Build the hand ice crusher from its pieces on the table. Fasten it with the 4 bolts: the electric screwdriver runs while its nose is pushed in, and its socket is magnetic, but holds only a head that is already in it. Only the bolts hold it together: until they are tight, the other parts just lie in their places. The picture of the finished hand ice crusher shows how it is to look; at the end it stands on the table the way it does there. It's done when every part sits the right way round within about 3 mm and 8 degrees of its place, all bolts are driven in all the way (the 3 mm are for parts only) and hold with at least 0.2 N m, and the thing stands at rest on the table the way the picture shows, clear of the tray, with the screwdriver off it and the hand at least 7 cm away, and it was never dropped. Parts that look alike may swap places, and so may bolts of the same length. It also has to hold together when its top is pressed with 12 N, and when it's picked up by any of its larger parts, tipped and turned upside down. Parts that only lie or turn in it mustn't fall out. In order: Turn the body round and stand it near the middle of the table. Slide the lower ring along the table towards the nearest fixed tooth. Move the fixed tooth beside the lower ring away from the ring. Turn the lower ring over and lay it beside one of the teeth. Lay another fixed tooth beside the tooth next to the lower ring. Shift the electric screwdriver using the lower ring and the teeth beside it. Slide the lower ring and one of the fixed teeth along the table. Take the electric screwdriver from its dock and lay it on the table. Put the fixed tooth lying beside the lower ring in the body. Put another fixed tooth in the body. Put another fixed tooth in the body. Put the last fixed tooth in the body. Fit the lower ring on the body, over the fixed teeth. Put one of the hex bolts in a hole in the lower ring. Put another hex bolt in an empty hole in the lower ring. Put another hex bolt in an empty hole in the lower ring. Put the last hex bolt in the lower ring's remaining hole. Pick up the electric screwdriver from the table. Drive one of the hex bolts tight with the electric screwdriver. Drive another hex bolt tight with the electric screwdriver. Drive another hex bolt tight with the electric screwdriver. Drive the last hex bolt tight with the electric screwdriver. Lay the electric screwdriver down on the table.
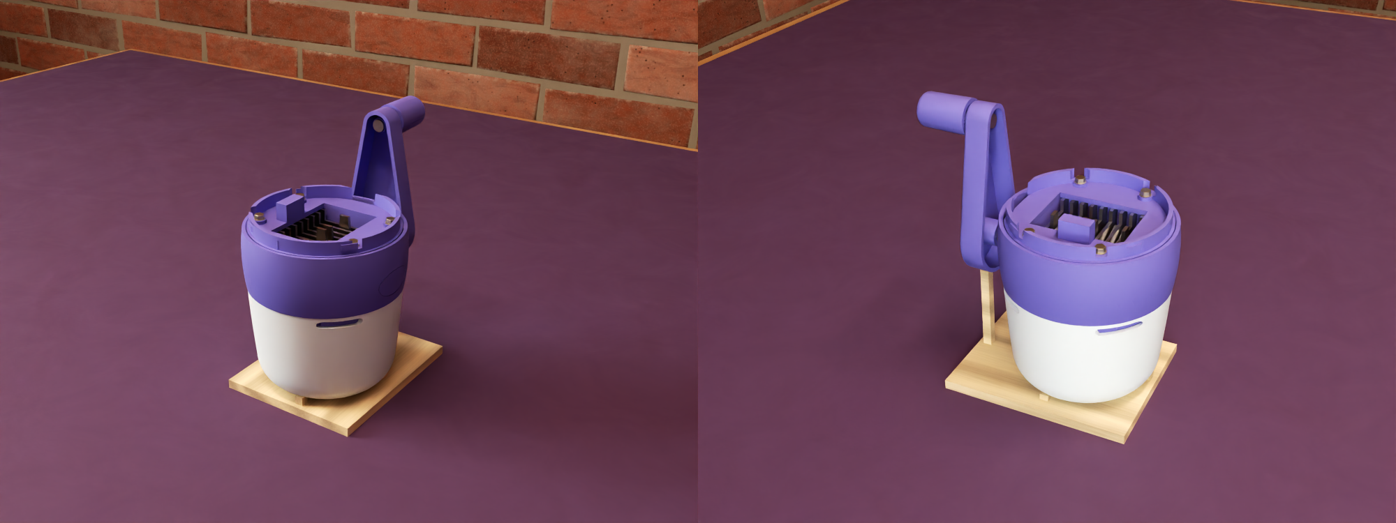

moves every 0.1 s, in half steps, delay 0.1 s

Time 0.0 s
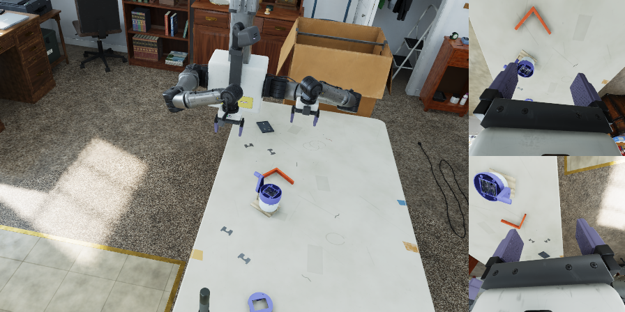C538 R510726576499600499402500519094e449715619 L595725601500600500598500481094e657716639

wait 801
L500500500500500500470
L494506494500502500500
L488516486500504500500
L480532472501508502500
L473546460499512503500
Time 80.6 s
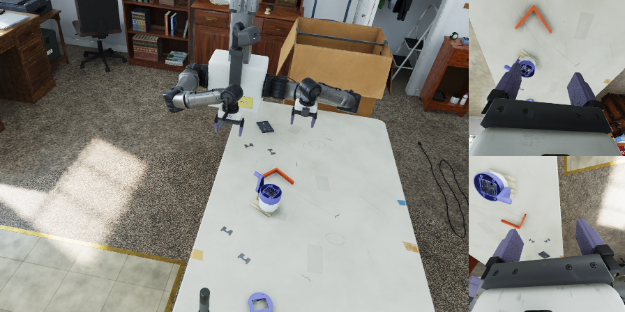C538 R510726577499600499402500519094e449715619 L593728598500600501598500478074e656717637

L467556448499514503500
L460562440498516501500
L457566435498518501500
L455570436498520501500
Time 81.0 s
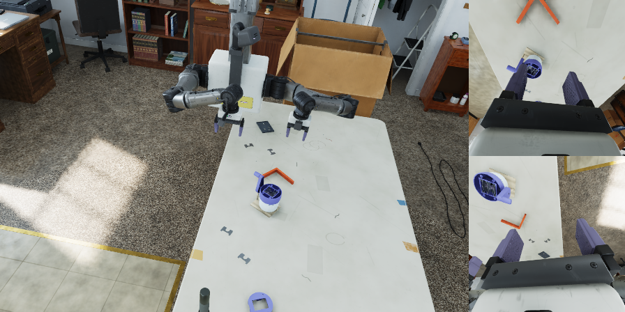C538 R510726576499600499402500519094e449715619 L585741586499600500594501467064e651720629

L455570436498520501500
L455570436498520501500e460518456
L455570436500520500500
L458570436500520500500
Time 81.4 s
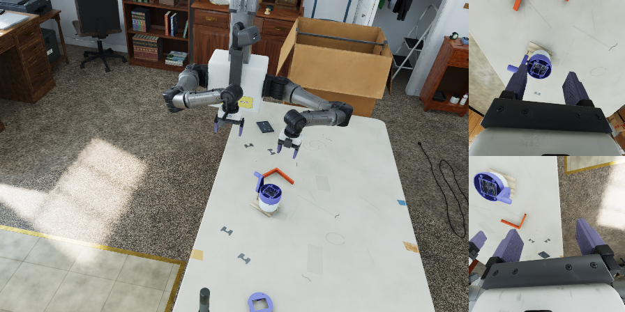C538 R510726576499600499402500519094e449714619 L576756572498600501588502453064e642724619

L458572436497520499500
L459572438497520499500
L462568443499520498500
L464558447499518498500
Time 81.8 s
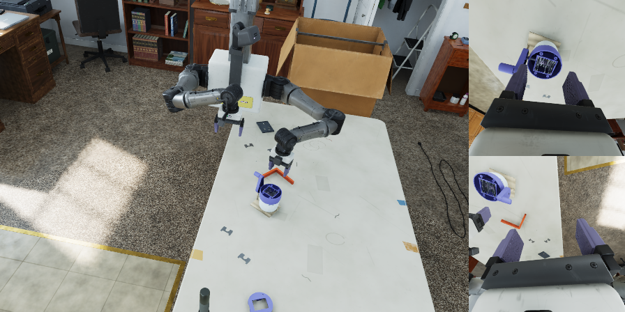C538 R510726577499600499402500519094e449715619 L567771560499600501581501441064e631731611

L472544458499514498500e459512475
L482530471499510498500
L491516484
hold
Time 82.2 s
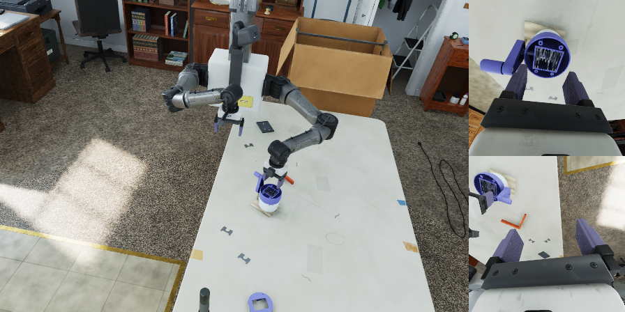C538 R510726576499600499402500519094e449714619 L563778553500600501576500435064e624733607

hold
hold
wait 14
L500506500
L500514500
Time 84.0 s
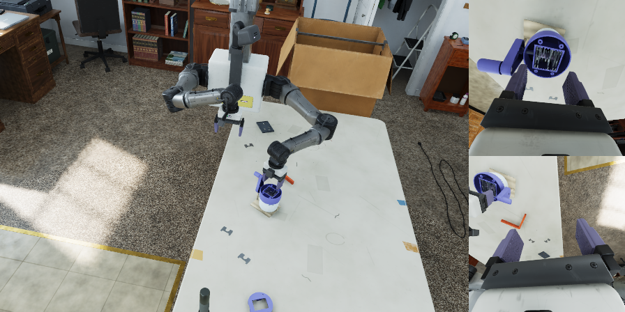C538 R510726576499600499402500519094e449714619 L563778553500600500576500435064e624733607

L502524499500502500500
L502534499
L502538499498504501500
L500538500
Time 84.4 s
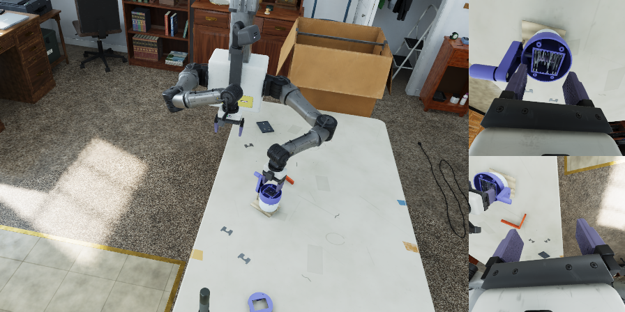C538 R510726576499600499402500519094e449714619 L563784553500600500575500434064e624736607

L501528502
L501520502
hold
hold
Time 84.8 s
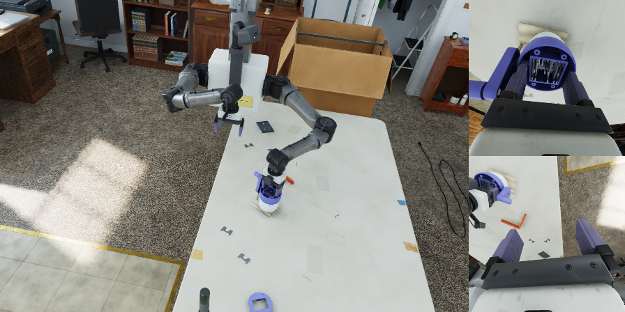C538 R510726577499600499402500519094e449714619 L563789553500600500574500433064e625738607

L499500498
hold
hold
hold
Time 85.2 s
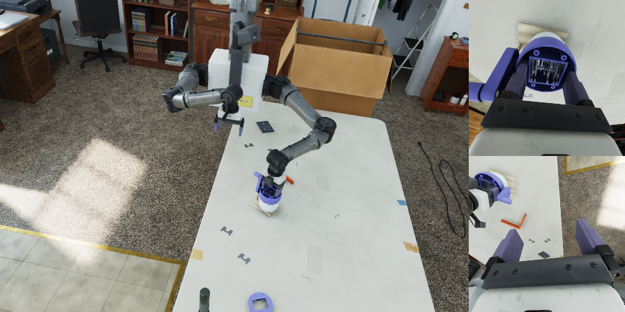C538 R510726576499600499402500519094e449714619 L563789553500600500575500433064e624738607

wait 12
L500504500
L500506500
L500508500
L500508500
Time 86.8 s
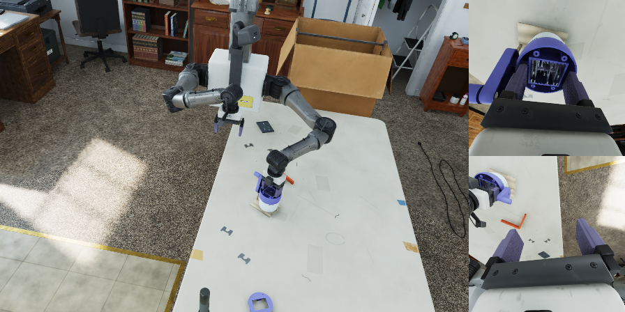C538 R510726576499600499402500519094e449714619 L563790553500600500575500433064e624739607

L500508500
L500508500
L500508500
L500508500
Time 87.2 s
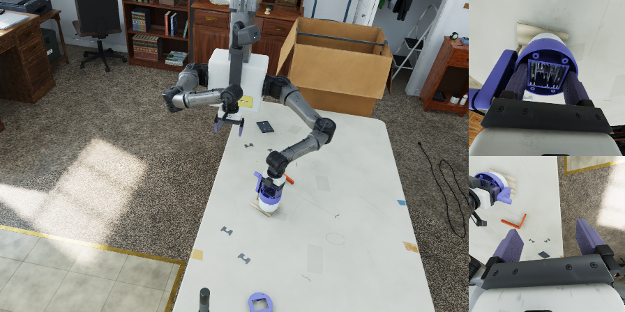C538 R510726576499600499402500519094e449714619 L563792553500600500575500433064e624740607

L500506500
L501506502
L501504502
L500504500
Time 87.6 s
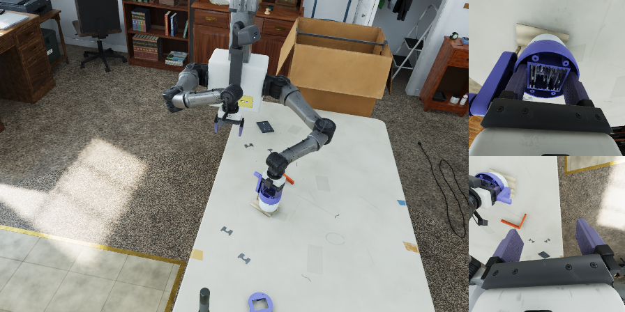C538 R510726576499600499402500519094e449714619 L563793553500600500575500433064e624740607

hold
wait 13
L500500500500500500460
L500500500500500500460
L500500500500500500460
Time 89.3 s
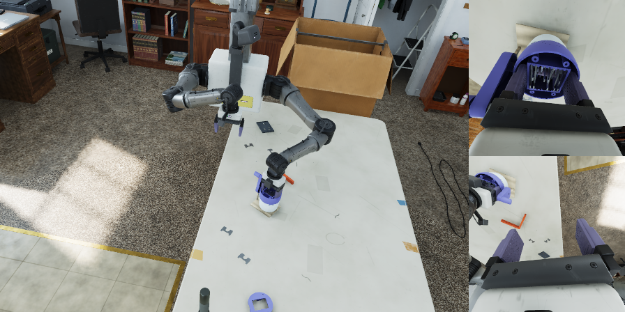C538 R510726576499600499402500519094e449714619 L563793553500600500575500433064e624740607

hold
L502500499500500500490
L502500499501500502490
L502500499500500500490
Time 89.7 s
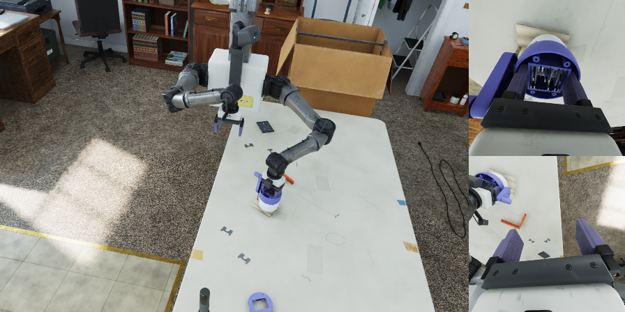C538 R510726577499600499402500519094e449714619 L563793553500600500575500433060e624740607

hold
hold
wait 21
L502498499
L503496501
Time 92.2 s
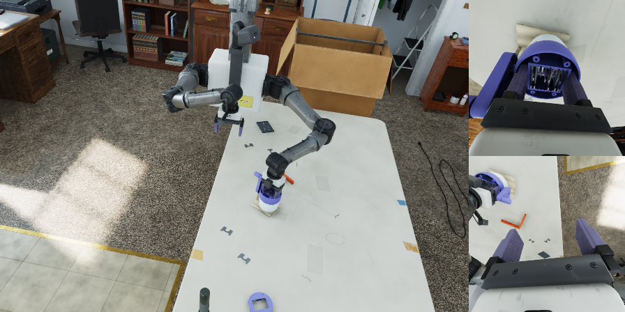C538 R510726577499600499402500519094e449714619 L563793553500600500575500433060e624740607

L505492502500496500500
L510484506500488500500
L519480510501476502500
L528478514501464502500
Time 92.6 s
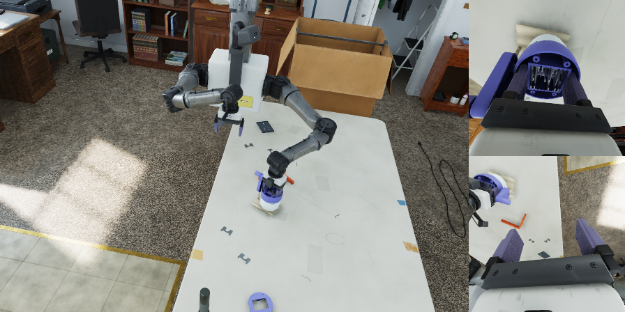C538 R510726577499600499402500519094e449714619 L566791554500600500580500441060e627739609

L535480517500456500500e534486520
L538480520500452500500
L539482522500450500500
L540484523500450500500
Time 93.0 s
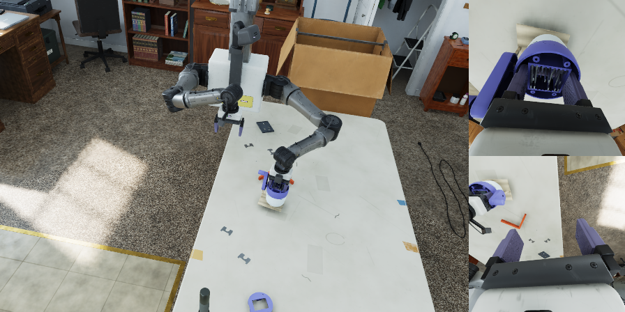C538 R510726577499600499402500519094e449714619 L573788558500600500596500471060e634737613

L540486523500450500500
L540488523501448502500
L540490523501448502500
L539490522500450500500
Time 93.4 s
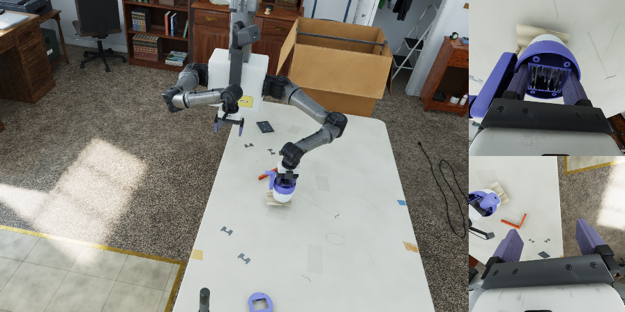C538 R510726577499600499402500519094e449714619 L582786563499600500600501509060e642737620

L539492522500450500500e532490528
L539494524500448500500
L540494526501448502500
L540494523501450502500
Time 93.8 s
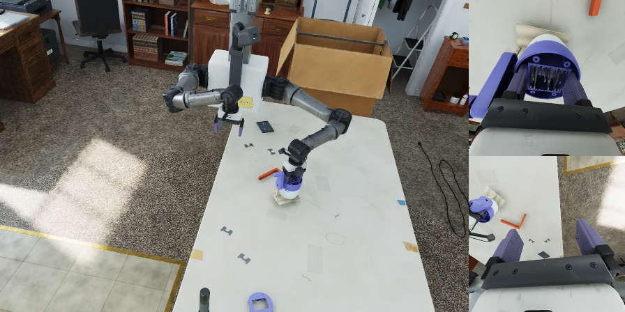C538 R510726577499600499402500519094e449715619 L590784569500600500589501545060e649736626

L541498521500450500500
L539498522500450500500
L540498523500450500500
L542500522500448500500e526490534
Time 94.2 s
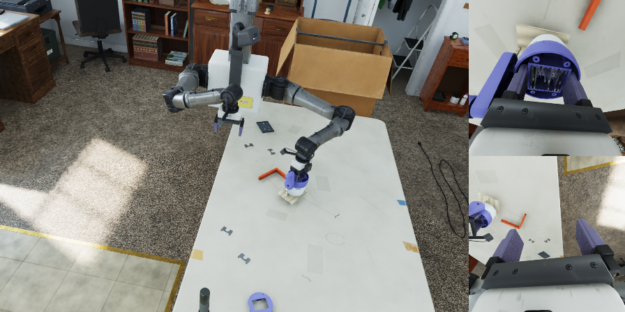C538 R510726577499600499402500519094e449715619 L599784573499600500567501575060e655735633

L544502522500448500500
L543502520500450500500
L539506522500450500500
L539508524500450500500
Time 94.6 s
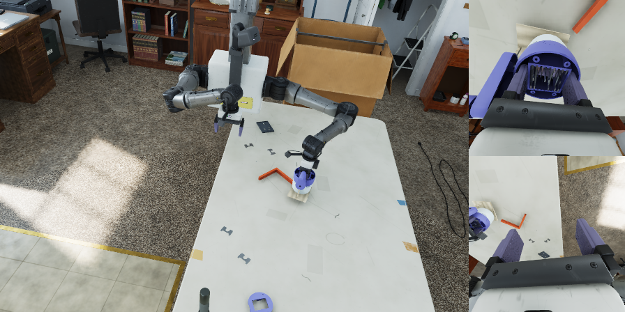C538 R510726577499600499402500519094e449715619 L608786578500600500534500594060e660734641

L541508525501448502500
L543508524500448500500
L542510522500450500500e518490536
L541512521500450500500
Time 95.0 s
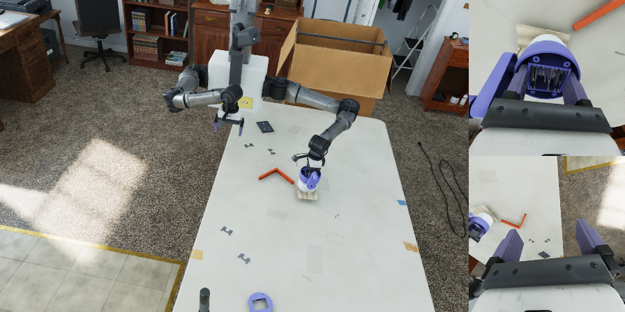C538 R510726577499600499402500519094e449715619 L616788583500600500497500600060e664733649

L538512520500452500500
L536512519500456500500
L528506517500466500500
L520504512500476500500
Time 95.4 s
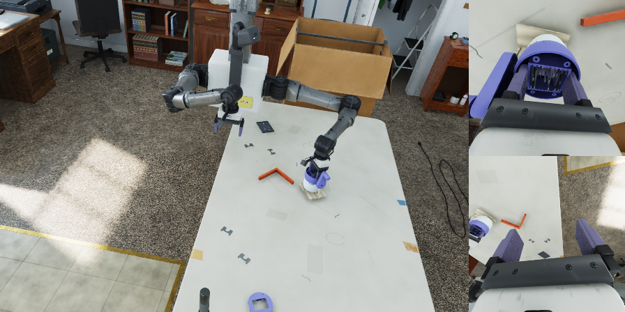C538 R510726577499600499402500519094e449715619 L624791587499600500465500594060e667732656

L512502505500486500500
hold
hold
hold
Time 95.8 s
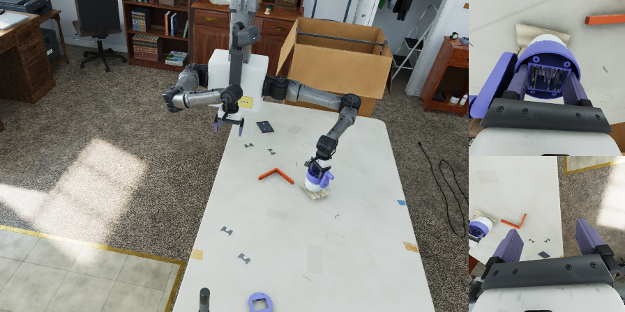C538 R510726577499600499402500519094e449715619 L625792588499600500460499592060e667732657

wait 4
L502500499
L502504499500498500500
L501506502
L501506502
L500504500
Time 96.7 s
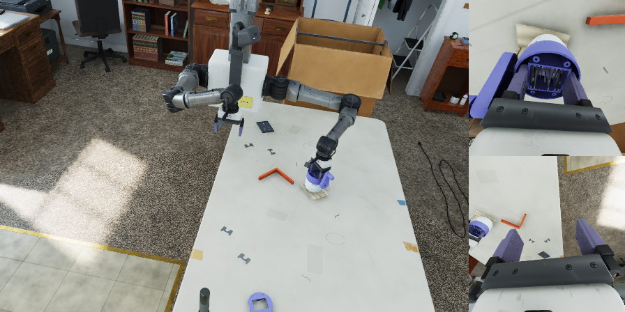C538 R510726577499600499402500519094e449715619 L625793588499600500459499591060e667733657

L500502500
hold
L500500500500500500500
hold
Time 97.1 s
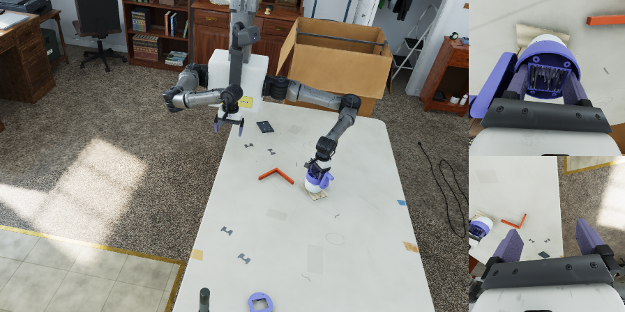C538 R510726576499600499402500519094e449715619 L625793588500600500459500591060e667733657

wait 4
L500502500500500500515
L500502500500500500503
hold
hold
hold
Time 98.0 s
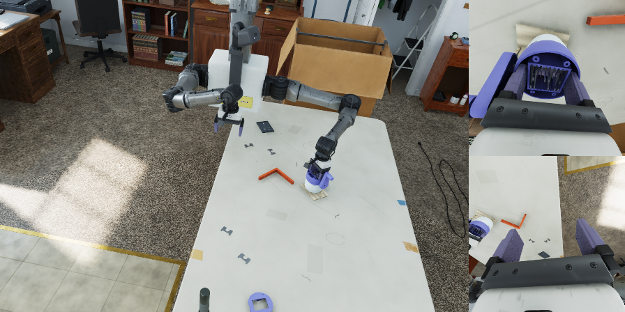C538 R510726577499600499402500519094e449715619 L625793588500600500459500591068e667733657

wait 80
L500500500
L501496502
L501486502
L501474502
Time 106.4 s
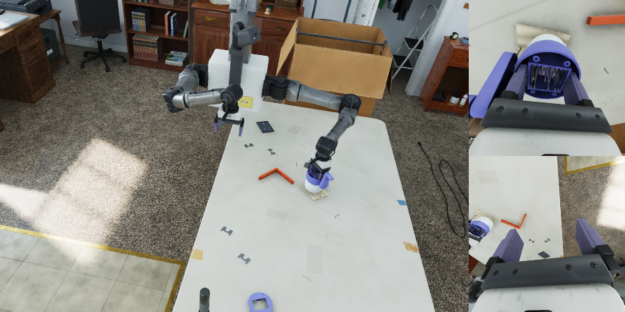C538 R510726576499600499402500519094e449715619 L625793588500600500459499591063e667732657

L500460500
L500446500
L500432500
L500420500
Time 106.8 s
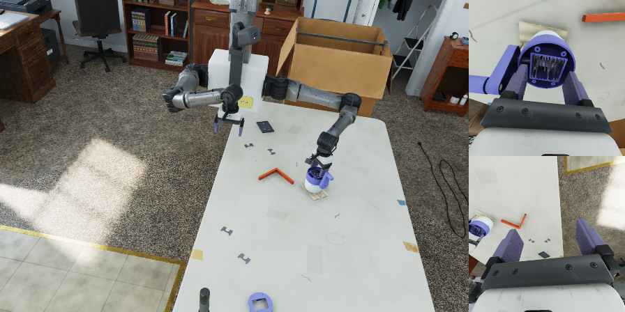C538 R510726576499600499402500519094e449715619 L625783588500600500459500591063e668731658

L503420501
L503428501
L502446499
L499464498
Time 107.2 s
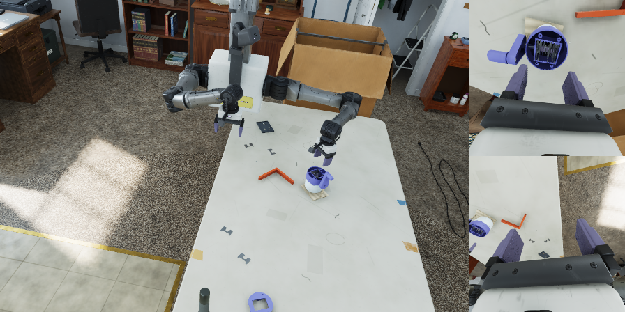C538 R510726576499600499402500519094e449715619 L626767589500600500459500591063e668729658

L497480499
L499492498
L500498500
hold
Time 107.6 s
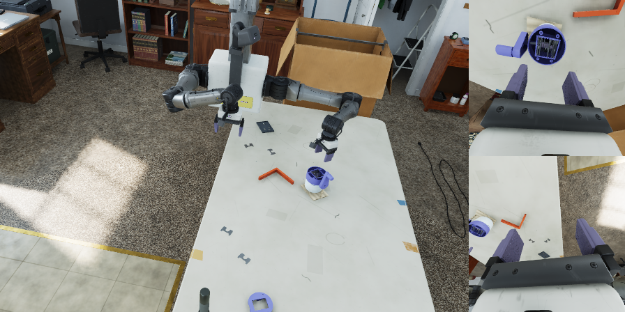C538 R510726576499600499402500519094e449715619 L626764588500600500459500591063e668729658

hold
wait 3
B500501497
B500503490
B500506482
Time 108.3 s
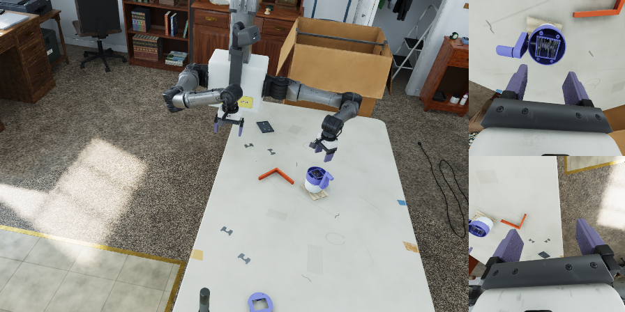C538 R509726577499600499402500520094e448715619 L625764587500600500460500592063e667729656

B500508475
B500510468
B499513460
B499516453
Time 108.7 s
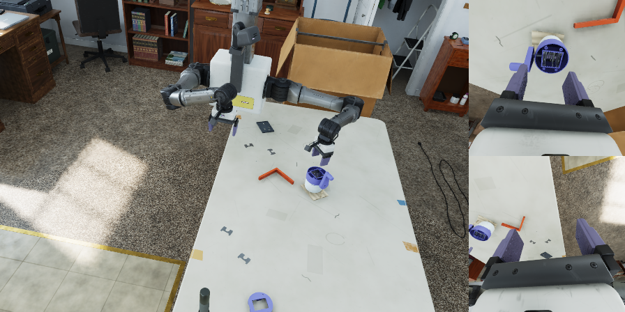C538 R501726578499600499404500529094e444715626 L617764578500600500468500595063e666729642

B498519447
B497521442
B496523436
B495525431
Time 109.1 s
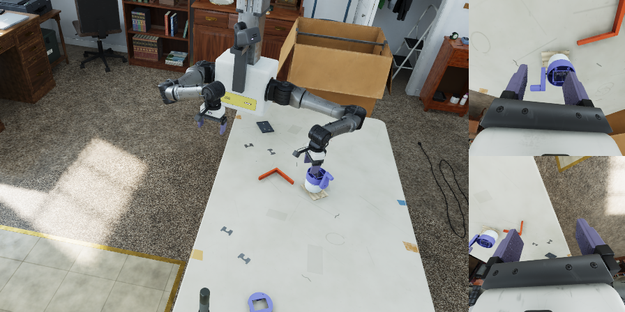C538 R488726582499600499410500544094e440715639 L603764563500600501485499599063e662729618

B493527426
B490528422
B488529419
B487530418
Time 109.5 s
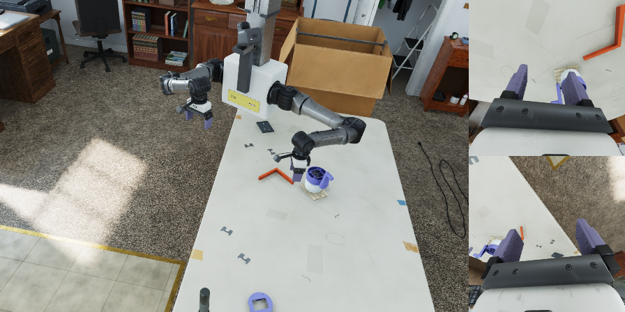C538 R473726594499600499423500564094e440715661 L581764549500600501508499600063e651729590

B484530416
B481529414
B480528414
B479527414
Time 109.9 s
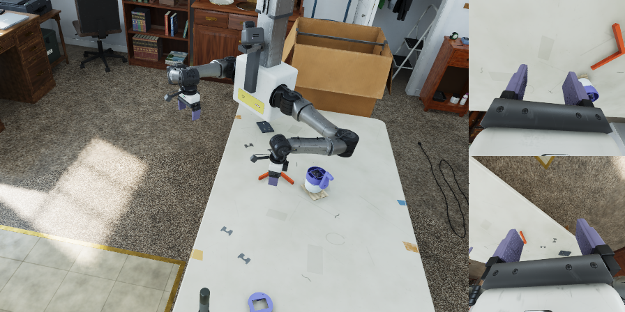C538 R463726614499600500441500581094e446715686 L555764544500600501532499595063e633729565

B477525415
B476523417
B476520419
B476517422
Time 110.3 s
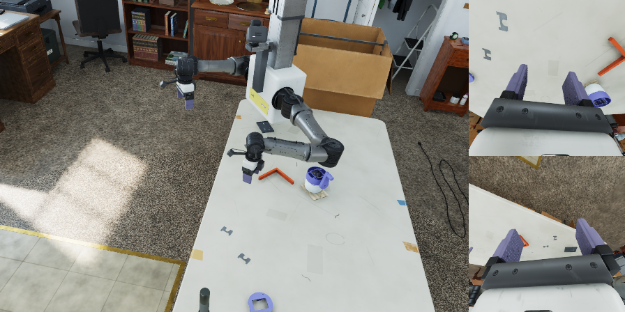C538 R458726638499600500463500593094e460715712 L531764547500600501554499584063e611729550

B477515426
B478513431
B479510436
B481508441
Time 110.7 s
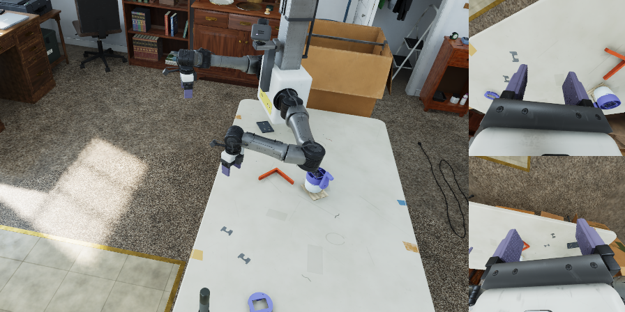C538 R459726662499600500482500598094e476715734 L511764558500600500570499571063e591729544

B483507446
B485505453
B487504460
B490503467
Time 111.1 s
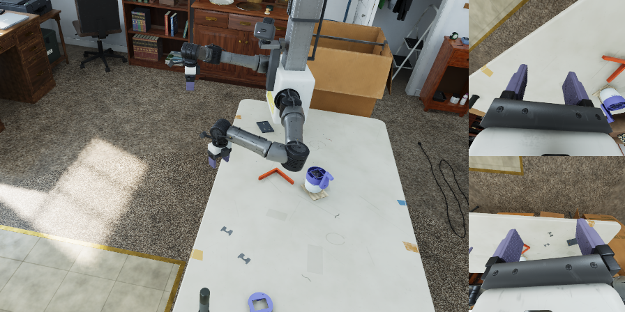C538 R462726679499600500497500600094e489715748 L499764569500600500580499560063e576729543

B492502474
B494501482
B497500489
hold
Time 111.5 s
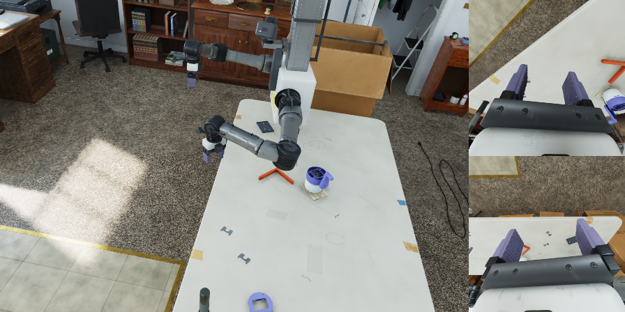C538 R464726687499600500503500600094e495715754 L494764575500600500583500555063e569729544

hold
hold
hold
hold
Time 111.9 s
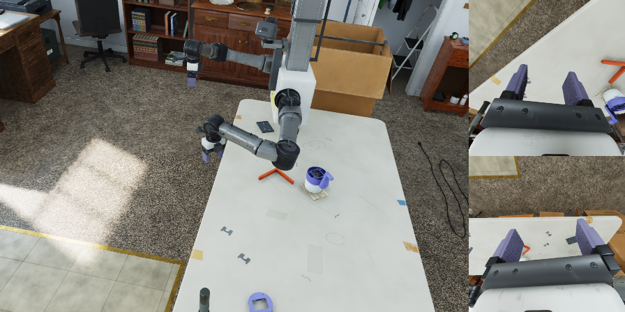C538 R463726687499600500503500600094e495715754 L494764575500600500583500555063e569729544

hold
hold
hold
hold
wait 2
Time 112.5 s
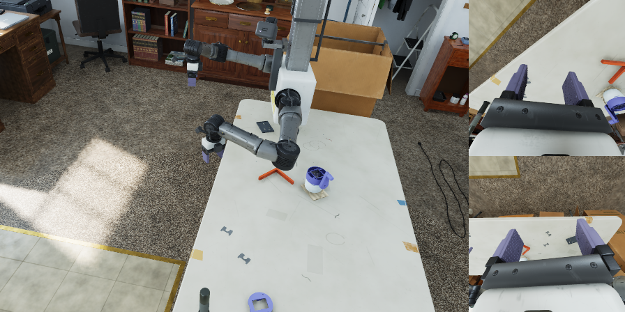C538 R464726687499600500503500600094e495715754 L494764575500600500583500555063e569729544

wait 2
R500502500 L500502500
R500508500 L500508500
R500520500e500520500 L500520500e500520500
R500532500 L500532500e500538500
R500544500e501546497 L501544502e500550500
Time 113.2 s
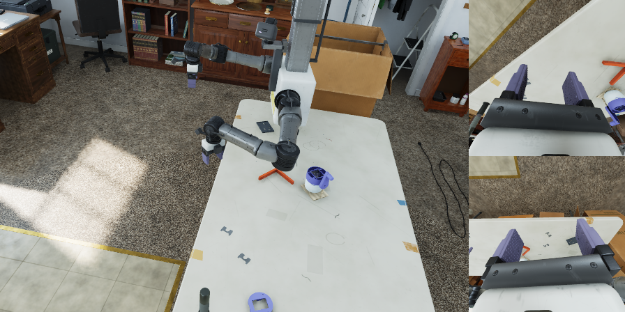C538 R463731687499600500503500600094e495719754 L494768575500600500583500555063e569733544

R500550500e500552500 L500552500e500554500
R500560500e500562500 L500560500e500562500
R500566500e500566500 L500566500e500568500
R500570500e503570501 L500570500e500570500
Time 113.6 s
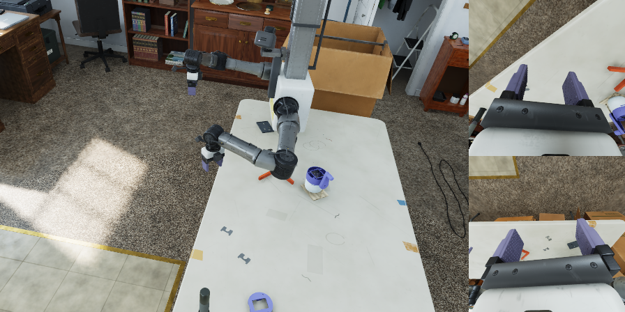C538 R463743687499600500503500600094e495731754 L494780575500600500583500555063e569745544

R501572502e503572501 L500572500e500572500
R501570502e504570500 L500570500e500570500
R500566500e505566497 L500566500e500568500
R499560498e507560496 L500560500e499562498
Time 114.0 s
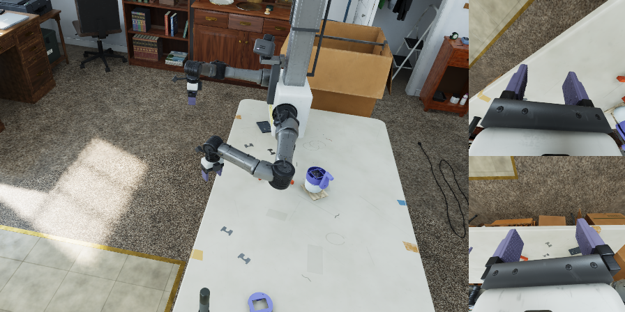C538 R464758687499600500503500600094e494746754 L494795575500600500583500555063e569760545

R500552500e507550496 L500552500e499552498
R500542500e508540498 L500540500e499540498
R500530500e508530498 L500528500e499530498
R500516500 L500516500
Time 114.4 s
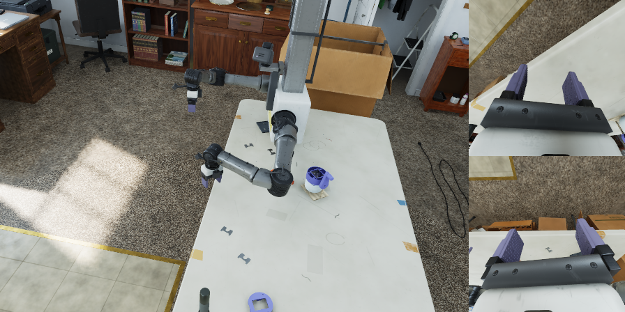C538 R463767687499600500503500600094e494755754 L494804575500600500583500555063e569769545

hold
hold
hold
hold
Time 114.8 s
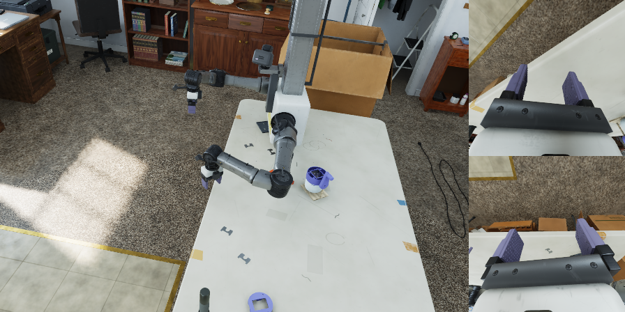C538 R464767687499600500503500600094e494756754 L494805575500600500583500555063e569770545

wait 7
L500500500500500500460
L504500495501504502460
L514500488503512501460
L528500476505526502460
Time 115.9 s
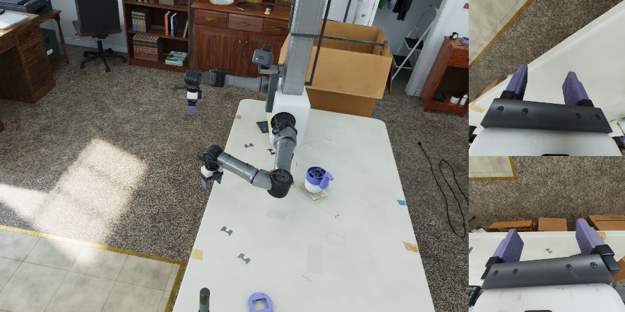C538 R463767687499600500503500600094e494756754 L495805574500600501585500553054e571768544

L541500463511540503460
L553500450515552506460
L561498441516560505500
L563496440518566504500
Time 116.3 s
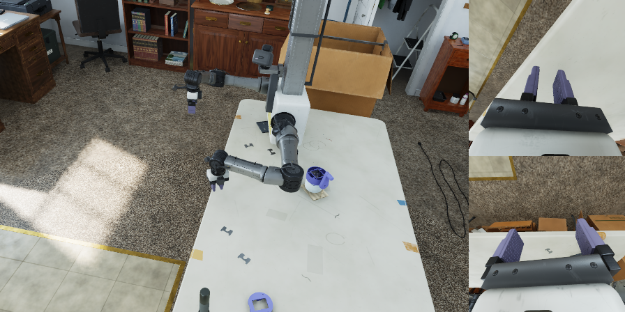C538 R464768687499600500503500600094e494756754 L504805566499600509597499525018e586752544

L561496441519566501500
L560498439518566499500
L559498438517568498500
L557500434517568493500
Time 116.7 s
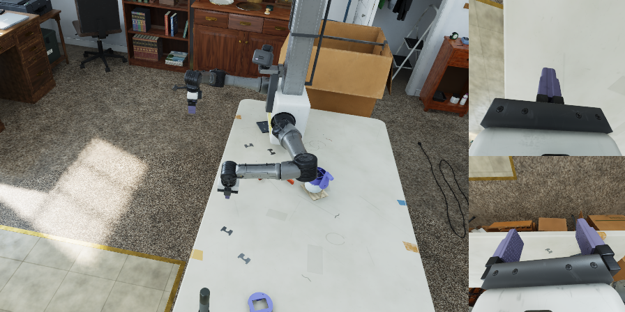C538 R464768687499600500503500600094e494756754 L517804553505598522597500477000e596743546

L555502431516568491500e506508499
L552500428515566490500
L548498430514566488500
L546498427511568487500
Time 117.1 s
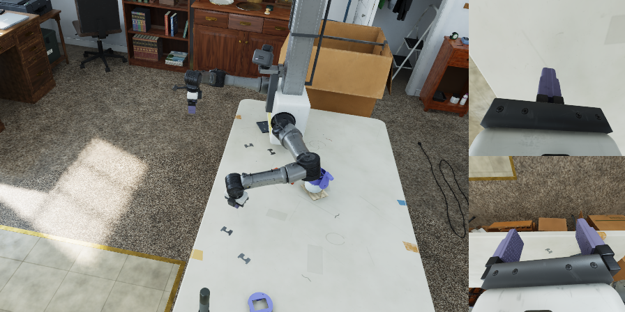C538 R464768687499600500503500600094e494756754 L529804538523594526575500434000e596745546

L543498424510568485500
L540498423506568483500
L537498422504568482500
L536498421504568482500e478498498
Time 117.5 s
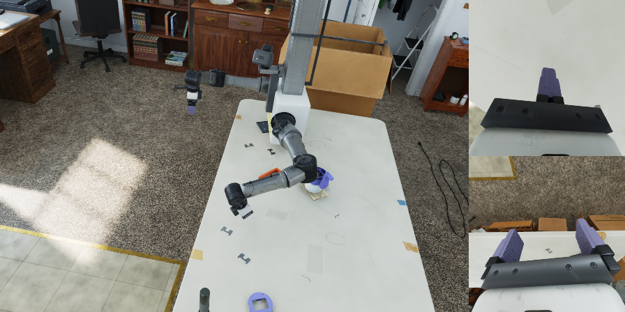C538 R464768687499600500503500600094e494756754 L538804523543589516535500407000e592747545

L536498416501566481500
L533500411498568480500
L529502411497568481500
L524500411495568482500
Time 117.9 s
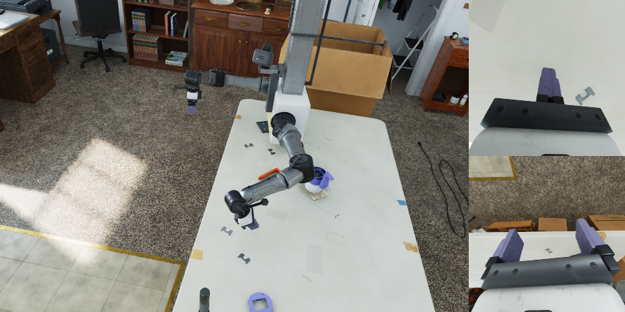C538 R464768687499600500503500600094e494756755 L546803505557582493488500401000e589746545

L520498411493568483500
L516496409489568483500
L515496407487568484500
L508496407486568487500
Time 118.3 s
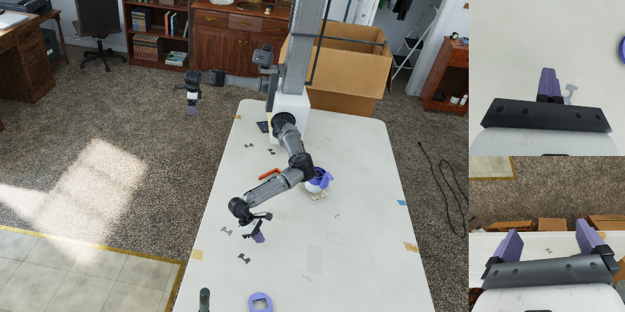C538 R463768687499600500503500600094e494756755 L550803486555574462443500418000e590743545

L503496407486568487500
L498498405485568490500
L494500405482568492500
L491498405481570494500
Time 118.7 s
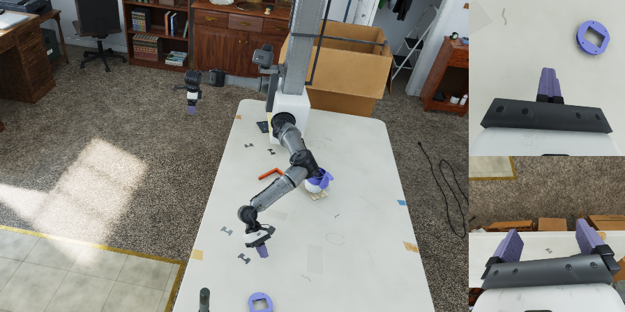C538 R464768687499600500503500600094e494756755 L551802466536565433412500453000e592741546

L488498408482570496500
L487498414483564498500
L486500421484558500500
L489498438487548501500
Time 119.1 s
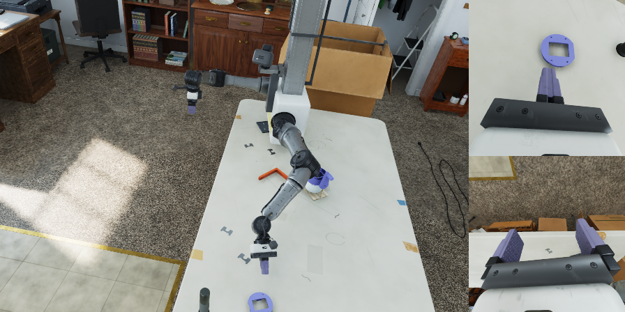C538 R464768687499600500503500600094e494756755 L550802446502555417400500498000e592744545

L489498460489534501500
L491500480494520501500
L493502492
hold
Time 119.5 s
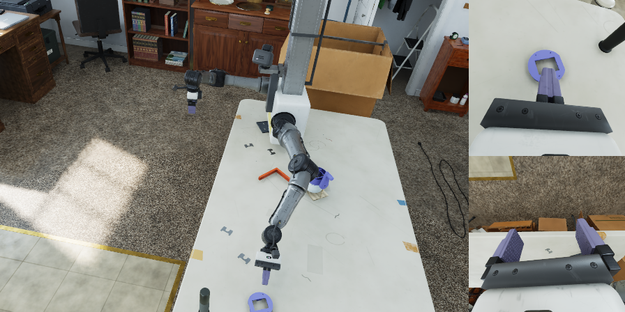C538 R464768687499600500503500600094e494756755 L548801438484550415402501519000e591747545

hold
hold
hold
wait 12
L500502496
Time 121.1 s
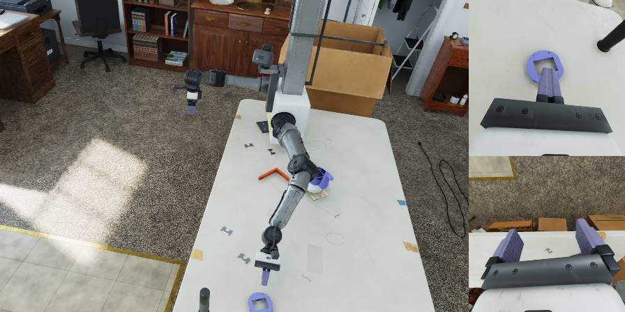C538 R464768687499600500503500600094e494756754 L548802438483550415402500519000e591747545

L499506489
L495512478
L491518466
L489524460
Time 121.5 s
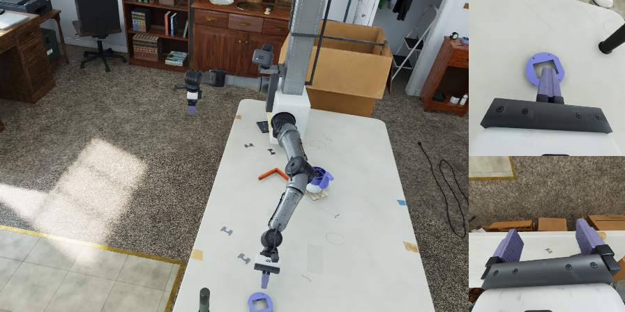C538 R464768687499600500503500600094e494756754 L547804434483550415402500520000e586753544

L489524460
L491522464
L494524473
L498526488
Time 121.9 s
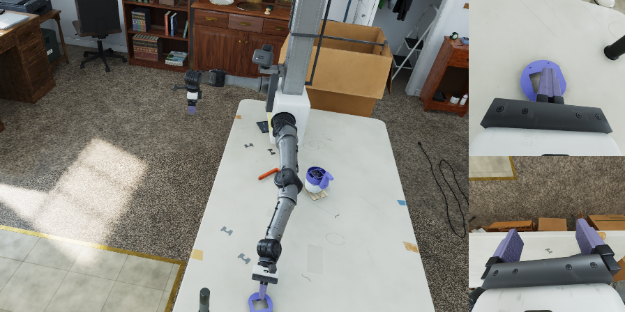C538 R464768687499600500503500600094e494756754 L545809427483550415402500520000e574771544

L500524500
L505514504
L507506508
L506502515
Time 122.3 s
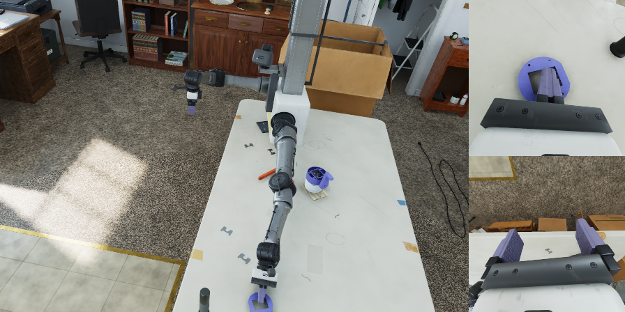C538 R464768687499600500503500600094e494756755 L546812427483549415402501519000e576772544

L503502526
L503502535
L507502542e526424502
L508502544
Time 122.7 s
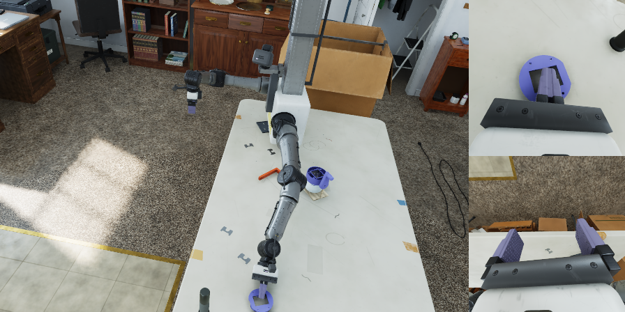C538 R463768687499600500503500600094e494756754 L547812434483549415402501520000e583758543

L509502545
L509502545
L508502544
L509504541
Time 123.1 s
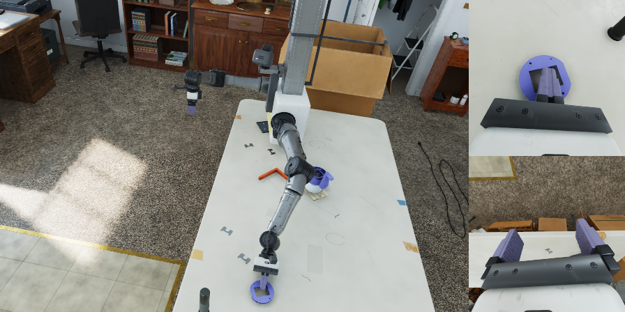C538 R464768687499600500503500600094e494756754 L548812443483549415402501519000e589747545

L509502541
L507502542
L507502542
L507502542
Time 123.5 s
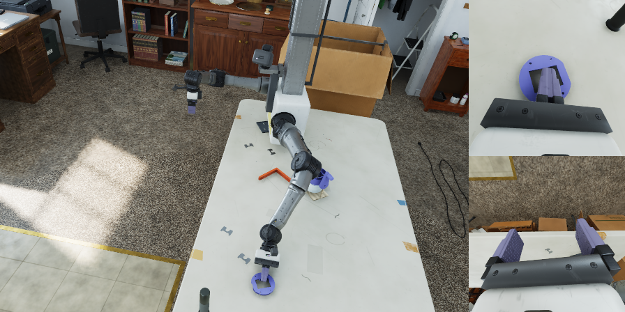C538 R464768687499600500503500600094e494756754 L550812451483549415402500519000e595742546

L508502544
L508502544
L510502543
L509502541
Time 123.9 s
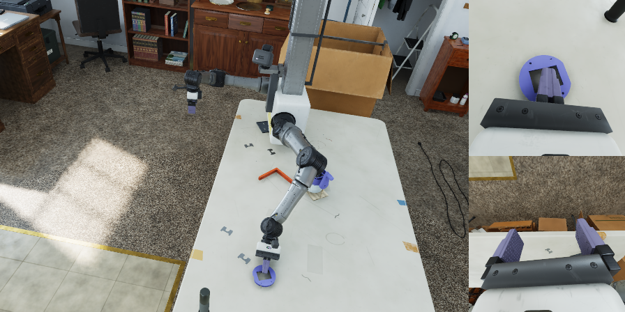C538 R464768687499600500503500600094e494756754 L552812460483550415402500519000e600737548

L508502544
L508504544
L507504542
L509502541e521490509
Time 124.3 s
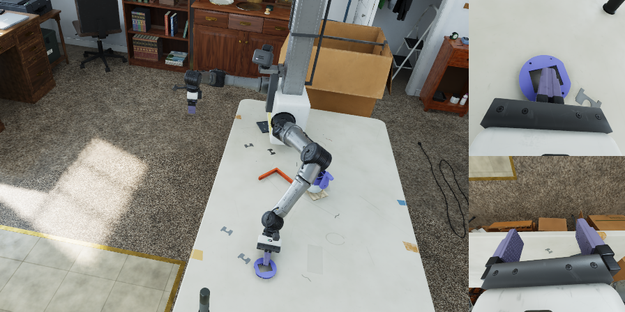C538 R463768687499600500503500600094e494756754 L554812469483549415402500519000e604733550

L509500541
L508496535
L505492522
L502484512
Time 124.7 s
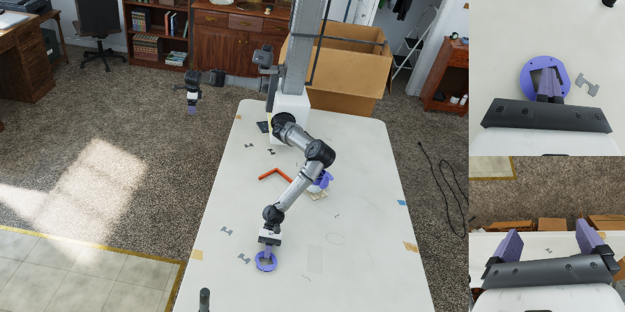C538 R464768687499600500503500600094e494756754 L555811476483550415402501519000e608731552

L501476513
L503468521
L506462531
L506464531
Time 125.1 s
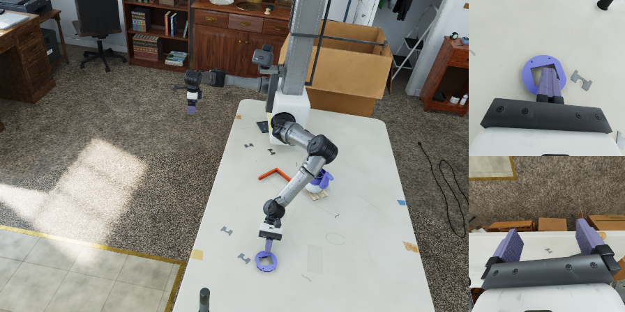C538 R464768687499600500503500600094e494756754 L556805481484550415402501519000e610725555

L504474523
L502486512
hold
hold
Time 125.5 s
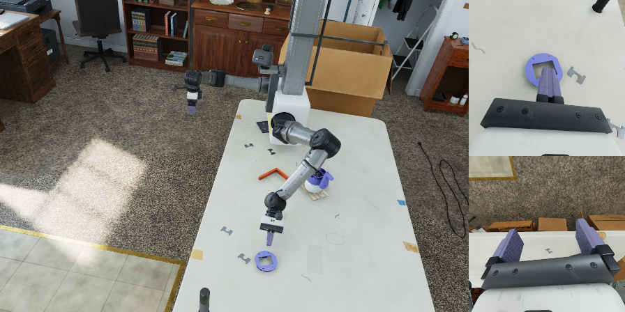C538 R464768687499600500503500600094e494756754 L556801484483550415402501519000e612721558

L500500500
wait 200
L497500499501502502540
L492502498503508501540
L484504495505516497540
L469506494511526496540
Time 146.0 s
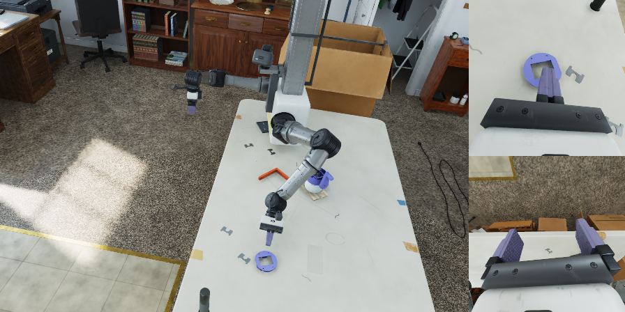C538 R464768687499600500503500600094e494756754 L555802484479552417403500525000e612721558

L457508492518536492540
L453508489524538489540
L453508489527536487540
L457506492528530485540
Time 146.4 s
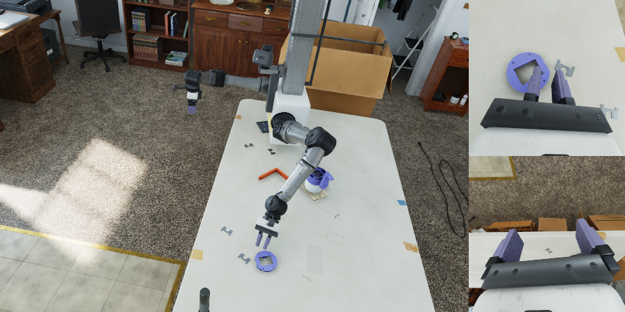C538 R464768687499600500503500600094e494756754 L546804482464566434413501549031e602717557

L465506494526522486500
L470506496524516485500
L473508497524512485500
L471508498526512481500e390506508
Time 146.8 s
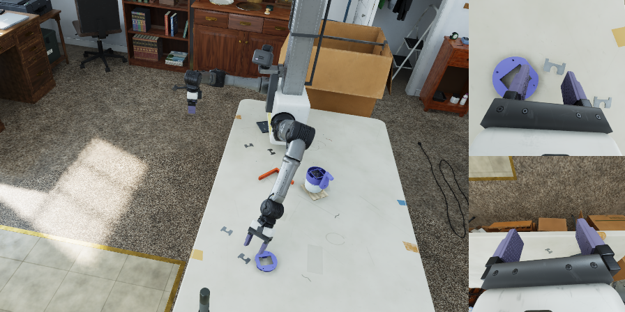C538 R464768687499600500503500600094e494756754 L539805480464580452420500560062e578713559

L470508496532512475500e395522505
L475508496530510476500
L483506498522506481500
L491504500512502489500
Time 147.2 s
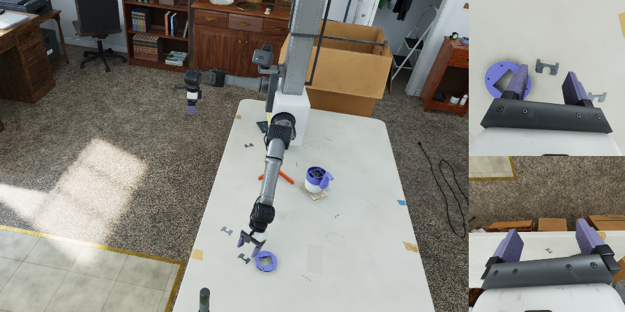C538 R463767687499600500503500600094e494756754 L533806480475593472425500566062e560718559

L498502501506500494500
hold
hold
hold
hold
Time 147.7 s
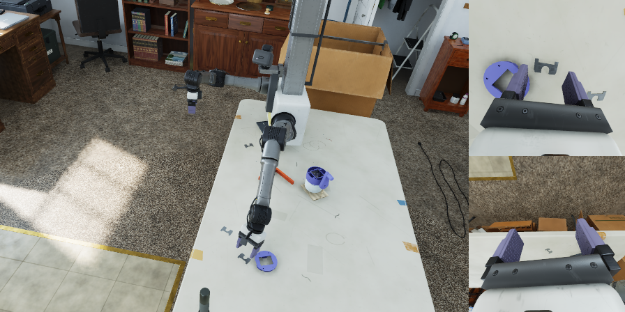C538 R464768687499600500503500600094e494756754 L533807480477594475425500566062e558719559

L500500500
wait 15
L499506498
L497512495
L495522491
L491530489
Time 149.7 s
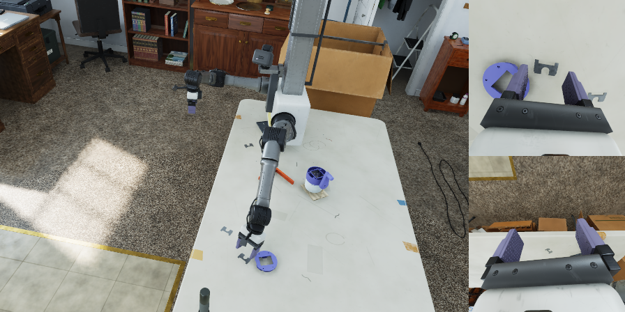C538 R464768687499600500503500600094e494756754 L533808479477594475425500566062e558721558

L490534490499502503500
L491532491
L493524495
L496518497
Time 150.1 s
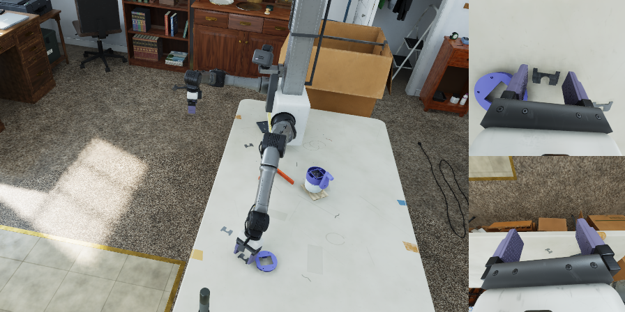C538 R464768687499600500503500600094e494756754 L531815477476594475425499566062e558727555

L498512501
L501508502
hold
hold
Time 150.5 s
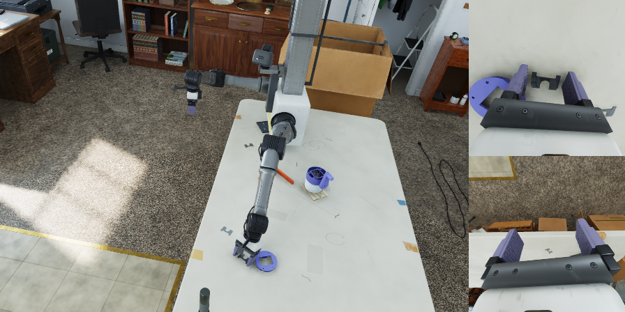C538 R463768687499600500503500600094e494756754 L530817477476594474425499566062e558727555

L501506502500500500494
hold
hold
L501506502501500502494
L501506502501500502494
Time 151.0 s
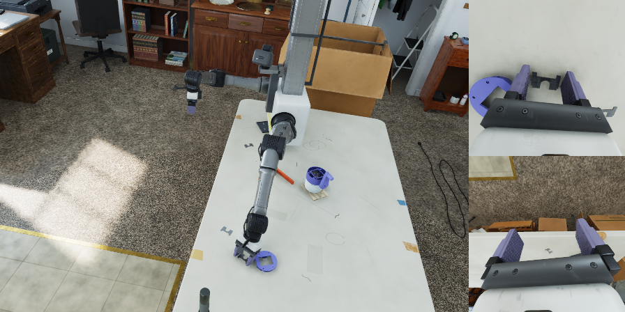C538 R464768686499600500503500600094e494756754 L531817477477594474425500566053e558727555

L499506503501500502494
hold
L499506503503500501494
hold
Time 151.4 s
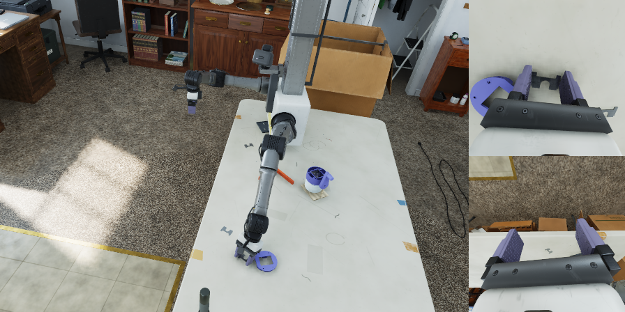C538 R464768686499600500503500600094e494756754 L531817476476594474425500566050e558728555

hold
L497506504
hold
hold
hold
hold
L497506504501500502500
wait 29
L497504504
L497500504
L498494505
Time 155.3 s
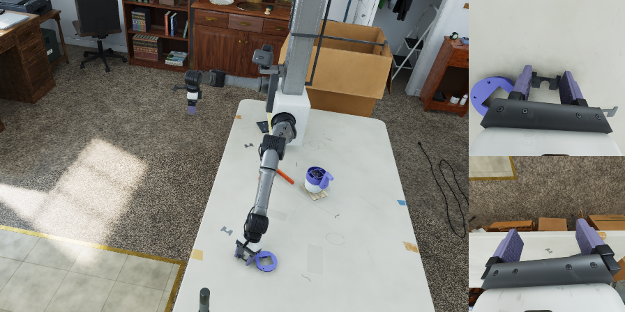C538 R464768687499600500503500600094e494756754 L531817477477594474425500566050e558728555

L497484506501502502500
L494474510500508500500
L487464523500520500500
L481460540500532500500e511456519
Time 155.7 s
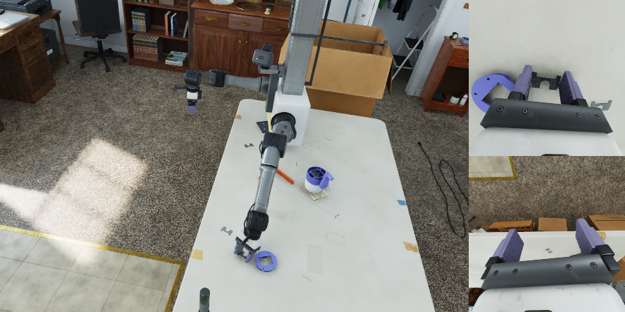C538 R464768687499600500503500600094e494756754 L529812480474594476430499572050e559723557

R500500500 L476458559500546500500
L471460575500558500500
L468464584500564500500
L469470588502566499500
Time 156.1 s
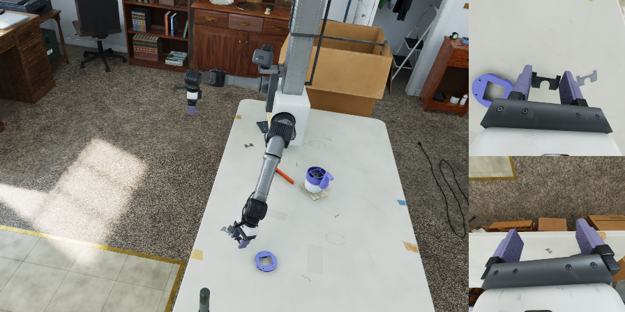C538 R464768687499600500503500600094e494756754 L523803494467593487463500593050e565712561

L467478589502568499500
L467486589502568499500e521476513
L467492589502568499500
L469494588500568500500
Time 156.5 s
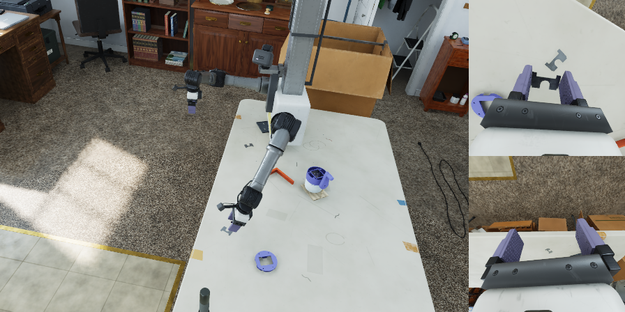C538 R464768687499600500503500600094e494756754 L516800513465594504511499599050e570706564

L472500586500568500500
L475506587502568499500e502496504
L474510590502566499500
L473512588502566499500
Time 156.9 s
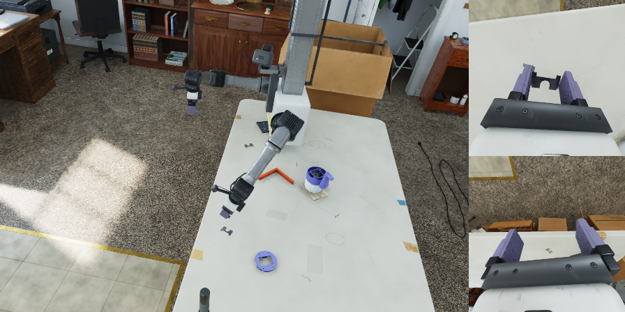C538 R464768687499600500503500600094e494756754 L511801532472594520557499582050e571705565

L473516588503566501500
L472520586501566502500e478510498
L474522585500566500500
L474524585500568500500
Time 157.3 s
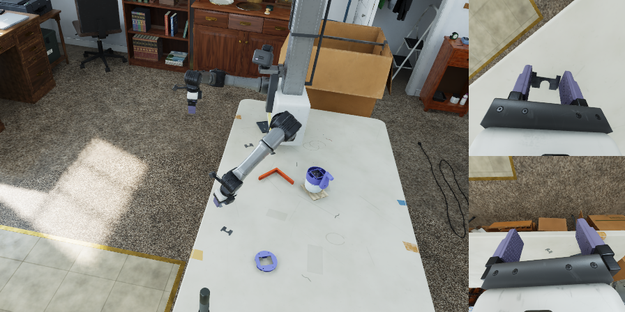C538 R464768687499600500503500600094e494756754 L505805550485594531589499546050e567707565

L474524585500568500500
L475524582500564500500e454514503
L478524576502558499500
L480520563502550499500
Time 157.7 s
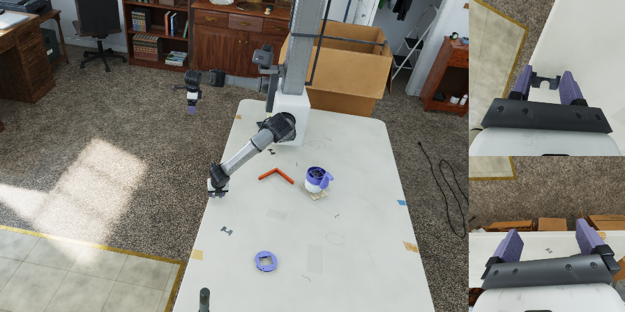C538 R464767687499600500503500600094e494756754 L500810568501594535600499500050e558710565

L486514544500536500500
L492508527500522500500
L498504513501510502500
hold
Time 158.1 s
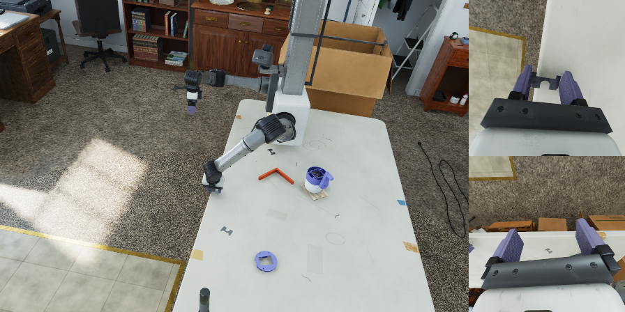C538 R464768687499600500503500600094e494756754 L498812575508594534598499481050e553712566

L500500500500500500500
hold
hold
hold
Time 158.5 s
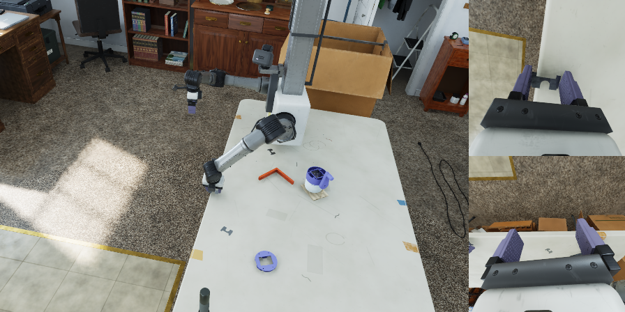C538 R464768687499600500503500600094e494756754 L498812575508594534598499481050e553712566

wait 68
L499502498
L497506499
L497512499
L497516499498500501500e488506502
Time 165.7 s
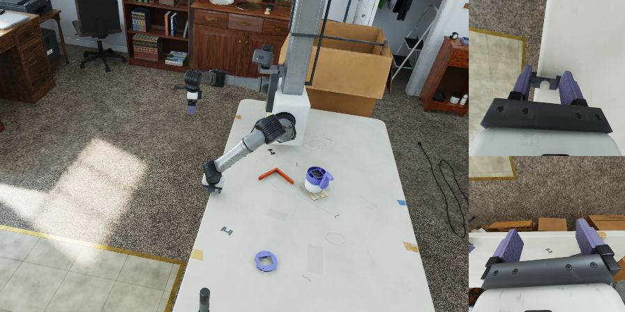C538 R464768687499600500503500600094e494756754 L497813574508594534598499481050e553713565

L497516499
L497514499
L497510499
L499506498
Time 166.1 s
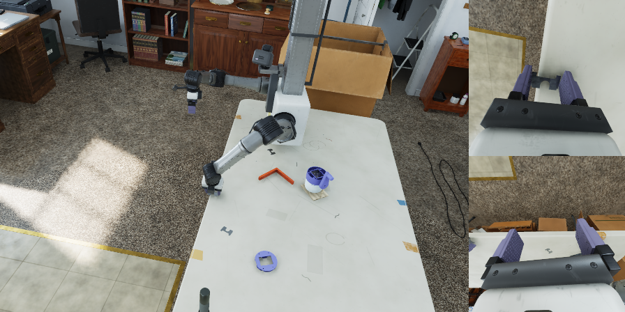C538 R464768687499600500503500600094e494756754 L497816574507594534598499481050e551714565

hold
L500502500
L500502500
L500502500500500500514
L500500500500500500511
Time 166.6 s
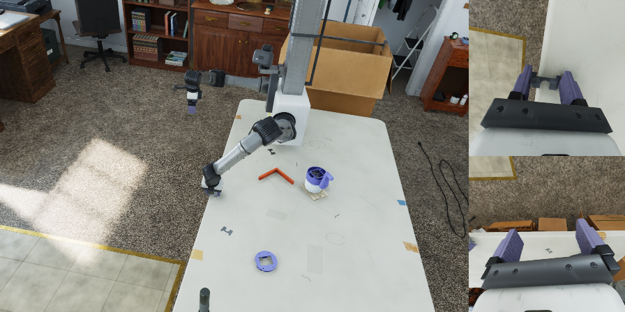C538 R464768687499600500503500600094e494756754 L497817574507594534598499481050e551715565

hold
hold
hold
hold
hold
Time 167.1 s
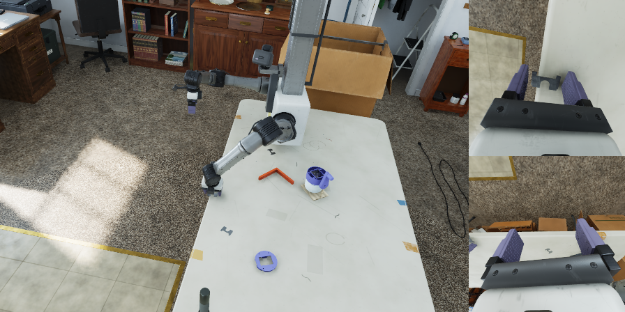C538 R464768687499600500503500600094e494756754 L497817574507594534598499481061e551715565

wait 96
L500498500
L502494499500500500494
L501486497
L503476496500498500500
L507470484500490500500
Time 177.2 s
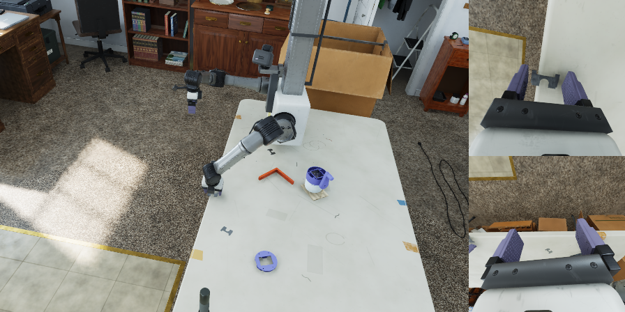C538 R464768687499600500503500600094e494756754 L497814574507594534598499481055e552713565

L519468469502482499494
L532476446503470501500e548486492
L544484426503460501494
L550490413503454501500
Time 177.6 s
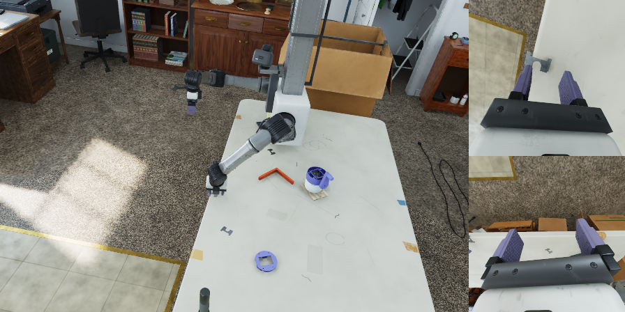C538 R464768687499600500503500600094e494756754 L503809563499593536600500502043e562710564

L552492408504452500500e555502483
L552494408504452500500
L552496408502450499500
L550496408502450499500
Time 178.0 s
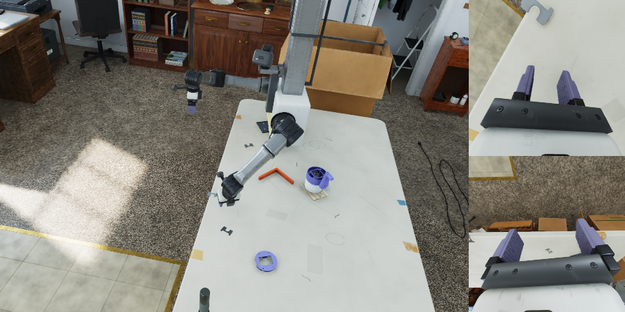C538 R464767687499600500503500600094e494756754 L514807544486592536593499537043e574711560

L549496407503450501503e533510489
L550496404503450501500
L551496401503450501500
L551496401503452501500
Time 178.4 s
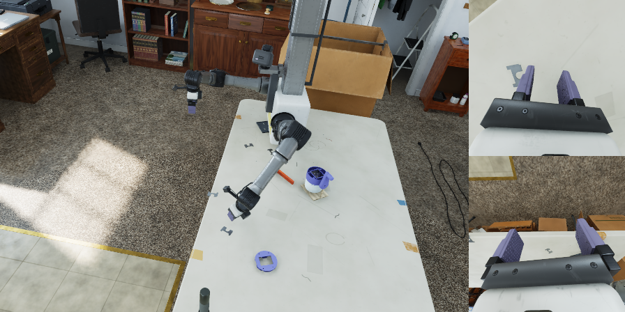C538 R464768687499600500503500600094e494756754 L525806523473591531573498568043e581714558

L552498403502452499503
L551498406502450499496e509520488
L549496407503450501500
L549494407503450501500
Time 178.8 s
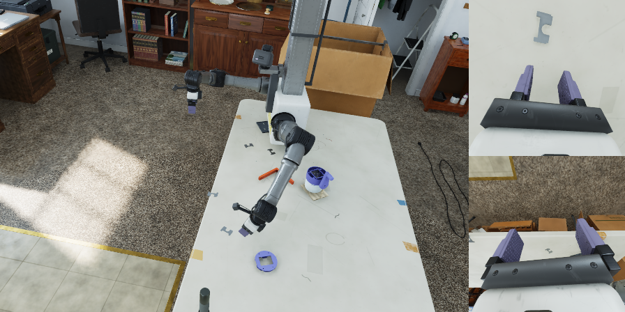C538 R464768687499600500503500600094e494756754 L535805503464591522544496589042e584719555

L551494406500450500500
L554496404500450500500
L553496402501450502500
L552498408501454502500
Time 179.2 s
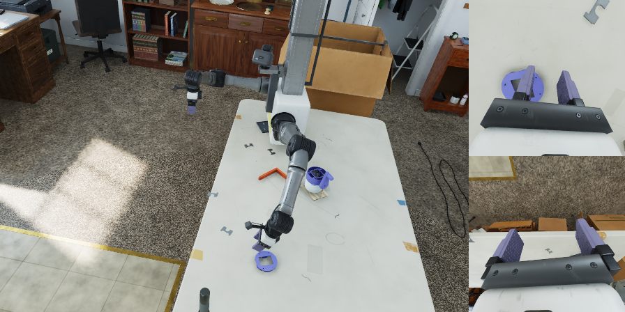C538 R464768687499600500503500600094e494756754 L547804482458590508509495599042e586728550

L547498415500458500500
L536500432500466500500
L524500452500476500500
L513500474500486500500
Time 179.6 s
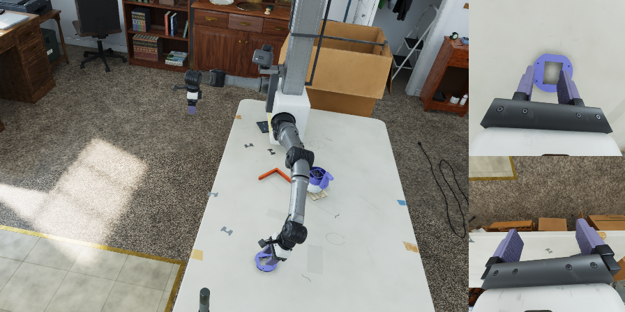C538 R464768687499600500503500600094e494756754 L555804468457590499485494599042e585739547

L506500490499494498500
hold
hold
hold
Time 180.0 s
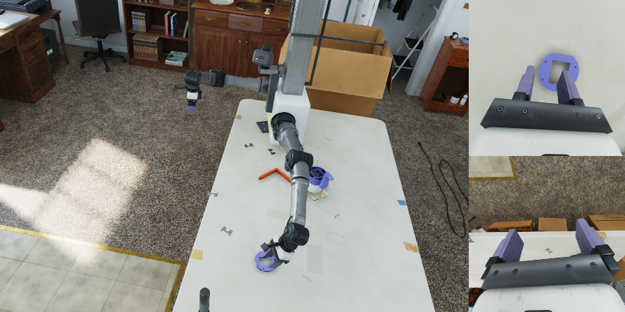C538 R464768687499600500503500600094e494756754 L556804466457590497482495598042e585739546

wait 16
L500502500
L499508498
L496516497
L493526499
L493534499
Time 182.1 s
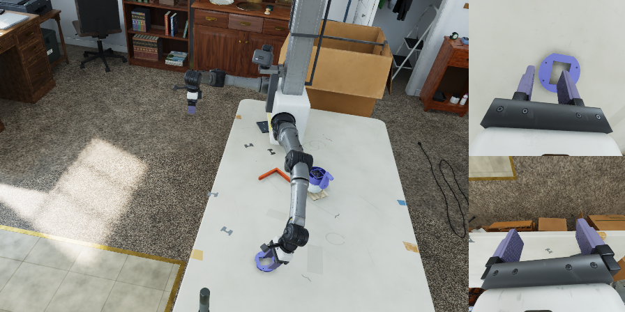C538 R464768687499600500503500600094e494756754 L555806466457590497482495598042e585742546

L492536498497500499500
L492532498
L493522499
L496516500
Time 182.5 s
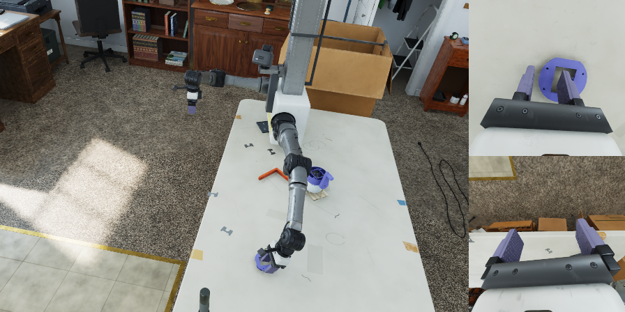C538 R464768687499600500503500600094e494756754 L553813466458591496482496598042e584745545

L497512499
hold
L500502500
L500500500500500500493
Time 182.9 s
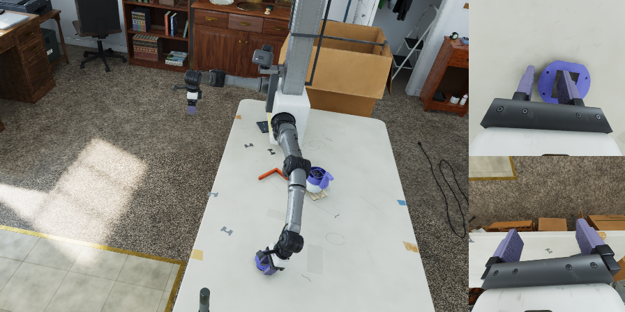C538 R464768687499600500503500600094e494756754 L553815466458591496482496598042e584747545

hold
hold
hold
L500500500500500500493
L500500500500500500493
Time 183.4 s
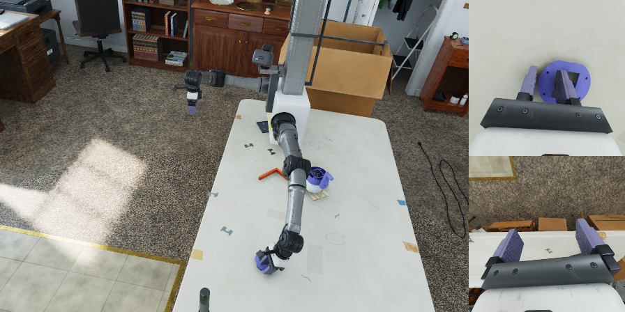C538 R464768687499600500503500600094e494756754 L553815466458591496482496598031e584747545

L500500500500500500493
L500500500500500500493
hold
hold
L500500500500500500493
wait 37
L500496500
L500492500e492494502
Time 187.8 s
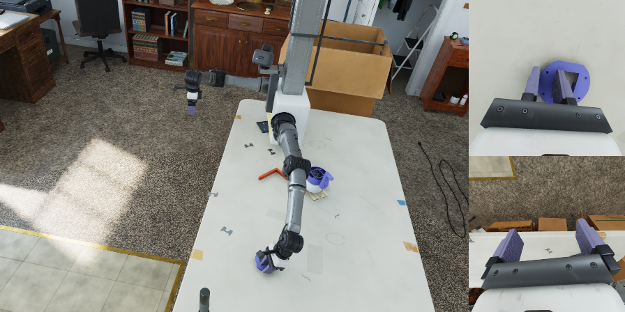C538 R464768687499600500503500600094e494756754 L553815466458591496482496598026e584747545

L500484500
L500478500
L498474501
L498476501
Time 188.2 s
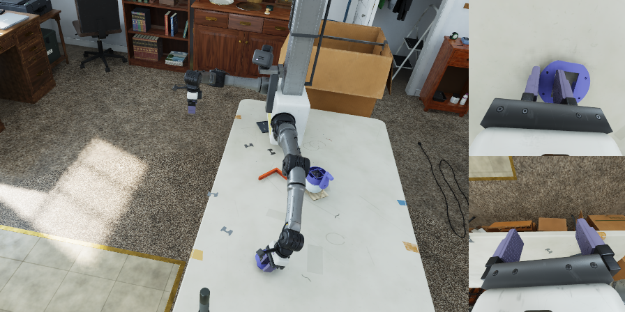C538 R464767687499600500503500600094e494756754 L553812466458591496482496598026e583744545

L500482500
L502488499
hold
hold
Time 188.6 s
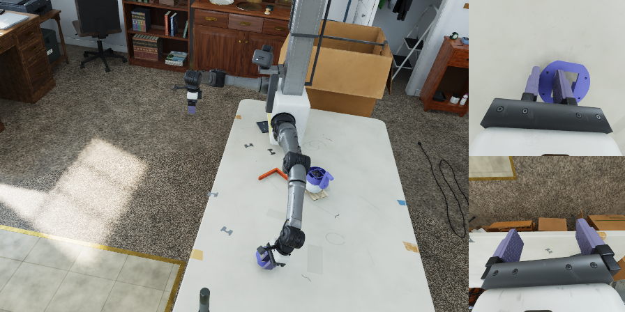C538 R464768687499600500503500600094e494756754 L553808466458591496482496598026e583742546

hold
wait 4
R500498500 L500498500
R500492500 L500492500
R500482500e501480502 L500482500e499482498
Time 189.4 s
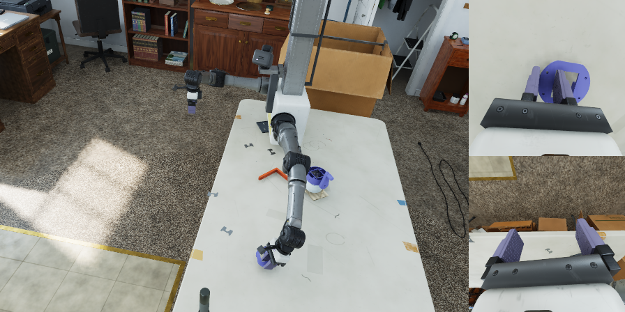C538 R464767687499600500503500600094e494755754 L553808466458591496482496598026e583742546

R500472500 L500470500
R500462500e499458503 L499460498e499460498
R500456500e499452503 L498454501e499452498
R500442500e498438501 L500440500e501436497
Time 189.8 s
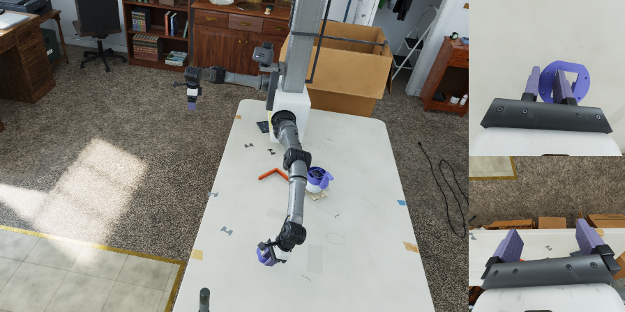C538 R464759687499600500503500600094e495747754 L553799466458590496482496598026e583734546

R499438498e498438501 L500440500e500434496
R500432500e498432501 L499434498e500428496
R500428500e496428502 L499430498e501422493
R500426500e495426503 L500426500e502414492
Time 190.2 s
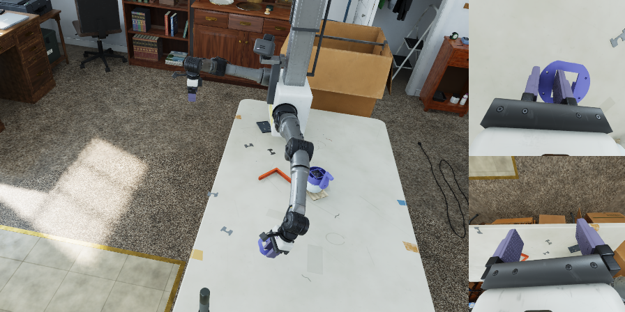C538 R464745687499600500503500600094e495733754 L553785466458590495482497598026e583722547

R500426500e494426501 L502424499e501410490
R500428500e490426503 L501426497e502410487
R500430500e489430504 L498432496e503408485
R500434500e487434505 L498438496e504410482
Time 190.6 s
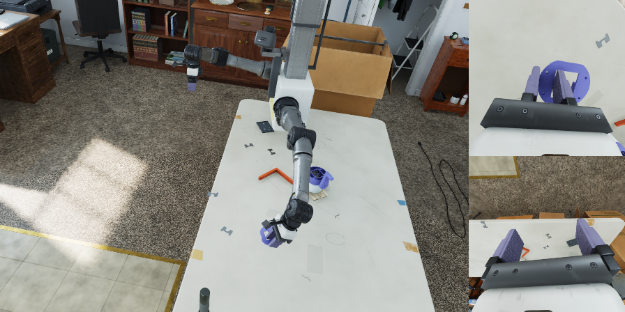C538 R464729687499600500503500600094e496717754 L553770466458590495481497598026e583708548

R500442500e485440506 L500444496e503412480
R499450498e483448507 L500450496504502500500e503416480
R499458498e483458507 L500460496e505424479
R500468500e483468507 L500470496e505434479
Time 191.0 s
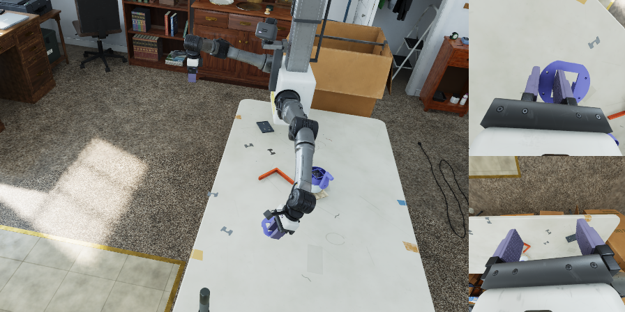C538 R464718687499600500503500600094e497706754 L553759466458591495481497598026e583698548

R500480500e483480507 L500482496e505444479
Re485490506 L501492497e504458482
Re487498505 Le503470485
Le502480487
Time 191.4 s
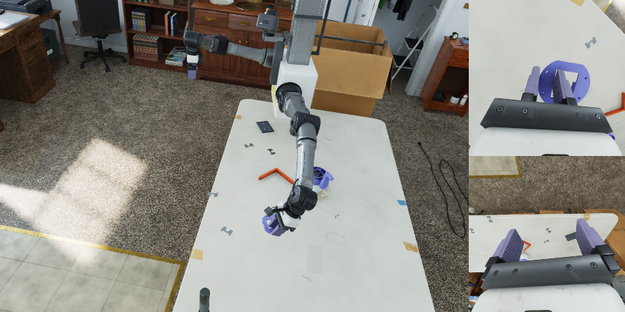C538 R464716687499600500503500600094e495704754 L553756466458591496482496598026e583692547

R500500500 L499502498e502486492
Re497504499
hold
hold
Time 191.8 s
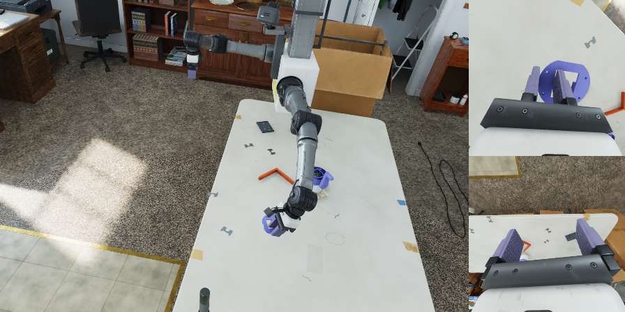C538 R464716687499600500503500600094e494704755 L553757466458591497482495598026e583691546

hold
hold
hold
hold
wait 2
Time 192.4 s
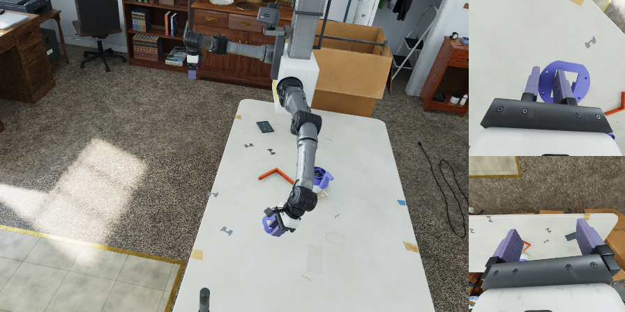C538 R464716687499600500503500600094e494704754 L553756466458591497482495598026e583691546

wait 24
R500502500500500500460 L499500503
R501512497494496501460e501502513 L496500514503498501500
R502526495487490501460e500504530 L490502528508494502500
R503548494475484500500e499518548 L482508551516490505500
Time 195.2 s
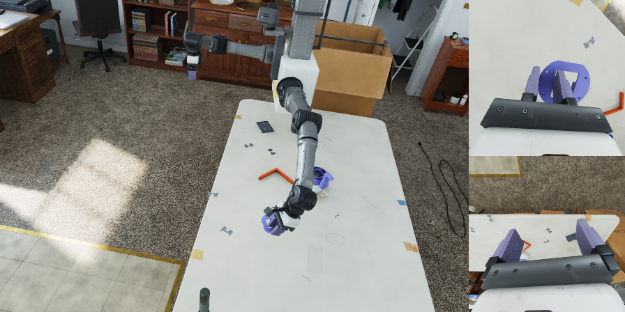C538 R464718686499600496499504600094e494704757 L552757469457590498480493598026e583688547

R506570490464478501500e501548559 L472512570523488505500
R511590487454472503460 L469514588531484506500
R516598487447470504460 L465514599533482507500
R518594488445472508460e525634562 L463510603533484507500
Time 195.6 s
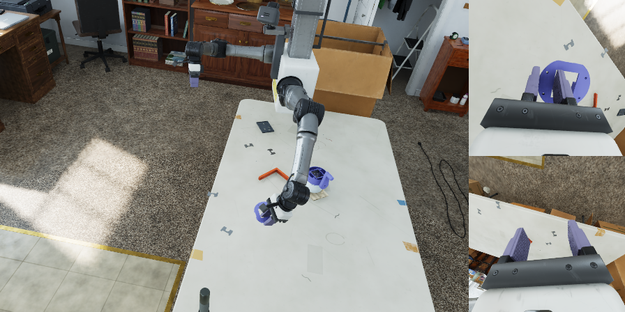C538 R466736684501594466480534592059e496721770 L545759486453587510470473592026e584677550

R521594488445474512500 L461512604535484506500
R527592492442478516500 L464510604536484503500
R532588496442482518500 L467510605536486503500e496468514
R532580496446486518500 L469512606536486503500
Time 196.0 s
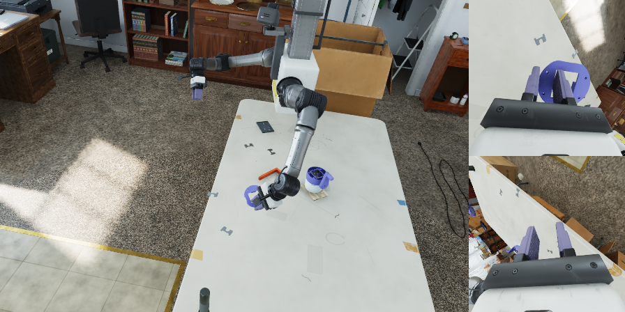C538 R472755682500572431461564566028e506749782 L538762508448581526461451578026e585670553

R528568496454492516500 L468510607535486501500
R520550498466496512500 L464512604535488501500
R513532502477498508500 L465512602534490500500
R504514503489500504500 L464514600536490499500e491500500
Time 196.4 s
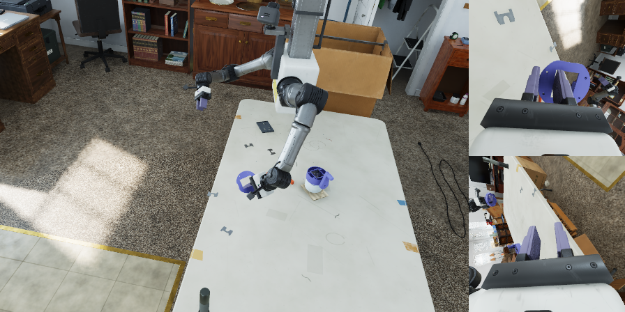C538 R476766682498551414452575546028e518765788 L531765531444573540455433559026e585667555

R500504500496500502500 L464512600536492499500
L463512603536492499500
R500500500 L465512602535494497500
L466514601534494495500e488520491
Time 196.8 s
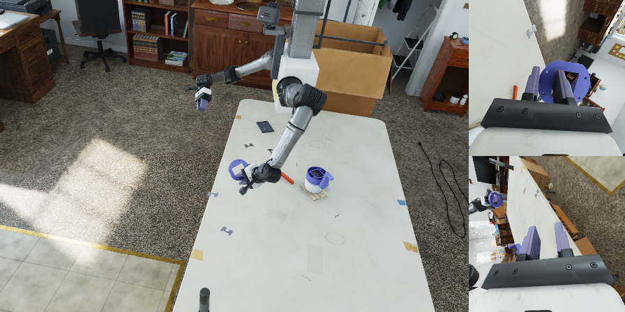C538 R476766682498550413451575545028e519766788 L523767552443562554451422538026e583669554

L466514601534496495500
L465514602534498495500
L465514602534498495500
L466512603533498493500
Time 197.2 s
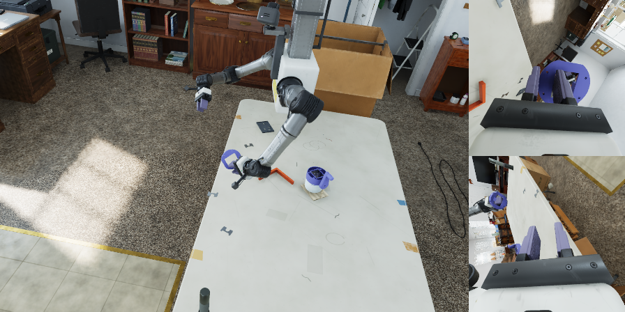C538 R476767682498550413451575545028e519766788 L516771574444549566447417516026e581676550

L466510603532500492500e481550483
L467510602532502492500
L469512601532502492500
L471512601532504492500
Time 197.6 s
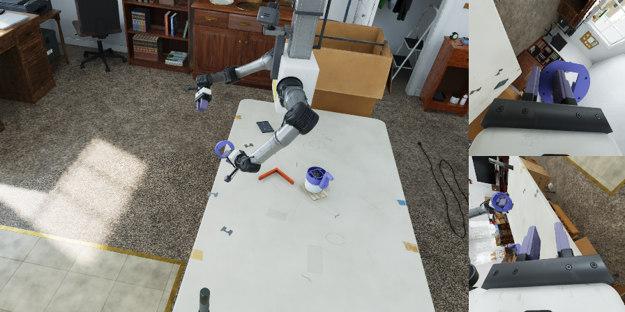C538 R476766682498550413451575545028e518766788 L509773596447536577442419497026e578689546

L470512599531506490500
L467514598530508488500
L465514599530508488500
L468514600528508489500
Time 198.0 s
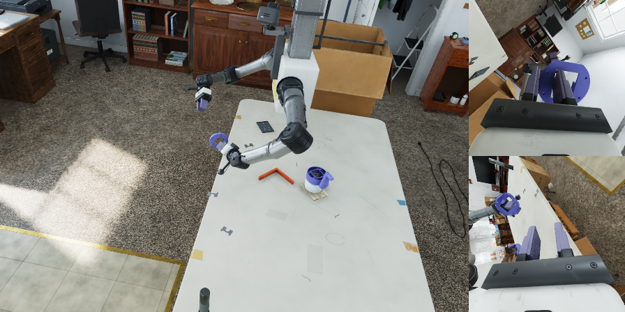C538 R476766682498550413451575545028e518766788 L502776617454521586434426483026e577714543

L468514600526508490500
L467512602525510488500
L467510605525512488500
L467510605525514486500
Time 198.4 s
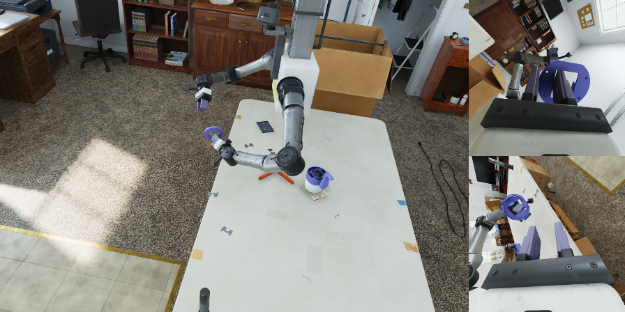C538 R476767682498550413451575545028e518766788 L496778639461507592427436474026e574745550

L468512604525516486500
L469514601523518487500
L471514596521518488500
L471510589518516488500
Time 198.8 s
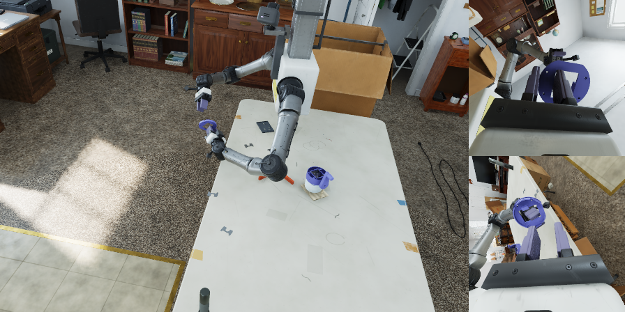C538 R476767682498550413451575545028e518766788 L489781660473494596418448474026e559763562

L474508578515514490500
L482506558511510491500
L491504537506506494500
L497504515503504496500
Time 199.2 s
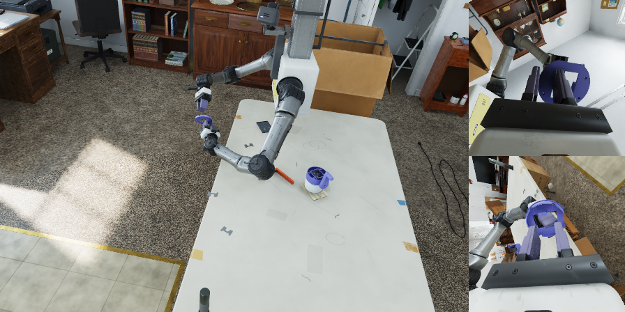C538 R476767682498550414451575545028e518766788 L485782674481487597413456477026e550771572

hold
L499500498
hold
hold
hold
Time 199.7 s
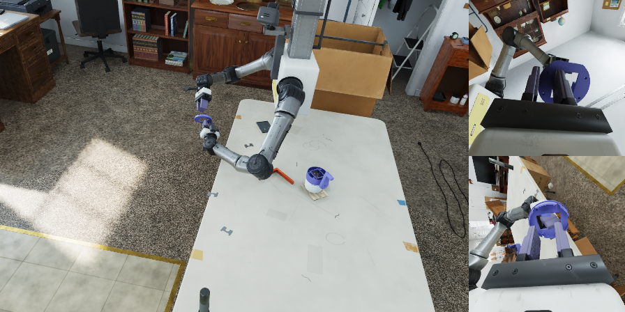C538 R476767682498550413451575545028e518766788 L485782674481487597413456477026e550771572

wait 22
R500502496
R500506491
R501512481
R501516472497502499500
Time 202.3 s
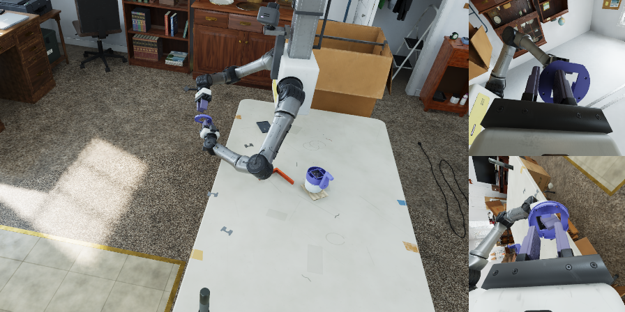C538 R476767680498550413451575545028e518767787 L485782674481487597413456477026e550771572

R500518468
R500518470 L500500500
R498514476
R499510482
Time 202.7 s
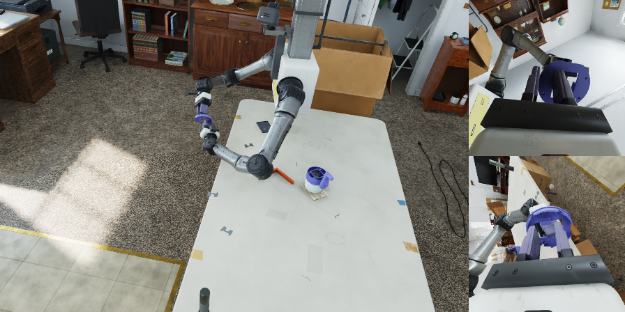C538 R476771674497549413452576544028e518769782 L485782674481487597413456477026e550771572

R499508487
R501506490
hold
hold
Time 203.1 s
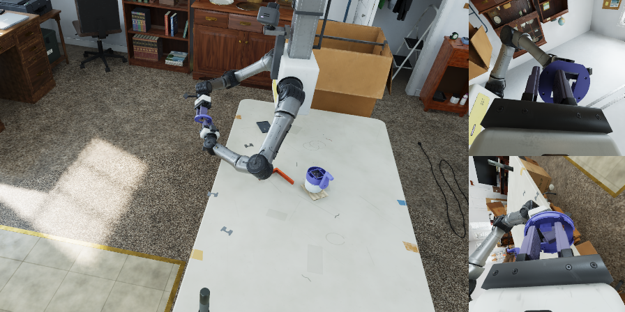C538 R476772671497549413452576544028e518770780 L485782674481487597413456477026e550771572

R498500501500500500493
hold
R500500500
R500500500500500500493
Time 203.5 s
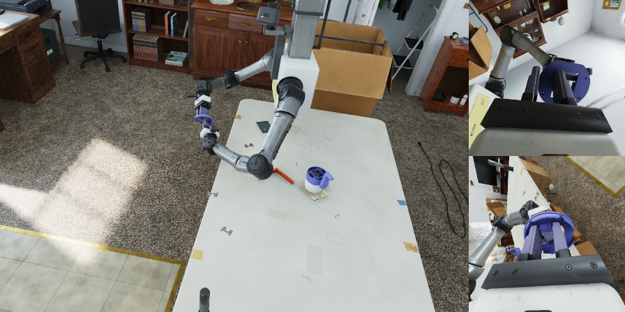C538 R476772671497549413452576544021e518770780 L485782674481487597413456477026e550771572

hold
R500500500500500500493
hold
R500500500500500500493
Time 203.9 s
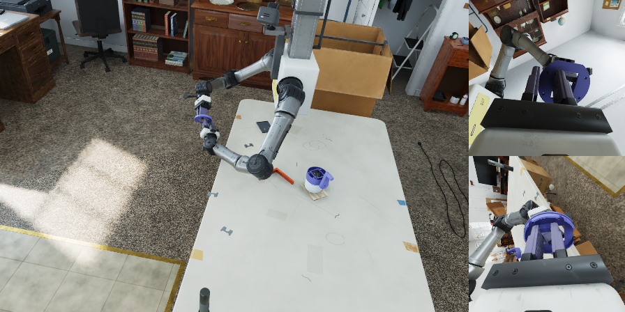C538 R476773671497549413452576544017e518770780 L485782674481487597413456477026e550771572

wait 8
L500500500500500500514
L500500500500500500510
hold
hold
hold
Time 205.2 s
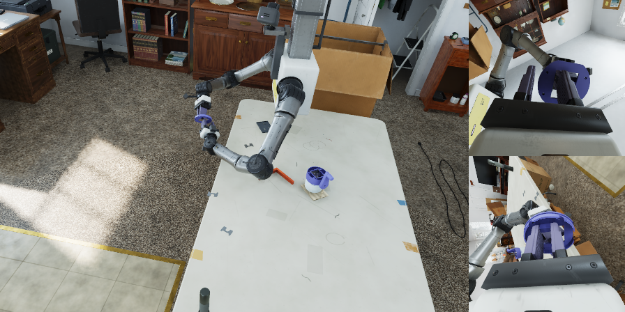C538 R476773671497549413452576544017e518770780 L485782674481487597413456477037e550771572

hold
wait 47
R501498502 L502500495
R501496506 L503502489
R501494511 L505502477
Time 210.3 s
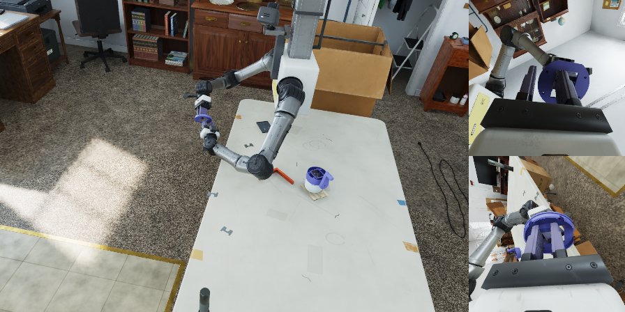C538 R476772672497549413452576544017e518770780 L485782673481487597413456477036e550771572

R501494513 L507502467
R502490515 L509500454496500500500
R502490517 L514498447488500500500
R502492515 L518488438476500497500
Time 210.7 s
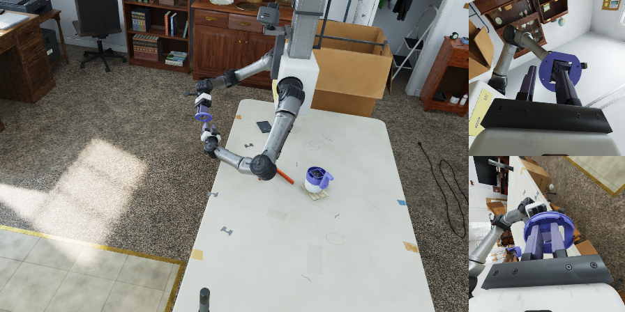C538 R477770675497549413452576544017e518769783 L487782664481490598413456479036e554765566

R500494512 L523478435463502495500
L526466431450504493500
L529456429442504491500
R500500500 L534452424438504491500
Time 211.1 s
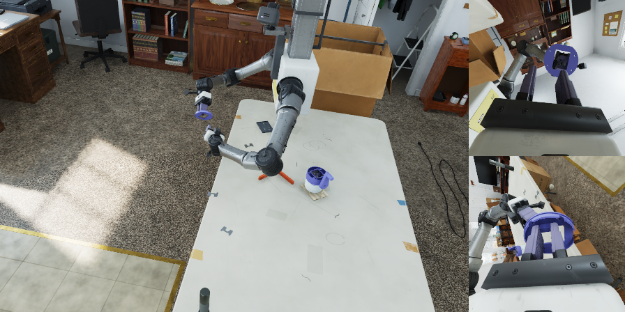C538 R477770677497549413452576544017e519768784 L493776650484524596411456496036e556740552

L535454423436504492500
L535454423433504491500
L535454423433504491500
L532452421433502491500
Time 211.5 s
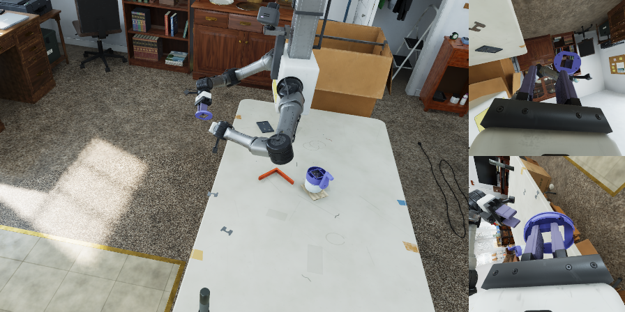C538 R477770677497549413452576544017e519769785 L500766633488566574408464517036e565720545

L530450417432502489500
L531448415431504490500
L532448416432504489500
L531448424438504491500
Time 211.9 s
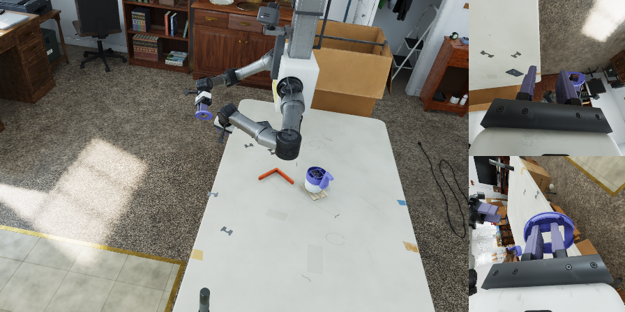C538 R477770677497549413452576544017e519769785 L507755615494594535407483532036e570714544

L528452430443504492500
L524462444455504493500
L516474459468502492500
L508484477482502496500
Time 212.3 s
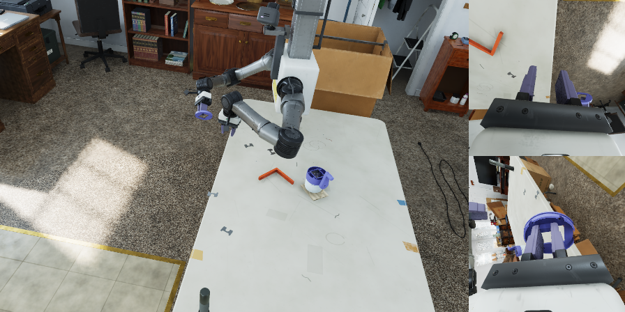C538 R477770677497549413452576544017e519769785 L512747603499600503407498536036e569713544

L502494492492502498500
hold
hold
hold
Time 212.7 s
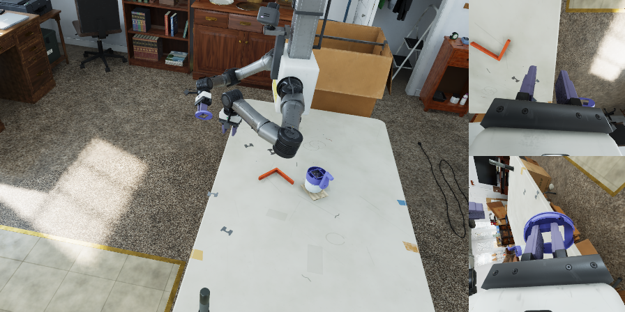C538 R477770677497549413452576544017e519769785 L512746602500600500407500537036e569713544

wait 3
B500500503
B500500509
B500500519
B500500529
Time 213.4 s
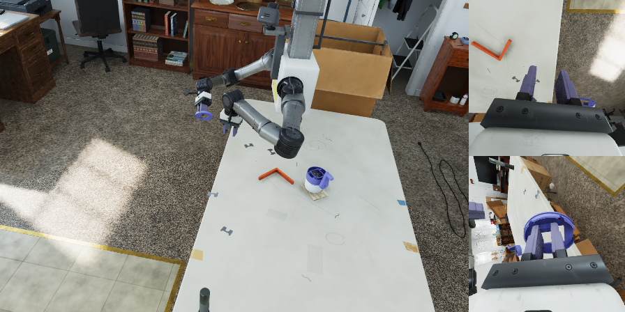C538 R477770674500549413450576543017e516769782 L515746600500600500406500535036e572713544

B500500538
B500500546
B500500554
B500500561
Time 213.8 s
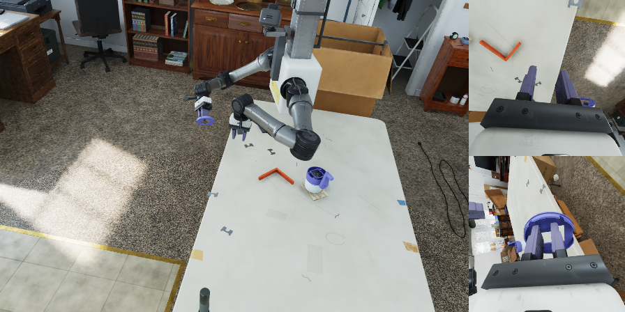C538 R481770658511549414445576536017e506769771 L528746590500600500402500522036e592713542

B500500568
B500500573
B500500577
B500500581
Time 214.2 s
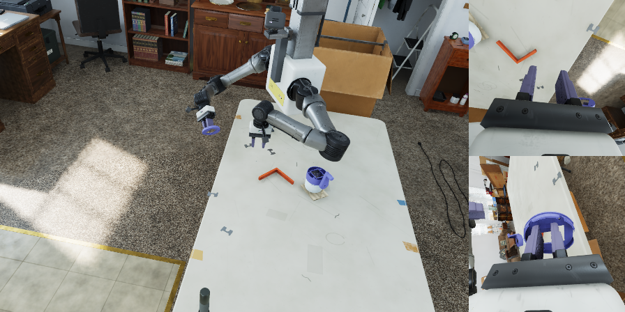C538 R491770635529549418439576524017e492769750 L552746578500600500400500501036e625713544

B500500583
B500500584
B500500584
B500500583
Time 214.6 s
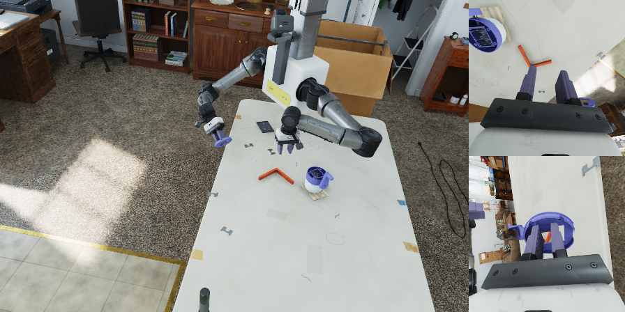C538 R509770611548549427435576508017e481769723 L582746570500600500403500476036e661713556

B500500580
B500500576
B500500571
B500500566
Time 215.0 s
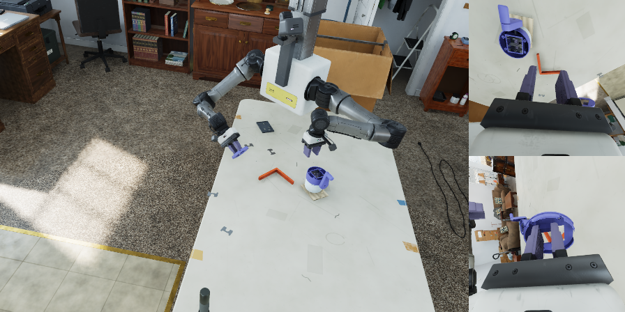C538 R531770593563549440435576493017e478769696 L610746570500600500411500455036e691713574

B500501560
B500501553
B500500545
B500500536
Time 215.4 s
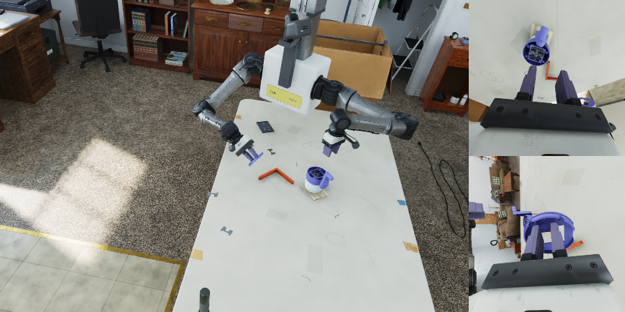C538 R548770584572549451437576483017e480769677 L631746574500600500419500441036e709713590

B500500526
B500500517
hold
hold
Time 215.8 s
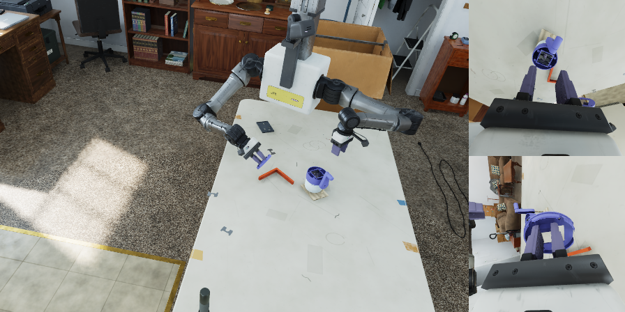C538 R554770581575549455438576479017e481769671 L637746576500600500422500437036e715713597

hold
hold
hold
hold
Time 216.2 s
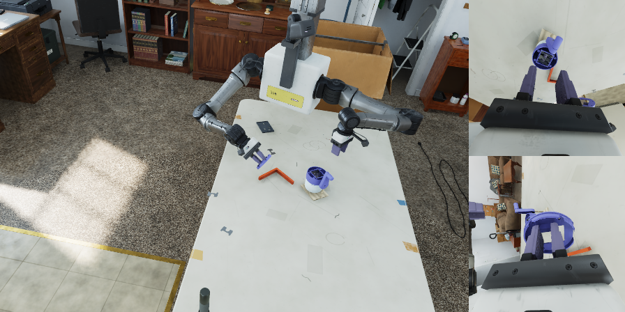C538 R554770582575549455438576479017e481769671 L637746576500600500422500437036e714713597

hold
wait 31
R494508497503500505500
R484516493509502511500
R471530484515504519500
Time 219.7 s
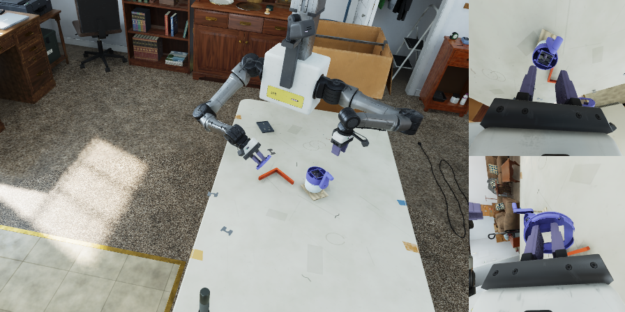C538 R553771581572553456435574482017e480767670 L637746576500600500422500437036e714713597

R460544477520506528500
R448558472527506537500
R438564470531506544500
R433568469533508548500
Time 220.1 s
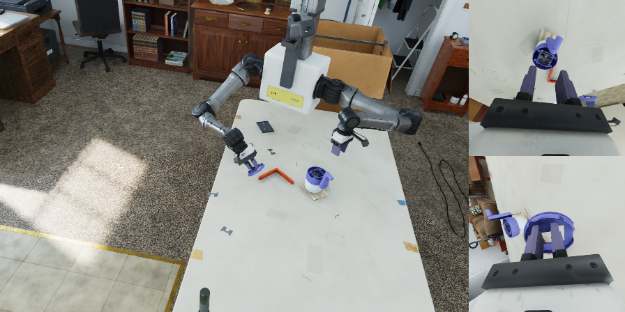C538 R542783575554576465418557497017e480760663 L637746576500600500422500437036e714713597

R433568469533510548500
R432568467533508548500
R432566467535508547500
R437558469531508544500
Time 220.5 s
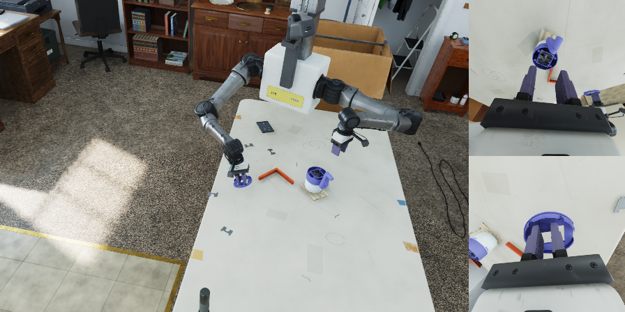C538 R527797568523596485404525513017e486752651 L637746576500600500422500437036e714713597

R447546474526506538500
R461532483517504527500
R474520489512502518500
R486510496
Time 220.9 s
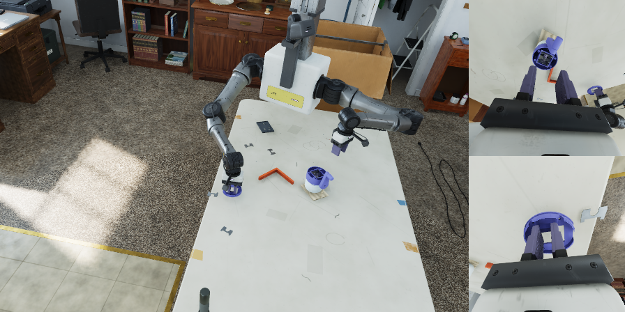C538 R518805564501600499402501518017e495748642 L637746576500600500422500437036e714713597

hold
R500502500500500500500
hold
hold
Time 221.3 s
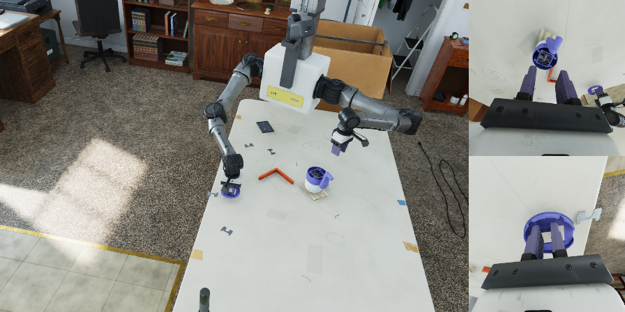C538 R518805564500600499402500518017e496748642 L637746576500600500422500437036e714713597

hold
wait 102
R498500501
R496504502501496502500
R493512504501490502500
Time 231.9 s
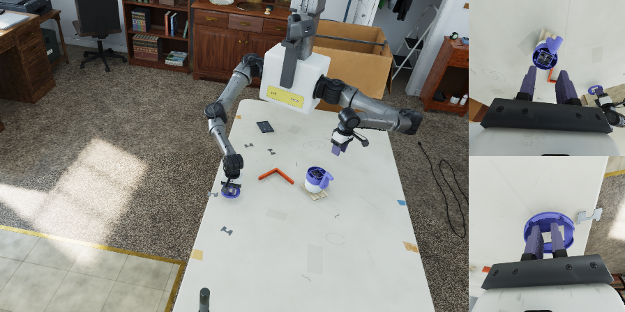C538 R518805564500600499402500518017e496748642 L637746576500600500422500437036e714713597

R488520507499484503500
R482524508500482504500
R478526505500482504500
R479524503501486502500
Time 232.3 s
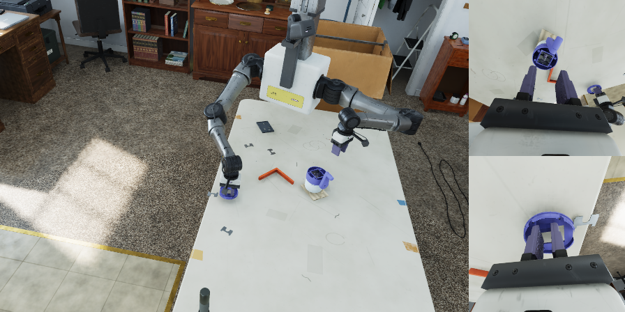C538 R515810565497600500400497507017e495750643 L637746576500600500422500437036e714713597

R482518501
R487512501
R491508500
R496506500
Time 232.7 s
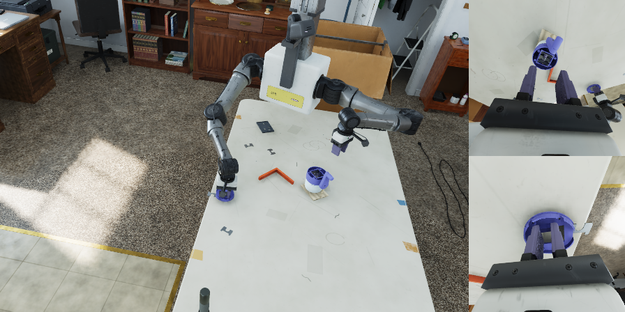C538 R511813566497600500400497502017e496751643 L637746576500600500422500437036e714713597

hold
hold
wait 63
R501502502
R501506502
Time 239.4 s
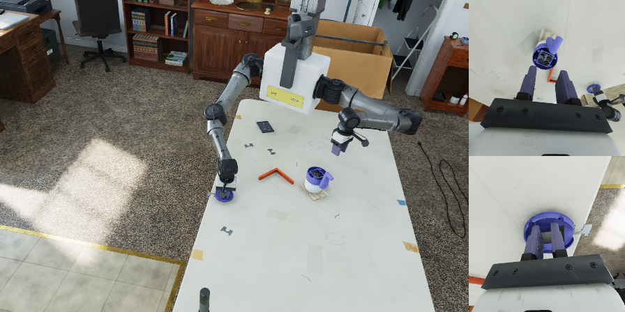C538 R511814566497600500400497502017e496751644 L637746576500600500422500437036e714713597

R501508502
R500506500
R500504500
hold
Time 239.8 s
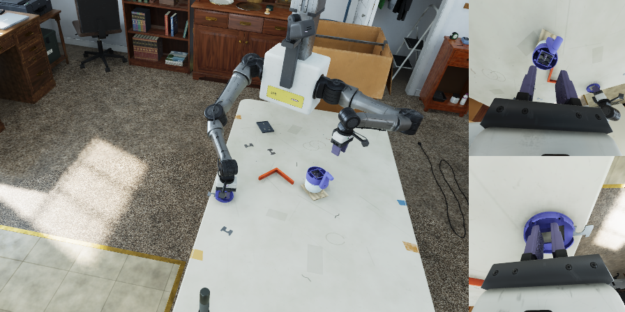C538 R511815566497600500400497502017e496751644 L637746576500600500422500437036e714713597

R503504501
hold
R500504500
R500506500
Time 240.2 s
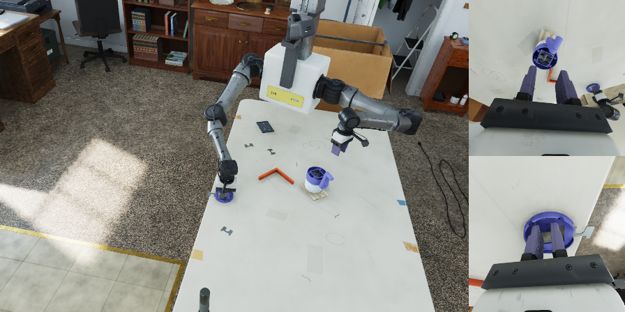C538 R511815566497600500400497502017e496752644 L637746576500600500422500437036e714713597

hold
R500500500
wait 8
R501500502500500500515
R501500502500500500509
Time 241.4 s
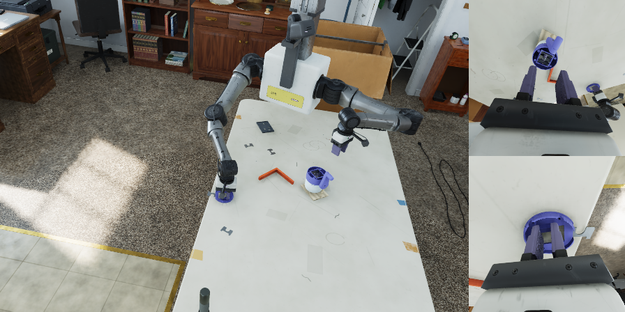C538 R511816566497600500400497502017e496752644 L637746576500600500422500437036e714713597

hold
hold
hold
hold
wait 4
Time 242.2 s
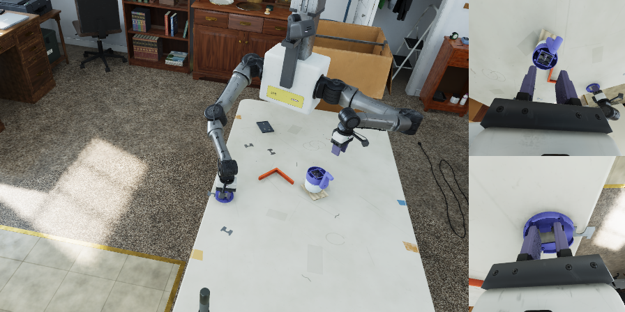C538 R511816566497600500400497502026e496752644 L637746576500600500422500437036e714713597

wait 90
R500496500
R500492500
R500478500
R499466503
R495454512
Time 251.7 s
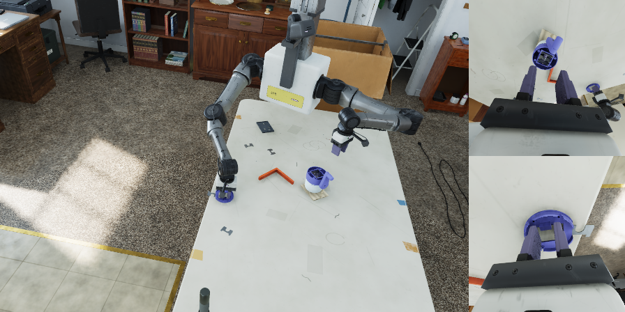C538 R511812566497600500400497502026e494750644 L637746576500600500422500437036e714713597

R488448525
R483444544500502500500
R479448562
R475450575500504500500
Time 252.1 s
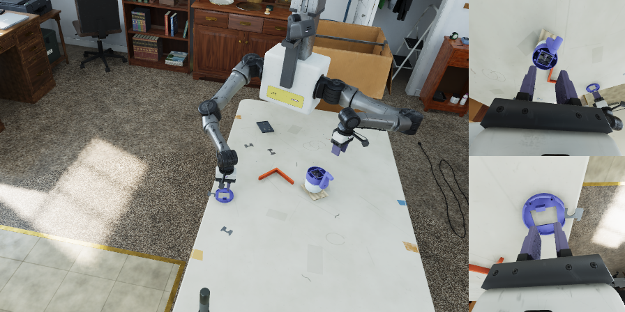C538 R509801573497600499400497503026e483747652 L637746576500600500422500437036e714713597

R473450583e428482567
R470450587502504499500
R469450588501504497500
R468450591501504497500
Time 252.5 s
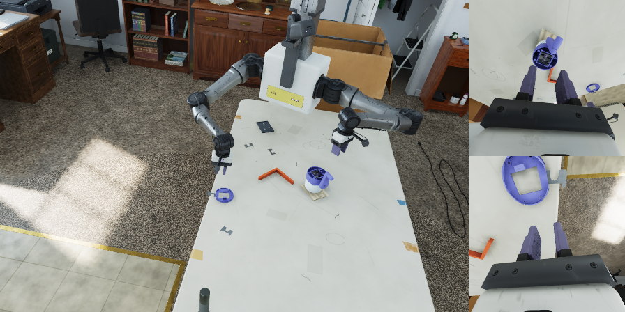C538 R503791590497600499400497506026e468744667 L637746576500600500422500437036e714712597

R468452595502504499500
R468452595502504499500
R467452594502504499500
R466452592502504499500
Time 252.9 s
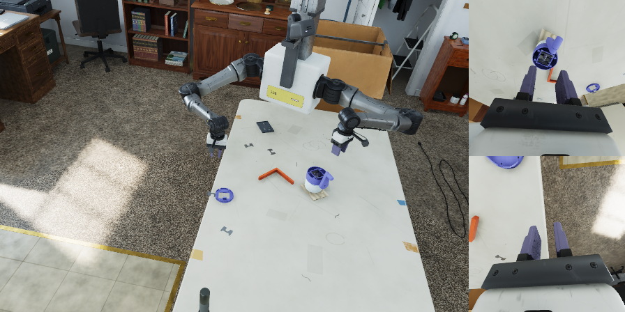C538 R496780610498600499400498508026e457740684 L637746576500600500422500437036e714712597

R468452591502504499500
R469452588501504497500
R470452587501504497500
R469454588502504499500e478458592
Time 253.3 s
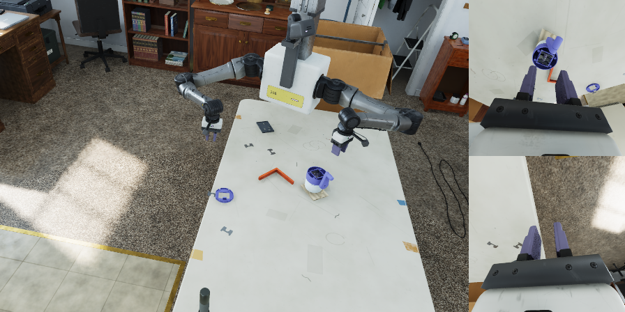C538 R489770629498600499401499511026e451733703 L637746576500600500422500437036e714712597

R466452592502504499500
R466450592502504499500
R468450591502504499500
R469450588500504500500
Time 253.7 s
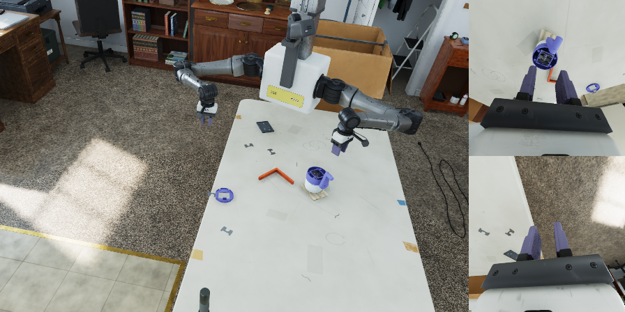C538 R483760648499600499401499514026e448724724 L637746576500600500422500437036e714712597

R468450586499504498500
R470454583501504497500
R474462574502504499500
R480472555
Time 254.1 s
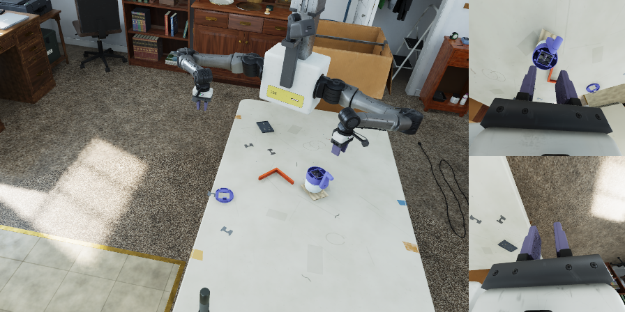C538 R476750666499600499401499517026e452716745 L637746576500600500422500437036e714712597

R485482536
R492490518
R497496506
hold
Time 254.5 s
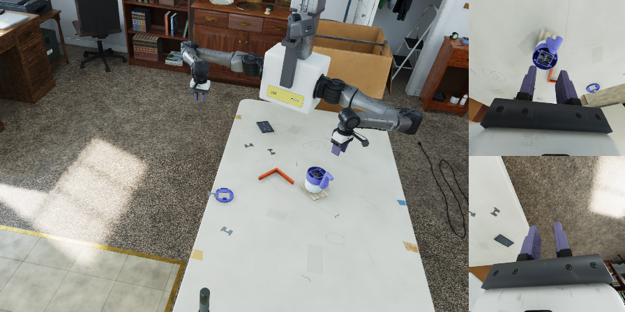C538 R473746673499600499402499518026e454713751 L637746576500600500422500437036e714712597

hold
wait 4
B501495497
B504488492
B508480487
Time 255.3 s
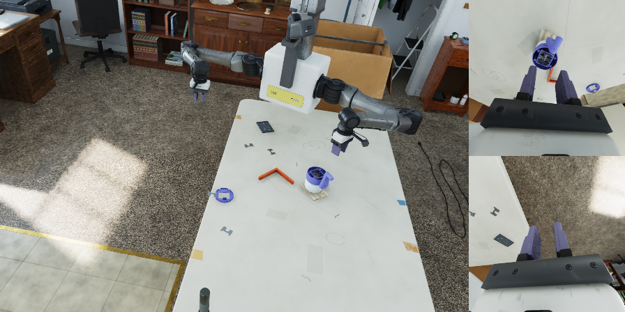C538 R473746674499600500402499518026e452713753 L636746576501600500422500438036e711712596

B510473482
B513465477
B517459473
B520453469
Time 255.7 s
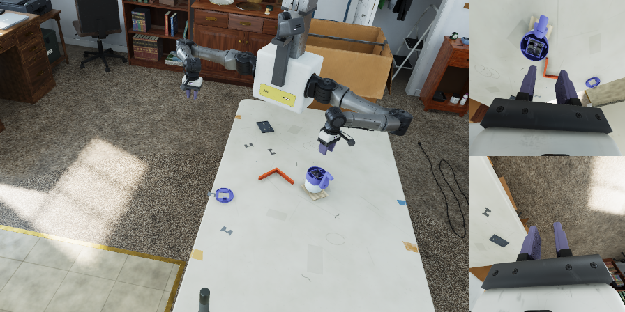C538 R459746683499600500403499524026e442713764 L616746577501600500418500442036e690712591

B523448465
B527444462
B530441460
B533439459
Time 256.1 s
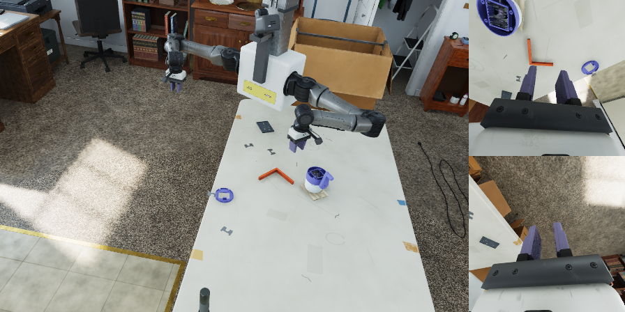C538 R433746701499600500406499534026e424713784 L578746578500600500413500451036e653712585

B536438457
B538438456
B540440456
B542443457
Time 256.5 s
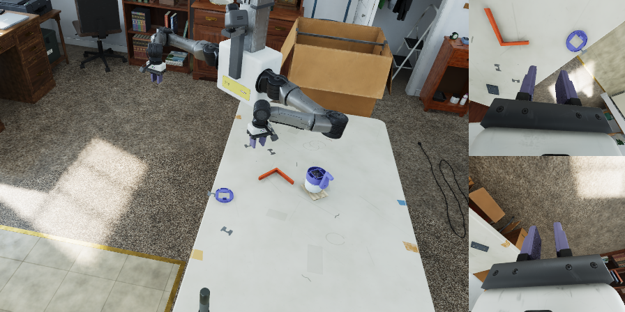C538 R404746723499600500411499546026e406713806 L532746583500600500407500462036e607712579

B542446459
B541449461
B540454463
B538460466
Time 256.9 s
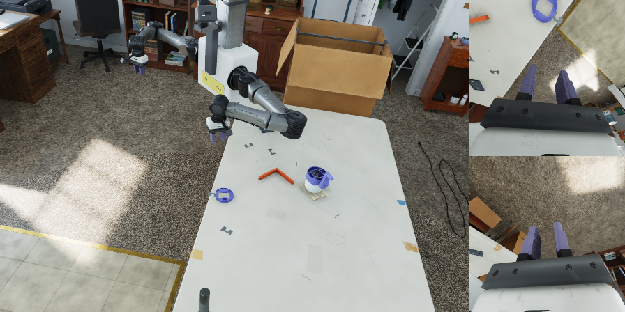C538 R378746743499600500417499556026e390713824 L489746589500600500403500474036e563712576

B534465470
B530470474
B526476478
B520482483
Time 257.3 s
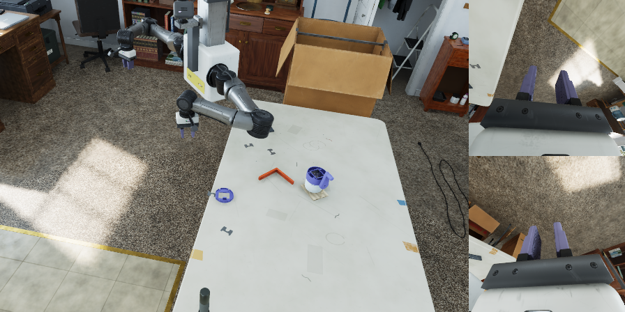C538 R361746757499600500422499563026e381713836 L458746594500600500402500482036e534712574

B514488488
B508494493
hold
hold
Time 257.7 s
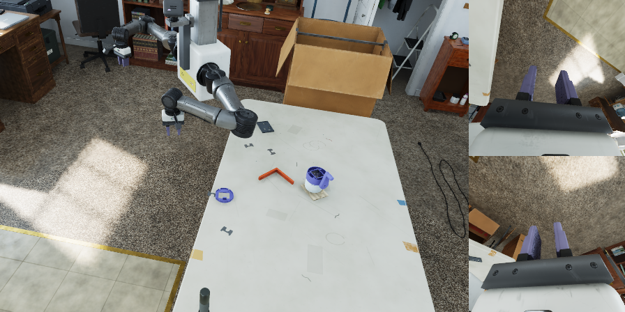C538 R356746762499600500424499565026e379713839 L448746596500600500401500485036e525712574

hold
hold
hold
hold
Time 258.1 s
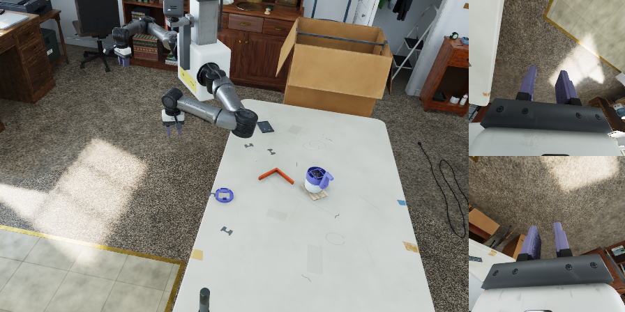C538 R356746762499600500424499565026e379713839 L448746596500600500401500485036e526712574

hold
hold
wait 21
L504502498502502499506
L509508491506508499500
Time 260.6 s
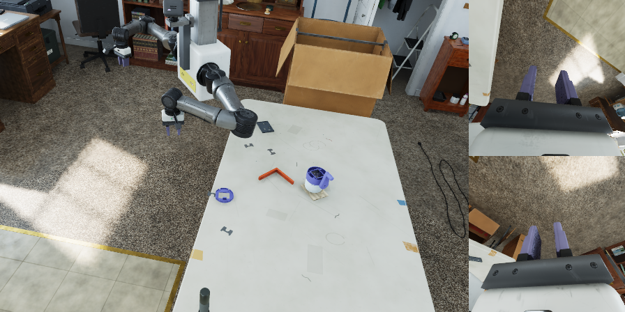C538 R356746762499600500424499565026e379713839 L448746595500600500401500486036e526712574

L519516480512518500500
L532524466519532501500
L543534454526544502500
L551542442532554505500
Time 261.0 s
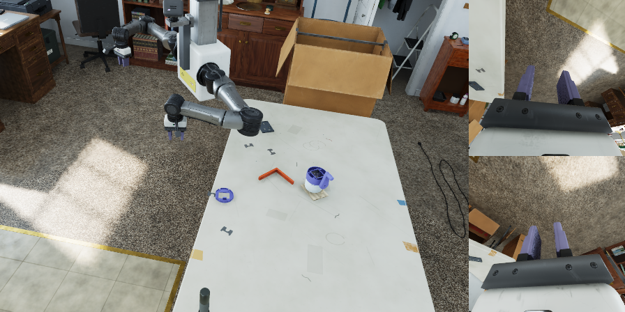C538 R356746762499600500424499565026e379713839 L454751589502599513400501507042e535711578

L555548438533558509500
L560550435532558517500
L560548435530556522500
L560548435527552528500
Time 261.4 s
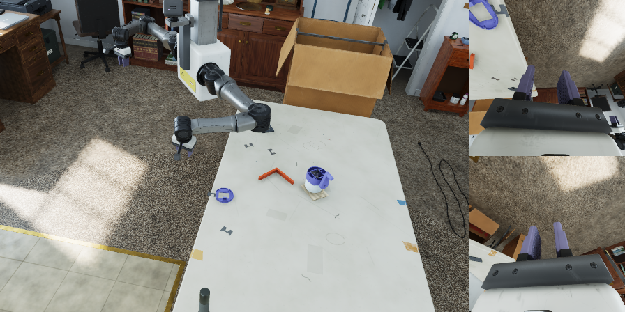C538 R356746762499600500424499565026e379713839 L466762575501593536412484545042e543709583

L558548436523550533500
L560550435517546539500
L559550433512544542500
L563550429505542543500e504510503
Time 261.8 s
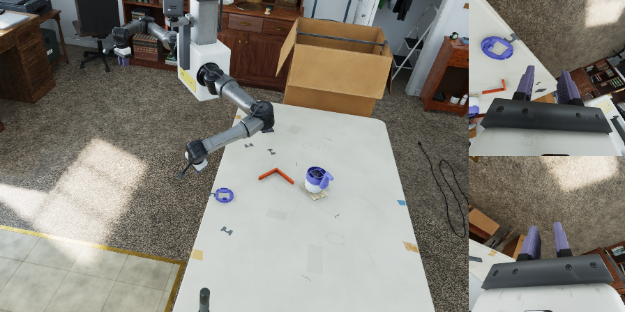C538 R356746762499600500424499565026e379713839 L479772561492586550440455566042e546708584

Re500500500 L562550427499542544500
L560552426494540542500e492514493
L554552424486538542500
L552552425479538541500
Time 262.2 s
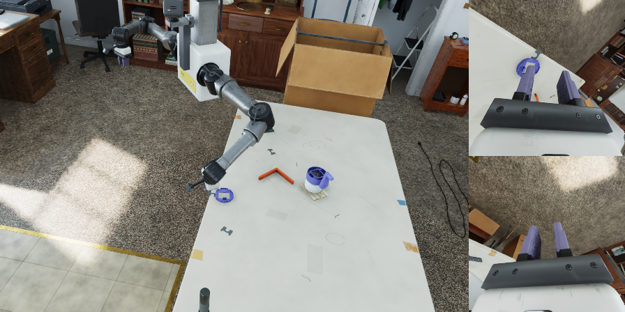C538 R356746762499600500424499565026e379714839 L491783546480583552477444580042e544711583

L555550426474540540500
L557554425469542535500
L558556427464542529500
L560554426459544525500
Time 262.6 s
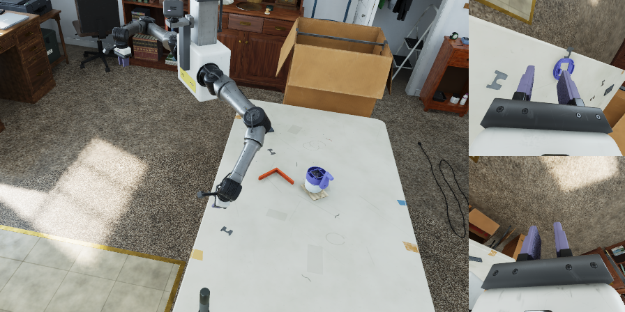C538 R356746762499600500424499565026e379714839 L503794530471586541515462591042e539715580

L560552426456546520500
L552550433458544514500
L542544443462538510500
L528532459472528507500e466522489
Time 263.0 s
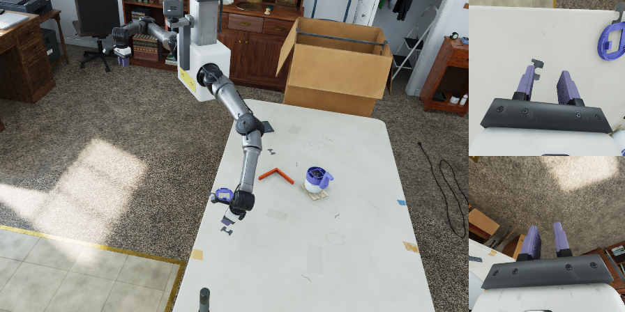C538 R356746762499600500424499565026e379714839 L515804516470592524546492588042e531721577

L519520476483518502500
L508512489491510500500
hold
hold
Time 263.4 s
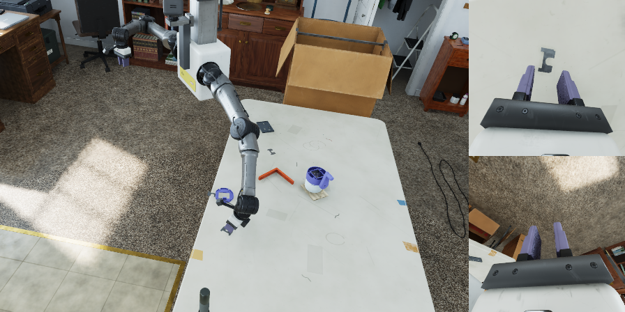C538 R356746762499600500424499565026e379712839 L517807512471594519554500584042e528723576

hold
hold
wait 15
L498502501
L496508500
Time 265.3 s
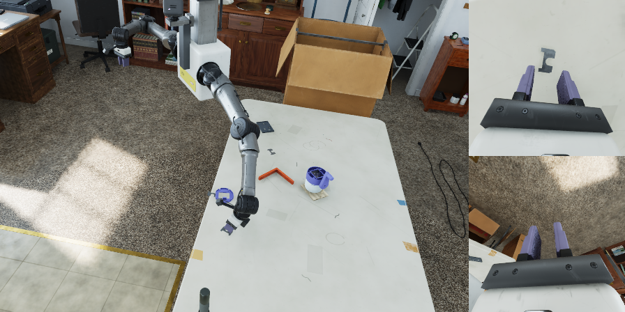C538 R356746762499600500424499565026e379712839 L517807512471594519554500584042e528723576

L492518502
L489528506499500498500
L489534509
L489532509
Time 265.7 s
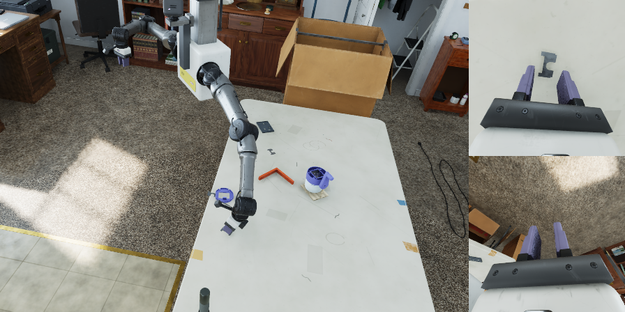C538 R356746762499600500424499565026e379712839 L515812514471594518554500584042e526726575

L491528505
L496520500
L498514501
L500508500
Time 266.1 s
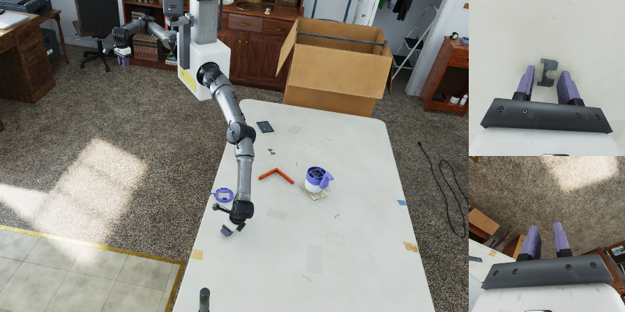C538 R356746762499600500424499565026e379712839 L514817514471594518554500584042e524729575

hold
L500504500499502498494
hold
L500504500500500500494
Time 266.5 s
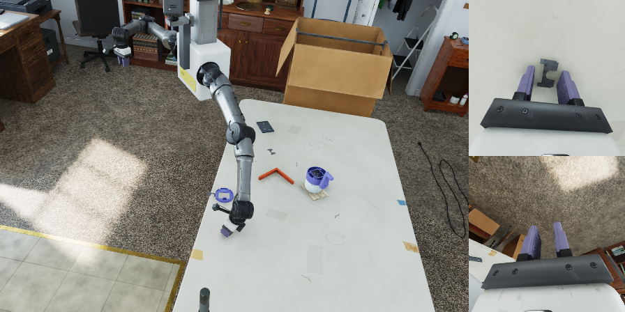C538 R356746762499600500424499565026e379712839 L514817514472594518554500584041e524729575

hold
L500504500500500500494
hold
L498504501500500500494
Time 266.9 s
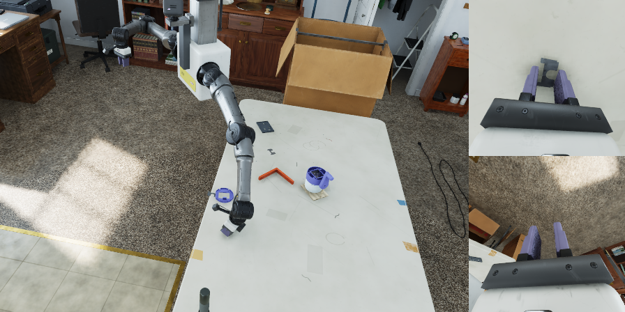C538 R356746762499600500424499565026e379712839 L514817514472594518554500584030e523729575

hold
L499504503500500500494
hold
hold
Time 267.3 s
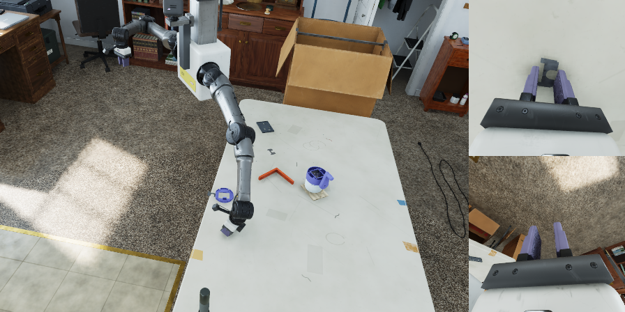C538 R356746761499600500424499565026e379712839 L514817514472594518554500584029e523729575

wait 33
L499500503
L499496503
L500488504
L500480504499496503500
L496474509498486505500
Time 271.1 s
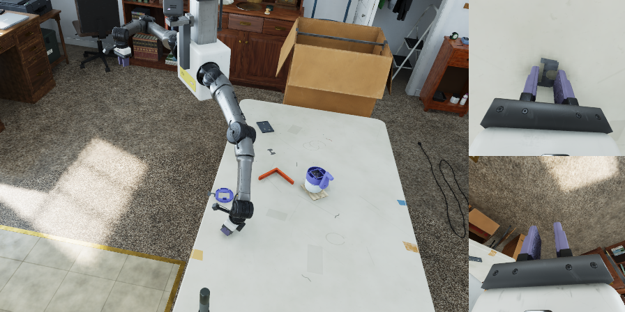C538 R356746762499600500424499565026e379712839 L514815515472594518554500584029e526726575

L492472518498474508500
L488472527498462513500
L483476535499448519500e573452533
Re499506498 L477478538502438520500
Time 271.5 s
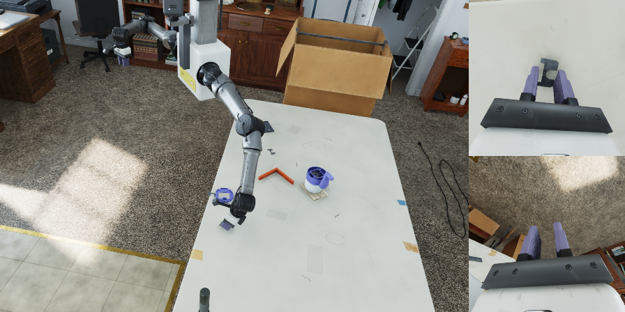C538 R356746762499600500424499565026e379713839 L512810519462592509534505594029e539715580

L478480539504434520500e565460539
L480480538504434520500
L480488538507434521500
L484488536511434519500
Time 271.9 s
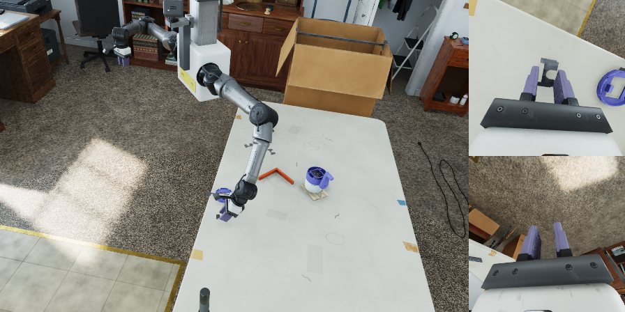C538 R356746762499600500424499565026e379714839 L507806527449585489486504599029e550707588

L485492536512434518500
L485492536514436517500
L486492537518436515500
L487494539519436514500
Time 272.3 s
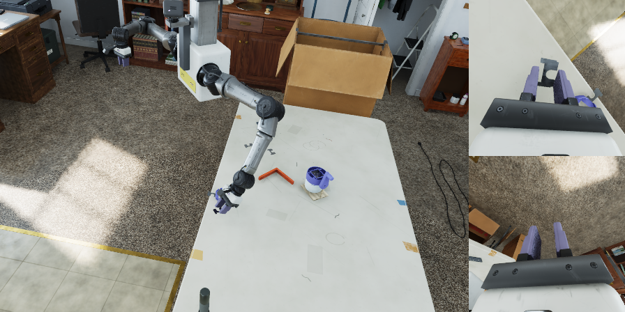C538 R356746762499600500424499565026e379714839 L504804535448581472442490581029e555702592

L485496540518436513500
L485498540517436511500
L485502540519434510500
L485502540523434508500
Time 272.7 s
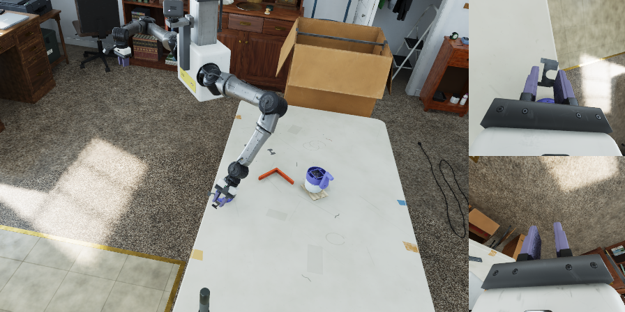C538 R356746762499600500424499565026e379714839 L502803543457581460413475542029e557699594

L488504541523436505500
L486506542522436502500
L486510544520436498500
L488512548520436496500e490518485
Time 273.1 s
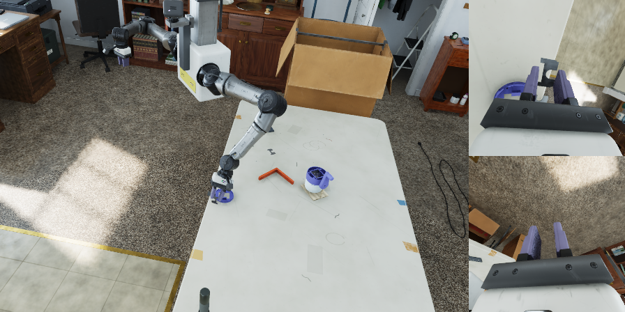C538 R356746762499600500424499565026e379714839 L499804552475587457405469493029e555699592

L489512547521436493500
L490514549521436488500
L490518551520436482500
L491518550518442479500
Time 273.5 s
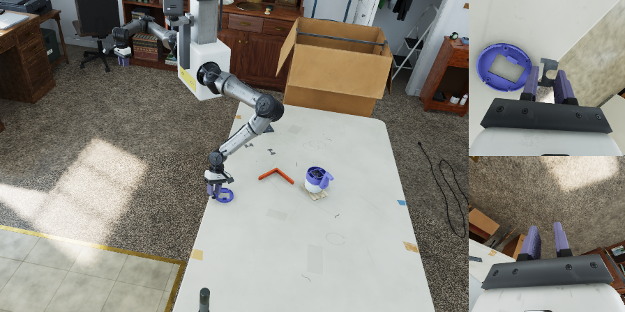C538 R356746762499600500424499565026e379713839 L497807563500594465418480446029e550704588

L492518548517448477500
L493516541513458479500
L494510526507472484500
L497506515503484489500
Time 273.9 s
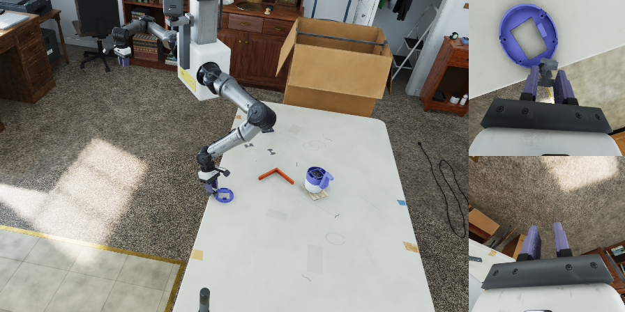C538 R356746762499600500424499565026e379713839 L495810572525595479441498420029e542710582

hold
hold
L500500500
hold
hold
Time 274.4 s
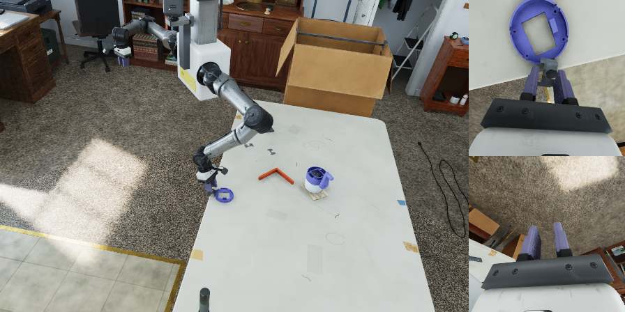C538 R356746762499600500424499565026e379713839 L495811573529594481444500417029e541711581

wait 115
L499502498
L499504498500502496500
L499504498499504494500
L497506499498506492500
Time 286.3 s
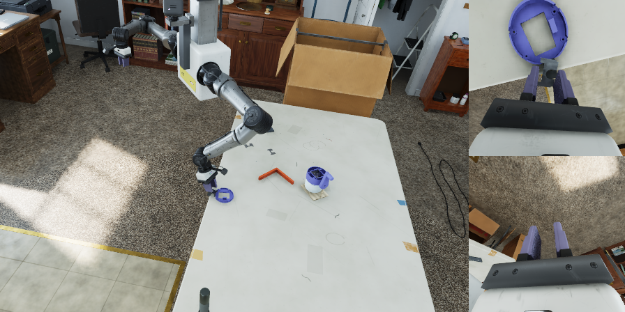C538 R356746762499600500424499565026e379713839 L495811573531593480443501418029e540712581

L497506499497506490500
L499506498497506490500
L500506500498504492500
L500504500
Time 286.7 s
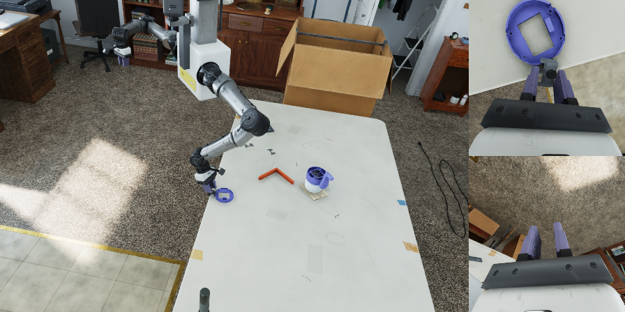C538 R356746762499600500424499565026e379713839 L495813573536591477440504420029e537715579

L500502500499502498500
hold
hold
hold
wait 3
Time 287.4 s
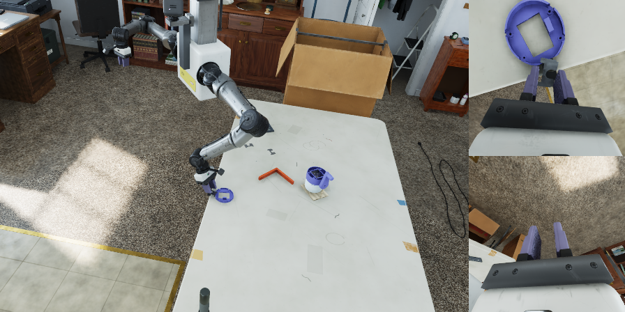C538 R356746762499600500424499565026e379713839 L495813573536590477439504421029e537715579

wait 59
L500500500502500499500
L500502500
hold
L500502500
L500502500
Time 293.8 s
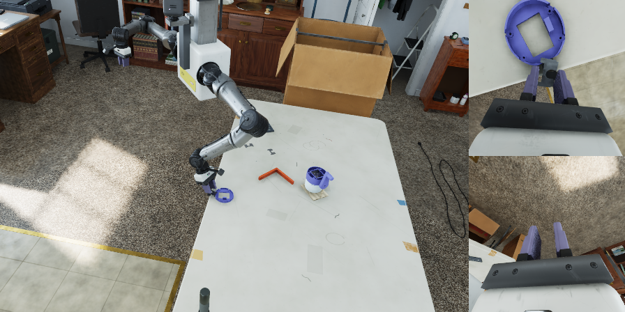C538 R356746762499600500424499565026e379713839 L495813573537590477439505421029e537715579

L500504500502500499500
L500504500
L500504500
L500504500499498498500
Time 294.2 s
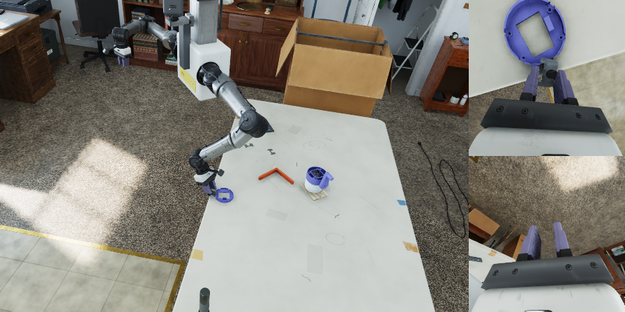C538 R356746762499600500424499565026e379713839 L495814573537590478439505421029e536716579

L500504500499496498500
L499504498498494501500
L499502498498492501500
L500502500500492500500
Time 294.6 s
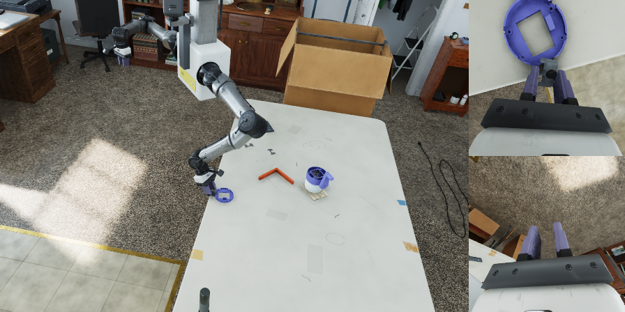C538 R356746762499600500424499565026e379713839 L494815573538590479443505418029e535716578

L500502500500492500500
L500502500500492500500
L500502500500494500500
L500502500500496500500
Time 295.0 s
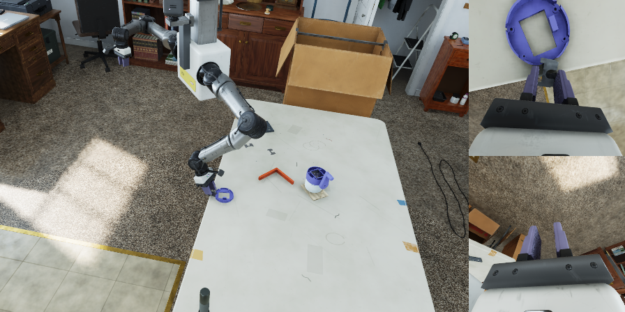C538 R356746762499600500424499565026e379713839 L495815573539590481447505415029e535717578

hold
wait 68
L500502500
hold
hold
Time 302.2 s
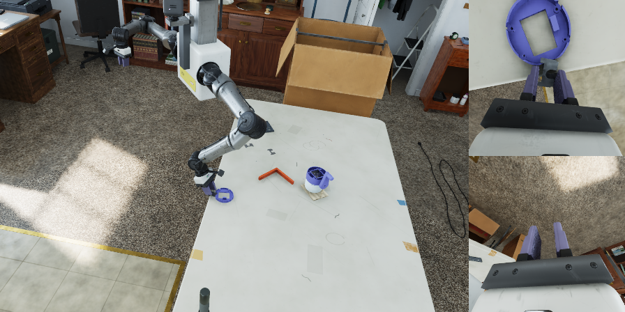C538 R356746762499600500424499565026e379713839 L495816573540590481448505415029e535717578

hold
L500500500500500500514
L500500500500500500509
hold
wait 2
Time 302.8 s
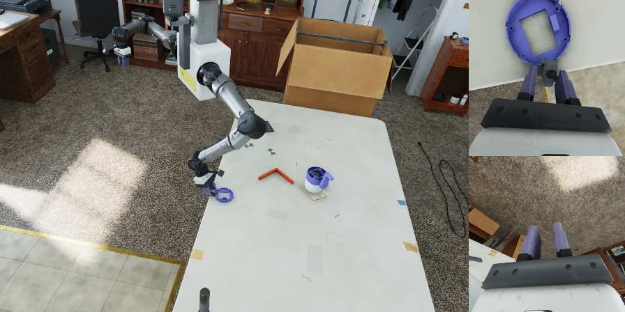C538 R356746762499600500424499565026e379713839 L495816573540590481448505415043e535717578

hold
hold
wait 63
L500498500
L500494500
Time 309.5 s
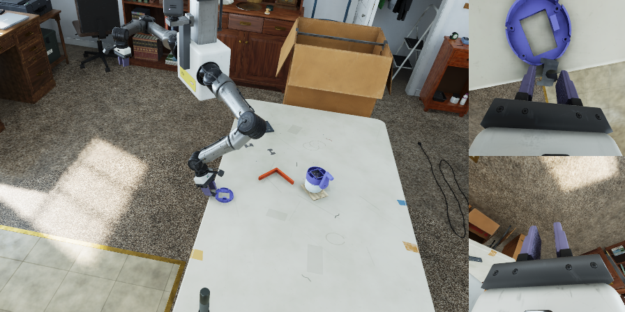C538 R356746762499600500424499565026e379713839 L495816573540590481448505415038e535717578

L497488499
L496482500
L495474503
L495466503
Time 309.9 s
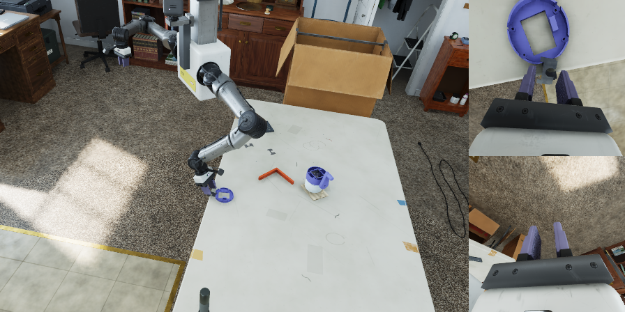C538 R356746762499600500424499565026e379713839 L494813573539590481448505415038e536716579

L495462503
L496460505
L495466503
L496476502
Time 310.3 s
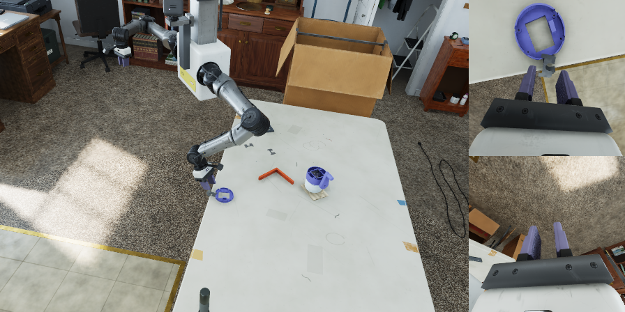C538 R356746762499600500424499565026e379713839 L493805574539590481448505415038e539712580

L498486501
hold
hold
hold
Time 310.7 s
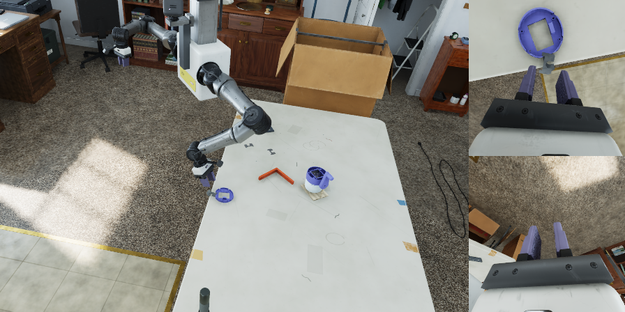C538 R356746762499600500424499565026e379713839 L492802574540590481448505415038e540712581

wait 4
B500500493
B500500480
B500500465
B500500451
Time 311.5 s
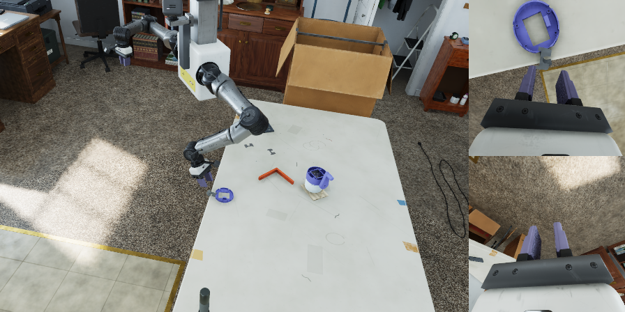C538 R359746768499600500428499569026e386713844 L485802573538590479443505418038e532712577

B500500440
B500500432
B500500427
B500500425
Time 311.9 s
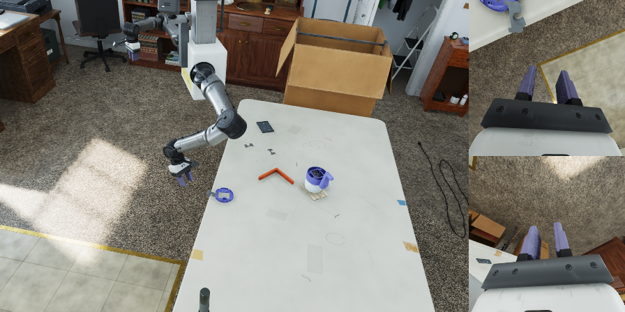C538 R370746789499600500442499582026e411712859 L457802574534590472429505430038e504712569

B500500428
B500500433
B500500442
B500500453
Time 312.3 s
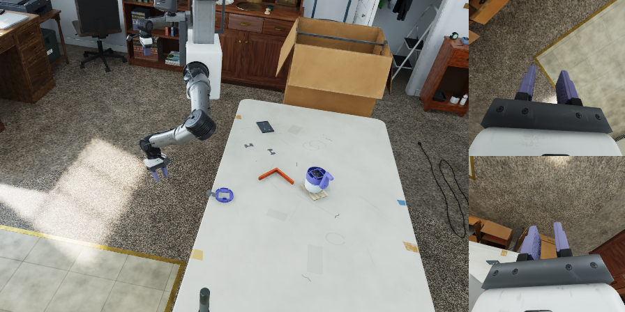C538 R386746808499600501460499592026e440712868 L428802580528590466416505445038e474712566

B500500466
B500500481
hold
hold
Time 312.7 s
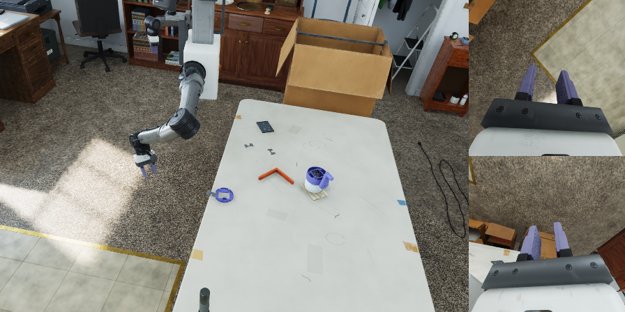C538 R393746814499600501466499594026e450712870 L419802583525590464413505451038e464712566

hold
hold
hold
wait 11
L506502499501500497494
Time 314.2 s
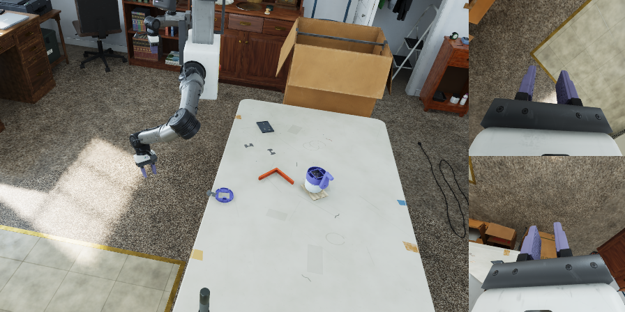C538 R392746814499600501466499594026e450713870 L419802583525590464413505451038e464712566

L520504498503502489500
L537508496508504477500
L558510493515506464494
L575512491520508453500
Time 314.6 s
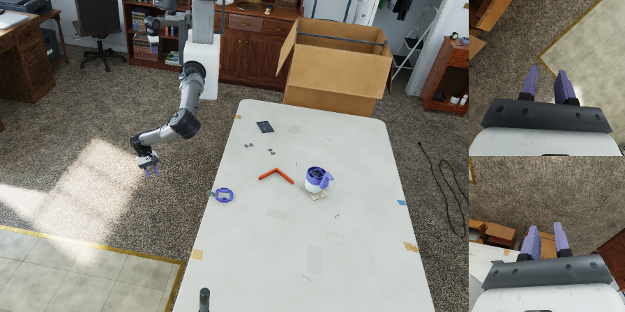C538 R392746814499600501466499594026e450713870 L427804582538587468414521454026e464712566

L593514490521508443500
L599516489524510439500
L602516487524510436500
L600514486524510436500
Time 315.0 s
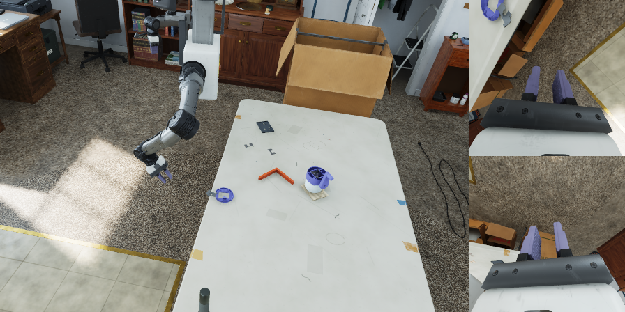C538 R392746814499600501466499594026e450713870 L447807580570568478429563467026e462714566

L597512485524510436503
L597508485524510436500
L600506486524510436500
L596504488524510439500
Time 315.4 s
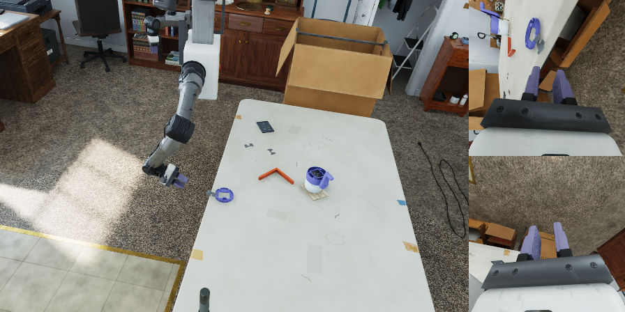C538 R392746814499600501466499594026e450713870 L468809577593533481464592486029e458721567

L586502489522510445495
L566502491517508456500
L546502493512506468500
L527502494506504483505
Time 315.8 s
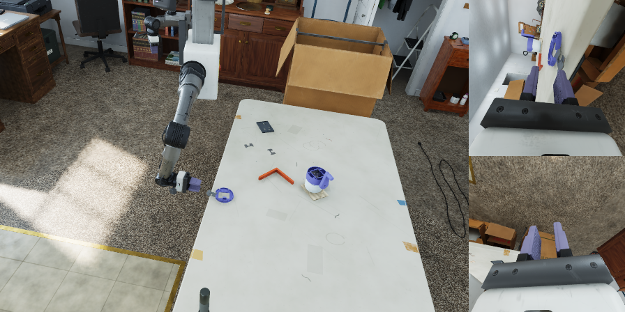C538 R392746814499600501466499594026e450713870 L483809575597503478497600500024e455730568

L511502499502502492500
hold
L500500500
hold
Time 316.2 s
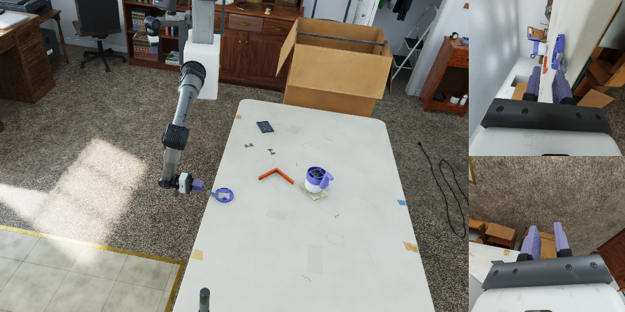C538 R392746814499600501466499594026e450713870 L484809574597500477500600501024e454731569

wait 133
L500502500
L502508499499500498500e488508502
L504516498499500494500
L504526498497498490500
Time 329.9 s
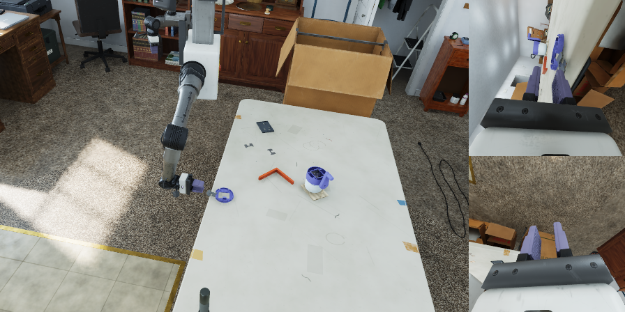C538 R392746814499600501466499594026e450713870 L485811574597498477502600500024e452733569

L508532498498498488500
L511532499499500489500
L512526498499500494500
L511516496
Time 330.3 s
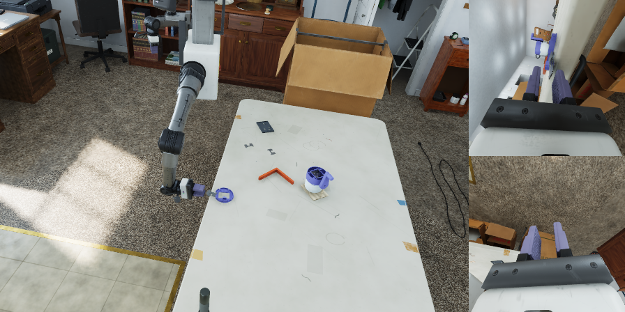C538 R392746814499600501466499594026e450713870 L487817574597490478510600499024e449741572

L507508496
L504502498500500500500
hold
hold
hold
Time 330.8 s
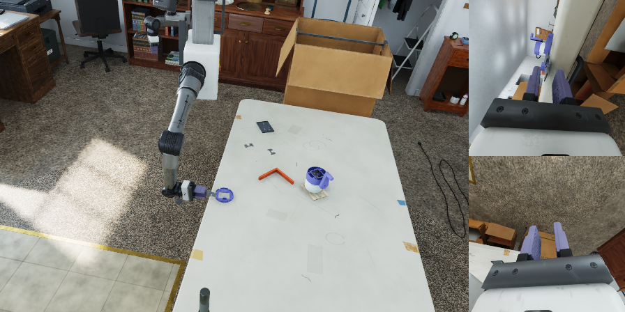C538 R392746814499600501466499594026e450713870 L488818573597490478510599499024e449742572

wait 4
L502500499
L504500500
L507500501
L509500500
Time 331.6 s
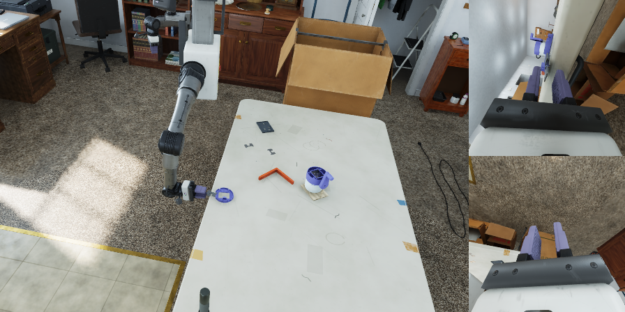C538 R392746814499600501466499594026e450713870 L489818573597490478510600499024e449742572

L511500499
L511500499
L511500499
L508498498
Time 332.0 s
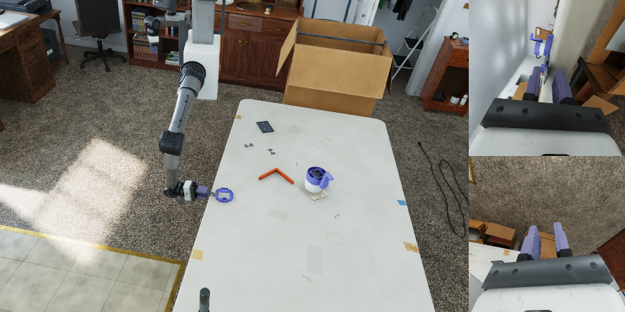C538 R392746814499600501466499594026e450713870 L491818573597490478510599499024e450742572

L508498498
hold
L504500500
hold
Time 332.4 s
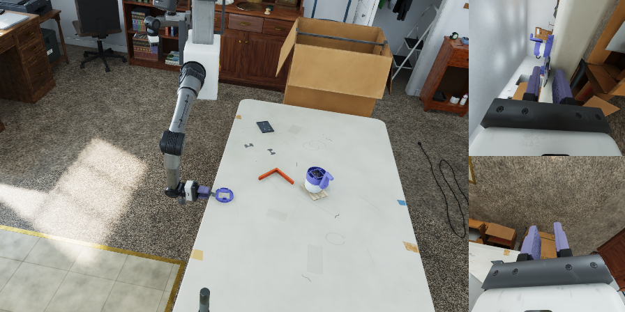C538 R392746814499600501466499594026e450713870 L492818573597490478510600499024e450742572

L504500498
hold
hold
hold
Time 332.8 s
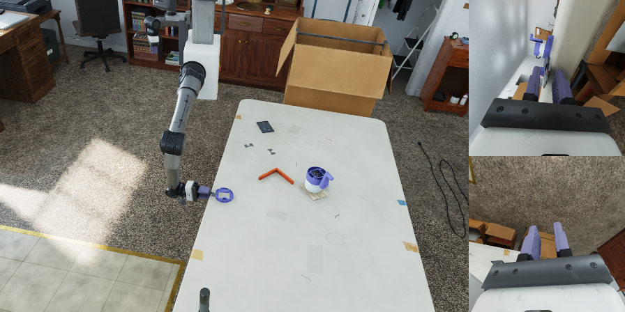C538 R392746814499600501466499594026e450713870 L492818572597490478510600499024e450742572

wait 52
L500500500500500500497
L500500500500500500496
L502500499500500500508
hold
L500500500500500500497
hold
hold
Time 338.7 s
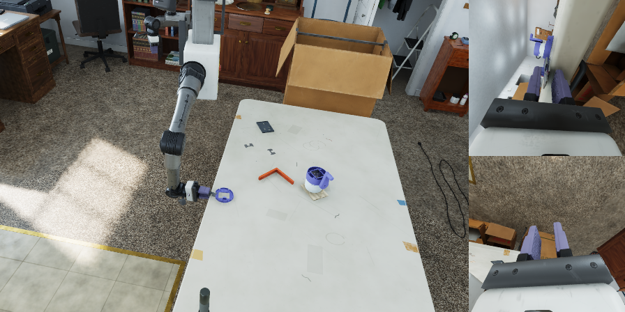C538 R392746814499600501466499594026e450713870 L493818572597490478510600499020e450742572

hold
L500500500500500500497
hold
L500500500500500500497
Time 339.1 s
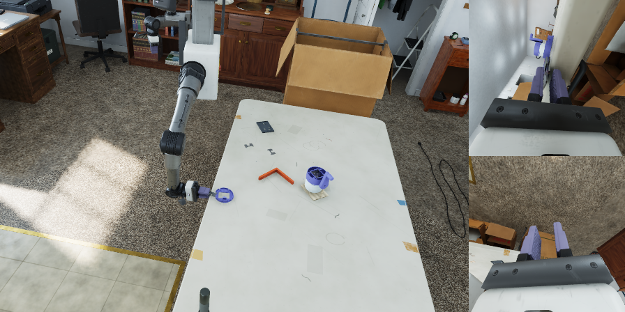C538 R392746814499600501466499594026e450713870 L492818572597490478510600499015e450742572

hold
hold
L502498499
L503498501500500500497
hold
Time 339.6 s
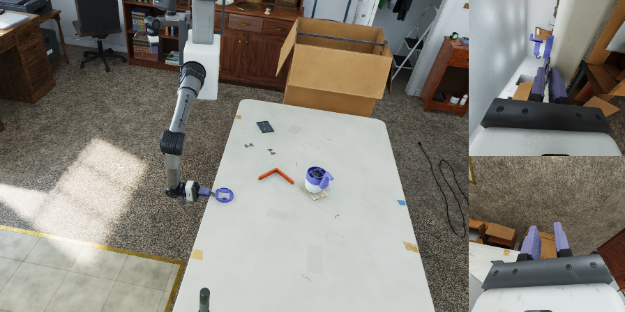C538 R392746814499600501466499594026e450713870 L493818572597490478510600499007e451742572

L500500500500500500497
hold
hold
hold
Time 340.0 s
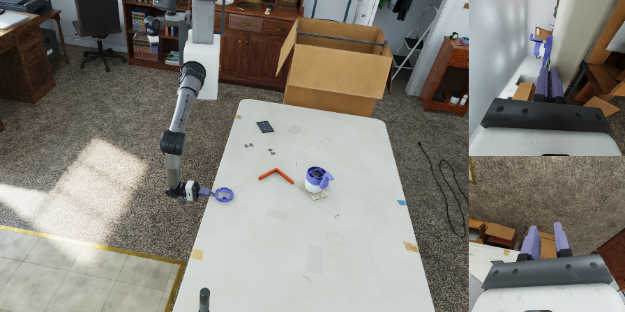C538 R392746814499600501466499594026e450713870 L493818572597490478510600499004e451742572

hold
L500500500500500500508
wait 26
L500500500500500500505
L498500501
L496500500
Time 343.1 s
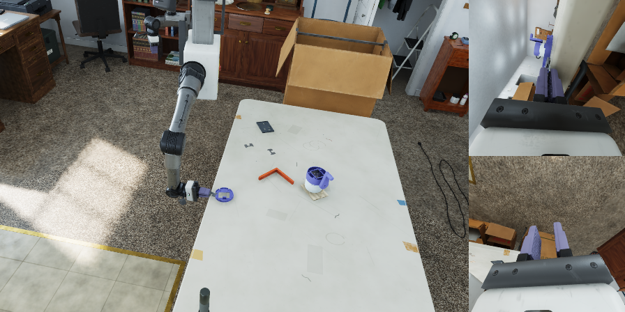C538 R392746814499600501466499594026e450713870 L493818572597490478510600499004e451742572

L492500502
L490500503
L490500503
L492500502
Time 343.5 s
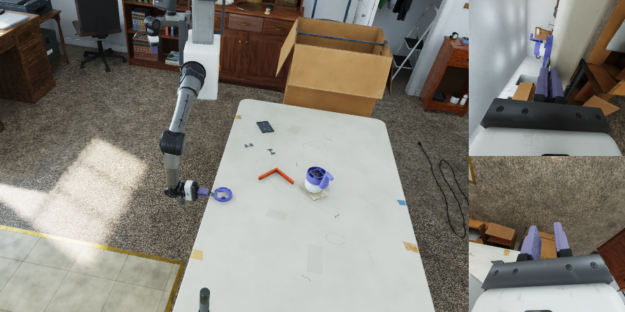C538 R392746814499600501466499594026e450713870 L491818573597490478510600499004e450742572

L492500502
L491498500
L493498499
L496500500
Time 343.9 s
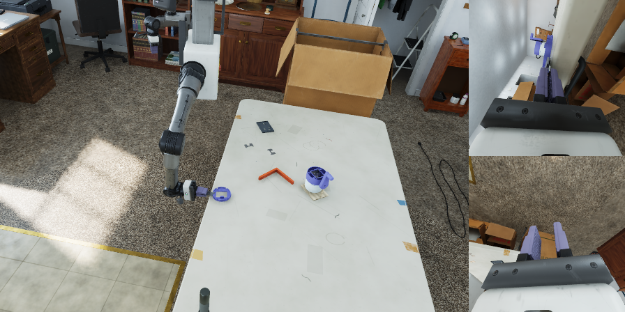C538 R392746814499600501466499594026e450713870 L489817573597490478510600499004e450742572

hold
hold
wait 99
L502500499
L504500500501500502500
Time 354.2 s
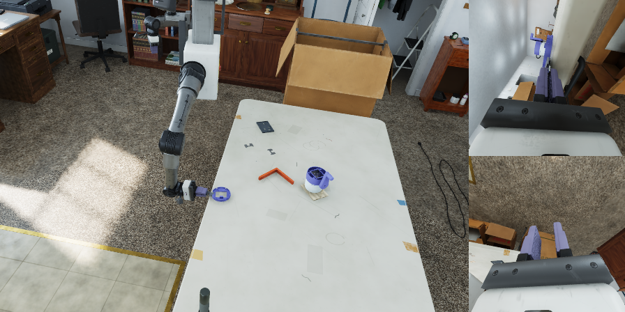C538 R392746814499600501466499594026e450713870 L489818573597490478510600499004e450742572

L504500500
L504500498499500503500
L502500499
hold
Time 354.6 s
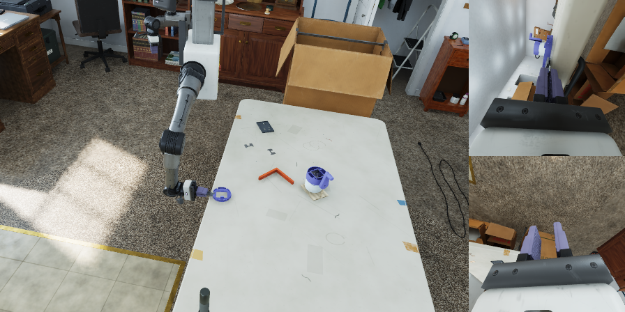C538 R392746814499600501466499594026e450713870 L490818573597492478508600499004e450741572

L500500500500500500515
L500500500500500500506
hold
hold
hold
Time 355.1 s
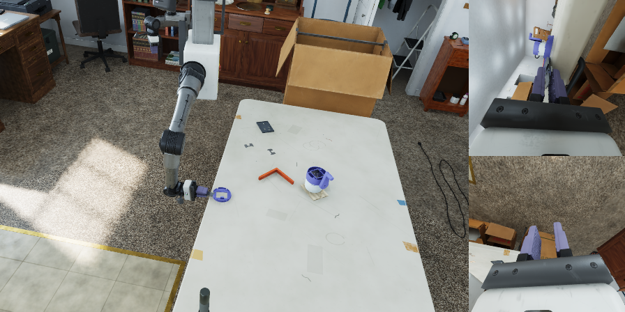C538 R392746814499600501466499594026e450713870 L490818573597492478508600499010e450741572

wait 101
L502500499
L504500500
L508500498
L508500498
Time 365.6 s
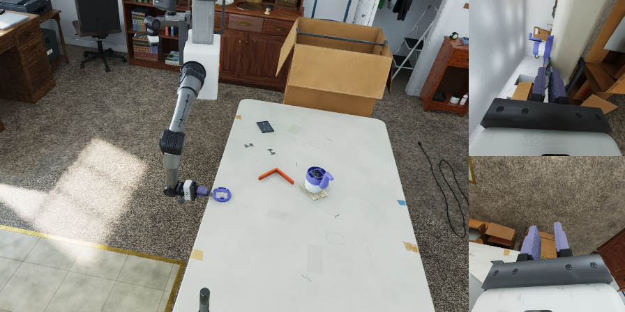C538 R392746814499600501466499594026e450713870 L491818573597492478508600499010e450741572

L506498499
L506498499
L506500499
hold
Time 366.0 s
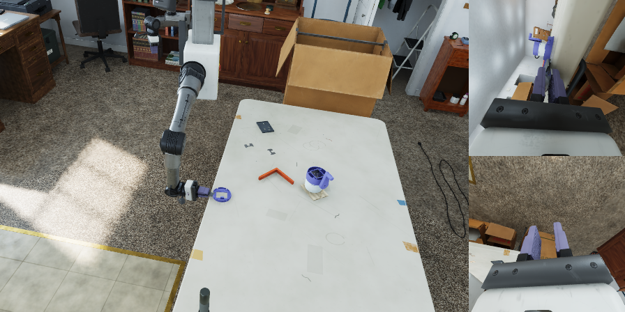C538 R392746814499600501466499594026e450713870 L492818573597492478508600499010e451741571

L503500501
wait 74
L500500500500500500497
hold
hold
L500500500500500500508
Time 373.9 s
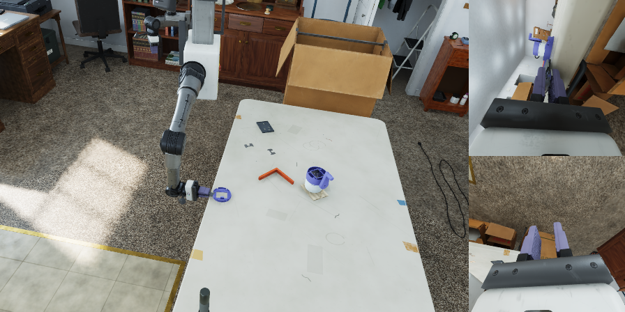C538 R392746814499600501466499594026e450713870 L492818573597492478508600499010e451741571

hold
L500500500500500500497
L500500500500500500497
hold
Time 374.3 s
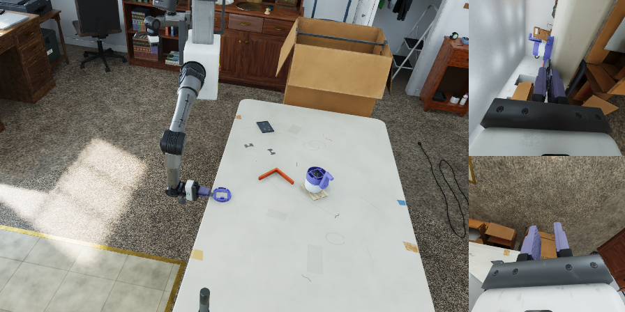C538 R392746814499600501466499594026e450713870 L492818573597492478508600499005e451741571

hold
hold
hold
L500500500500500500508
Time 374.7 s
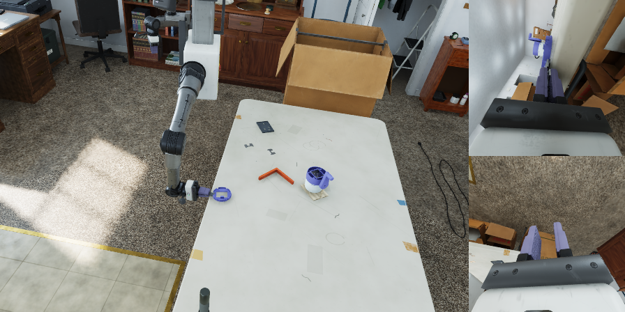C538 R392746814499600501466499594026e450713870 L492818573597492478508600499004e451741571

hold
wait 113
L500500500500500500490
hold
hold
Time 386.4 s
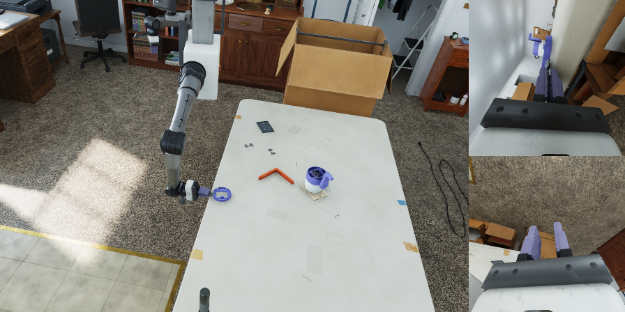C538 R392746814499600501466499594026e450713870 L492818573597492478508600499005e451741571

hold
hold
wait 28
L499496498
L499492498
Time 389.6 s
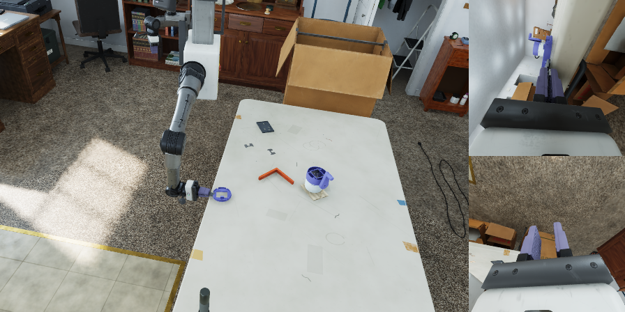C538 R392746814499600501466499594026e450713870 L492818573597492478508600499004e451741571

L500486500
L500482500
L502480499
L504480498
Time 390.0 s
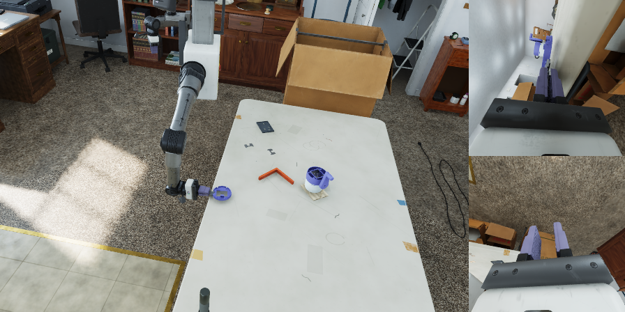C538 R392746814499600501466499594026e450713870 L492815573597492478508600499004e452737570

L510480497
L518480495
L524482494
L528484493
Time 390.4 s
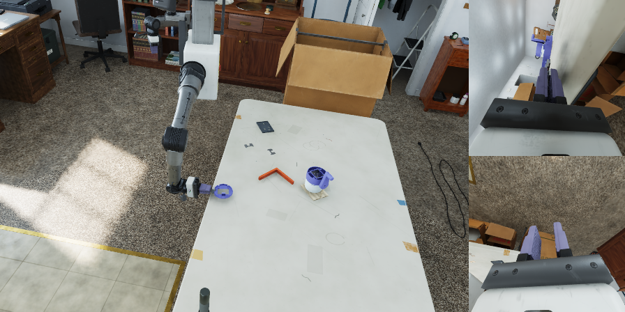C538 R392746814499600501466499594026e450713870 L495810572597492478508600499004e455733569

L534488495
L538492495
L538494495
L534496495
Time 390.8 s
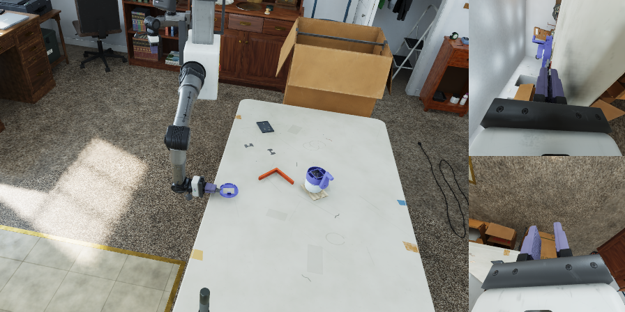C538 R392746814499600501466499594026e450713870 L502808571597492478508600499004e457731568

L525496495
L514498497
hold
L502500499
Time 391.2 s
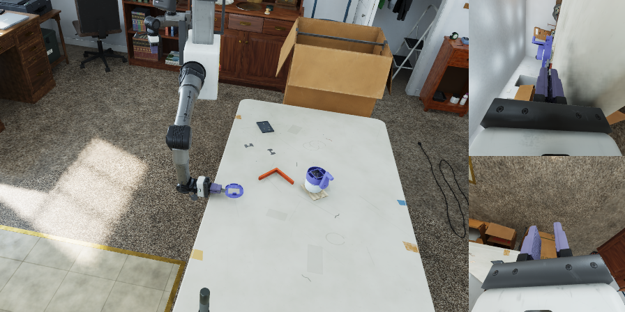C538 R392746814499600501466499594026e450713870 L507808570597492478508600499004e458731568

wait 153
L500498500
L500488500
L500474500
L502452499
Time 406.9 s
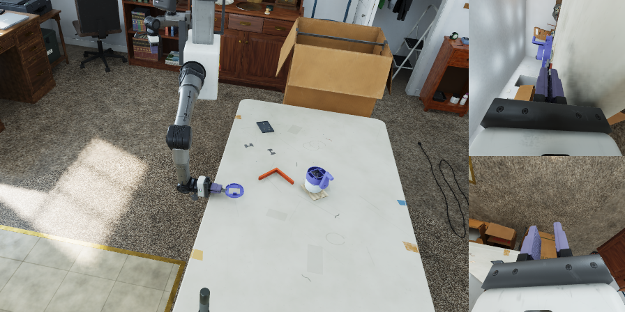C538 R392746814499600501466499594026e450713870 L507806570597492478508600499004e459728568

L502436499
L502424499
L501420497
L499418498
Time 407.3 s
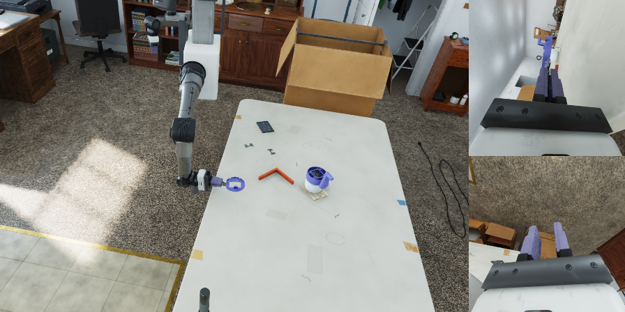C538 R392746814499600501466499594026e450713870 L507792570597493478507600499004e466713566

L498416501
L501414502
L502412499
L502410499e521414518
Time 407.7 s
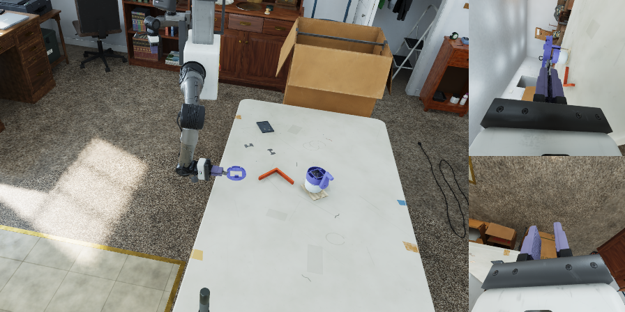C538 R392746814499600501466499594026e450713870 L507774570597493478507600499004e474696568

L502412499e502412520
L502414499e488412525
L500414500e480412529
L499414503e471410534
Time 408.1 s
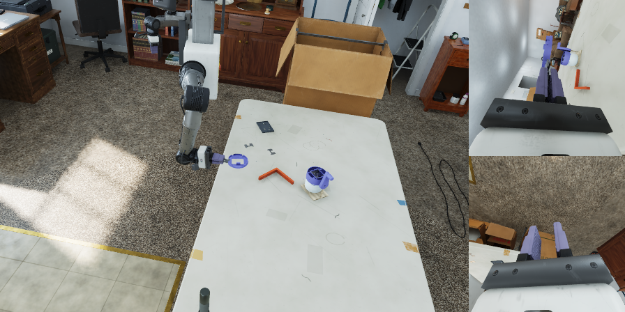C538 R392746814499600501466499594026e450713870 L507756570597492478508600499004e473677573

L496414502e462412539
L498422501e454420541
L500432500e451432540
L500452500
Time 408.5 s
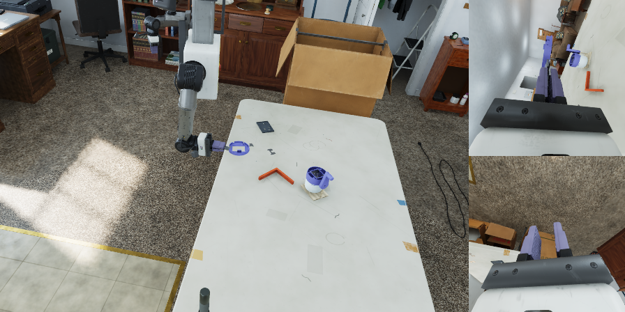C538 R392746814499600501466499594026e450712870 L507738570597492478508600499004e464659582

L502470499
L503484501
hold
hold
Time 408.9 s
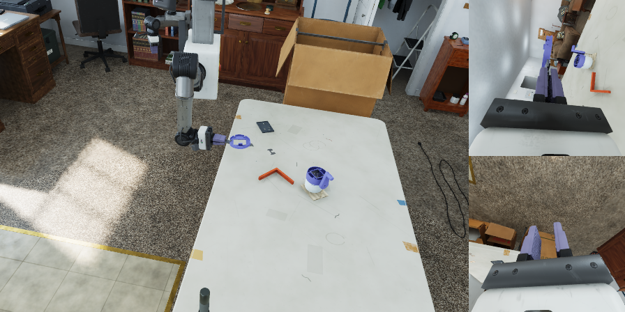C538 R392746814499600501466499594026e450712870 L507733570597492478508600499004e463655585

hold
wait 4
B499500500
B498500500
B497500500
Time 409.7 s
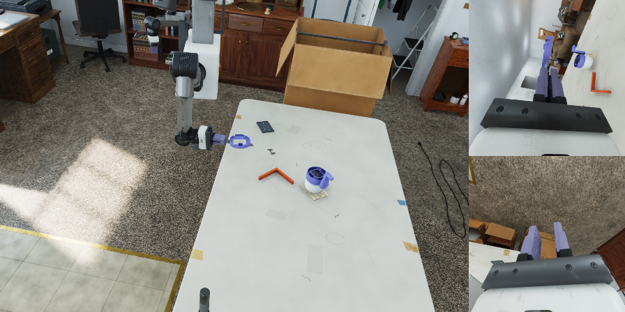C538 R392746814499600501466499594026e451712870 L507733570597492478508600499004e464655585

B495501500
B494501500
B493501500
B492502500
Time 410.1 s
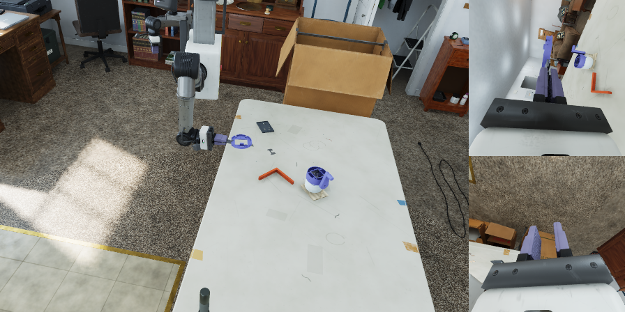C538 R395746813499600501466499594026e453712870 L509733570597492478508600499004e466655584

B491502500
B491501500
B490502500
B490502499
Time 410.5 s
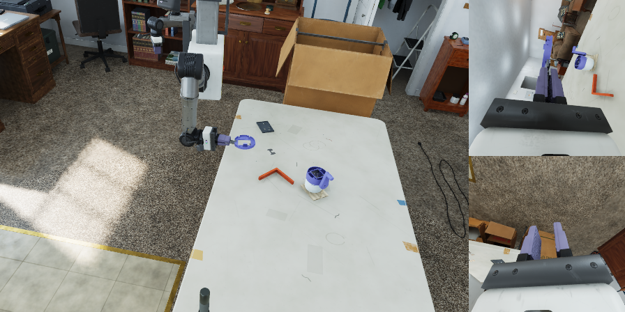C538 R399746813499600501466499594026e457712869 L513733569597492478508600499004e470655583

B489502499
B490502500
B490502500
B490502500
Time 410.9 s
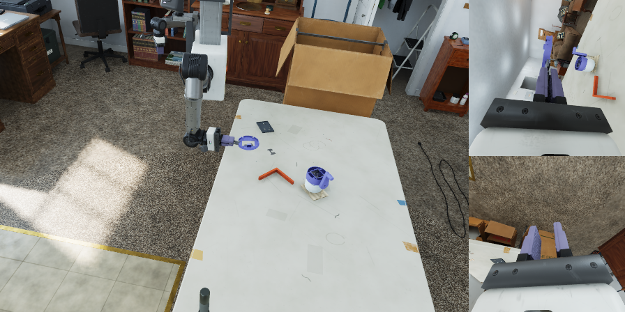C538 R403746812499600501466499594026e461712868 L518733568597492478508600499004e474655583

B490502500
B490501500
B491501500
B492502500
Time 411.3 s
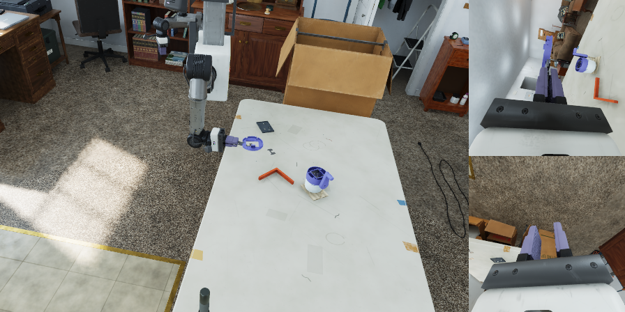C538 R407746811499600501466499594026e465712867 L522733567597492478508600499004e478655582

B493502500
B494501500
B496500500
B497500499
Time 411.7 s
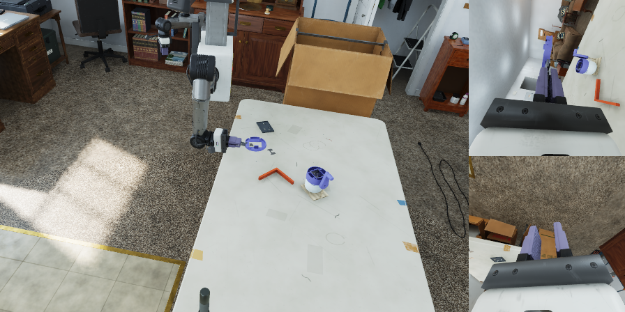C538 R410746810499600501466499594026e468712867 L524733567597492478508600499004e481655581

hold
hold
B499501501
B498501500
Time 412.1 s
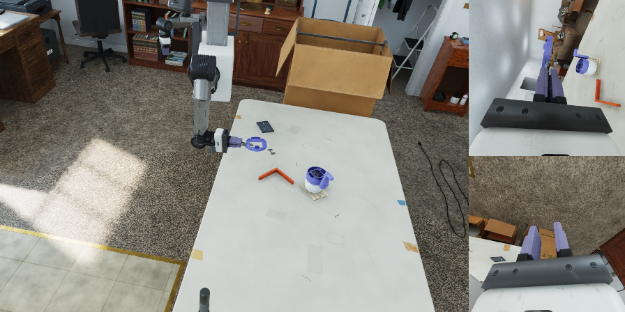C538 R411746811499600501466499594026e469712867 L525733567597492478508600499004e481655581

B496500500
B495500500
B494501500
B494502500
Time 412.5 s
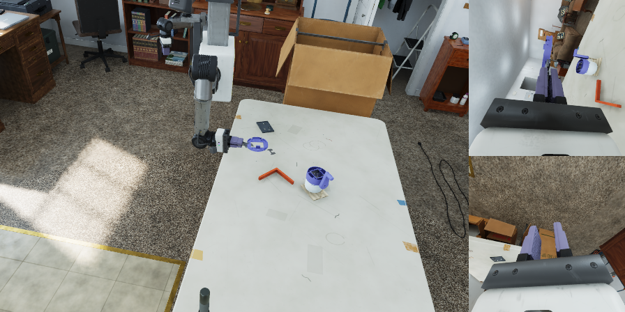C538 R412746811499600501466499594026e471712866 L526733567597492478508600499004e483655581

B493502500
B491501500
B490501500
B490502500
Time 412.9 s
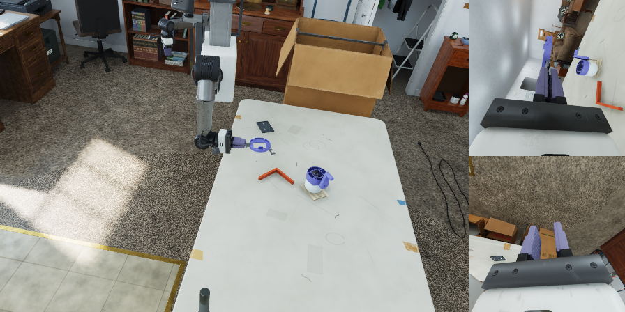C538 R416746810499600501466499594026e474712866 L530733566597492478508600499004e487655580

B490502500
B490502499
B489502499
B489502500
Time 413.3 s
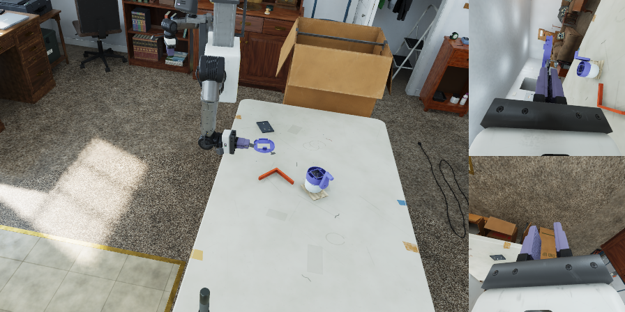C538 R420746809499600501466499594026e479712865 L534733565597492478508600499004e491655579

B490502500
B490502500
B491502500
B491502500
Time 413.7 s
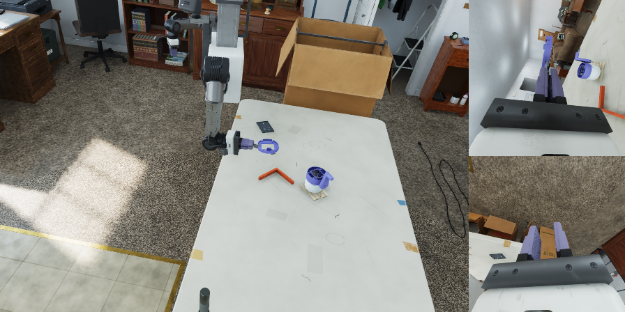C538 R424746808499600501466499594026e483712864 L538733564597492478508600499004e495655579

B492501500
B493501500
B495501500
B496501500
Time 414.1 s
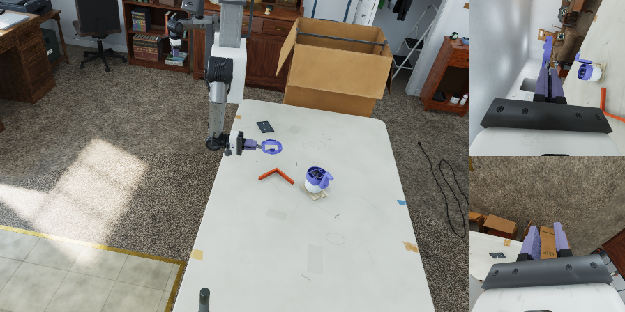C538 R428746808499600501466499594026e486712863 L541733563597492478508600499004e498655578

B497501500
B498500500
hold
B499500500
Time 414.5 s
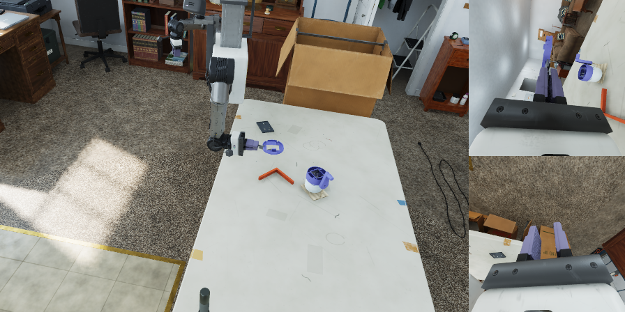C538 R429746807499600501466499594026e487712863 L543733563597492478508600499004e499655578

B498501500
B496501499
B495501499
B494501500
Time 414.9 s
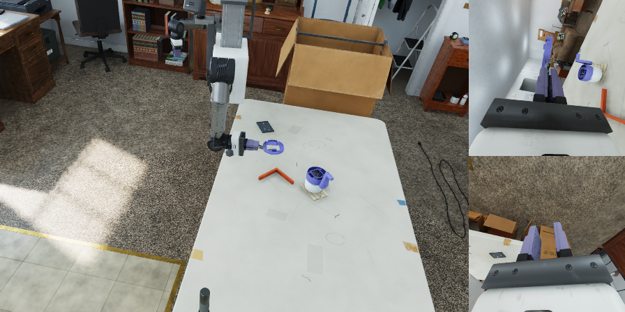C538 R430746807499600501466499594026e488712863 L543733563597492478508600499004e500655578

B493501500
B492501500
B492501500
B491502500
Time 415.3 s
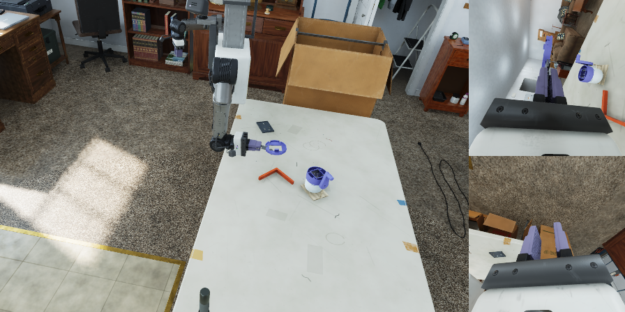C538 R433746807499600501466499594026e491712863 L546733562597492478508600499004e503655577

B490502500
B489502500
B490502500
B490502500
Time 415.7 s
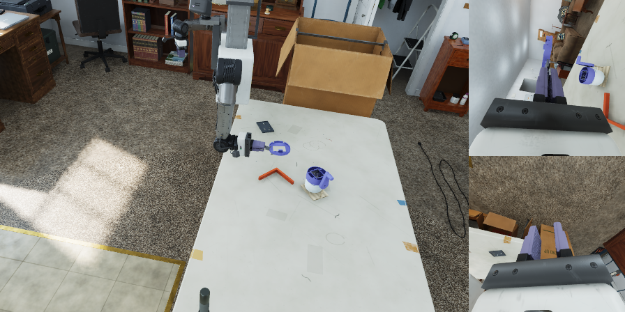C538 R437746806499600501466499594026e496712862 L551733562597492478508600499004e507655576

B490502500
B489502499
B490501499
B491501500
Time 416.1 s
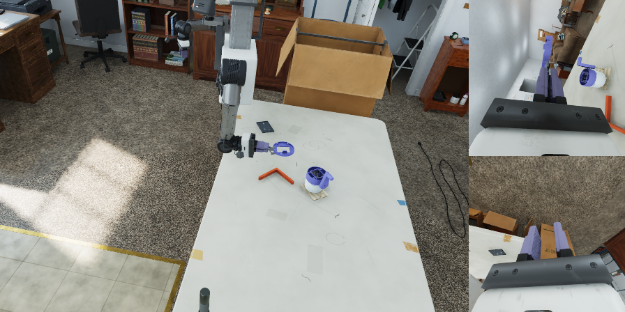C538 R442746805499600501466499594026e500712861 L555733561597492478508600499004e512655576

B492502500
B492502500
B493501500
B494501500
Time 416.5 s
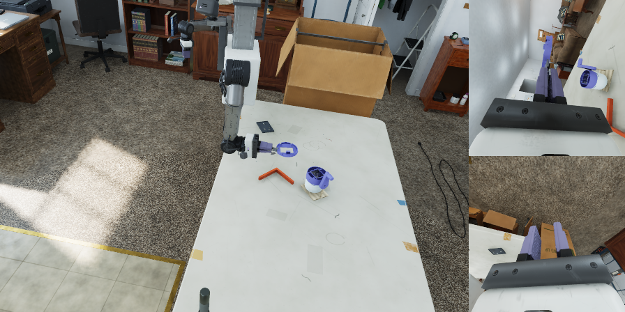C538 R445746804499600501466499594026e504712860 L558733560597492478508600499004e515655575

B496501500
B497500500
hold
B499501500
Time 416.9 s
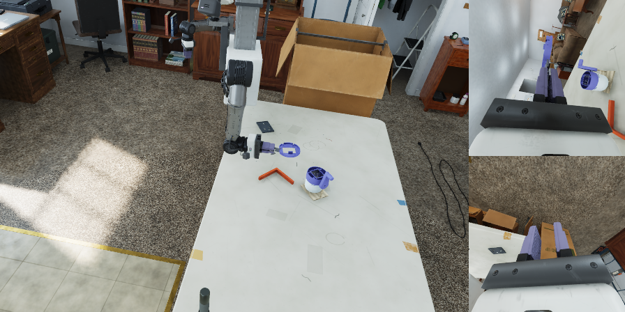C538 R447746804499600501466499594026e505712860 L560733560597492478508600499004e516655575

B499501500
B498500500
B496500500
B495501500
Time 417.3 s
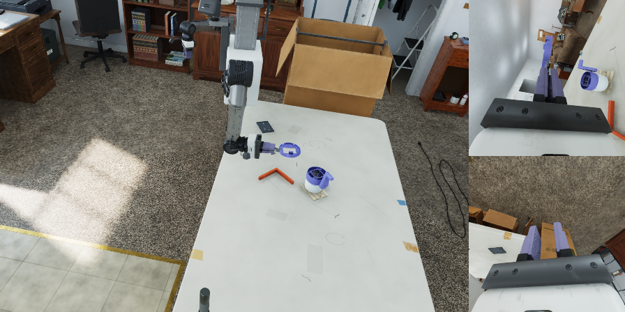C538 R447746804499600501466499594026e506712860 L560733559597492478508600499004e517655574

B494501500
B493501500
B492502500
B491502499
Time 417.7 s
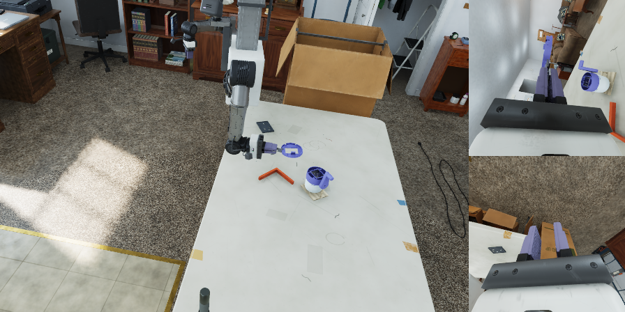C538 R450746803499600501466499594026e509712859 L563733559597492478508600499004e520655574

B490501499
B490501500
B490502500
B490502500
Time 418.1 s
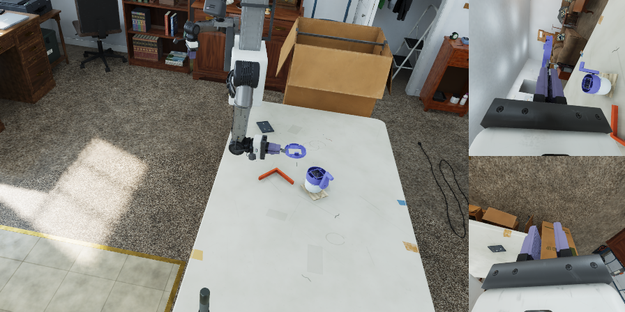C538 R454746803499600501466499594026e513712859 L567733559597492477508600499004e524655573

B489502500
B489502500
B490502500
B491502500
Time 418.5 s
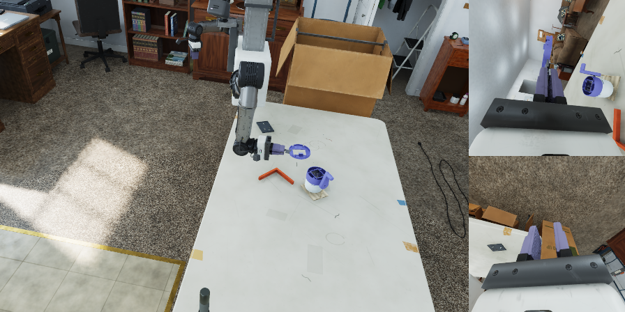C538 R459746802499600501467499594026e518712858 L572733557597492477508600499004e528655572

B491501500
B491501499
B493502499
B494502500
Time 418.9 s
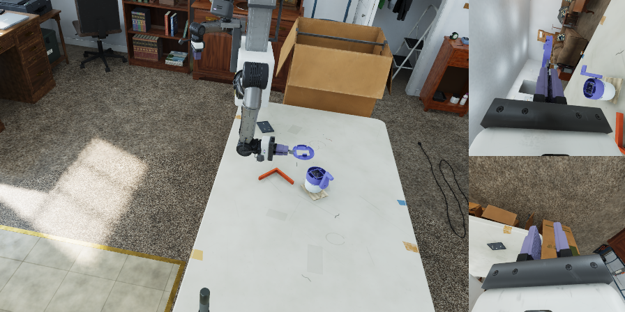C538 R463746802499600501467499594026e521712857 L575733557597492477508600499004e532655571

B495501500
B496500500
B497500500
hold
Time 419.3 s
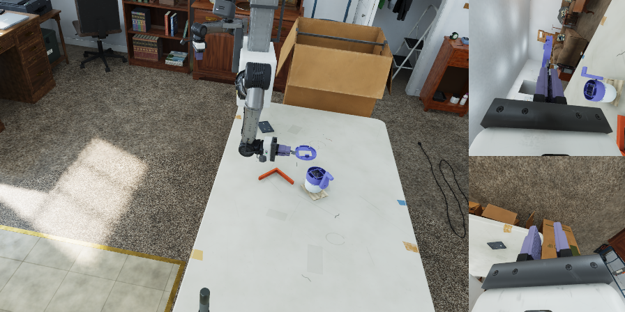C538 R465746801499600501467499594026e523712857 L577733556597492477508600499004e534655571

B496501500
B491502500
B488502500
B492501500
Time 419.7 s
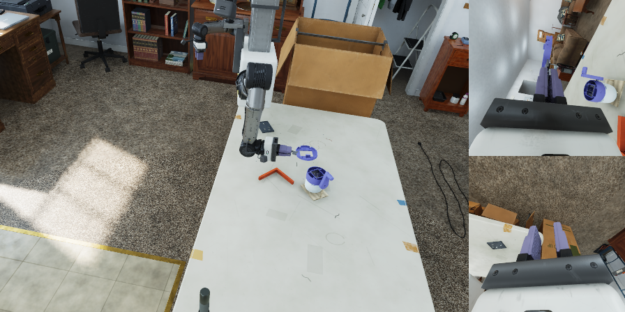C538 R467746800499600501467499594026e526712856 L579733556597492477508600499004e537655571

hold
hold
hold
hold
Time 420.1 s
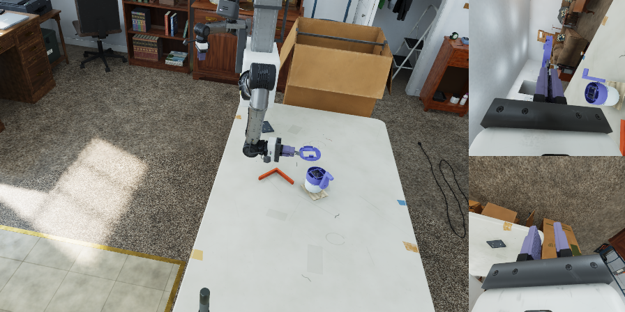C538 R468746800499600501467499594026e527712856 L580733556597492477508600499004e537655570

hold
hold
hold
hold
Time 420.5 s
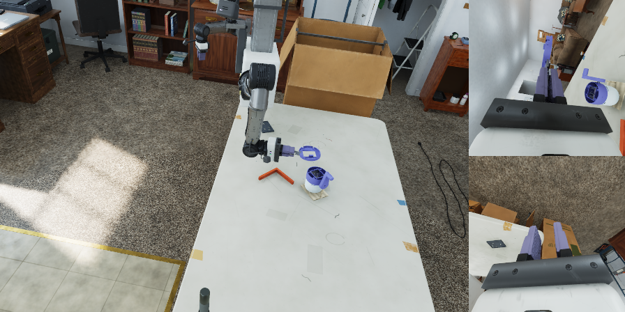C538 R468746800499600501467499594026e527712856 L581733556597492477508600499004e537655570

hold
hold
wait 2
R500502500 L500502500
R500508500 L500508500
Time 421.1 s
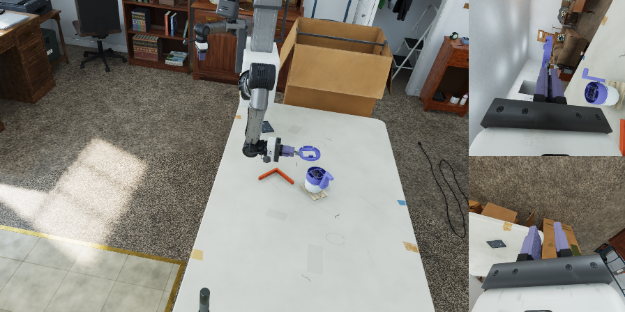C538 R468746800499600501467499594026e527712856 L581733556597492477508600499004e537655570

R500518500e500520500 L500518500e500518500
R500530500e500534500 L500530500e500530504
R502540499e500546500 L500540500e500540504
R500546500e500550500 L500546500e499546503
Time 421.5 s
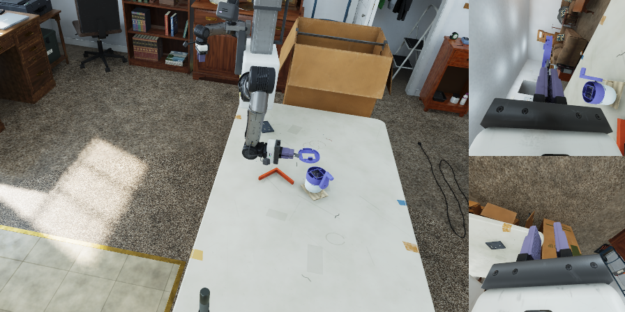C538 R468751800499600501467499594026e527718856 L581738556597492477508600499004e537661570

R500558500e500558500 L500556500e501556502
R500564500e500566500 L500564500e499564503
R500570500e500570500 L500570500e499570507
R500574500e500574500 L500572500e500574512
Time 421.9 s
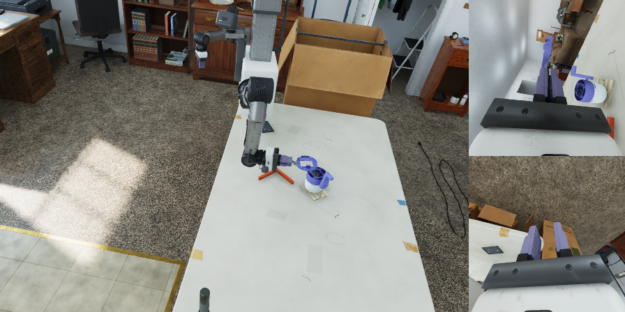C538 R469764800499600501467499594026e527732856 L581750556597492477508600499004e537674568

R500574500e498576501 L500574500e501576518
R500574500e498576501 L500574500e500578525
R500572500e498572501 L500574500e502576533
R500568500e497568504 L500570500e502574540
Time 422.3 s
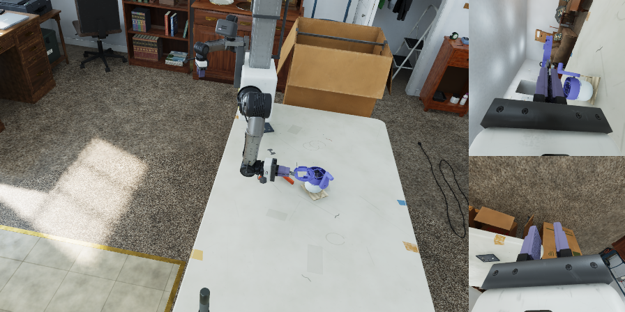C538 R468779800499600501467499594026e527747855 L581766556597493477507600499004e537690565

R500562500e497564504 L500564500e502568545
R500554500e496556505 L500556500e500560550
R500546500e496548505 L500548500e502552554
R500536500e496538505 L500538500e500542555
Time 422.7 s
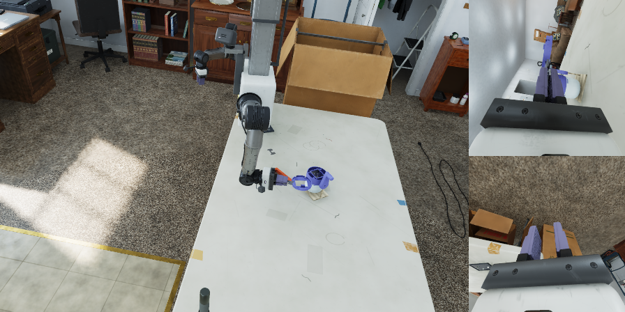C538 R468792800499600501467499594026e527759855 L581779556597493477507600499004e537702564

R500526500e496526505 L500528500e500532555
R500516500 L500516500e500520550
Re497506504 Le502510545
L500502500e501506536
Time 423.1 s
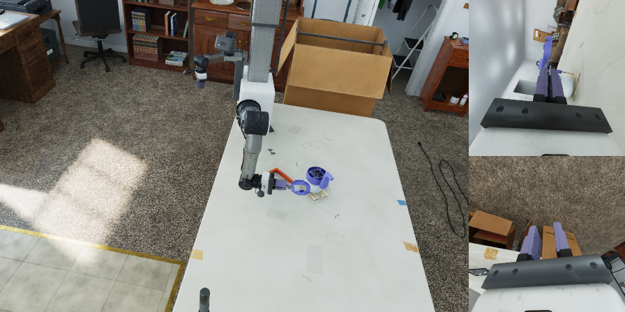C538 R468797800499600501467499594026e527765856 L581783556597493477507600499004e537705567

Re502486504
Le500502512
R500500500e503486501
Le500504509
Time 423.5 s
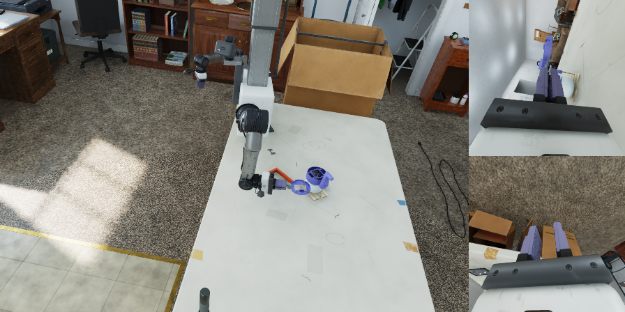C538 R468797800499600501467499594026e526765856 L581784556597492477508600499004e537706569

Re503488501
Le500504509
hold
hold
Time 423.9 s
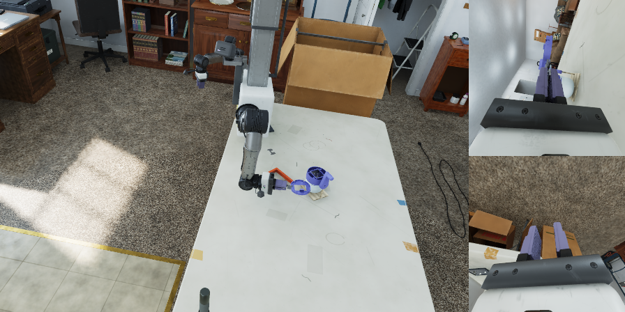C538 R468797800499600501467499594026e526766856 L581784556597492477508600499004e537706570

hold
L497500495498502501500
L492498486494504501500
L482496471490510503500
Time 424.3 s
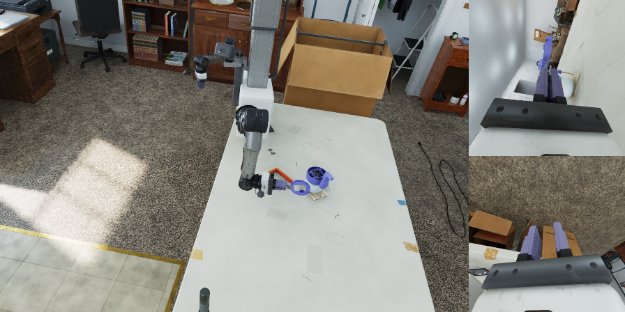C538 R468797800499600501467499594026e526765856 L580783555597492476507600498004e537706571

L470492455482518505500
L461486442476522506500
L456482433474528507500
L451480427475532509500
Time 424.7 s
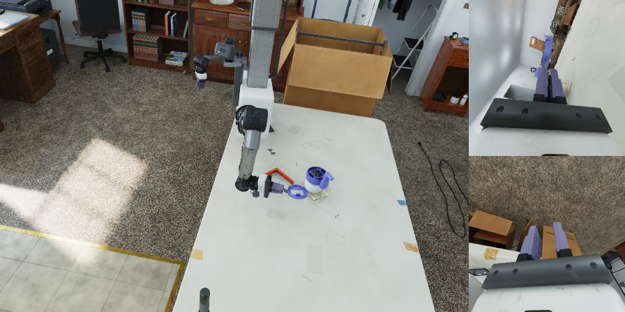C538 R468797800499600501467499594026e526765856 L574781545593492465502599483004e536704572

L451482427477532508500e497494504
L449482428478532505500
L450484425480534504500
L449484423482536505500
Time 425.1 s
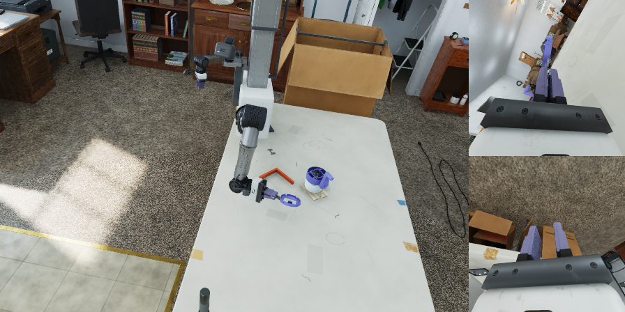C538 R468797800499600501467499594026e526765856 L563777529584489446491594468004e534703572

L448484426486536503500
L448484426488536502500
L450484425489536501500e495506496
L450482425493536499500
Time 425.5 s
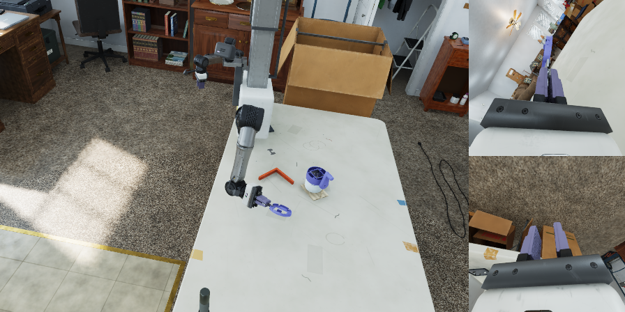C538 R468797800499600501467499594026e526765856 L552774513568485428480590462004e532704572

L447482424495536498500
L445482425496536497500
L447484429500534496500
L450484430501534493500
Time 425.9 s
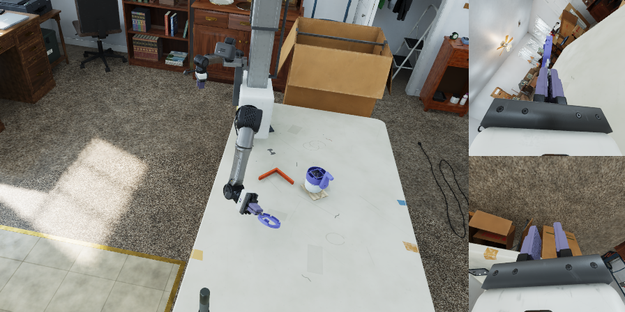C538 R468797800499600501467499594026e526765856 L541770498547481414471589464004e530705571

L449486428502532492500
L451488427504530491500
L451488427506530490500
L449488428507530487500
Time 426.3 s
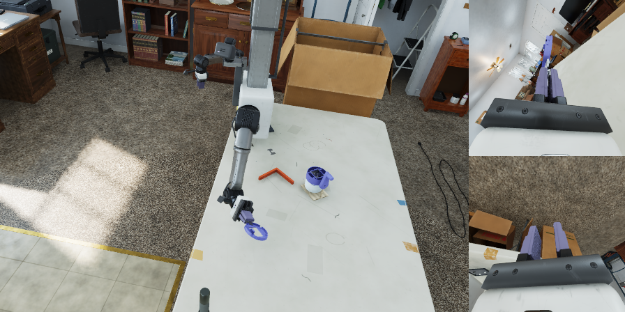C538 R468797800499600501467499594026e526765856 L530767482526480405469591473004e528708570

L447486429508528486500
L448486430509526484500
L449484432509524484500
L449484432511522483500
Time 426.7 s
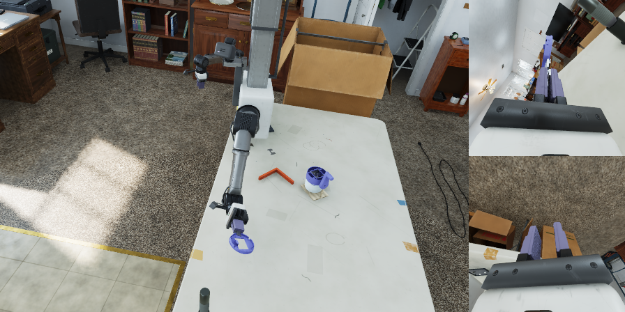C538 R468797800499600501467499594026e526765856 L519764467505484401475595483004e526712567

L452486433510520481500
L452486433509518479500
L451488431511516478500
L451488431511514478500
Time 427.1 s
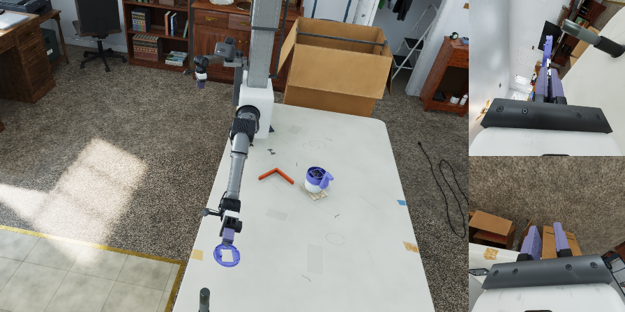C538 R468797800499600501467499594026e526765856 L509760453490491401486599493004e524718564

L458490436509512479500
L467490448506508483500
L475494463504506486500
L483498477502504492500
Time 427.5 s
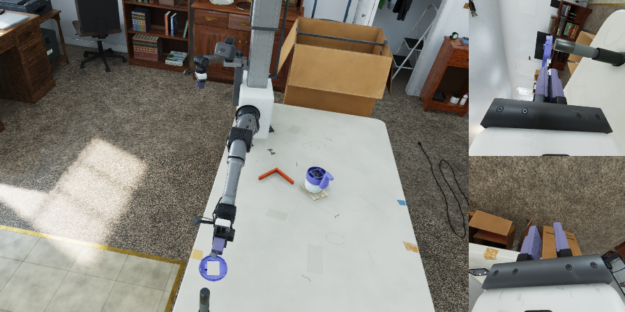C538 R468797800499600501467499594026e526765856 L500758440482499402499600499004e522727560

hold
L499500498
hold
hold
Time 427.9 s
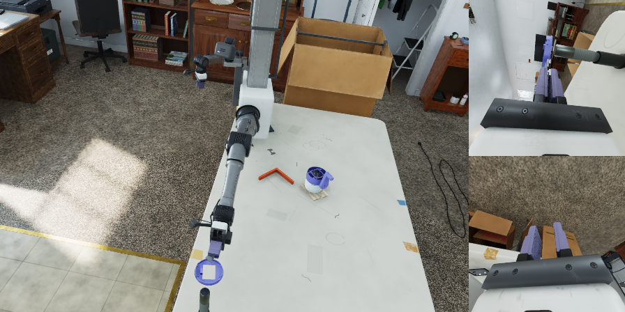C538 R468797800499600501467499594026e526765856 L499758439480500402502600500004e522729559

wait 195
L500500500500500504500
L499498498501500511500
L500496500504500520500
L500494500507500533500
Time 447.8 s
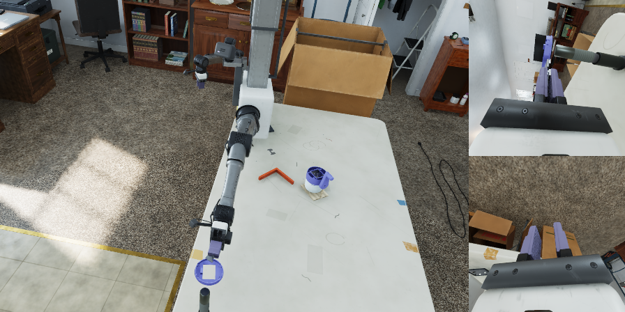C538 R468797800499600501467499594026e526765856 L498758438480500402496600501004e523729559

L501492502508500544500
L502490504510500552500
L500490504510500556500
L501490502510498556500
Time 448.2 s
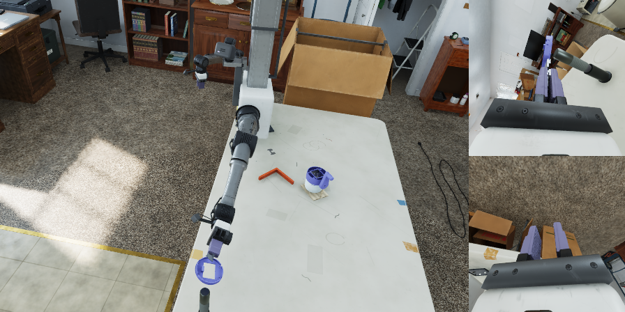C538 R468797800499600501467499594026e526765856 L499756439481500402464593507004e529728559

L501492502510498556500
L501490502510500556500
L501492502510500556500
L501494502509500554500
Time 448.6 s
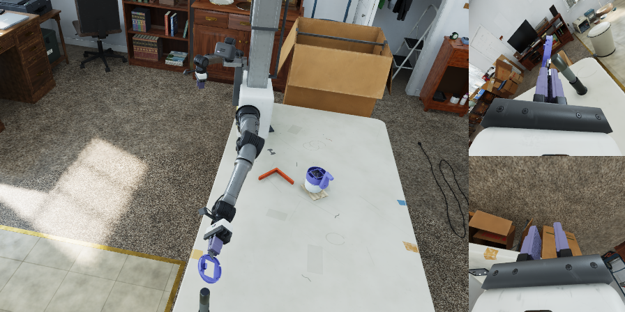C538 R468797800499600501467499594026e526765856 L499754439481500402430570513004e535729558

L500498500509500554500
L500498500510500556500
L500498500510500556500
L500498500510500556500
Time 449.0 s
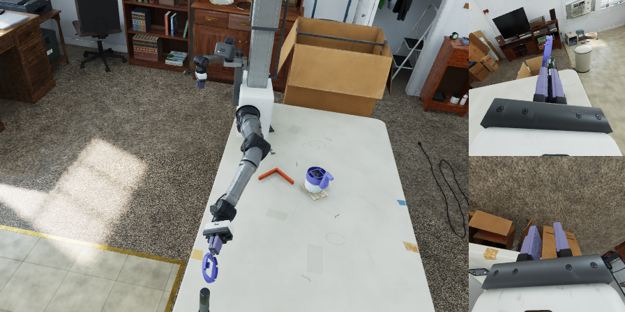C538 R468797800499600501467499594026e526765856 L499753440482500402408535517004e541732557

L500500500510500556500
L500500500510500556500
L500500500509500554500
L500500500509500554500
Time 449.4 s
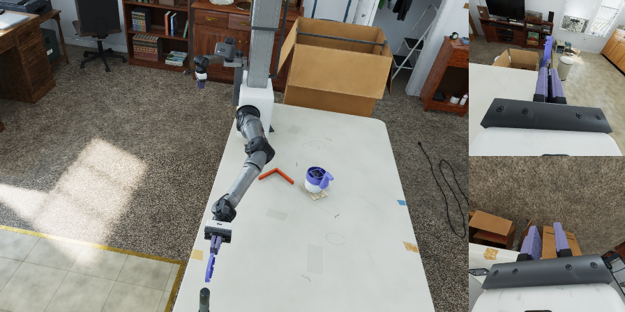C538 R468797800499600501467499594026e526765856 L499754440482500402402493518004e545736556

L499500498509500557500
L498502496510500556500
L500504496510500556500
L501504493509500554500
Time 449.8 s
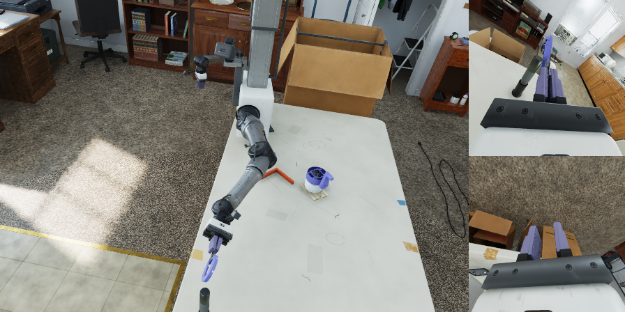C538 R468797800499600501467499594026e526765856 L499754439482500402413453516004e548742555

L500506491509500554500
L498504492510500556500
L499504494510500556500
L499506494510500556500
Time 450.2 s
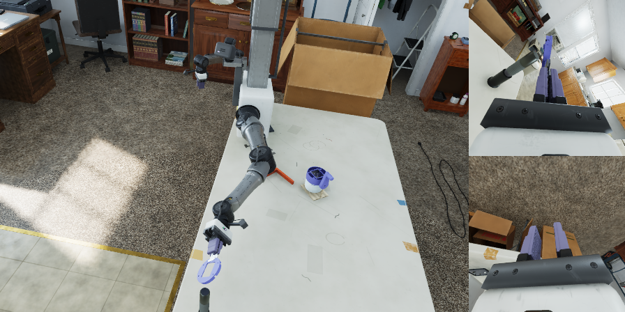C538 R468797800499600501467499594026e526765856 L499755438482500402439421511004e548748553

L498506492509500554500
L498506488510500552500
L497508486509500545500
L498510483507500537500
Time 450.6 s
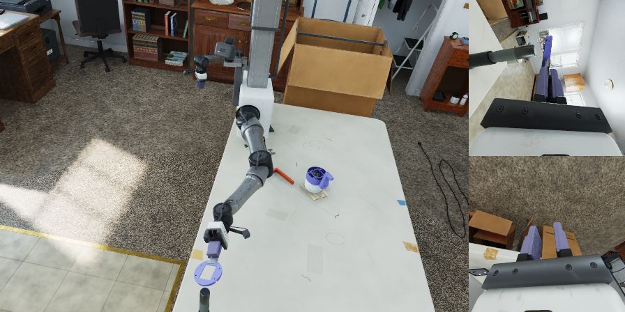C538 R468797800499600501467499594026e526765856 L498756435482501402474403504004e546753553

L495512482506500531500
L496512480505498525500
L496508480502498517500
L496506484500500509500
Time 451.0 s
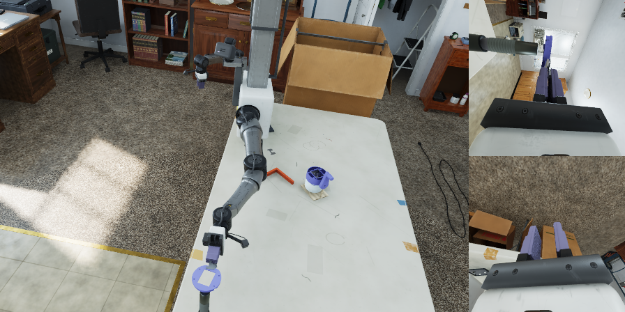C538 R469797800499600501467499594026e526765856 L497759432482501402495400500004e537758552

L498504488500500504500
L500504491
hold
hold
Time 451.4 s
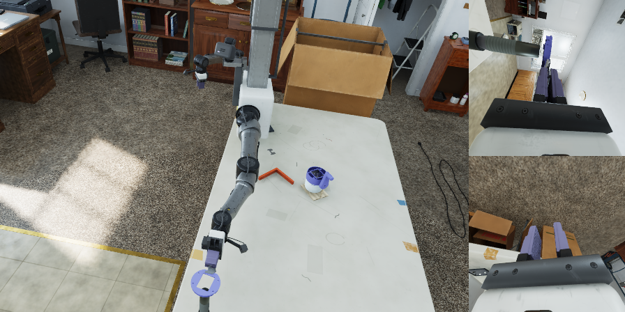C538 R468797800499600501467499594026e526765856 L497760429482500402498400500004e532760552

hold
hold
hold
hold
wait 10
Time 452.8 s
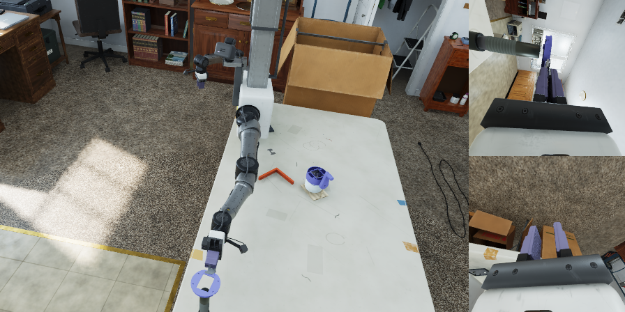C538 R468797800499600501467499594026e526765856 L497760429482500402498400500004e532760552

hold
hold
hold
hold
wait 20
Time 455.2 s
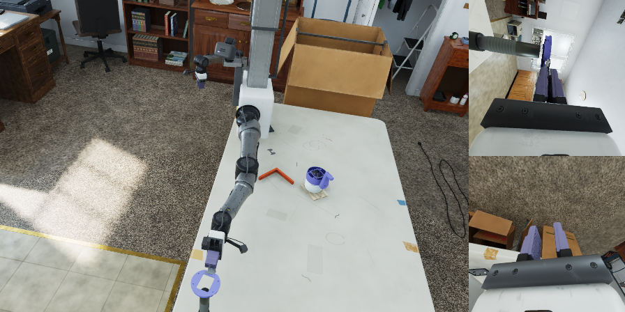C538 R468797800499600501467499594026e526765856 L497760429482500402498400500004e532760552

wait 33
L500500500
L503502501
L504502503
L505504502
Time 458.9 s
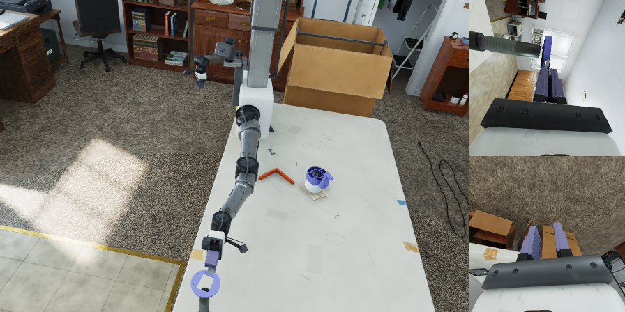C538 R468797800499600501467499594026e526765856 L497760429482500402498400500004e533760552

L505506502
L503506501
L501506502
L500508500
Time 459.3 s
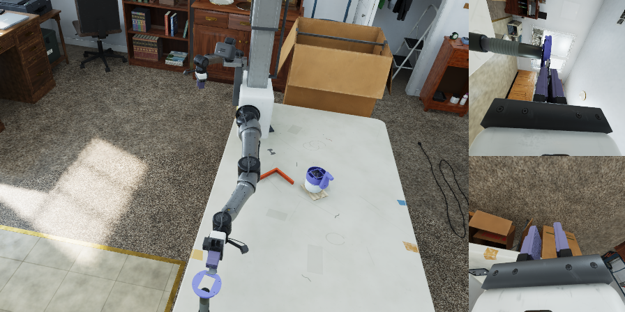C538 R468797800499600501467499594026e526765856 L498761430482500402498400500004e535759552

L502508499
L502508499
L500506500
hold
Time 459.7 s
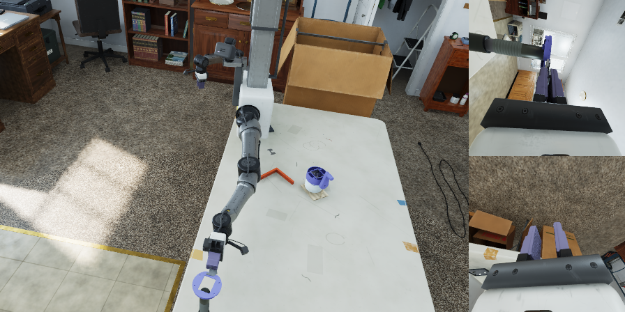C538 R468797800499600501467499594026e526765856 L498763430482500402498400500004e535760552

L501500502
L502500504
hold
L502500504
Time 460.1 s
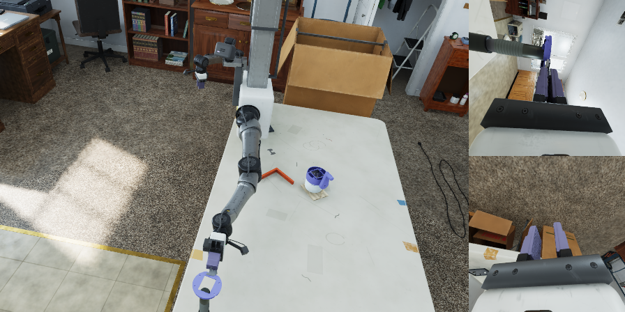C538 R468797800499600501467499594026e526765856 L498763430482500402498400500004e536759552

hold
L500500504
L500500504
L500500504
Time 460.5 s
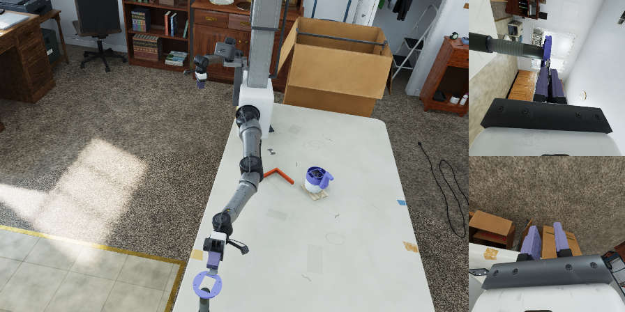C538 R468797800499600501467499594026e526765856 L498763431482500402498400500004e539758552

L502498504
L502498504
L502500504
L500500504
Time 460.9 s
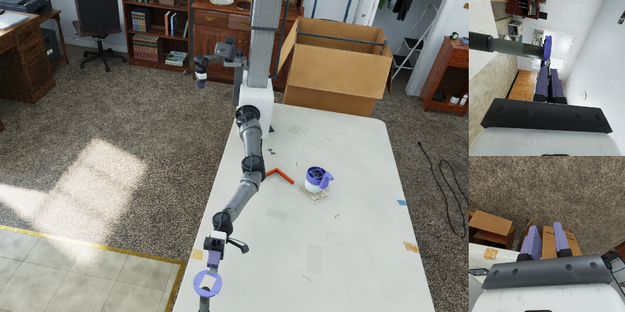C538 R468797800499600501467499594026e526765856 L498763432482500402498400500004e540757552

L500500504
L502500504
L501500502
hold
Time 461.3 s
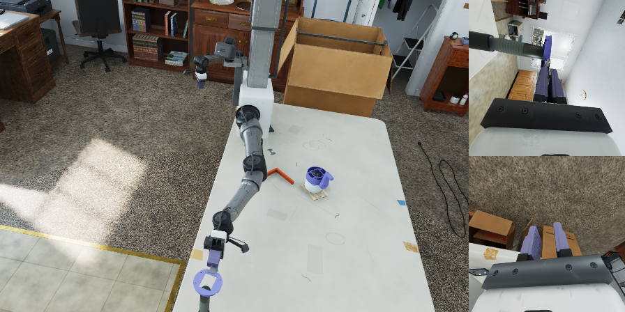C538 R468797800499600501467499594026e526765856 L499763432482500402498400500004e542757552

hold
hold
hold
hold
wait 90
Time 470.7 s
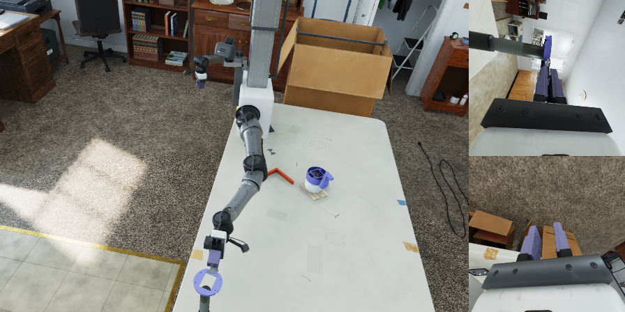C538 R468797800499600501467499594026e526765856 L499763433482500402498400500004e542757552

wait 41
L500498500
L500496500
L500494500
L499492498
L497488499
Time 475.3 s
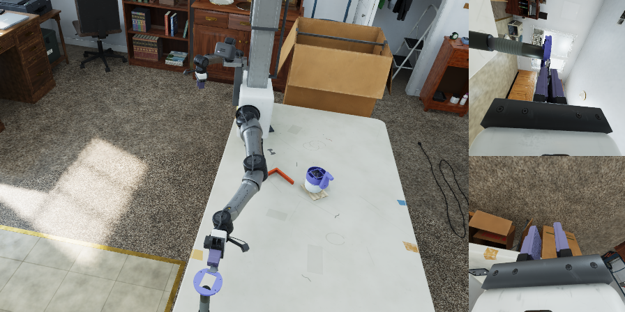C538 R468797800499600501467499594026e526765856 L499762432482501402498400500004e542756552

L498484501
L501478502498500496500
L500476504497500490500
L500480509496500480500
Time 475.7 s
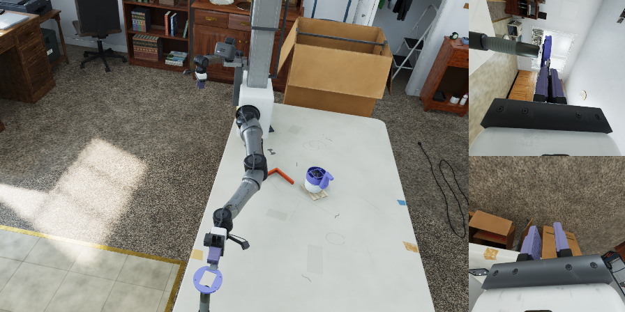C538 R468797800499600501467499594026e526765856 L498758433482500402495400501004e542755552

L501482511494500469500e520486503
L502482515492500456500
L501484518490500448500
L502486515490500444500
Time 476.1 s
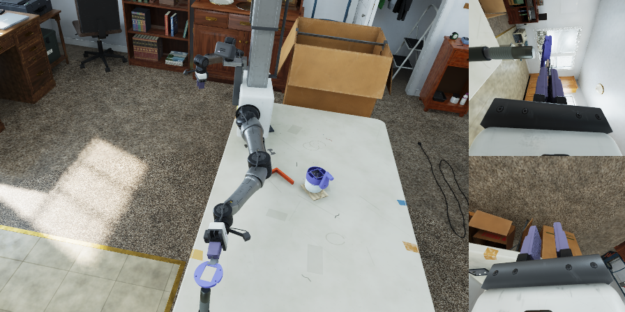C538 R468797800499600501467499594026e526765856 L499755436483500402466406506004e547750553

L501490513491500446500
L499492510491500446500
L499496507490500444500
L501498506490502444500
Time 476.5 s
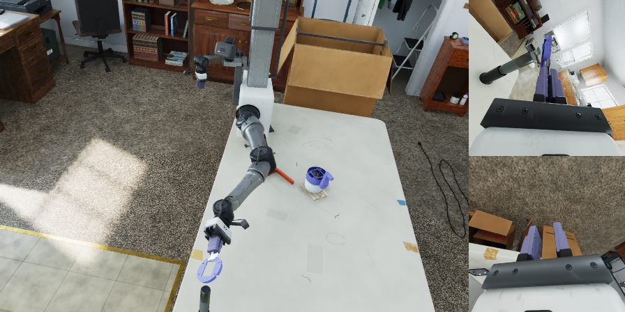C538 R468797800499600501467499594026e526765856 L499753438483500402431428512004e549744554

L501498506491502446500
L501498506489500447500
L500498504489500447500
L501498506490500444500
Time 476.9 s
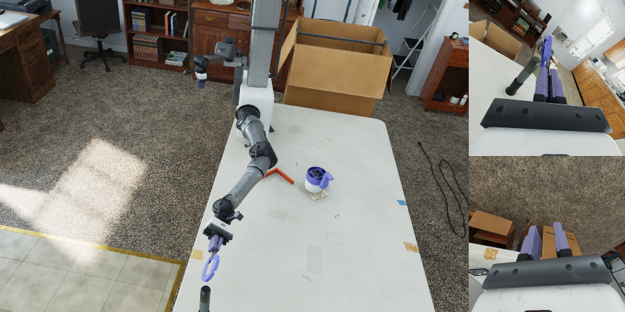C538 R468797800499600501467499594026e526765856 L499753440482500402409462517004e548739555

L501498506490500444500
L500500504491500446500
L500500500491500446500
L499500498490500444500
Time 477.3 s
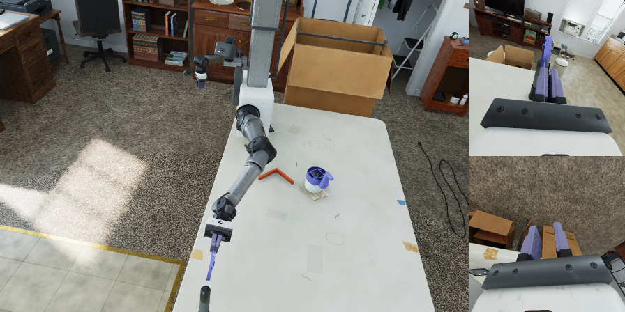C538 R468797800499600501467499594026e526765856 L499753441482500402402503518004e544733557

L500500496488500445500
L500500496489500447500
L500502496491500446500
L500502496490500444500
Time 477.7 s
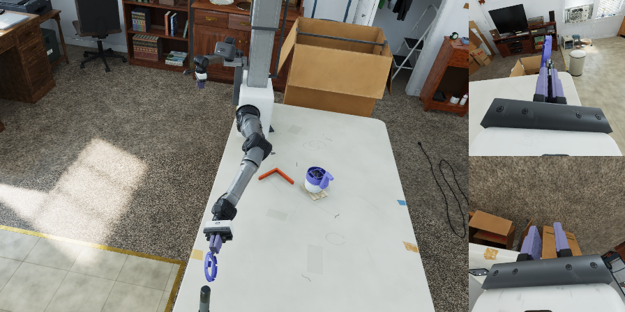C538 R468797800499600501467499594026e526765856 L499753440481500402411543517004e539730557

L497502495490500444500
L497502495489500447500
L497502495489500447500
L499504494489500447500
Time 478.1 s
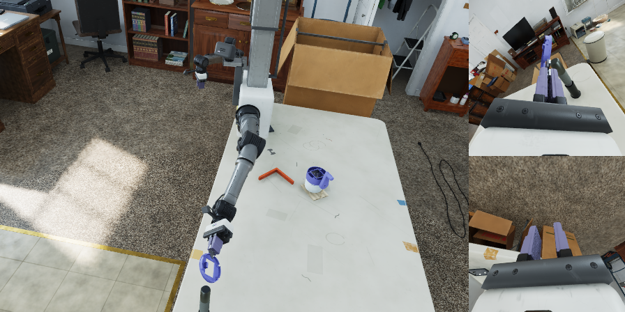C538 R468797800499600501467499594026e526765856 L499753439481500402435575512004e532728558

L501504493489498447500
L500506491491498450500
L497506490492500452500
L495510487492500456500
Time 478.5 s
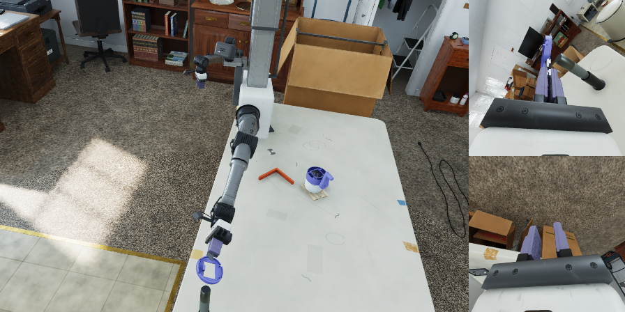C538 R468797800499600501467499594026e526765856 L498754437481500402468594506004e526730558

L496512484493500458500
L496512484493500458500
L494508485491502459500
L496510484492502461500
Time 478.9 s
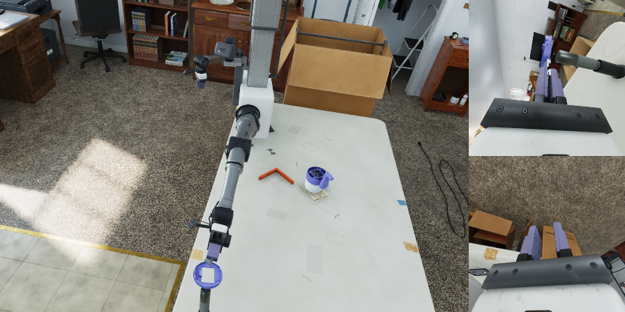C538 R468797800499600501467499594026e526765856 L497757434481500402498600501004e521736557

L497508486492500465500
L497508486493500472500
L495510487496500480500
L496508489498500488500
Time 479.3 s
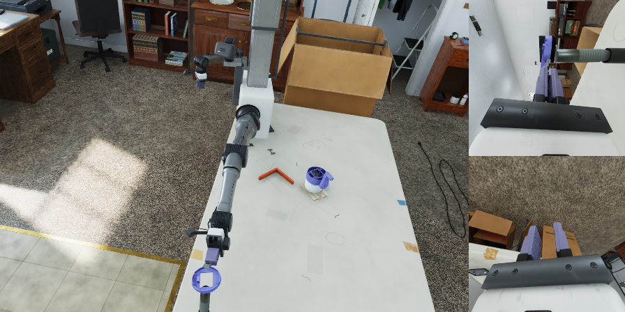C538 R468797800499600501467499594026e526765856 L496759430481500402520598496004e519745555

L498506492
L501504493
hold
hold
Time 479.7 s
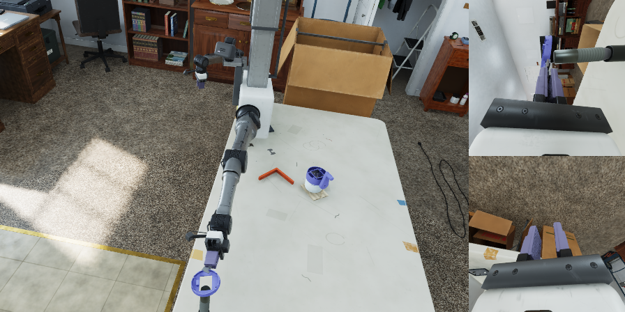C538 R468797800499600501467499594026e526765856 L496760429481500402522598496004e519750555

hold
hold
hold
hold
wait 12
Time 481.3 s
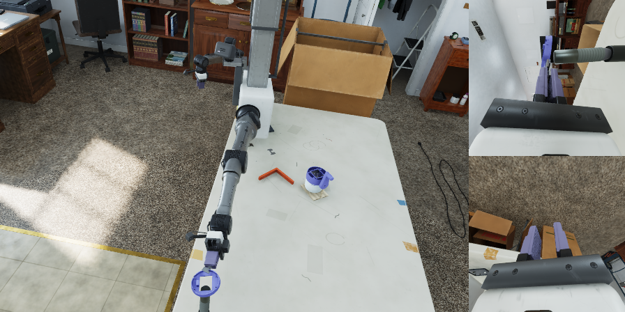C538 R468797800499600501467499594026e526765856 L496760429480500402522598496004e519750555

hold
hold
hold
hold
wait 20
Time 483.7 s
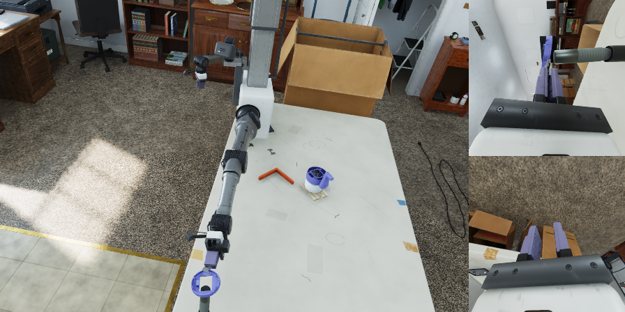C538 R468797800499600501467499594026e526765856 L496760429480500402522598496004e519750555

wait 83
R500502500 L500498500
R500510500e500516500 Le503508501
R500520500e500526500
R500526500e498530501
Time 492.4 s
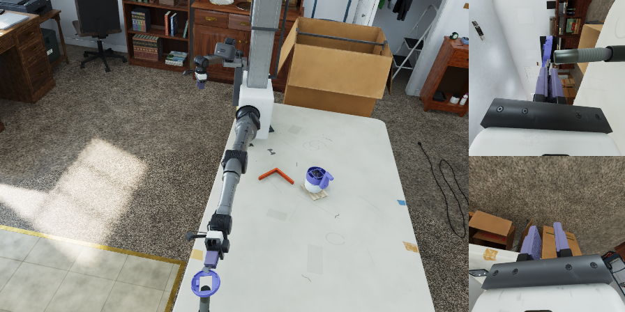C538 R468799800499600501467499594026e526768856 L496760429481501402522598496004e520751555

R500524500e500524500
R500520500 L500502500
hold
hold
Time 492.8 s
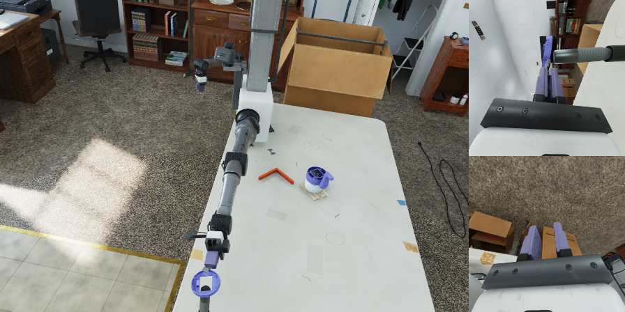C538 R468803800499600501467499594026e527771856 L496759429480500402522598496004e520753555

hold
hold
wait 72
L499500498
L499502498499500498500
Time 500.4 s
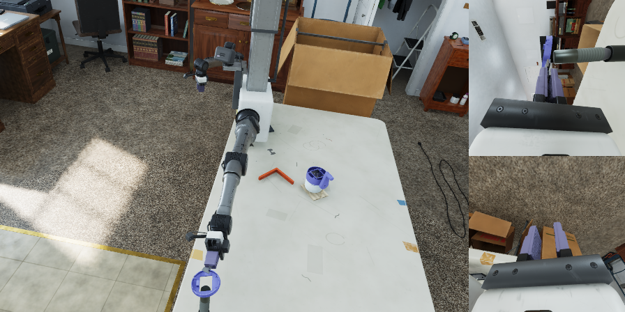C538 R468803800499600501467499594026e527771856 L496760429480500402522598496004e520753555

L500506500
L500508500499500498500
L501508497
L501508497501500497500
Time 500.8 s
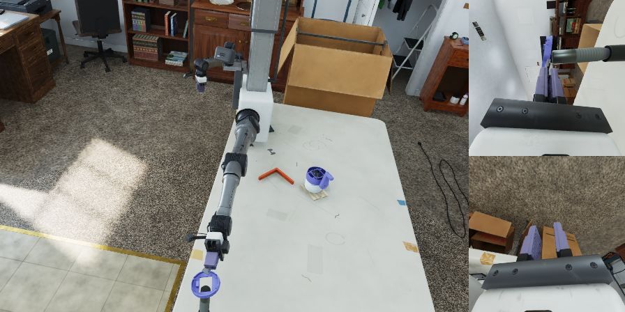C538 R468803800499600501467499594026e527771856 L496761429481500402523597496004e520755555

hold
L500502500
L500502500
hold
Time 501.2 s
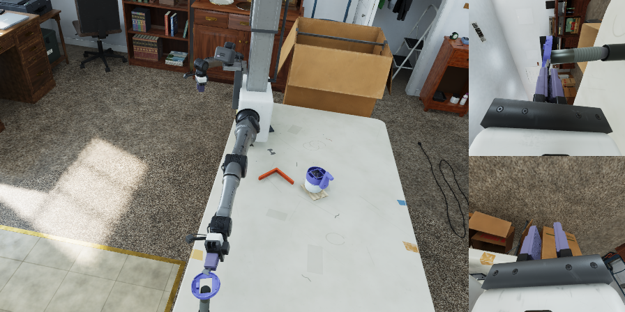C538 R468803800499600501467499594026e527771856 L496762429480501402524597496004e520756554

L500502500
L499502498499500498500
L499504498
L500506500
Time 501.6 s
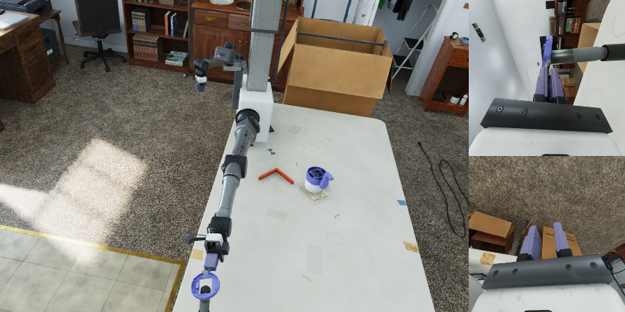C538 R468803800499600501467499594026e527771856 L496763428481501402525597496004e520757554

L500506500
L500504500499500498500
L500504500
L498504501
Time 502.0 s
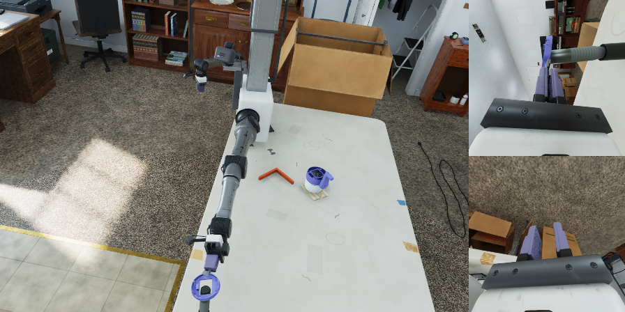C538 R468803800499600501467499594026e527771856 L496764429481500402525597495004e520757554

L499506498
L501506497499500498500
L502506499
L500506500499502498500
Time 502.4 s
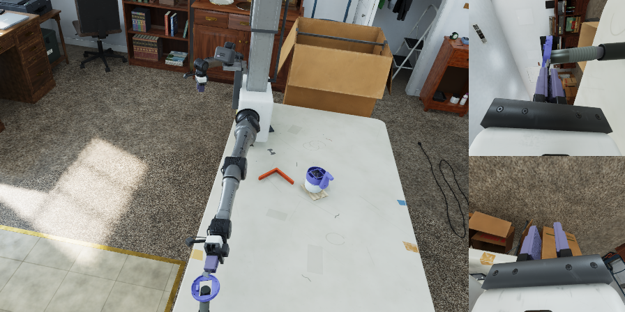C538 R469803800499600501467499594026e527771856 L496765428481500402526596495004e520759554

L500506500
hold
L500502500
L500504500
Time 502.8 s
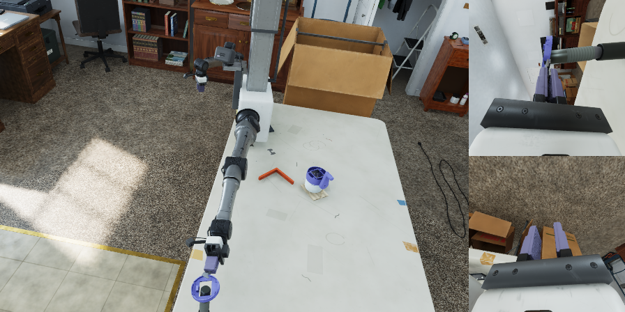C538 R469803800499600501467499594026e527771856 L496766428480500402527596495004e520759554

hold
hold
L500498500499500498500
hold
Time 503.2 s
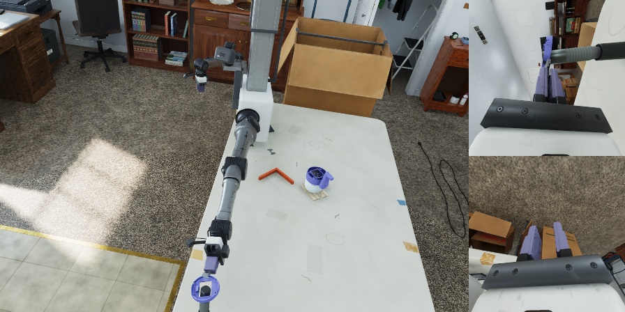C538 R468803800499600501467499594026e527771856 L496766428480500402527596495004e520759554

hold
L500500500
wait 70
L500502500501500497500
L500504500500500496500
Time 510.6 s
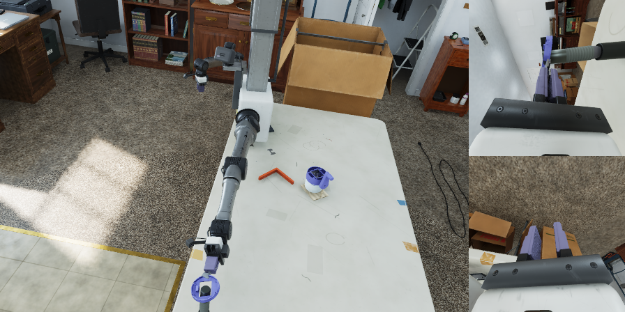C538 R468803800499600501467499594026e527771856 L496767428480500402528596495004e520759554

L499506498499500494500
L499508498499500494500
L500510500499500494500
L500510500499500494500
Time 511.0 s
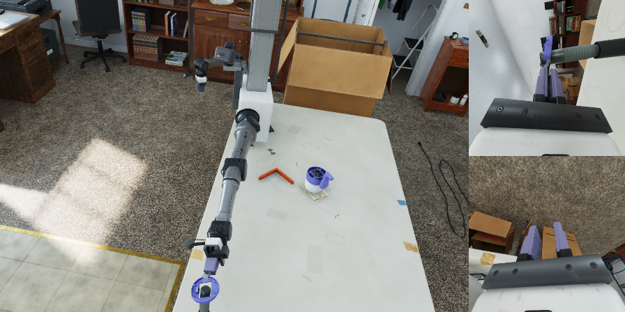C538 R468803800499600501467499594026e527771856 L496768428480501402532594494004e520761554

L500508500498500492500
L502508499498500492500
L499508498499500494500
L499510498499500494500
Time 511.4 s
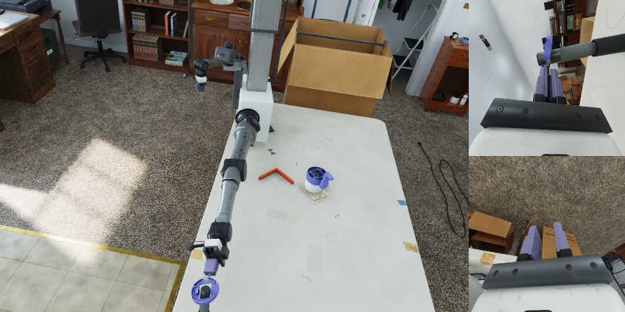C538 R468803800499600501467499594026e527771856 L496770428480501402537593493004e520763554

L500508500498500492500
L498504501498500492500
L497502499499500494500
L497500499499500494500
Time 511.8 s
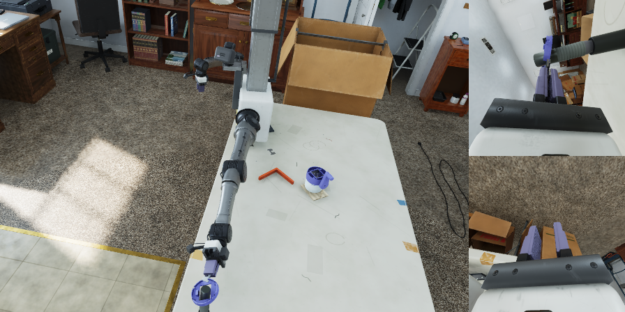C538 R468803800499600501467499594026e527771856 L496771428480501402542590492004e519764554

L500500500499500494500
L498500501499500494500
L498500501498500492500
L498500501498500492500
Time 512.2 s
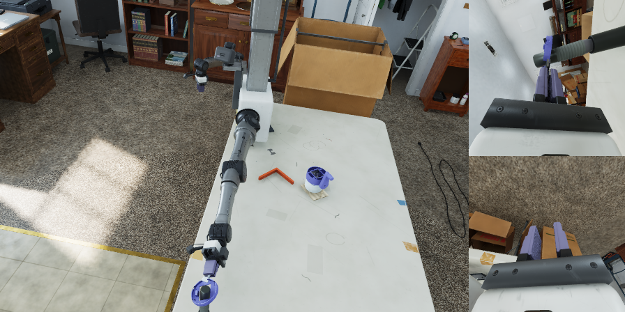C538 R469803800499600501467499594026e527771856 L496771428480501402547588491004e519764554

L497500499499500494500
L497500499499500494500
L500500500498500492500e506498499
Re497508499 L498498501498500492500
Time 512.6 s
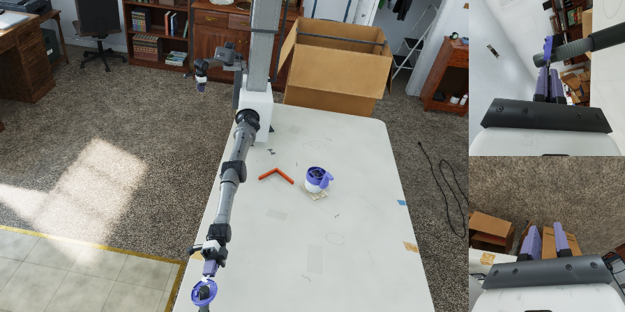C538 R468803800499600501467499594026e527771856 L495772428480501402551585490004e519764554

L500500500499500494500
L498500501499500494500
L498498501498500492500
L498498501499500494500
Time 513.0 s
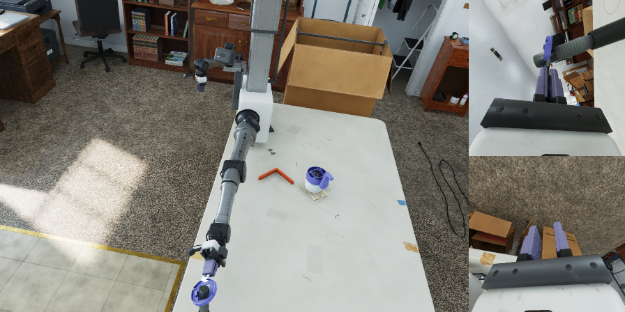C538 R468803800499600501467499594026e526772856 L495771428480501402556582490004e519763554

L498498501500500496500
hold
L499500498499500498500
hold
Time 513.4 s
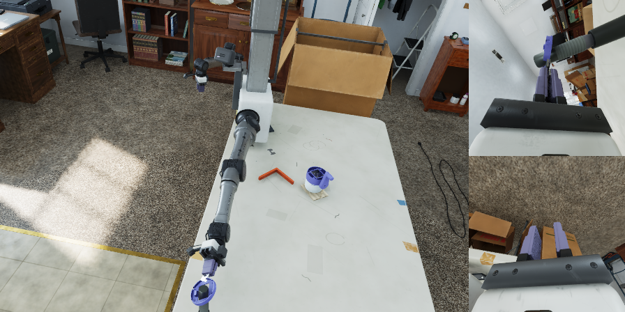C538 R468803800499600501467499594026e526772856 L495771428480501402558581489004e518763554

hold
hold
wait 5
L500498500
hold
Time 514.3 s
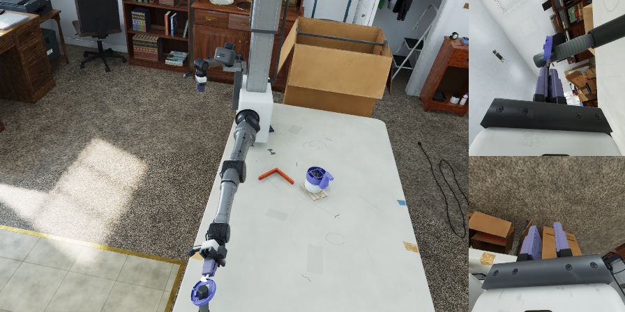C538 R468803800499600501467499594026e526772856 L495771428480501402558581489004e519764554

hold
hold
hold
hold
L500500500
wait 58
L500500500499500498500
L500500500500500496500
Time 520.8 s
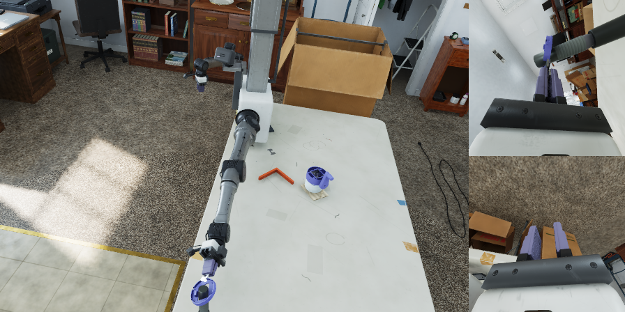C538 R468803800499600501467499594026e526772856 L495771428480501402558581489004e518763554

hold
L500500500501500497500
Le504492500
Re500500500 L499500503500500496500
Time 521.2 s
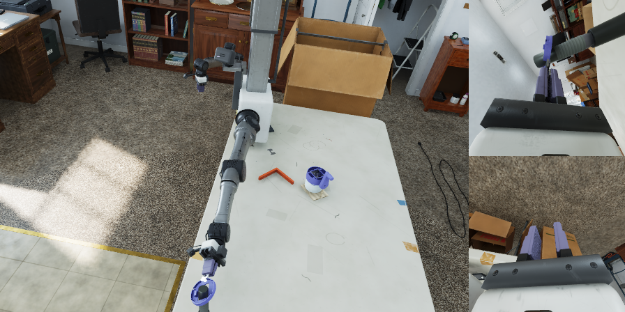C538 R468803800499600501467499594026e526771856 L495771428480502402560580489004e519763554

hold
hold
L498500501500500500500
hold
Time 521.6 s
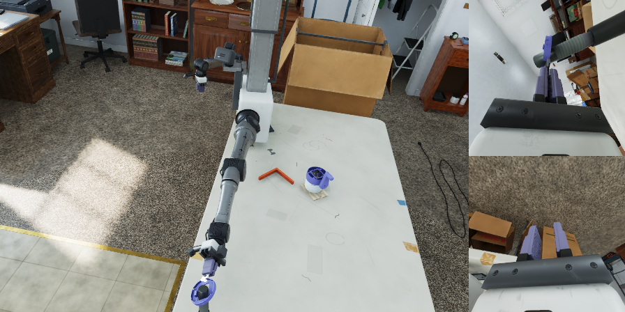C538 R468803800499600501467499594026e526772856 L495771429480502402561579490004e519761554

hold
hold
hold
R500500500
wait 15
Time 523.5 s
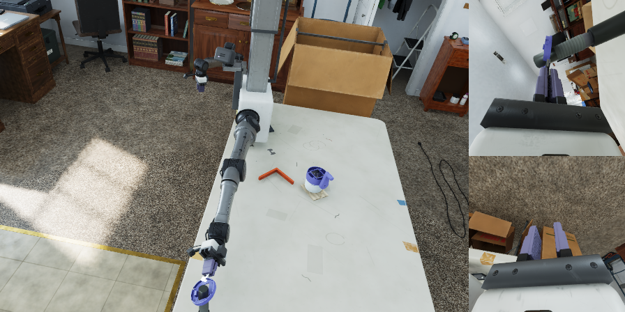C538 R469803800499600501467499594026e526772856 L495771429481502402560579490004e519762554

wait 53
L500498500
L500498500499500498500
L500496500
hold
L500494500499500498500
hold
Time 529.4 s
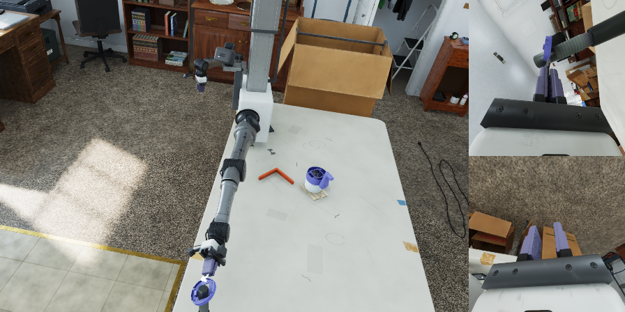C538 R468803800499600501467499594026e526772856 L495771429481502402561579490004e519762554

L500492500
hold
L500494500
L502494499
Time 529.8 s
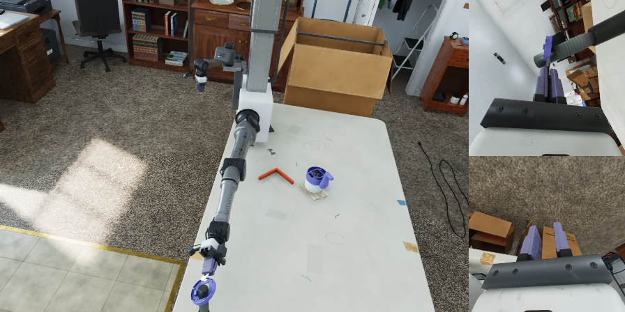C538 R468803800499600501467499594026e526772856 L494770429480503402561579490004e519761554

hold
hold
hold
hold
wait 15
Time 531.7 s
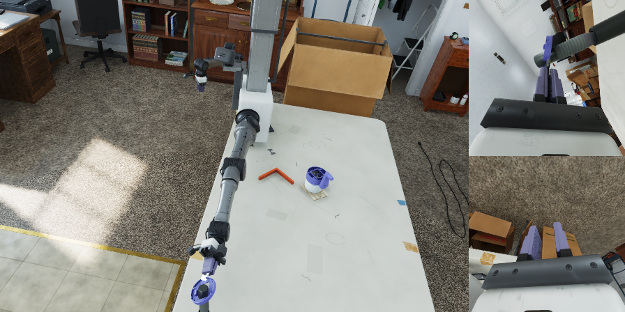C538 R468803800499600501467499594026e526772856 L495770429480502402561579490004e519760554

hold
hold
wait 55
L500498500499500498500
L500496500
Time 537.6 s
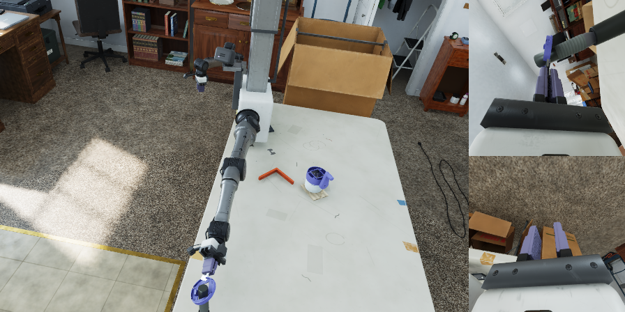C538 R468803800499600501467499594026e526772856 L495770429480503402561578490004e519760554

hold
L502494499496500497500
L502490499
L502490499
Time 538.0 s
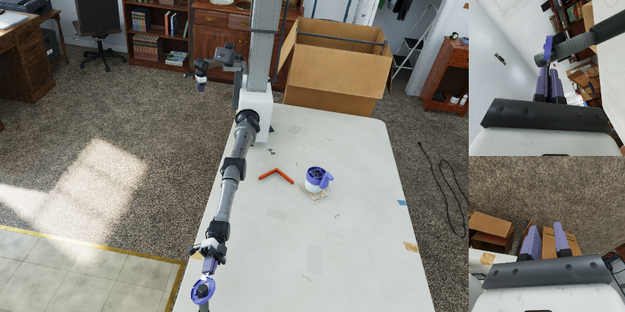C538 R468803800499600501467499594026e526772856 L495769429480502402562578489004e519760554

L502490499
L502490499
L502490499
L502490499
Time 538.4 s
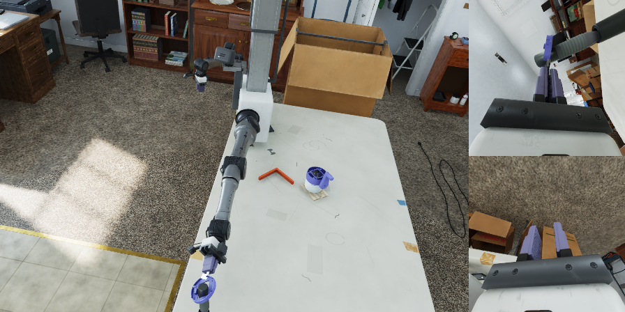C538 R468803800499600501467499594026e526772856 L495768429480503402562578490004e519758554

L502490499496500497500
L502490499
L502490499
L502490499
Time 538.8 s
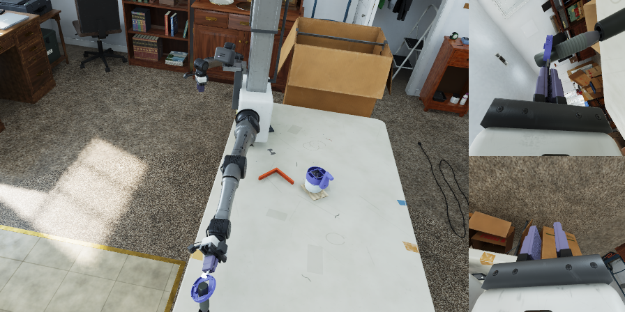C538 R468803800499600501467499594026e526772856 L495767429480502402562577489004e519757555

L502488499
L500490500
L499490498
L499490498
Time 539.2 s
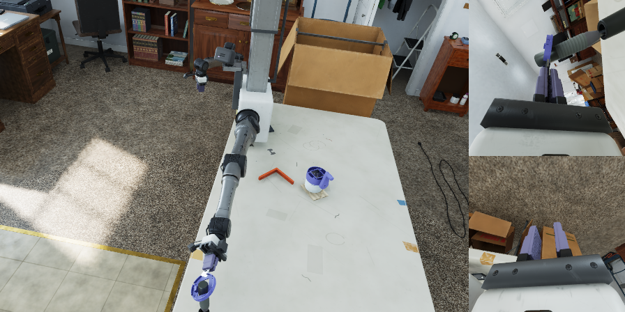C538 R469803800499600501467499594026e526772856 L495765429480502402562577489004e519756555

L502490499
L502492499
L502494499
hold
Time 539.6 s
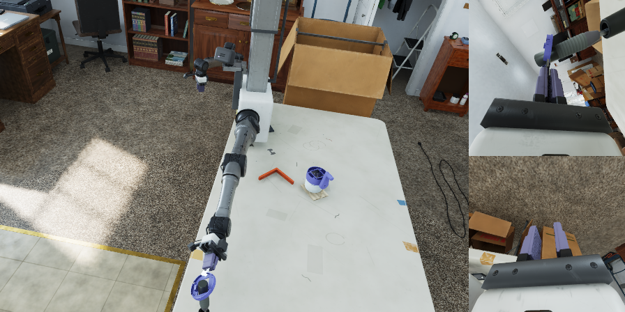C538 R469803800499600501467499594026e526772856 L495764429480502402562577489004e519755555

hold
hold
hold
hold
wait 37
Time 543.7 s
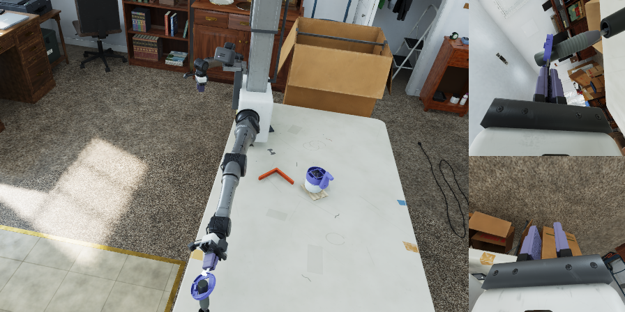C538 R468803800499600501467499594026e526772856 L495764429480502402562577489004e519755555

hold
hold
hold
hold
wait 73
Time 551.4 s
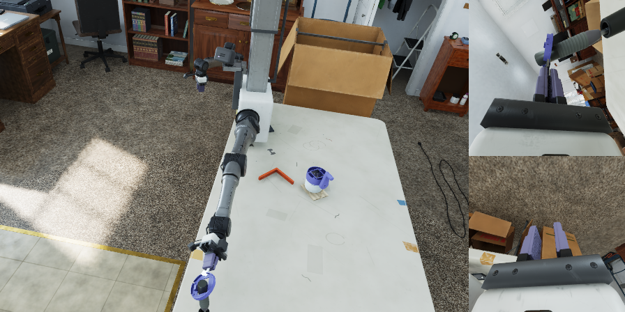C538 R469803800499600501467499594026e526772856 L495764429480502402563577489004e519755555

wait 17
L499494498496498500500
hold
L502490499
L503488501496498502500
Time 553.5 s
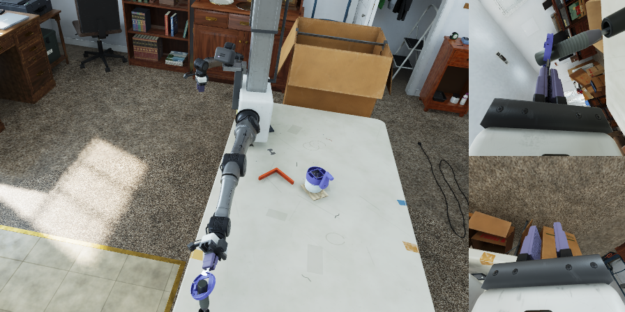C538 R468803800499600501467499594026e526772856 L495763429481501402563577489004e518755555

L503486501494498501500
L502486504494500501500
L501488506492500502500
L501486506491500500500e500476504
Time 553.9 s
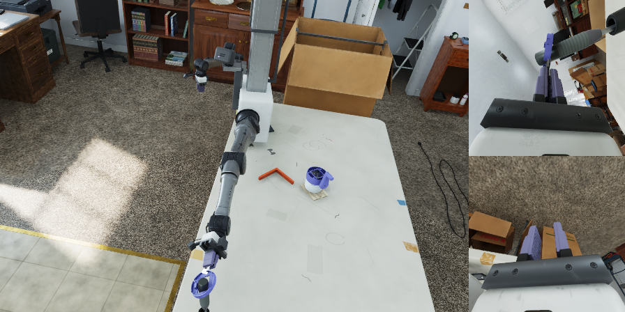C538 R468803800499600501467499594026e526772856 L495761430481499402562578487004e518751556

L501492506493498499500
L502496508494500501500
L501498511494500501500
L503498510494500501500
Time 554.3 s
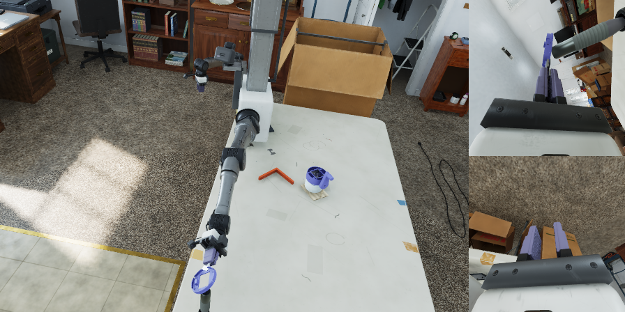C538 R468803800499600501467499594026e526771856 L495759432481493402561577483004e517746557

L502498508494500501500
L502498508494500501500
L502498508494500501500
L503502510494500501500
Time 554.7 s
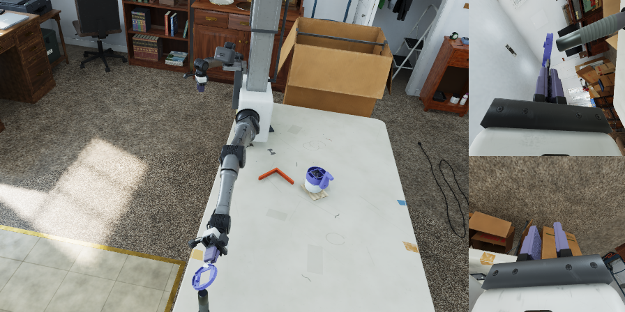C538 R469803800499600501467499594026e527771856 L496759434481489402561577479004e517744558

L503504510495500503500
L500504509494500501500
L500502509494500501500
L502504508494500501500
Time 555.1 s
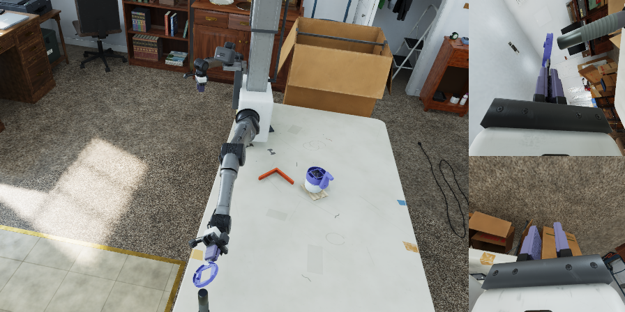C538 R469803800499600501467499594026e526771856 L496760436482484403560576476004e516742558

L502504508494500501500
L501506506494500501500
L501506506492500502500
L501506506492500502500
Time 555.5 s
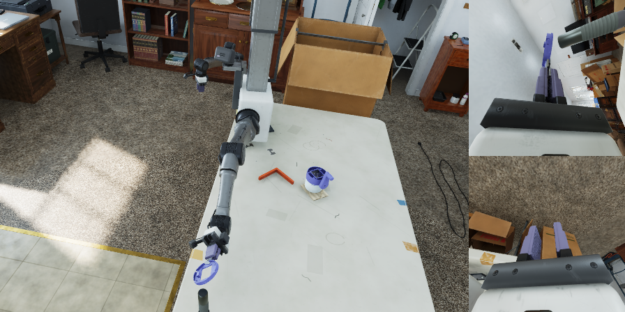C538 R469803800499600501467499594026e526771856 L497760438482479404559576473004e516742558

L502506508494500501500
L500506509494500501500
L500506509494500501500
L502506508494500501500
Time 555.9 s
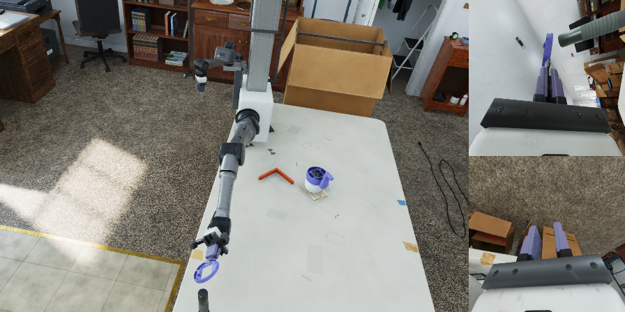C538 R469803800499600501467499594026e526771856 L497762439482474405558575469004e515743558

L502506508494500501500
L503506505494500501500
L504506507494500501500
L502508508494500501500
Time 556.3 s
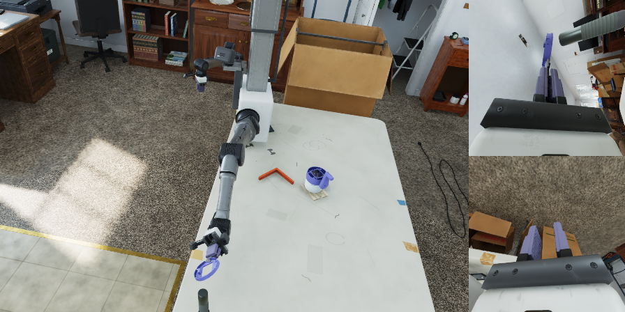C538 R469803800499600501467499594026e526771856 L497763441482470406558574466004e515743558

L500508509492500502500
L501508506492500502500
L501508506494500501500
L501508506494500501500
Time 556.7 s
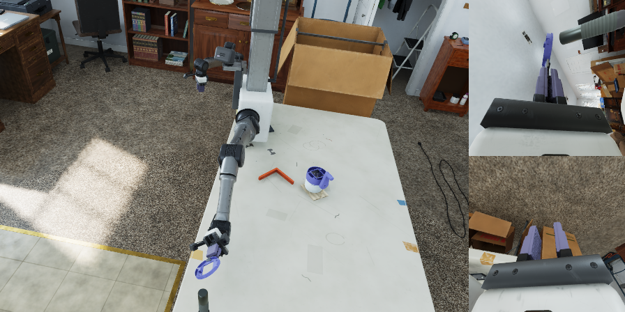C538 R468803800499600501467499594026e526771856 L498765443483465408557573462004e515745558

L501508506495500503500
L500508504495500503500
L500508504494500501500
L501508506494500501500
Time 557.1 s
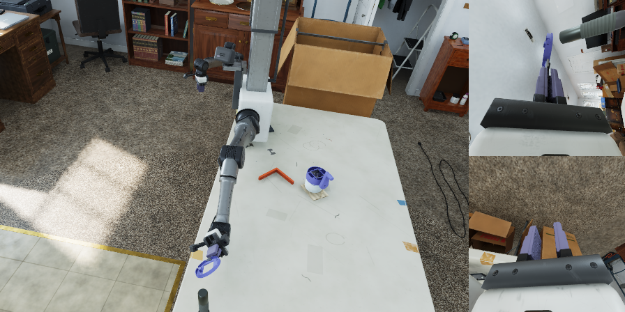C538 R469803800499600501467499594026e526771856 L498767444483461409556572459004e516746557

L501506506494502501500
L501506506494502501500
L502506504496500500500
L502504504496500502500
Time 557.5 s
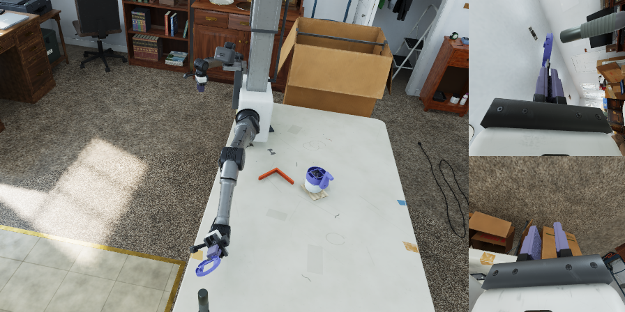C538 R469803800499600501467499594026e526771856 L498768445483457411555571456004e516748557

L501502502498500501500
hold
hold
hold
hold
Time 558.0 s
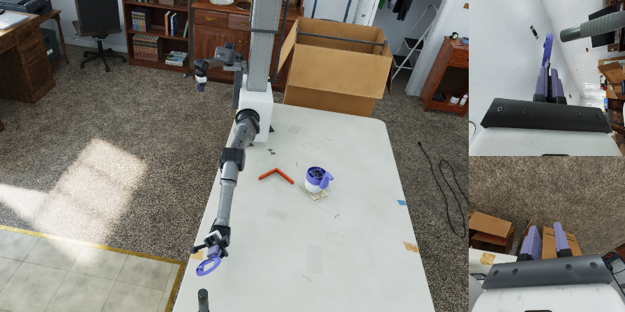C538 R469803800499600501467499594026e526771856 L498769445483457412555570455004e516748557

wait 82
L500498500503500501500
L502494499505500502500
L501490497509500504500
L501486497515502506500
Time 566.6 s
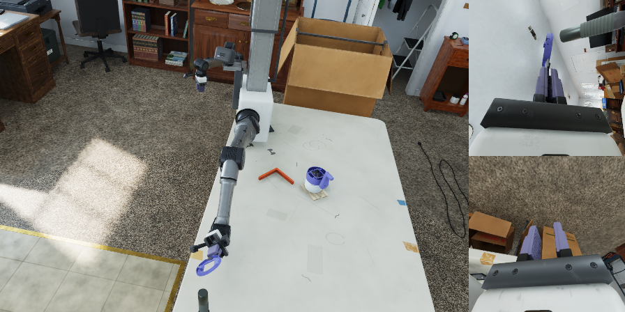C538 R469803800499600501467499594026e526771856 L499768445484460410554573458004e516746557

L501480497520502507500
L501478497524502507500
L501476497524502507500
L501476497524502507500
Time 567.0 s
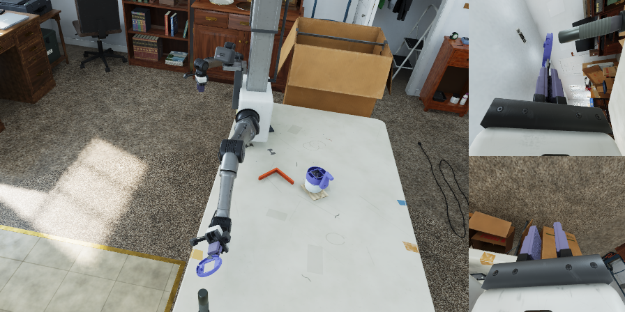C538 R468803800499600501467499594026e527771856 L499763445484474405549581469004e515737560

L501478497525502509500
L502476499525502509500
L504478498523502508500
L503480496521504509500
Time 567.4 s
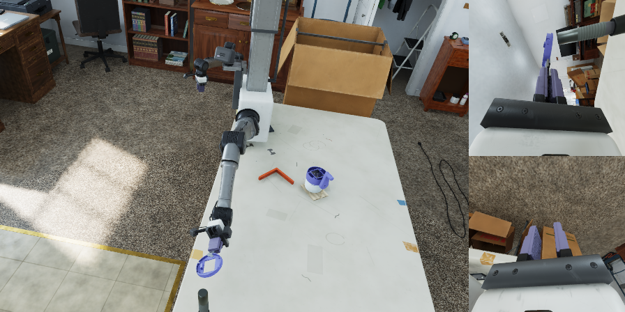C538 R468803800499600501467499594026e527771856 L499759444483490402544589484004e517728563

L501484490517502511500
L498488485514502513500
L496496480510502515500
L494500476507500517500
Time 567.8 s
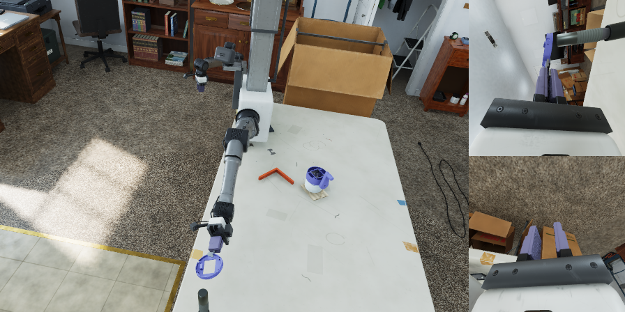C538 R469803800499600501467499594026e527771856 L499756441482500402535593493004e520728563

L494502476502500517500
L495502475502500517500
L495502475502500512500
L496502477500500509500
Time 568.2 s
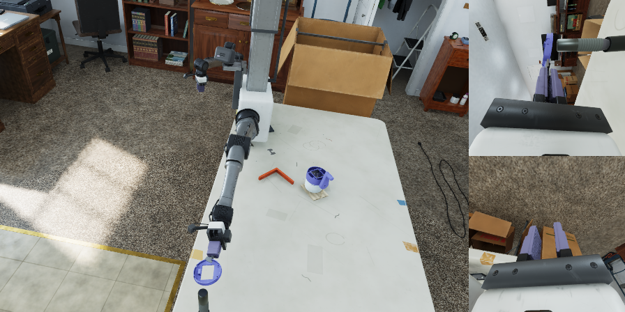C538 R469803800499600501467499594026e526771856 L498757436482500402524597496004e522736559

L498504480499500507500
L498506483
L497506486
L497506486
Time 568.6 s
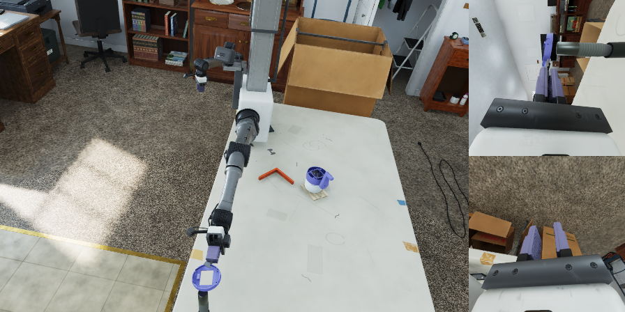C538 R469803800499600501467499594026e526771856 L497758432482500402521598496004e522743557

L497504486
L498506488
L500504491
L499502494
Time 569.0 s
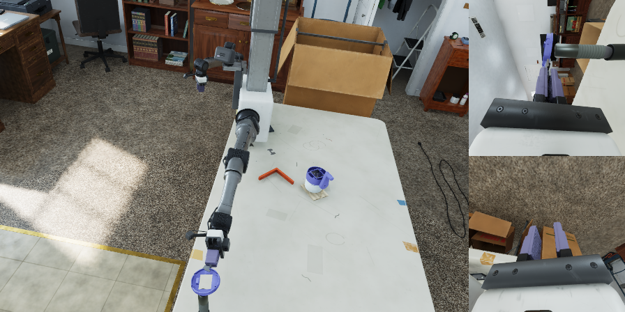C538 R469803800499600501467499594026e526771856 L497759430482500402521598496004e521750555

hold
hold
hold
hold
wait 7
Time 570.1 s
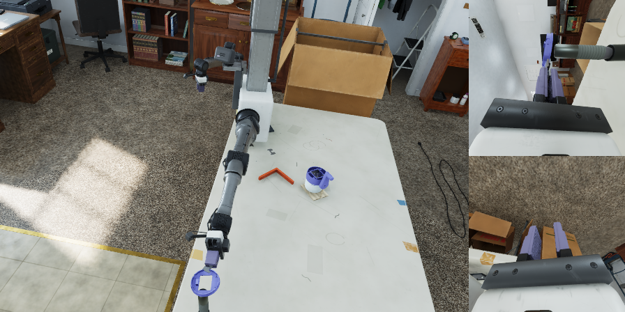C538 R469803800499600501467499594026e526771856 L497759429482500402521598496004e521752555

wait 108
L501498502501500506500
L500494504502500512500
L501488511505500525500
L502486515507500537500
L503482519510500547500
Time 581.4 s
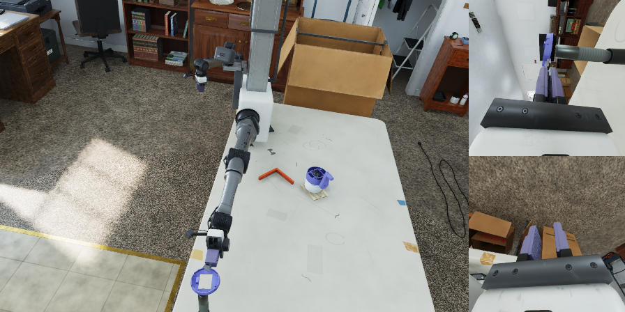C538 R468803800499600501467499594026e527771856 L497758431482500402508600498004e523745556

L503484519510500552500
L503484519509500554500
L502488517510500556500
L501490513510500556500
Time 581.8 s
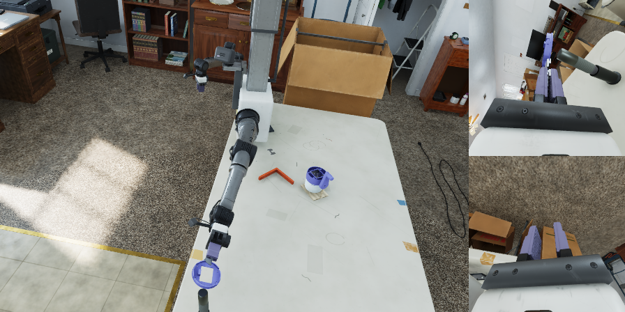C538 R469803800499600501467499594026e527771856 L498754435482500402470595505004e529737558

L501496511512500555500e536498499
L502498508510500556500
L501500506510500556500
L499498507510500556500
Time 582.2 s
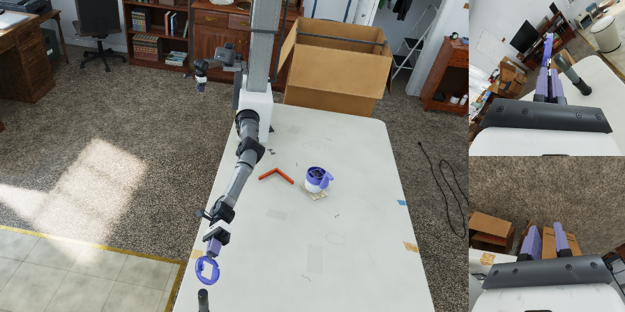C538 R469803800499600501467499594026e526772856 L498753437483501402434574512004e536737557

L497500506510500556500
L498500505509500554500
L500500504509500554500
L501500502510500556500
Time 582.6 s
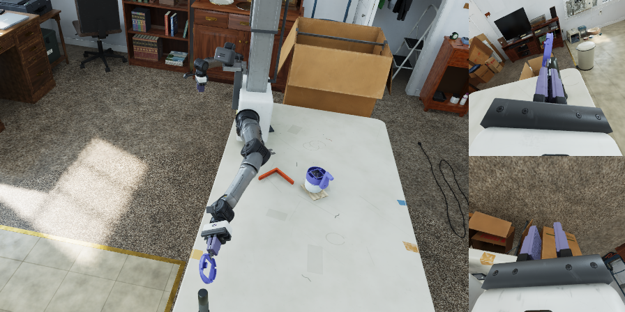C538 R468803800499600501467499594026e526772856 L498754439482501402410541517004e542739556

L500502500510500556500
L498502501509500554500
L499498503509500554500
L499500503510500556500
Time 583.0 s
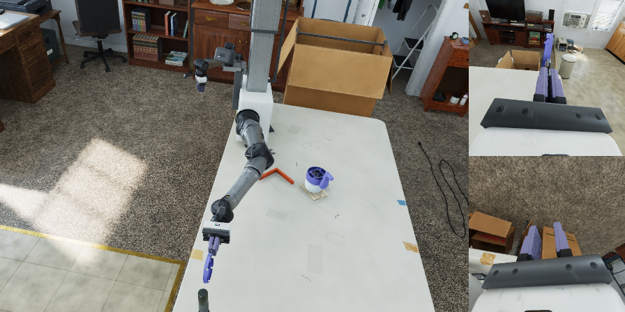C538 R468803800499600501467499594026e526772856 L498754439482501402402500518004e546744555

L500502500510500556500
L499502498510500556500
L498502496509500554500
L497504495509500554500
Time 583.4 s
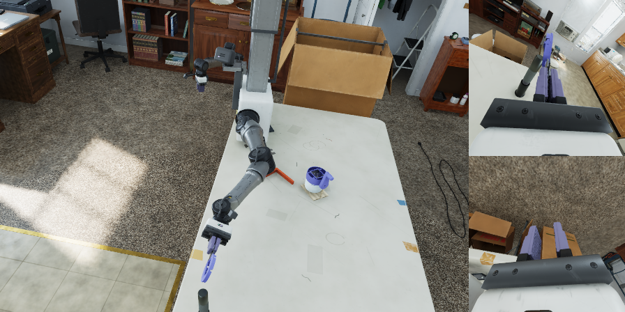C538 R469803800499600501467499594026e526772856 L498754439481502402410459516004e548749554

L499504494510500556500
L499504494510500556500
L496506493510500556500
L498506492509500554500
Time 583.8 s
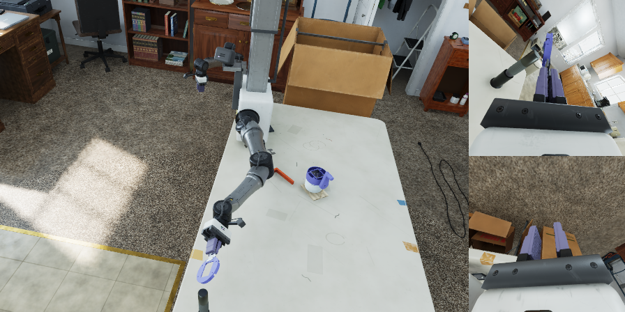C538 R469803800499600501467499594026e526772856 L497755438481501402434426512004e548755553

L498506492509500554500
L497506490509500554500
L499508489509500550500
L497508486508500544500
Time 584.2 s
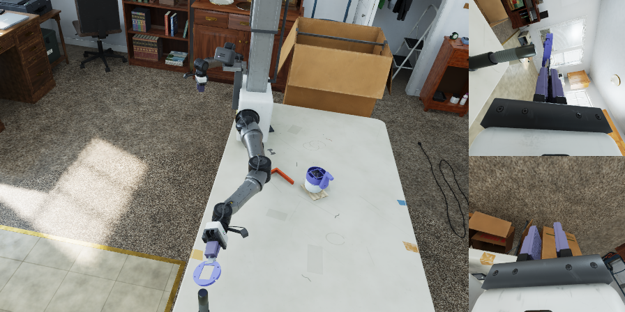C538 R469803800499600501467499594026e526772856 L496757436480501402468405506004e545760553

L498508483507500537500
L496510480505500529500
L496510480504500523500
L497508481503500514500
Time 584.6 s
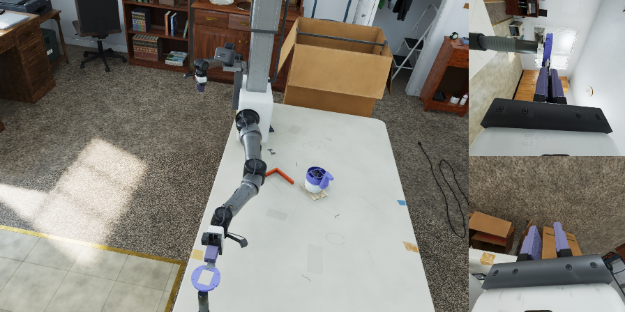C538 R469803800499600501467499594026e526772856 L496759432480500402493400501004e537764552

L498508485502498508500
L499506489
L499504494
hold
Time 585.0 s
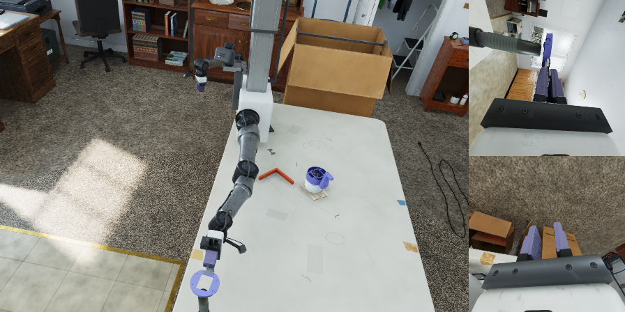C538 R468803800499600501467499594026e526772856 L495760429481501402499400500004e529766552

L499500498
hold
hold
hold
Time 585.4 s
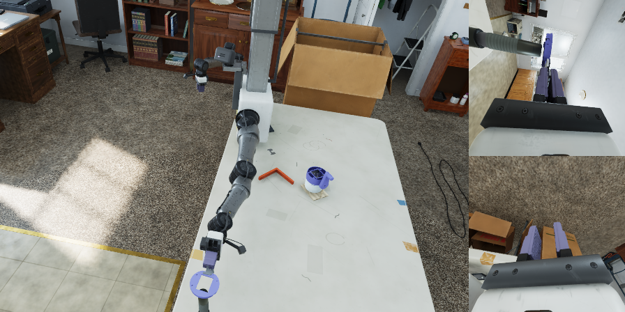C538 R469803800499600501467499594026e526772856 L495760429481501402499400500004e528766552

hold
hold
hold
hold
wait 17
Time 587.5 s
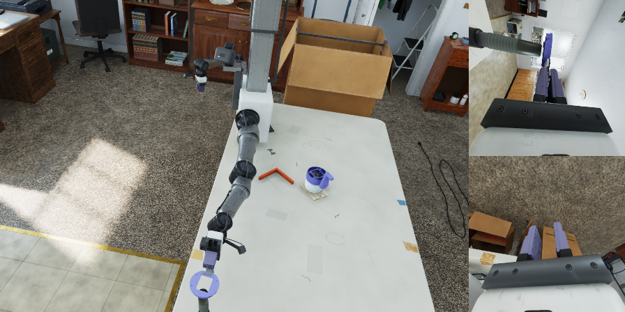C538 R469803800499600501467499594026e526772856 L495760429481500402499400500004e528766552

hold
hold
hold
hold
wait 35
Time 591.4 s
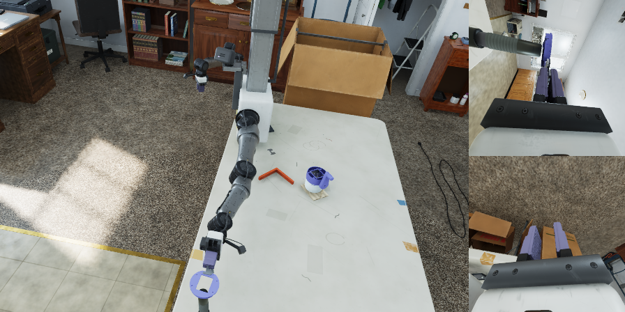C538 R469803800499600501467499594026e526772856 L495760429481500402499400500004e528766552

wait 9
L500502500
L500506500
L502508499
L502508499
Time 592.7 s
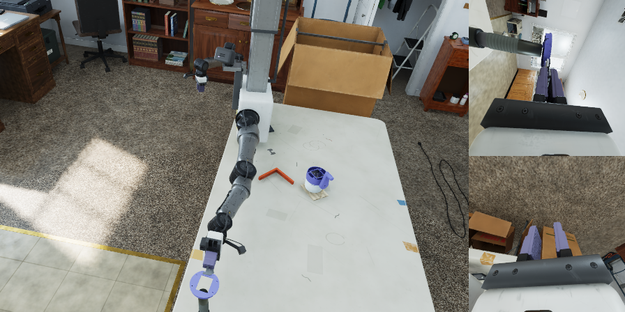C538 R469803800499600501467499594026e526772856 L495761429481500402499400500004e529767552

L500508500
L500506500
L500506500
hold
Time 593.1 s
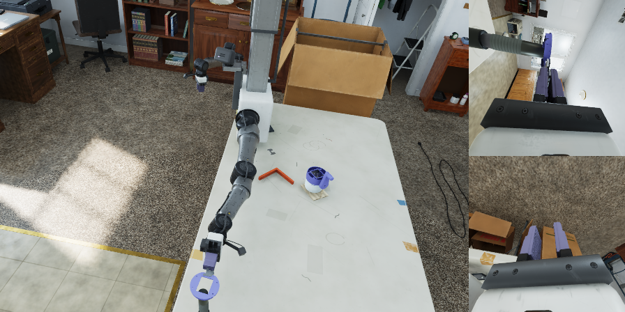C538 R469803800499600501467499594026e526772856 L495763429481500402499400500004e529767552

L498502501
L499500503
L500498504
L503498505
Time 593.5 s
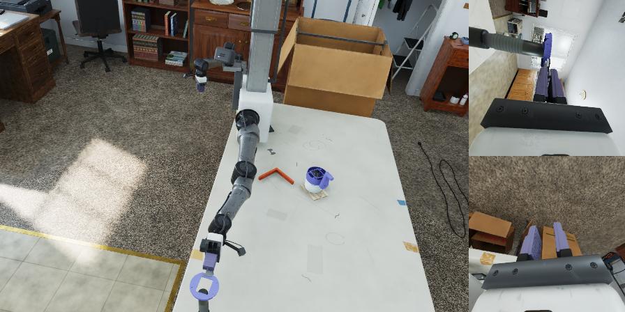C538 R468803800499600501467499594026e526772856 L495763429481500402499400500004e531766552

L503500505
L501500506
L501500506
L501502506
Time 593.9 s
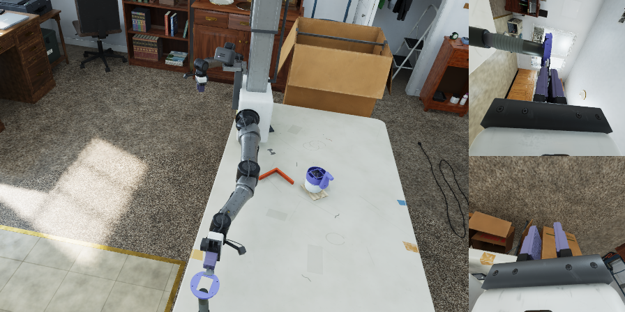C538 R468803800499600501467499594026e526772856 L495763431481501402499400500004e536765552

L500502504
L500500504
L501498506
L501500506
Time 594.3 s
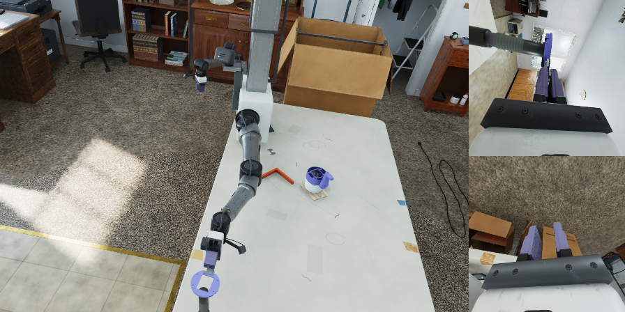C538 R468803800499600501467499594026e526772856 L495763432481501402499400500004e538764552

L503500505
L500500504
hold
L499500503
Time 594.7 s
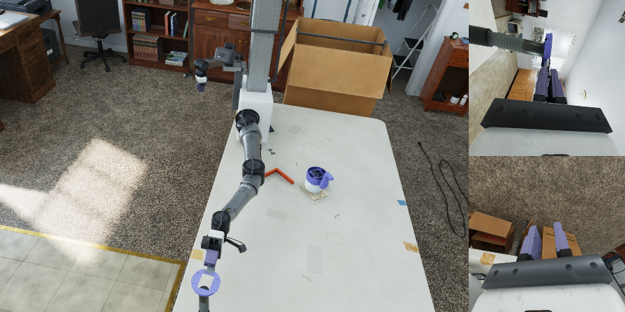C538 R469803800499600501467499594026e526772856 L496763433481501402499400500004e540763552

hold
hold
hold
hold
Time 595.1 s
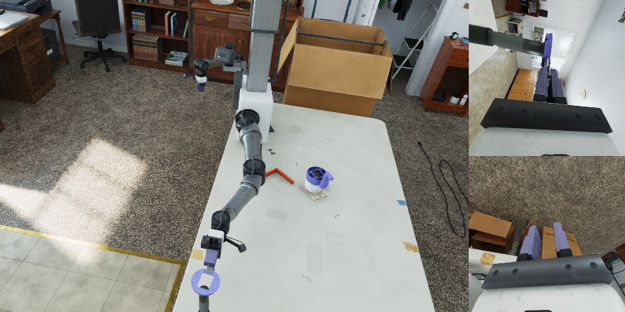C538 R469803800499600501467499594026e526772856 L496763433481501402499400500004e541763552

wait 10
L500498500
hold
L499496498
L499492498
L499490498
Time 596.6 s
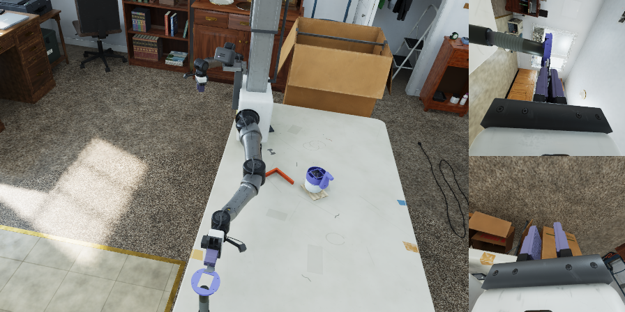C538 R469803800499600501467499594026e526772856 L496763433481501402499400500004e540763552

L502486499
L500482500
L499480503498502496500
L501480506496500489500
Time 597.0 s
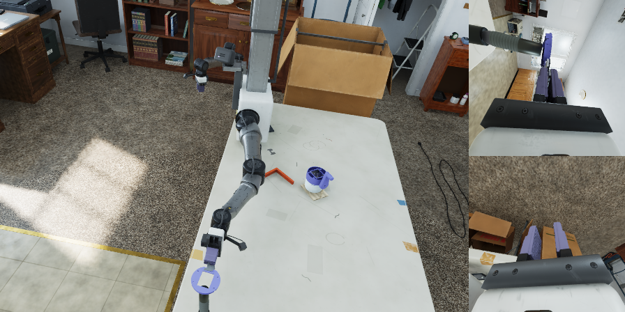C538 R469803800499600501467499594026e526772856 L496760433481501402499400500004e541762552

L503482510496500480500
L502484512495500466500
L502486517492500456500
L502488517491500450500e527478503
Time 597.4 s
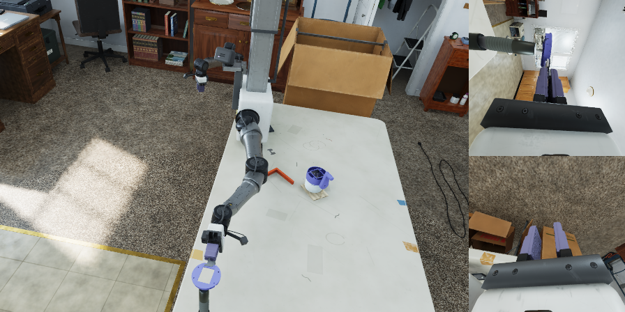C538 R469803800499600501467499594026e526772856 L496756435481501402479402503004e545758553

L502490515489500447500
L501494513491500446500
L502496512491500446500
L502496508489500447500
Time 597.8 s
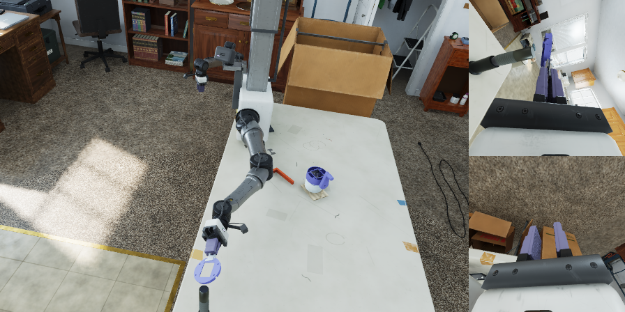C538 R469803800499600501467499594026e527771856 L497754439481501402444418510004e549752554

L503496505489502447500
L501498506491502446500
L503498505491500446500
L500500504490500448500
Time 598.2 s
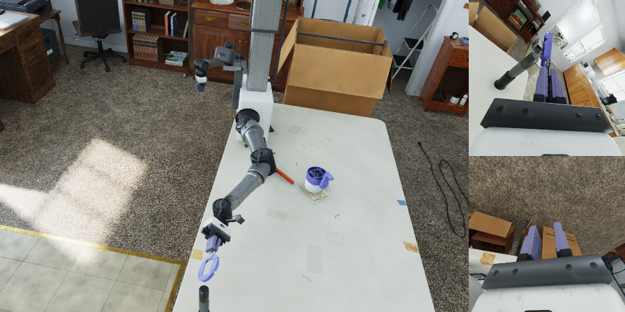C538 R469803800499600501467499594026e527771856 L497754440481501402417447516004e549746555

L500500504490500448500
L503500505491500446500
L504498503491500446500
L503498501489500447500
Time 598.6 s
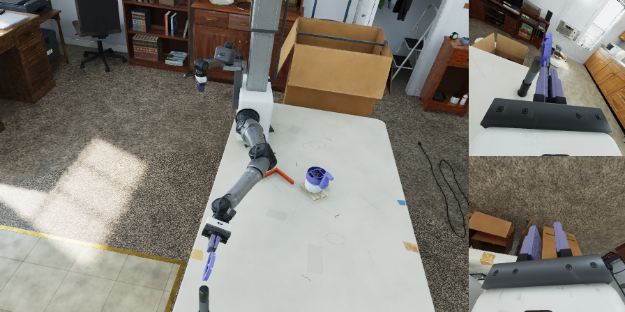C538 R468803800499600501467499594026e527771856 L498754441481502402403484518004e547740556

L500500500489500447500
L502500499489500447500
L501500497492500448500
L502500495491498446500
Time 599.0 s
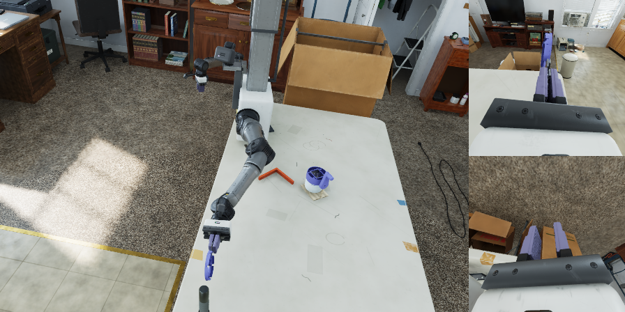C538 R468803800499600501467499594026e527771856 L498754441482501402405524518004e543735558

L501500493489498447500
L499500494489500447500
L500502496492500448500
L500500496491500446500
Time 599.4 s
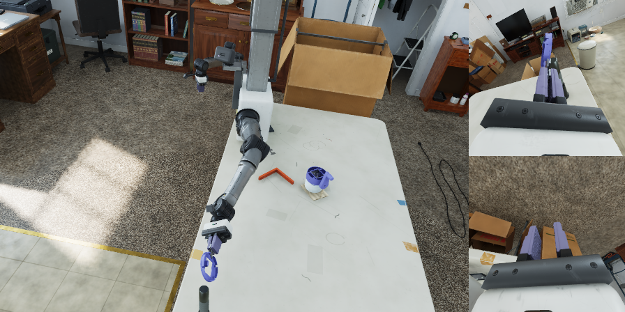C538 R468803800499600501467499594026e527771856 L498754440482501402422561514004e536733558

L500502496489500447500
L499502494490500448500
L500502491491500450500
L499504489492500452500
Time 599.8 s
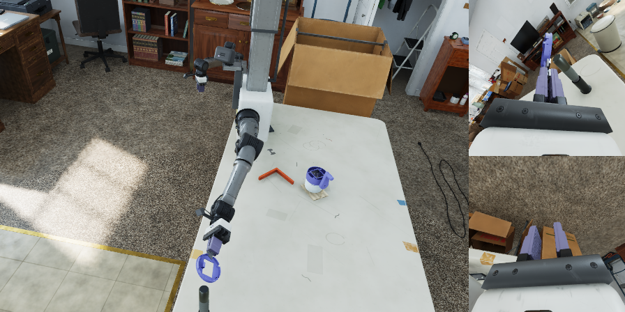C538 R469803800499600501467499594026e527771856 L498754438483501402451587509004e530732559

L499506489492500456500
L498508488491500459500
L497508486491500459500
L496508484491500459500
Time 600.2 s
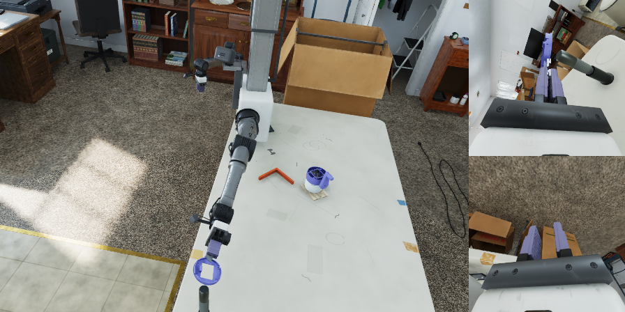C538 R469803800499600501467499594026e527771856 L497755436483500402481598504004e524736558

L496506484492500461500
L496508484492500461500
L497508486493500463500
L498510488494500469500
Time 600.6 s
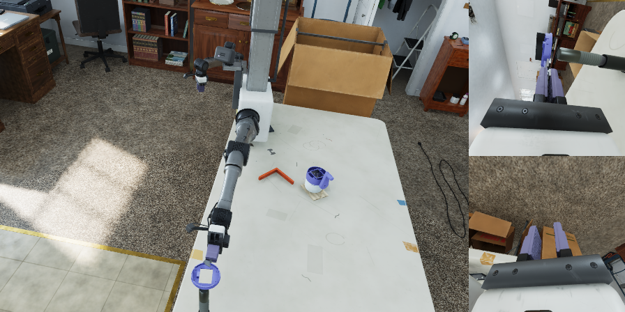C538 R468803800499600501467499594026e527771856 L496757432483500402510599498004e519743557

L498508488495500475500
L499508489498500483500
L499508489499500489500
L498504492
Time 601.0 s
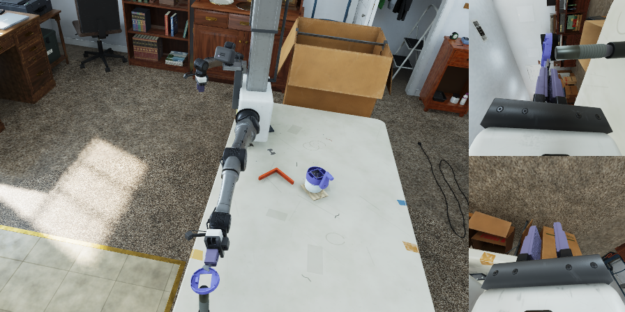C538 R469803800499600501467499594026e527771856 L496759430482500402526596495004e518750556

L500504496498500496500
hold
hold
hold
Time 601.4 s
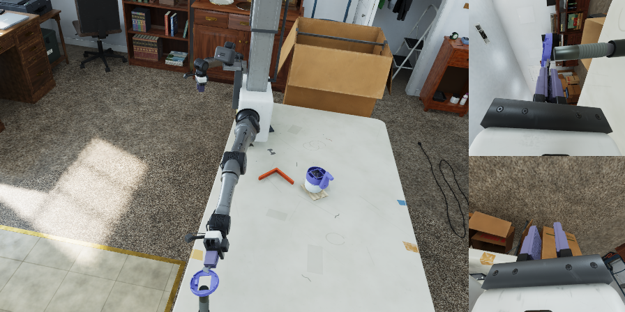C538 R469803800499600501467499594026e527771856 L496760429482500402529596495004e518752555

hold
hold
hold
hold
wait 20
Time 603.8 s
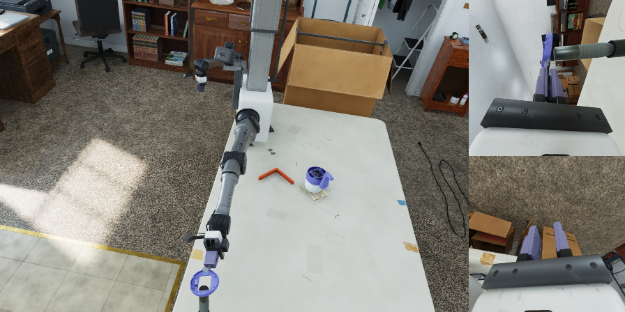C538 R469803800499600501467499594026e527771856 L496760429482500402529596495004e518752555

hold
hold
hold
hold
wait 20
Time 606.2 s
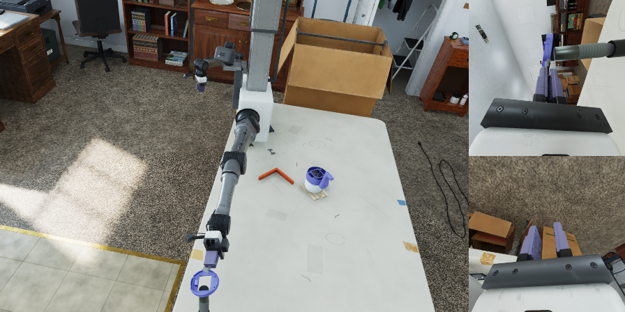C538 R469803800499600501467499594026e527771856 L496760429482500402529596495004e518752555

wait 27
L499502498
L499504498
L502506499
L502506499
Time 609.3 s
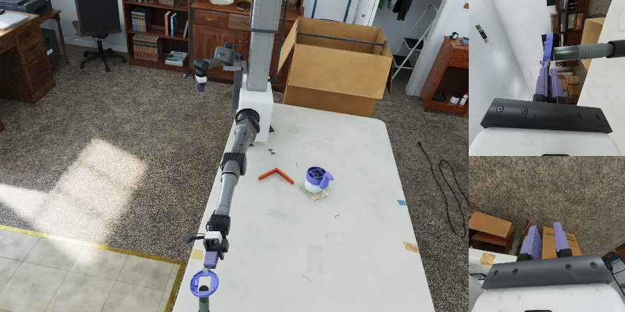C538 R469803800499600501467499594026e527771856 L496760429482500402529596495004e518753555

L501508497501500502500
L501508497
L499506498
hold
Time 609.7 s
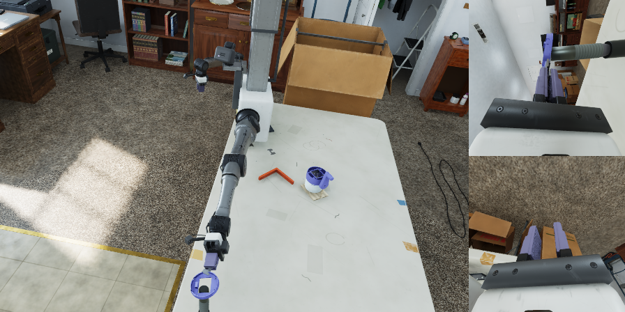C538 R469803800499600501467499594026e527771856 L496762429483500402528596495004e519756555

L500502500
L500502500
L500504500
L500506500499500498500
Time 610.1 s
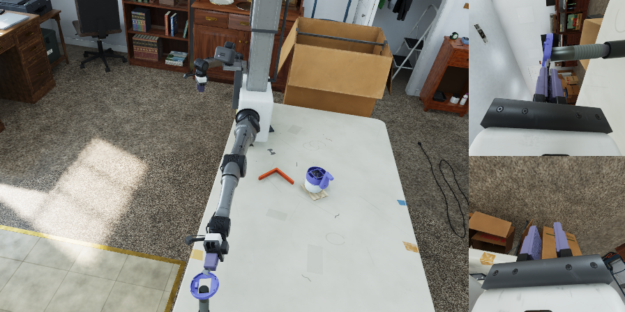C538 R469803800499600501467499594026e527771856 L496762429482500402528596495004e519756555

L502506499
L501506497499500498500
L501506497
L500506500499500498500
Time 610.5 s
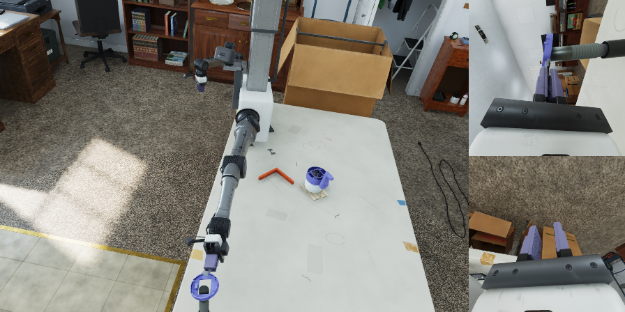C538 R469803800499600501467499594026e527771856 L496764428483500402529596495004e519758554

L499506503
L498506501499500498500
L500508500
L502508499501500497500
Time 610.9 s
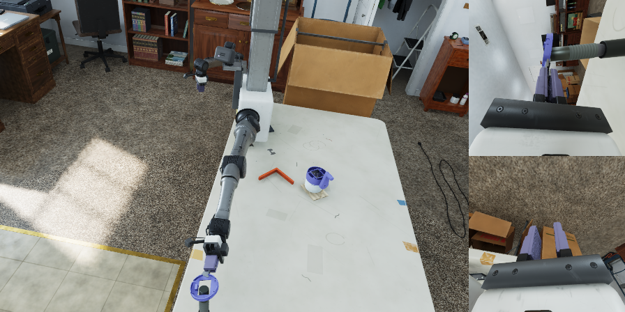C538 R468803800499600501467499594026e527771856 L496765429483499402530595494004e518758554

L500508500
L499508498500500496500
L499508498499500494500
L500508500499500494500
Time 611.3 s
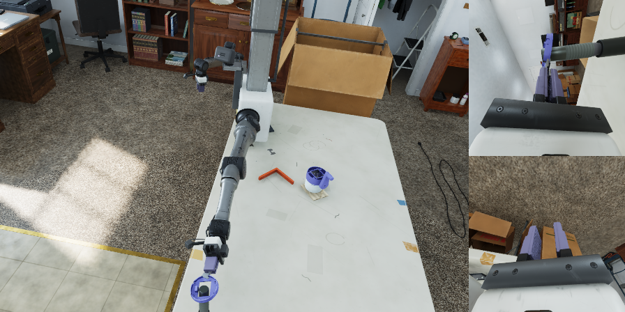C538 R468803800499600501467499594026e527771856 L496767428483500402533594494004e518760554

L500508500499500494500
L500508500499500494500
L502508499499500494500
L500508500497502495500
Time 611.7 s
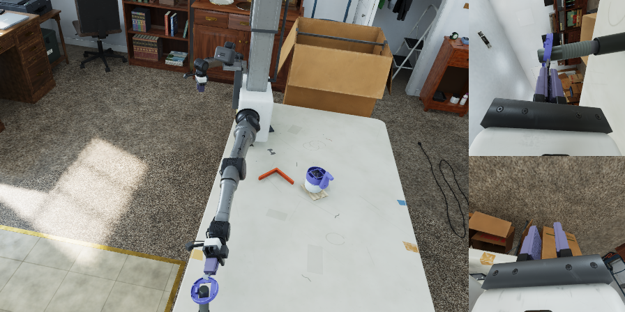C538 R469803800499600501467499594026e527771856 L496769428483500402537593494004e518760554

L500508500496500493500
L500510500499500494500
L499508498499500494500
L501508497499500494500
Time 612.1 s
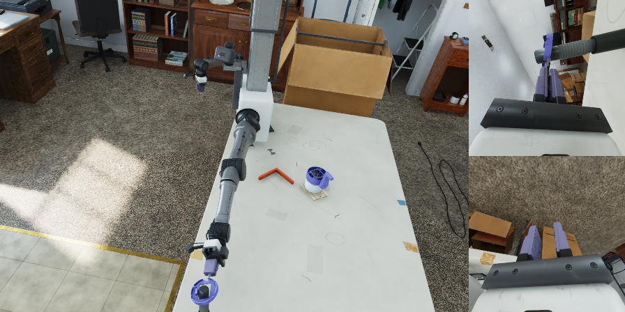C538 R468803800499600501467499594026e527771856 L496771428482500402542591492004e518762554

L502506499498500492500
L500502500499500494500
L499500498499500494500
L499500498498500492500e508504498
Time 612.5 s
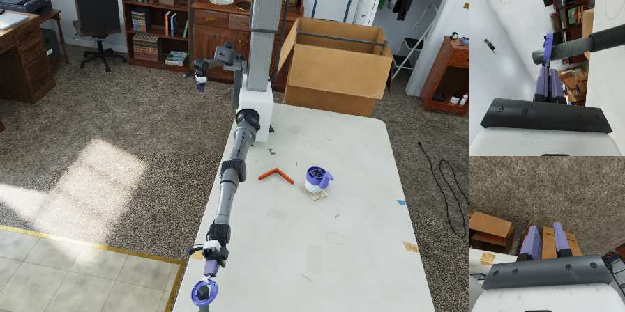C538 R469803800499600501467499594026e527771856 L496772428482500402546588491004e518764554

Re498506501 L502500499498500492500
L500500500499500494500
L502502499501500493500
L500494500498500492500e504486500
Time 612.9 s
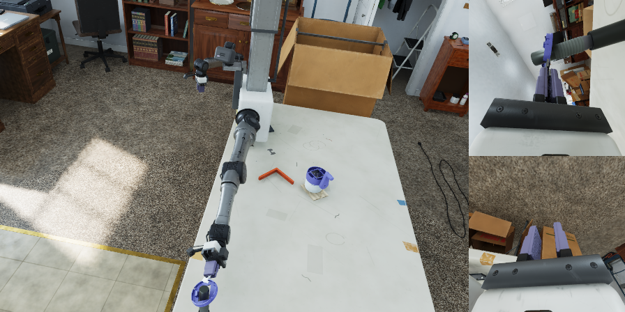C538 R469803800499600501467499594026e526772856 L496772428482500402551585491004e519765554

Re500500500 L500500500498500492500
L501502502499500494500
L500504500499500494500
L498494501
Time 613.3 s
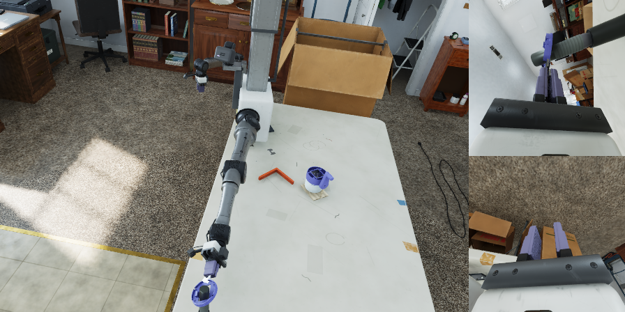C538 R469803800499600501467499594026e526772856 L496772428482500402555583490004e519764554

hold
hold
hold
hold
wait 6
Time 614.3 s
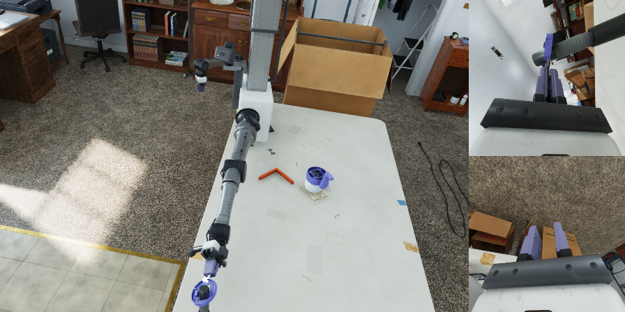C538 R468803800499600501467499594026e526772856 L496772428482500402556582489004e519763554

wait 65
L502498499499500498500
L500498500
L500498500499500498500
L500498500501500497500
L500498500500500496500
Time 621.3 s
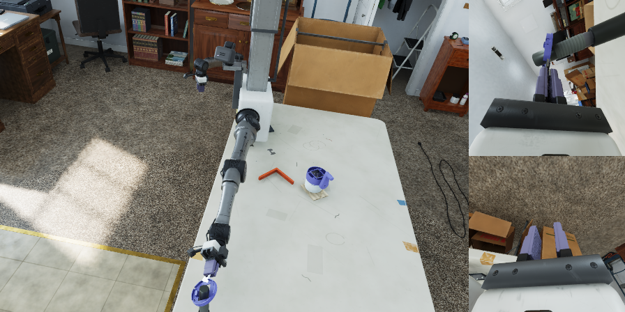C538 R468803800499600501467499594026e526772856 L496772428482500402557582489004e519762554

hold
L500500500497500495500
hold
L500498500498498496500
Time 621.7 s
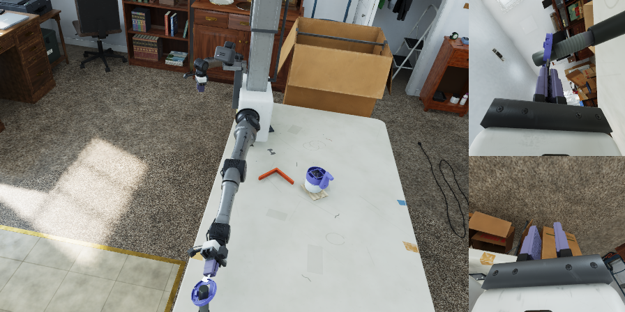C538 R468803800499600501467499594026e526772856 L496772428481500402559580489004e519762554

L500498500499498494500
hold
L499498498497500495500
L500498500497500495500
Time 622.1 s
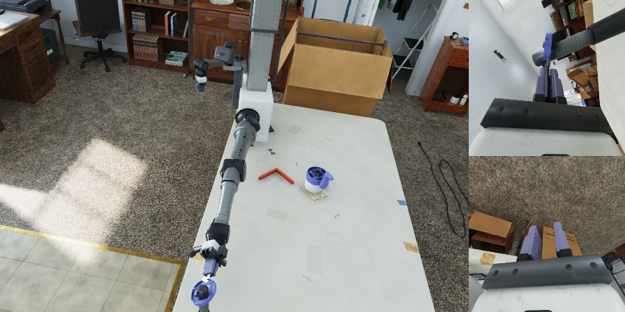C538 R468803800499600501467499594026e526772856 L496772428482500402560579489004e519763554

L500498500
L500496500498500496500
L503492501
L503490501498500496500
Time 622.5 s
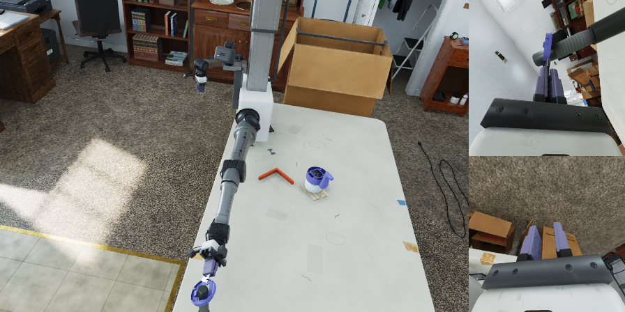C538 R468803800499600501467499594026e526772856 L495771428482501402562578489004e519762554

L500490500
L502492499498498496500
L503490501
L504490500
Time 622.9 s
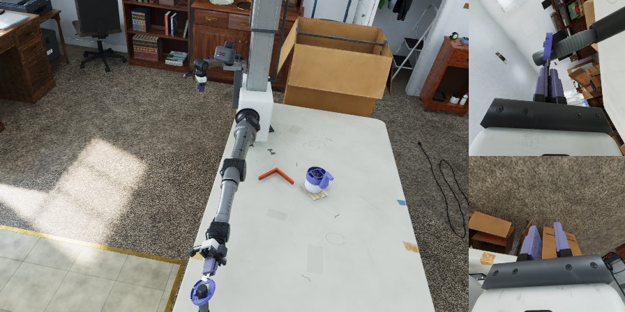C538 R468803800499600501467499594026e526772856 L495770429481501402563577489004e519760554

L504492498496498497500
L502492499
L500492500
L502490499
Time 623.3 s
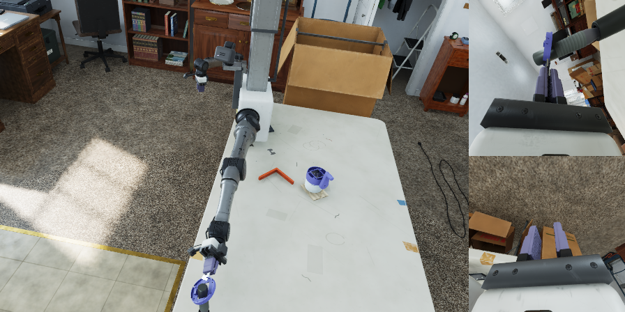C538 R468803800499600501467499594026e526772856 L495769429482501402563577489004e518759554

L502490499
L502490499
L502490499
L502490499
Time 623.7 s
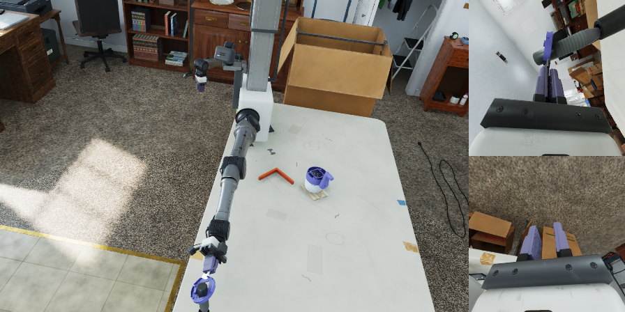C538 R468803800499600501467499594026e526772856 L495767429482501402563577489004e518758554

hold
hold
hold
hold
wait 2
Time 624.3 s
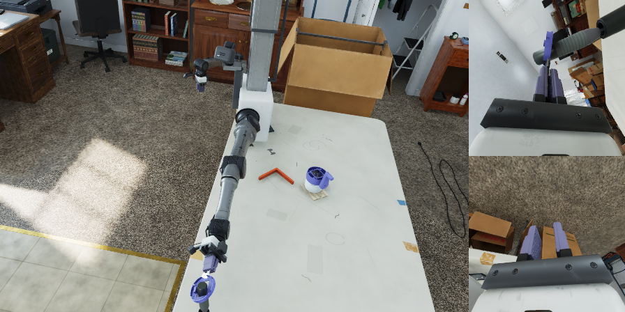C538 R468803800499600501467499594026e526772856 L495767429482501402563577489004e518758554

hold
hold
hold
hold
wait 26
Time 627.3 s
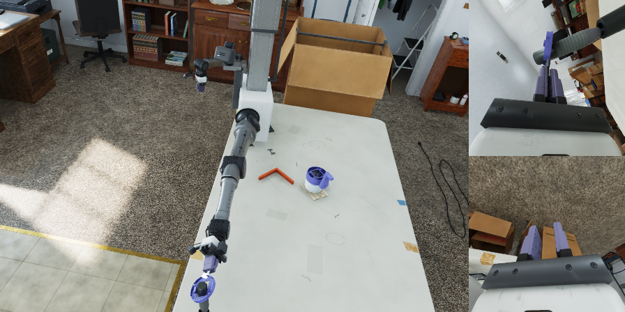C538 R468803800499600501467499594026e526772856 L495767429482501402563577489004e518758554

hold
hold
hold
hold
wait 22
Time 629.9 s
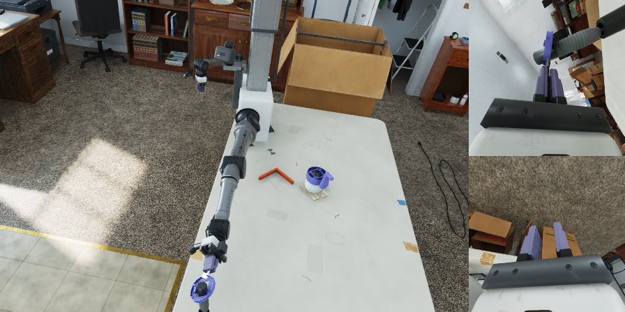C538 R468803800499600501467499594026e526772856 L495767429482501402563577489004e518758554

hold
hold
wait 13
L502496499498500496500
L499498498497498495500
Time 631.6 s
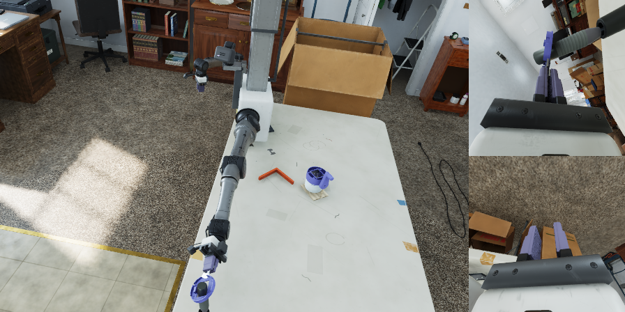C538 R468803800499600501467499594026e526772856 L495767429482501402564576489004e519758554

hold
L502498499
hold
hold
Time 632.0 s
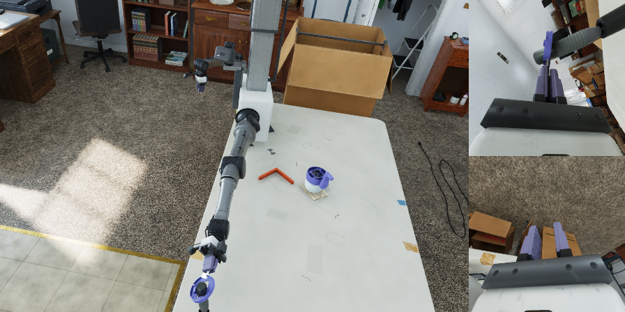C538 R468803800499600501467499594026e526772856 L495767429482501402564576489004e518758555

hold
hold
hold
hold
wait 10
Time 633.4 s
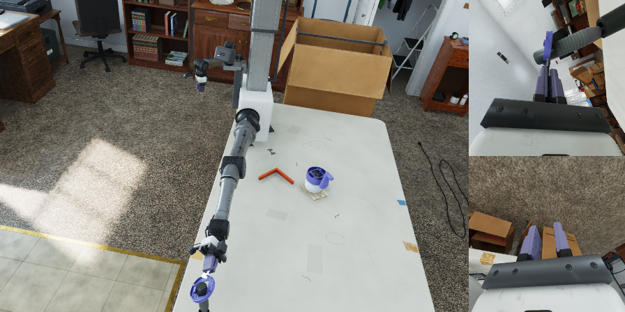C538 R468803800499600501467499594026e526772856 L495767429482501402564576489004e518758555

hold
hold
hold
hold
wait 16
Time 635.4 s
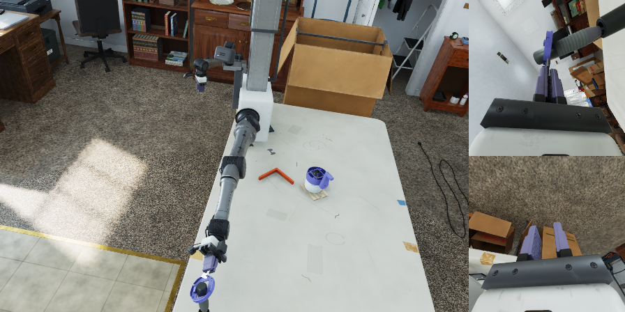C538 R468803800499600501467499594026e526772856 L495767429482501402565576489004e518758555

hold
hold
hold
hold
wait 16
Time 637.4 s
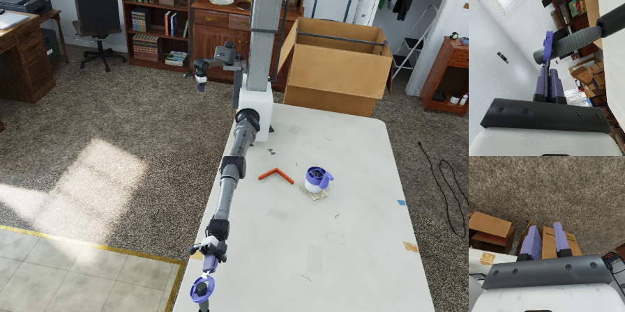C538 R468803800499600501467499594026e526772856 L495767429482501402565576489004e518758555

hold
hold
hold
hold
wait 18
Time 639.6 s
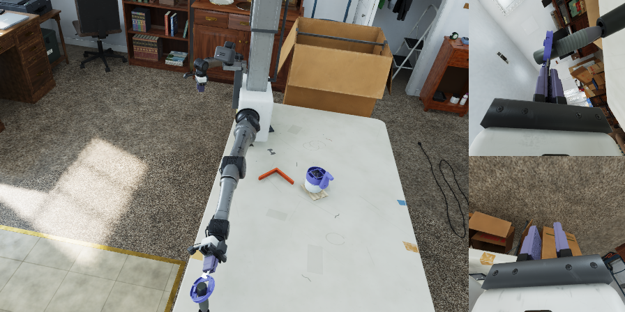C538 R468803800499600501467499594026e526772856 L495767429482501402565575489004e518758555

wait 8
L502496499
L502494499
L502490499
L502490499
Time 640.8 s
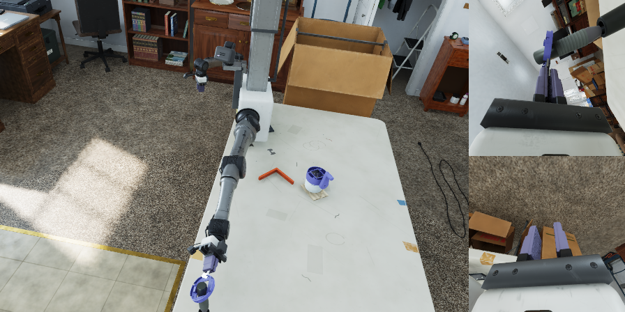C538 R468803800499600501467499594026e526772856 L495766429482501402565576489004e518758555

L502488499
L503488501495498498500
L503486501e504488500
L503486501
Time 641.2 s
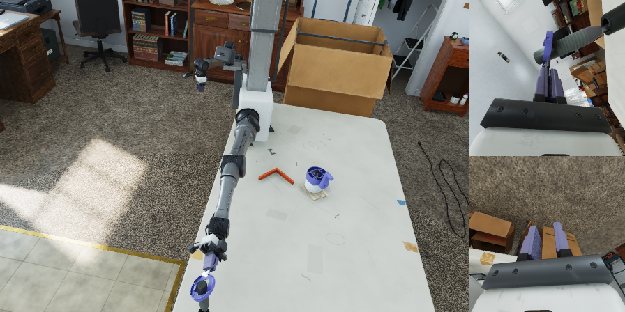C538 R468803800499600501467499594026e526772856 L495764429483499401565575488004e518756555

L503486501
L501486502495500498500
L502486504493500499500
L503486505493498499500
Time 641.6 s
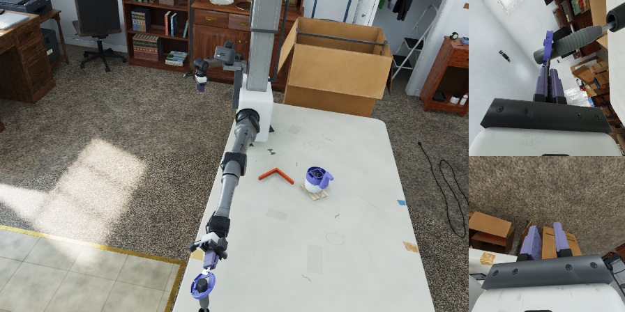C538 R468803800499600501467499594026e526772856 L496762430482498402565575487004e519752555

L503488505494498501500
L503490505493500499500
L502492508493500499500
L502492508491498500500
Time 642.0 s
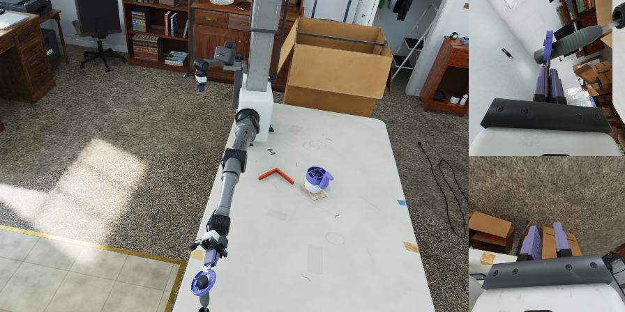C538 R468803800499600501467499594026e526772856 L496760431482494402564575484004e519748556

L503492510491498500500
L503494510491500500500
L503494510491500500500
L504498507491498500500
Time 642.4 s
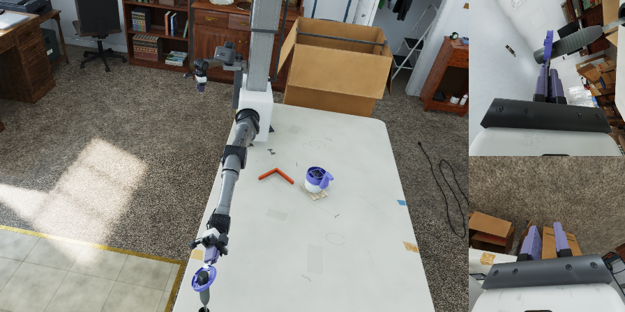C538 R468803800499600501467499594026e526772856 L496760434483489402563575480004e518744557

L504498507491498500500
L504500507493498499500
L502500508493500499500
L502500508491500500500
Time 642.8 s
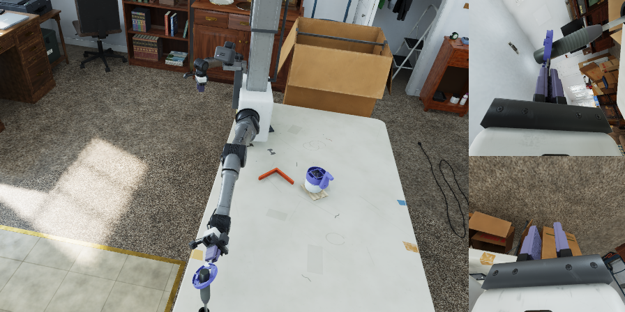C538 R468803800499600501467499594026e526772856 L497760435483485403562575477004e518743557

L502502508491498500500
L502502508491498500500
L501504506491498500500
L503504505491500500500
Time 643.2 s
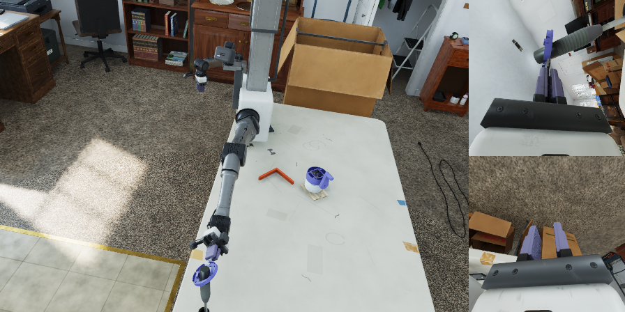C538 R468803800499600501467499594026e526772856 L497761437484479404562574474004e517742558

L504504507491500500500
L504504507491498500500
L502504508493498499500
L501504506493498499500
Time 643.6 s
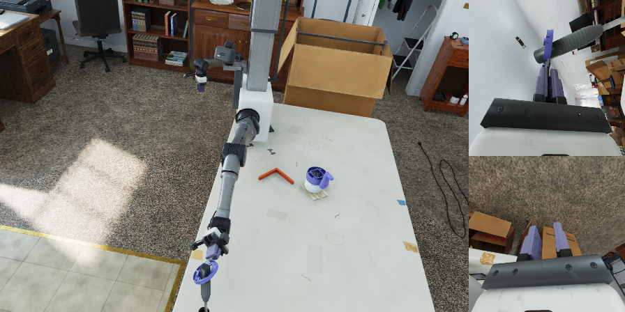C538 R468803800499600501467499594026e526772856 L497762439484475405561573470004e517743558

L501504506491500500500
L502506508491500500500
L502506508491500500500
L501504506492498502500
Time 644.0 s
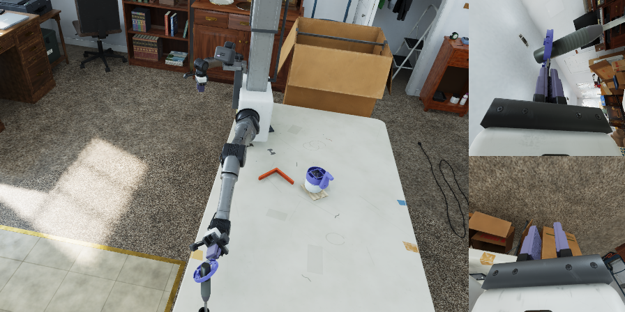C538 R469803800499600501467499594026e526772856 L497764441483470406561572466004e517743557

L503504505492498502500
L504504507
L502504508493500499500
L501504506491500500500
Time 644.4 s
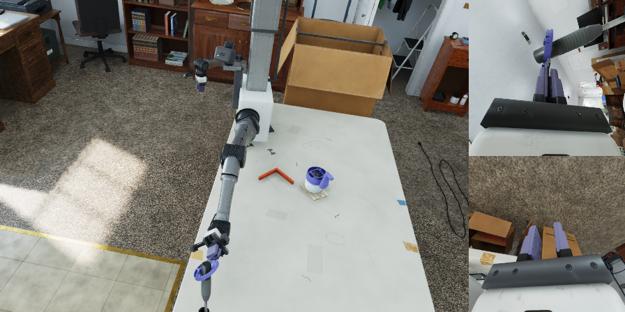C538 R468803800499600501467499594026e526772856 L498765442484466407560571464004e517744557

L501506506491498500500
L501506506492498502500
L501506506492500502500
L503508505492500502500
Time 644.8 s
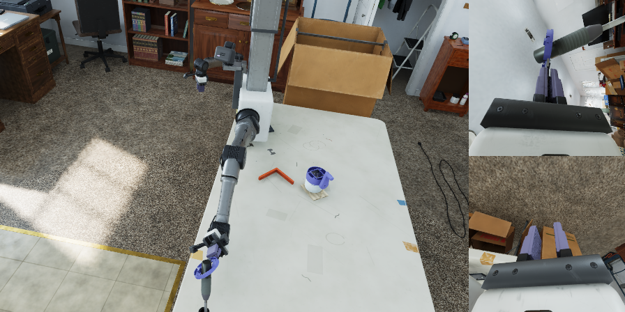C538 R468803800499600501467499594026e526772856 L498767444485461409559570460004e518746557

L503506505493500499500
L503506505493498499500
L503504505494498501500
L503504505494498501500
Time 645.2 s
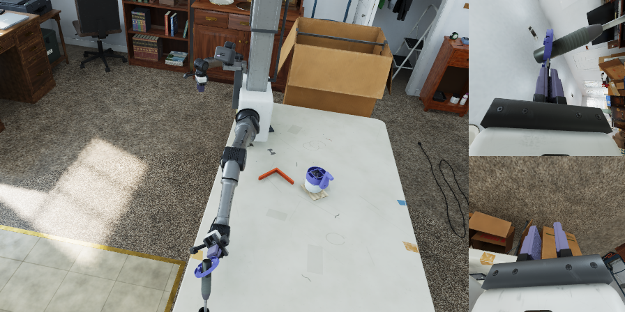C538 R468803800499600501467499594026e526772856 L498768445485458411558569457004e518748556

L502502504494500501500
L501502502
hold
hold
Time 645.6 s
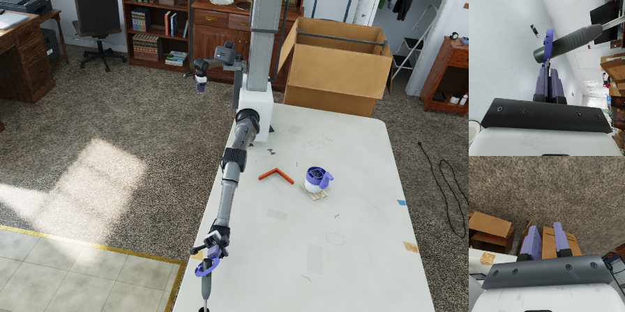C538 R468803800499600501467499594026e526772856 L498769446485456412558569456004e518748556

hold
hold
hold
hold
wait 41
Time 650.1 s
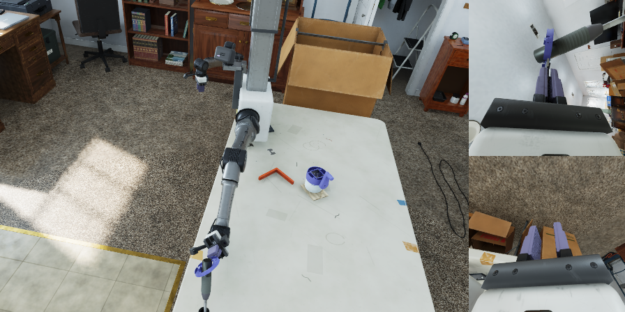C538 R468803800499600501467499594026e526772856 L498769446485456412558569456004e518748556

hold
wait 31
L503500501497498499500
L503500501496498500500
L501502502
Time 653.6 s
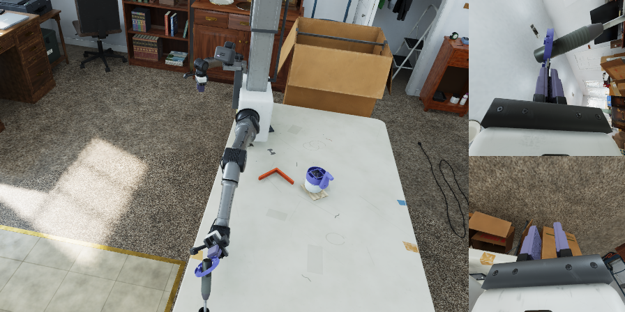C538 R468803800499600501467499594026e526772856 L499769446485455412558568455004e518749556

L501502502496498500500
L501500502496498500500
L503500501496498500500
L501500502496498500500
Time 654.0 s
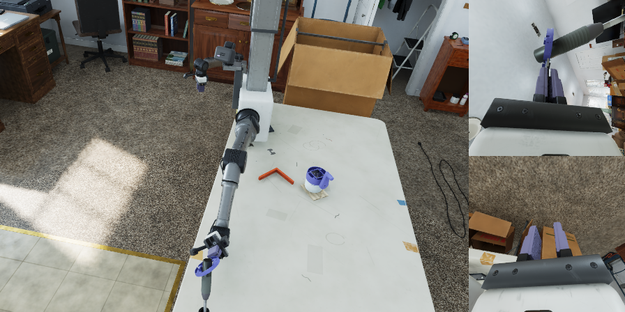C538 R468803800499600501467499594026e526772856 L499770446486453413557568454004e519750556

L501500502496498500500
L501500502496498500500
L501500502
L501500502496498500500
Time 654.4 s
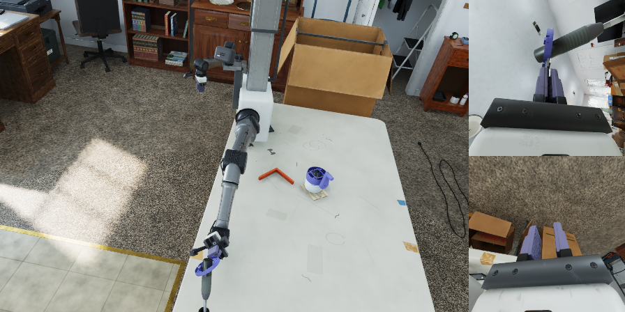C538 R468803800499600501467499594026e526772856 L499771447486452413557567453004e519751555

L501502502
L503502501496500502500
L502500499496500502500
L502500499
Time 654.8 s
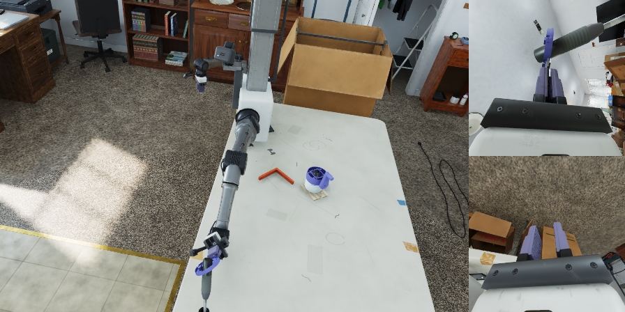C538 R468803800499600501467499594026e526772856 L499771447486450414556567452004e519752555

L502500499498500501500
L502498499499500503500
L502498499499500503500
L500498500499500503500
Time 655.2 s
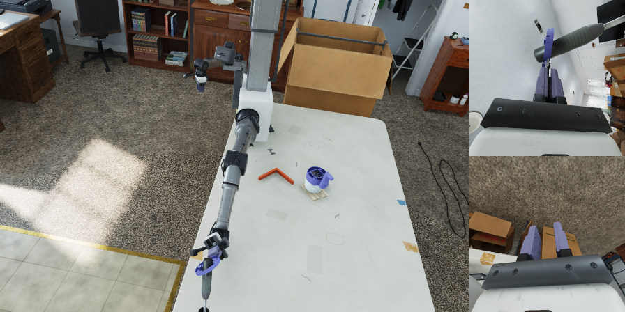C538 R468803800499600501467499594026e526772856 L499771447487450414555568452004e520752555

hold
L498500501499502503500
L498500501499502503500
L500500500
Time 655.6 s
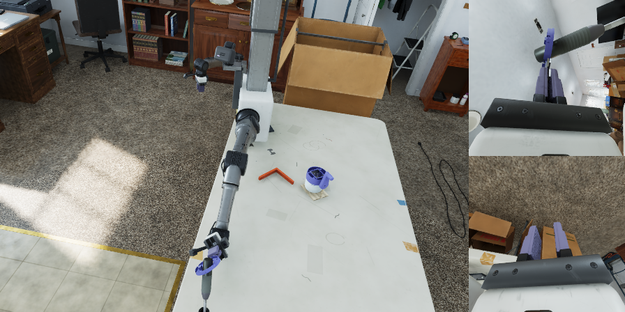C538 R469803800499600501467499594026e526772856 L499771447487450415553569451004e520752555

L502500499501502502500
L502500499502502504500
L500500500500502504500
hold
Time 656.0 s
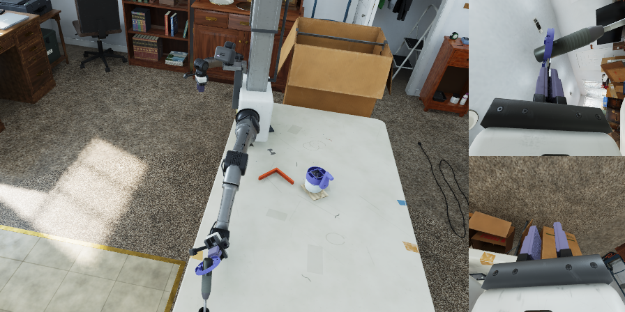C538 R469803800499600501467499594026e526772856 L499771447487450415551570451004e520752555

L499500498499502503500
L499500498502502504500
L500500500502502504500
L500500500500502504500
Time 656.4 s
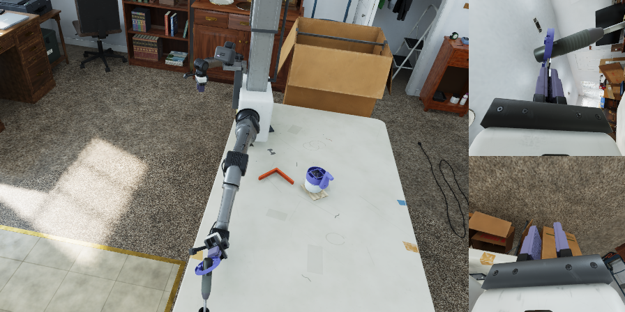C538 R469803800499600501467499594026e526772856 L499771447487450414549572451004e520752555

L500500500500502504500
L500500500501504506500
L500498500501504506500
L500500500501504506500
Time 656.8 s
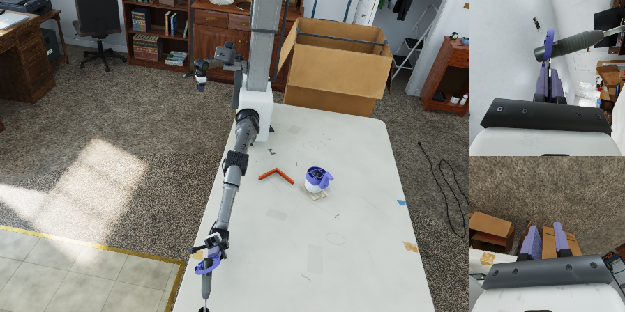C538 R469803800499600501467499594026e526772856 L499771447487450414545574450004e521752555

L500500500501504506500
L499500498502504508500
L499500498502504508500
L499500498499504507500
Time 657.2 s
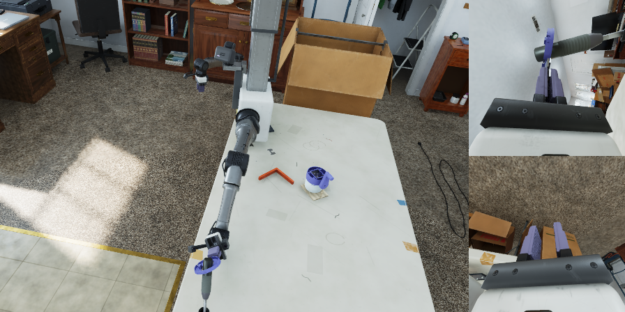C538 R469803800499600501467499594026e526772856 L499771447487450414539577450004e521752555

L502500499499504507500
L502500499502504508500
L502500499502504508500
L500500500502504508500
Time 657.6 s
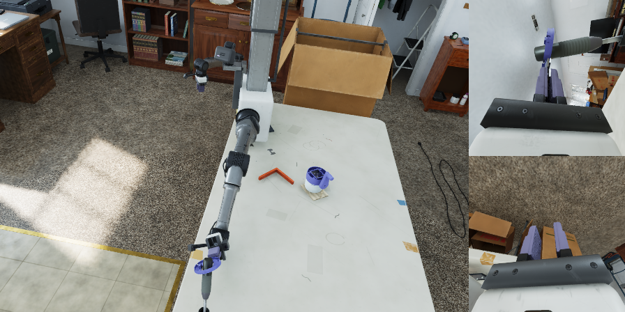C538 R469803800499600501467499594026e526772856 L499771447487450414534579449004e522752555

L500500500502504508500
L500500500501504506500
L500500500501504506500
L500500500500504504500
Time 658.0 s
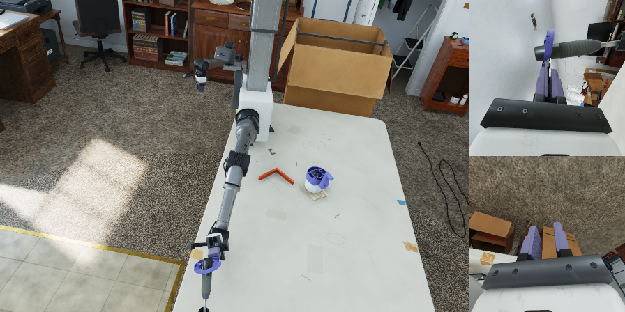C538 R469803800499600501467499594026e526772856 L499772447487451414528582449004e522752555

L499500498499502503500
hold
L500500500
hold
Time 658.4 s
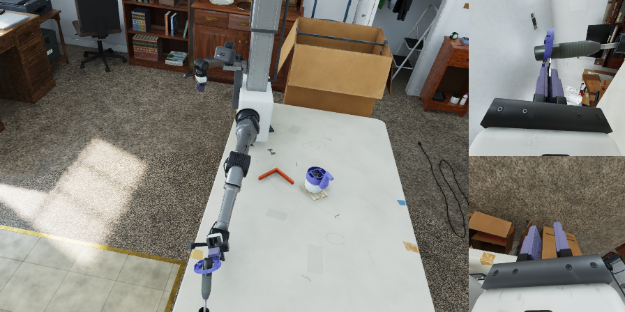C538 R469803800499600501467499594026e526772856 L499772447487450414526582449004e522753554

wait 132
L500500500501500502500
hold
L500498500500502504500
L501498497499504507500
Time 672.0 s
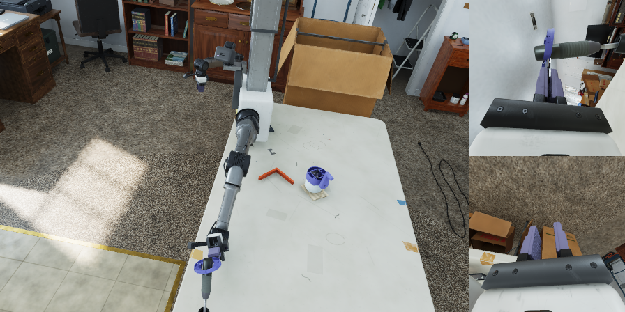C538 R469803800499600501467499594026e526772856 L499772447488451414526582449004e522752554

L501498497500504509500
L501498497500504509500
L500496500499506510500
L500496500499506510500
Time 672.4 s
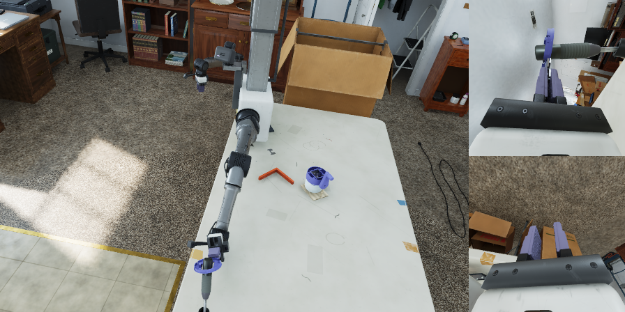C538 R469803800499600501467499594026e526772856 L499771446488450414519584449004e523753554

L501494502499504507500
L502492504501502506500
L502490504500502504500
L500488504500502504500
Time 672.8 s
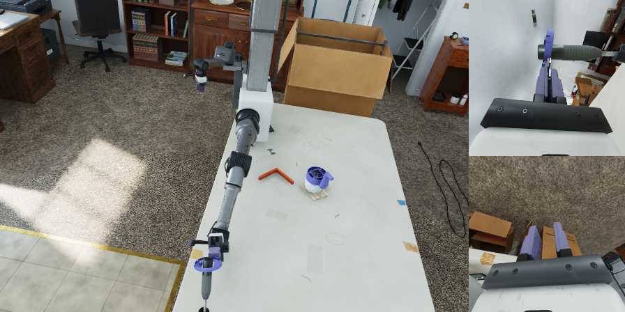C538 R469803800499600501467499594026e526772856 L499770447488449415512585448004e523752554

L500490504500502504500
L500490504500502504500
L500490504502502504500
L499488507502502504500
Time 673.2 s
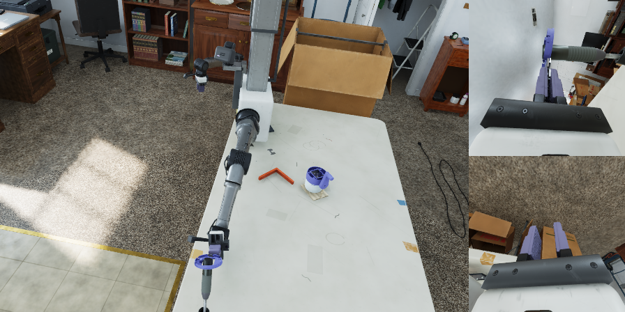C538 R469803800499600501467499594026e526772856 L499768448489449415509585448004e523749555

L499486507499502503500
L500486509
L500486509
L501484511
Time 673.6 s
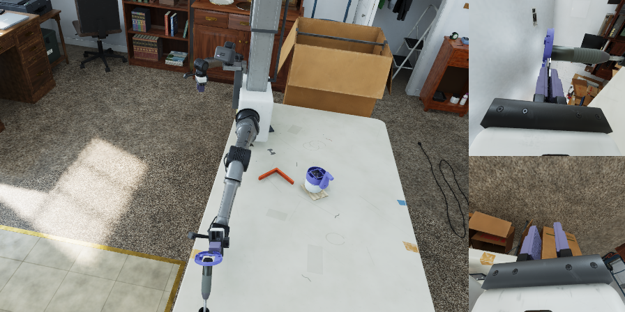C538 R469803800499600501467499594026e526772856 L499765450488449415507585448004e522744556

L500482512501500502500
L501480513503500501500
L502482515507502501500
L503484521511502503500
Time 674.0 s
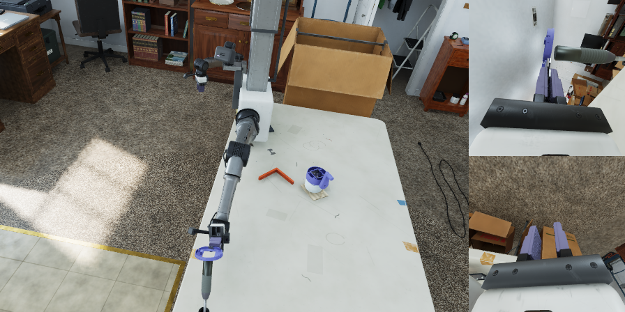C538 R468803800499600501467499594026e526772856 L500761452488451414507586450004e521737558

L505484525515502503500e490444524
L506486527518502504500
L507486528518502504500
L507486528518502504500
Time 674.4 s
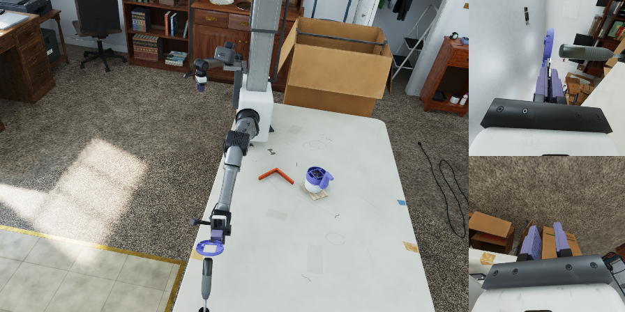C538 R468803800499600501467499594026e526772856 L501759458488461409504592460004e520725564

L507486528518502504500
L507484530518502504500
L507484530518502504500
L507486528518502504500
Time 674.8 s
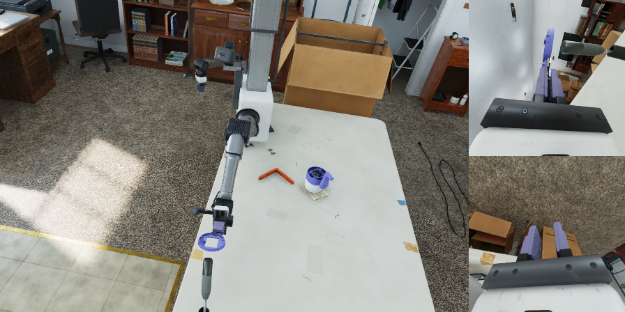C538 R469803800499600501467499594026e526772856 L502755464487473405501596473004e521714570

L505490522515502503500
L502492517511502503500
L501496511
L500496504503500501500
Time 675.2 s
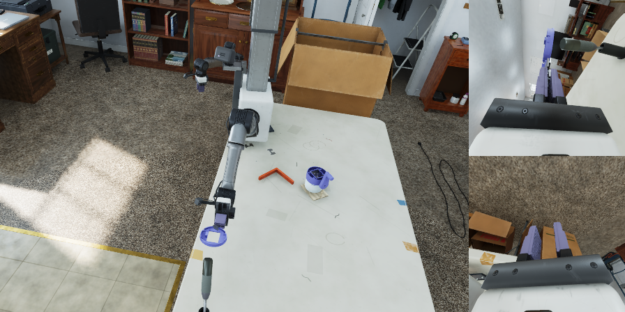C538 R469803800499600501467499594026e526772856 L503754469486482403498598482004e523708574

hold
hold
hold
hold
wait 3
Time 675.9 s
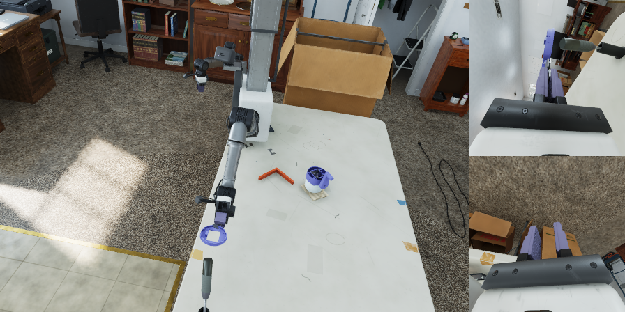C538 R469803800499600501467499594026e526772856 L503753469486483402498599483004e523708575

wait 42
L501502502
L500504509500494500500
L499510519501488502500
L498518533504480503500
L499526548504474503500
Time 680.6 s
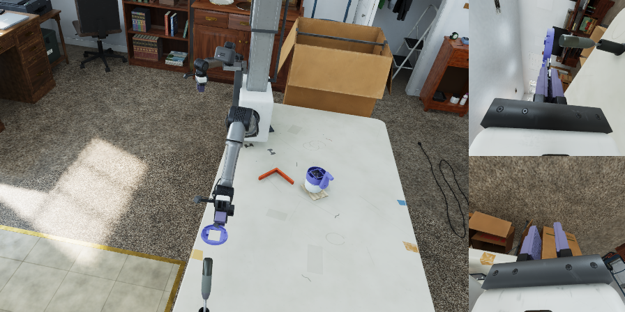C538 R469803800499600501467499594026e526772856 L503756473495484401498599484004e520707576

L499532560504468503500
L502538565505462504500e481494511
L501538568507460505500e510498497
L502536570507460505500e523504487
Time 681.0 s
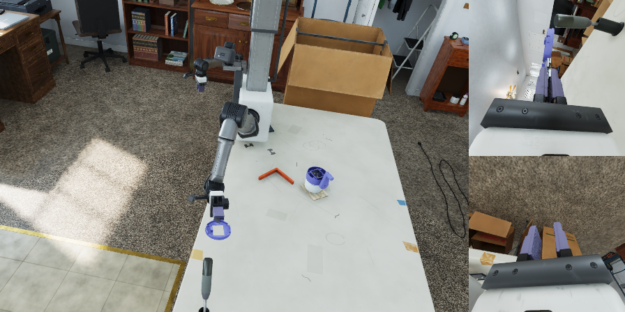C538 R468803800499600501467499594026e526772856 L503763487520488403499599488004e516705579

L503534571506460503500
L503534571505460504500e507514484
L503538571505462504500e514524476
L505540571507462505500
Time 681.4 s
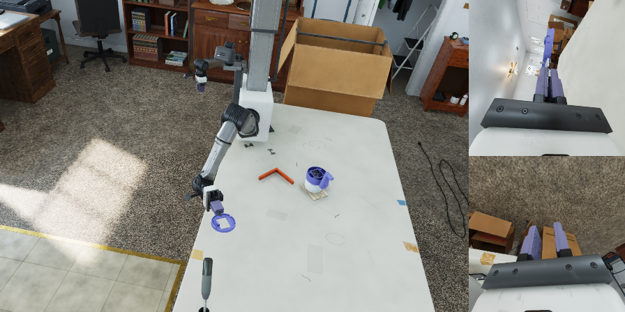C538 R468803800499600501467499594026e526772856 L504770502546493412499600492004e519708575

L506538570506460503500e482522487
L504536569505460504500
L499538569505460504500e465522494
L498538572505460504500e452518504
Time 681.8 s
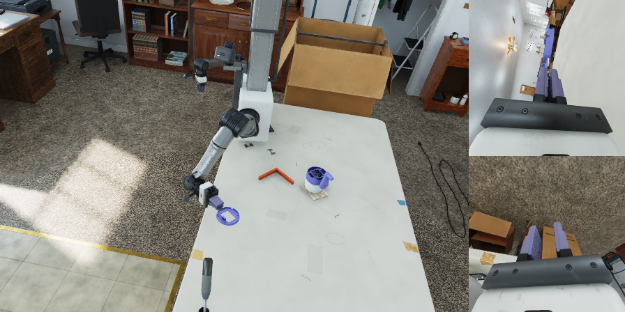C538 R468803800499600501467499594026e526772856 L505778517569498428498600496004e514713573

L497538573506460503500e449516507
L498538574507460505500e445514512
L498538574506460506500e448514513
L495536574506460506500e451516515
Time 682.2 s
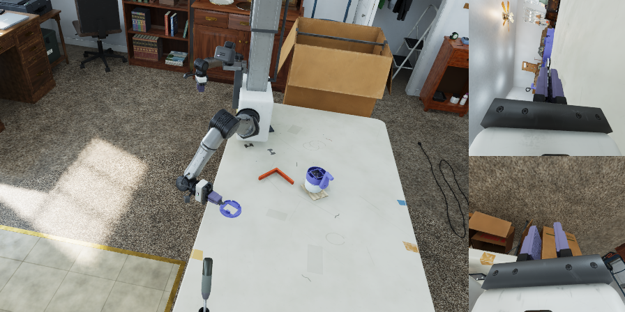C538 R468803800499600501467499594026e526771856 L504786532587504450496600500004e503716576

L496536571505460504500e458518512
L498536567505464504500
L499536556505470504500
L500536541504476503500e488526491
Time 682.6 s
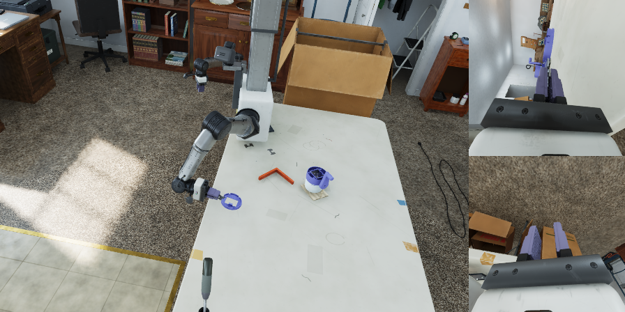C538 R468803800499600501467499594026e526772856 L504794546596508474492600502004e497720576

L500534525501484502500e472522504
L499534514e465518510
L497530506
L499524503500498500500
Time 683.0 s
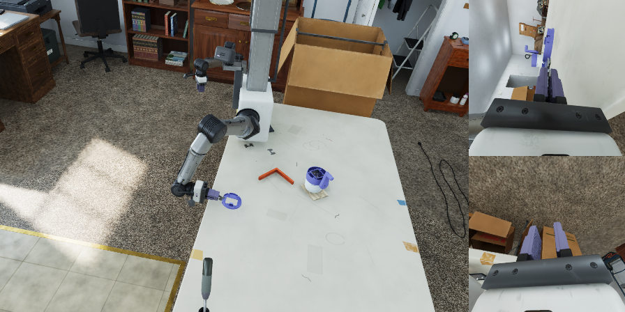C538 R468803800499600501467499594026e526772856 L503801550598508481492600502004e491725576

L502516499
L504510498
hold
hold
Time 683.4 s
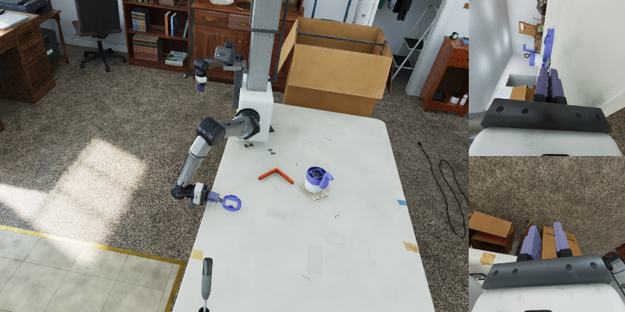C538 R469803800499600501467499594026e526772856 L504803550598509482492600502004e491727575

hold
hold
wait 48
L498504501
L497508499
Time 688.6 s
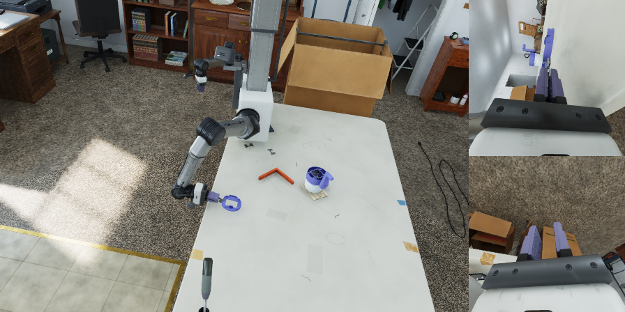C538 R469803800499600501467499594026e526772856 L504803550598509482492600502004e491727575

L499514498e491510500
L500518500
L500520500
L500522500
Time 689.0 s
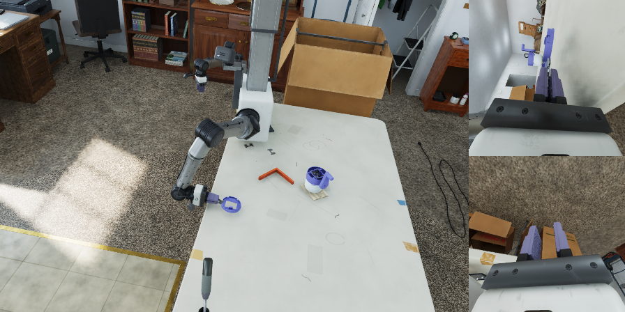C538 R468803800499600501467499594026e526772856 L503806550598508482492600502004e489730575

L498522501
L498522501
L499518498501502502500
L501510497
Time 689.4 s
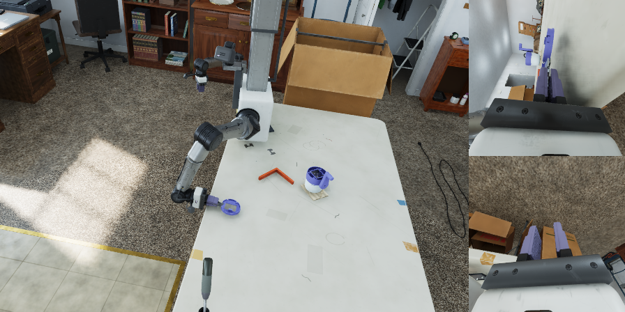C538 R469803800499600501467499594026e526772856 L503811550598509482492600502004e488733574

L500504500500500500500
L500502500
hold
hold
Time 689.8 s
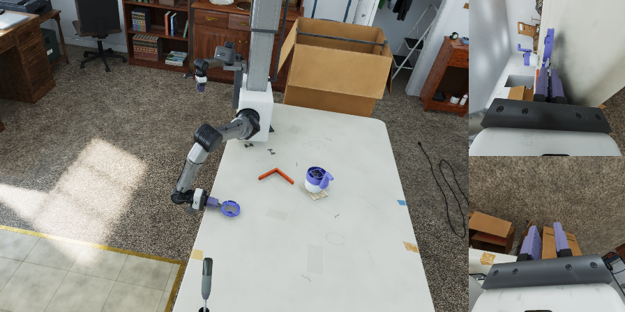C538 R468803800499600501467499594026e526772856 L503812550598509481491600502004e488734573

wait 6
L500502500
L500504500
L500506500
L500506500
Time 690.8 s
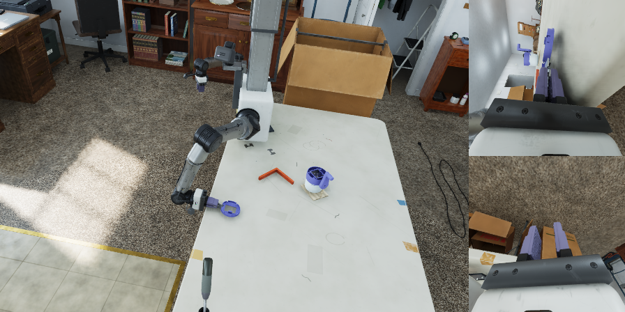C538 R469803800499600501467499594026e526772856 L503813550598509481491600502004e488735573

L500504500
L500504500
L500504500
hold
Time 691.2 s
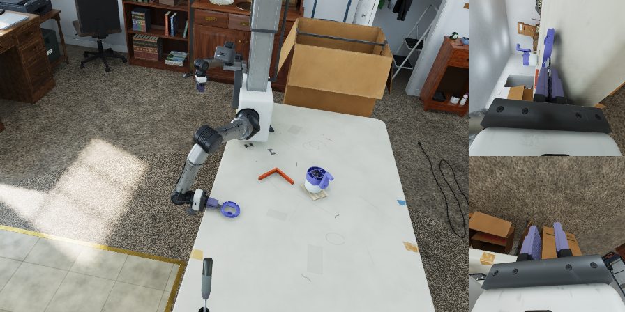C538 R469803800499600501467499594026e526772856 L503814550598509481491600502004e488735573

L500502500
hold
hold
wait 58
L500500500501500502500
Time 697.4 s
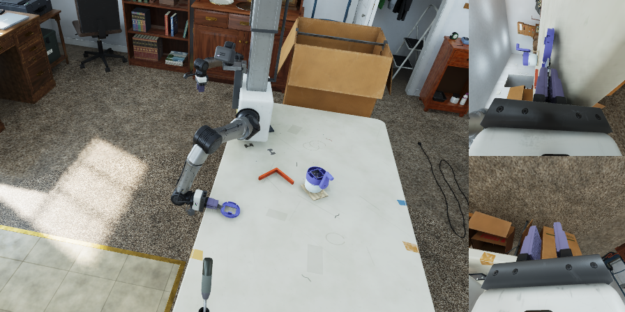C538 R469803800499600501467499594026e526772856 L503814550598509481491600502004e488736573

hold
L500502500499500503514
L500502500499500503505
L500502500500500504500
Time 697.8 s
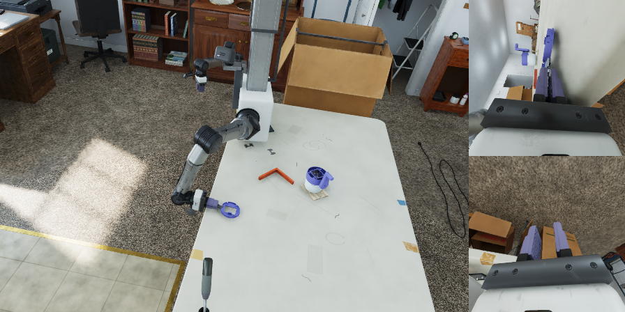C538 R469803800499600501467499594026e526772856 L503814550598510481490599502007e489735573

hold
L500510500500500504500
hold
L501500502499500503500
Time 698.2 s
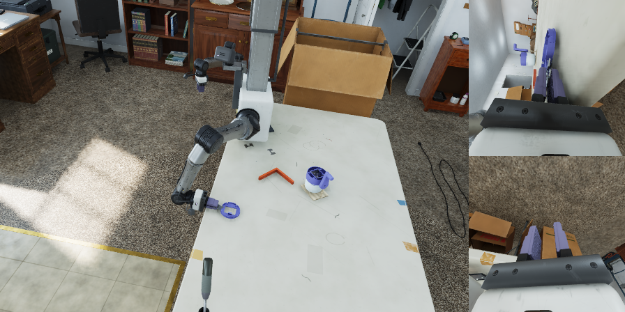C538 R469803800499600501467499594026e526772856 L503814550597513481488599503007e489735572

R500500500 L501500502499500503500
L501500502501500502500
Le496496505
hold
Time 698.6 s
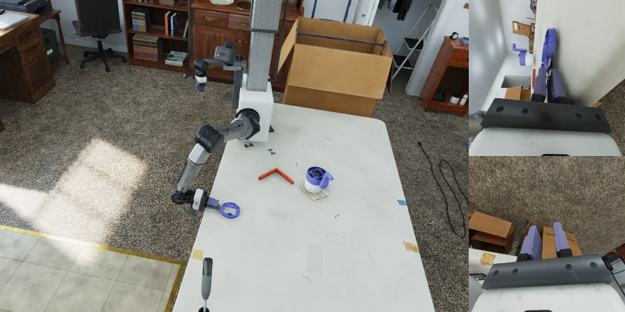C538 R469803800499600501467499594026e526772856 L503814550597514481486599503008e490734573

hold
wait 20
L500498500500500500504
L500498500501500502500
L500500500500500504500
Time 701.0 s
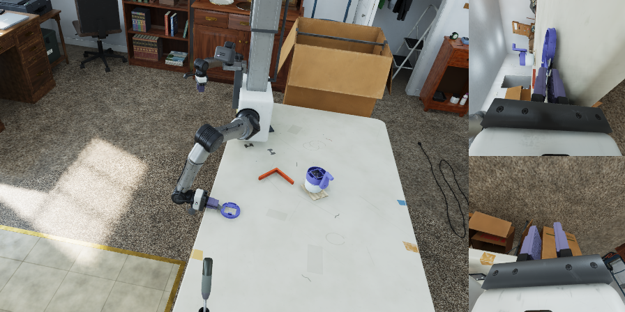C538 R469803800499600501467499594026e526772856 L503814550597514481486599503008e489733573

L500500500501500506500
L500500500502500508505
L500502500501500511500
L500504500502500512500
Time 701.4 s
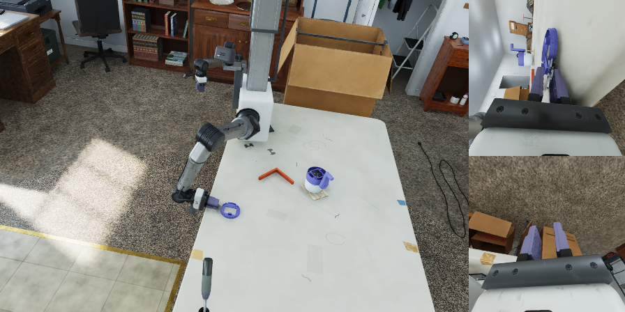C538 R469803800499600501467499594026e526772856 L503814550597519482482598504015e492731572

L500502500502500512500
L500502500503500514500
L499502498502500515500
L499502498502500515505
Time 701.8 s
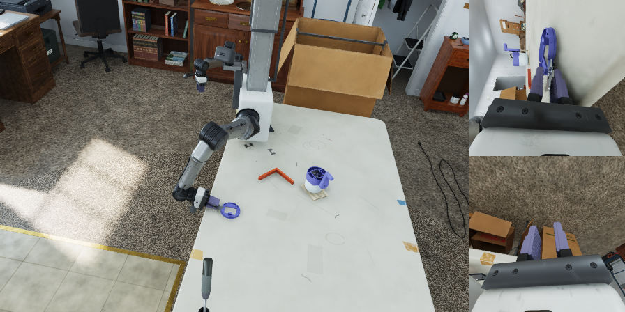C538 R469803800499600501467499594026e526772856 L504814550594527482473596506015e496728571

L499502498502500517500
L499502498504500516500
L497506499502500517500
L497506499502500517500
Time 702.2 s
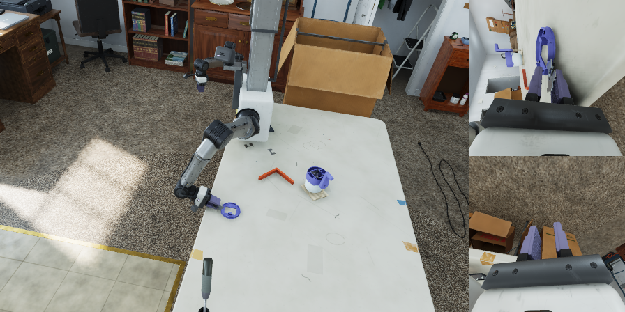C538 R469803800499600500467499594026e526772856 L504813550591537483464593507018e501725570

L497506499502500517500
L496504500502500517508e519484501
L496504500503502519500
L494508501503502519500
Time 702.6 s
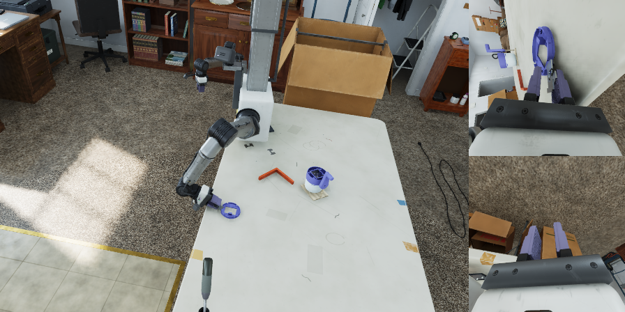C538 R469803800499600500467499594026e526772856 L505813550587546484455589509024e505722570

L494508501503500519500
L494508501503500519500
L494508501503500519500
L494506501503500519500
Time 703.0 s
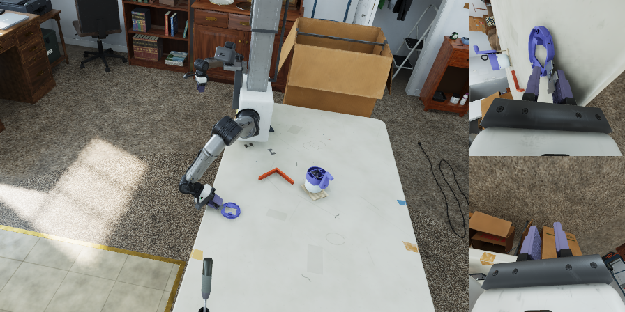C538 R469803800499600500467499594026e526772856 L506813550582555485446583510025e511719570

L494506501503502519500
L494506501503502519507
L494504501503500519500
L494504501503500519500
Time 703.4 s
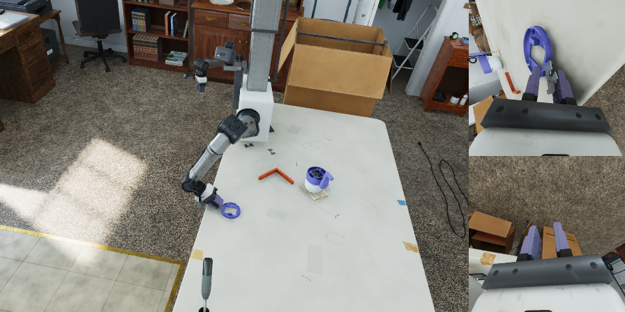C538 R469803800499600500467499594026e526772856 L506814550575564486437577512025e516717570

L496504502502500517500
L498504501502500517500
L496506502503500519500
L496506502502500517500
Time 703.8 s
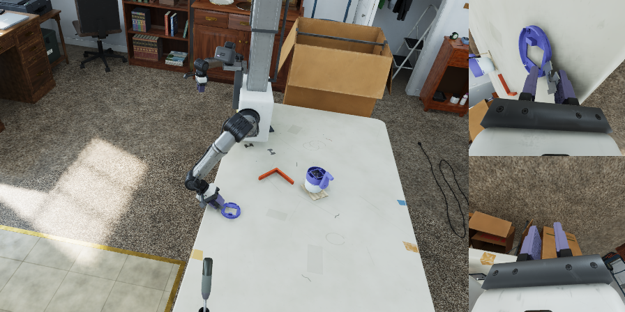C538 R469803800499600500467499594026e526772856 L506814549568572487429569514031e522714570

L496506502502500517500
L496504502502500517500
L496504502502500517500e521490505
L498504501502500517500
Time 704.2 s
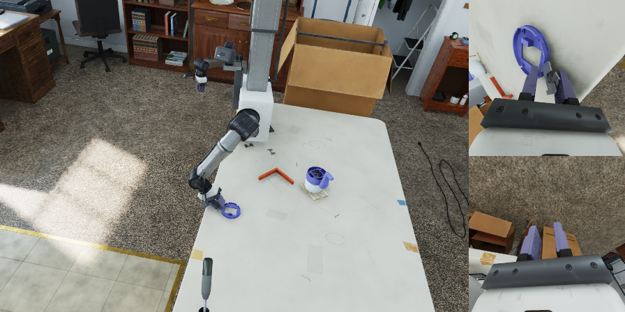C538 R469803800499600500467499594026e526772856 L506814549559580489422560515032e527713570

L498502501503500514500
L500502500502500512500
L502502499501500511500
hold
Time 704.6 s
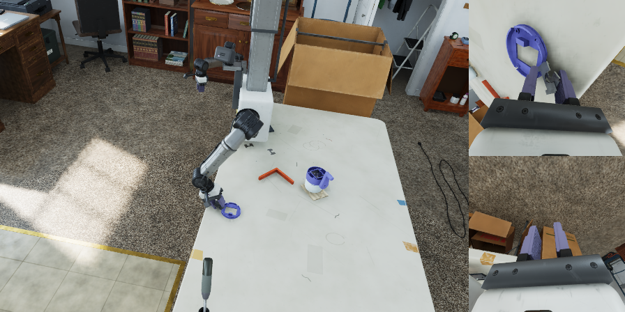C538 R468803800499600501467499594026e526772856 L506815550551586490416552516032e531711571

hold
L500500500501500502500
hold
hold
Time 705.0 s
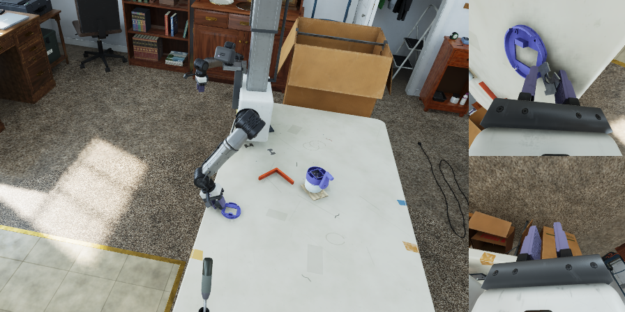C538 R468803800499600501467499594026e526772856 L506815550549587491415550517032e532711571

hold
hold
hold
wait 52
L500500500499500503500
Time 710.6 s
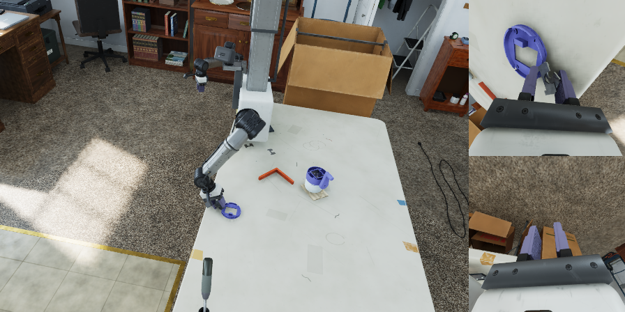C538 R468803800499600501467499594026e526772856 L506815550549587491415550517032e532711571

L498500501500500504500
L496502502502500508500
L496502502503500510500
L496502500502500512500
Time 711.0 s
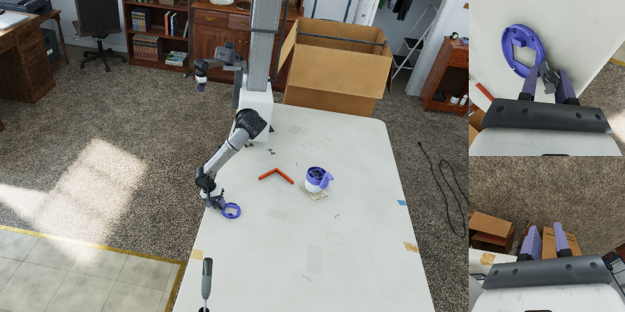C538 R468803800499600501467499594026e526772856 L506815550544589491412545517032e535711571

L496502500502500512500
L494502501502500512500
L494502501502500512500
L494502501502500512500
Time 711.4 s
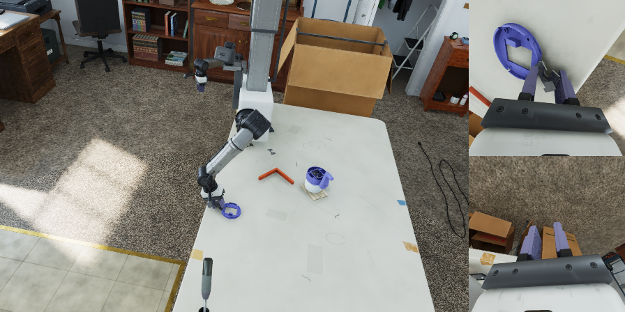C538 R468803800499600501467499594026e526772856 L504816550536593493409536518032e539711571

L496504500502500512500
L496504500502500512500
L496504500502500512500
L494502501502500512500
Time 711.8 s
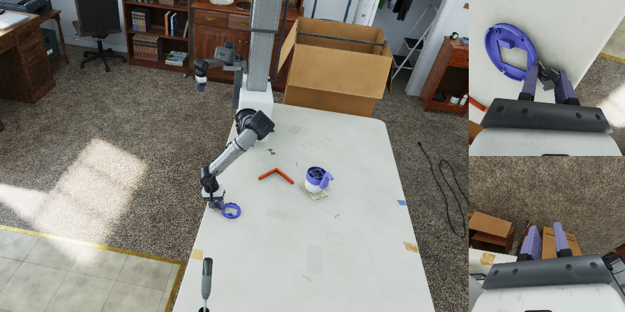C538 R469803800499600501467499594026e526772856 L503816550527596495406527518032e543712570

L494502501502500512500
L494504501501500511500e510498501
L492502502500500509500
L492500502502500508500
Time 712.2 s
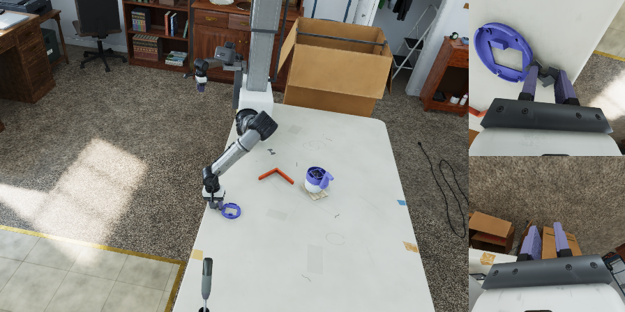C538 R469803800499600501467499594026e526772856 L502817550519598496404520519032e545711570

L492500502502500508500
L494500501501500506500
L494498501501500506500
L496492500
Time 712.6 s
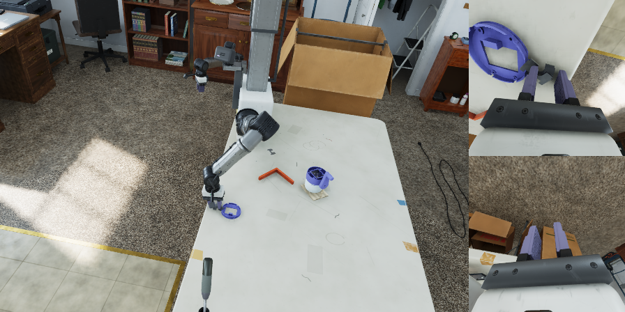C538 R469803800499600501467499594026e526772856 L500817551514599497403515519032e547712570

L499484498500500504500
L503478496500500504500
L508472493501500506500
L513466491503500510500
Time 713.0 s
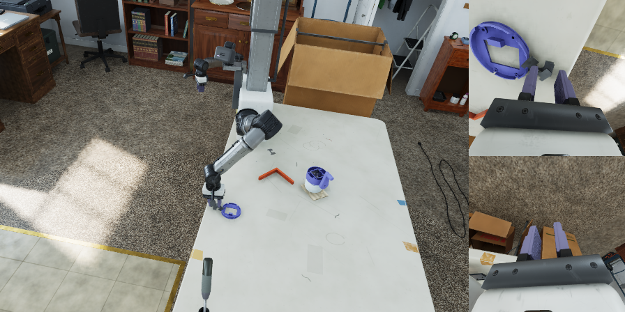C538 R468803800499600501467499594026e526772856 L501812550511599497402511519032e551710572

L517464489502500512500
L517464489502500512500
L515470490502500512500e539492517
L511478494
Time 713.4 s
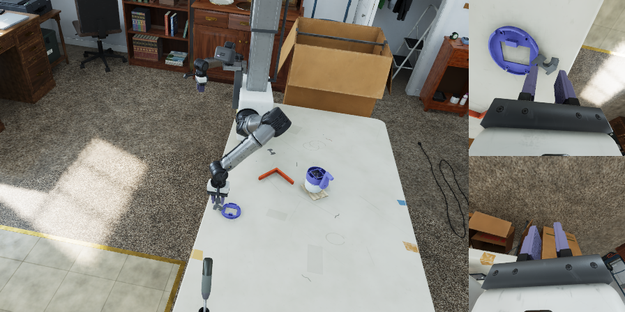C538 R469803800499600501467499594026e526772856 L504805548502600499402502519032e561709576

L505488497500500504500
L502496499
hold
hold
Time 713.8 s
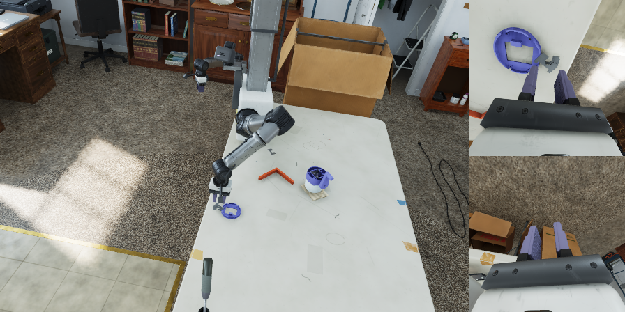C538 R469803800499600501467499594026e526772856 L505804547500600499402500519032e563708577

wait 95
L502500499500500500496
L509502495
L518506490501500502500
L531510485501500502506
L539514481501502502500
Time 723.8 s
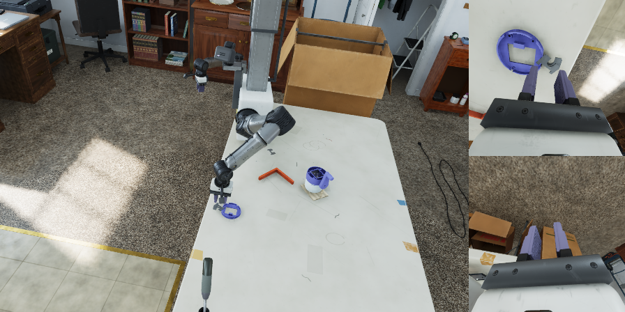C538 R468803800499600501467499594026e526772856 L507804546499600500402499519028e566709577

L545516478
L543520479501502502500
L536524482
L525528488500502500500
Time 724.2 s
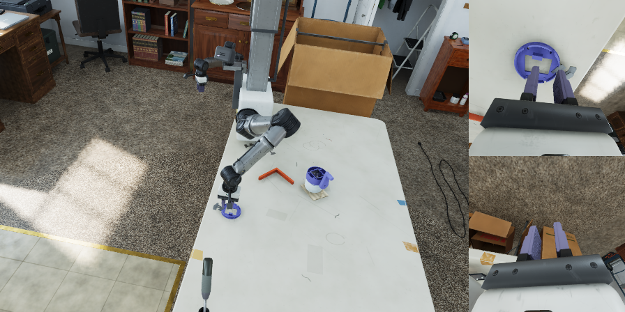C538 R469803800499600501467499594026e526772856 L516808541498600500402498520028e572713577

L512528493e493508492
L504526498
L500522500
L500516500
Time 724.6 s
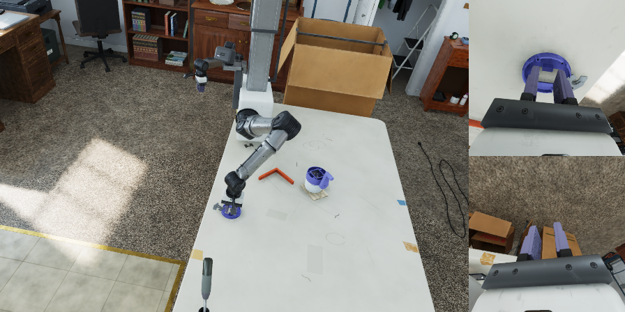C538 R468803800499600501467499594026e526772856 L519814540498600500402498521028e570714575

L500510500
hold
L500502500
L500500500500500500493
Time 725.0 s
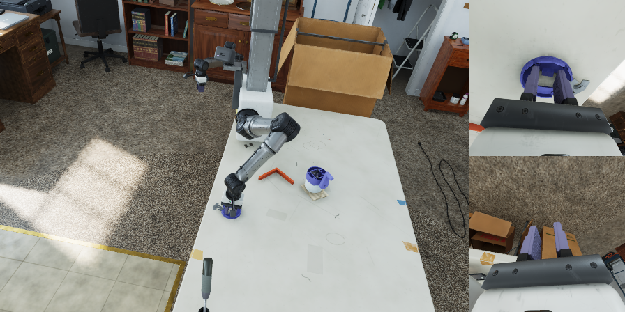C538 R468803800499600501467499594026e526772856 L519816540498600500402498521028e570715575

hold
hold
hold
L500500500500500500493
hold
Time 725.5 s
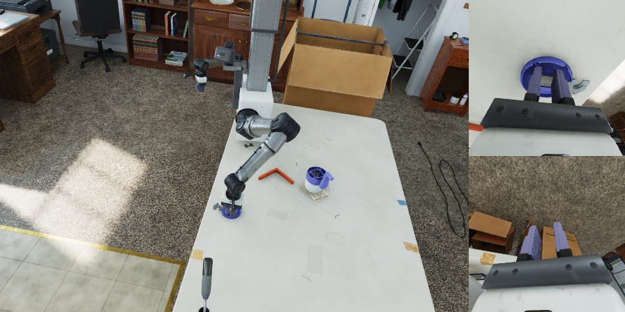C538 R469803800499600501467499594026e526772856 L519816540498600500402498521018e570715575

L500500500500500500493
hold
L500500500500500500493
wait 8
L502500499
L504500498
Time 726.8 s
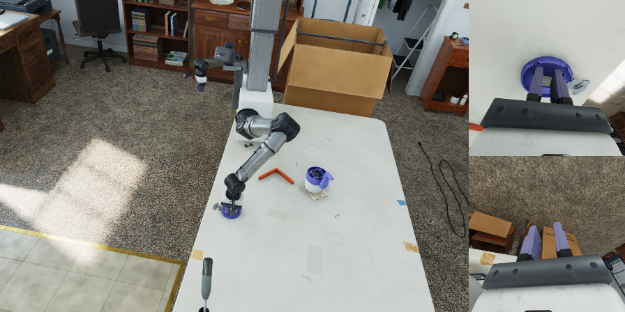C538 R468803800499600501467499594026e526772856 L519816540498600500402498521017e570715575

L505500497
L507500496
L510500492
L510500490
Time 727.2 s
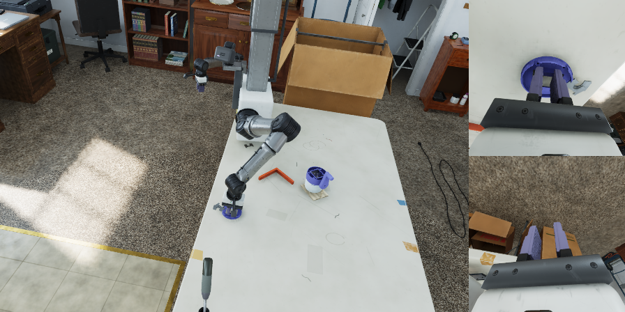C538 R468803800499600501467499594026e526772856 L520816539498600500402498521017e571715575

L511500487
L513500486
L515500485
L516500484
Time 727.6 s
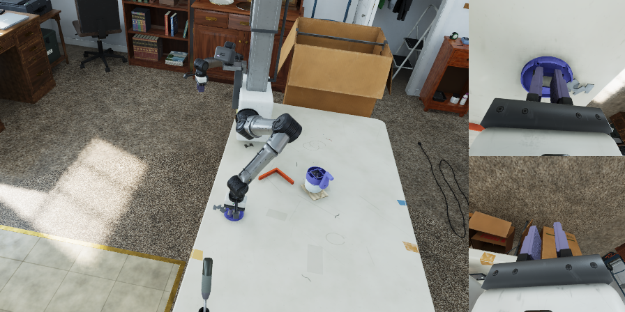C538 R468803800499600501467499594026e526772856 L523816536498600500402498521017e573716575

L518500483
L521500484
L522502481
L522502479
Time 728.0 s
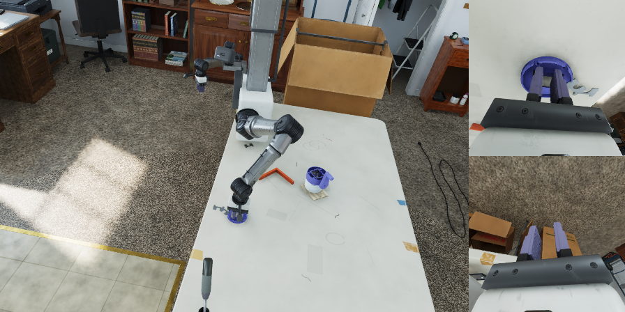C538 R468803800499600501467499594026e526772856 L527816533498600500402498521017e575718575

L524500478
L526500477e507504501
L526500477
L527500478
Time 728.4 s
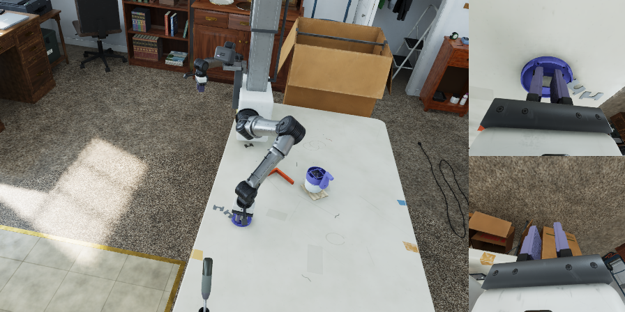C538 R469803800499600501467499594026e526772856 L532816528498600500402498521017e577719575

L523500480
L525500479
L522500479
L521500479
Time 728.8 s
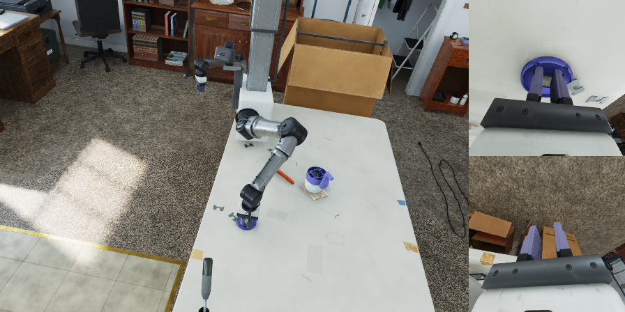C538 R469803800499600501467499594026e526772856 L538816524498600500402498521017e580721575

L516500484
L512502489
hold
hold
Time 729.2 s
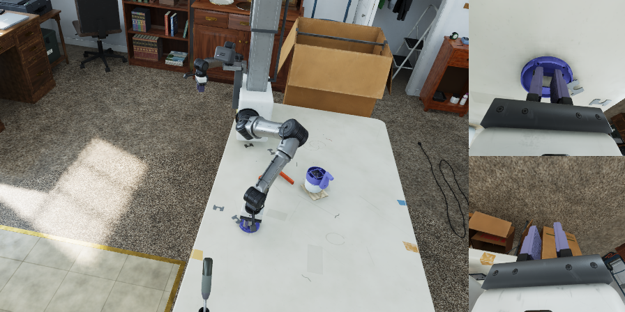C538 R468803800499600501467499594026e526772856 L540816521498600500402498521017e581723575

hold
L500502500
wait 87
L499502503500500500515
L499502503500500500509
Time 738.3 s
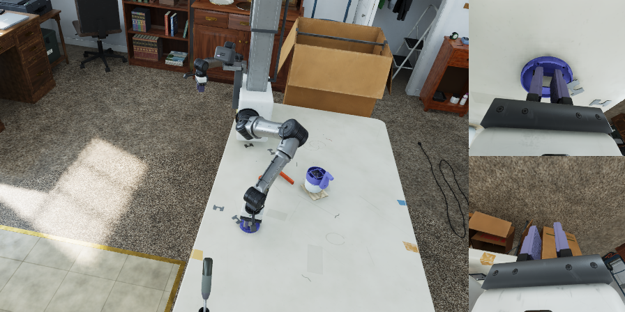C538 R469803800499600501467499594026e526772856 L540816521498600500402499521017e580722575

hold
hold
L500502500
hold
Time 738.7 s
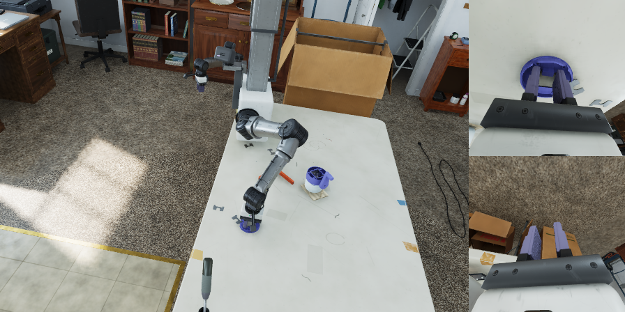C538 R468803800499600501467499594026e526772856 L540816521498600500402498521026e580723575

hold
hold
hold
hold
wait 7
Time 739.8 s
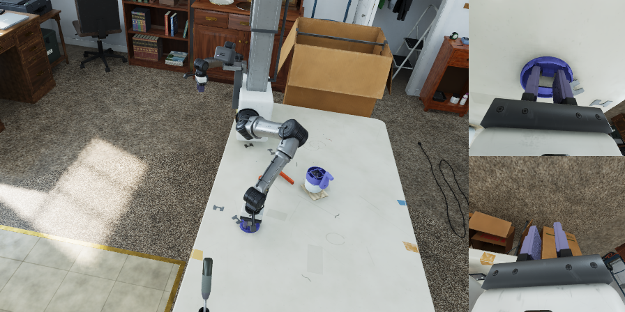C538 R469803800499600501467499594026e526772856 L540816521498600500402498521026e581723575

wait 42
L500496500
L500492500500500500530
L499484498
L498474496498500501500
L492464486492502502500
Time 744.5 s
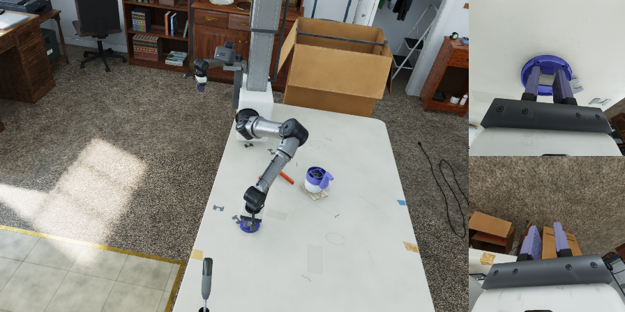C538 R469803800499600501467499594026e526772856 L540814521498600500402498521035e581721576

L483456473485504502500e491478509
L469452453474506503500
L460450435463508504500
L453452423457508505500
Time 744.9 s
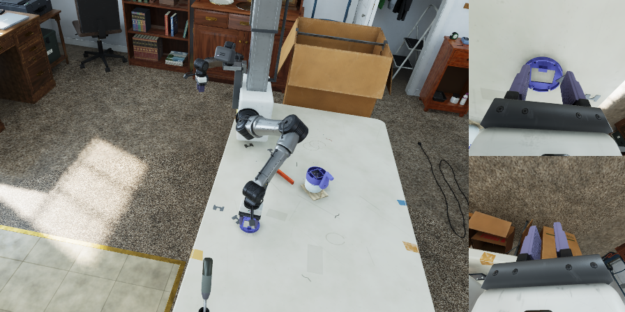C538 R469803800499600501467499594026e526772856 L535805514496599486403500524056e579717577

L450454418452508508500e463480495
L452454417450508509500
L454452416448506510500
L456452417450504509500
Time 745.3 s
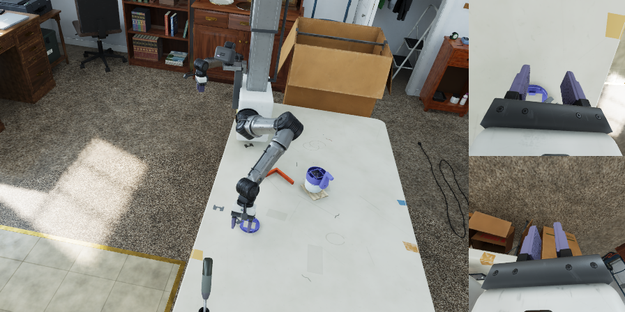C538 R468803800499600501467499594026e526772856 L525794496490588454404504529056e570713576

L458456425453502510500
L461460430457502510500
L462462434462502510500e478516480
L464464435462502510500
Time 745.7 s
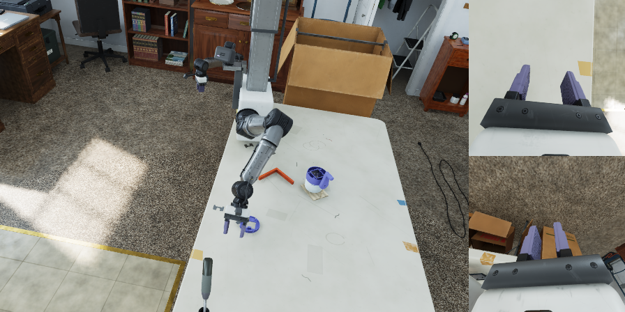C538 R468803800499600501467499594026e526772856 L517785481483568429405507529056e559712573

L467462432459500509500
L462454427454498512500
L457446421449498512500
L453442419448496513500
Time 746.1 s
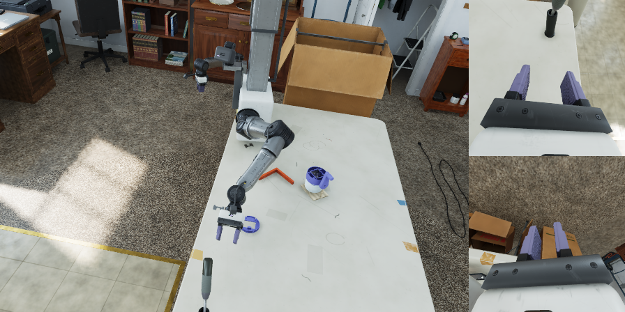C538 R469803800499600501467499594026e526772856 L509777466479542412404509527056e566728565

L455446422451496511500
L460452431455496509500
L467460445463496507500
L476472461473496506500
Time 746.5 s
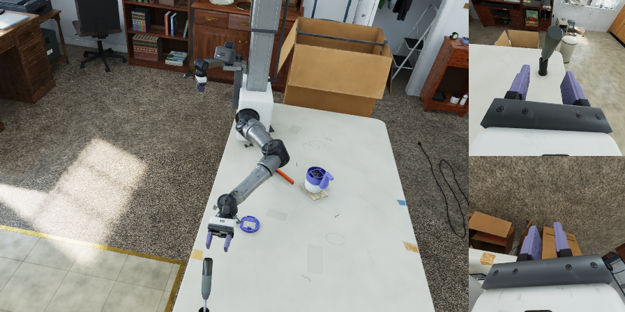C538 R468803800499600501467499594026e526772856 L500766450480510403403510521056e559745557

L485482476483498502500
L492492490492498502500
hold
hold
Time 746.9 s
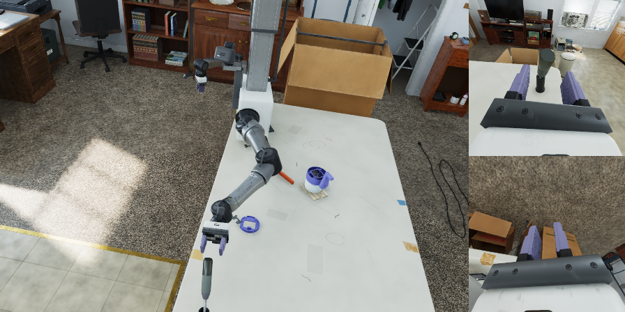C538 R468803800499600501467499594026e526772856 L497762446481500402402510518056e555749555

hold
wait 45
L499500498
L499500494
L497502486
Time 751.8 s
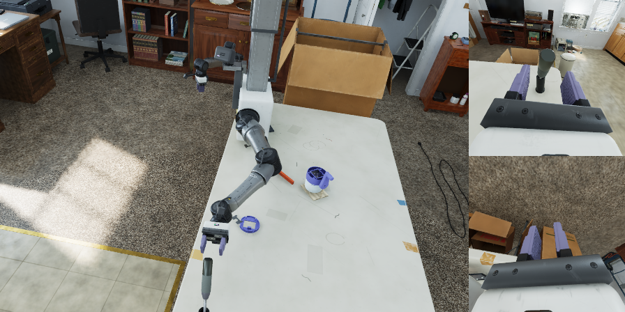C538 R469803800499600501467499594026e526772856 L497762446482500402402510518056e555749555

L496500472
L493500463
L492498456
L491500455499500498500
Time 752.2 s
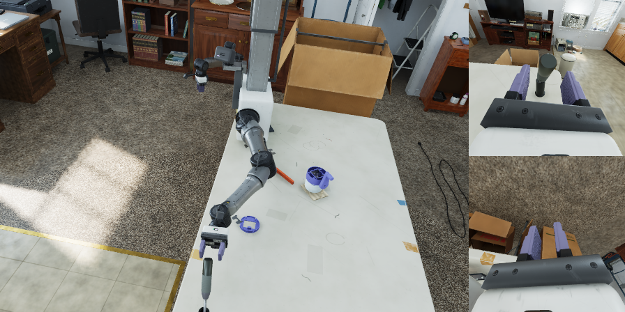C538 R469803800499600501467499594026e526772856 L496762438481500402402510518056e547754553

L492500461
L492500468
L494498476
L498500480
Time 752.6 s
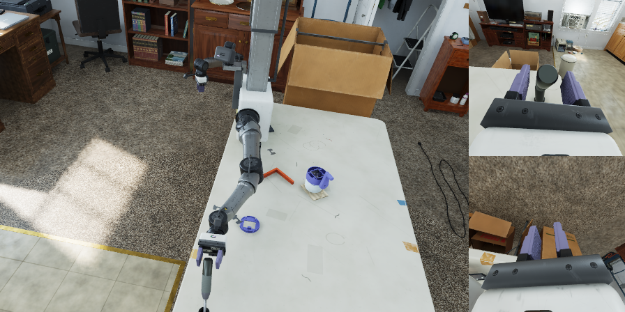C538 R468803800499600501467499594026e526772856 L494762431481500402402511519056e535762552

L499500487
L498504492
L500502496
hold
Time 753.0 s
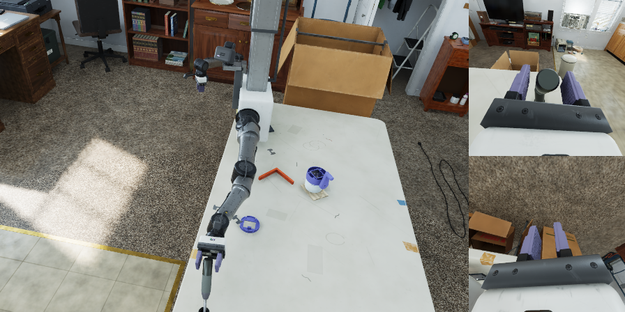C538 R468803800499600501467499594026e526772856 L494763429481499402402511518056e528766552

hold
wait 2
L500500500500500500460
L499500498500500500460
L499500498500500500460
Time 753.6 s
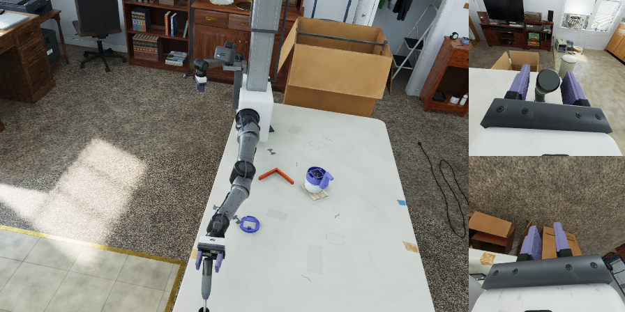C538 R468803800499600501467499594026e526772856 L494762429481499402402511518056e527767553

hold
hold
L501500502500500500460
L500500500500500500463
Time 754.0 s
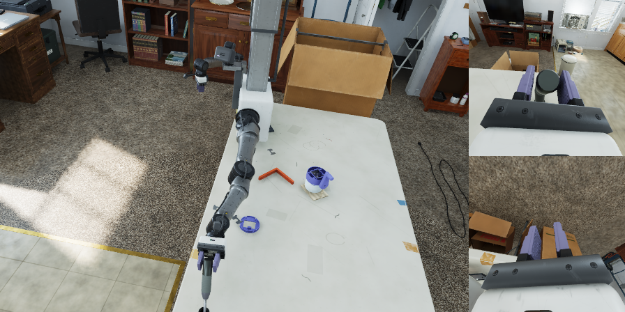C538 R468803800499600501467499594026e526772856 L494762429481499402402511518033e527767552

L500500500
hold
hold
hold
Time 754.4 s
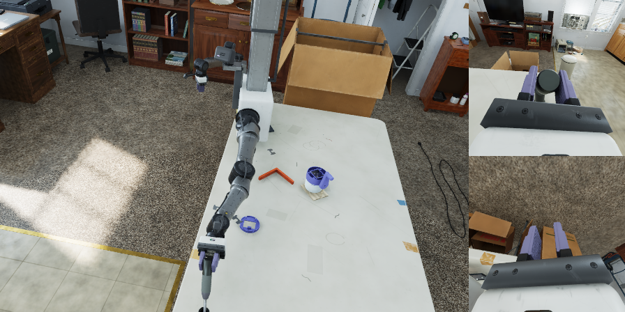C538 R468803800499600501467499594026e526772856 L494762429482499402402511518033e527767553

hold
hold
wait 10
L498498501
L499494503
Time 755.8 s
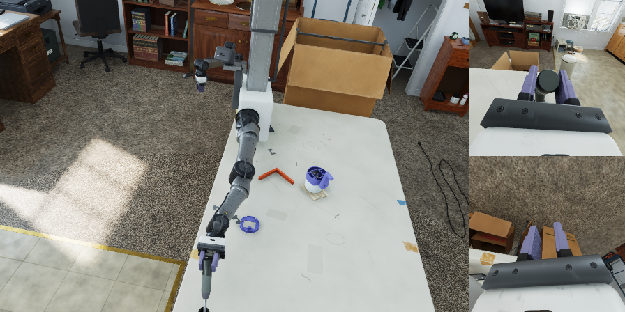C538 R469803800499600501467499594026e526772856 L494762429481499402402511518033e527767553

L499490503
L500488504
L501484506
L502480508
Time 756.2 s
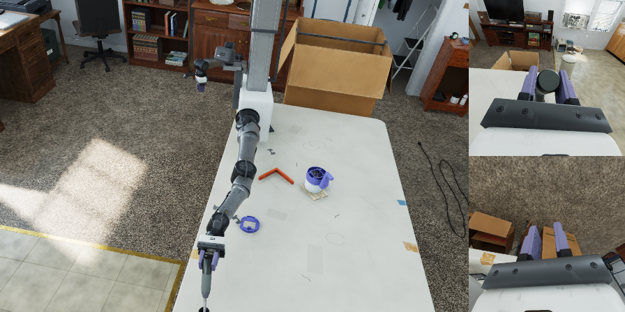C538 R468803800499600501467499594026e526772856 L494761430481500402402511518033e531764552

L500478509
L500476509
L500476509
L500474509
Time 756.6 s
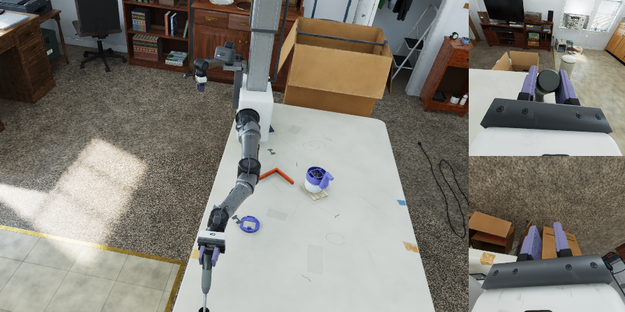C538 R469803800499600501467499594026e526772856 L494757432482500402402511518033e537760552

L500474512
L501470513
L501470513
L500476509
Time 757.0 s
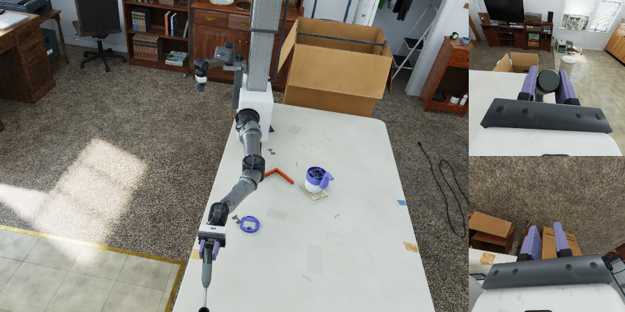C538 R469803800499600501467499594026e526772856 L494751435482500402402511518033e541755553

L500484504
hold
hold
hold
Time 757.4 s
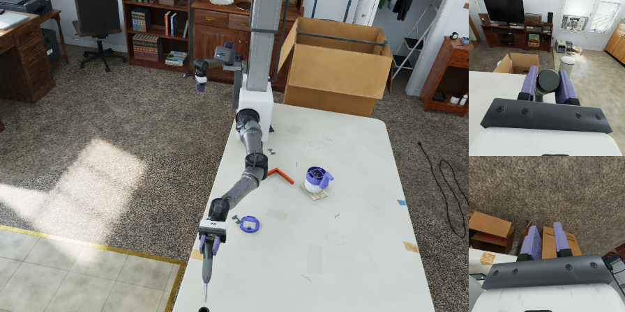C538 R469803800499600501467499594026e526772856 L494749436481500402402511518033e542754553

hold
hold
hold
hold
hold
hold
hold
hold
L500496500
hold
hold
hold
hold
L499498498
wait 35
L504498503499502498500
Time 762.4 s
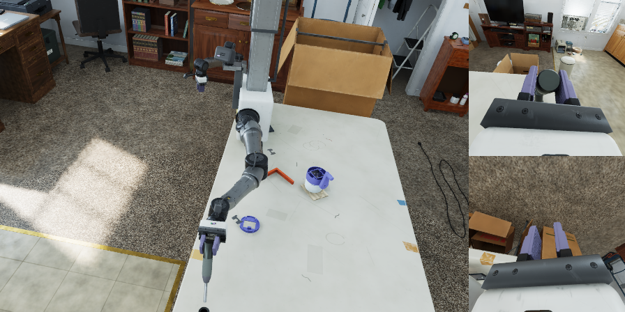C538 R469803800499600501467499594026e526772856 L494749436481500402402511518033e542754553

L509502509502504495500
L523510517508506489500e546470509
L537522530513508482500
L552528540518510474500
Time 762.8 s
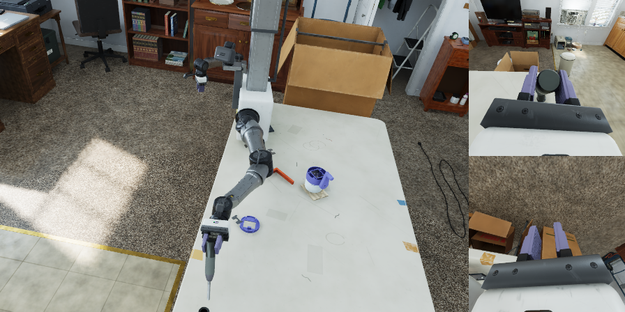C538 R468803800499600501467499594026e526772856 L498751440478507403404517523033e551748555

L559532550522512470500
L562534555523514467500
L563536557523514467500
L561536558523514467500
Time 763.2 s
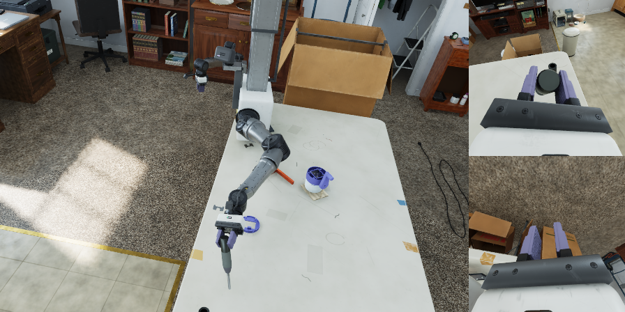C538 R469803800499600501467499594026e526772856 L511759451473528408413533536033e563729564

L561536558523514467500
L561536558525514466500
L562536555525514466500
L567534555523514467500
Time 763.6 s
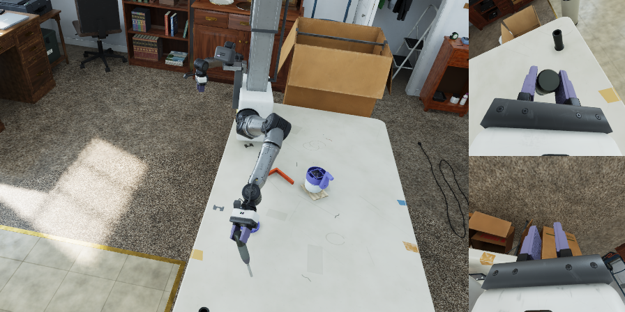C538 R469803800499600501467499594026e526772856 L524767464473550418426544551033e556710574

L568536556523516467500e431452529
L569536555525516466500e434464521
L568534554524514464500
L567534555524514464500
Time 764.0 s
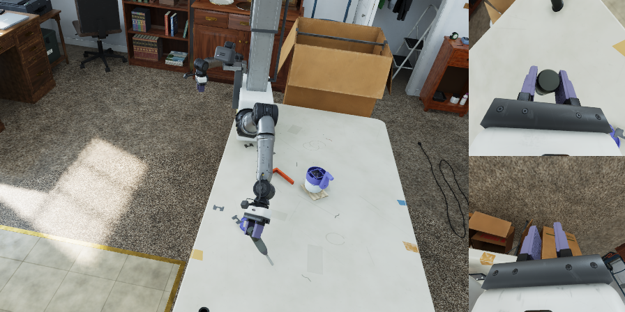C538 R468803800499600501467499594026e526772856 L539775476479569430444550566033e545702578

L566536557525514466500
L567536559525514466500
L567536559525516466500
L567534559525516466500
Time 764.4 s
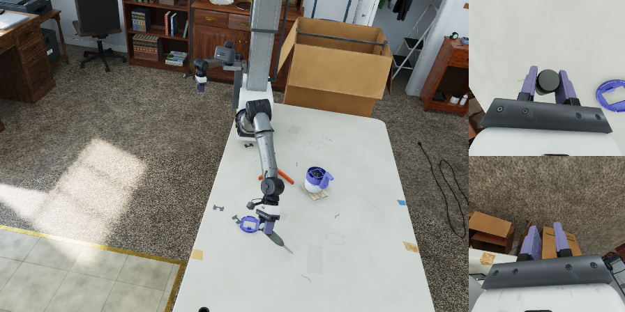C538 R469803800499600501467499594026e526772856 L553783488490583446463548580033e539700580

L569532558524514464500
L570532560524514464500e465508494
L567536559525516466500
L567536559525516466500
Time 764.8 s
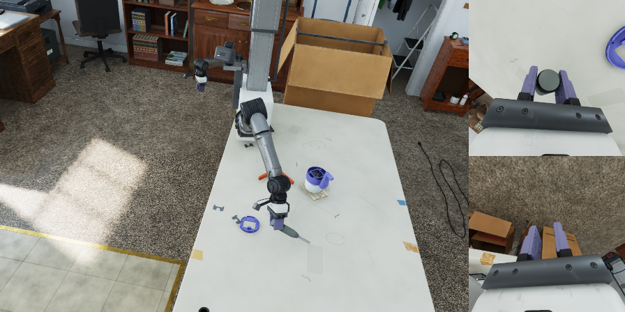C538 R468803800499600501467499594026e526772856 L567791501507592461483540590033e534701579

L570534560525514466500
L571530559525514466500
L572528556525514466500
L572528556524514464500
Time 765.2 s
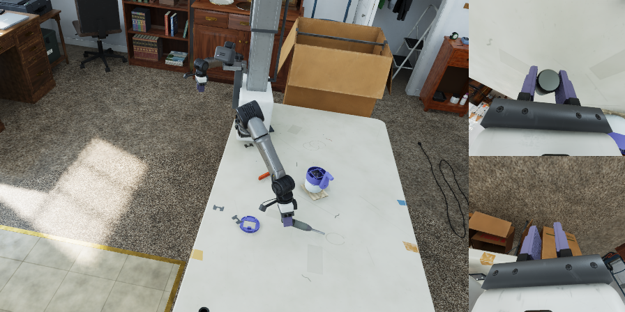C538 R468803800499600501467499594026e526772856 L582798513525594476500525597033e530704576

L569532555524514464500e471536473
L567530555523514467500
L560526551520512471500
L550520541518510474500
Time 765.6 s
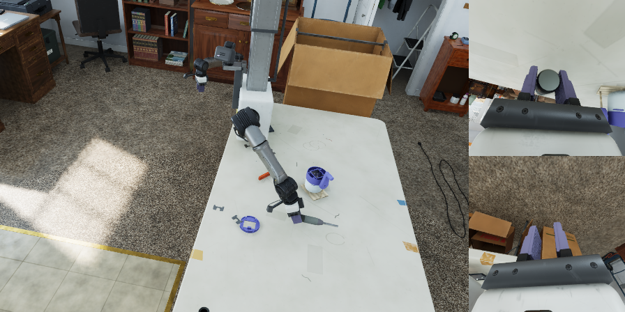C538 R468803800499600501467499594026e526772856 L595804525545589487514508599033e526711571

L536512528513508482500
L520504516508504489500
L510500506
hold
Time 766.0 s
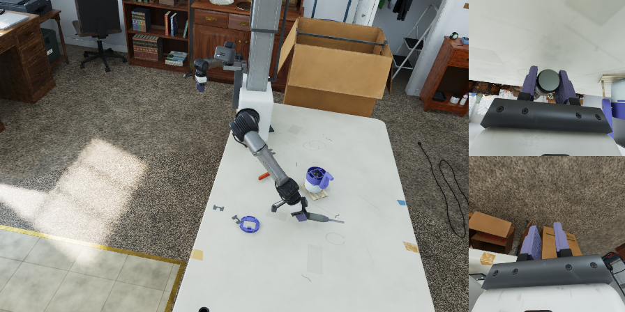C538 R468803800499600501467499594026e526772856 L601806529552585491518500598033e525714569

hold
hold
L499496498501500497500
hold
hold
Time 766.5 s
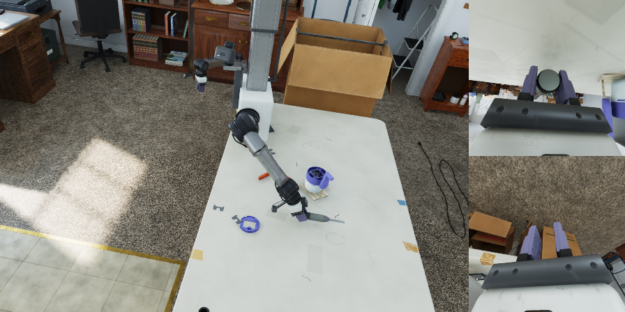C538 R468803800499600501467499594026e526772856 L601806529552585491518499598033e525715569

hold
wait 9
L500502500
L502508499
L502516499
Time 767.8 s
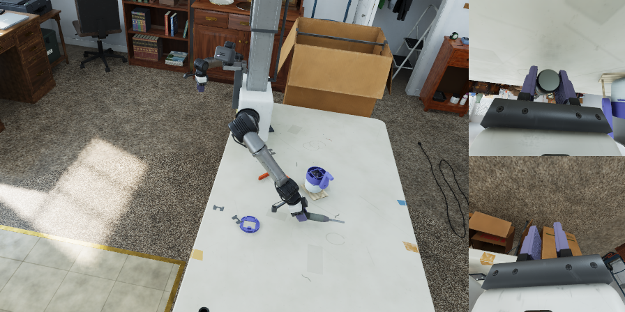C538 R468803800499600501467499594026e526772856 L601807529552585491518499598033e525715569

L500520500
L500522500
L501522502
L500516500
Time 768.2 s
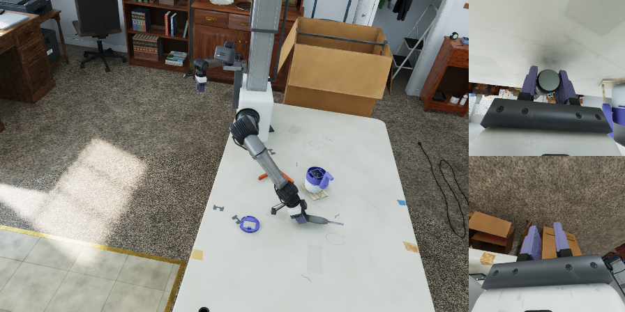C538 R468803800499600501467499594026e526772856 L601812529552585491518499598033e526718567

L500510500
L499504498
hold
hold
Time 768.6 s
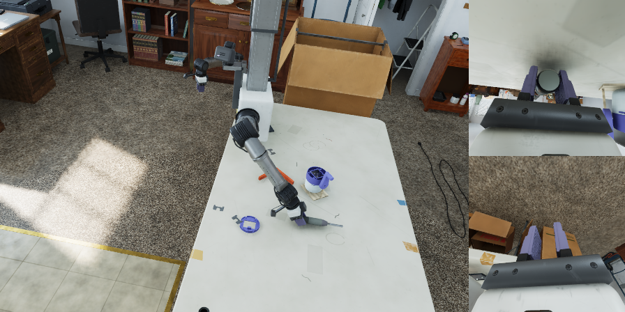C538 R468803800499600501467499594026e526772856 L601814529552585491518499598033e526719566

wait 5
L502500499
hold
L502502499
L500502500
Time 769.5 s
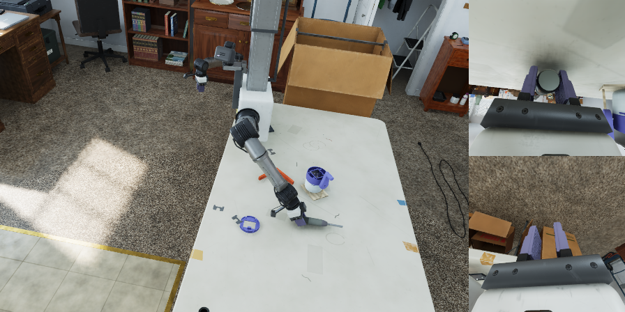C538 R468803800499600501467499594026e526772856 L601814529552585491518499598033e527719566

L500504500
L500502500
L499502498
L499502498
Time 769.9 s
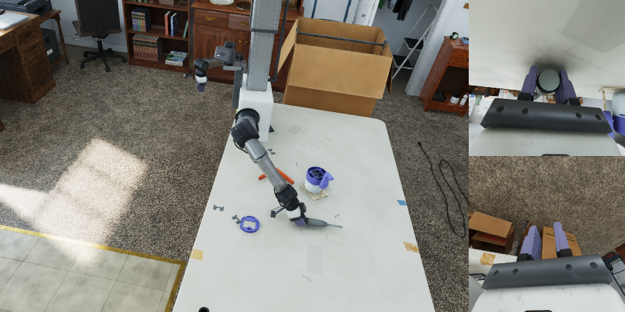C538 R468803800499600501467499594026e526772856 L601815529552585491518499598033e527720566

hold
L502500499
hold
L500498500
hold
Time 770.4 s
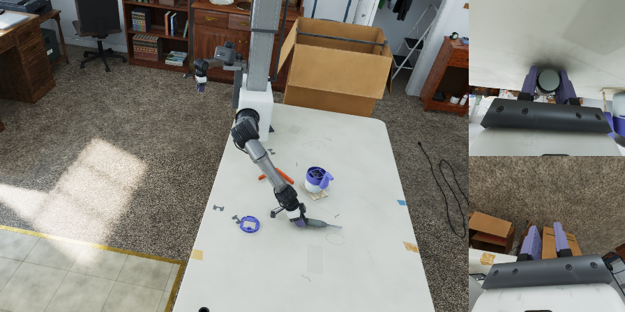C538 R468803800499600501467499594026e526772856 L601816529552585491518499598033e527720565

hold
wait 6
L502500499500500500514
L502500499500500500513
hold
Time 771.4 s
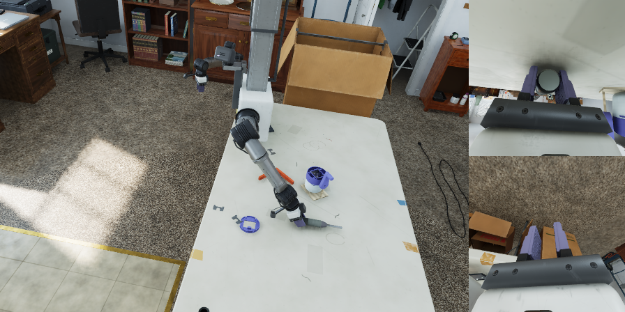C538 R468803800499600501467499594026e526772856 L601816529551585491518499598033e527720565

hold
hold
hold
hold
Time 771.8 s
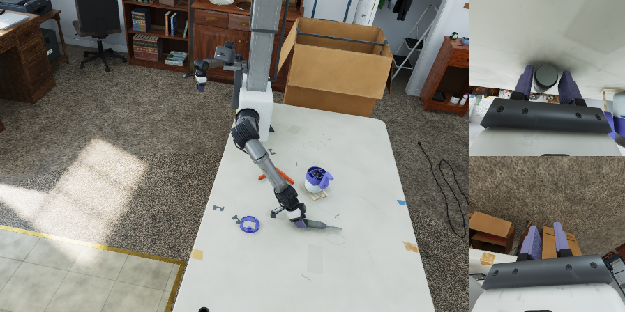C538 R469803800499600501467499594026e526772856 L601816529552585491518499598046e527720565

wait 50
L500498500
L500494500
L500488500
L500480500
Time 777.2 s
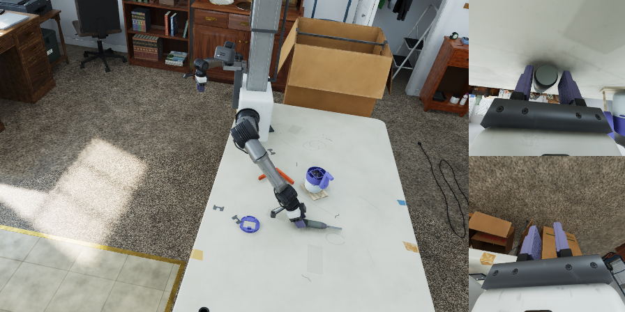C538 R469803800499600501467499594026e526772856 L601815529552585491518499598046e527719566

L500470500
L500458500
L499450498
L499448498
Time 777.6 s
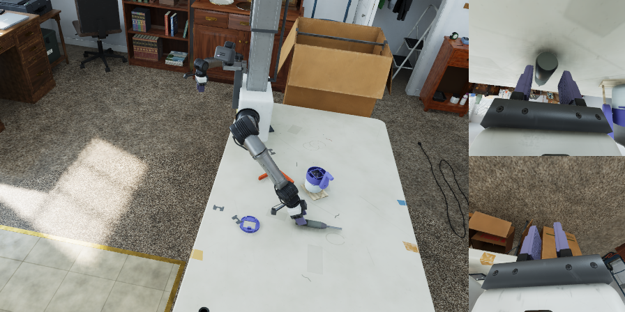C538 R469803800499600501467499594026e526772856 L601808529552585491518499598046e525714569

L499454498
L500464500
L501476502
hold
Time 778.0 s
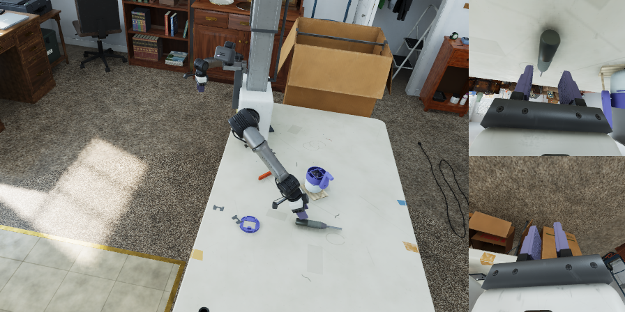C538 R468803800499600501467499594026e526772856 L601799529552585491518499598046e524710573

hold
hold
hold
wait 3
R500496500 L500496500
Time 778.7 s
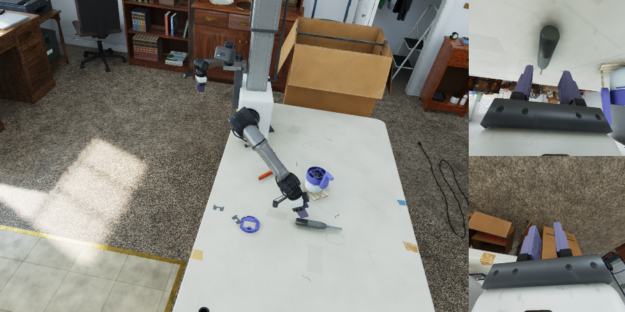C538 R469803800499600501467499594026e526772856 L601798529552585491518499598046e524710573

R500488500e500488500 L500488500
R500474500e500472500 L500474500e499474498
R500462500e500458500 L500462500e499460498
R500452500e500450500 L500452500e501452497
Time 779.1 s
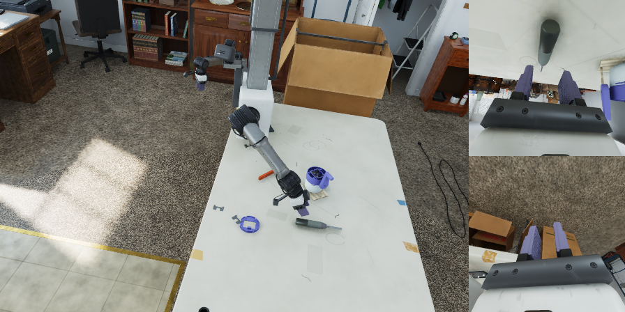C538 R469798800499600501467499594026e526767856 L601793529552585491518499598046e524705573

R500442500e500440500 L500442500e502442499
R500434500e500434500 L499434498e502434499
R500430500e500430500 L500432500e500428496
R500432500e500430500 L500430500e500424491
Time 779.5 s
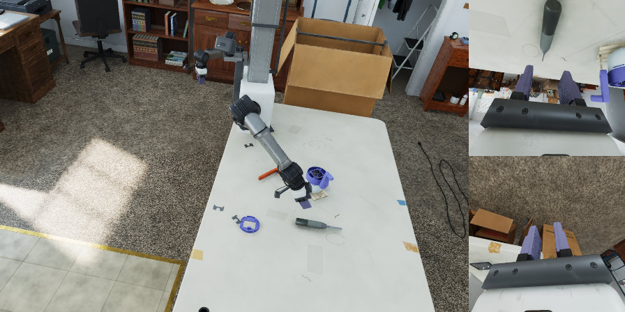C538 R469784800499600501467499594026e526753856 L601780529552585491518499598046e524693574

R500432500e502430499 L500432500e498422485
R500436500e502436499 L500436500e498422480
R500444500e502444499 L500444500e498426476
R500454500e500454500 L500454500e496434472
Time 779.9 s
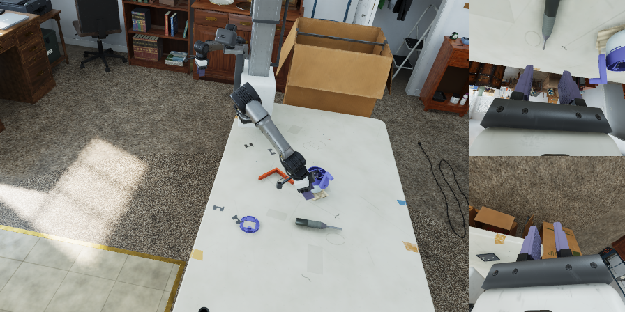C538 R469771800499600501467499594026e526740856 L601766529552585491518499598046e524680576

R500466500e500464500 L500466500e495446471
R500480500 L500480500e496458472
Re500492500 L500492500e498474476
hold
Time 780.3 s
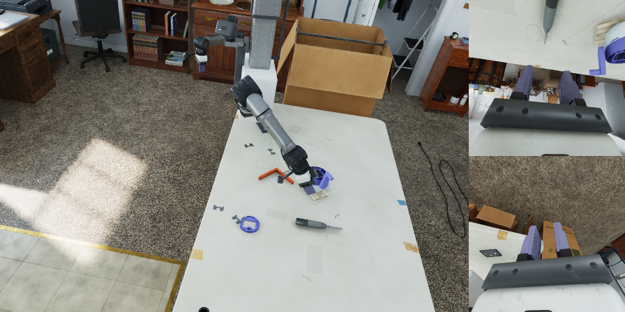C538 R468765800499600501467499594026e526732856 L601761529552585491518499598046e524674574

hold
hold
hold
hold
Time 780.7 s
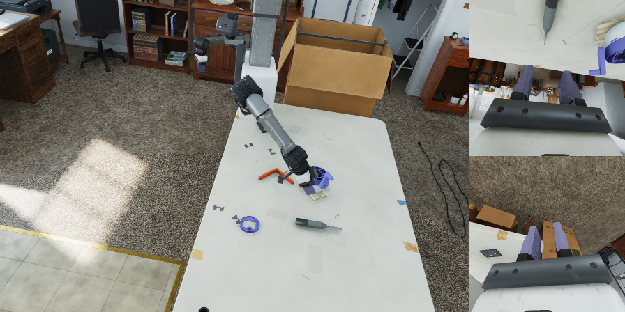C538 R469766800499600501467499594026e526735856 L601761529552585491518499598046e524673573

hold
hold
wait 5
L497502499498500501496
L488508495493494504500
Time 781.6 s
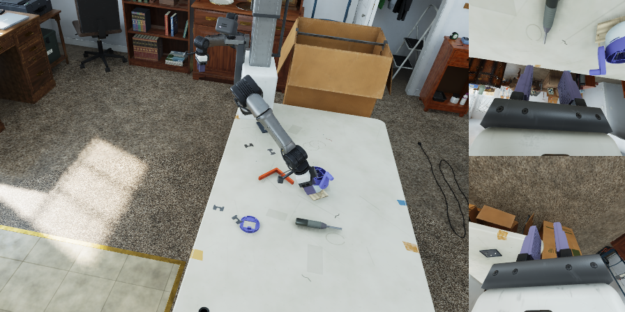C538 R469766800499600501467499594026e526735856 L601761529552585491518500598046e524673573

L474518489483488507500
L455530481475478512506
L439538476466470517500
L427544476459462520500
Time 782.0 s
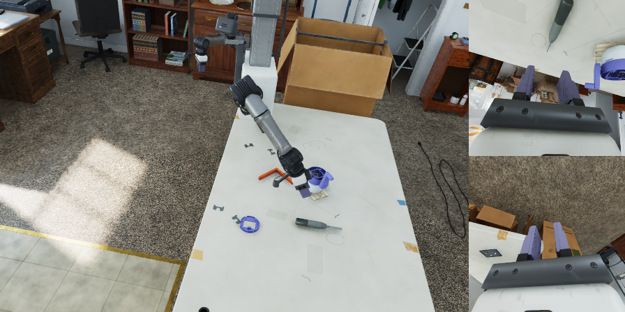C538 R469766800499600501467499594026e526735856 L592767525547587483502518598042e522674573

L419546478455456522500
L419548481454454525500
L419548485457452526500
L419544494461452528500
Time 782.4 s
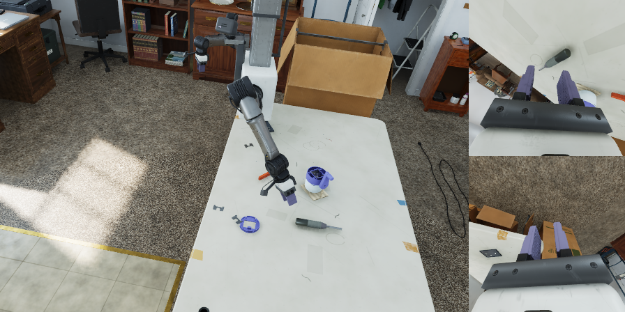C538 R469766800499600501467499594026e526735856 L575777521540587470466545582042e520674573

L418540500461452528500
L419540501464450529500
L421540502465450531500e545498494
L424540508466448530500e568500487
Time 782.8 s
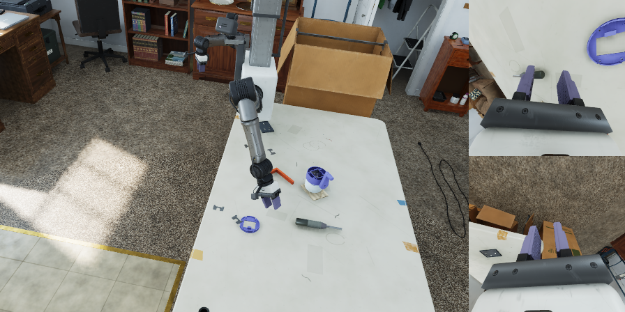C538 R468766800499600501467499594026e526735856 L558786521535585460430552549042e524674573

L427540517468448529500
L430540523469448531500
L429540525469448531500
L432538526471446530500
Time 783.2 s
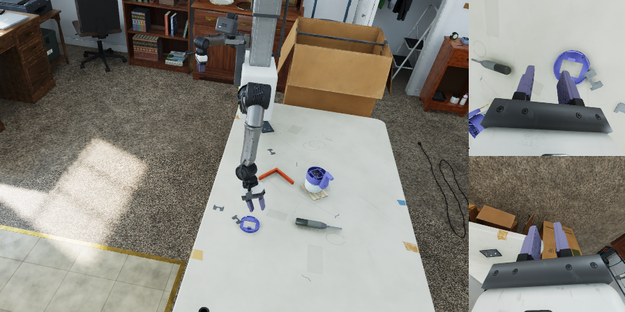C538 R469766800499600501467499594026e526735856 L543794526534582454409541506042e538678568

L433536528473444531500
L433536532473444531500
L435536536473446529500
L443534534475450525500
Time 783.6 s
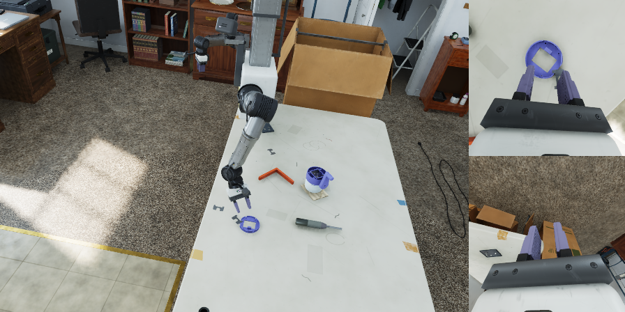C538 R469766800499600501467499594026e526735856 L529802533536580451409518462042e542689562

L454528528480458522500
L469520522485470515500
L481512515491482509500
L490506508496492505500
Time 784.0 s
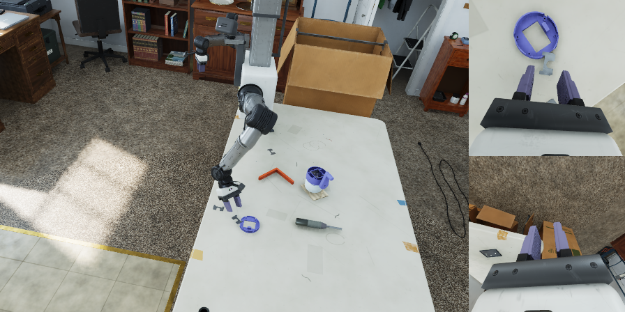C538 R469766800499600501467499594026e526735856 L522806538538579451419502441042e541697558

hold
hold
L502500499500500500500
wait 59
L504504498
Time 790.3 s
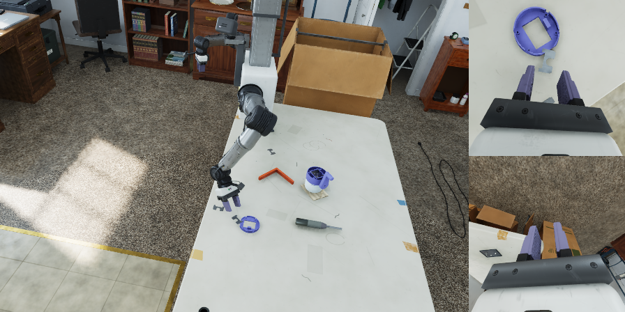C538 R469766800499600501467499594026e526735856 L521806538538579451420501440042e541697558

L506508494500502500500
L509516488500504500500
L514524483500506500500
L514526483500506500500
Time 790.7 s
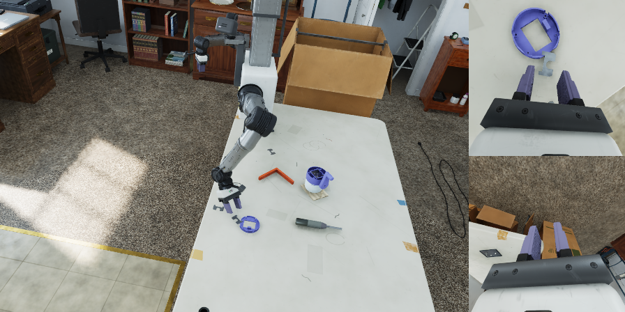C538 R469766800499600501467499594026e526735856 L523810536537579450419501442042e541699557

L512526484500506500500
L508520489
L504516495
L502510499
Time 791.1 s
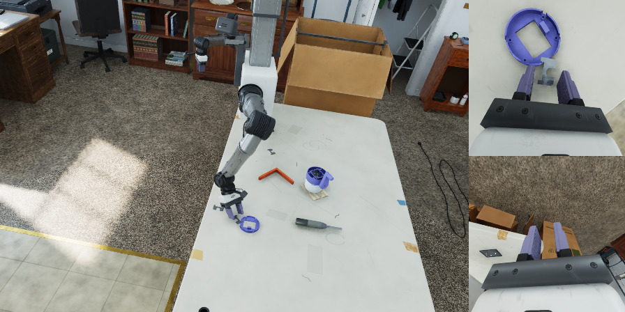C538 R469766800499600501467499594026e526735856 L525814533535579449417501444042e540702556

L500508500
hold
hold
L500500500500500500494
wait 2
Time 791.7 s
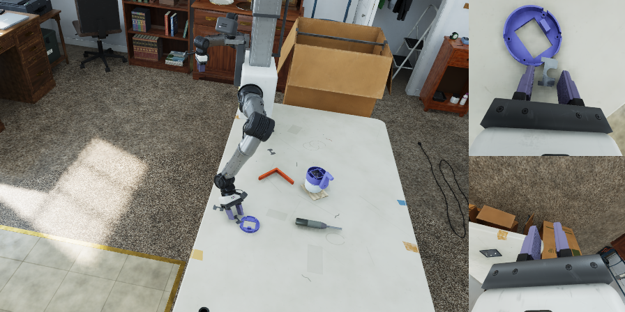C538 R469766800499600501467499594026e526735856 L525815533535579449417501444042e540703556

hold
L500500500500500500494
hold
L500500500500500500494
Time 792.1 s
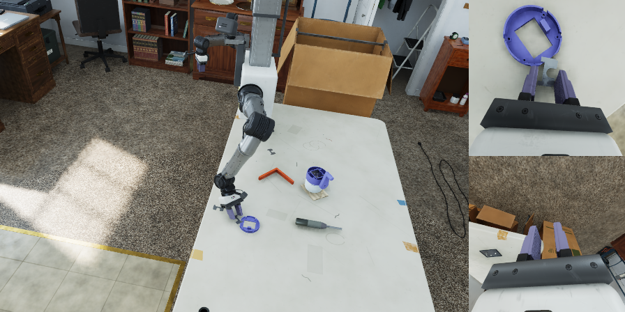C538 R469766800499600501467499594026e526735856 L525815533535579449417501444030e540703556

hold
L500500500500500500494
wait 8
L500498500
L500494500
L500490500
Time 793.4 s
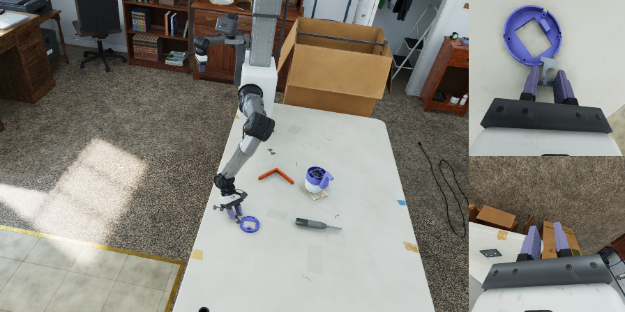C538 R469766800499600501467499594026e526735856 L525815533535579449417501444029e540703556

L500484500
L499482503
L500482504
L502486517
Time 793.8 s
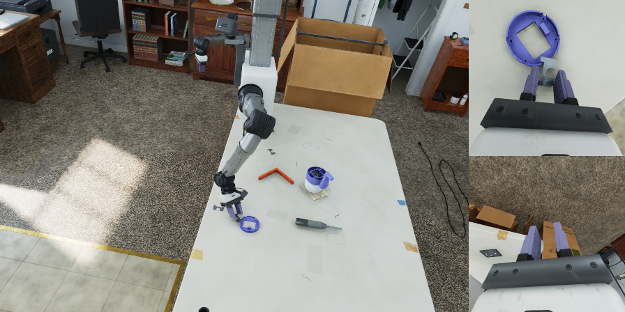C538 R469766800499600501467499594026e526735856 L525812534535579449417501444029e540700557

L507490528
L508496544
L511500553
L510502556
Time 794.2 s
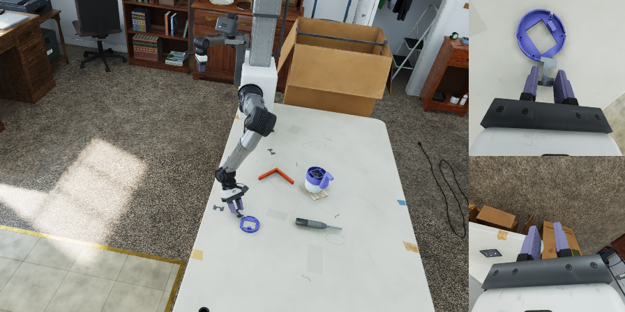C538 R469766800499600501467499594026e526735856 L526810541535578449417501444029e541698558

L509504557e505510497
L507506551
L507506542
L507506526
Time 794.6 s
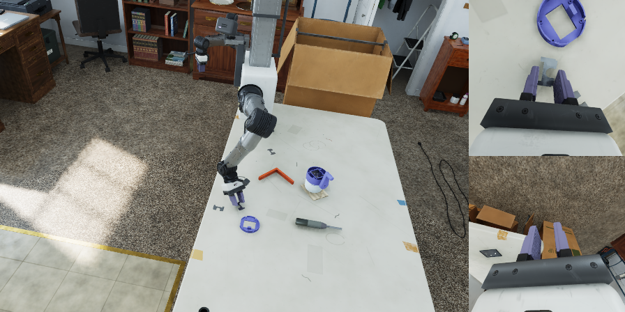C538 R469766800499600501467499594026e526735856 L528811552535578449417501444029e541700557

L504506511
L501504502
L500502500
hold
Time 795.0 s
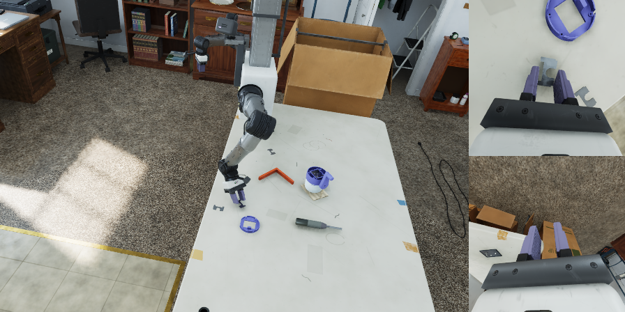C538 R469766800499600501467499594026e526735856 L529812554535578449417501444029e541702557

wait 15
L500504500502500504500
L500508500502500508500
L502512499503500510500
L502514499504500511500
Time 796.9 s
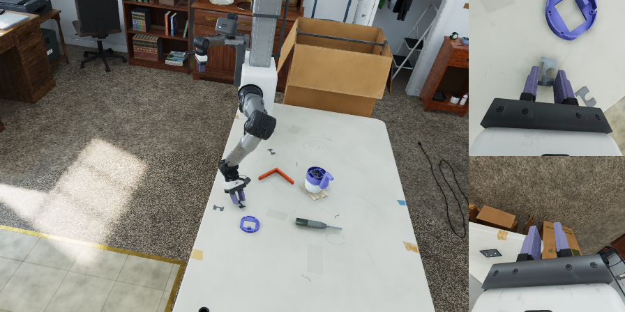C538 R469766800499600501467499594026e526735856 L529813554533580450417499444029e541701557

L502510499503500510500
L500506500
L500504500
hold
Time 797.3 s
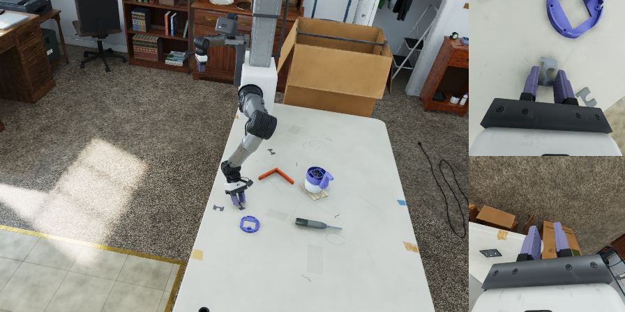C538 R469766800499600501467499594026e526735856 L529815554528583451417495444029e542702557

hold
L500500500500500500515
L500500500500500500513
hold
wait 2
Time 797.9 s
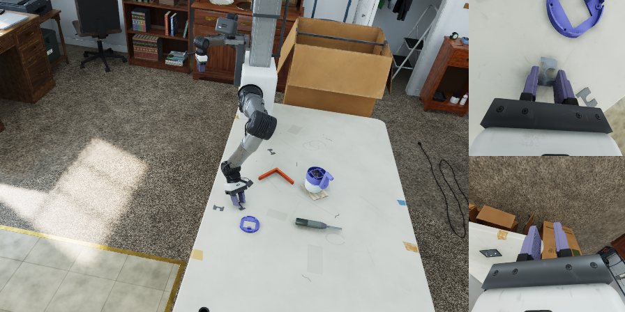C538 R469766800499600501467499594026e526735856 L529815554528583451417495444037e542702557

hold
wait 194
L500496500
L501492502500500500520
L501484502
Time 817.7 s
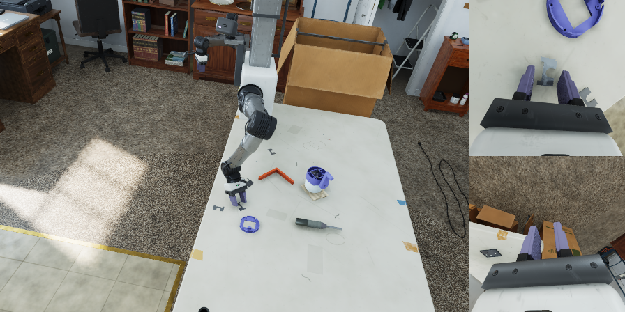C538 R469766800499600501467499594026e526735856 L529815554528583451417495444042e542701557

L501476502501496502500
L503472501501486506500
L505476502503474510500
L508486502504460516500
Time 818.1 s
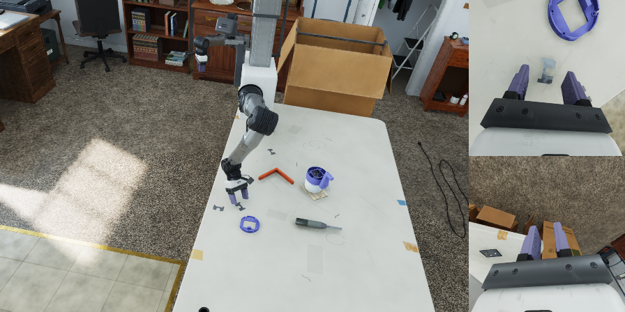C538 R469766800499600501467499594026e526735856 L530810554529584454422493438062e544695559

L511494503507448521500
L512500505507442526500
L511504503507440526500e534488508
L511506503507438526500
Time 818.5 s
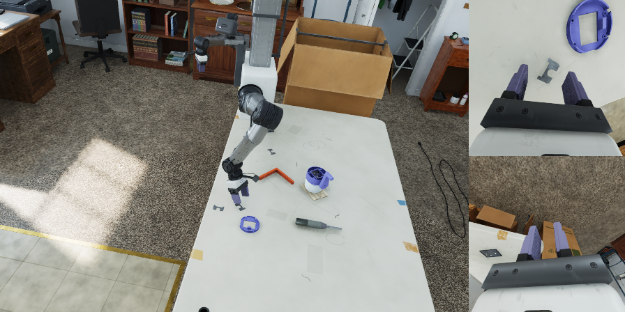C538 R469766800499600501467499594026e526735856 L532809555530590469452486413062e550691562

L511504503507438526500
L509504504508438527500
L508506502508438527500
L508506502507438526500
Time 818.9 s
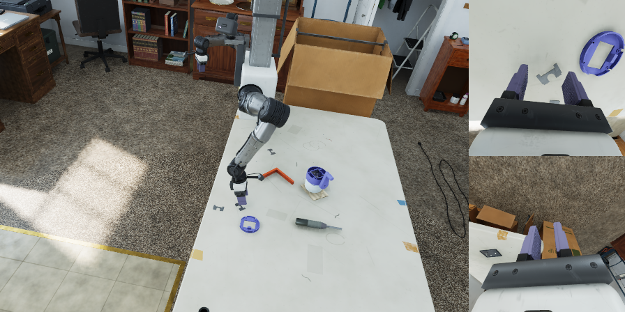C538 R469766800499600501467499594026e526735856 L534810556521597487498487401062e556689564

L508504502507440526500e537498509
L506502503508444523500
L505502502506452519500
L504502500504464516500
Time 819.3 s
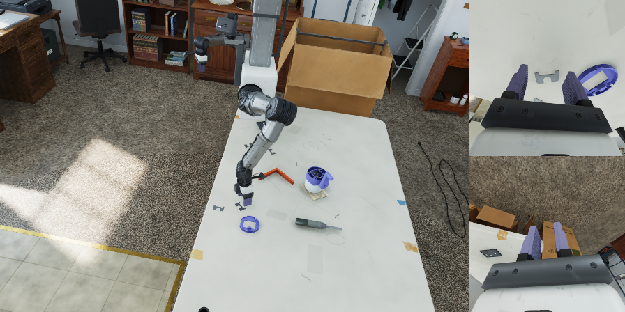C538 R469766800499600501467499594026e526735856 L535811557507600498542496409062e563689565

L503502501503476510500
hold
L501500502501498502500
hold
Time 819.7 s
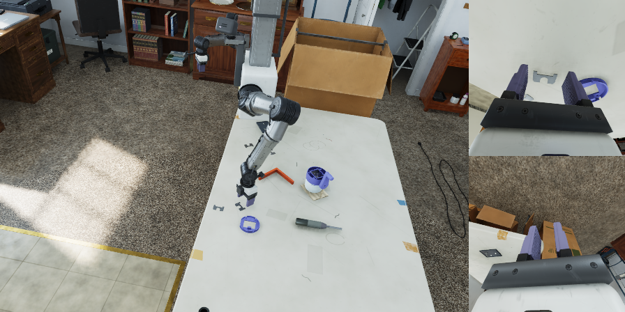C538 R469766800499600501467499594026e526735856 L536811557501600501555500416062e564689566

hold
hold
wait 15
L500502500
L500506500
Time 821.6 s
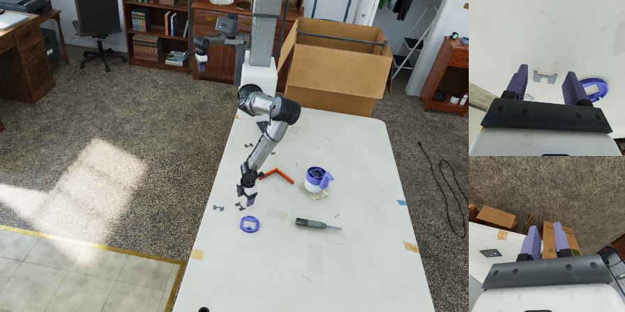C538 R469766800499600501467499594026e526735856 L536811557501600501554500416062e565689566

L500512500
L500522500
L500528500
L500526500
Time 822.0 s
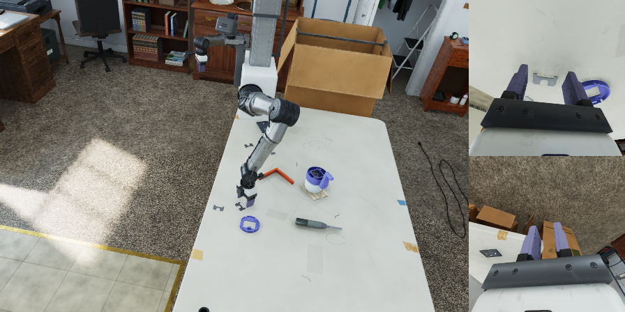C538 R469766800499600501467499594026e526735856 L536815557501600501555501416062e563692564

L500520500
L500512500
L502506499
hold
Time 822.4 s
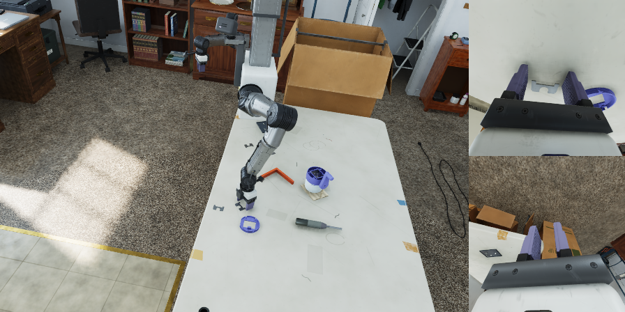C538 R469766800499600501467499594026e526735856 L536818557501600501554500416062e562695562

hold
L500502500500500500495
hold
L498500501500500500495
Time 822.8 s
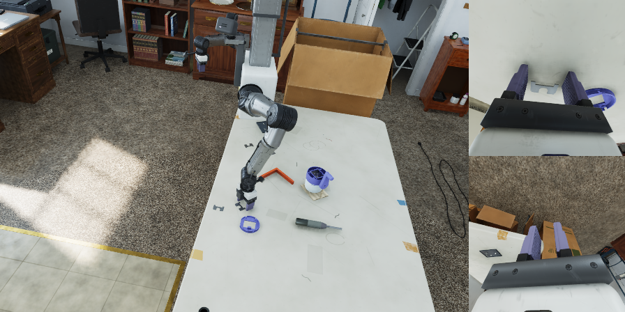C538 R469766800499600501467499594026e526735856 L536818557501600501554500416062e562695562

hold
L500502500500500500495
hold
L500500500500500500495
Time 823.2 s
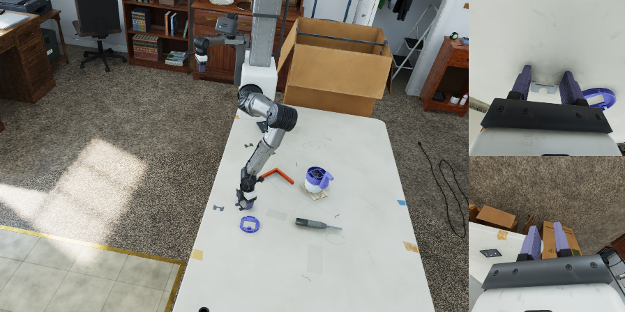C538 R469766800499600501467499594026e526735856 L536818557501600501555500416052e562695562

hold
hold
L500500500500500500495
L500500500500500500495
hold
L500500500500500500504
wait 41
L500498500
L500492500
L500486500
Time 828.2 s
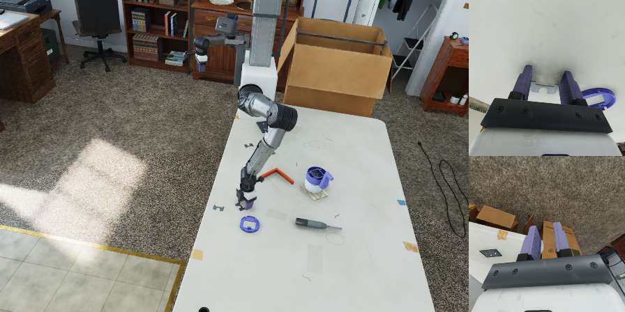C538 R469766800499600501467499594026e526735856 L536818557501600501554500416049e562694563

L500478500
L498476501e512482514
L500478500
L501486502
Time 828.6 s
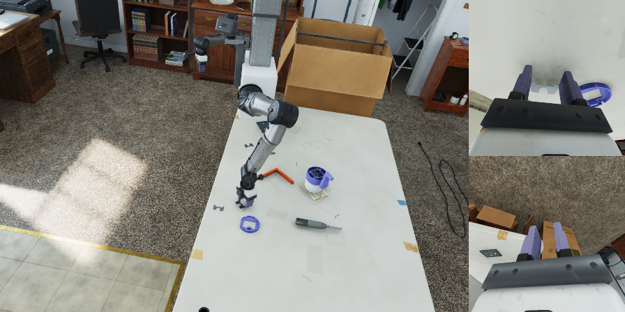C538 R469766800499600501467499594026e526735856 L535814557501600500554500416049e564691565

hold
hold
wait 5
L500498500
R500494500e500492500 L500494500
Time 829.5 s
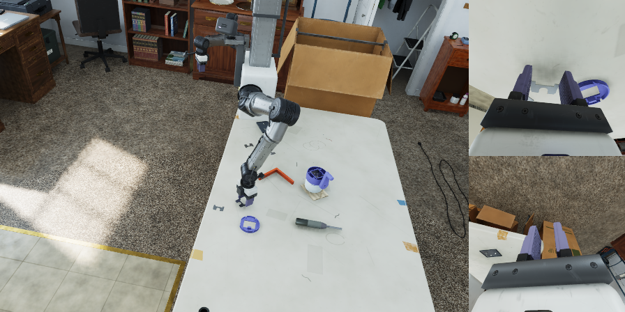C538 R469766800499600501467499594026e526735856 L536812557501600501555500416049e564690566

R500486500e500484500 L500486500
R500478500e500476500 L499478498
R500472500e500470500 L499470498e501472497
R500462500e500460500 L500462500e501462497
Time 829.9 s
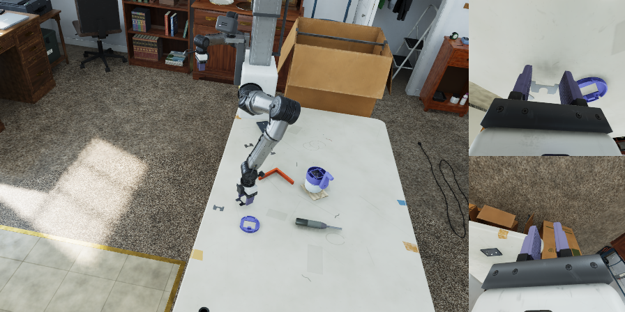C538 R469763800499600501467499594026e526731856 L536809557501600501555500416049e564685566

R500454500e500452500 L500454500e499454498
R500448500e500446500 L500448500e499448498
R500442500e500440500 L500442500e500440500
R500434500e500434500 L500436500e499436498
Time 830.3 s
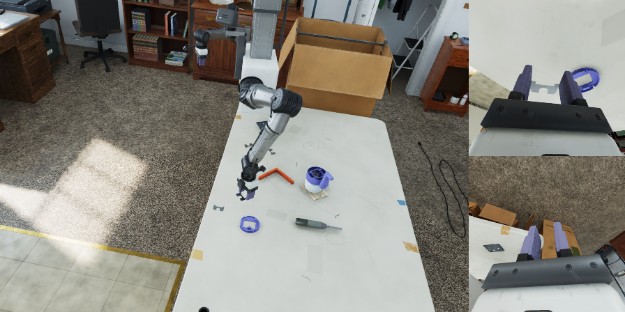C538 R469752800499600501467499594026e526719856 L536798557501600501555500416049e564674566

R500430500e500430500 L500430500e500430496
R500428500e500426500 L500426500e502426492
R500424500e502424499 L500424500e501422486
R500420500e502420499 L500422500e503420480
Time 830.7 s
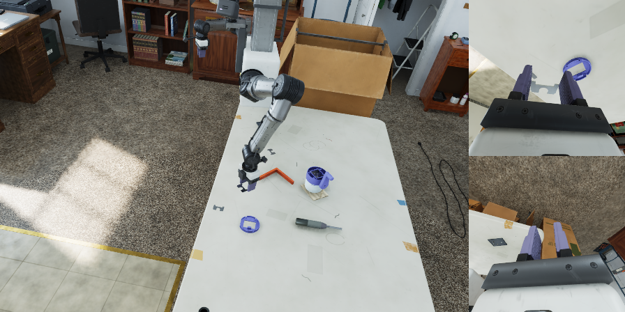C538 R469738800499600501467499594026e526704856 L536783557501600500555500416049e564659569

R498418501e500418500 L500422500e503418473
R498418501e500416500 L500422500e504418466
R500418500e500416500 L500422500e506418458
R500422500e501420502 L502424499e507418450
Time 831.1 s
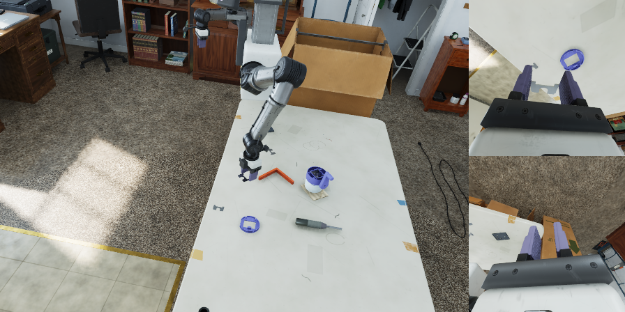C538 R468721800499600501467499594026e526688856 L535767557501600501555500416049e563644572

R500428500e499428503 L503428501e508422443
R500436500e497434504 L503434501e508424436
R500442500e496440505 L501440502e508430432
R500448500e497446506 L500444500e508434427
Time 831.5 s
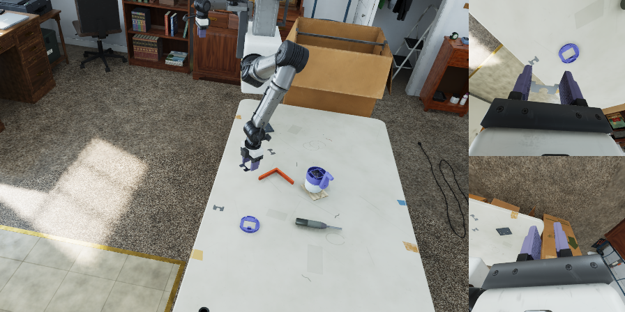C538 R468706800499600501467499594026e527674855 L536753557501600501555500416049e563631575

R501454502e497452506 L500450500e509440424
R501462502e497460506 L502458499e509448424
R500470500e497468506 L503468501e509456424
R500480500 L501476502e509466429
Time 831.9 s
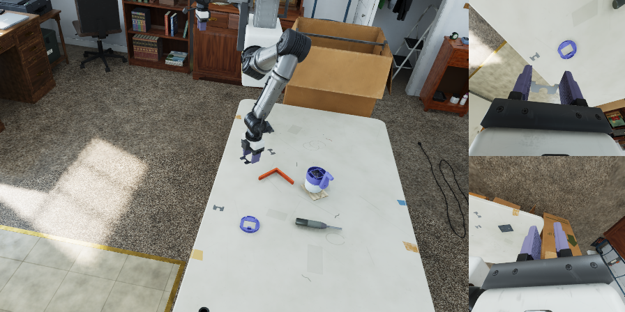C538 R469697800499600501467499594026e527665855 L536744557501600501555500416049e563622574

R500488500e496488505 L501486502e509476433
R500496500 Le507486442
Re497510504 L500498500e504492450
Le504494461
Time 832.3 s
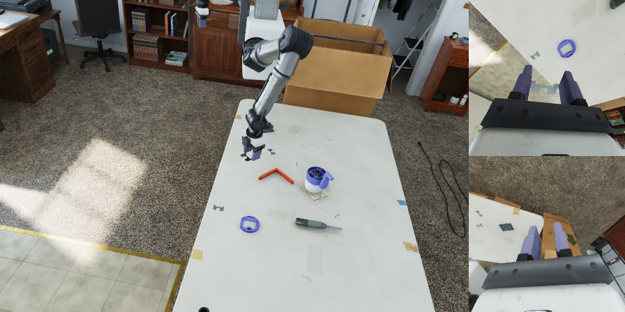C538 R468695800499600501467499594026e527661856 L536741557501600501555500416049e564619569

Re498520501 Le503496473
hold
hold
hold
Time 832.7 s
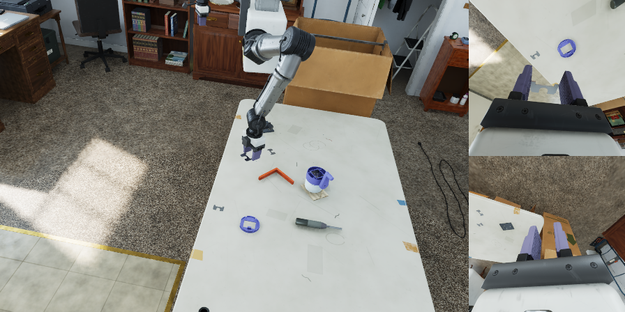C538 R468693800499600501466499594026e526661856 L535742557501600501554500416049e564619566

hold
hold
hold
hold
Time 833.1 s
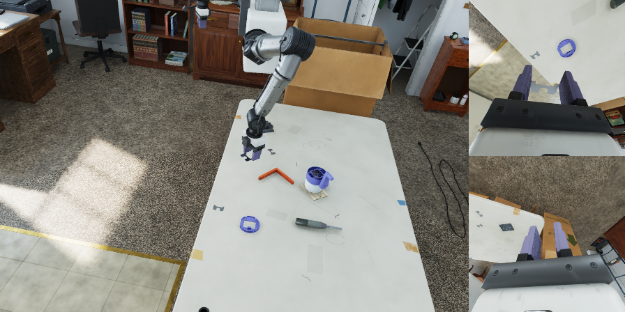C538 R468695800499600501467499594026e526664856 L536741557501600501555500416049e564619566

hold
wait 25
L508502502500502496500
L519506506497508490500
L539514513495516482500
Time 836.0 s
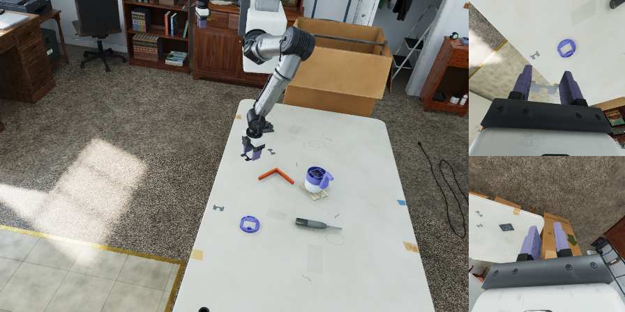C538 R468695800499600501467499594026e526664856 L537742557503600500553499416049e563619566

L560524517493522472500
L581532522490528462500e491532480
L593536528487534455500
L597538531485538451500
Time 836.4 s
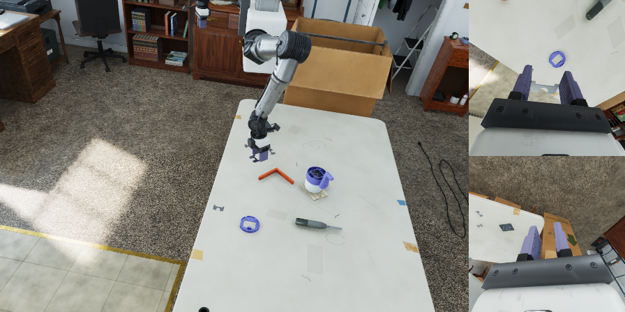C538 R468695800499600501467499594026e526663856 L551747561524597492535483408049e561625562

L597538531485540451500
L595536528486540450500
L593534528486538450500
L593532528485538451500
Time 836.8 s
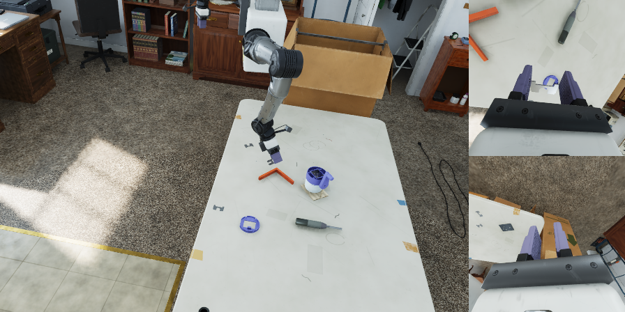C538 R469695800499600501467499594026e526663856 L571755567551581472499467405049e551642554

L592532529485540451500
L593532531485538449500
L591530532485538449500e450676514
L590528530485538449500
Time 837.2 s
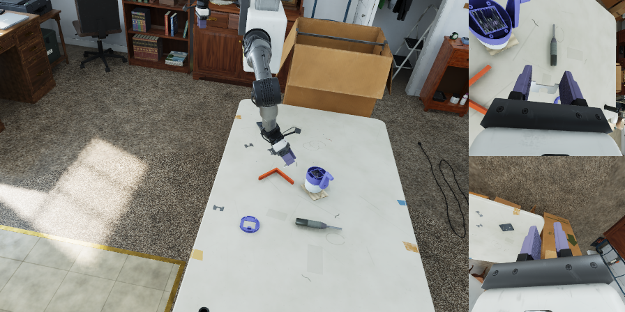C538 R468695800499600501467499594026e526663856 L590762573564556448461465415049e537675553

L594528533485538449500e504670548
L588530531486538450500
L589530533486538450500
L585530531485538451500
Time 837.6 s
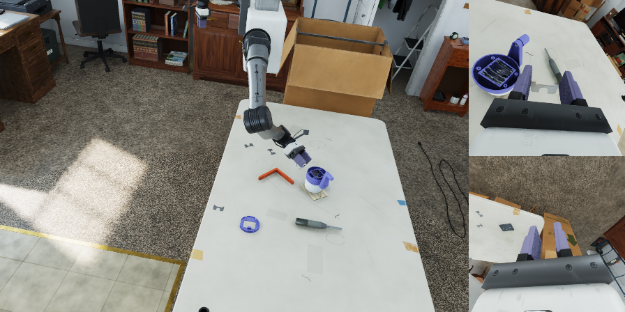C538 R468695800499600501467499594026e526663856 L609768579561528425429477434049e540709566

L580530529486536453500
L566530525488528461500
L549530519491522471500
L528524510495514482500
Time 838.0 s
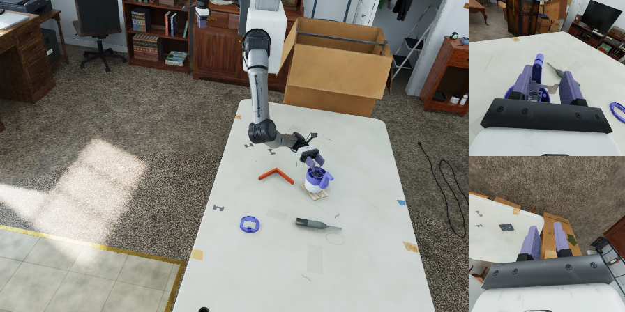C538 R469695800499600501467499594026e526663856 L624774584545504411411496454049e551730584

L514518504498506492500
L503510501
hold
hold
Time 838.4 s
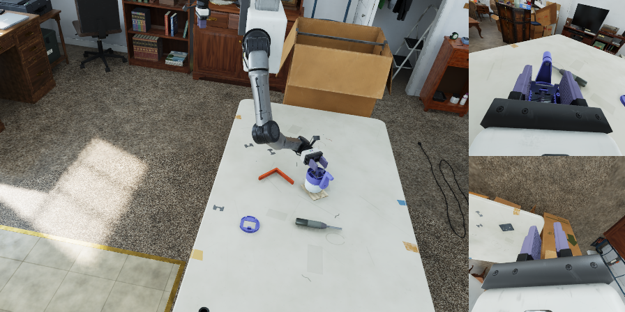C538 R468695800499600501467499594026e526663856 L627778585541500409409500459049e553732587

hold
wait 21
L500502500
L500504500
L500506500
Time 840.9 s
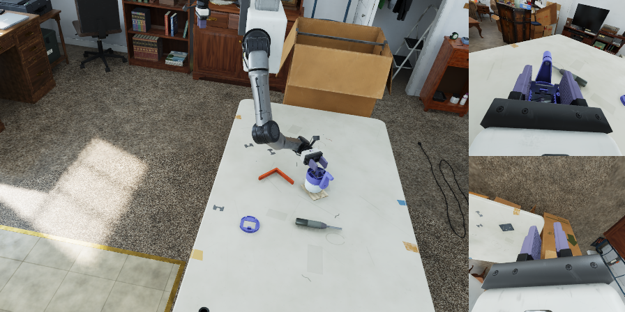C538 R468695800499600501467499594026e526663856 L627778585541500409409500459049e553732587

L498508501
L498510501
L498510501
L500508500
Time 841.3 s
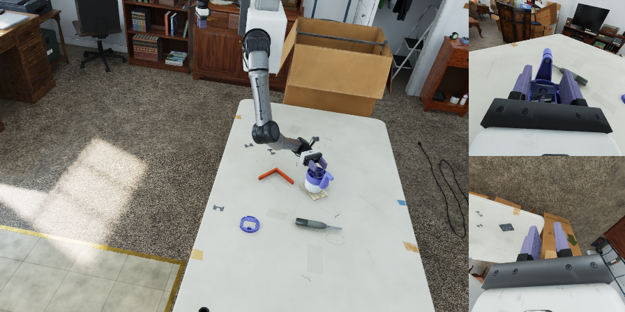C538 R468695800499600501467499594026e526663856 L627780585541500409409500459049e553733588

L500506500
L500506500e494506506
hold
L500504500
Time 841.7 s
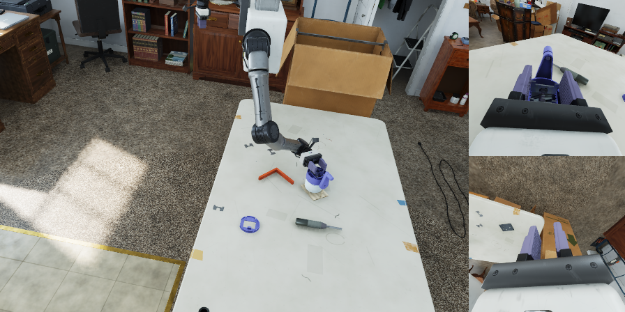C538 R468695800499600501467499594026e526663856 L627781586542500409409500458049e552734589

hold
L500504500
hold
L500502500
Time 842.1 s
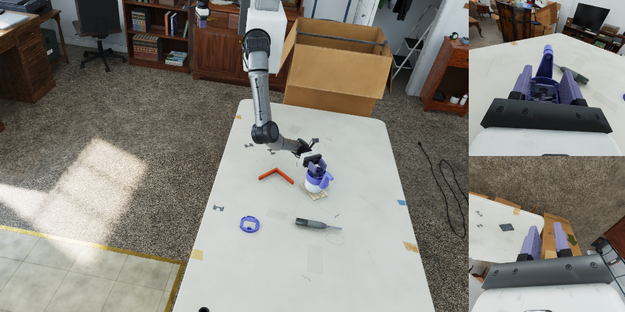C538 R468695800499600501467499594026e526663856 L627782586542500409409500458049e552734590

hold
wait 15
L500502500503500501500
L499506498505500502500
L501510497512500505500
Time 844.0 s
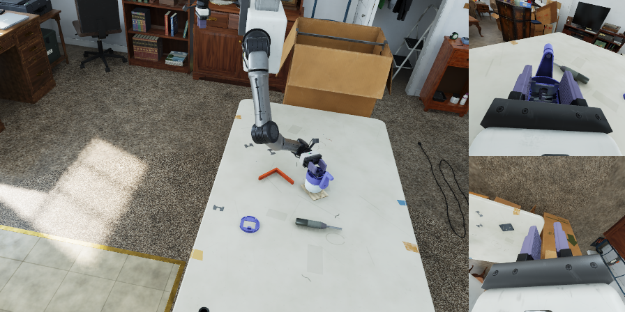C538 R468695800499600501467499594026e526663856 L627782585541502409409501459049e552734590

L501512497516500507500
L501512497518500508500
L501512497518500508500
L502510499516500507500
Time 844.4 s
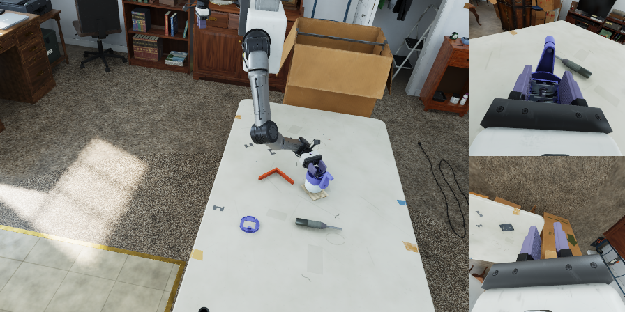C538 R468695800499600501467499594026e526663856 L627785585541515410409500459049e551733588

L502508499512500505514e504490491
L500504500505500502509
hold
hold
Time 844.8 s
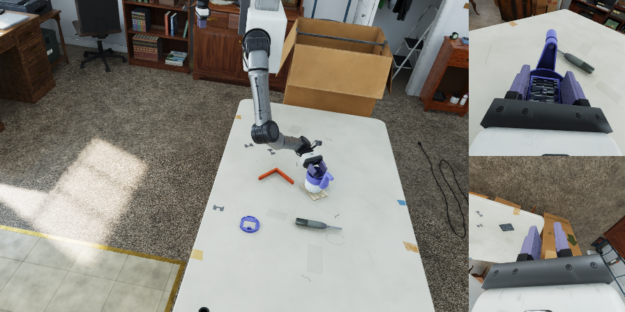C538 R468695800499600501467499594026e526663856 L627786585541521411409501459058e552732587

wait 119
L500498500
L499494503
L496484509501500502504
L490476519
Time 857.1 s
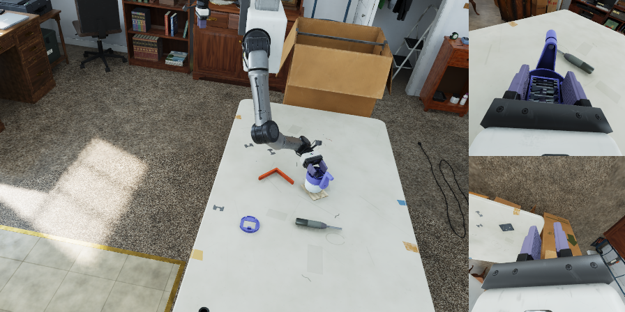C538 R468695800499600501467499594026e526663856 L627785585541521411409501459058e551731586

L481474531505498502500
L468476545511496503500
L456486556517494506500
L442500564525492512500
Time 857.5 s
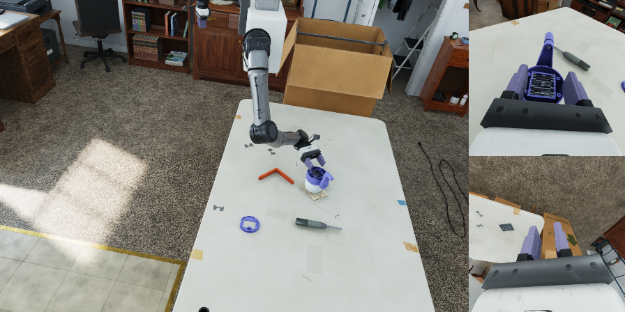C538 R468695800499600501467499594026e526663856 L622780593542527413410501457062e547730584

L434512571530492513500
L429520574533492514500
L427526575534494516500e455506506
L426530573536494516500
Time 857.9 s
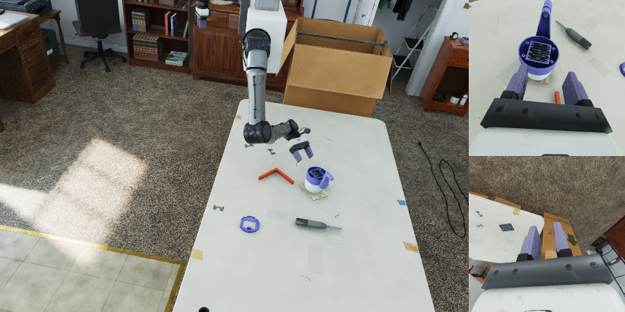C538 R468695800499600501467499594026e526663856 L607782608543549424412503452062e539730583

L424532574536496516500
L427536575535498517500
L427540575535500517500
L428542572535500517500e460512518
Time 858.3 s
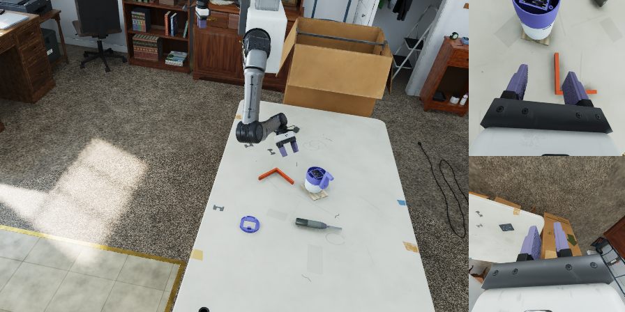C538 R468695800499600501467499594026e526663856 L592790624537572441413504451062e531732586

L427542570535500517500
L426542568535502517500
L427542570535504517500
L424542574534504520500
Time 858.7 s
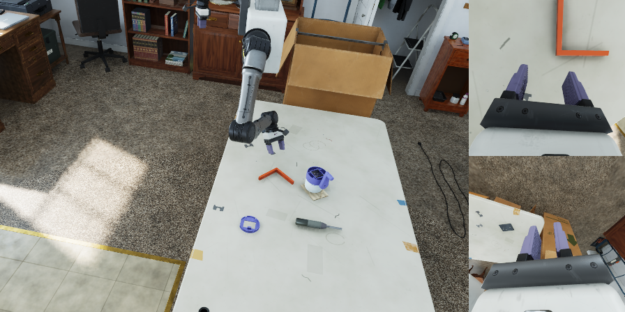C538 R468695800499600501467499594026e526663856 L576798638527588461412506453062e523734589

L423540576534504520500e463510525
L425536576534506520500
L427532570532508521500
L432528563529506520500
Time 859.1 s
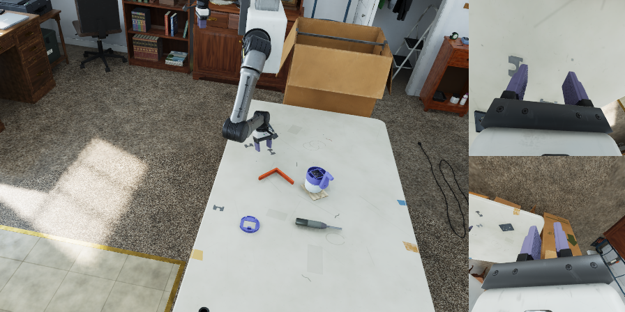C538 R468695800499600501467499594026e526663856 L560807654512598483410504458062e517736594

L446522551524506514500
L462516535517504511500e482502512
L478508519508502507500
L491502509
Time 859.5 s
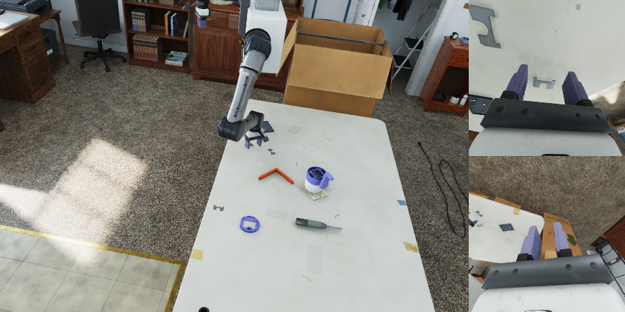C538 R468695800499600501467499594026e526663856 L550811664501600498408501461062e513736597

hold
hold
hold
hold
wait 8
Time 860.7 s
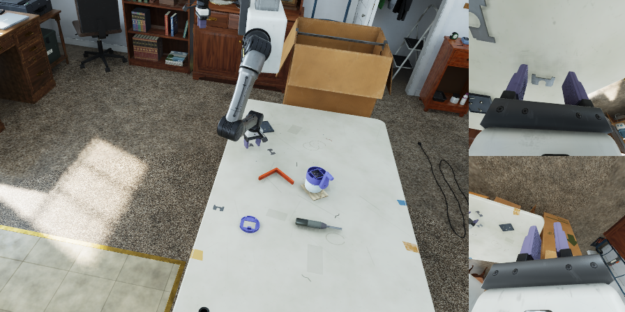C538 R468695800499600501467499594026e526663856 L549811664501600498408500461062e513736597

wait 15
L500504500
L499510503
L497516506
L497524511501502502500
L499526510
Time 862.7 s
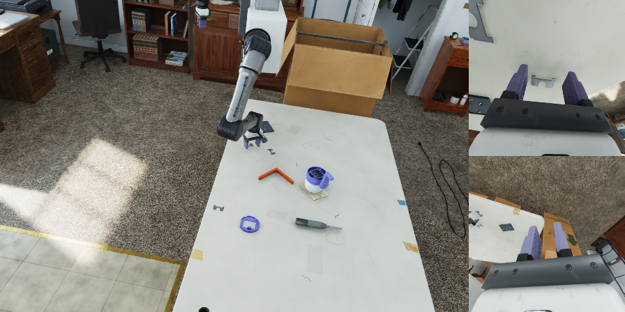C538 R468695800499600501467499594026e526663856 L549814665501600498408500462062e513737599

L500524509
L502516504
L501510502
L502506499
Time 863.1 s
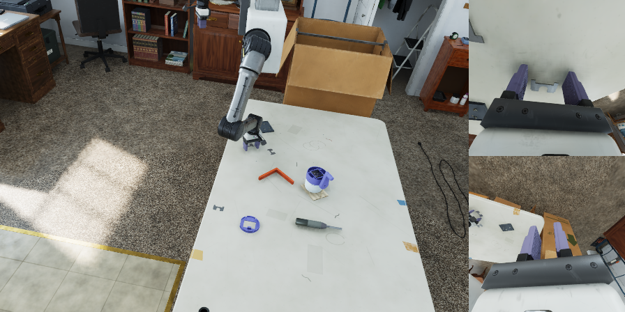C538 R468695800499600501467499594026e526663856 L549818667500600499407500462062e514739601

L500502500
L500502500
L500502500500500500495
hold
hold
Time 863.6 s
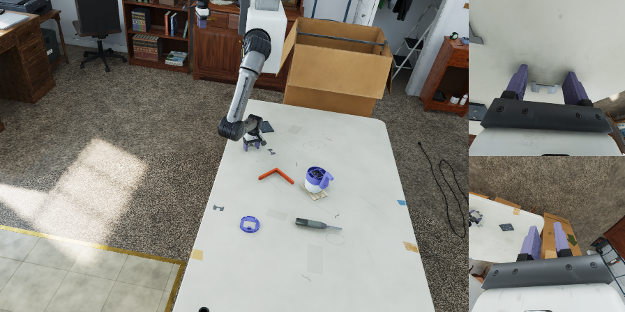C538 R468695800499600501467499594026e526663856 L549818667500600499407500462061e514739601

L500502500499500498495
L500502500499500498495
L500502500500500500495
L503502501500500500495
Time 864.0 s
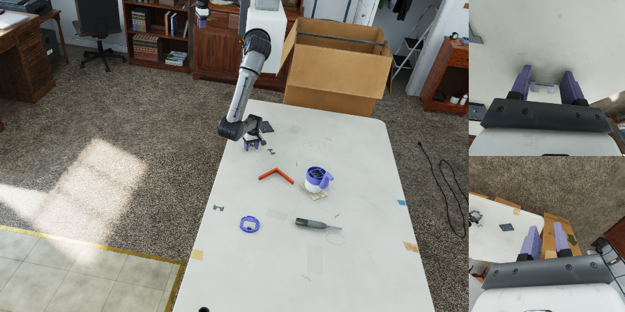C538 R468695800499600501467499594026e526663856 L549818667500600499407500462051e514739601

L503502501500500500495
hold
L503502501500500500495
hold
L502502499499502498504
hold
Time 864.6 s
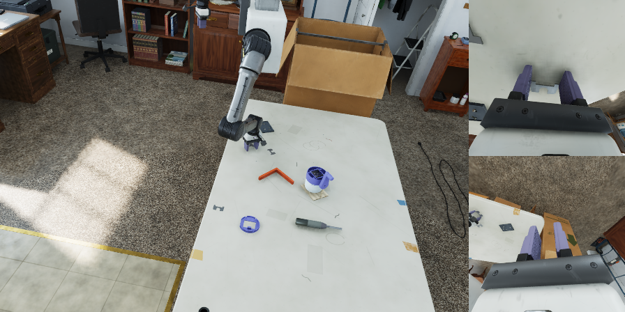C538 R468695800499600501467499594026e526663856 L549818667500600499407500462049e514739601

hold
L501502502
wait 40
L501500502
L501494502
L502486499
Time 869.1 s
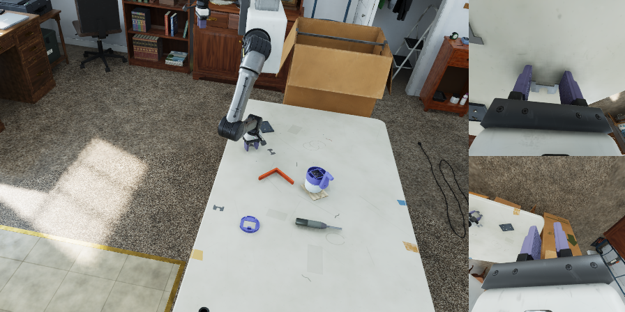C538 R468695800499600501467499594026e526663856 L549818667501600499407500463049e514739601

L506474490497498499500
L516464480492496498500e499490487
L533460464484496493500
L546458452478494489500
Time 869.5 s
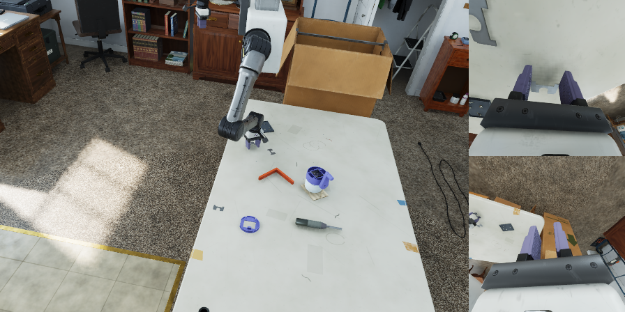C538 R468695800499600501467499594026e526663856 L552811663503600493408500461049e514737598

L559456438473492485500
L565456428468492483500
L569456426465492483500e528492476
L570454427466494484500
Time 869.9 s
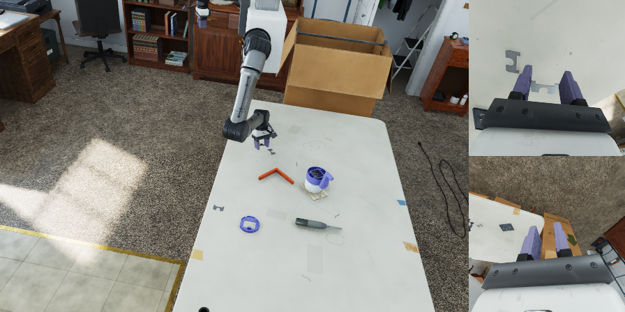C538 R469695800499600501467499594026e526663856 L566802648516595473411502455049e520735592

L571450429466494484500
L572446428468496483500
L570448427468496483500e532488475
L571450429465496483500
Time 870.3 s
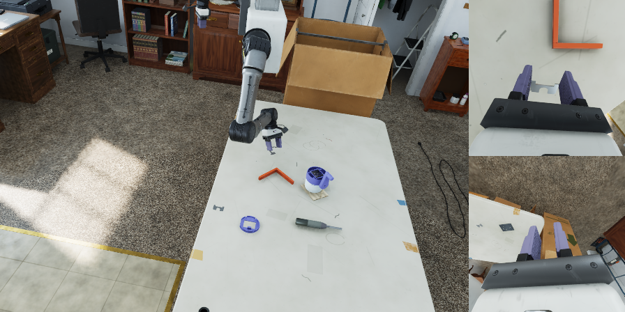C538 R469695800499600501467499594026e526663856 L581791633527583452412501452049e528732587

L571454429464498484500
L573456430465500483500
L573458430464500481500
L572460428463500482500
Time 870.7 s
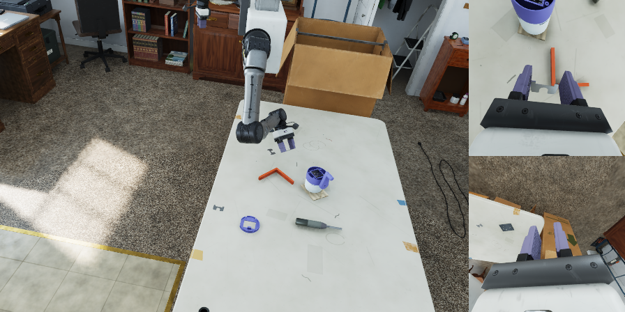C538 R468695800499600501467499594026e526663856 L596781618537564433413500451049e536730582

L572462428462500480500e533488489
L574466427461502478500
L572474424458504478500
L572482424458506478500
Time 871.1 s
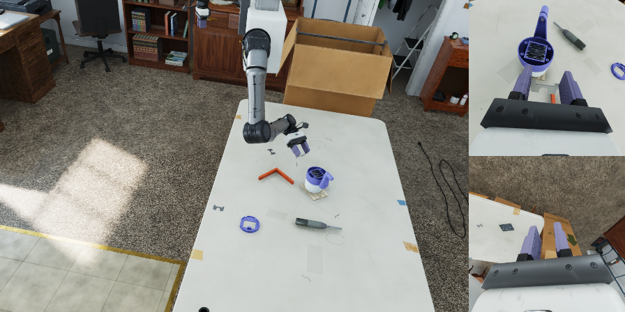C538 R468695800499600501467499594026e526663856 L611774602544536418412499453049e544728581

L570494427458506478500
L561506437463506479500
L546520454470506482500
L529526470480504488500
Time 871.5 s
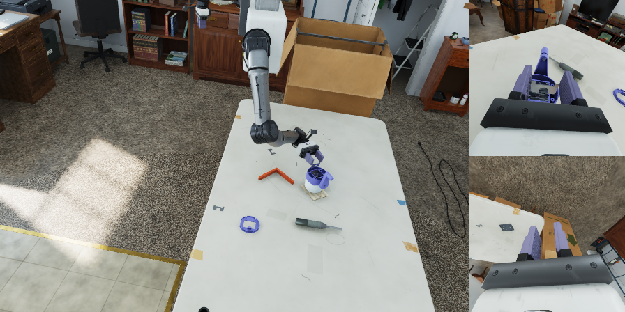C538 R469695800499600501467499594026e526663856 L624774589542505410409500458049e552730584

L515524485490502494500
L505516493496500497500
L500510500
hold
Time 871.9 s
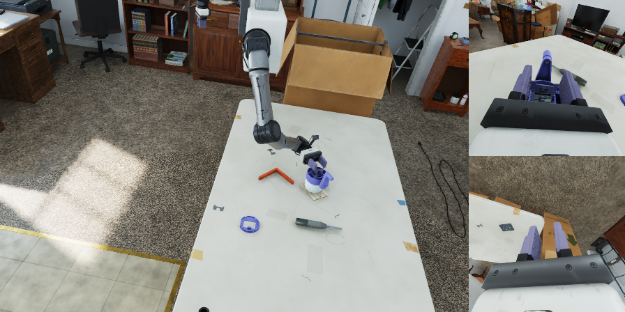C538 R468695800499600501467499594026e526663856 L626778587542499409409501458049e554732587

hold
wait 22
L500502500
L499506498
L499508498
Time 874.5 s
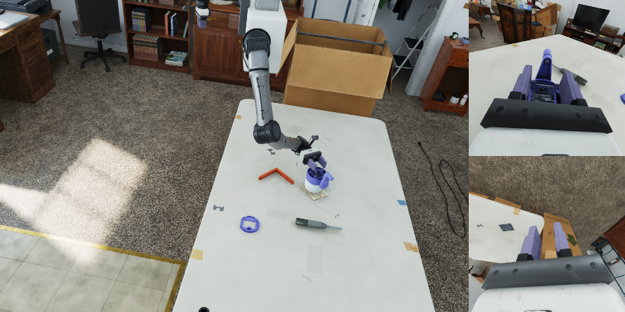C538 R468695800499600501467499594026e526663856 L626779587542500409409501458049e554732587

L500510500
L500510500
L500508500
L500506500
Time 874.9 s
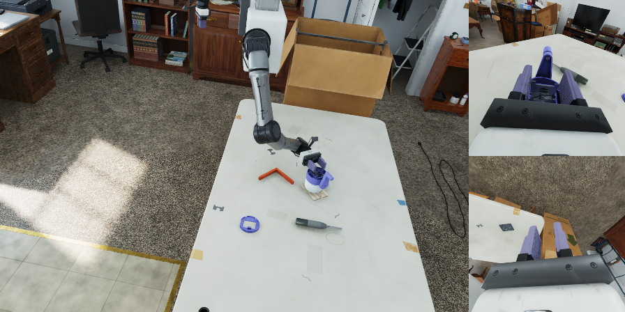C538 R468695800499600501467499594026e526663856 L626780587542499409409501458049e554733588

L501504502
L501504502
L499504503
L499506503
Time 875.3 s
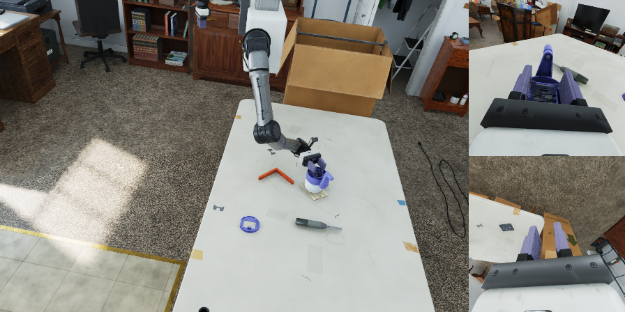C538 R468695800499600501467499594026e526663856 L626781587542499409409501458049e554733589

hold
hold
hold
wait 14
L499500498503502501500
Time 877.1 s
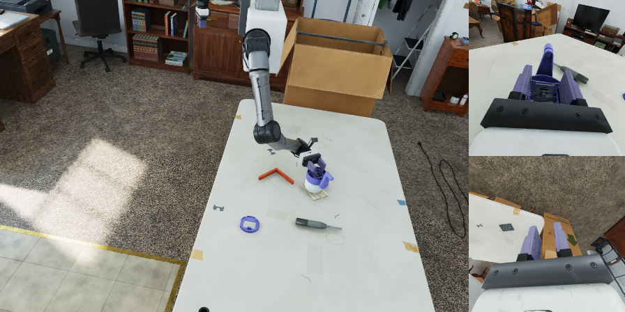C538 R468695800499600501467499594026e526663856 L626782587542499409409500458050e554733589

L499498498504502500500
L499492498506500499500
L500488500507500501500
L499490498505500502500
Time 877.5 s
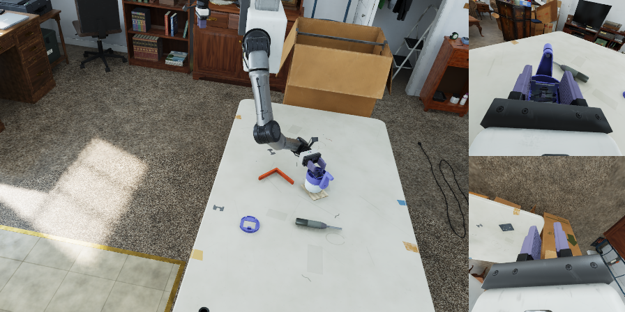C538 R468695800499600501467499594026e526663856 L626780587541503409409502459050e554732588

L499496498504500500500e492500498
L499498498
hold
hold
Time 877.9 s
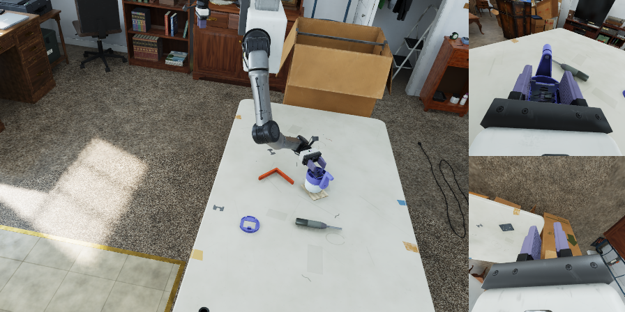C538 R468695800499600501467499594026e526663856 L626780587541505409409503459050e552732587

hold
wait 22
L500502500
L500506500
L500508500
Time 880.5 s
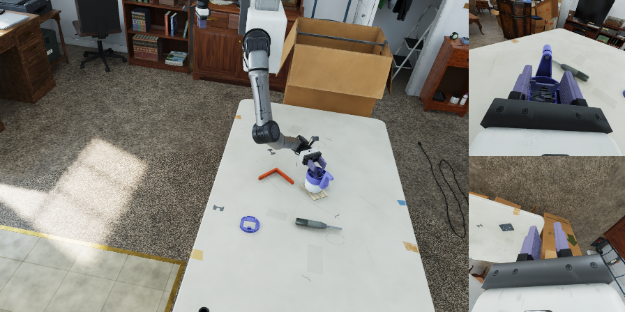C538 R468695800499600501467499594026e526663856 L626780587541505409409503459050e553732587

L500508500
L500506500
L500506500
hold
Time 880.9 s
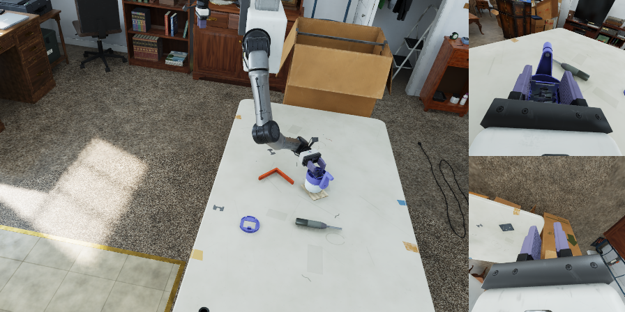C538 R468695800499600501467499594026e526663856 L626782586541505409409503459050e553733588

L503504501
L503504501
L500504500
hold
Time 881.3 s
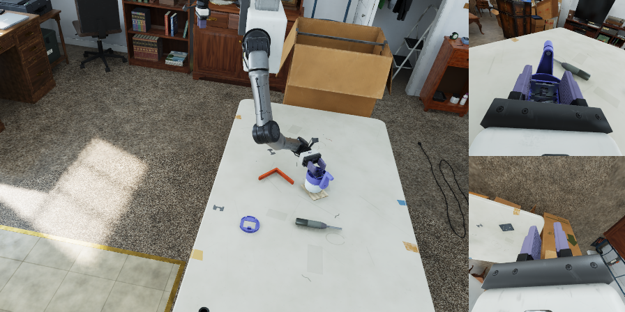C538 R468695800499600501467499594026e526663856 L626782587541505409409503459050e553733588

hold
hold
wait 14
L500504500
L498508501
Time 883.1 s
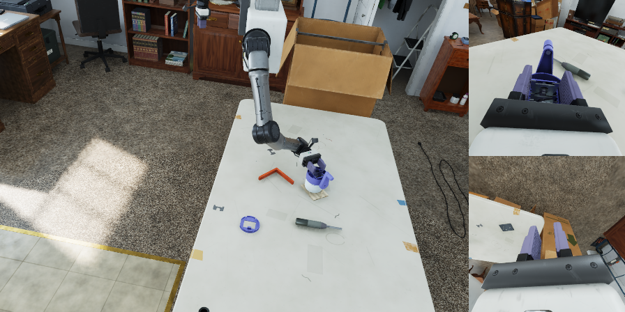C538 R468695800499600501467499594026e526663856 L626783586541505409409503459050e553733589

L499510503
L498510501
L500510500
L500508500500500500514
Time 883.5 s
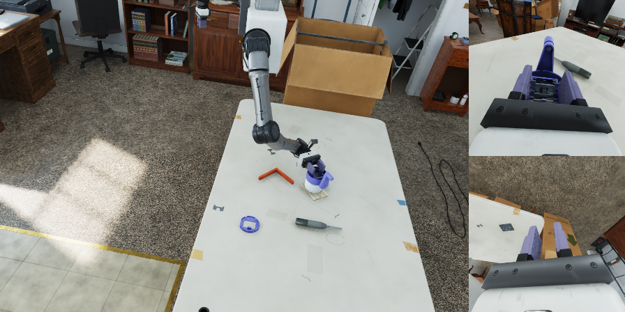C538 R468695800499600501467499594026e526663856 L626785587541505409409503459050e553734590

L500502500500500500509
hold
hold
hold
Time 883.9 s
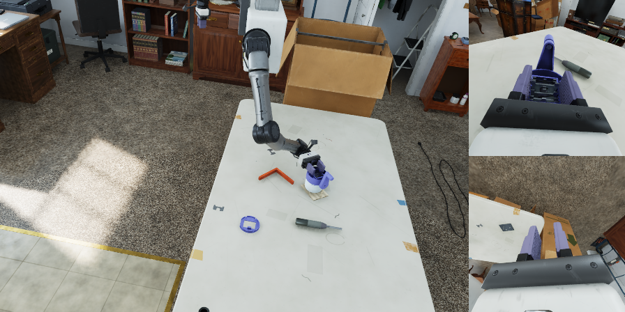C538 R468695800499600501467499594026e526663856 L626785587541505409409503459058e553734590

hold
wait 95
L498496501
L497490504500500500504
L496482509500498500500
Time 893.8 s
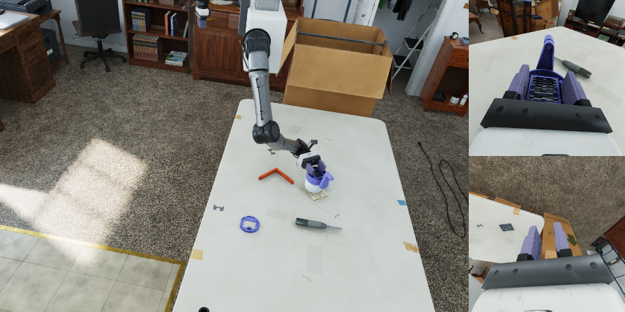C538 R468695800499600501467499594026e526663856 L625785587541505409409503459059e553734589

L491472516
L475466516497492506500
L458464512493482513500
L439470497490470519500
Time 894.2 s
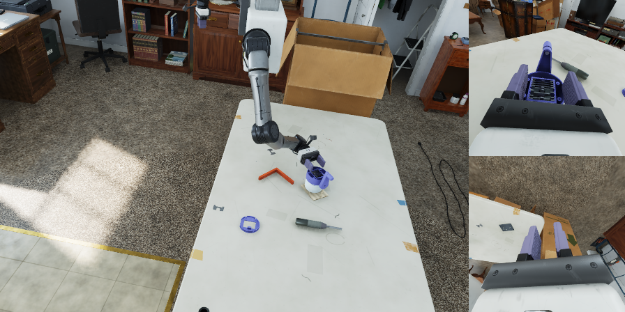C538 R469695800499600501467499594026e526663856 L622779590545505411411500455062e549730584

L427476483487460526500
L416488476483454532500
L411500471483452535500e451414431
L408512471482450537500
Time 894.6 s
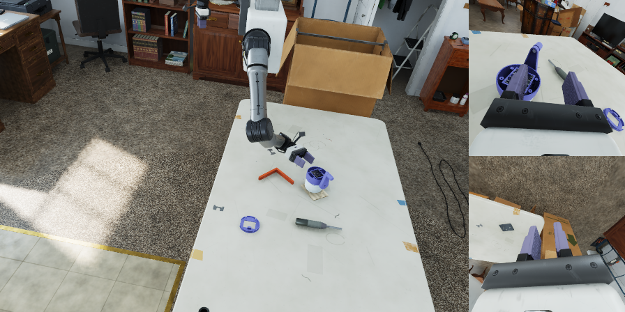C538 R468695800499600501467499594026e526663856 L606775587568509427430478432062e539713568

L406518470483450539500
L406522470482452542500
L407528469483454544500
L407536469485454543500
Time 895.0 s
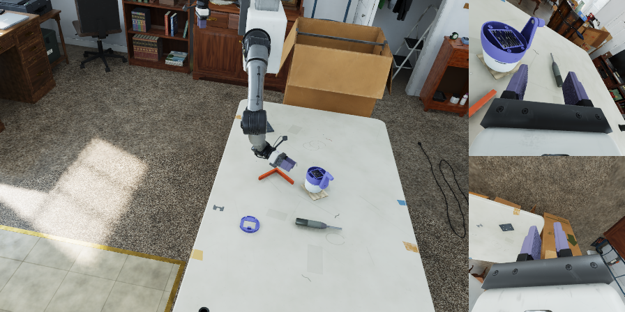C538 R468695800499600501467499594026e526663856 L586779581585524453469453418062e534697559

L407540469486456544500
L407542469484456545500
L407544472485458547500
L403546473487458546500
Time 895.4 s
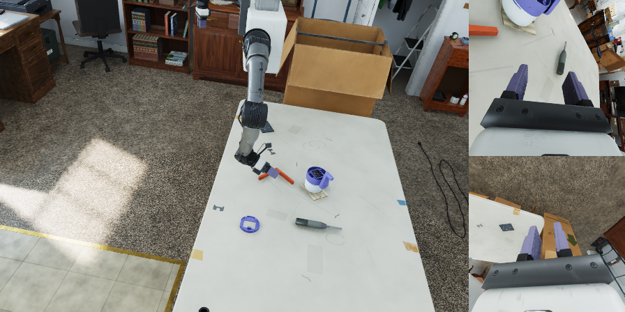C538 R468695800499600501467499594026e526663856 L566787574585548478513440421062e533688556

L400546473488460548500
L401546470489460550500
L405544468489460550500
L405544468487462551500
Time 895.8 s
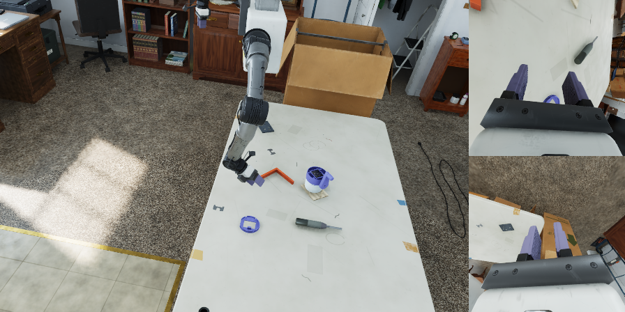C538 R468695800499600501467499594026e526663856 L545797568567574495556446437062e532684555

L403542469488462552500
L401538470491464553500
L400536468491464555500
L406534470492468552500
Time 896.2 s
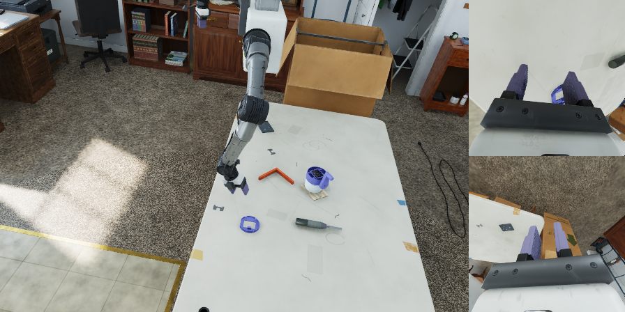C538 R468695800499600501467499594026e526663856 L524806562535594503586469461062e532684555

L415528474492472548500e491512505
L434520479493480538500
L455512484496486525500
L479508491499492514500
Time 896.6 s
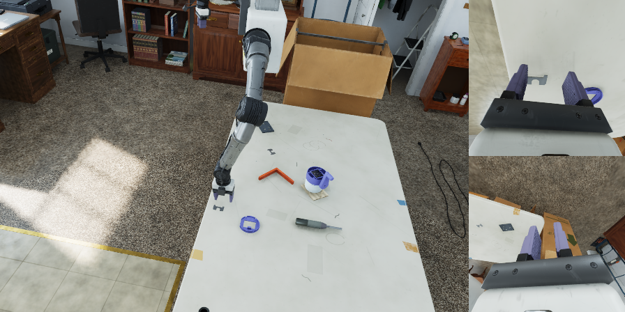C538 R468695800499600501467499594026e526663856 L507811556504600502598496479062e530687556

hold
hold
hold
hold
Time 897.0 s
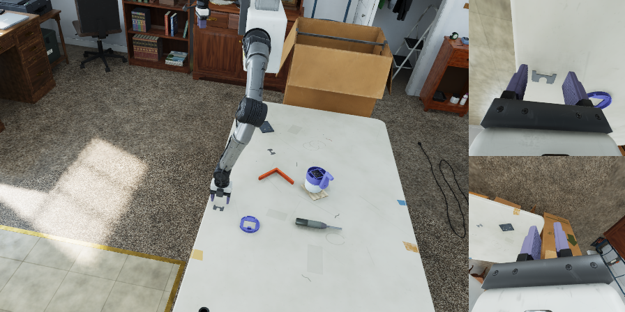C538 R468695800499600501467499594026e526663856 L506811555500600501598500481062e530687556

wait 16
L498506501
L498514501
L498522501500502500500
L500526500
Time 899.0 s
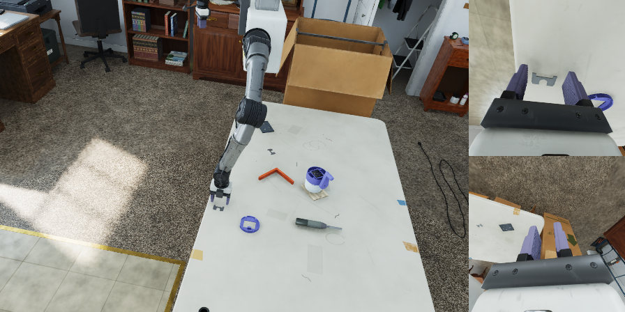C538 R468695800499600501467499594026e526663856 L505814555500600502598500481062e530690557

L500524500
L498520501
L498514501
hold
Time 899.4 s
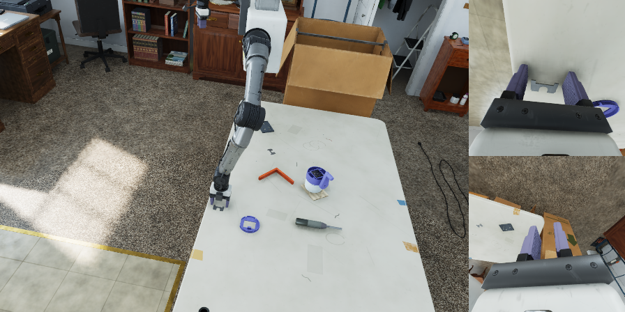C538 R468695800499600501467499594026e526663856 L505818556500600501598500481062e529694559

hold
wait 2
L500502500500502500495
hold
L500504500500500500500
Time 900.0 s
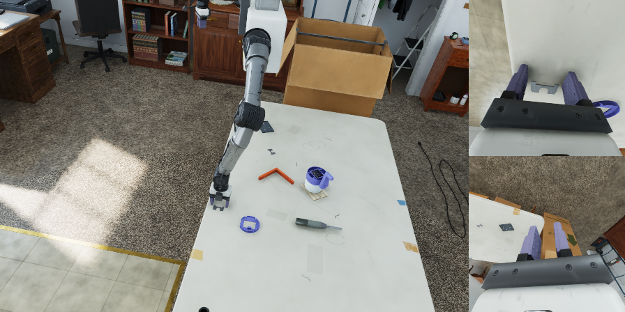C538 R468695800499600501467499594026e526663856 L505818556500600501598500480062e529694559

L500502500500500500504
L500502500500500500504
L500502500500500500504
L500502500500500500504
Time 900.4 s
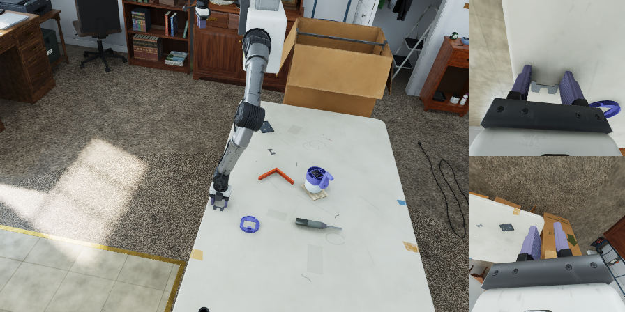C538 R468695800499600501467499594026e526663856 L505818556500600501598500480050e529694559

L500502500500500500504
hold
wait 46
L503494501
L505486502502500499500
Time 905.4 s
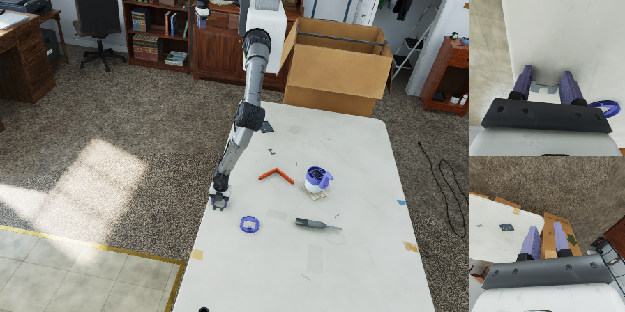C538 R468695800499600501467499594026e526663856 L505818556500600501598500480050e529693559

L511476503502502495500
L523468508501506490500
L544464517501512481500
L565462523502518471500
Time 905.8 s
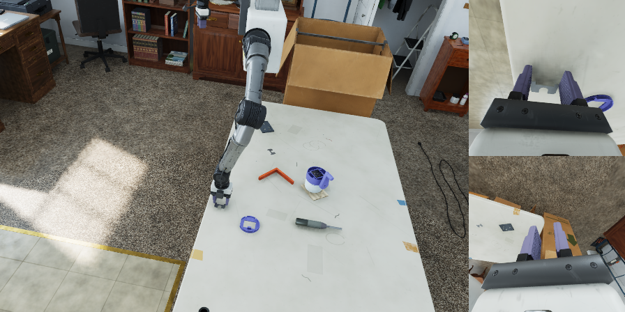C538 R468695800499600501467499594026e526663856 L509813557505600502597495477050e531687556

L585462531505524463500
L598462533505526459500
L603464534505528456500
L603462530504530454500
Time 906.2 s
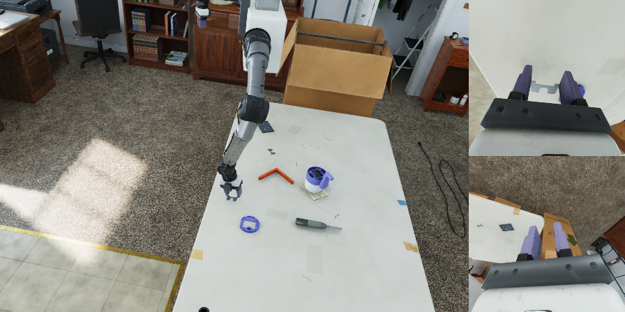C538 R468695800499600501467499594026e526663856 L527805563532595501587471460050e533681555

L601462529505530456500
L598462528505530456500
L597462527507532455500
L597460527507534455500
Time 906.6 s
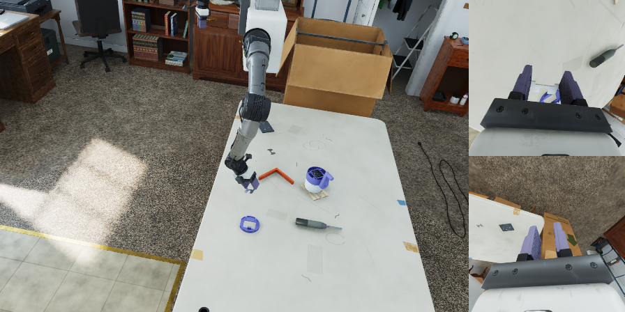C538 R468695800499600501467499594026e526663856 L548797569560580494563448442050e534681554

L599458526508534457500
L603458525510534456500
L602458524511536453500
L598458521511538453500e501538511
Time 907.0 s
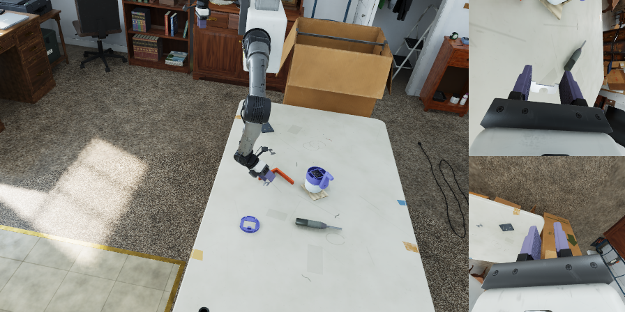C538 R468695800499600501467499594026e526663856 L570788575579558481527438426050e535685555

L598458521511540453500
L596462520511542453500
L596464518512544452500
L592470518514546451500
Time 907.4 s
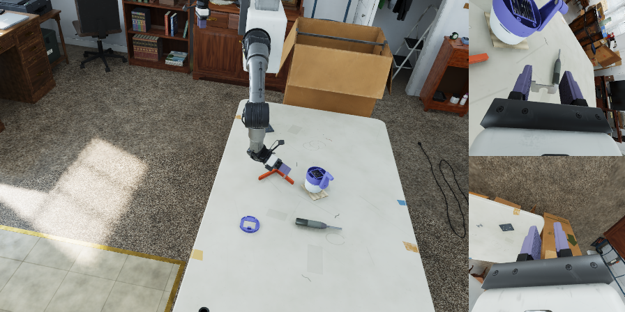C538 R468695800499600501467499594026e526663856 L591779579585532459482443420050e537696559

L586474519515546453500
L582480521515548453500
L579484523516548455500
L574492526514548456500e532592567
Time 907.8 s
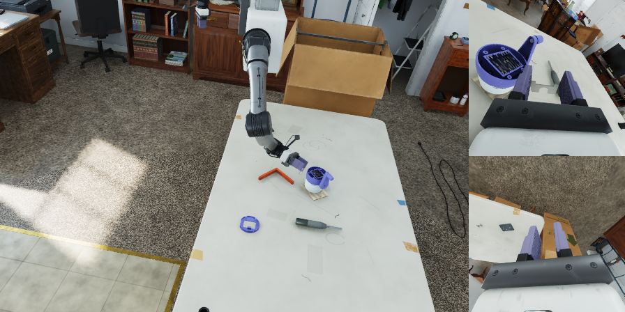C538 R468695800499600501467499594026e526663856 L609774582573510433439466428050e543713568

L566502525515548460500
L556512524515544464500
L545516519510534472500
L527520512506522481500
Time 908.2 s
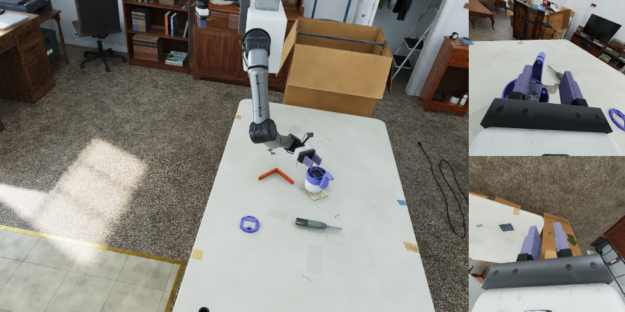C538 R469695800499600501467499594026e526663856 L622775587549500413413494451050e551729584

L513518507504512491500
L505514502
L502506499502500499500
hold
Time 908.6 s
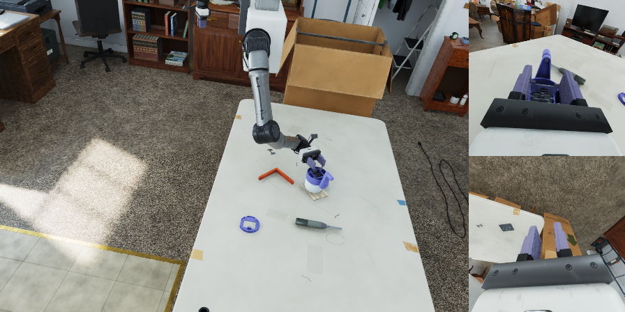C538 R468695800499600501467499594026e526663856 L625778589541499409409500459050e553732588

hold
hold
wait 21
L500502500
L500506500
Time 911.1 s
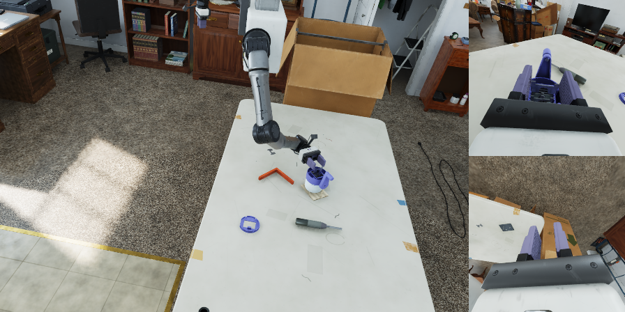C538 R468695800499600501467499594026e526663856 L625778589542500409409501458050e553732588

L502508499
L502510499498502501500
L500510500
L498510501
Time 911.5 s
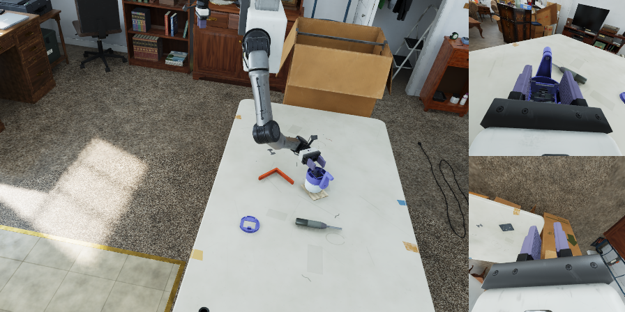C538 R468695800499600501467499594026e526663856 L625780588541499409409500459050e554733589

L499508498
L499506498
L500504500
L500506500
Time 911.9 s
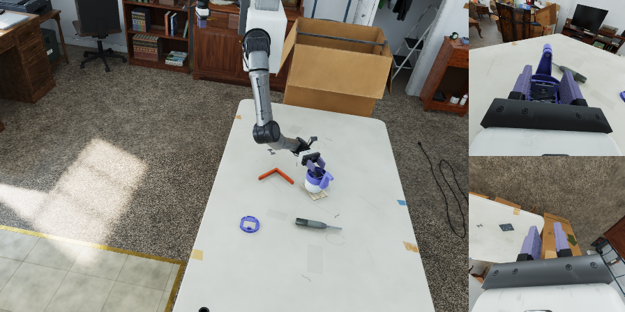C538 R468695800499600501467499594026e526663856 L625781588541499409409500459050e554734590

hold
L500502500
hold
hold
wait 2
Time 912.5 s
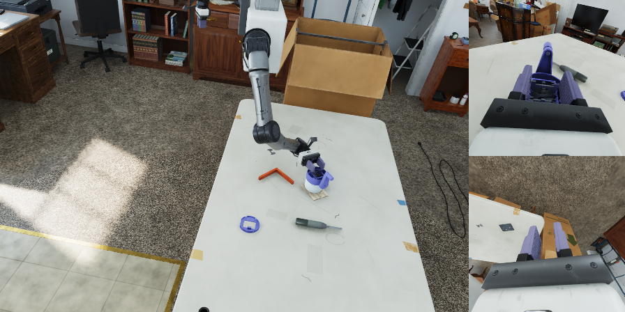C538 R468695800499600501467499594026e526663856 L625782588541499409409500459050e554734590

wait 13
L500502500
L500504500
L500508500
L500510500
L500512500
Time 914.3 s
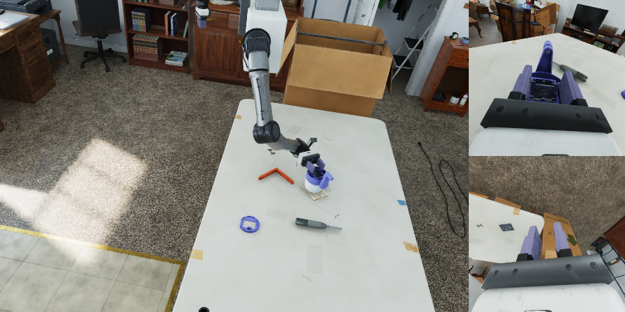C538 R468695800499600501467499594026e526663856 L625783588541499409409500459050e554734591

L500512500
L500510500
L500506500501500502514
L500504500501500502509
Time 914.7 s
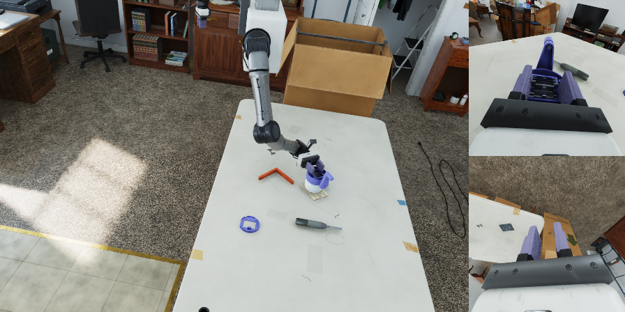C538 R468695800499600501467499594026e526663856 L625785588541500409409500459050e554735592

hold
hold
hold
hold
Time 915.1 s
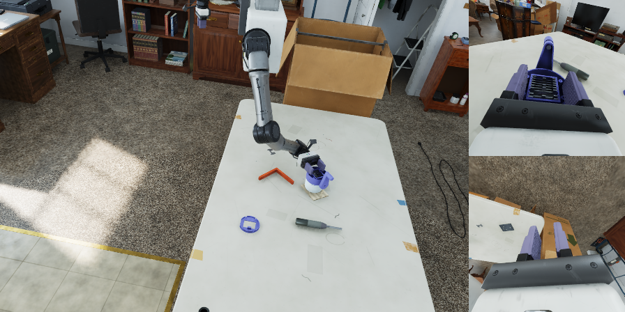C538 R469695800499600501467499594026e526663856 L625785588541500409409501459058e554735592

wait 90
L499498503
L498492505500500500504
L495482512500500500500
L492474518503500501500
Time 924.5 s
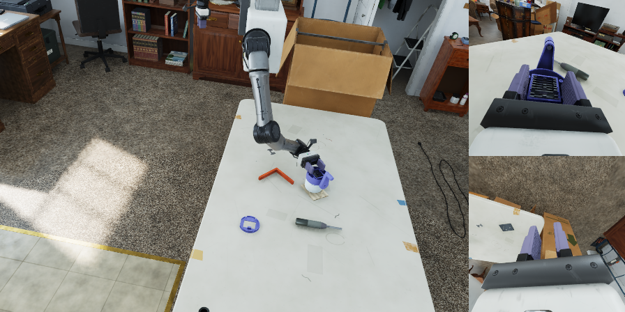C538 R468695800499600501467499594026e526663856 L625784589541500409409501459059e554735591

L486472528511500496500
L481474536523500492500e475498491
L476486543536500487500
L471502546548500483500
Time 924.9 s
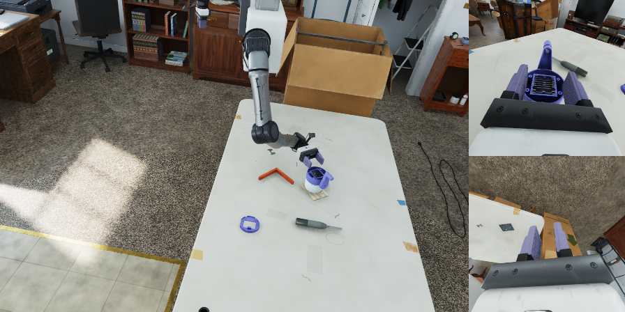C538 R469695800499600501467499594026e526663856 L622778595542509410409509459062e549734589

L468516550556504481500
L464524552560508481500
L463534557560512481500
L458540557561516482500e470506507
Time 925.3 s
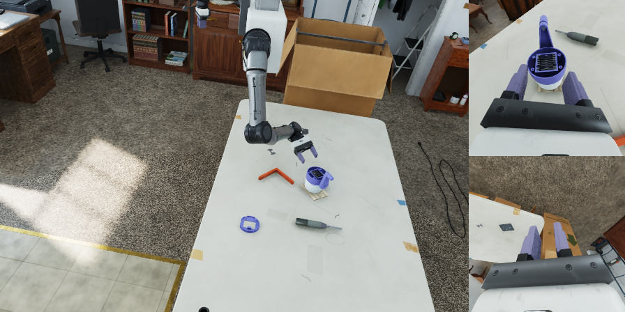C538 R469695800499600501467499594026e526663856 L615782606542540418411536472062e541735589

L454542562560522485500e482502501
L451544564559526488500e494496494
L448546567557530491500e503496494
L447546570555532492500e499498498
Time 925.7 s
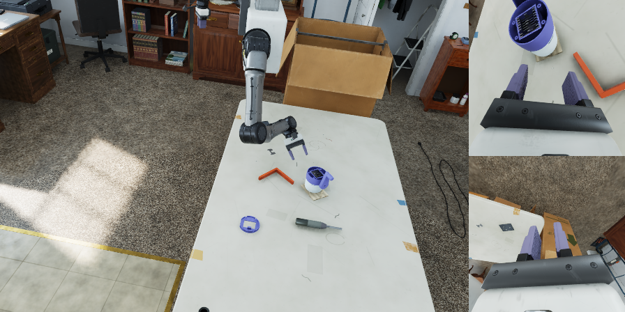C538 R469695800499600501467499594026e526663856 L605791619535568436414551507062e539735589

L444548572554536495500e493502504
L440548574555540500500e489504506
L439544575552542503500e484508509
L436542574549544505500e481508511
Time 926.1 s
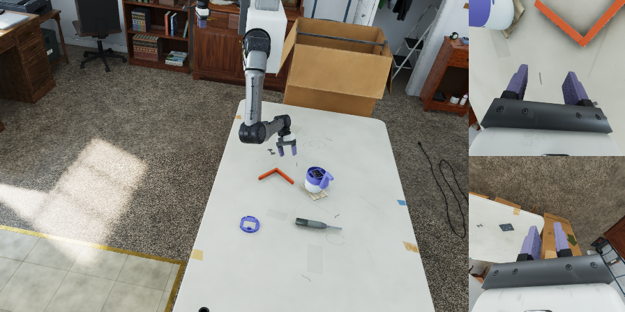C538 R468695800499600501467499594026e526663856 L593801635523588459423542548062e536736590

L434536575546546509500e477508513
L434532575543546511500e479506512
L441524567539544513500e482506510
L449520556532538512500
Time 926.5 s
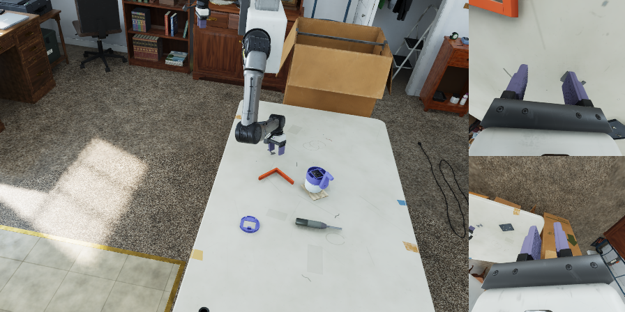C538 R468695800499600501467499594026e526663856 L579809651507599485443517581062e532737593

L465512540524528510500
L476508527516518507500e495500503
L489504513
L498502501501502502500
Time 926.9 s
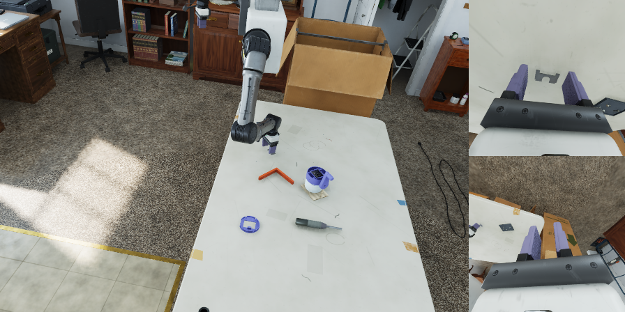C538 R468695800499600501467499594026e526663856 L572811658499600500459500591062e530738594

L500500500
L500500500500500500500
hold
hold
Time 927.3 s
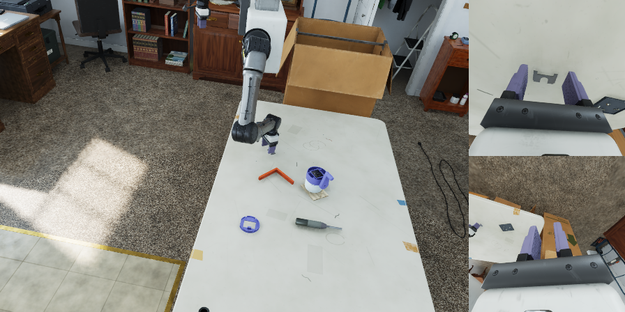C538 R468695800499600501467499594026e526663856 L572811658499600500459500591062e530738594

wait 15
L500504500
L500510500500502500500
L501518502
L500524500500502500500
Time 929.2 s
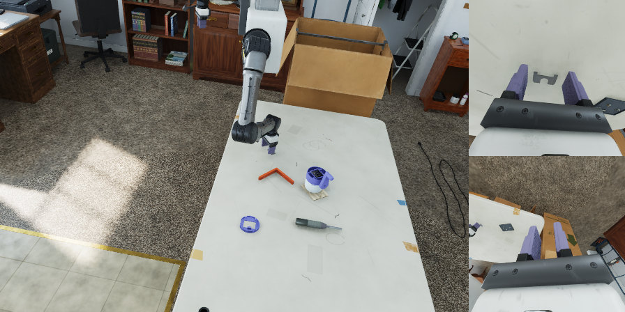C538 R468695800499600501467499594026e526663856 L572813658499600500460500592062e530739595

L500526500500502500500
L500524500500502500500
L499518503
L498512501
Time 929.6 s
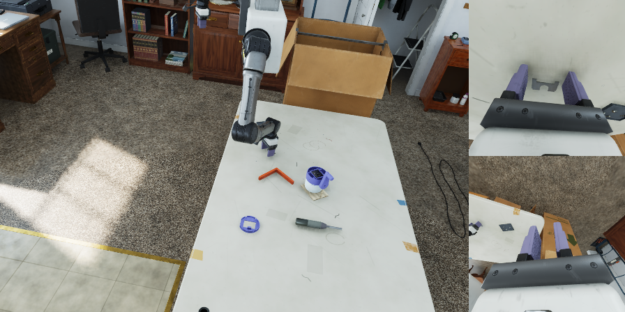C538 R468695800499600501467499594026e526663856 L572818659499600500461500592062e530740597

hold
hold
L500504500500500500495
hold
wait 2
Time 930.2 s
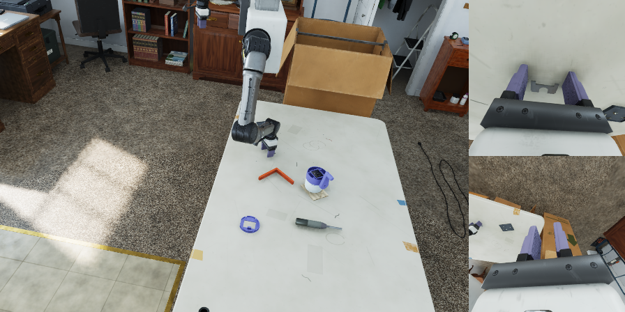C538 R468695800499600501467499594026e526663856 L571818659500600500461500592062e530740597

hold
L500504500500500500495
hold
L499504498501500502495
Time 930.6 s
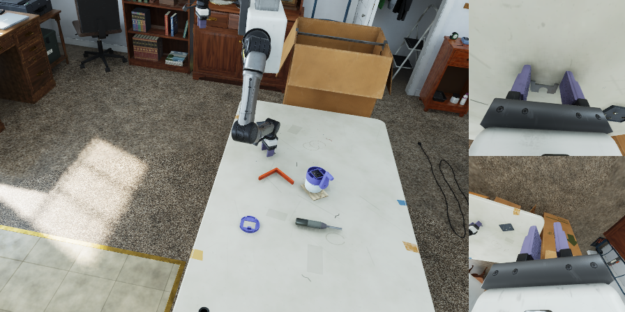C538 R468695800499600501467499594026e526663856 L571818659500600500461500592053e530740597

hold
L500504500500500500495
hold
L500504500500500500495
hold
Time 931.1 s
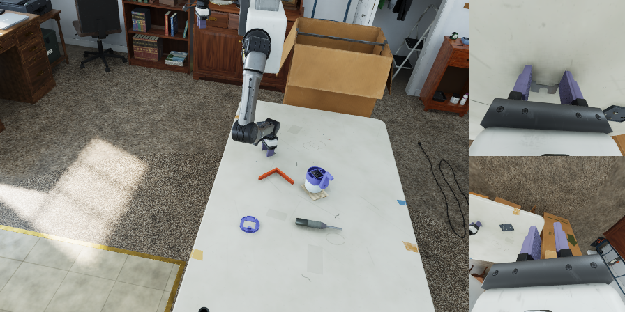C538 R468695800499600501467499594026e526663856 L572818659500600500461500592049e530740597

hold
L500504500500500500504
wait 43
L500502500
L498494501
L499484498503502501500
L501474493506506499500
L502468483515512494500e491470459
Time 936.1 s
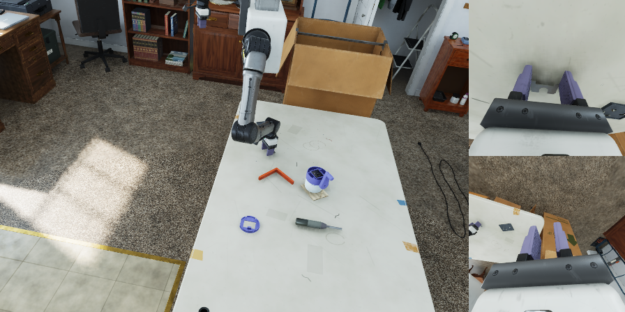C538 R468695800499600501467499594026e526663856 L572815658500600502463498593049e529738595

L503468473528522489500e499448432
L504470461540530485500e503430414
L507472455547536481500e496418411
L508470452551540481500
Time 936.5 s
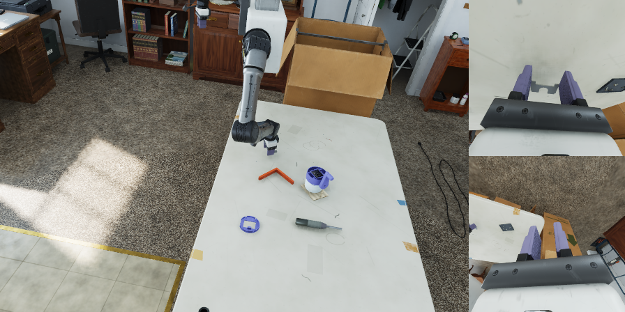C538 R469695800499600500467499594026e526663856 L573809651513596526481477595049e529725579

L511466453555540479500
L513466454555540479500
L518466454555542479500
L518466454554542477500
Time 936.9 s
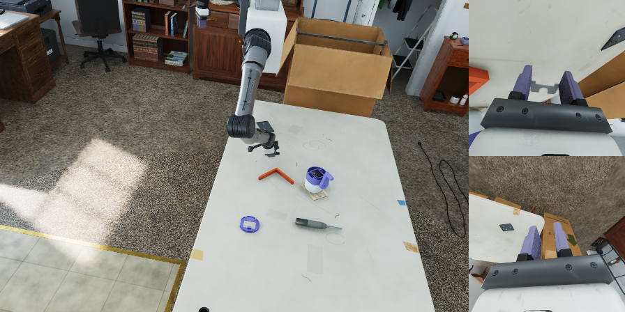C538 R468695800499600501467499594026e526663856 L575802642537576553502442582049e520712570

L518464454552542478500
L519462455552542478500
L523460455552540478500e484490500
L528458455554540477500e508494493
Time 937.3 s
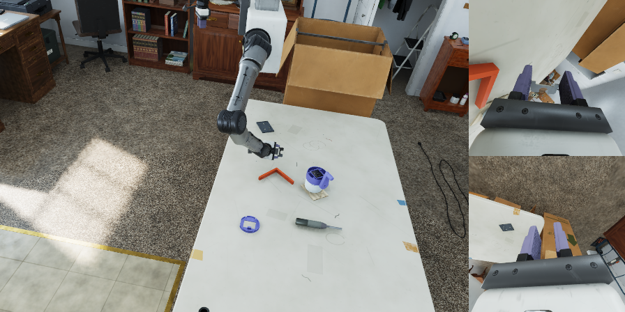C538 R468695800499600501467499594026e526663856 L579794632564546562511415552049e512708570

L533458452552542478500e519500494
L531460453553542480500e521508497
L532462455553542480500e526514502
L532462455552542478500e528520505
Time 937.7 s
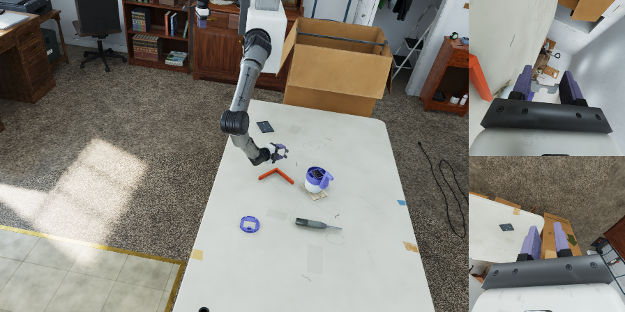C538 R468695800499600501467499594026e526663856 L586785622586513550508401512049e517709569

L535464456554542477500e528524510
L534466458554542477500e529528511
L535468460553542480500e530530513
L536472462553542480500
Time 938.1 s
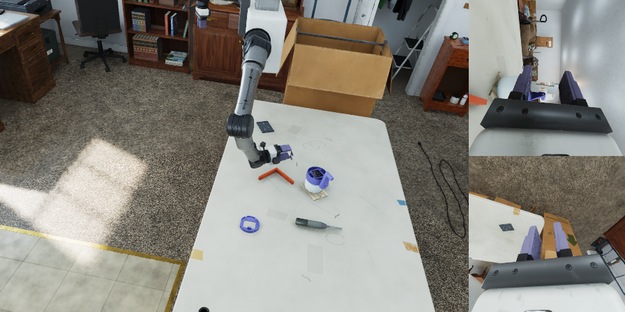C538 R468695800499600501467499594026e526663856 L593778613597484521490404474049e523714570

L534474463552542478500e511534524
L534478463552542478500
L538480465553540480500e511536528
L539484467553540480500e520534528
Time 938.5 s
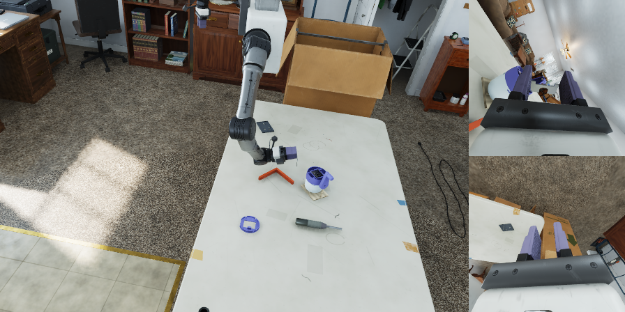C538 R468695800499600501467499594026e526663856 L601773605593469482465423447049e525721576

L540488469553542480500e529534527
L542494468553542480500
L543498470553540480500
L544500471552540478500
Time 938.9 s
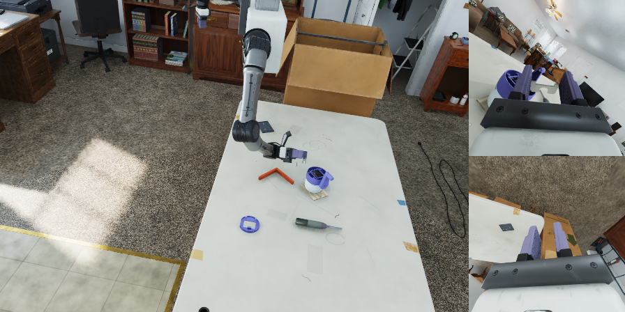C538 R468695800499600501467499594026e526663856 L609771598578470444437453437049e530729582

L546504475553542480500e537534534
L547508478551540481500
L548514480549538482500e542530539
L539520483543532483500e545522532
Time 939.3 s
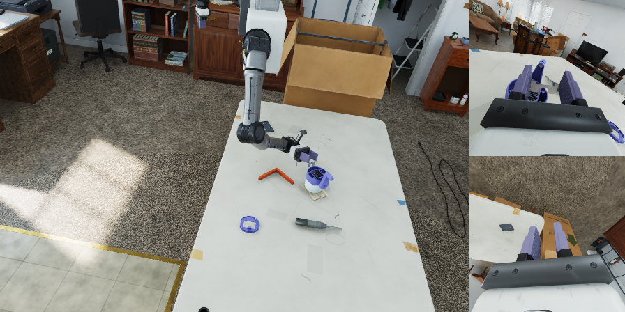C538 R469695800499600501467499594026e526663856 L619773593553487416416486448049e538736590

L530524488532526487500
L520522491521516493500e527512520
L510520497511508496500
L503512501
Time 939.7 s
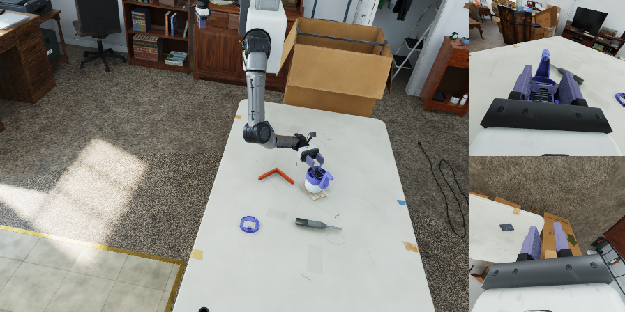C538 R469695800499600501467499594026e526663856 L624777591541499409409501459049e544738595

hold
L500502500
hold
hold
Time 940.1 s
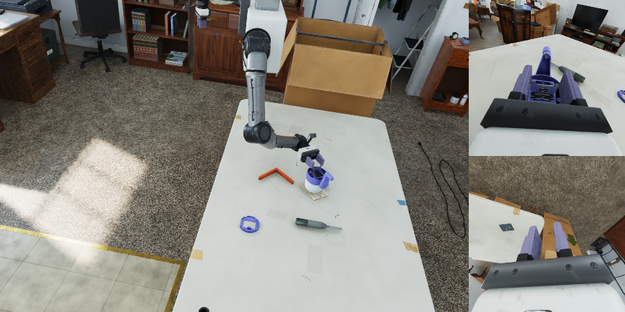C538 R468695800499600501467499594026e526663856 L624778591541499409409501459049e544739595

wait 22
L500502500501500502500
L500506500
L500508500e507498496
L500510500499500503500
L502508499e512496493
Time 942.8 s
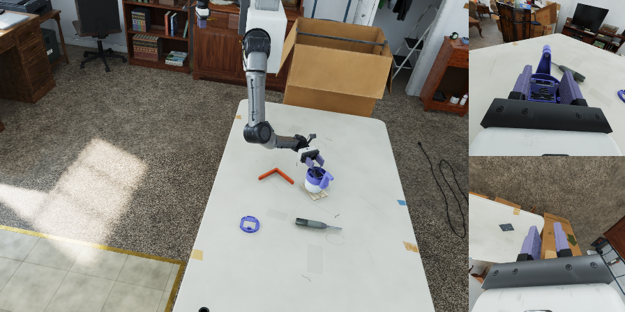C538 R468695800499600501467499594026e526663856 L624779591541500409409500459049e545739595

L500508500
L500506500
L500506500
L500506500
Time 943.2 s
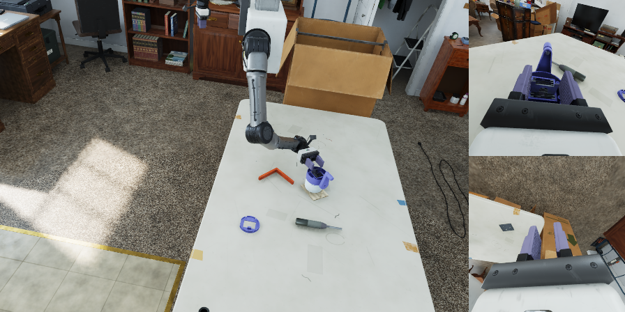C538 R468695800499600501467499594026e526663856 L624781591541500409409499459049e546739595

L500506500
L498504501
hold
hold
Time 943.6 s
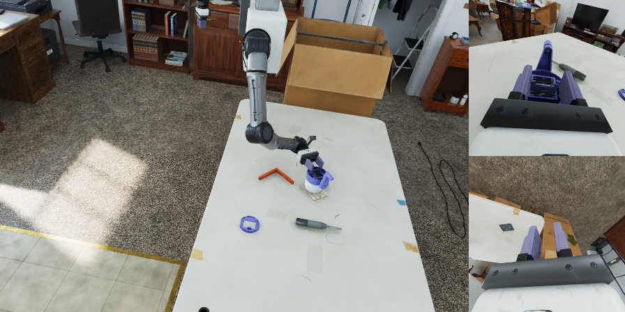C538 R468695800499600501467499594026e526663856 L624782591541500409409499459049e546739595

hold
L500502500
hold
L500500500
hold
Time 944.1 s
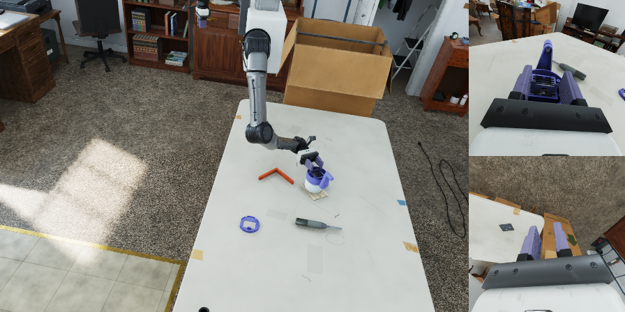C538 R468695800499600501467499594026e526663856 L624782591541500409409499459049e546739595

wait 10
L500502500
L500504500
L500506500
L500508500
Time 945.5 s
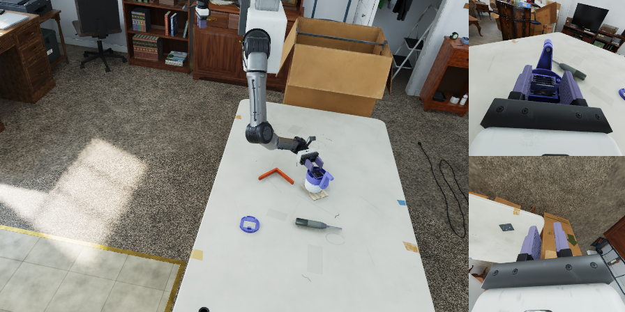C538 R468695800499600501467499594026e526663856 L624783591541500409409499459049e546739596

L500510500
L500510500
L500510500
L498510501502500499515
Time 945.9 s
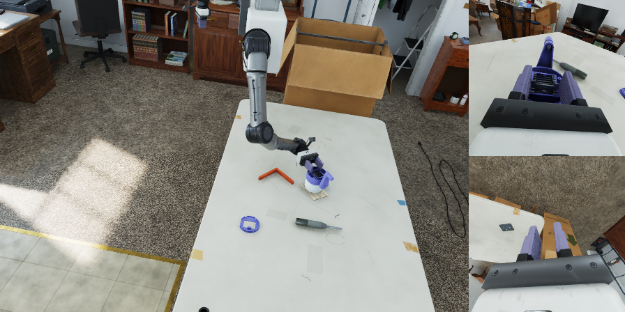C538 R469695800499600501467499594026e526663856 L624784591541499409409499459049e547740597

L499510503502500499509
hold
hold
hold
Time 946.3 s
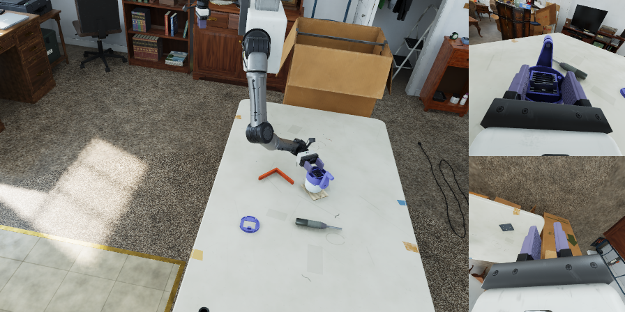C538 R468695800499600501467499594026e526663856 L624785591541499409409500459058e547740597

hold
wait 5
L500504504501498502500
hold
hold
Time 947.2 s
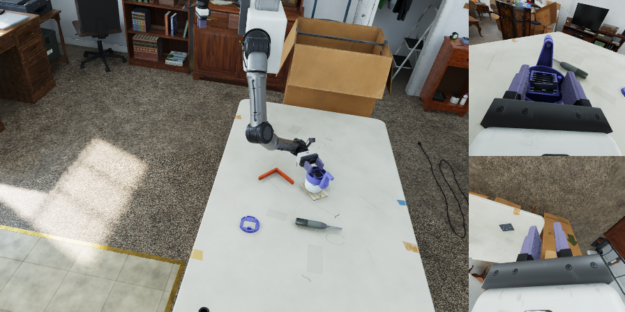C538 R468695800499600501467499594026e526663856 L624785591541500409409500459058e547740597

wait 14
L499502503501500502500
L501498502507500505500
L503492501514500508500e498486480
L503484496521500509500
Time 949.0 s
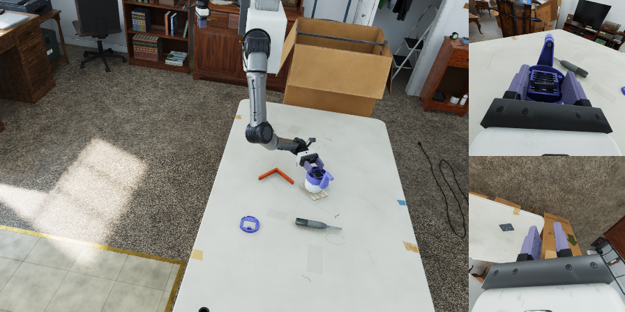C538 R468695800499600501467499594026e526663856 L624785591541506409409500459058e546739595

L503478494525500509495
L502480495524500510500
L501484497518500508500
L501492497512500505504
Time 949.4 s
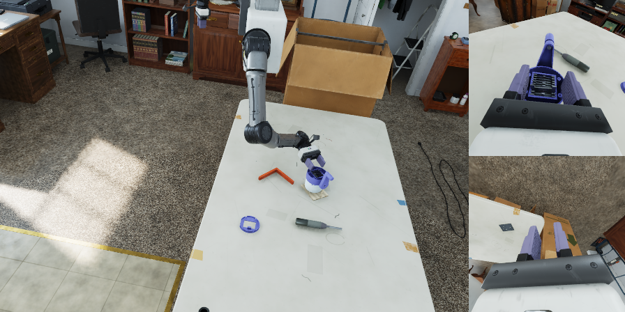C538 R468695800499600501467499594026e526663856 L624781590540523411409500459053e544735590

L501498497505500502504
L500500500500500500504
L500500500500500500504
L502500499500500500504
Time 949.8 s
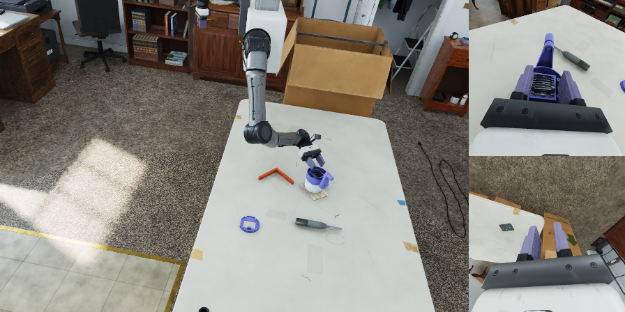C538 R468695800499600501467499594026e526663856 L625780590540525412409501459041e544735589

L501500497500500500504
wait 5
L500500500500500500503
hold
hold
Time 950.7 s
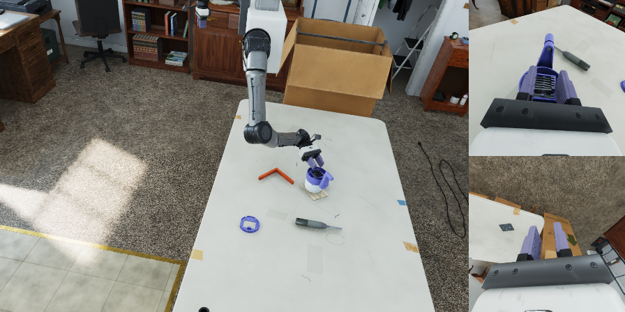C538 R468695800499600501467499594026e526663856 L625780589540525412409501459035e544734589

L501502502
L501506502500500500496
L500508500
L500508500
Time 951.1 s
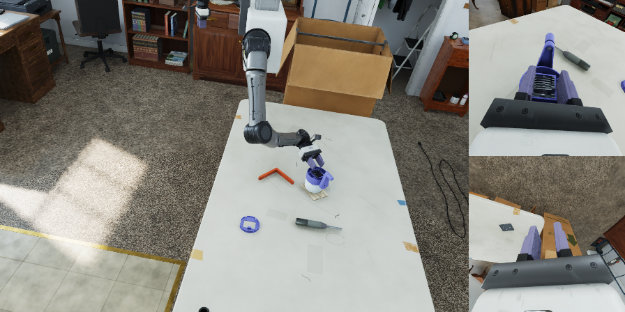C538 R468695800499600501467499594026e526663856 L625781590540525412409501459038e544735589

L498510501
L498512501
L498512501e506500499
L500512500
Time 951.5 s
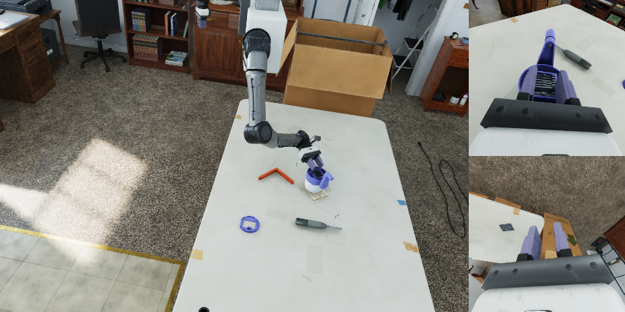C538 R468695800499600501467499594026e526663856 L625783589540525412409501459034e545735590

L500500500500500500500
hold
hold
L500500500
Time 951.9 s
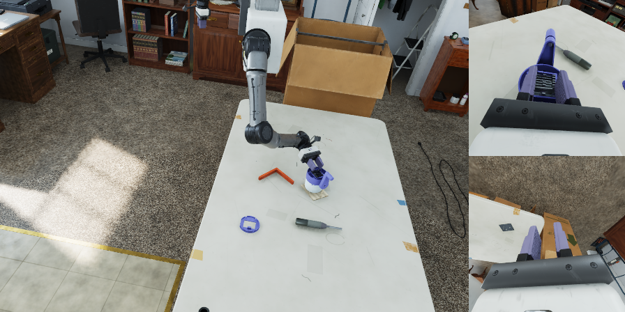C538 R468695800499600501467499594026e526663856 L625783590540525412409500459034e545735589

hold
hold
hold
hold
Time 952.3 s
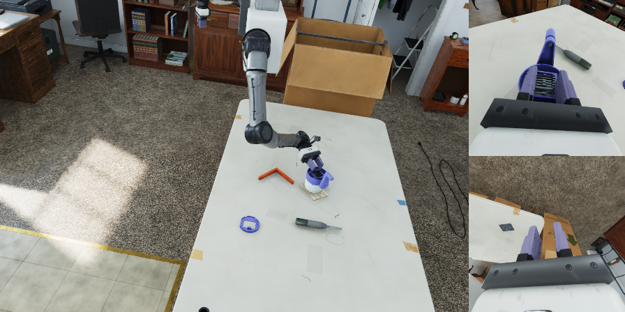C538 R468695800499600501467499594026e526663856 L625783590540525412409501459034e545735589

hold
L500500500500500500524
L500502500
L500504500503500501500
hold
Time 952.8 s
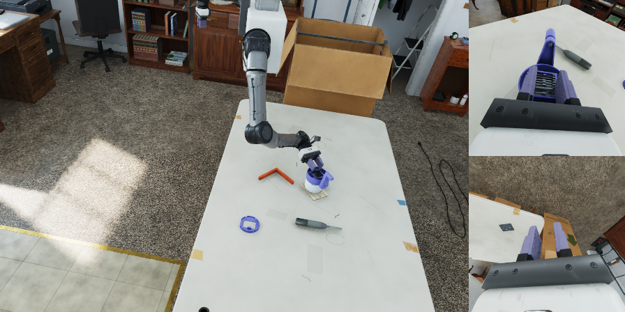C538 R468695800499600501467499594026e526663856 L625783589540525412409501459038e545735589

L497504499
hold
hold
hold
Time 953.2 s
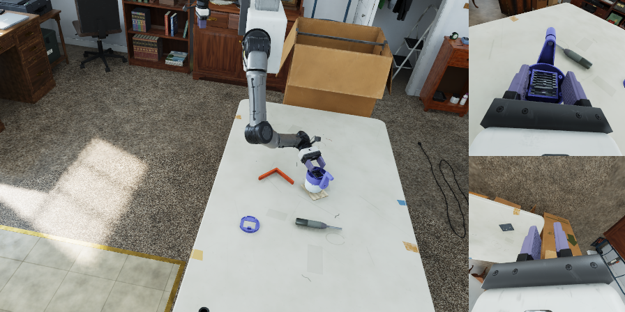C538 R468695800499600501467499594026e526663856 L624783589540526412409501459058e545735589

hold
hold
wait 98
L501500502497500499500
L498498505491500496500e506500503
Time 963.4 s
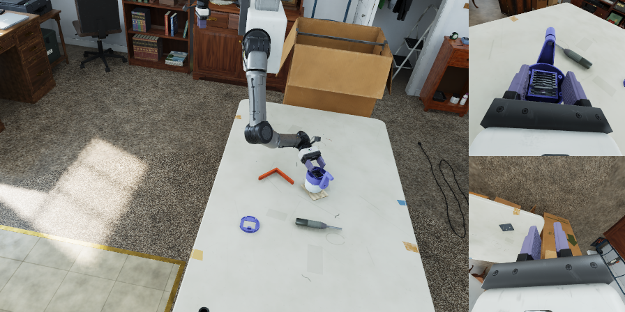C538 R468695800499600501467499594026e526663856 L625783589540526412409501459058e545735590

L497494511484500493495
L494492515479500491500
L494496517479500491500
L495502512484500493500
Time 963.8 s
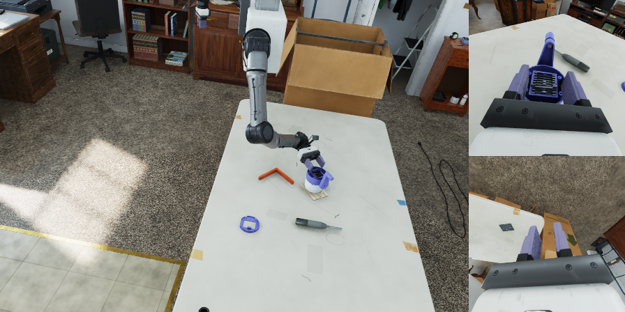C538 R468695800499600501467499594026e526663856 L624782592541513410409501458058e546737592

L498508505491500496495
L501512502
L501512502500500500495
L498508501
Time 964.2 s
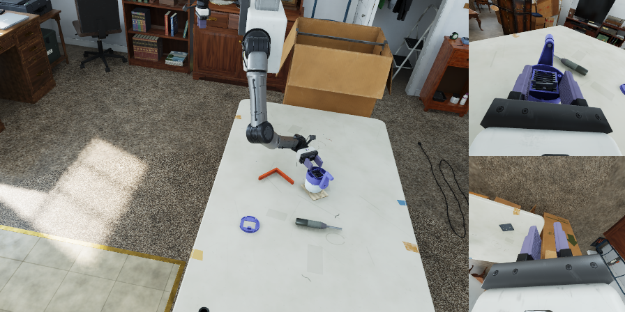C538 R468695800499600501467499594026e526663856 L624784593541506409409500459046e547738595

L497502499500500500495
hold
L500500500500500500494
hold
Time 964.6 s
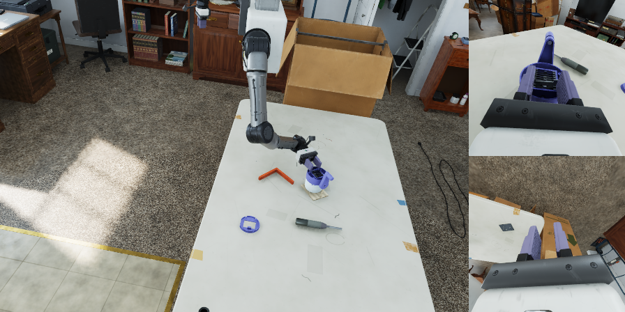C538 R468695800499600501467499594026e526663856 L623784593541507409409501458036e547738595

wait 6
L502500499
L501500497
L503500496
L503502494
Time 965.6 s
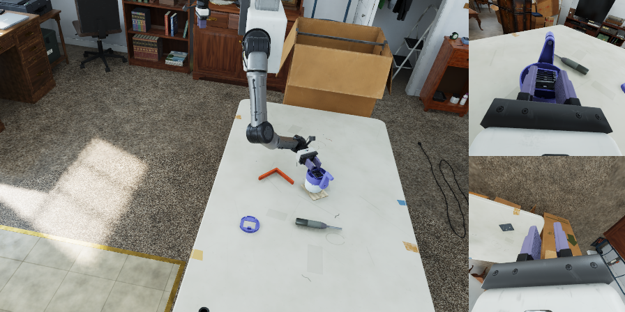C538 R468695800499600501467499594026e526663856 L623785593541507409409501458034e547738595

L503502494
L502500495
L500500496
L503500496
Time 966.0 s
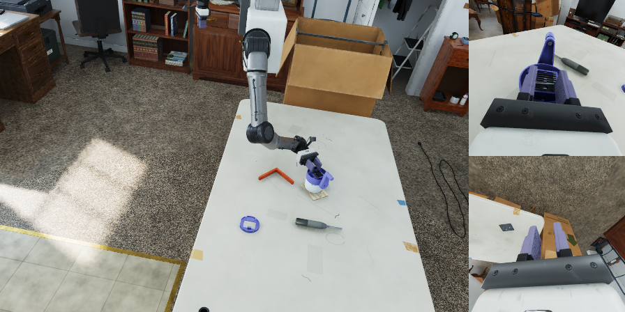C538 R468695800499600501467499594026e526663856 L624785592541507409409501458034e547738594

L503500496
hold
L501500497
hold
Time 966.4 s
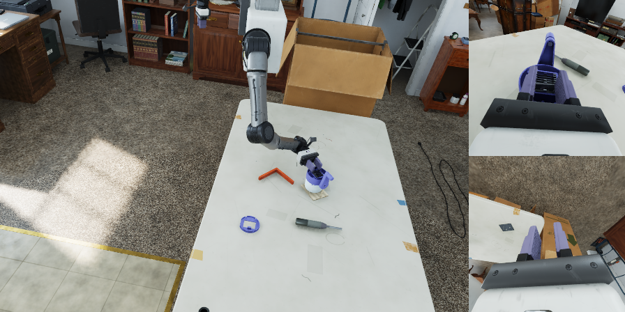C538 R468695800499600501467499594026e526663856 L624785591541507409409501458034e547738594

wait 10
L500500500
L499500503
L498500505500500500524
L498496505503500501500
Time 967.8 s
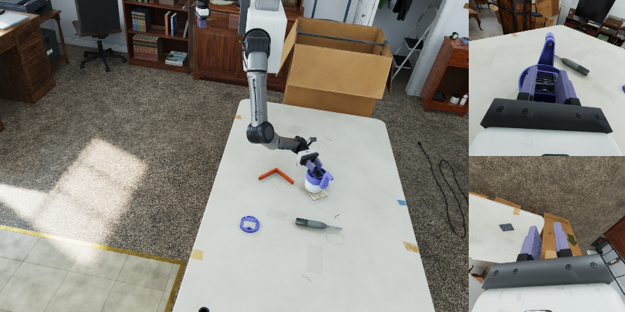C538 R468695800499600501467499594026e526663856 L624785591541507409409501459034e547738594

L497492504508500502500
L499486498512500505500
L501486497513500507500
L502490499509500504500
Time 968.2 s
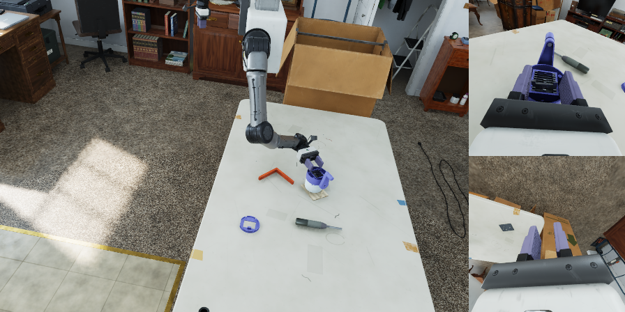C538 R468695800499600501467499594026e526663856 L624782592541515410409501459058e546736592

hold
L500500500501500502500
hold
hold
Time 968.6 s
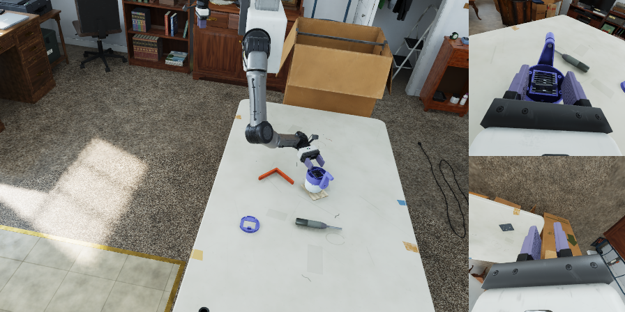C538 R468695800499600501467499594026e526663856 L624782591541517410409500459058e546736591

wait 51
L502500499498500501500
L501502497494500501500
L501502497489500504500
L503502496485500506500
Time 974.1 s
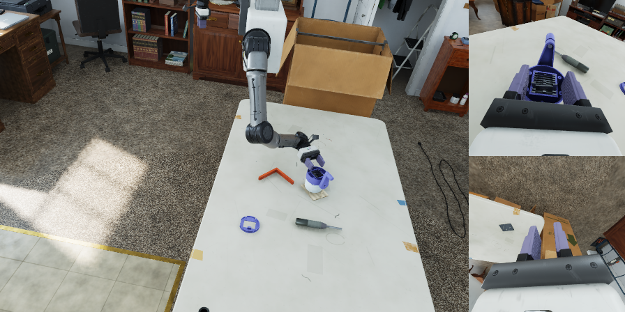C538 R468695800499600501467499594026e526663856 L624782591541514410409498459058e547736592

L505504497485500506500
L504504498489498504500
L502506499492498502500
L499506498494500501500
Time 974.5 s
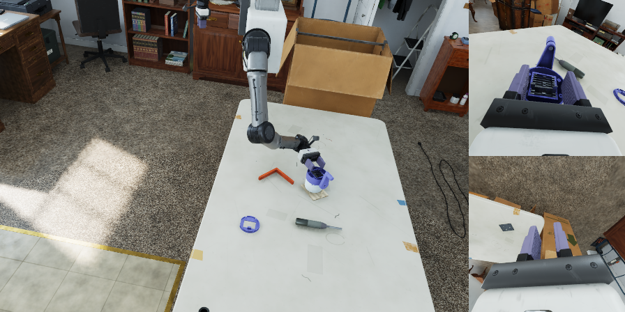C538 R469695800499600501467499594026e526663856 L625783591541507409409491458058e548737593

L501506502
L501506502
L500506500
hold
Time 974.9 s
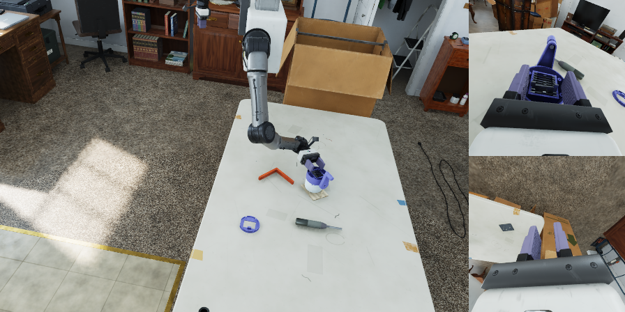C538 R468695800499600501467499594026e526663856 L625784591541505409409490459058e549738594

hold
L500500500500500500495
hold
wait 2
L500500500500500500495
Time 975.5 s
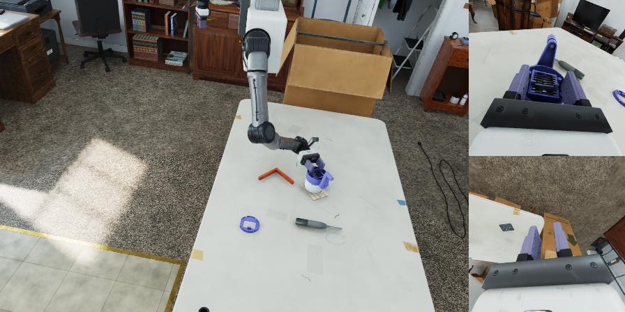C538 R468695800499600501467499594026e526663856 L625784591541505409409490459053e549738594

L500500500500500500495
L500500500500500500495
hold
L500500500500500500495
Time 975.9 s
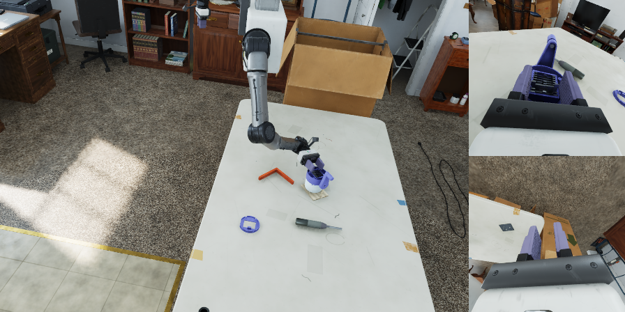C538 R468695800499600501467499594026e526663856 L625784591541505409409490459049e549738594

hold
L500500500500500500504
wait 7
L498500501501500497500
L498498501502500495500
L498498501501500493500
L498498501500500491500
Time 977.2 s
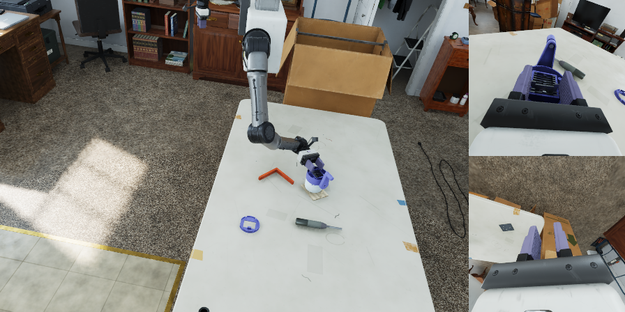C538 R468695800499600501467499594026e526663856 L625784591541505409409493459049e548738595

L496498500500500491500
L496498500499500494500
L497498499499500494500
L498498501499500494500
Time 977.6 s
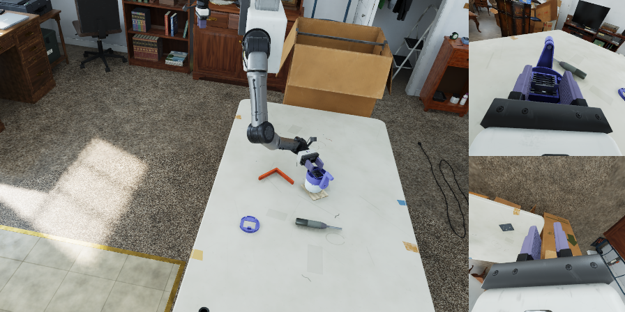C538 R468695800499600501467499594026e526663856 L624784591541502409409498459049e548738595

L498498501499500494500
L500498500500500496500
hold
L500500500
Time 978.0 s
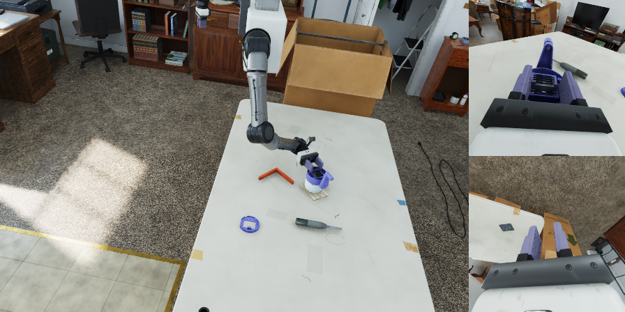C538 R468695800499600501467499594026e526663856 L624783591541500409409501459049e548738595

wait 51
L500502500
L500504500
L500504500
L500506500
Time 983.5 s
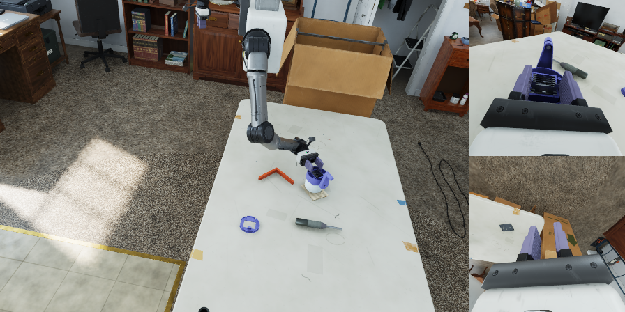C538 R468695800499600501467499594026e526663856 L624784591541500409409501459049e548739595

L500506500
L498506501
L498508501
hold
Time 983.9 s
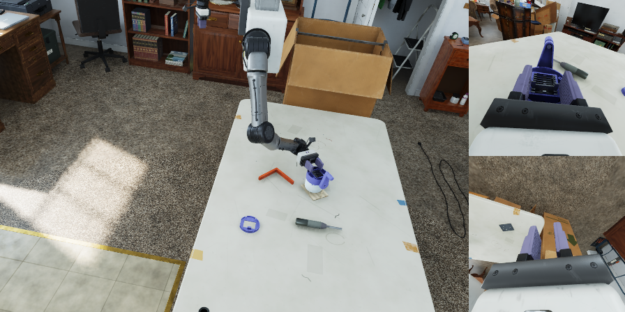C538 R469695800499600501467499594026e526663856 L624785591541500409409501459050e548739596

L500502500
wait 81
L500502500
hold
L501502502500500500515
L501502502500500500509
hold
hold
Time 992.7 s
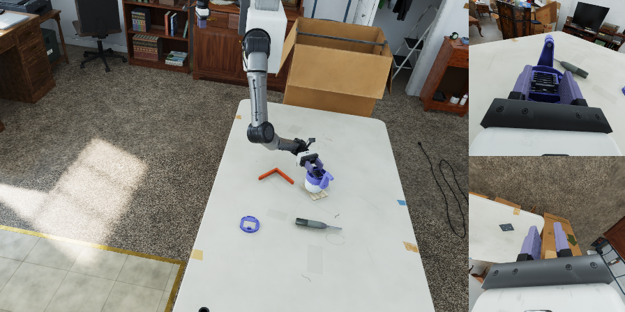C538 R468695800499600501467499594026e526663856 L624785591541500409409501459050e548739596

hold
L497502499
hold
hold
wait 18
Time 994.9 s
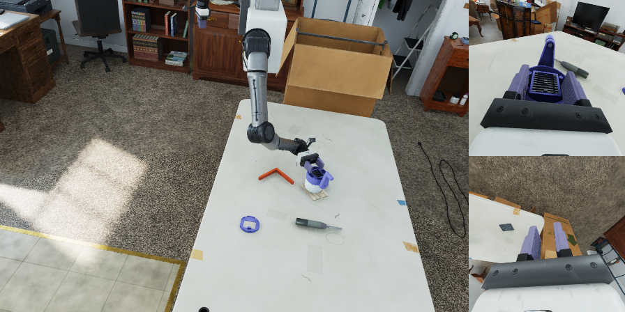C538 R469695800499600501467499594026e526663856 L624785591541500409409501459058e548739596

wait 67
L496498502
L496492505
L494484510
L493474513
L492460518e497488481
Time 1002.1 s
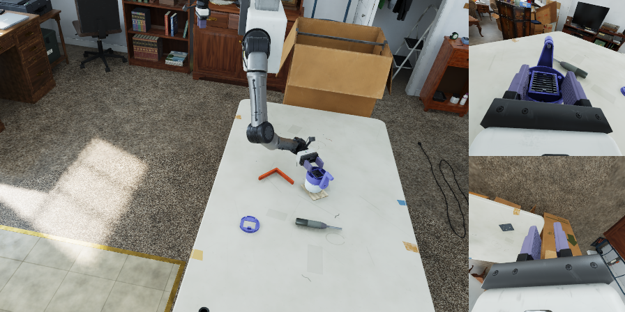C538 R468695800499600501467499594026e526663856 L623783592541500409409501459059e547739595

L493448520
L494444515
L494448510
L497458506
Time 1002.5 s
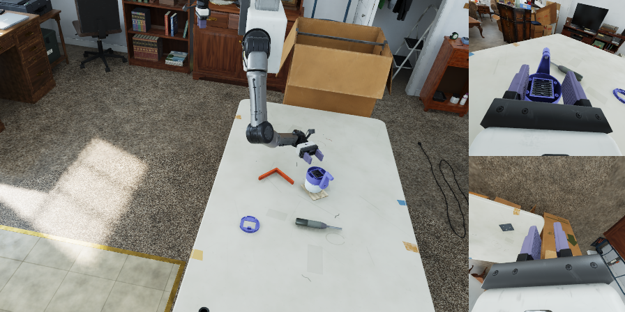C538 R469695800499600501467499594026e526663856 L622772596541501409409501459059e546735590

L499472503
L500486500
hold
hold
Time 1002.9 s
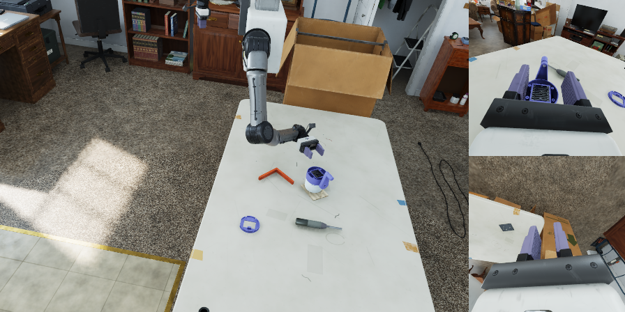C538 R468695800499600501467499594026e526663856 L621767596541500409409501459059e546734589

hold
L500500500
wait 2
B500500502
B500500510
B500500523
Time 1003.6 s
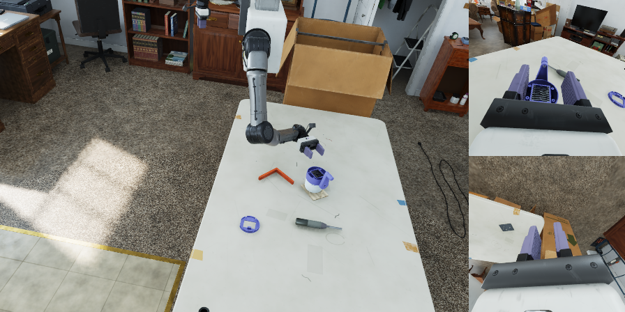C538 R467695799499600501466499594026e525663856 L622767597542500409409501458059e547734589

B501500538
B501500552
B501499562
B501499570
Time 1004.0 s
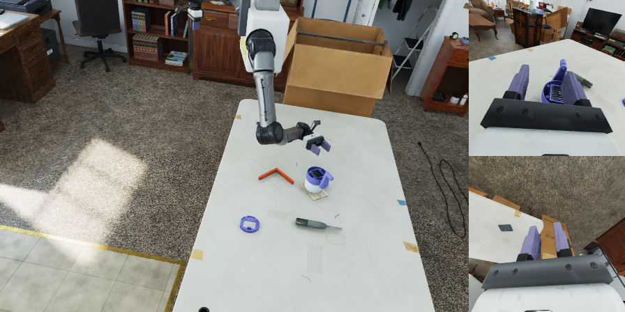C538 R455695787499600500453499588026e504663851 L636767609554500416416501446059e563734590

B502500574
B502500576
B501499573
B501499567
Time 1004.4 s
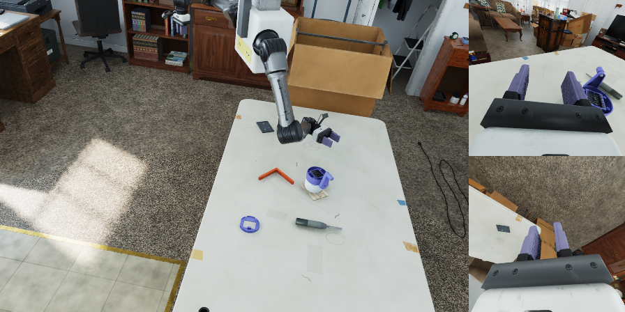C538 R438695765499600500435499576026e472663838 L654767630571500430430501429059e587734596

B501500559
B501500548
B500499534
B500499519
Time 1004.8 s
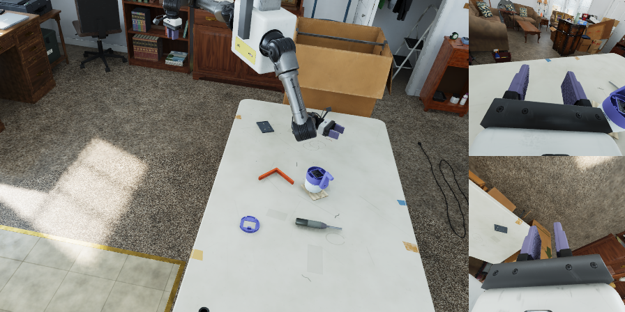C538 R430695748499600500424499566026e453663825 L664767646581500441441501419059e602734603

hold
hold
hold
hold
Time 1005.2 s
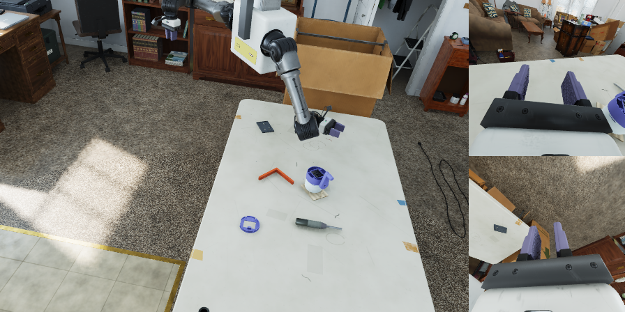C538 R430695747499600500424499565026e452663824 L664767648581500442442501419059e603734603

hold
hold
hold
hold
hold
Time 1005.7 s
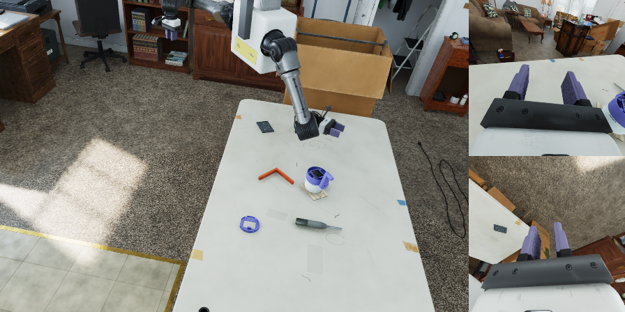C538 R430695747499600500424499565026e452663824 L664767648581500442442501419059e603734603

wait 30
L499500498500500500495
L492502490498496501500
L481506478494492501500
L465510462490486503500
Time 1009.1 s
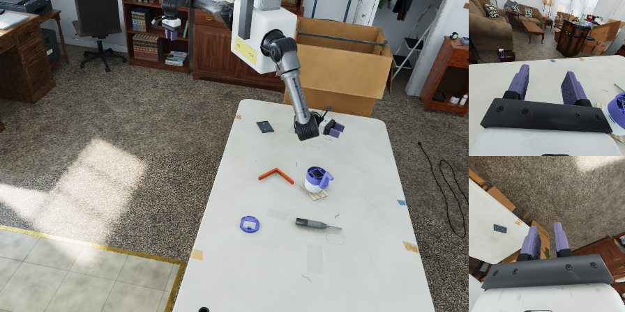C538 R430695747499600500424499565026e452663824 L663768646583500444444499417054e602733601

L452512451488482502495
L441514439484478504500
L435514431483474507495
L433512428482472510500
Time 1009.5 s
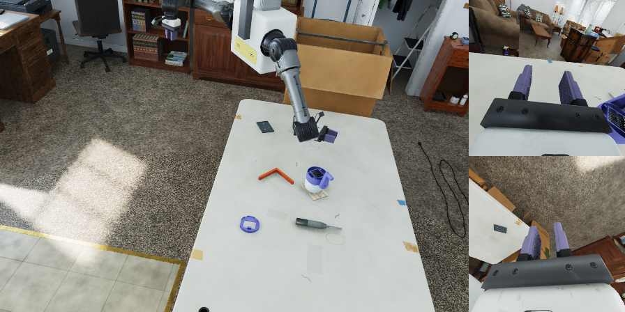C538 R430695747499600500424499565026e452663824 L651770634591497458458488410044e597724587

L435512428482472510495
L435516431483472511500
L432518430483472514495
L431518428484472516500
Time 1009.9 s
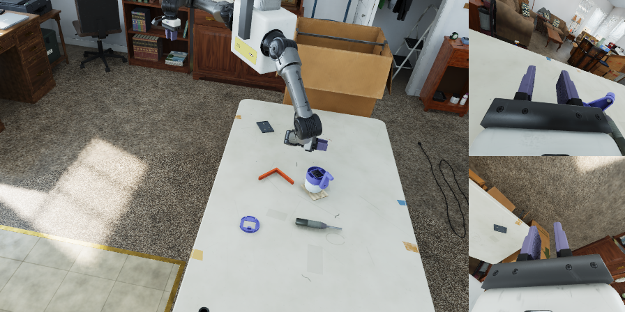C538 R430695747499600500424499565026e452663824 L637774619598502479480474406034e595711575

L431516428485472518494
L430516431484472520500
L428518432484472520500
L427518430485472522500
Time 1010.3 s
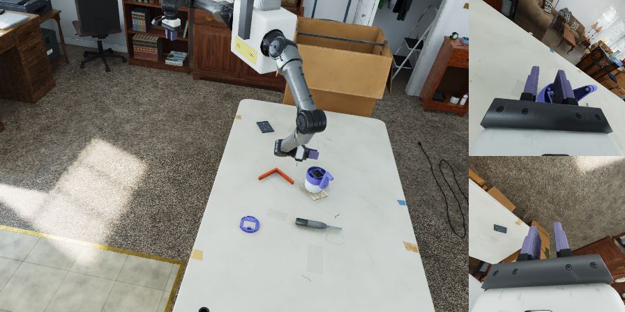C538 R430695747499600500424499565026e452663824 L622777604599514499504461408028e595700568

L428520428484472525500
L429520425483474528500
L429522425483474528500
L425524427484474529500
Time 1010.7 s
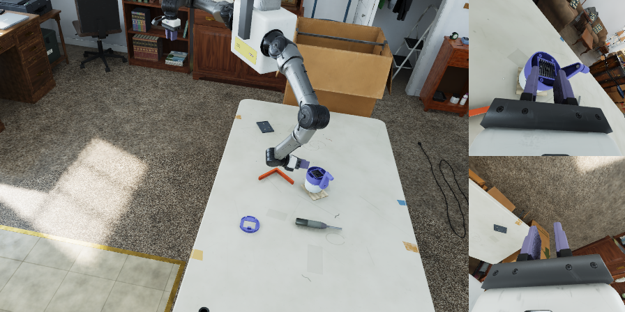C538 R430695747499600500424499565026e452663824 L606782589593533515530454416028e595692565

L425522427482474530500
L426522424483476532500
L426522424482478533500
L424522425482478533500
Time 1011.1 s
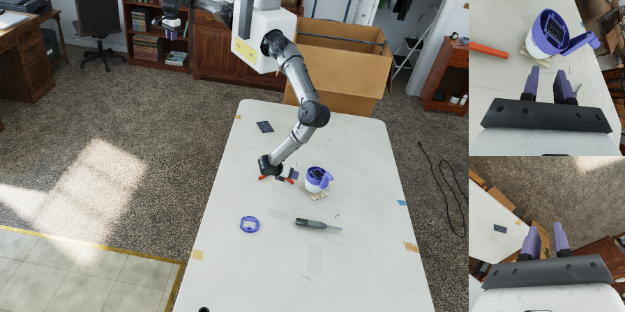C538 R430695747499600500424499565026e452663824 L590787573579556526555454430028e594689563

L424522425481478536500
L424522425481480536500
L424524425479480537500
L424528423479480537500
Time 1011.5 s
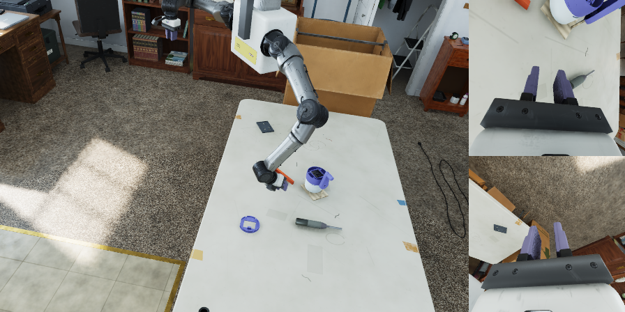C538 R430695747499600500424499565026e452663824 L574791557557577527576463446028e591689562

L424530423477480538500
L422530424477482538500
L422530424475482537500
L423530426475484537500
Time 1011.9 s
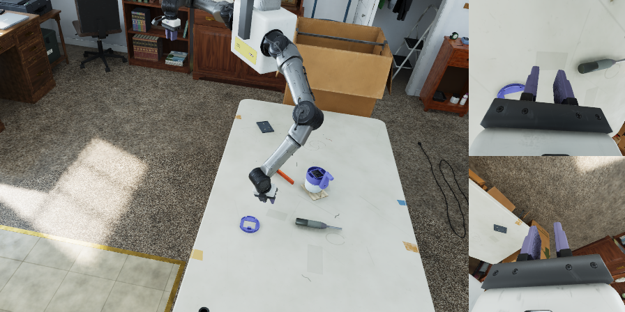C538 R430695747499600500424499565026e452663824 L557798540531593519590478463028e587692563

L426530429475484537500
L435528431477484533500
L443526438479486528500
L459520454484492520500
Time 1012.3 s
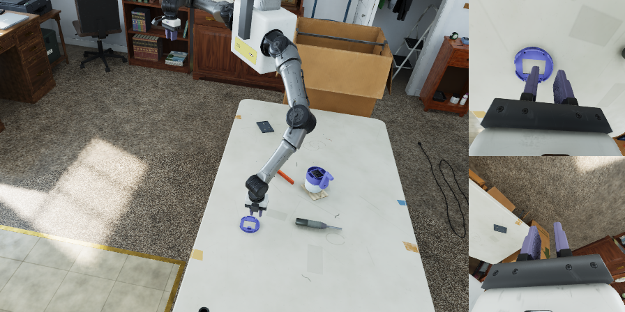C538 R430695747499600500424499565026e452663824 L543803525507600506597495476028e581699564

L474514473489496513500
L490508490494498506500
L496504497
hold
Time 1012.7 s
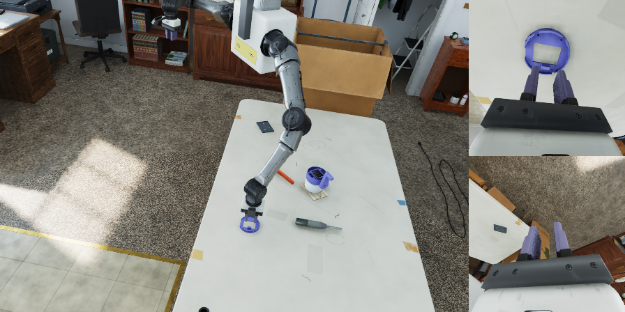C538 R430695747499600500424499565026e452663824 L540805522501600500598499479028e578701565

hold
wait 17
L500502500
L500508500
L500518500
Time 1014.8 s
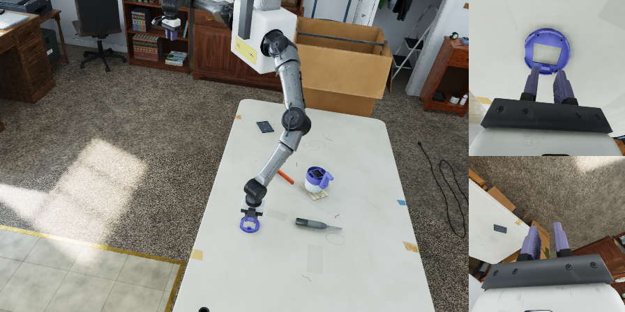C538 R430695747499600500424499565026e452663824 L540806522501600500598499479028e578702565

L498528501
L498532501499500503500
L497534499
L501530497
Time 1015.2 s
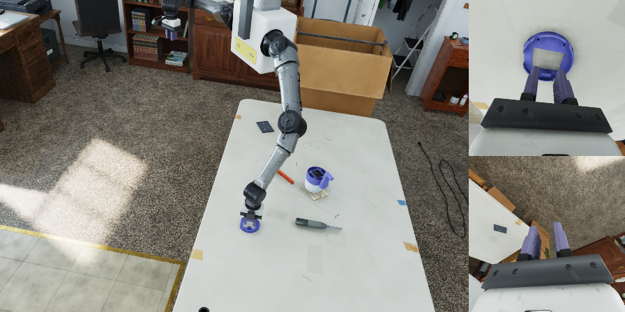C538 R430695747499600500424499565026e452663824 L539812522500600500598500479028e574707568

L500522500
L500514500
L500510500
L500508500
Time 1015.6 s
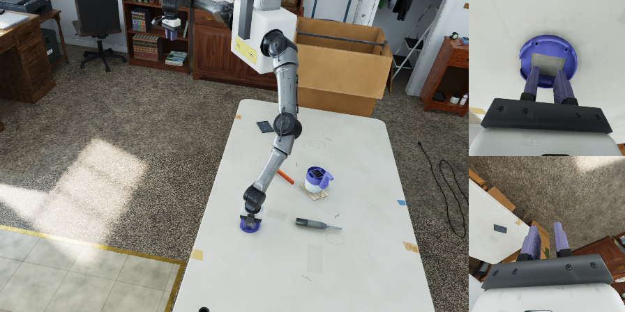C538 R430695747499600500424499565026e452663824 L539816522499600500598501479028e571711570

hold
hold
L502498499500500500493
hold
L500500500
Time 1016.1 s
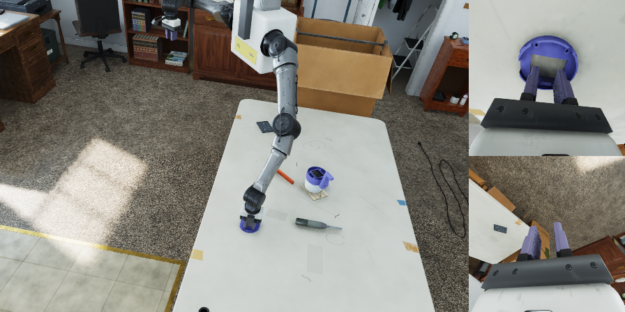C538 R430695747499600500424499565026e452663824 L539816522499600500598501479028e571711570

hold
L500500500500500500493
L500500500500500500493
L500500500500500500493
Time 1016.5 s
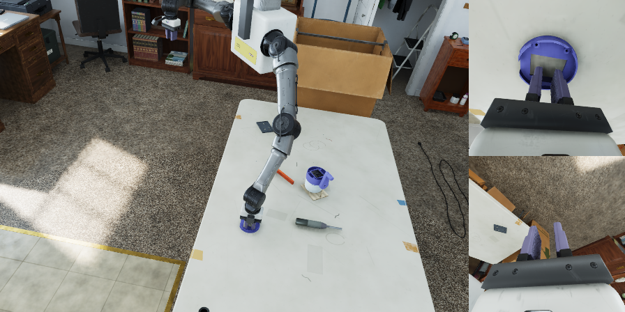C538 R430695747499600500424499565026e452663824 L539816522499600500598501479018e571711570

hold
hold
L500500500500500500493
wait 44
L500498500
L500492500
L502484499
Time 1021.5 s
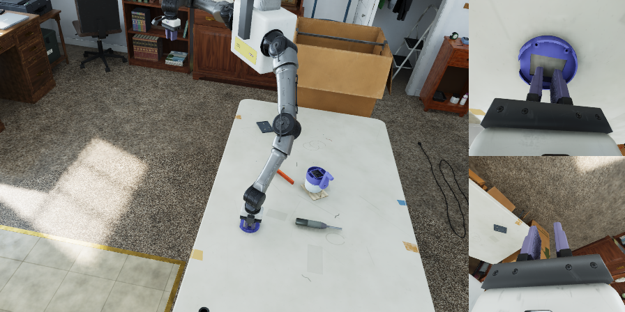C538 R430695747499600500424499565026e452663824 L539816522499600500598501479017e571711570

L504474500
L511468508501494502500
L523462517502486504500e551446476
L541462530503476505500
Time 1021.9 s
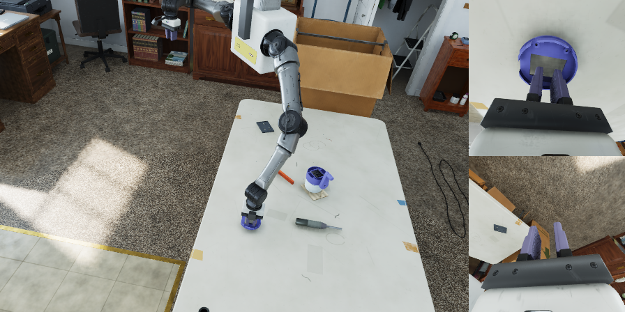C538 R430695747499600500424499565026e452663824 L542809523498600500599502483017e579703566

L561460540504466507500
L573460549506462506500
L573454553507458505500
L569450555507458505500
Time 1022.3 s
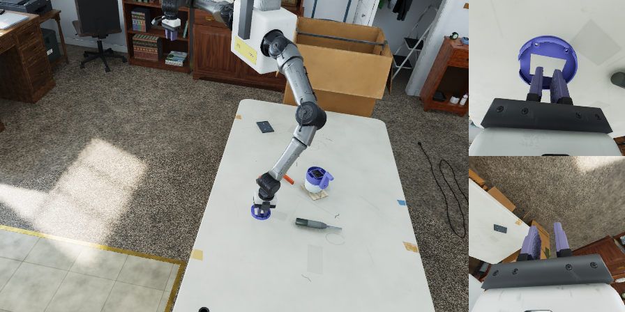C538 R430695747499600500424499565026e452663824 L555800533494600502599506510017e595688563

L568448554507458505500
L569448555509458504500
L569446555509458504500
L571444554508458502500
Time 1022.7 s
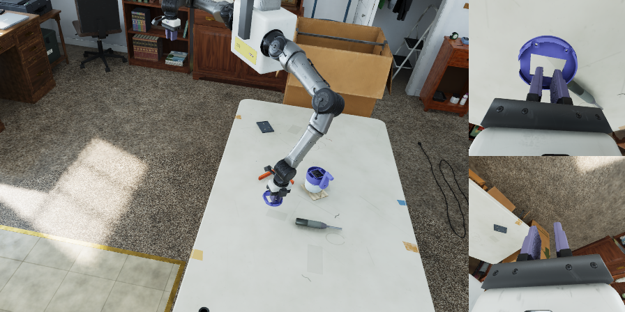C538 R430695747499600500424499565026e452663824 L570789544490599505591507540017e608672565

L571444554509456500500
L571446554509456500500
L569444555509454500500
L570446557508452498500
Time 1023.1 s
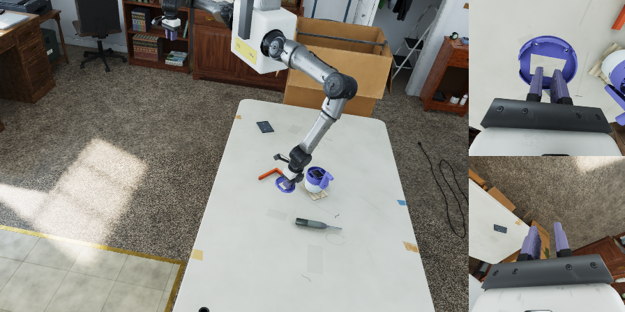C538 R430695747499600500424499565026e452663824 L585777556488599507574504568017e615655568

L568448556507450496500
L569454558507448496500
L571462559507446496500
L564472554506452494500e485456502
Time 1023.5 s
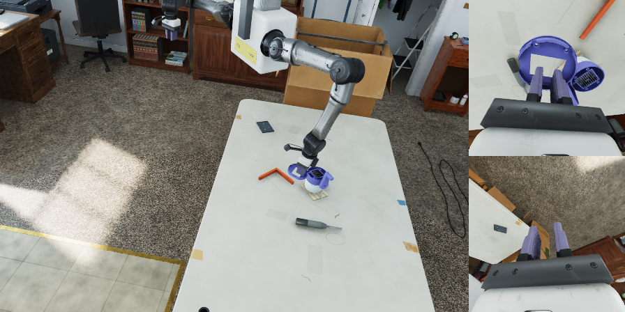C538 R430695747499600500424499565026e452663824 L600767567488599507543499590017e618641571

L545482539504464495500e462472485
L528490526503474496500
L523494521501478497500
L525496520500480496500
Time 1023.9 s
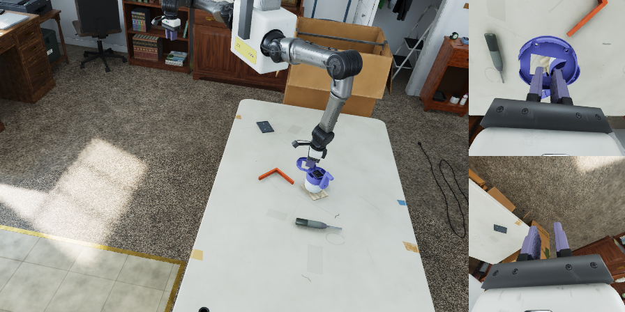C538 R430695747499600500424499565026e452663824 L608764574489599506521496598017e612637569

L525494520500480496500
L532496528500472496500
L551504543501454493500
L564516554499442489500
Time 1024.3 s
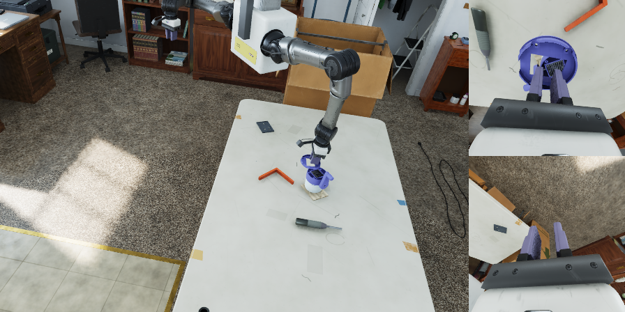C538 R430695747499600500424499565026e452663824 L615764580492600504499496600017e610637568

L561530553496440489500
L551540543497450490500
L534544529498464492500
L521538518499478494500
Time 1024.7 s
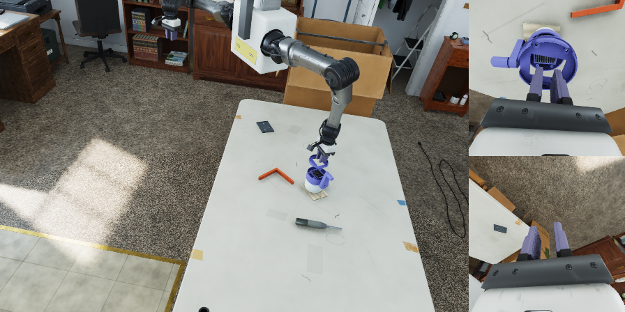C538 R430695747499600500424499565026e452663824 L626772590498600501462499593017e612648567

L509526509498490496500
L504514503
L500506500
hold
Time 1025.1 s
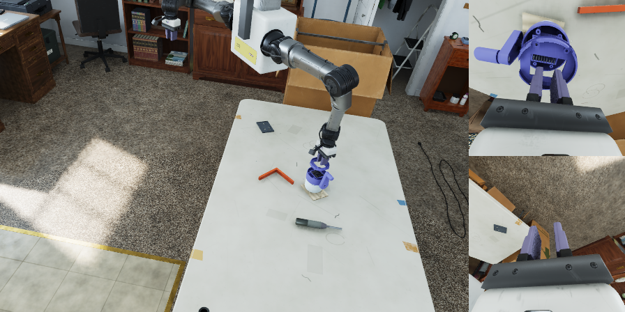C538 R430695747499600500424499565026e452663824 L628776591500600500458500591017e613652567

hold
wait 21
L500504500
L502510499
L501520497497500499500
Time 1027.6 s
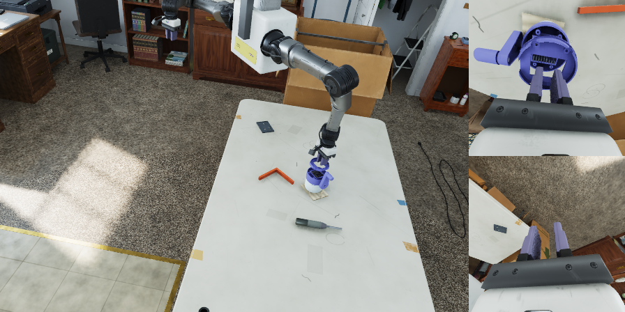C538 R430695747499600500424499565026e452663824 L627776591500600500458500591017e613653567

L501530497495500498500
L501536497494500497500
L503536496494500497500
L503530496
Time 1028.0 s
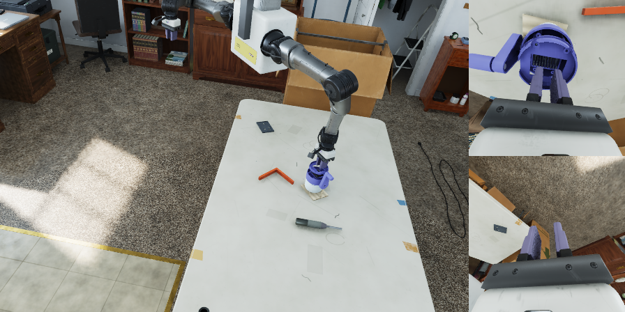C538 R430695747499600500424499565026e452663824 L628783590502600496458504591017e614660567

L501524497497500499500
L499518498
L499512498
L500506500
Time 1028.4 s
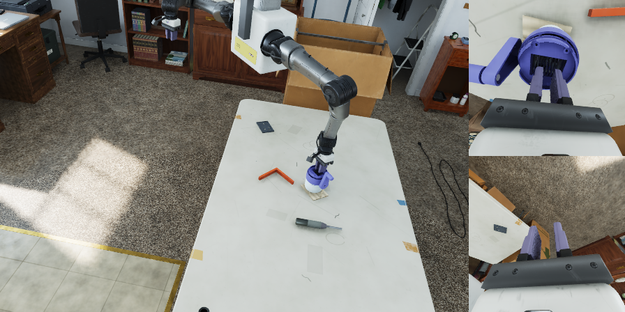C538 R430695747499600500424499565026e452663824 L628787590502600495459506591017e615664568

L500504500
L499502503
hold
L499500503
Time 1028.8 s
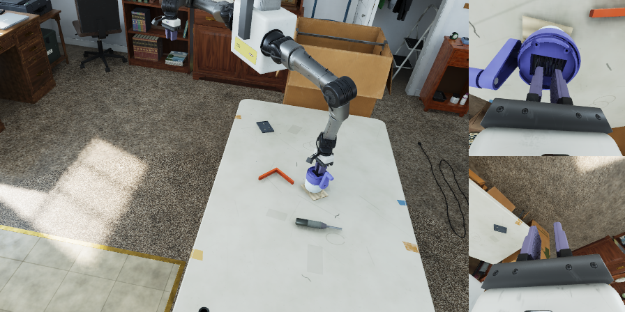C538 R430695747499600500424499565026e452663824 L628788590502600495459506591017e615665568

L501502502503500501500
L500502500505500502500
L500504500505500502500
L500504500504500503500
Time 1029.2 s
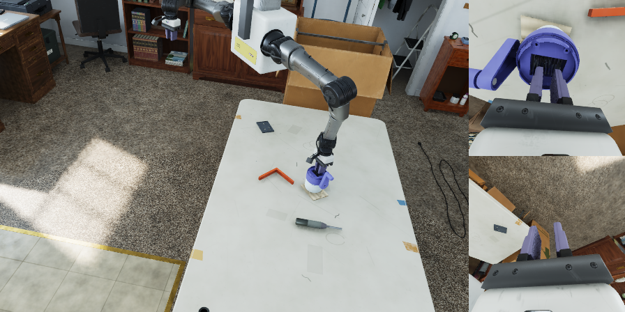C538 R430695747499600500424499565026e452663824 L628788590502600497458503591017e615665568

L500506500504500503500
L502506499
hold
L502506499
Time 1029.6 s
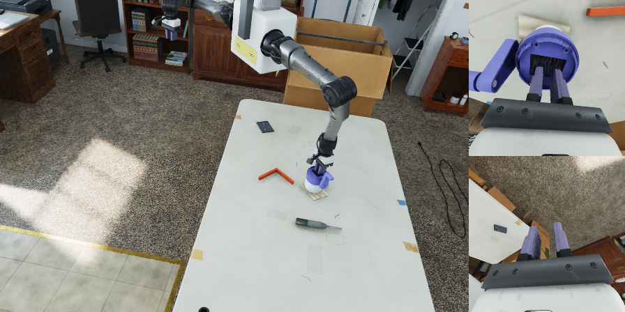C538 R430695747499600500424499565026e452663824 L628788590501600499458501591017e615665568

hold
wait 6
L502508499501500502514
L502508499501500502509
hold
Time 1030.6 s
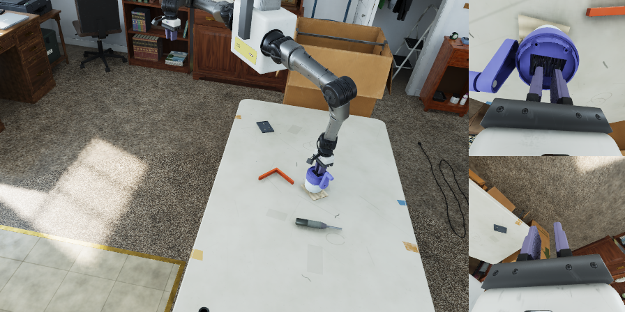C538 R430695747499600500424499565026e452663824 L628788590500600500458500591017e615665568

hold
hold
hold
hold
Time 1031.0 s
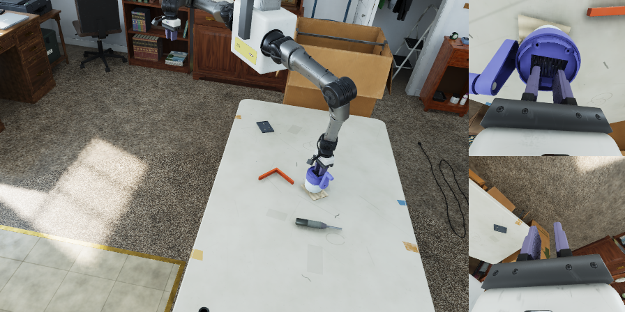C538 R430695747499600500424499565026e452663824 L628789590500600500458500591026e615665568

hold
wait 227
L500500500
L500500500499502498500
L500498500501502497500
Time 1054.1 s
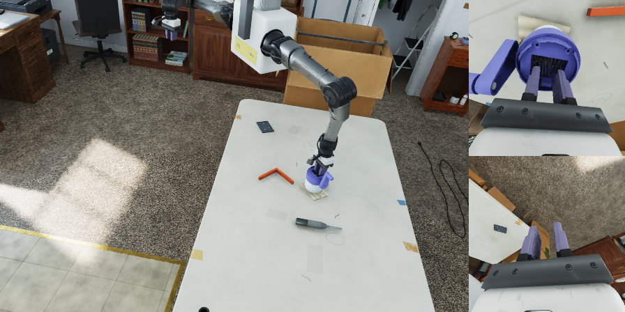C538 R430695747499600500424499565026e452663824 L628789590500600499459501591026e615665568

L500496500500500496500
L500496500500500496500
L498498501
L498498501502500499500
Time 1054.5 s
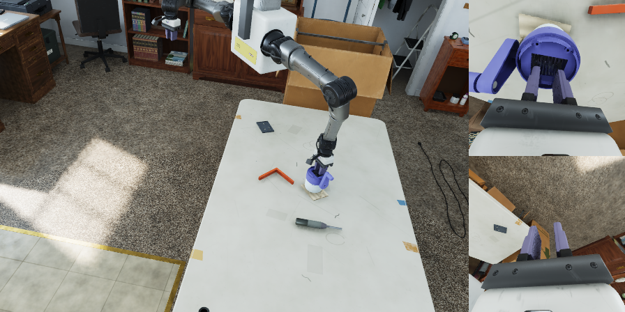C538 R430695747499600500424499565026e452663824 L628789590503600500459502591026e615665568

hold
hold
L500500500500500500493
hold
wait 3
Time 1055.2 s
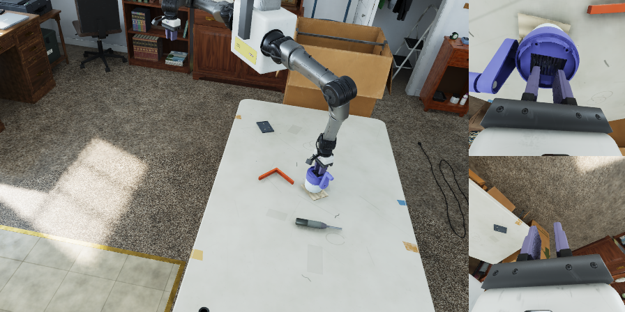C538 R430695747499600500424499565026e452663824 L628788590503600500459501591022e615664568

L502502499500500500493
hold
hold
hold
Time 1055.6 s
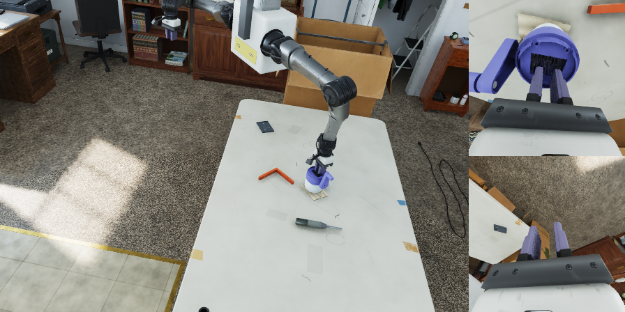C538 R430695747499600500424499565026e452663824 L628788590503600500459501591017e615664568

L500500500500500500493
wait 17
L500500500500498500500
hold
L500502500
hold
L500504500501500502500
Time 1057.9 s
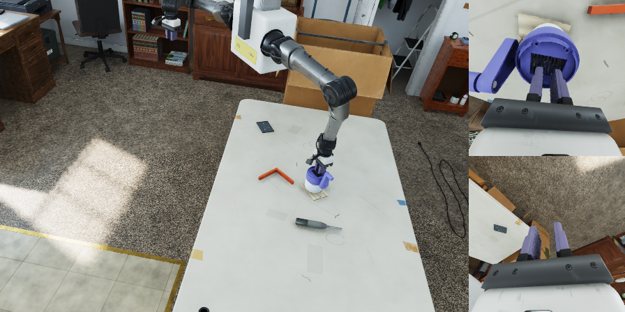C538 R430695747499600500424499565026e452663824 L628788590503600500458501591017e615664568

hold
hold
hold
hold
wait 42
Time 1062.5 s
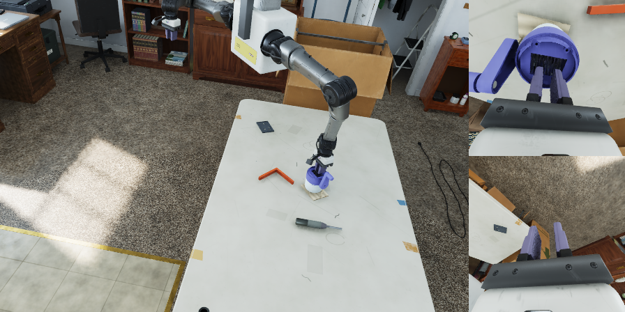C538 R430695747499600500424499565026e452663824 L628788590503600501458500591017e615664568

hold
hold
hold
hold
L500504500500500500514
L500504500500500500509
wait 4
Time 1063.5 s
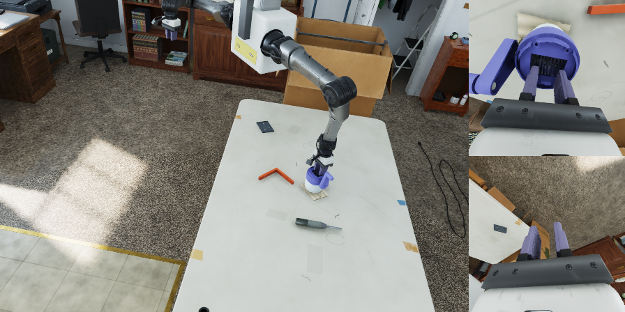C538 R430695747499600500424499565026e452663824 L628789590503600501458500591026e615665568

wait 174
L500498500
L500492500
L502482499500500500493
L502472499
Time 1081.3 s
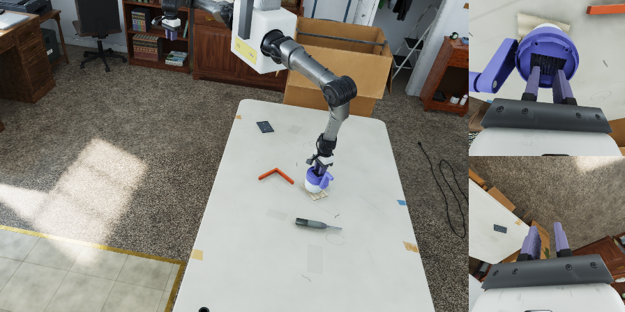C538 R430695747499600500424499565026e452663824 L628787590503600501458500591026e615663567

L501462506502496499500
L501458518505488497500
L504464537512474493493
L507480553518460490500
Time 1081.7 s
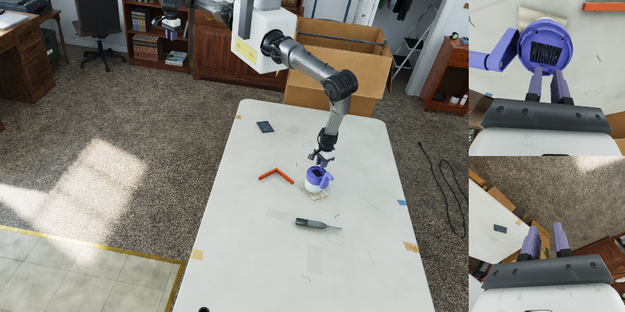C538 R430695747499600500424499565026e452663824 L628779594505600505450498587012e613656567

L506492572522450486500
L502502586525444484500
L498506592529440482500
L496506591529438482500
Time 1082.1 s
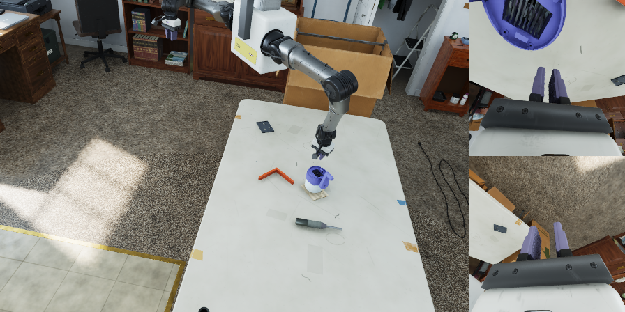C538 R430695747499600500424499565026e452663824 L629779611510596526420492559012e614660567

L488502591529438482503
L484500591528438480500
L479500589530438479500
L474500590530440479495
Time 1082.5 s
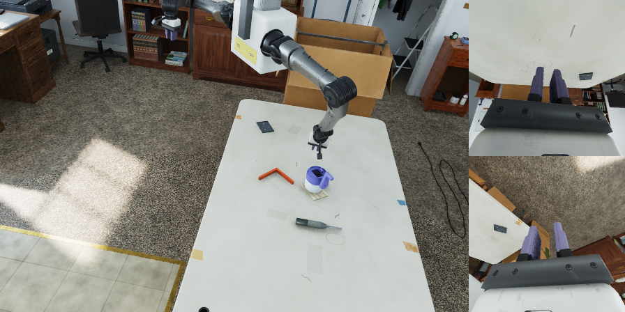C538 R430695747499600500424499565026e452663824 L626779630506587549401498516015e616667568

L470500587530440479500
L464498584529440477500
L462498580529440477505
L457498576529442477500
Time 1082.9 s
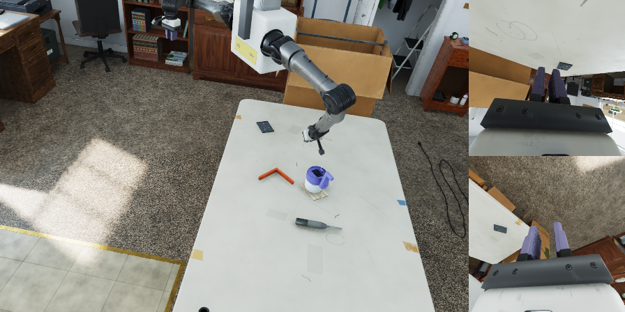C538 R430695747499600500424499565026e452663824 L618779648493575566405515473010e618677571

L457498572530442476500
L453498567529442475500
L452498563529442475500
L452498558529442475500
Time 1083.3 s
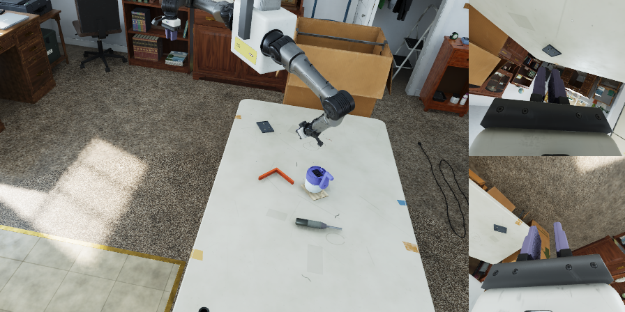C538 R430695747499600500424499565026e452663824 L608778663475562574428540443010e622686576

L450500555529442475500
L447504552531442474500
L446506548530444472500
L445508542530444472500
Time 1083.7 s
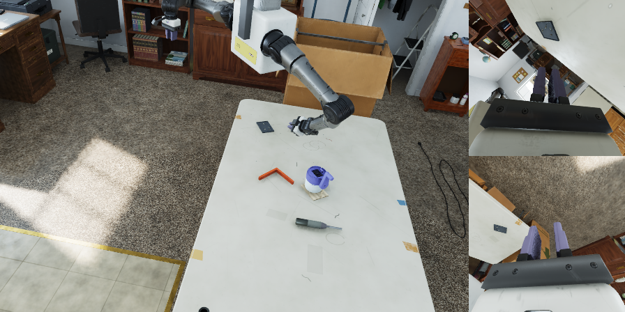C538 R430695747499600500424499565026e452663824 L597779674455552572467565432010e626696584

L450510537530444472500
L451514536530444472500
L453516535529444470500
L456520531529444470500e517540552
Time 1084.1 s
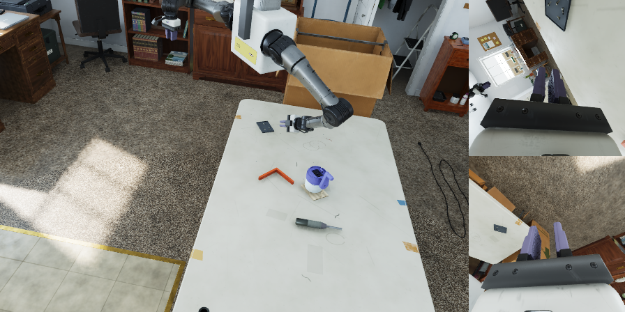C538 R430695747499600500424499565026e452663824 L587782681438549561509582444010e630704594

L460524527529444470500
L464528526529444470500
L467528527528444468500
L472528527527446467500
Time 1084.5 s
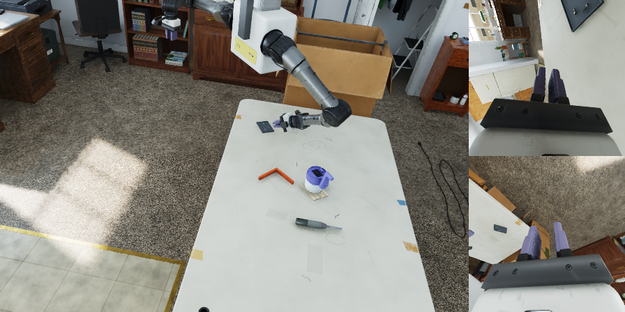C538 R430695747499600500424499565026e452663824 L578787687427553544546585474010e634712606

L475530525527446467500
L479532528525444466500
L484534529525444466500
L491534533526446465500e512518576
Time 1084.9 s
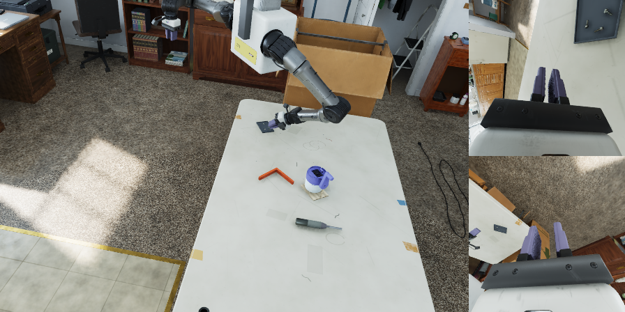C538 R430695747499600500424499565026e452663824 L574794693428564525569572514010e638717623

L496534534525446463500
L500532537522446461500
L508530544521448459500
L513526545521448459500
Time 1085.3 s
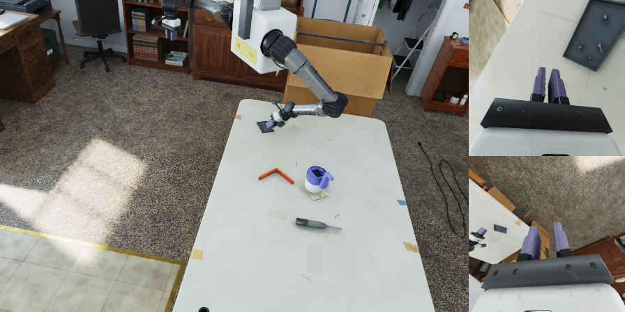C538 R430695747499600500424499565026e452663824 L574801701441580512572546552010e640719639

L518522549520448457500
L521520555519448455500
L523514558517454456500
L525506557515458457500e492500568
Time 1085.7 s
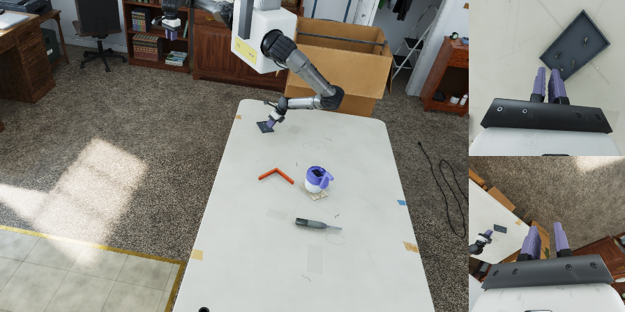C538 R430695747499600500424499565026e452663824 L578805712466594506556515581010e640719657

L522502547511466466500
L517500534507476476500
L511500519504488486500
L504500507502496495500
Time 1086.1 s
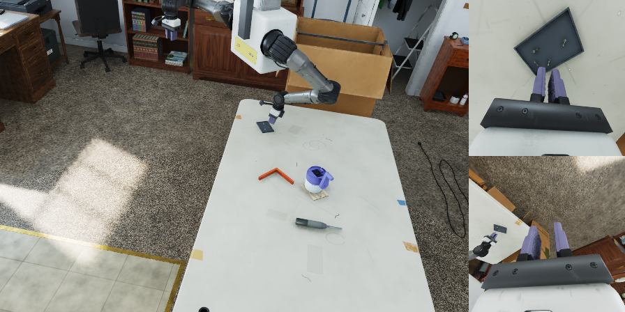C538 R430695747499600500424499565026e452663824 L582806720483598508542500591010e639719666

hold
hold
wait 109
L498502501
L492506502
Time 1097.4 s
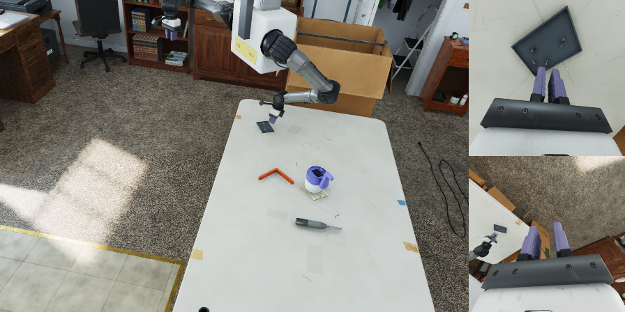C538 R430695747499600500424499565026e452663824 L582806720483598508542500591010e639719666

L485514506
L478522510500502500500
L475526514500504500500
L473528513
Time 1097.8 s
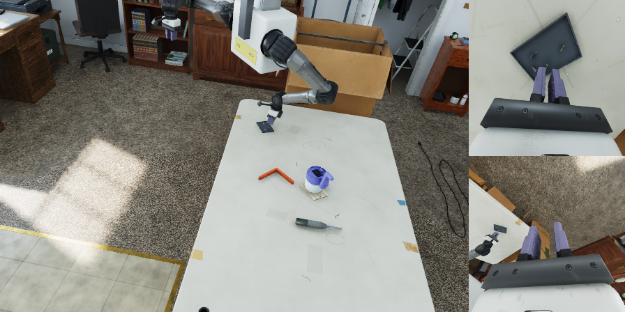C538 R430695747499600500424499565026e452663824 L578809721483598508542500591010e635723669

L480528509502502499500
L487524505
L494518501500502500500
L500514500
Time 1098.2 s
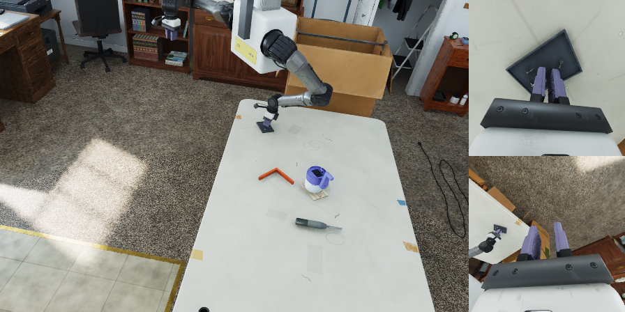C538 R430695747499600500424499565026e452663824 L574815723484598508544500590010e631726670

L500510500
L500508500
L500504500
hold
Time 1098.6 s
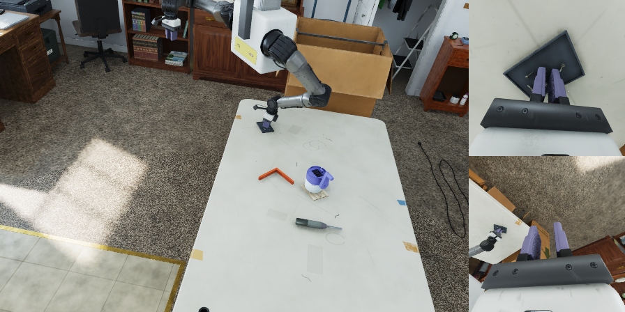C538 R430695747499600500424499565026e452663824 L574817723484598508544500590010e630727670

L500500500500500500497
hold
hold
hold
hold
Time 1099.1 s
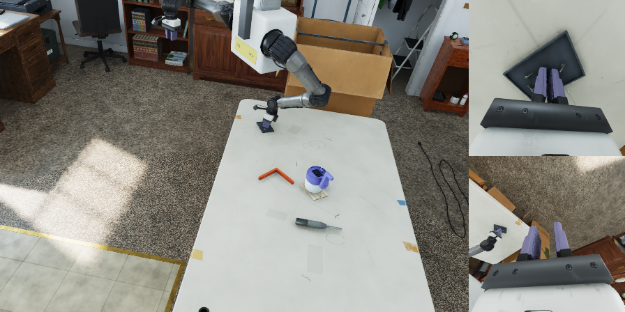C538 R430695747499600500424499565026e452663824 L574817723484598508544500590007e630727670

hold
L500500500500500500497
hold
hold
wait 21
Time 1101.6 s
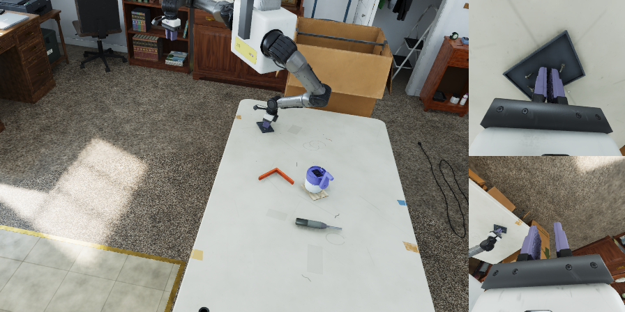C538 R430695747499600500424499565026e452663824 L574817723484598508544500590006e630727670

hold
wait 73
L500498500
L500494500
L499486498
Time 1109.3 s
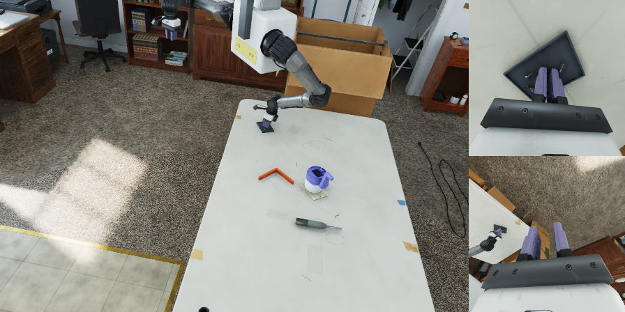C538 R430695747499600500424499565026e452663824 L574816723484598508544500590006e630727670

L496478493500502504500
L492472482500508512500
L486468462502516524500
L478466444503524535500
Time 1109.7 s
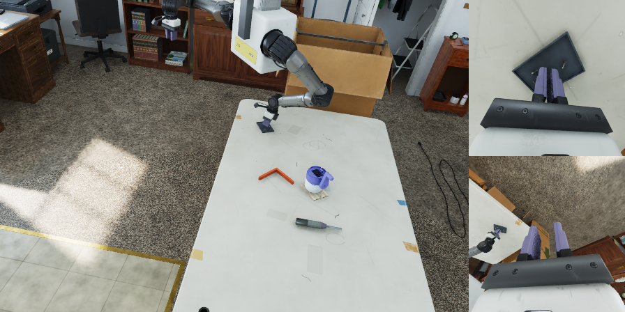C538 R430695747499600500424499565026e452663824 L573810719475596510549504587006e634725664

L472464429505532545500
L471460422506540552500
L476454424507548551500
L485452426508552548500
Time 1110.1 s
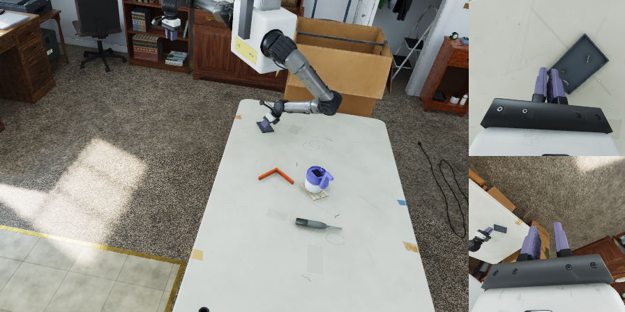C538 R430695747499600500424499565026e452663824 L567802704449583524568520571006e637723639

L496452431510554543500
L510452435511558537500
L520452437510562531500
L530458433510566526500
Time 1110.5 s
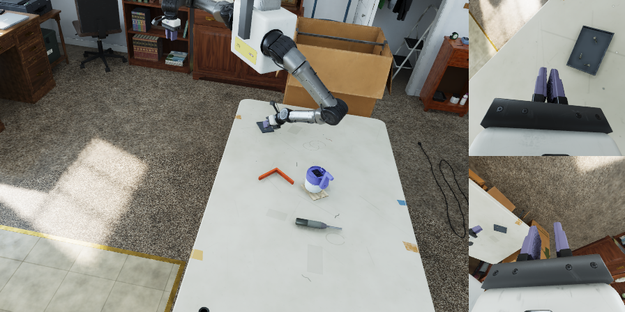C538 R430695747499600500424499565026e452663824 L569791690445565553583537541006e632716610

L541464429511568519500
L551472426509564513500
L555478426507558508500
L556484428506556503500e433448416
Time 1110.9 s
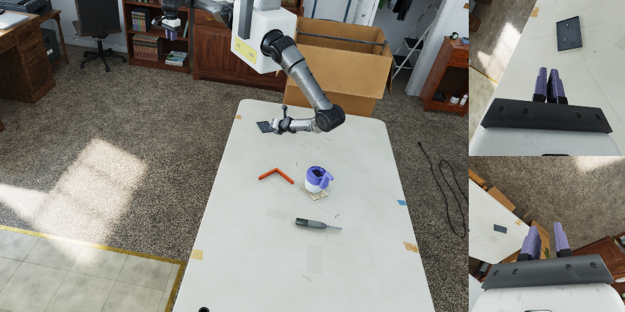C538 R430695747499600500424499565026e452663824 L579785676469556577589545503006e617706583

L558488422505556497500
L562492413503556494500
L564494405501554490500
L565494403500552488500
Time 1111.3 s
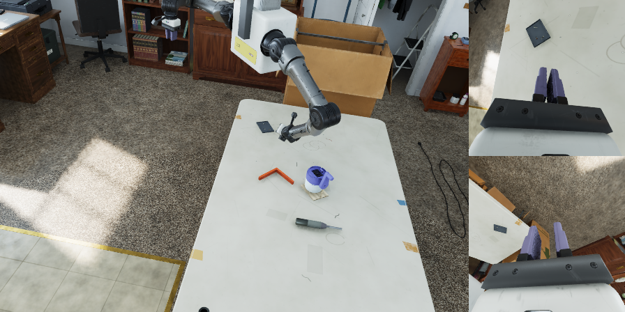C538 R430695747499600500424499565026e452663824 L591782658503554584585543470006e608694571

L559494399498550485500
L554494399498548483500
L551496399497544481500
L550496397497542479500
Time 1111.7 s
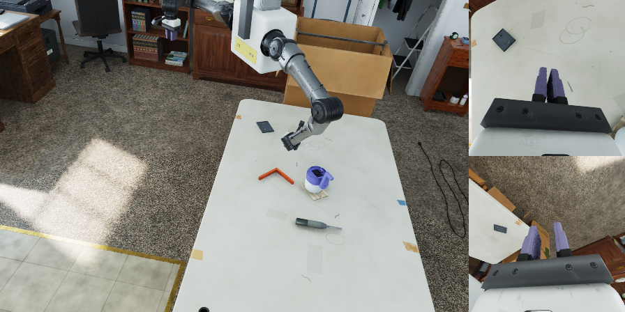C538 R430695747499600500424499565026e452663824 L603781637536553577574534442006e608685567

L549496393494540476500
L542496394493540474500
L537494393492538473500
L530494390492536473500
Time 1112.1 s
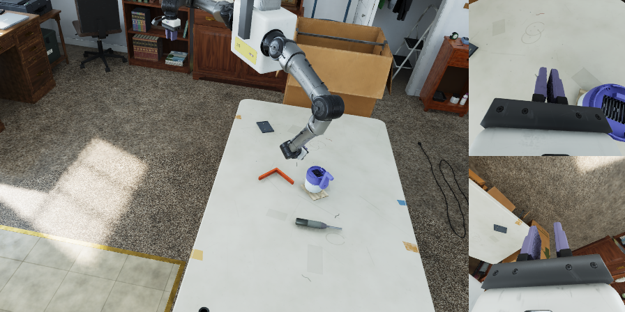C538 R430695747499600500424499565026e452663824 L613779615565546560560519422006e607682566

L526494390490534474500
L522496399490530474500
L514502422490524478500
L507512446494518485500
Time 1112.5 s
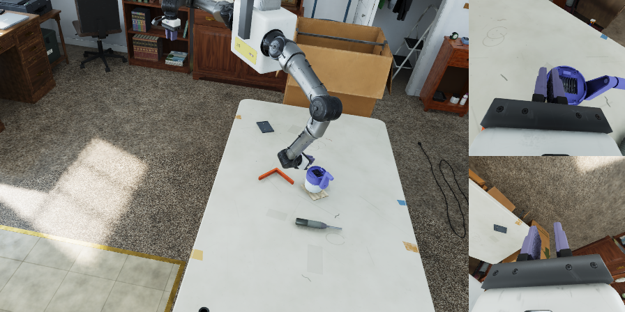C538 R430695747499600500424499565026e452663824 L618778595583536542544504410006e604684566

L502516471495510491500
L500516488498504496500
hold
hold
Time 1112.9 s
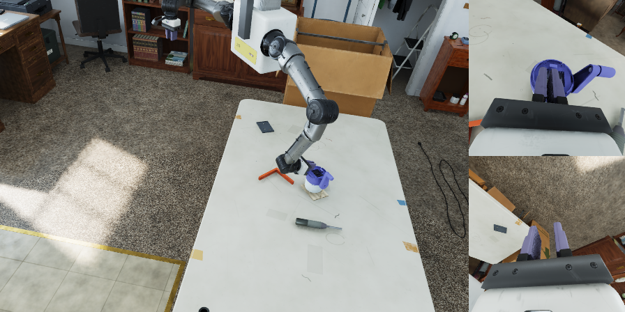C538 R430695747499600500424499565026e452663824 L618781591586534538540501408006e602687566

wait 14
L500502500
L497504499
L497506499
L497508499
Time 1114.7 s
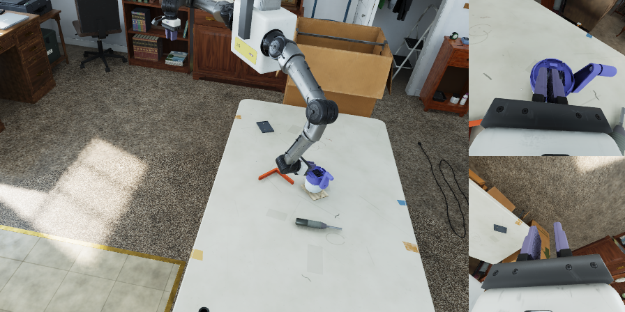C538 R430695747499600500424499565026e452663824 L618782591586534538540501408006e602688566

L497508499
L498506501
L500504500
hold
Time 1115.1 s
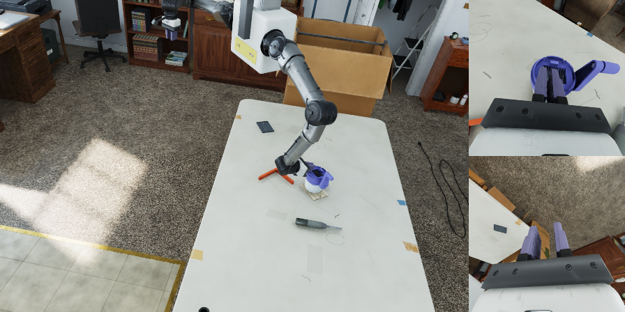C538 R430695747499600500424499565026e452663824 L617783591586534538540501408006e601689566

L502502499
L503502501
L504502500
L505502502
L503502501502500495500
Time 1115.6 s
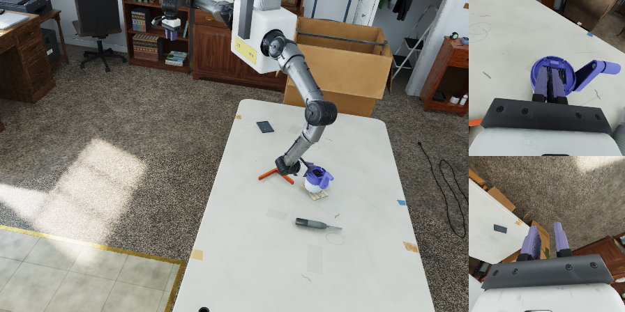C538 R430695747499600500424499565026e452663824 L618783591586534538540501408006e602689566

L500500500506500490500
L497500499507500484500
L496498497508500482500
L496500497509500479500
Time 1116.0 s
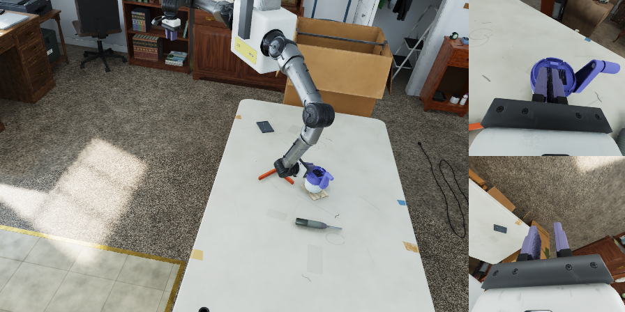C538 R430695747499600500424499565026e452663824 L617783591589523539540501408006e599694567

L495500496509500479500
L496500497509500479500
L494500497509500479500
L495500498508500482500
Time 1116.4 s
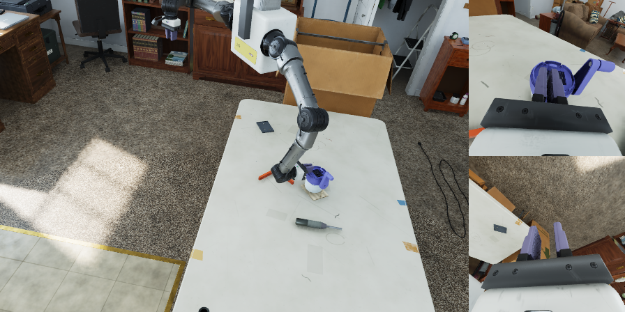C538 R430695747499600500424499565026e452663824 L616783590591507541541501409006e595701569

L496500497506500485500
L497500499
hold
hold
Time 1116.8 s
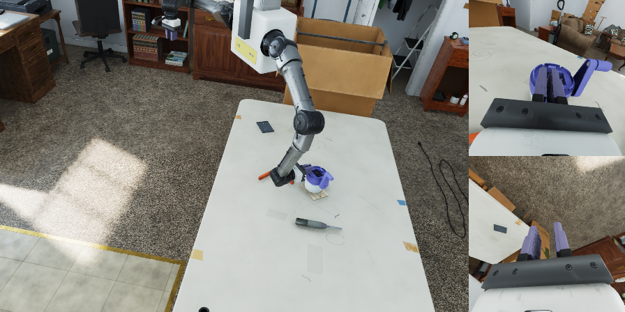C538 R430695747499600500424499565026e452663824 L615783590591500541541501409006e593704570

hold
hold
L500500500
hold
L500500500500500500508
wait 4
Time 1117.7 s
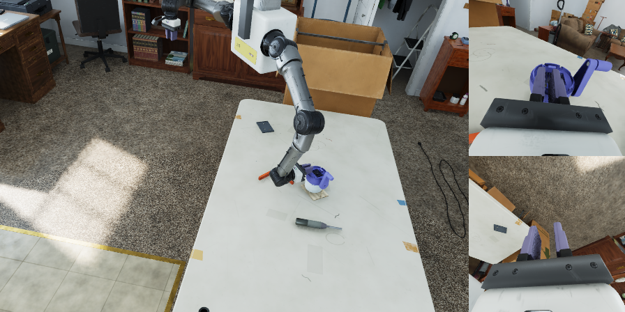C538 R430695747499600500424499565026e452663824 L615783590591500541541501409014e593704570

hold
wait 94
L500496500
L500490500500500500496
L493482499500502500500
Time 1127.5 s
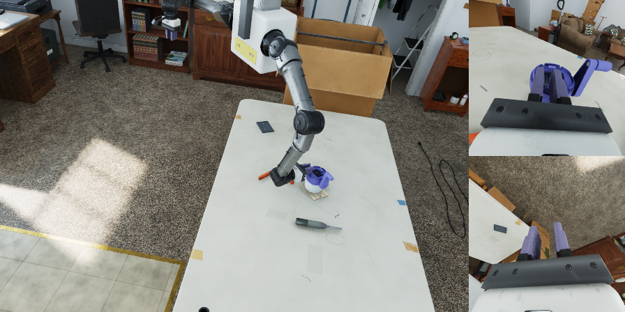C538 R430695747499600500424499565026e452663824 L615783590591500541541501409014e593703569

L488478502499504498500
L480476518496510500506
L477476538492518502514e497484490
L473486563489526506500
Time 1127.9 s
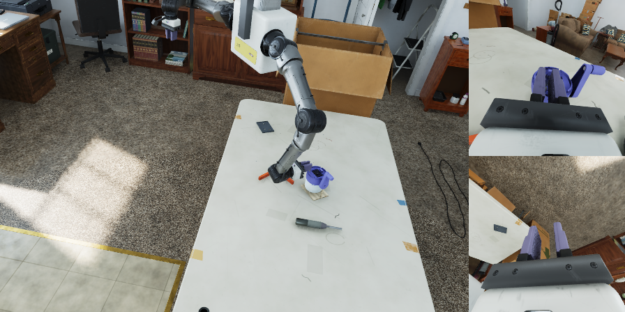C538 R430695747499600500424499565026e452663824 L612778592593501536536499407010e594699567

L472498582488532507500
L472508595485534510500
L474512599485534515489
L475516596486532519500
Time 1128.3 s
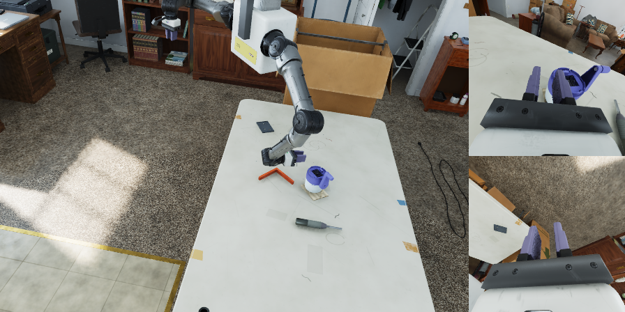C538 R430695747499600500424499565026e452663824 L607778610599510512513491401024e590706570

L474520594486528524500
L473524597488524527500
L473526600489520529500e461564542
L473528600491516533500
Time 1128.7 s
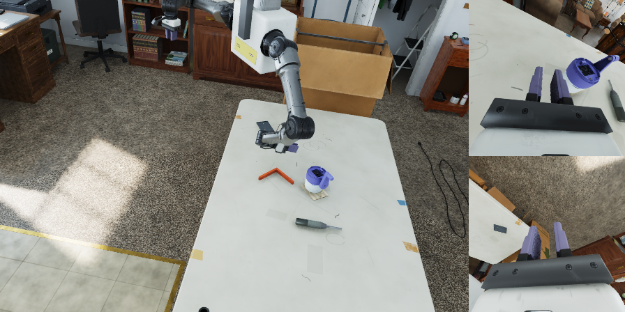C538 R430695747499600500424499565026e452663824 L601782630596528490495482402010e583720578

L470530599493512536500
L470528599495508537500
L470528599496504539500
L471530601497500540500
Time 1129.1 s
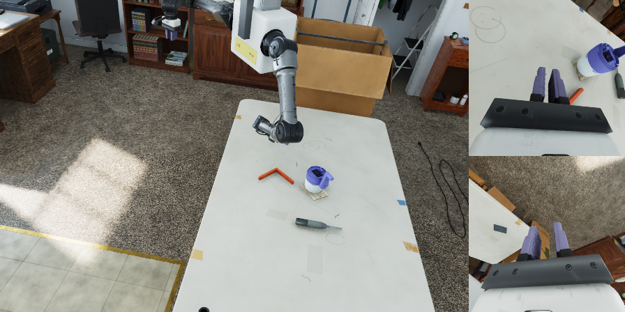C538 R430695747499600500424499565026e452663824 L595788651584550481493475403010e577733590

L471532601500496541500
L471532601503492542500e485544563
L469530601504488541500
L469528601506484540500
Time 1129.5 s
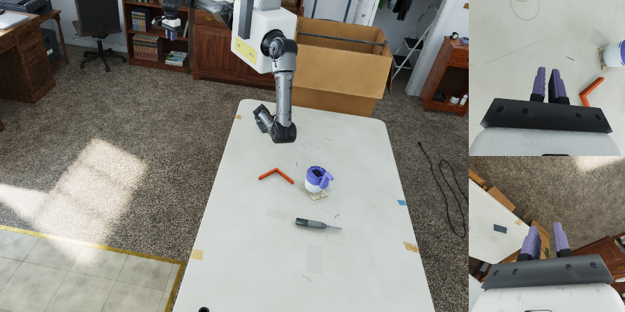C538 R430695747499600500424499565026e452663824 L589795672566573483505474404010e574742604

L470528603509480541500
L467528605512476542500e503528563
L464528604512474539500
L464524600513474536500
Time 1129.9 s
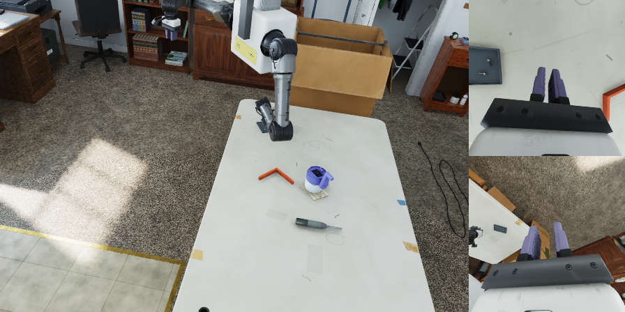C538 R430695747499600500424499565026e452663824 L582801695543590497526484405010e575749618

L471520589513476532500
L481516565510480522500e509508541
L488512541508486514500
L493506520
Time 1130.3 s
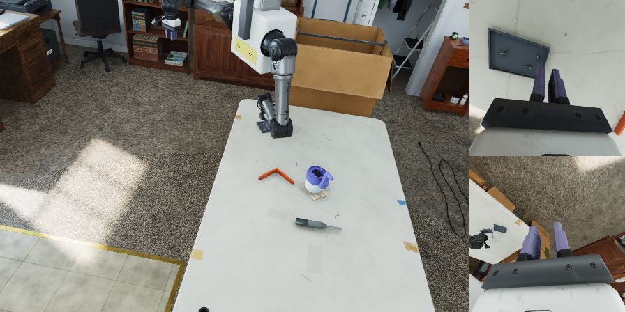C538 R430695747499600500424499565026e452663824 L576805711525596510543498410010e577751627

L500502504502498504500
hold
hold
hold
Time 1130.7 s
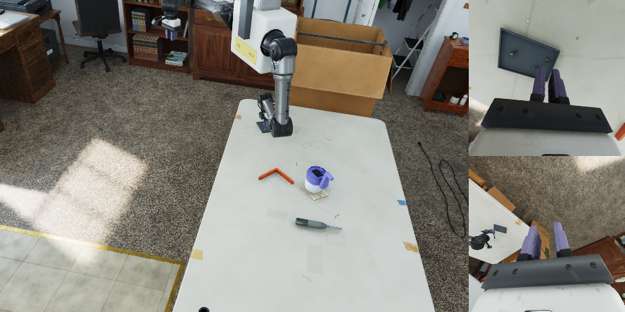C538 R430695747499600500424499565026e452663824 L576805713522597511544501410010e578751627

hold
hold
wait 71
L502504504
L507508505
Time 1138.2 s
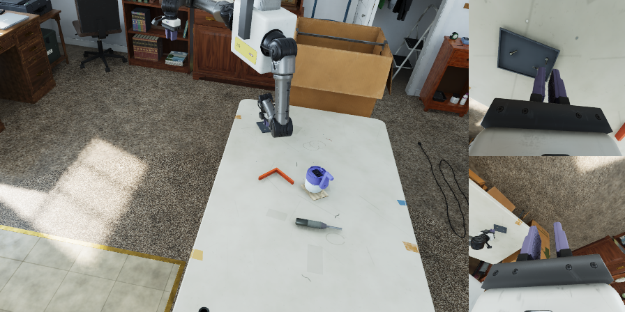C538 R430695747499600500424499565026e452663824 L576806713522597511544500410010e578751627

L516514509500502500500
L525522512
L528528514
L527530515
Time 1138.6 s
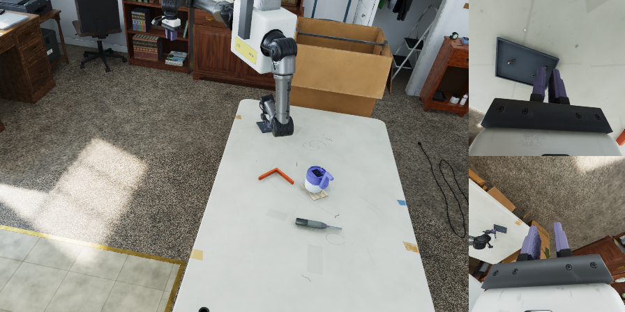C538 R430695747499600500424499565026e452663824 L580810715522597511543500410010e580751630

L520528512500502500500
L513522507e497504511
L505518502
L501516497
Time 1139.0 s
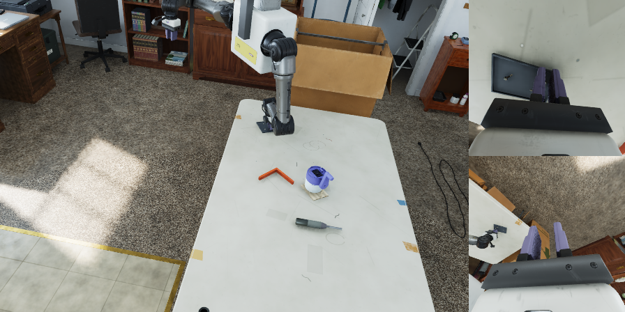C538 R430695747499600500424499565026e452663824 L584815717522597511543500410010e580752632

L500510500
L501504502
L500502500500500500497
hold
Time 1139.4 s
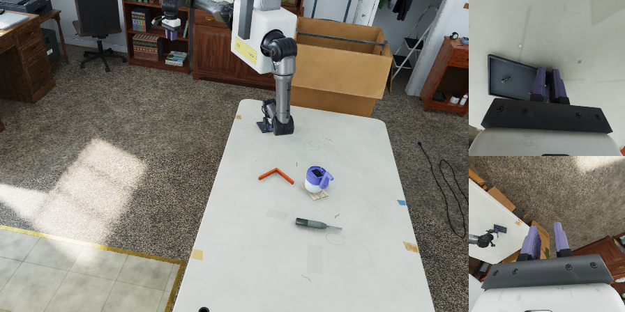C538 R430695747499600500424499565026e452663824 L584816717522597511543500410010e580752633

hold
hold
hold
L500502500500500500497
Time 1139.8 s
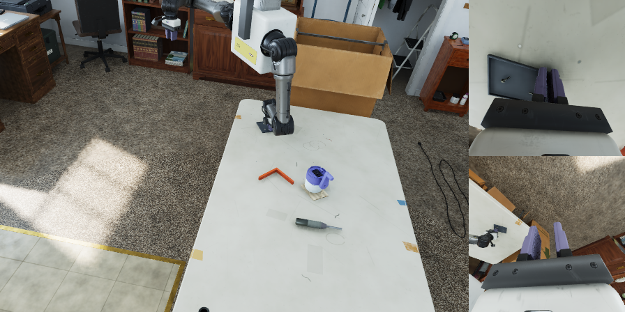C538 R430695747499600500424499565026e452663824 L584816717522597511543500410007e580752633

hold
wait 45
L500498500
L499490498
L501480493
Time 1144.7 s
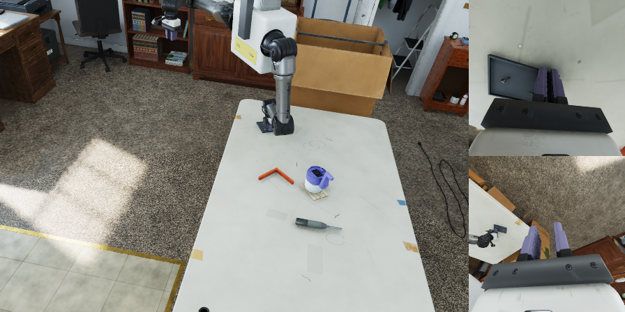C538 R430695747499600500424499565026e452663824 L584816717522597511543500410006e581752632

L505474484
L510470469501500497500
L516468450e509486447
L519466430502500495500
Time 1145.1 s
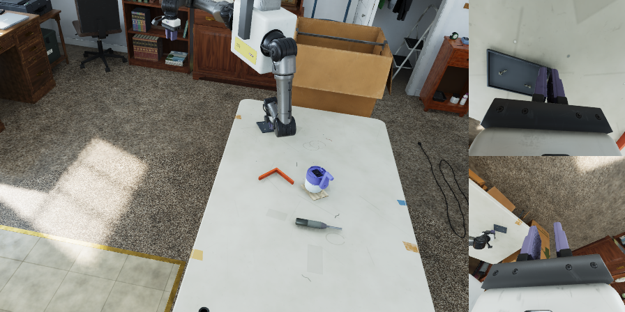C538 R430695747499600500424499565026e452663824 L585809711523597511543500410006e583750625

L522466415503500494500
L525464409502500492500e517460406
L527462408502502492500
L523460410504502491500
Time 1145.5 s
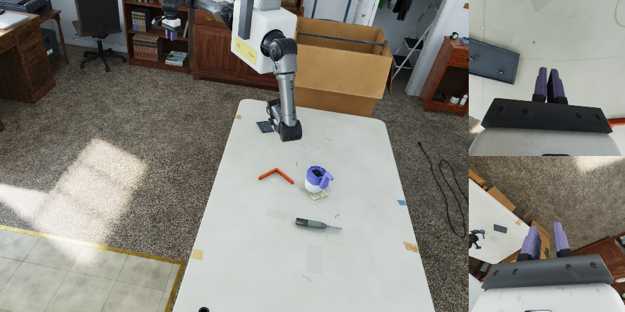C538 R430695747499600500424499565026e452663824 L590801692528595513542500409006e586742606

L524460411506500490500e517438411
L523458410505500488500
L521456411505500488500
L527456412507500487500
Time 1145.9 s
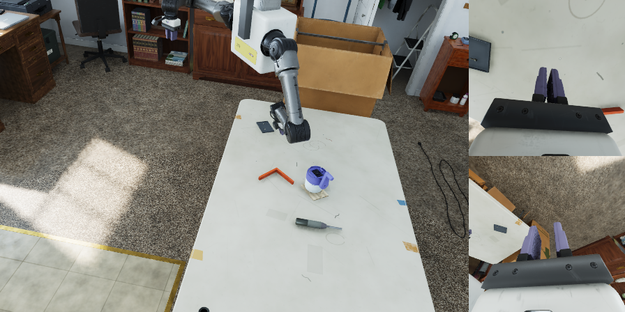C538 R430695747499600500424499565026e452663824 L595792673536592517542500409006e591727587

L531456412506500485500e523412426
L529458411506500485500
L524458411507500484500
L524458411508502482500
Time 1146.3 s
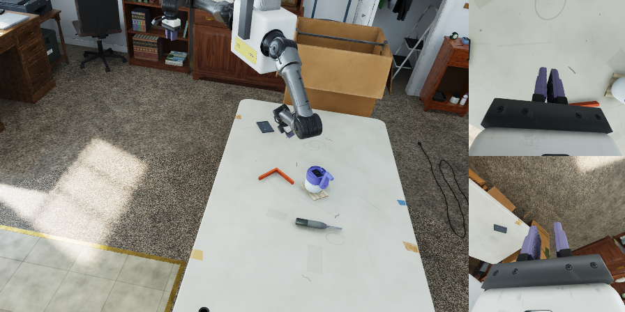C538 R430695747499600500424499565026e452663824 L601783654545587521542500409006e596707573

L523460410508502482500
L527462408509500479500
L529466404509500479500
L528470402511500478500
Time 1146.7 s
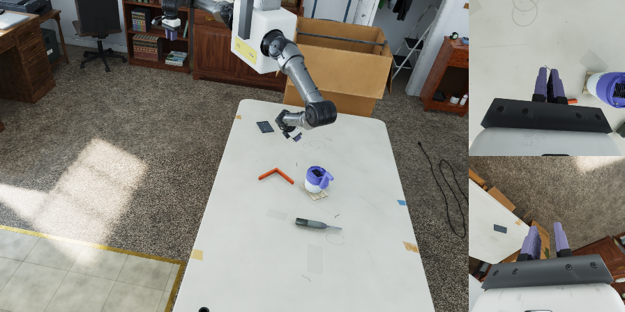C538 R430695747499600500424499565026e452663824 L607775635557578527542500409006e604685566

L525474404512500475500
L528480405511500474500
L530488406512502473500
L529494404512502473500
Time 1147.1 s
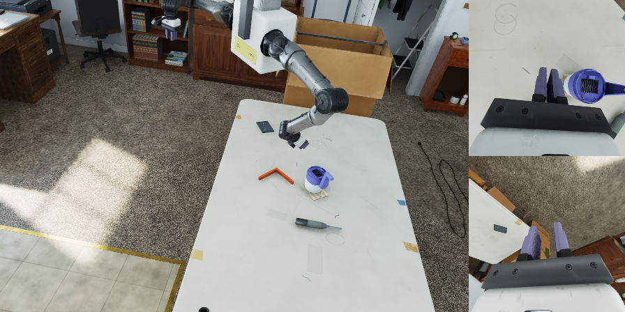C538 R430695747499600500424499565026e452663824 L612770614570563533542501409006e609672565

L527500403514500472500
L526508401513500470500
L526518406513502470500
L524526416513502470500e457546489
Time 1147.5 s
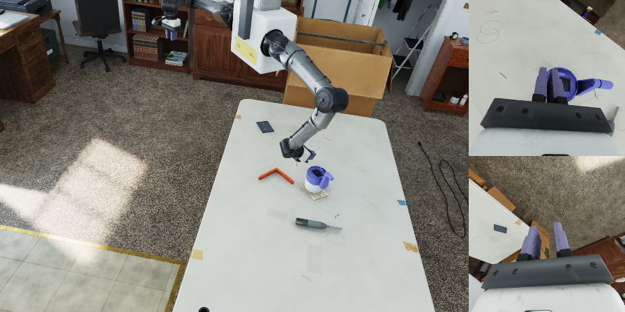C538 R430695747499600500424499565026e452663824 L618772594581544538542501409006e607675565

L522532428511502474500
L515536444508502482500
L510534465505502488500
L505526484
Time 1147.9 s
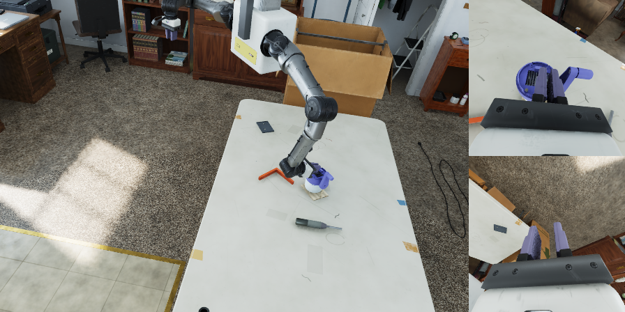C538 R430695747499600500424499565026e452663824 L622779582587529541542501409006e598685563

L503518494501502497500
hold
hold
hold
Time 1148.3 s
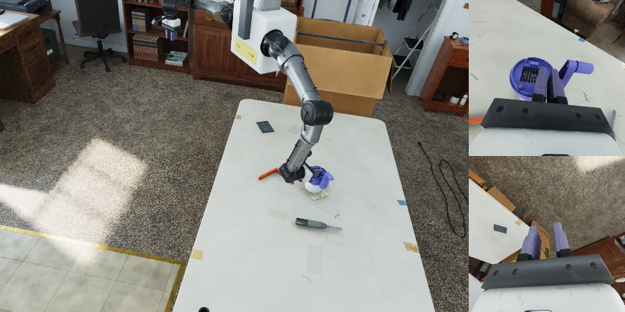C538 R430695747499600500424499565026e452663824 L622781581587528540542501409006e597688564

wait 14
L499502503500498500500
L497506504500496500500
L497508504
L497508504498498501500
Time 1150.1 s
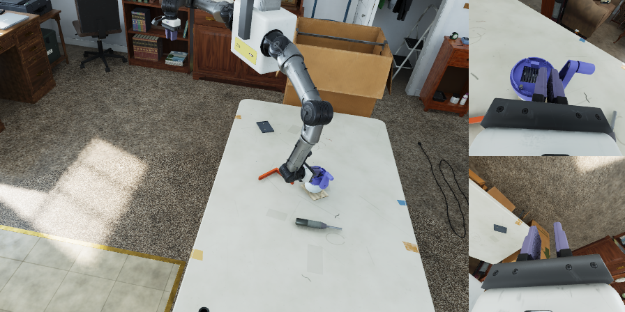C538 R430695747499600500424499565026e452663824 L622782581587528542543501410006e596688564

L499506503
L501506502
hold
L501502502
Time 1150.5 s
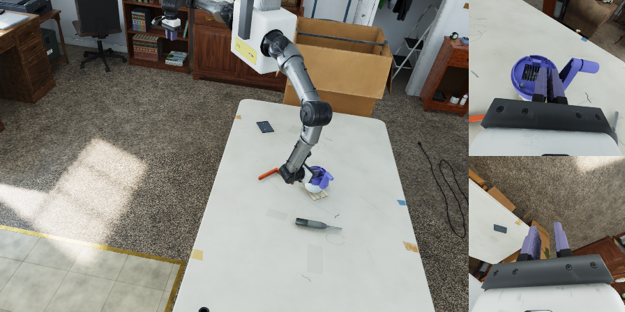C538 R430695747499600500424499565026e452663824 L622783582586528542544500410006e596689564

hold
hold
L503502501
L504504503502500499500
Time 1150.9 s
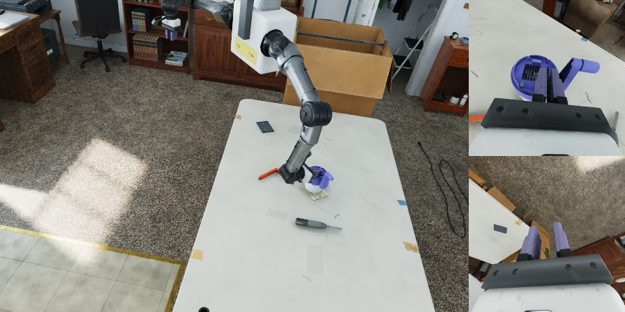C538 R430695747499600500424499565026e452663824 L622783582586528542544500410006e596689564

L504502503503500494500
L501502502505500488500
L499502503507500484500
L498504501510500481500
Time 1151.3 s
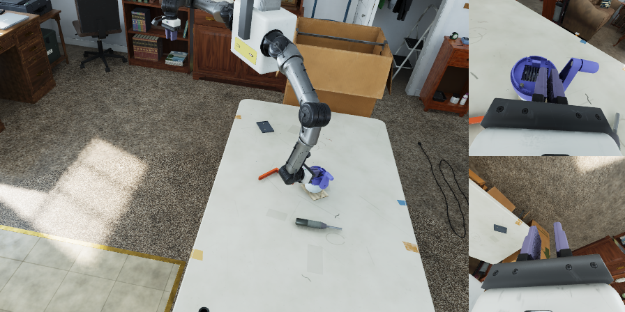C538 R430695747499600500424499565026e452663824 L621783582588522543544500410006e593692564

L498504501510500481500
L496504502510500481500
L496500502512500480500
L496500500512500480500
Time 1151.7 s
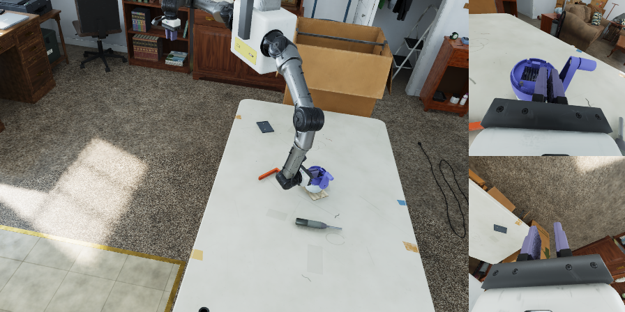C538 R430695747499600500424499565026e452663824 L620783581590507544544500410006e588700566

L496500502508500482500
L496500502507500487500
L498500501505500493500
L501500502
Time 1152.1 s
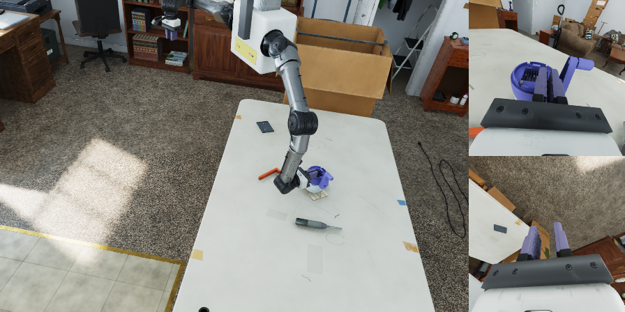C538 R430695747499600500424499565026e452663824 L619783581590495544544501410006e585705568

hold
hold
hold
hold
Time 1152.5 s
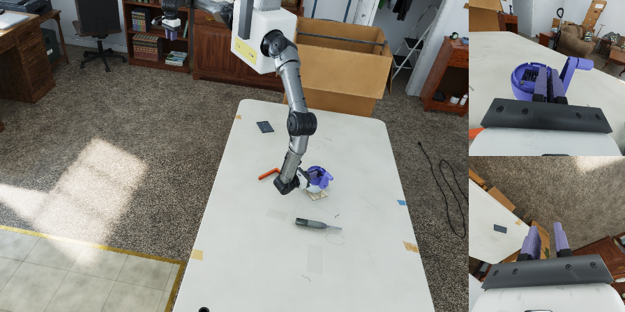C538 R430695747499600500424499565026e452663824 L619783581590494544544501410006e585705568

hold
L501500502500500500508
hold
hold
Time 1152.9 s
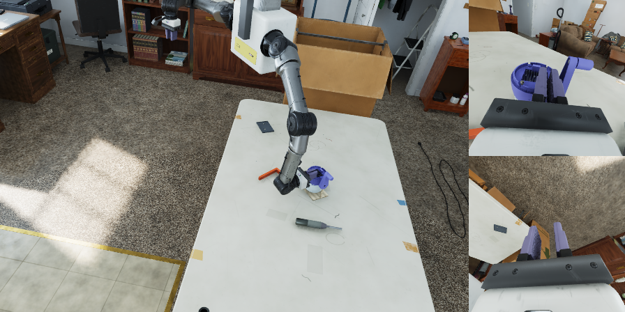C538 R430695747499600500424499565026e452663824 L619783581590494544544501410006e585705568

hold
hold
hold
hold
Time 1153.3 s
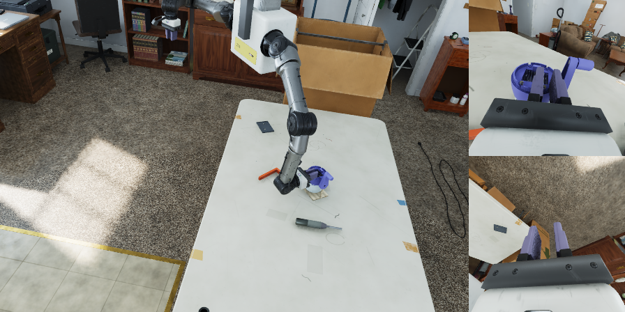C538 R430695747499600500424499565026e452663824 L620783581590494544544501410014e585705568

hold
hold
hold
hold
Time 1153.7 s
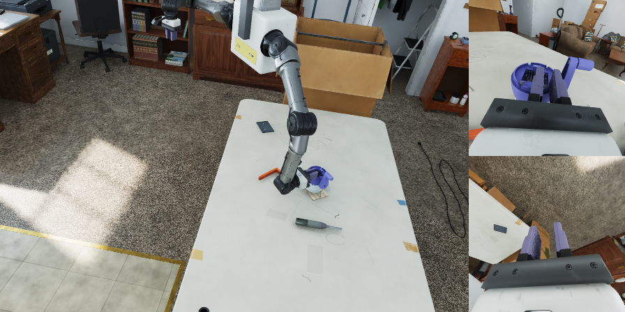C538 R430695747499600500424499565026e452663824 L620783581590494544544501410014e585705568

hold
hold
hold
hold
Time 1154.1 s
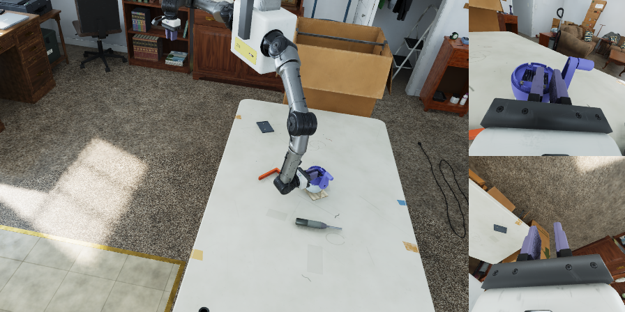C538 R430695747499600500424499565026e452663824 L620783581590494544544501410014e585705568

hold
hold
hold
hold
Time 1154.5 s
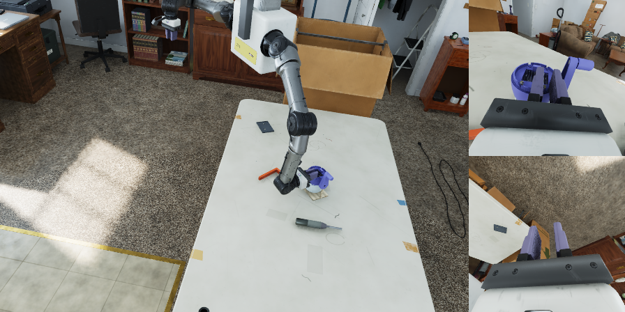C538 R430695747499600500424499565026e452663824 L620783581590494544544501410014e585705568

hold
hold
hold
hold
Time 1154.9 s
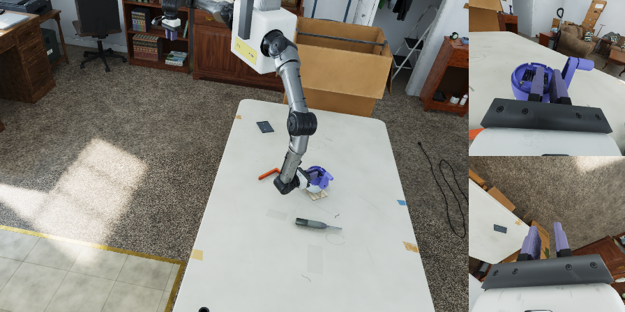C538 R430695747499600500424499565026e452663824 L620783581590494544544501410014e585705568

hold
hold
hold
hold
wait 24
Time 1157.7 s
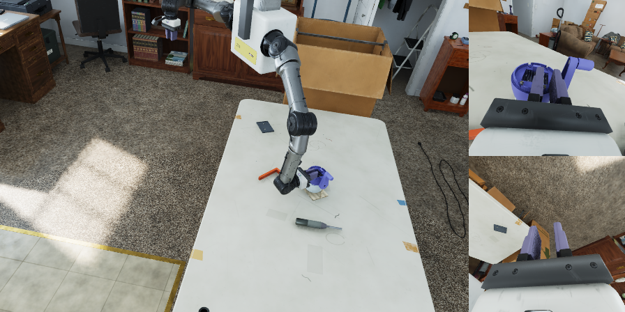C538 R430695747499600500424499565026e452663824 L620783581590494544544501410014e585705568

hold
hold
hold
hold
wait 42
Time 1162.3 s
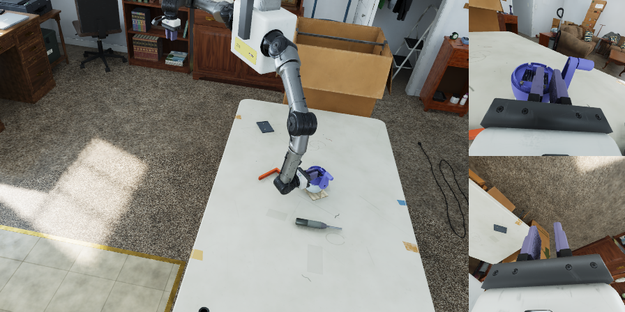C538 R430695747499600500424499565026e452663824 L619783581590494544544501410014e585705568

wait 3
L500498500
L500492500500500500496
L497484499
L493476499498498501500
L491472512497492504500e513464486
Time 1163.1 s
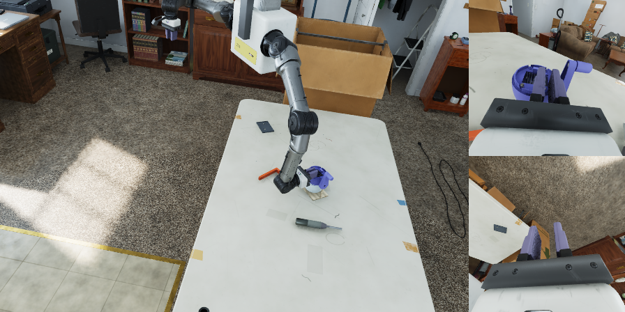C538 R430695747499600500424499565026e452663824 L619780581590494544544500410010e587702567

L491470533495484507500
L497472561492476511500
L505478584488468516500
L508488601486462519500
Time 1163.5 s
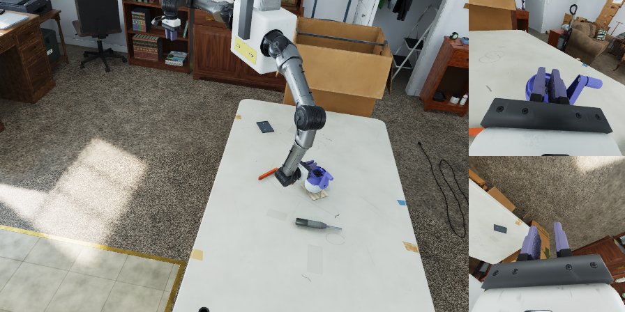C538 R430695747499600500424499565026e452663824 L618775593582504558558500418010e594692564

L504496607484460520500
L500502612483458519500
L498504613480456518500
L496508612478456514500
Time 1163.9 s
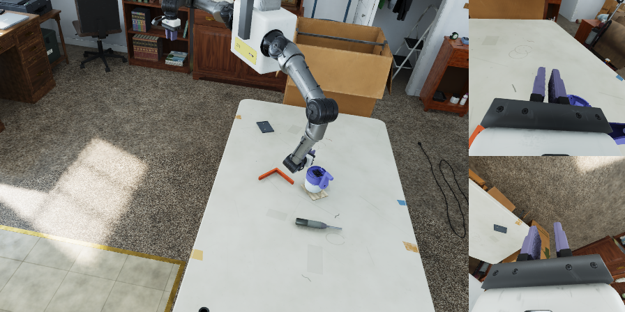C538 R430695747499600500424499565026e452663824 L618774616560523577579500439010e604684565

L494510609477456513500
L489516609477456513500
L485520609475456512500e511506508
L482524608474458510500
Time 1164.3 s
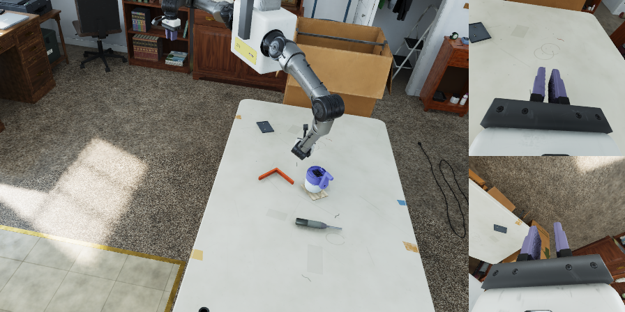C538 R430695747499600500424499565026e452663824 L616777639531541586594499466010e608684567

L478526606473458508500
L476528605473456506500
L472528602472456504500
L470528599473458501500
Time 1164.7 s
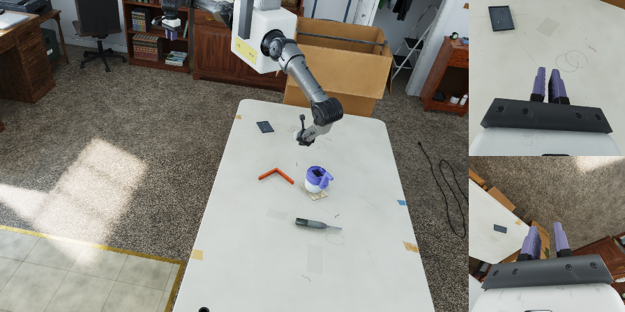C538 R430695747499600500424499565026e452663824 L611783660503558581600500497010e610693571

L471530596474458498500
L470534594473458497500
L466536592474458494500
L460534588474460494500
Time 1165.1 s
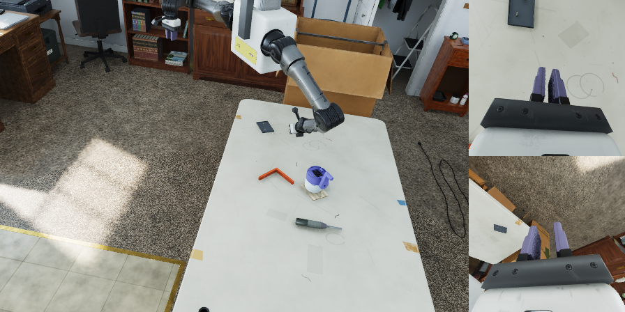C538 R430695747499600500424499565026e452663824 L604790680482572567596499527010e618707585

L457532588475460491500
L455530589475458488500
L454530587477460487500
L451530584479460487500
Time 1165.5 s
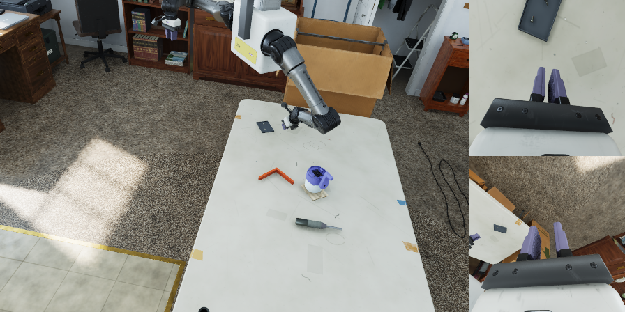C538 R430695747499600500424499565026e452663824 L595797699472584546584499554010e622723605

L450528583480460484500
L448524584481460483500
L448520584481460483500
L448518576483464482500
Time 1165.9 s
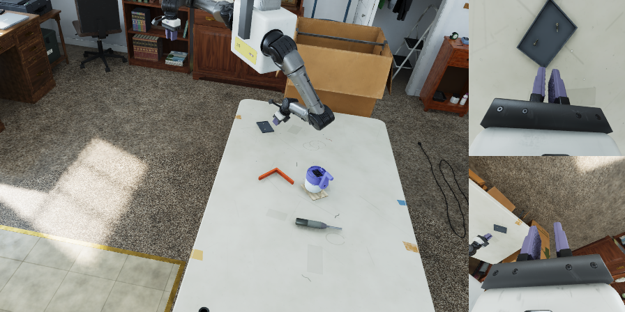C538 R430695747499600500424499565026e452663824 L584803716472593525565499576010e623734632

L451516568486468483500
L462514551491474487500
L476508536494482489500
L489504517497492495500
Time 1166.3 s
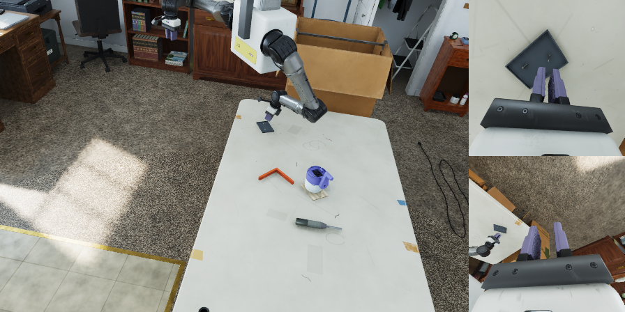C538 R430695747499600500424499565026e452663824 L576806728478597513549499587010e620738652

hold
hold
L499500498500500500500
L500500500
hold
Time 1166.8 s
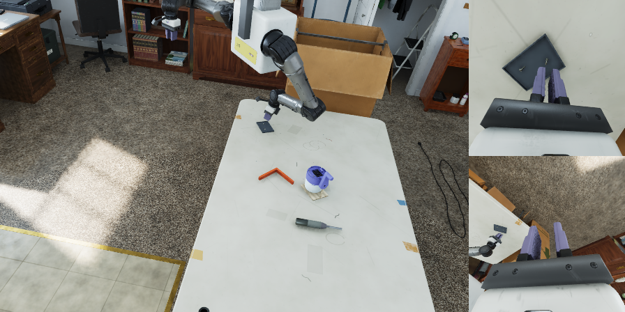C538 R430695747499600500424499565026e452663824 L575806729479597512548499588010e620738653

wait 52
L498502501
L493506504
L486512508
L479518512500498500500e477514513
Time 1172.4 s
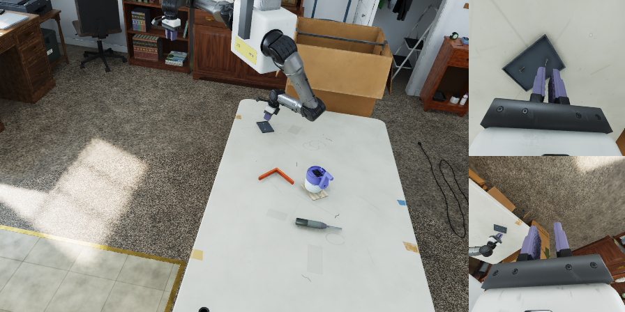C538 R430695747499600500424499565026e452663824 L574807729479597512548499588010e619738654

L473524513
L471526514
L477526513
L485524510
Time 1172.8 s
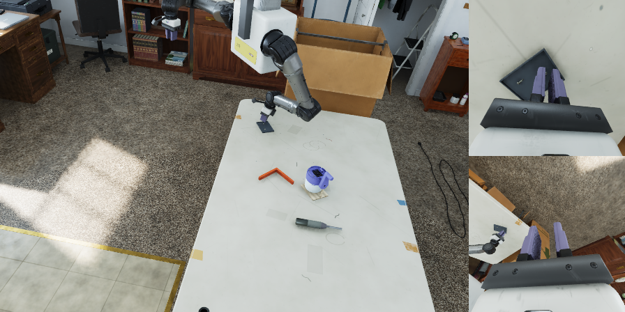C538 R430695747499600500424499565026e452663824 L569812732479597512547500588010e613741658

L493520504
L498514501
L500510500
L500506500
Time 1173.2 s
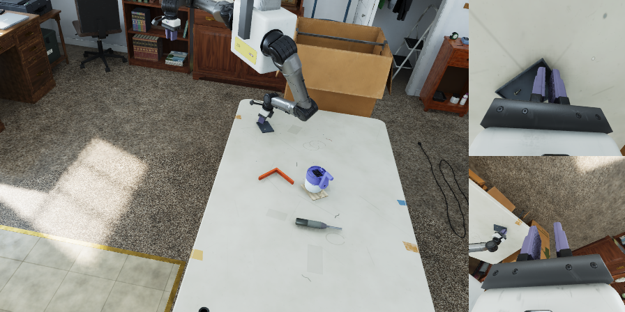C538 R430695747499600500424499565026e452663824 L567815733479597512547499588010e612742659

L500504500
hold
hold
L500500500500500500497
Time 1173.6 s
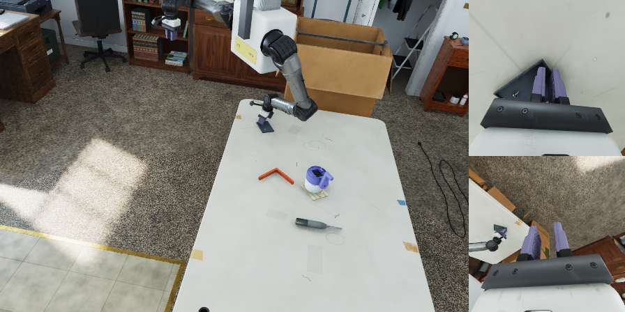C538 R430695747499600500424499565026e452663824 L567816733479597512547499588010e611742659

hold
hold
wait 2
L500500500500500500497
hold
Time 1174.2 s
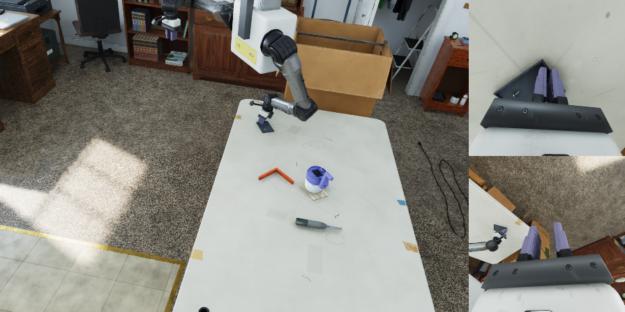C538 R430695747499600500424499565026e452663824 L567816733479597512547499588006e611742659

hold
L500500500500500500506
hold
hold
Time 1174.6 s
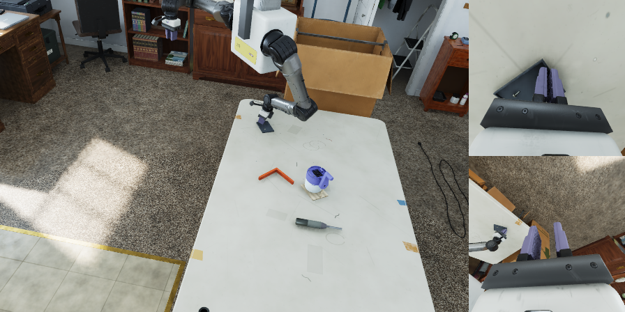C538 R430695747499600500424499565026e452663824 L567816733479597512547499588005e611742659

hold
hold
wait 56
L500496500
L501492502
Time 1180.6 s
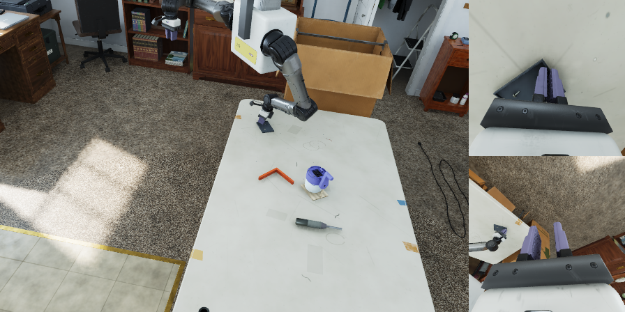C538 R430695747499600500424499565026e452663824 L567816733479597512547499588005e612742659

L501480502
L500468500
L500454500
L500444500e515492494
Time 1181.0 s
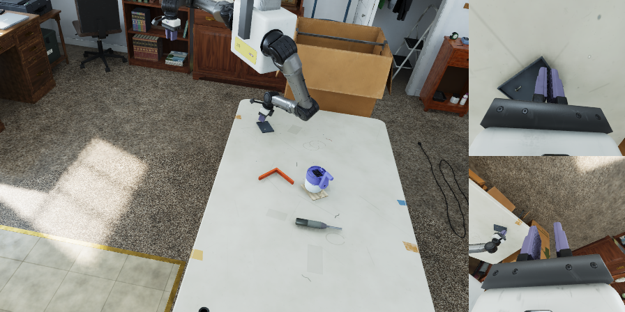C538 R430695747499600500424499565026e452663824 L567810733479597512547499588005e614741659

L500448500
L499462498
L500480500
hold
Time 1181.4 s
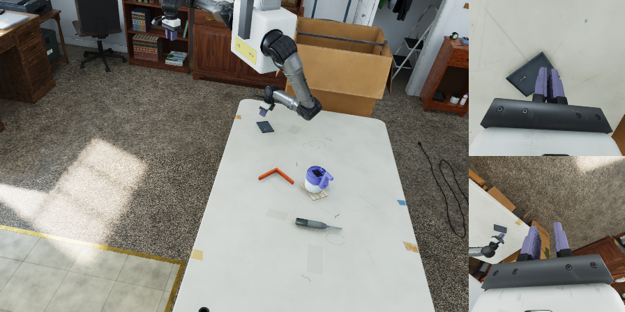C538 R430695747499600500424499565026e452663824 L568801733479597512547499588005e617739658

hold
L497500499
hold
hold
L500500500
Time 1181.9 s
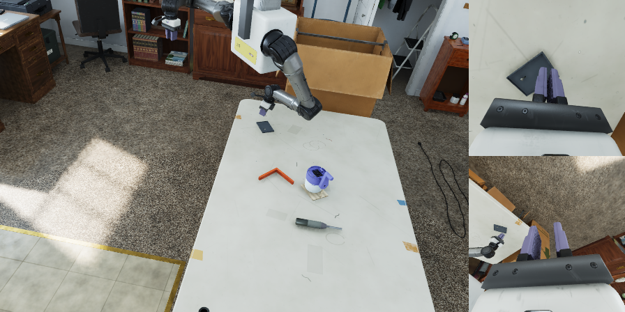C538 R430695747499600500424499565026e452663824 L567801733479597512547499588005e617739658

hold
B494505500
B484514500
B472524500
B462532500
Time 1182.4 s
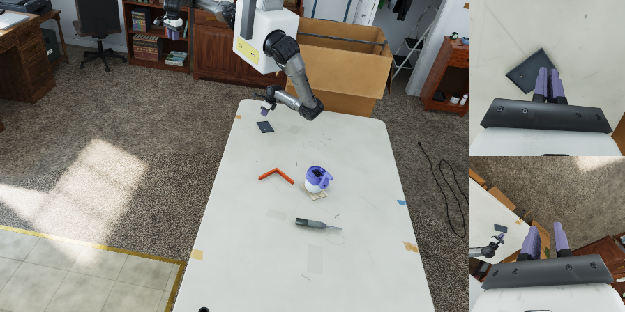C538 R437695745499600500424499565026e459663823 L574801731479597512547499588005e624740657

B456537500
B456537501
B461533501
B470526500
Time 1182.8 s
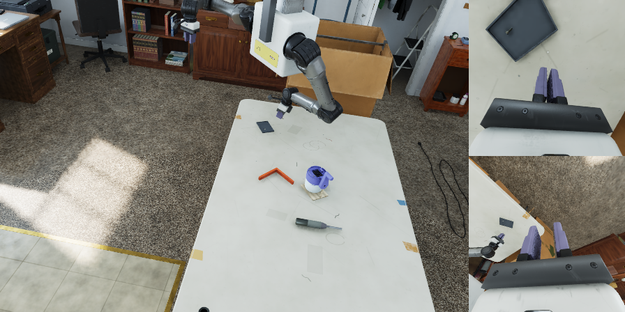C538 R461695741499600500424499565026e482663818 L599801727479597512547499588005e647739652

B481516500
hold
hold
hold
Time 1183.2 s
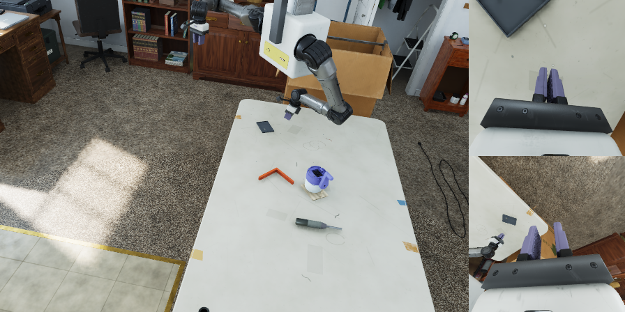C538 R467695740499600500424499565026e489663817 L604801726479597512547499588005e654739651

hold
hold
hold
hold
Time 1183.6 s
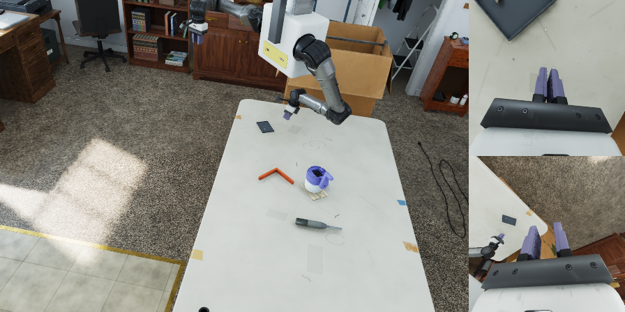C538 R466695740499600500424499565026e488663817 L604801726479597512547499588005e653739651

hold
hold
hold
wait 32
L499498494500498500500
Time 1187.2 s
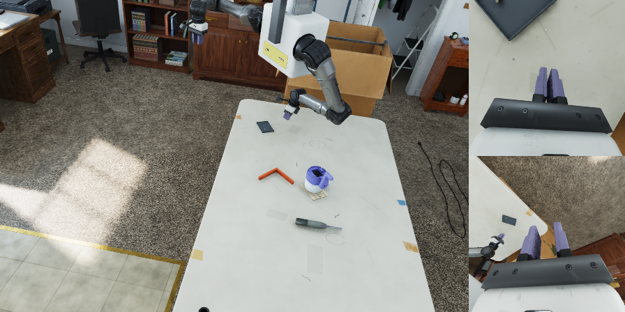C538 R466695740499600500424499565026e488663817 L604801726479597512547499588005e653739651

L495496482500492500500
L491492464501482502500
L488488441500470504500
L486482421501460506500
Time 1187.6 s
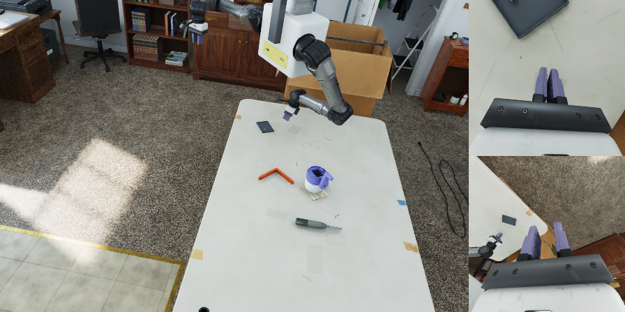C538 R466695740499600500424499565026e488663817 L602799718476597509535500594005e657738647

L483478407502454508500
L481476399500454509500e532476446
L481476396499454510500
L482476398498454513500
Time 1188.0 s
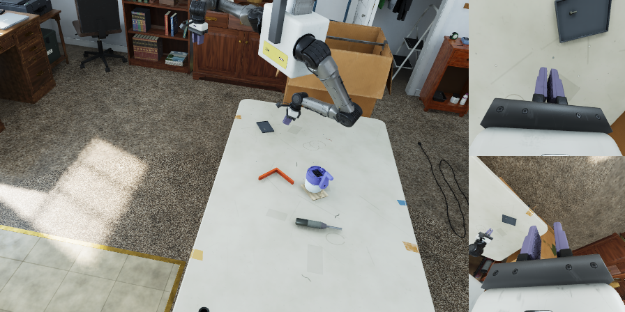C538 R466695740499600500424499565026e488663817 L598794698469595501502500600005e664733636

L489472397499456514500
L495470395497458515500
L503470393495460516500e531458444
L507468393494460517500
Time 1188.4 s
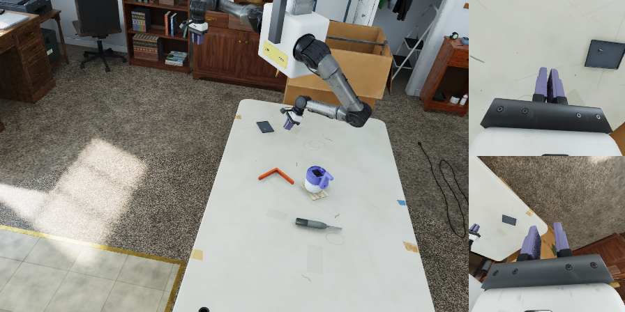C538 R466695740499600500424499565026e488663817 L597788676460591489472499596005e671724625

L509466392490462519500
L514466392488464520500
L520470391488468520500
L525474392487470521500e517446440
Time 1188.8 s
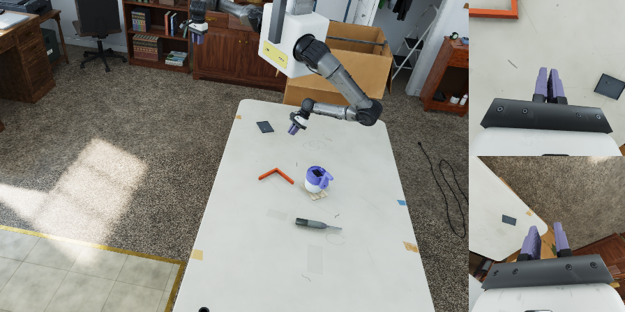C538 R466695740499600500424499565026e488663817 L600781653453583471448500585005e677713614

L529476395482470521500
L533478398480472522500
L538480399479476523500e505450451
L543486401476478522500e490460440
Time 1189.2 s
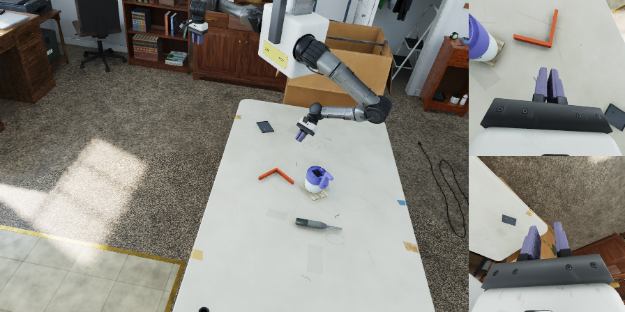C538 R466695740499600500424499565026e488663817 L607776631448570452432500573005e679702602

L546492401476480522500
L549498402474482523500e484474454
L555500406473484522500e481482458
L554504408470486521500
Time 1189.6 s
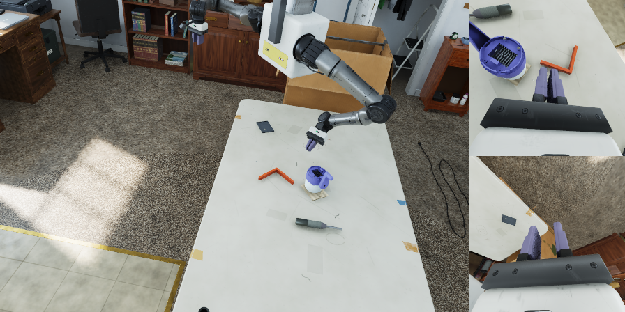C538 R467695740499600500424499565026e488663817 L617775610445551434423500564005e675696591

L554512415472488520500
L549520432476490518500
L539524451482492512500
L527524469488496507500
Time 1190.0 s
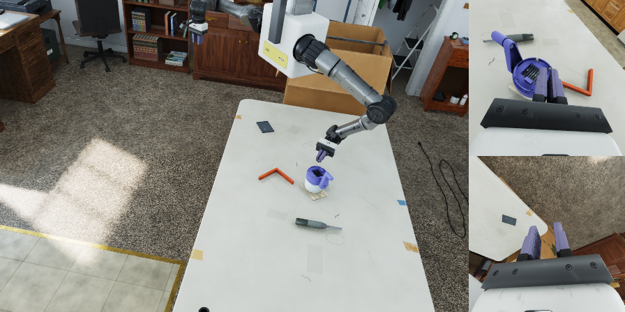C538 R467695740499600500424499565026e488663817 L627778595444531423419500559005e675696592

L516520487
L507514496498498501500
hold
hold
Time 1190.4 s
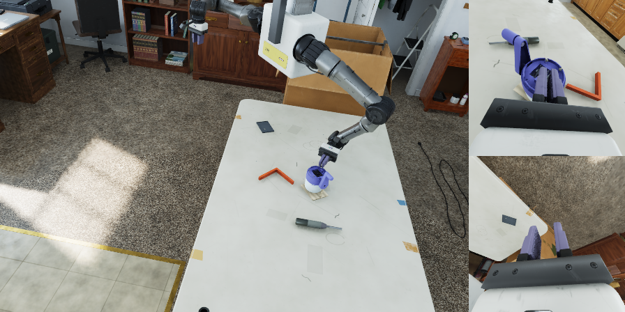C538 R466695740499600500424499565026e488663817 L629781594445528421418500558005e676698594

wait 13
L500500500500500500490
L500500500500502500500
L503502501
L504504503500504500500
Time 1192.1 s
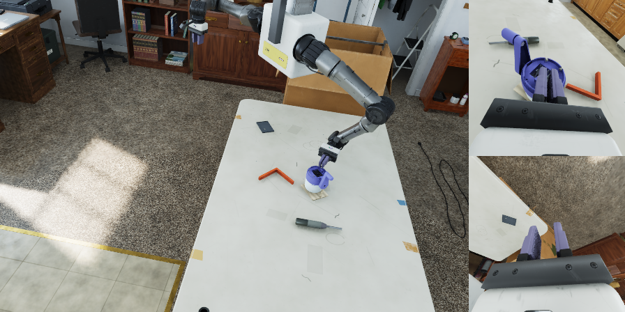C538 R466695740499600500424499565026e488663817 L629781594444528422419500558005e676698593

L503506505
L502506504
L500504500
hold
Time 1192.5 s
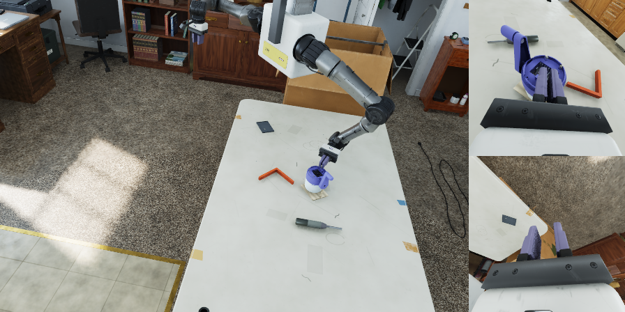C538 R466695740499600500424499565026e488663817 L629782594443528423420500559005e676699594

L499502498
hold
L499502498
hold
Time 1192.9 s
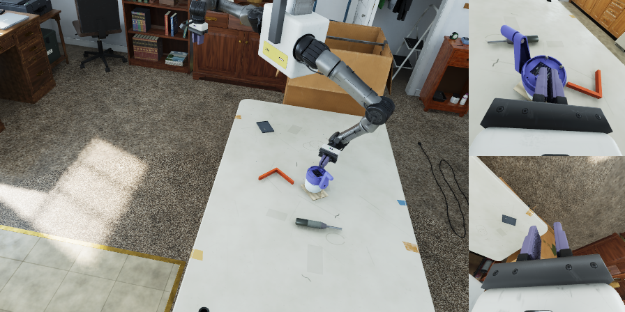C538 R467695740499600500424499565026e488663817 L629782594443528423420500559005e676699594

L499504498
L500502500496500502500
L501500502492502507500
L502498504487500509500e498518513
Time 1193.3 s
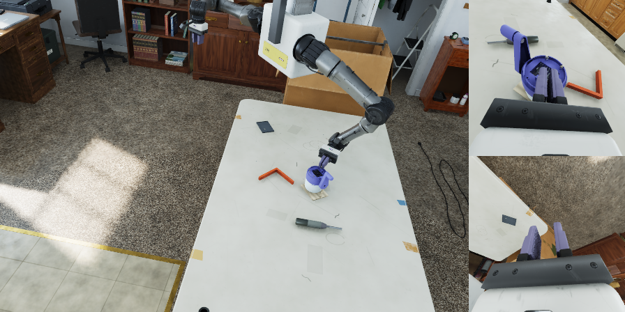C538 R466695740499600500424499565026e488663817 L629783594442525422420500560005e676700595

L505500504483500511500
L505502504482500512500
L506502506483500514500
L505502504483500514500
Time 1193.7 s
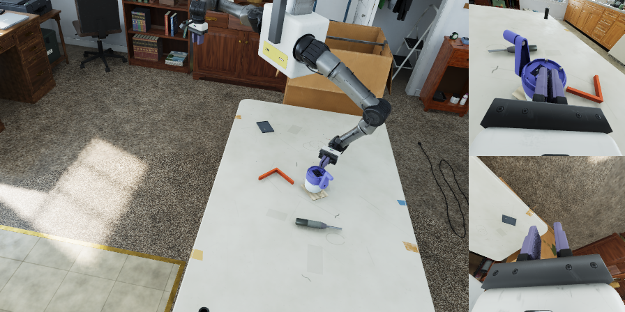C538 R466695740499600500424499565026e488663817 L630783595440509420420500560005e675706600

L503500505482500512500
L503502505485500510500
L503502505489500509500
L502502504492500507500
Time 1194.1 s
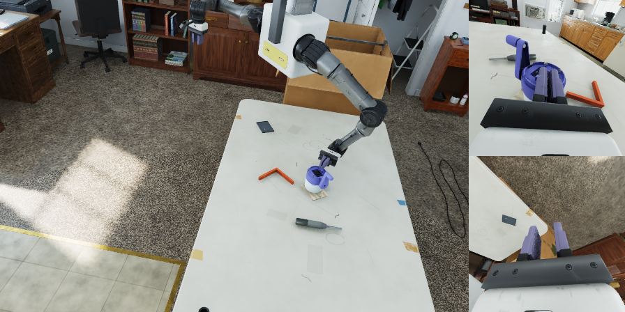C538 R466695740499600500424499565026e488663817 L631783596440495420420500560005e675710605

hold
hold
hold
hold
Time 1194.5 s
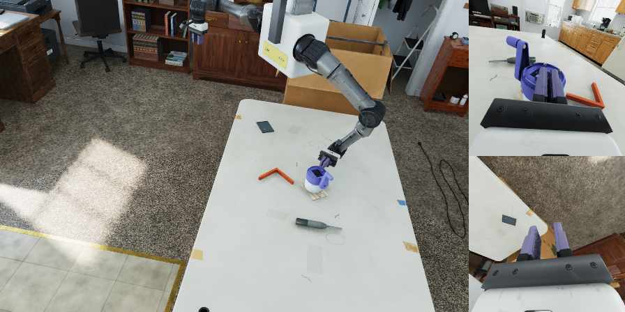C538 R466695740499600500424499565026e488663817 L631783596440493420420500560005e675711606

hold
hold
hold
L501500502500500500514
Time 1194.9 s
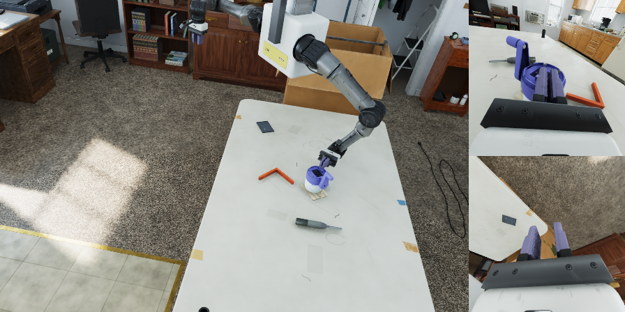C538 R466695740499600500424499565026e488663817 L631783596440493420420500560005e675711606

L501500502500500500509
hold
hold
hold
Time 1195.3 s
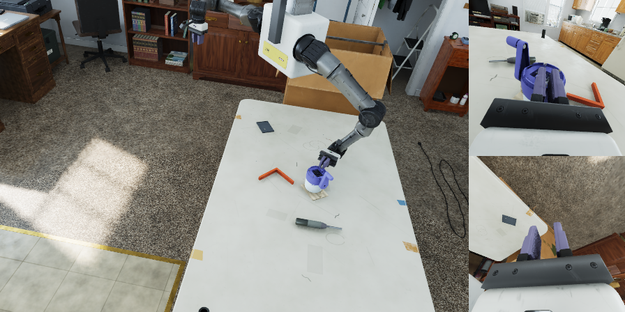C538 R466695740499600500424499565026e488663817 L631783596440493420420500560018e675711606

hold
hold
hold
hold
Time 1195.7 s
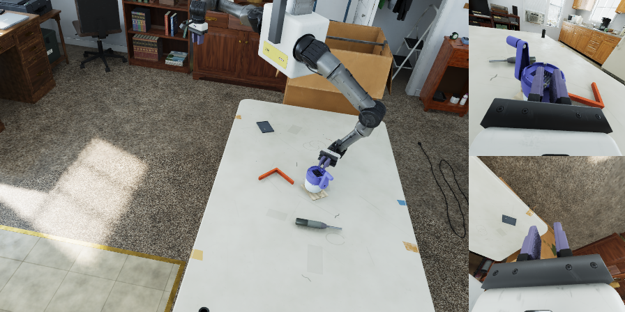C538 R466695740499600500424499565026e488663817 L631783596440493420420500560014e675711606

hold
hold
hold
hold
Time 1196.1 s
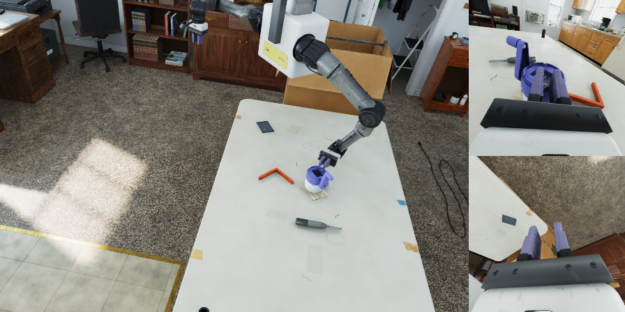C538 R466695740499600500424499565026e488663817 L631783596440493420420500560014e675711606

hold
hold
hold
hold
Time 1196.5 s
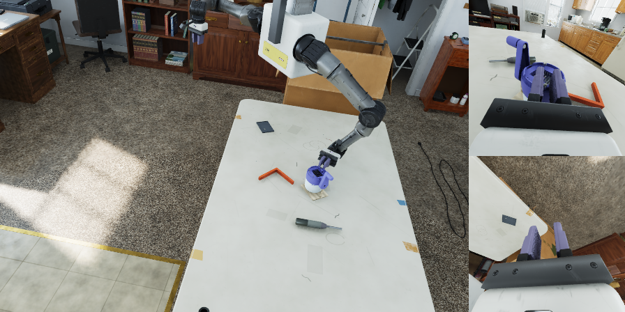C538 R466695740499600500424499565026e488663817 L631783596440493420420500560014e675711606

hold
hold
hold
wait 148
L500496500
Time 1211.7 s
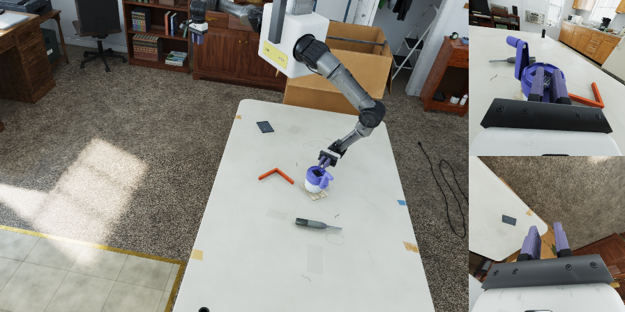C538 R466695740499600500424499565026e488663817 L631783596440493420420500560014e675711606

L500492500
L500492500
Le509494511
L500500500e515494524
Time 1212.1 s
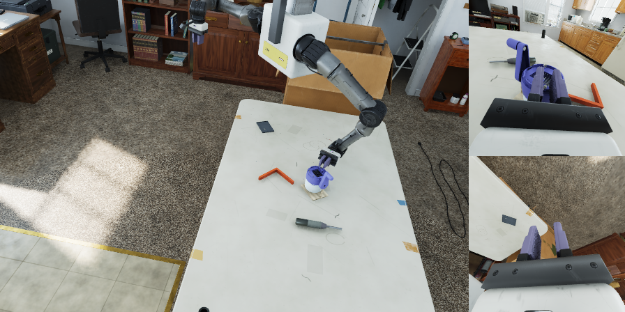C538 R466695739499600500424499565026e488663817 L631782596440493420420500560014e676710606

L501498502500500500496e516492525
L503490505501500497500
L503480514500504496500
L498480529496512489506e505482484
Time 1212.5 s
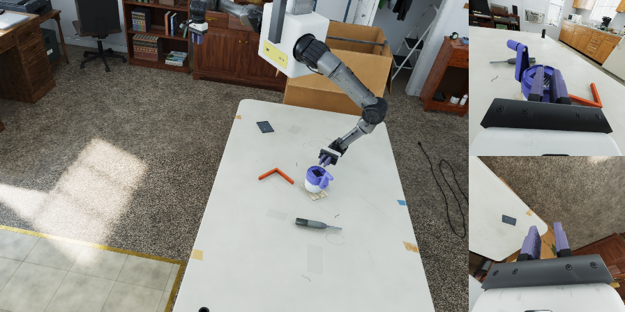C538 R466695740499600500424499565026e488663817 L631780598439494421421501561010e678707609

L490486544496520480500
L477496558492530468500
L466506567486540462500
L459514571480548459500
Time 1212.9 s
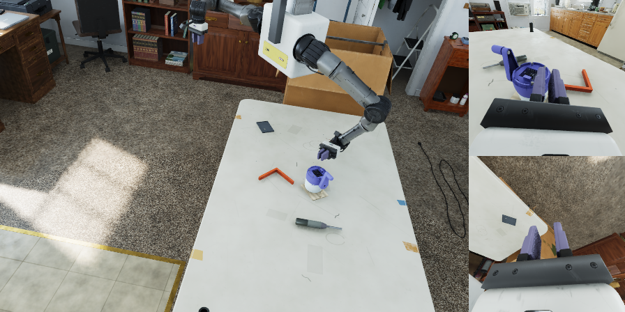C538 R467695740499600500424499565026e488663817 L627779609424504435437521575010e679704605

L458516569476550461500
L458516569473552463500
L460516568470554466500
L462514569466554471500
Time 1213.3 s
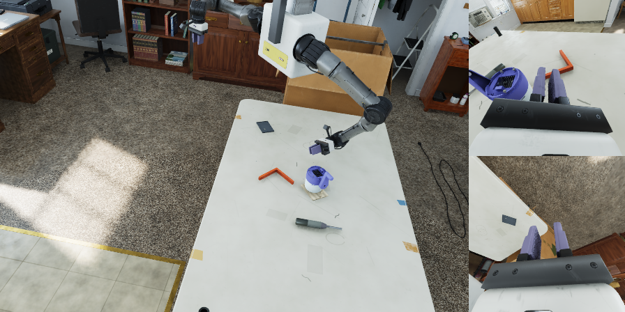C538 R466695740499600500424499565026e488663817 L618782624408518464476549584010e677704602

L464514568461554476500
L466516567459554479500
L465516565458554482500
L467516564457554485500
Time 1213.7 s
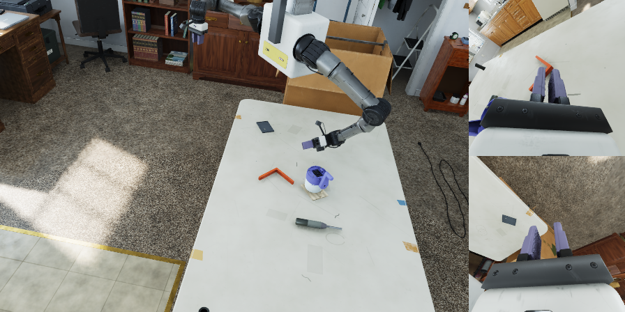C538 R466695740499600500424499565026e488663817 L610785638404527494516572567010e676705600

L470514562454554487500
L472512561453552489500
L473512558453552494500
L473514558454552496500
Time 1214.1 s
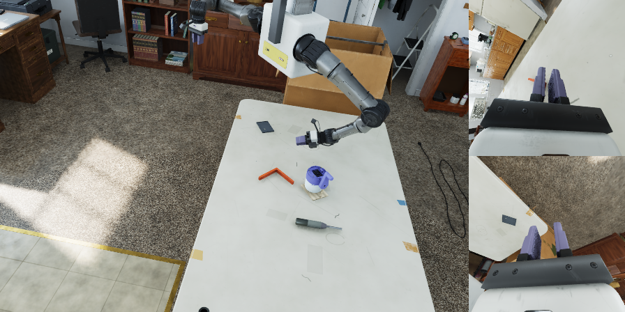C538 R467695740499600500424499565026e488663817 L604788651409536519540587529010e674707600

L473514558452552497500
L473514558453552498500
L474512556453552498500
L474512553453552501500
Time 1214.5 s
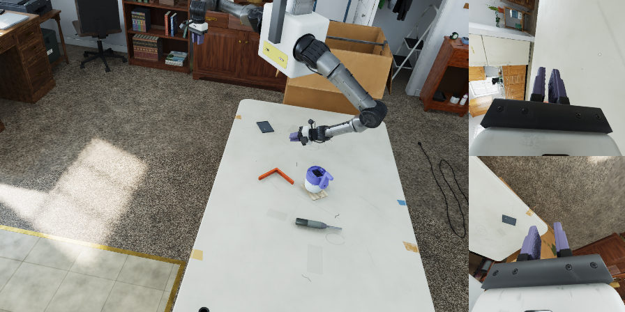C538 R466695740499600500424499565026e488663817 L599790663420547537544588482010e675710605

L475512555454552503500
L475514555454552503500
L477514554454550503500
L481516552454550503500
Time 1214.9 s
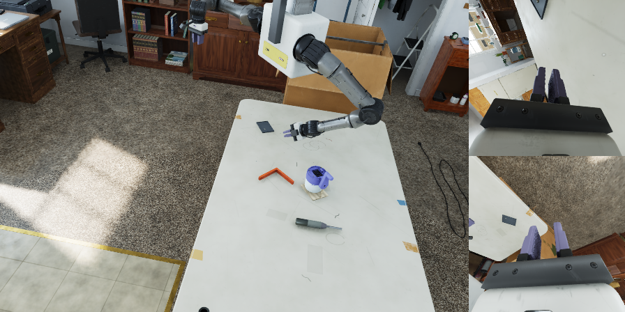C538 R466695740499600500424499565026e488663817 L593793675435560546526575439010e678714620

L478514551454552503500
L477514549454552500500
L474512548454552500500
L475512550454552500500
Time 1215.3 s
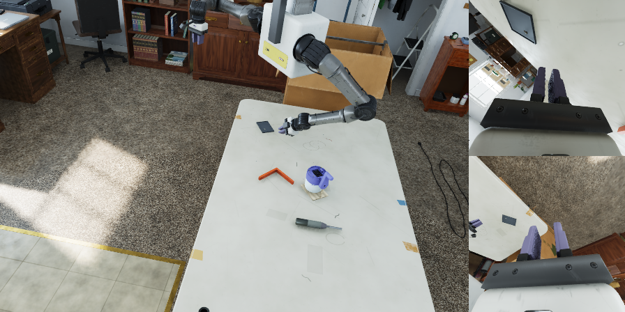C538 R466695740499600500424499565026e488663817 L589796686451575545497549413010e676721636

L475512550456554499500
L475514550458554498500
L474516548457554496500
L475514550458554494500
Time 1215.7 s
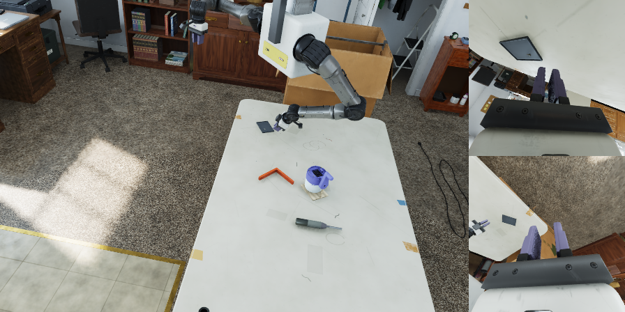C538 R466695739499600500424499565026e488663817 L584800696468588534461520410010e667730647

L475514550458554491500
L474514548457554489500e435538565
L474512548458552486500
L473512551460552481500
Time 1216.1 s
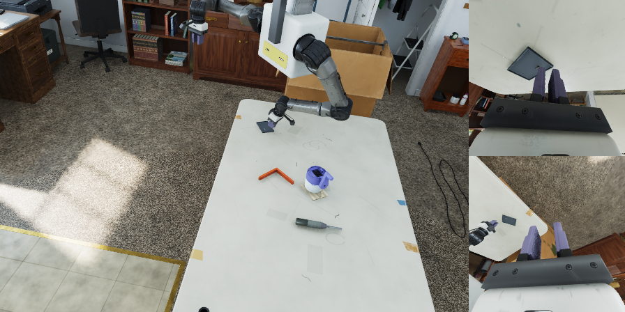C538 R467695740499600500424499565026e488663817 L578803707485598514429499429010e654738660

L472512549461552478500
L472512545464548476500
L475510541470540478500
L481506531479528482500
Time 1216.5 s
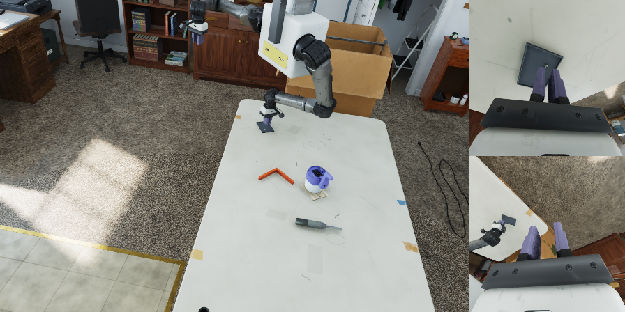C538 R466695740499600500424499565026e488663817 L573805716502599490409497459010e636743672

L488502520487518489500
L496500509493510495500
hold
hold
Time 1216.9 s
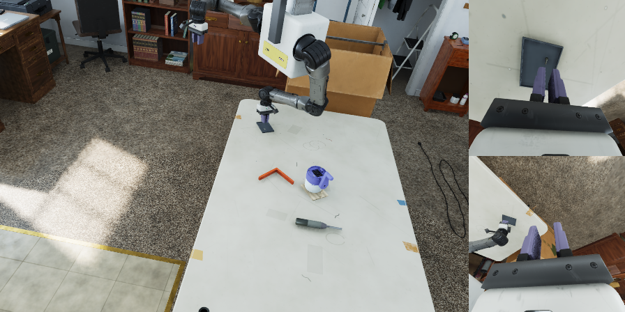C538 R466695740499600500424499565026e488663817 L571805719505598483406499467010e630744676

hold
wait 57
L503504496
L504510491
L506520483
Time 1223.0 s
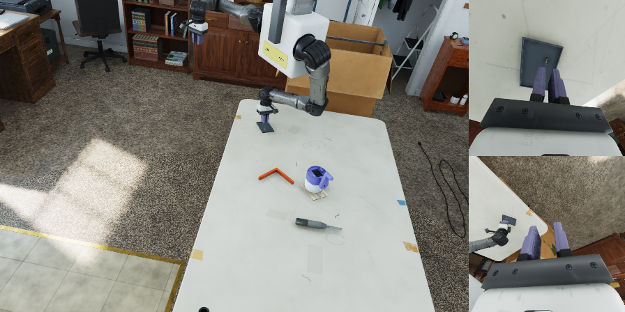C538 R466695740499600500424499565026e488663817 L572806718505598483406499467010e630744675

L510526476
L511530474
L512530475502502499500
L508526482
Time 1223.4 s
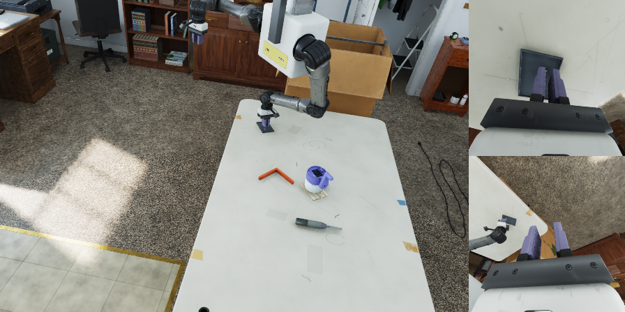C538 R467695740499600500424499565026e488663817 L573812714505598483406500467010e632745671

L505522488
L502518495
L501512497
L500508500
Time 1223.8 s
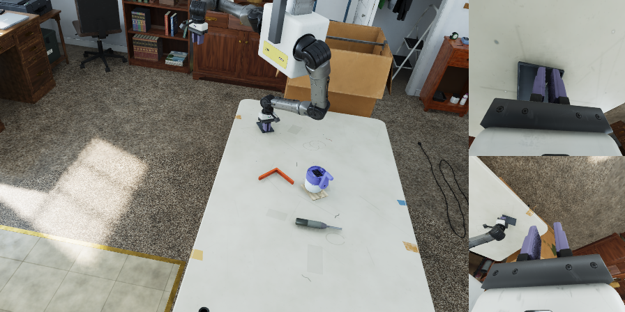C538 R466695740499600500424499565026e488663817 L574816711506598484405500468010e631746669

hold
L500502500
L500500500500500500497
L500500500500500500506
hold
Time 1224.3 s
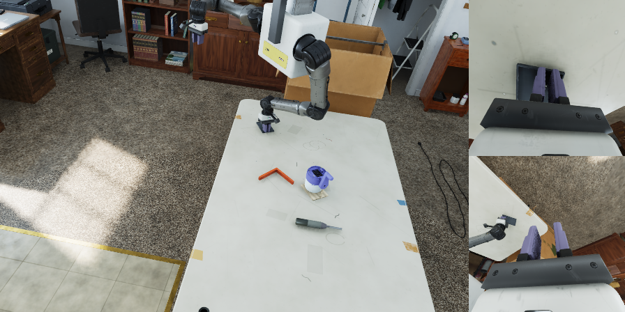C538 R466695740499600500424499565026e488663817 L574817711506598484405500468010e631746669

hold
L500500500500500500506
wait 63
L500498500
L500492500
L504484498500498500500
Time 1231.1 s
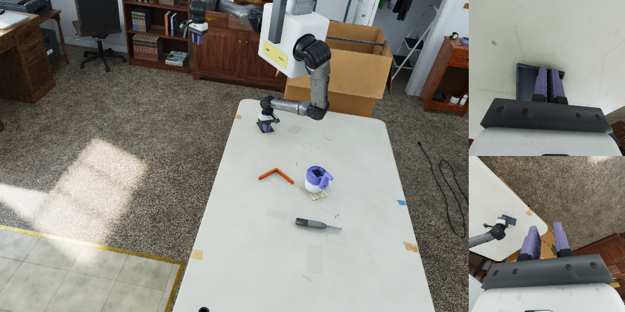C538 R466695740499600500424499565026e488663817 L574816711506598484405500468006e631746669

L507478496502494499500
L518474488508486493500
L533472477514474488500
L552474467520462482500
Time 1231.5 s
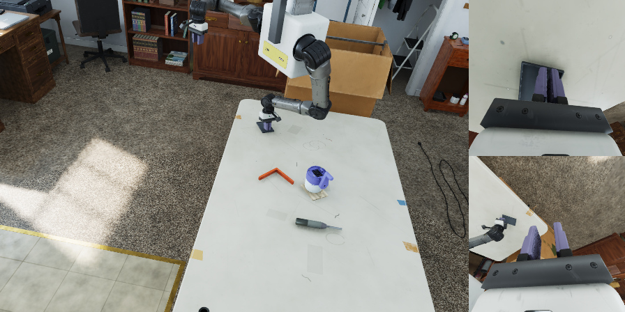C538 R466695740499600500424499565026e488663817 L577811710510599488408504461006e637744668

L565476457525452479500
L571474451529446477500
L572472449529442475500
L569472451529442475500
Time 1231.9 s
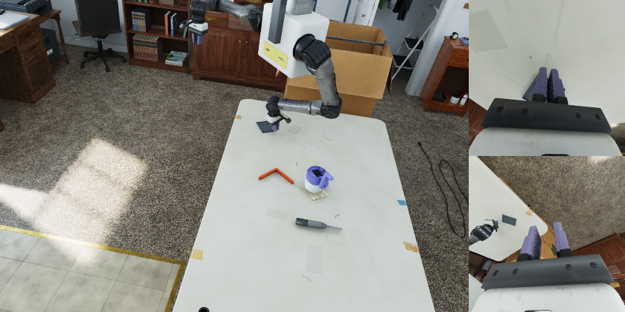C538 R466695740499600500424499565026e488663817 L591806701525596513430527434006e654737664

L562470450530442476500
L558468448530442476500
L556468444531444474500
L552466442531444474500
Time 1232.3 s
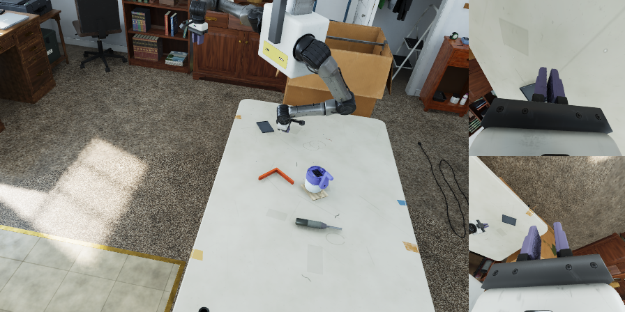C538 R466695740499600500424499565026e488663817 L604799690528584546469553421006e667728661

L549464439530442476500e544456496
L546464438530442476500
L541464438532442475500
L538466436532444475500
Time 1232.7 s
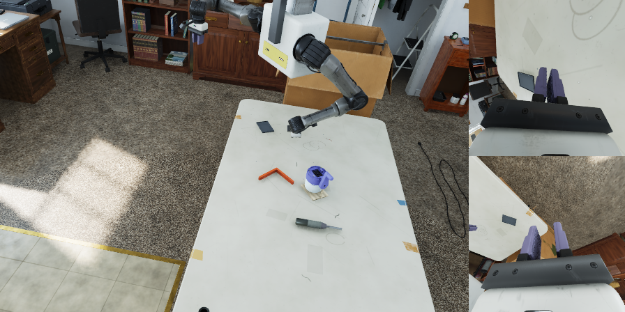C538 R467695740499600500424499565026e488663817 L614791677516566573512572432006e675719660

L537468434532444475500e518476504
L534470433531442474500
L530470433531442474500
L527472428530442476500
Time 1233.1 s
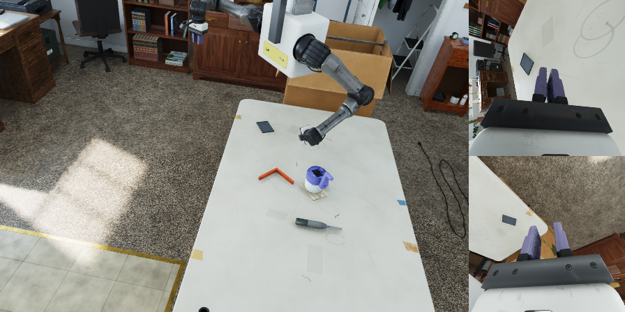C538 R466695740499600500424499565026e488663817 L621784662492547588549579462006e679714660

L524472423530442476500
L521474422532442475500
L518476421532442475500e497504499
L513480420530442476500
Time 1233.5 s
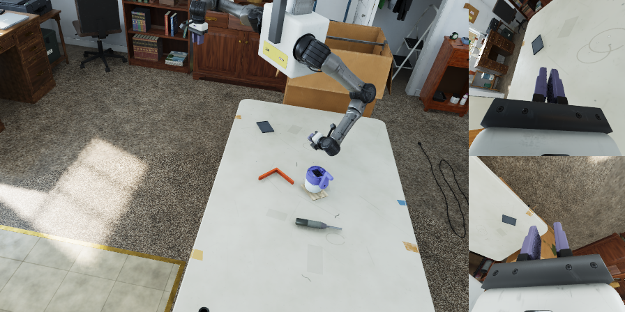C538 R467695740499600500424499565026e488663817 L626778645461531587570571506006e679714659

L510484419530442476500
L510488415530442476500
L508490411532442475500
L507492409532442475500
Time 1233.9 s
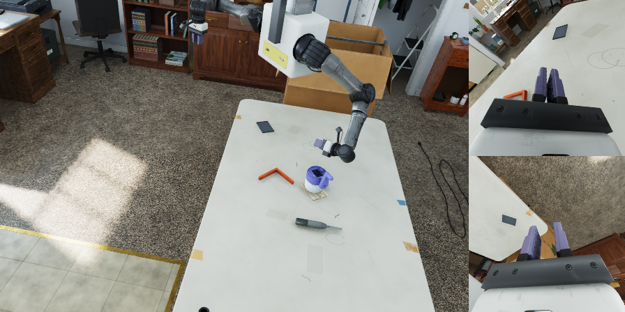C538 R466695740499600500424499565026e488663817 L628774627432522570569552550006e679715657

L508496407529442475500
L507502405529442475500
L505508401530442476500
L502514405529444477500
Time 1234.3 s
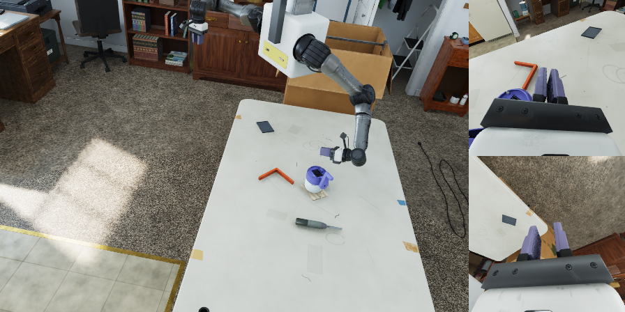C538 R467695740499600500424499565026e488663817 L630774607412523542547526584006e678717654

L502518412526448477500
L501522431523456480500
L502526449517468486500
L500526470509480491500
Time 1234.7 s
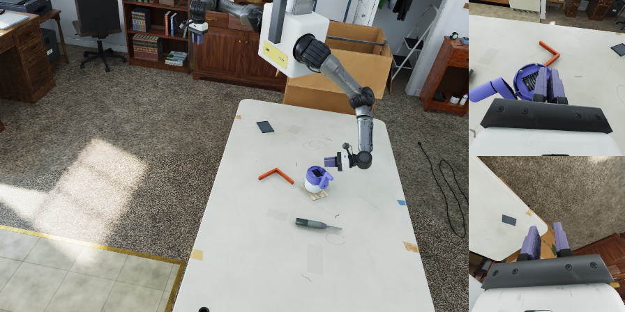C538 R467695740499600500424499565026e488663817 L631777590406531515517504598006e677719652

L499520487
L500512500501498497500
hold
hold
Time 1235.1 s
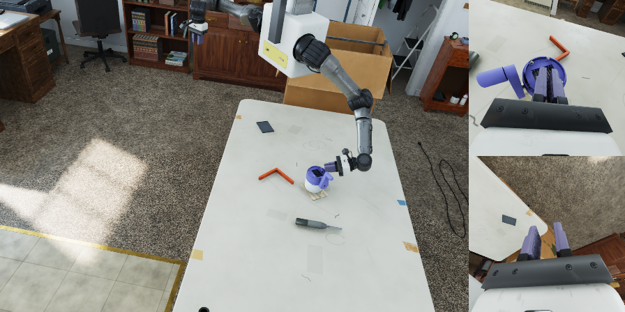C538 R466695740499600500424499565026e488663817 L631781587406534510511501599006e676720651

L500500500
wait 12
L500500500500500500490
L500502500500502500500
L502504499
L504506500500504500500
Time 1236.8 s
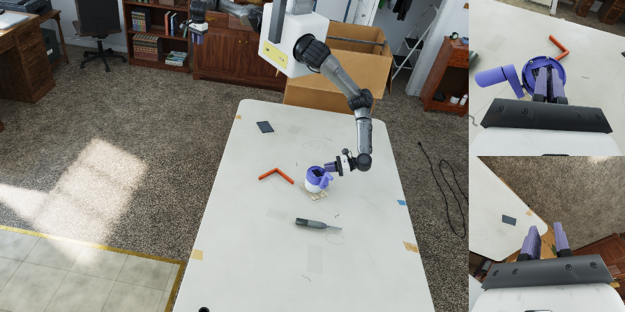C538 R466695740499600500424499565026e488663817 L631781587407534511512501599006e676720651

L504506500
L502506499
L500506500
L500504500
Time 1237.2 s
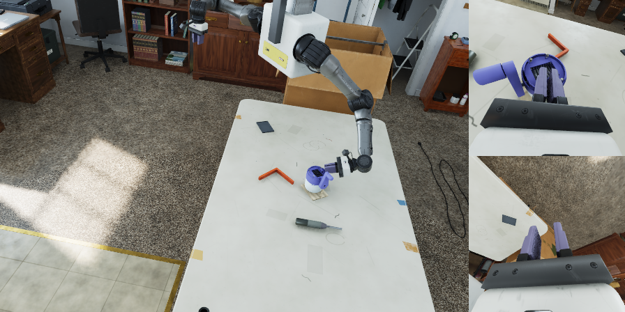C538 R466695740499600500424499565026e488663817 L632783587407534512513501599006e676720649

L500502500
L497502499
hold
hold
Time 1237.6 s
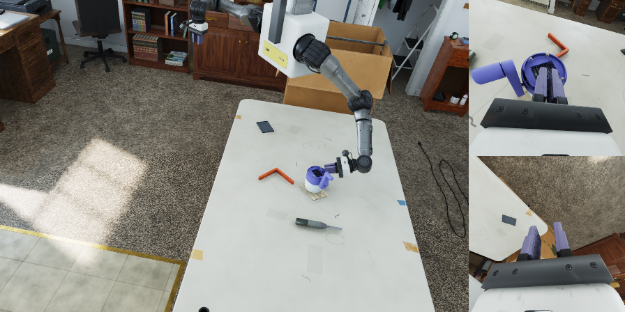C538 R467695740499600500424499565026e488663817 L632783587407534512513501599006e676721649

L496502500
L496502500500500504500
L498502501501500511500
L503502501502500517500
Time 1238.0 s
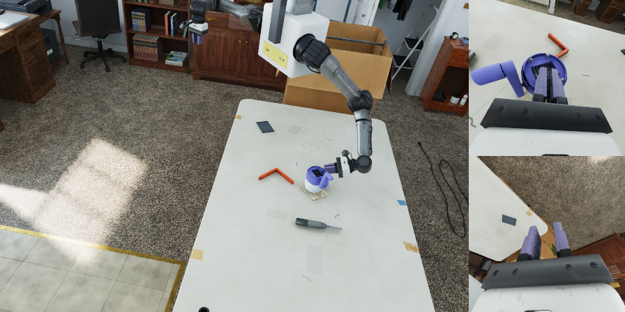C538 R467695740499600500424499565026e488663817 L631783587406532512513501599006e675722649

L505502502503500519500
L504500500503500521500
L506500499504500523500
L506500499504500523500
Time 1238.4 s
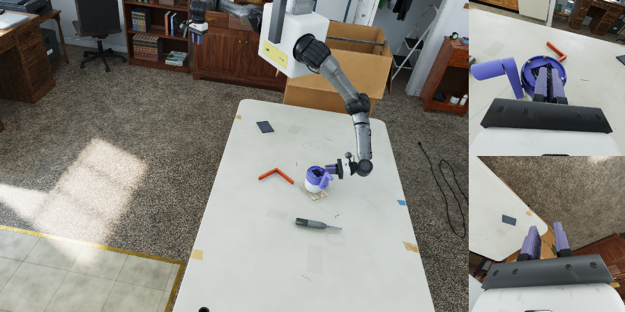C538 R466695740499600500424499565026e488663817 L632783587402518513513501599006e672725646

L504500500503502521500
L504500500503502519500
L504500498502500515500
hold
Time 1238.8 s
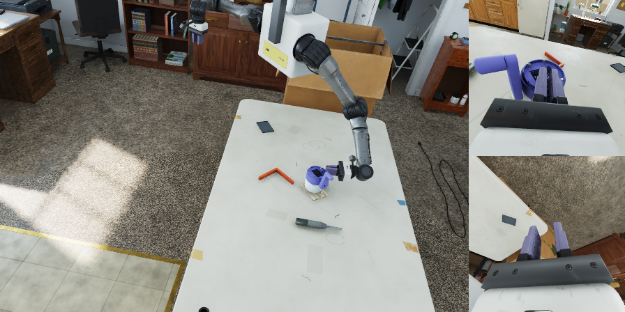C538 R466695740499600500424499565026e488663817 L634783587401503514514500599006e668729642

hold
hold
hold
hold
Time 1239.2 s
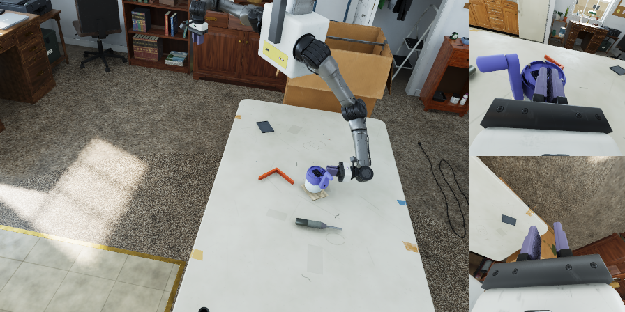C538 R466695740499600500424499565026e488663817 L634783587401501513513501599006e668729642

hold
hold
L500500500501500502515
L500500500501500502508
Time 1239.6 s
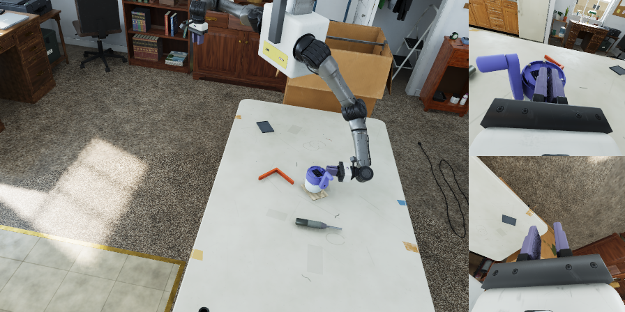C538 R466695740499600500424499565026e488663817 L634783587401501513513501599006e668729642

L500500500500500500500
hold
hold
hold
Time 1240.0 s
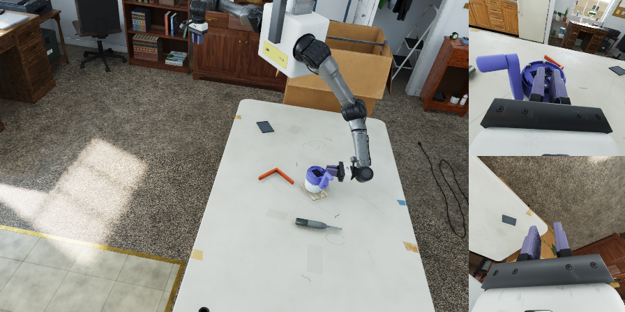C538 R466695740499600500424499565026e488663817 L634783587401500513513501599014e668729642

hold
hold
hold
hold
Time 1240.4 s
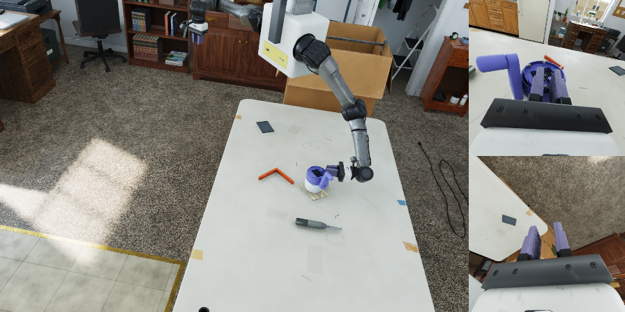C538 R466695740499600500424499565026e488663817 L634783587401500513513501599014e668729642

hold
hold
hold
hold
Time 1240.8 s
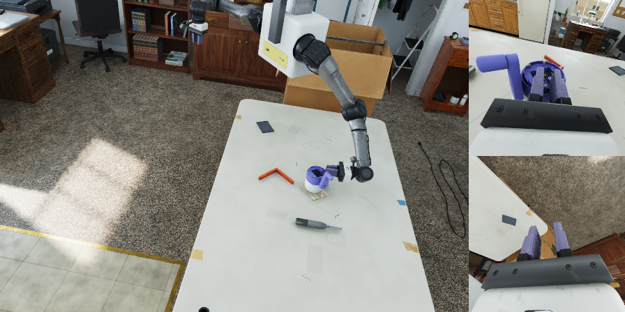C538 R466695740499600500424499565026e488663817 L634783587401500513513501599014e668729642

hold
hold
hold
hold
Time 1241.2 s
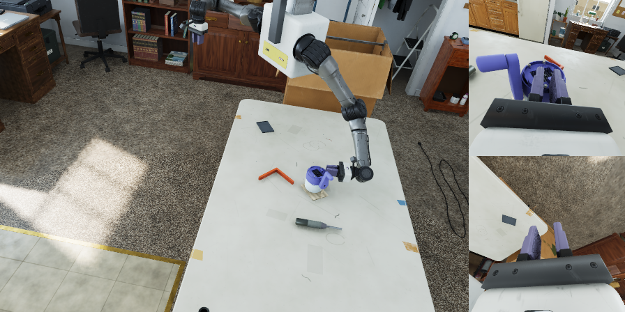C538 R466695740499600500424499565026e488663817 L634783587401500513513501599014e668729642

hold
hold
hold
hold
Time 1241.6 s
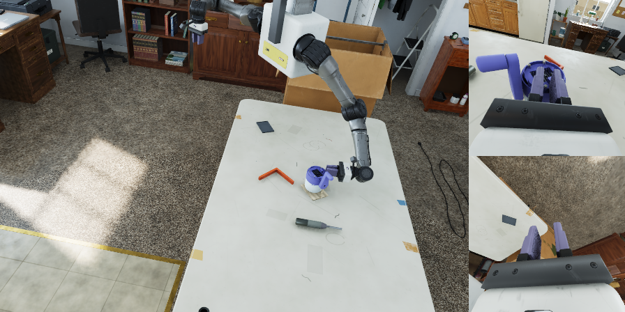C538 R466695740499600500424499565026e488663817 L634783587401500513513501599014e668729642

hold
hold
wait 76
L500496500
L502490499500500500536
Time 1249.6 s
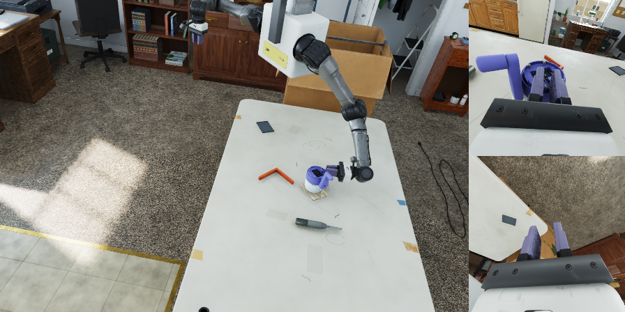C538 R466695740499600500424499565026e488663817 L634783587401500513513501599014e668729642

L506480499
L510470497
L508456489499500498500
L500442479500500496500
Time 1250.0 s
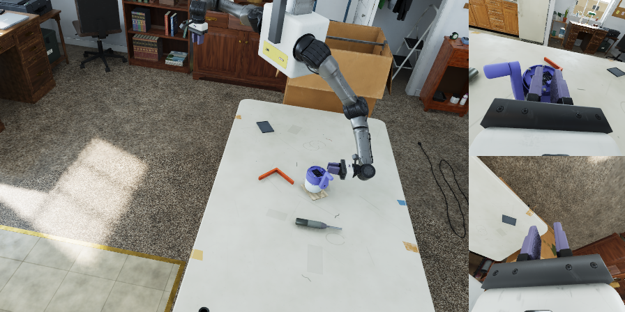C538 R466695740499600500424499565026e488663817 L635777586401501513513501599026e671726644

L490430469499502494500
L480428459499502489500
L467436448498502483500
L458452441497500479500
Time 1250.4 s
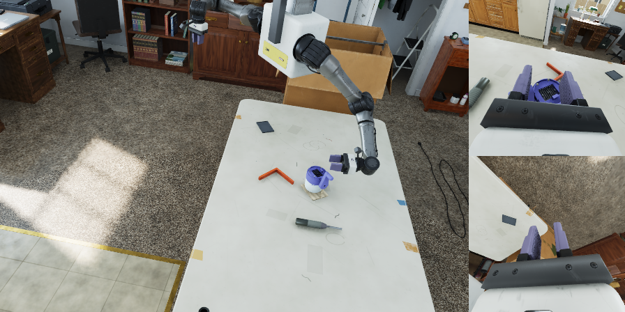C538 R467695740499600500424499565026e488663817 L631762578402510515515501599050e677720644

L453478432495500471500
L451504429494502464500
L451532429494502460500
L455554431492500456500
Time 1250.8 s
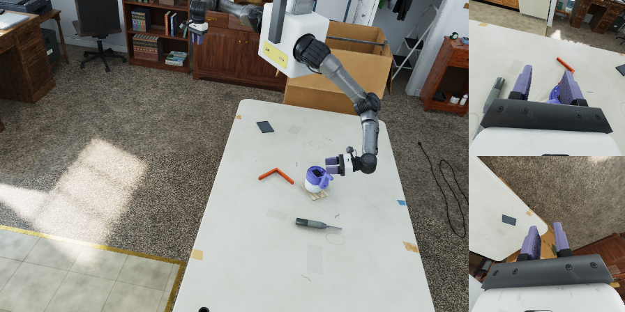C538 R467695739499600500424499565026e488663817 L621762563407534515516500599050e679716631

L460570435492500452500
L464576440492500452500
L464578442491500450500
L465580444491500446500
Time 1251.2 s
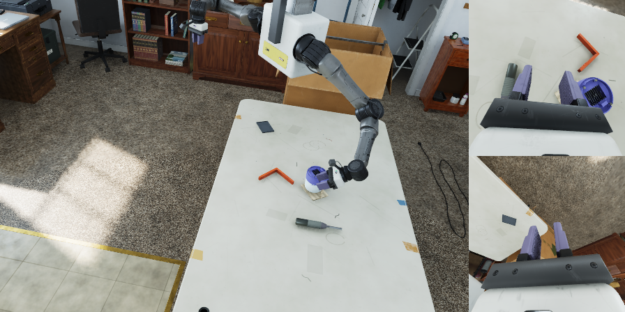C538 R467695740499600500424499565026e488663817 L612778550424564513517500599050e675715614

L467582445490500441500
L469580444490500440500
L469574444489500438500
L472564445489500438500
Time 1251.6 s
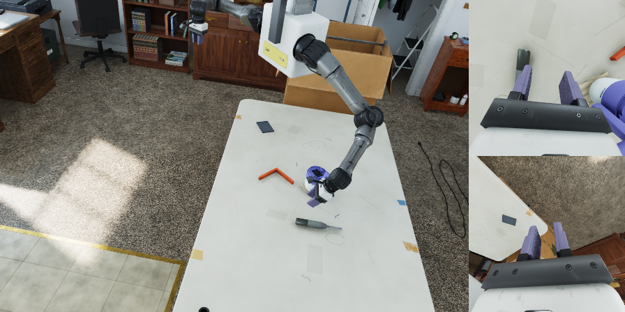C538 R467695740499600500424499565026e488663817 L605795539459591508517499598050e665713594

L478548448488500441500
L488534457490500448500
L493520470492500461500
L496512480495500475500
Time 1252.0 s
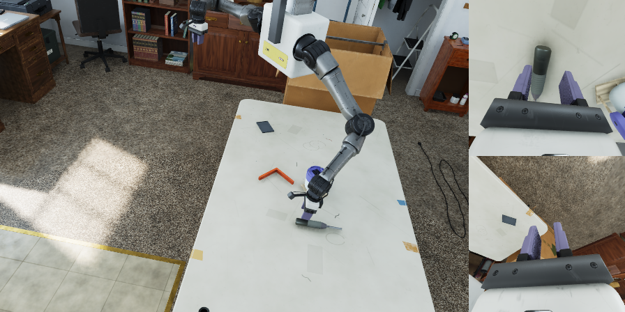C538 R466695740499600500424499565026e488663817 L602803529494600501518500598050e651714581

L499506489498500488500
hold
hold
hold
hold
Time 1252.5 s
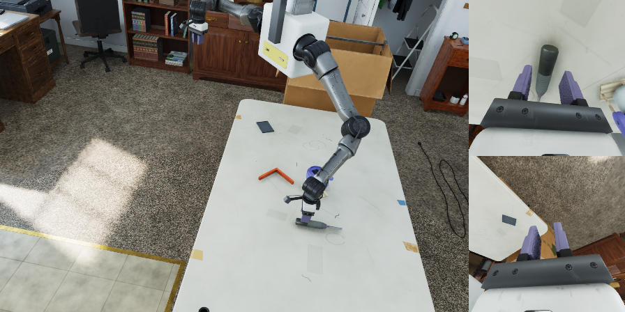C538 R466695740499600500424499565026e488663817 L602804528499600500518500598050e649715580

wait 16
L500502500
L500510500
L501522502
L502536504501502497500
L504542503
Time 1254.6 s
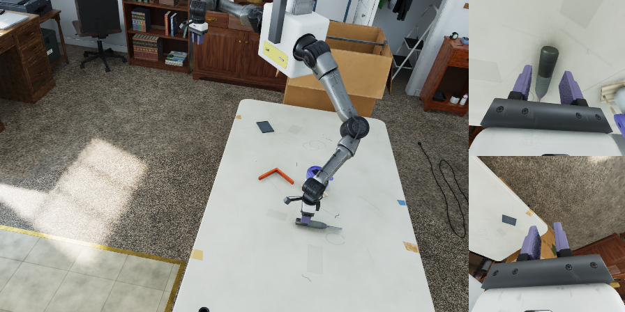C538 R466695740499600500424499565026e488663817 L602807528500600500518500598050e646718581

L502544499499502498500
L502538499
L501530502499500498500
L501520502
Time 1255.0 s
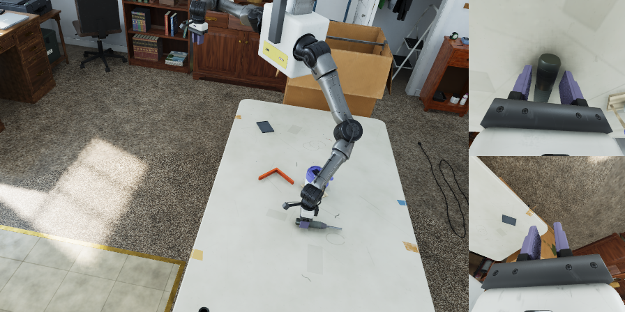C538 R466695740499600500424499565026e488663817 L602816528501600500519500598050e641723582

L500514500
L499508498
hold
L502504499500500500460
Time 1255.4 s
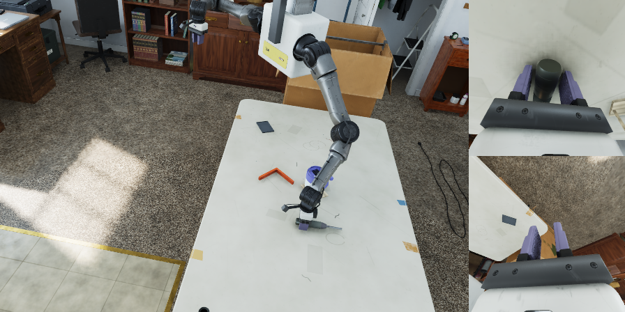C538 R467695740499600500424499565026e488663817 L602818528501600500519500598049e640724583

L502504499500500500460
L502504499499500498460
hold
L501504502500500500460
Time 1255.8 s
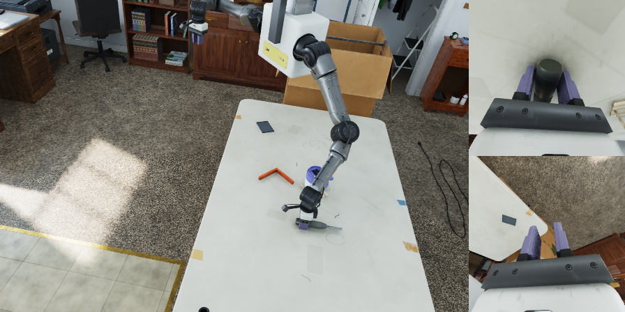C538 R466695739499600500424499565026e488663817 L602818528502600500519500598033e640724583

L502504504500500500467
hold
L501504502
hold
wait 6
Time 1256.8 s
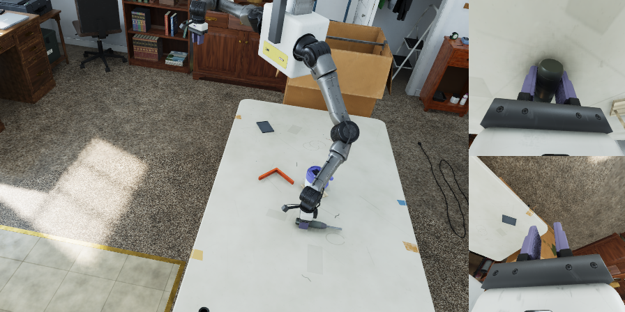C538 R466695740499600500424499565026e488663817 L602818528501600500519500598033e640724583

hold
hold
hold
hold
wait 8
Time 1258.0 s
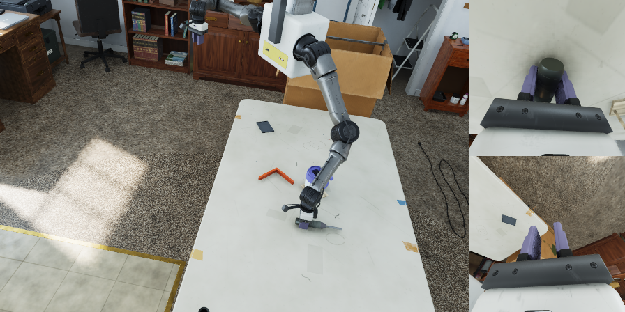C538 R466695740499600500424499565026e488663817 L602818528502600500519500598033e640724583

hold
hold
hold
hold
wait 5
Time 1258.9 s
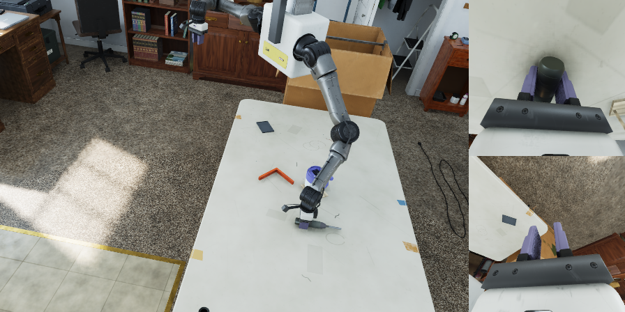C538 R467695739499600500424499565026e488663817 L602818528501600500519500598033e640724583

hold
hold
hold
hold
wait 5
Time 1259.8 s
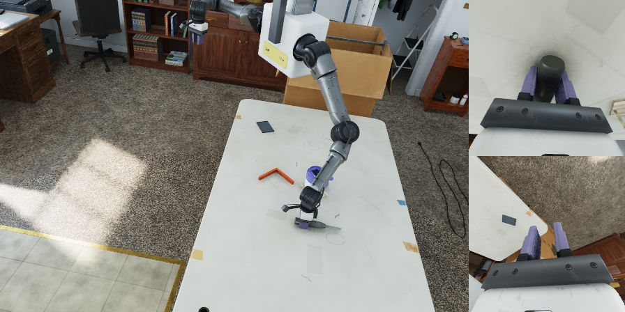C538 R467695739499600500424499565026e488663817 L602818528502600500519500598033e640724583

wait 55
R503502496499500498540 L498500501
R507508484497502495540 L498494501
R518516467493504488540 L498484501
R529526445488504482540 L500468496
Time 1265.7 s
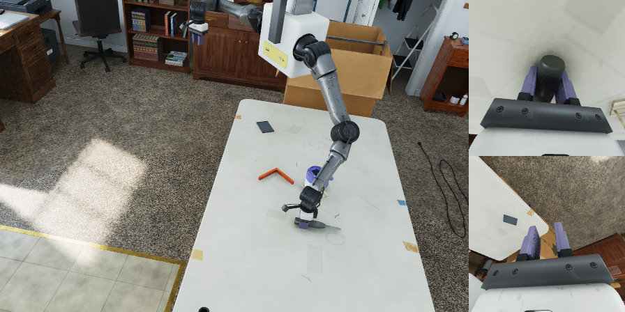C538 R468696737502600499424502565037e486665815 L602818529501600500519500598033e641723583

R540536428484506475540 L500454496500500500500
R545542416483508468540 L498446501502500504500
R549542411483510466500 L490440510502500512500
R555542413485512465500 L479434523506500527500
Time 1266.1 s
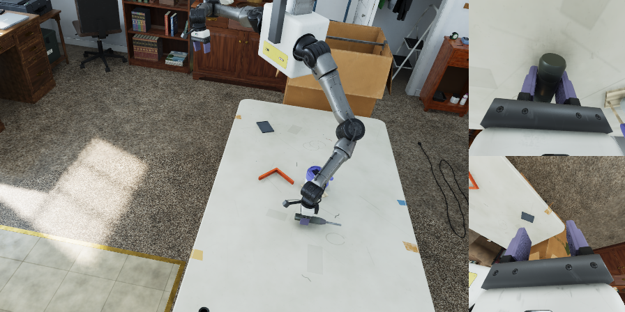C538 R476704722521597487430524567073e478675806 L602809529499600500519500598033e648717582

R558542415487514464500 L469428540508500539500
R558546415488514466500 L462424555510500552500
R560544414488514466500 L460420563512500559500
R562540418490514465500 L462416567512500564500
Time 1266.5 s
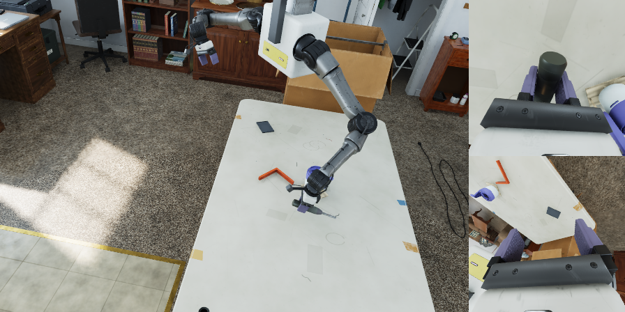C538 R488713704543587475446546570090e473688794 L595793538468595506519500598033e662712589

R564538421492514465500 L468414570514498563500
R569538426494514464500 L476412573513500561500
R570540427496516463500e504562450 L483412573511500562500
R570540427497516465500 L489410572510500560500
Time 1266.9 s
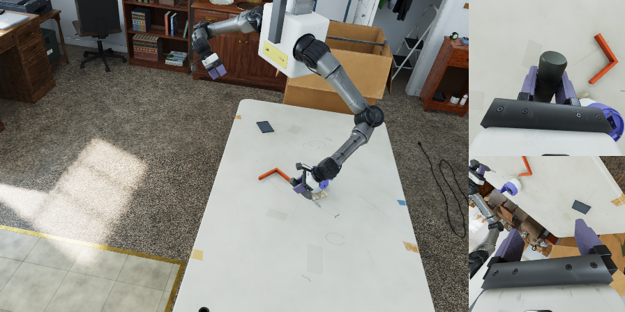C538 R503721687561572466468561572090e473702782 L588775553431571514519500598033e672716608

R569540430498516467500 L498412574510500559500
R569540430500516466500 L509414570509500554500
R570540432501516465500 L524420569508500548500
R572538433501516465500 L536420565508500544500
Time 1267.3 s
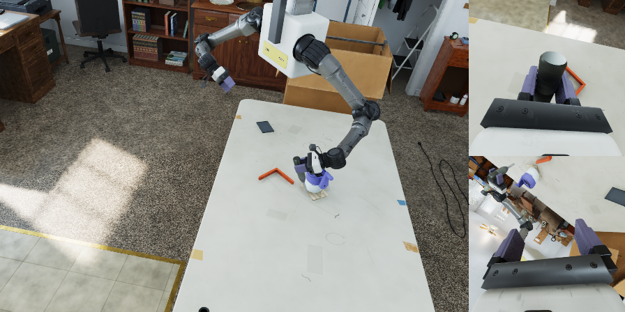C538 R517729672573554458493567574090e477717771 L589757568408537517518500598033e676720630

R575538433501516465500 L544422560508500539500
R575540433504514466500 L552424558507502533500
R575542433504514466500 L558428555506502527500e497498586
R578540434506514465500 L561432549504500520500e478514592
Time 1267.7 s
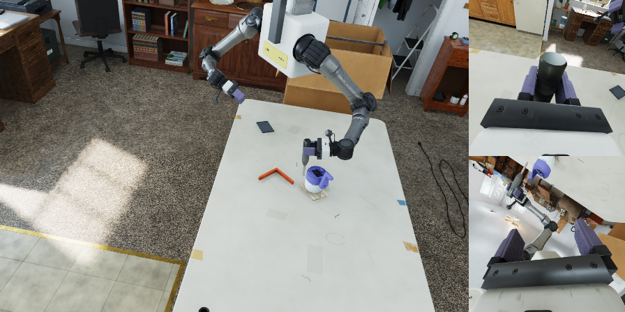C538 R533737658580536451518563575090e488731760 L599741581402511518518500598033e677719648

R577538437507514467500 L555448543502500517500e474518576
R574536436507514467500 L545470532502502512500e474516553
R573536434508514466500 L529494520e475518534
R574538436508514466500 L515518510502500504500
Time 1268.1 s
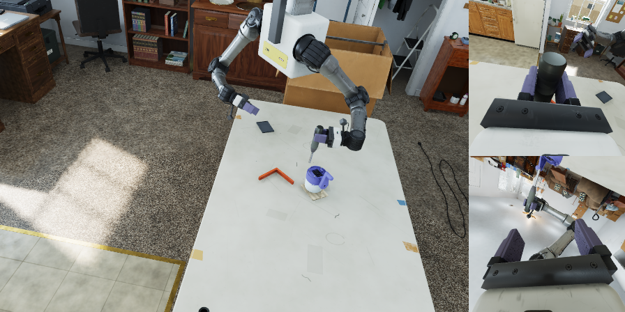C538 R549745644581517444541552575090e502742750 L610731589402501518518501598033e672722661

R573540437509512467500 L505528504501500502500
R574540436511512466500 L503524501
R574540436511512466500 L499516498
R577542437510510465500 L499508498
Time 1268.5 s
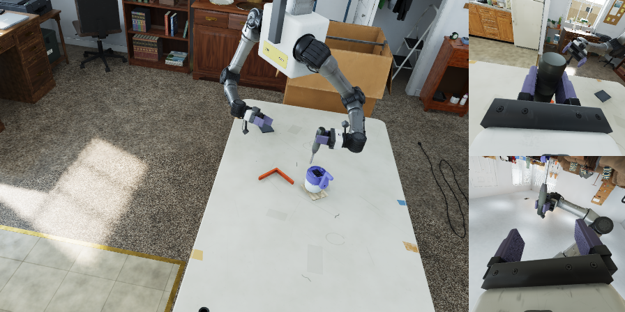C538 R565753631579501438558534574090e521750739 L611736590402500518518500598033e670724662

R574542443511510466500
R568536449511510471500
R555528458510508476500
R536520471506504483500 L500498500
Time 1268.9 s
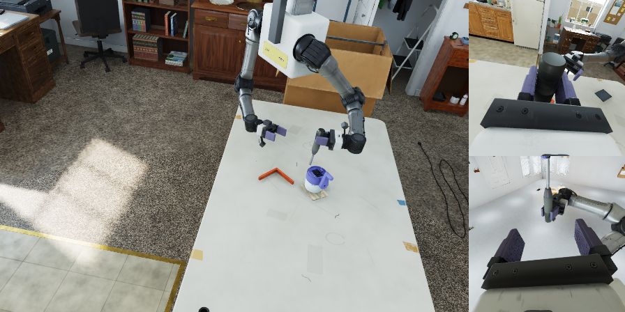C538 R580761619573488433568513572090e541753729 L611737590402500518518500598033e670724662

R521512484504502491500
R508506493503502496500
hold
hold
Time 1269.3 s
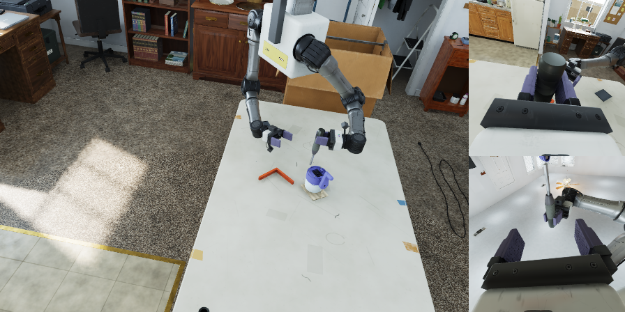C538 R584763616571485431570506571090e545752727 L611737590402500518518501598033e670724662

hold
hold
hold
hold
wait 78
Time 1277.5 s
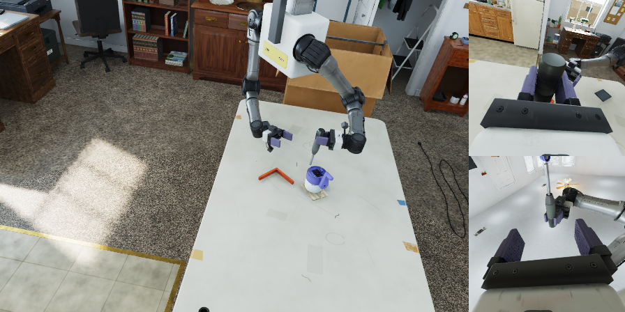C538 R584763616571485431570507571090e545752727 L611737590402500518518501598033e670724662

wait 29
L500504500
L499512498
L499520498499500498500
L498526496500500496500
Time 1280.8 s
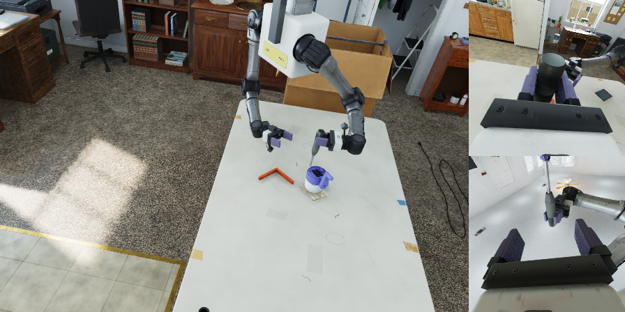C538 R584763616571485431570507571090e545752727 L611739590402500518518501598033e670725661

L498528496499500494500
L499526498
L500520500
L500514500
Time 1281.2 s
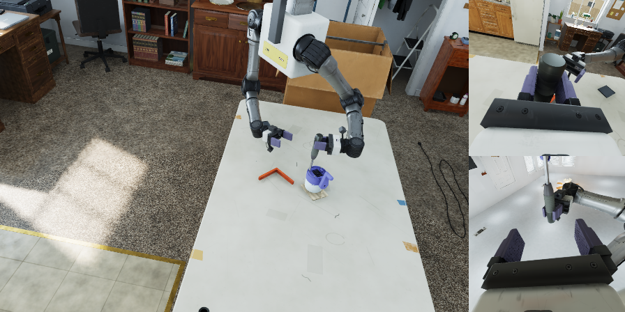C538 R584763616571485431570507571090e545752727 L611745590402503518518501598033e669726660

L500508500499500498500
L500506500
L500506500
L500506500
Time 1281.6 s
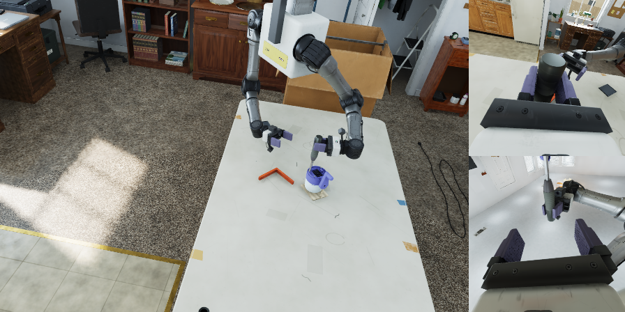C538 R584763616571485431570507571090e545752727 L611746590402504518518501598033e669726660

L500508500
L500510500
L500510500
hold
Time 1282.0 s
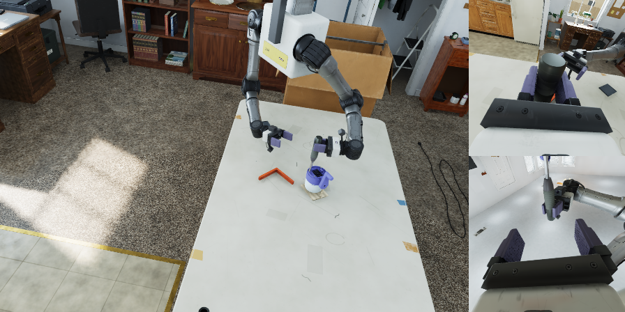C538 R584763616571485431570507571090e545752727 L611747590402503519519501598033e668726660

L498508501
hold
hold
hold
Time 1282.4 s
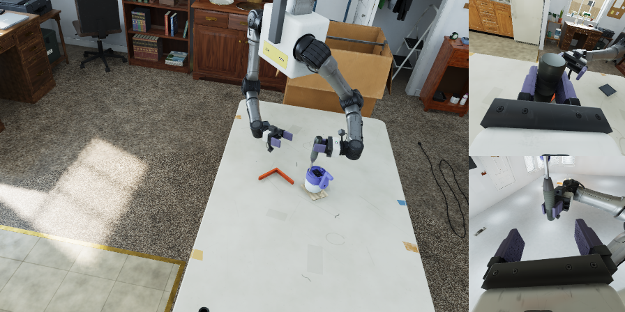C538 R584763616571485431570507571090e545752727 L611747589402504519519501598033e669726660

hold
hold
hold
hold
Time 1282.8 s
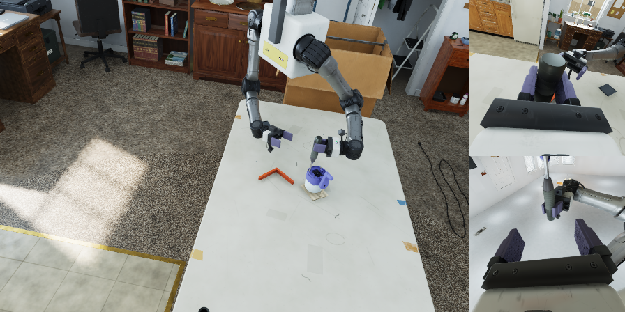C538 R584763616571485431570507571090e545752727 L611747589402504519519501598033e669726660

hold
L498512501
L498514501
hold
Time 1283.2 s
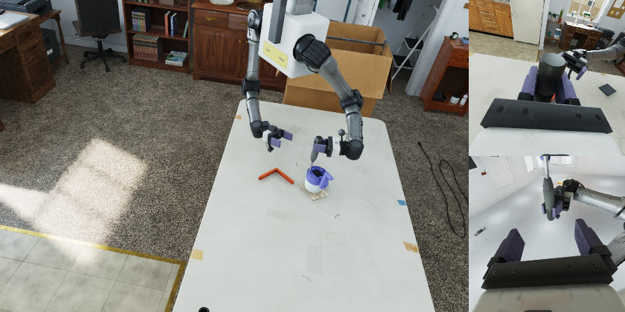C538 R584763616571485431570507571090e545752727 L611747589402503519519500598033e668726660

L499514503
L499516503
hold
hold
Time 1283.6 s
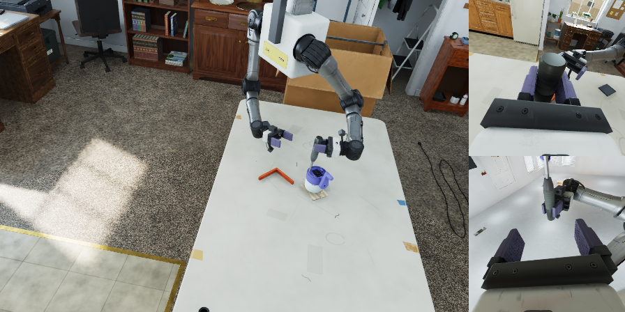C538 R584763616571485431570507571090e545752727 L611747589402503519519500598033e668726660

hold
hold
hold
hold
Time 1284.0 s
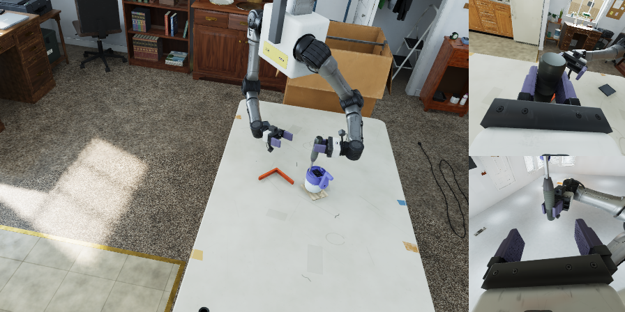C538 R584763616571485431570507571090e545752727 L611747589402503519519500598033e668726660

hold
hold
hold
hold
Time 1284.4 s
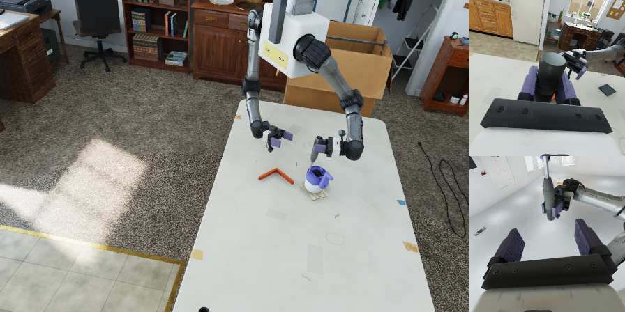C538 R584763616571485431570507571090e545752727 L611747589402503519519500598033e668726660

hold
hold
hold
hold
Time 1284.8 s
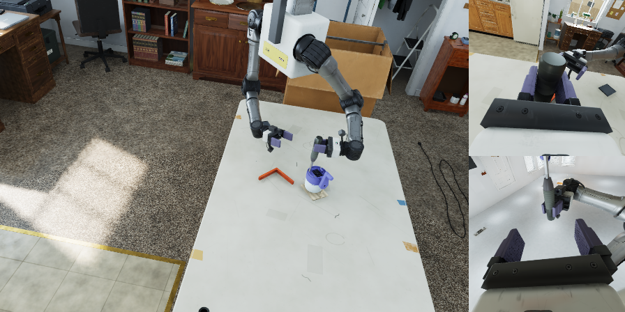C538 R584763616571485431570507571090e545752727 L611747589402503519519500598033e668726660

L497516504
hold
hold
hold
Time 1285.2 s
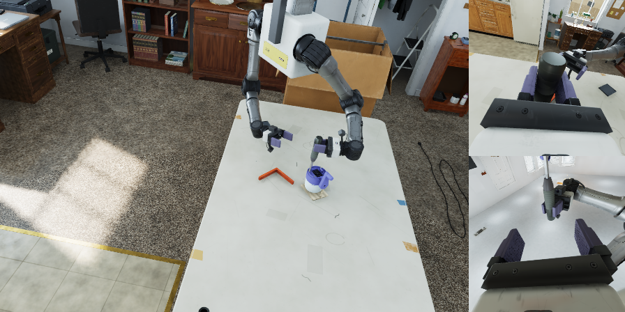C538 R584763616571485431570507571090e545752727 L611748589402503519519501598033e668726660

hold
hold
hold
hold
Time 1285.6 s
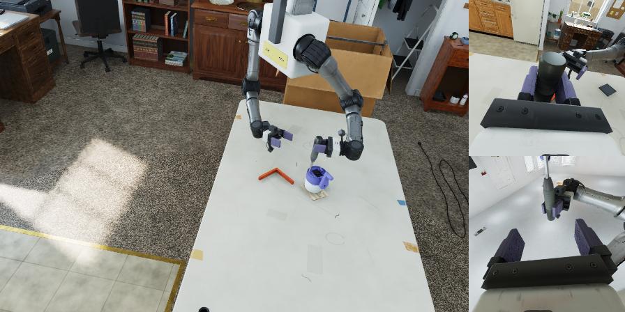C538 R584763616571485431570507571090e545752727 L611748589402503519519501598033e668726660

hold
hold
hold
hold
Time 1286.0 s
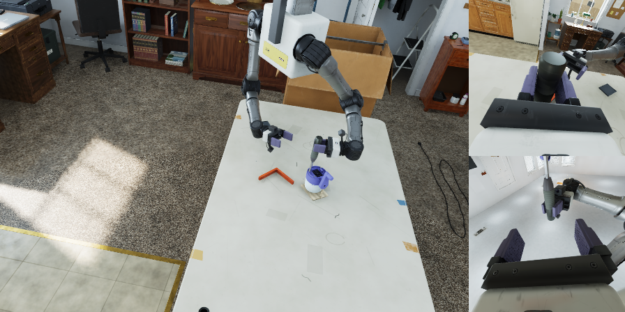C538 R584763616571485431570507571090e545752727 L611748589402503519519501598033e668727660

hold
L499516503
hold
hold
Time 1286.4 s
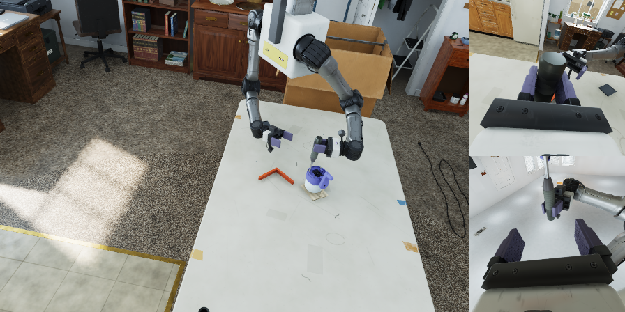C538 R584763616571485431570507571090e545752727 L611748589402503519519500598033e668727660

hold
hold
hold
hold
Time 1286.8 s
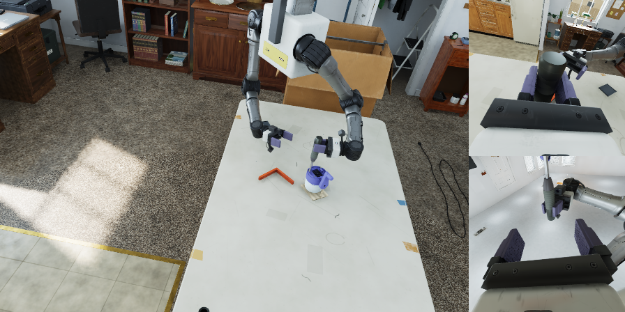C538 R584763616571485431570507571090e545752727 L611748589402503519519501598033e668727660

hold
hold
hold
hold
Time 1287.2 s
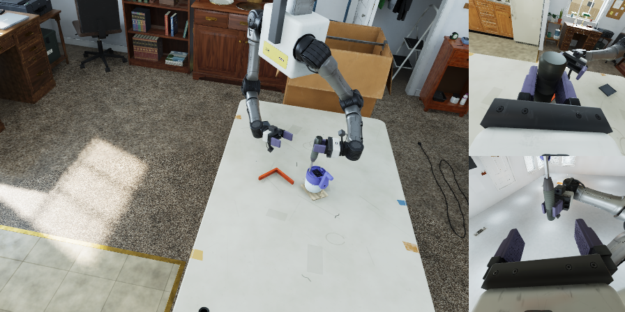C538 R584763616571485431570507571090e545752727 L611748589402503519519501598033e668727660

hold
Le558446468
hold
hold
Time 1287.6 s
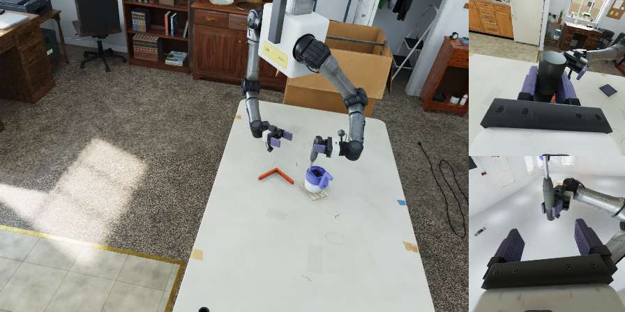C538 R584763616571485431570507571090e545752727 L611748589402502519519501598033e676720656

hold
hold
L501516502
L501518502
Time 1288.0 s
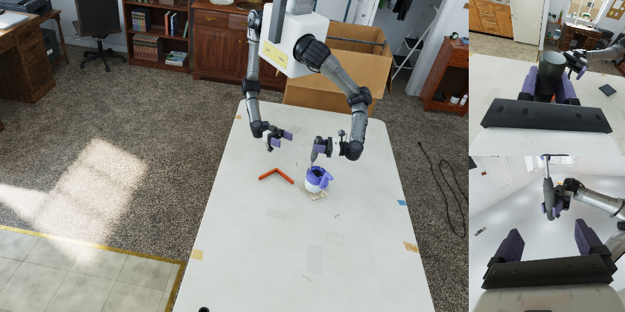C538 R584763616571485431570507571090e545752727 L611748589402502519519501598033e676719656

hold
L499518503
hold
L499520503
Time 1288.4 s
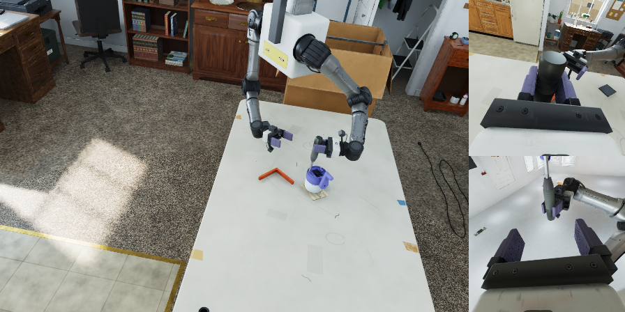C538 R584763616571485431570507571090e545752727 L611748589402502519519500598033e676719656

hold
L499518503
hold
hold
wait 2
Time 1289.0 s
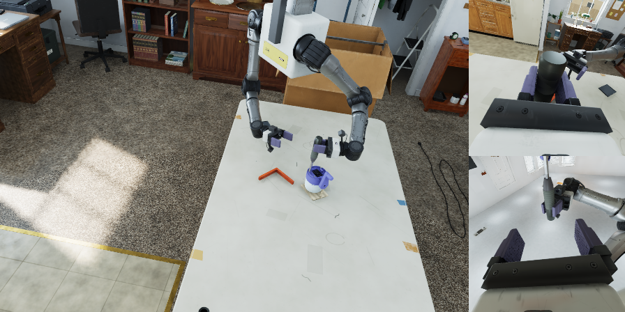C538 R584763616571485431570507571090e545752727 L611748589402502519519500598033e676719656

hold
hold
hold
hold
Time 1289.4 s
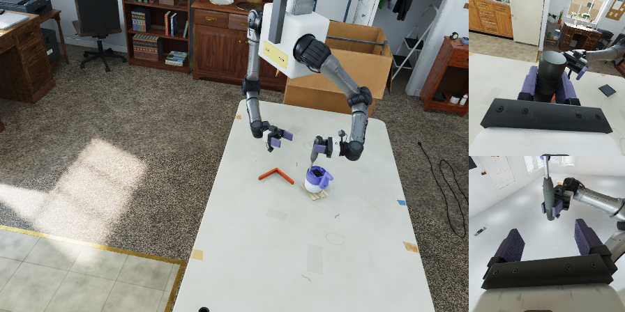C538 R584763616571485431570507571090e545752727 L611748589402502519519500598033e676719656

hold
hold
Le504496495
hold
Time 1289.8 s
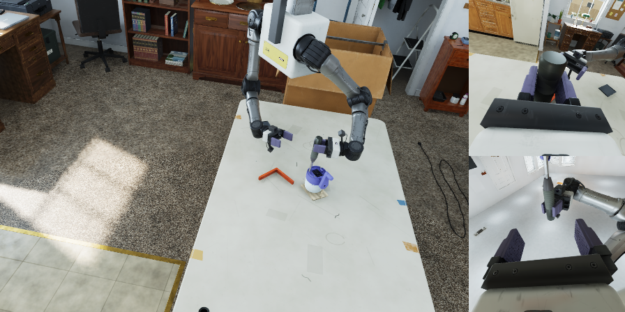C538 R584763616571485431570507571090e545752727 L611748589402502519519500598033e676719655

hold
L499520503
hold
hold
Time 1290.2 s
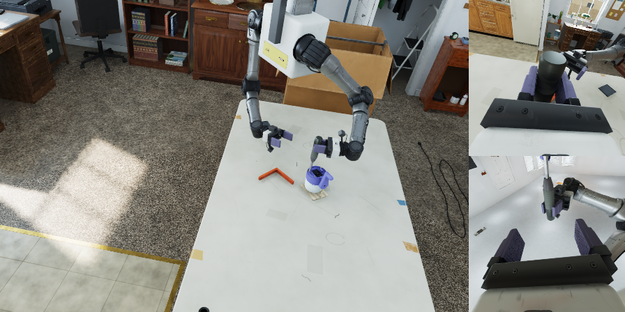C538 R584763616571485431570507571090e545752727 L611748589402502519519500598033e677718655

hold
hold
L500522504
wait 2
L499520503
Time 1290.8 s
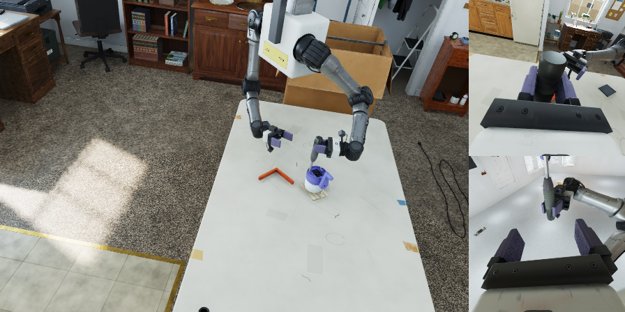C538 R584763615571485431570507571090e545752727 L611748589402502519519500598033e677718655

hold
hold
hold
L500522504
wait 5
Le503498496
hold
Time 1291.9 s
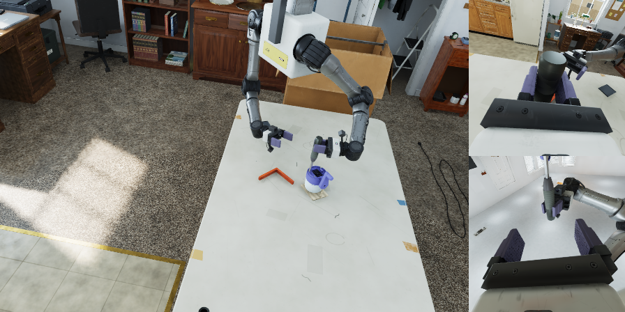C538 R584763615571485431570507571090e545752727 L611748589402502519519500598033e677718655

hold
hold
hold
hold
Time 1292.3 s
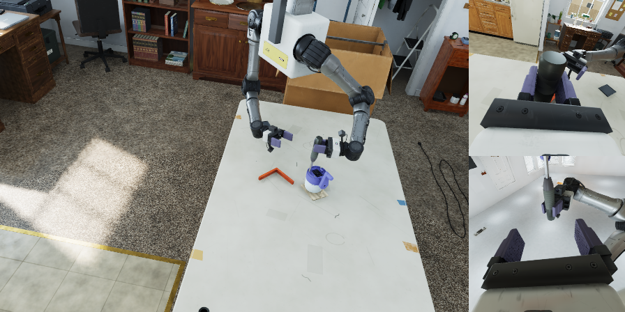C538 R584763615571485431570507571090e545752727 L611748589402502519519500598033e678718655

hold
hold
hold
hold
hold
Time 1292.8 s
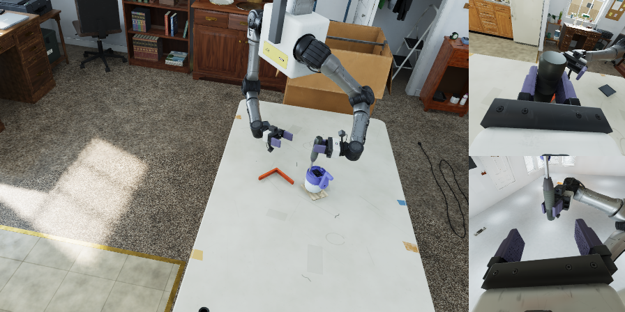C538 R584763615571485431570507571090e545752727 L611748589402502519519500598033e678718655

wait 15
L499520503
L500518504e488514507
L504516503500498500500e481520511
L508514502499498503500
R499500503 L510514501498500505500
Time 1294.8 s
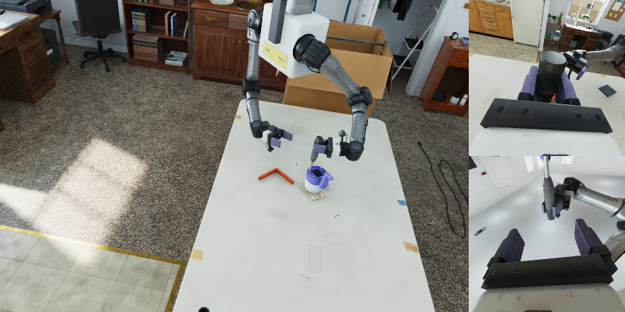C538 R584763616571485431570507571090e545752727 L612748589402500519519501598033e676720656

L513514502499500507500
L513514502499500507500
L513514502499498507500
L512514500501498506500
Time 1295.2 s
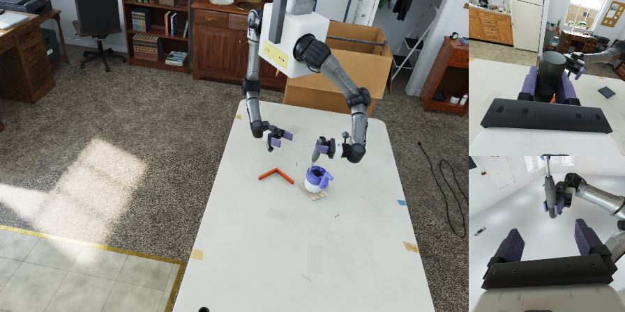C538 R584763616571485431570507571090e545752727 L615748589402493519519502598033e674721656

L512514500501500506500
L512514500501500506500
L512514500499500507500
L512514500500498504500
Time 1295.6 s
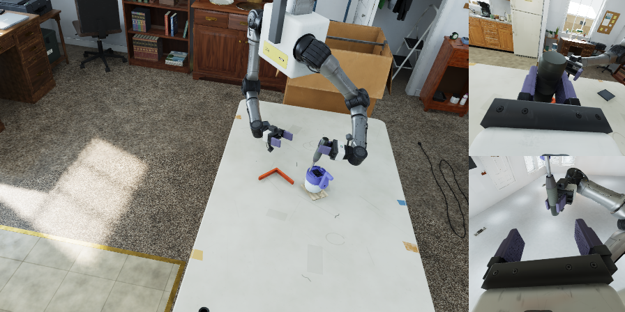C538 R584763616571485431570507571090e545752727 L618748589403486519519502598033e673722655

L512514500500498504500
L513514502500500504500
L513514502498500505500
L512514500500500504500
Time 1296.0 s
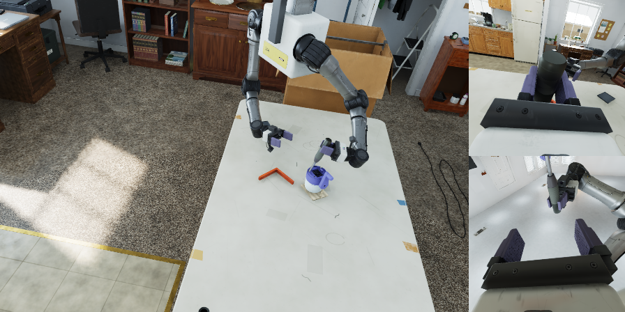C538 R584763616571485431570507571090e545752727 L621748588404479519518503598033e672724654

L512512500500498504500
L513512502500500504500
L513510502500500504500
L513508502500500504500
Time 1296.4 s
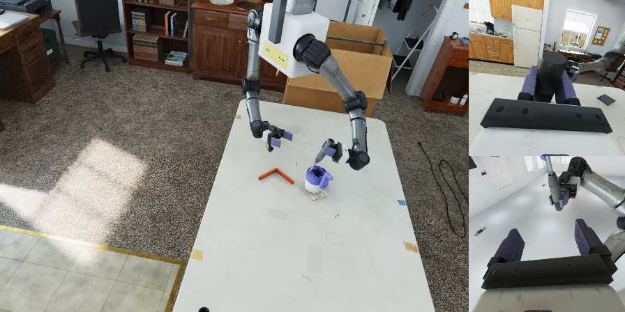C538 R584763616571485431570507571090e545752727 L624749588406472518518504598033e671725653

L513508499501500506500
L513508499503500505500
L509504500502500504500
L505498502
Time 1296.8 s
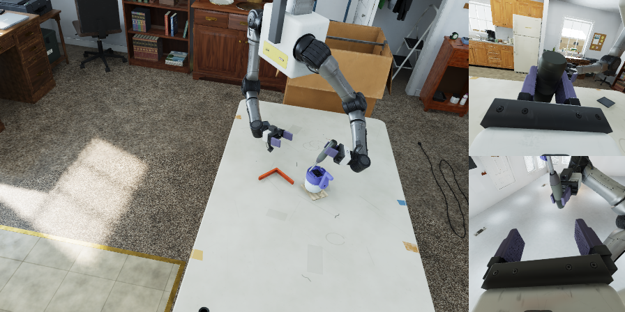C538 R584763616571485431570507571090e545752727 L626749588408466518518504598033e670726652

L500492500
L489488501500500491500
L480482502498500485500
L472482504498500480500
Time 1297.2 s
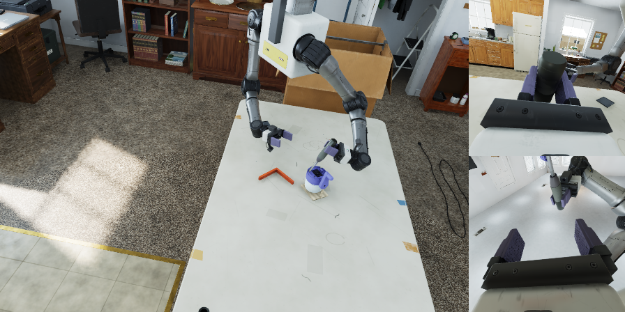C538 R584763616571485431570507571090e545752727 L624746588406472518518504598033e672724654

L468484504498500476500e508488518
L463484502498500476500e496500523
L463484502498500476500e493502520
L465484503498500476500e498498517
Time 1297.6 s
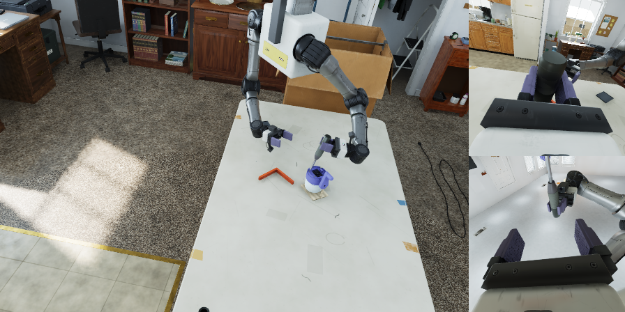C538 R584763616571485431570507571090e545752727 L617743589402489519518502598033e673723658

L470486503496500477500e496500514
L476488502498500483500e493504513
L482490501499500489500
Le496504505
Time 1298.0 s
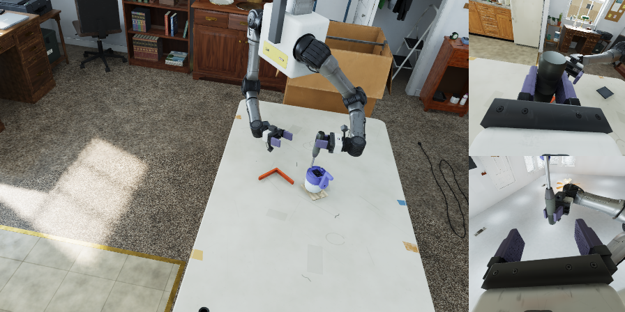C538 R584763616571485431570507571090e545752727 L611741590402503519519501598033e672723660

hold
hold
hold
hold
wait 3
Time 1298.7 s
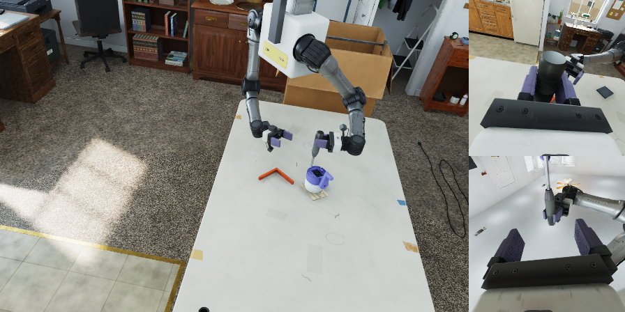C538 R584763616571485431570507571090e545752727 L611741590402503519519501598033e671723660

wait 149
L500502500
L499508498
L499516498
L499522498500498500500
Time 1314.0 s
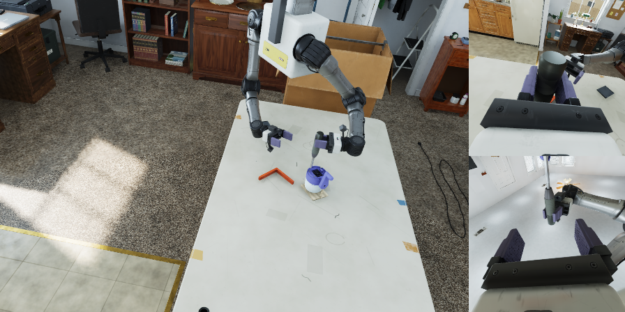C538 R584763616571485431570507571090e545752727 L611742589402503519519501598033e671724660

L499522498
L499516498
L499510498
L500506500
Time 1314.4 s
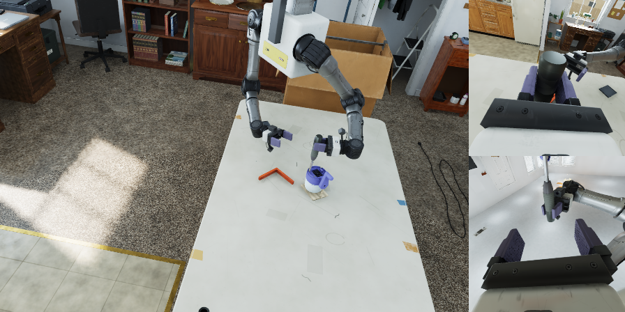C538 R584763616571485431570507571090e545752727 L611746589402503518518501598033e670725660

L500504500
L501504502
hold
L500504504
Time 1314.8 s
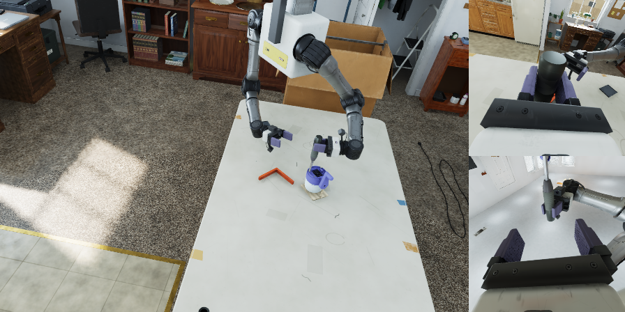C538 R584763616571485431570507571090e545752727 L611747589402503518518501598033e669725660

L500504504
L500506504
L501506502
L501506502
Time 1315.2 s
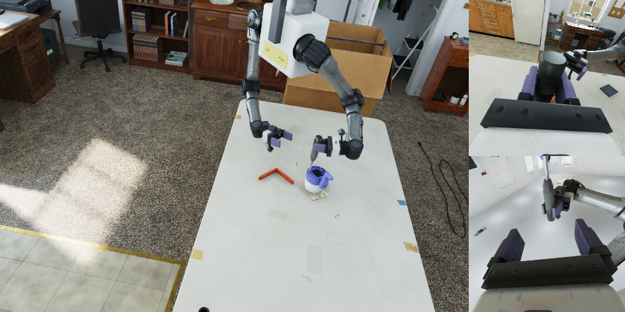C538 R584763616571485431570507571090e545752727 L611747590402503518518501598033e669725660

L501506502
hold
L500506500
hold
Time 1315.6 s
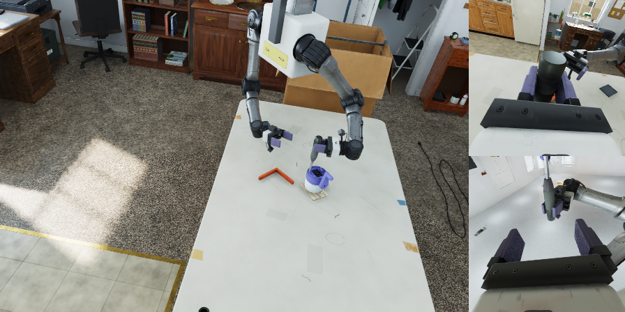C538 R584763616571485431570507571090e545752727 L611748590402503518518501598033e669725660

hold
hold
hold
L500502500
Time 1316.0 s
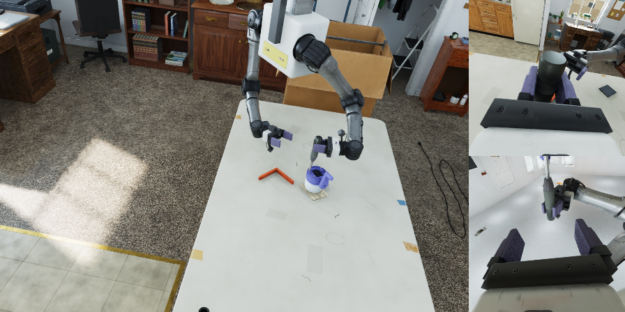C538 R584763616571485431570507571090e545752727 L611748590402503518518500598033e669725660

hold
hold
hold
hold
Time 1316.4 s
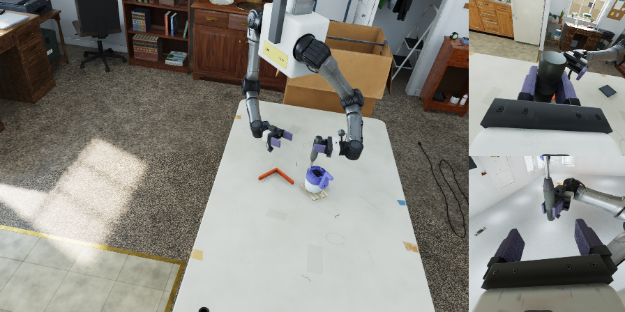C538 R584763616571485431570507571090e545752727 L611748590402503518518500598033e669725660

hold
hold
hold
hold
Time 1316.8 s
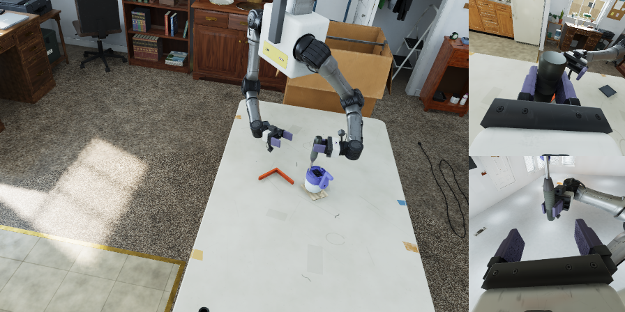C538 R584763616571485431570507571090e545752727 L611748590402503518518500598033e669725660

hold
hold
hold
hold
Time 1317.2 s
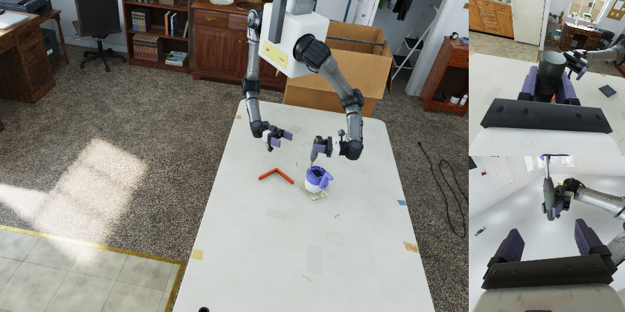C538 R584763616571485431570507571090e545752727 L611748590402503518518500598033e669725660

hold
hold
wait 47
L500504500
hold
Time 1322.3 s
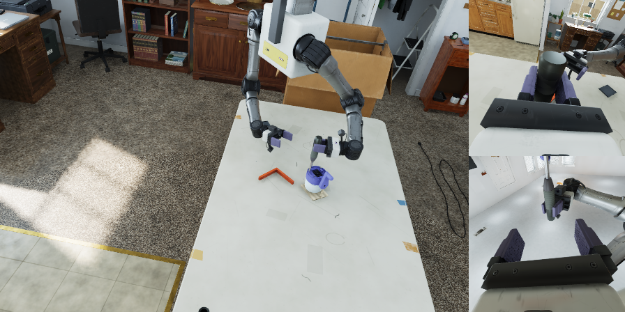C538 R584763616571485431570507571090e545752727 L611748590402503518518500598033e669725660

hold
L500504500
L500506500
hold
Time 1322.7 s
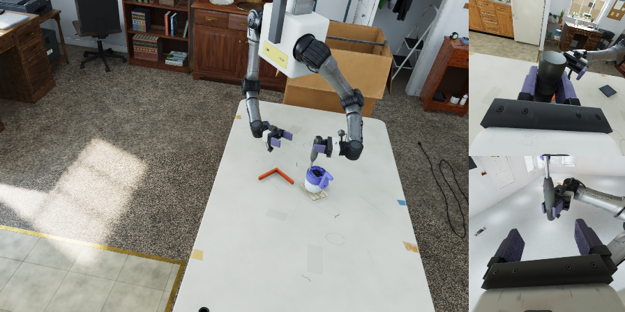C538 R584763616571485431570507571090e545752727 L611748590402503518518500598033e669726660

hold
hold
hold
hold
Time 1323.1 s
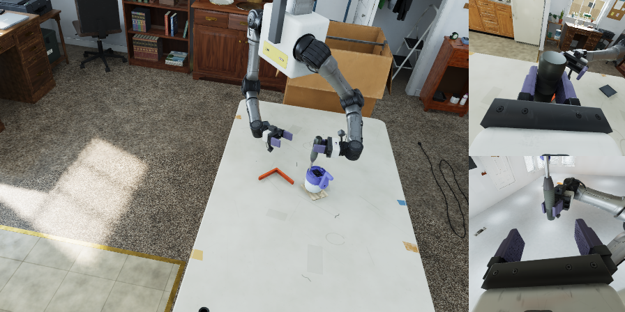C538 R584763616571485431570507571090e545752727 L611748590402503518518500598033e669726660

hold
hold
hold
hold
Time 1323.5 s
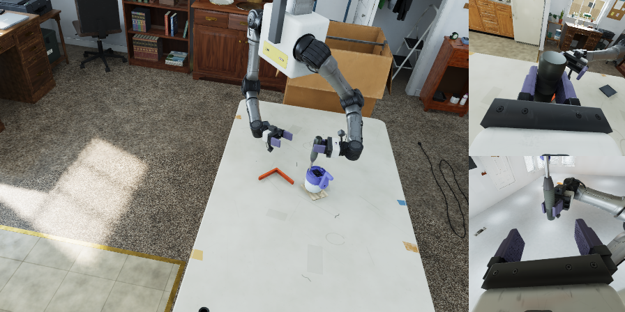C538 R584763616571485431570507571090e545752727 L611748590402503518518500598033e669726660

hold
hold
hold
hold
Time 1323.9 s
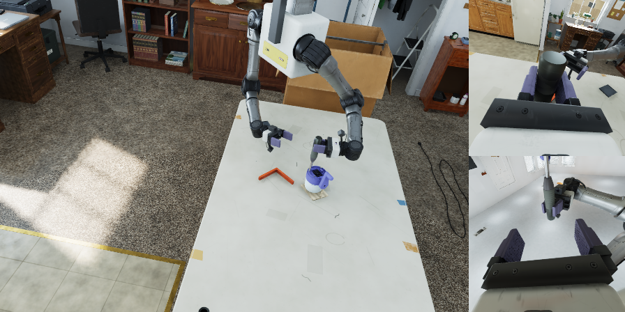C538 R584763616571485431570507571090e545752727 L611748590402503518518500598033e669726660

hold
hold
hold
hold
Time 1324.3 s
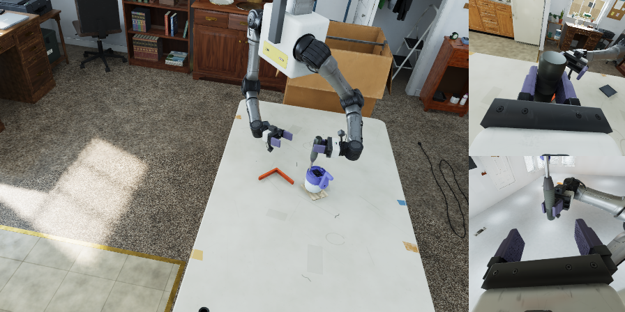C538 R584763616571485431570507571090e545752727 L611748590402503518518500598033e669726660

hold
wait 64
L499508498
L499512498
L500510500
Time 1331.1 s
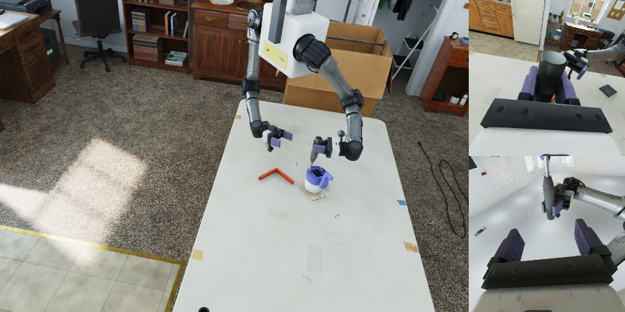C538 R584763616571485431570507571090e545752727 L611749590402503518518500598033e669726660

L500510500
L498512501
L498514501
hold
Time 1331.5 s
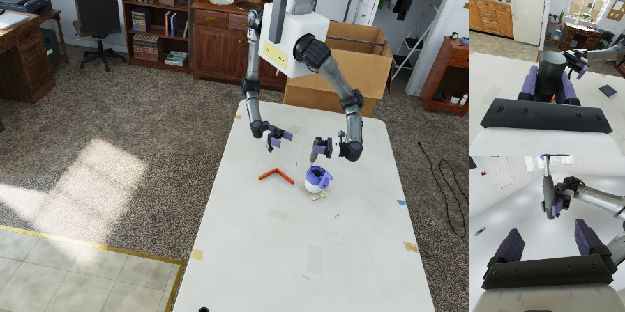C538 R584763616571485431570507571090e545752727 L611749589402502518518500598033e669726659

L498516501
hold
hold
hold
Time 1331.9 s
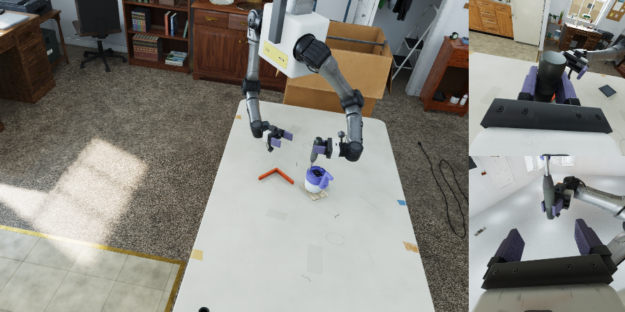C538 R584763616571485431570507571090e545752727 L611749589402502518518499598033e669726659

hold
hold
hold
hold
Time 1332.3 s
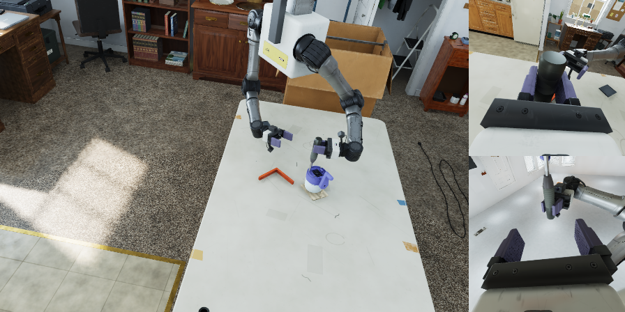C538 R584763616571485431570507571090e545752727 L611749589402502518518499598033e669726659

hold
hold
hold
hold
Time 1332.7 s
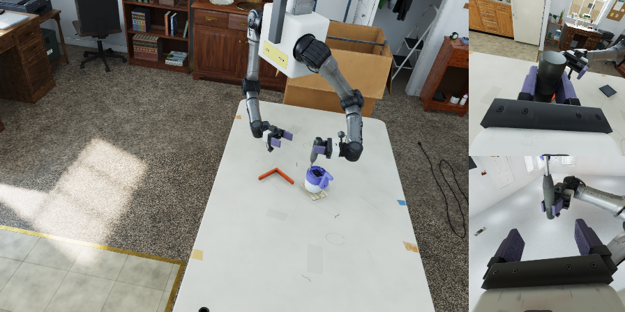C538 R584763616571485431570507571090e545752727 L611749589402502517517499599033e669726660

L499514503497502499500
L498516501
hold
hold
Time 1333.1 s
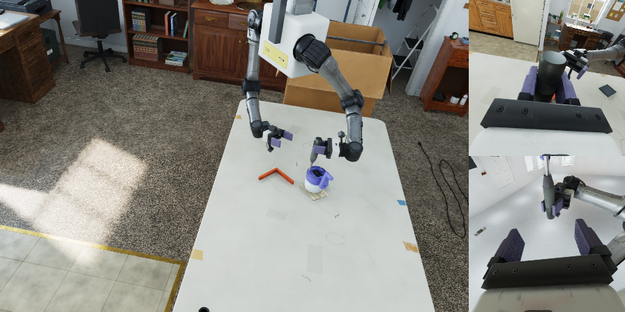C538 R584763616571485431570507571090e545752727 L611749589402502518518499598033e669726659

hold
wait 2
Le532472483
hold
hold
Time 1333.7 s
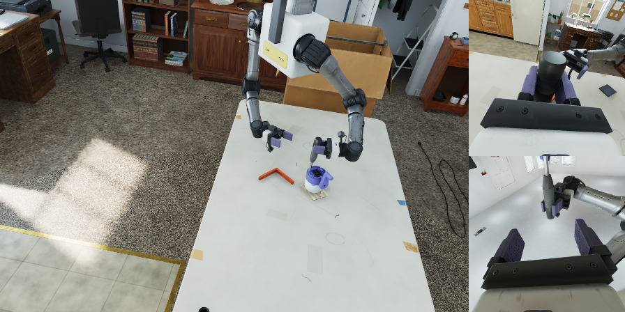C538 R584763616571485431570507571090e545752727 L611749589402502519519499598033e673722657

hold
hold
hold
L499514503
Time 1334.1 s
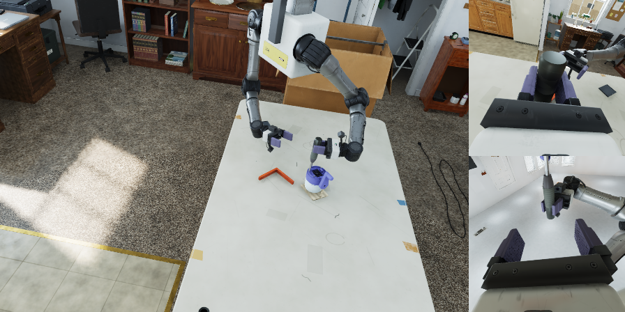C538 R584763616571485431570507571090e545752727 L611749589402502518518499598033e673722657

L499512503
L499508503
L501504502
L504504500497500504500
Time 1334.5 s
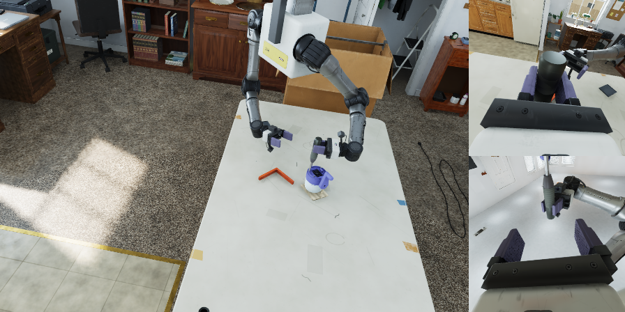C538 R584763616571485431570507571090e545752727 L611749590402502518518500598033e674722657

L511504499499500507500
L512504498499500507500
L513504499499498507500
L513504499499498510500
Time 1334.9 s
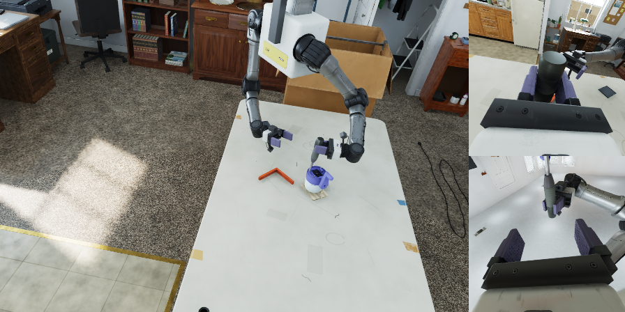C538 R584763616571485431570507571090e545752727 L613749589402496518518500598033e673723657

L513506499499500510500
L512506498500500509500
L512506498499500507500
L513506499498500508500
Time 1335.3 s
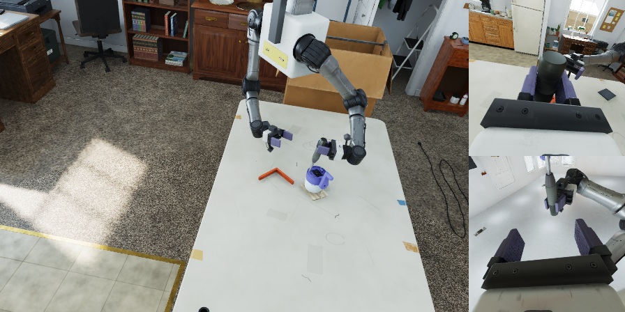C538 R584763616571485431570507571090e545752727 L616749589402489518518501598033e672724657

L513506499499500510500
L515506498499500510500
L513506499499500510500
L513506499499498507500
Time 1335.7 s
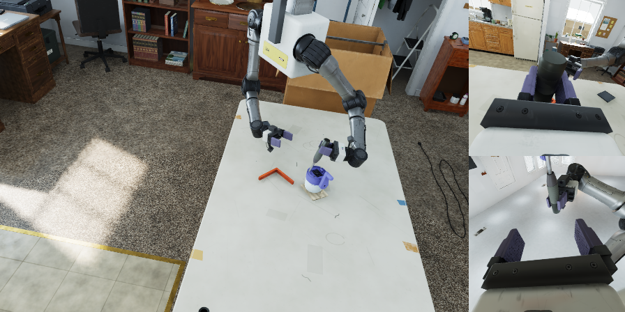C538 R584763616571485431570507571090e545752727 L619749589403481518518502598033e671725656

L512506498499498507500
L514506497500500509500
L515506498499500510500
L513506499498500508500
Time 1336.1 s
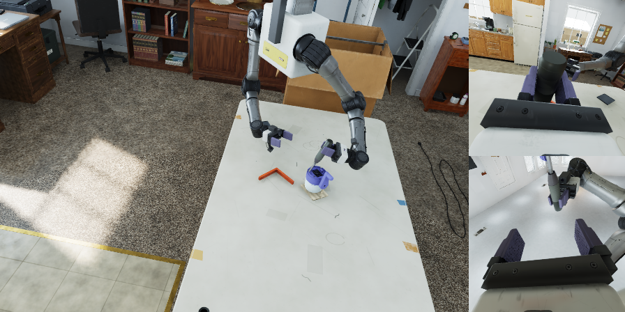C538 R584763616571485431570507571090e545752727 L622749588405474518518502598033e670726654

L513504499498498508500
L512504498499498507500
L512504498499500507500
L511500499498500505500
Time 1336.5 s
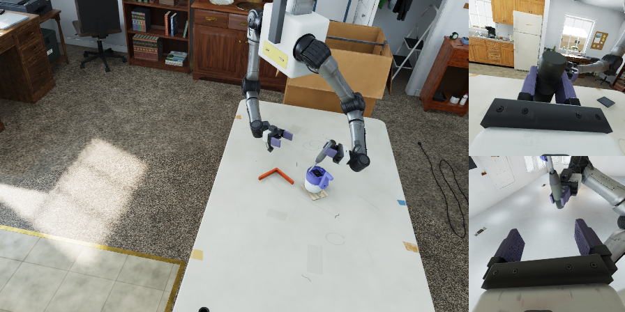C538 R584763616571485431570507571090e545752727 L625750588407468518518503598033e669727653

L506496499498500505500
L500490500498498501500
L493482499499500494500
L485478502499500489500
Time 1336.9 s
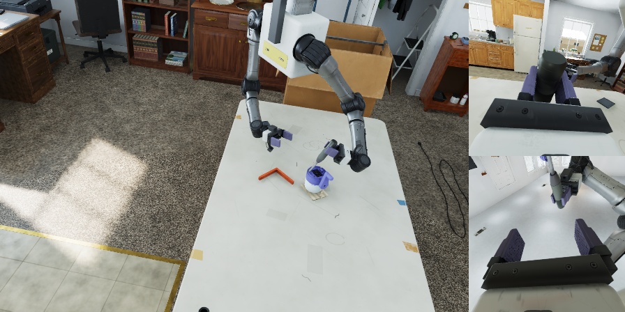C538 R584763616571485431570507571090e545752727 L625748588407468518517504598033e670727654

L474476503498500483500
L477478504497500479500
L491480500498500476500e517480514
L516482496497500474500e510484515
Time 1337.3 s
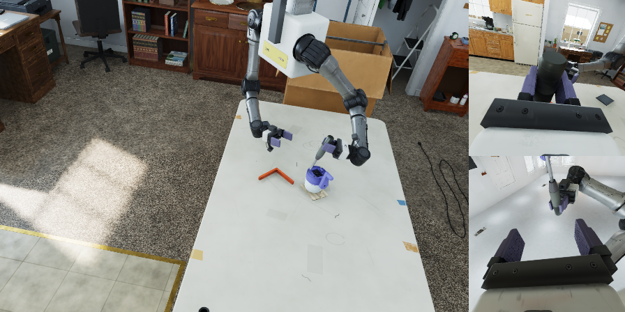C538 R584763616571485431570507571090e545752727 L621743589403483518518503598033e673722657

L538486495498500471500
L545488495497500474500e520476507
L541490496498500480500e505492509
L524494498499500489500
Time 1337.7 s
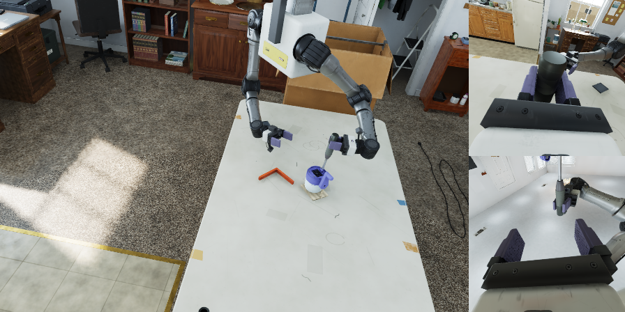C538 R584763616571485431570506571090e545752727 L630741588402501518518501598033e676719659

Le497504504
hold
L500498500500500500500
hold
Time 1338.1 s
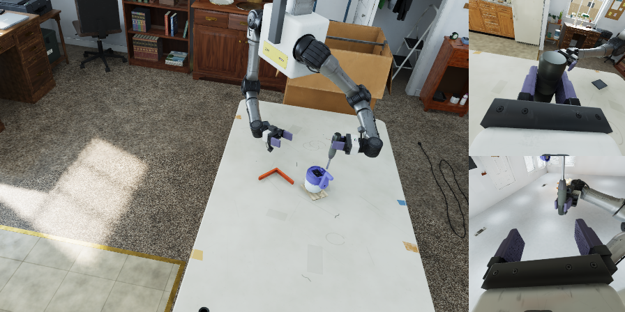C538 R584763616571485431570507571090e545753727 L631740588402503518518501598033e676719659

hold
hold
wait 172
L500504500
L500510500
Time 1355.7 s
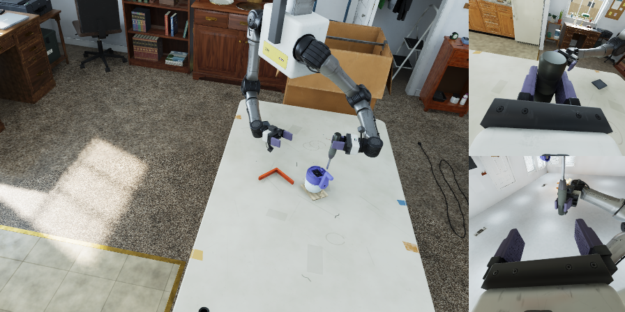C538 R584763616571485431570507571090e545753727 L631741588402503518518501598033e676719659

L500518500
L500524500
L499522498
L499516498
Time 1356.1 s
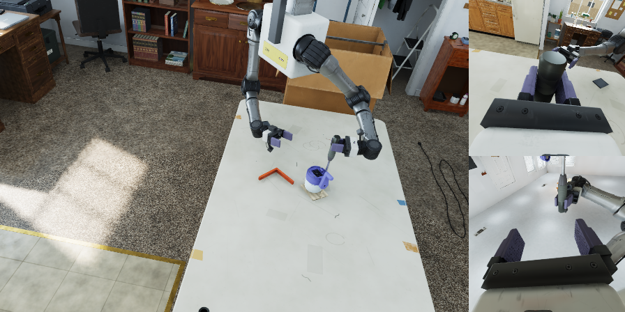C538 R584763616571485431570507571090e545753727 L631745588402503518518501598033e674721658

L501510497
L502506499
L502504499
hold
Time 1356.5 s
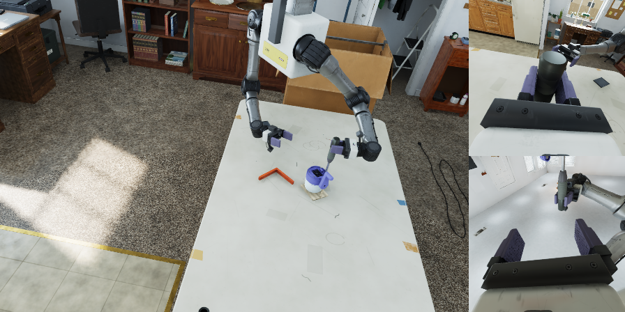C538 R584763616571485431570507571090e545753727 L631747588402503518518501598033e674721658

L500506500
L500506500
L500506500
hold
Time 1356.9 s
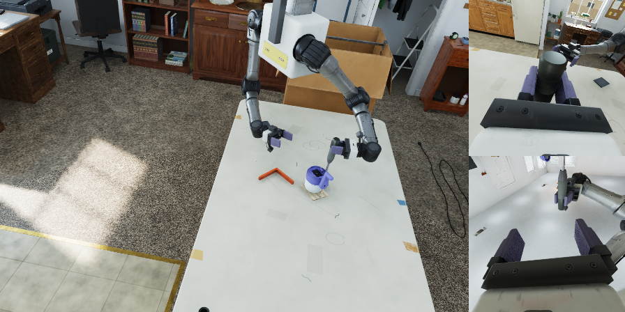C538 R584763616571485431570507571090e545753727 L631747587402502518518501598033e674722657

L501506502
hold
L500506500
L500506500
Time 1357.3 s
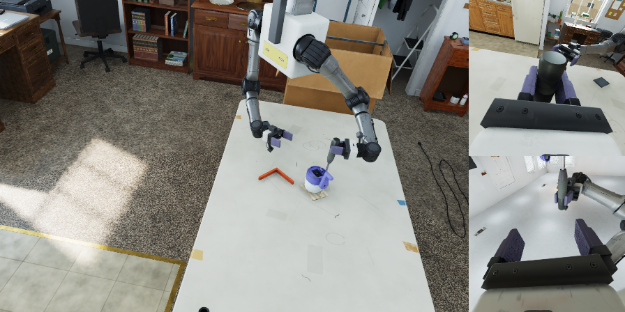C538 R584763616571485431570507571090e545753727 L631748588402502518518501598033e674722658

hold
L500504500
hold
hold
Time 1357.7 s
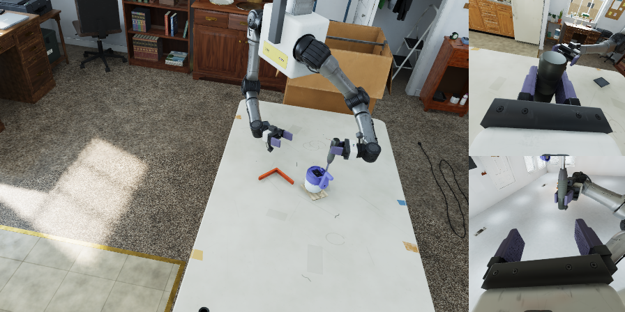C538 R584763616571485431570507571090e545753727 L631748588402502518518500598033e674722657

hold
hold
hold
hold
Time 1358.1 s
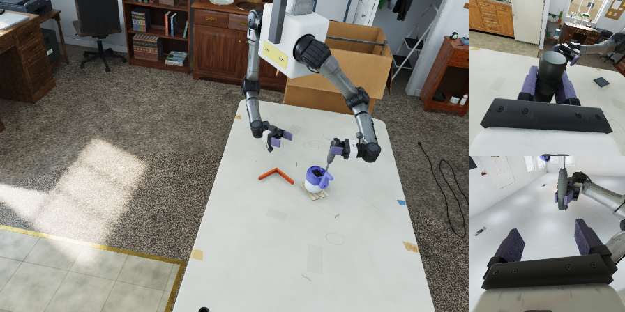C538 R584763616571485431570507571090e545753727 L631748588402502518518500598033e674722657

hold
hold
hold
hold
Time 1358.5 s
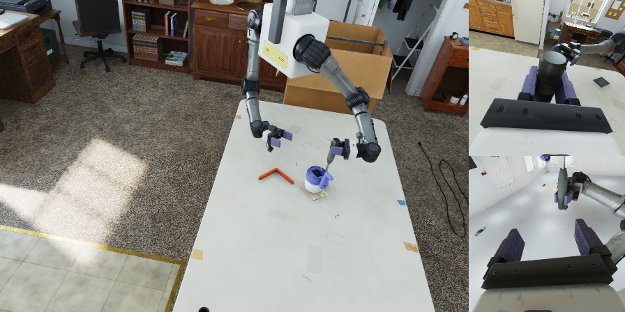C538 R584763616571485431570507571090e545753727 L631748588402502518518500598033e674722657

hold
hold
hold
hold
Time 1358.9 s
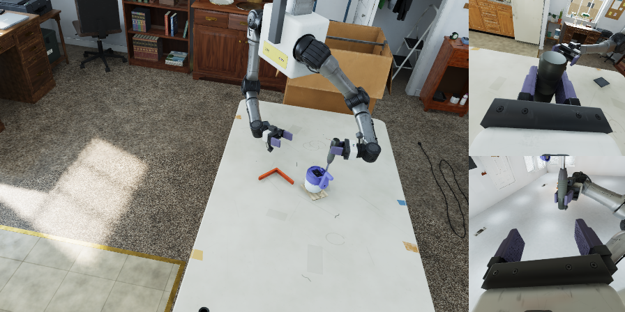C538 R584763616571485431570507571090e545753727 L631748588402502518518500598033e674722657

hold
hold
hold
hold
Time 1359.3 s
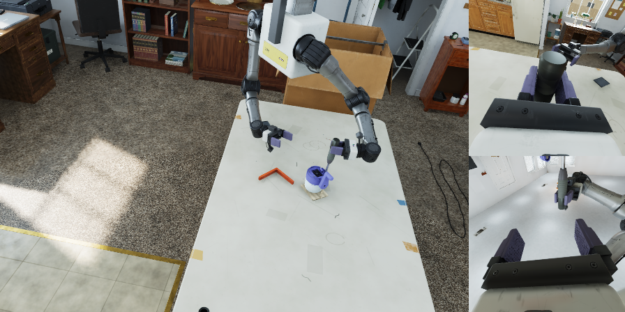C538 R584763616571485431570507571090e545753727 L631748588402503518518500598033e674722657

hold
hold
hold
hold
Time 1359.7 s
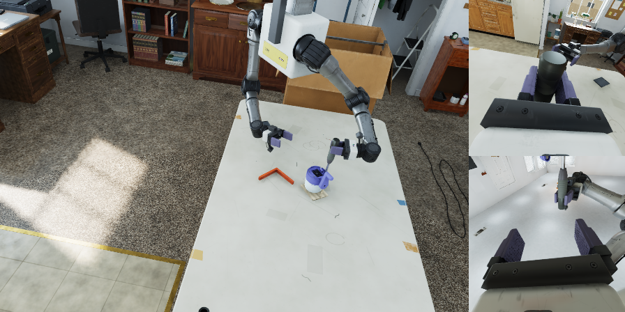C538 R584763616571485431570507571090e545753727 L631748588402503518518500598033e674722657

hold
hold
hold
hold
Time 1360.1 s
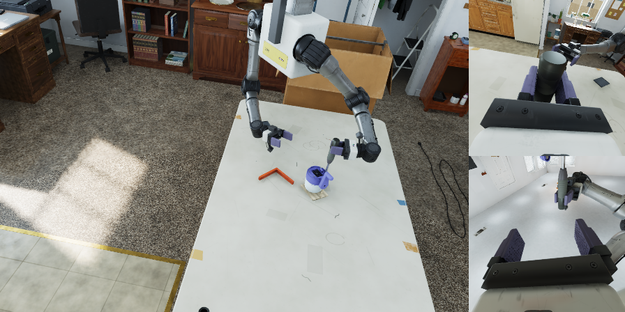C538 R584763616571485431570507571090e545753727 L631748588402503518518500598033e674722657

hold
hold
hold
hold
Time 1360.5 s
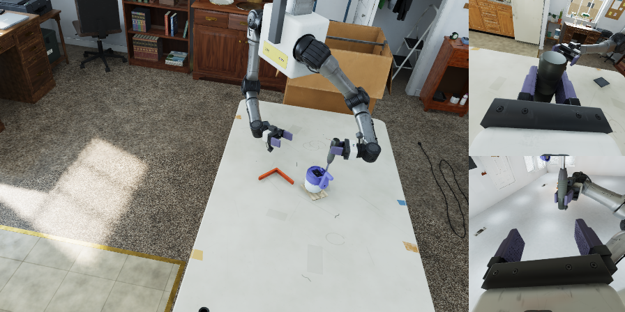C538 R584763616571485431570507571090e545753727 L631748588402503518518500598033e674722657

hold
hold
hold
hold
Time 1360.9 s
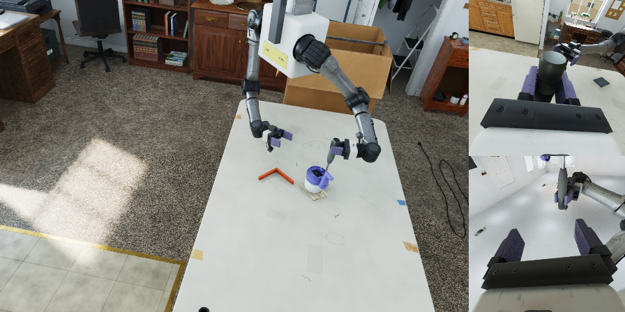C538 R584763616571485431570507571090e545753727 L631748588402503518518500598033e674722657

hold
hold
hold
hold
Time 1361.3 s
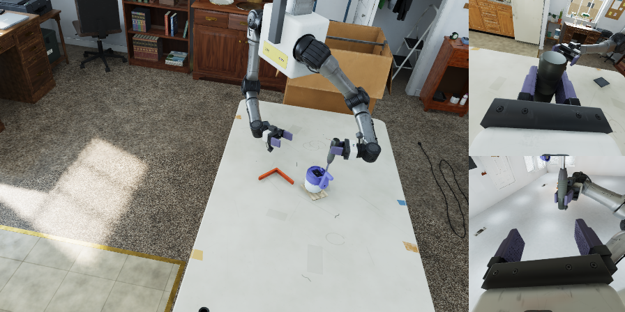C538 R584763616571485431570507571090e545753727 L631748588402503518518500598033e674722657

hold
hold
hold
hold
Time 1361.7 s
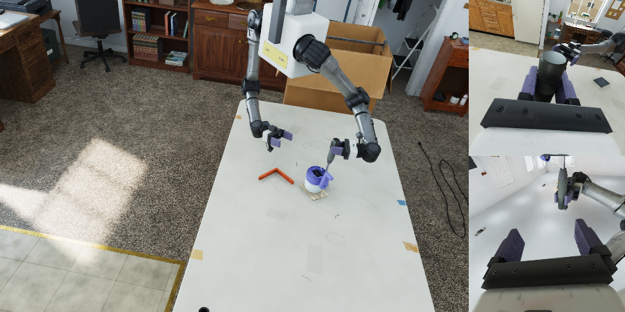C538 R584763616571485431570507571090e545753727 L631748588402503518518500598033e674722657

L500504500
L500508500
L500510500
L500510500
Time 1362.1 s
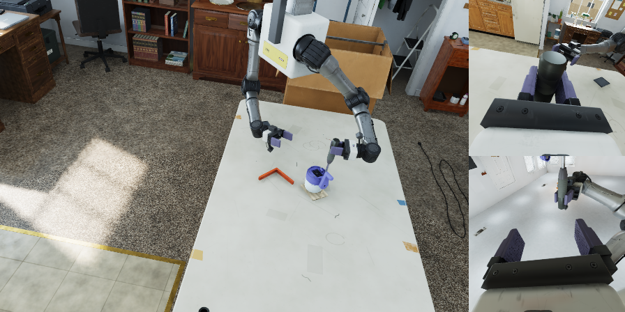C538 R584763616571485431570507571090e545753727 L631749588402502518518500598033e674722657

L500510500
L498512501499500498500
L498514501
hold
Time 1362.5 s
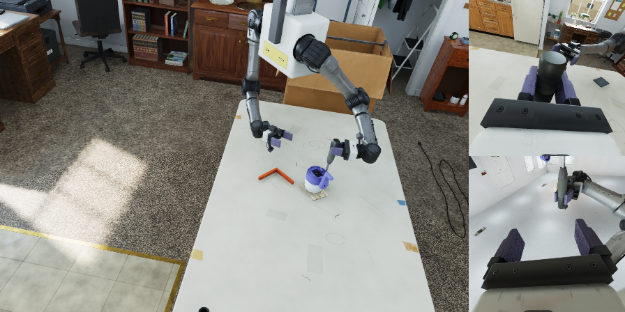C538 R584763616571485431570507571090e545752727 L631749587402502519519500598033e674722657

hold
L499514503
hold
L499516503
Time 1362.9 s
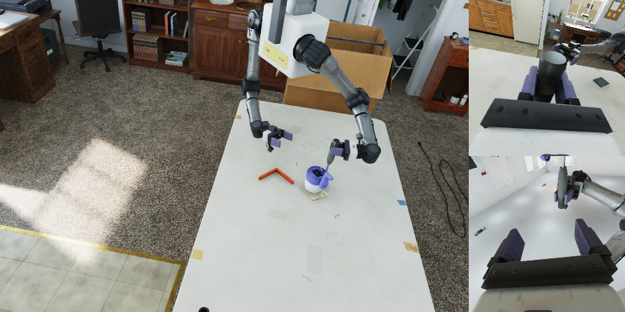C538 R584763616571485431570507571090e545753727 L631749587402502519519500598033e674722657

hold
L497514504
hold
hold
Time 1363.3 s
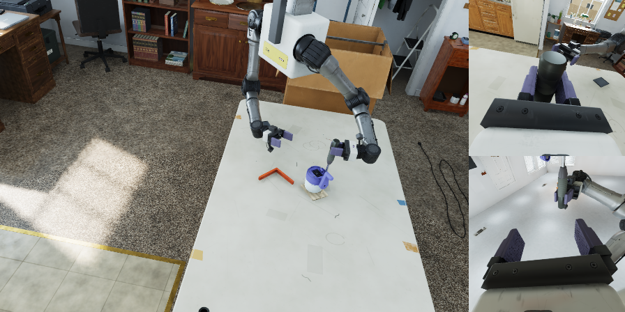C538 R584763616571485431570507571090e545753727 L631749587402502519519500598033e673722657

L499514503
hold
hold
L498514501
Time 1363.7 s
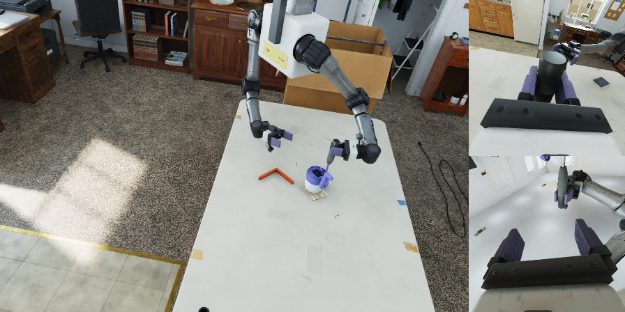C538 R584763616571485431570507571090e545753727 L631749587402502519519500598033e673722657

hold
L499516503
hold
hold
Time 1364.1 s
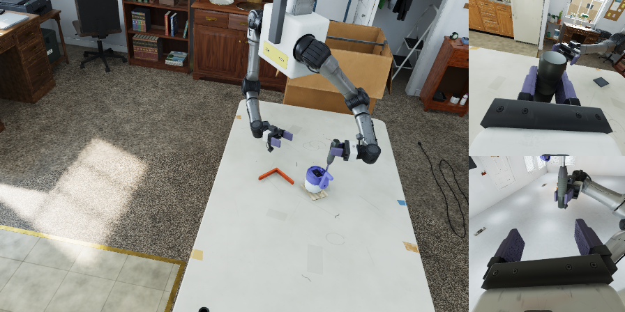C538 R584763616571485431570507571090e545753727 L631749587402502519519500598033e673722657

L497514504
hold
hold
hold
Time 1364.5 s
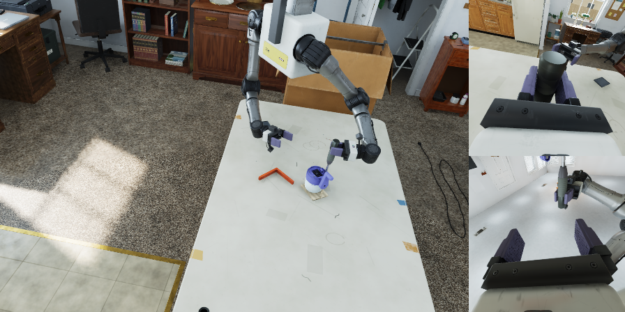C538 R584763616571485431570507571090e545753727 L631749587402502518518500598033e673722657

hold
Le526470486
hold
hold
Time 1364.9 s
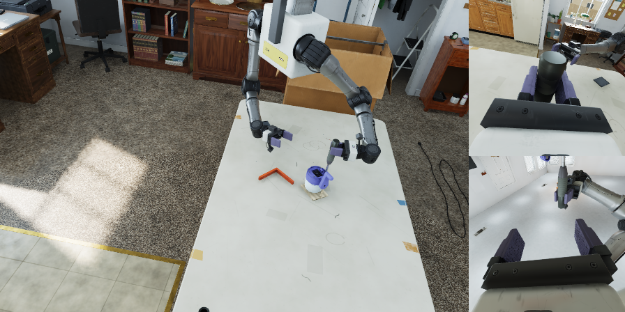C538 R584763616571485431570507571090e545752727 L631749587402501519519500598033e677718655

hold
L498512501
L498508501
L498506501
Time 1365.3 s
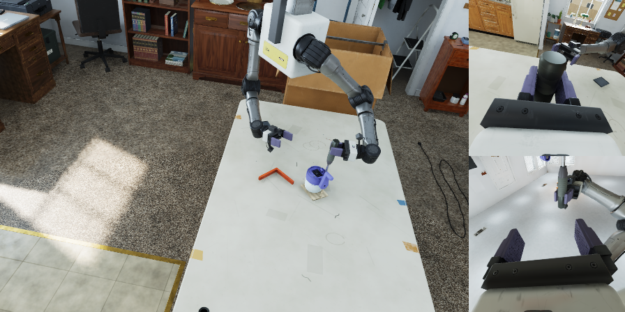C538 R584763616571485431570507571090e545752727 L631749587402502519519500598033e677718655

L496506502498500496500
L492506502498500492500
L488506502497500490500
L488508502497498490500e496504509
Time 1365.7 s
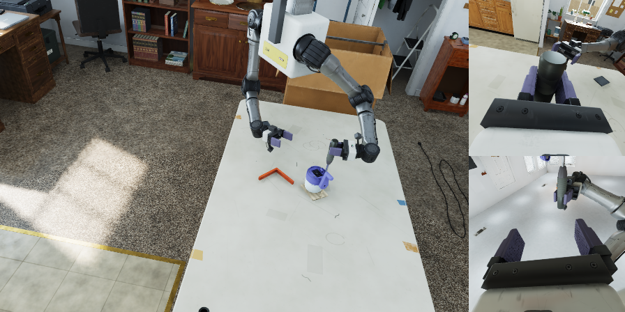C538 R584763616571485431570507571090e545752727 L629750588402507519519500598033e678717656

L488508502497498490500e490510510
L487508501499500489500e487512509
L488508502499500489500
L488510502497500490500
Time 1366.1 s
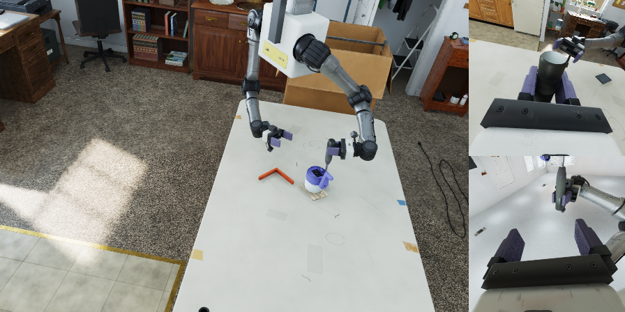C538 R584763616571485431570507571090e545752727 L626750588403514518518499598033e676718657

L489510504497500490500
L488510502497500490500
L488510502499500489500e497504506
L486510503499500489500
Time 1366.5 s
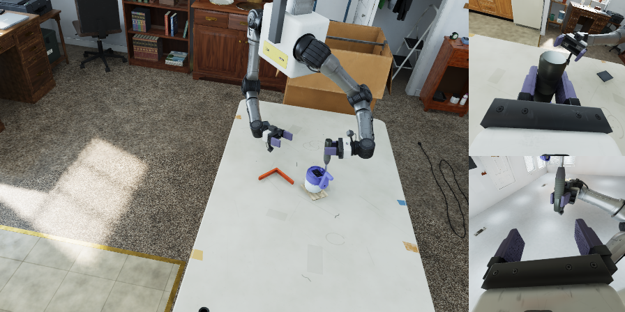C538 R584763616571485431570507571090e545752727 L624751588404520518518498598033e676718658

L488510502499500489500
L488510502497500490500
L487510501497500490500
L487510501497500490500e496506505
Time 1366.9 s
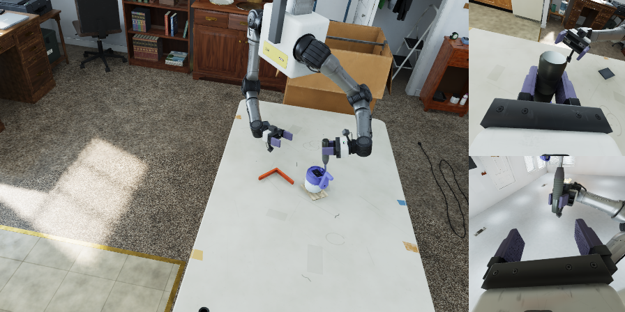C538 R584763616571485431570507571090e545752727 L621752588406527518518498598033e677718659

L488508502497500490500e488512507
L488508502497500490500
L489508501497500490500e486514508
L488508500498500492500
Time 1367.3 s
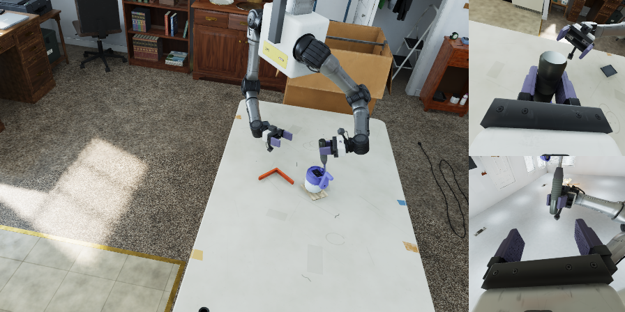C538 R584763616571485431570507571090e545752727 L618752589408534518518497598033e675720660

L489506501498500492500
L492502502499500494500
L494498501498500496500
L498490501
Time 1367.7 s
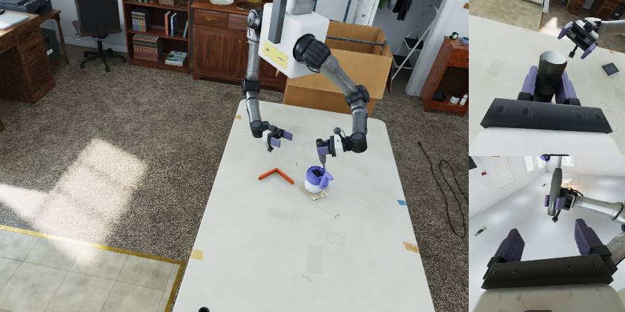C538 R584763616571485431570507571090e545752727 L616752589410539518518497598033e675720660

L507482501500500504500
L517476498501500511500
L526474497501500518500
L530472501502500524500
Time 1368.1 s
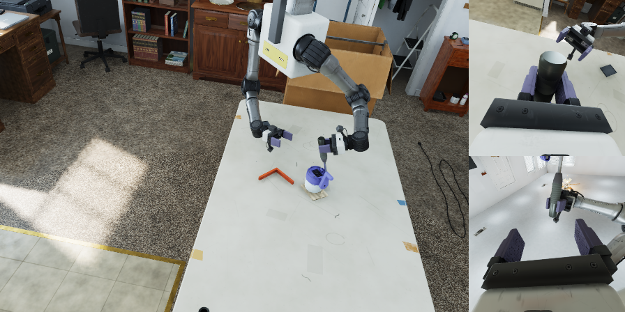C538 R584763616571485431570507571090e545752727 L619748589407532518518498598033e675719660

L530472509503500526500
L527474524503500530500
L523478538503500530500
L519482538503500526500
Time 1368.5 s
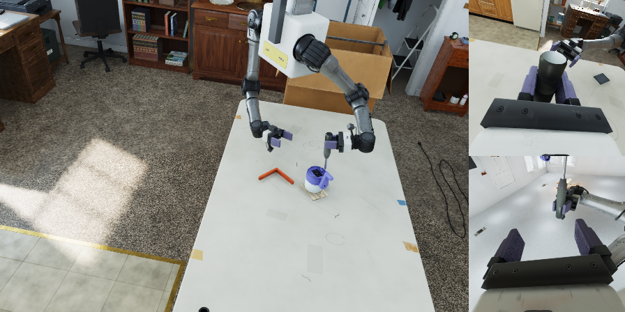C538 R584763616571485431570507571090e545752727 L625743593402512518518500598033e673719665

L513486527502500520500
L507492512
L502498504500500504500
hold
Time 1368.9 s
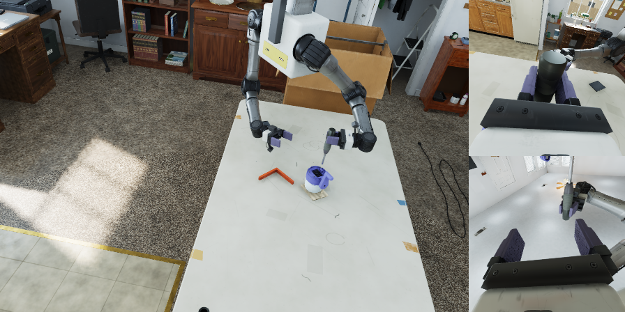C538 R584763616571485431570507571090e545752727 L627741597402503518518501598033e672719669

hold
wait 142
L500500500
L500506500
L500514500
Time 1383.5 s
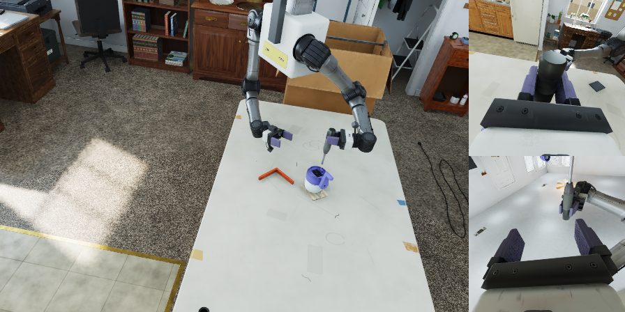C538 R584763616571485431570507571090e545752727 L626741597402503518518501598033e672720668

L500520500500502500500
L500520500
L502516499
L502510499
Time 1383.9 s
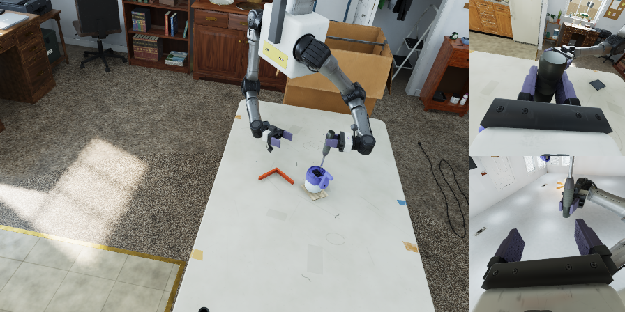C538 R584763616571485431570507571090e545752727 L626745597402503519519501598033e671721667

L502508499
hold
L500504500
L500504500
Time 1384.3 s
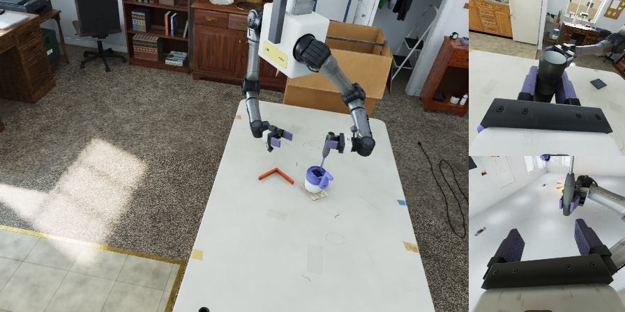C538 R584763616571485431570507571090e545752727 L627747597402503519519501598033e671721667

L500504500
L499504498
hold
L500506500
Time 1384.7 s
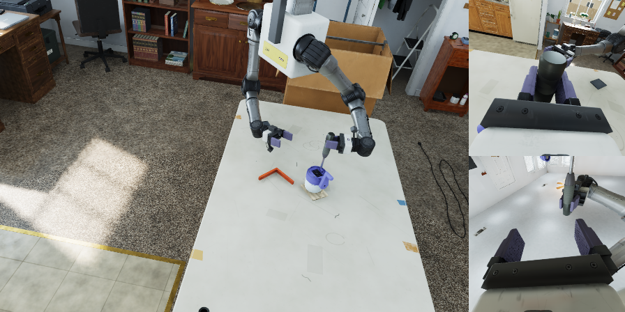C538 R584763616571485431570507571090e545752727 L627747597402502519519500598033e671722667

L500506500
L500506500
L500506500
hold
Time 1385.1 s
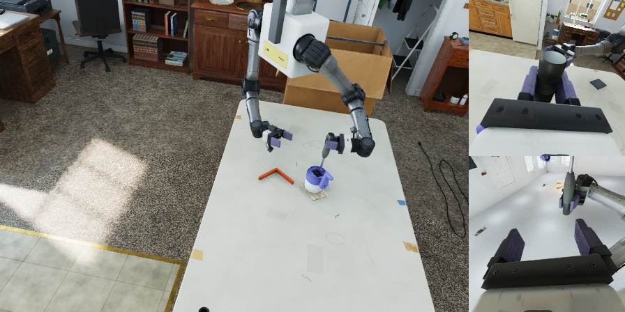C538 R584763616571485431570507571090e545752727 L627748597402502519519501598033e671722667

hold
L500504500
hold
hold
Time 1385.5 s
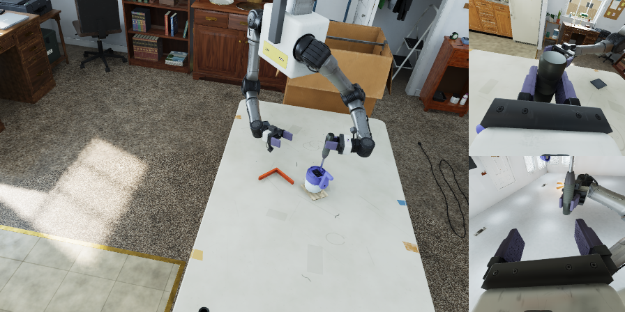C538 R584763616571485431570507571090e545752727 L627748597402502519519500598033e671722667

hold
hold
hold
hold
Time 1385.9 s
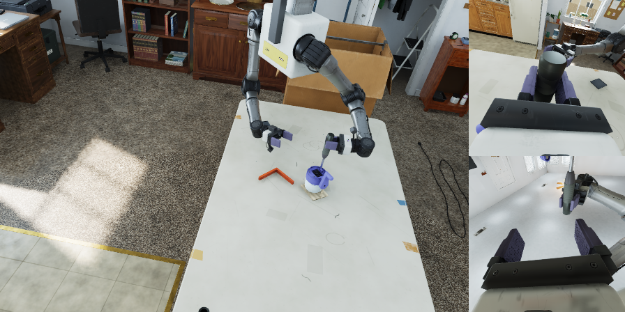C538 R584763616571485431570507571090e545752727 L627748597402502519519500598033e671722667

hold
hold
hold
hold
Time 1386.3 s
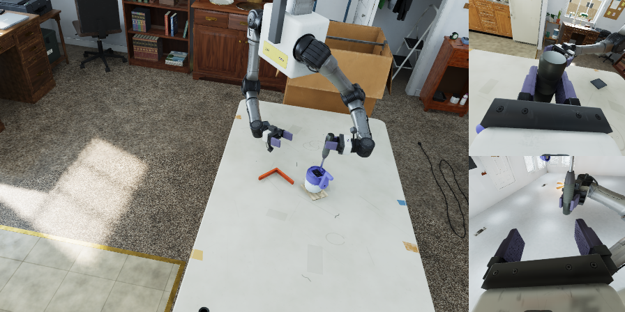C538 R584763616571485431570507571090e545752727 L627748597402502519519500598033e671722667

hold
hold
hold
hold
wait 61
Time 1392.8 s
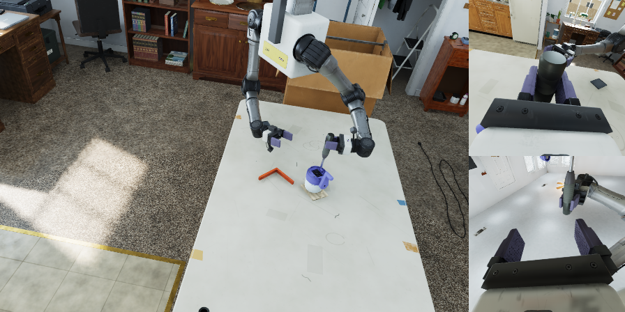C538 R584763616571485431570507571090e545752727 L627748597402502519519500598033e671722667

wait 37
L500504500
hold
L500504500
L500504500
hold
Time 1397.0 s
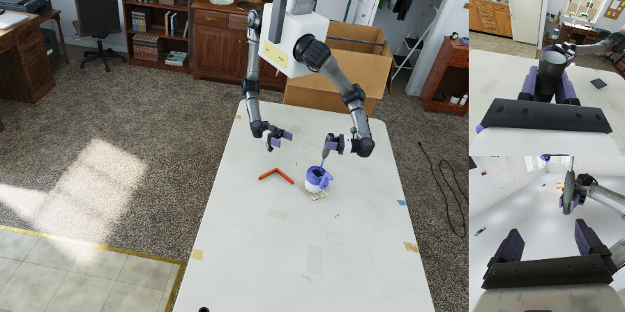C538 R584763616571485431570507571090e545752727 L627748597402502519519500598033e671722666

hold
hold
hold
hold
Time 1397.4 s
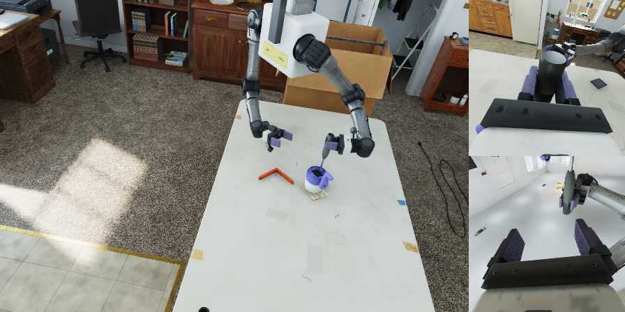C538 R584763616571485431570507571090e545752727 L627748597402502519519501598033e671722666

hold
hold
hold
hold
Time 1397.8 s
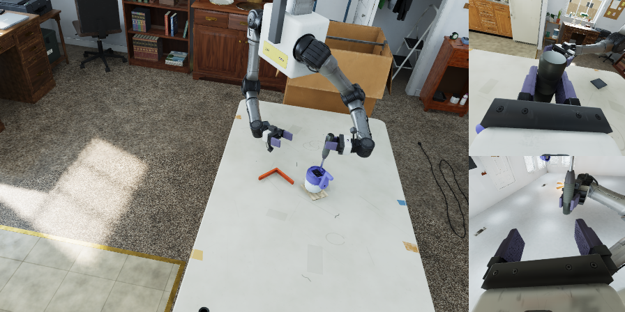C538 R584763616571485431570507571090e545752727 L627748597402502519519501598033e671722666

hold
hold
hold
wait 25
L500504500
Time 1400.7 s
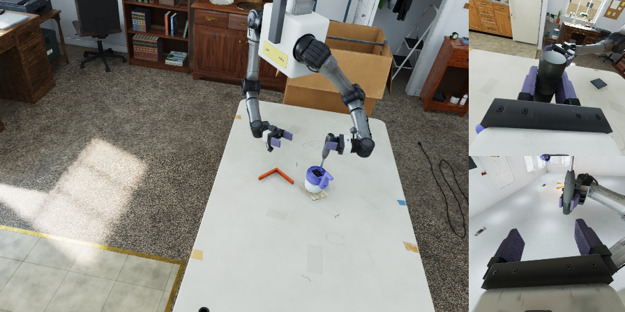C538 R584763616571485431570507571090e545752727 L627748597402502519519501598033e671722666

L500508500
L500510500
L500510500
L500510500
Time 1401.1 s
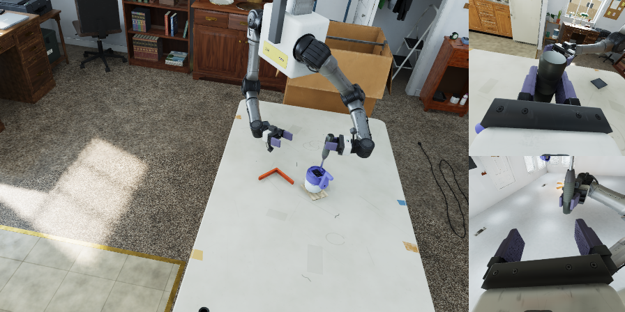C538 R584763616571485431570507571090e545752727 L627749597402502519519500598033e670722666

L498512501
L498514501
hold
hold
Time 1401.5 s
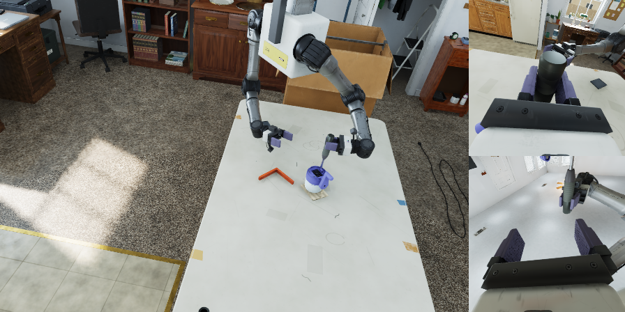C538 R584763616571485431570507571090e545752727 L627749597402502519519500598033e670722666

hold
hold
hold
L499514503
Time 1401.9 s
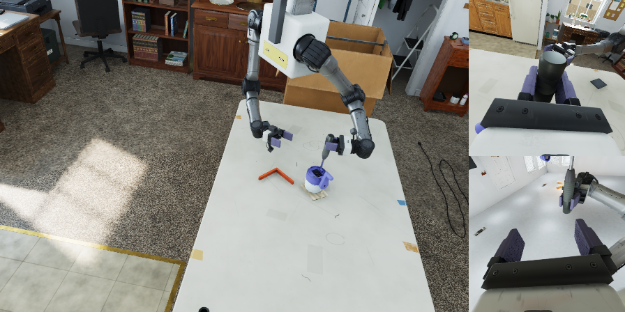C538 R584763616571485431570507571090e545752727 L627749597402502519519500598033e670722666

hold
hold
hold
hold
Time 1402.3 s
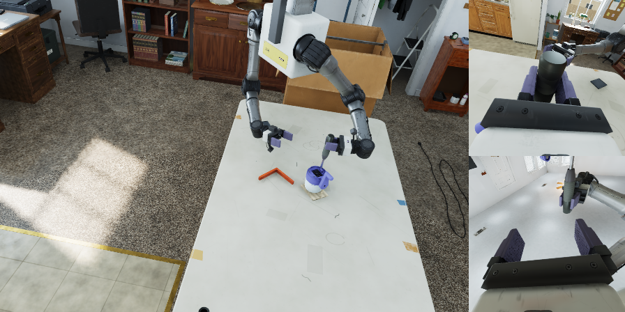C538 R584763616571485431570507571090e545752727 L627749597402502519519500598033e670722666

hold
L498514501
hold
hold
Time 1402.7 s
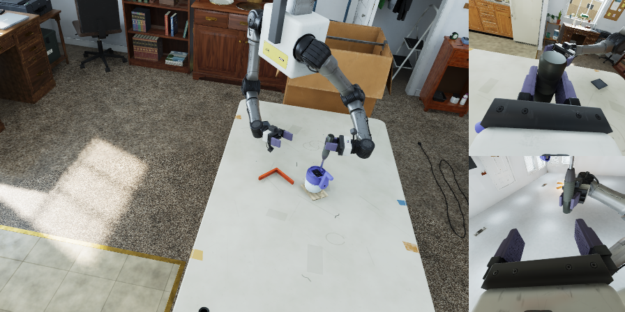C538 R584763616571485431570507571090e545752727 L627749597402502519519500598033e670722666

hold
hold
L497516504
hold
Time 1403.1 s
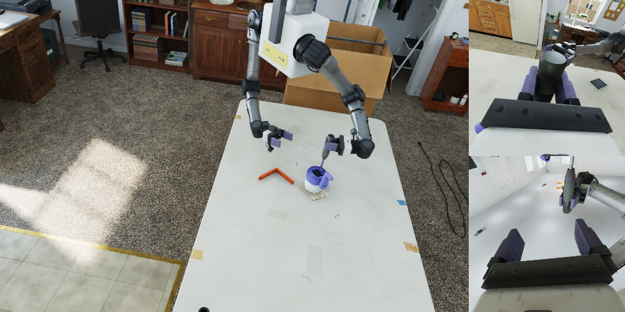C538 R584763616571485431570507571090e545752727 L627749597402502519519500598033e670722666

hold
hold
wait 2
Le546456479
hold
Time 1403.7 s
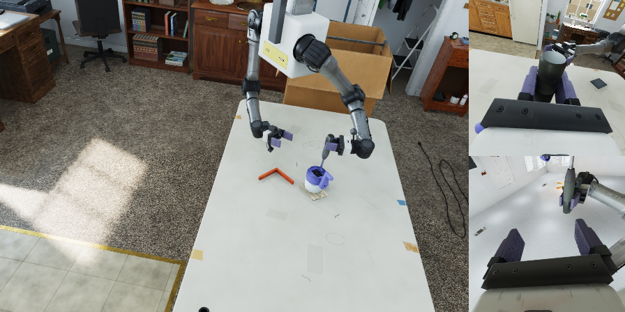C538 R584763616571485431570507571090e545752727 L627749597402502519519500598033e674719665

hold
L498514501
L499512503
L498508501
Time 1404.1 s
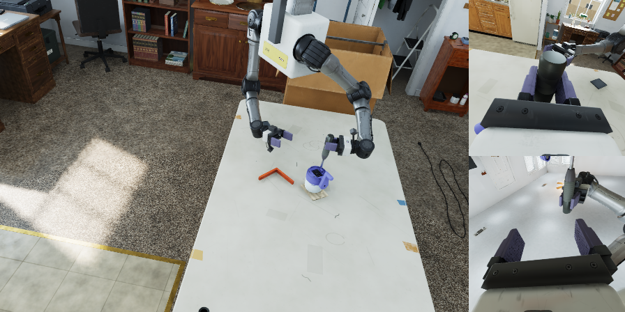C538 R584763616571485431570507571090e545752727 L627749597402501519519500598033e676716663

L498504501e493508504
L497502499501500497500e489512504
L497502495504500495500e488514502
L495504491506500494500
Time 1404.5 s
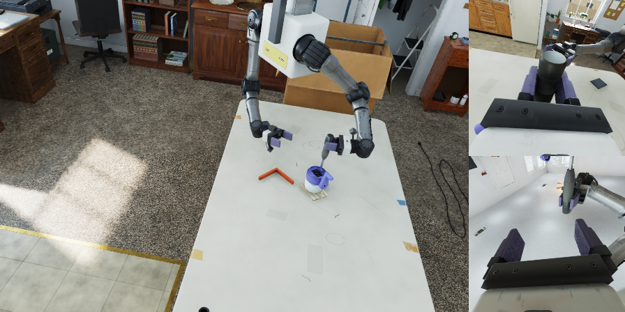C538 R584763616571485431570507571090e545752727 L626749596402503519519499598033e675718664

L494508489508500493500
L493508488508500493500
L493508488507498492500
L492508490507500492500
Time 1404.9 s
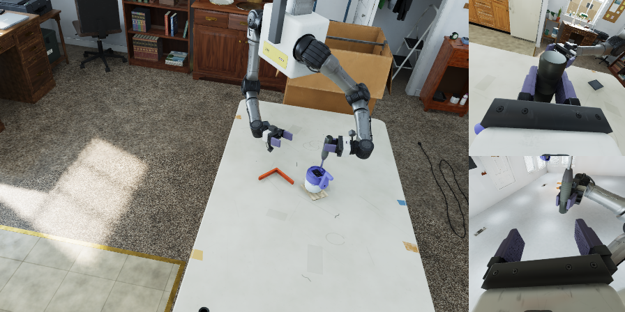C538 R584763616571485431570507571090e545752727 L625750594402505519519492598033e675718662

L494508489507500492500
L494508489508500493500
L494508489507500492500
L492508490507500492500
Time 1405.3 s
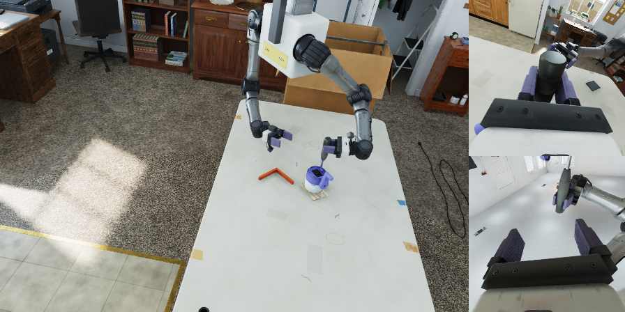C538 R584763616571485431570507571090e545752727 L623750592402508520519485597033e677718659

L492508490507500492500
L494508489508500493500
L494508489508500493500
L492508490507500492500
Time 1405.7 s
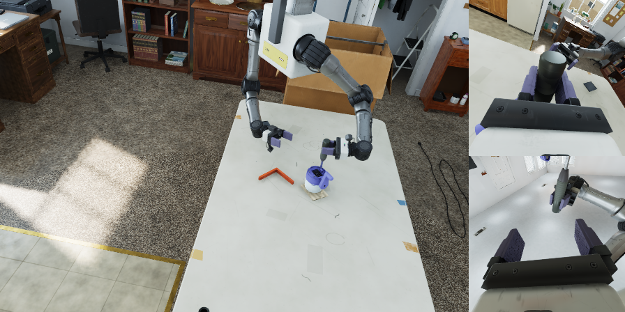C538 R584763616571485431570507571090e545752727 L621751589403511521518479596033e678717656

L492508490507500492500
L494508489508500493500
L494508489508500493500
L494506489508500493500e498504488
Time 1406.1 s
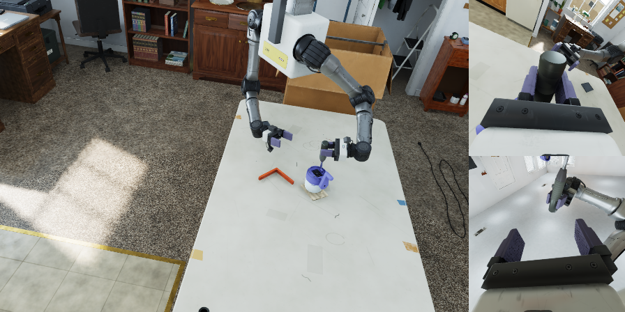C538 R584763616571485431570507571090e545752727 L620751587403514521517472595033e678717653

L494506489507500492500
L495506491505500493500
L496500493504500495500e497504495
L498494496e493508504
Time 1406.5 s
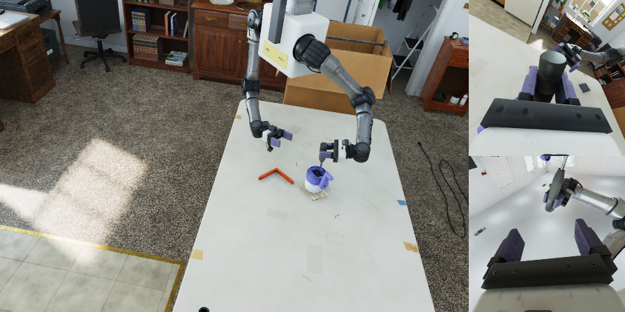C538 R584763616571485431570507571090e545752727 L618752585404516522516467593033e678718651

L504486503497500499500e491510512
L508478510493500504500
L511472517489500509500
L515472519483500511500
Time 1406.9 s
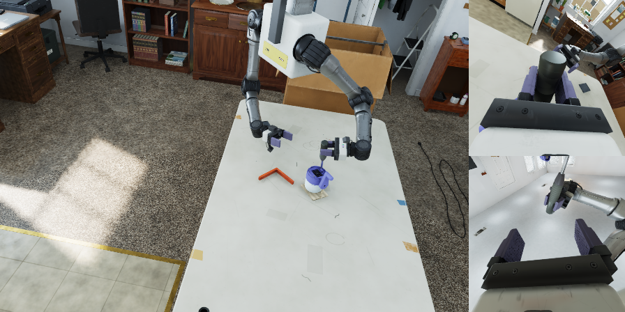C538 R584763616571485431570507571090e545752727 L619748586403515521516472595033e677719655

L509472513481500515500
L499474498479500516500
L484478475477500517500e477530487
L475480459476500518500
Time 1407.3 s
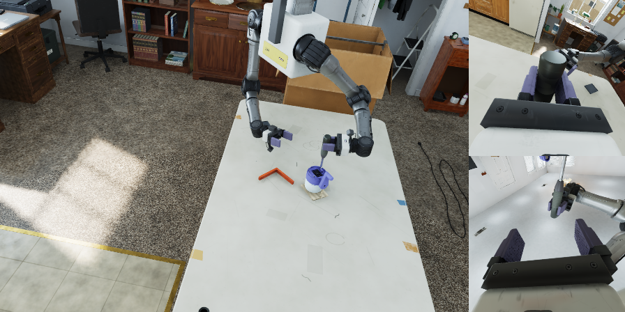C538 R584763616571485431570506571090e545752727 L620742586402508519518489598033e674721657

L474486462480500513500
L481492474486500508500
L491496487
hold
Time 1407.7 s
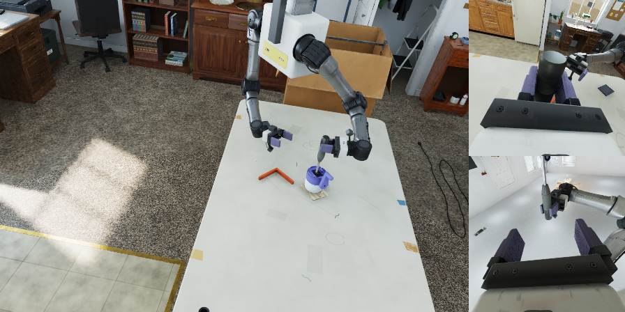C538 R584763616571485431570507571090e545752727 L615740580402503519519501598033e671726652

hold
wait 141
L500504500501500502500
L498510501
L499518503499500503500
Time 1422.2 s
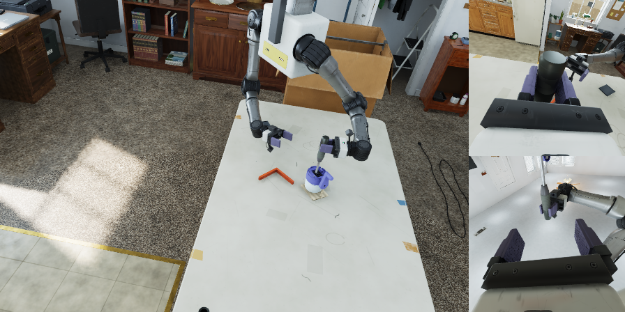C538 R584763616571485431570507571090e545752727 L615741580402503519519500598033e670726652

L497524504
L499522503
L498516501501500502500
L500510500
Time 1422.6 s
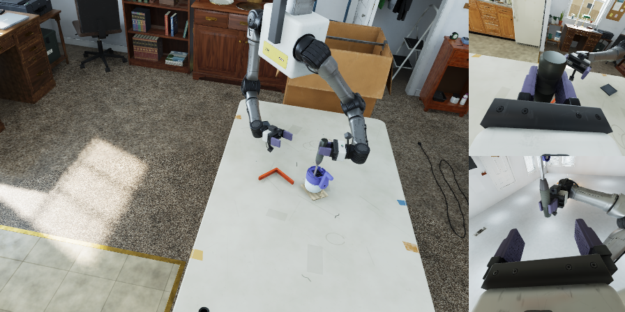C538 R584763616571485431570507571090e545752727 L615746581402502519519501598033e669728652

L500508500
L499506498
L499506498
hold
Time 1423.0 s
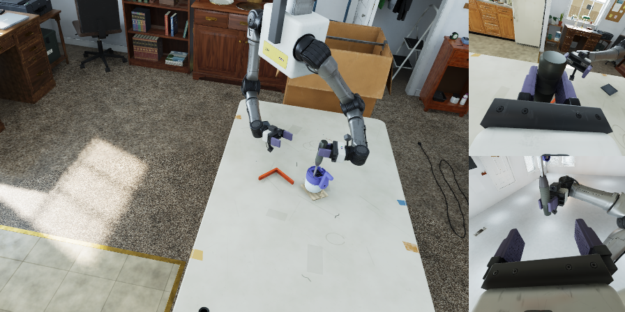C538 R584763616571485431570507571090e545752727 L615747581402501519519500598033e668728652

L500506500
hold
L500506500
L500506500
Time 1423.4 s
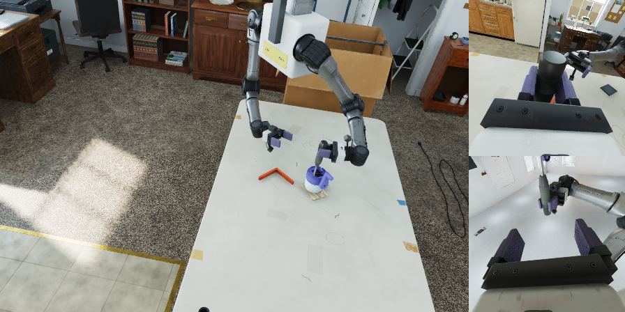C538 R584763616571485431570507571090e545752727 L615747581402501519519499598033e668728652

hold
L497506499
L497506499
L498508501
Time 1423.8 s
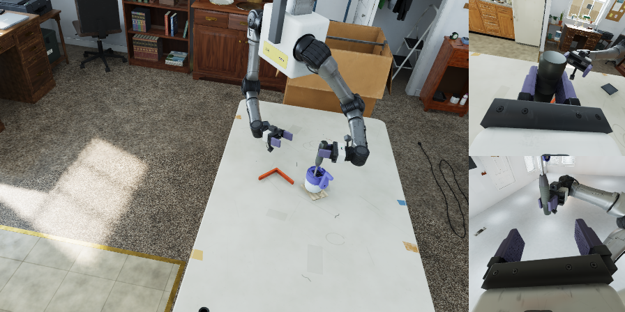C538 R584763616571485431570507571090e545752727 L615748581402501519519501598033e668728652

L498506501
hold
hold
hold
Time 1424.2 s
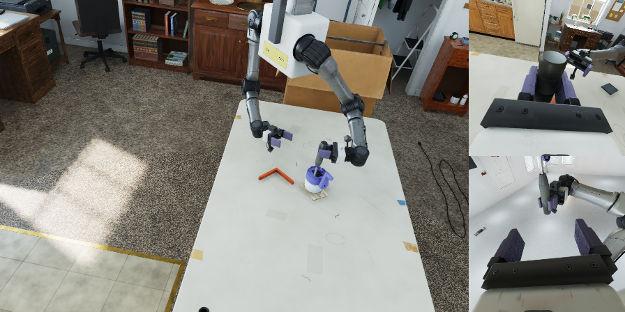C538 R584763616571485431570507571090e545752727 L615748581402501519519500598033e668728652

hold
hold
hold
hold
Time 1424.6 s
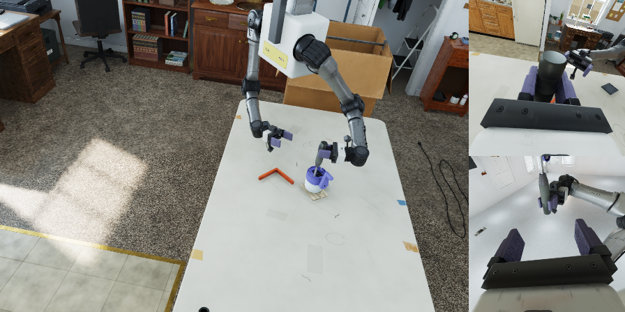C538 R584763616571485431570507571090e545752727 L615748581402501519519500598033e668728652

hold
hold
hold
L498504501
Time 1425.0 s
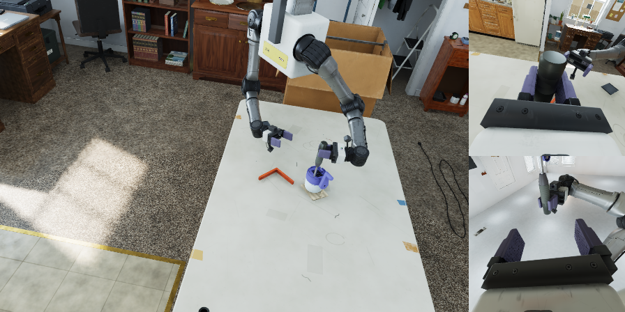C538 R584763616571485431570507571090e545752727 L615748581402501519519500598033e668728652

hold
hold
hold
hold
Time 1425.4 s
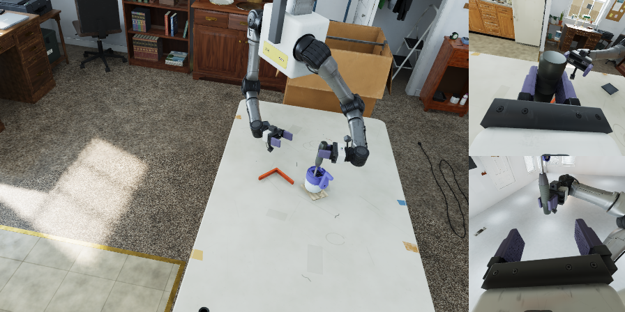C538 R584763616571485431570507571090e545752727 L615748581402501519519500598033e668729652

hold
hold
hold
hold
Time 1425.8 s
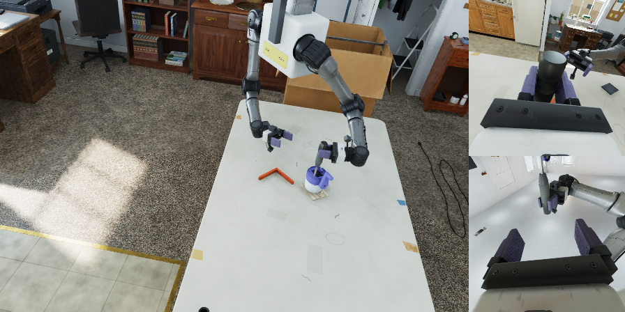C538 R584763616571485431570507571090e545752727 L615748581402501519519501598033e668729652

hold
hold
hold
hold
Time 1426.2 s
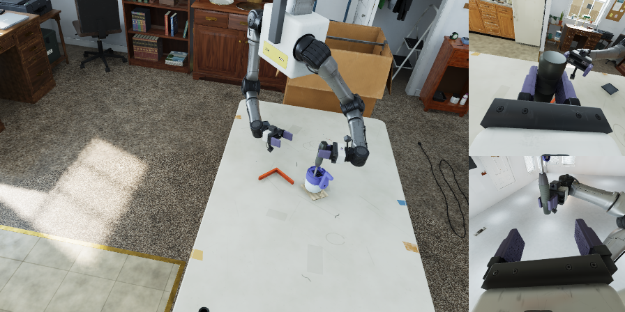C538 R584763616571485431570507571090e545752727 L615748581402501519519501598033e668729652

hold
hold
hold
hold
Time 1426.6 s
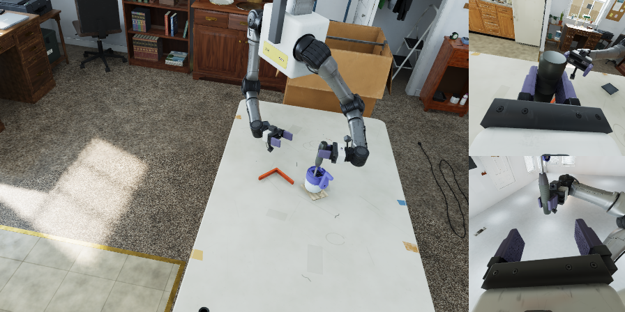C538 R584763616571485431570507571090e545752727 L615748581402501519519501598033e668729652

hold
hold
hold
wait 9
L498504501
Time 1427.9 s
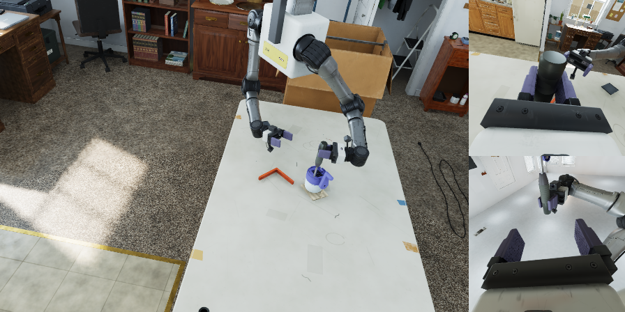C538 R584763616571485431570507571090e545752727 L615748581402501519519501598033e668729652

L498510501
L498512501
L498512501
L498512501
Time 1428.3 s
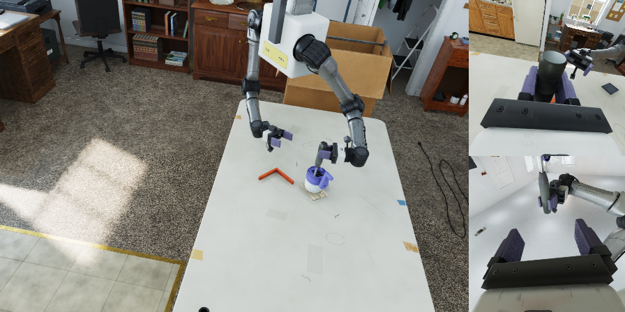C538 R584763616571485431570507571090e545752727 L615749581402501519519500598033e668729651

L496514502
L496516502
hold
hold
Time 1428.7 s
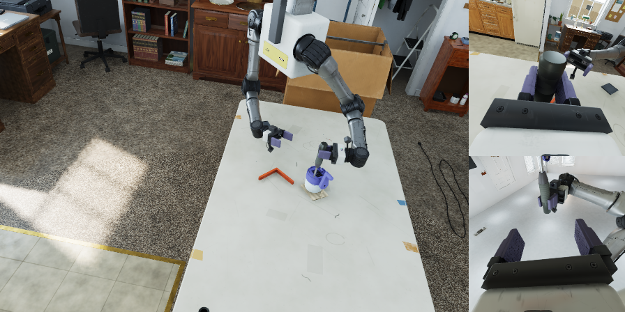C538 R584763616571485431570507571090e545752727 L615749580402501519519500598033e668729651

hold
hold
hold
hold
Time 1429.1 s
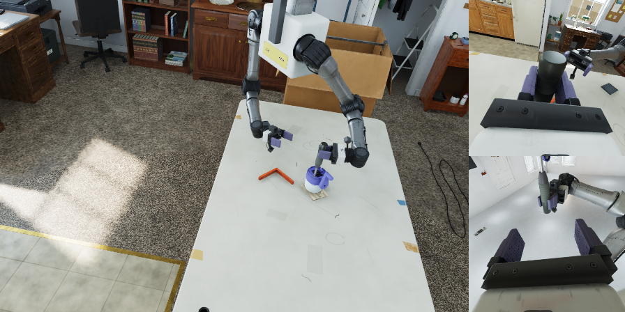C538 R584763616571485431570507571090e545752727 L615749580402501519519500598033e668729651

hold
L496516502
hold
hold
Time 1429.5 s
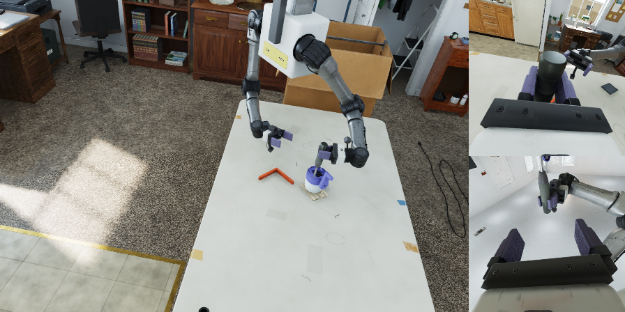C538 R584763616571485431570507571090e545752727 L615749580402501519519500598033e668729651

hold
hold
hold
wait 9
Le530472488
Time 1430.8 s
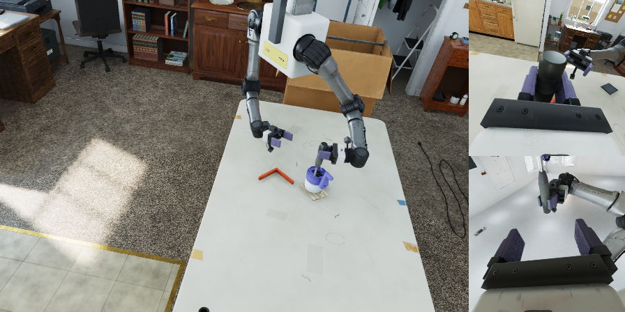C538 R584763616571485431570507571090e545752727 L615749580402501519519500598033e668729651

L497516504
hold
hold
L496512505
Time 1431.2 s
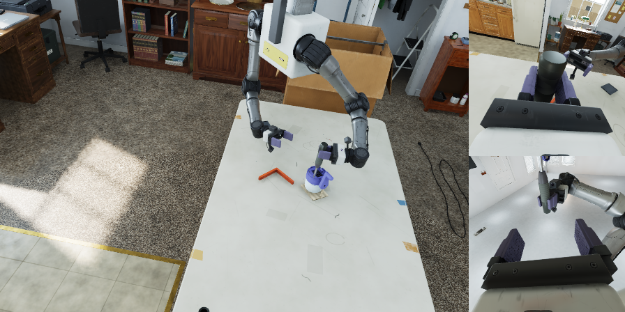C538 R584763616571485431570507571090e545752727 L615749580402500519519500598033e672725649

L497510504
L497506504
L500504504496498502500
L503504510493498504500
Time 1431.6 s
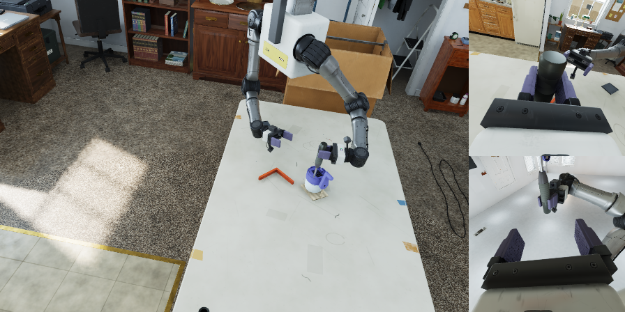C538 R584763616571485431570507571090e545752727 L615749581402501519519501598033e672725650

L504504511491500505500
L507504512492500507500
L507506512492500507500
L507506512492500507500
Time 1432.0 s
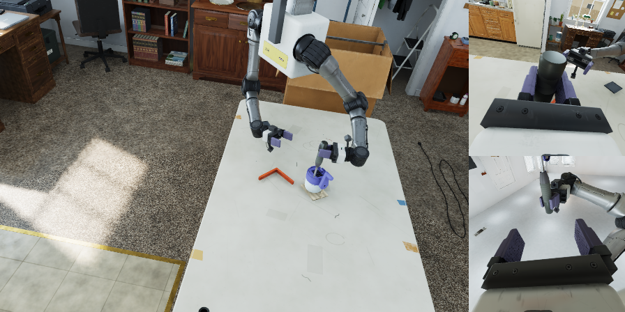C538 R584763616571485431570507571090e545752727 L617749583402498518518507598033e671725653

L507506512492500507500
L507506512492500507500
L507506512491500505500
L505508513491500505500
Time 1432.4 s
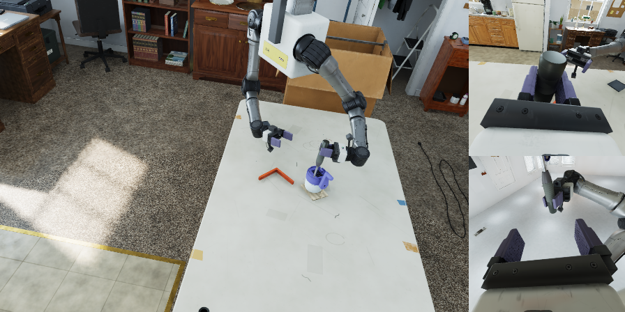C538 R584763616571485431570507571090e545752727 L618749585402495518517513598033e670726655

L505508513490500508500
L507508512490500508500
L507508512492500507500
L507508512491500505500
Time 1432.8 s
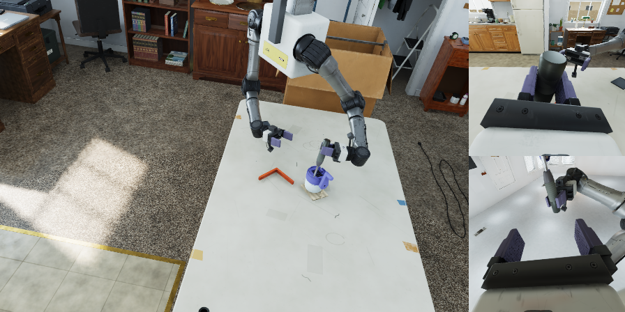C538 R584763616571485431570507571090e545752727 L620750588402492518517520597033e669727657

L507506512491500505500
L507506512491500505500
L507506512492500507500
L507506512492500507500
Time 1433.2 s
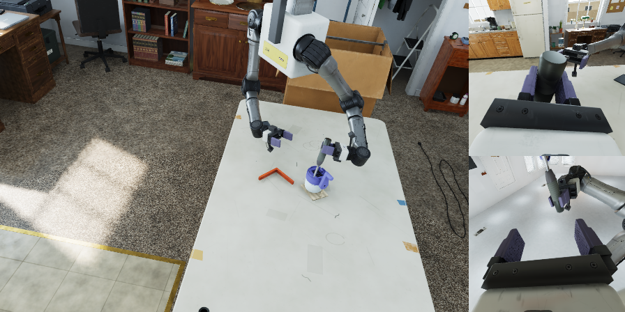C538 R584763616571485431570507571090e545752727 L622750590402489519516527595033e668727659

L507506512492500507500
L507504512491500505500
L505502509493500504500
L503496505
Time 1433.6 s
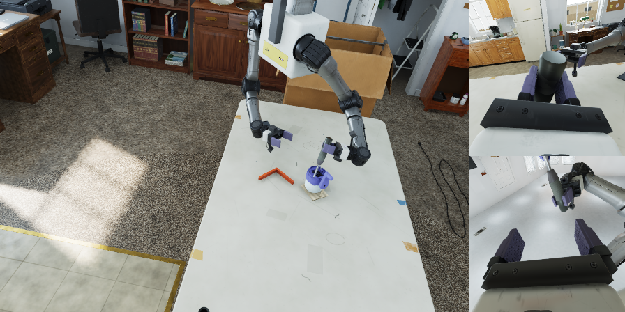C538 R584763616571485431570507571090e545752727 L624750593403486520514533593033e667728660

L499490498
L493484492504500498500
L489482483511500494500
L485480476517500489500
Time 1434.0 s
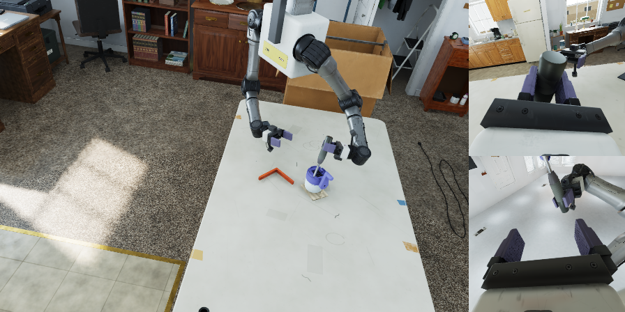C538 R584763616571485431570507571090e545752727 L623748592403487520515532594033e668727660

L480480472520500487500
L479480470522500486500
L479482470522500486500
L481482469521500484500
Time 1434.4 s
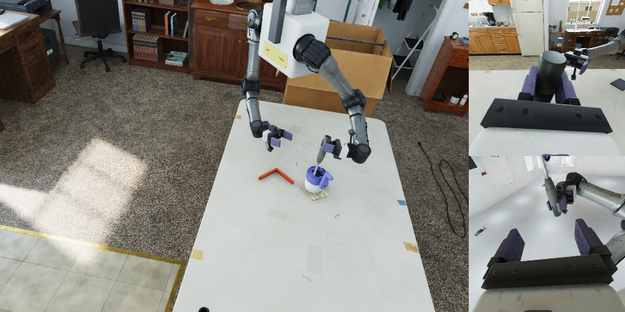C538 R584763616571485431570507571090e545752727 L619744586402494519517516597033e672724655

L485482472517500486500
L487486477515500490500
L491490487511500494500
L494496494
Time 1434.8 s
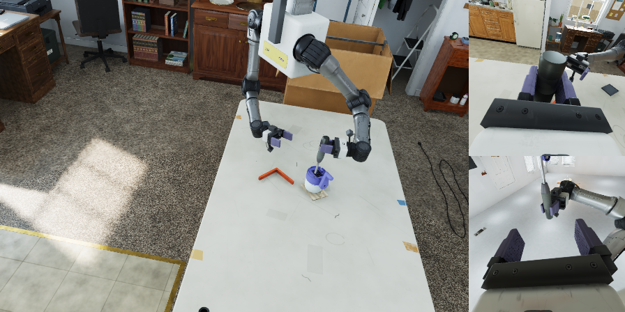C538 R584763616571485431570507571090e545752727 L615741581402501519519502598033e675721651

hold
hold
hold
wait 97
L500494500e496504505
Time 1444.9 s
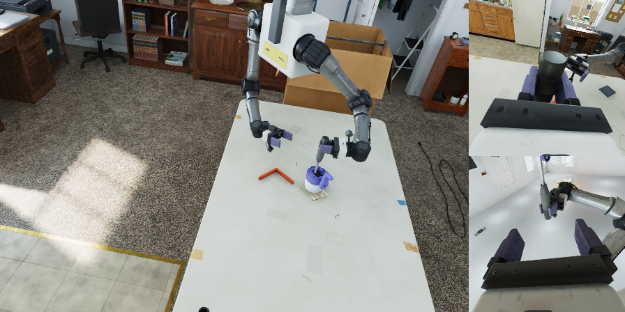C538 R584763616571485431570507571090e545752727 L615741581402501519519501598033e675721650

L500486500e492508507
L496480497499502498500e491508505
L491476496494504497500e494508497
L481490494485512490500
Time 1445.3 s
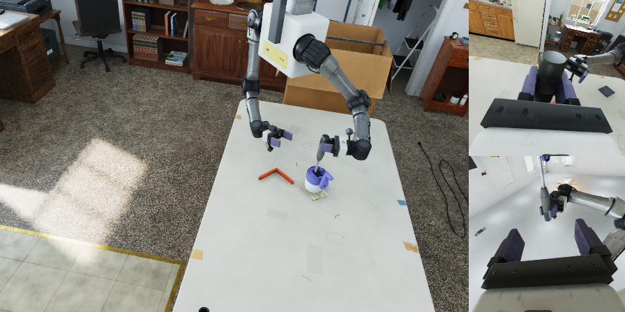C538 R584763616571485431570507571090e545752727 L614738580402503520520502598033e674723651

L468514492475522484500
L457542489464530476500e492510440
L448570485457536471500
L445586483453540469500
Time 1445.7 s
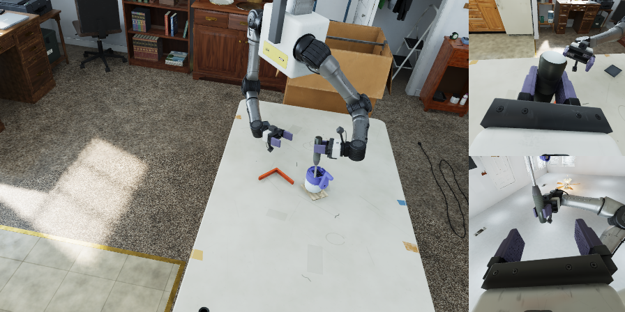C538 R584763616571485431570507571090e545752727 L606746579410525536541520589033e672725639

L445588483452540467500
L446586482452540467500
L445588480452540467500
L446588477452540467500
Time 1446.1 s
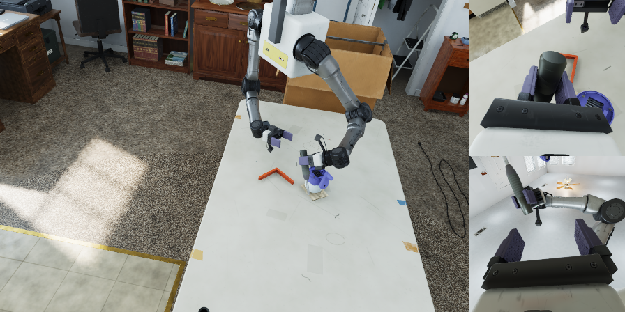C538 R584763616571485431570506571090e545752727 L594766575433558546571533562033e668727623

L444586474449540466500
L445584471449540466500
L448580472450540468500
L448580472452540467500
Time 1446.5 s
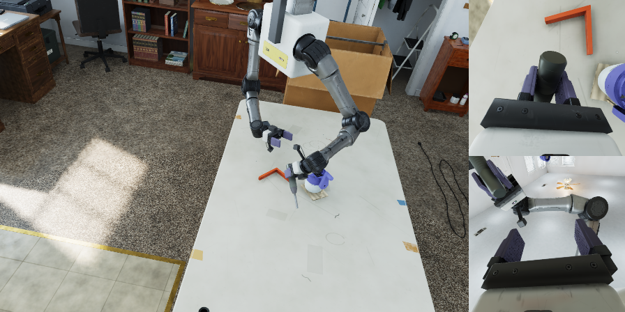C538 R584763616571485431570507571090e545752727 L582784570463586535592530526033e659728607

L449582473452540467500
L450578475453538469500
L455570477458534473500
L463554482465528478500
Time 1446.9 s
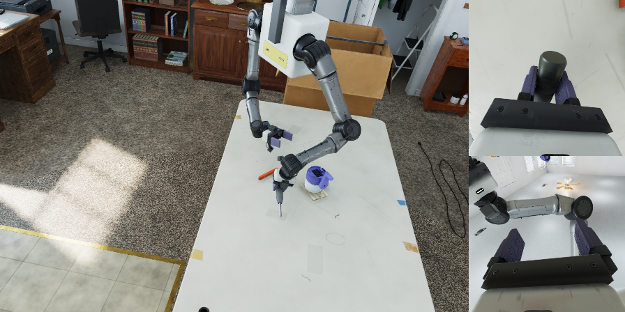C538 R584763616571485431570507571090e545752727 L572801564491599511599510491033e645733598

L474534487475520484500
L484516493484510493500
L495504496494504497500
hold
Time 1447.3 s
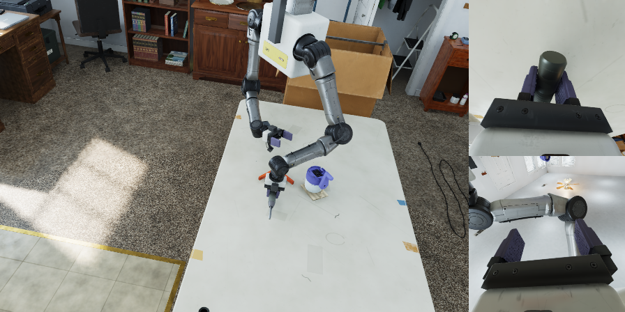C538 R584763616571485431570507571090e545752727 L568807562499600499598501481033e639735597

hold
hold
L498498501498500501500
hold
hold
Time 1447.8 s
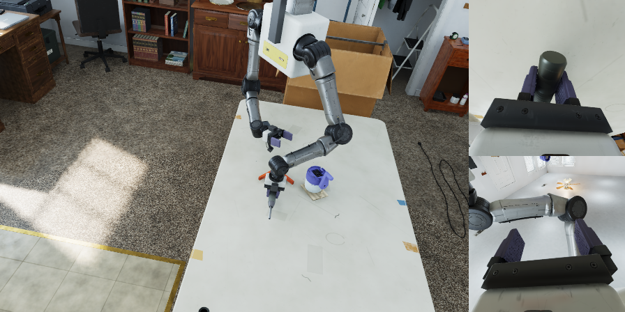C538 R584763616571485431570507571090e545752727 L568806562499600499598501481033e639735597

L499502498
L499508498
L499516498
L499524498
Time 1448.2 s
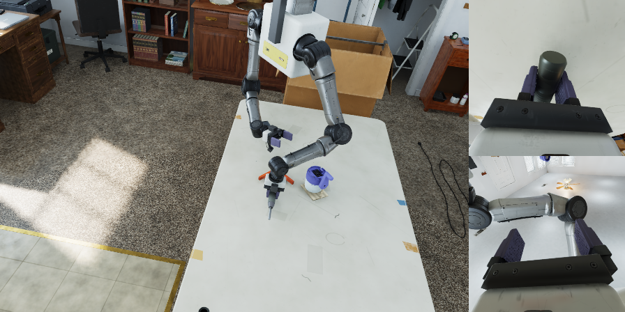C538 R584763616571485431570507571090e545752727 L568809562499600499598501481033e638735597

L499528498
L497528499
L500522500
L500516500497498499500
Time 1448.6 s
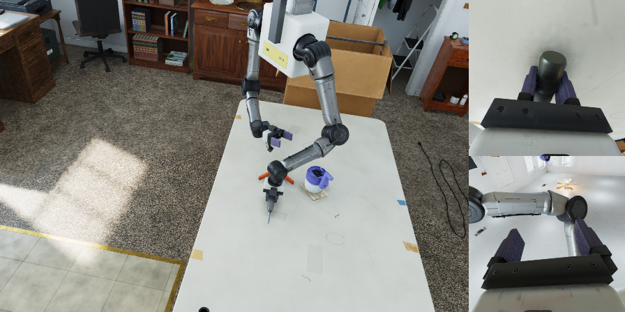C538 R584763616571485431570507571090e545752727 L567815562499600499598501481033e635737598

L502510499
hold
hold
hold
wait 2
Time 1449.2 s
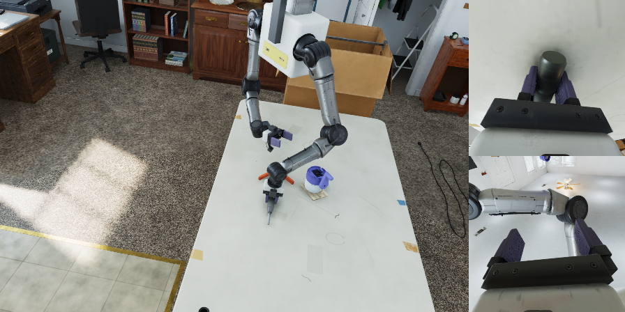C538 R584763616571485431570507571090e545752727 L568816562499600498598500481033e634738599

L499498498
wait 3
L499500498
L499502498
L500504500
L500504500
L500502500
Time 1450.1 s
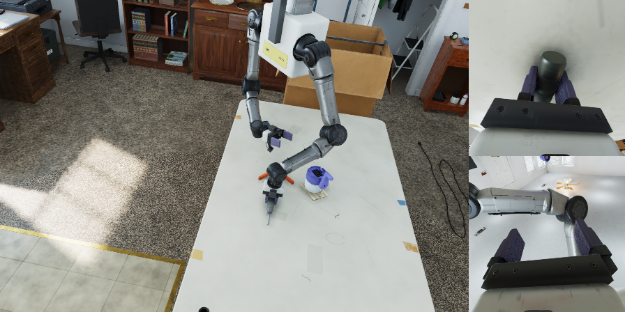C538 R584763616571485431570507571090e545752727 L567817562499600498598500482033e634738599

L499502498
L500502500
L500502500
hold
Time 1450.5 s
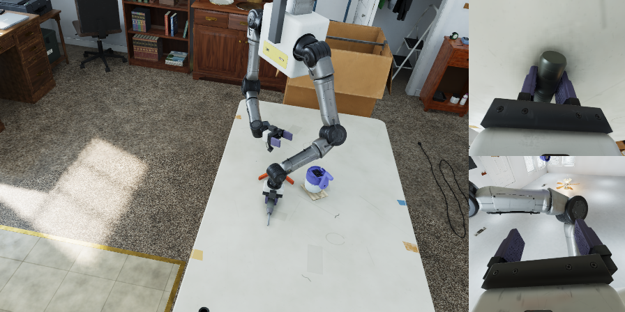C538 R584763616571485431570507571090e545752727 L567818562499600498598500482033e633738599

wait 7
L500502500500500500514
L500502500500500500513
hold
hold
hold
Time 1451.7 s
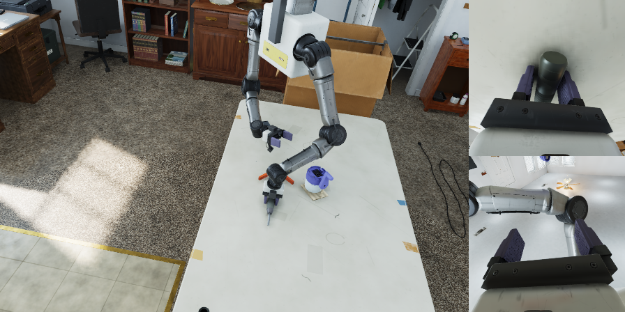C538 R584763616571485431570507571090e545752727 L567818562499600498598500482046e633738599

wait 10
L501498502
L501492502
L500484500
L499476498
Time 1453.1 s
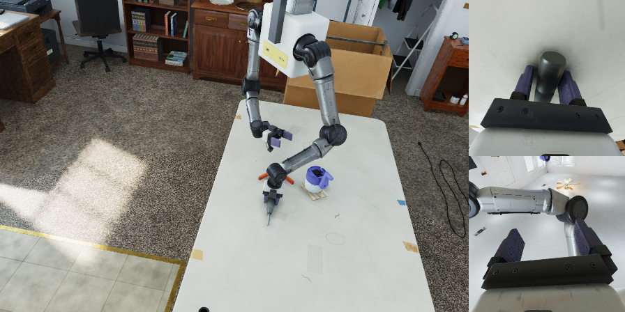C538 R584763616571485431570507571090e545752727 L567817562499600498598500481046e634738599

L498464496
L498452496
L499446498
L500448500
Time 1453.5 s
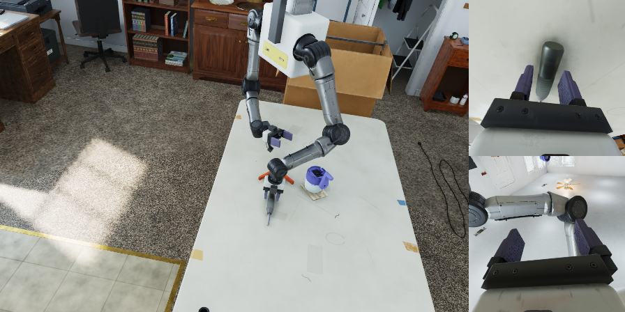C538 R584763616571485431570507571090e545752727 L567807562499600498598500481046e638735597

L500458500
L500472500
L500486500
hold
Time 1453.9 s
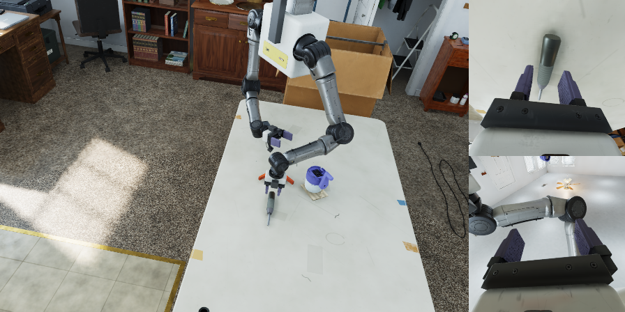C538 R584763616571485431570507571090e545752727 L567801562499600498598500481046e640734596

hold
hold
hold
hold
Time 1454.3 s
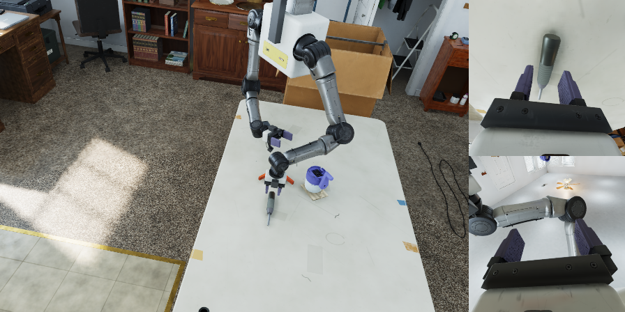C538 R584763616571485431570507571090e545752727 L567801562499600498598500481046e640734596

hold
hold
hold
hold
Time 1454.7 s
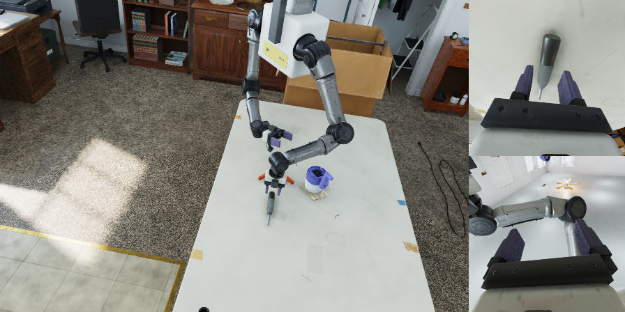C538 R584763616571485431570507571090e545752727 L567801562499600498598500481046e640734596

done
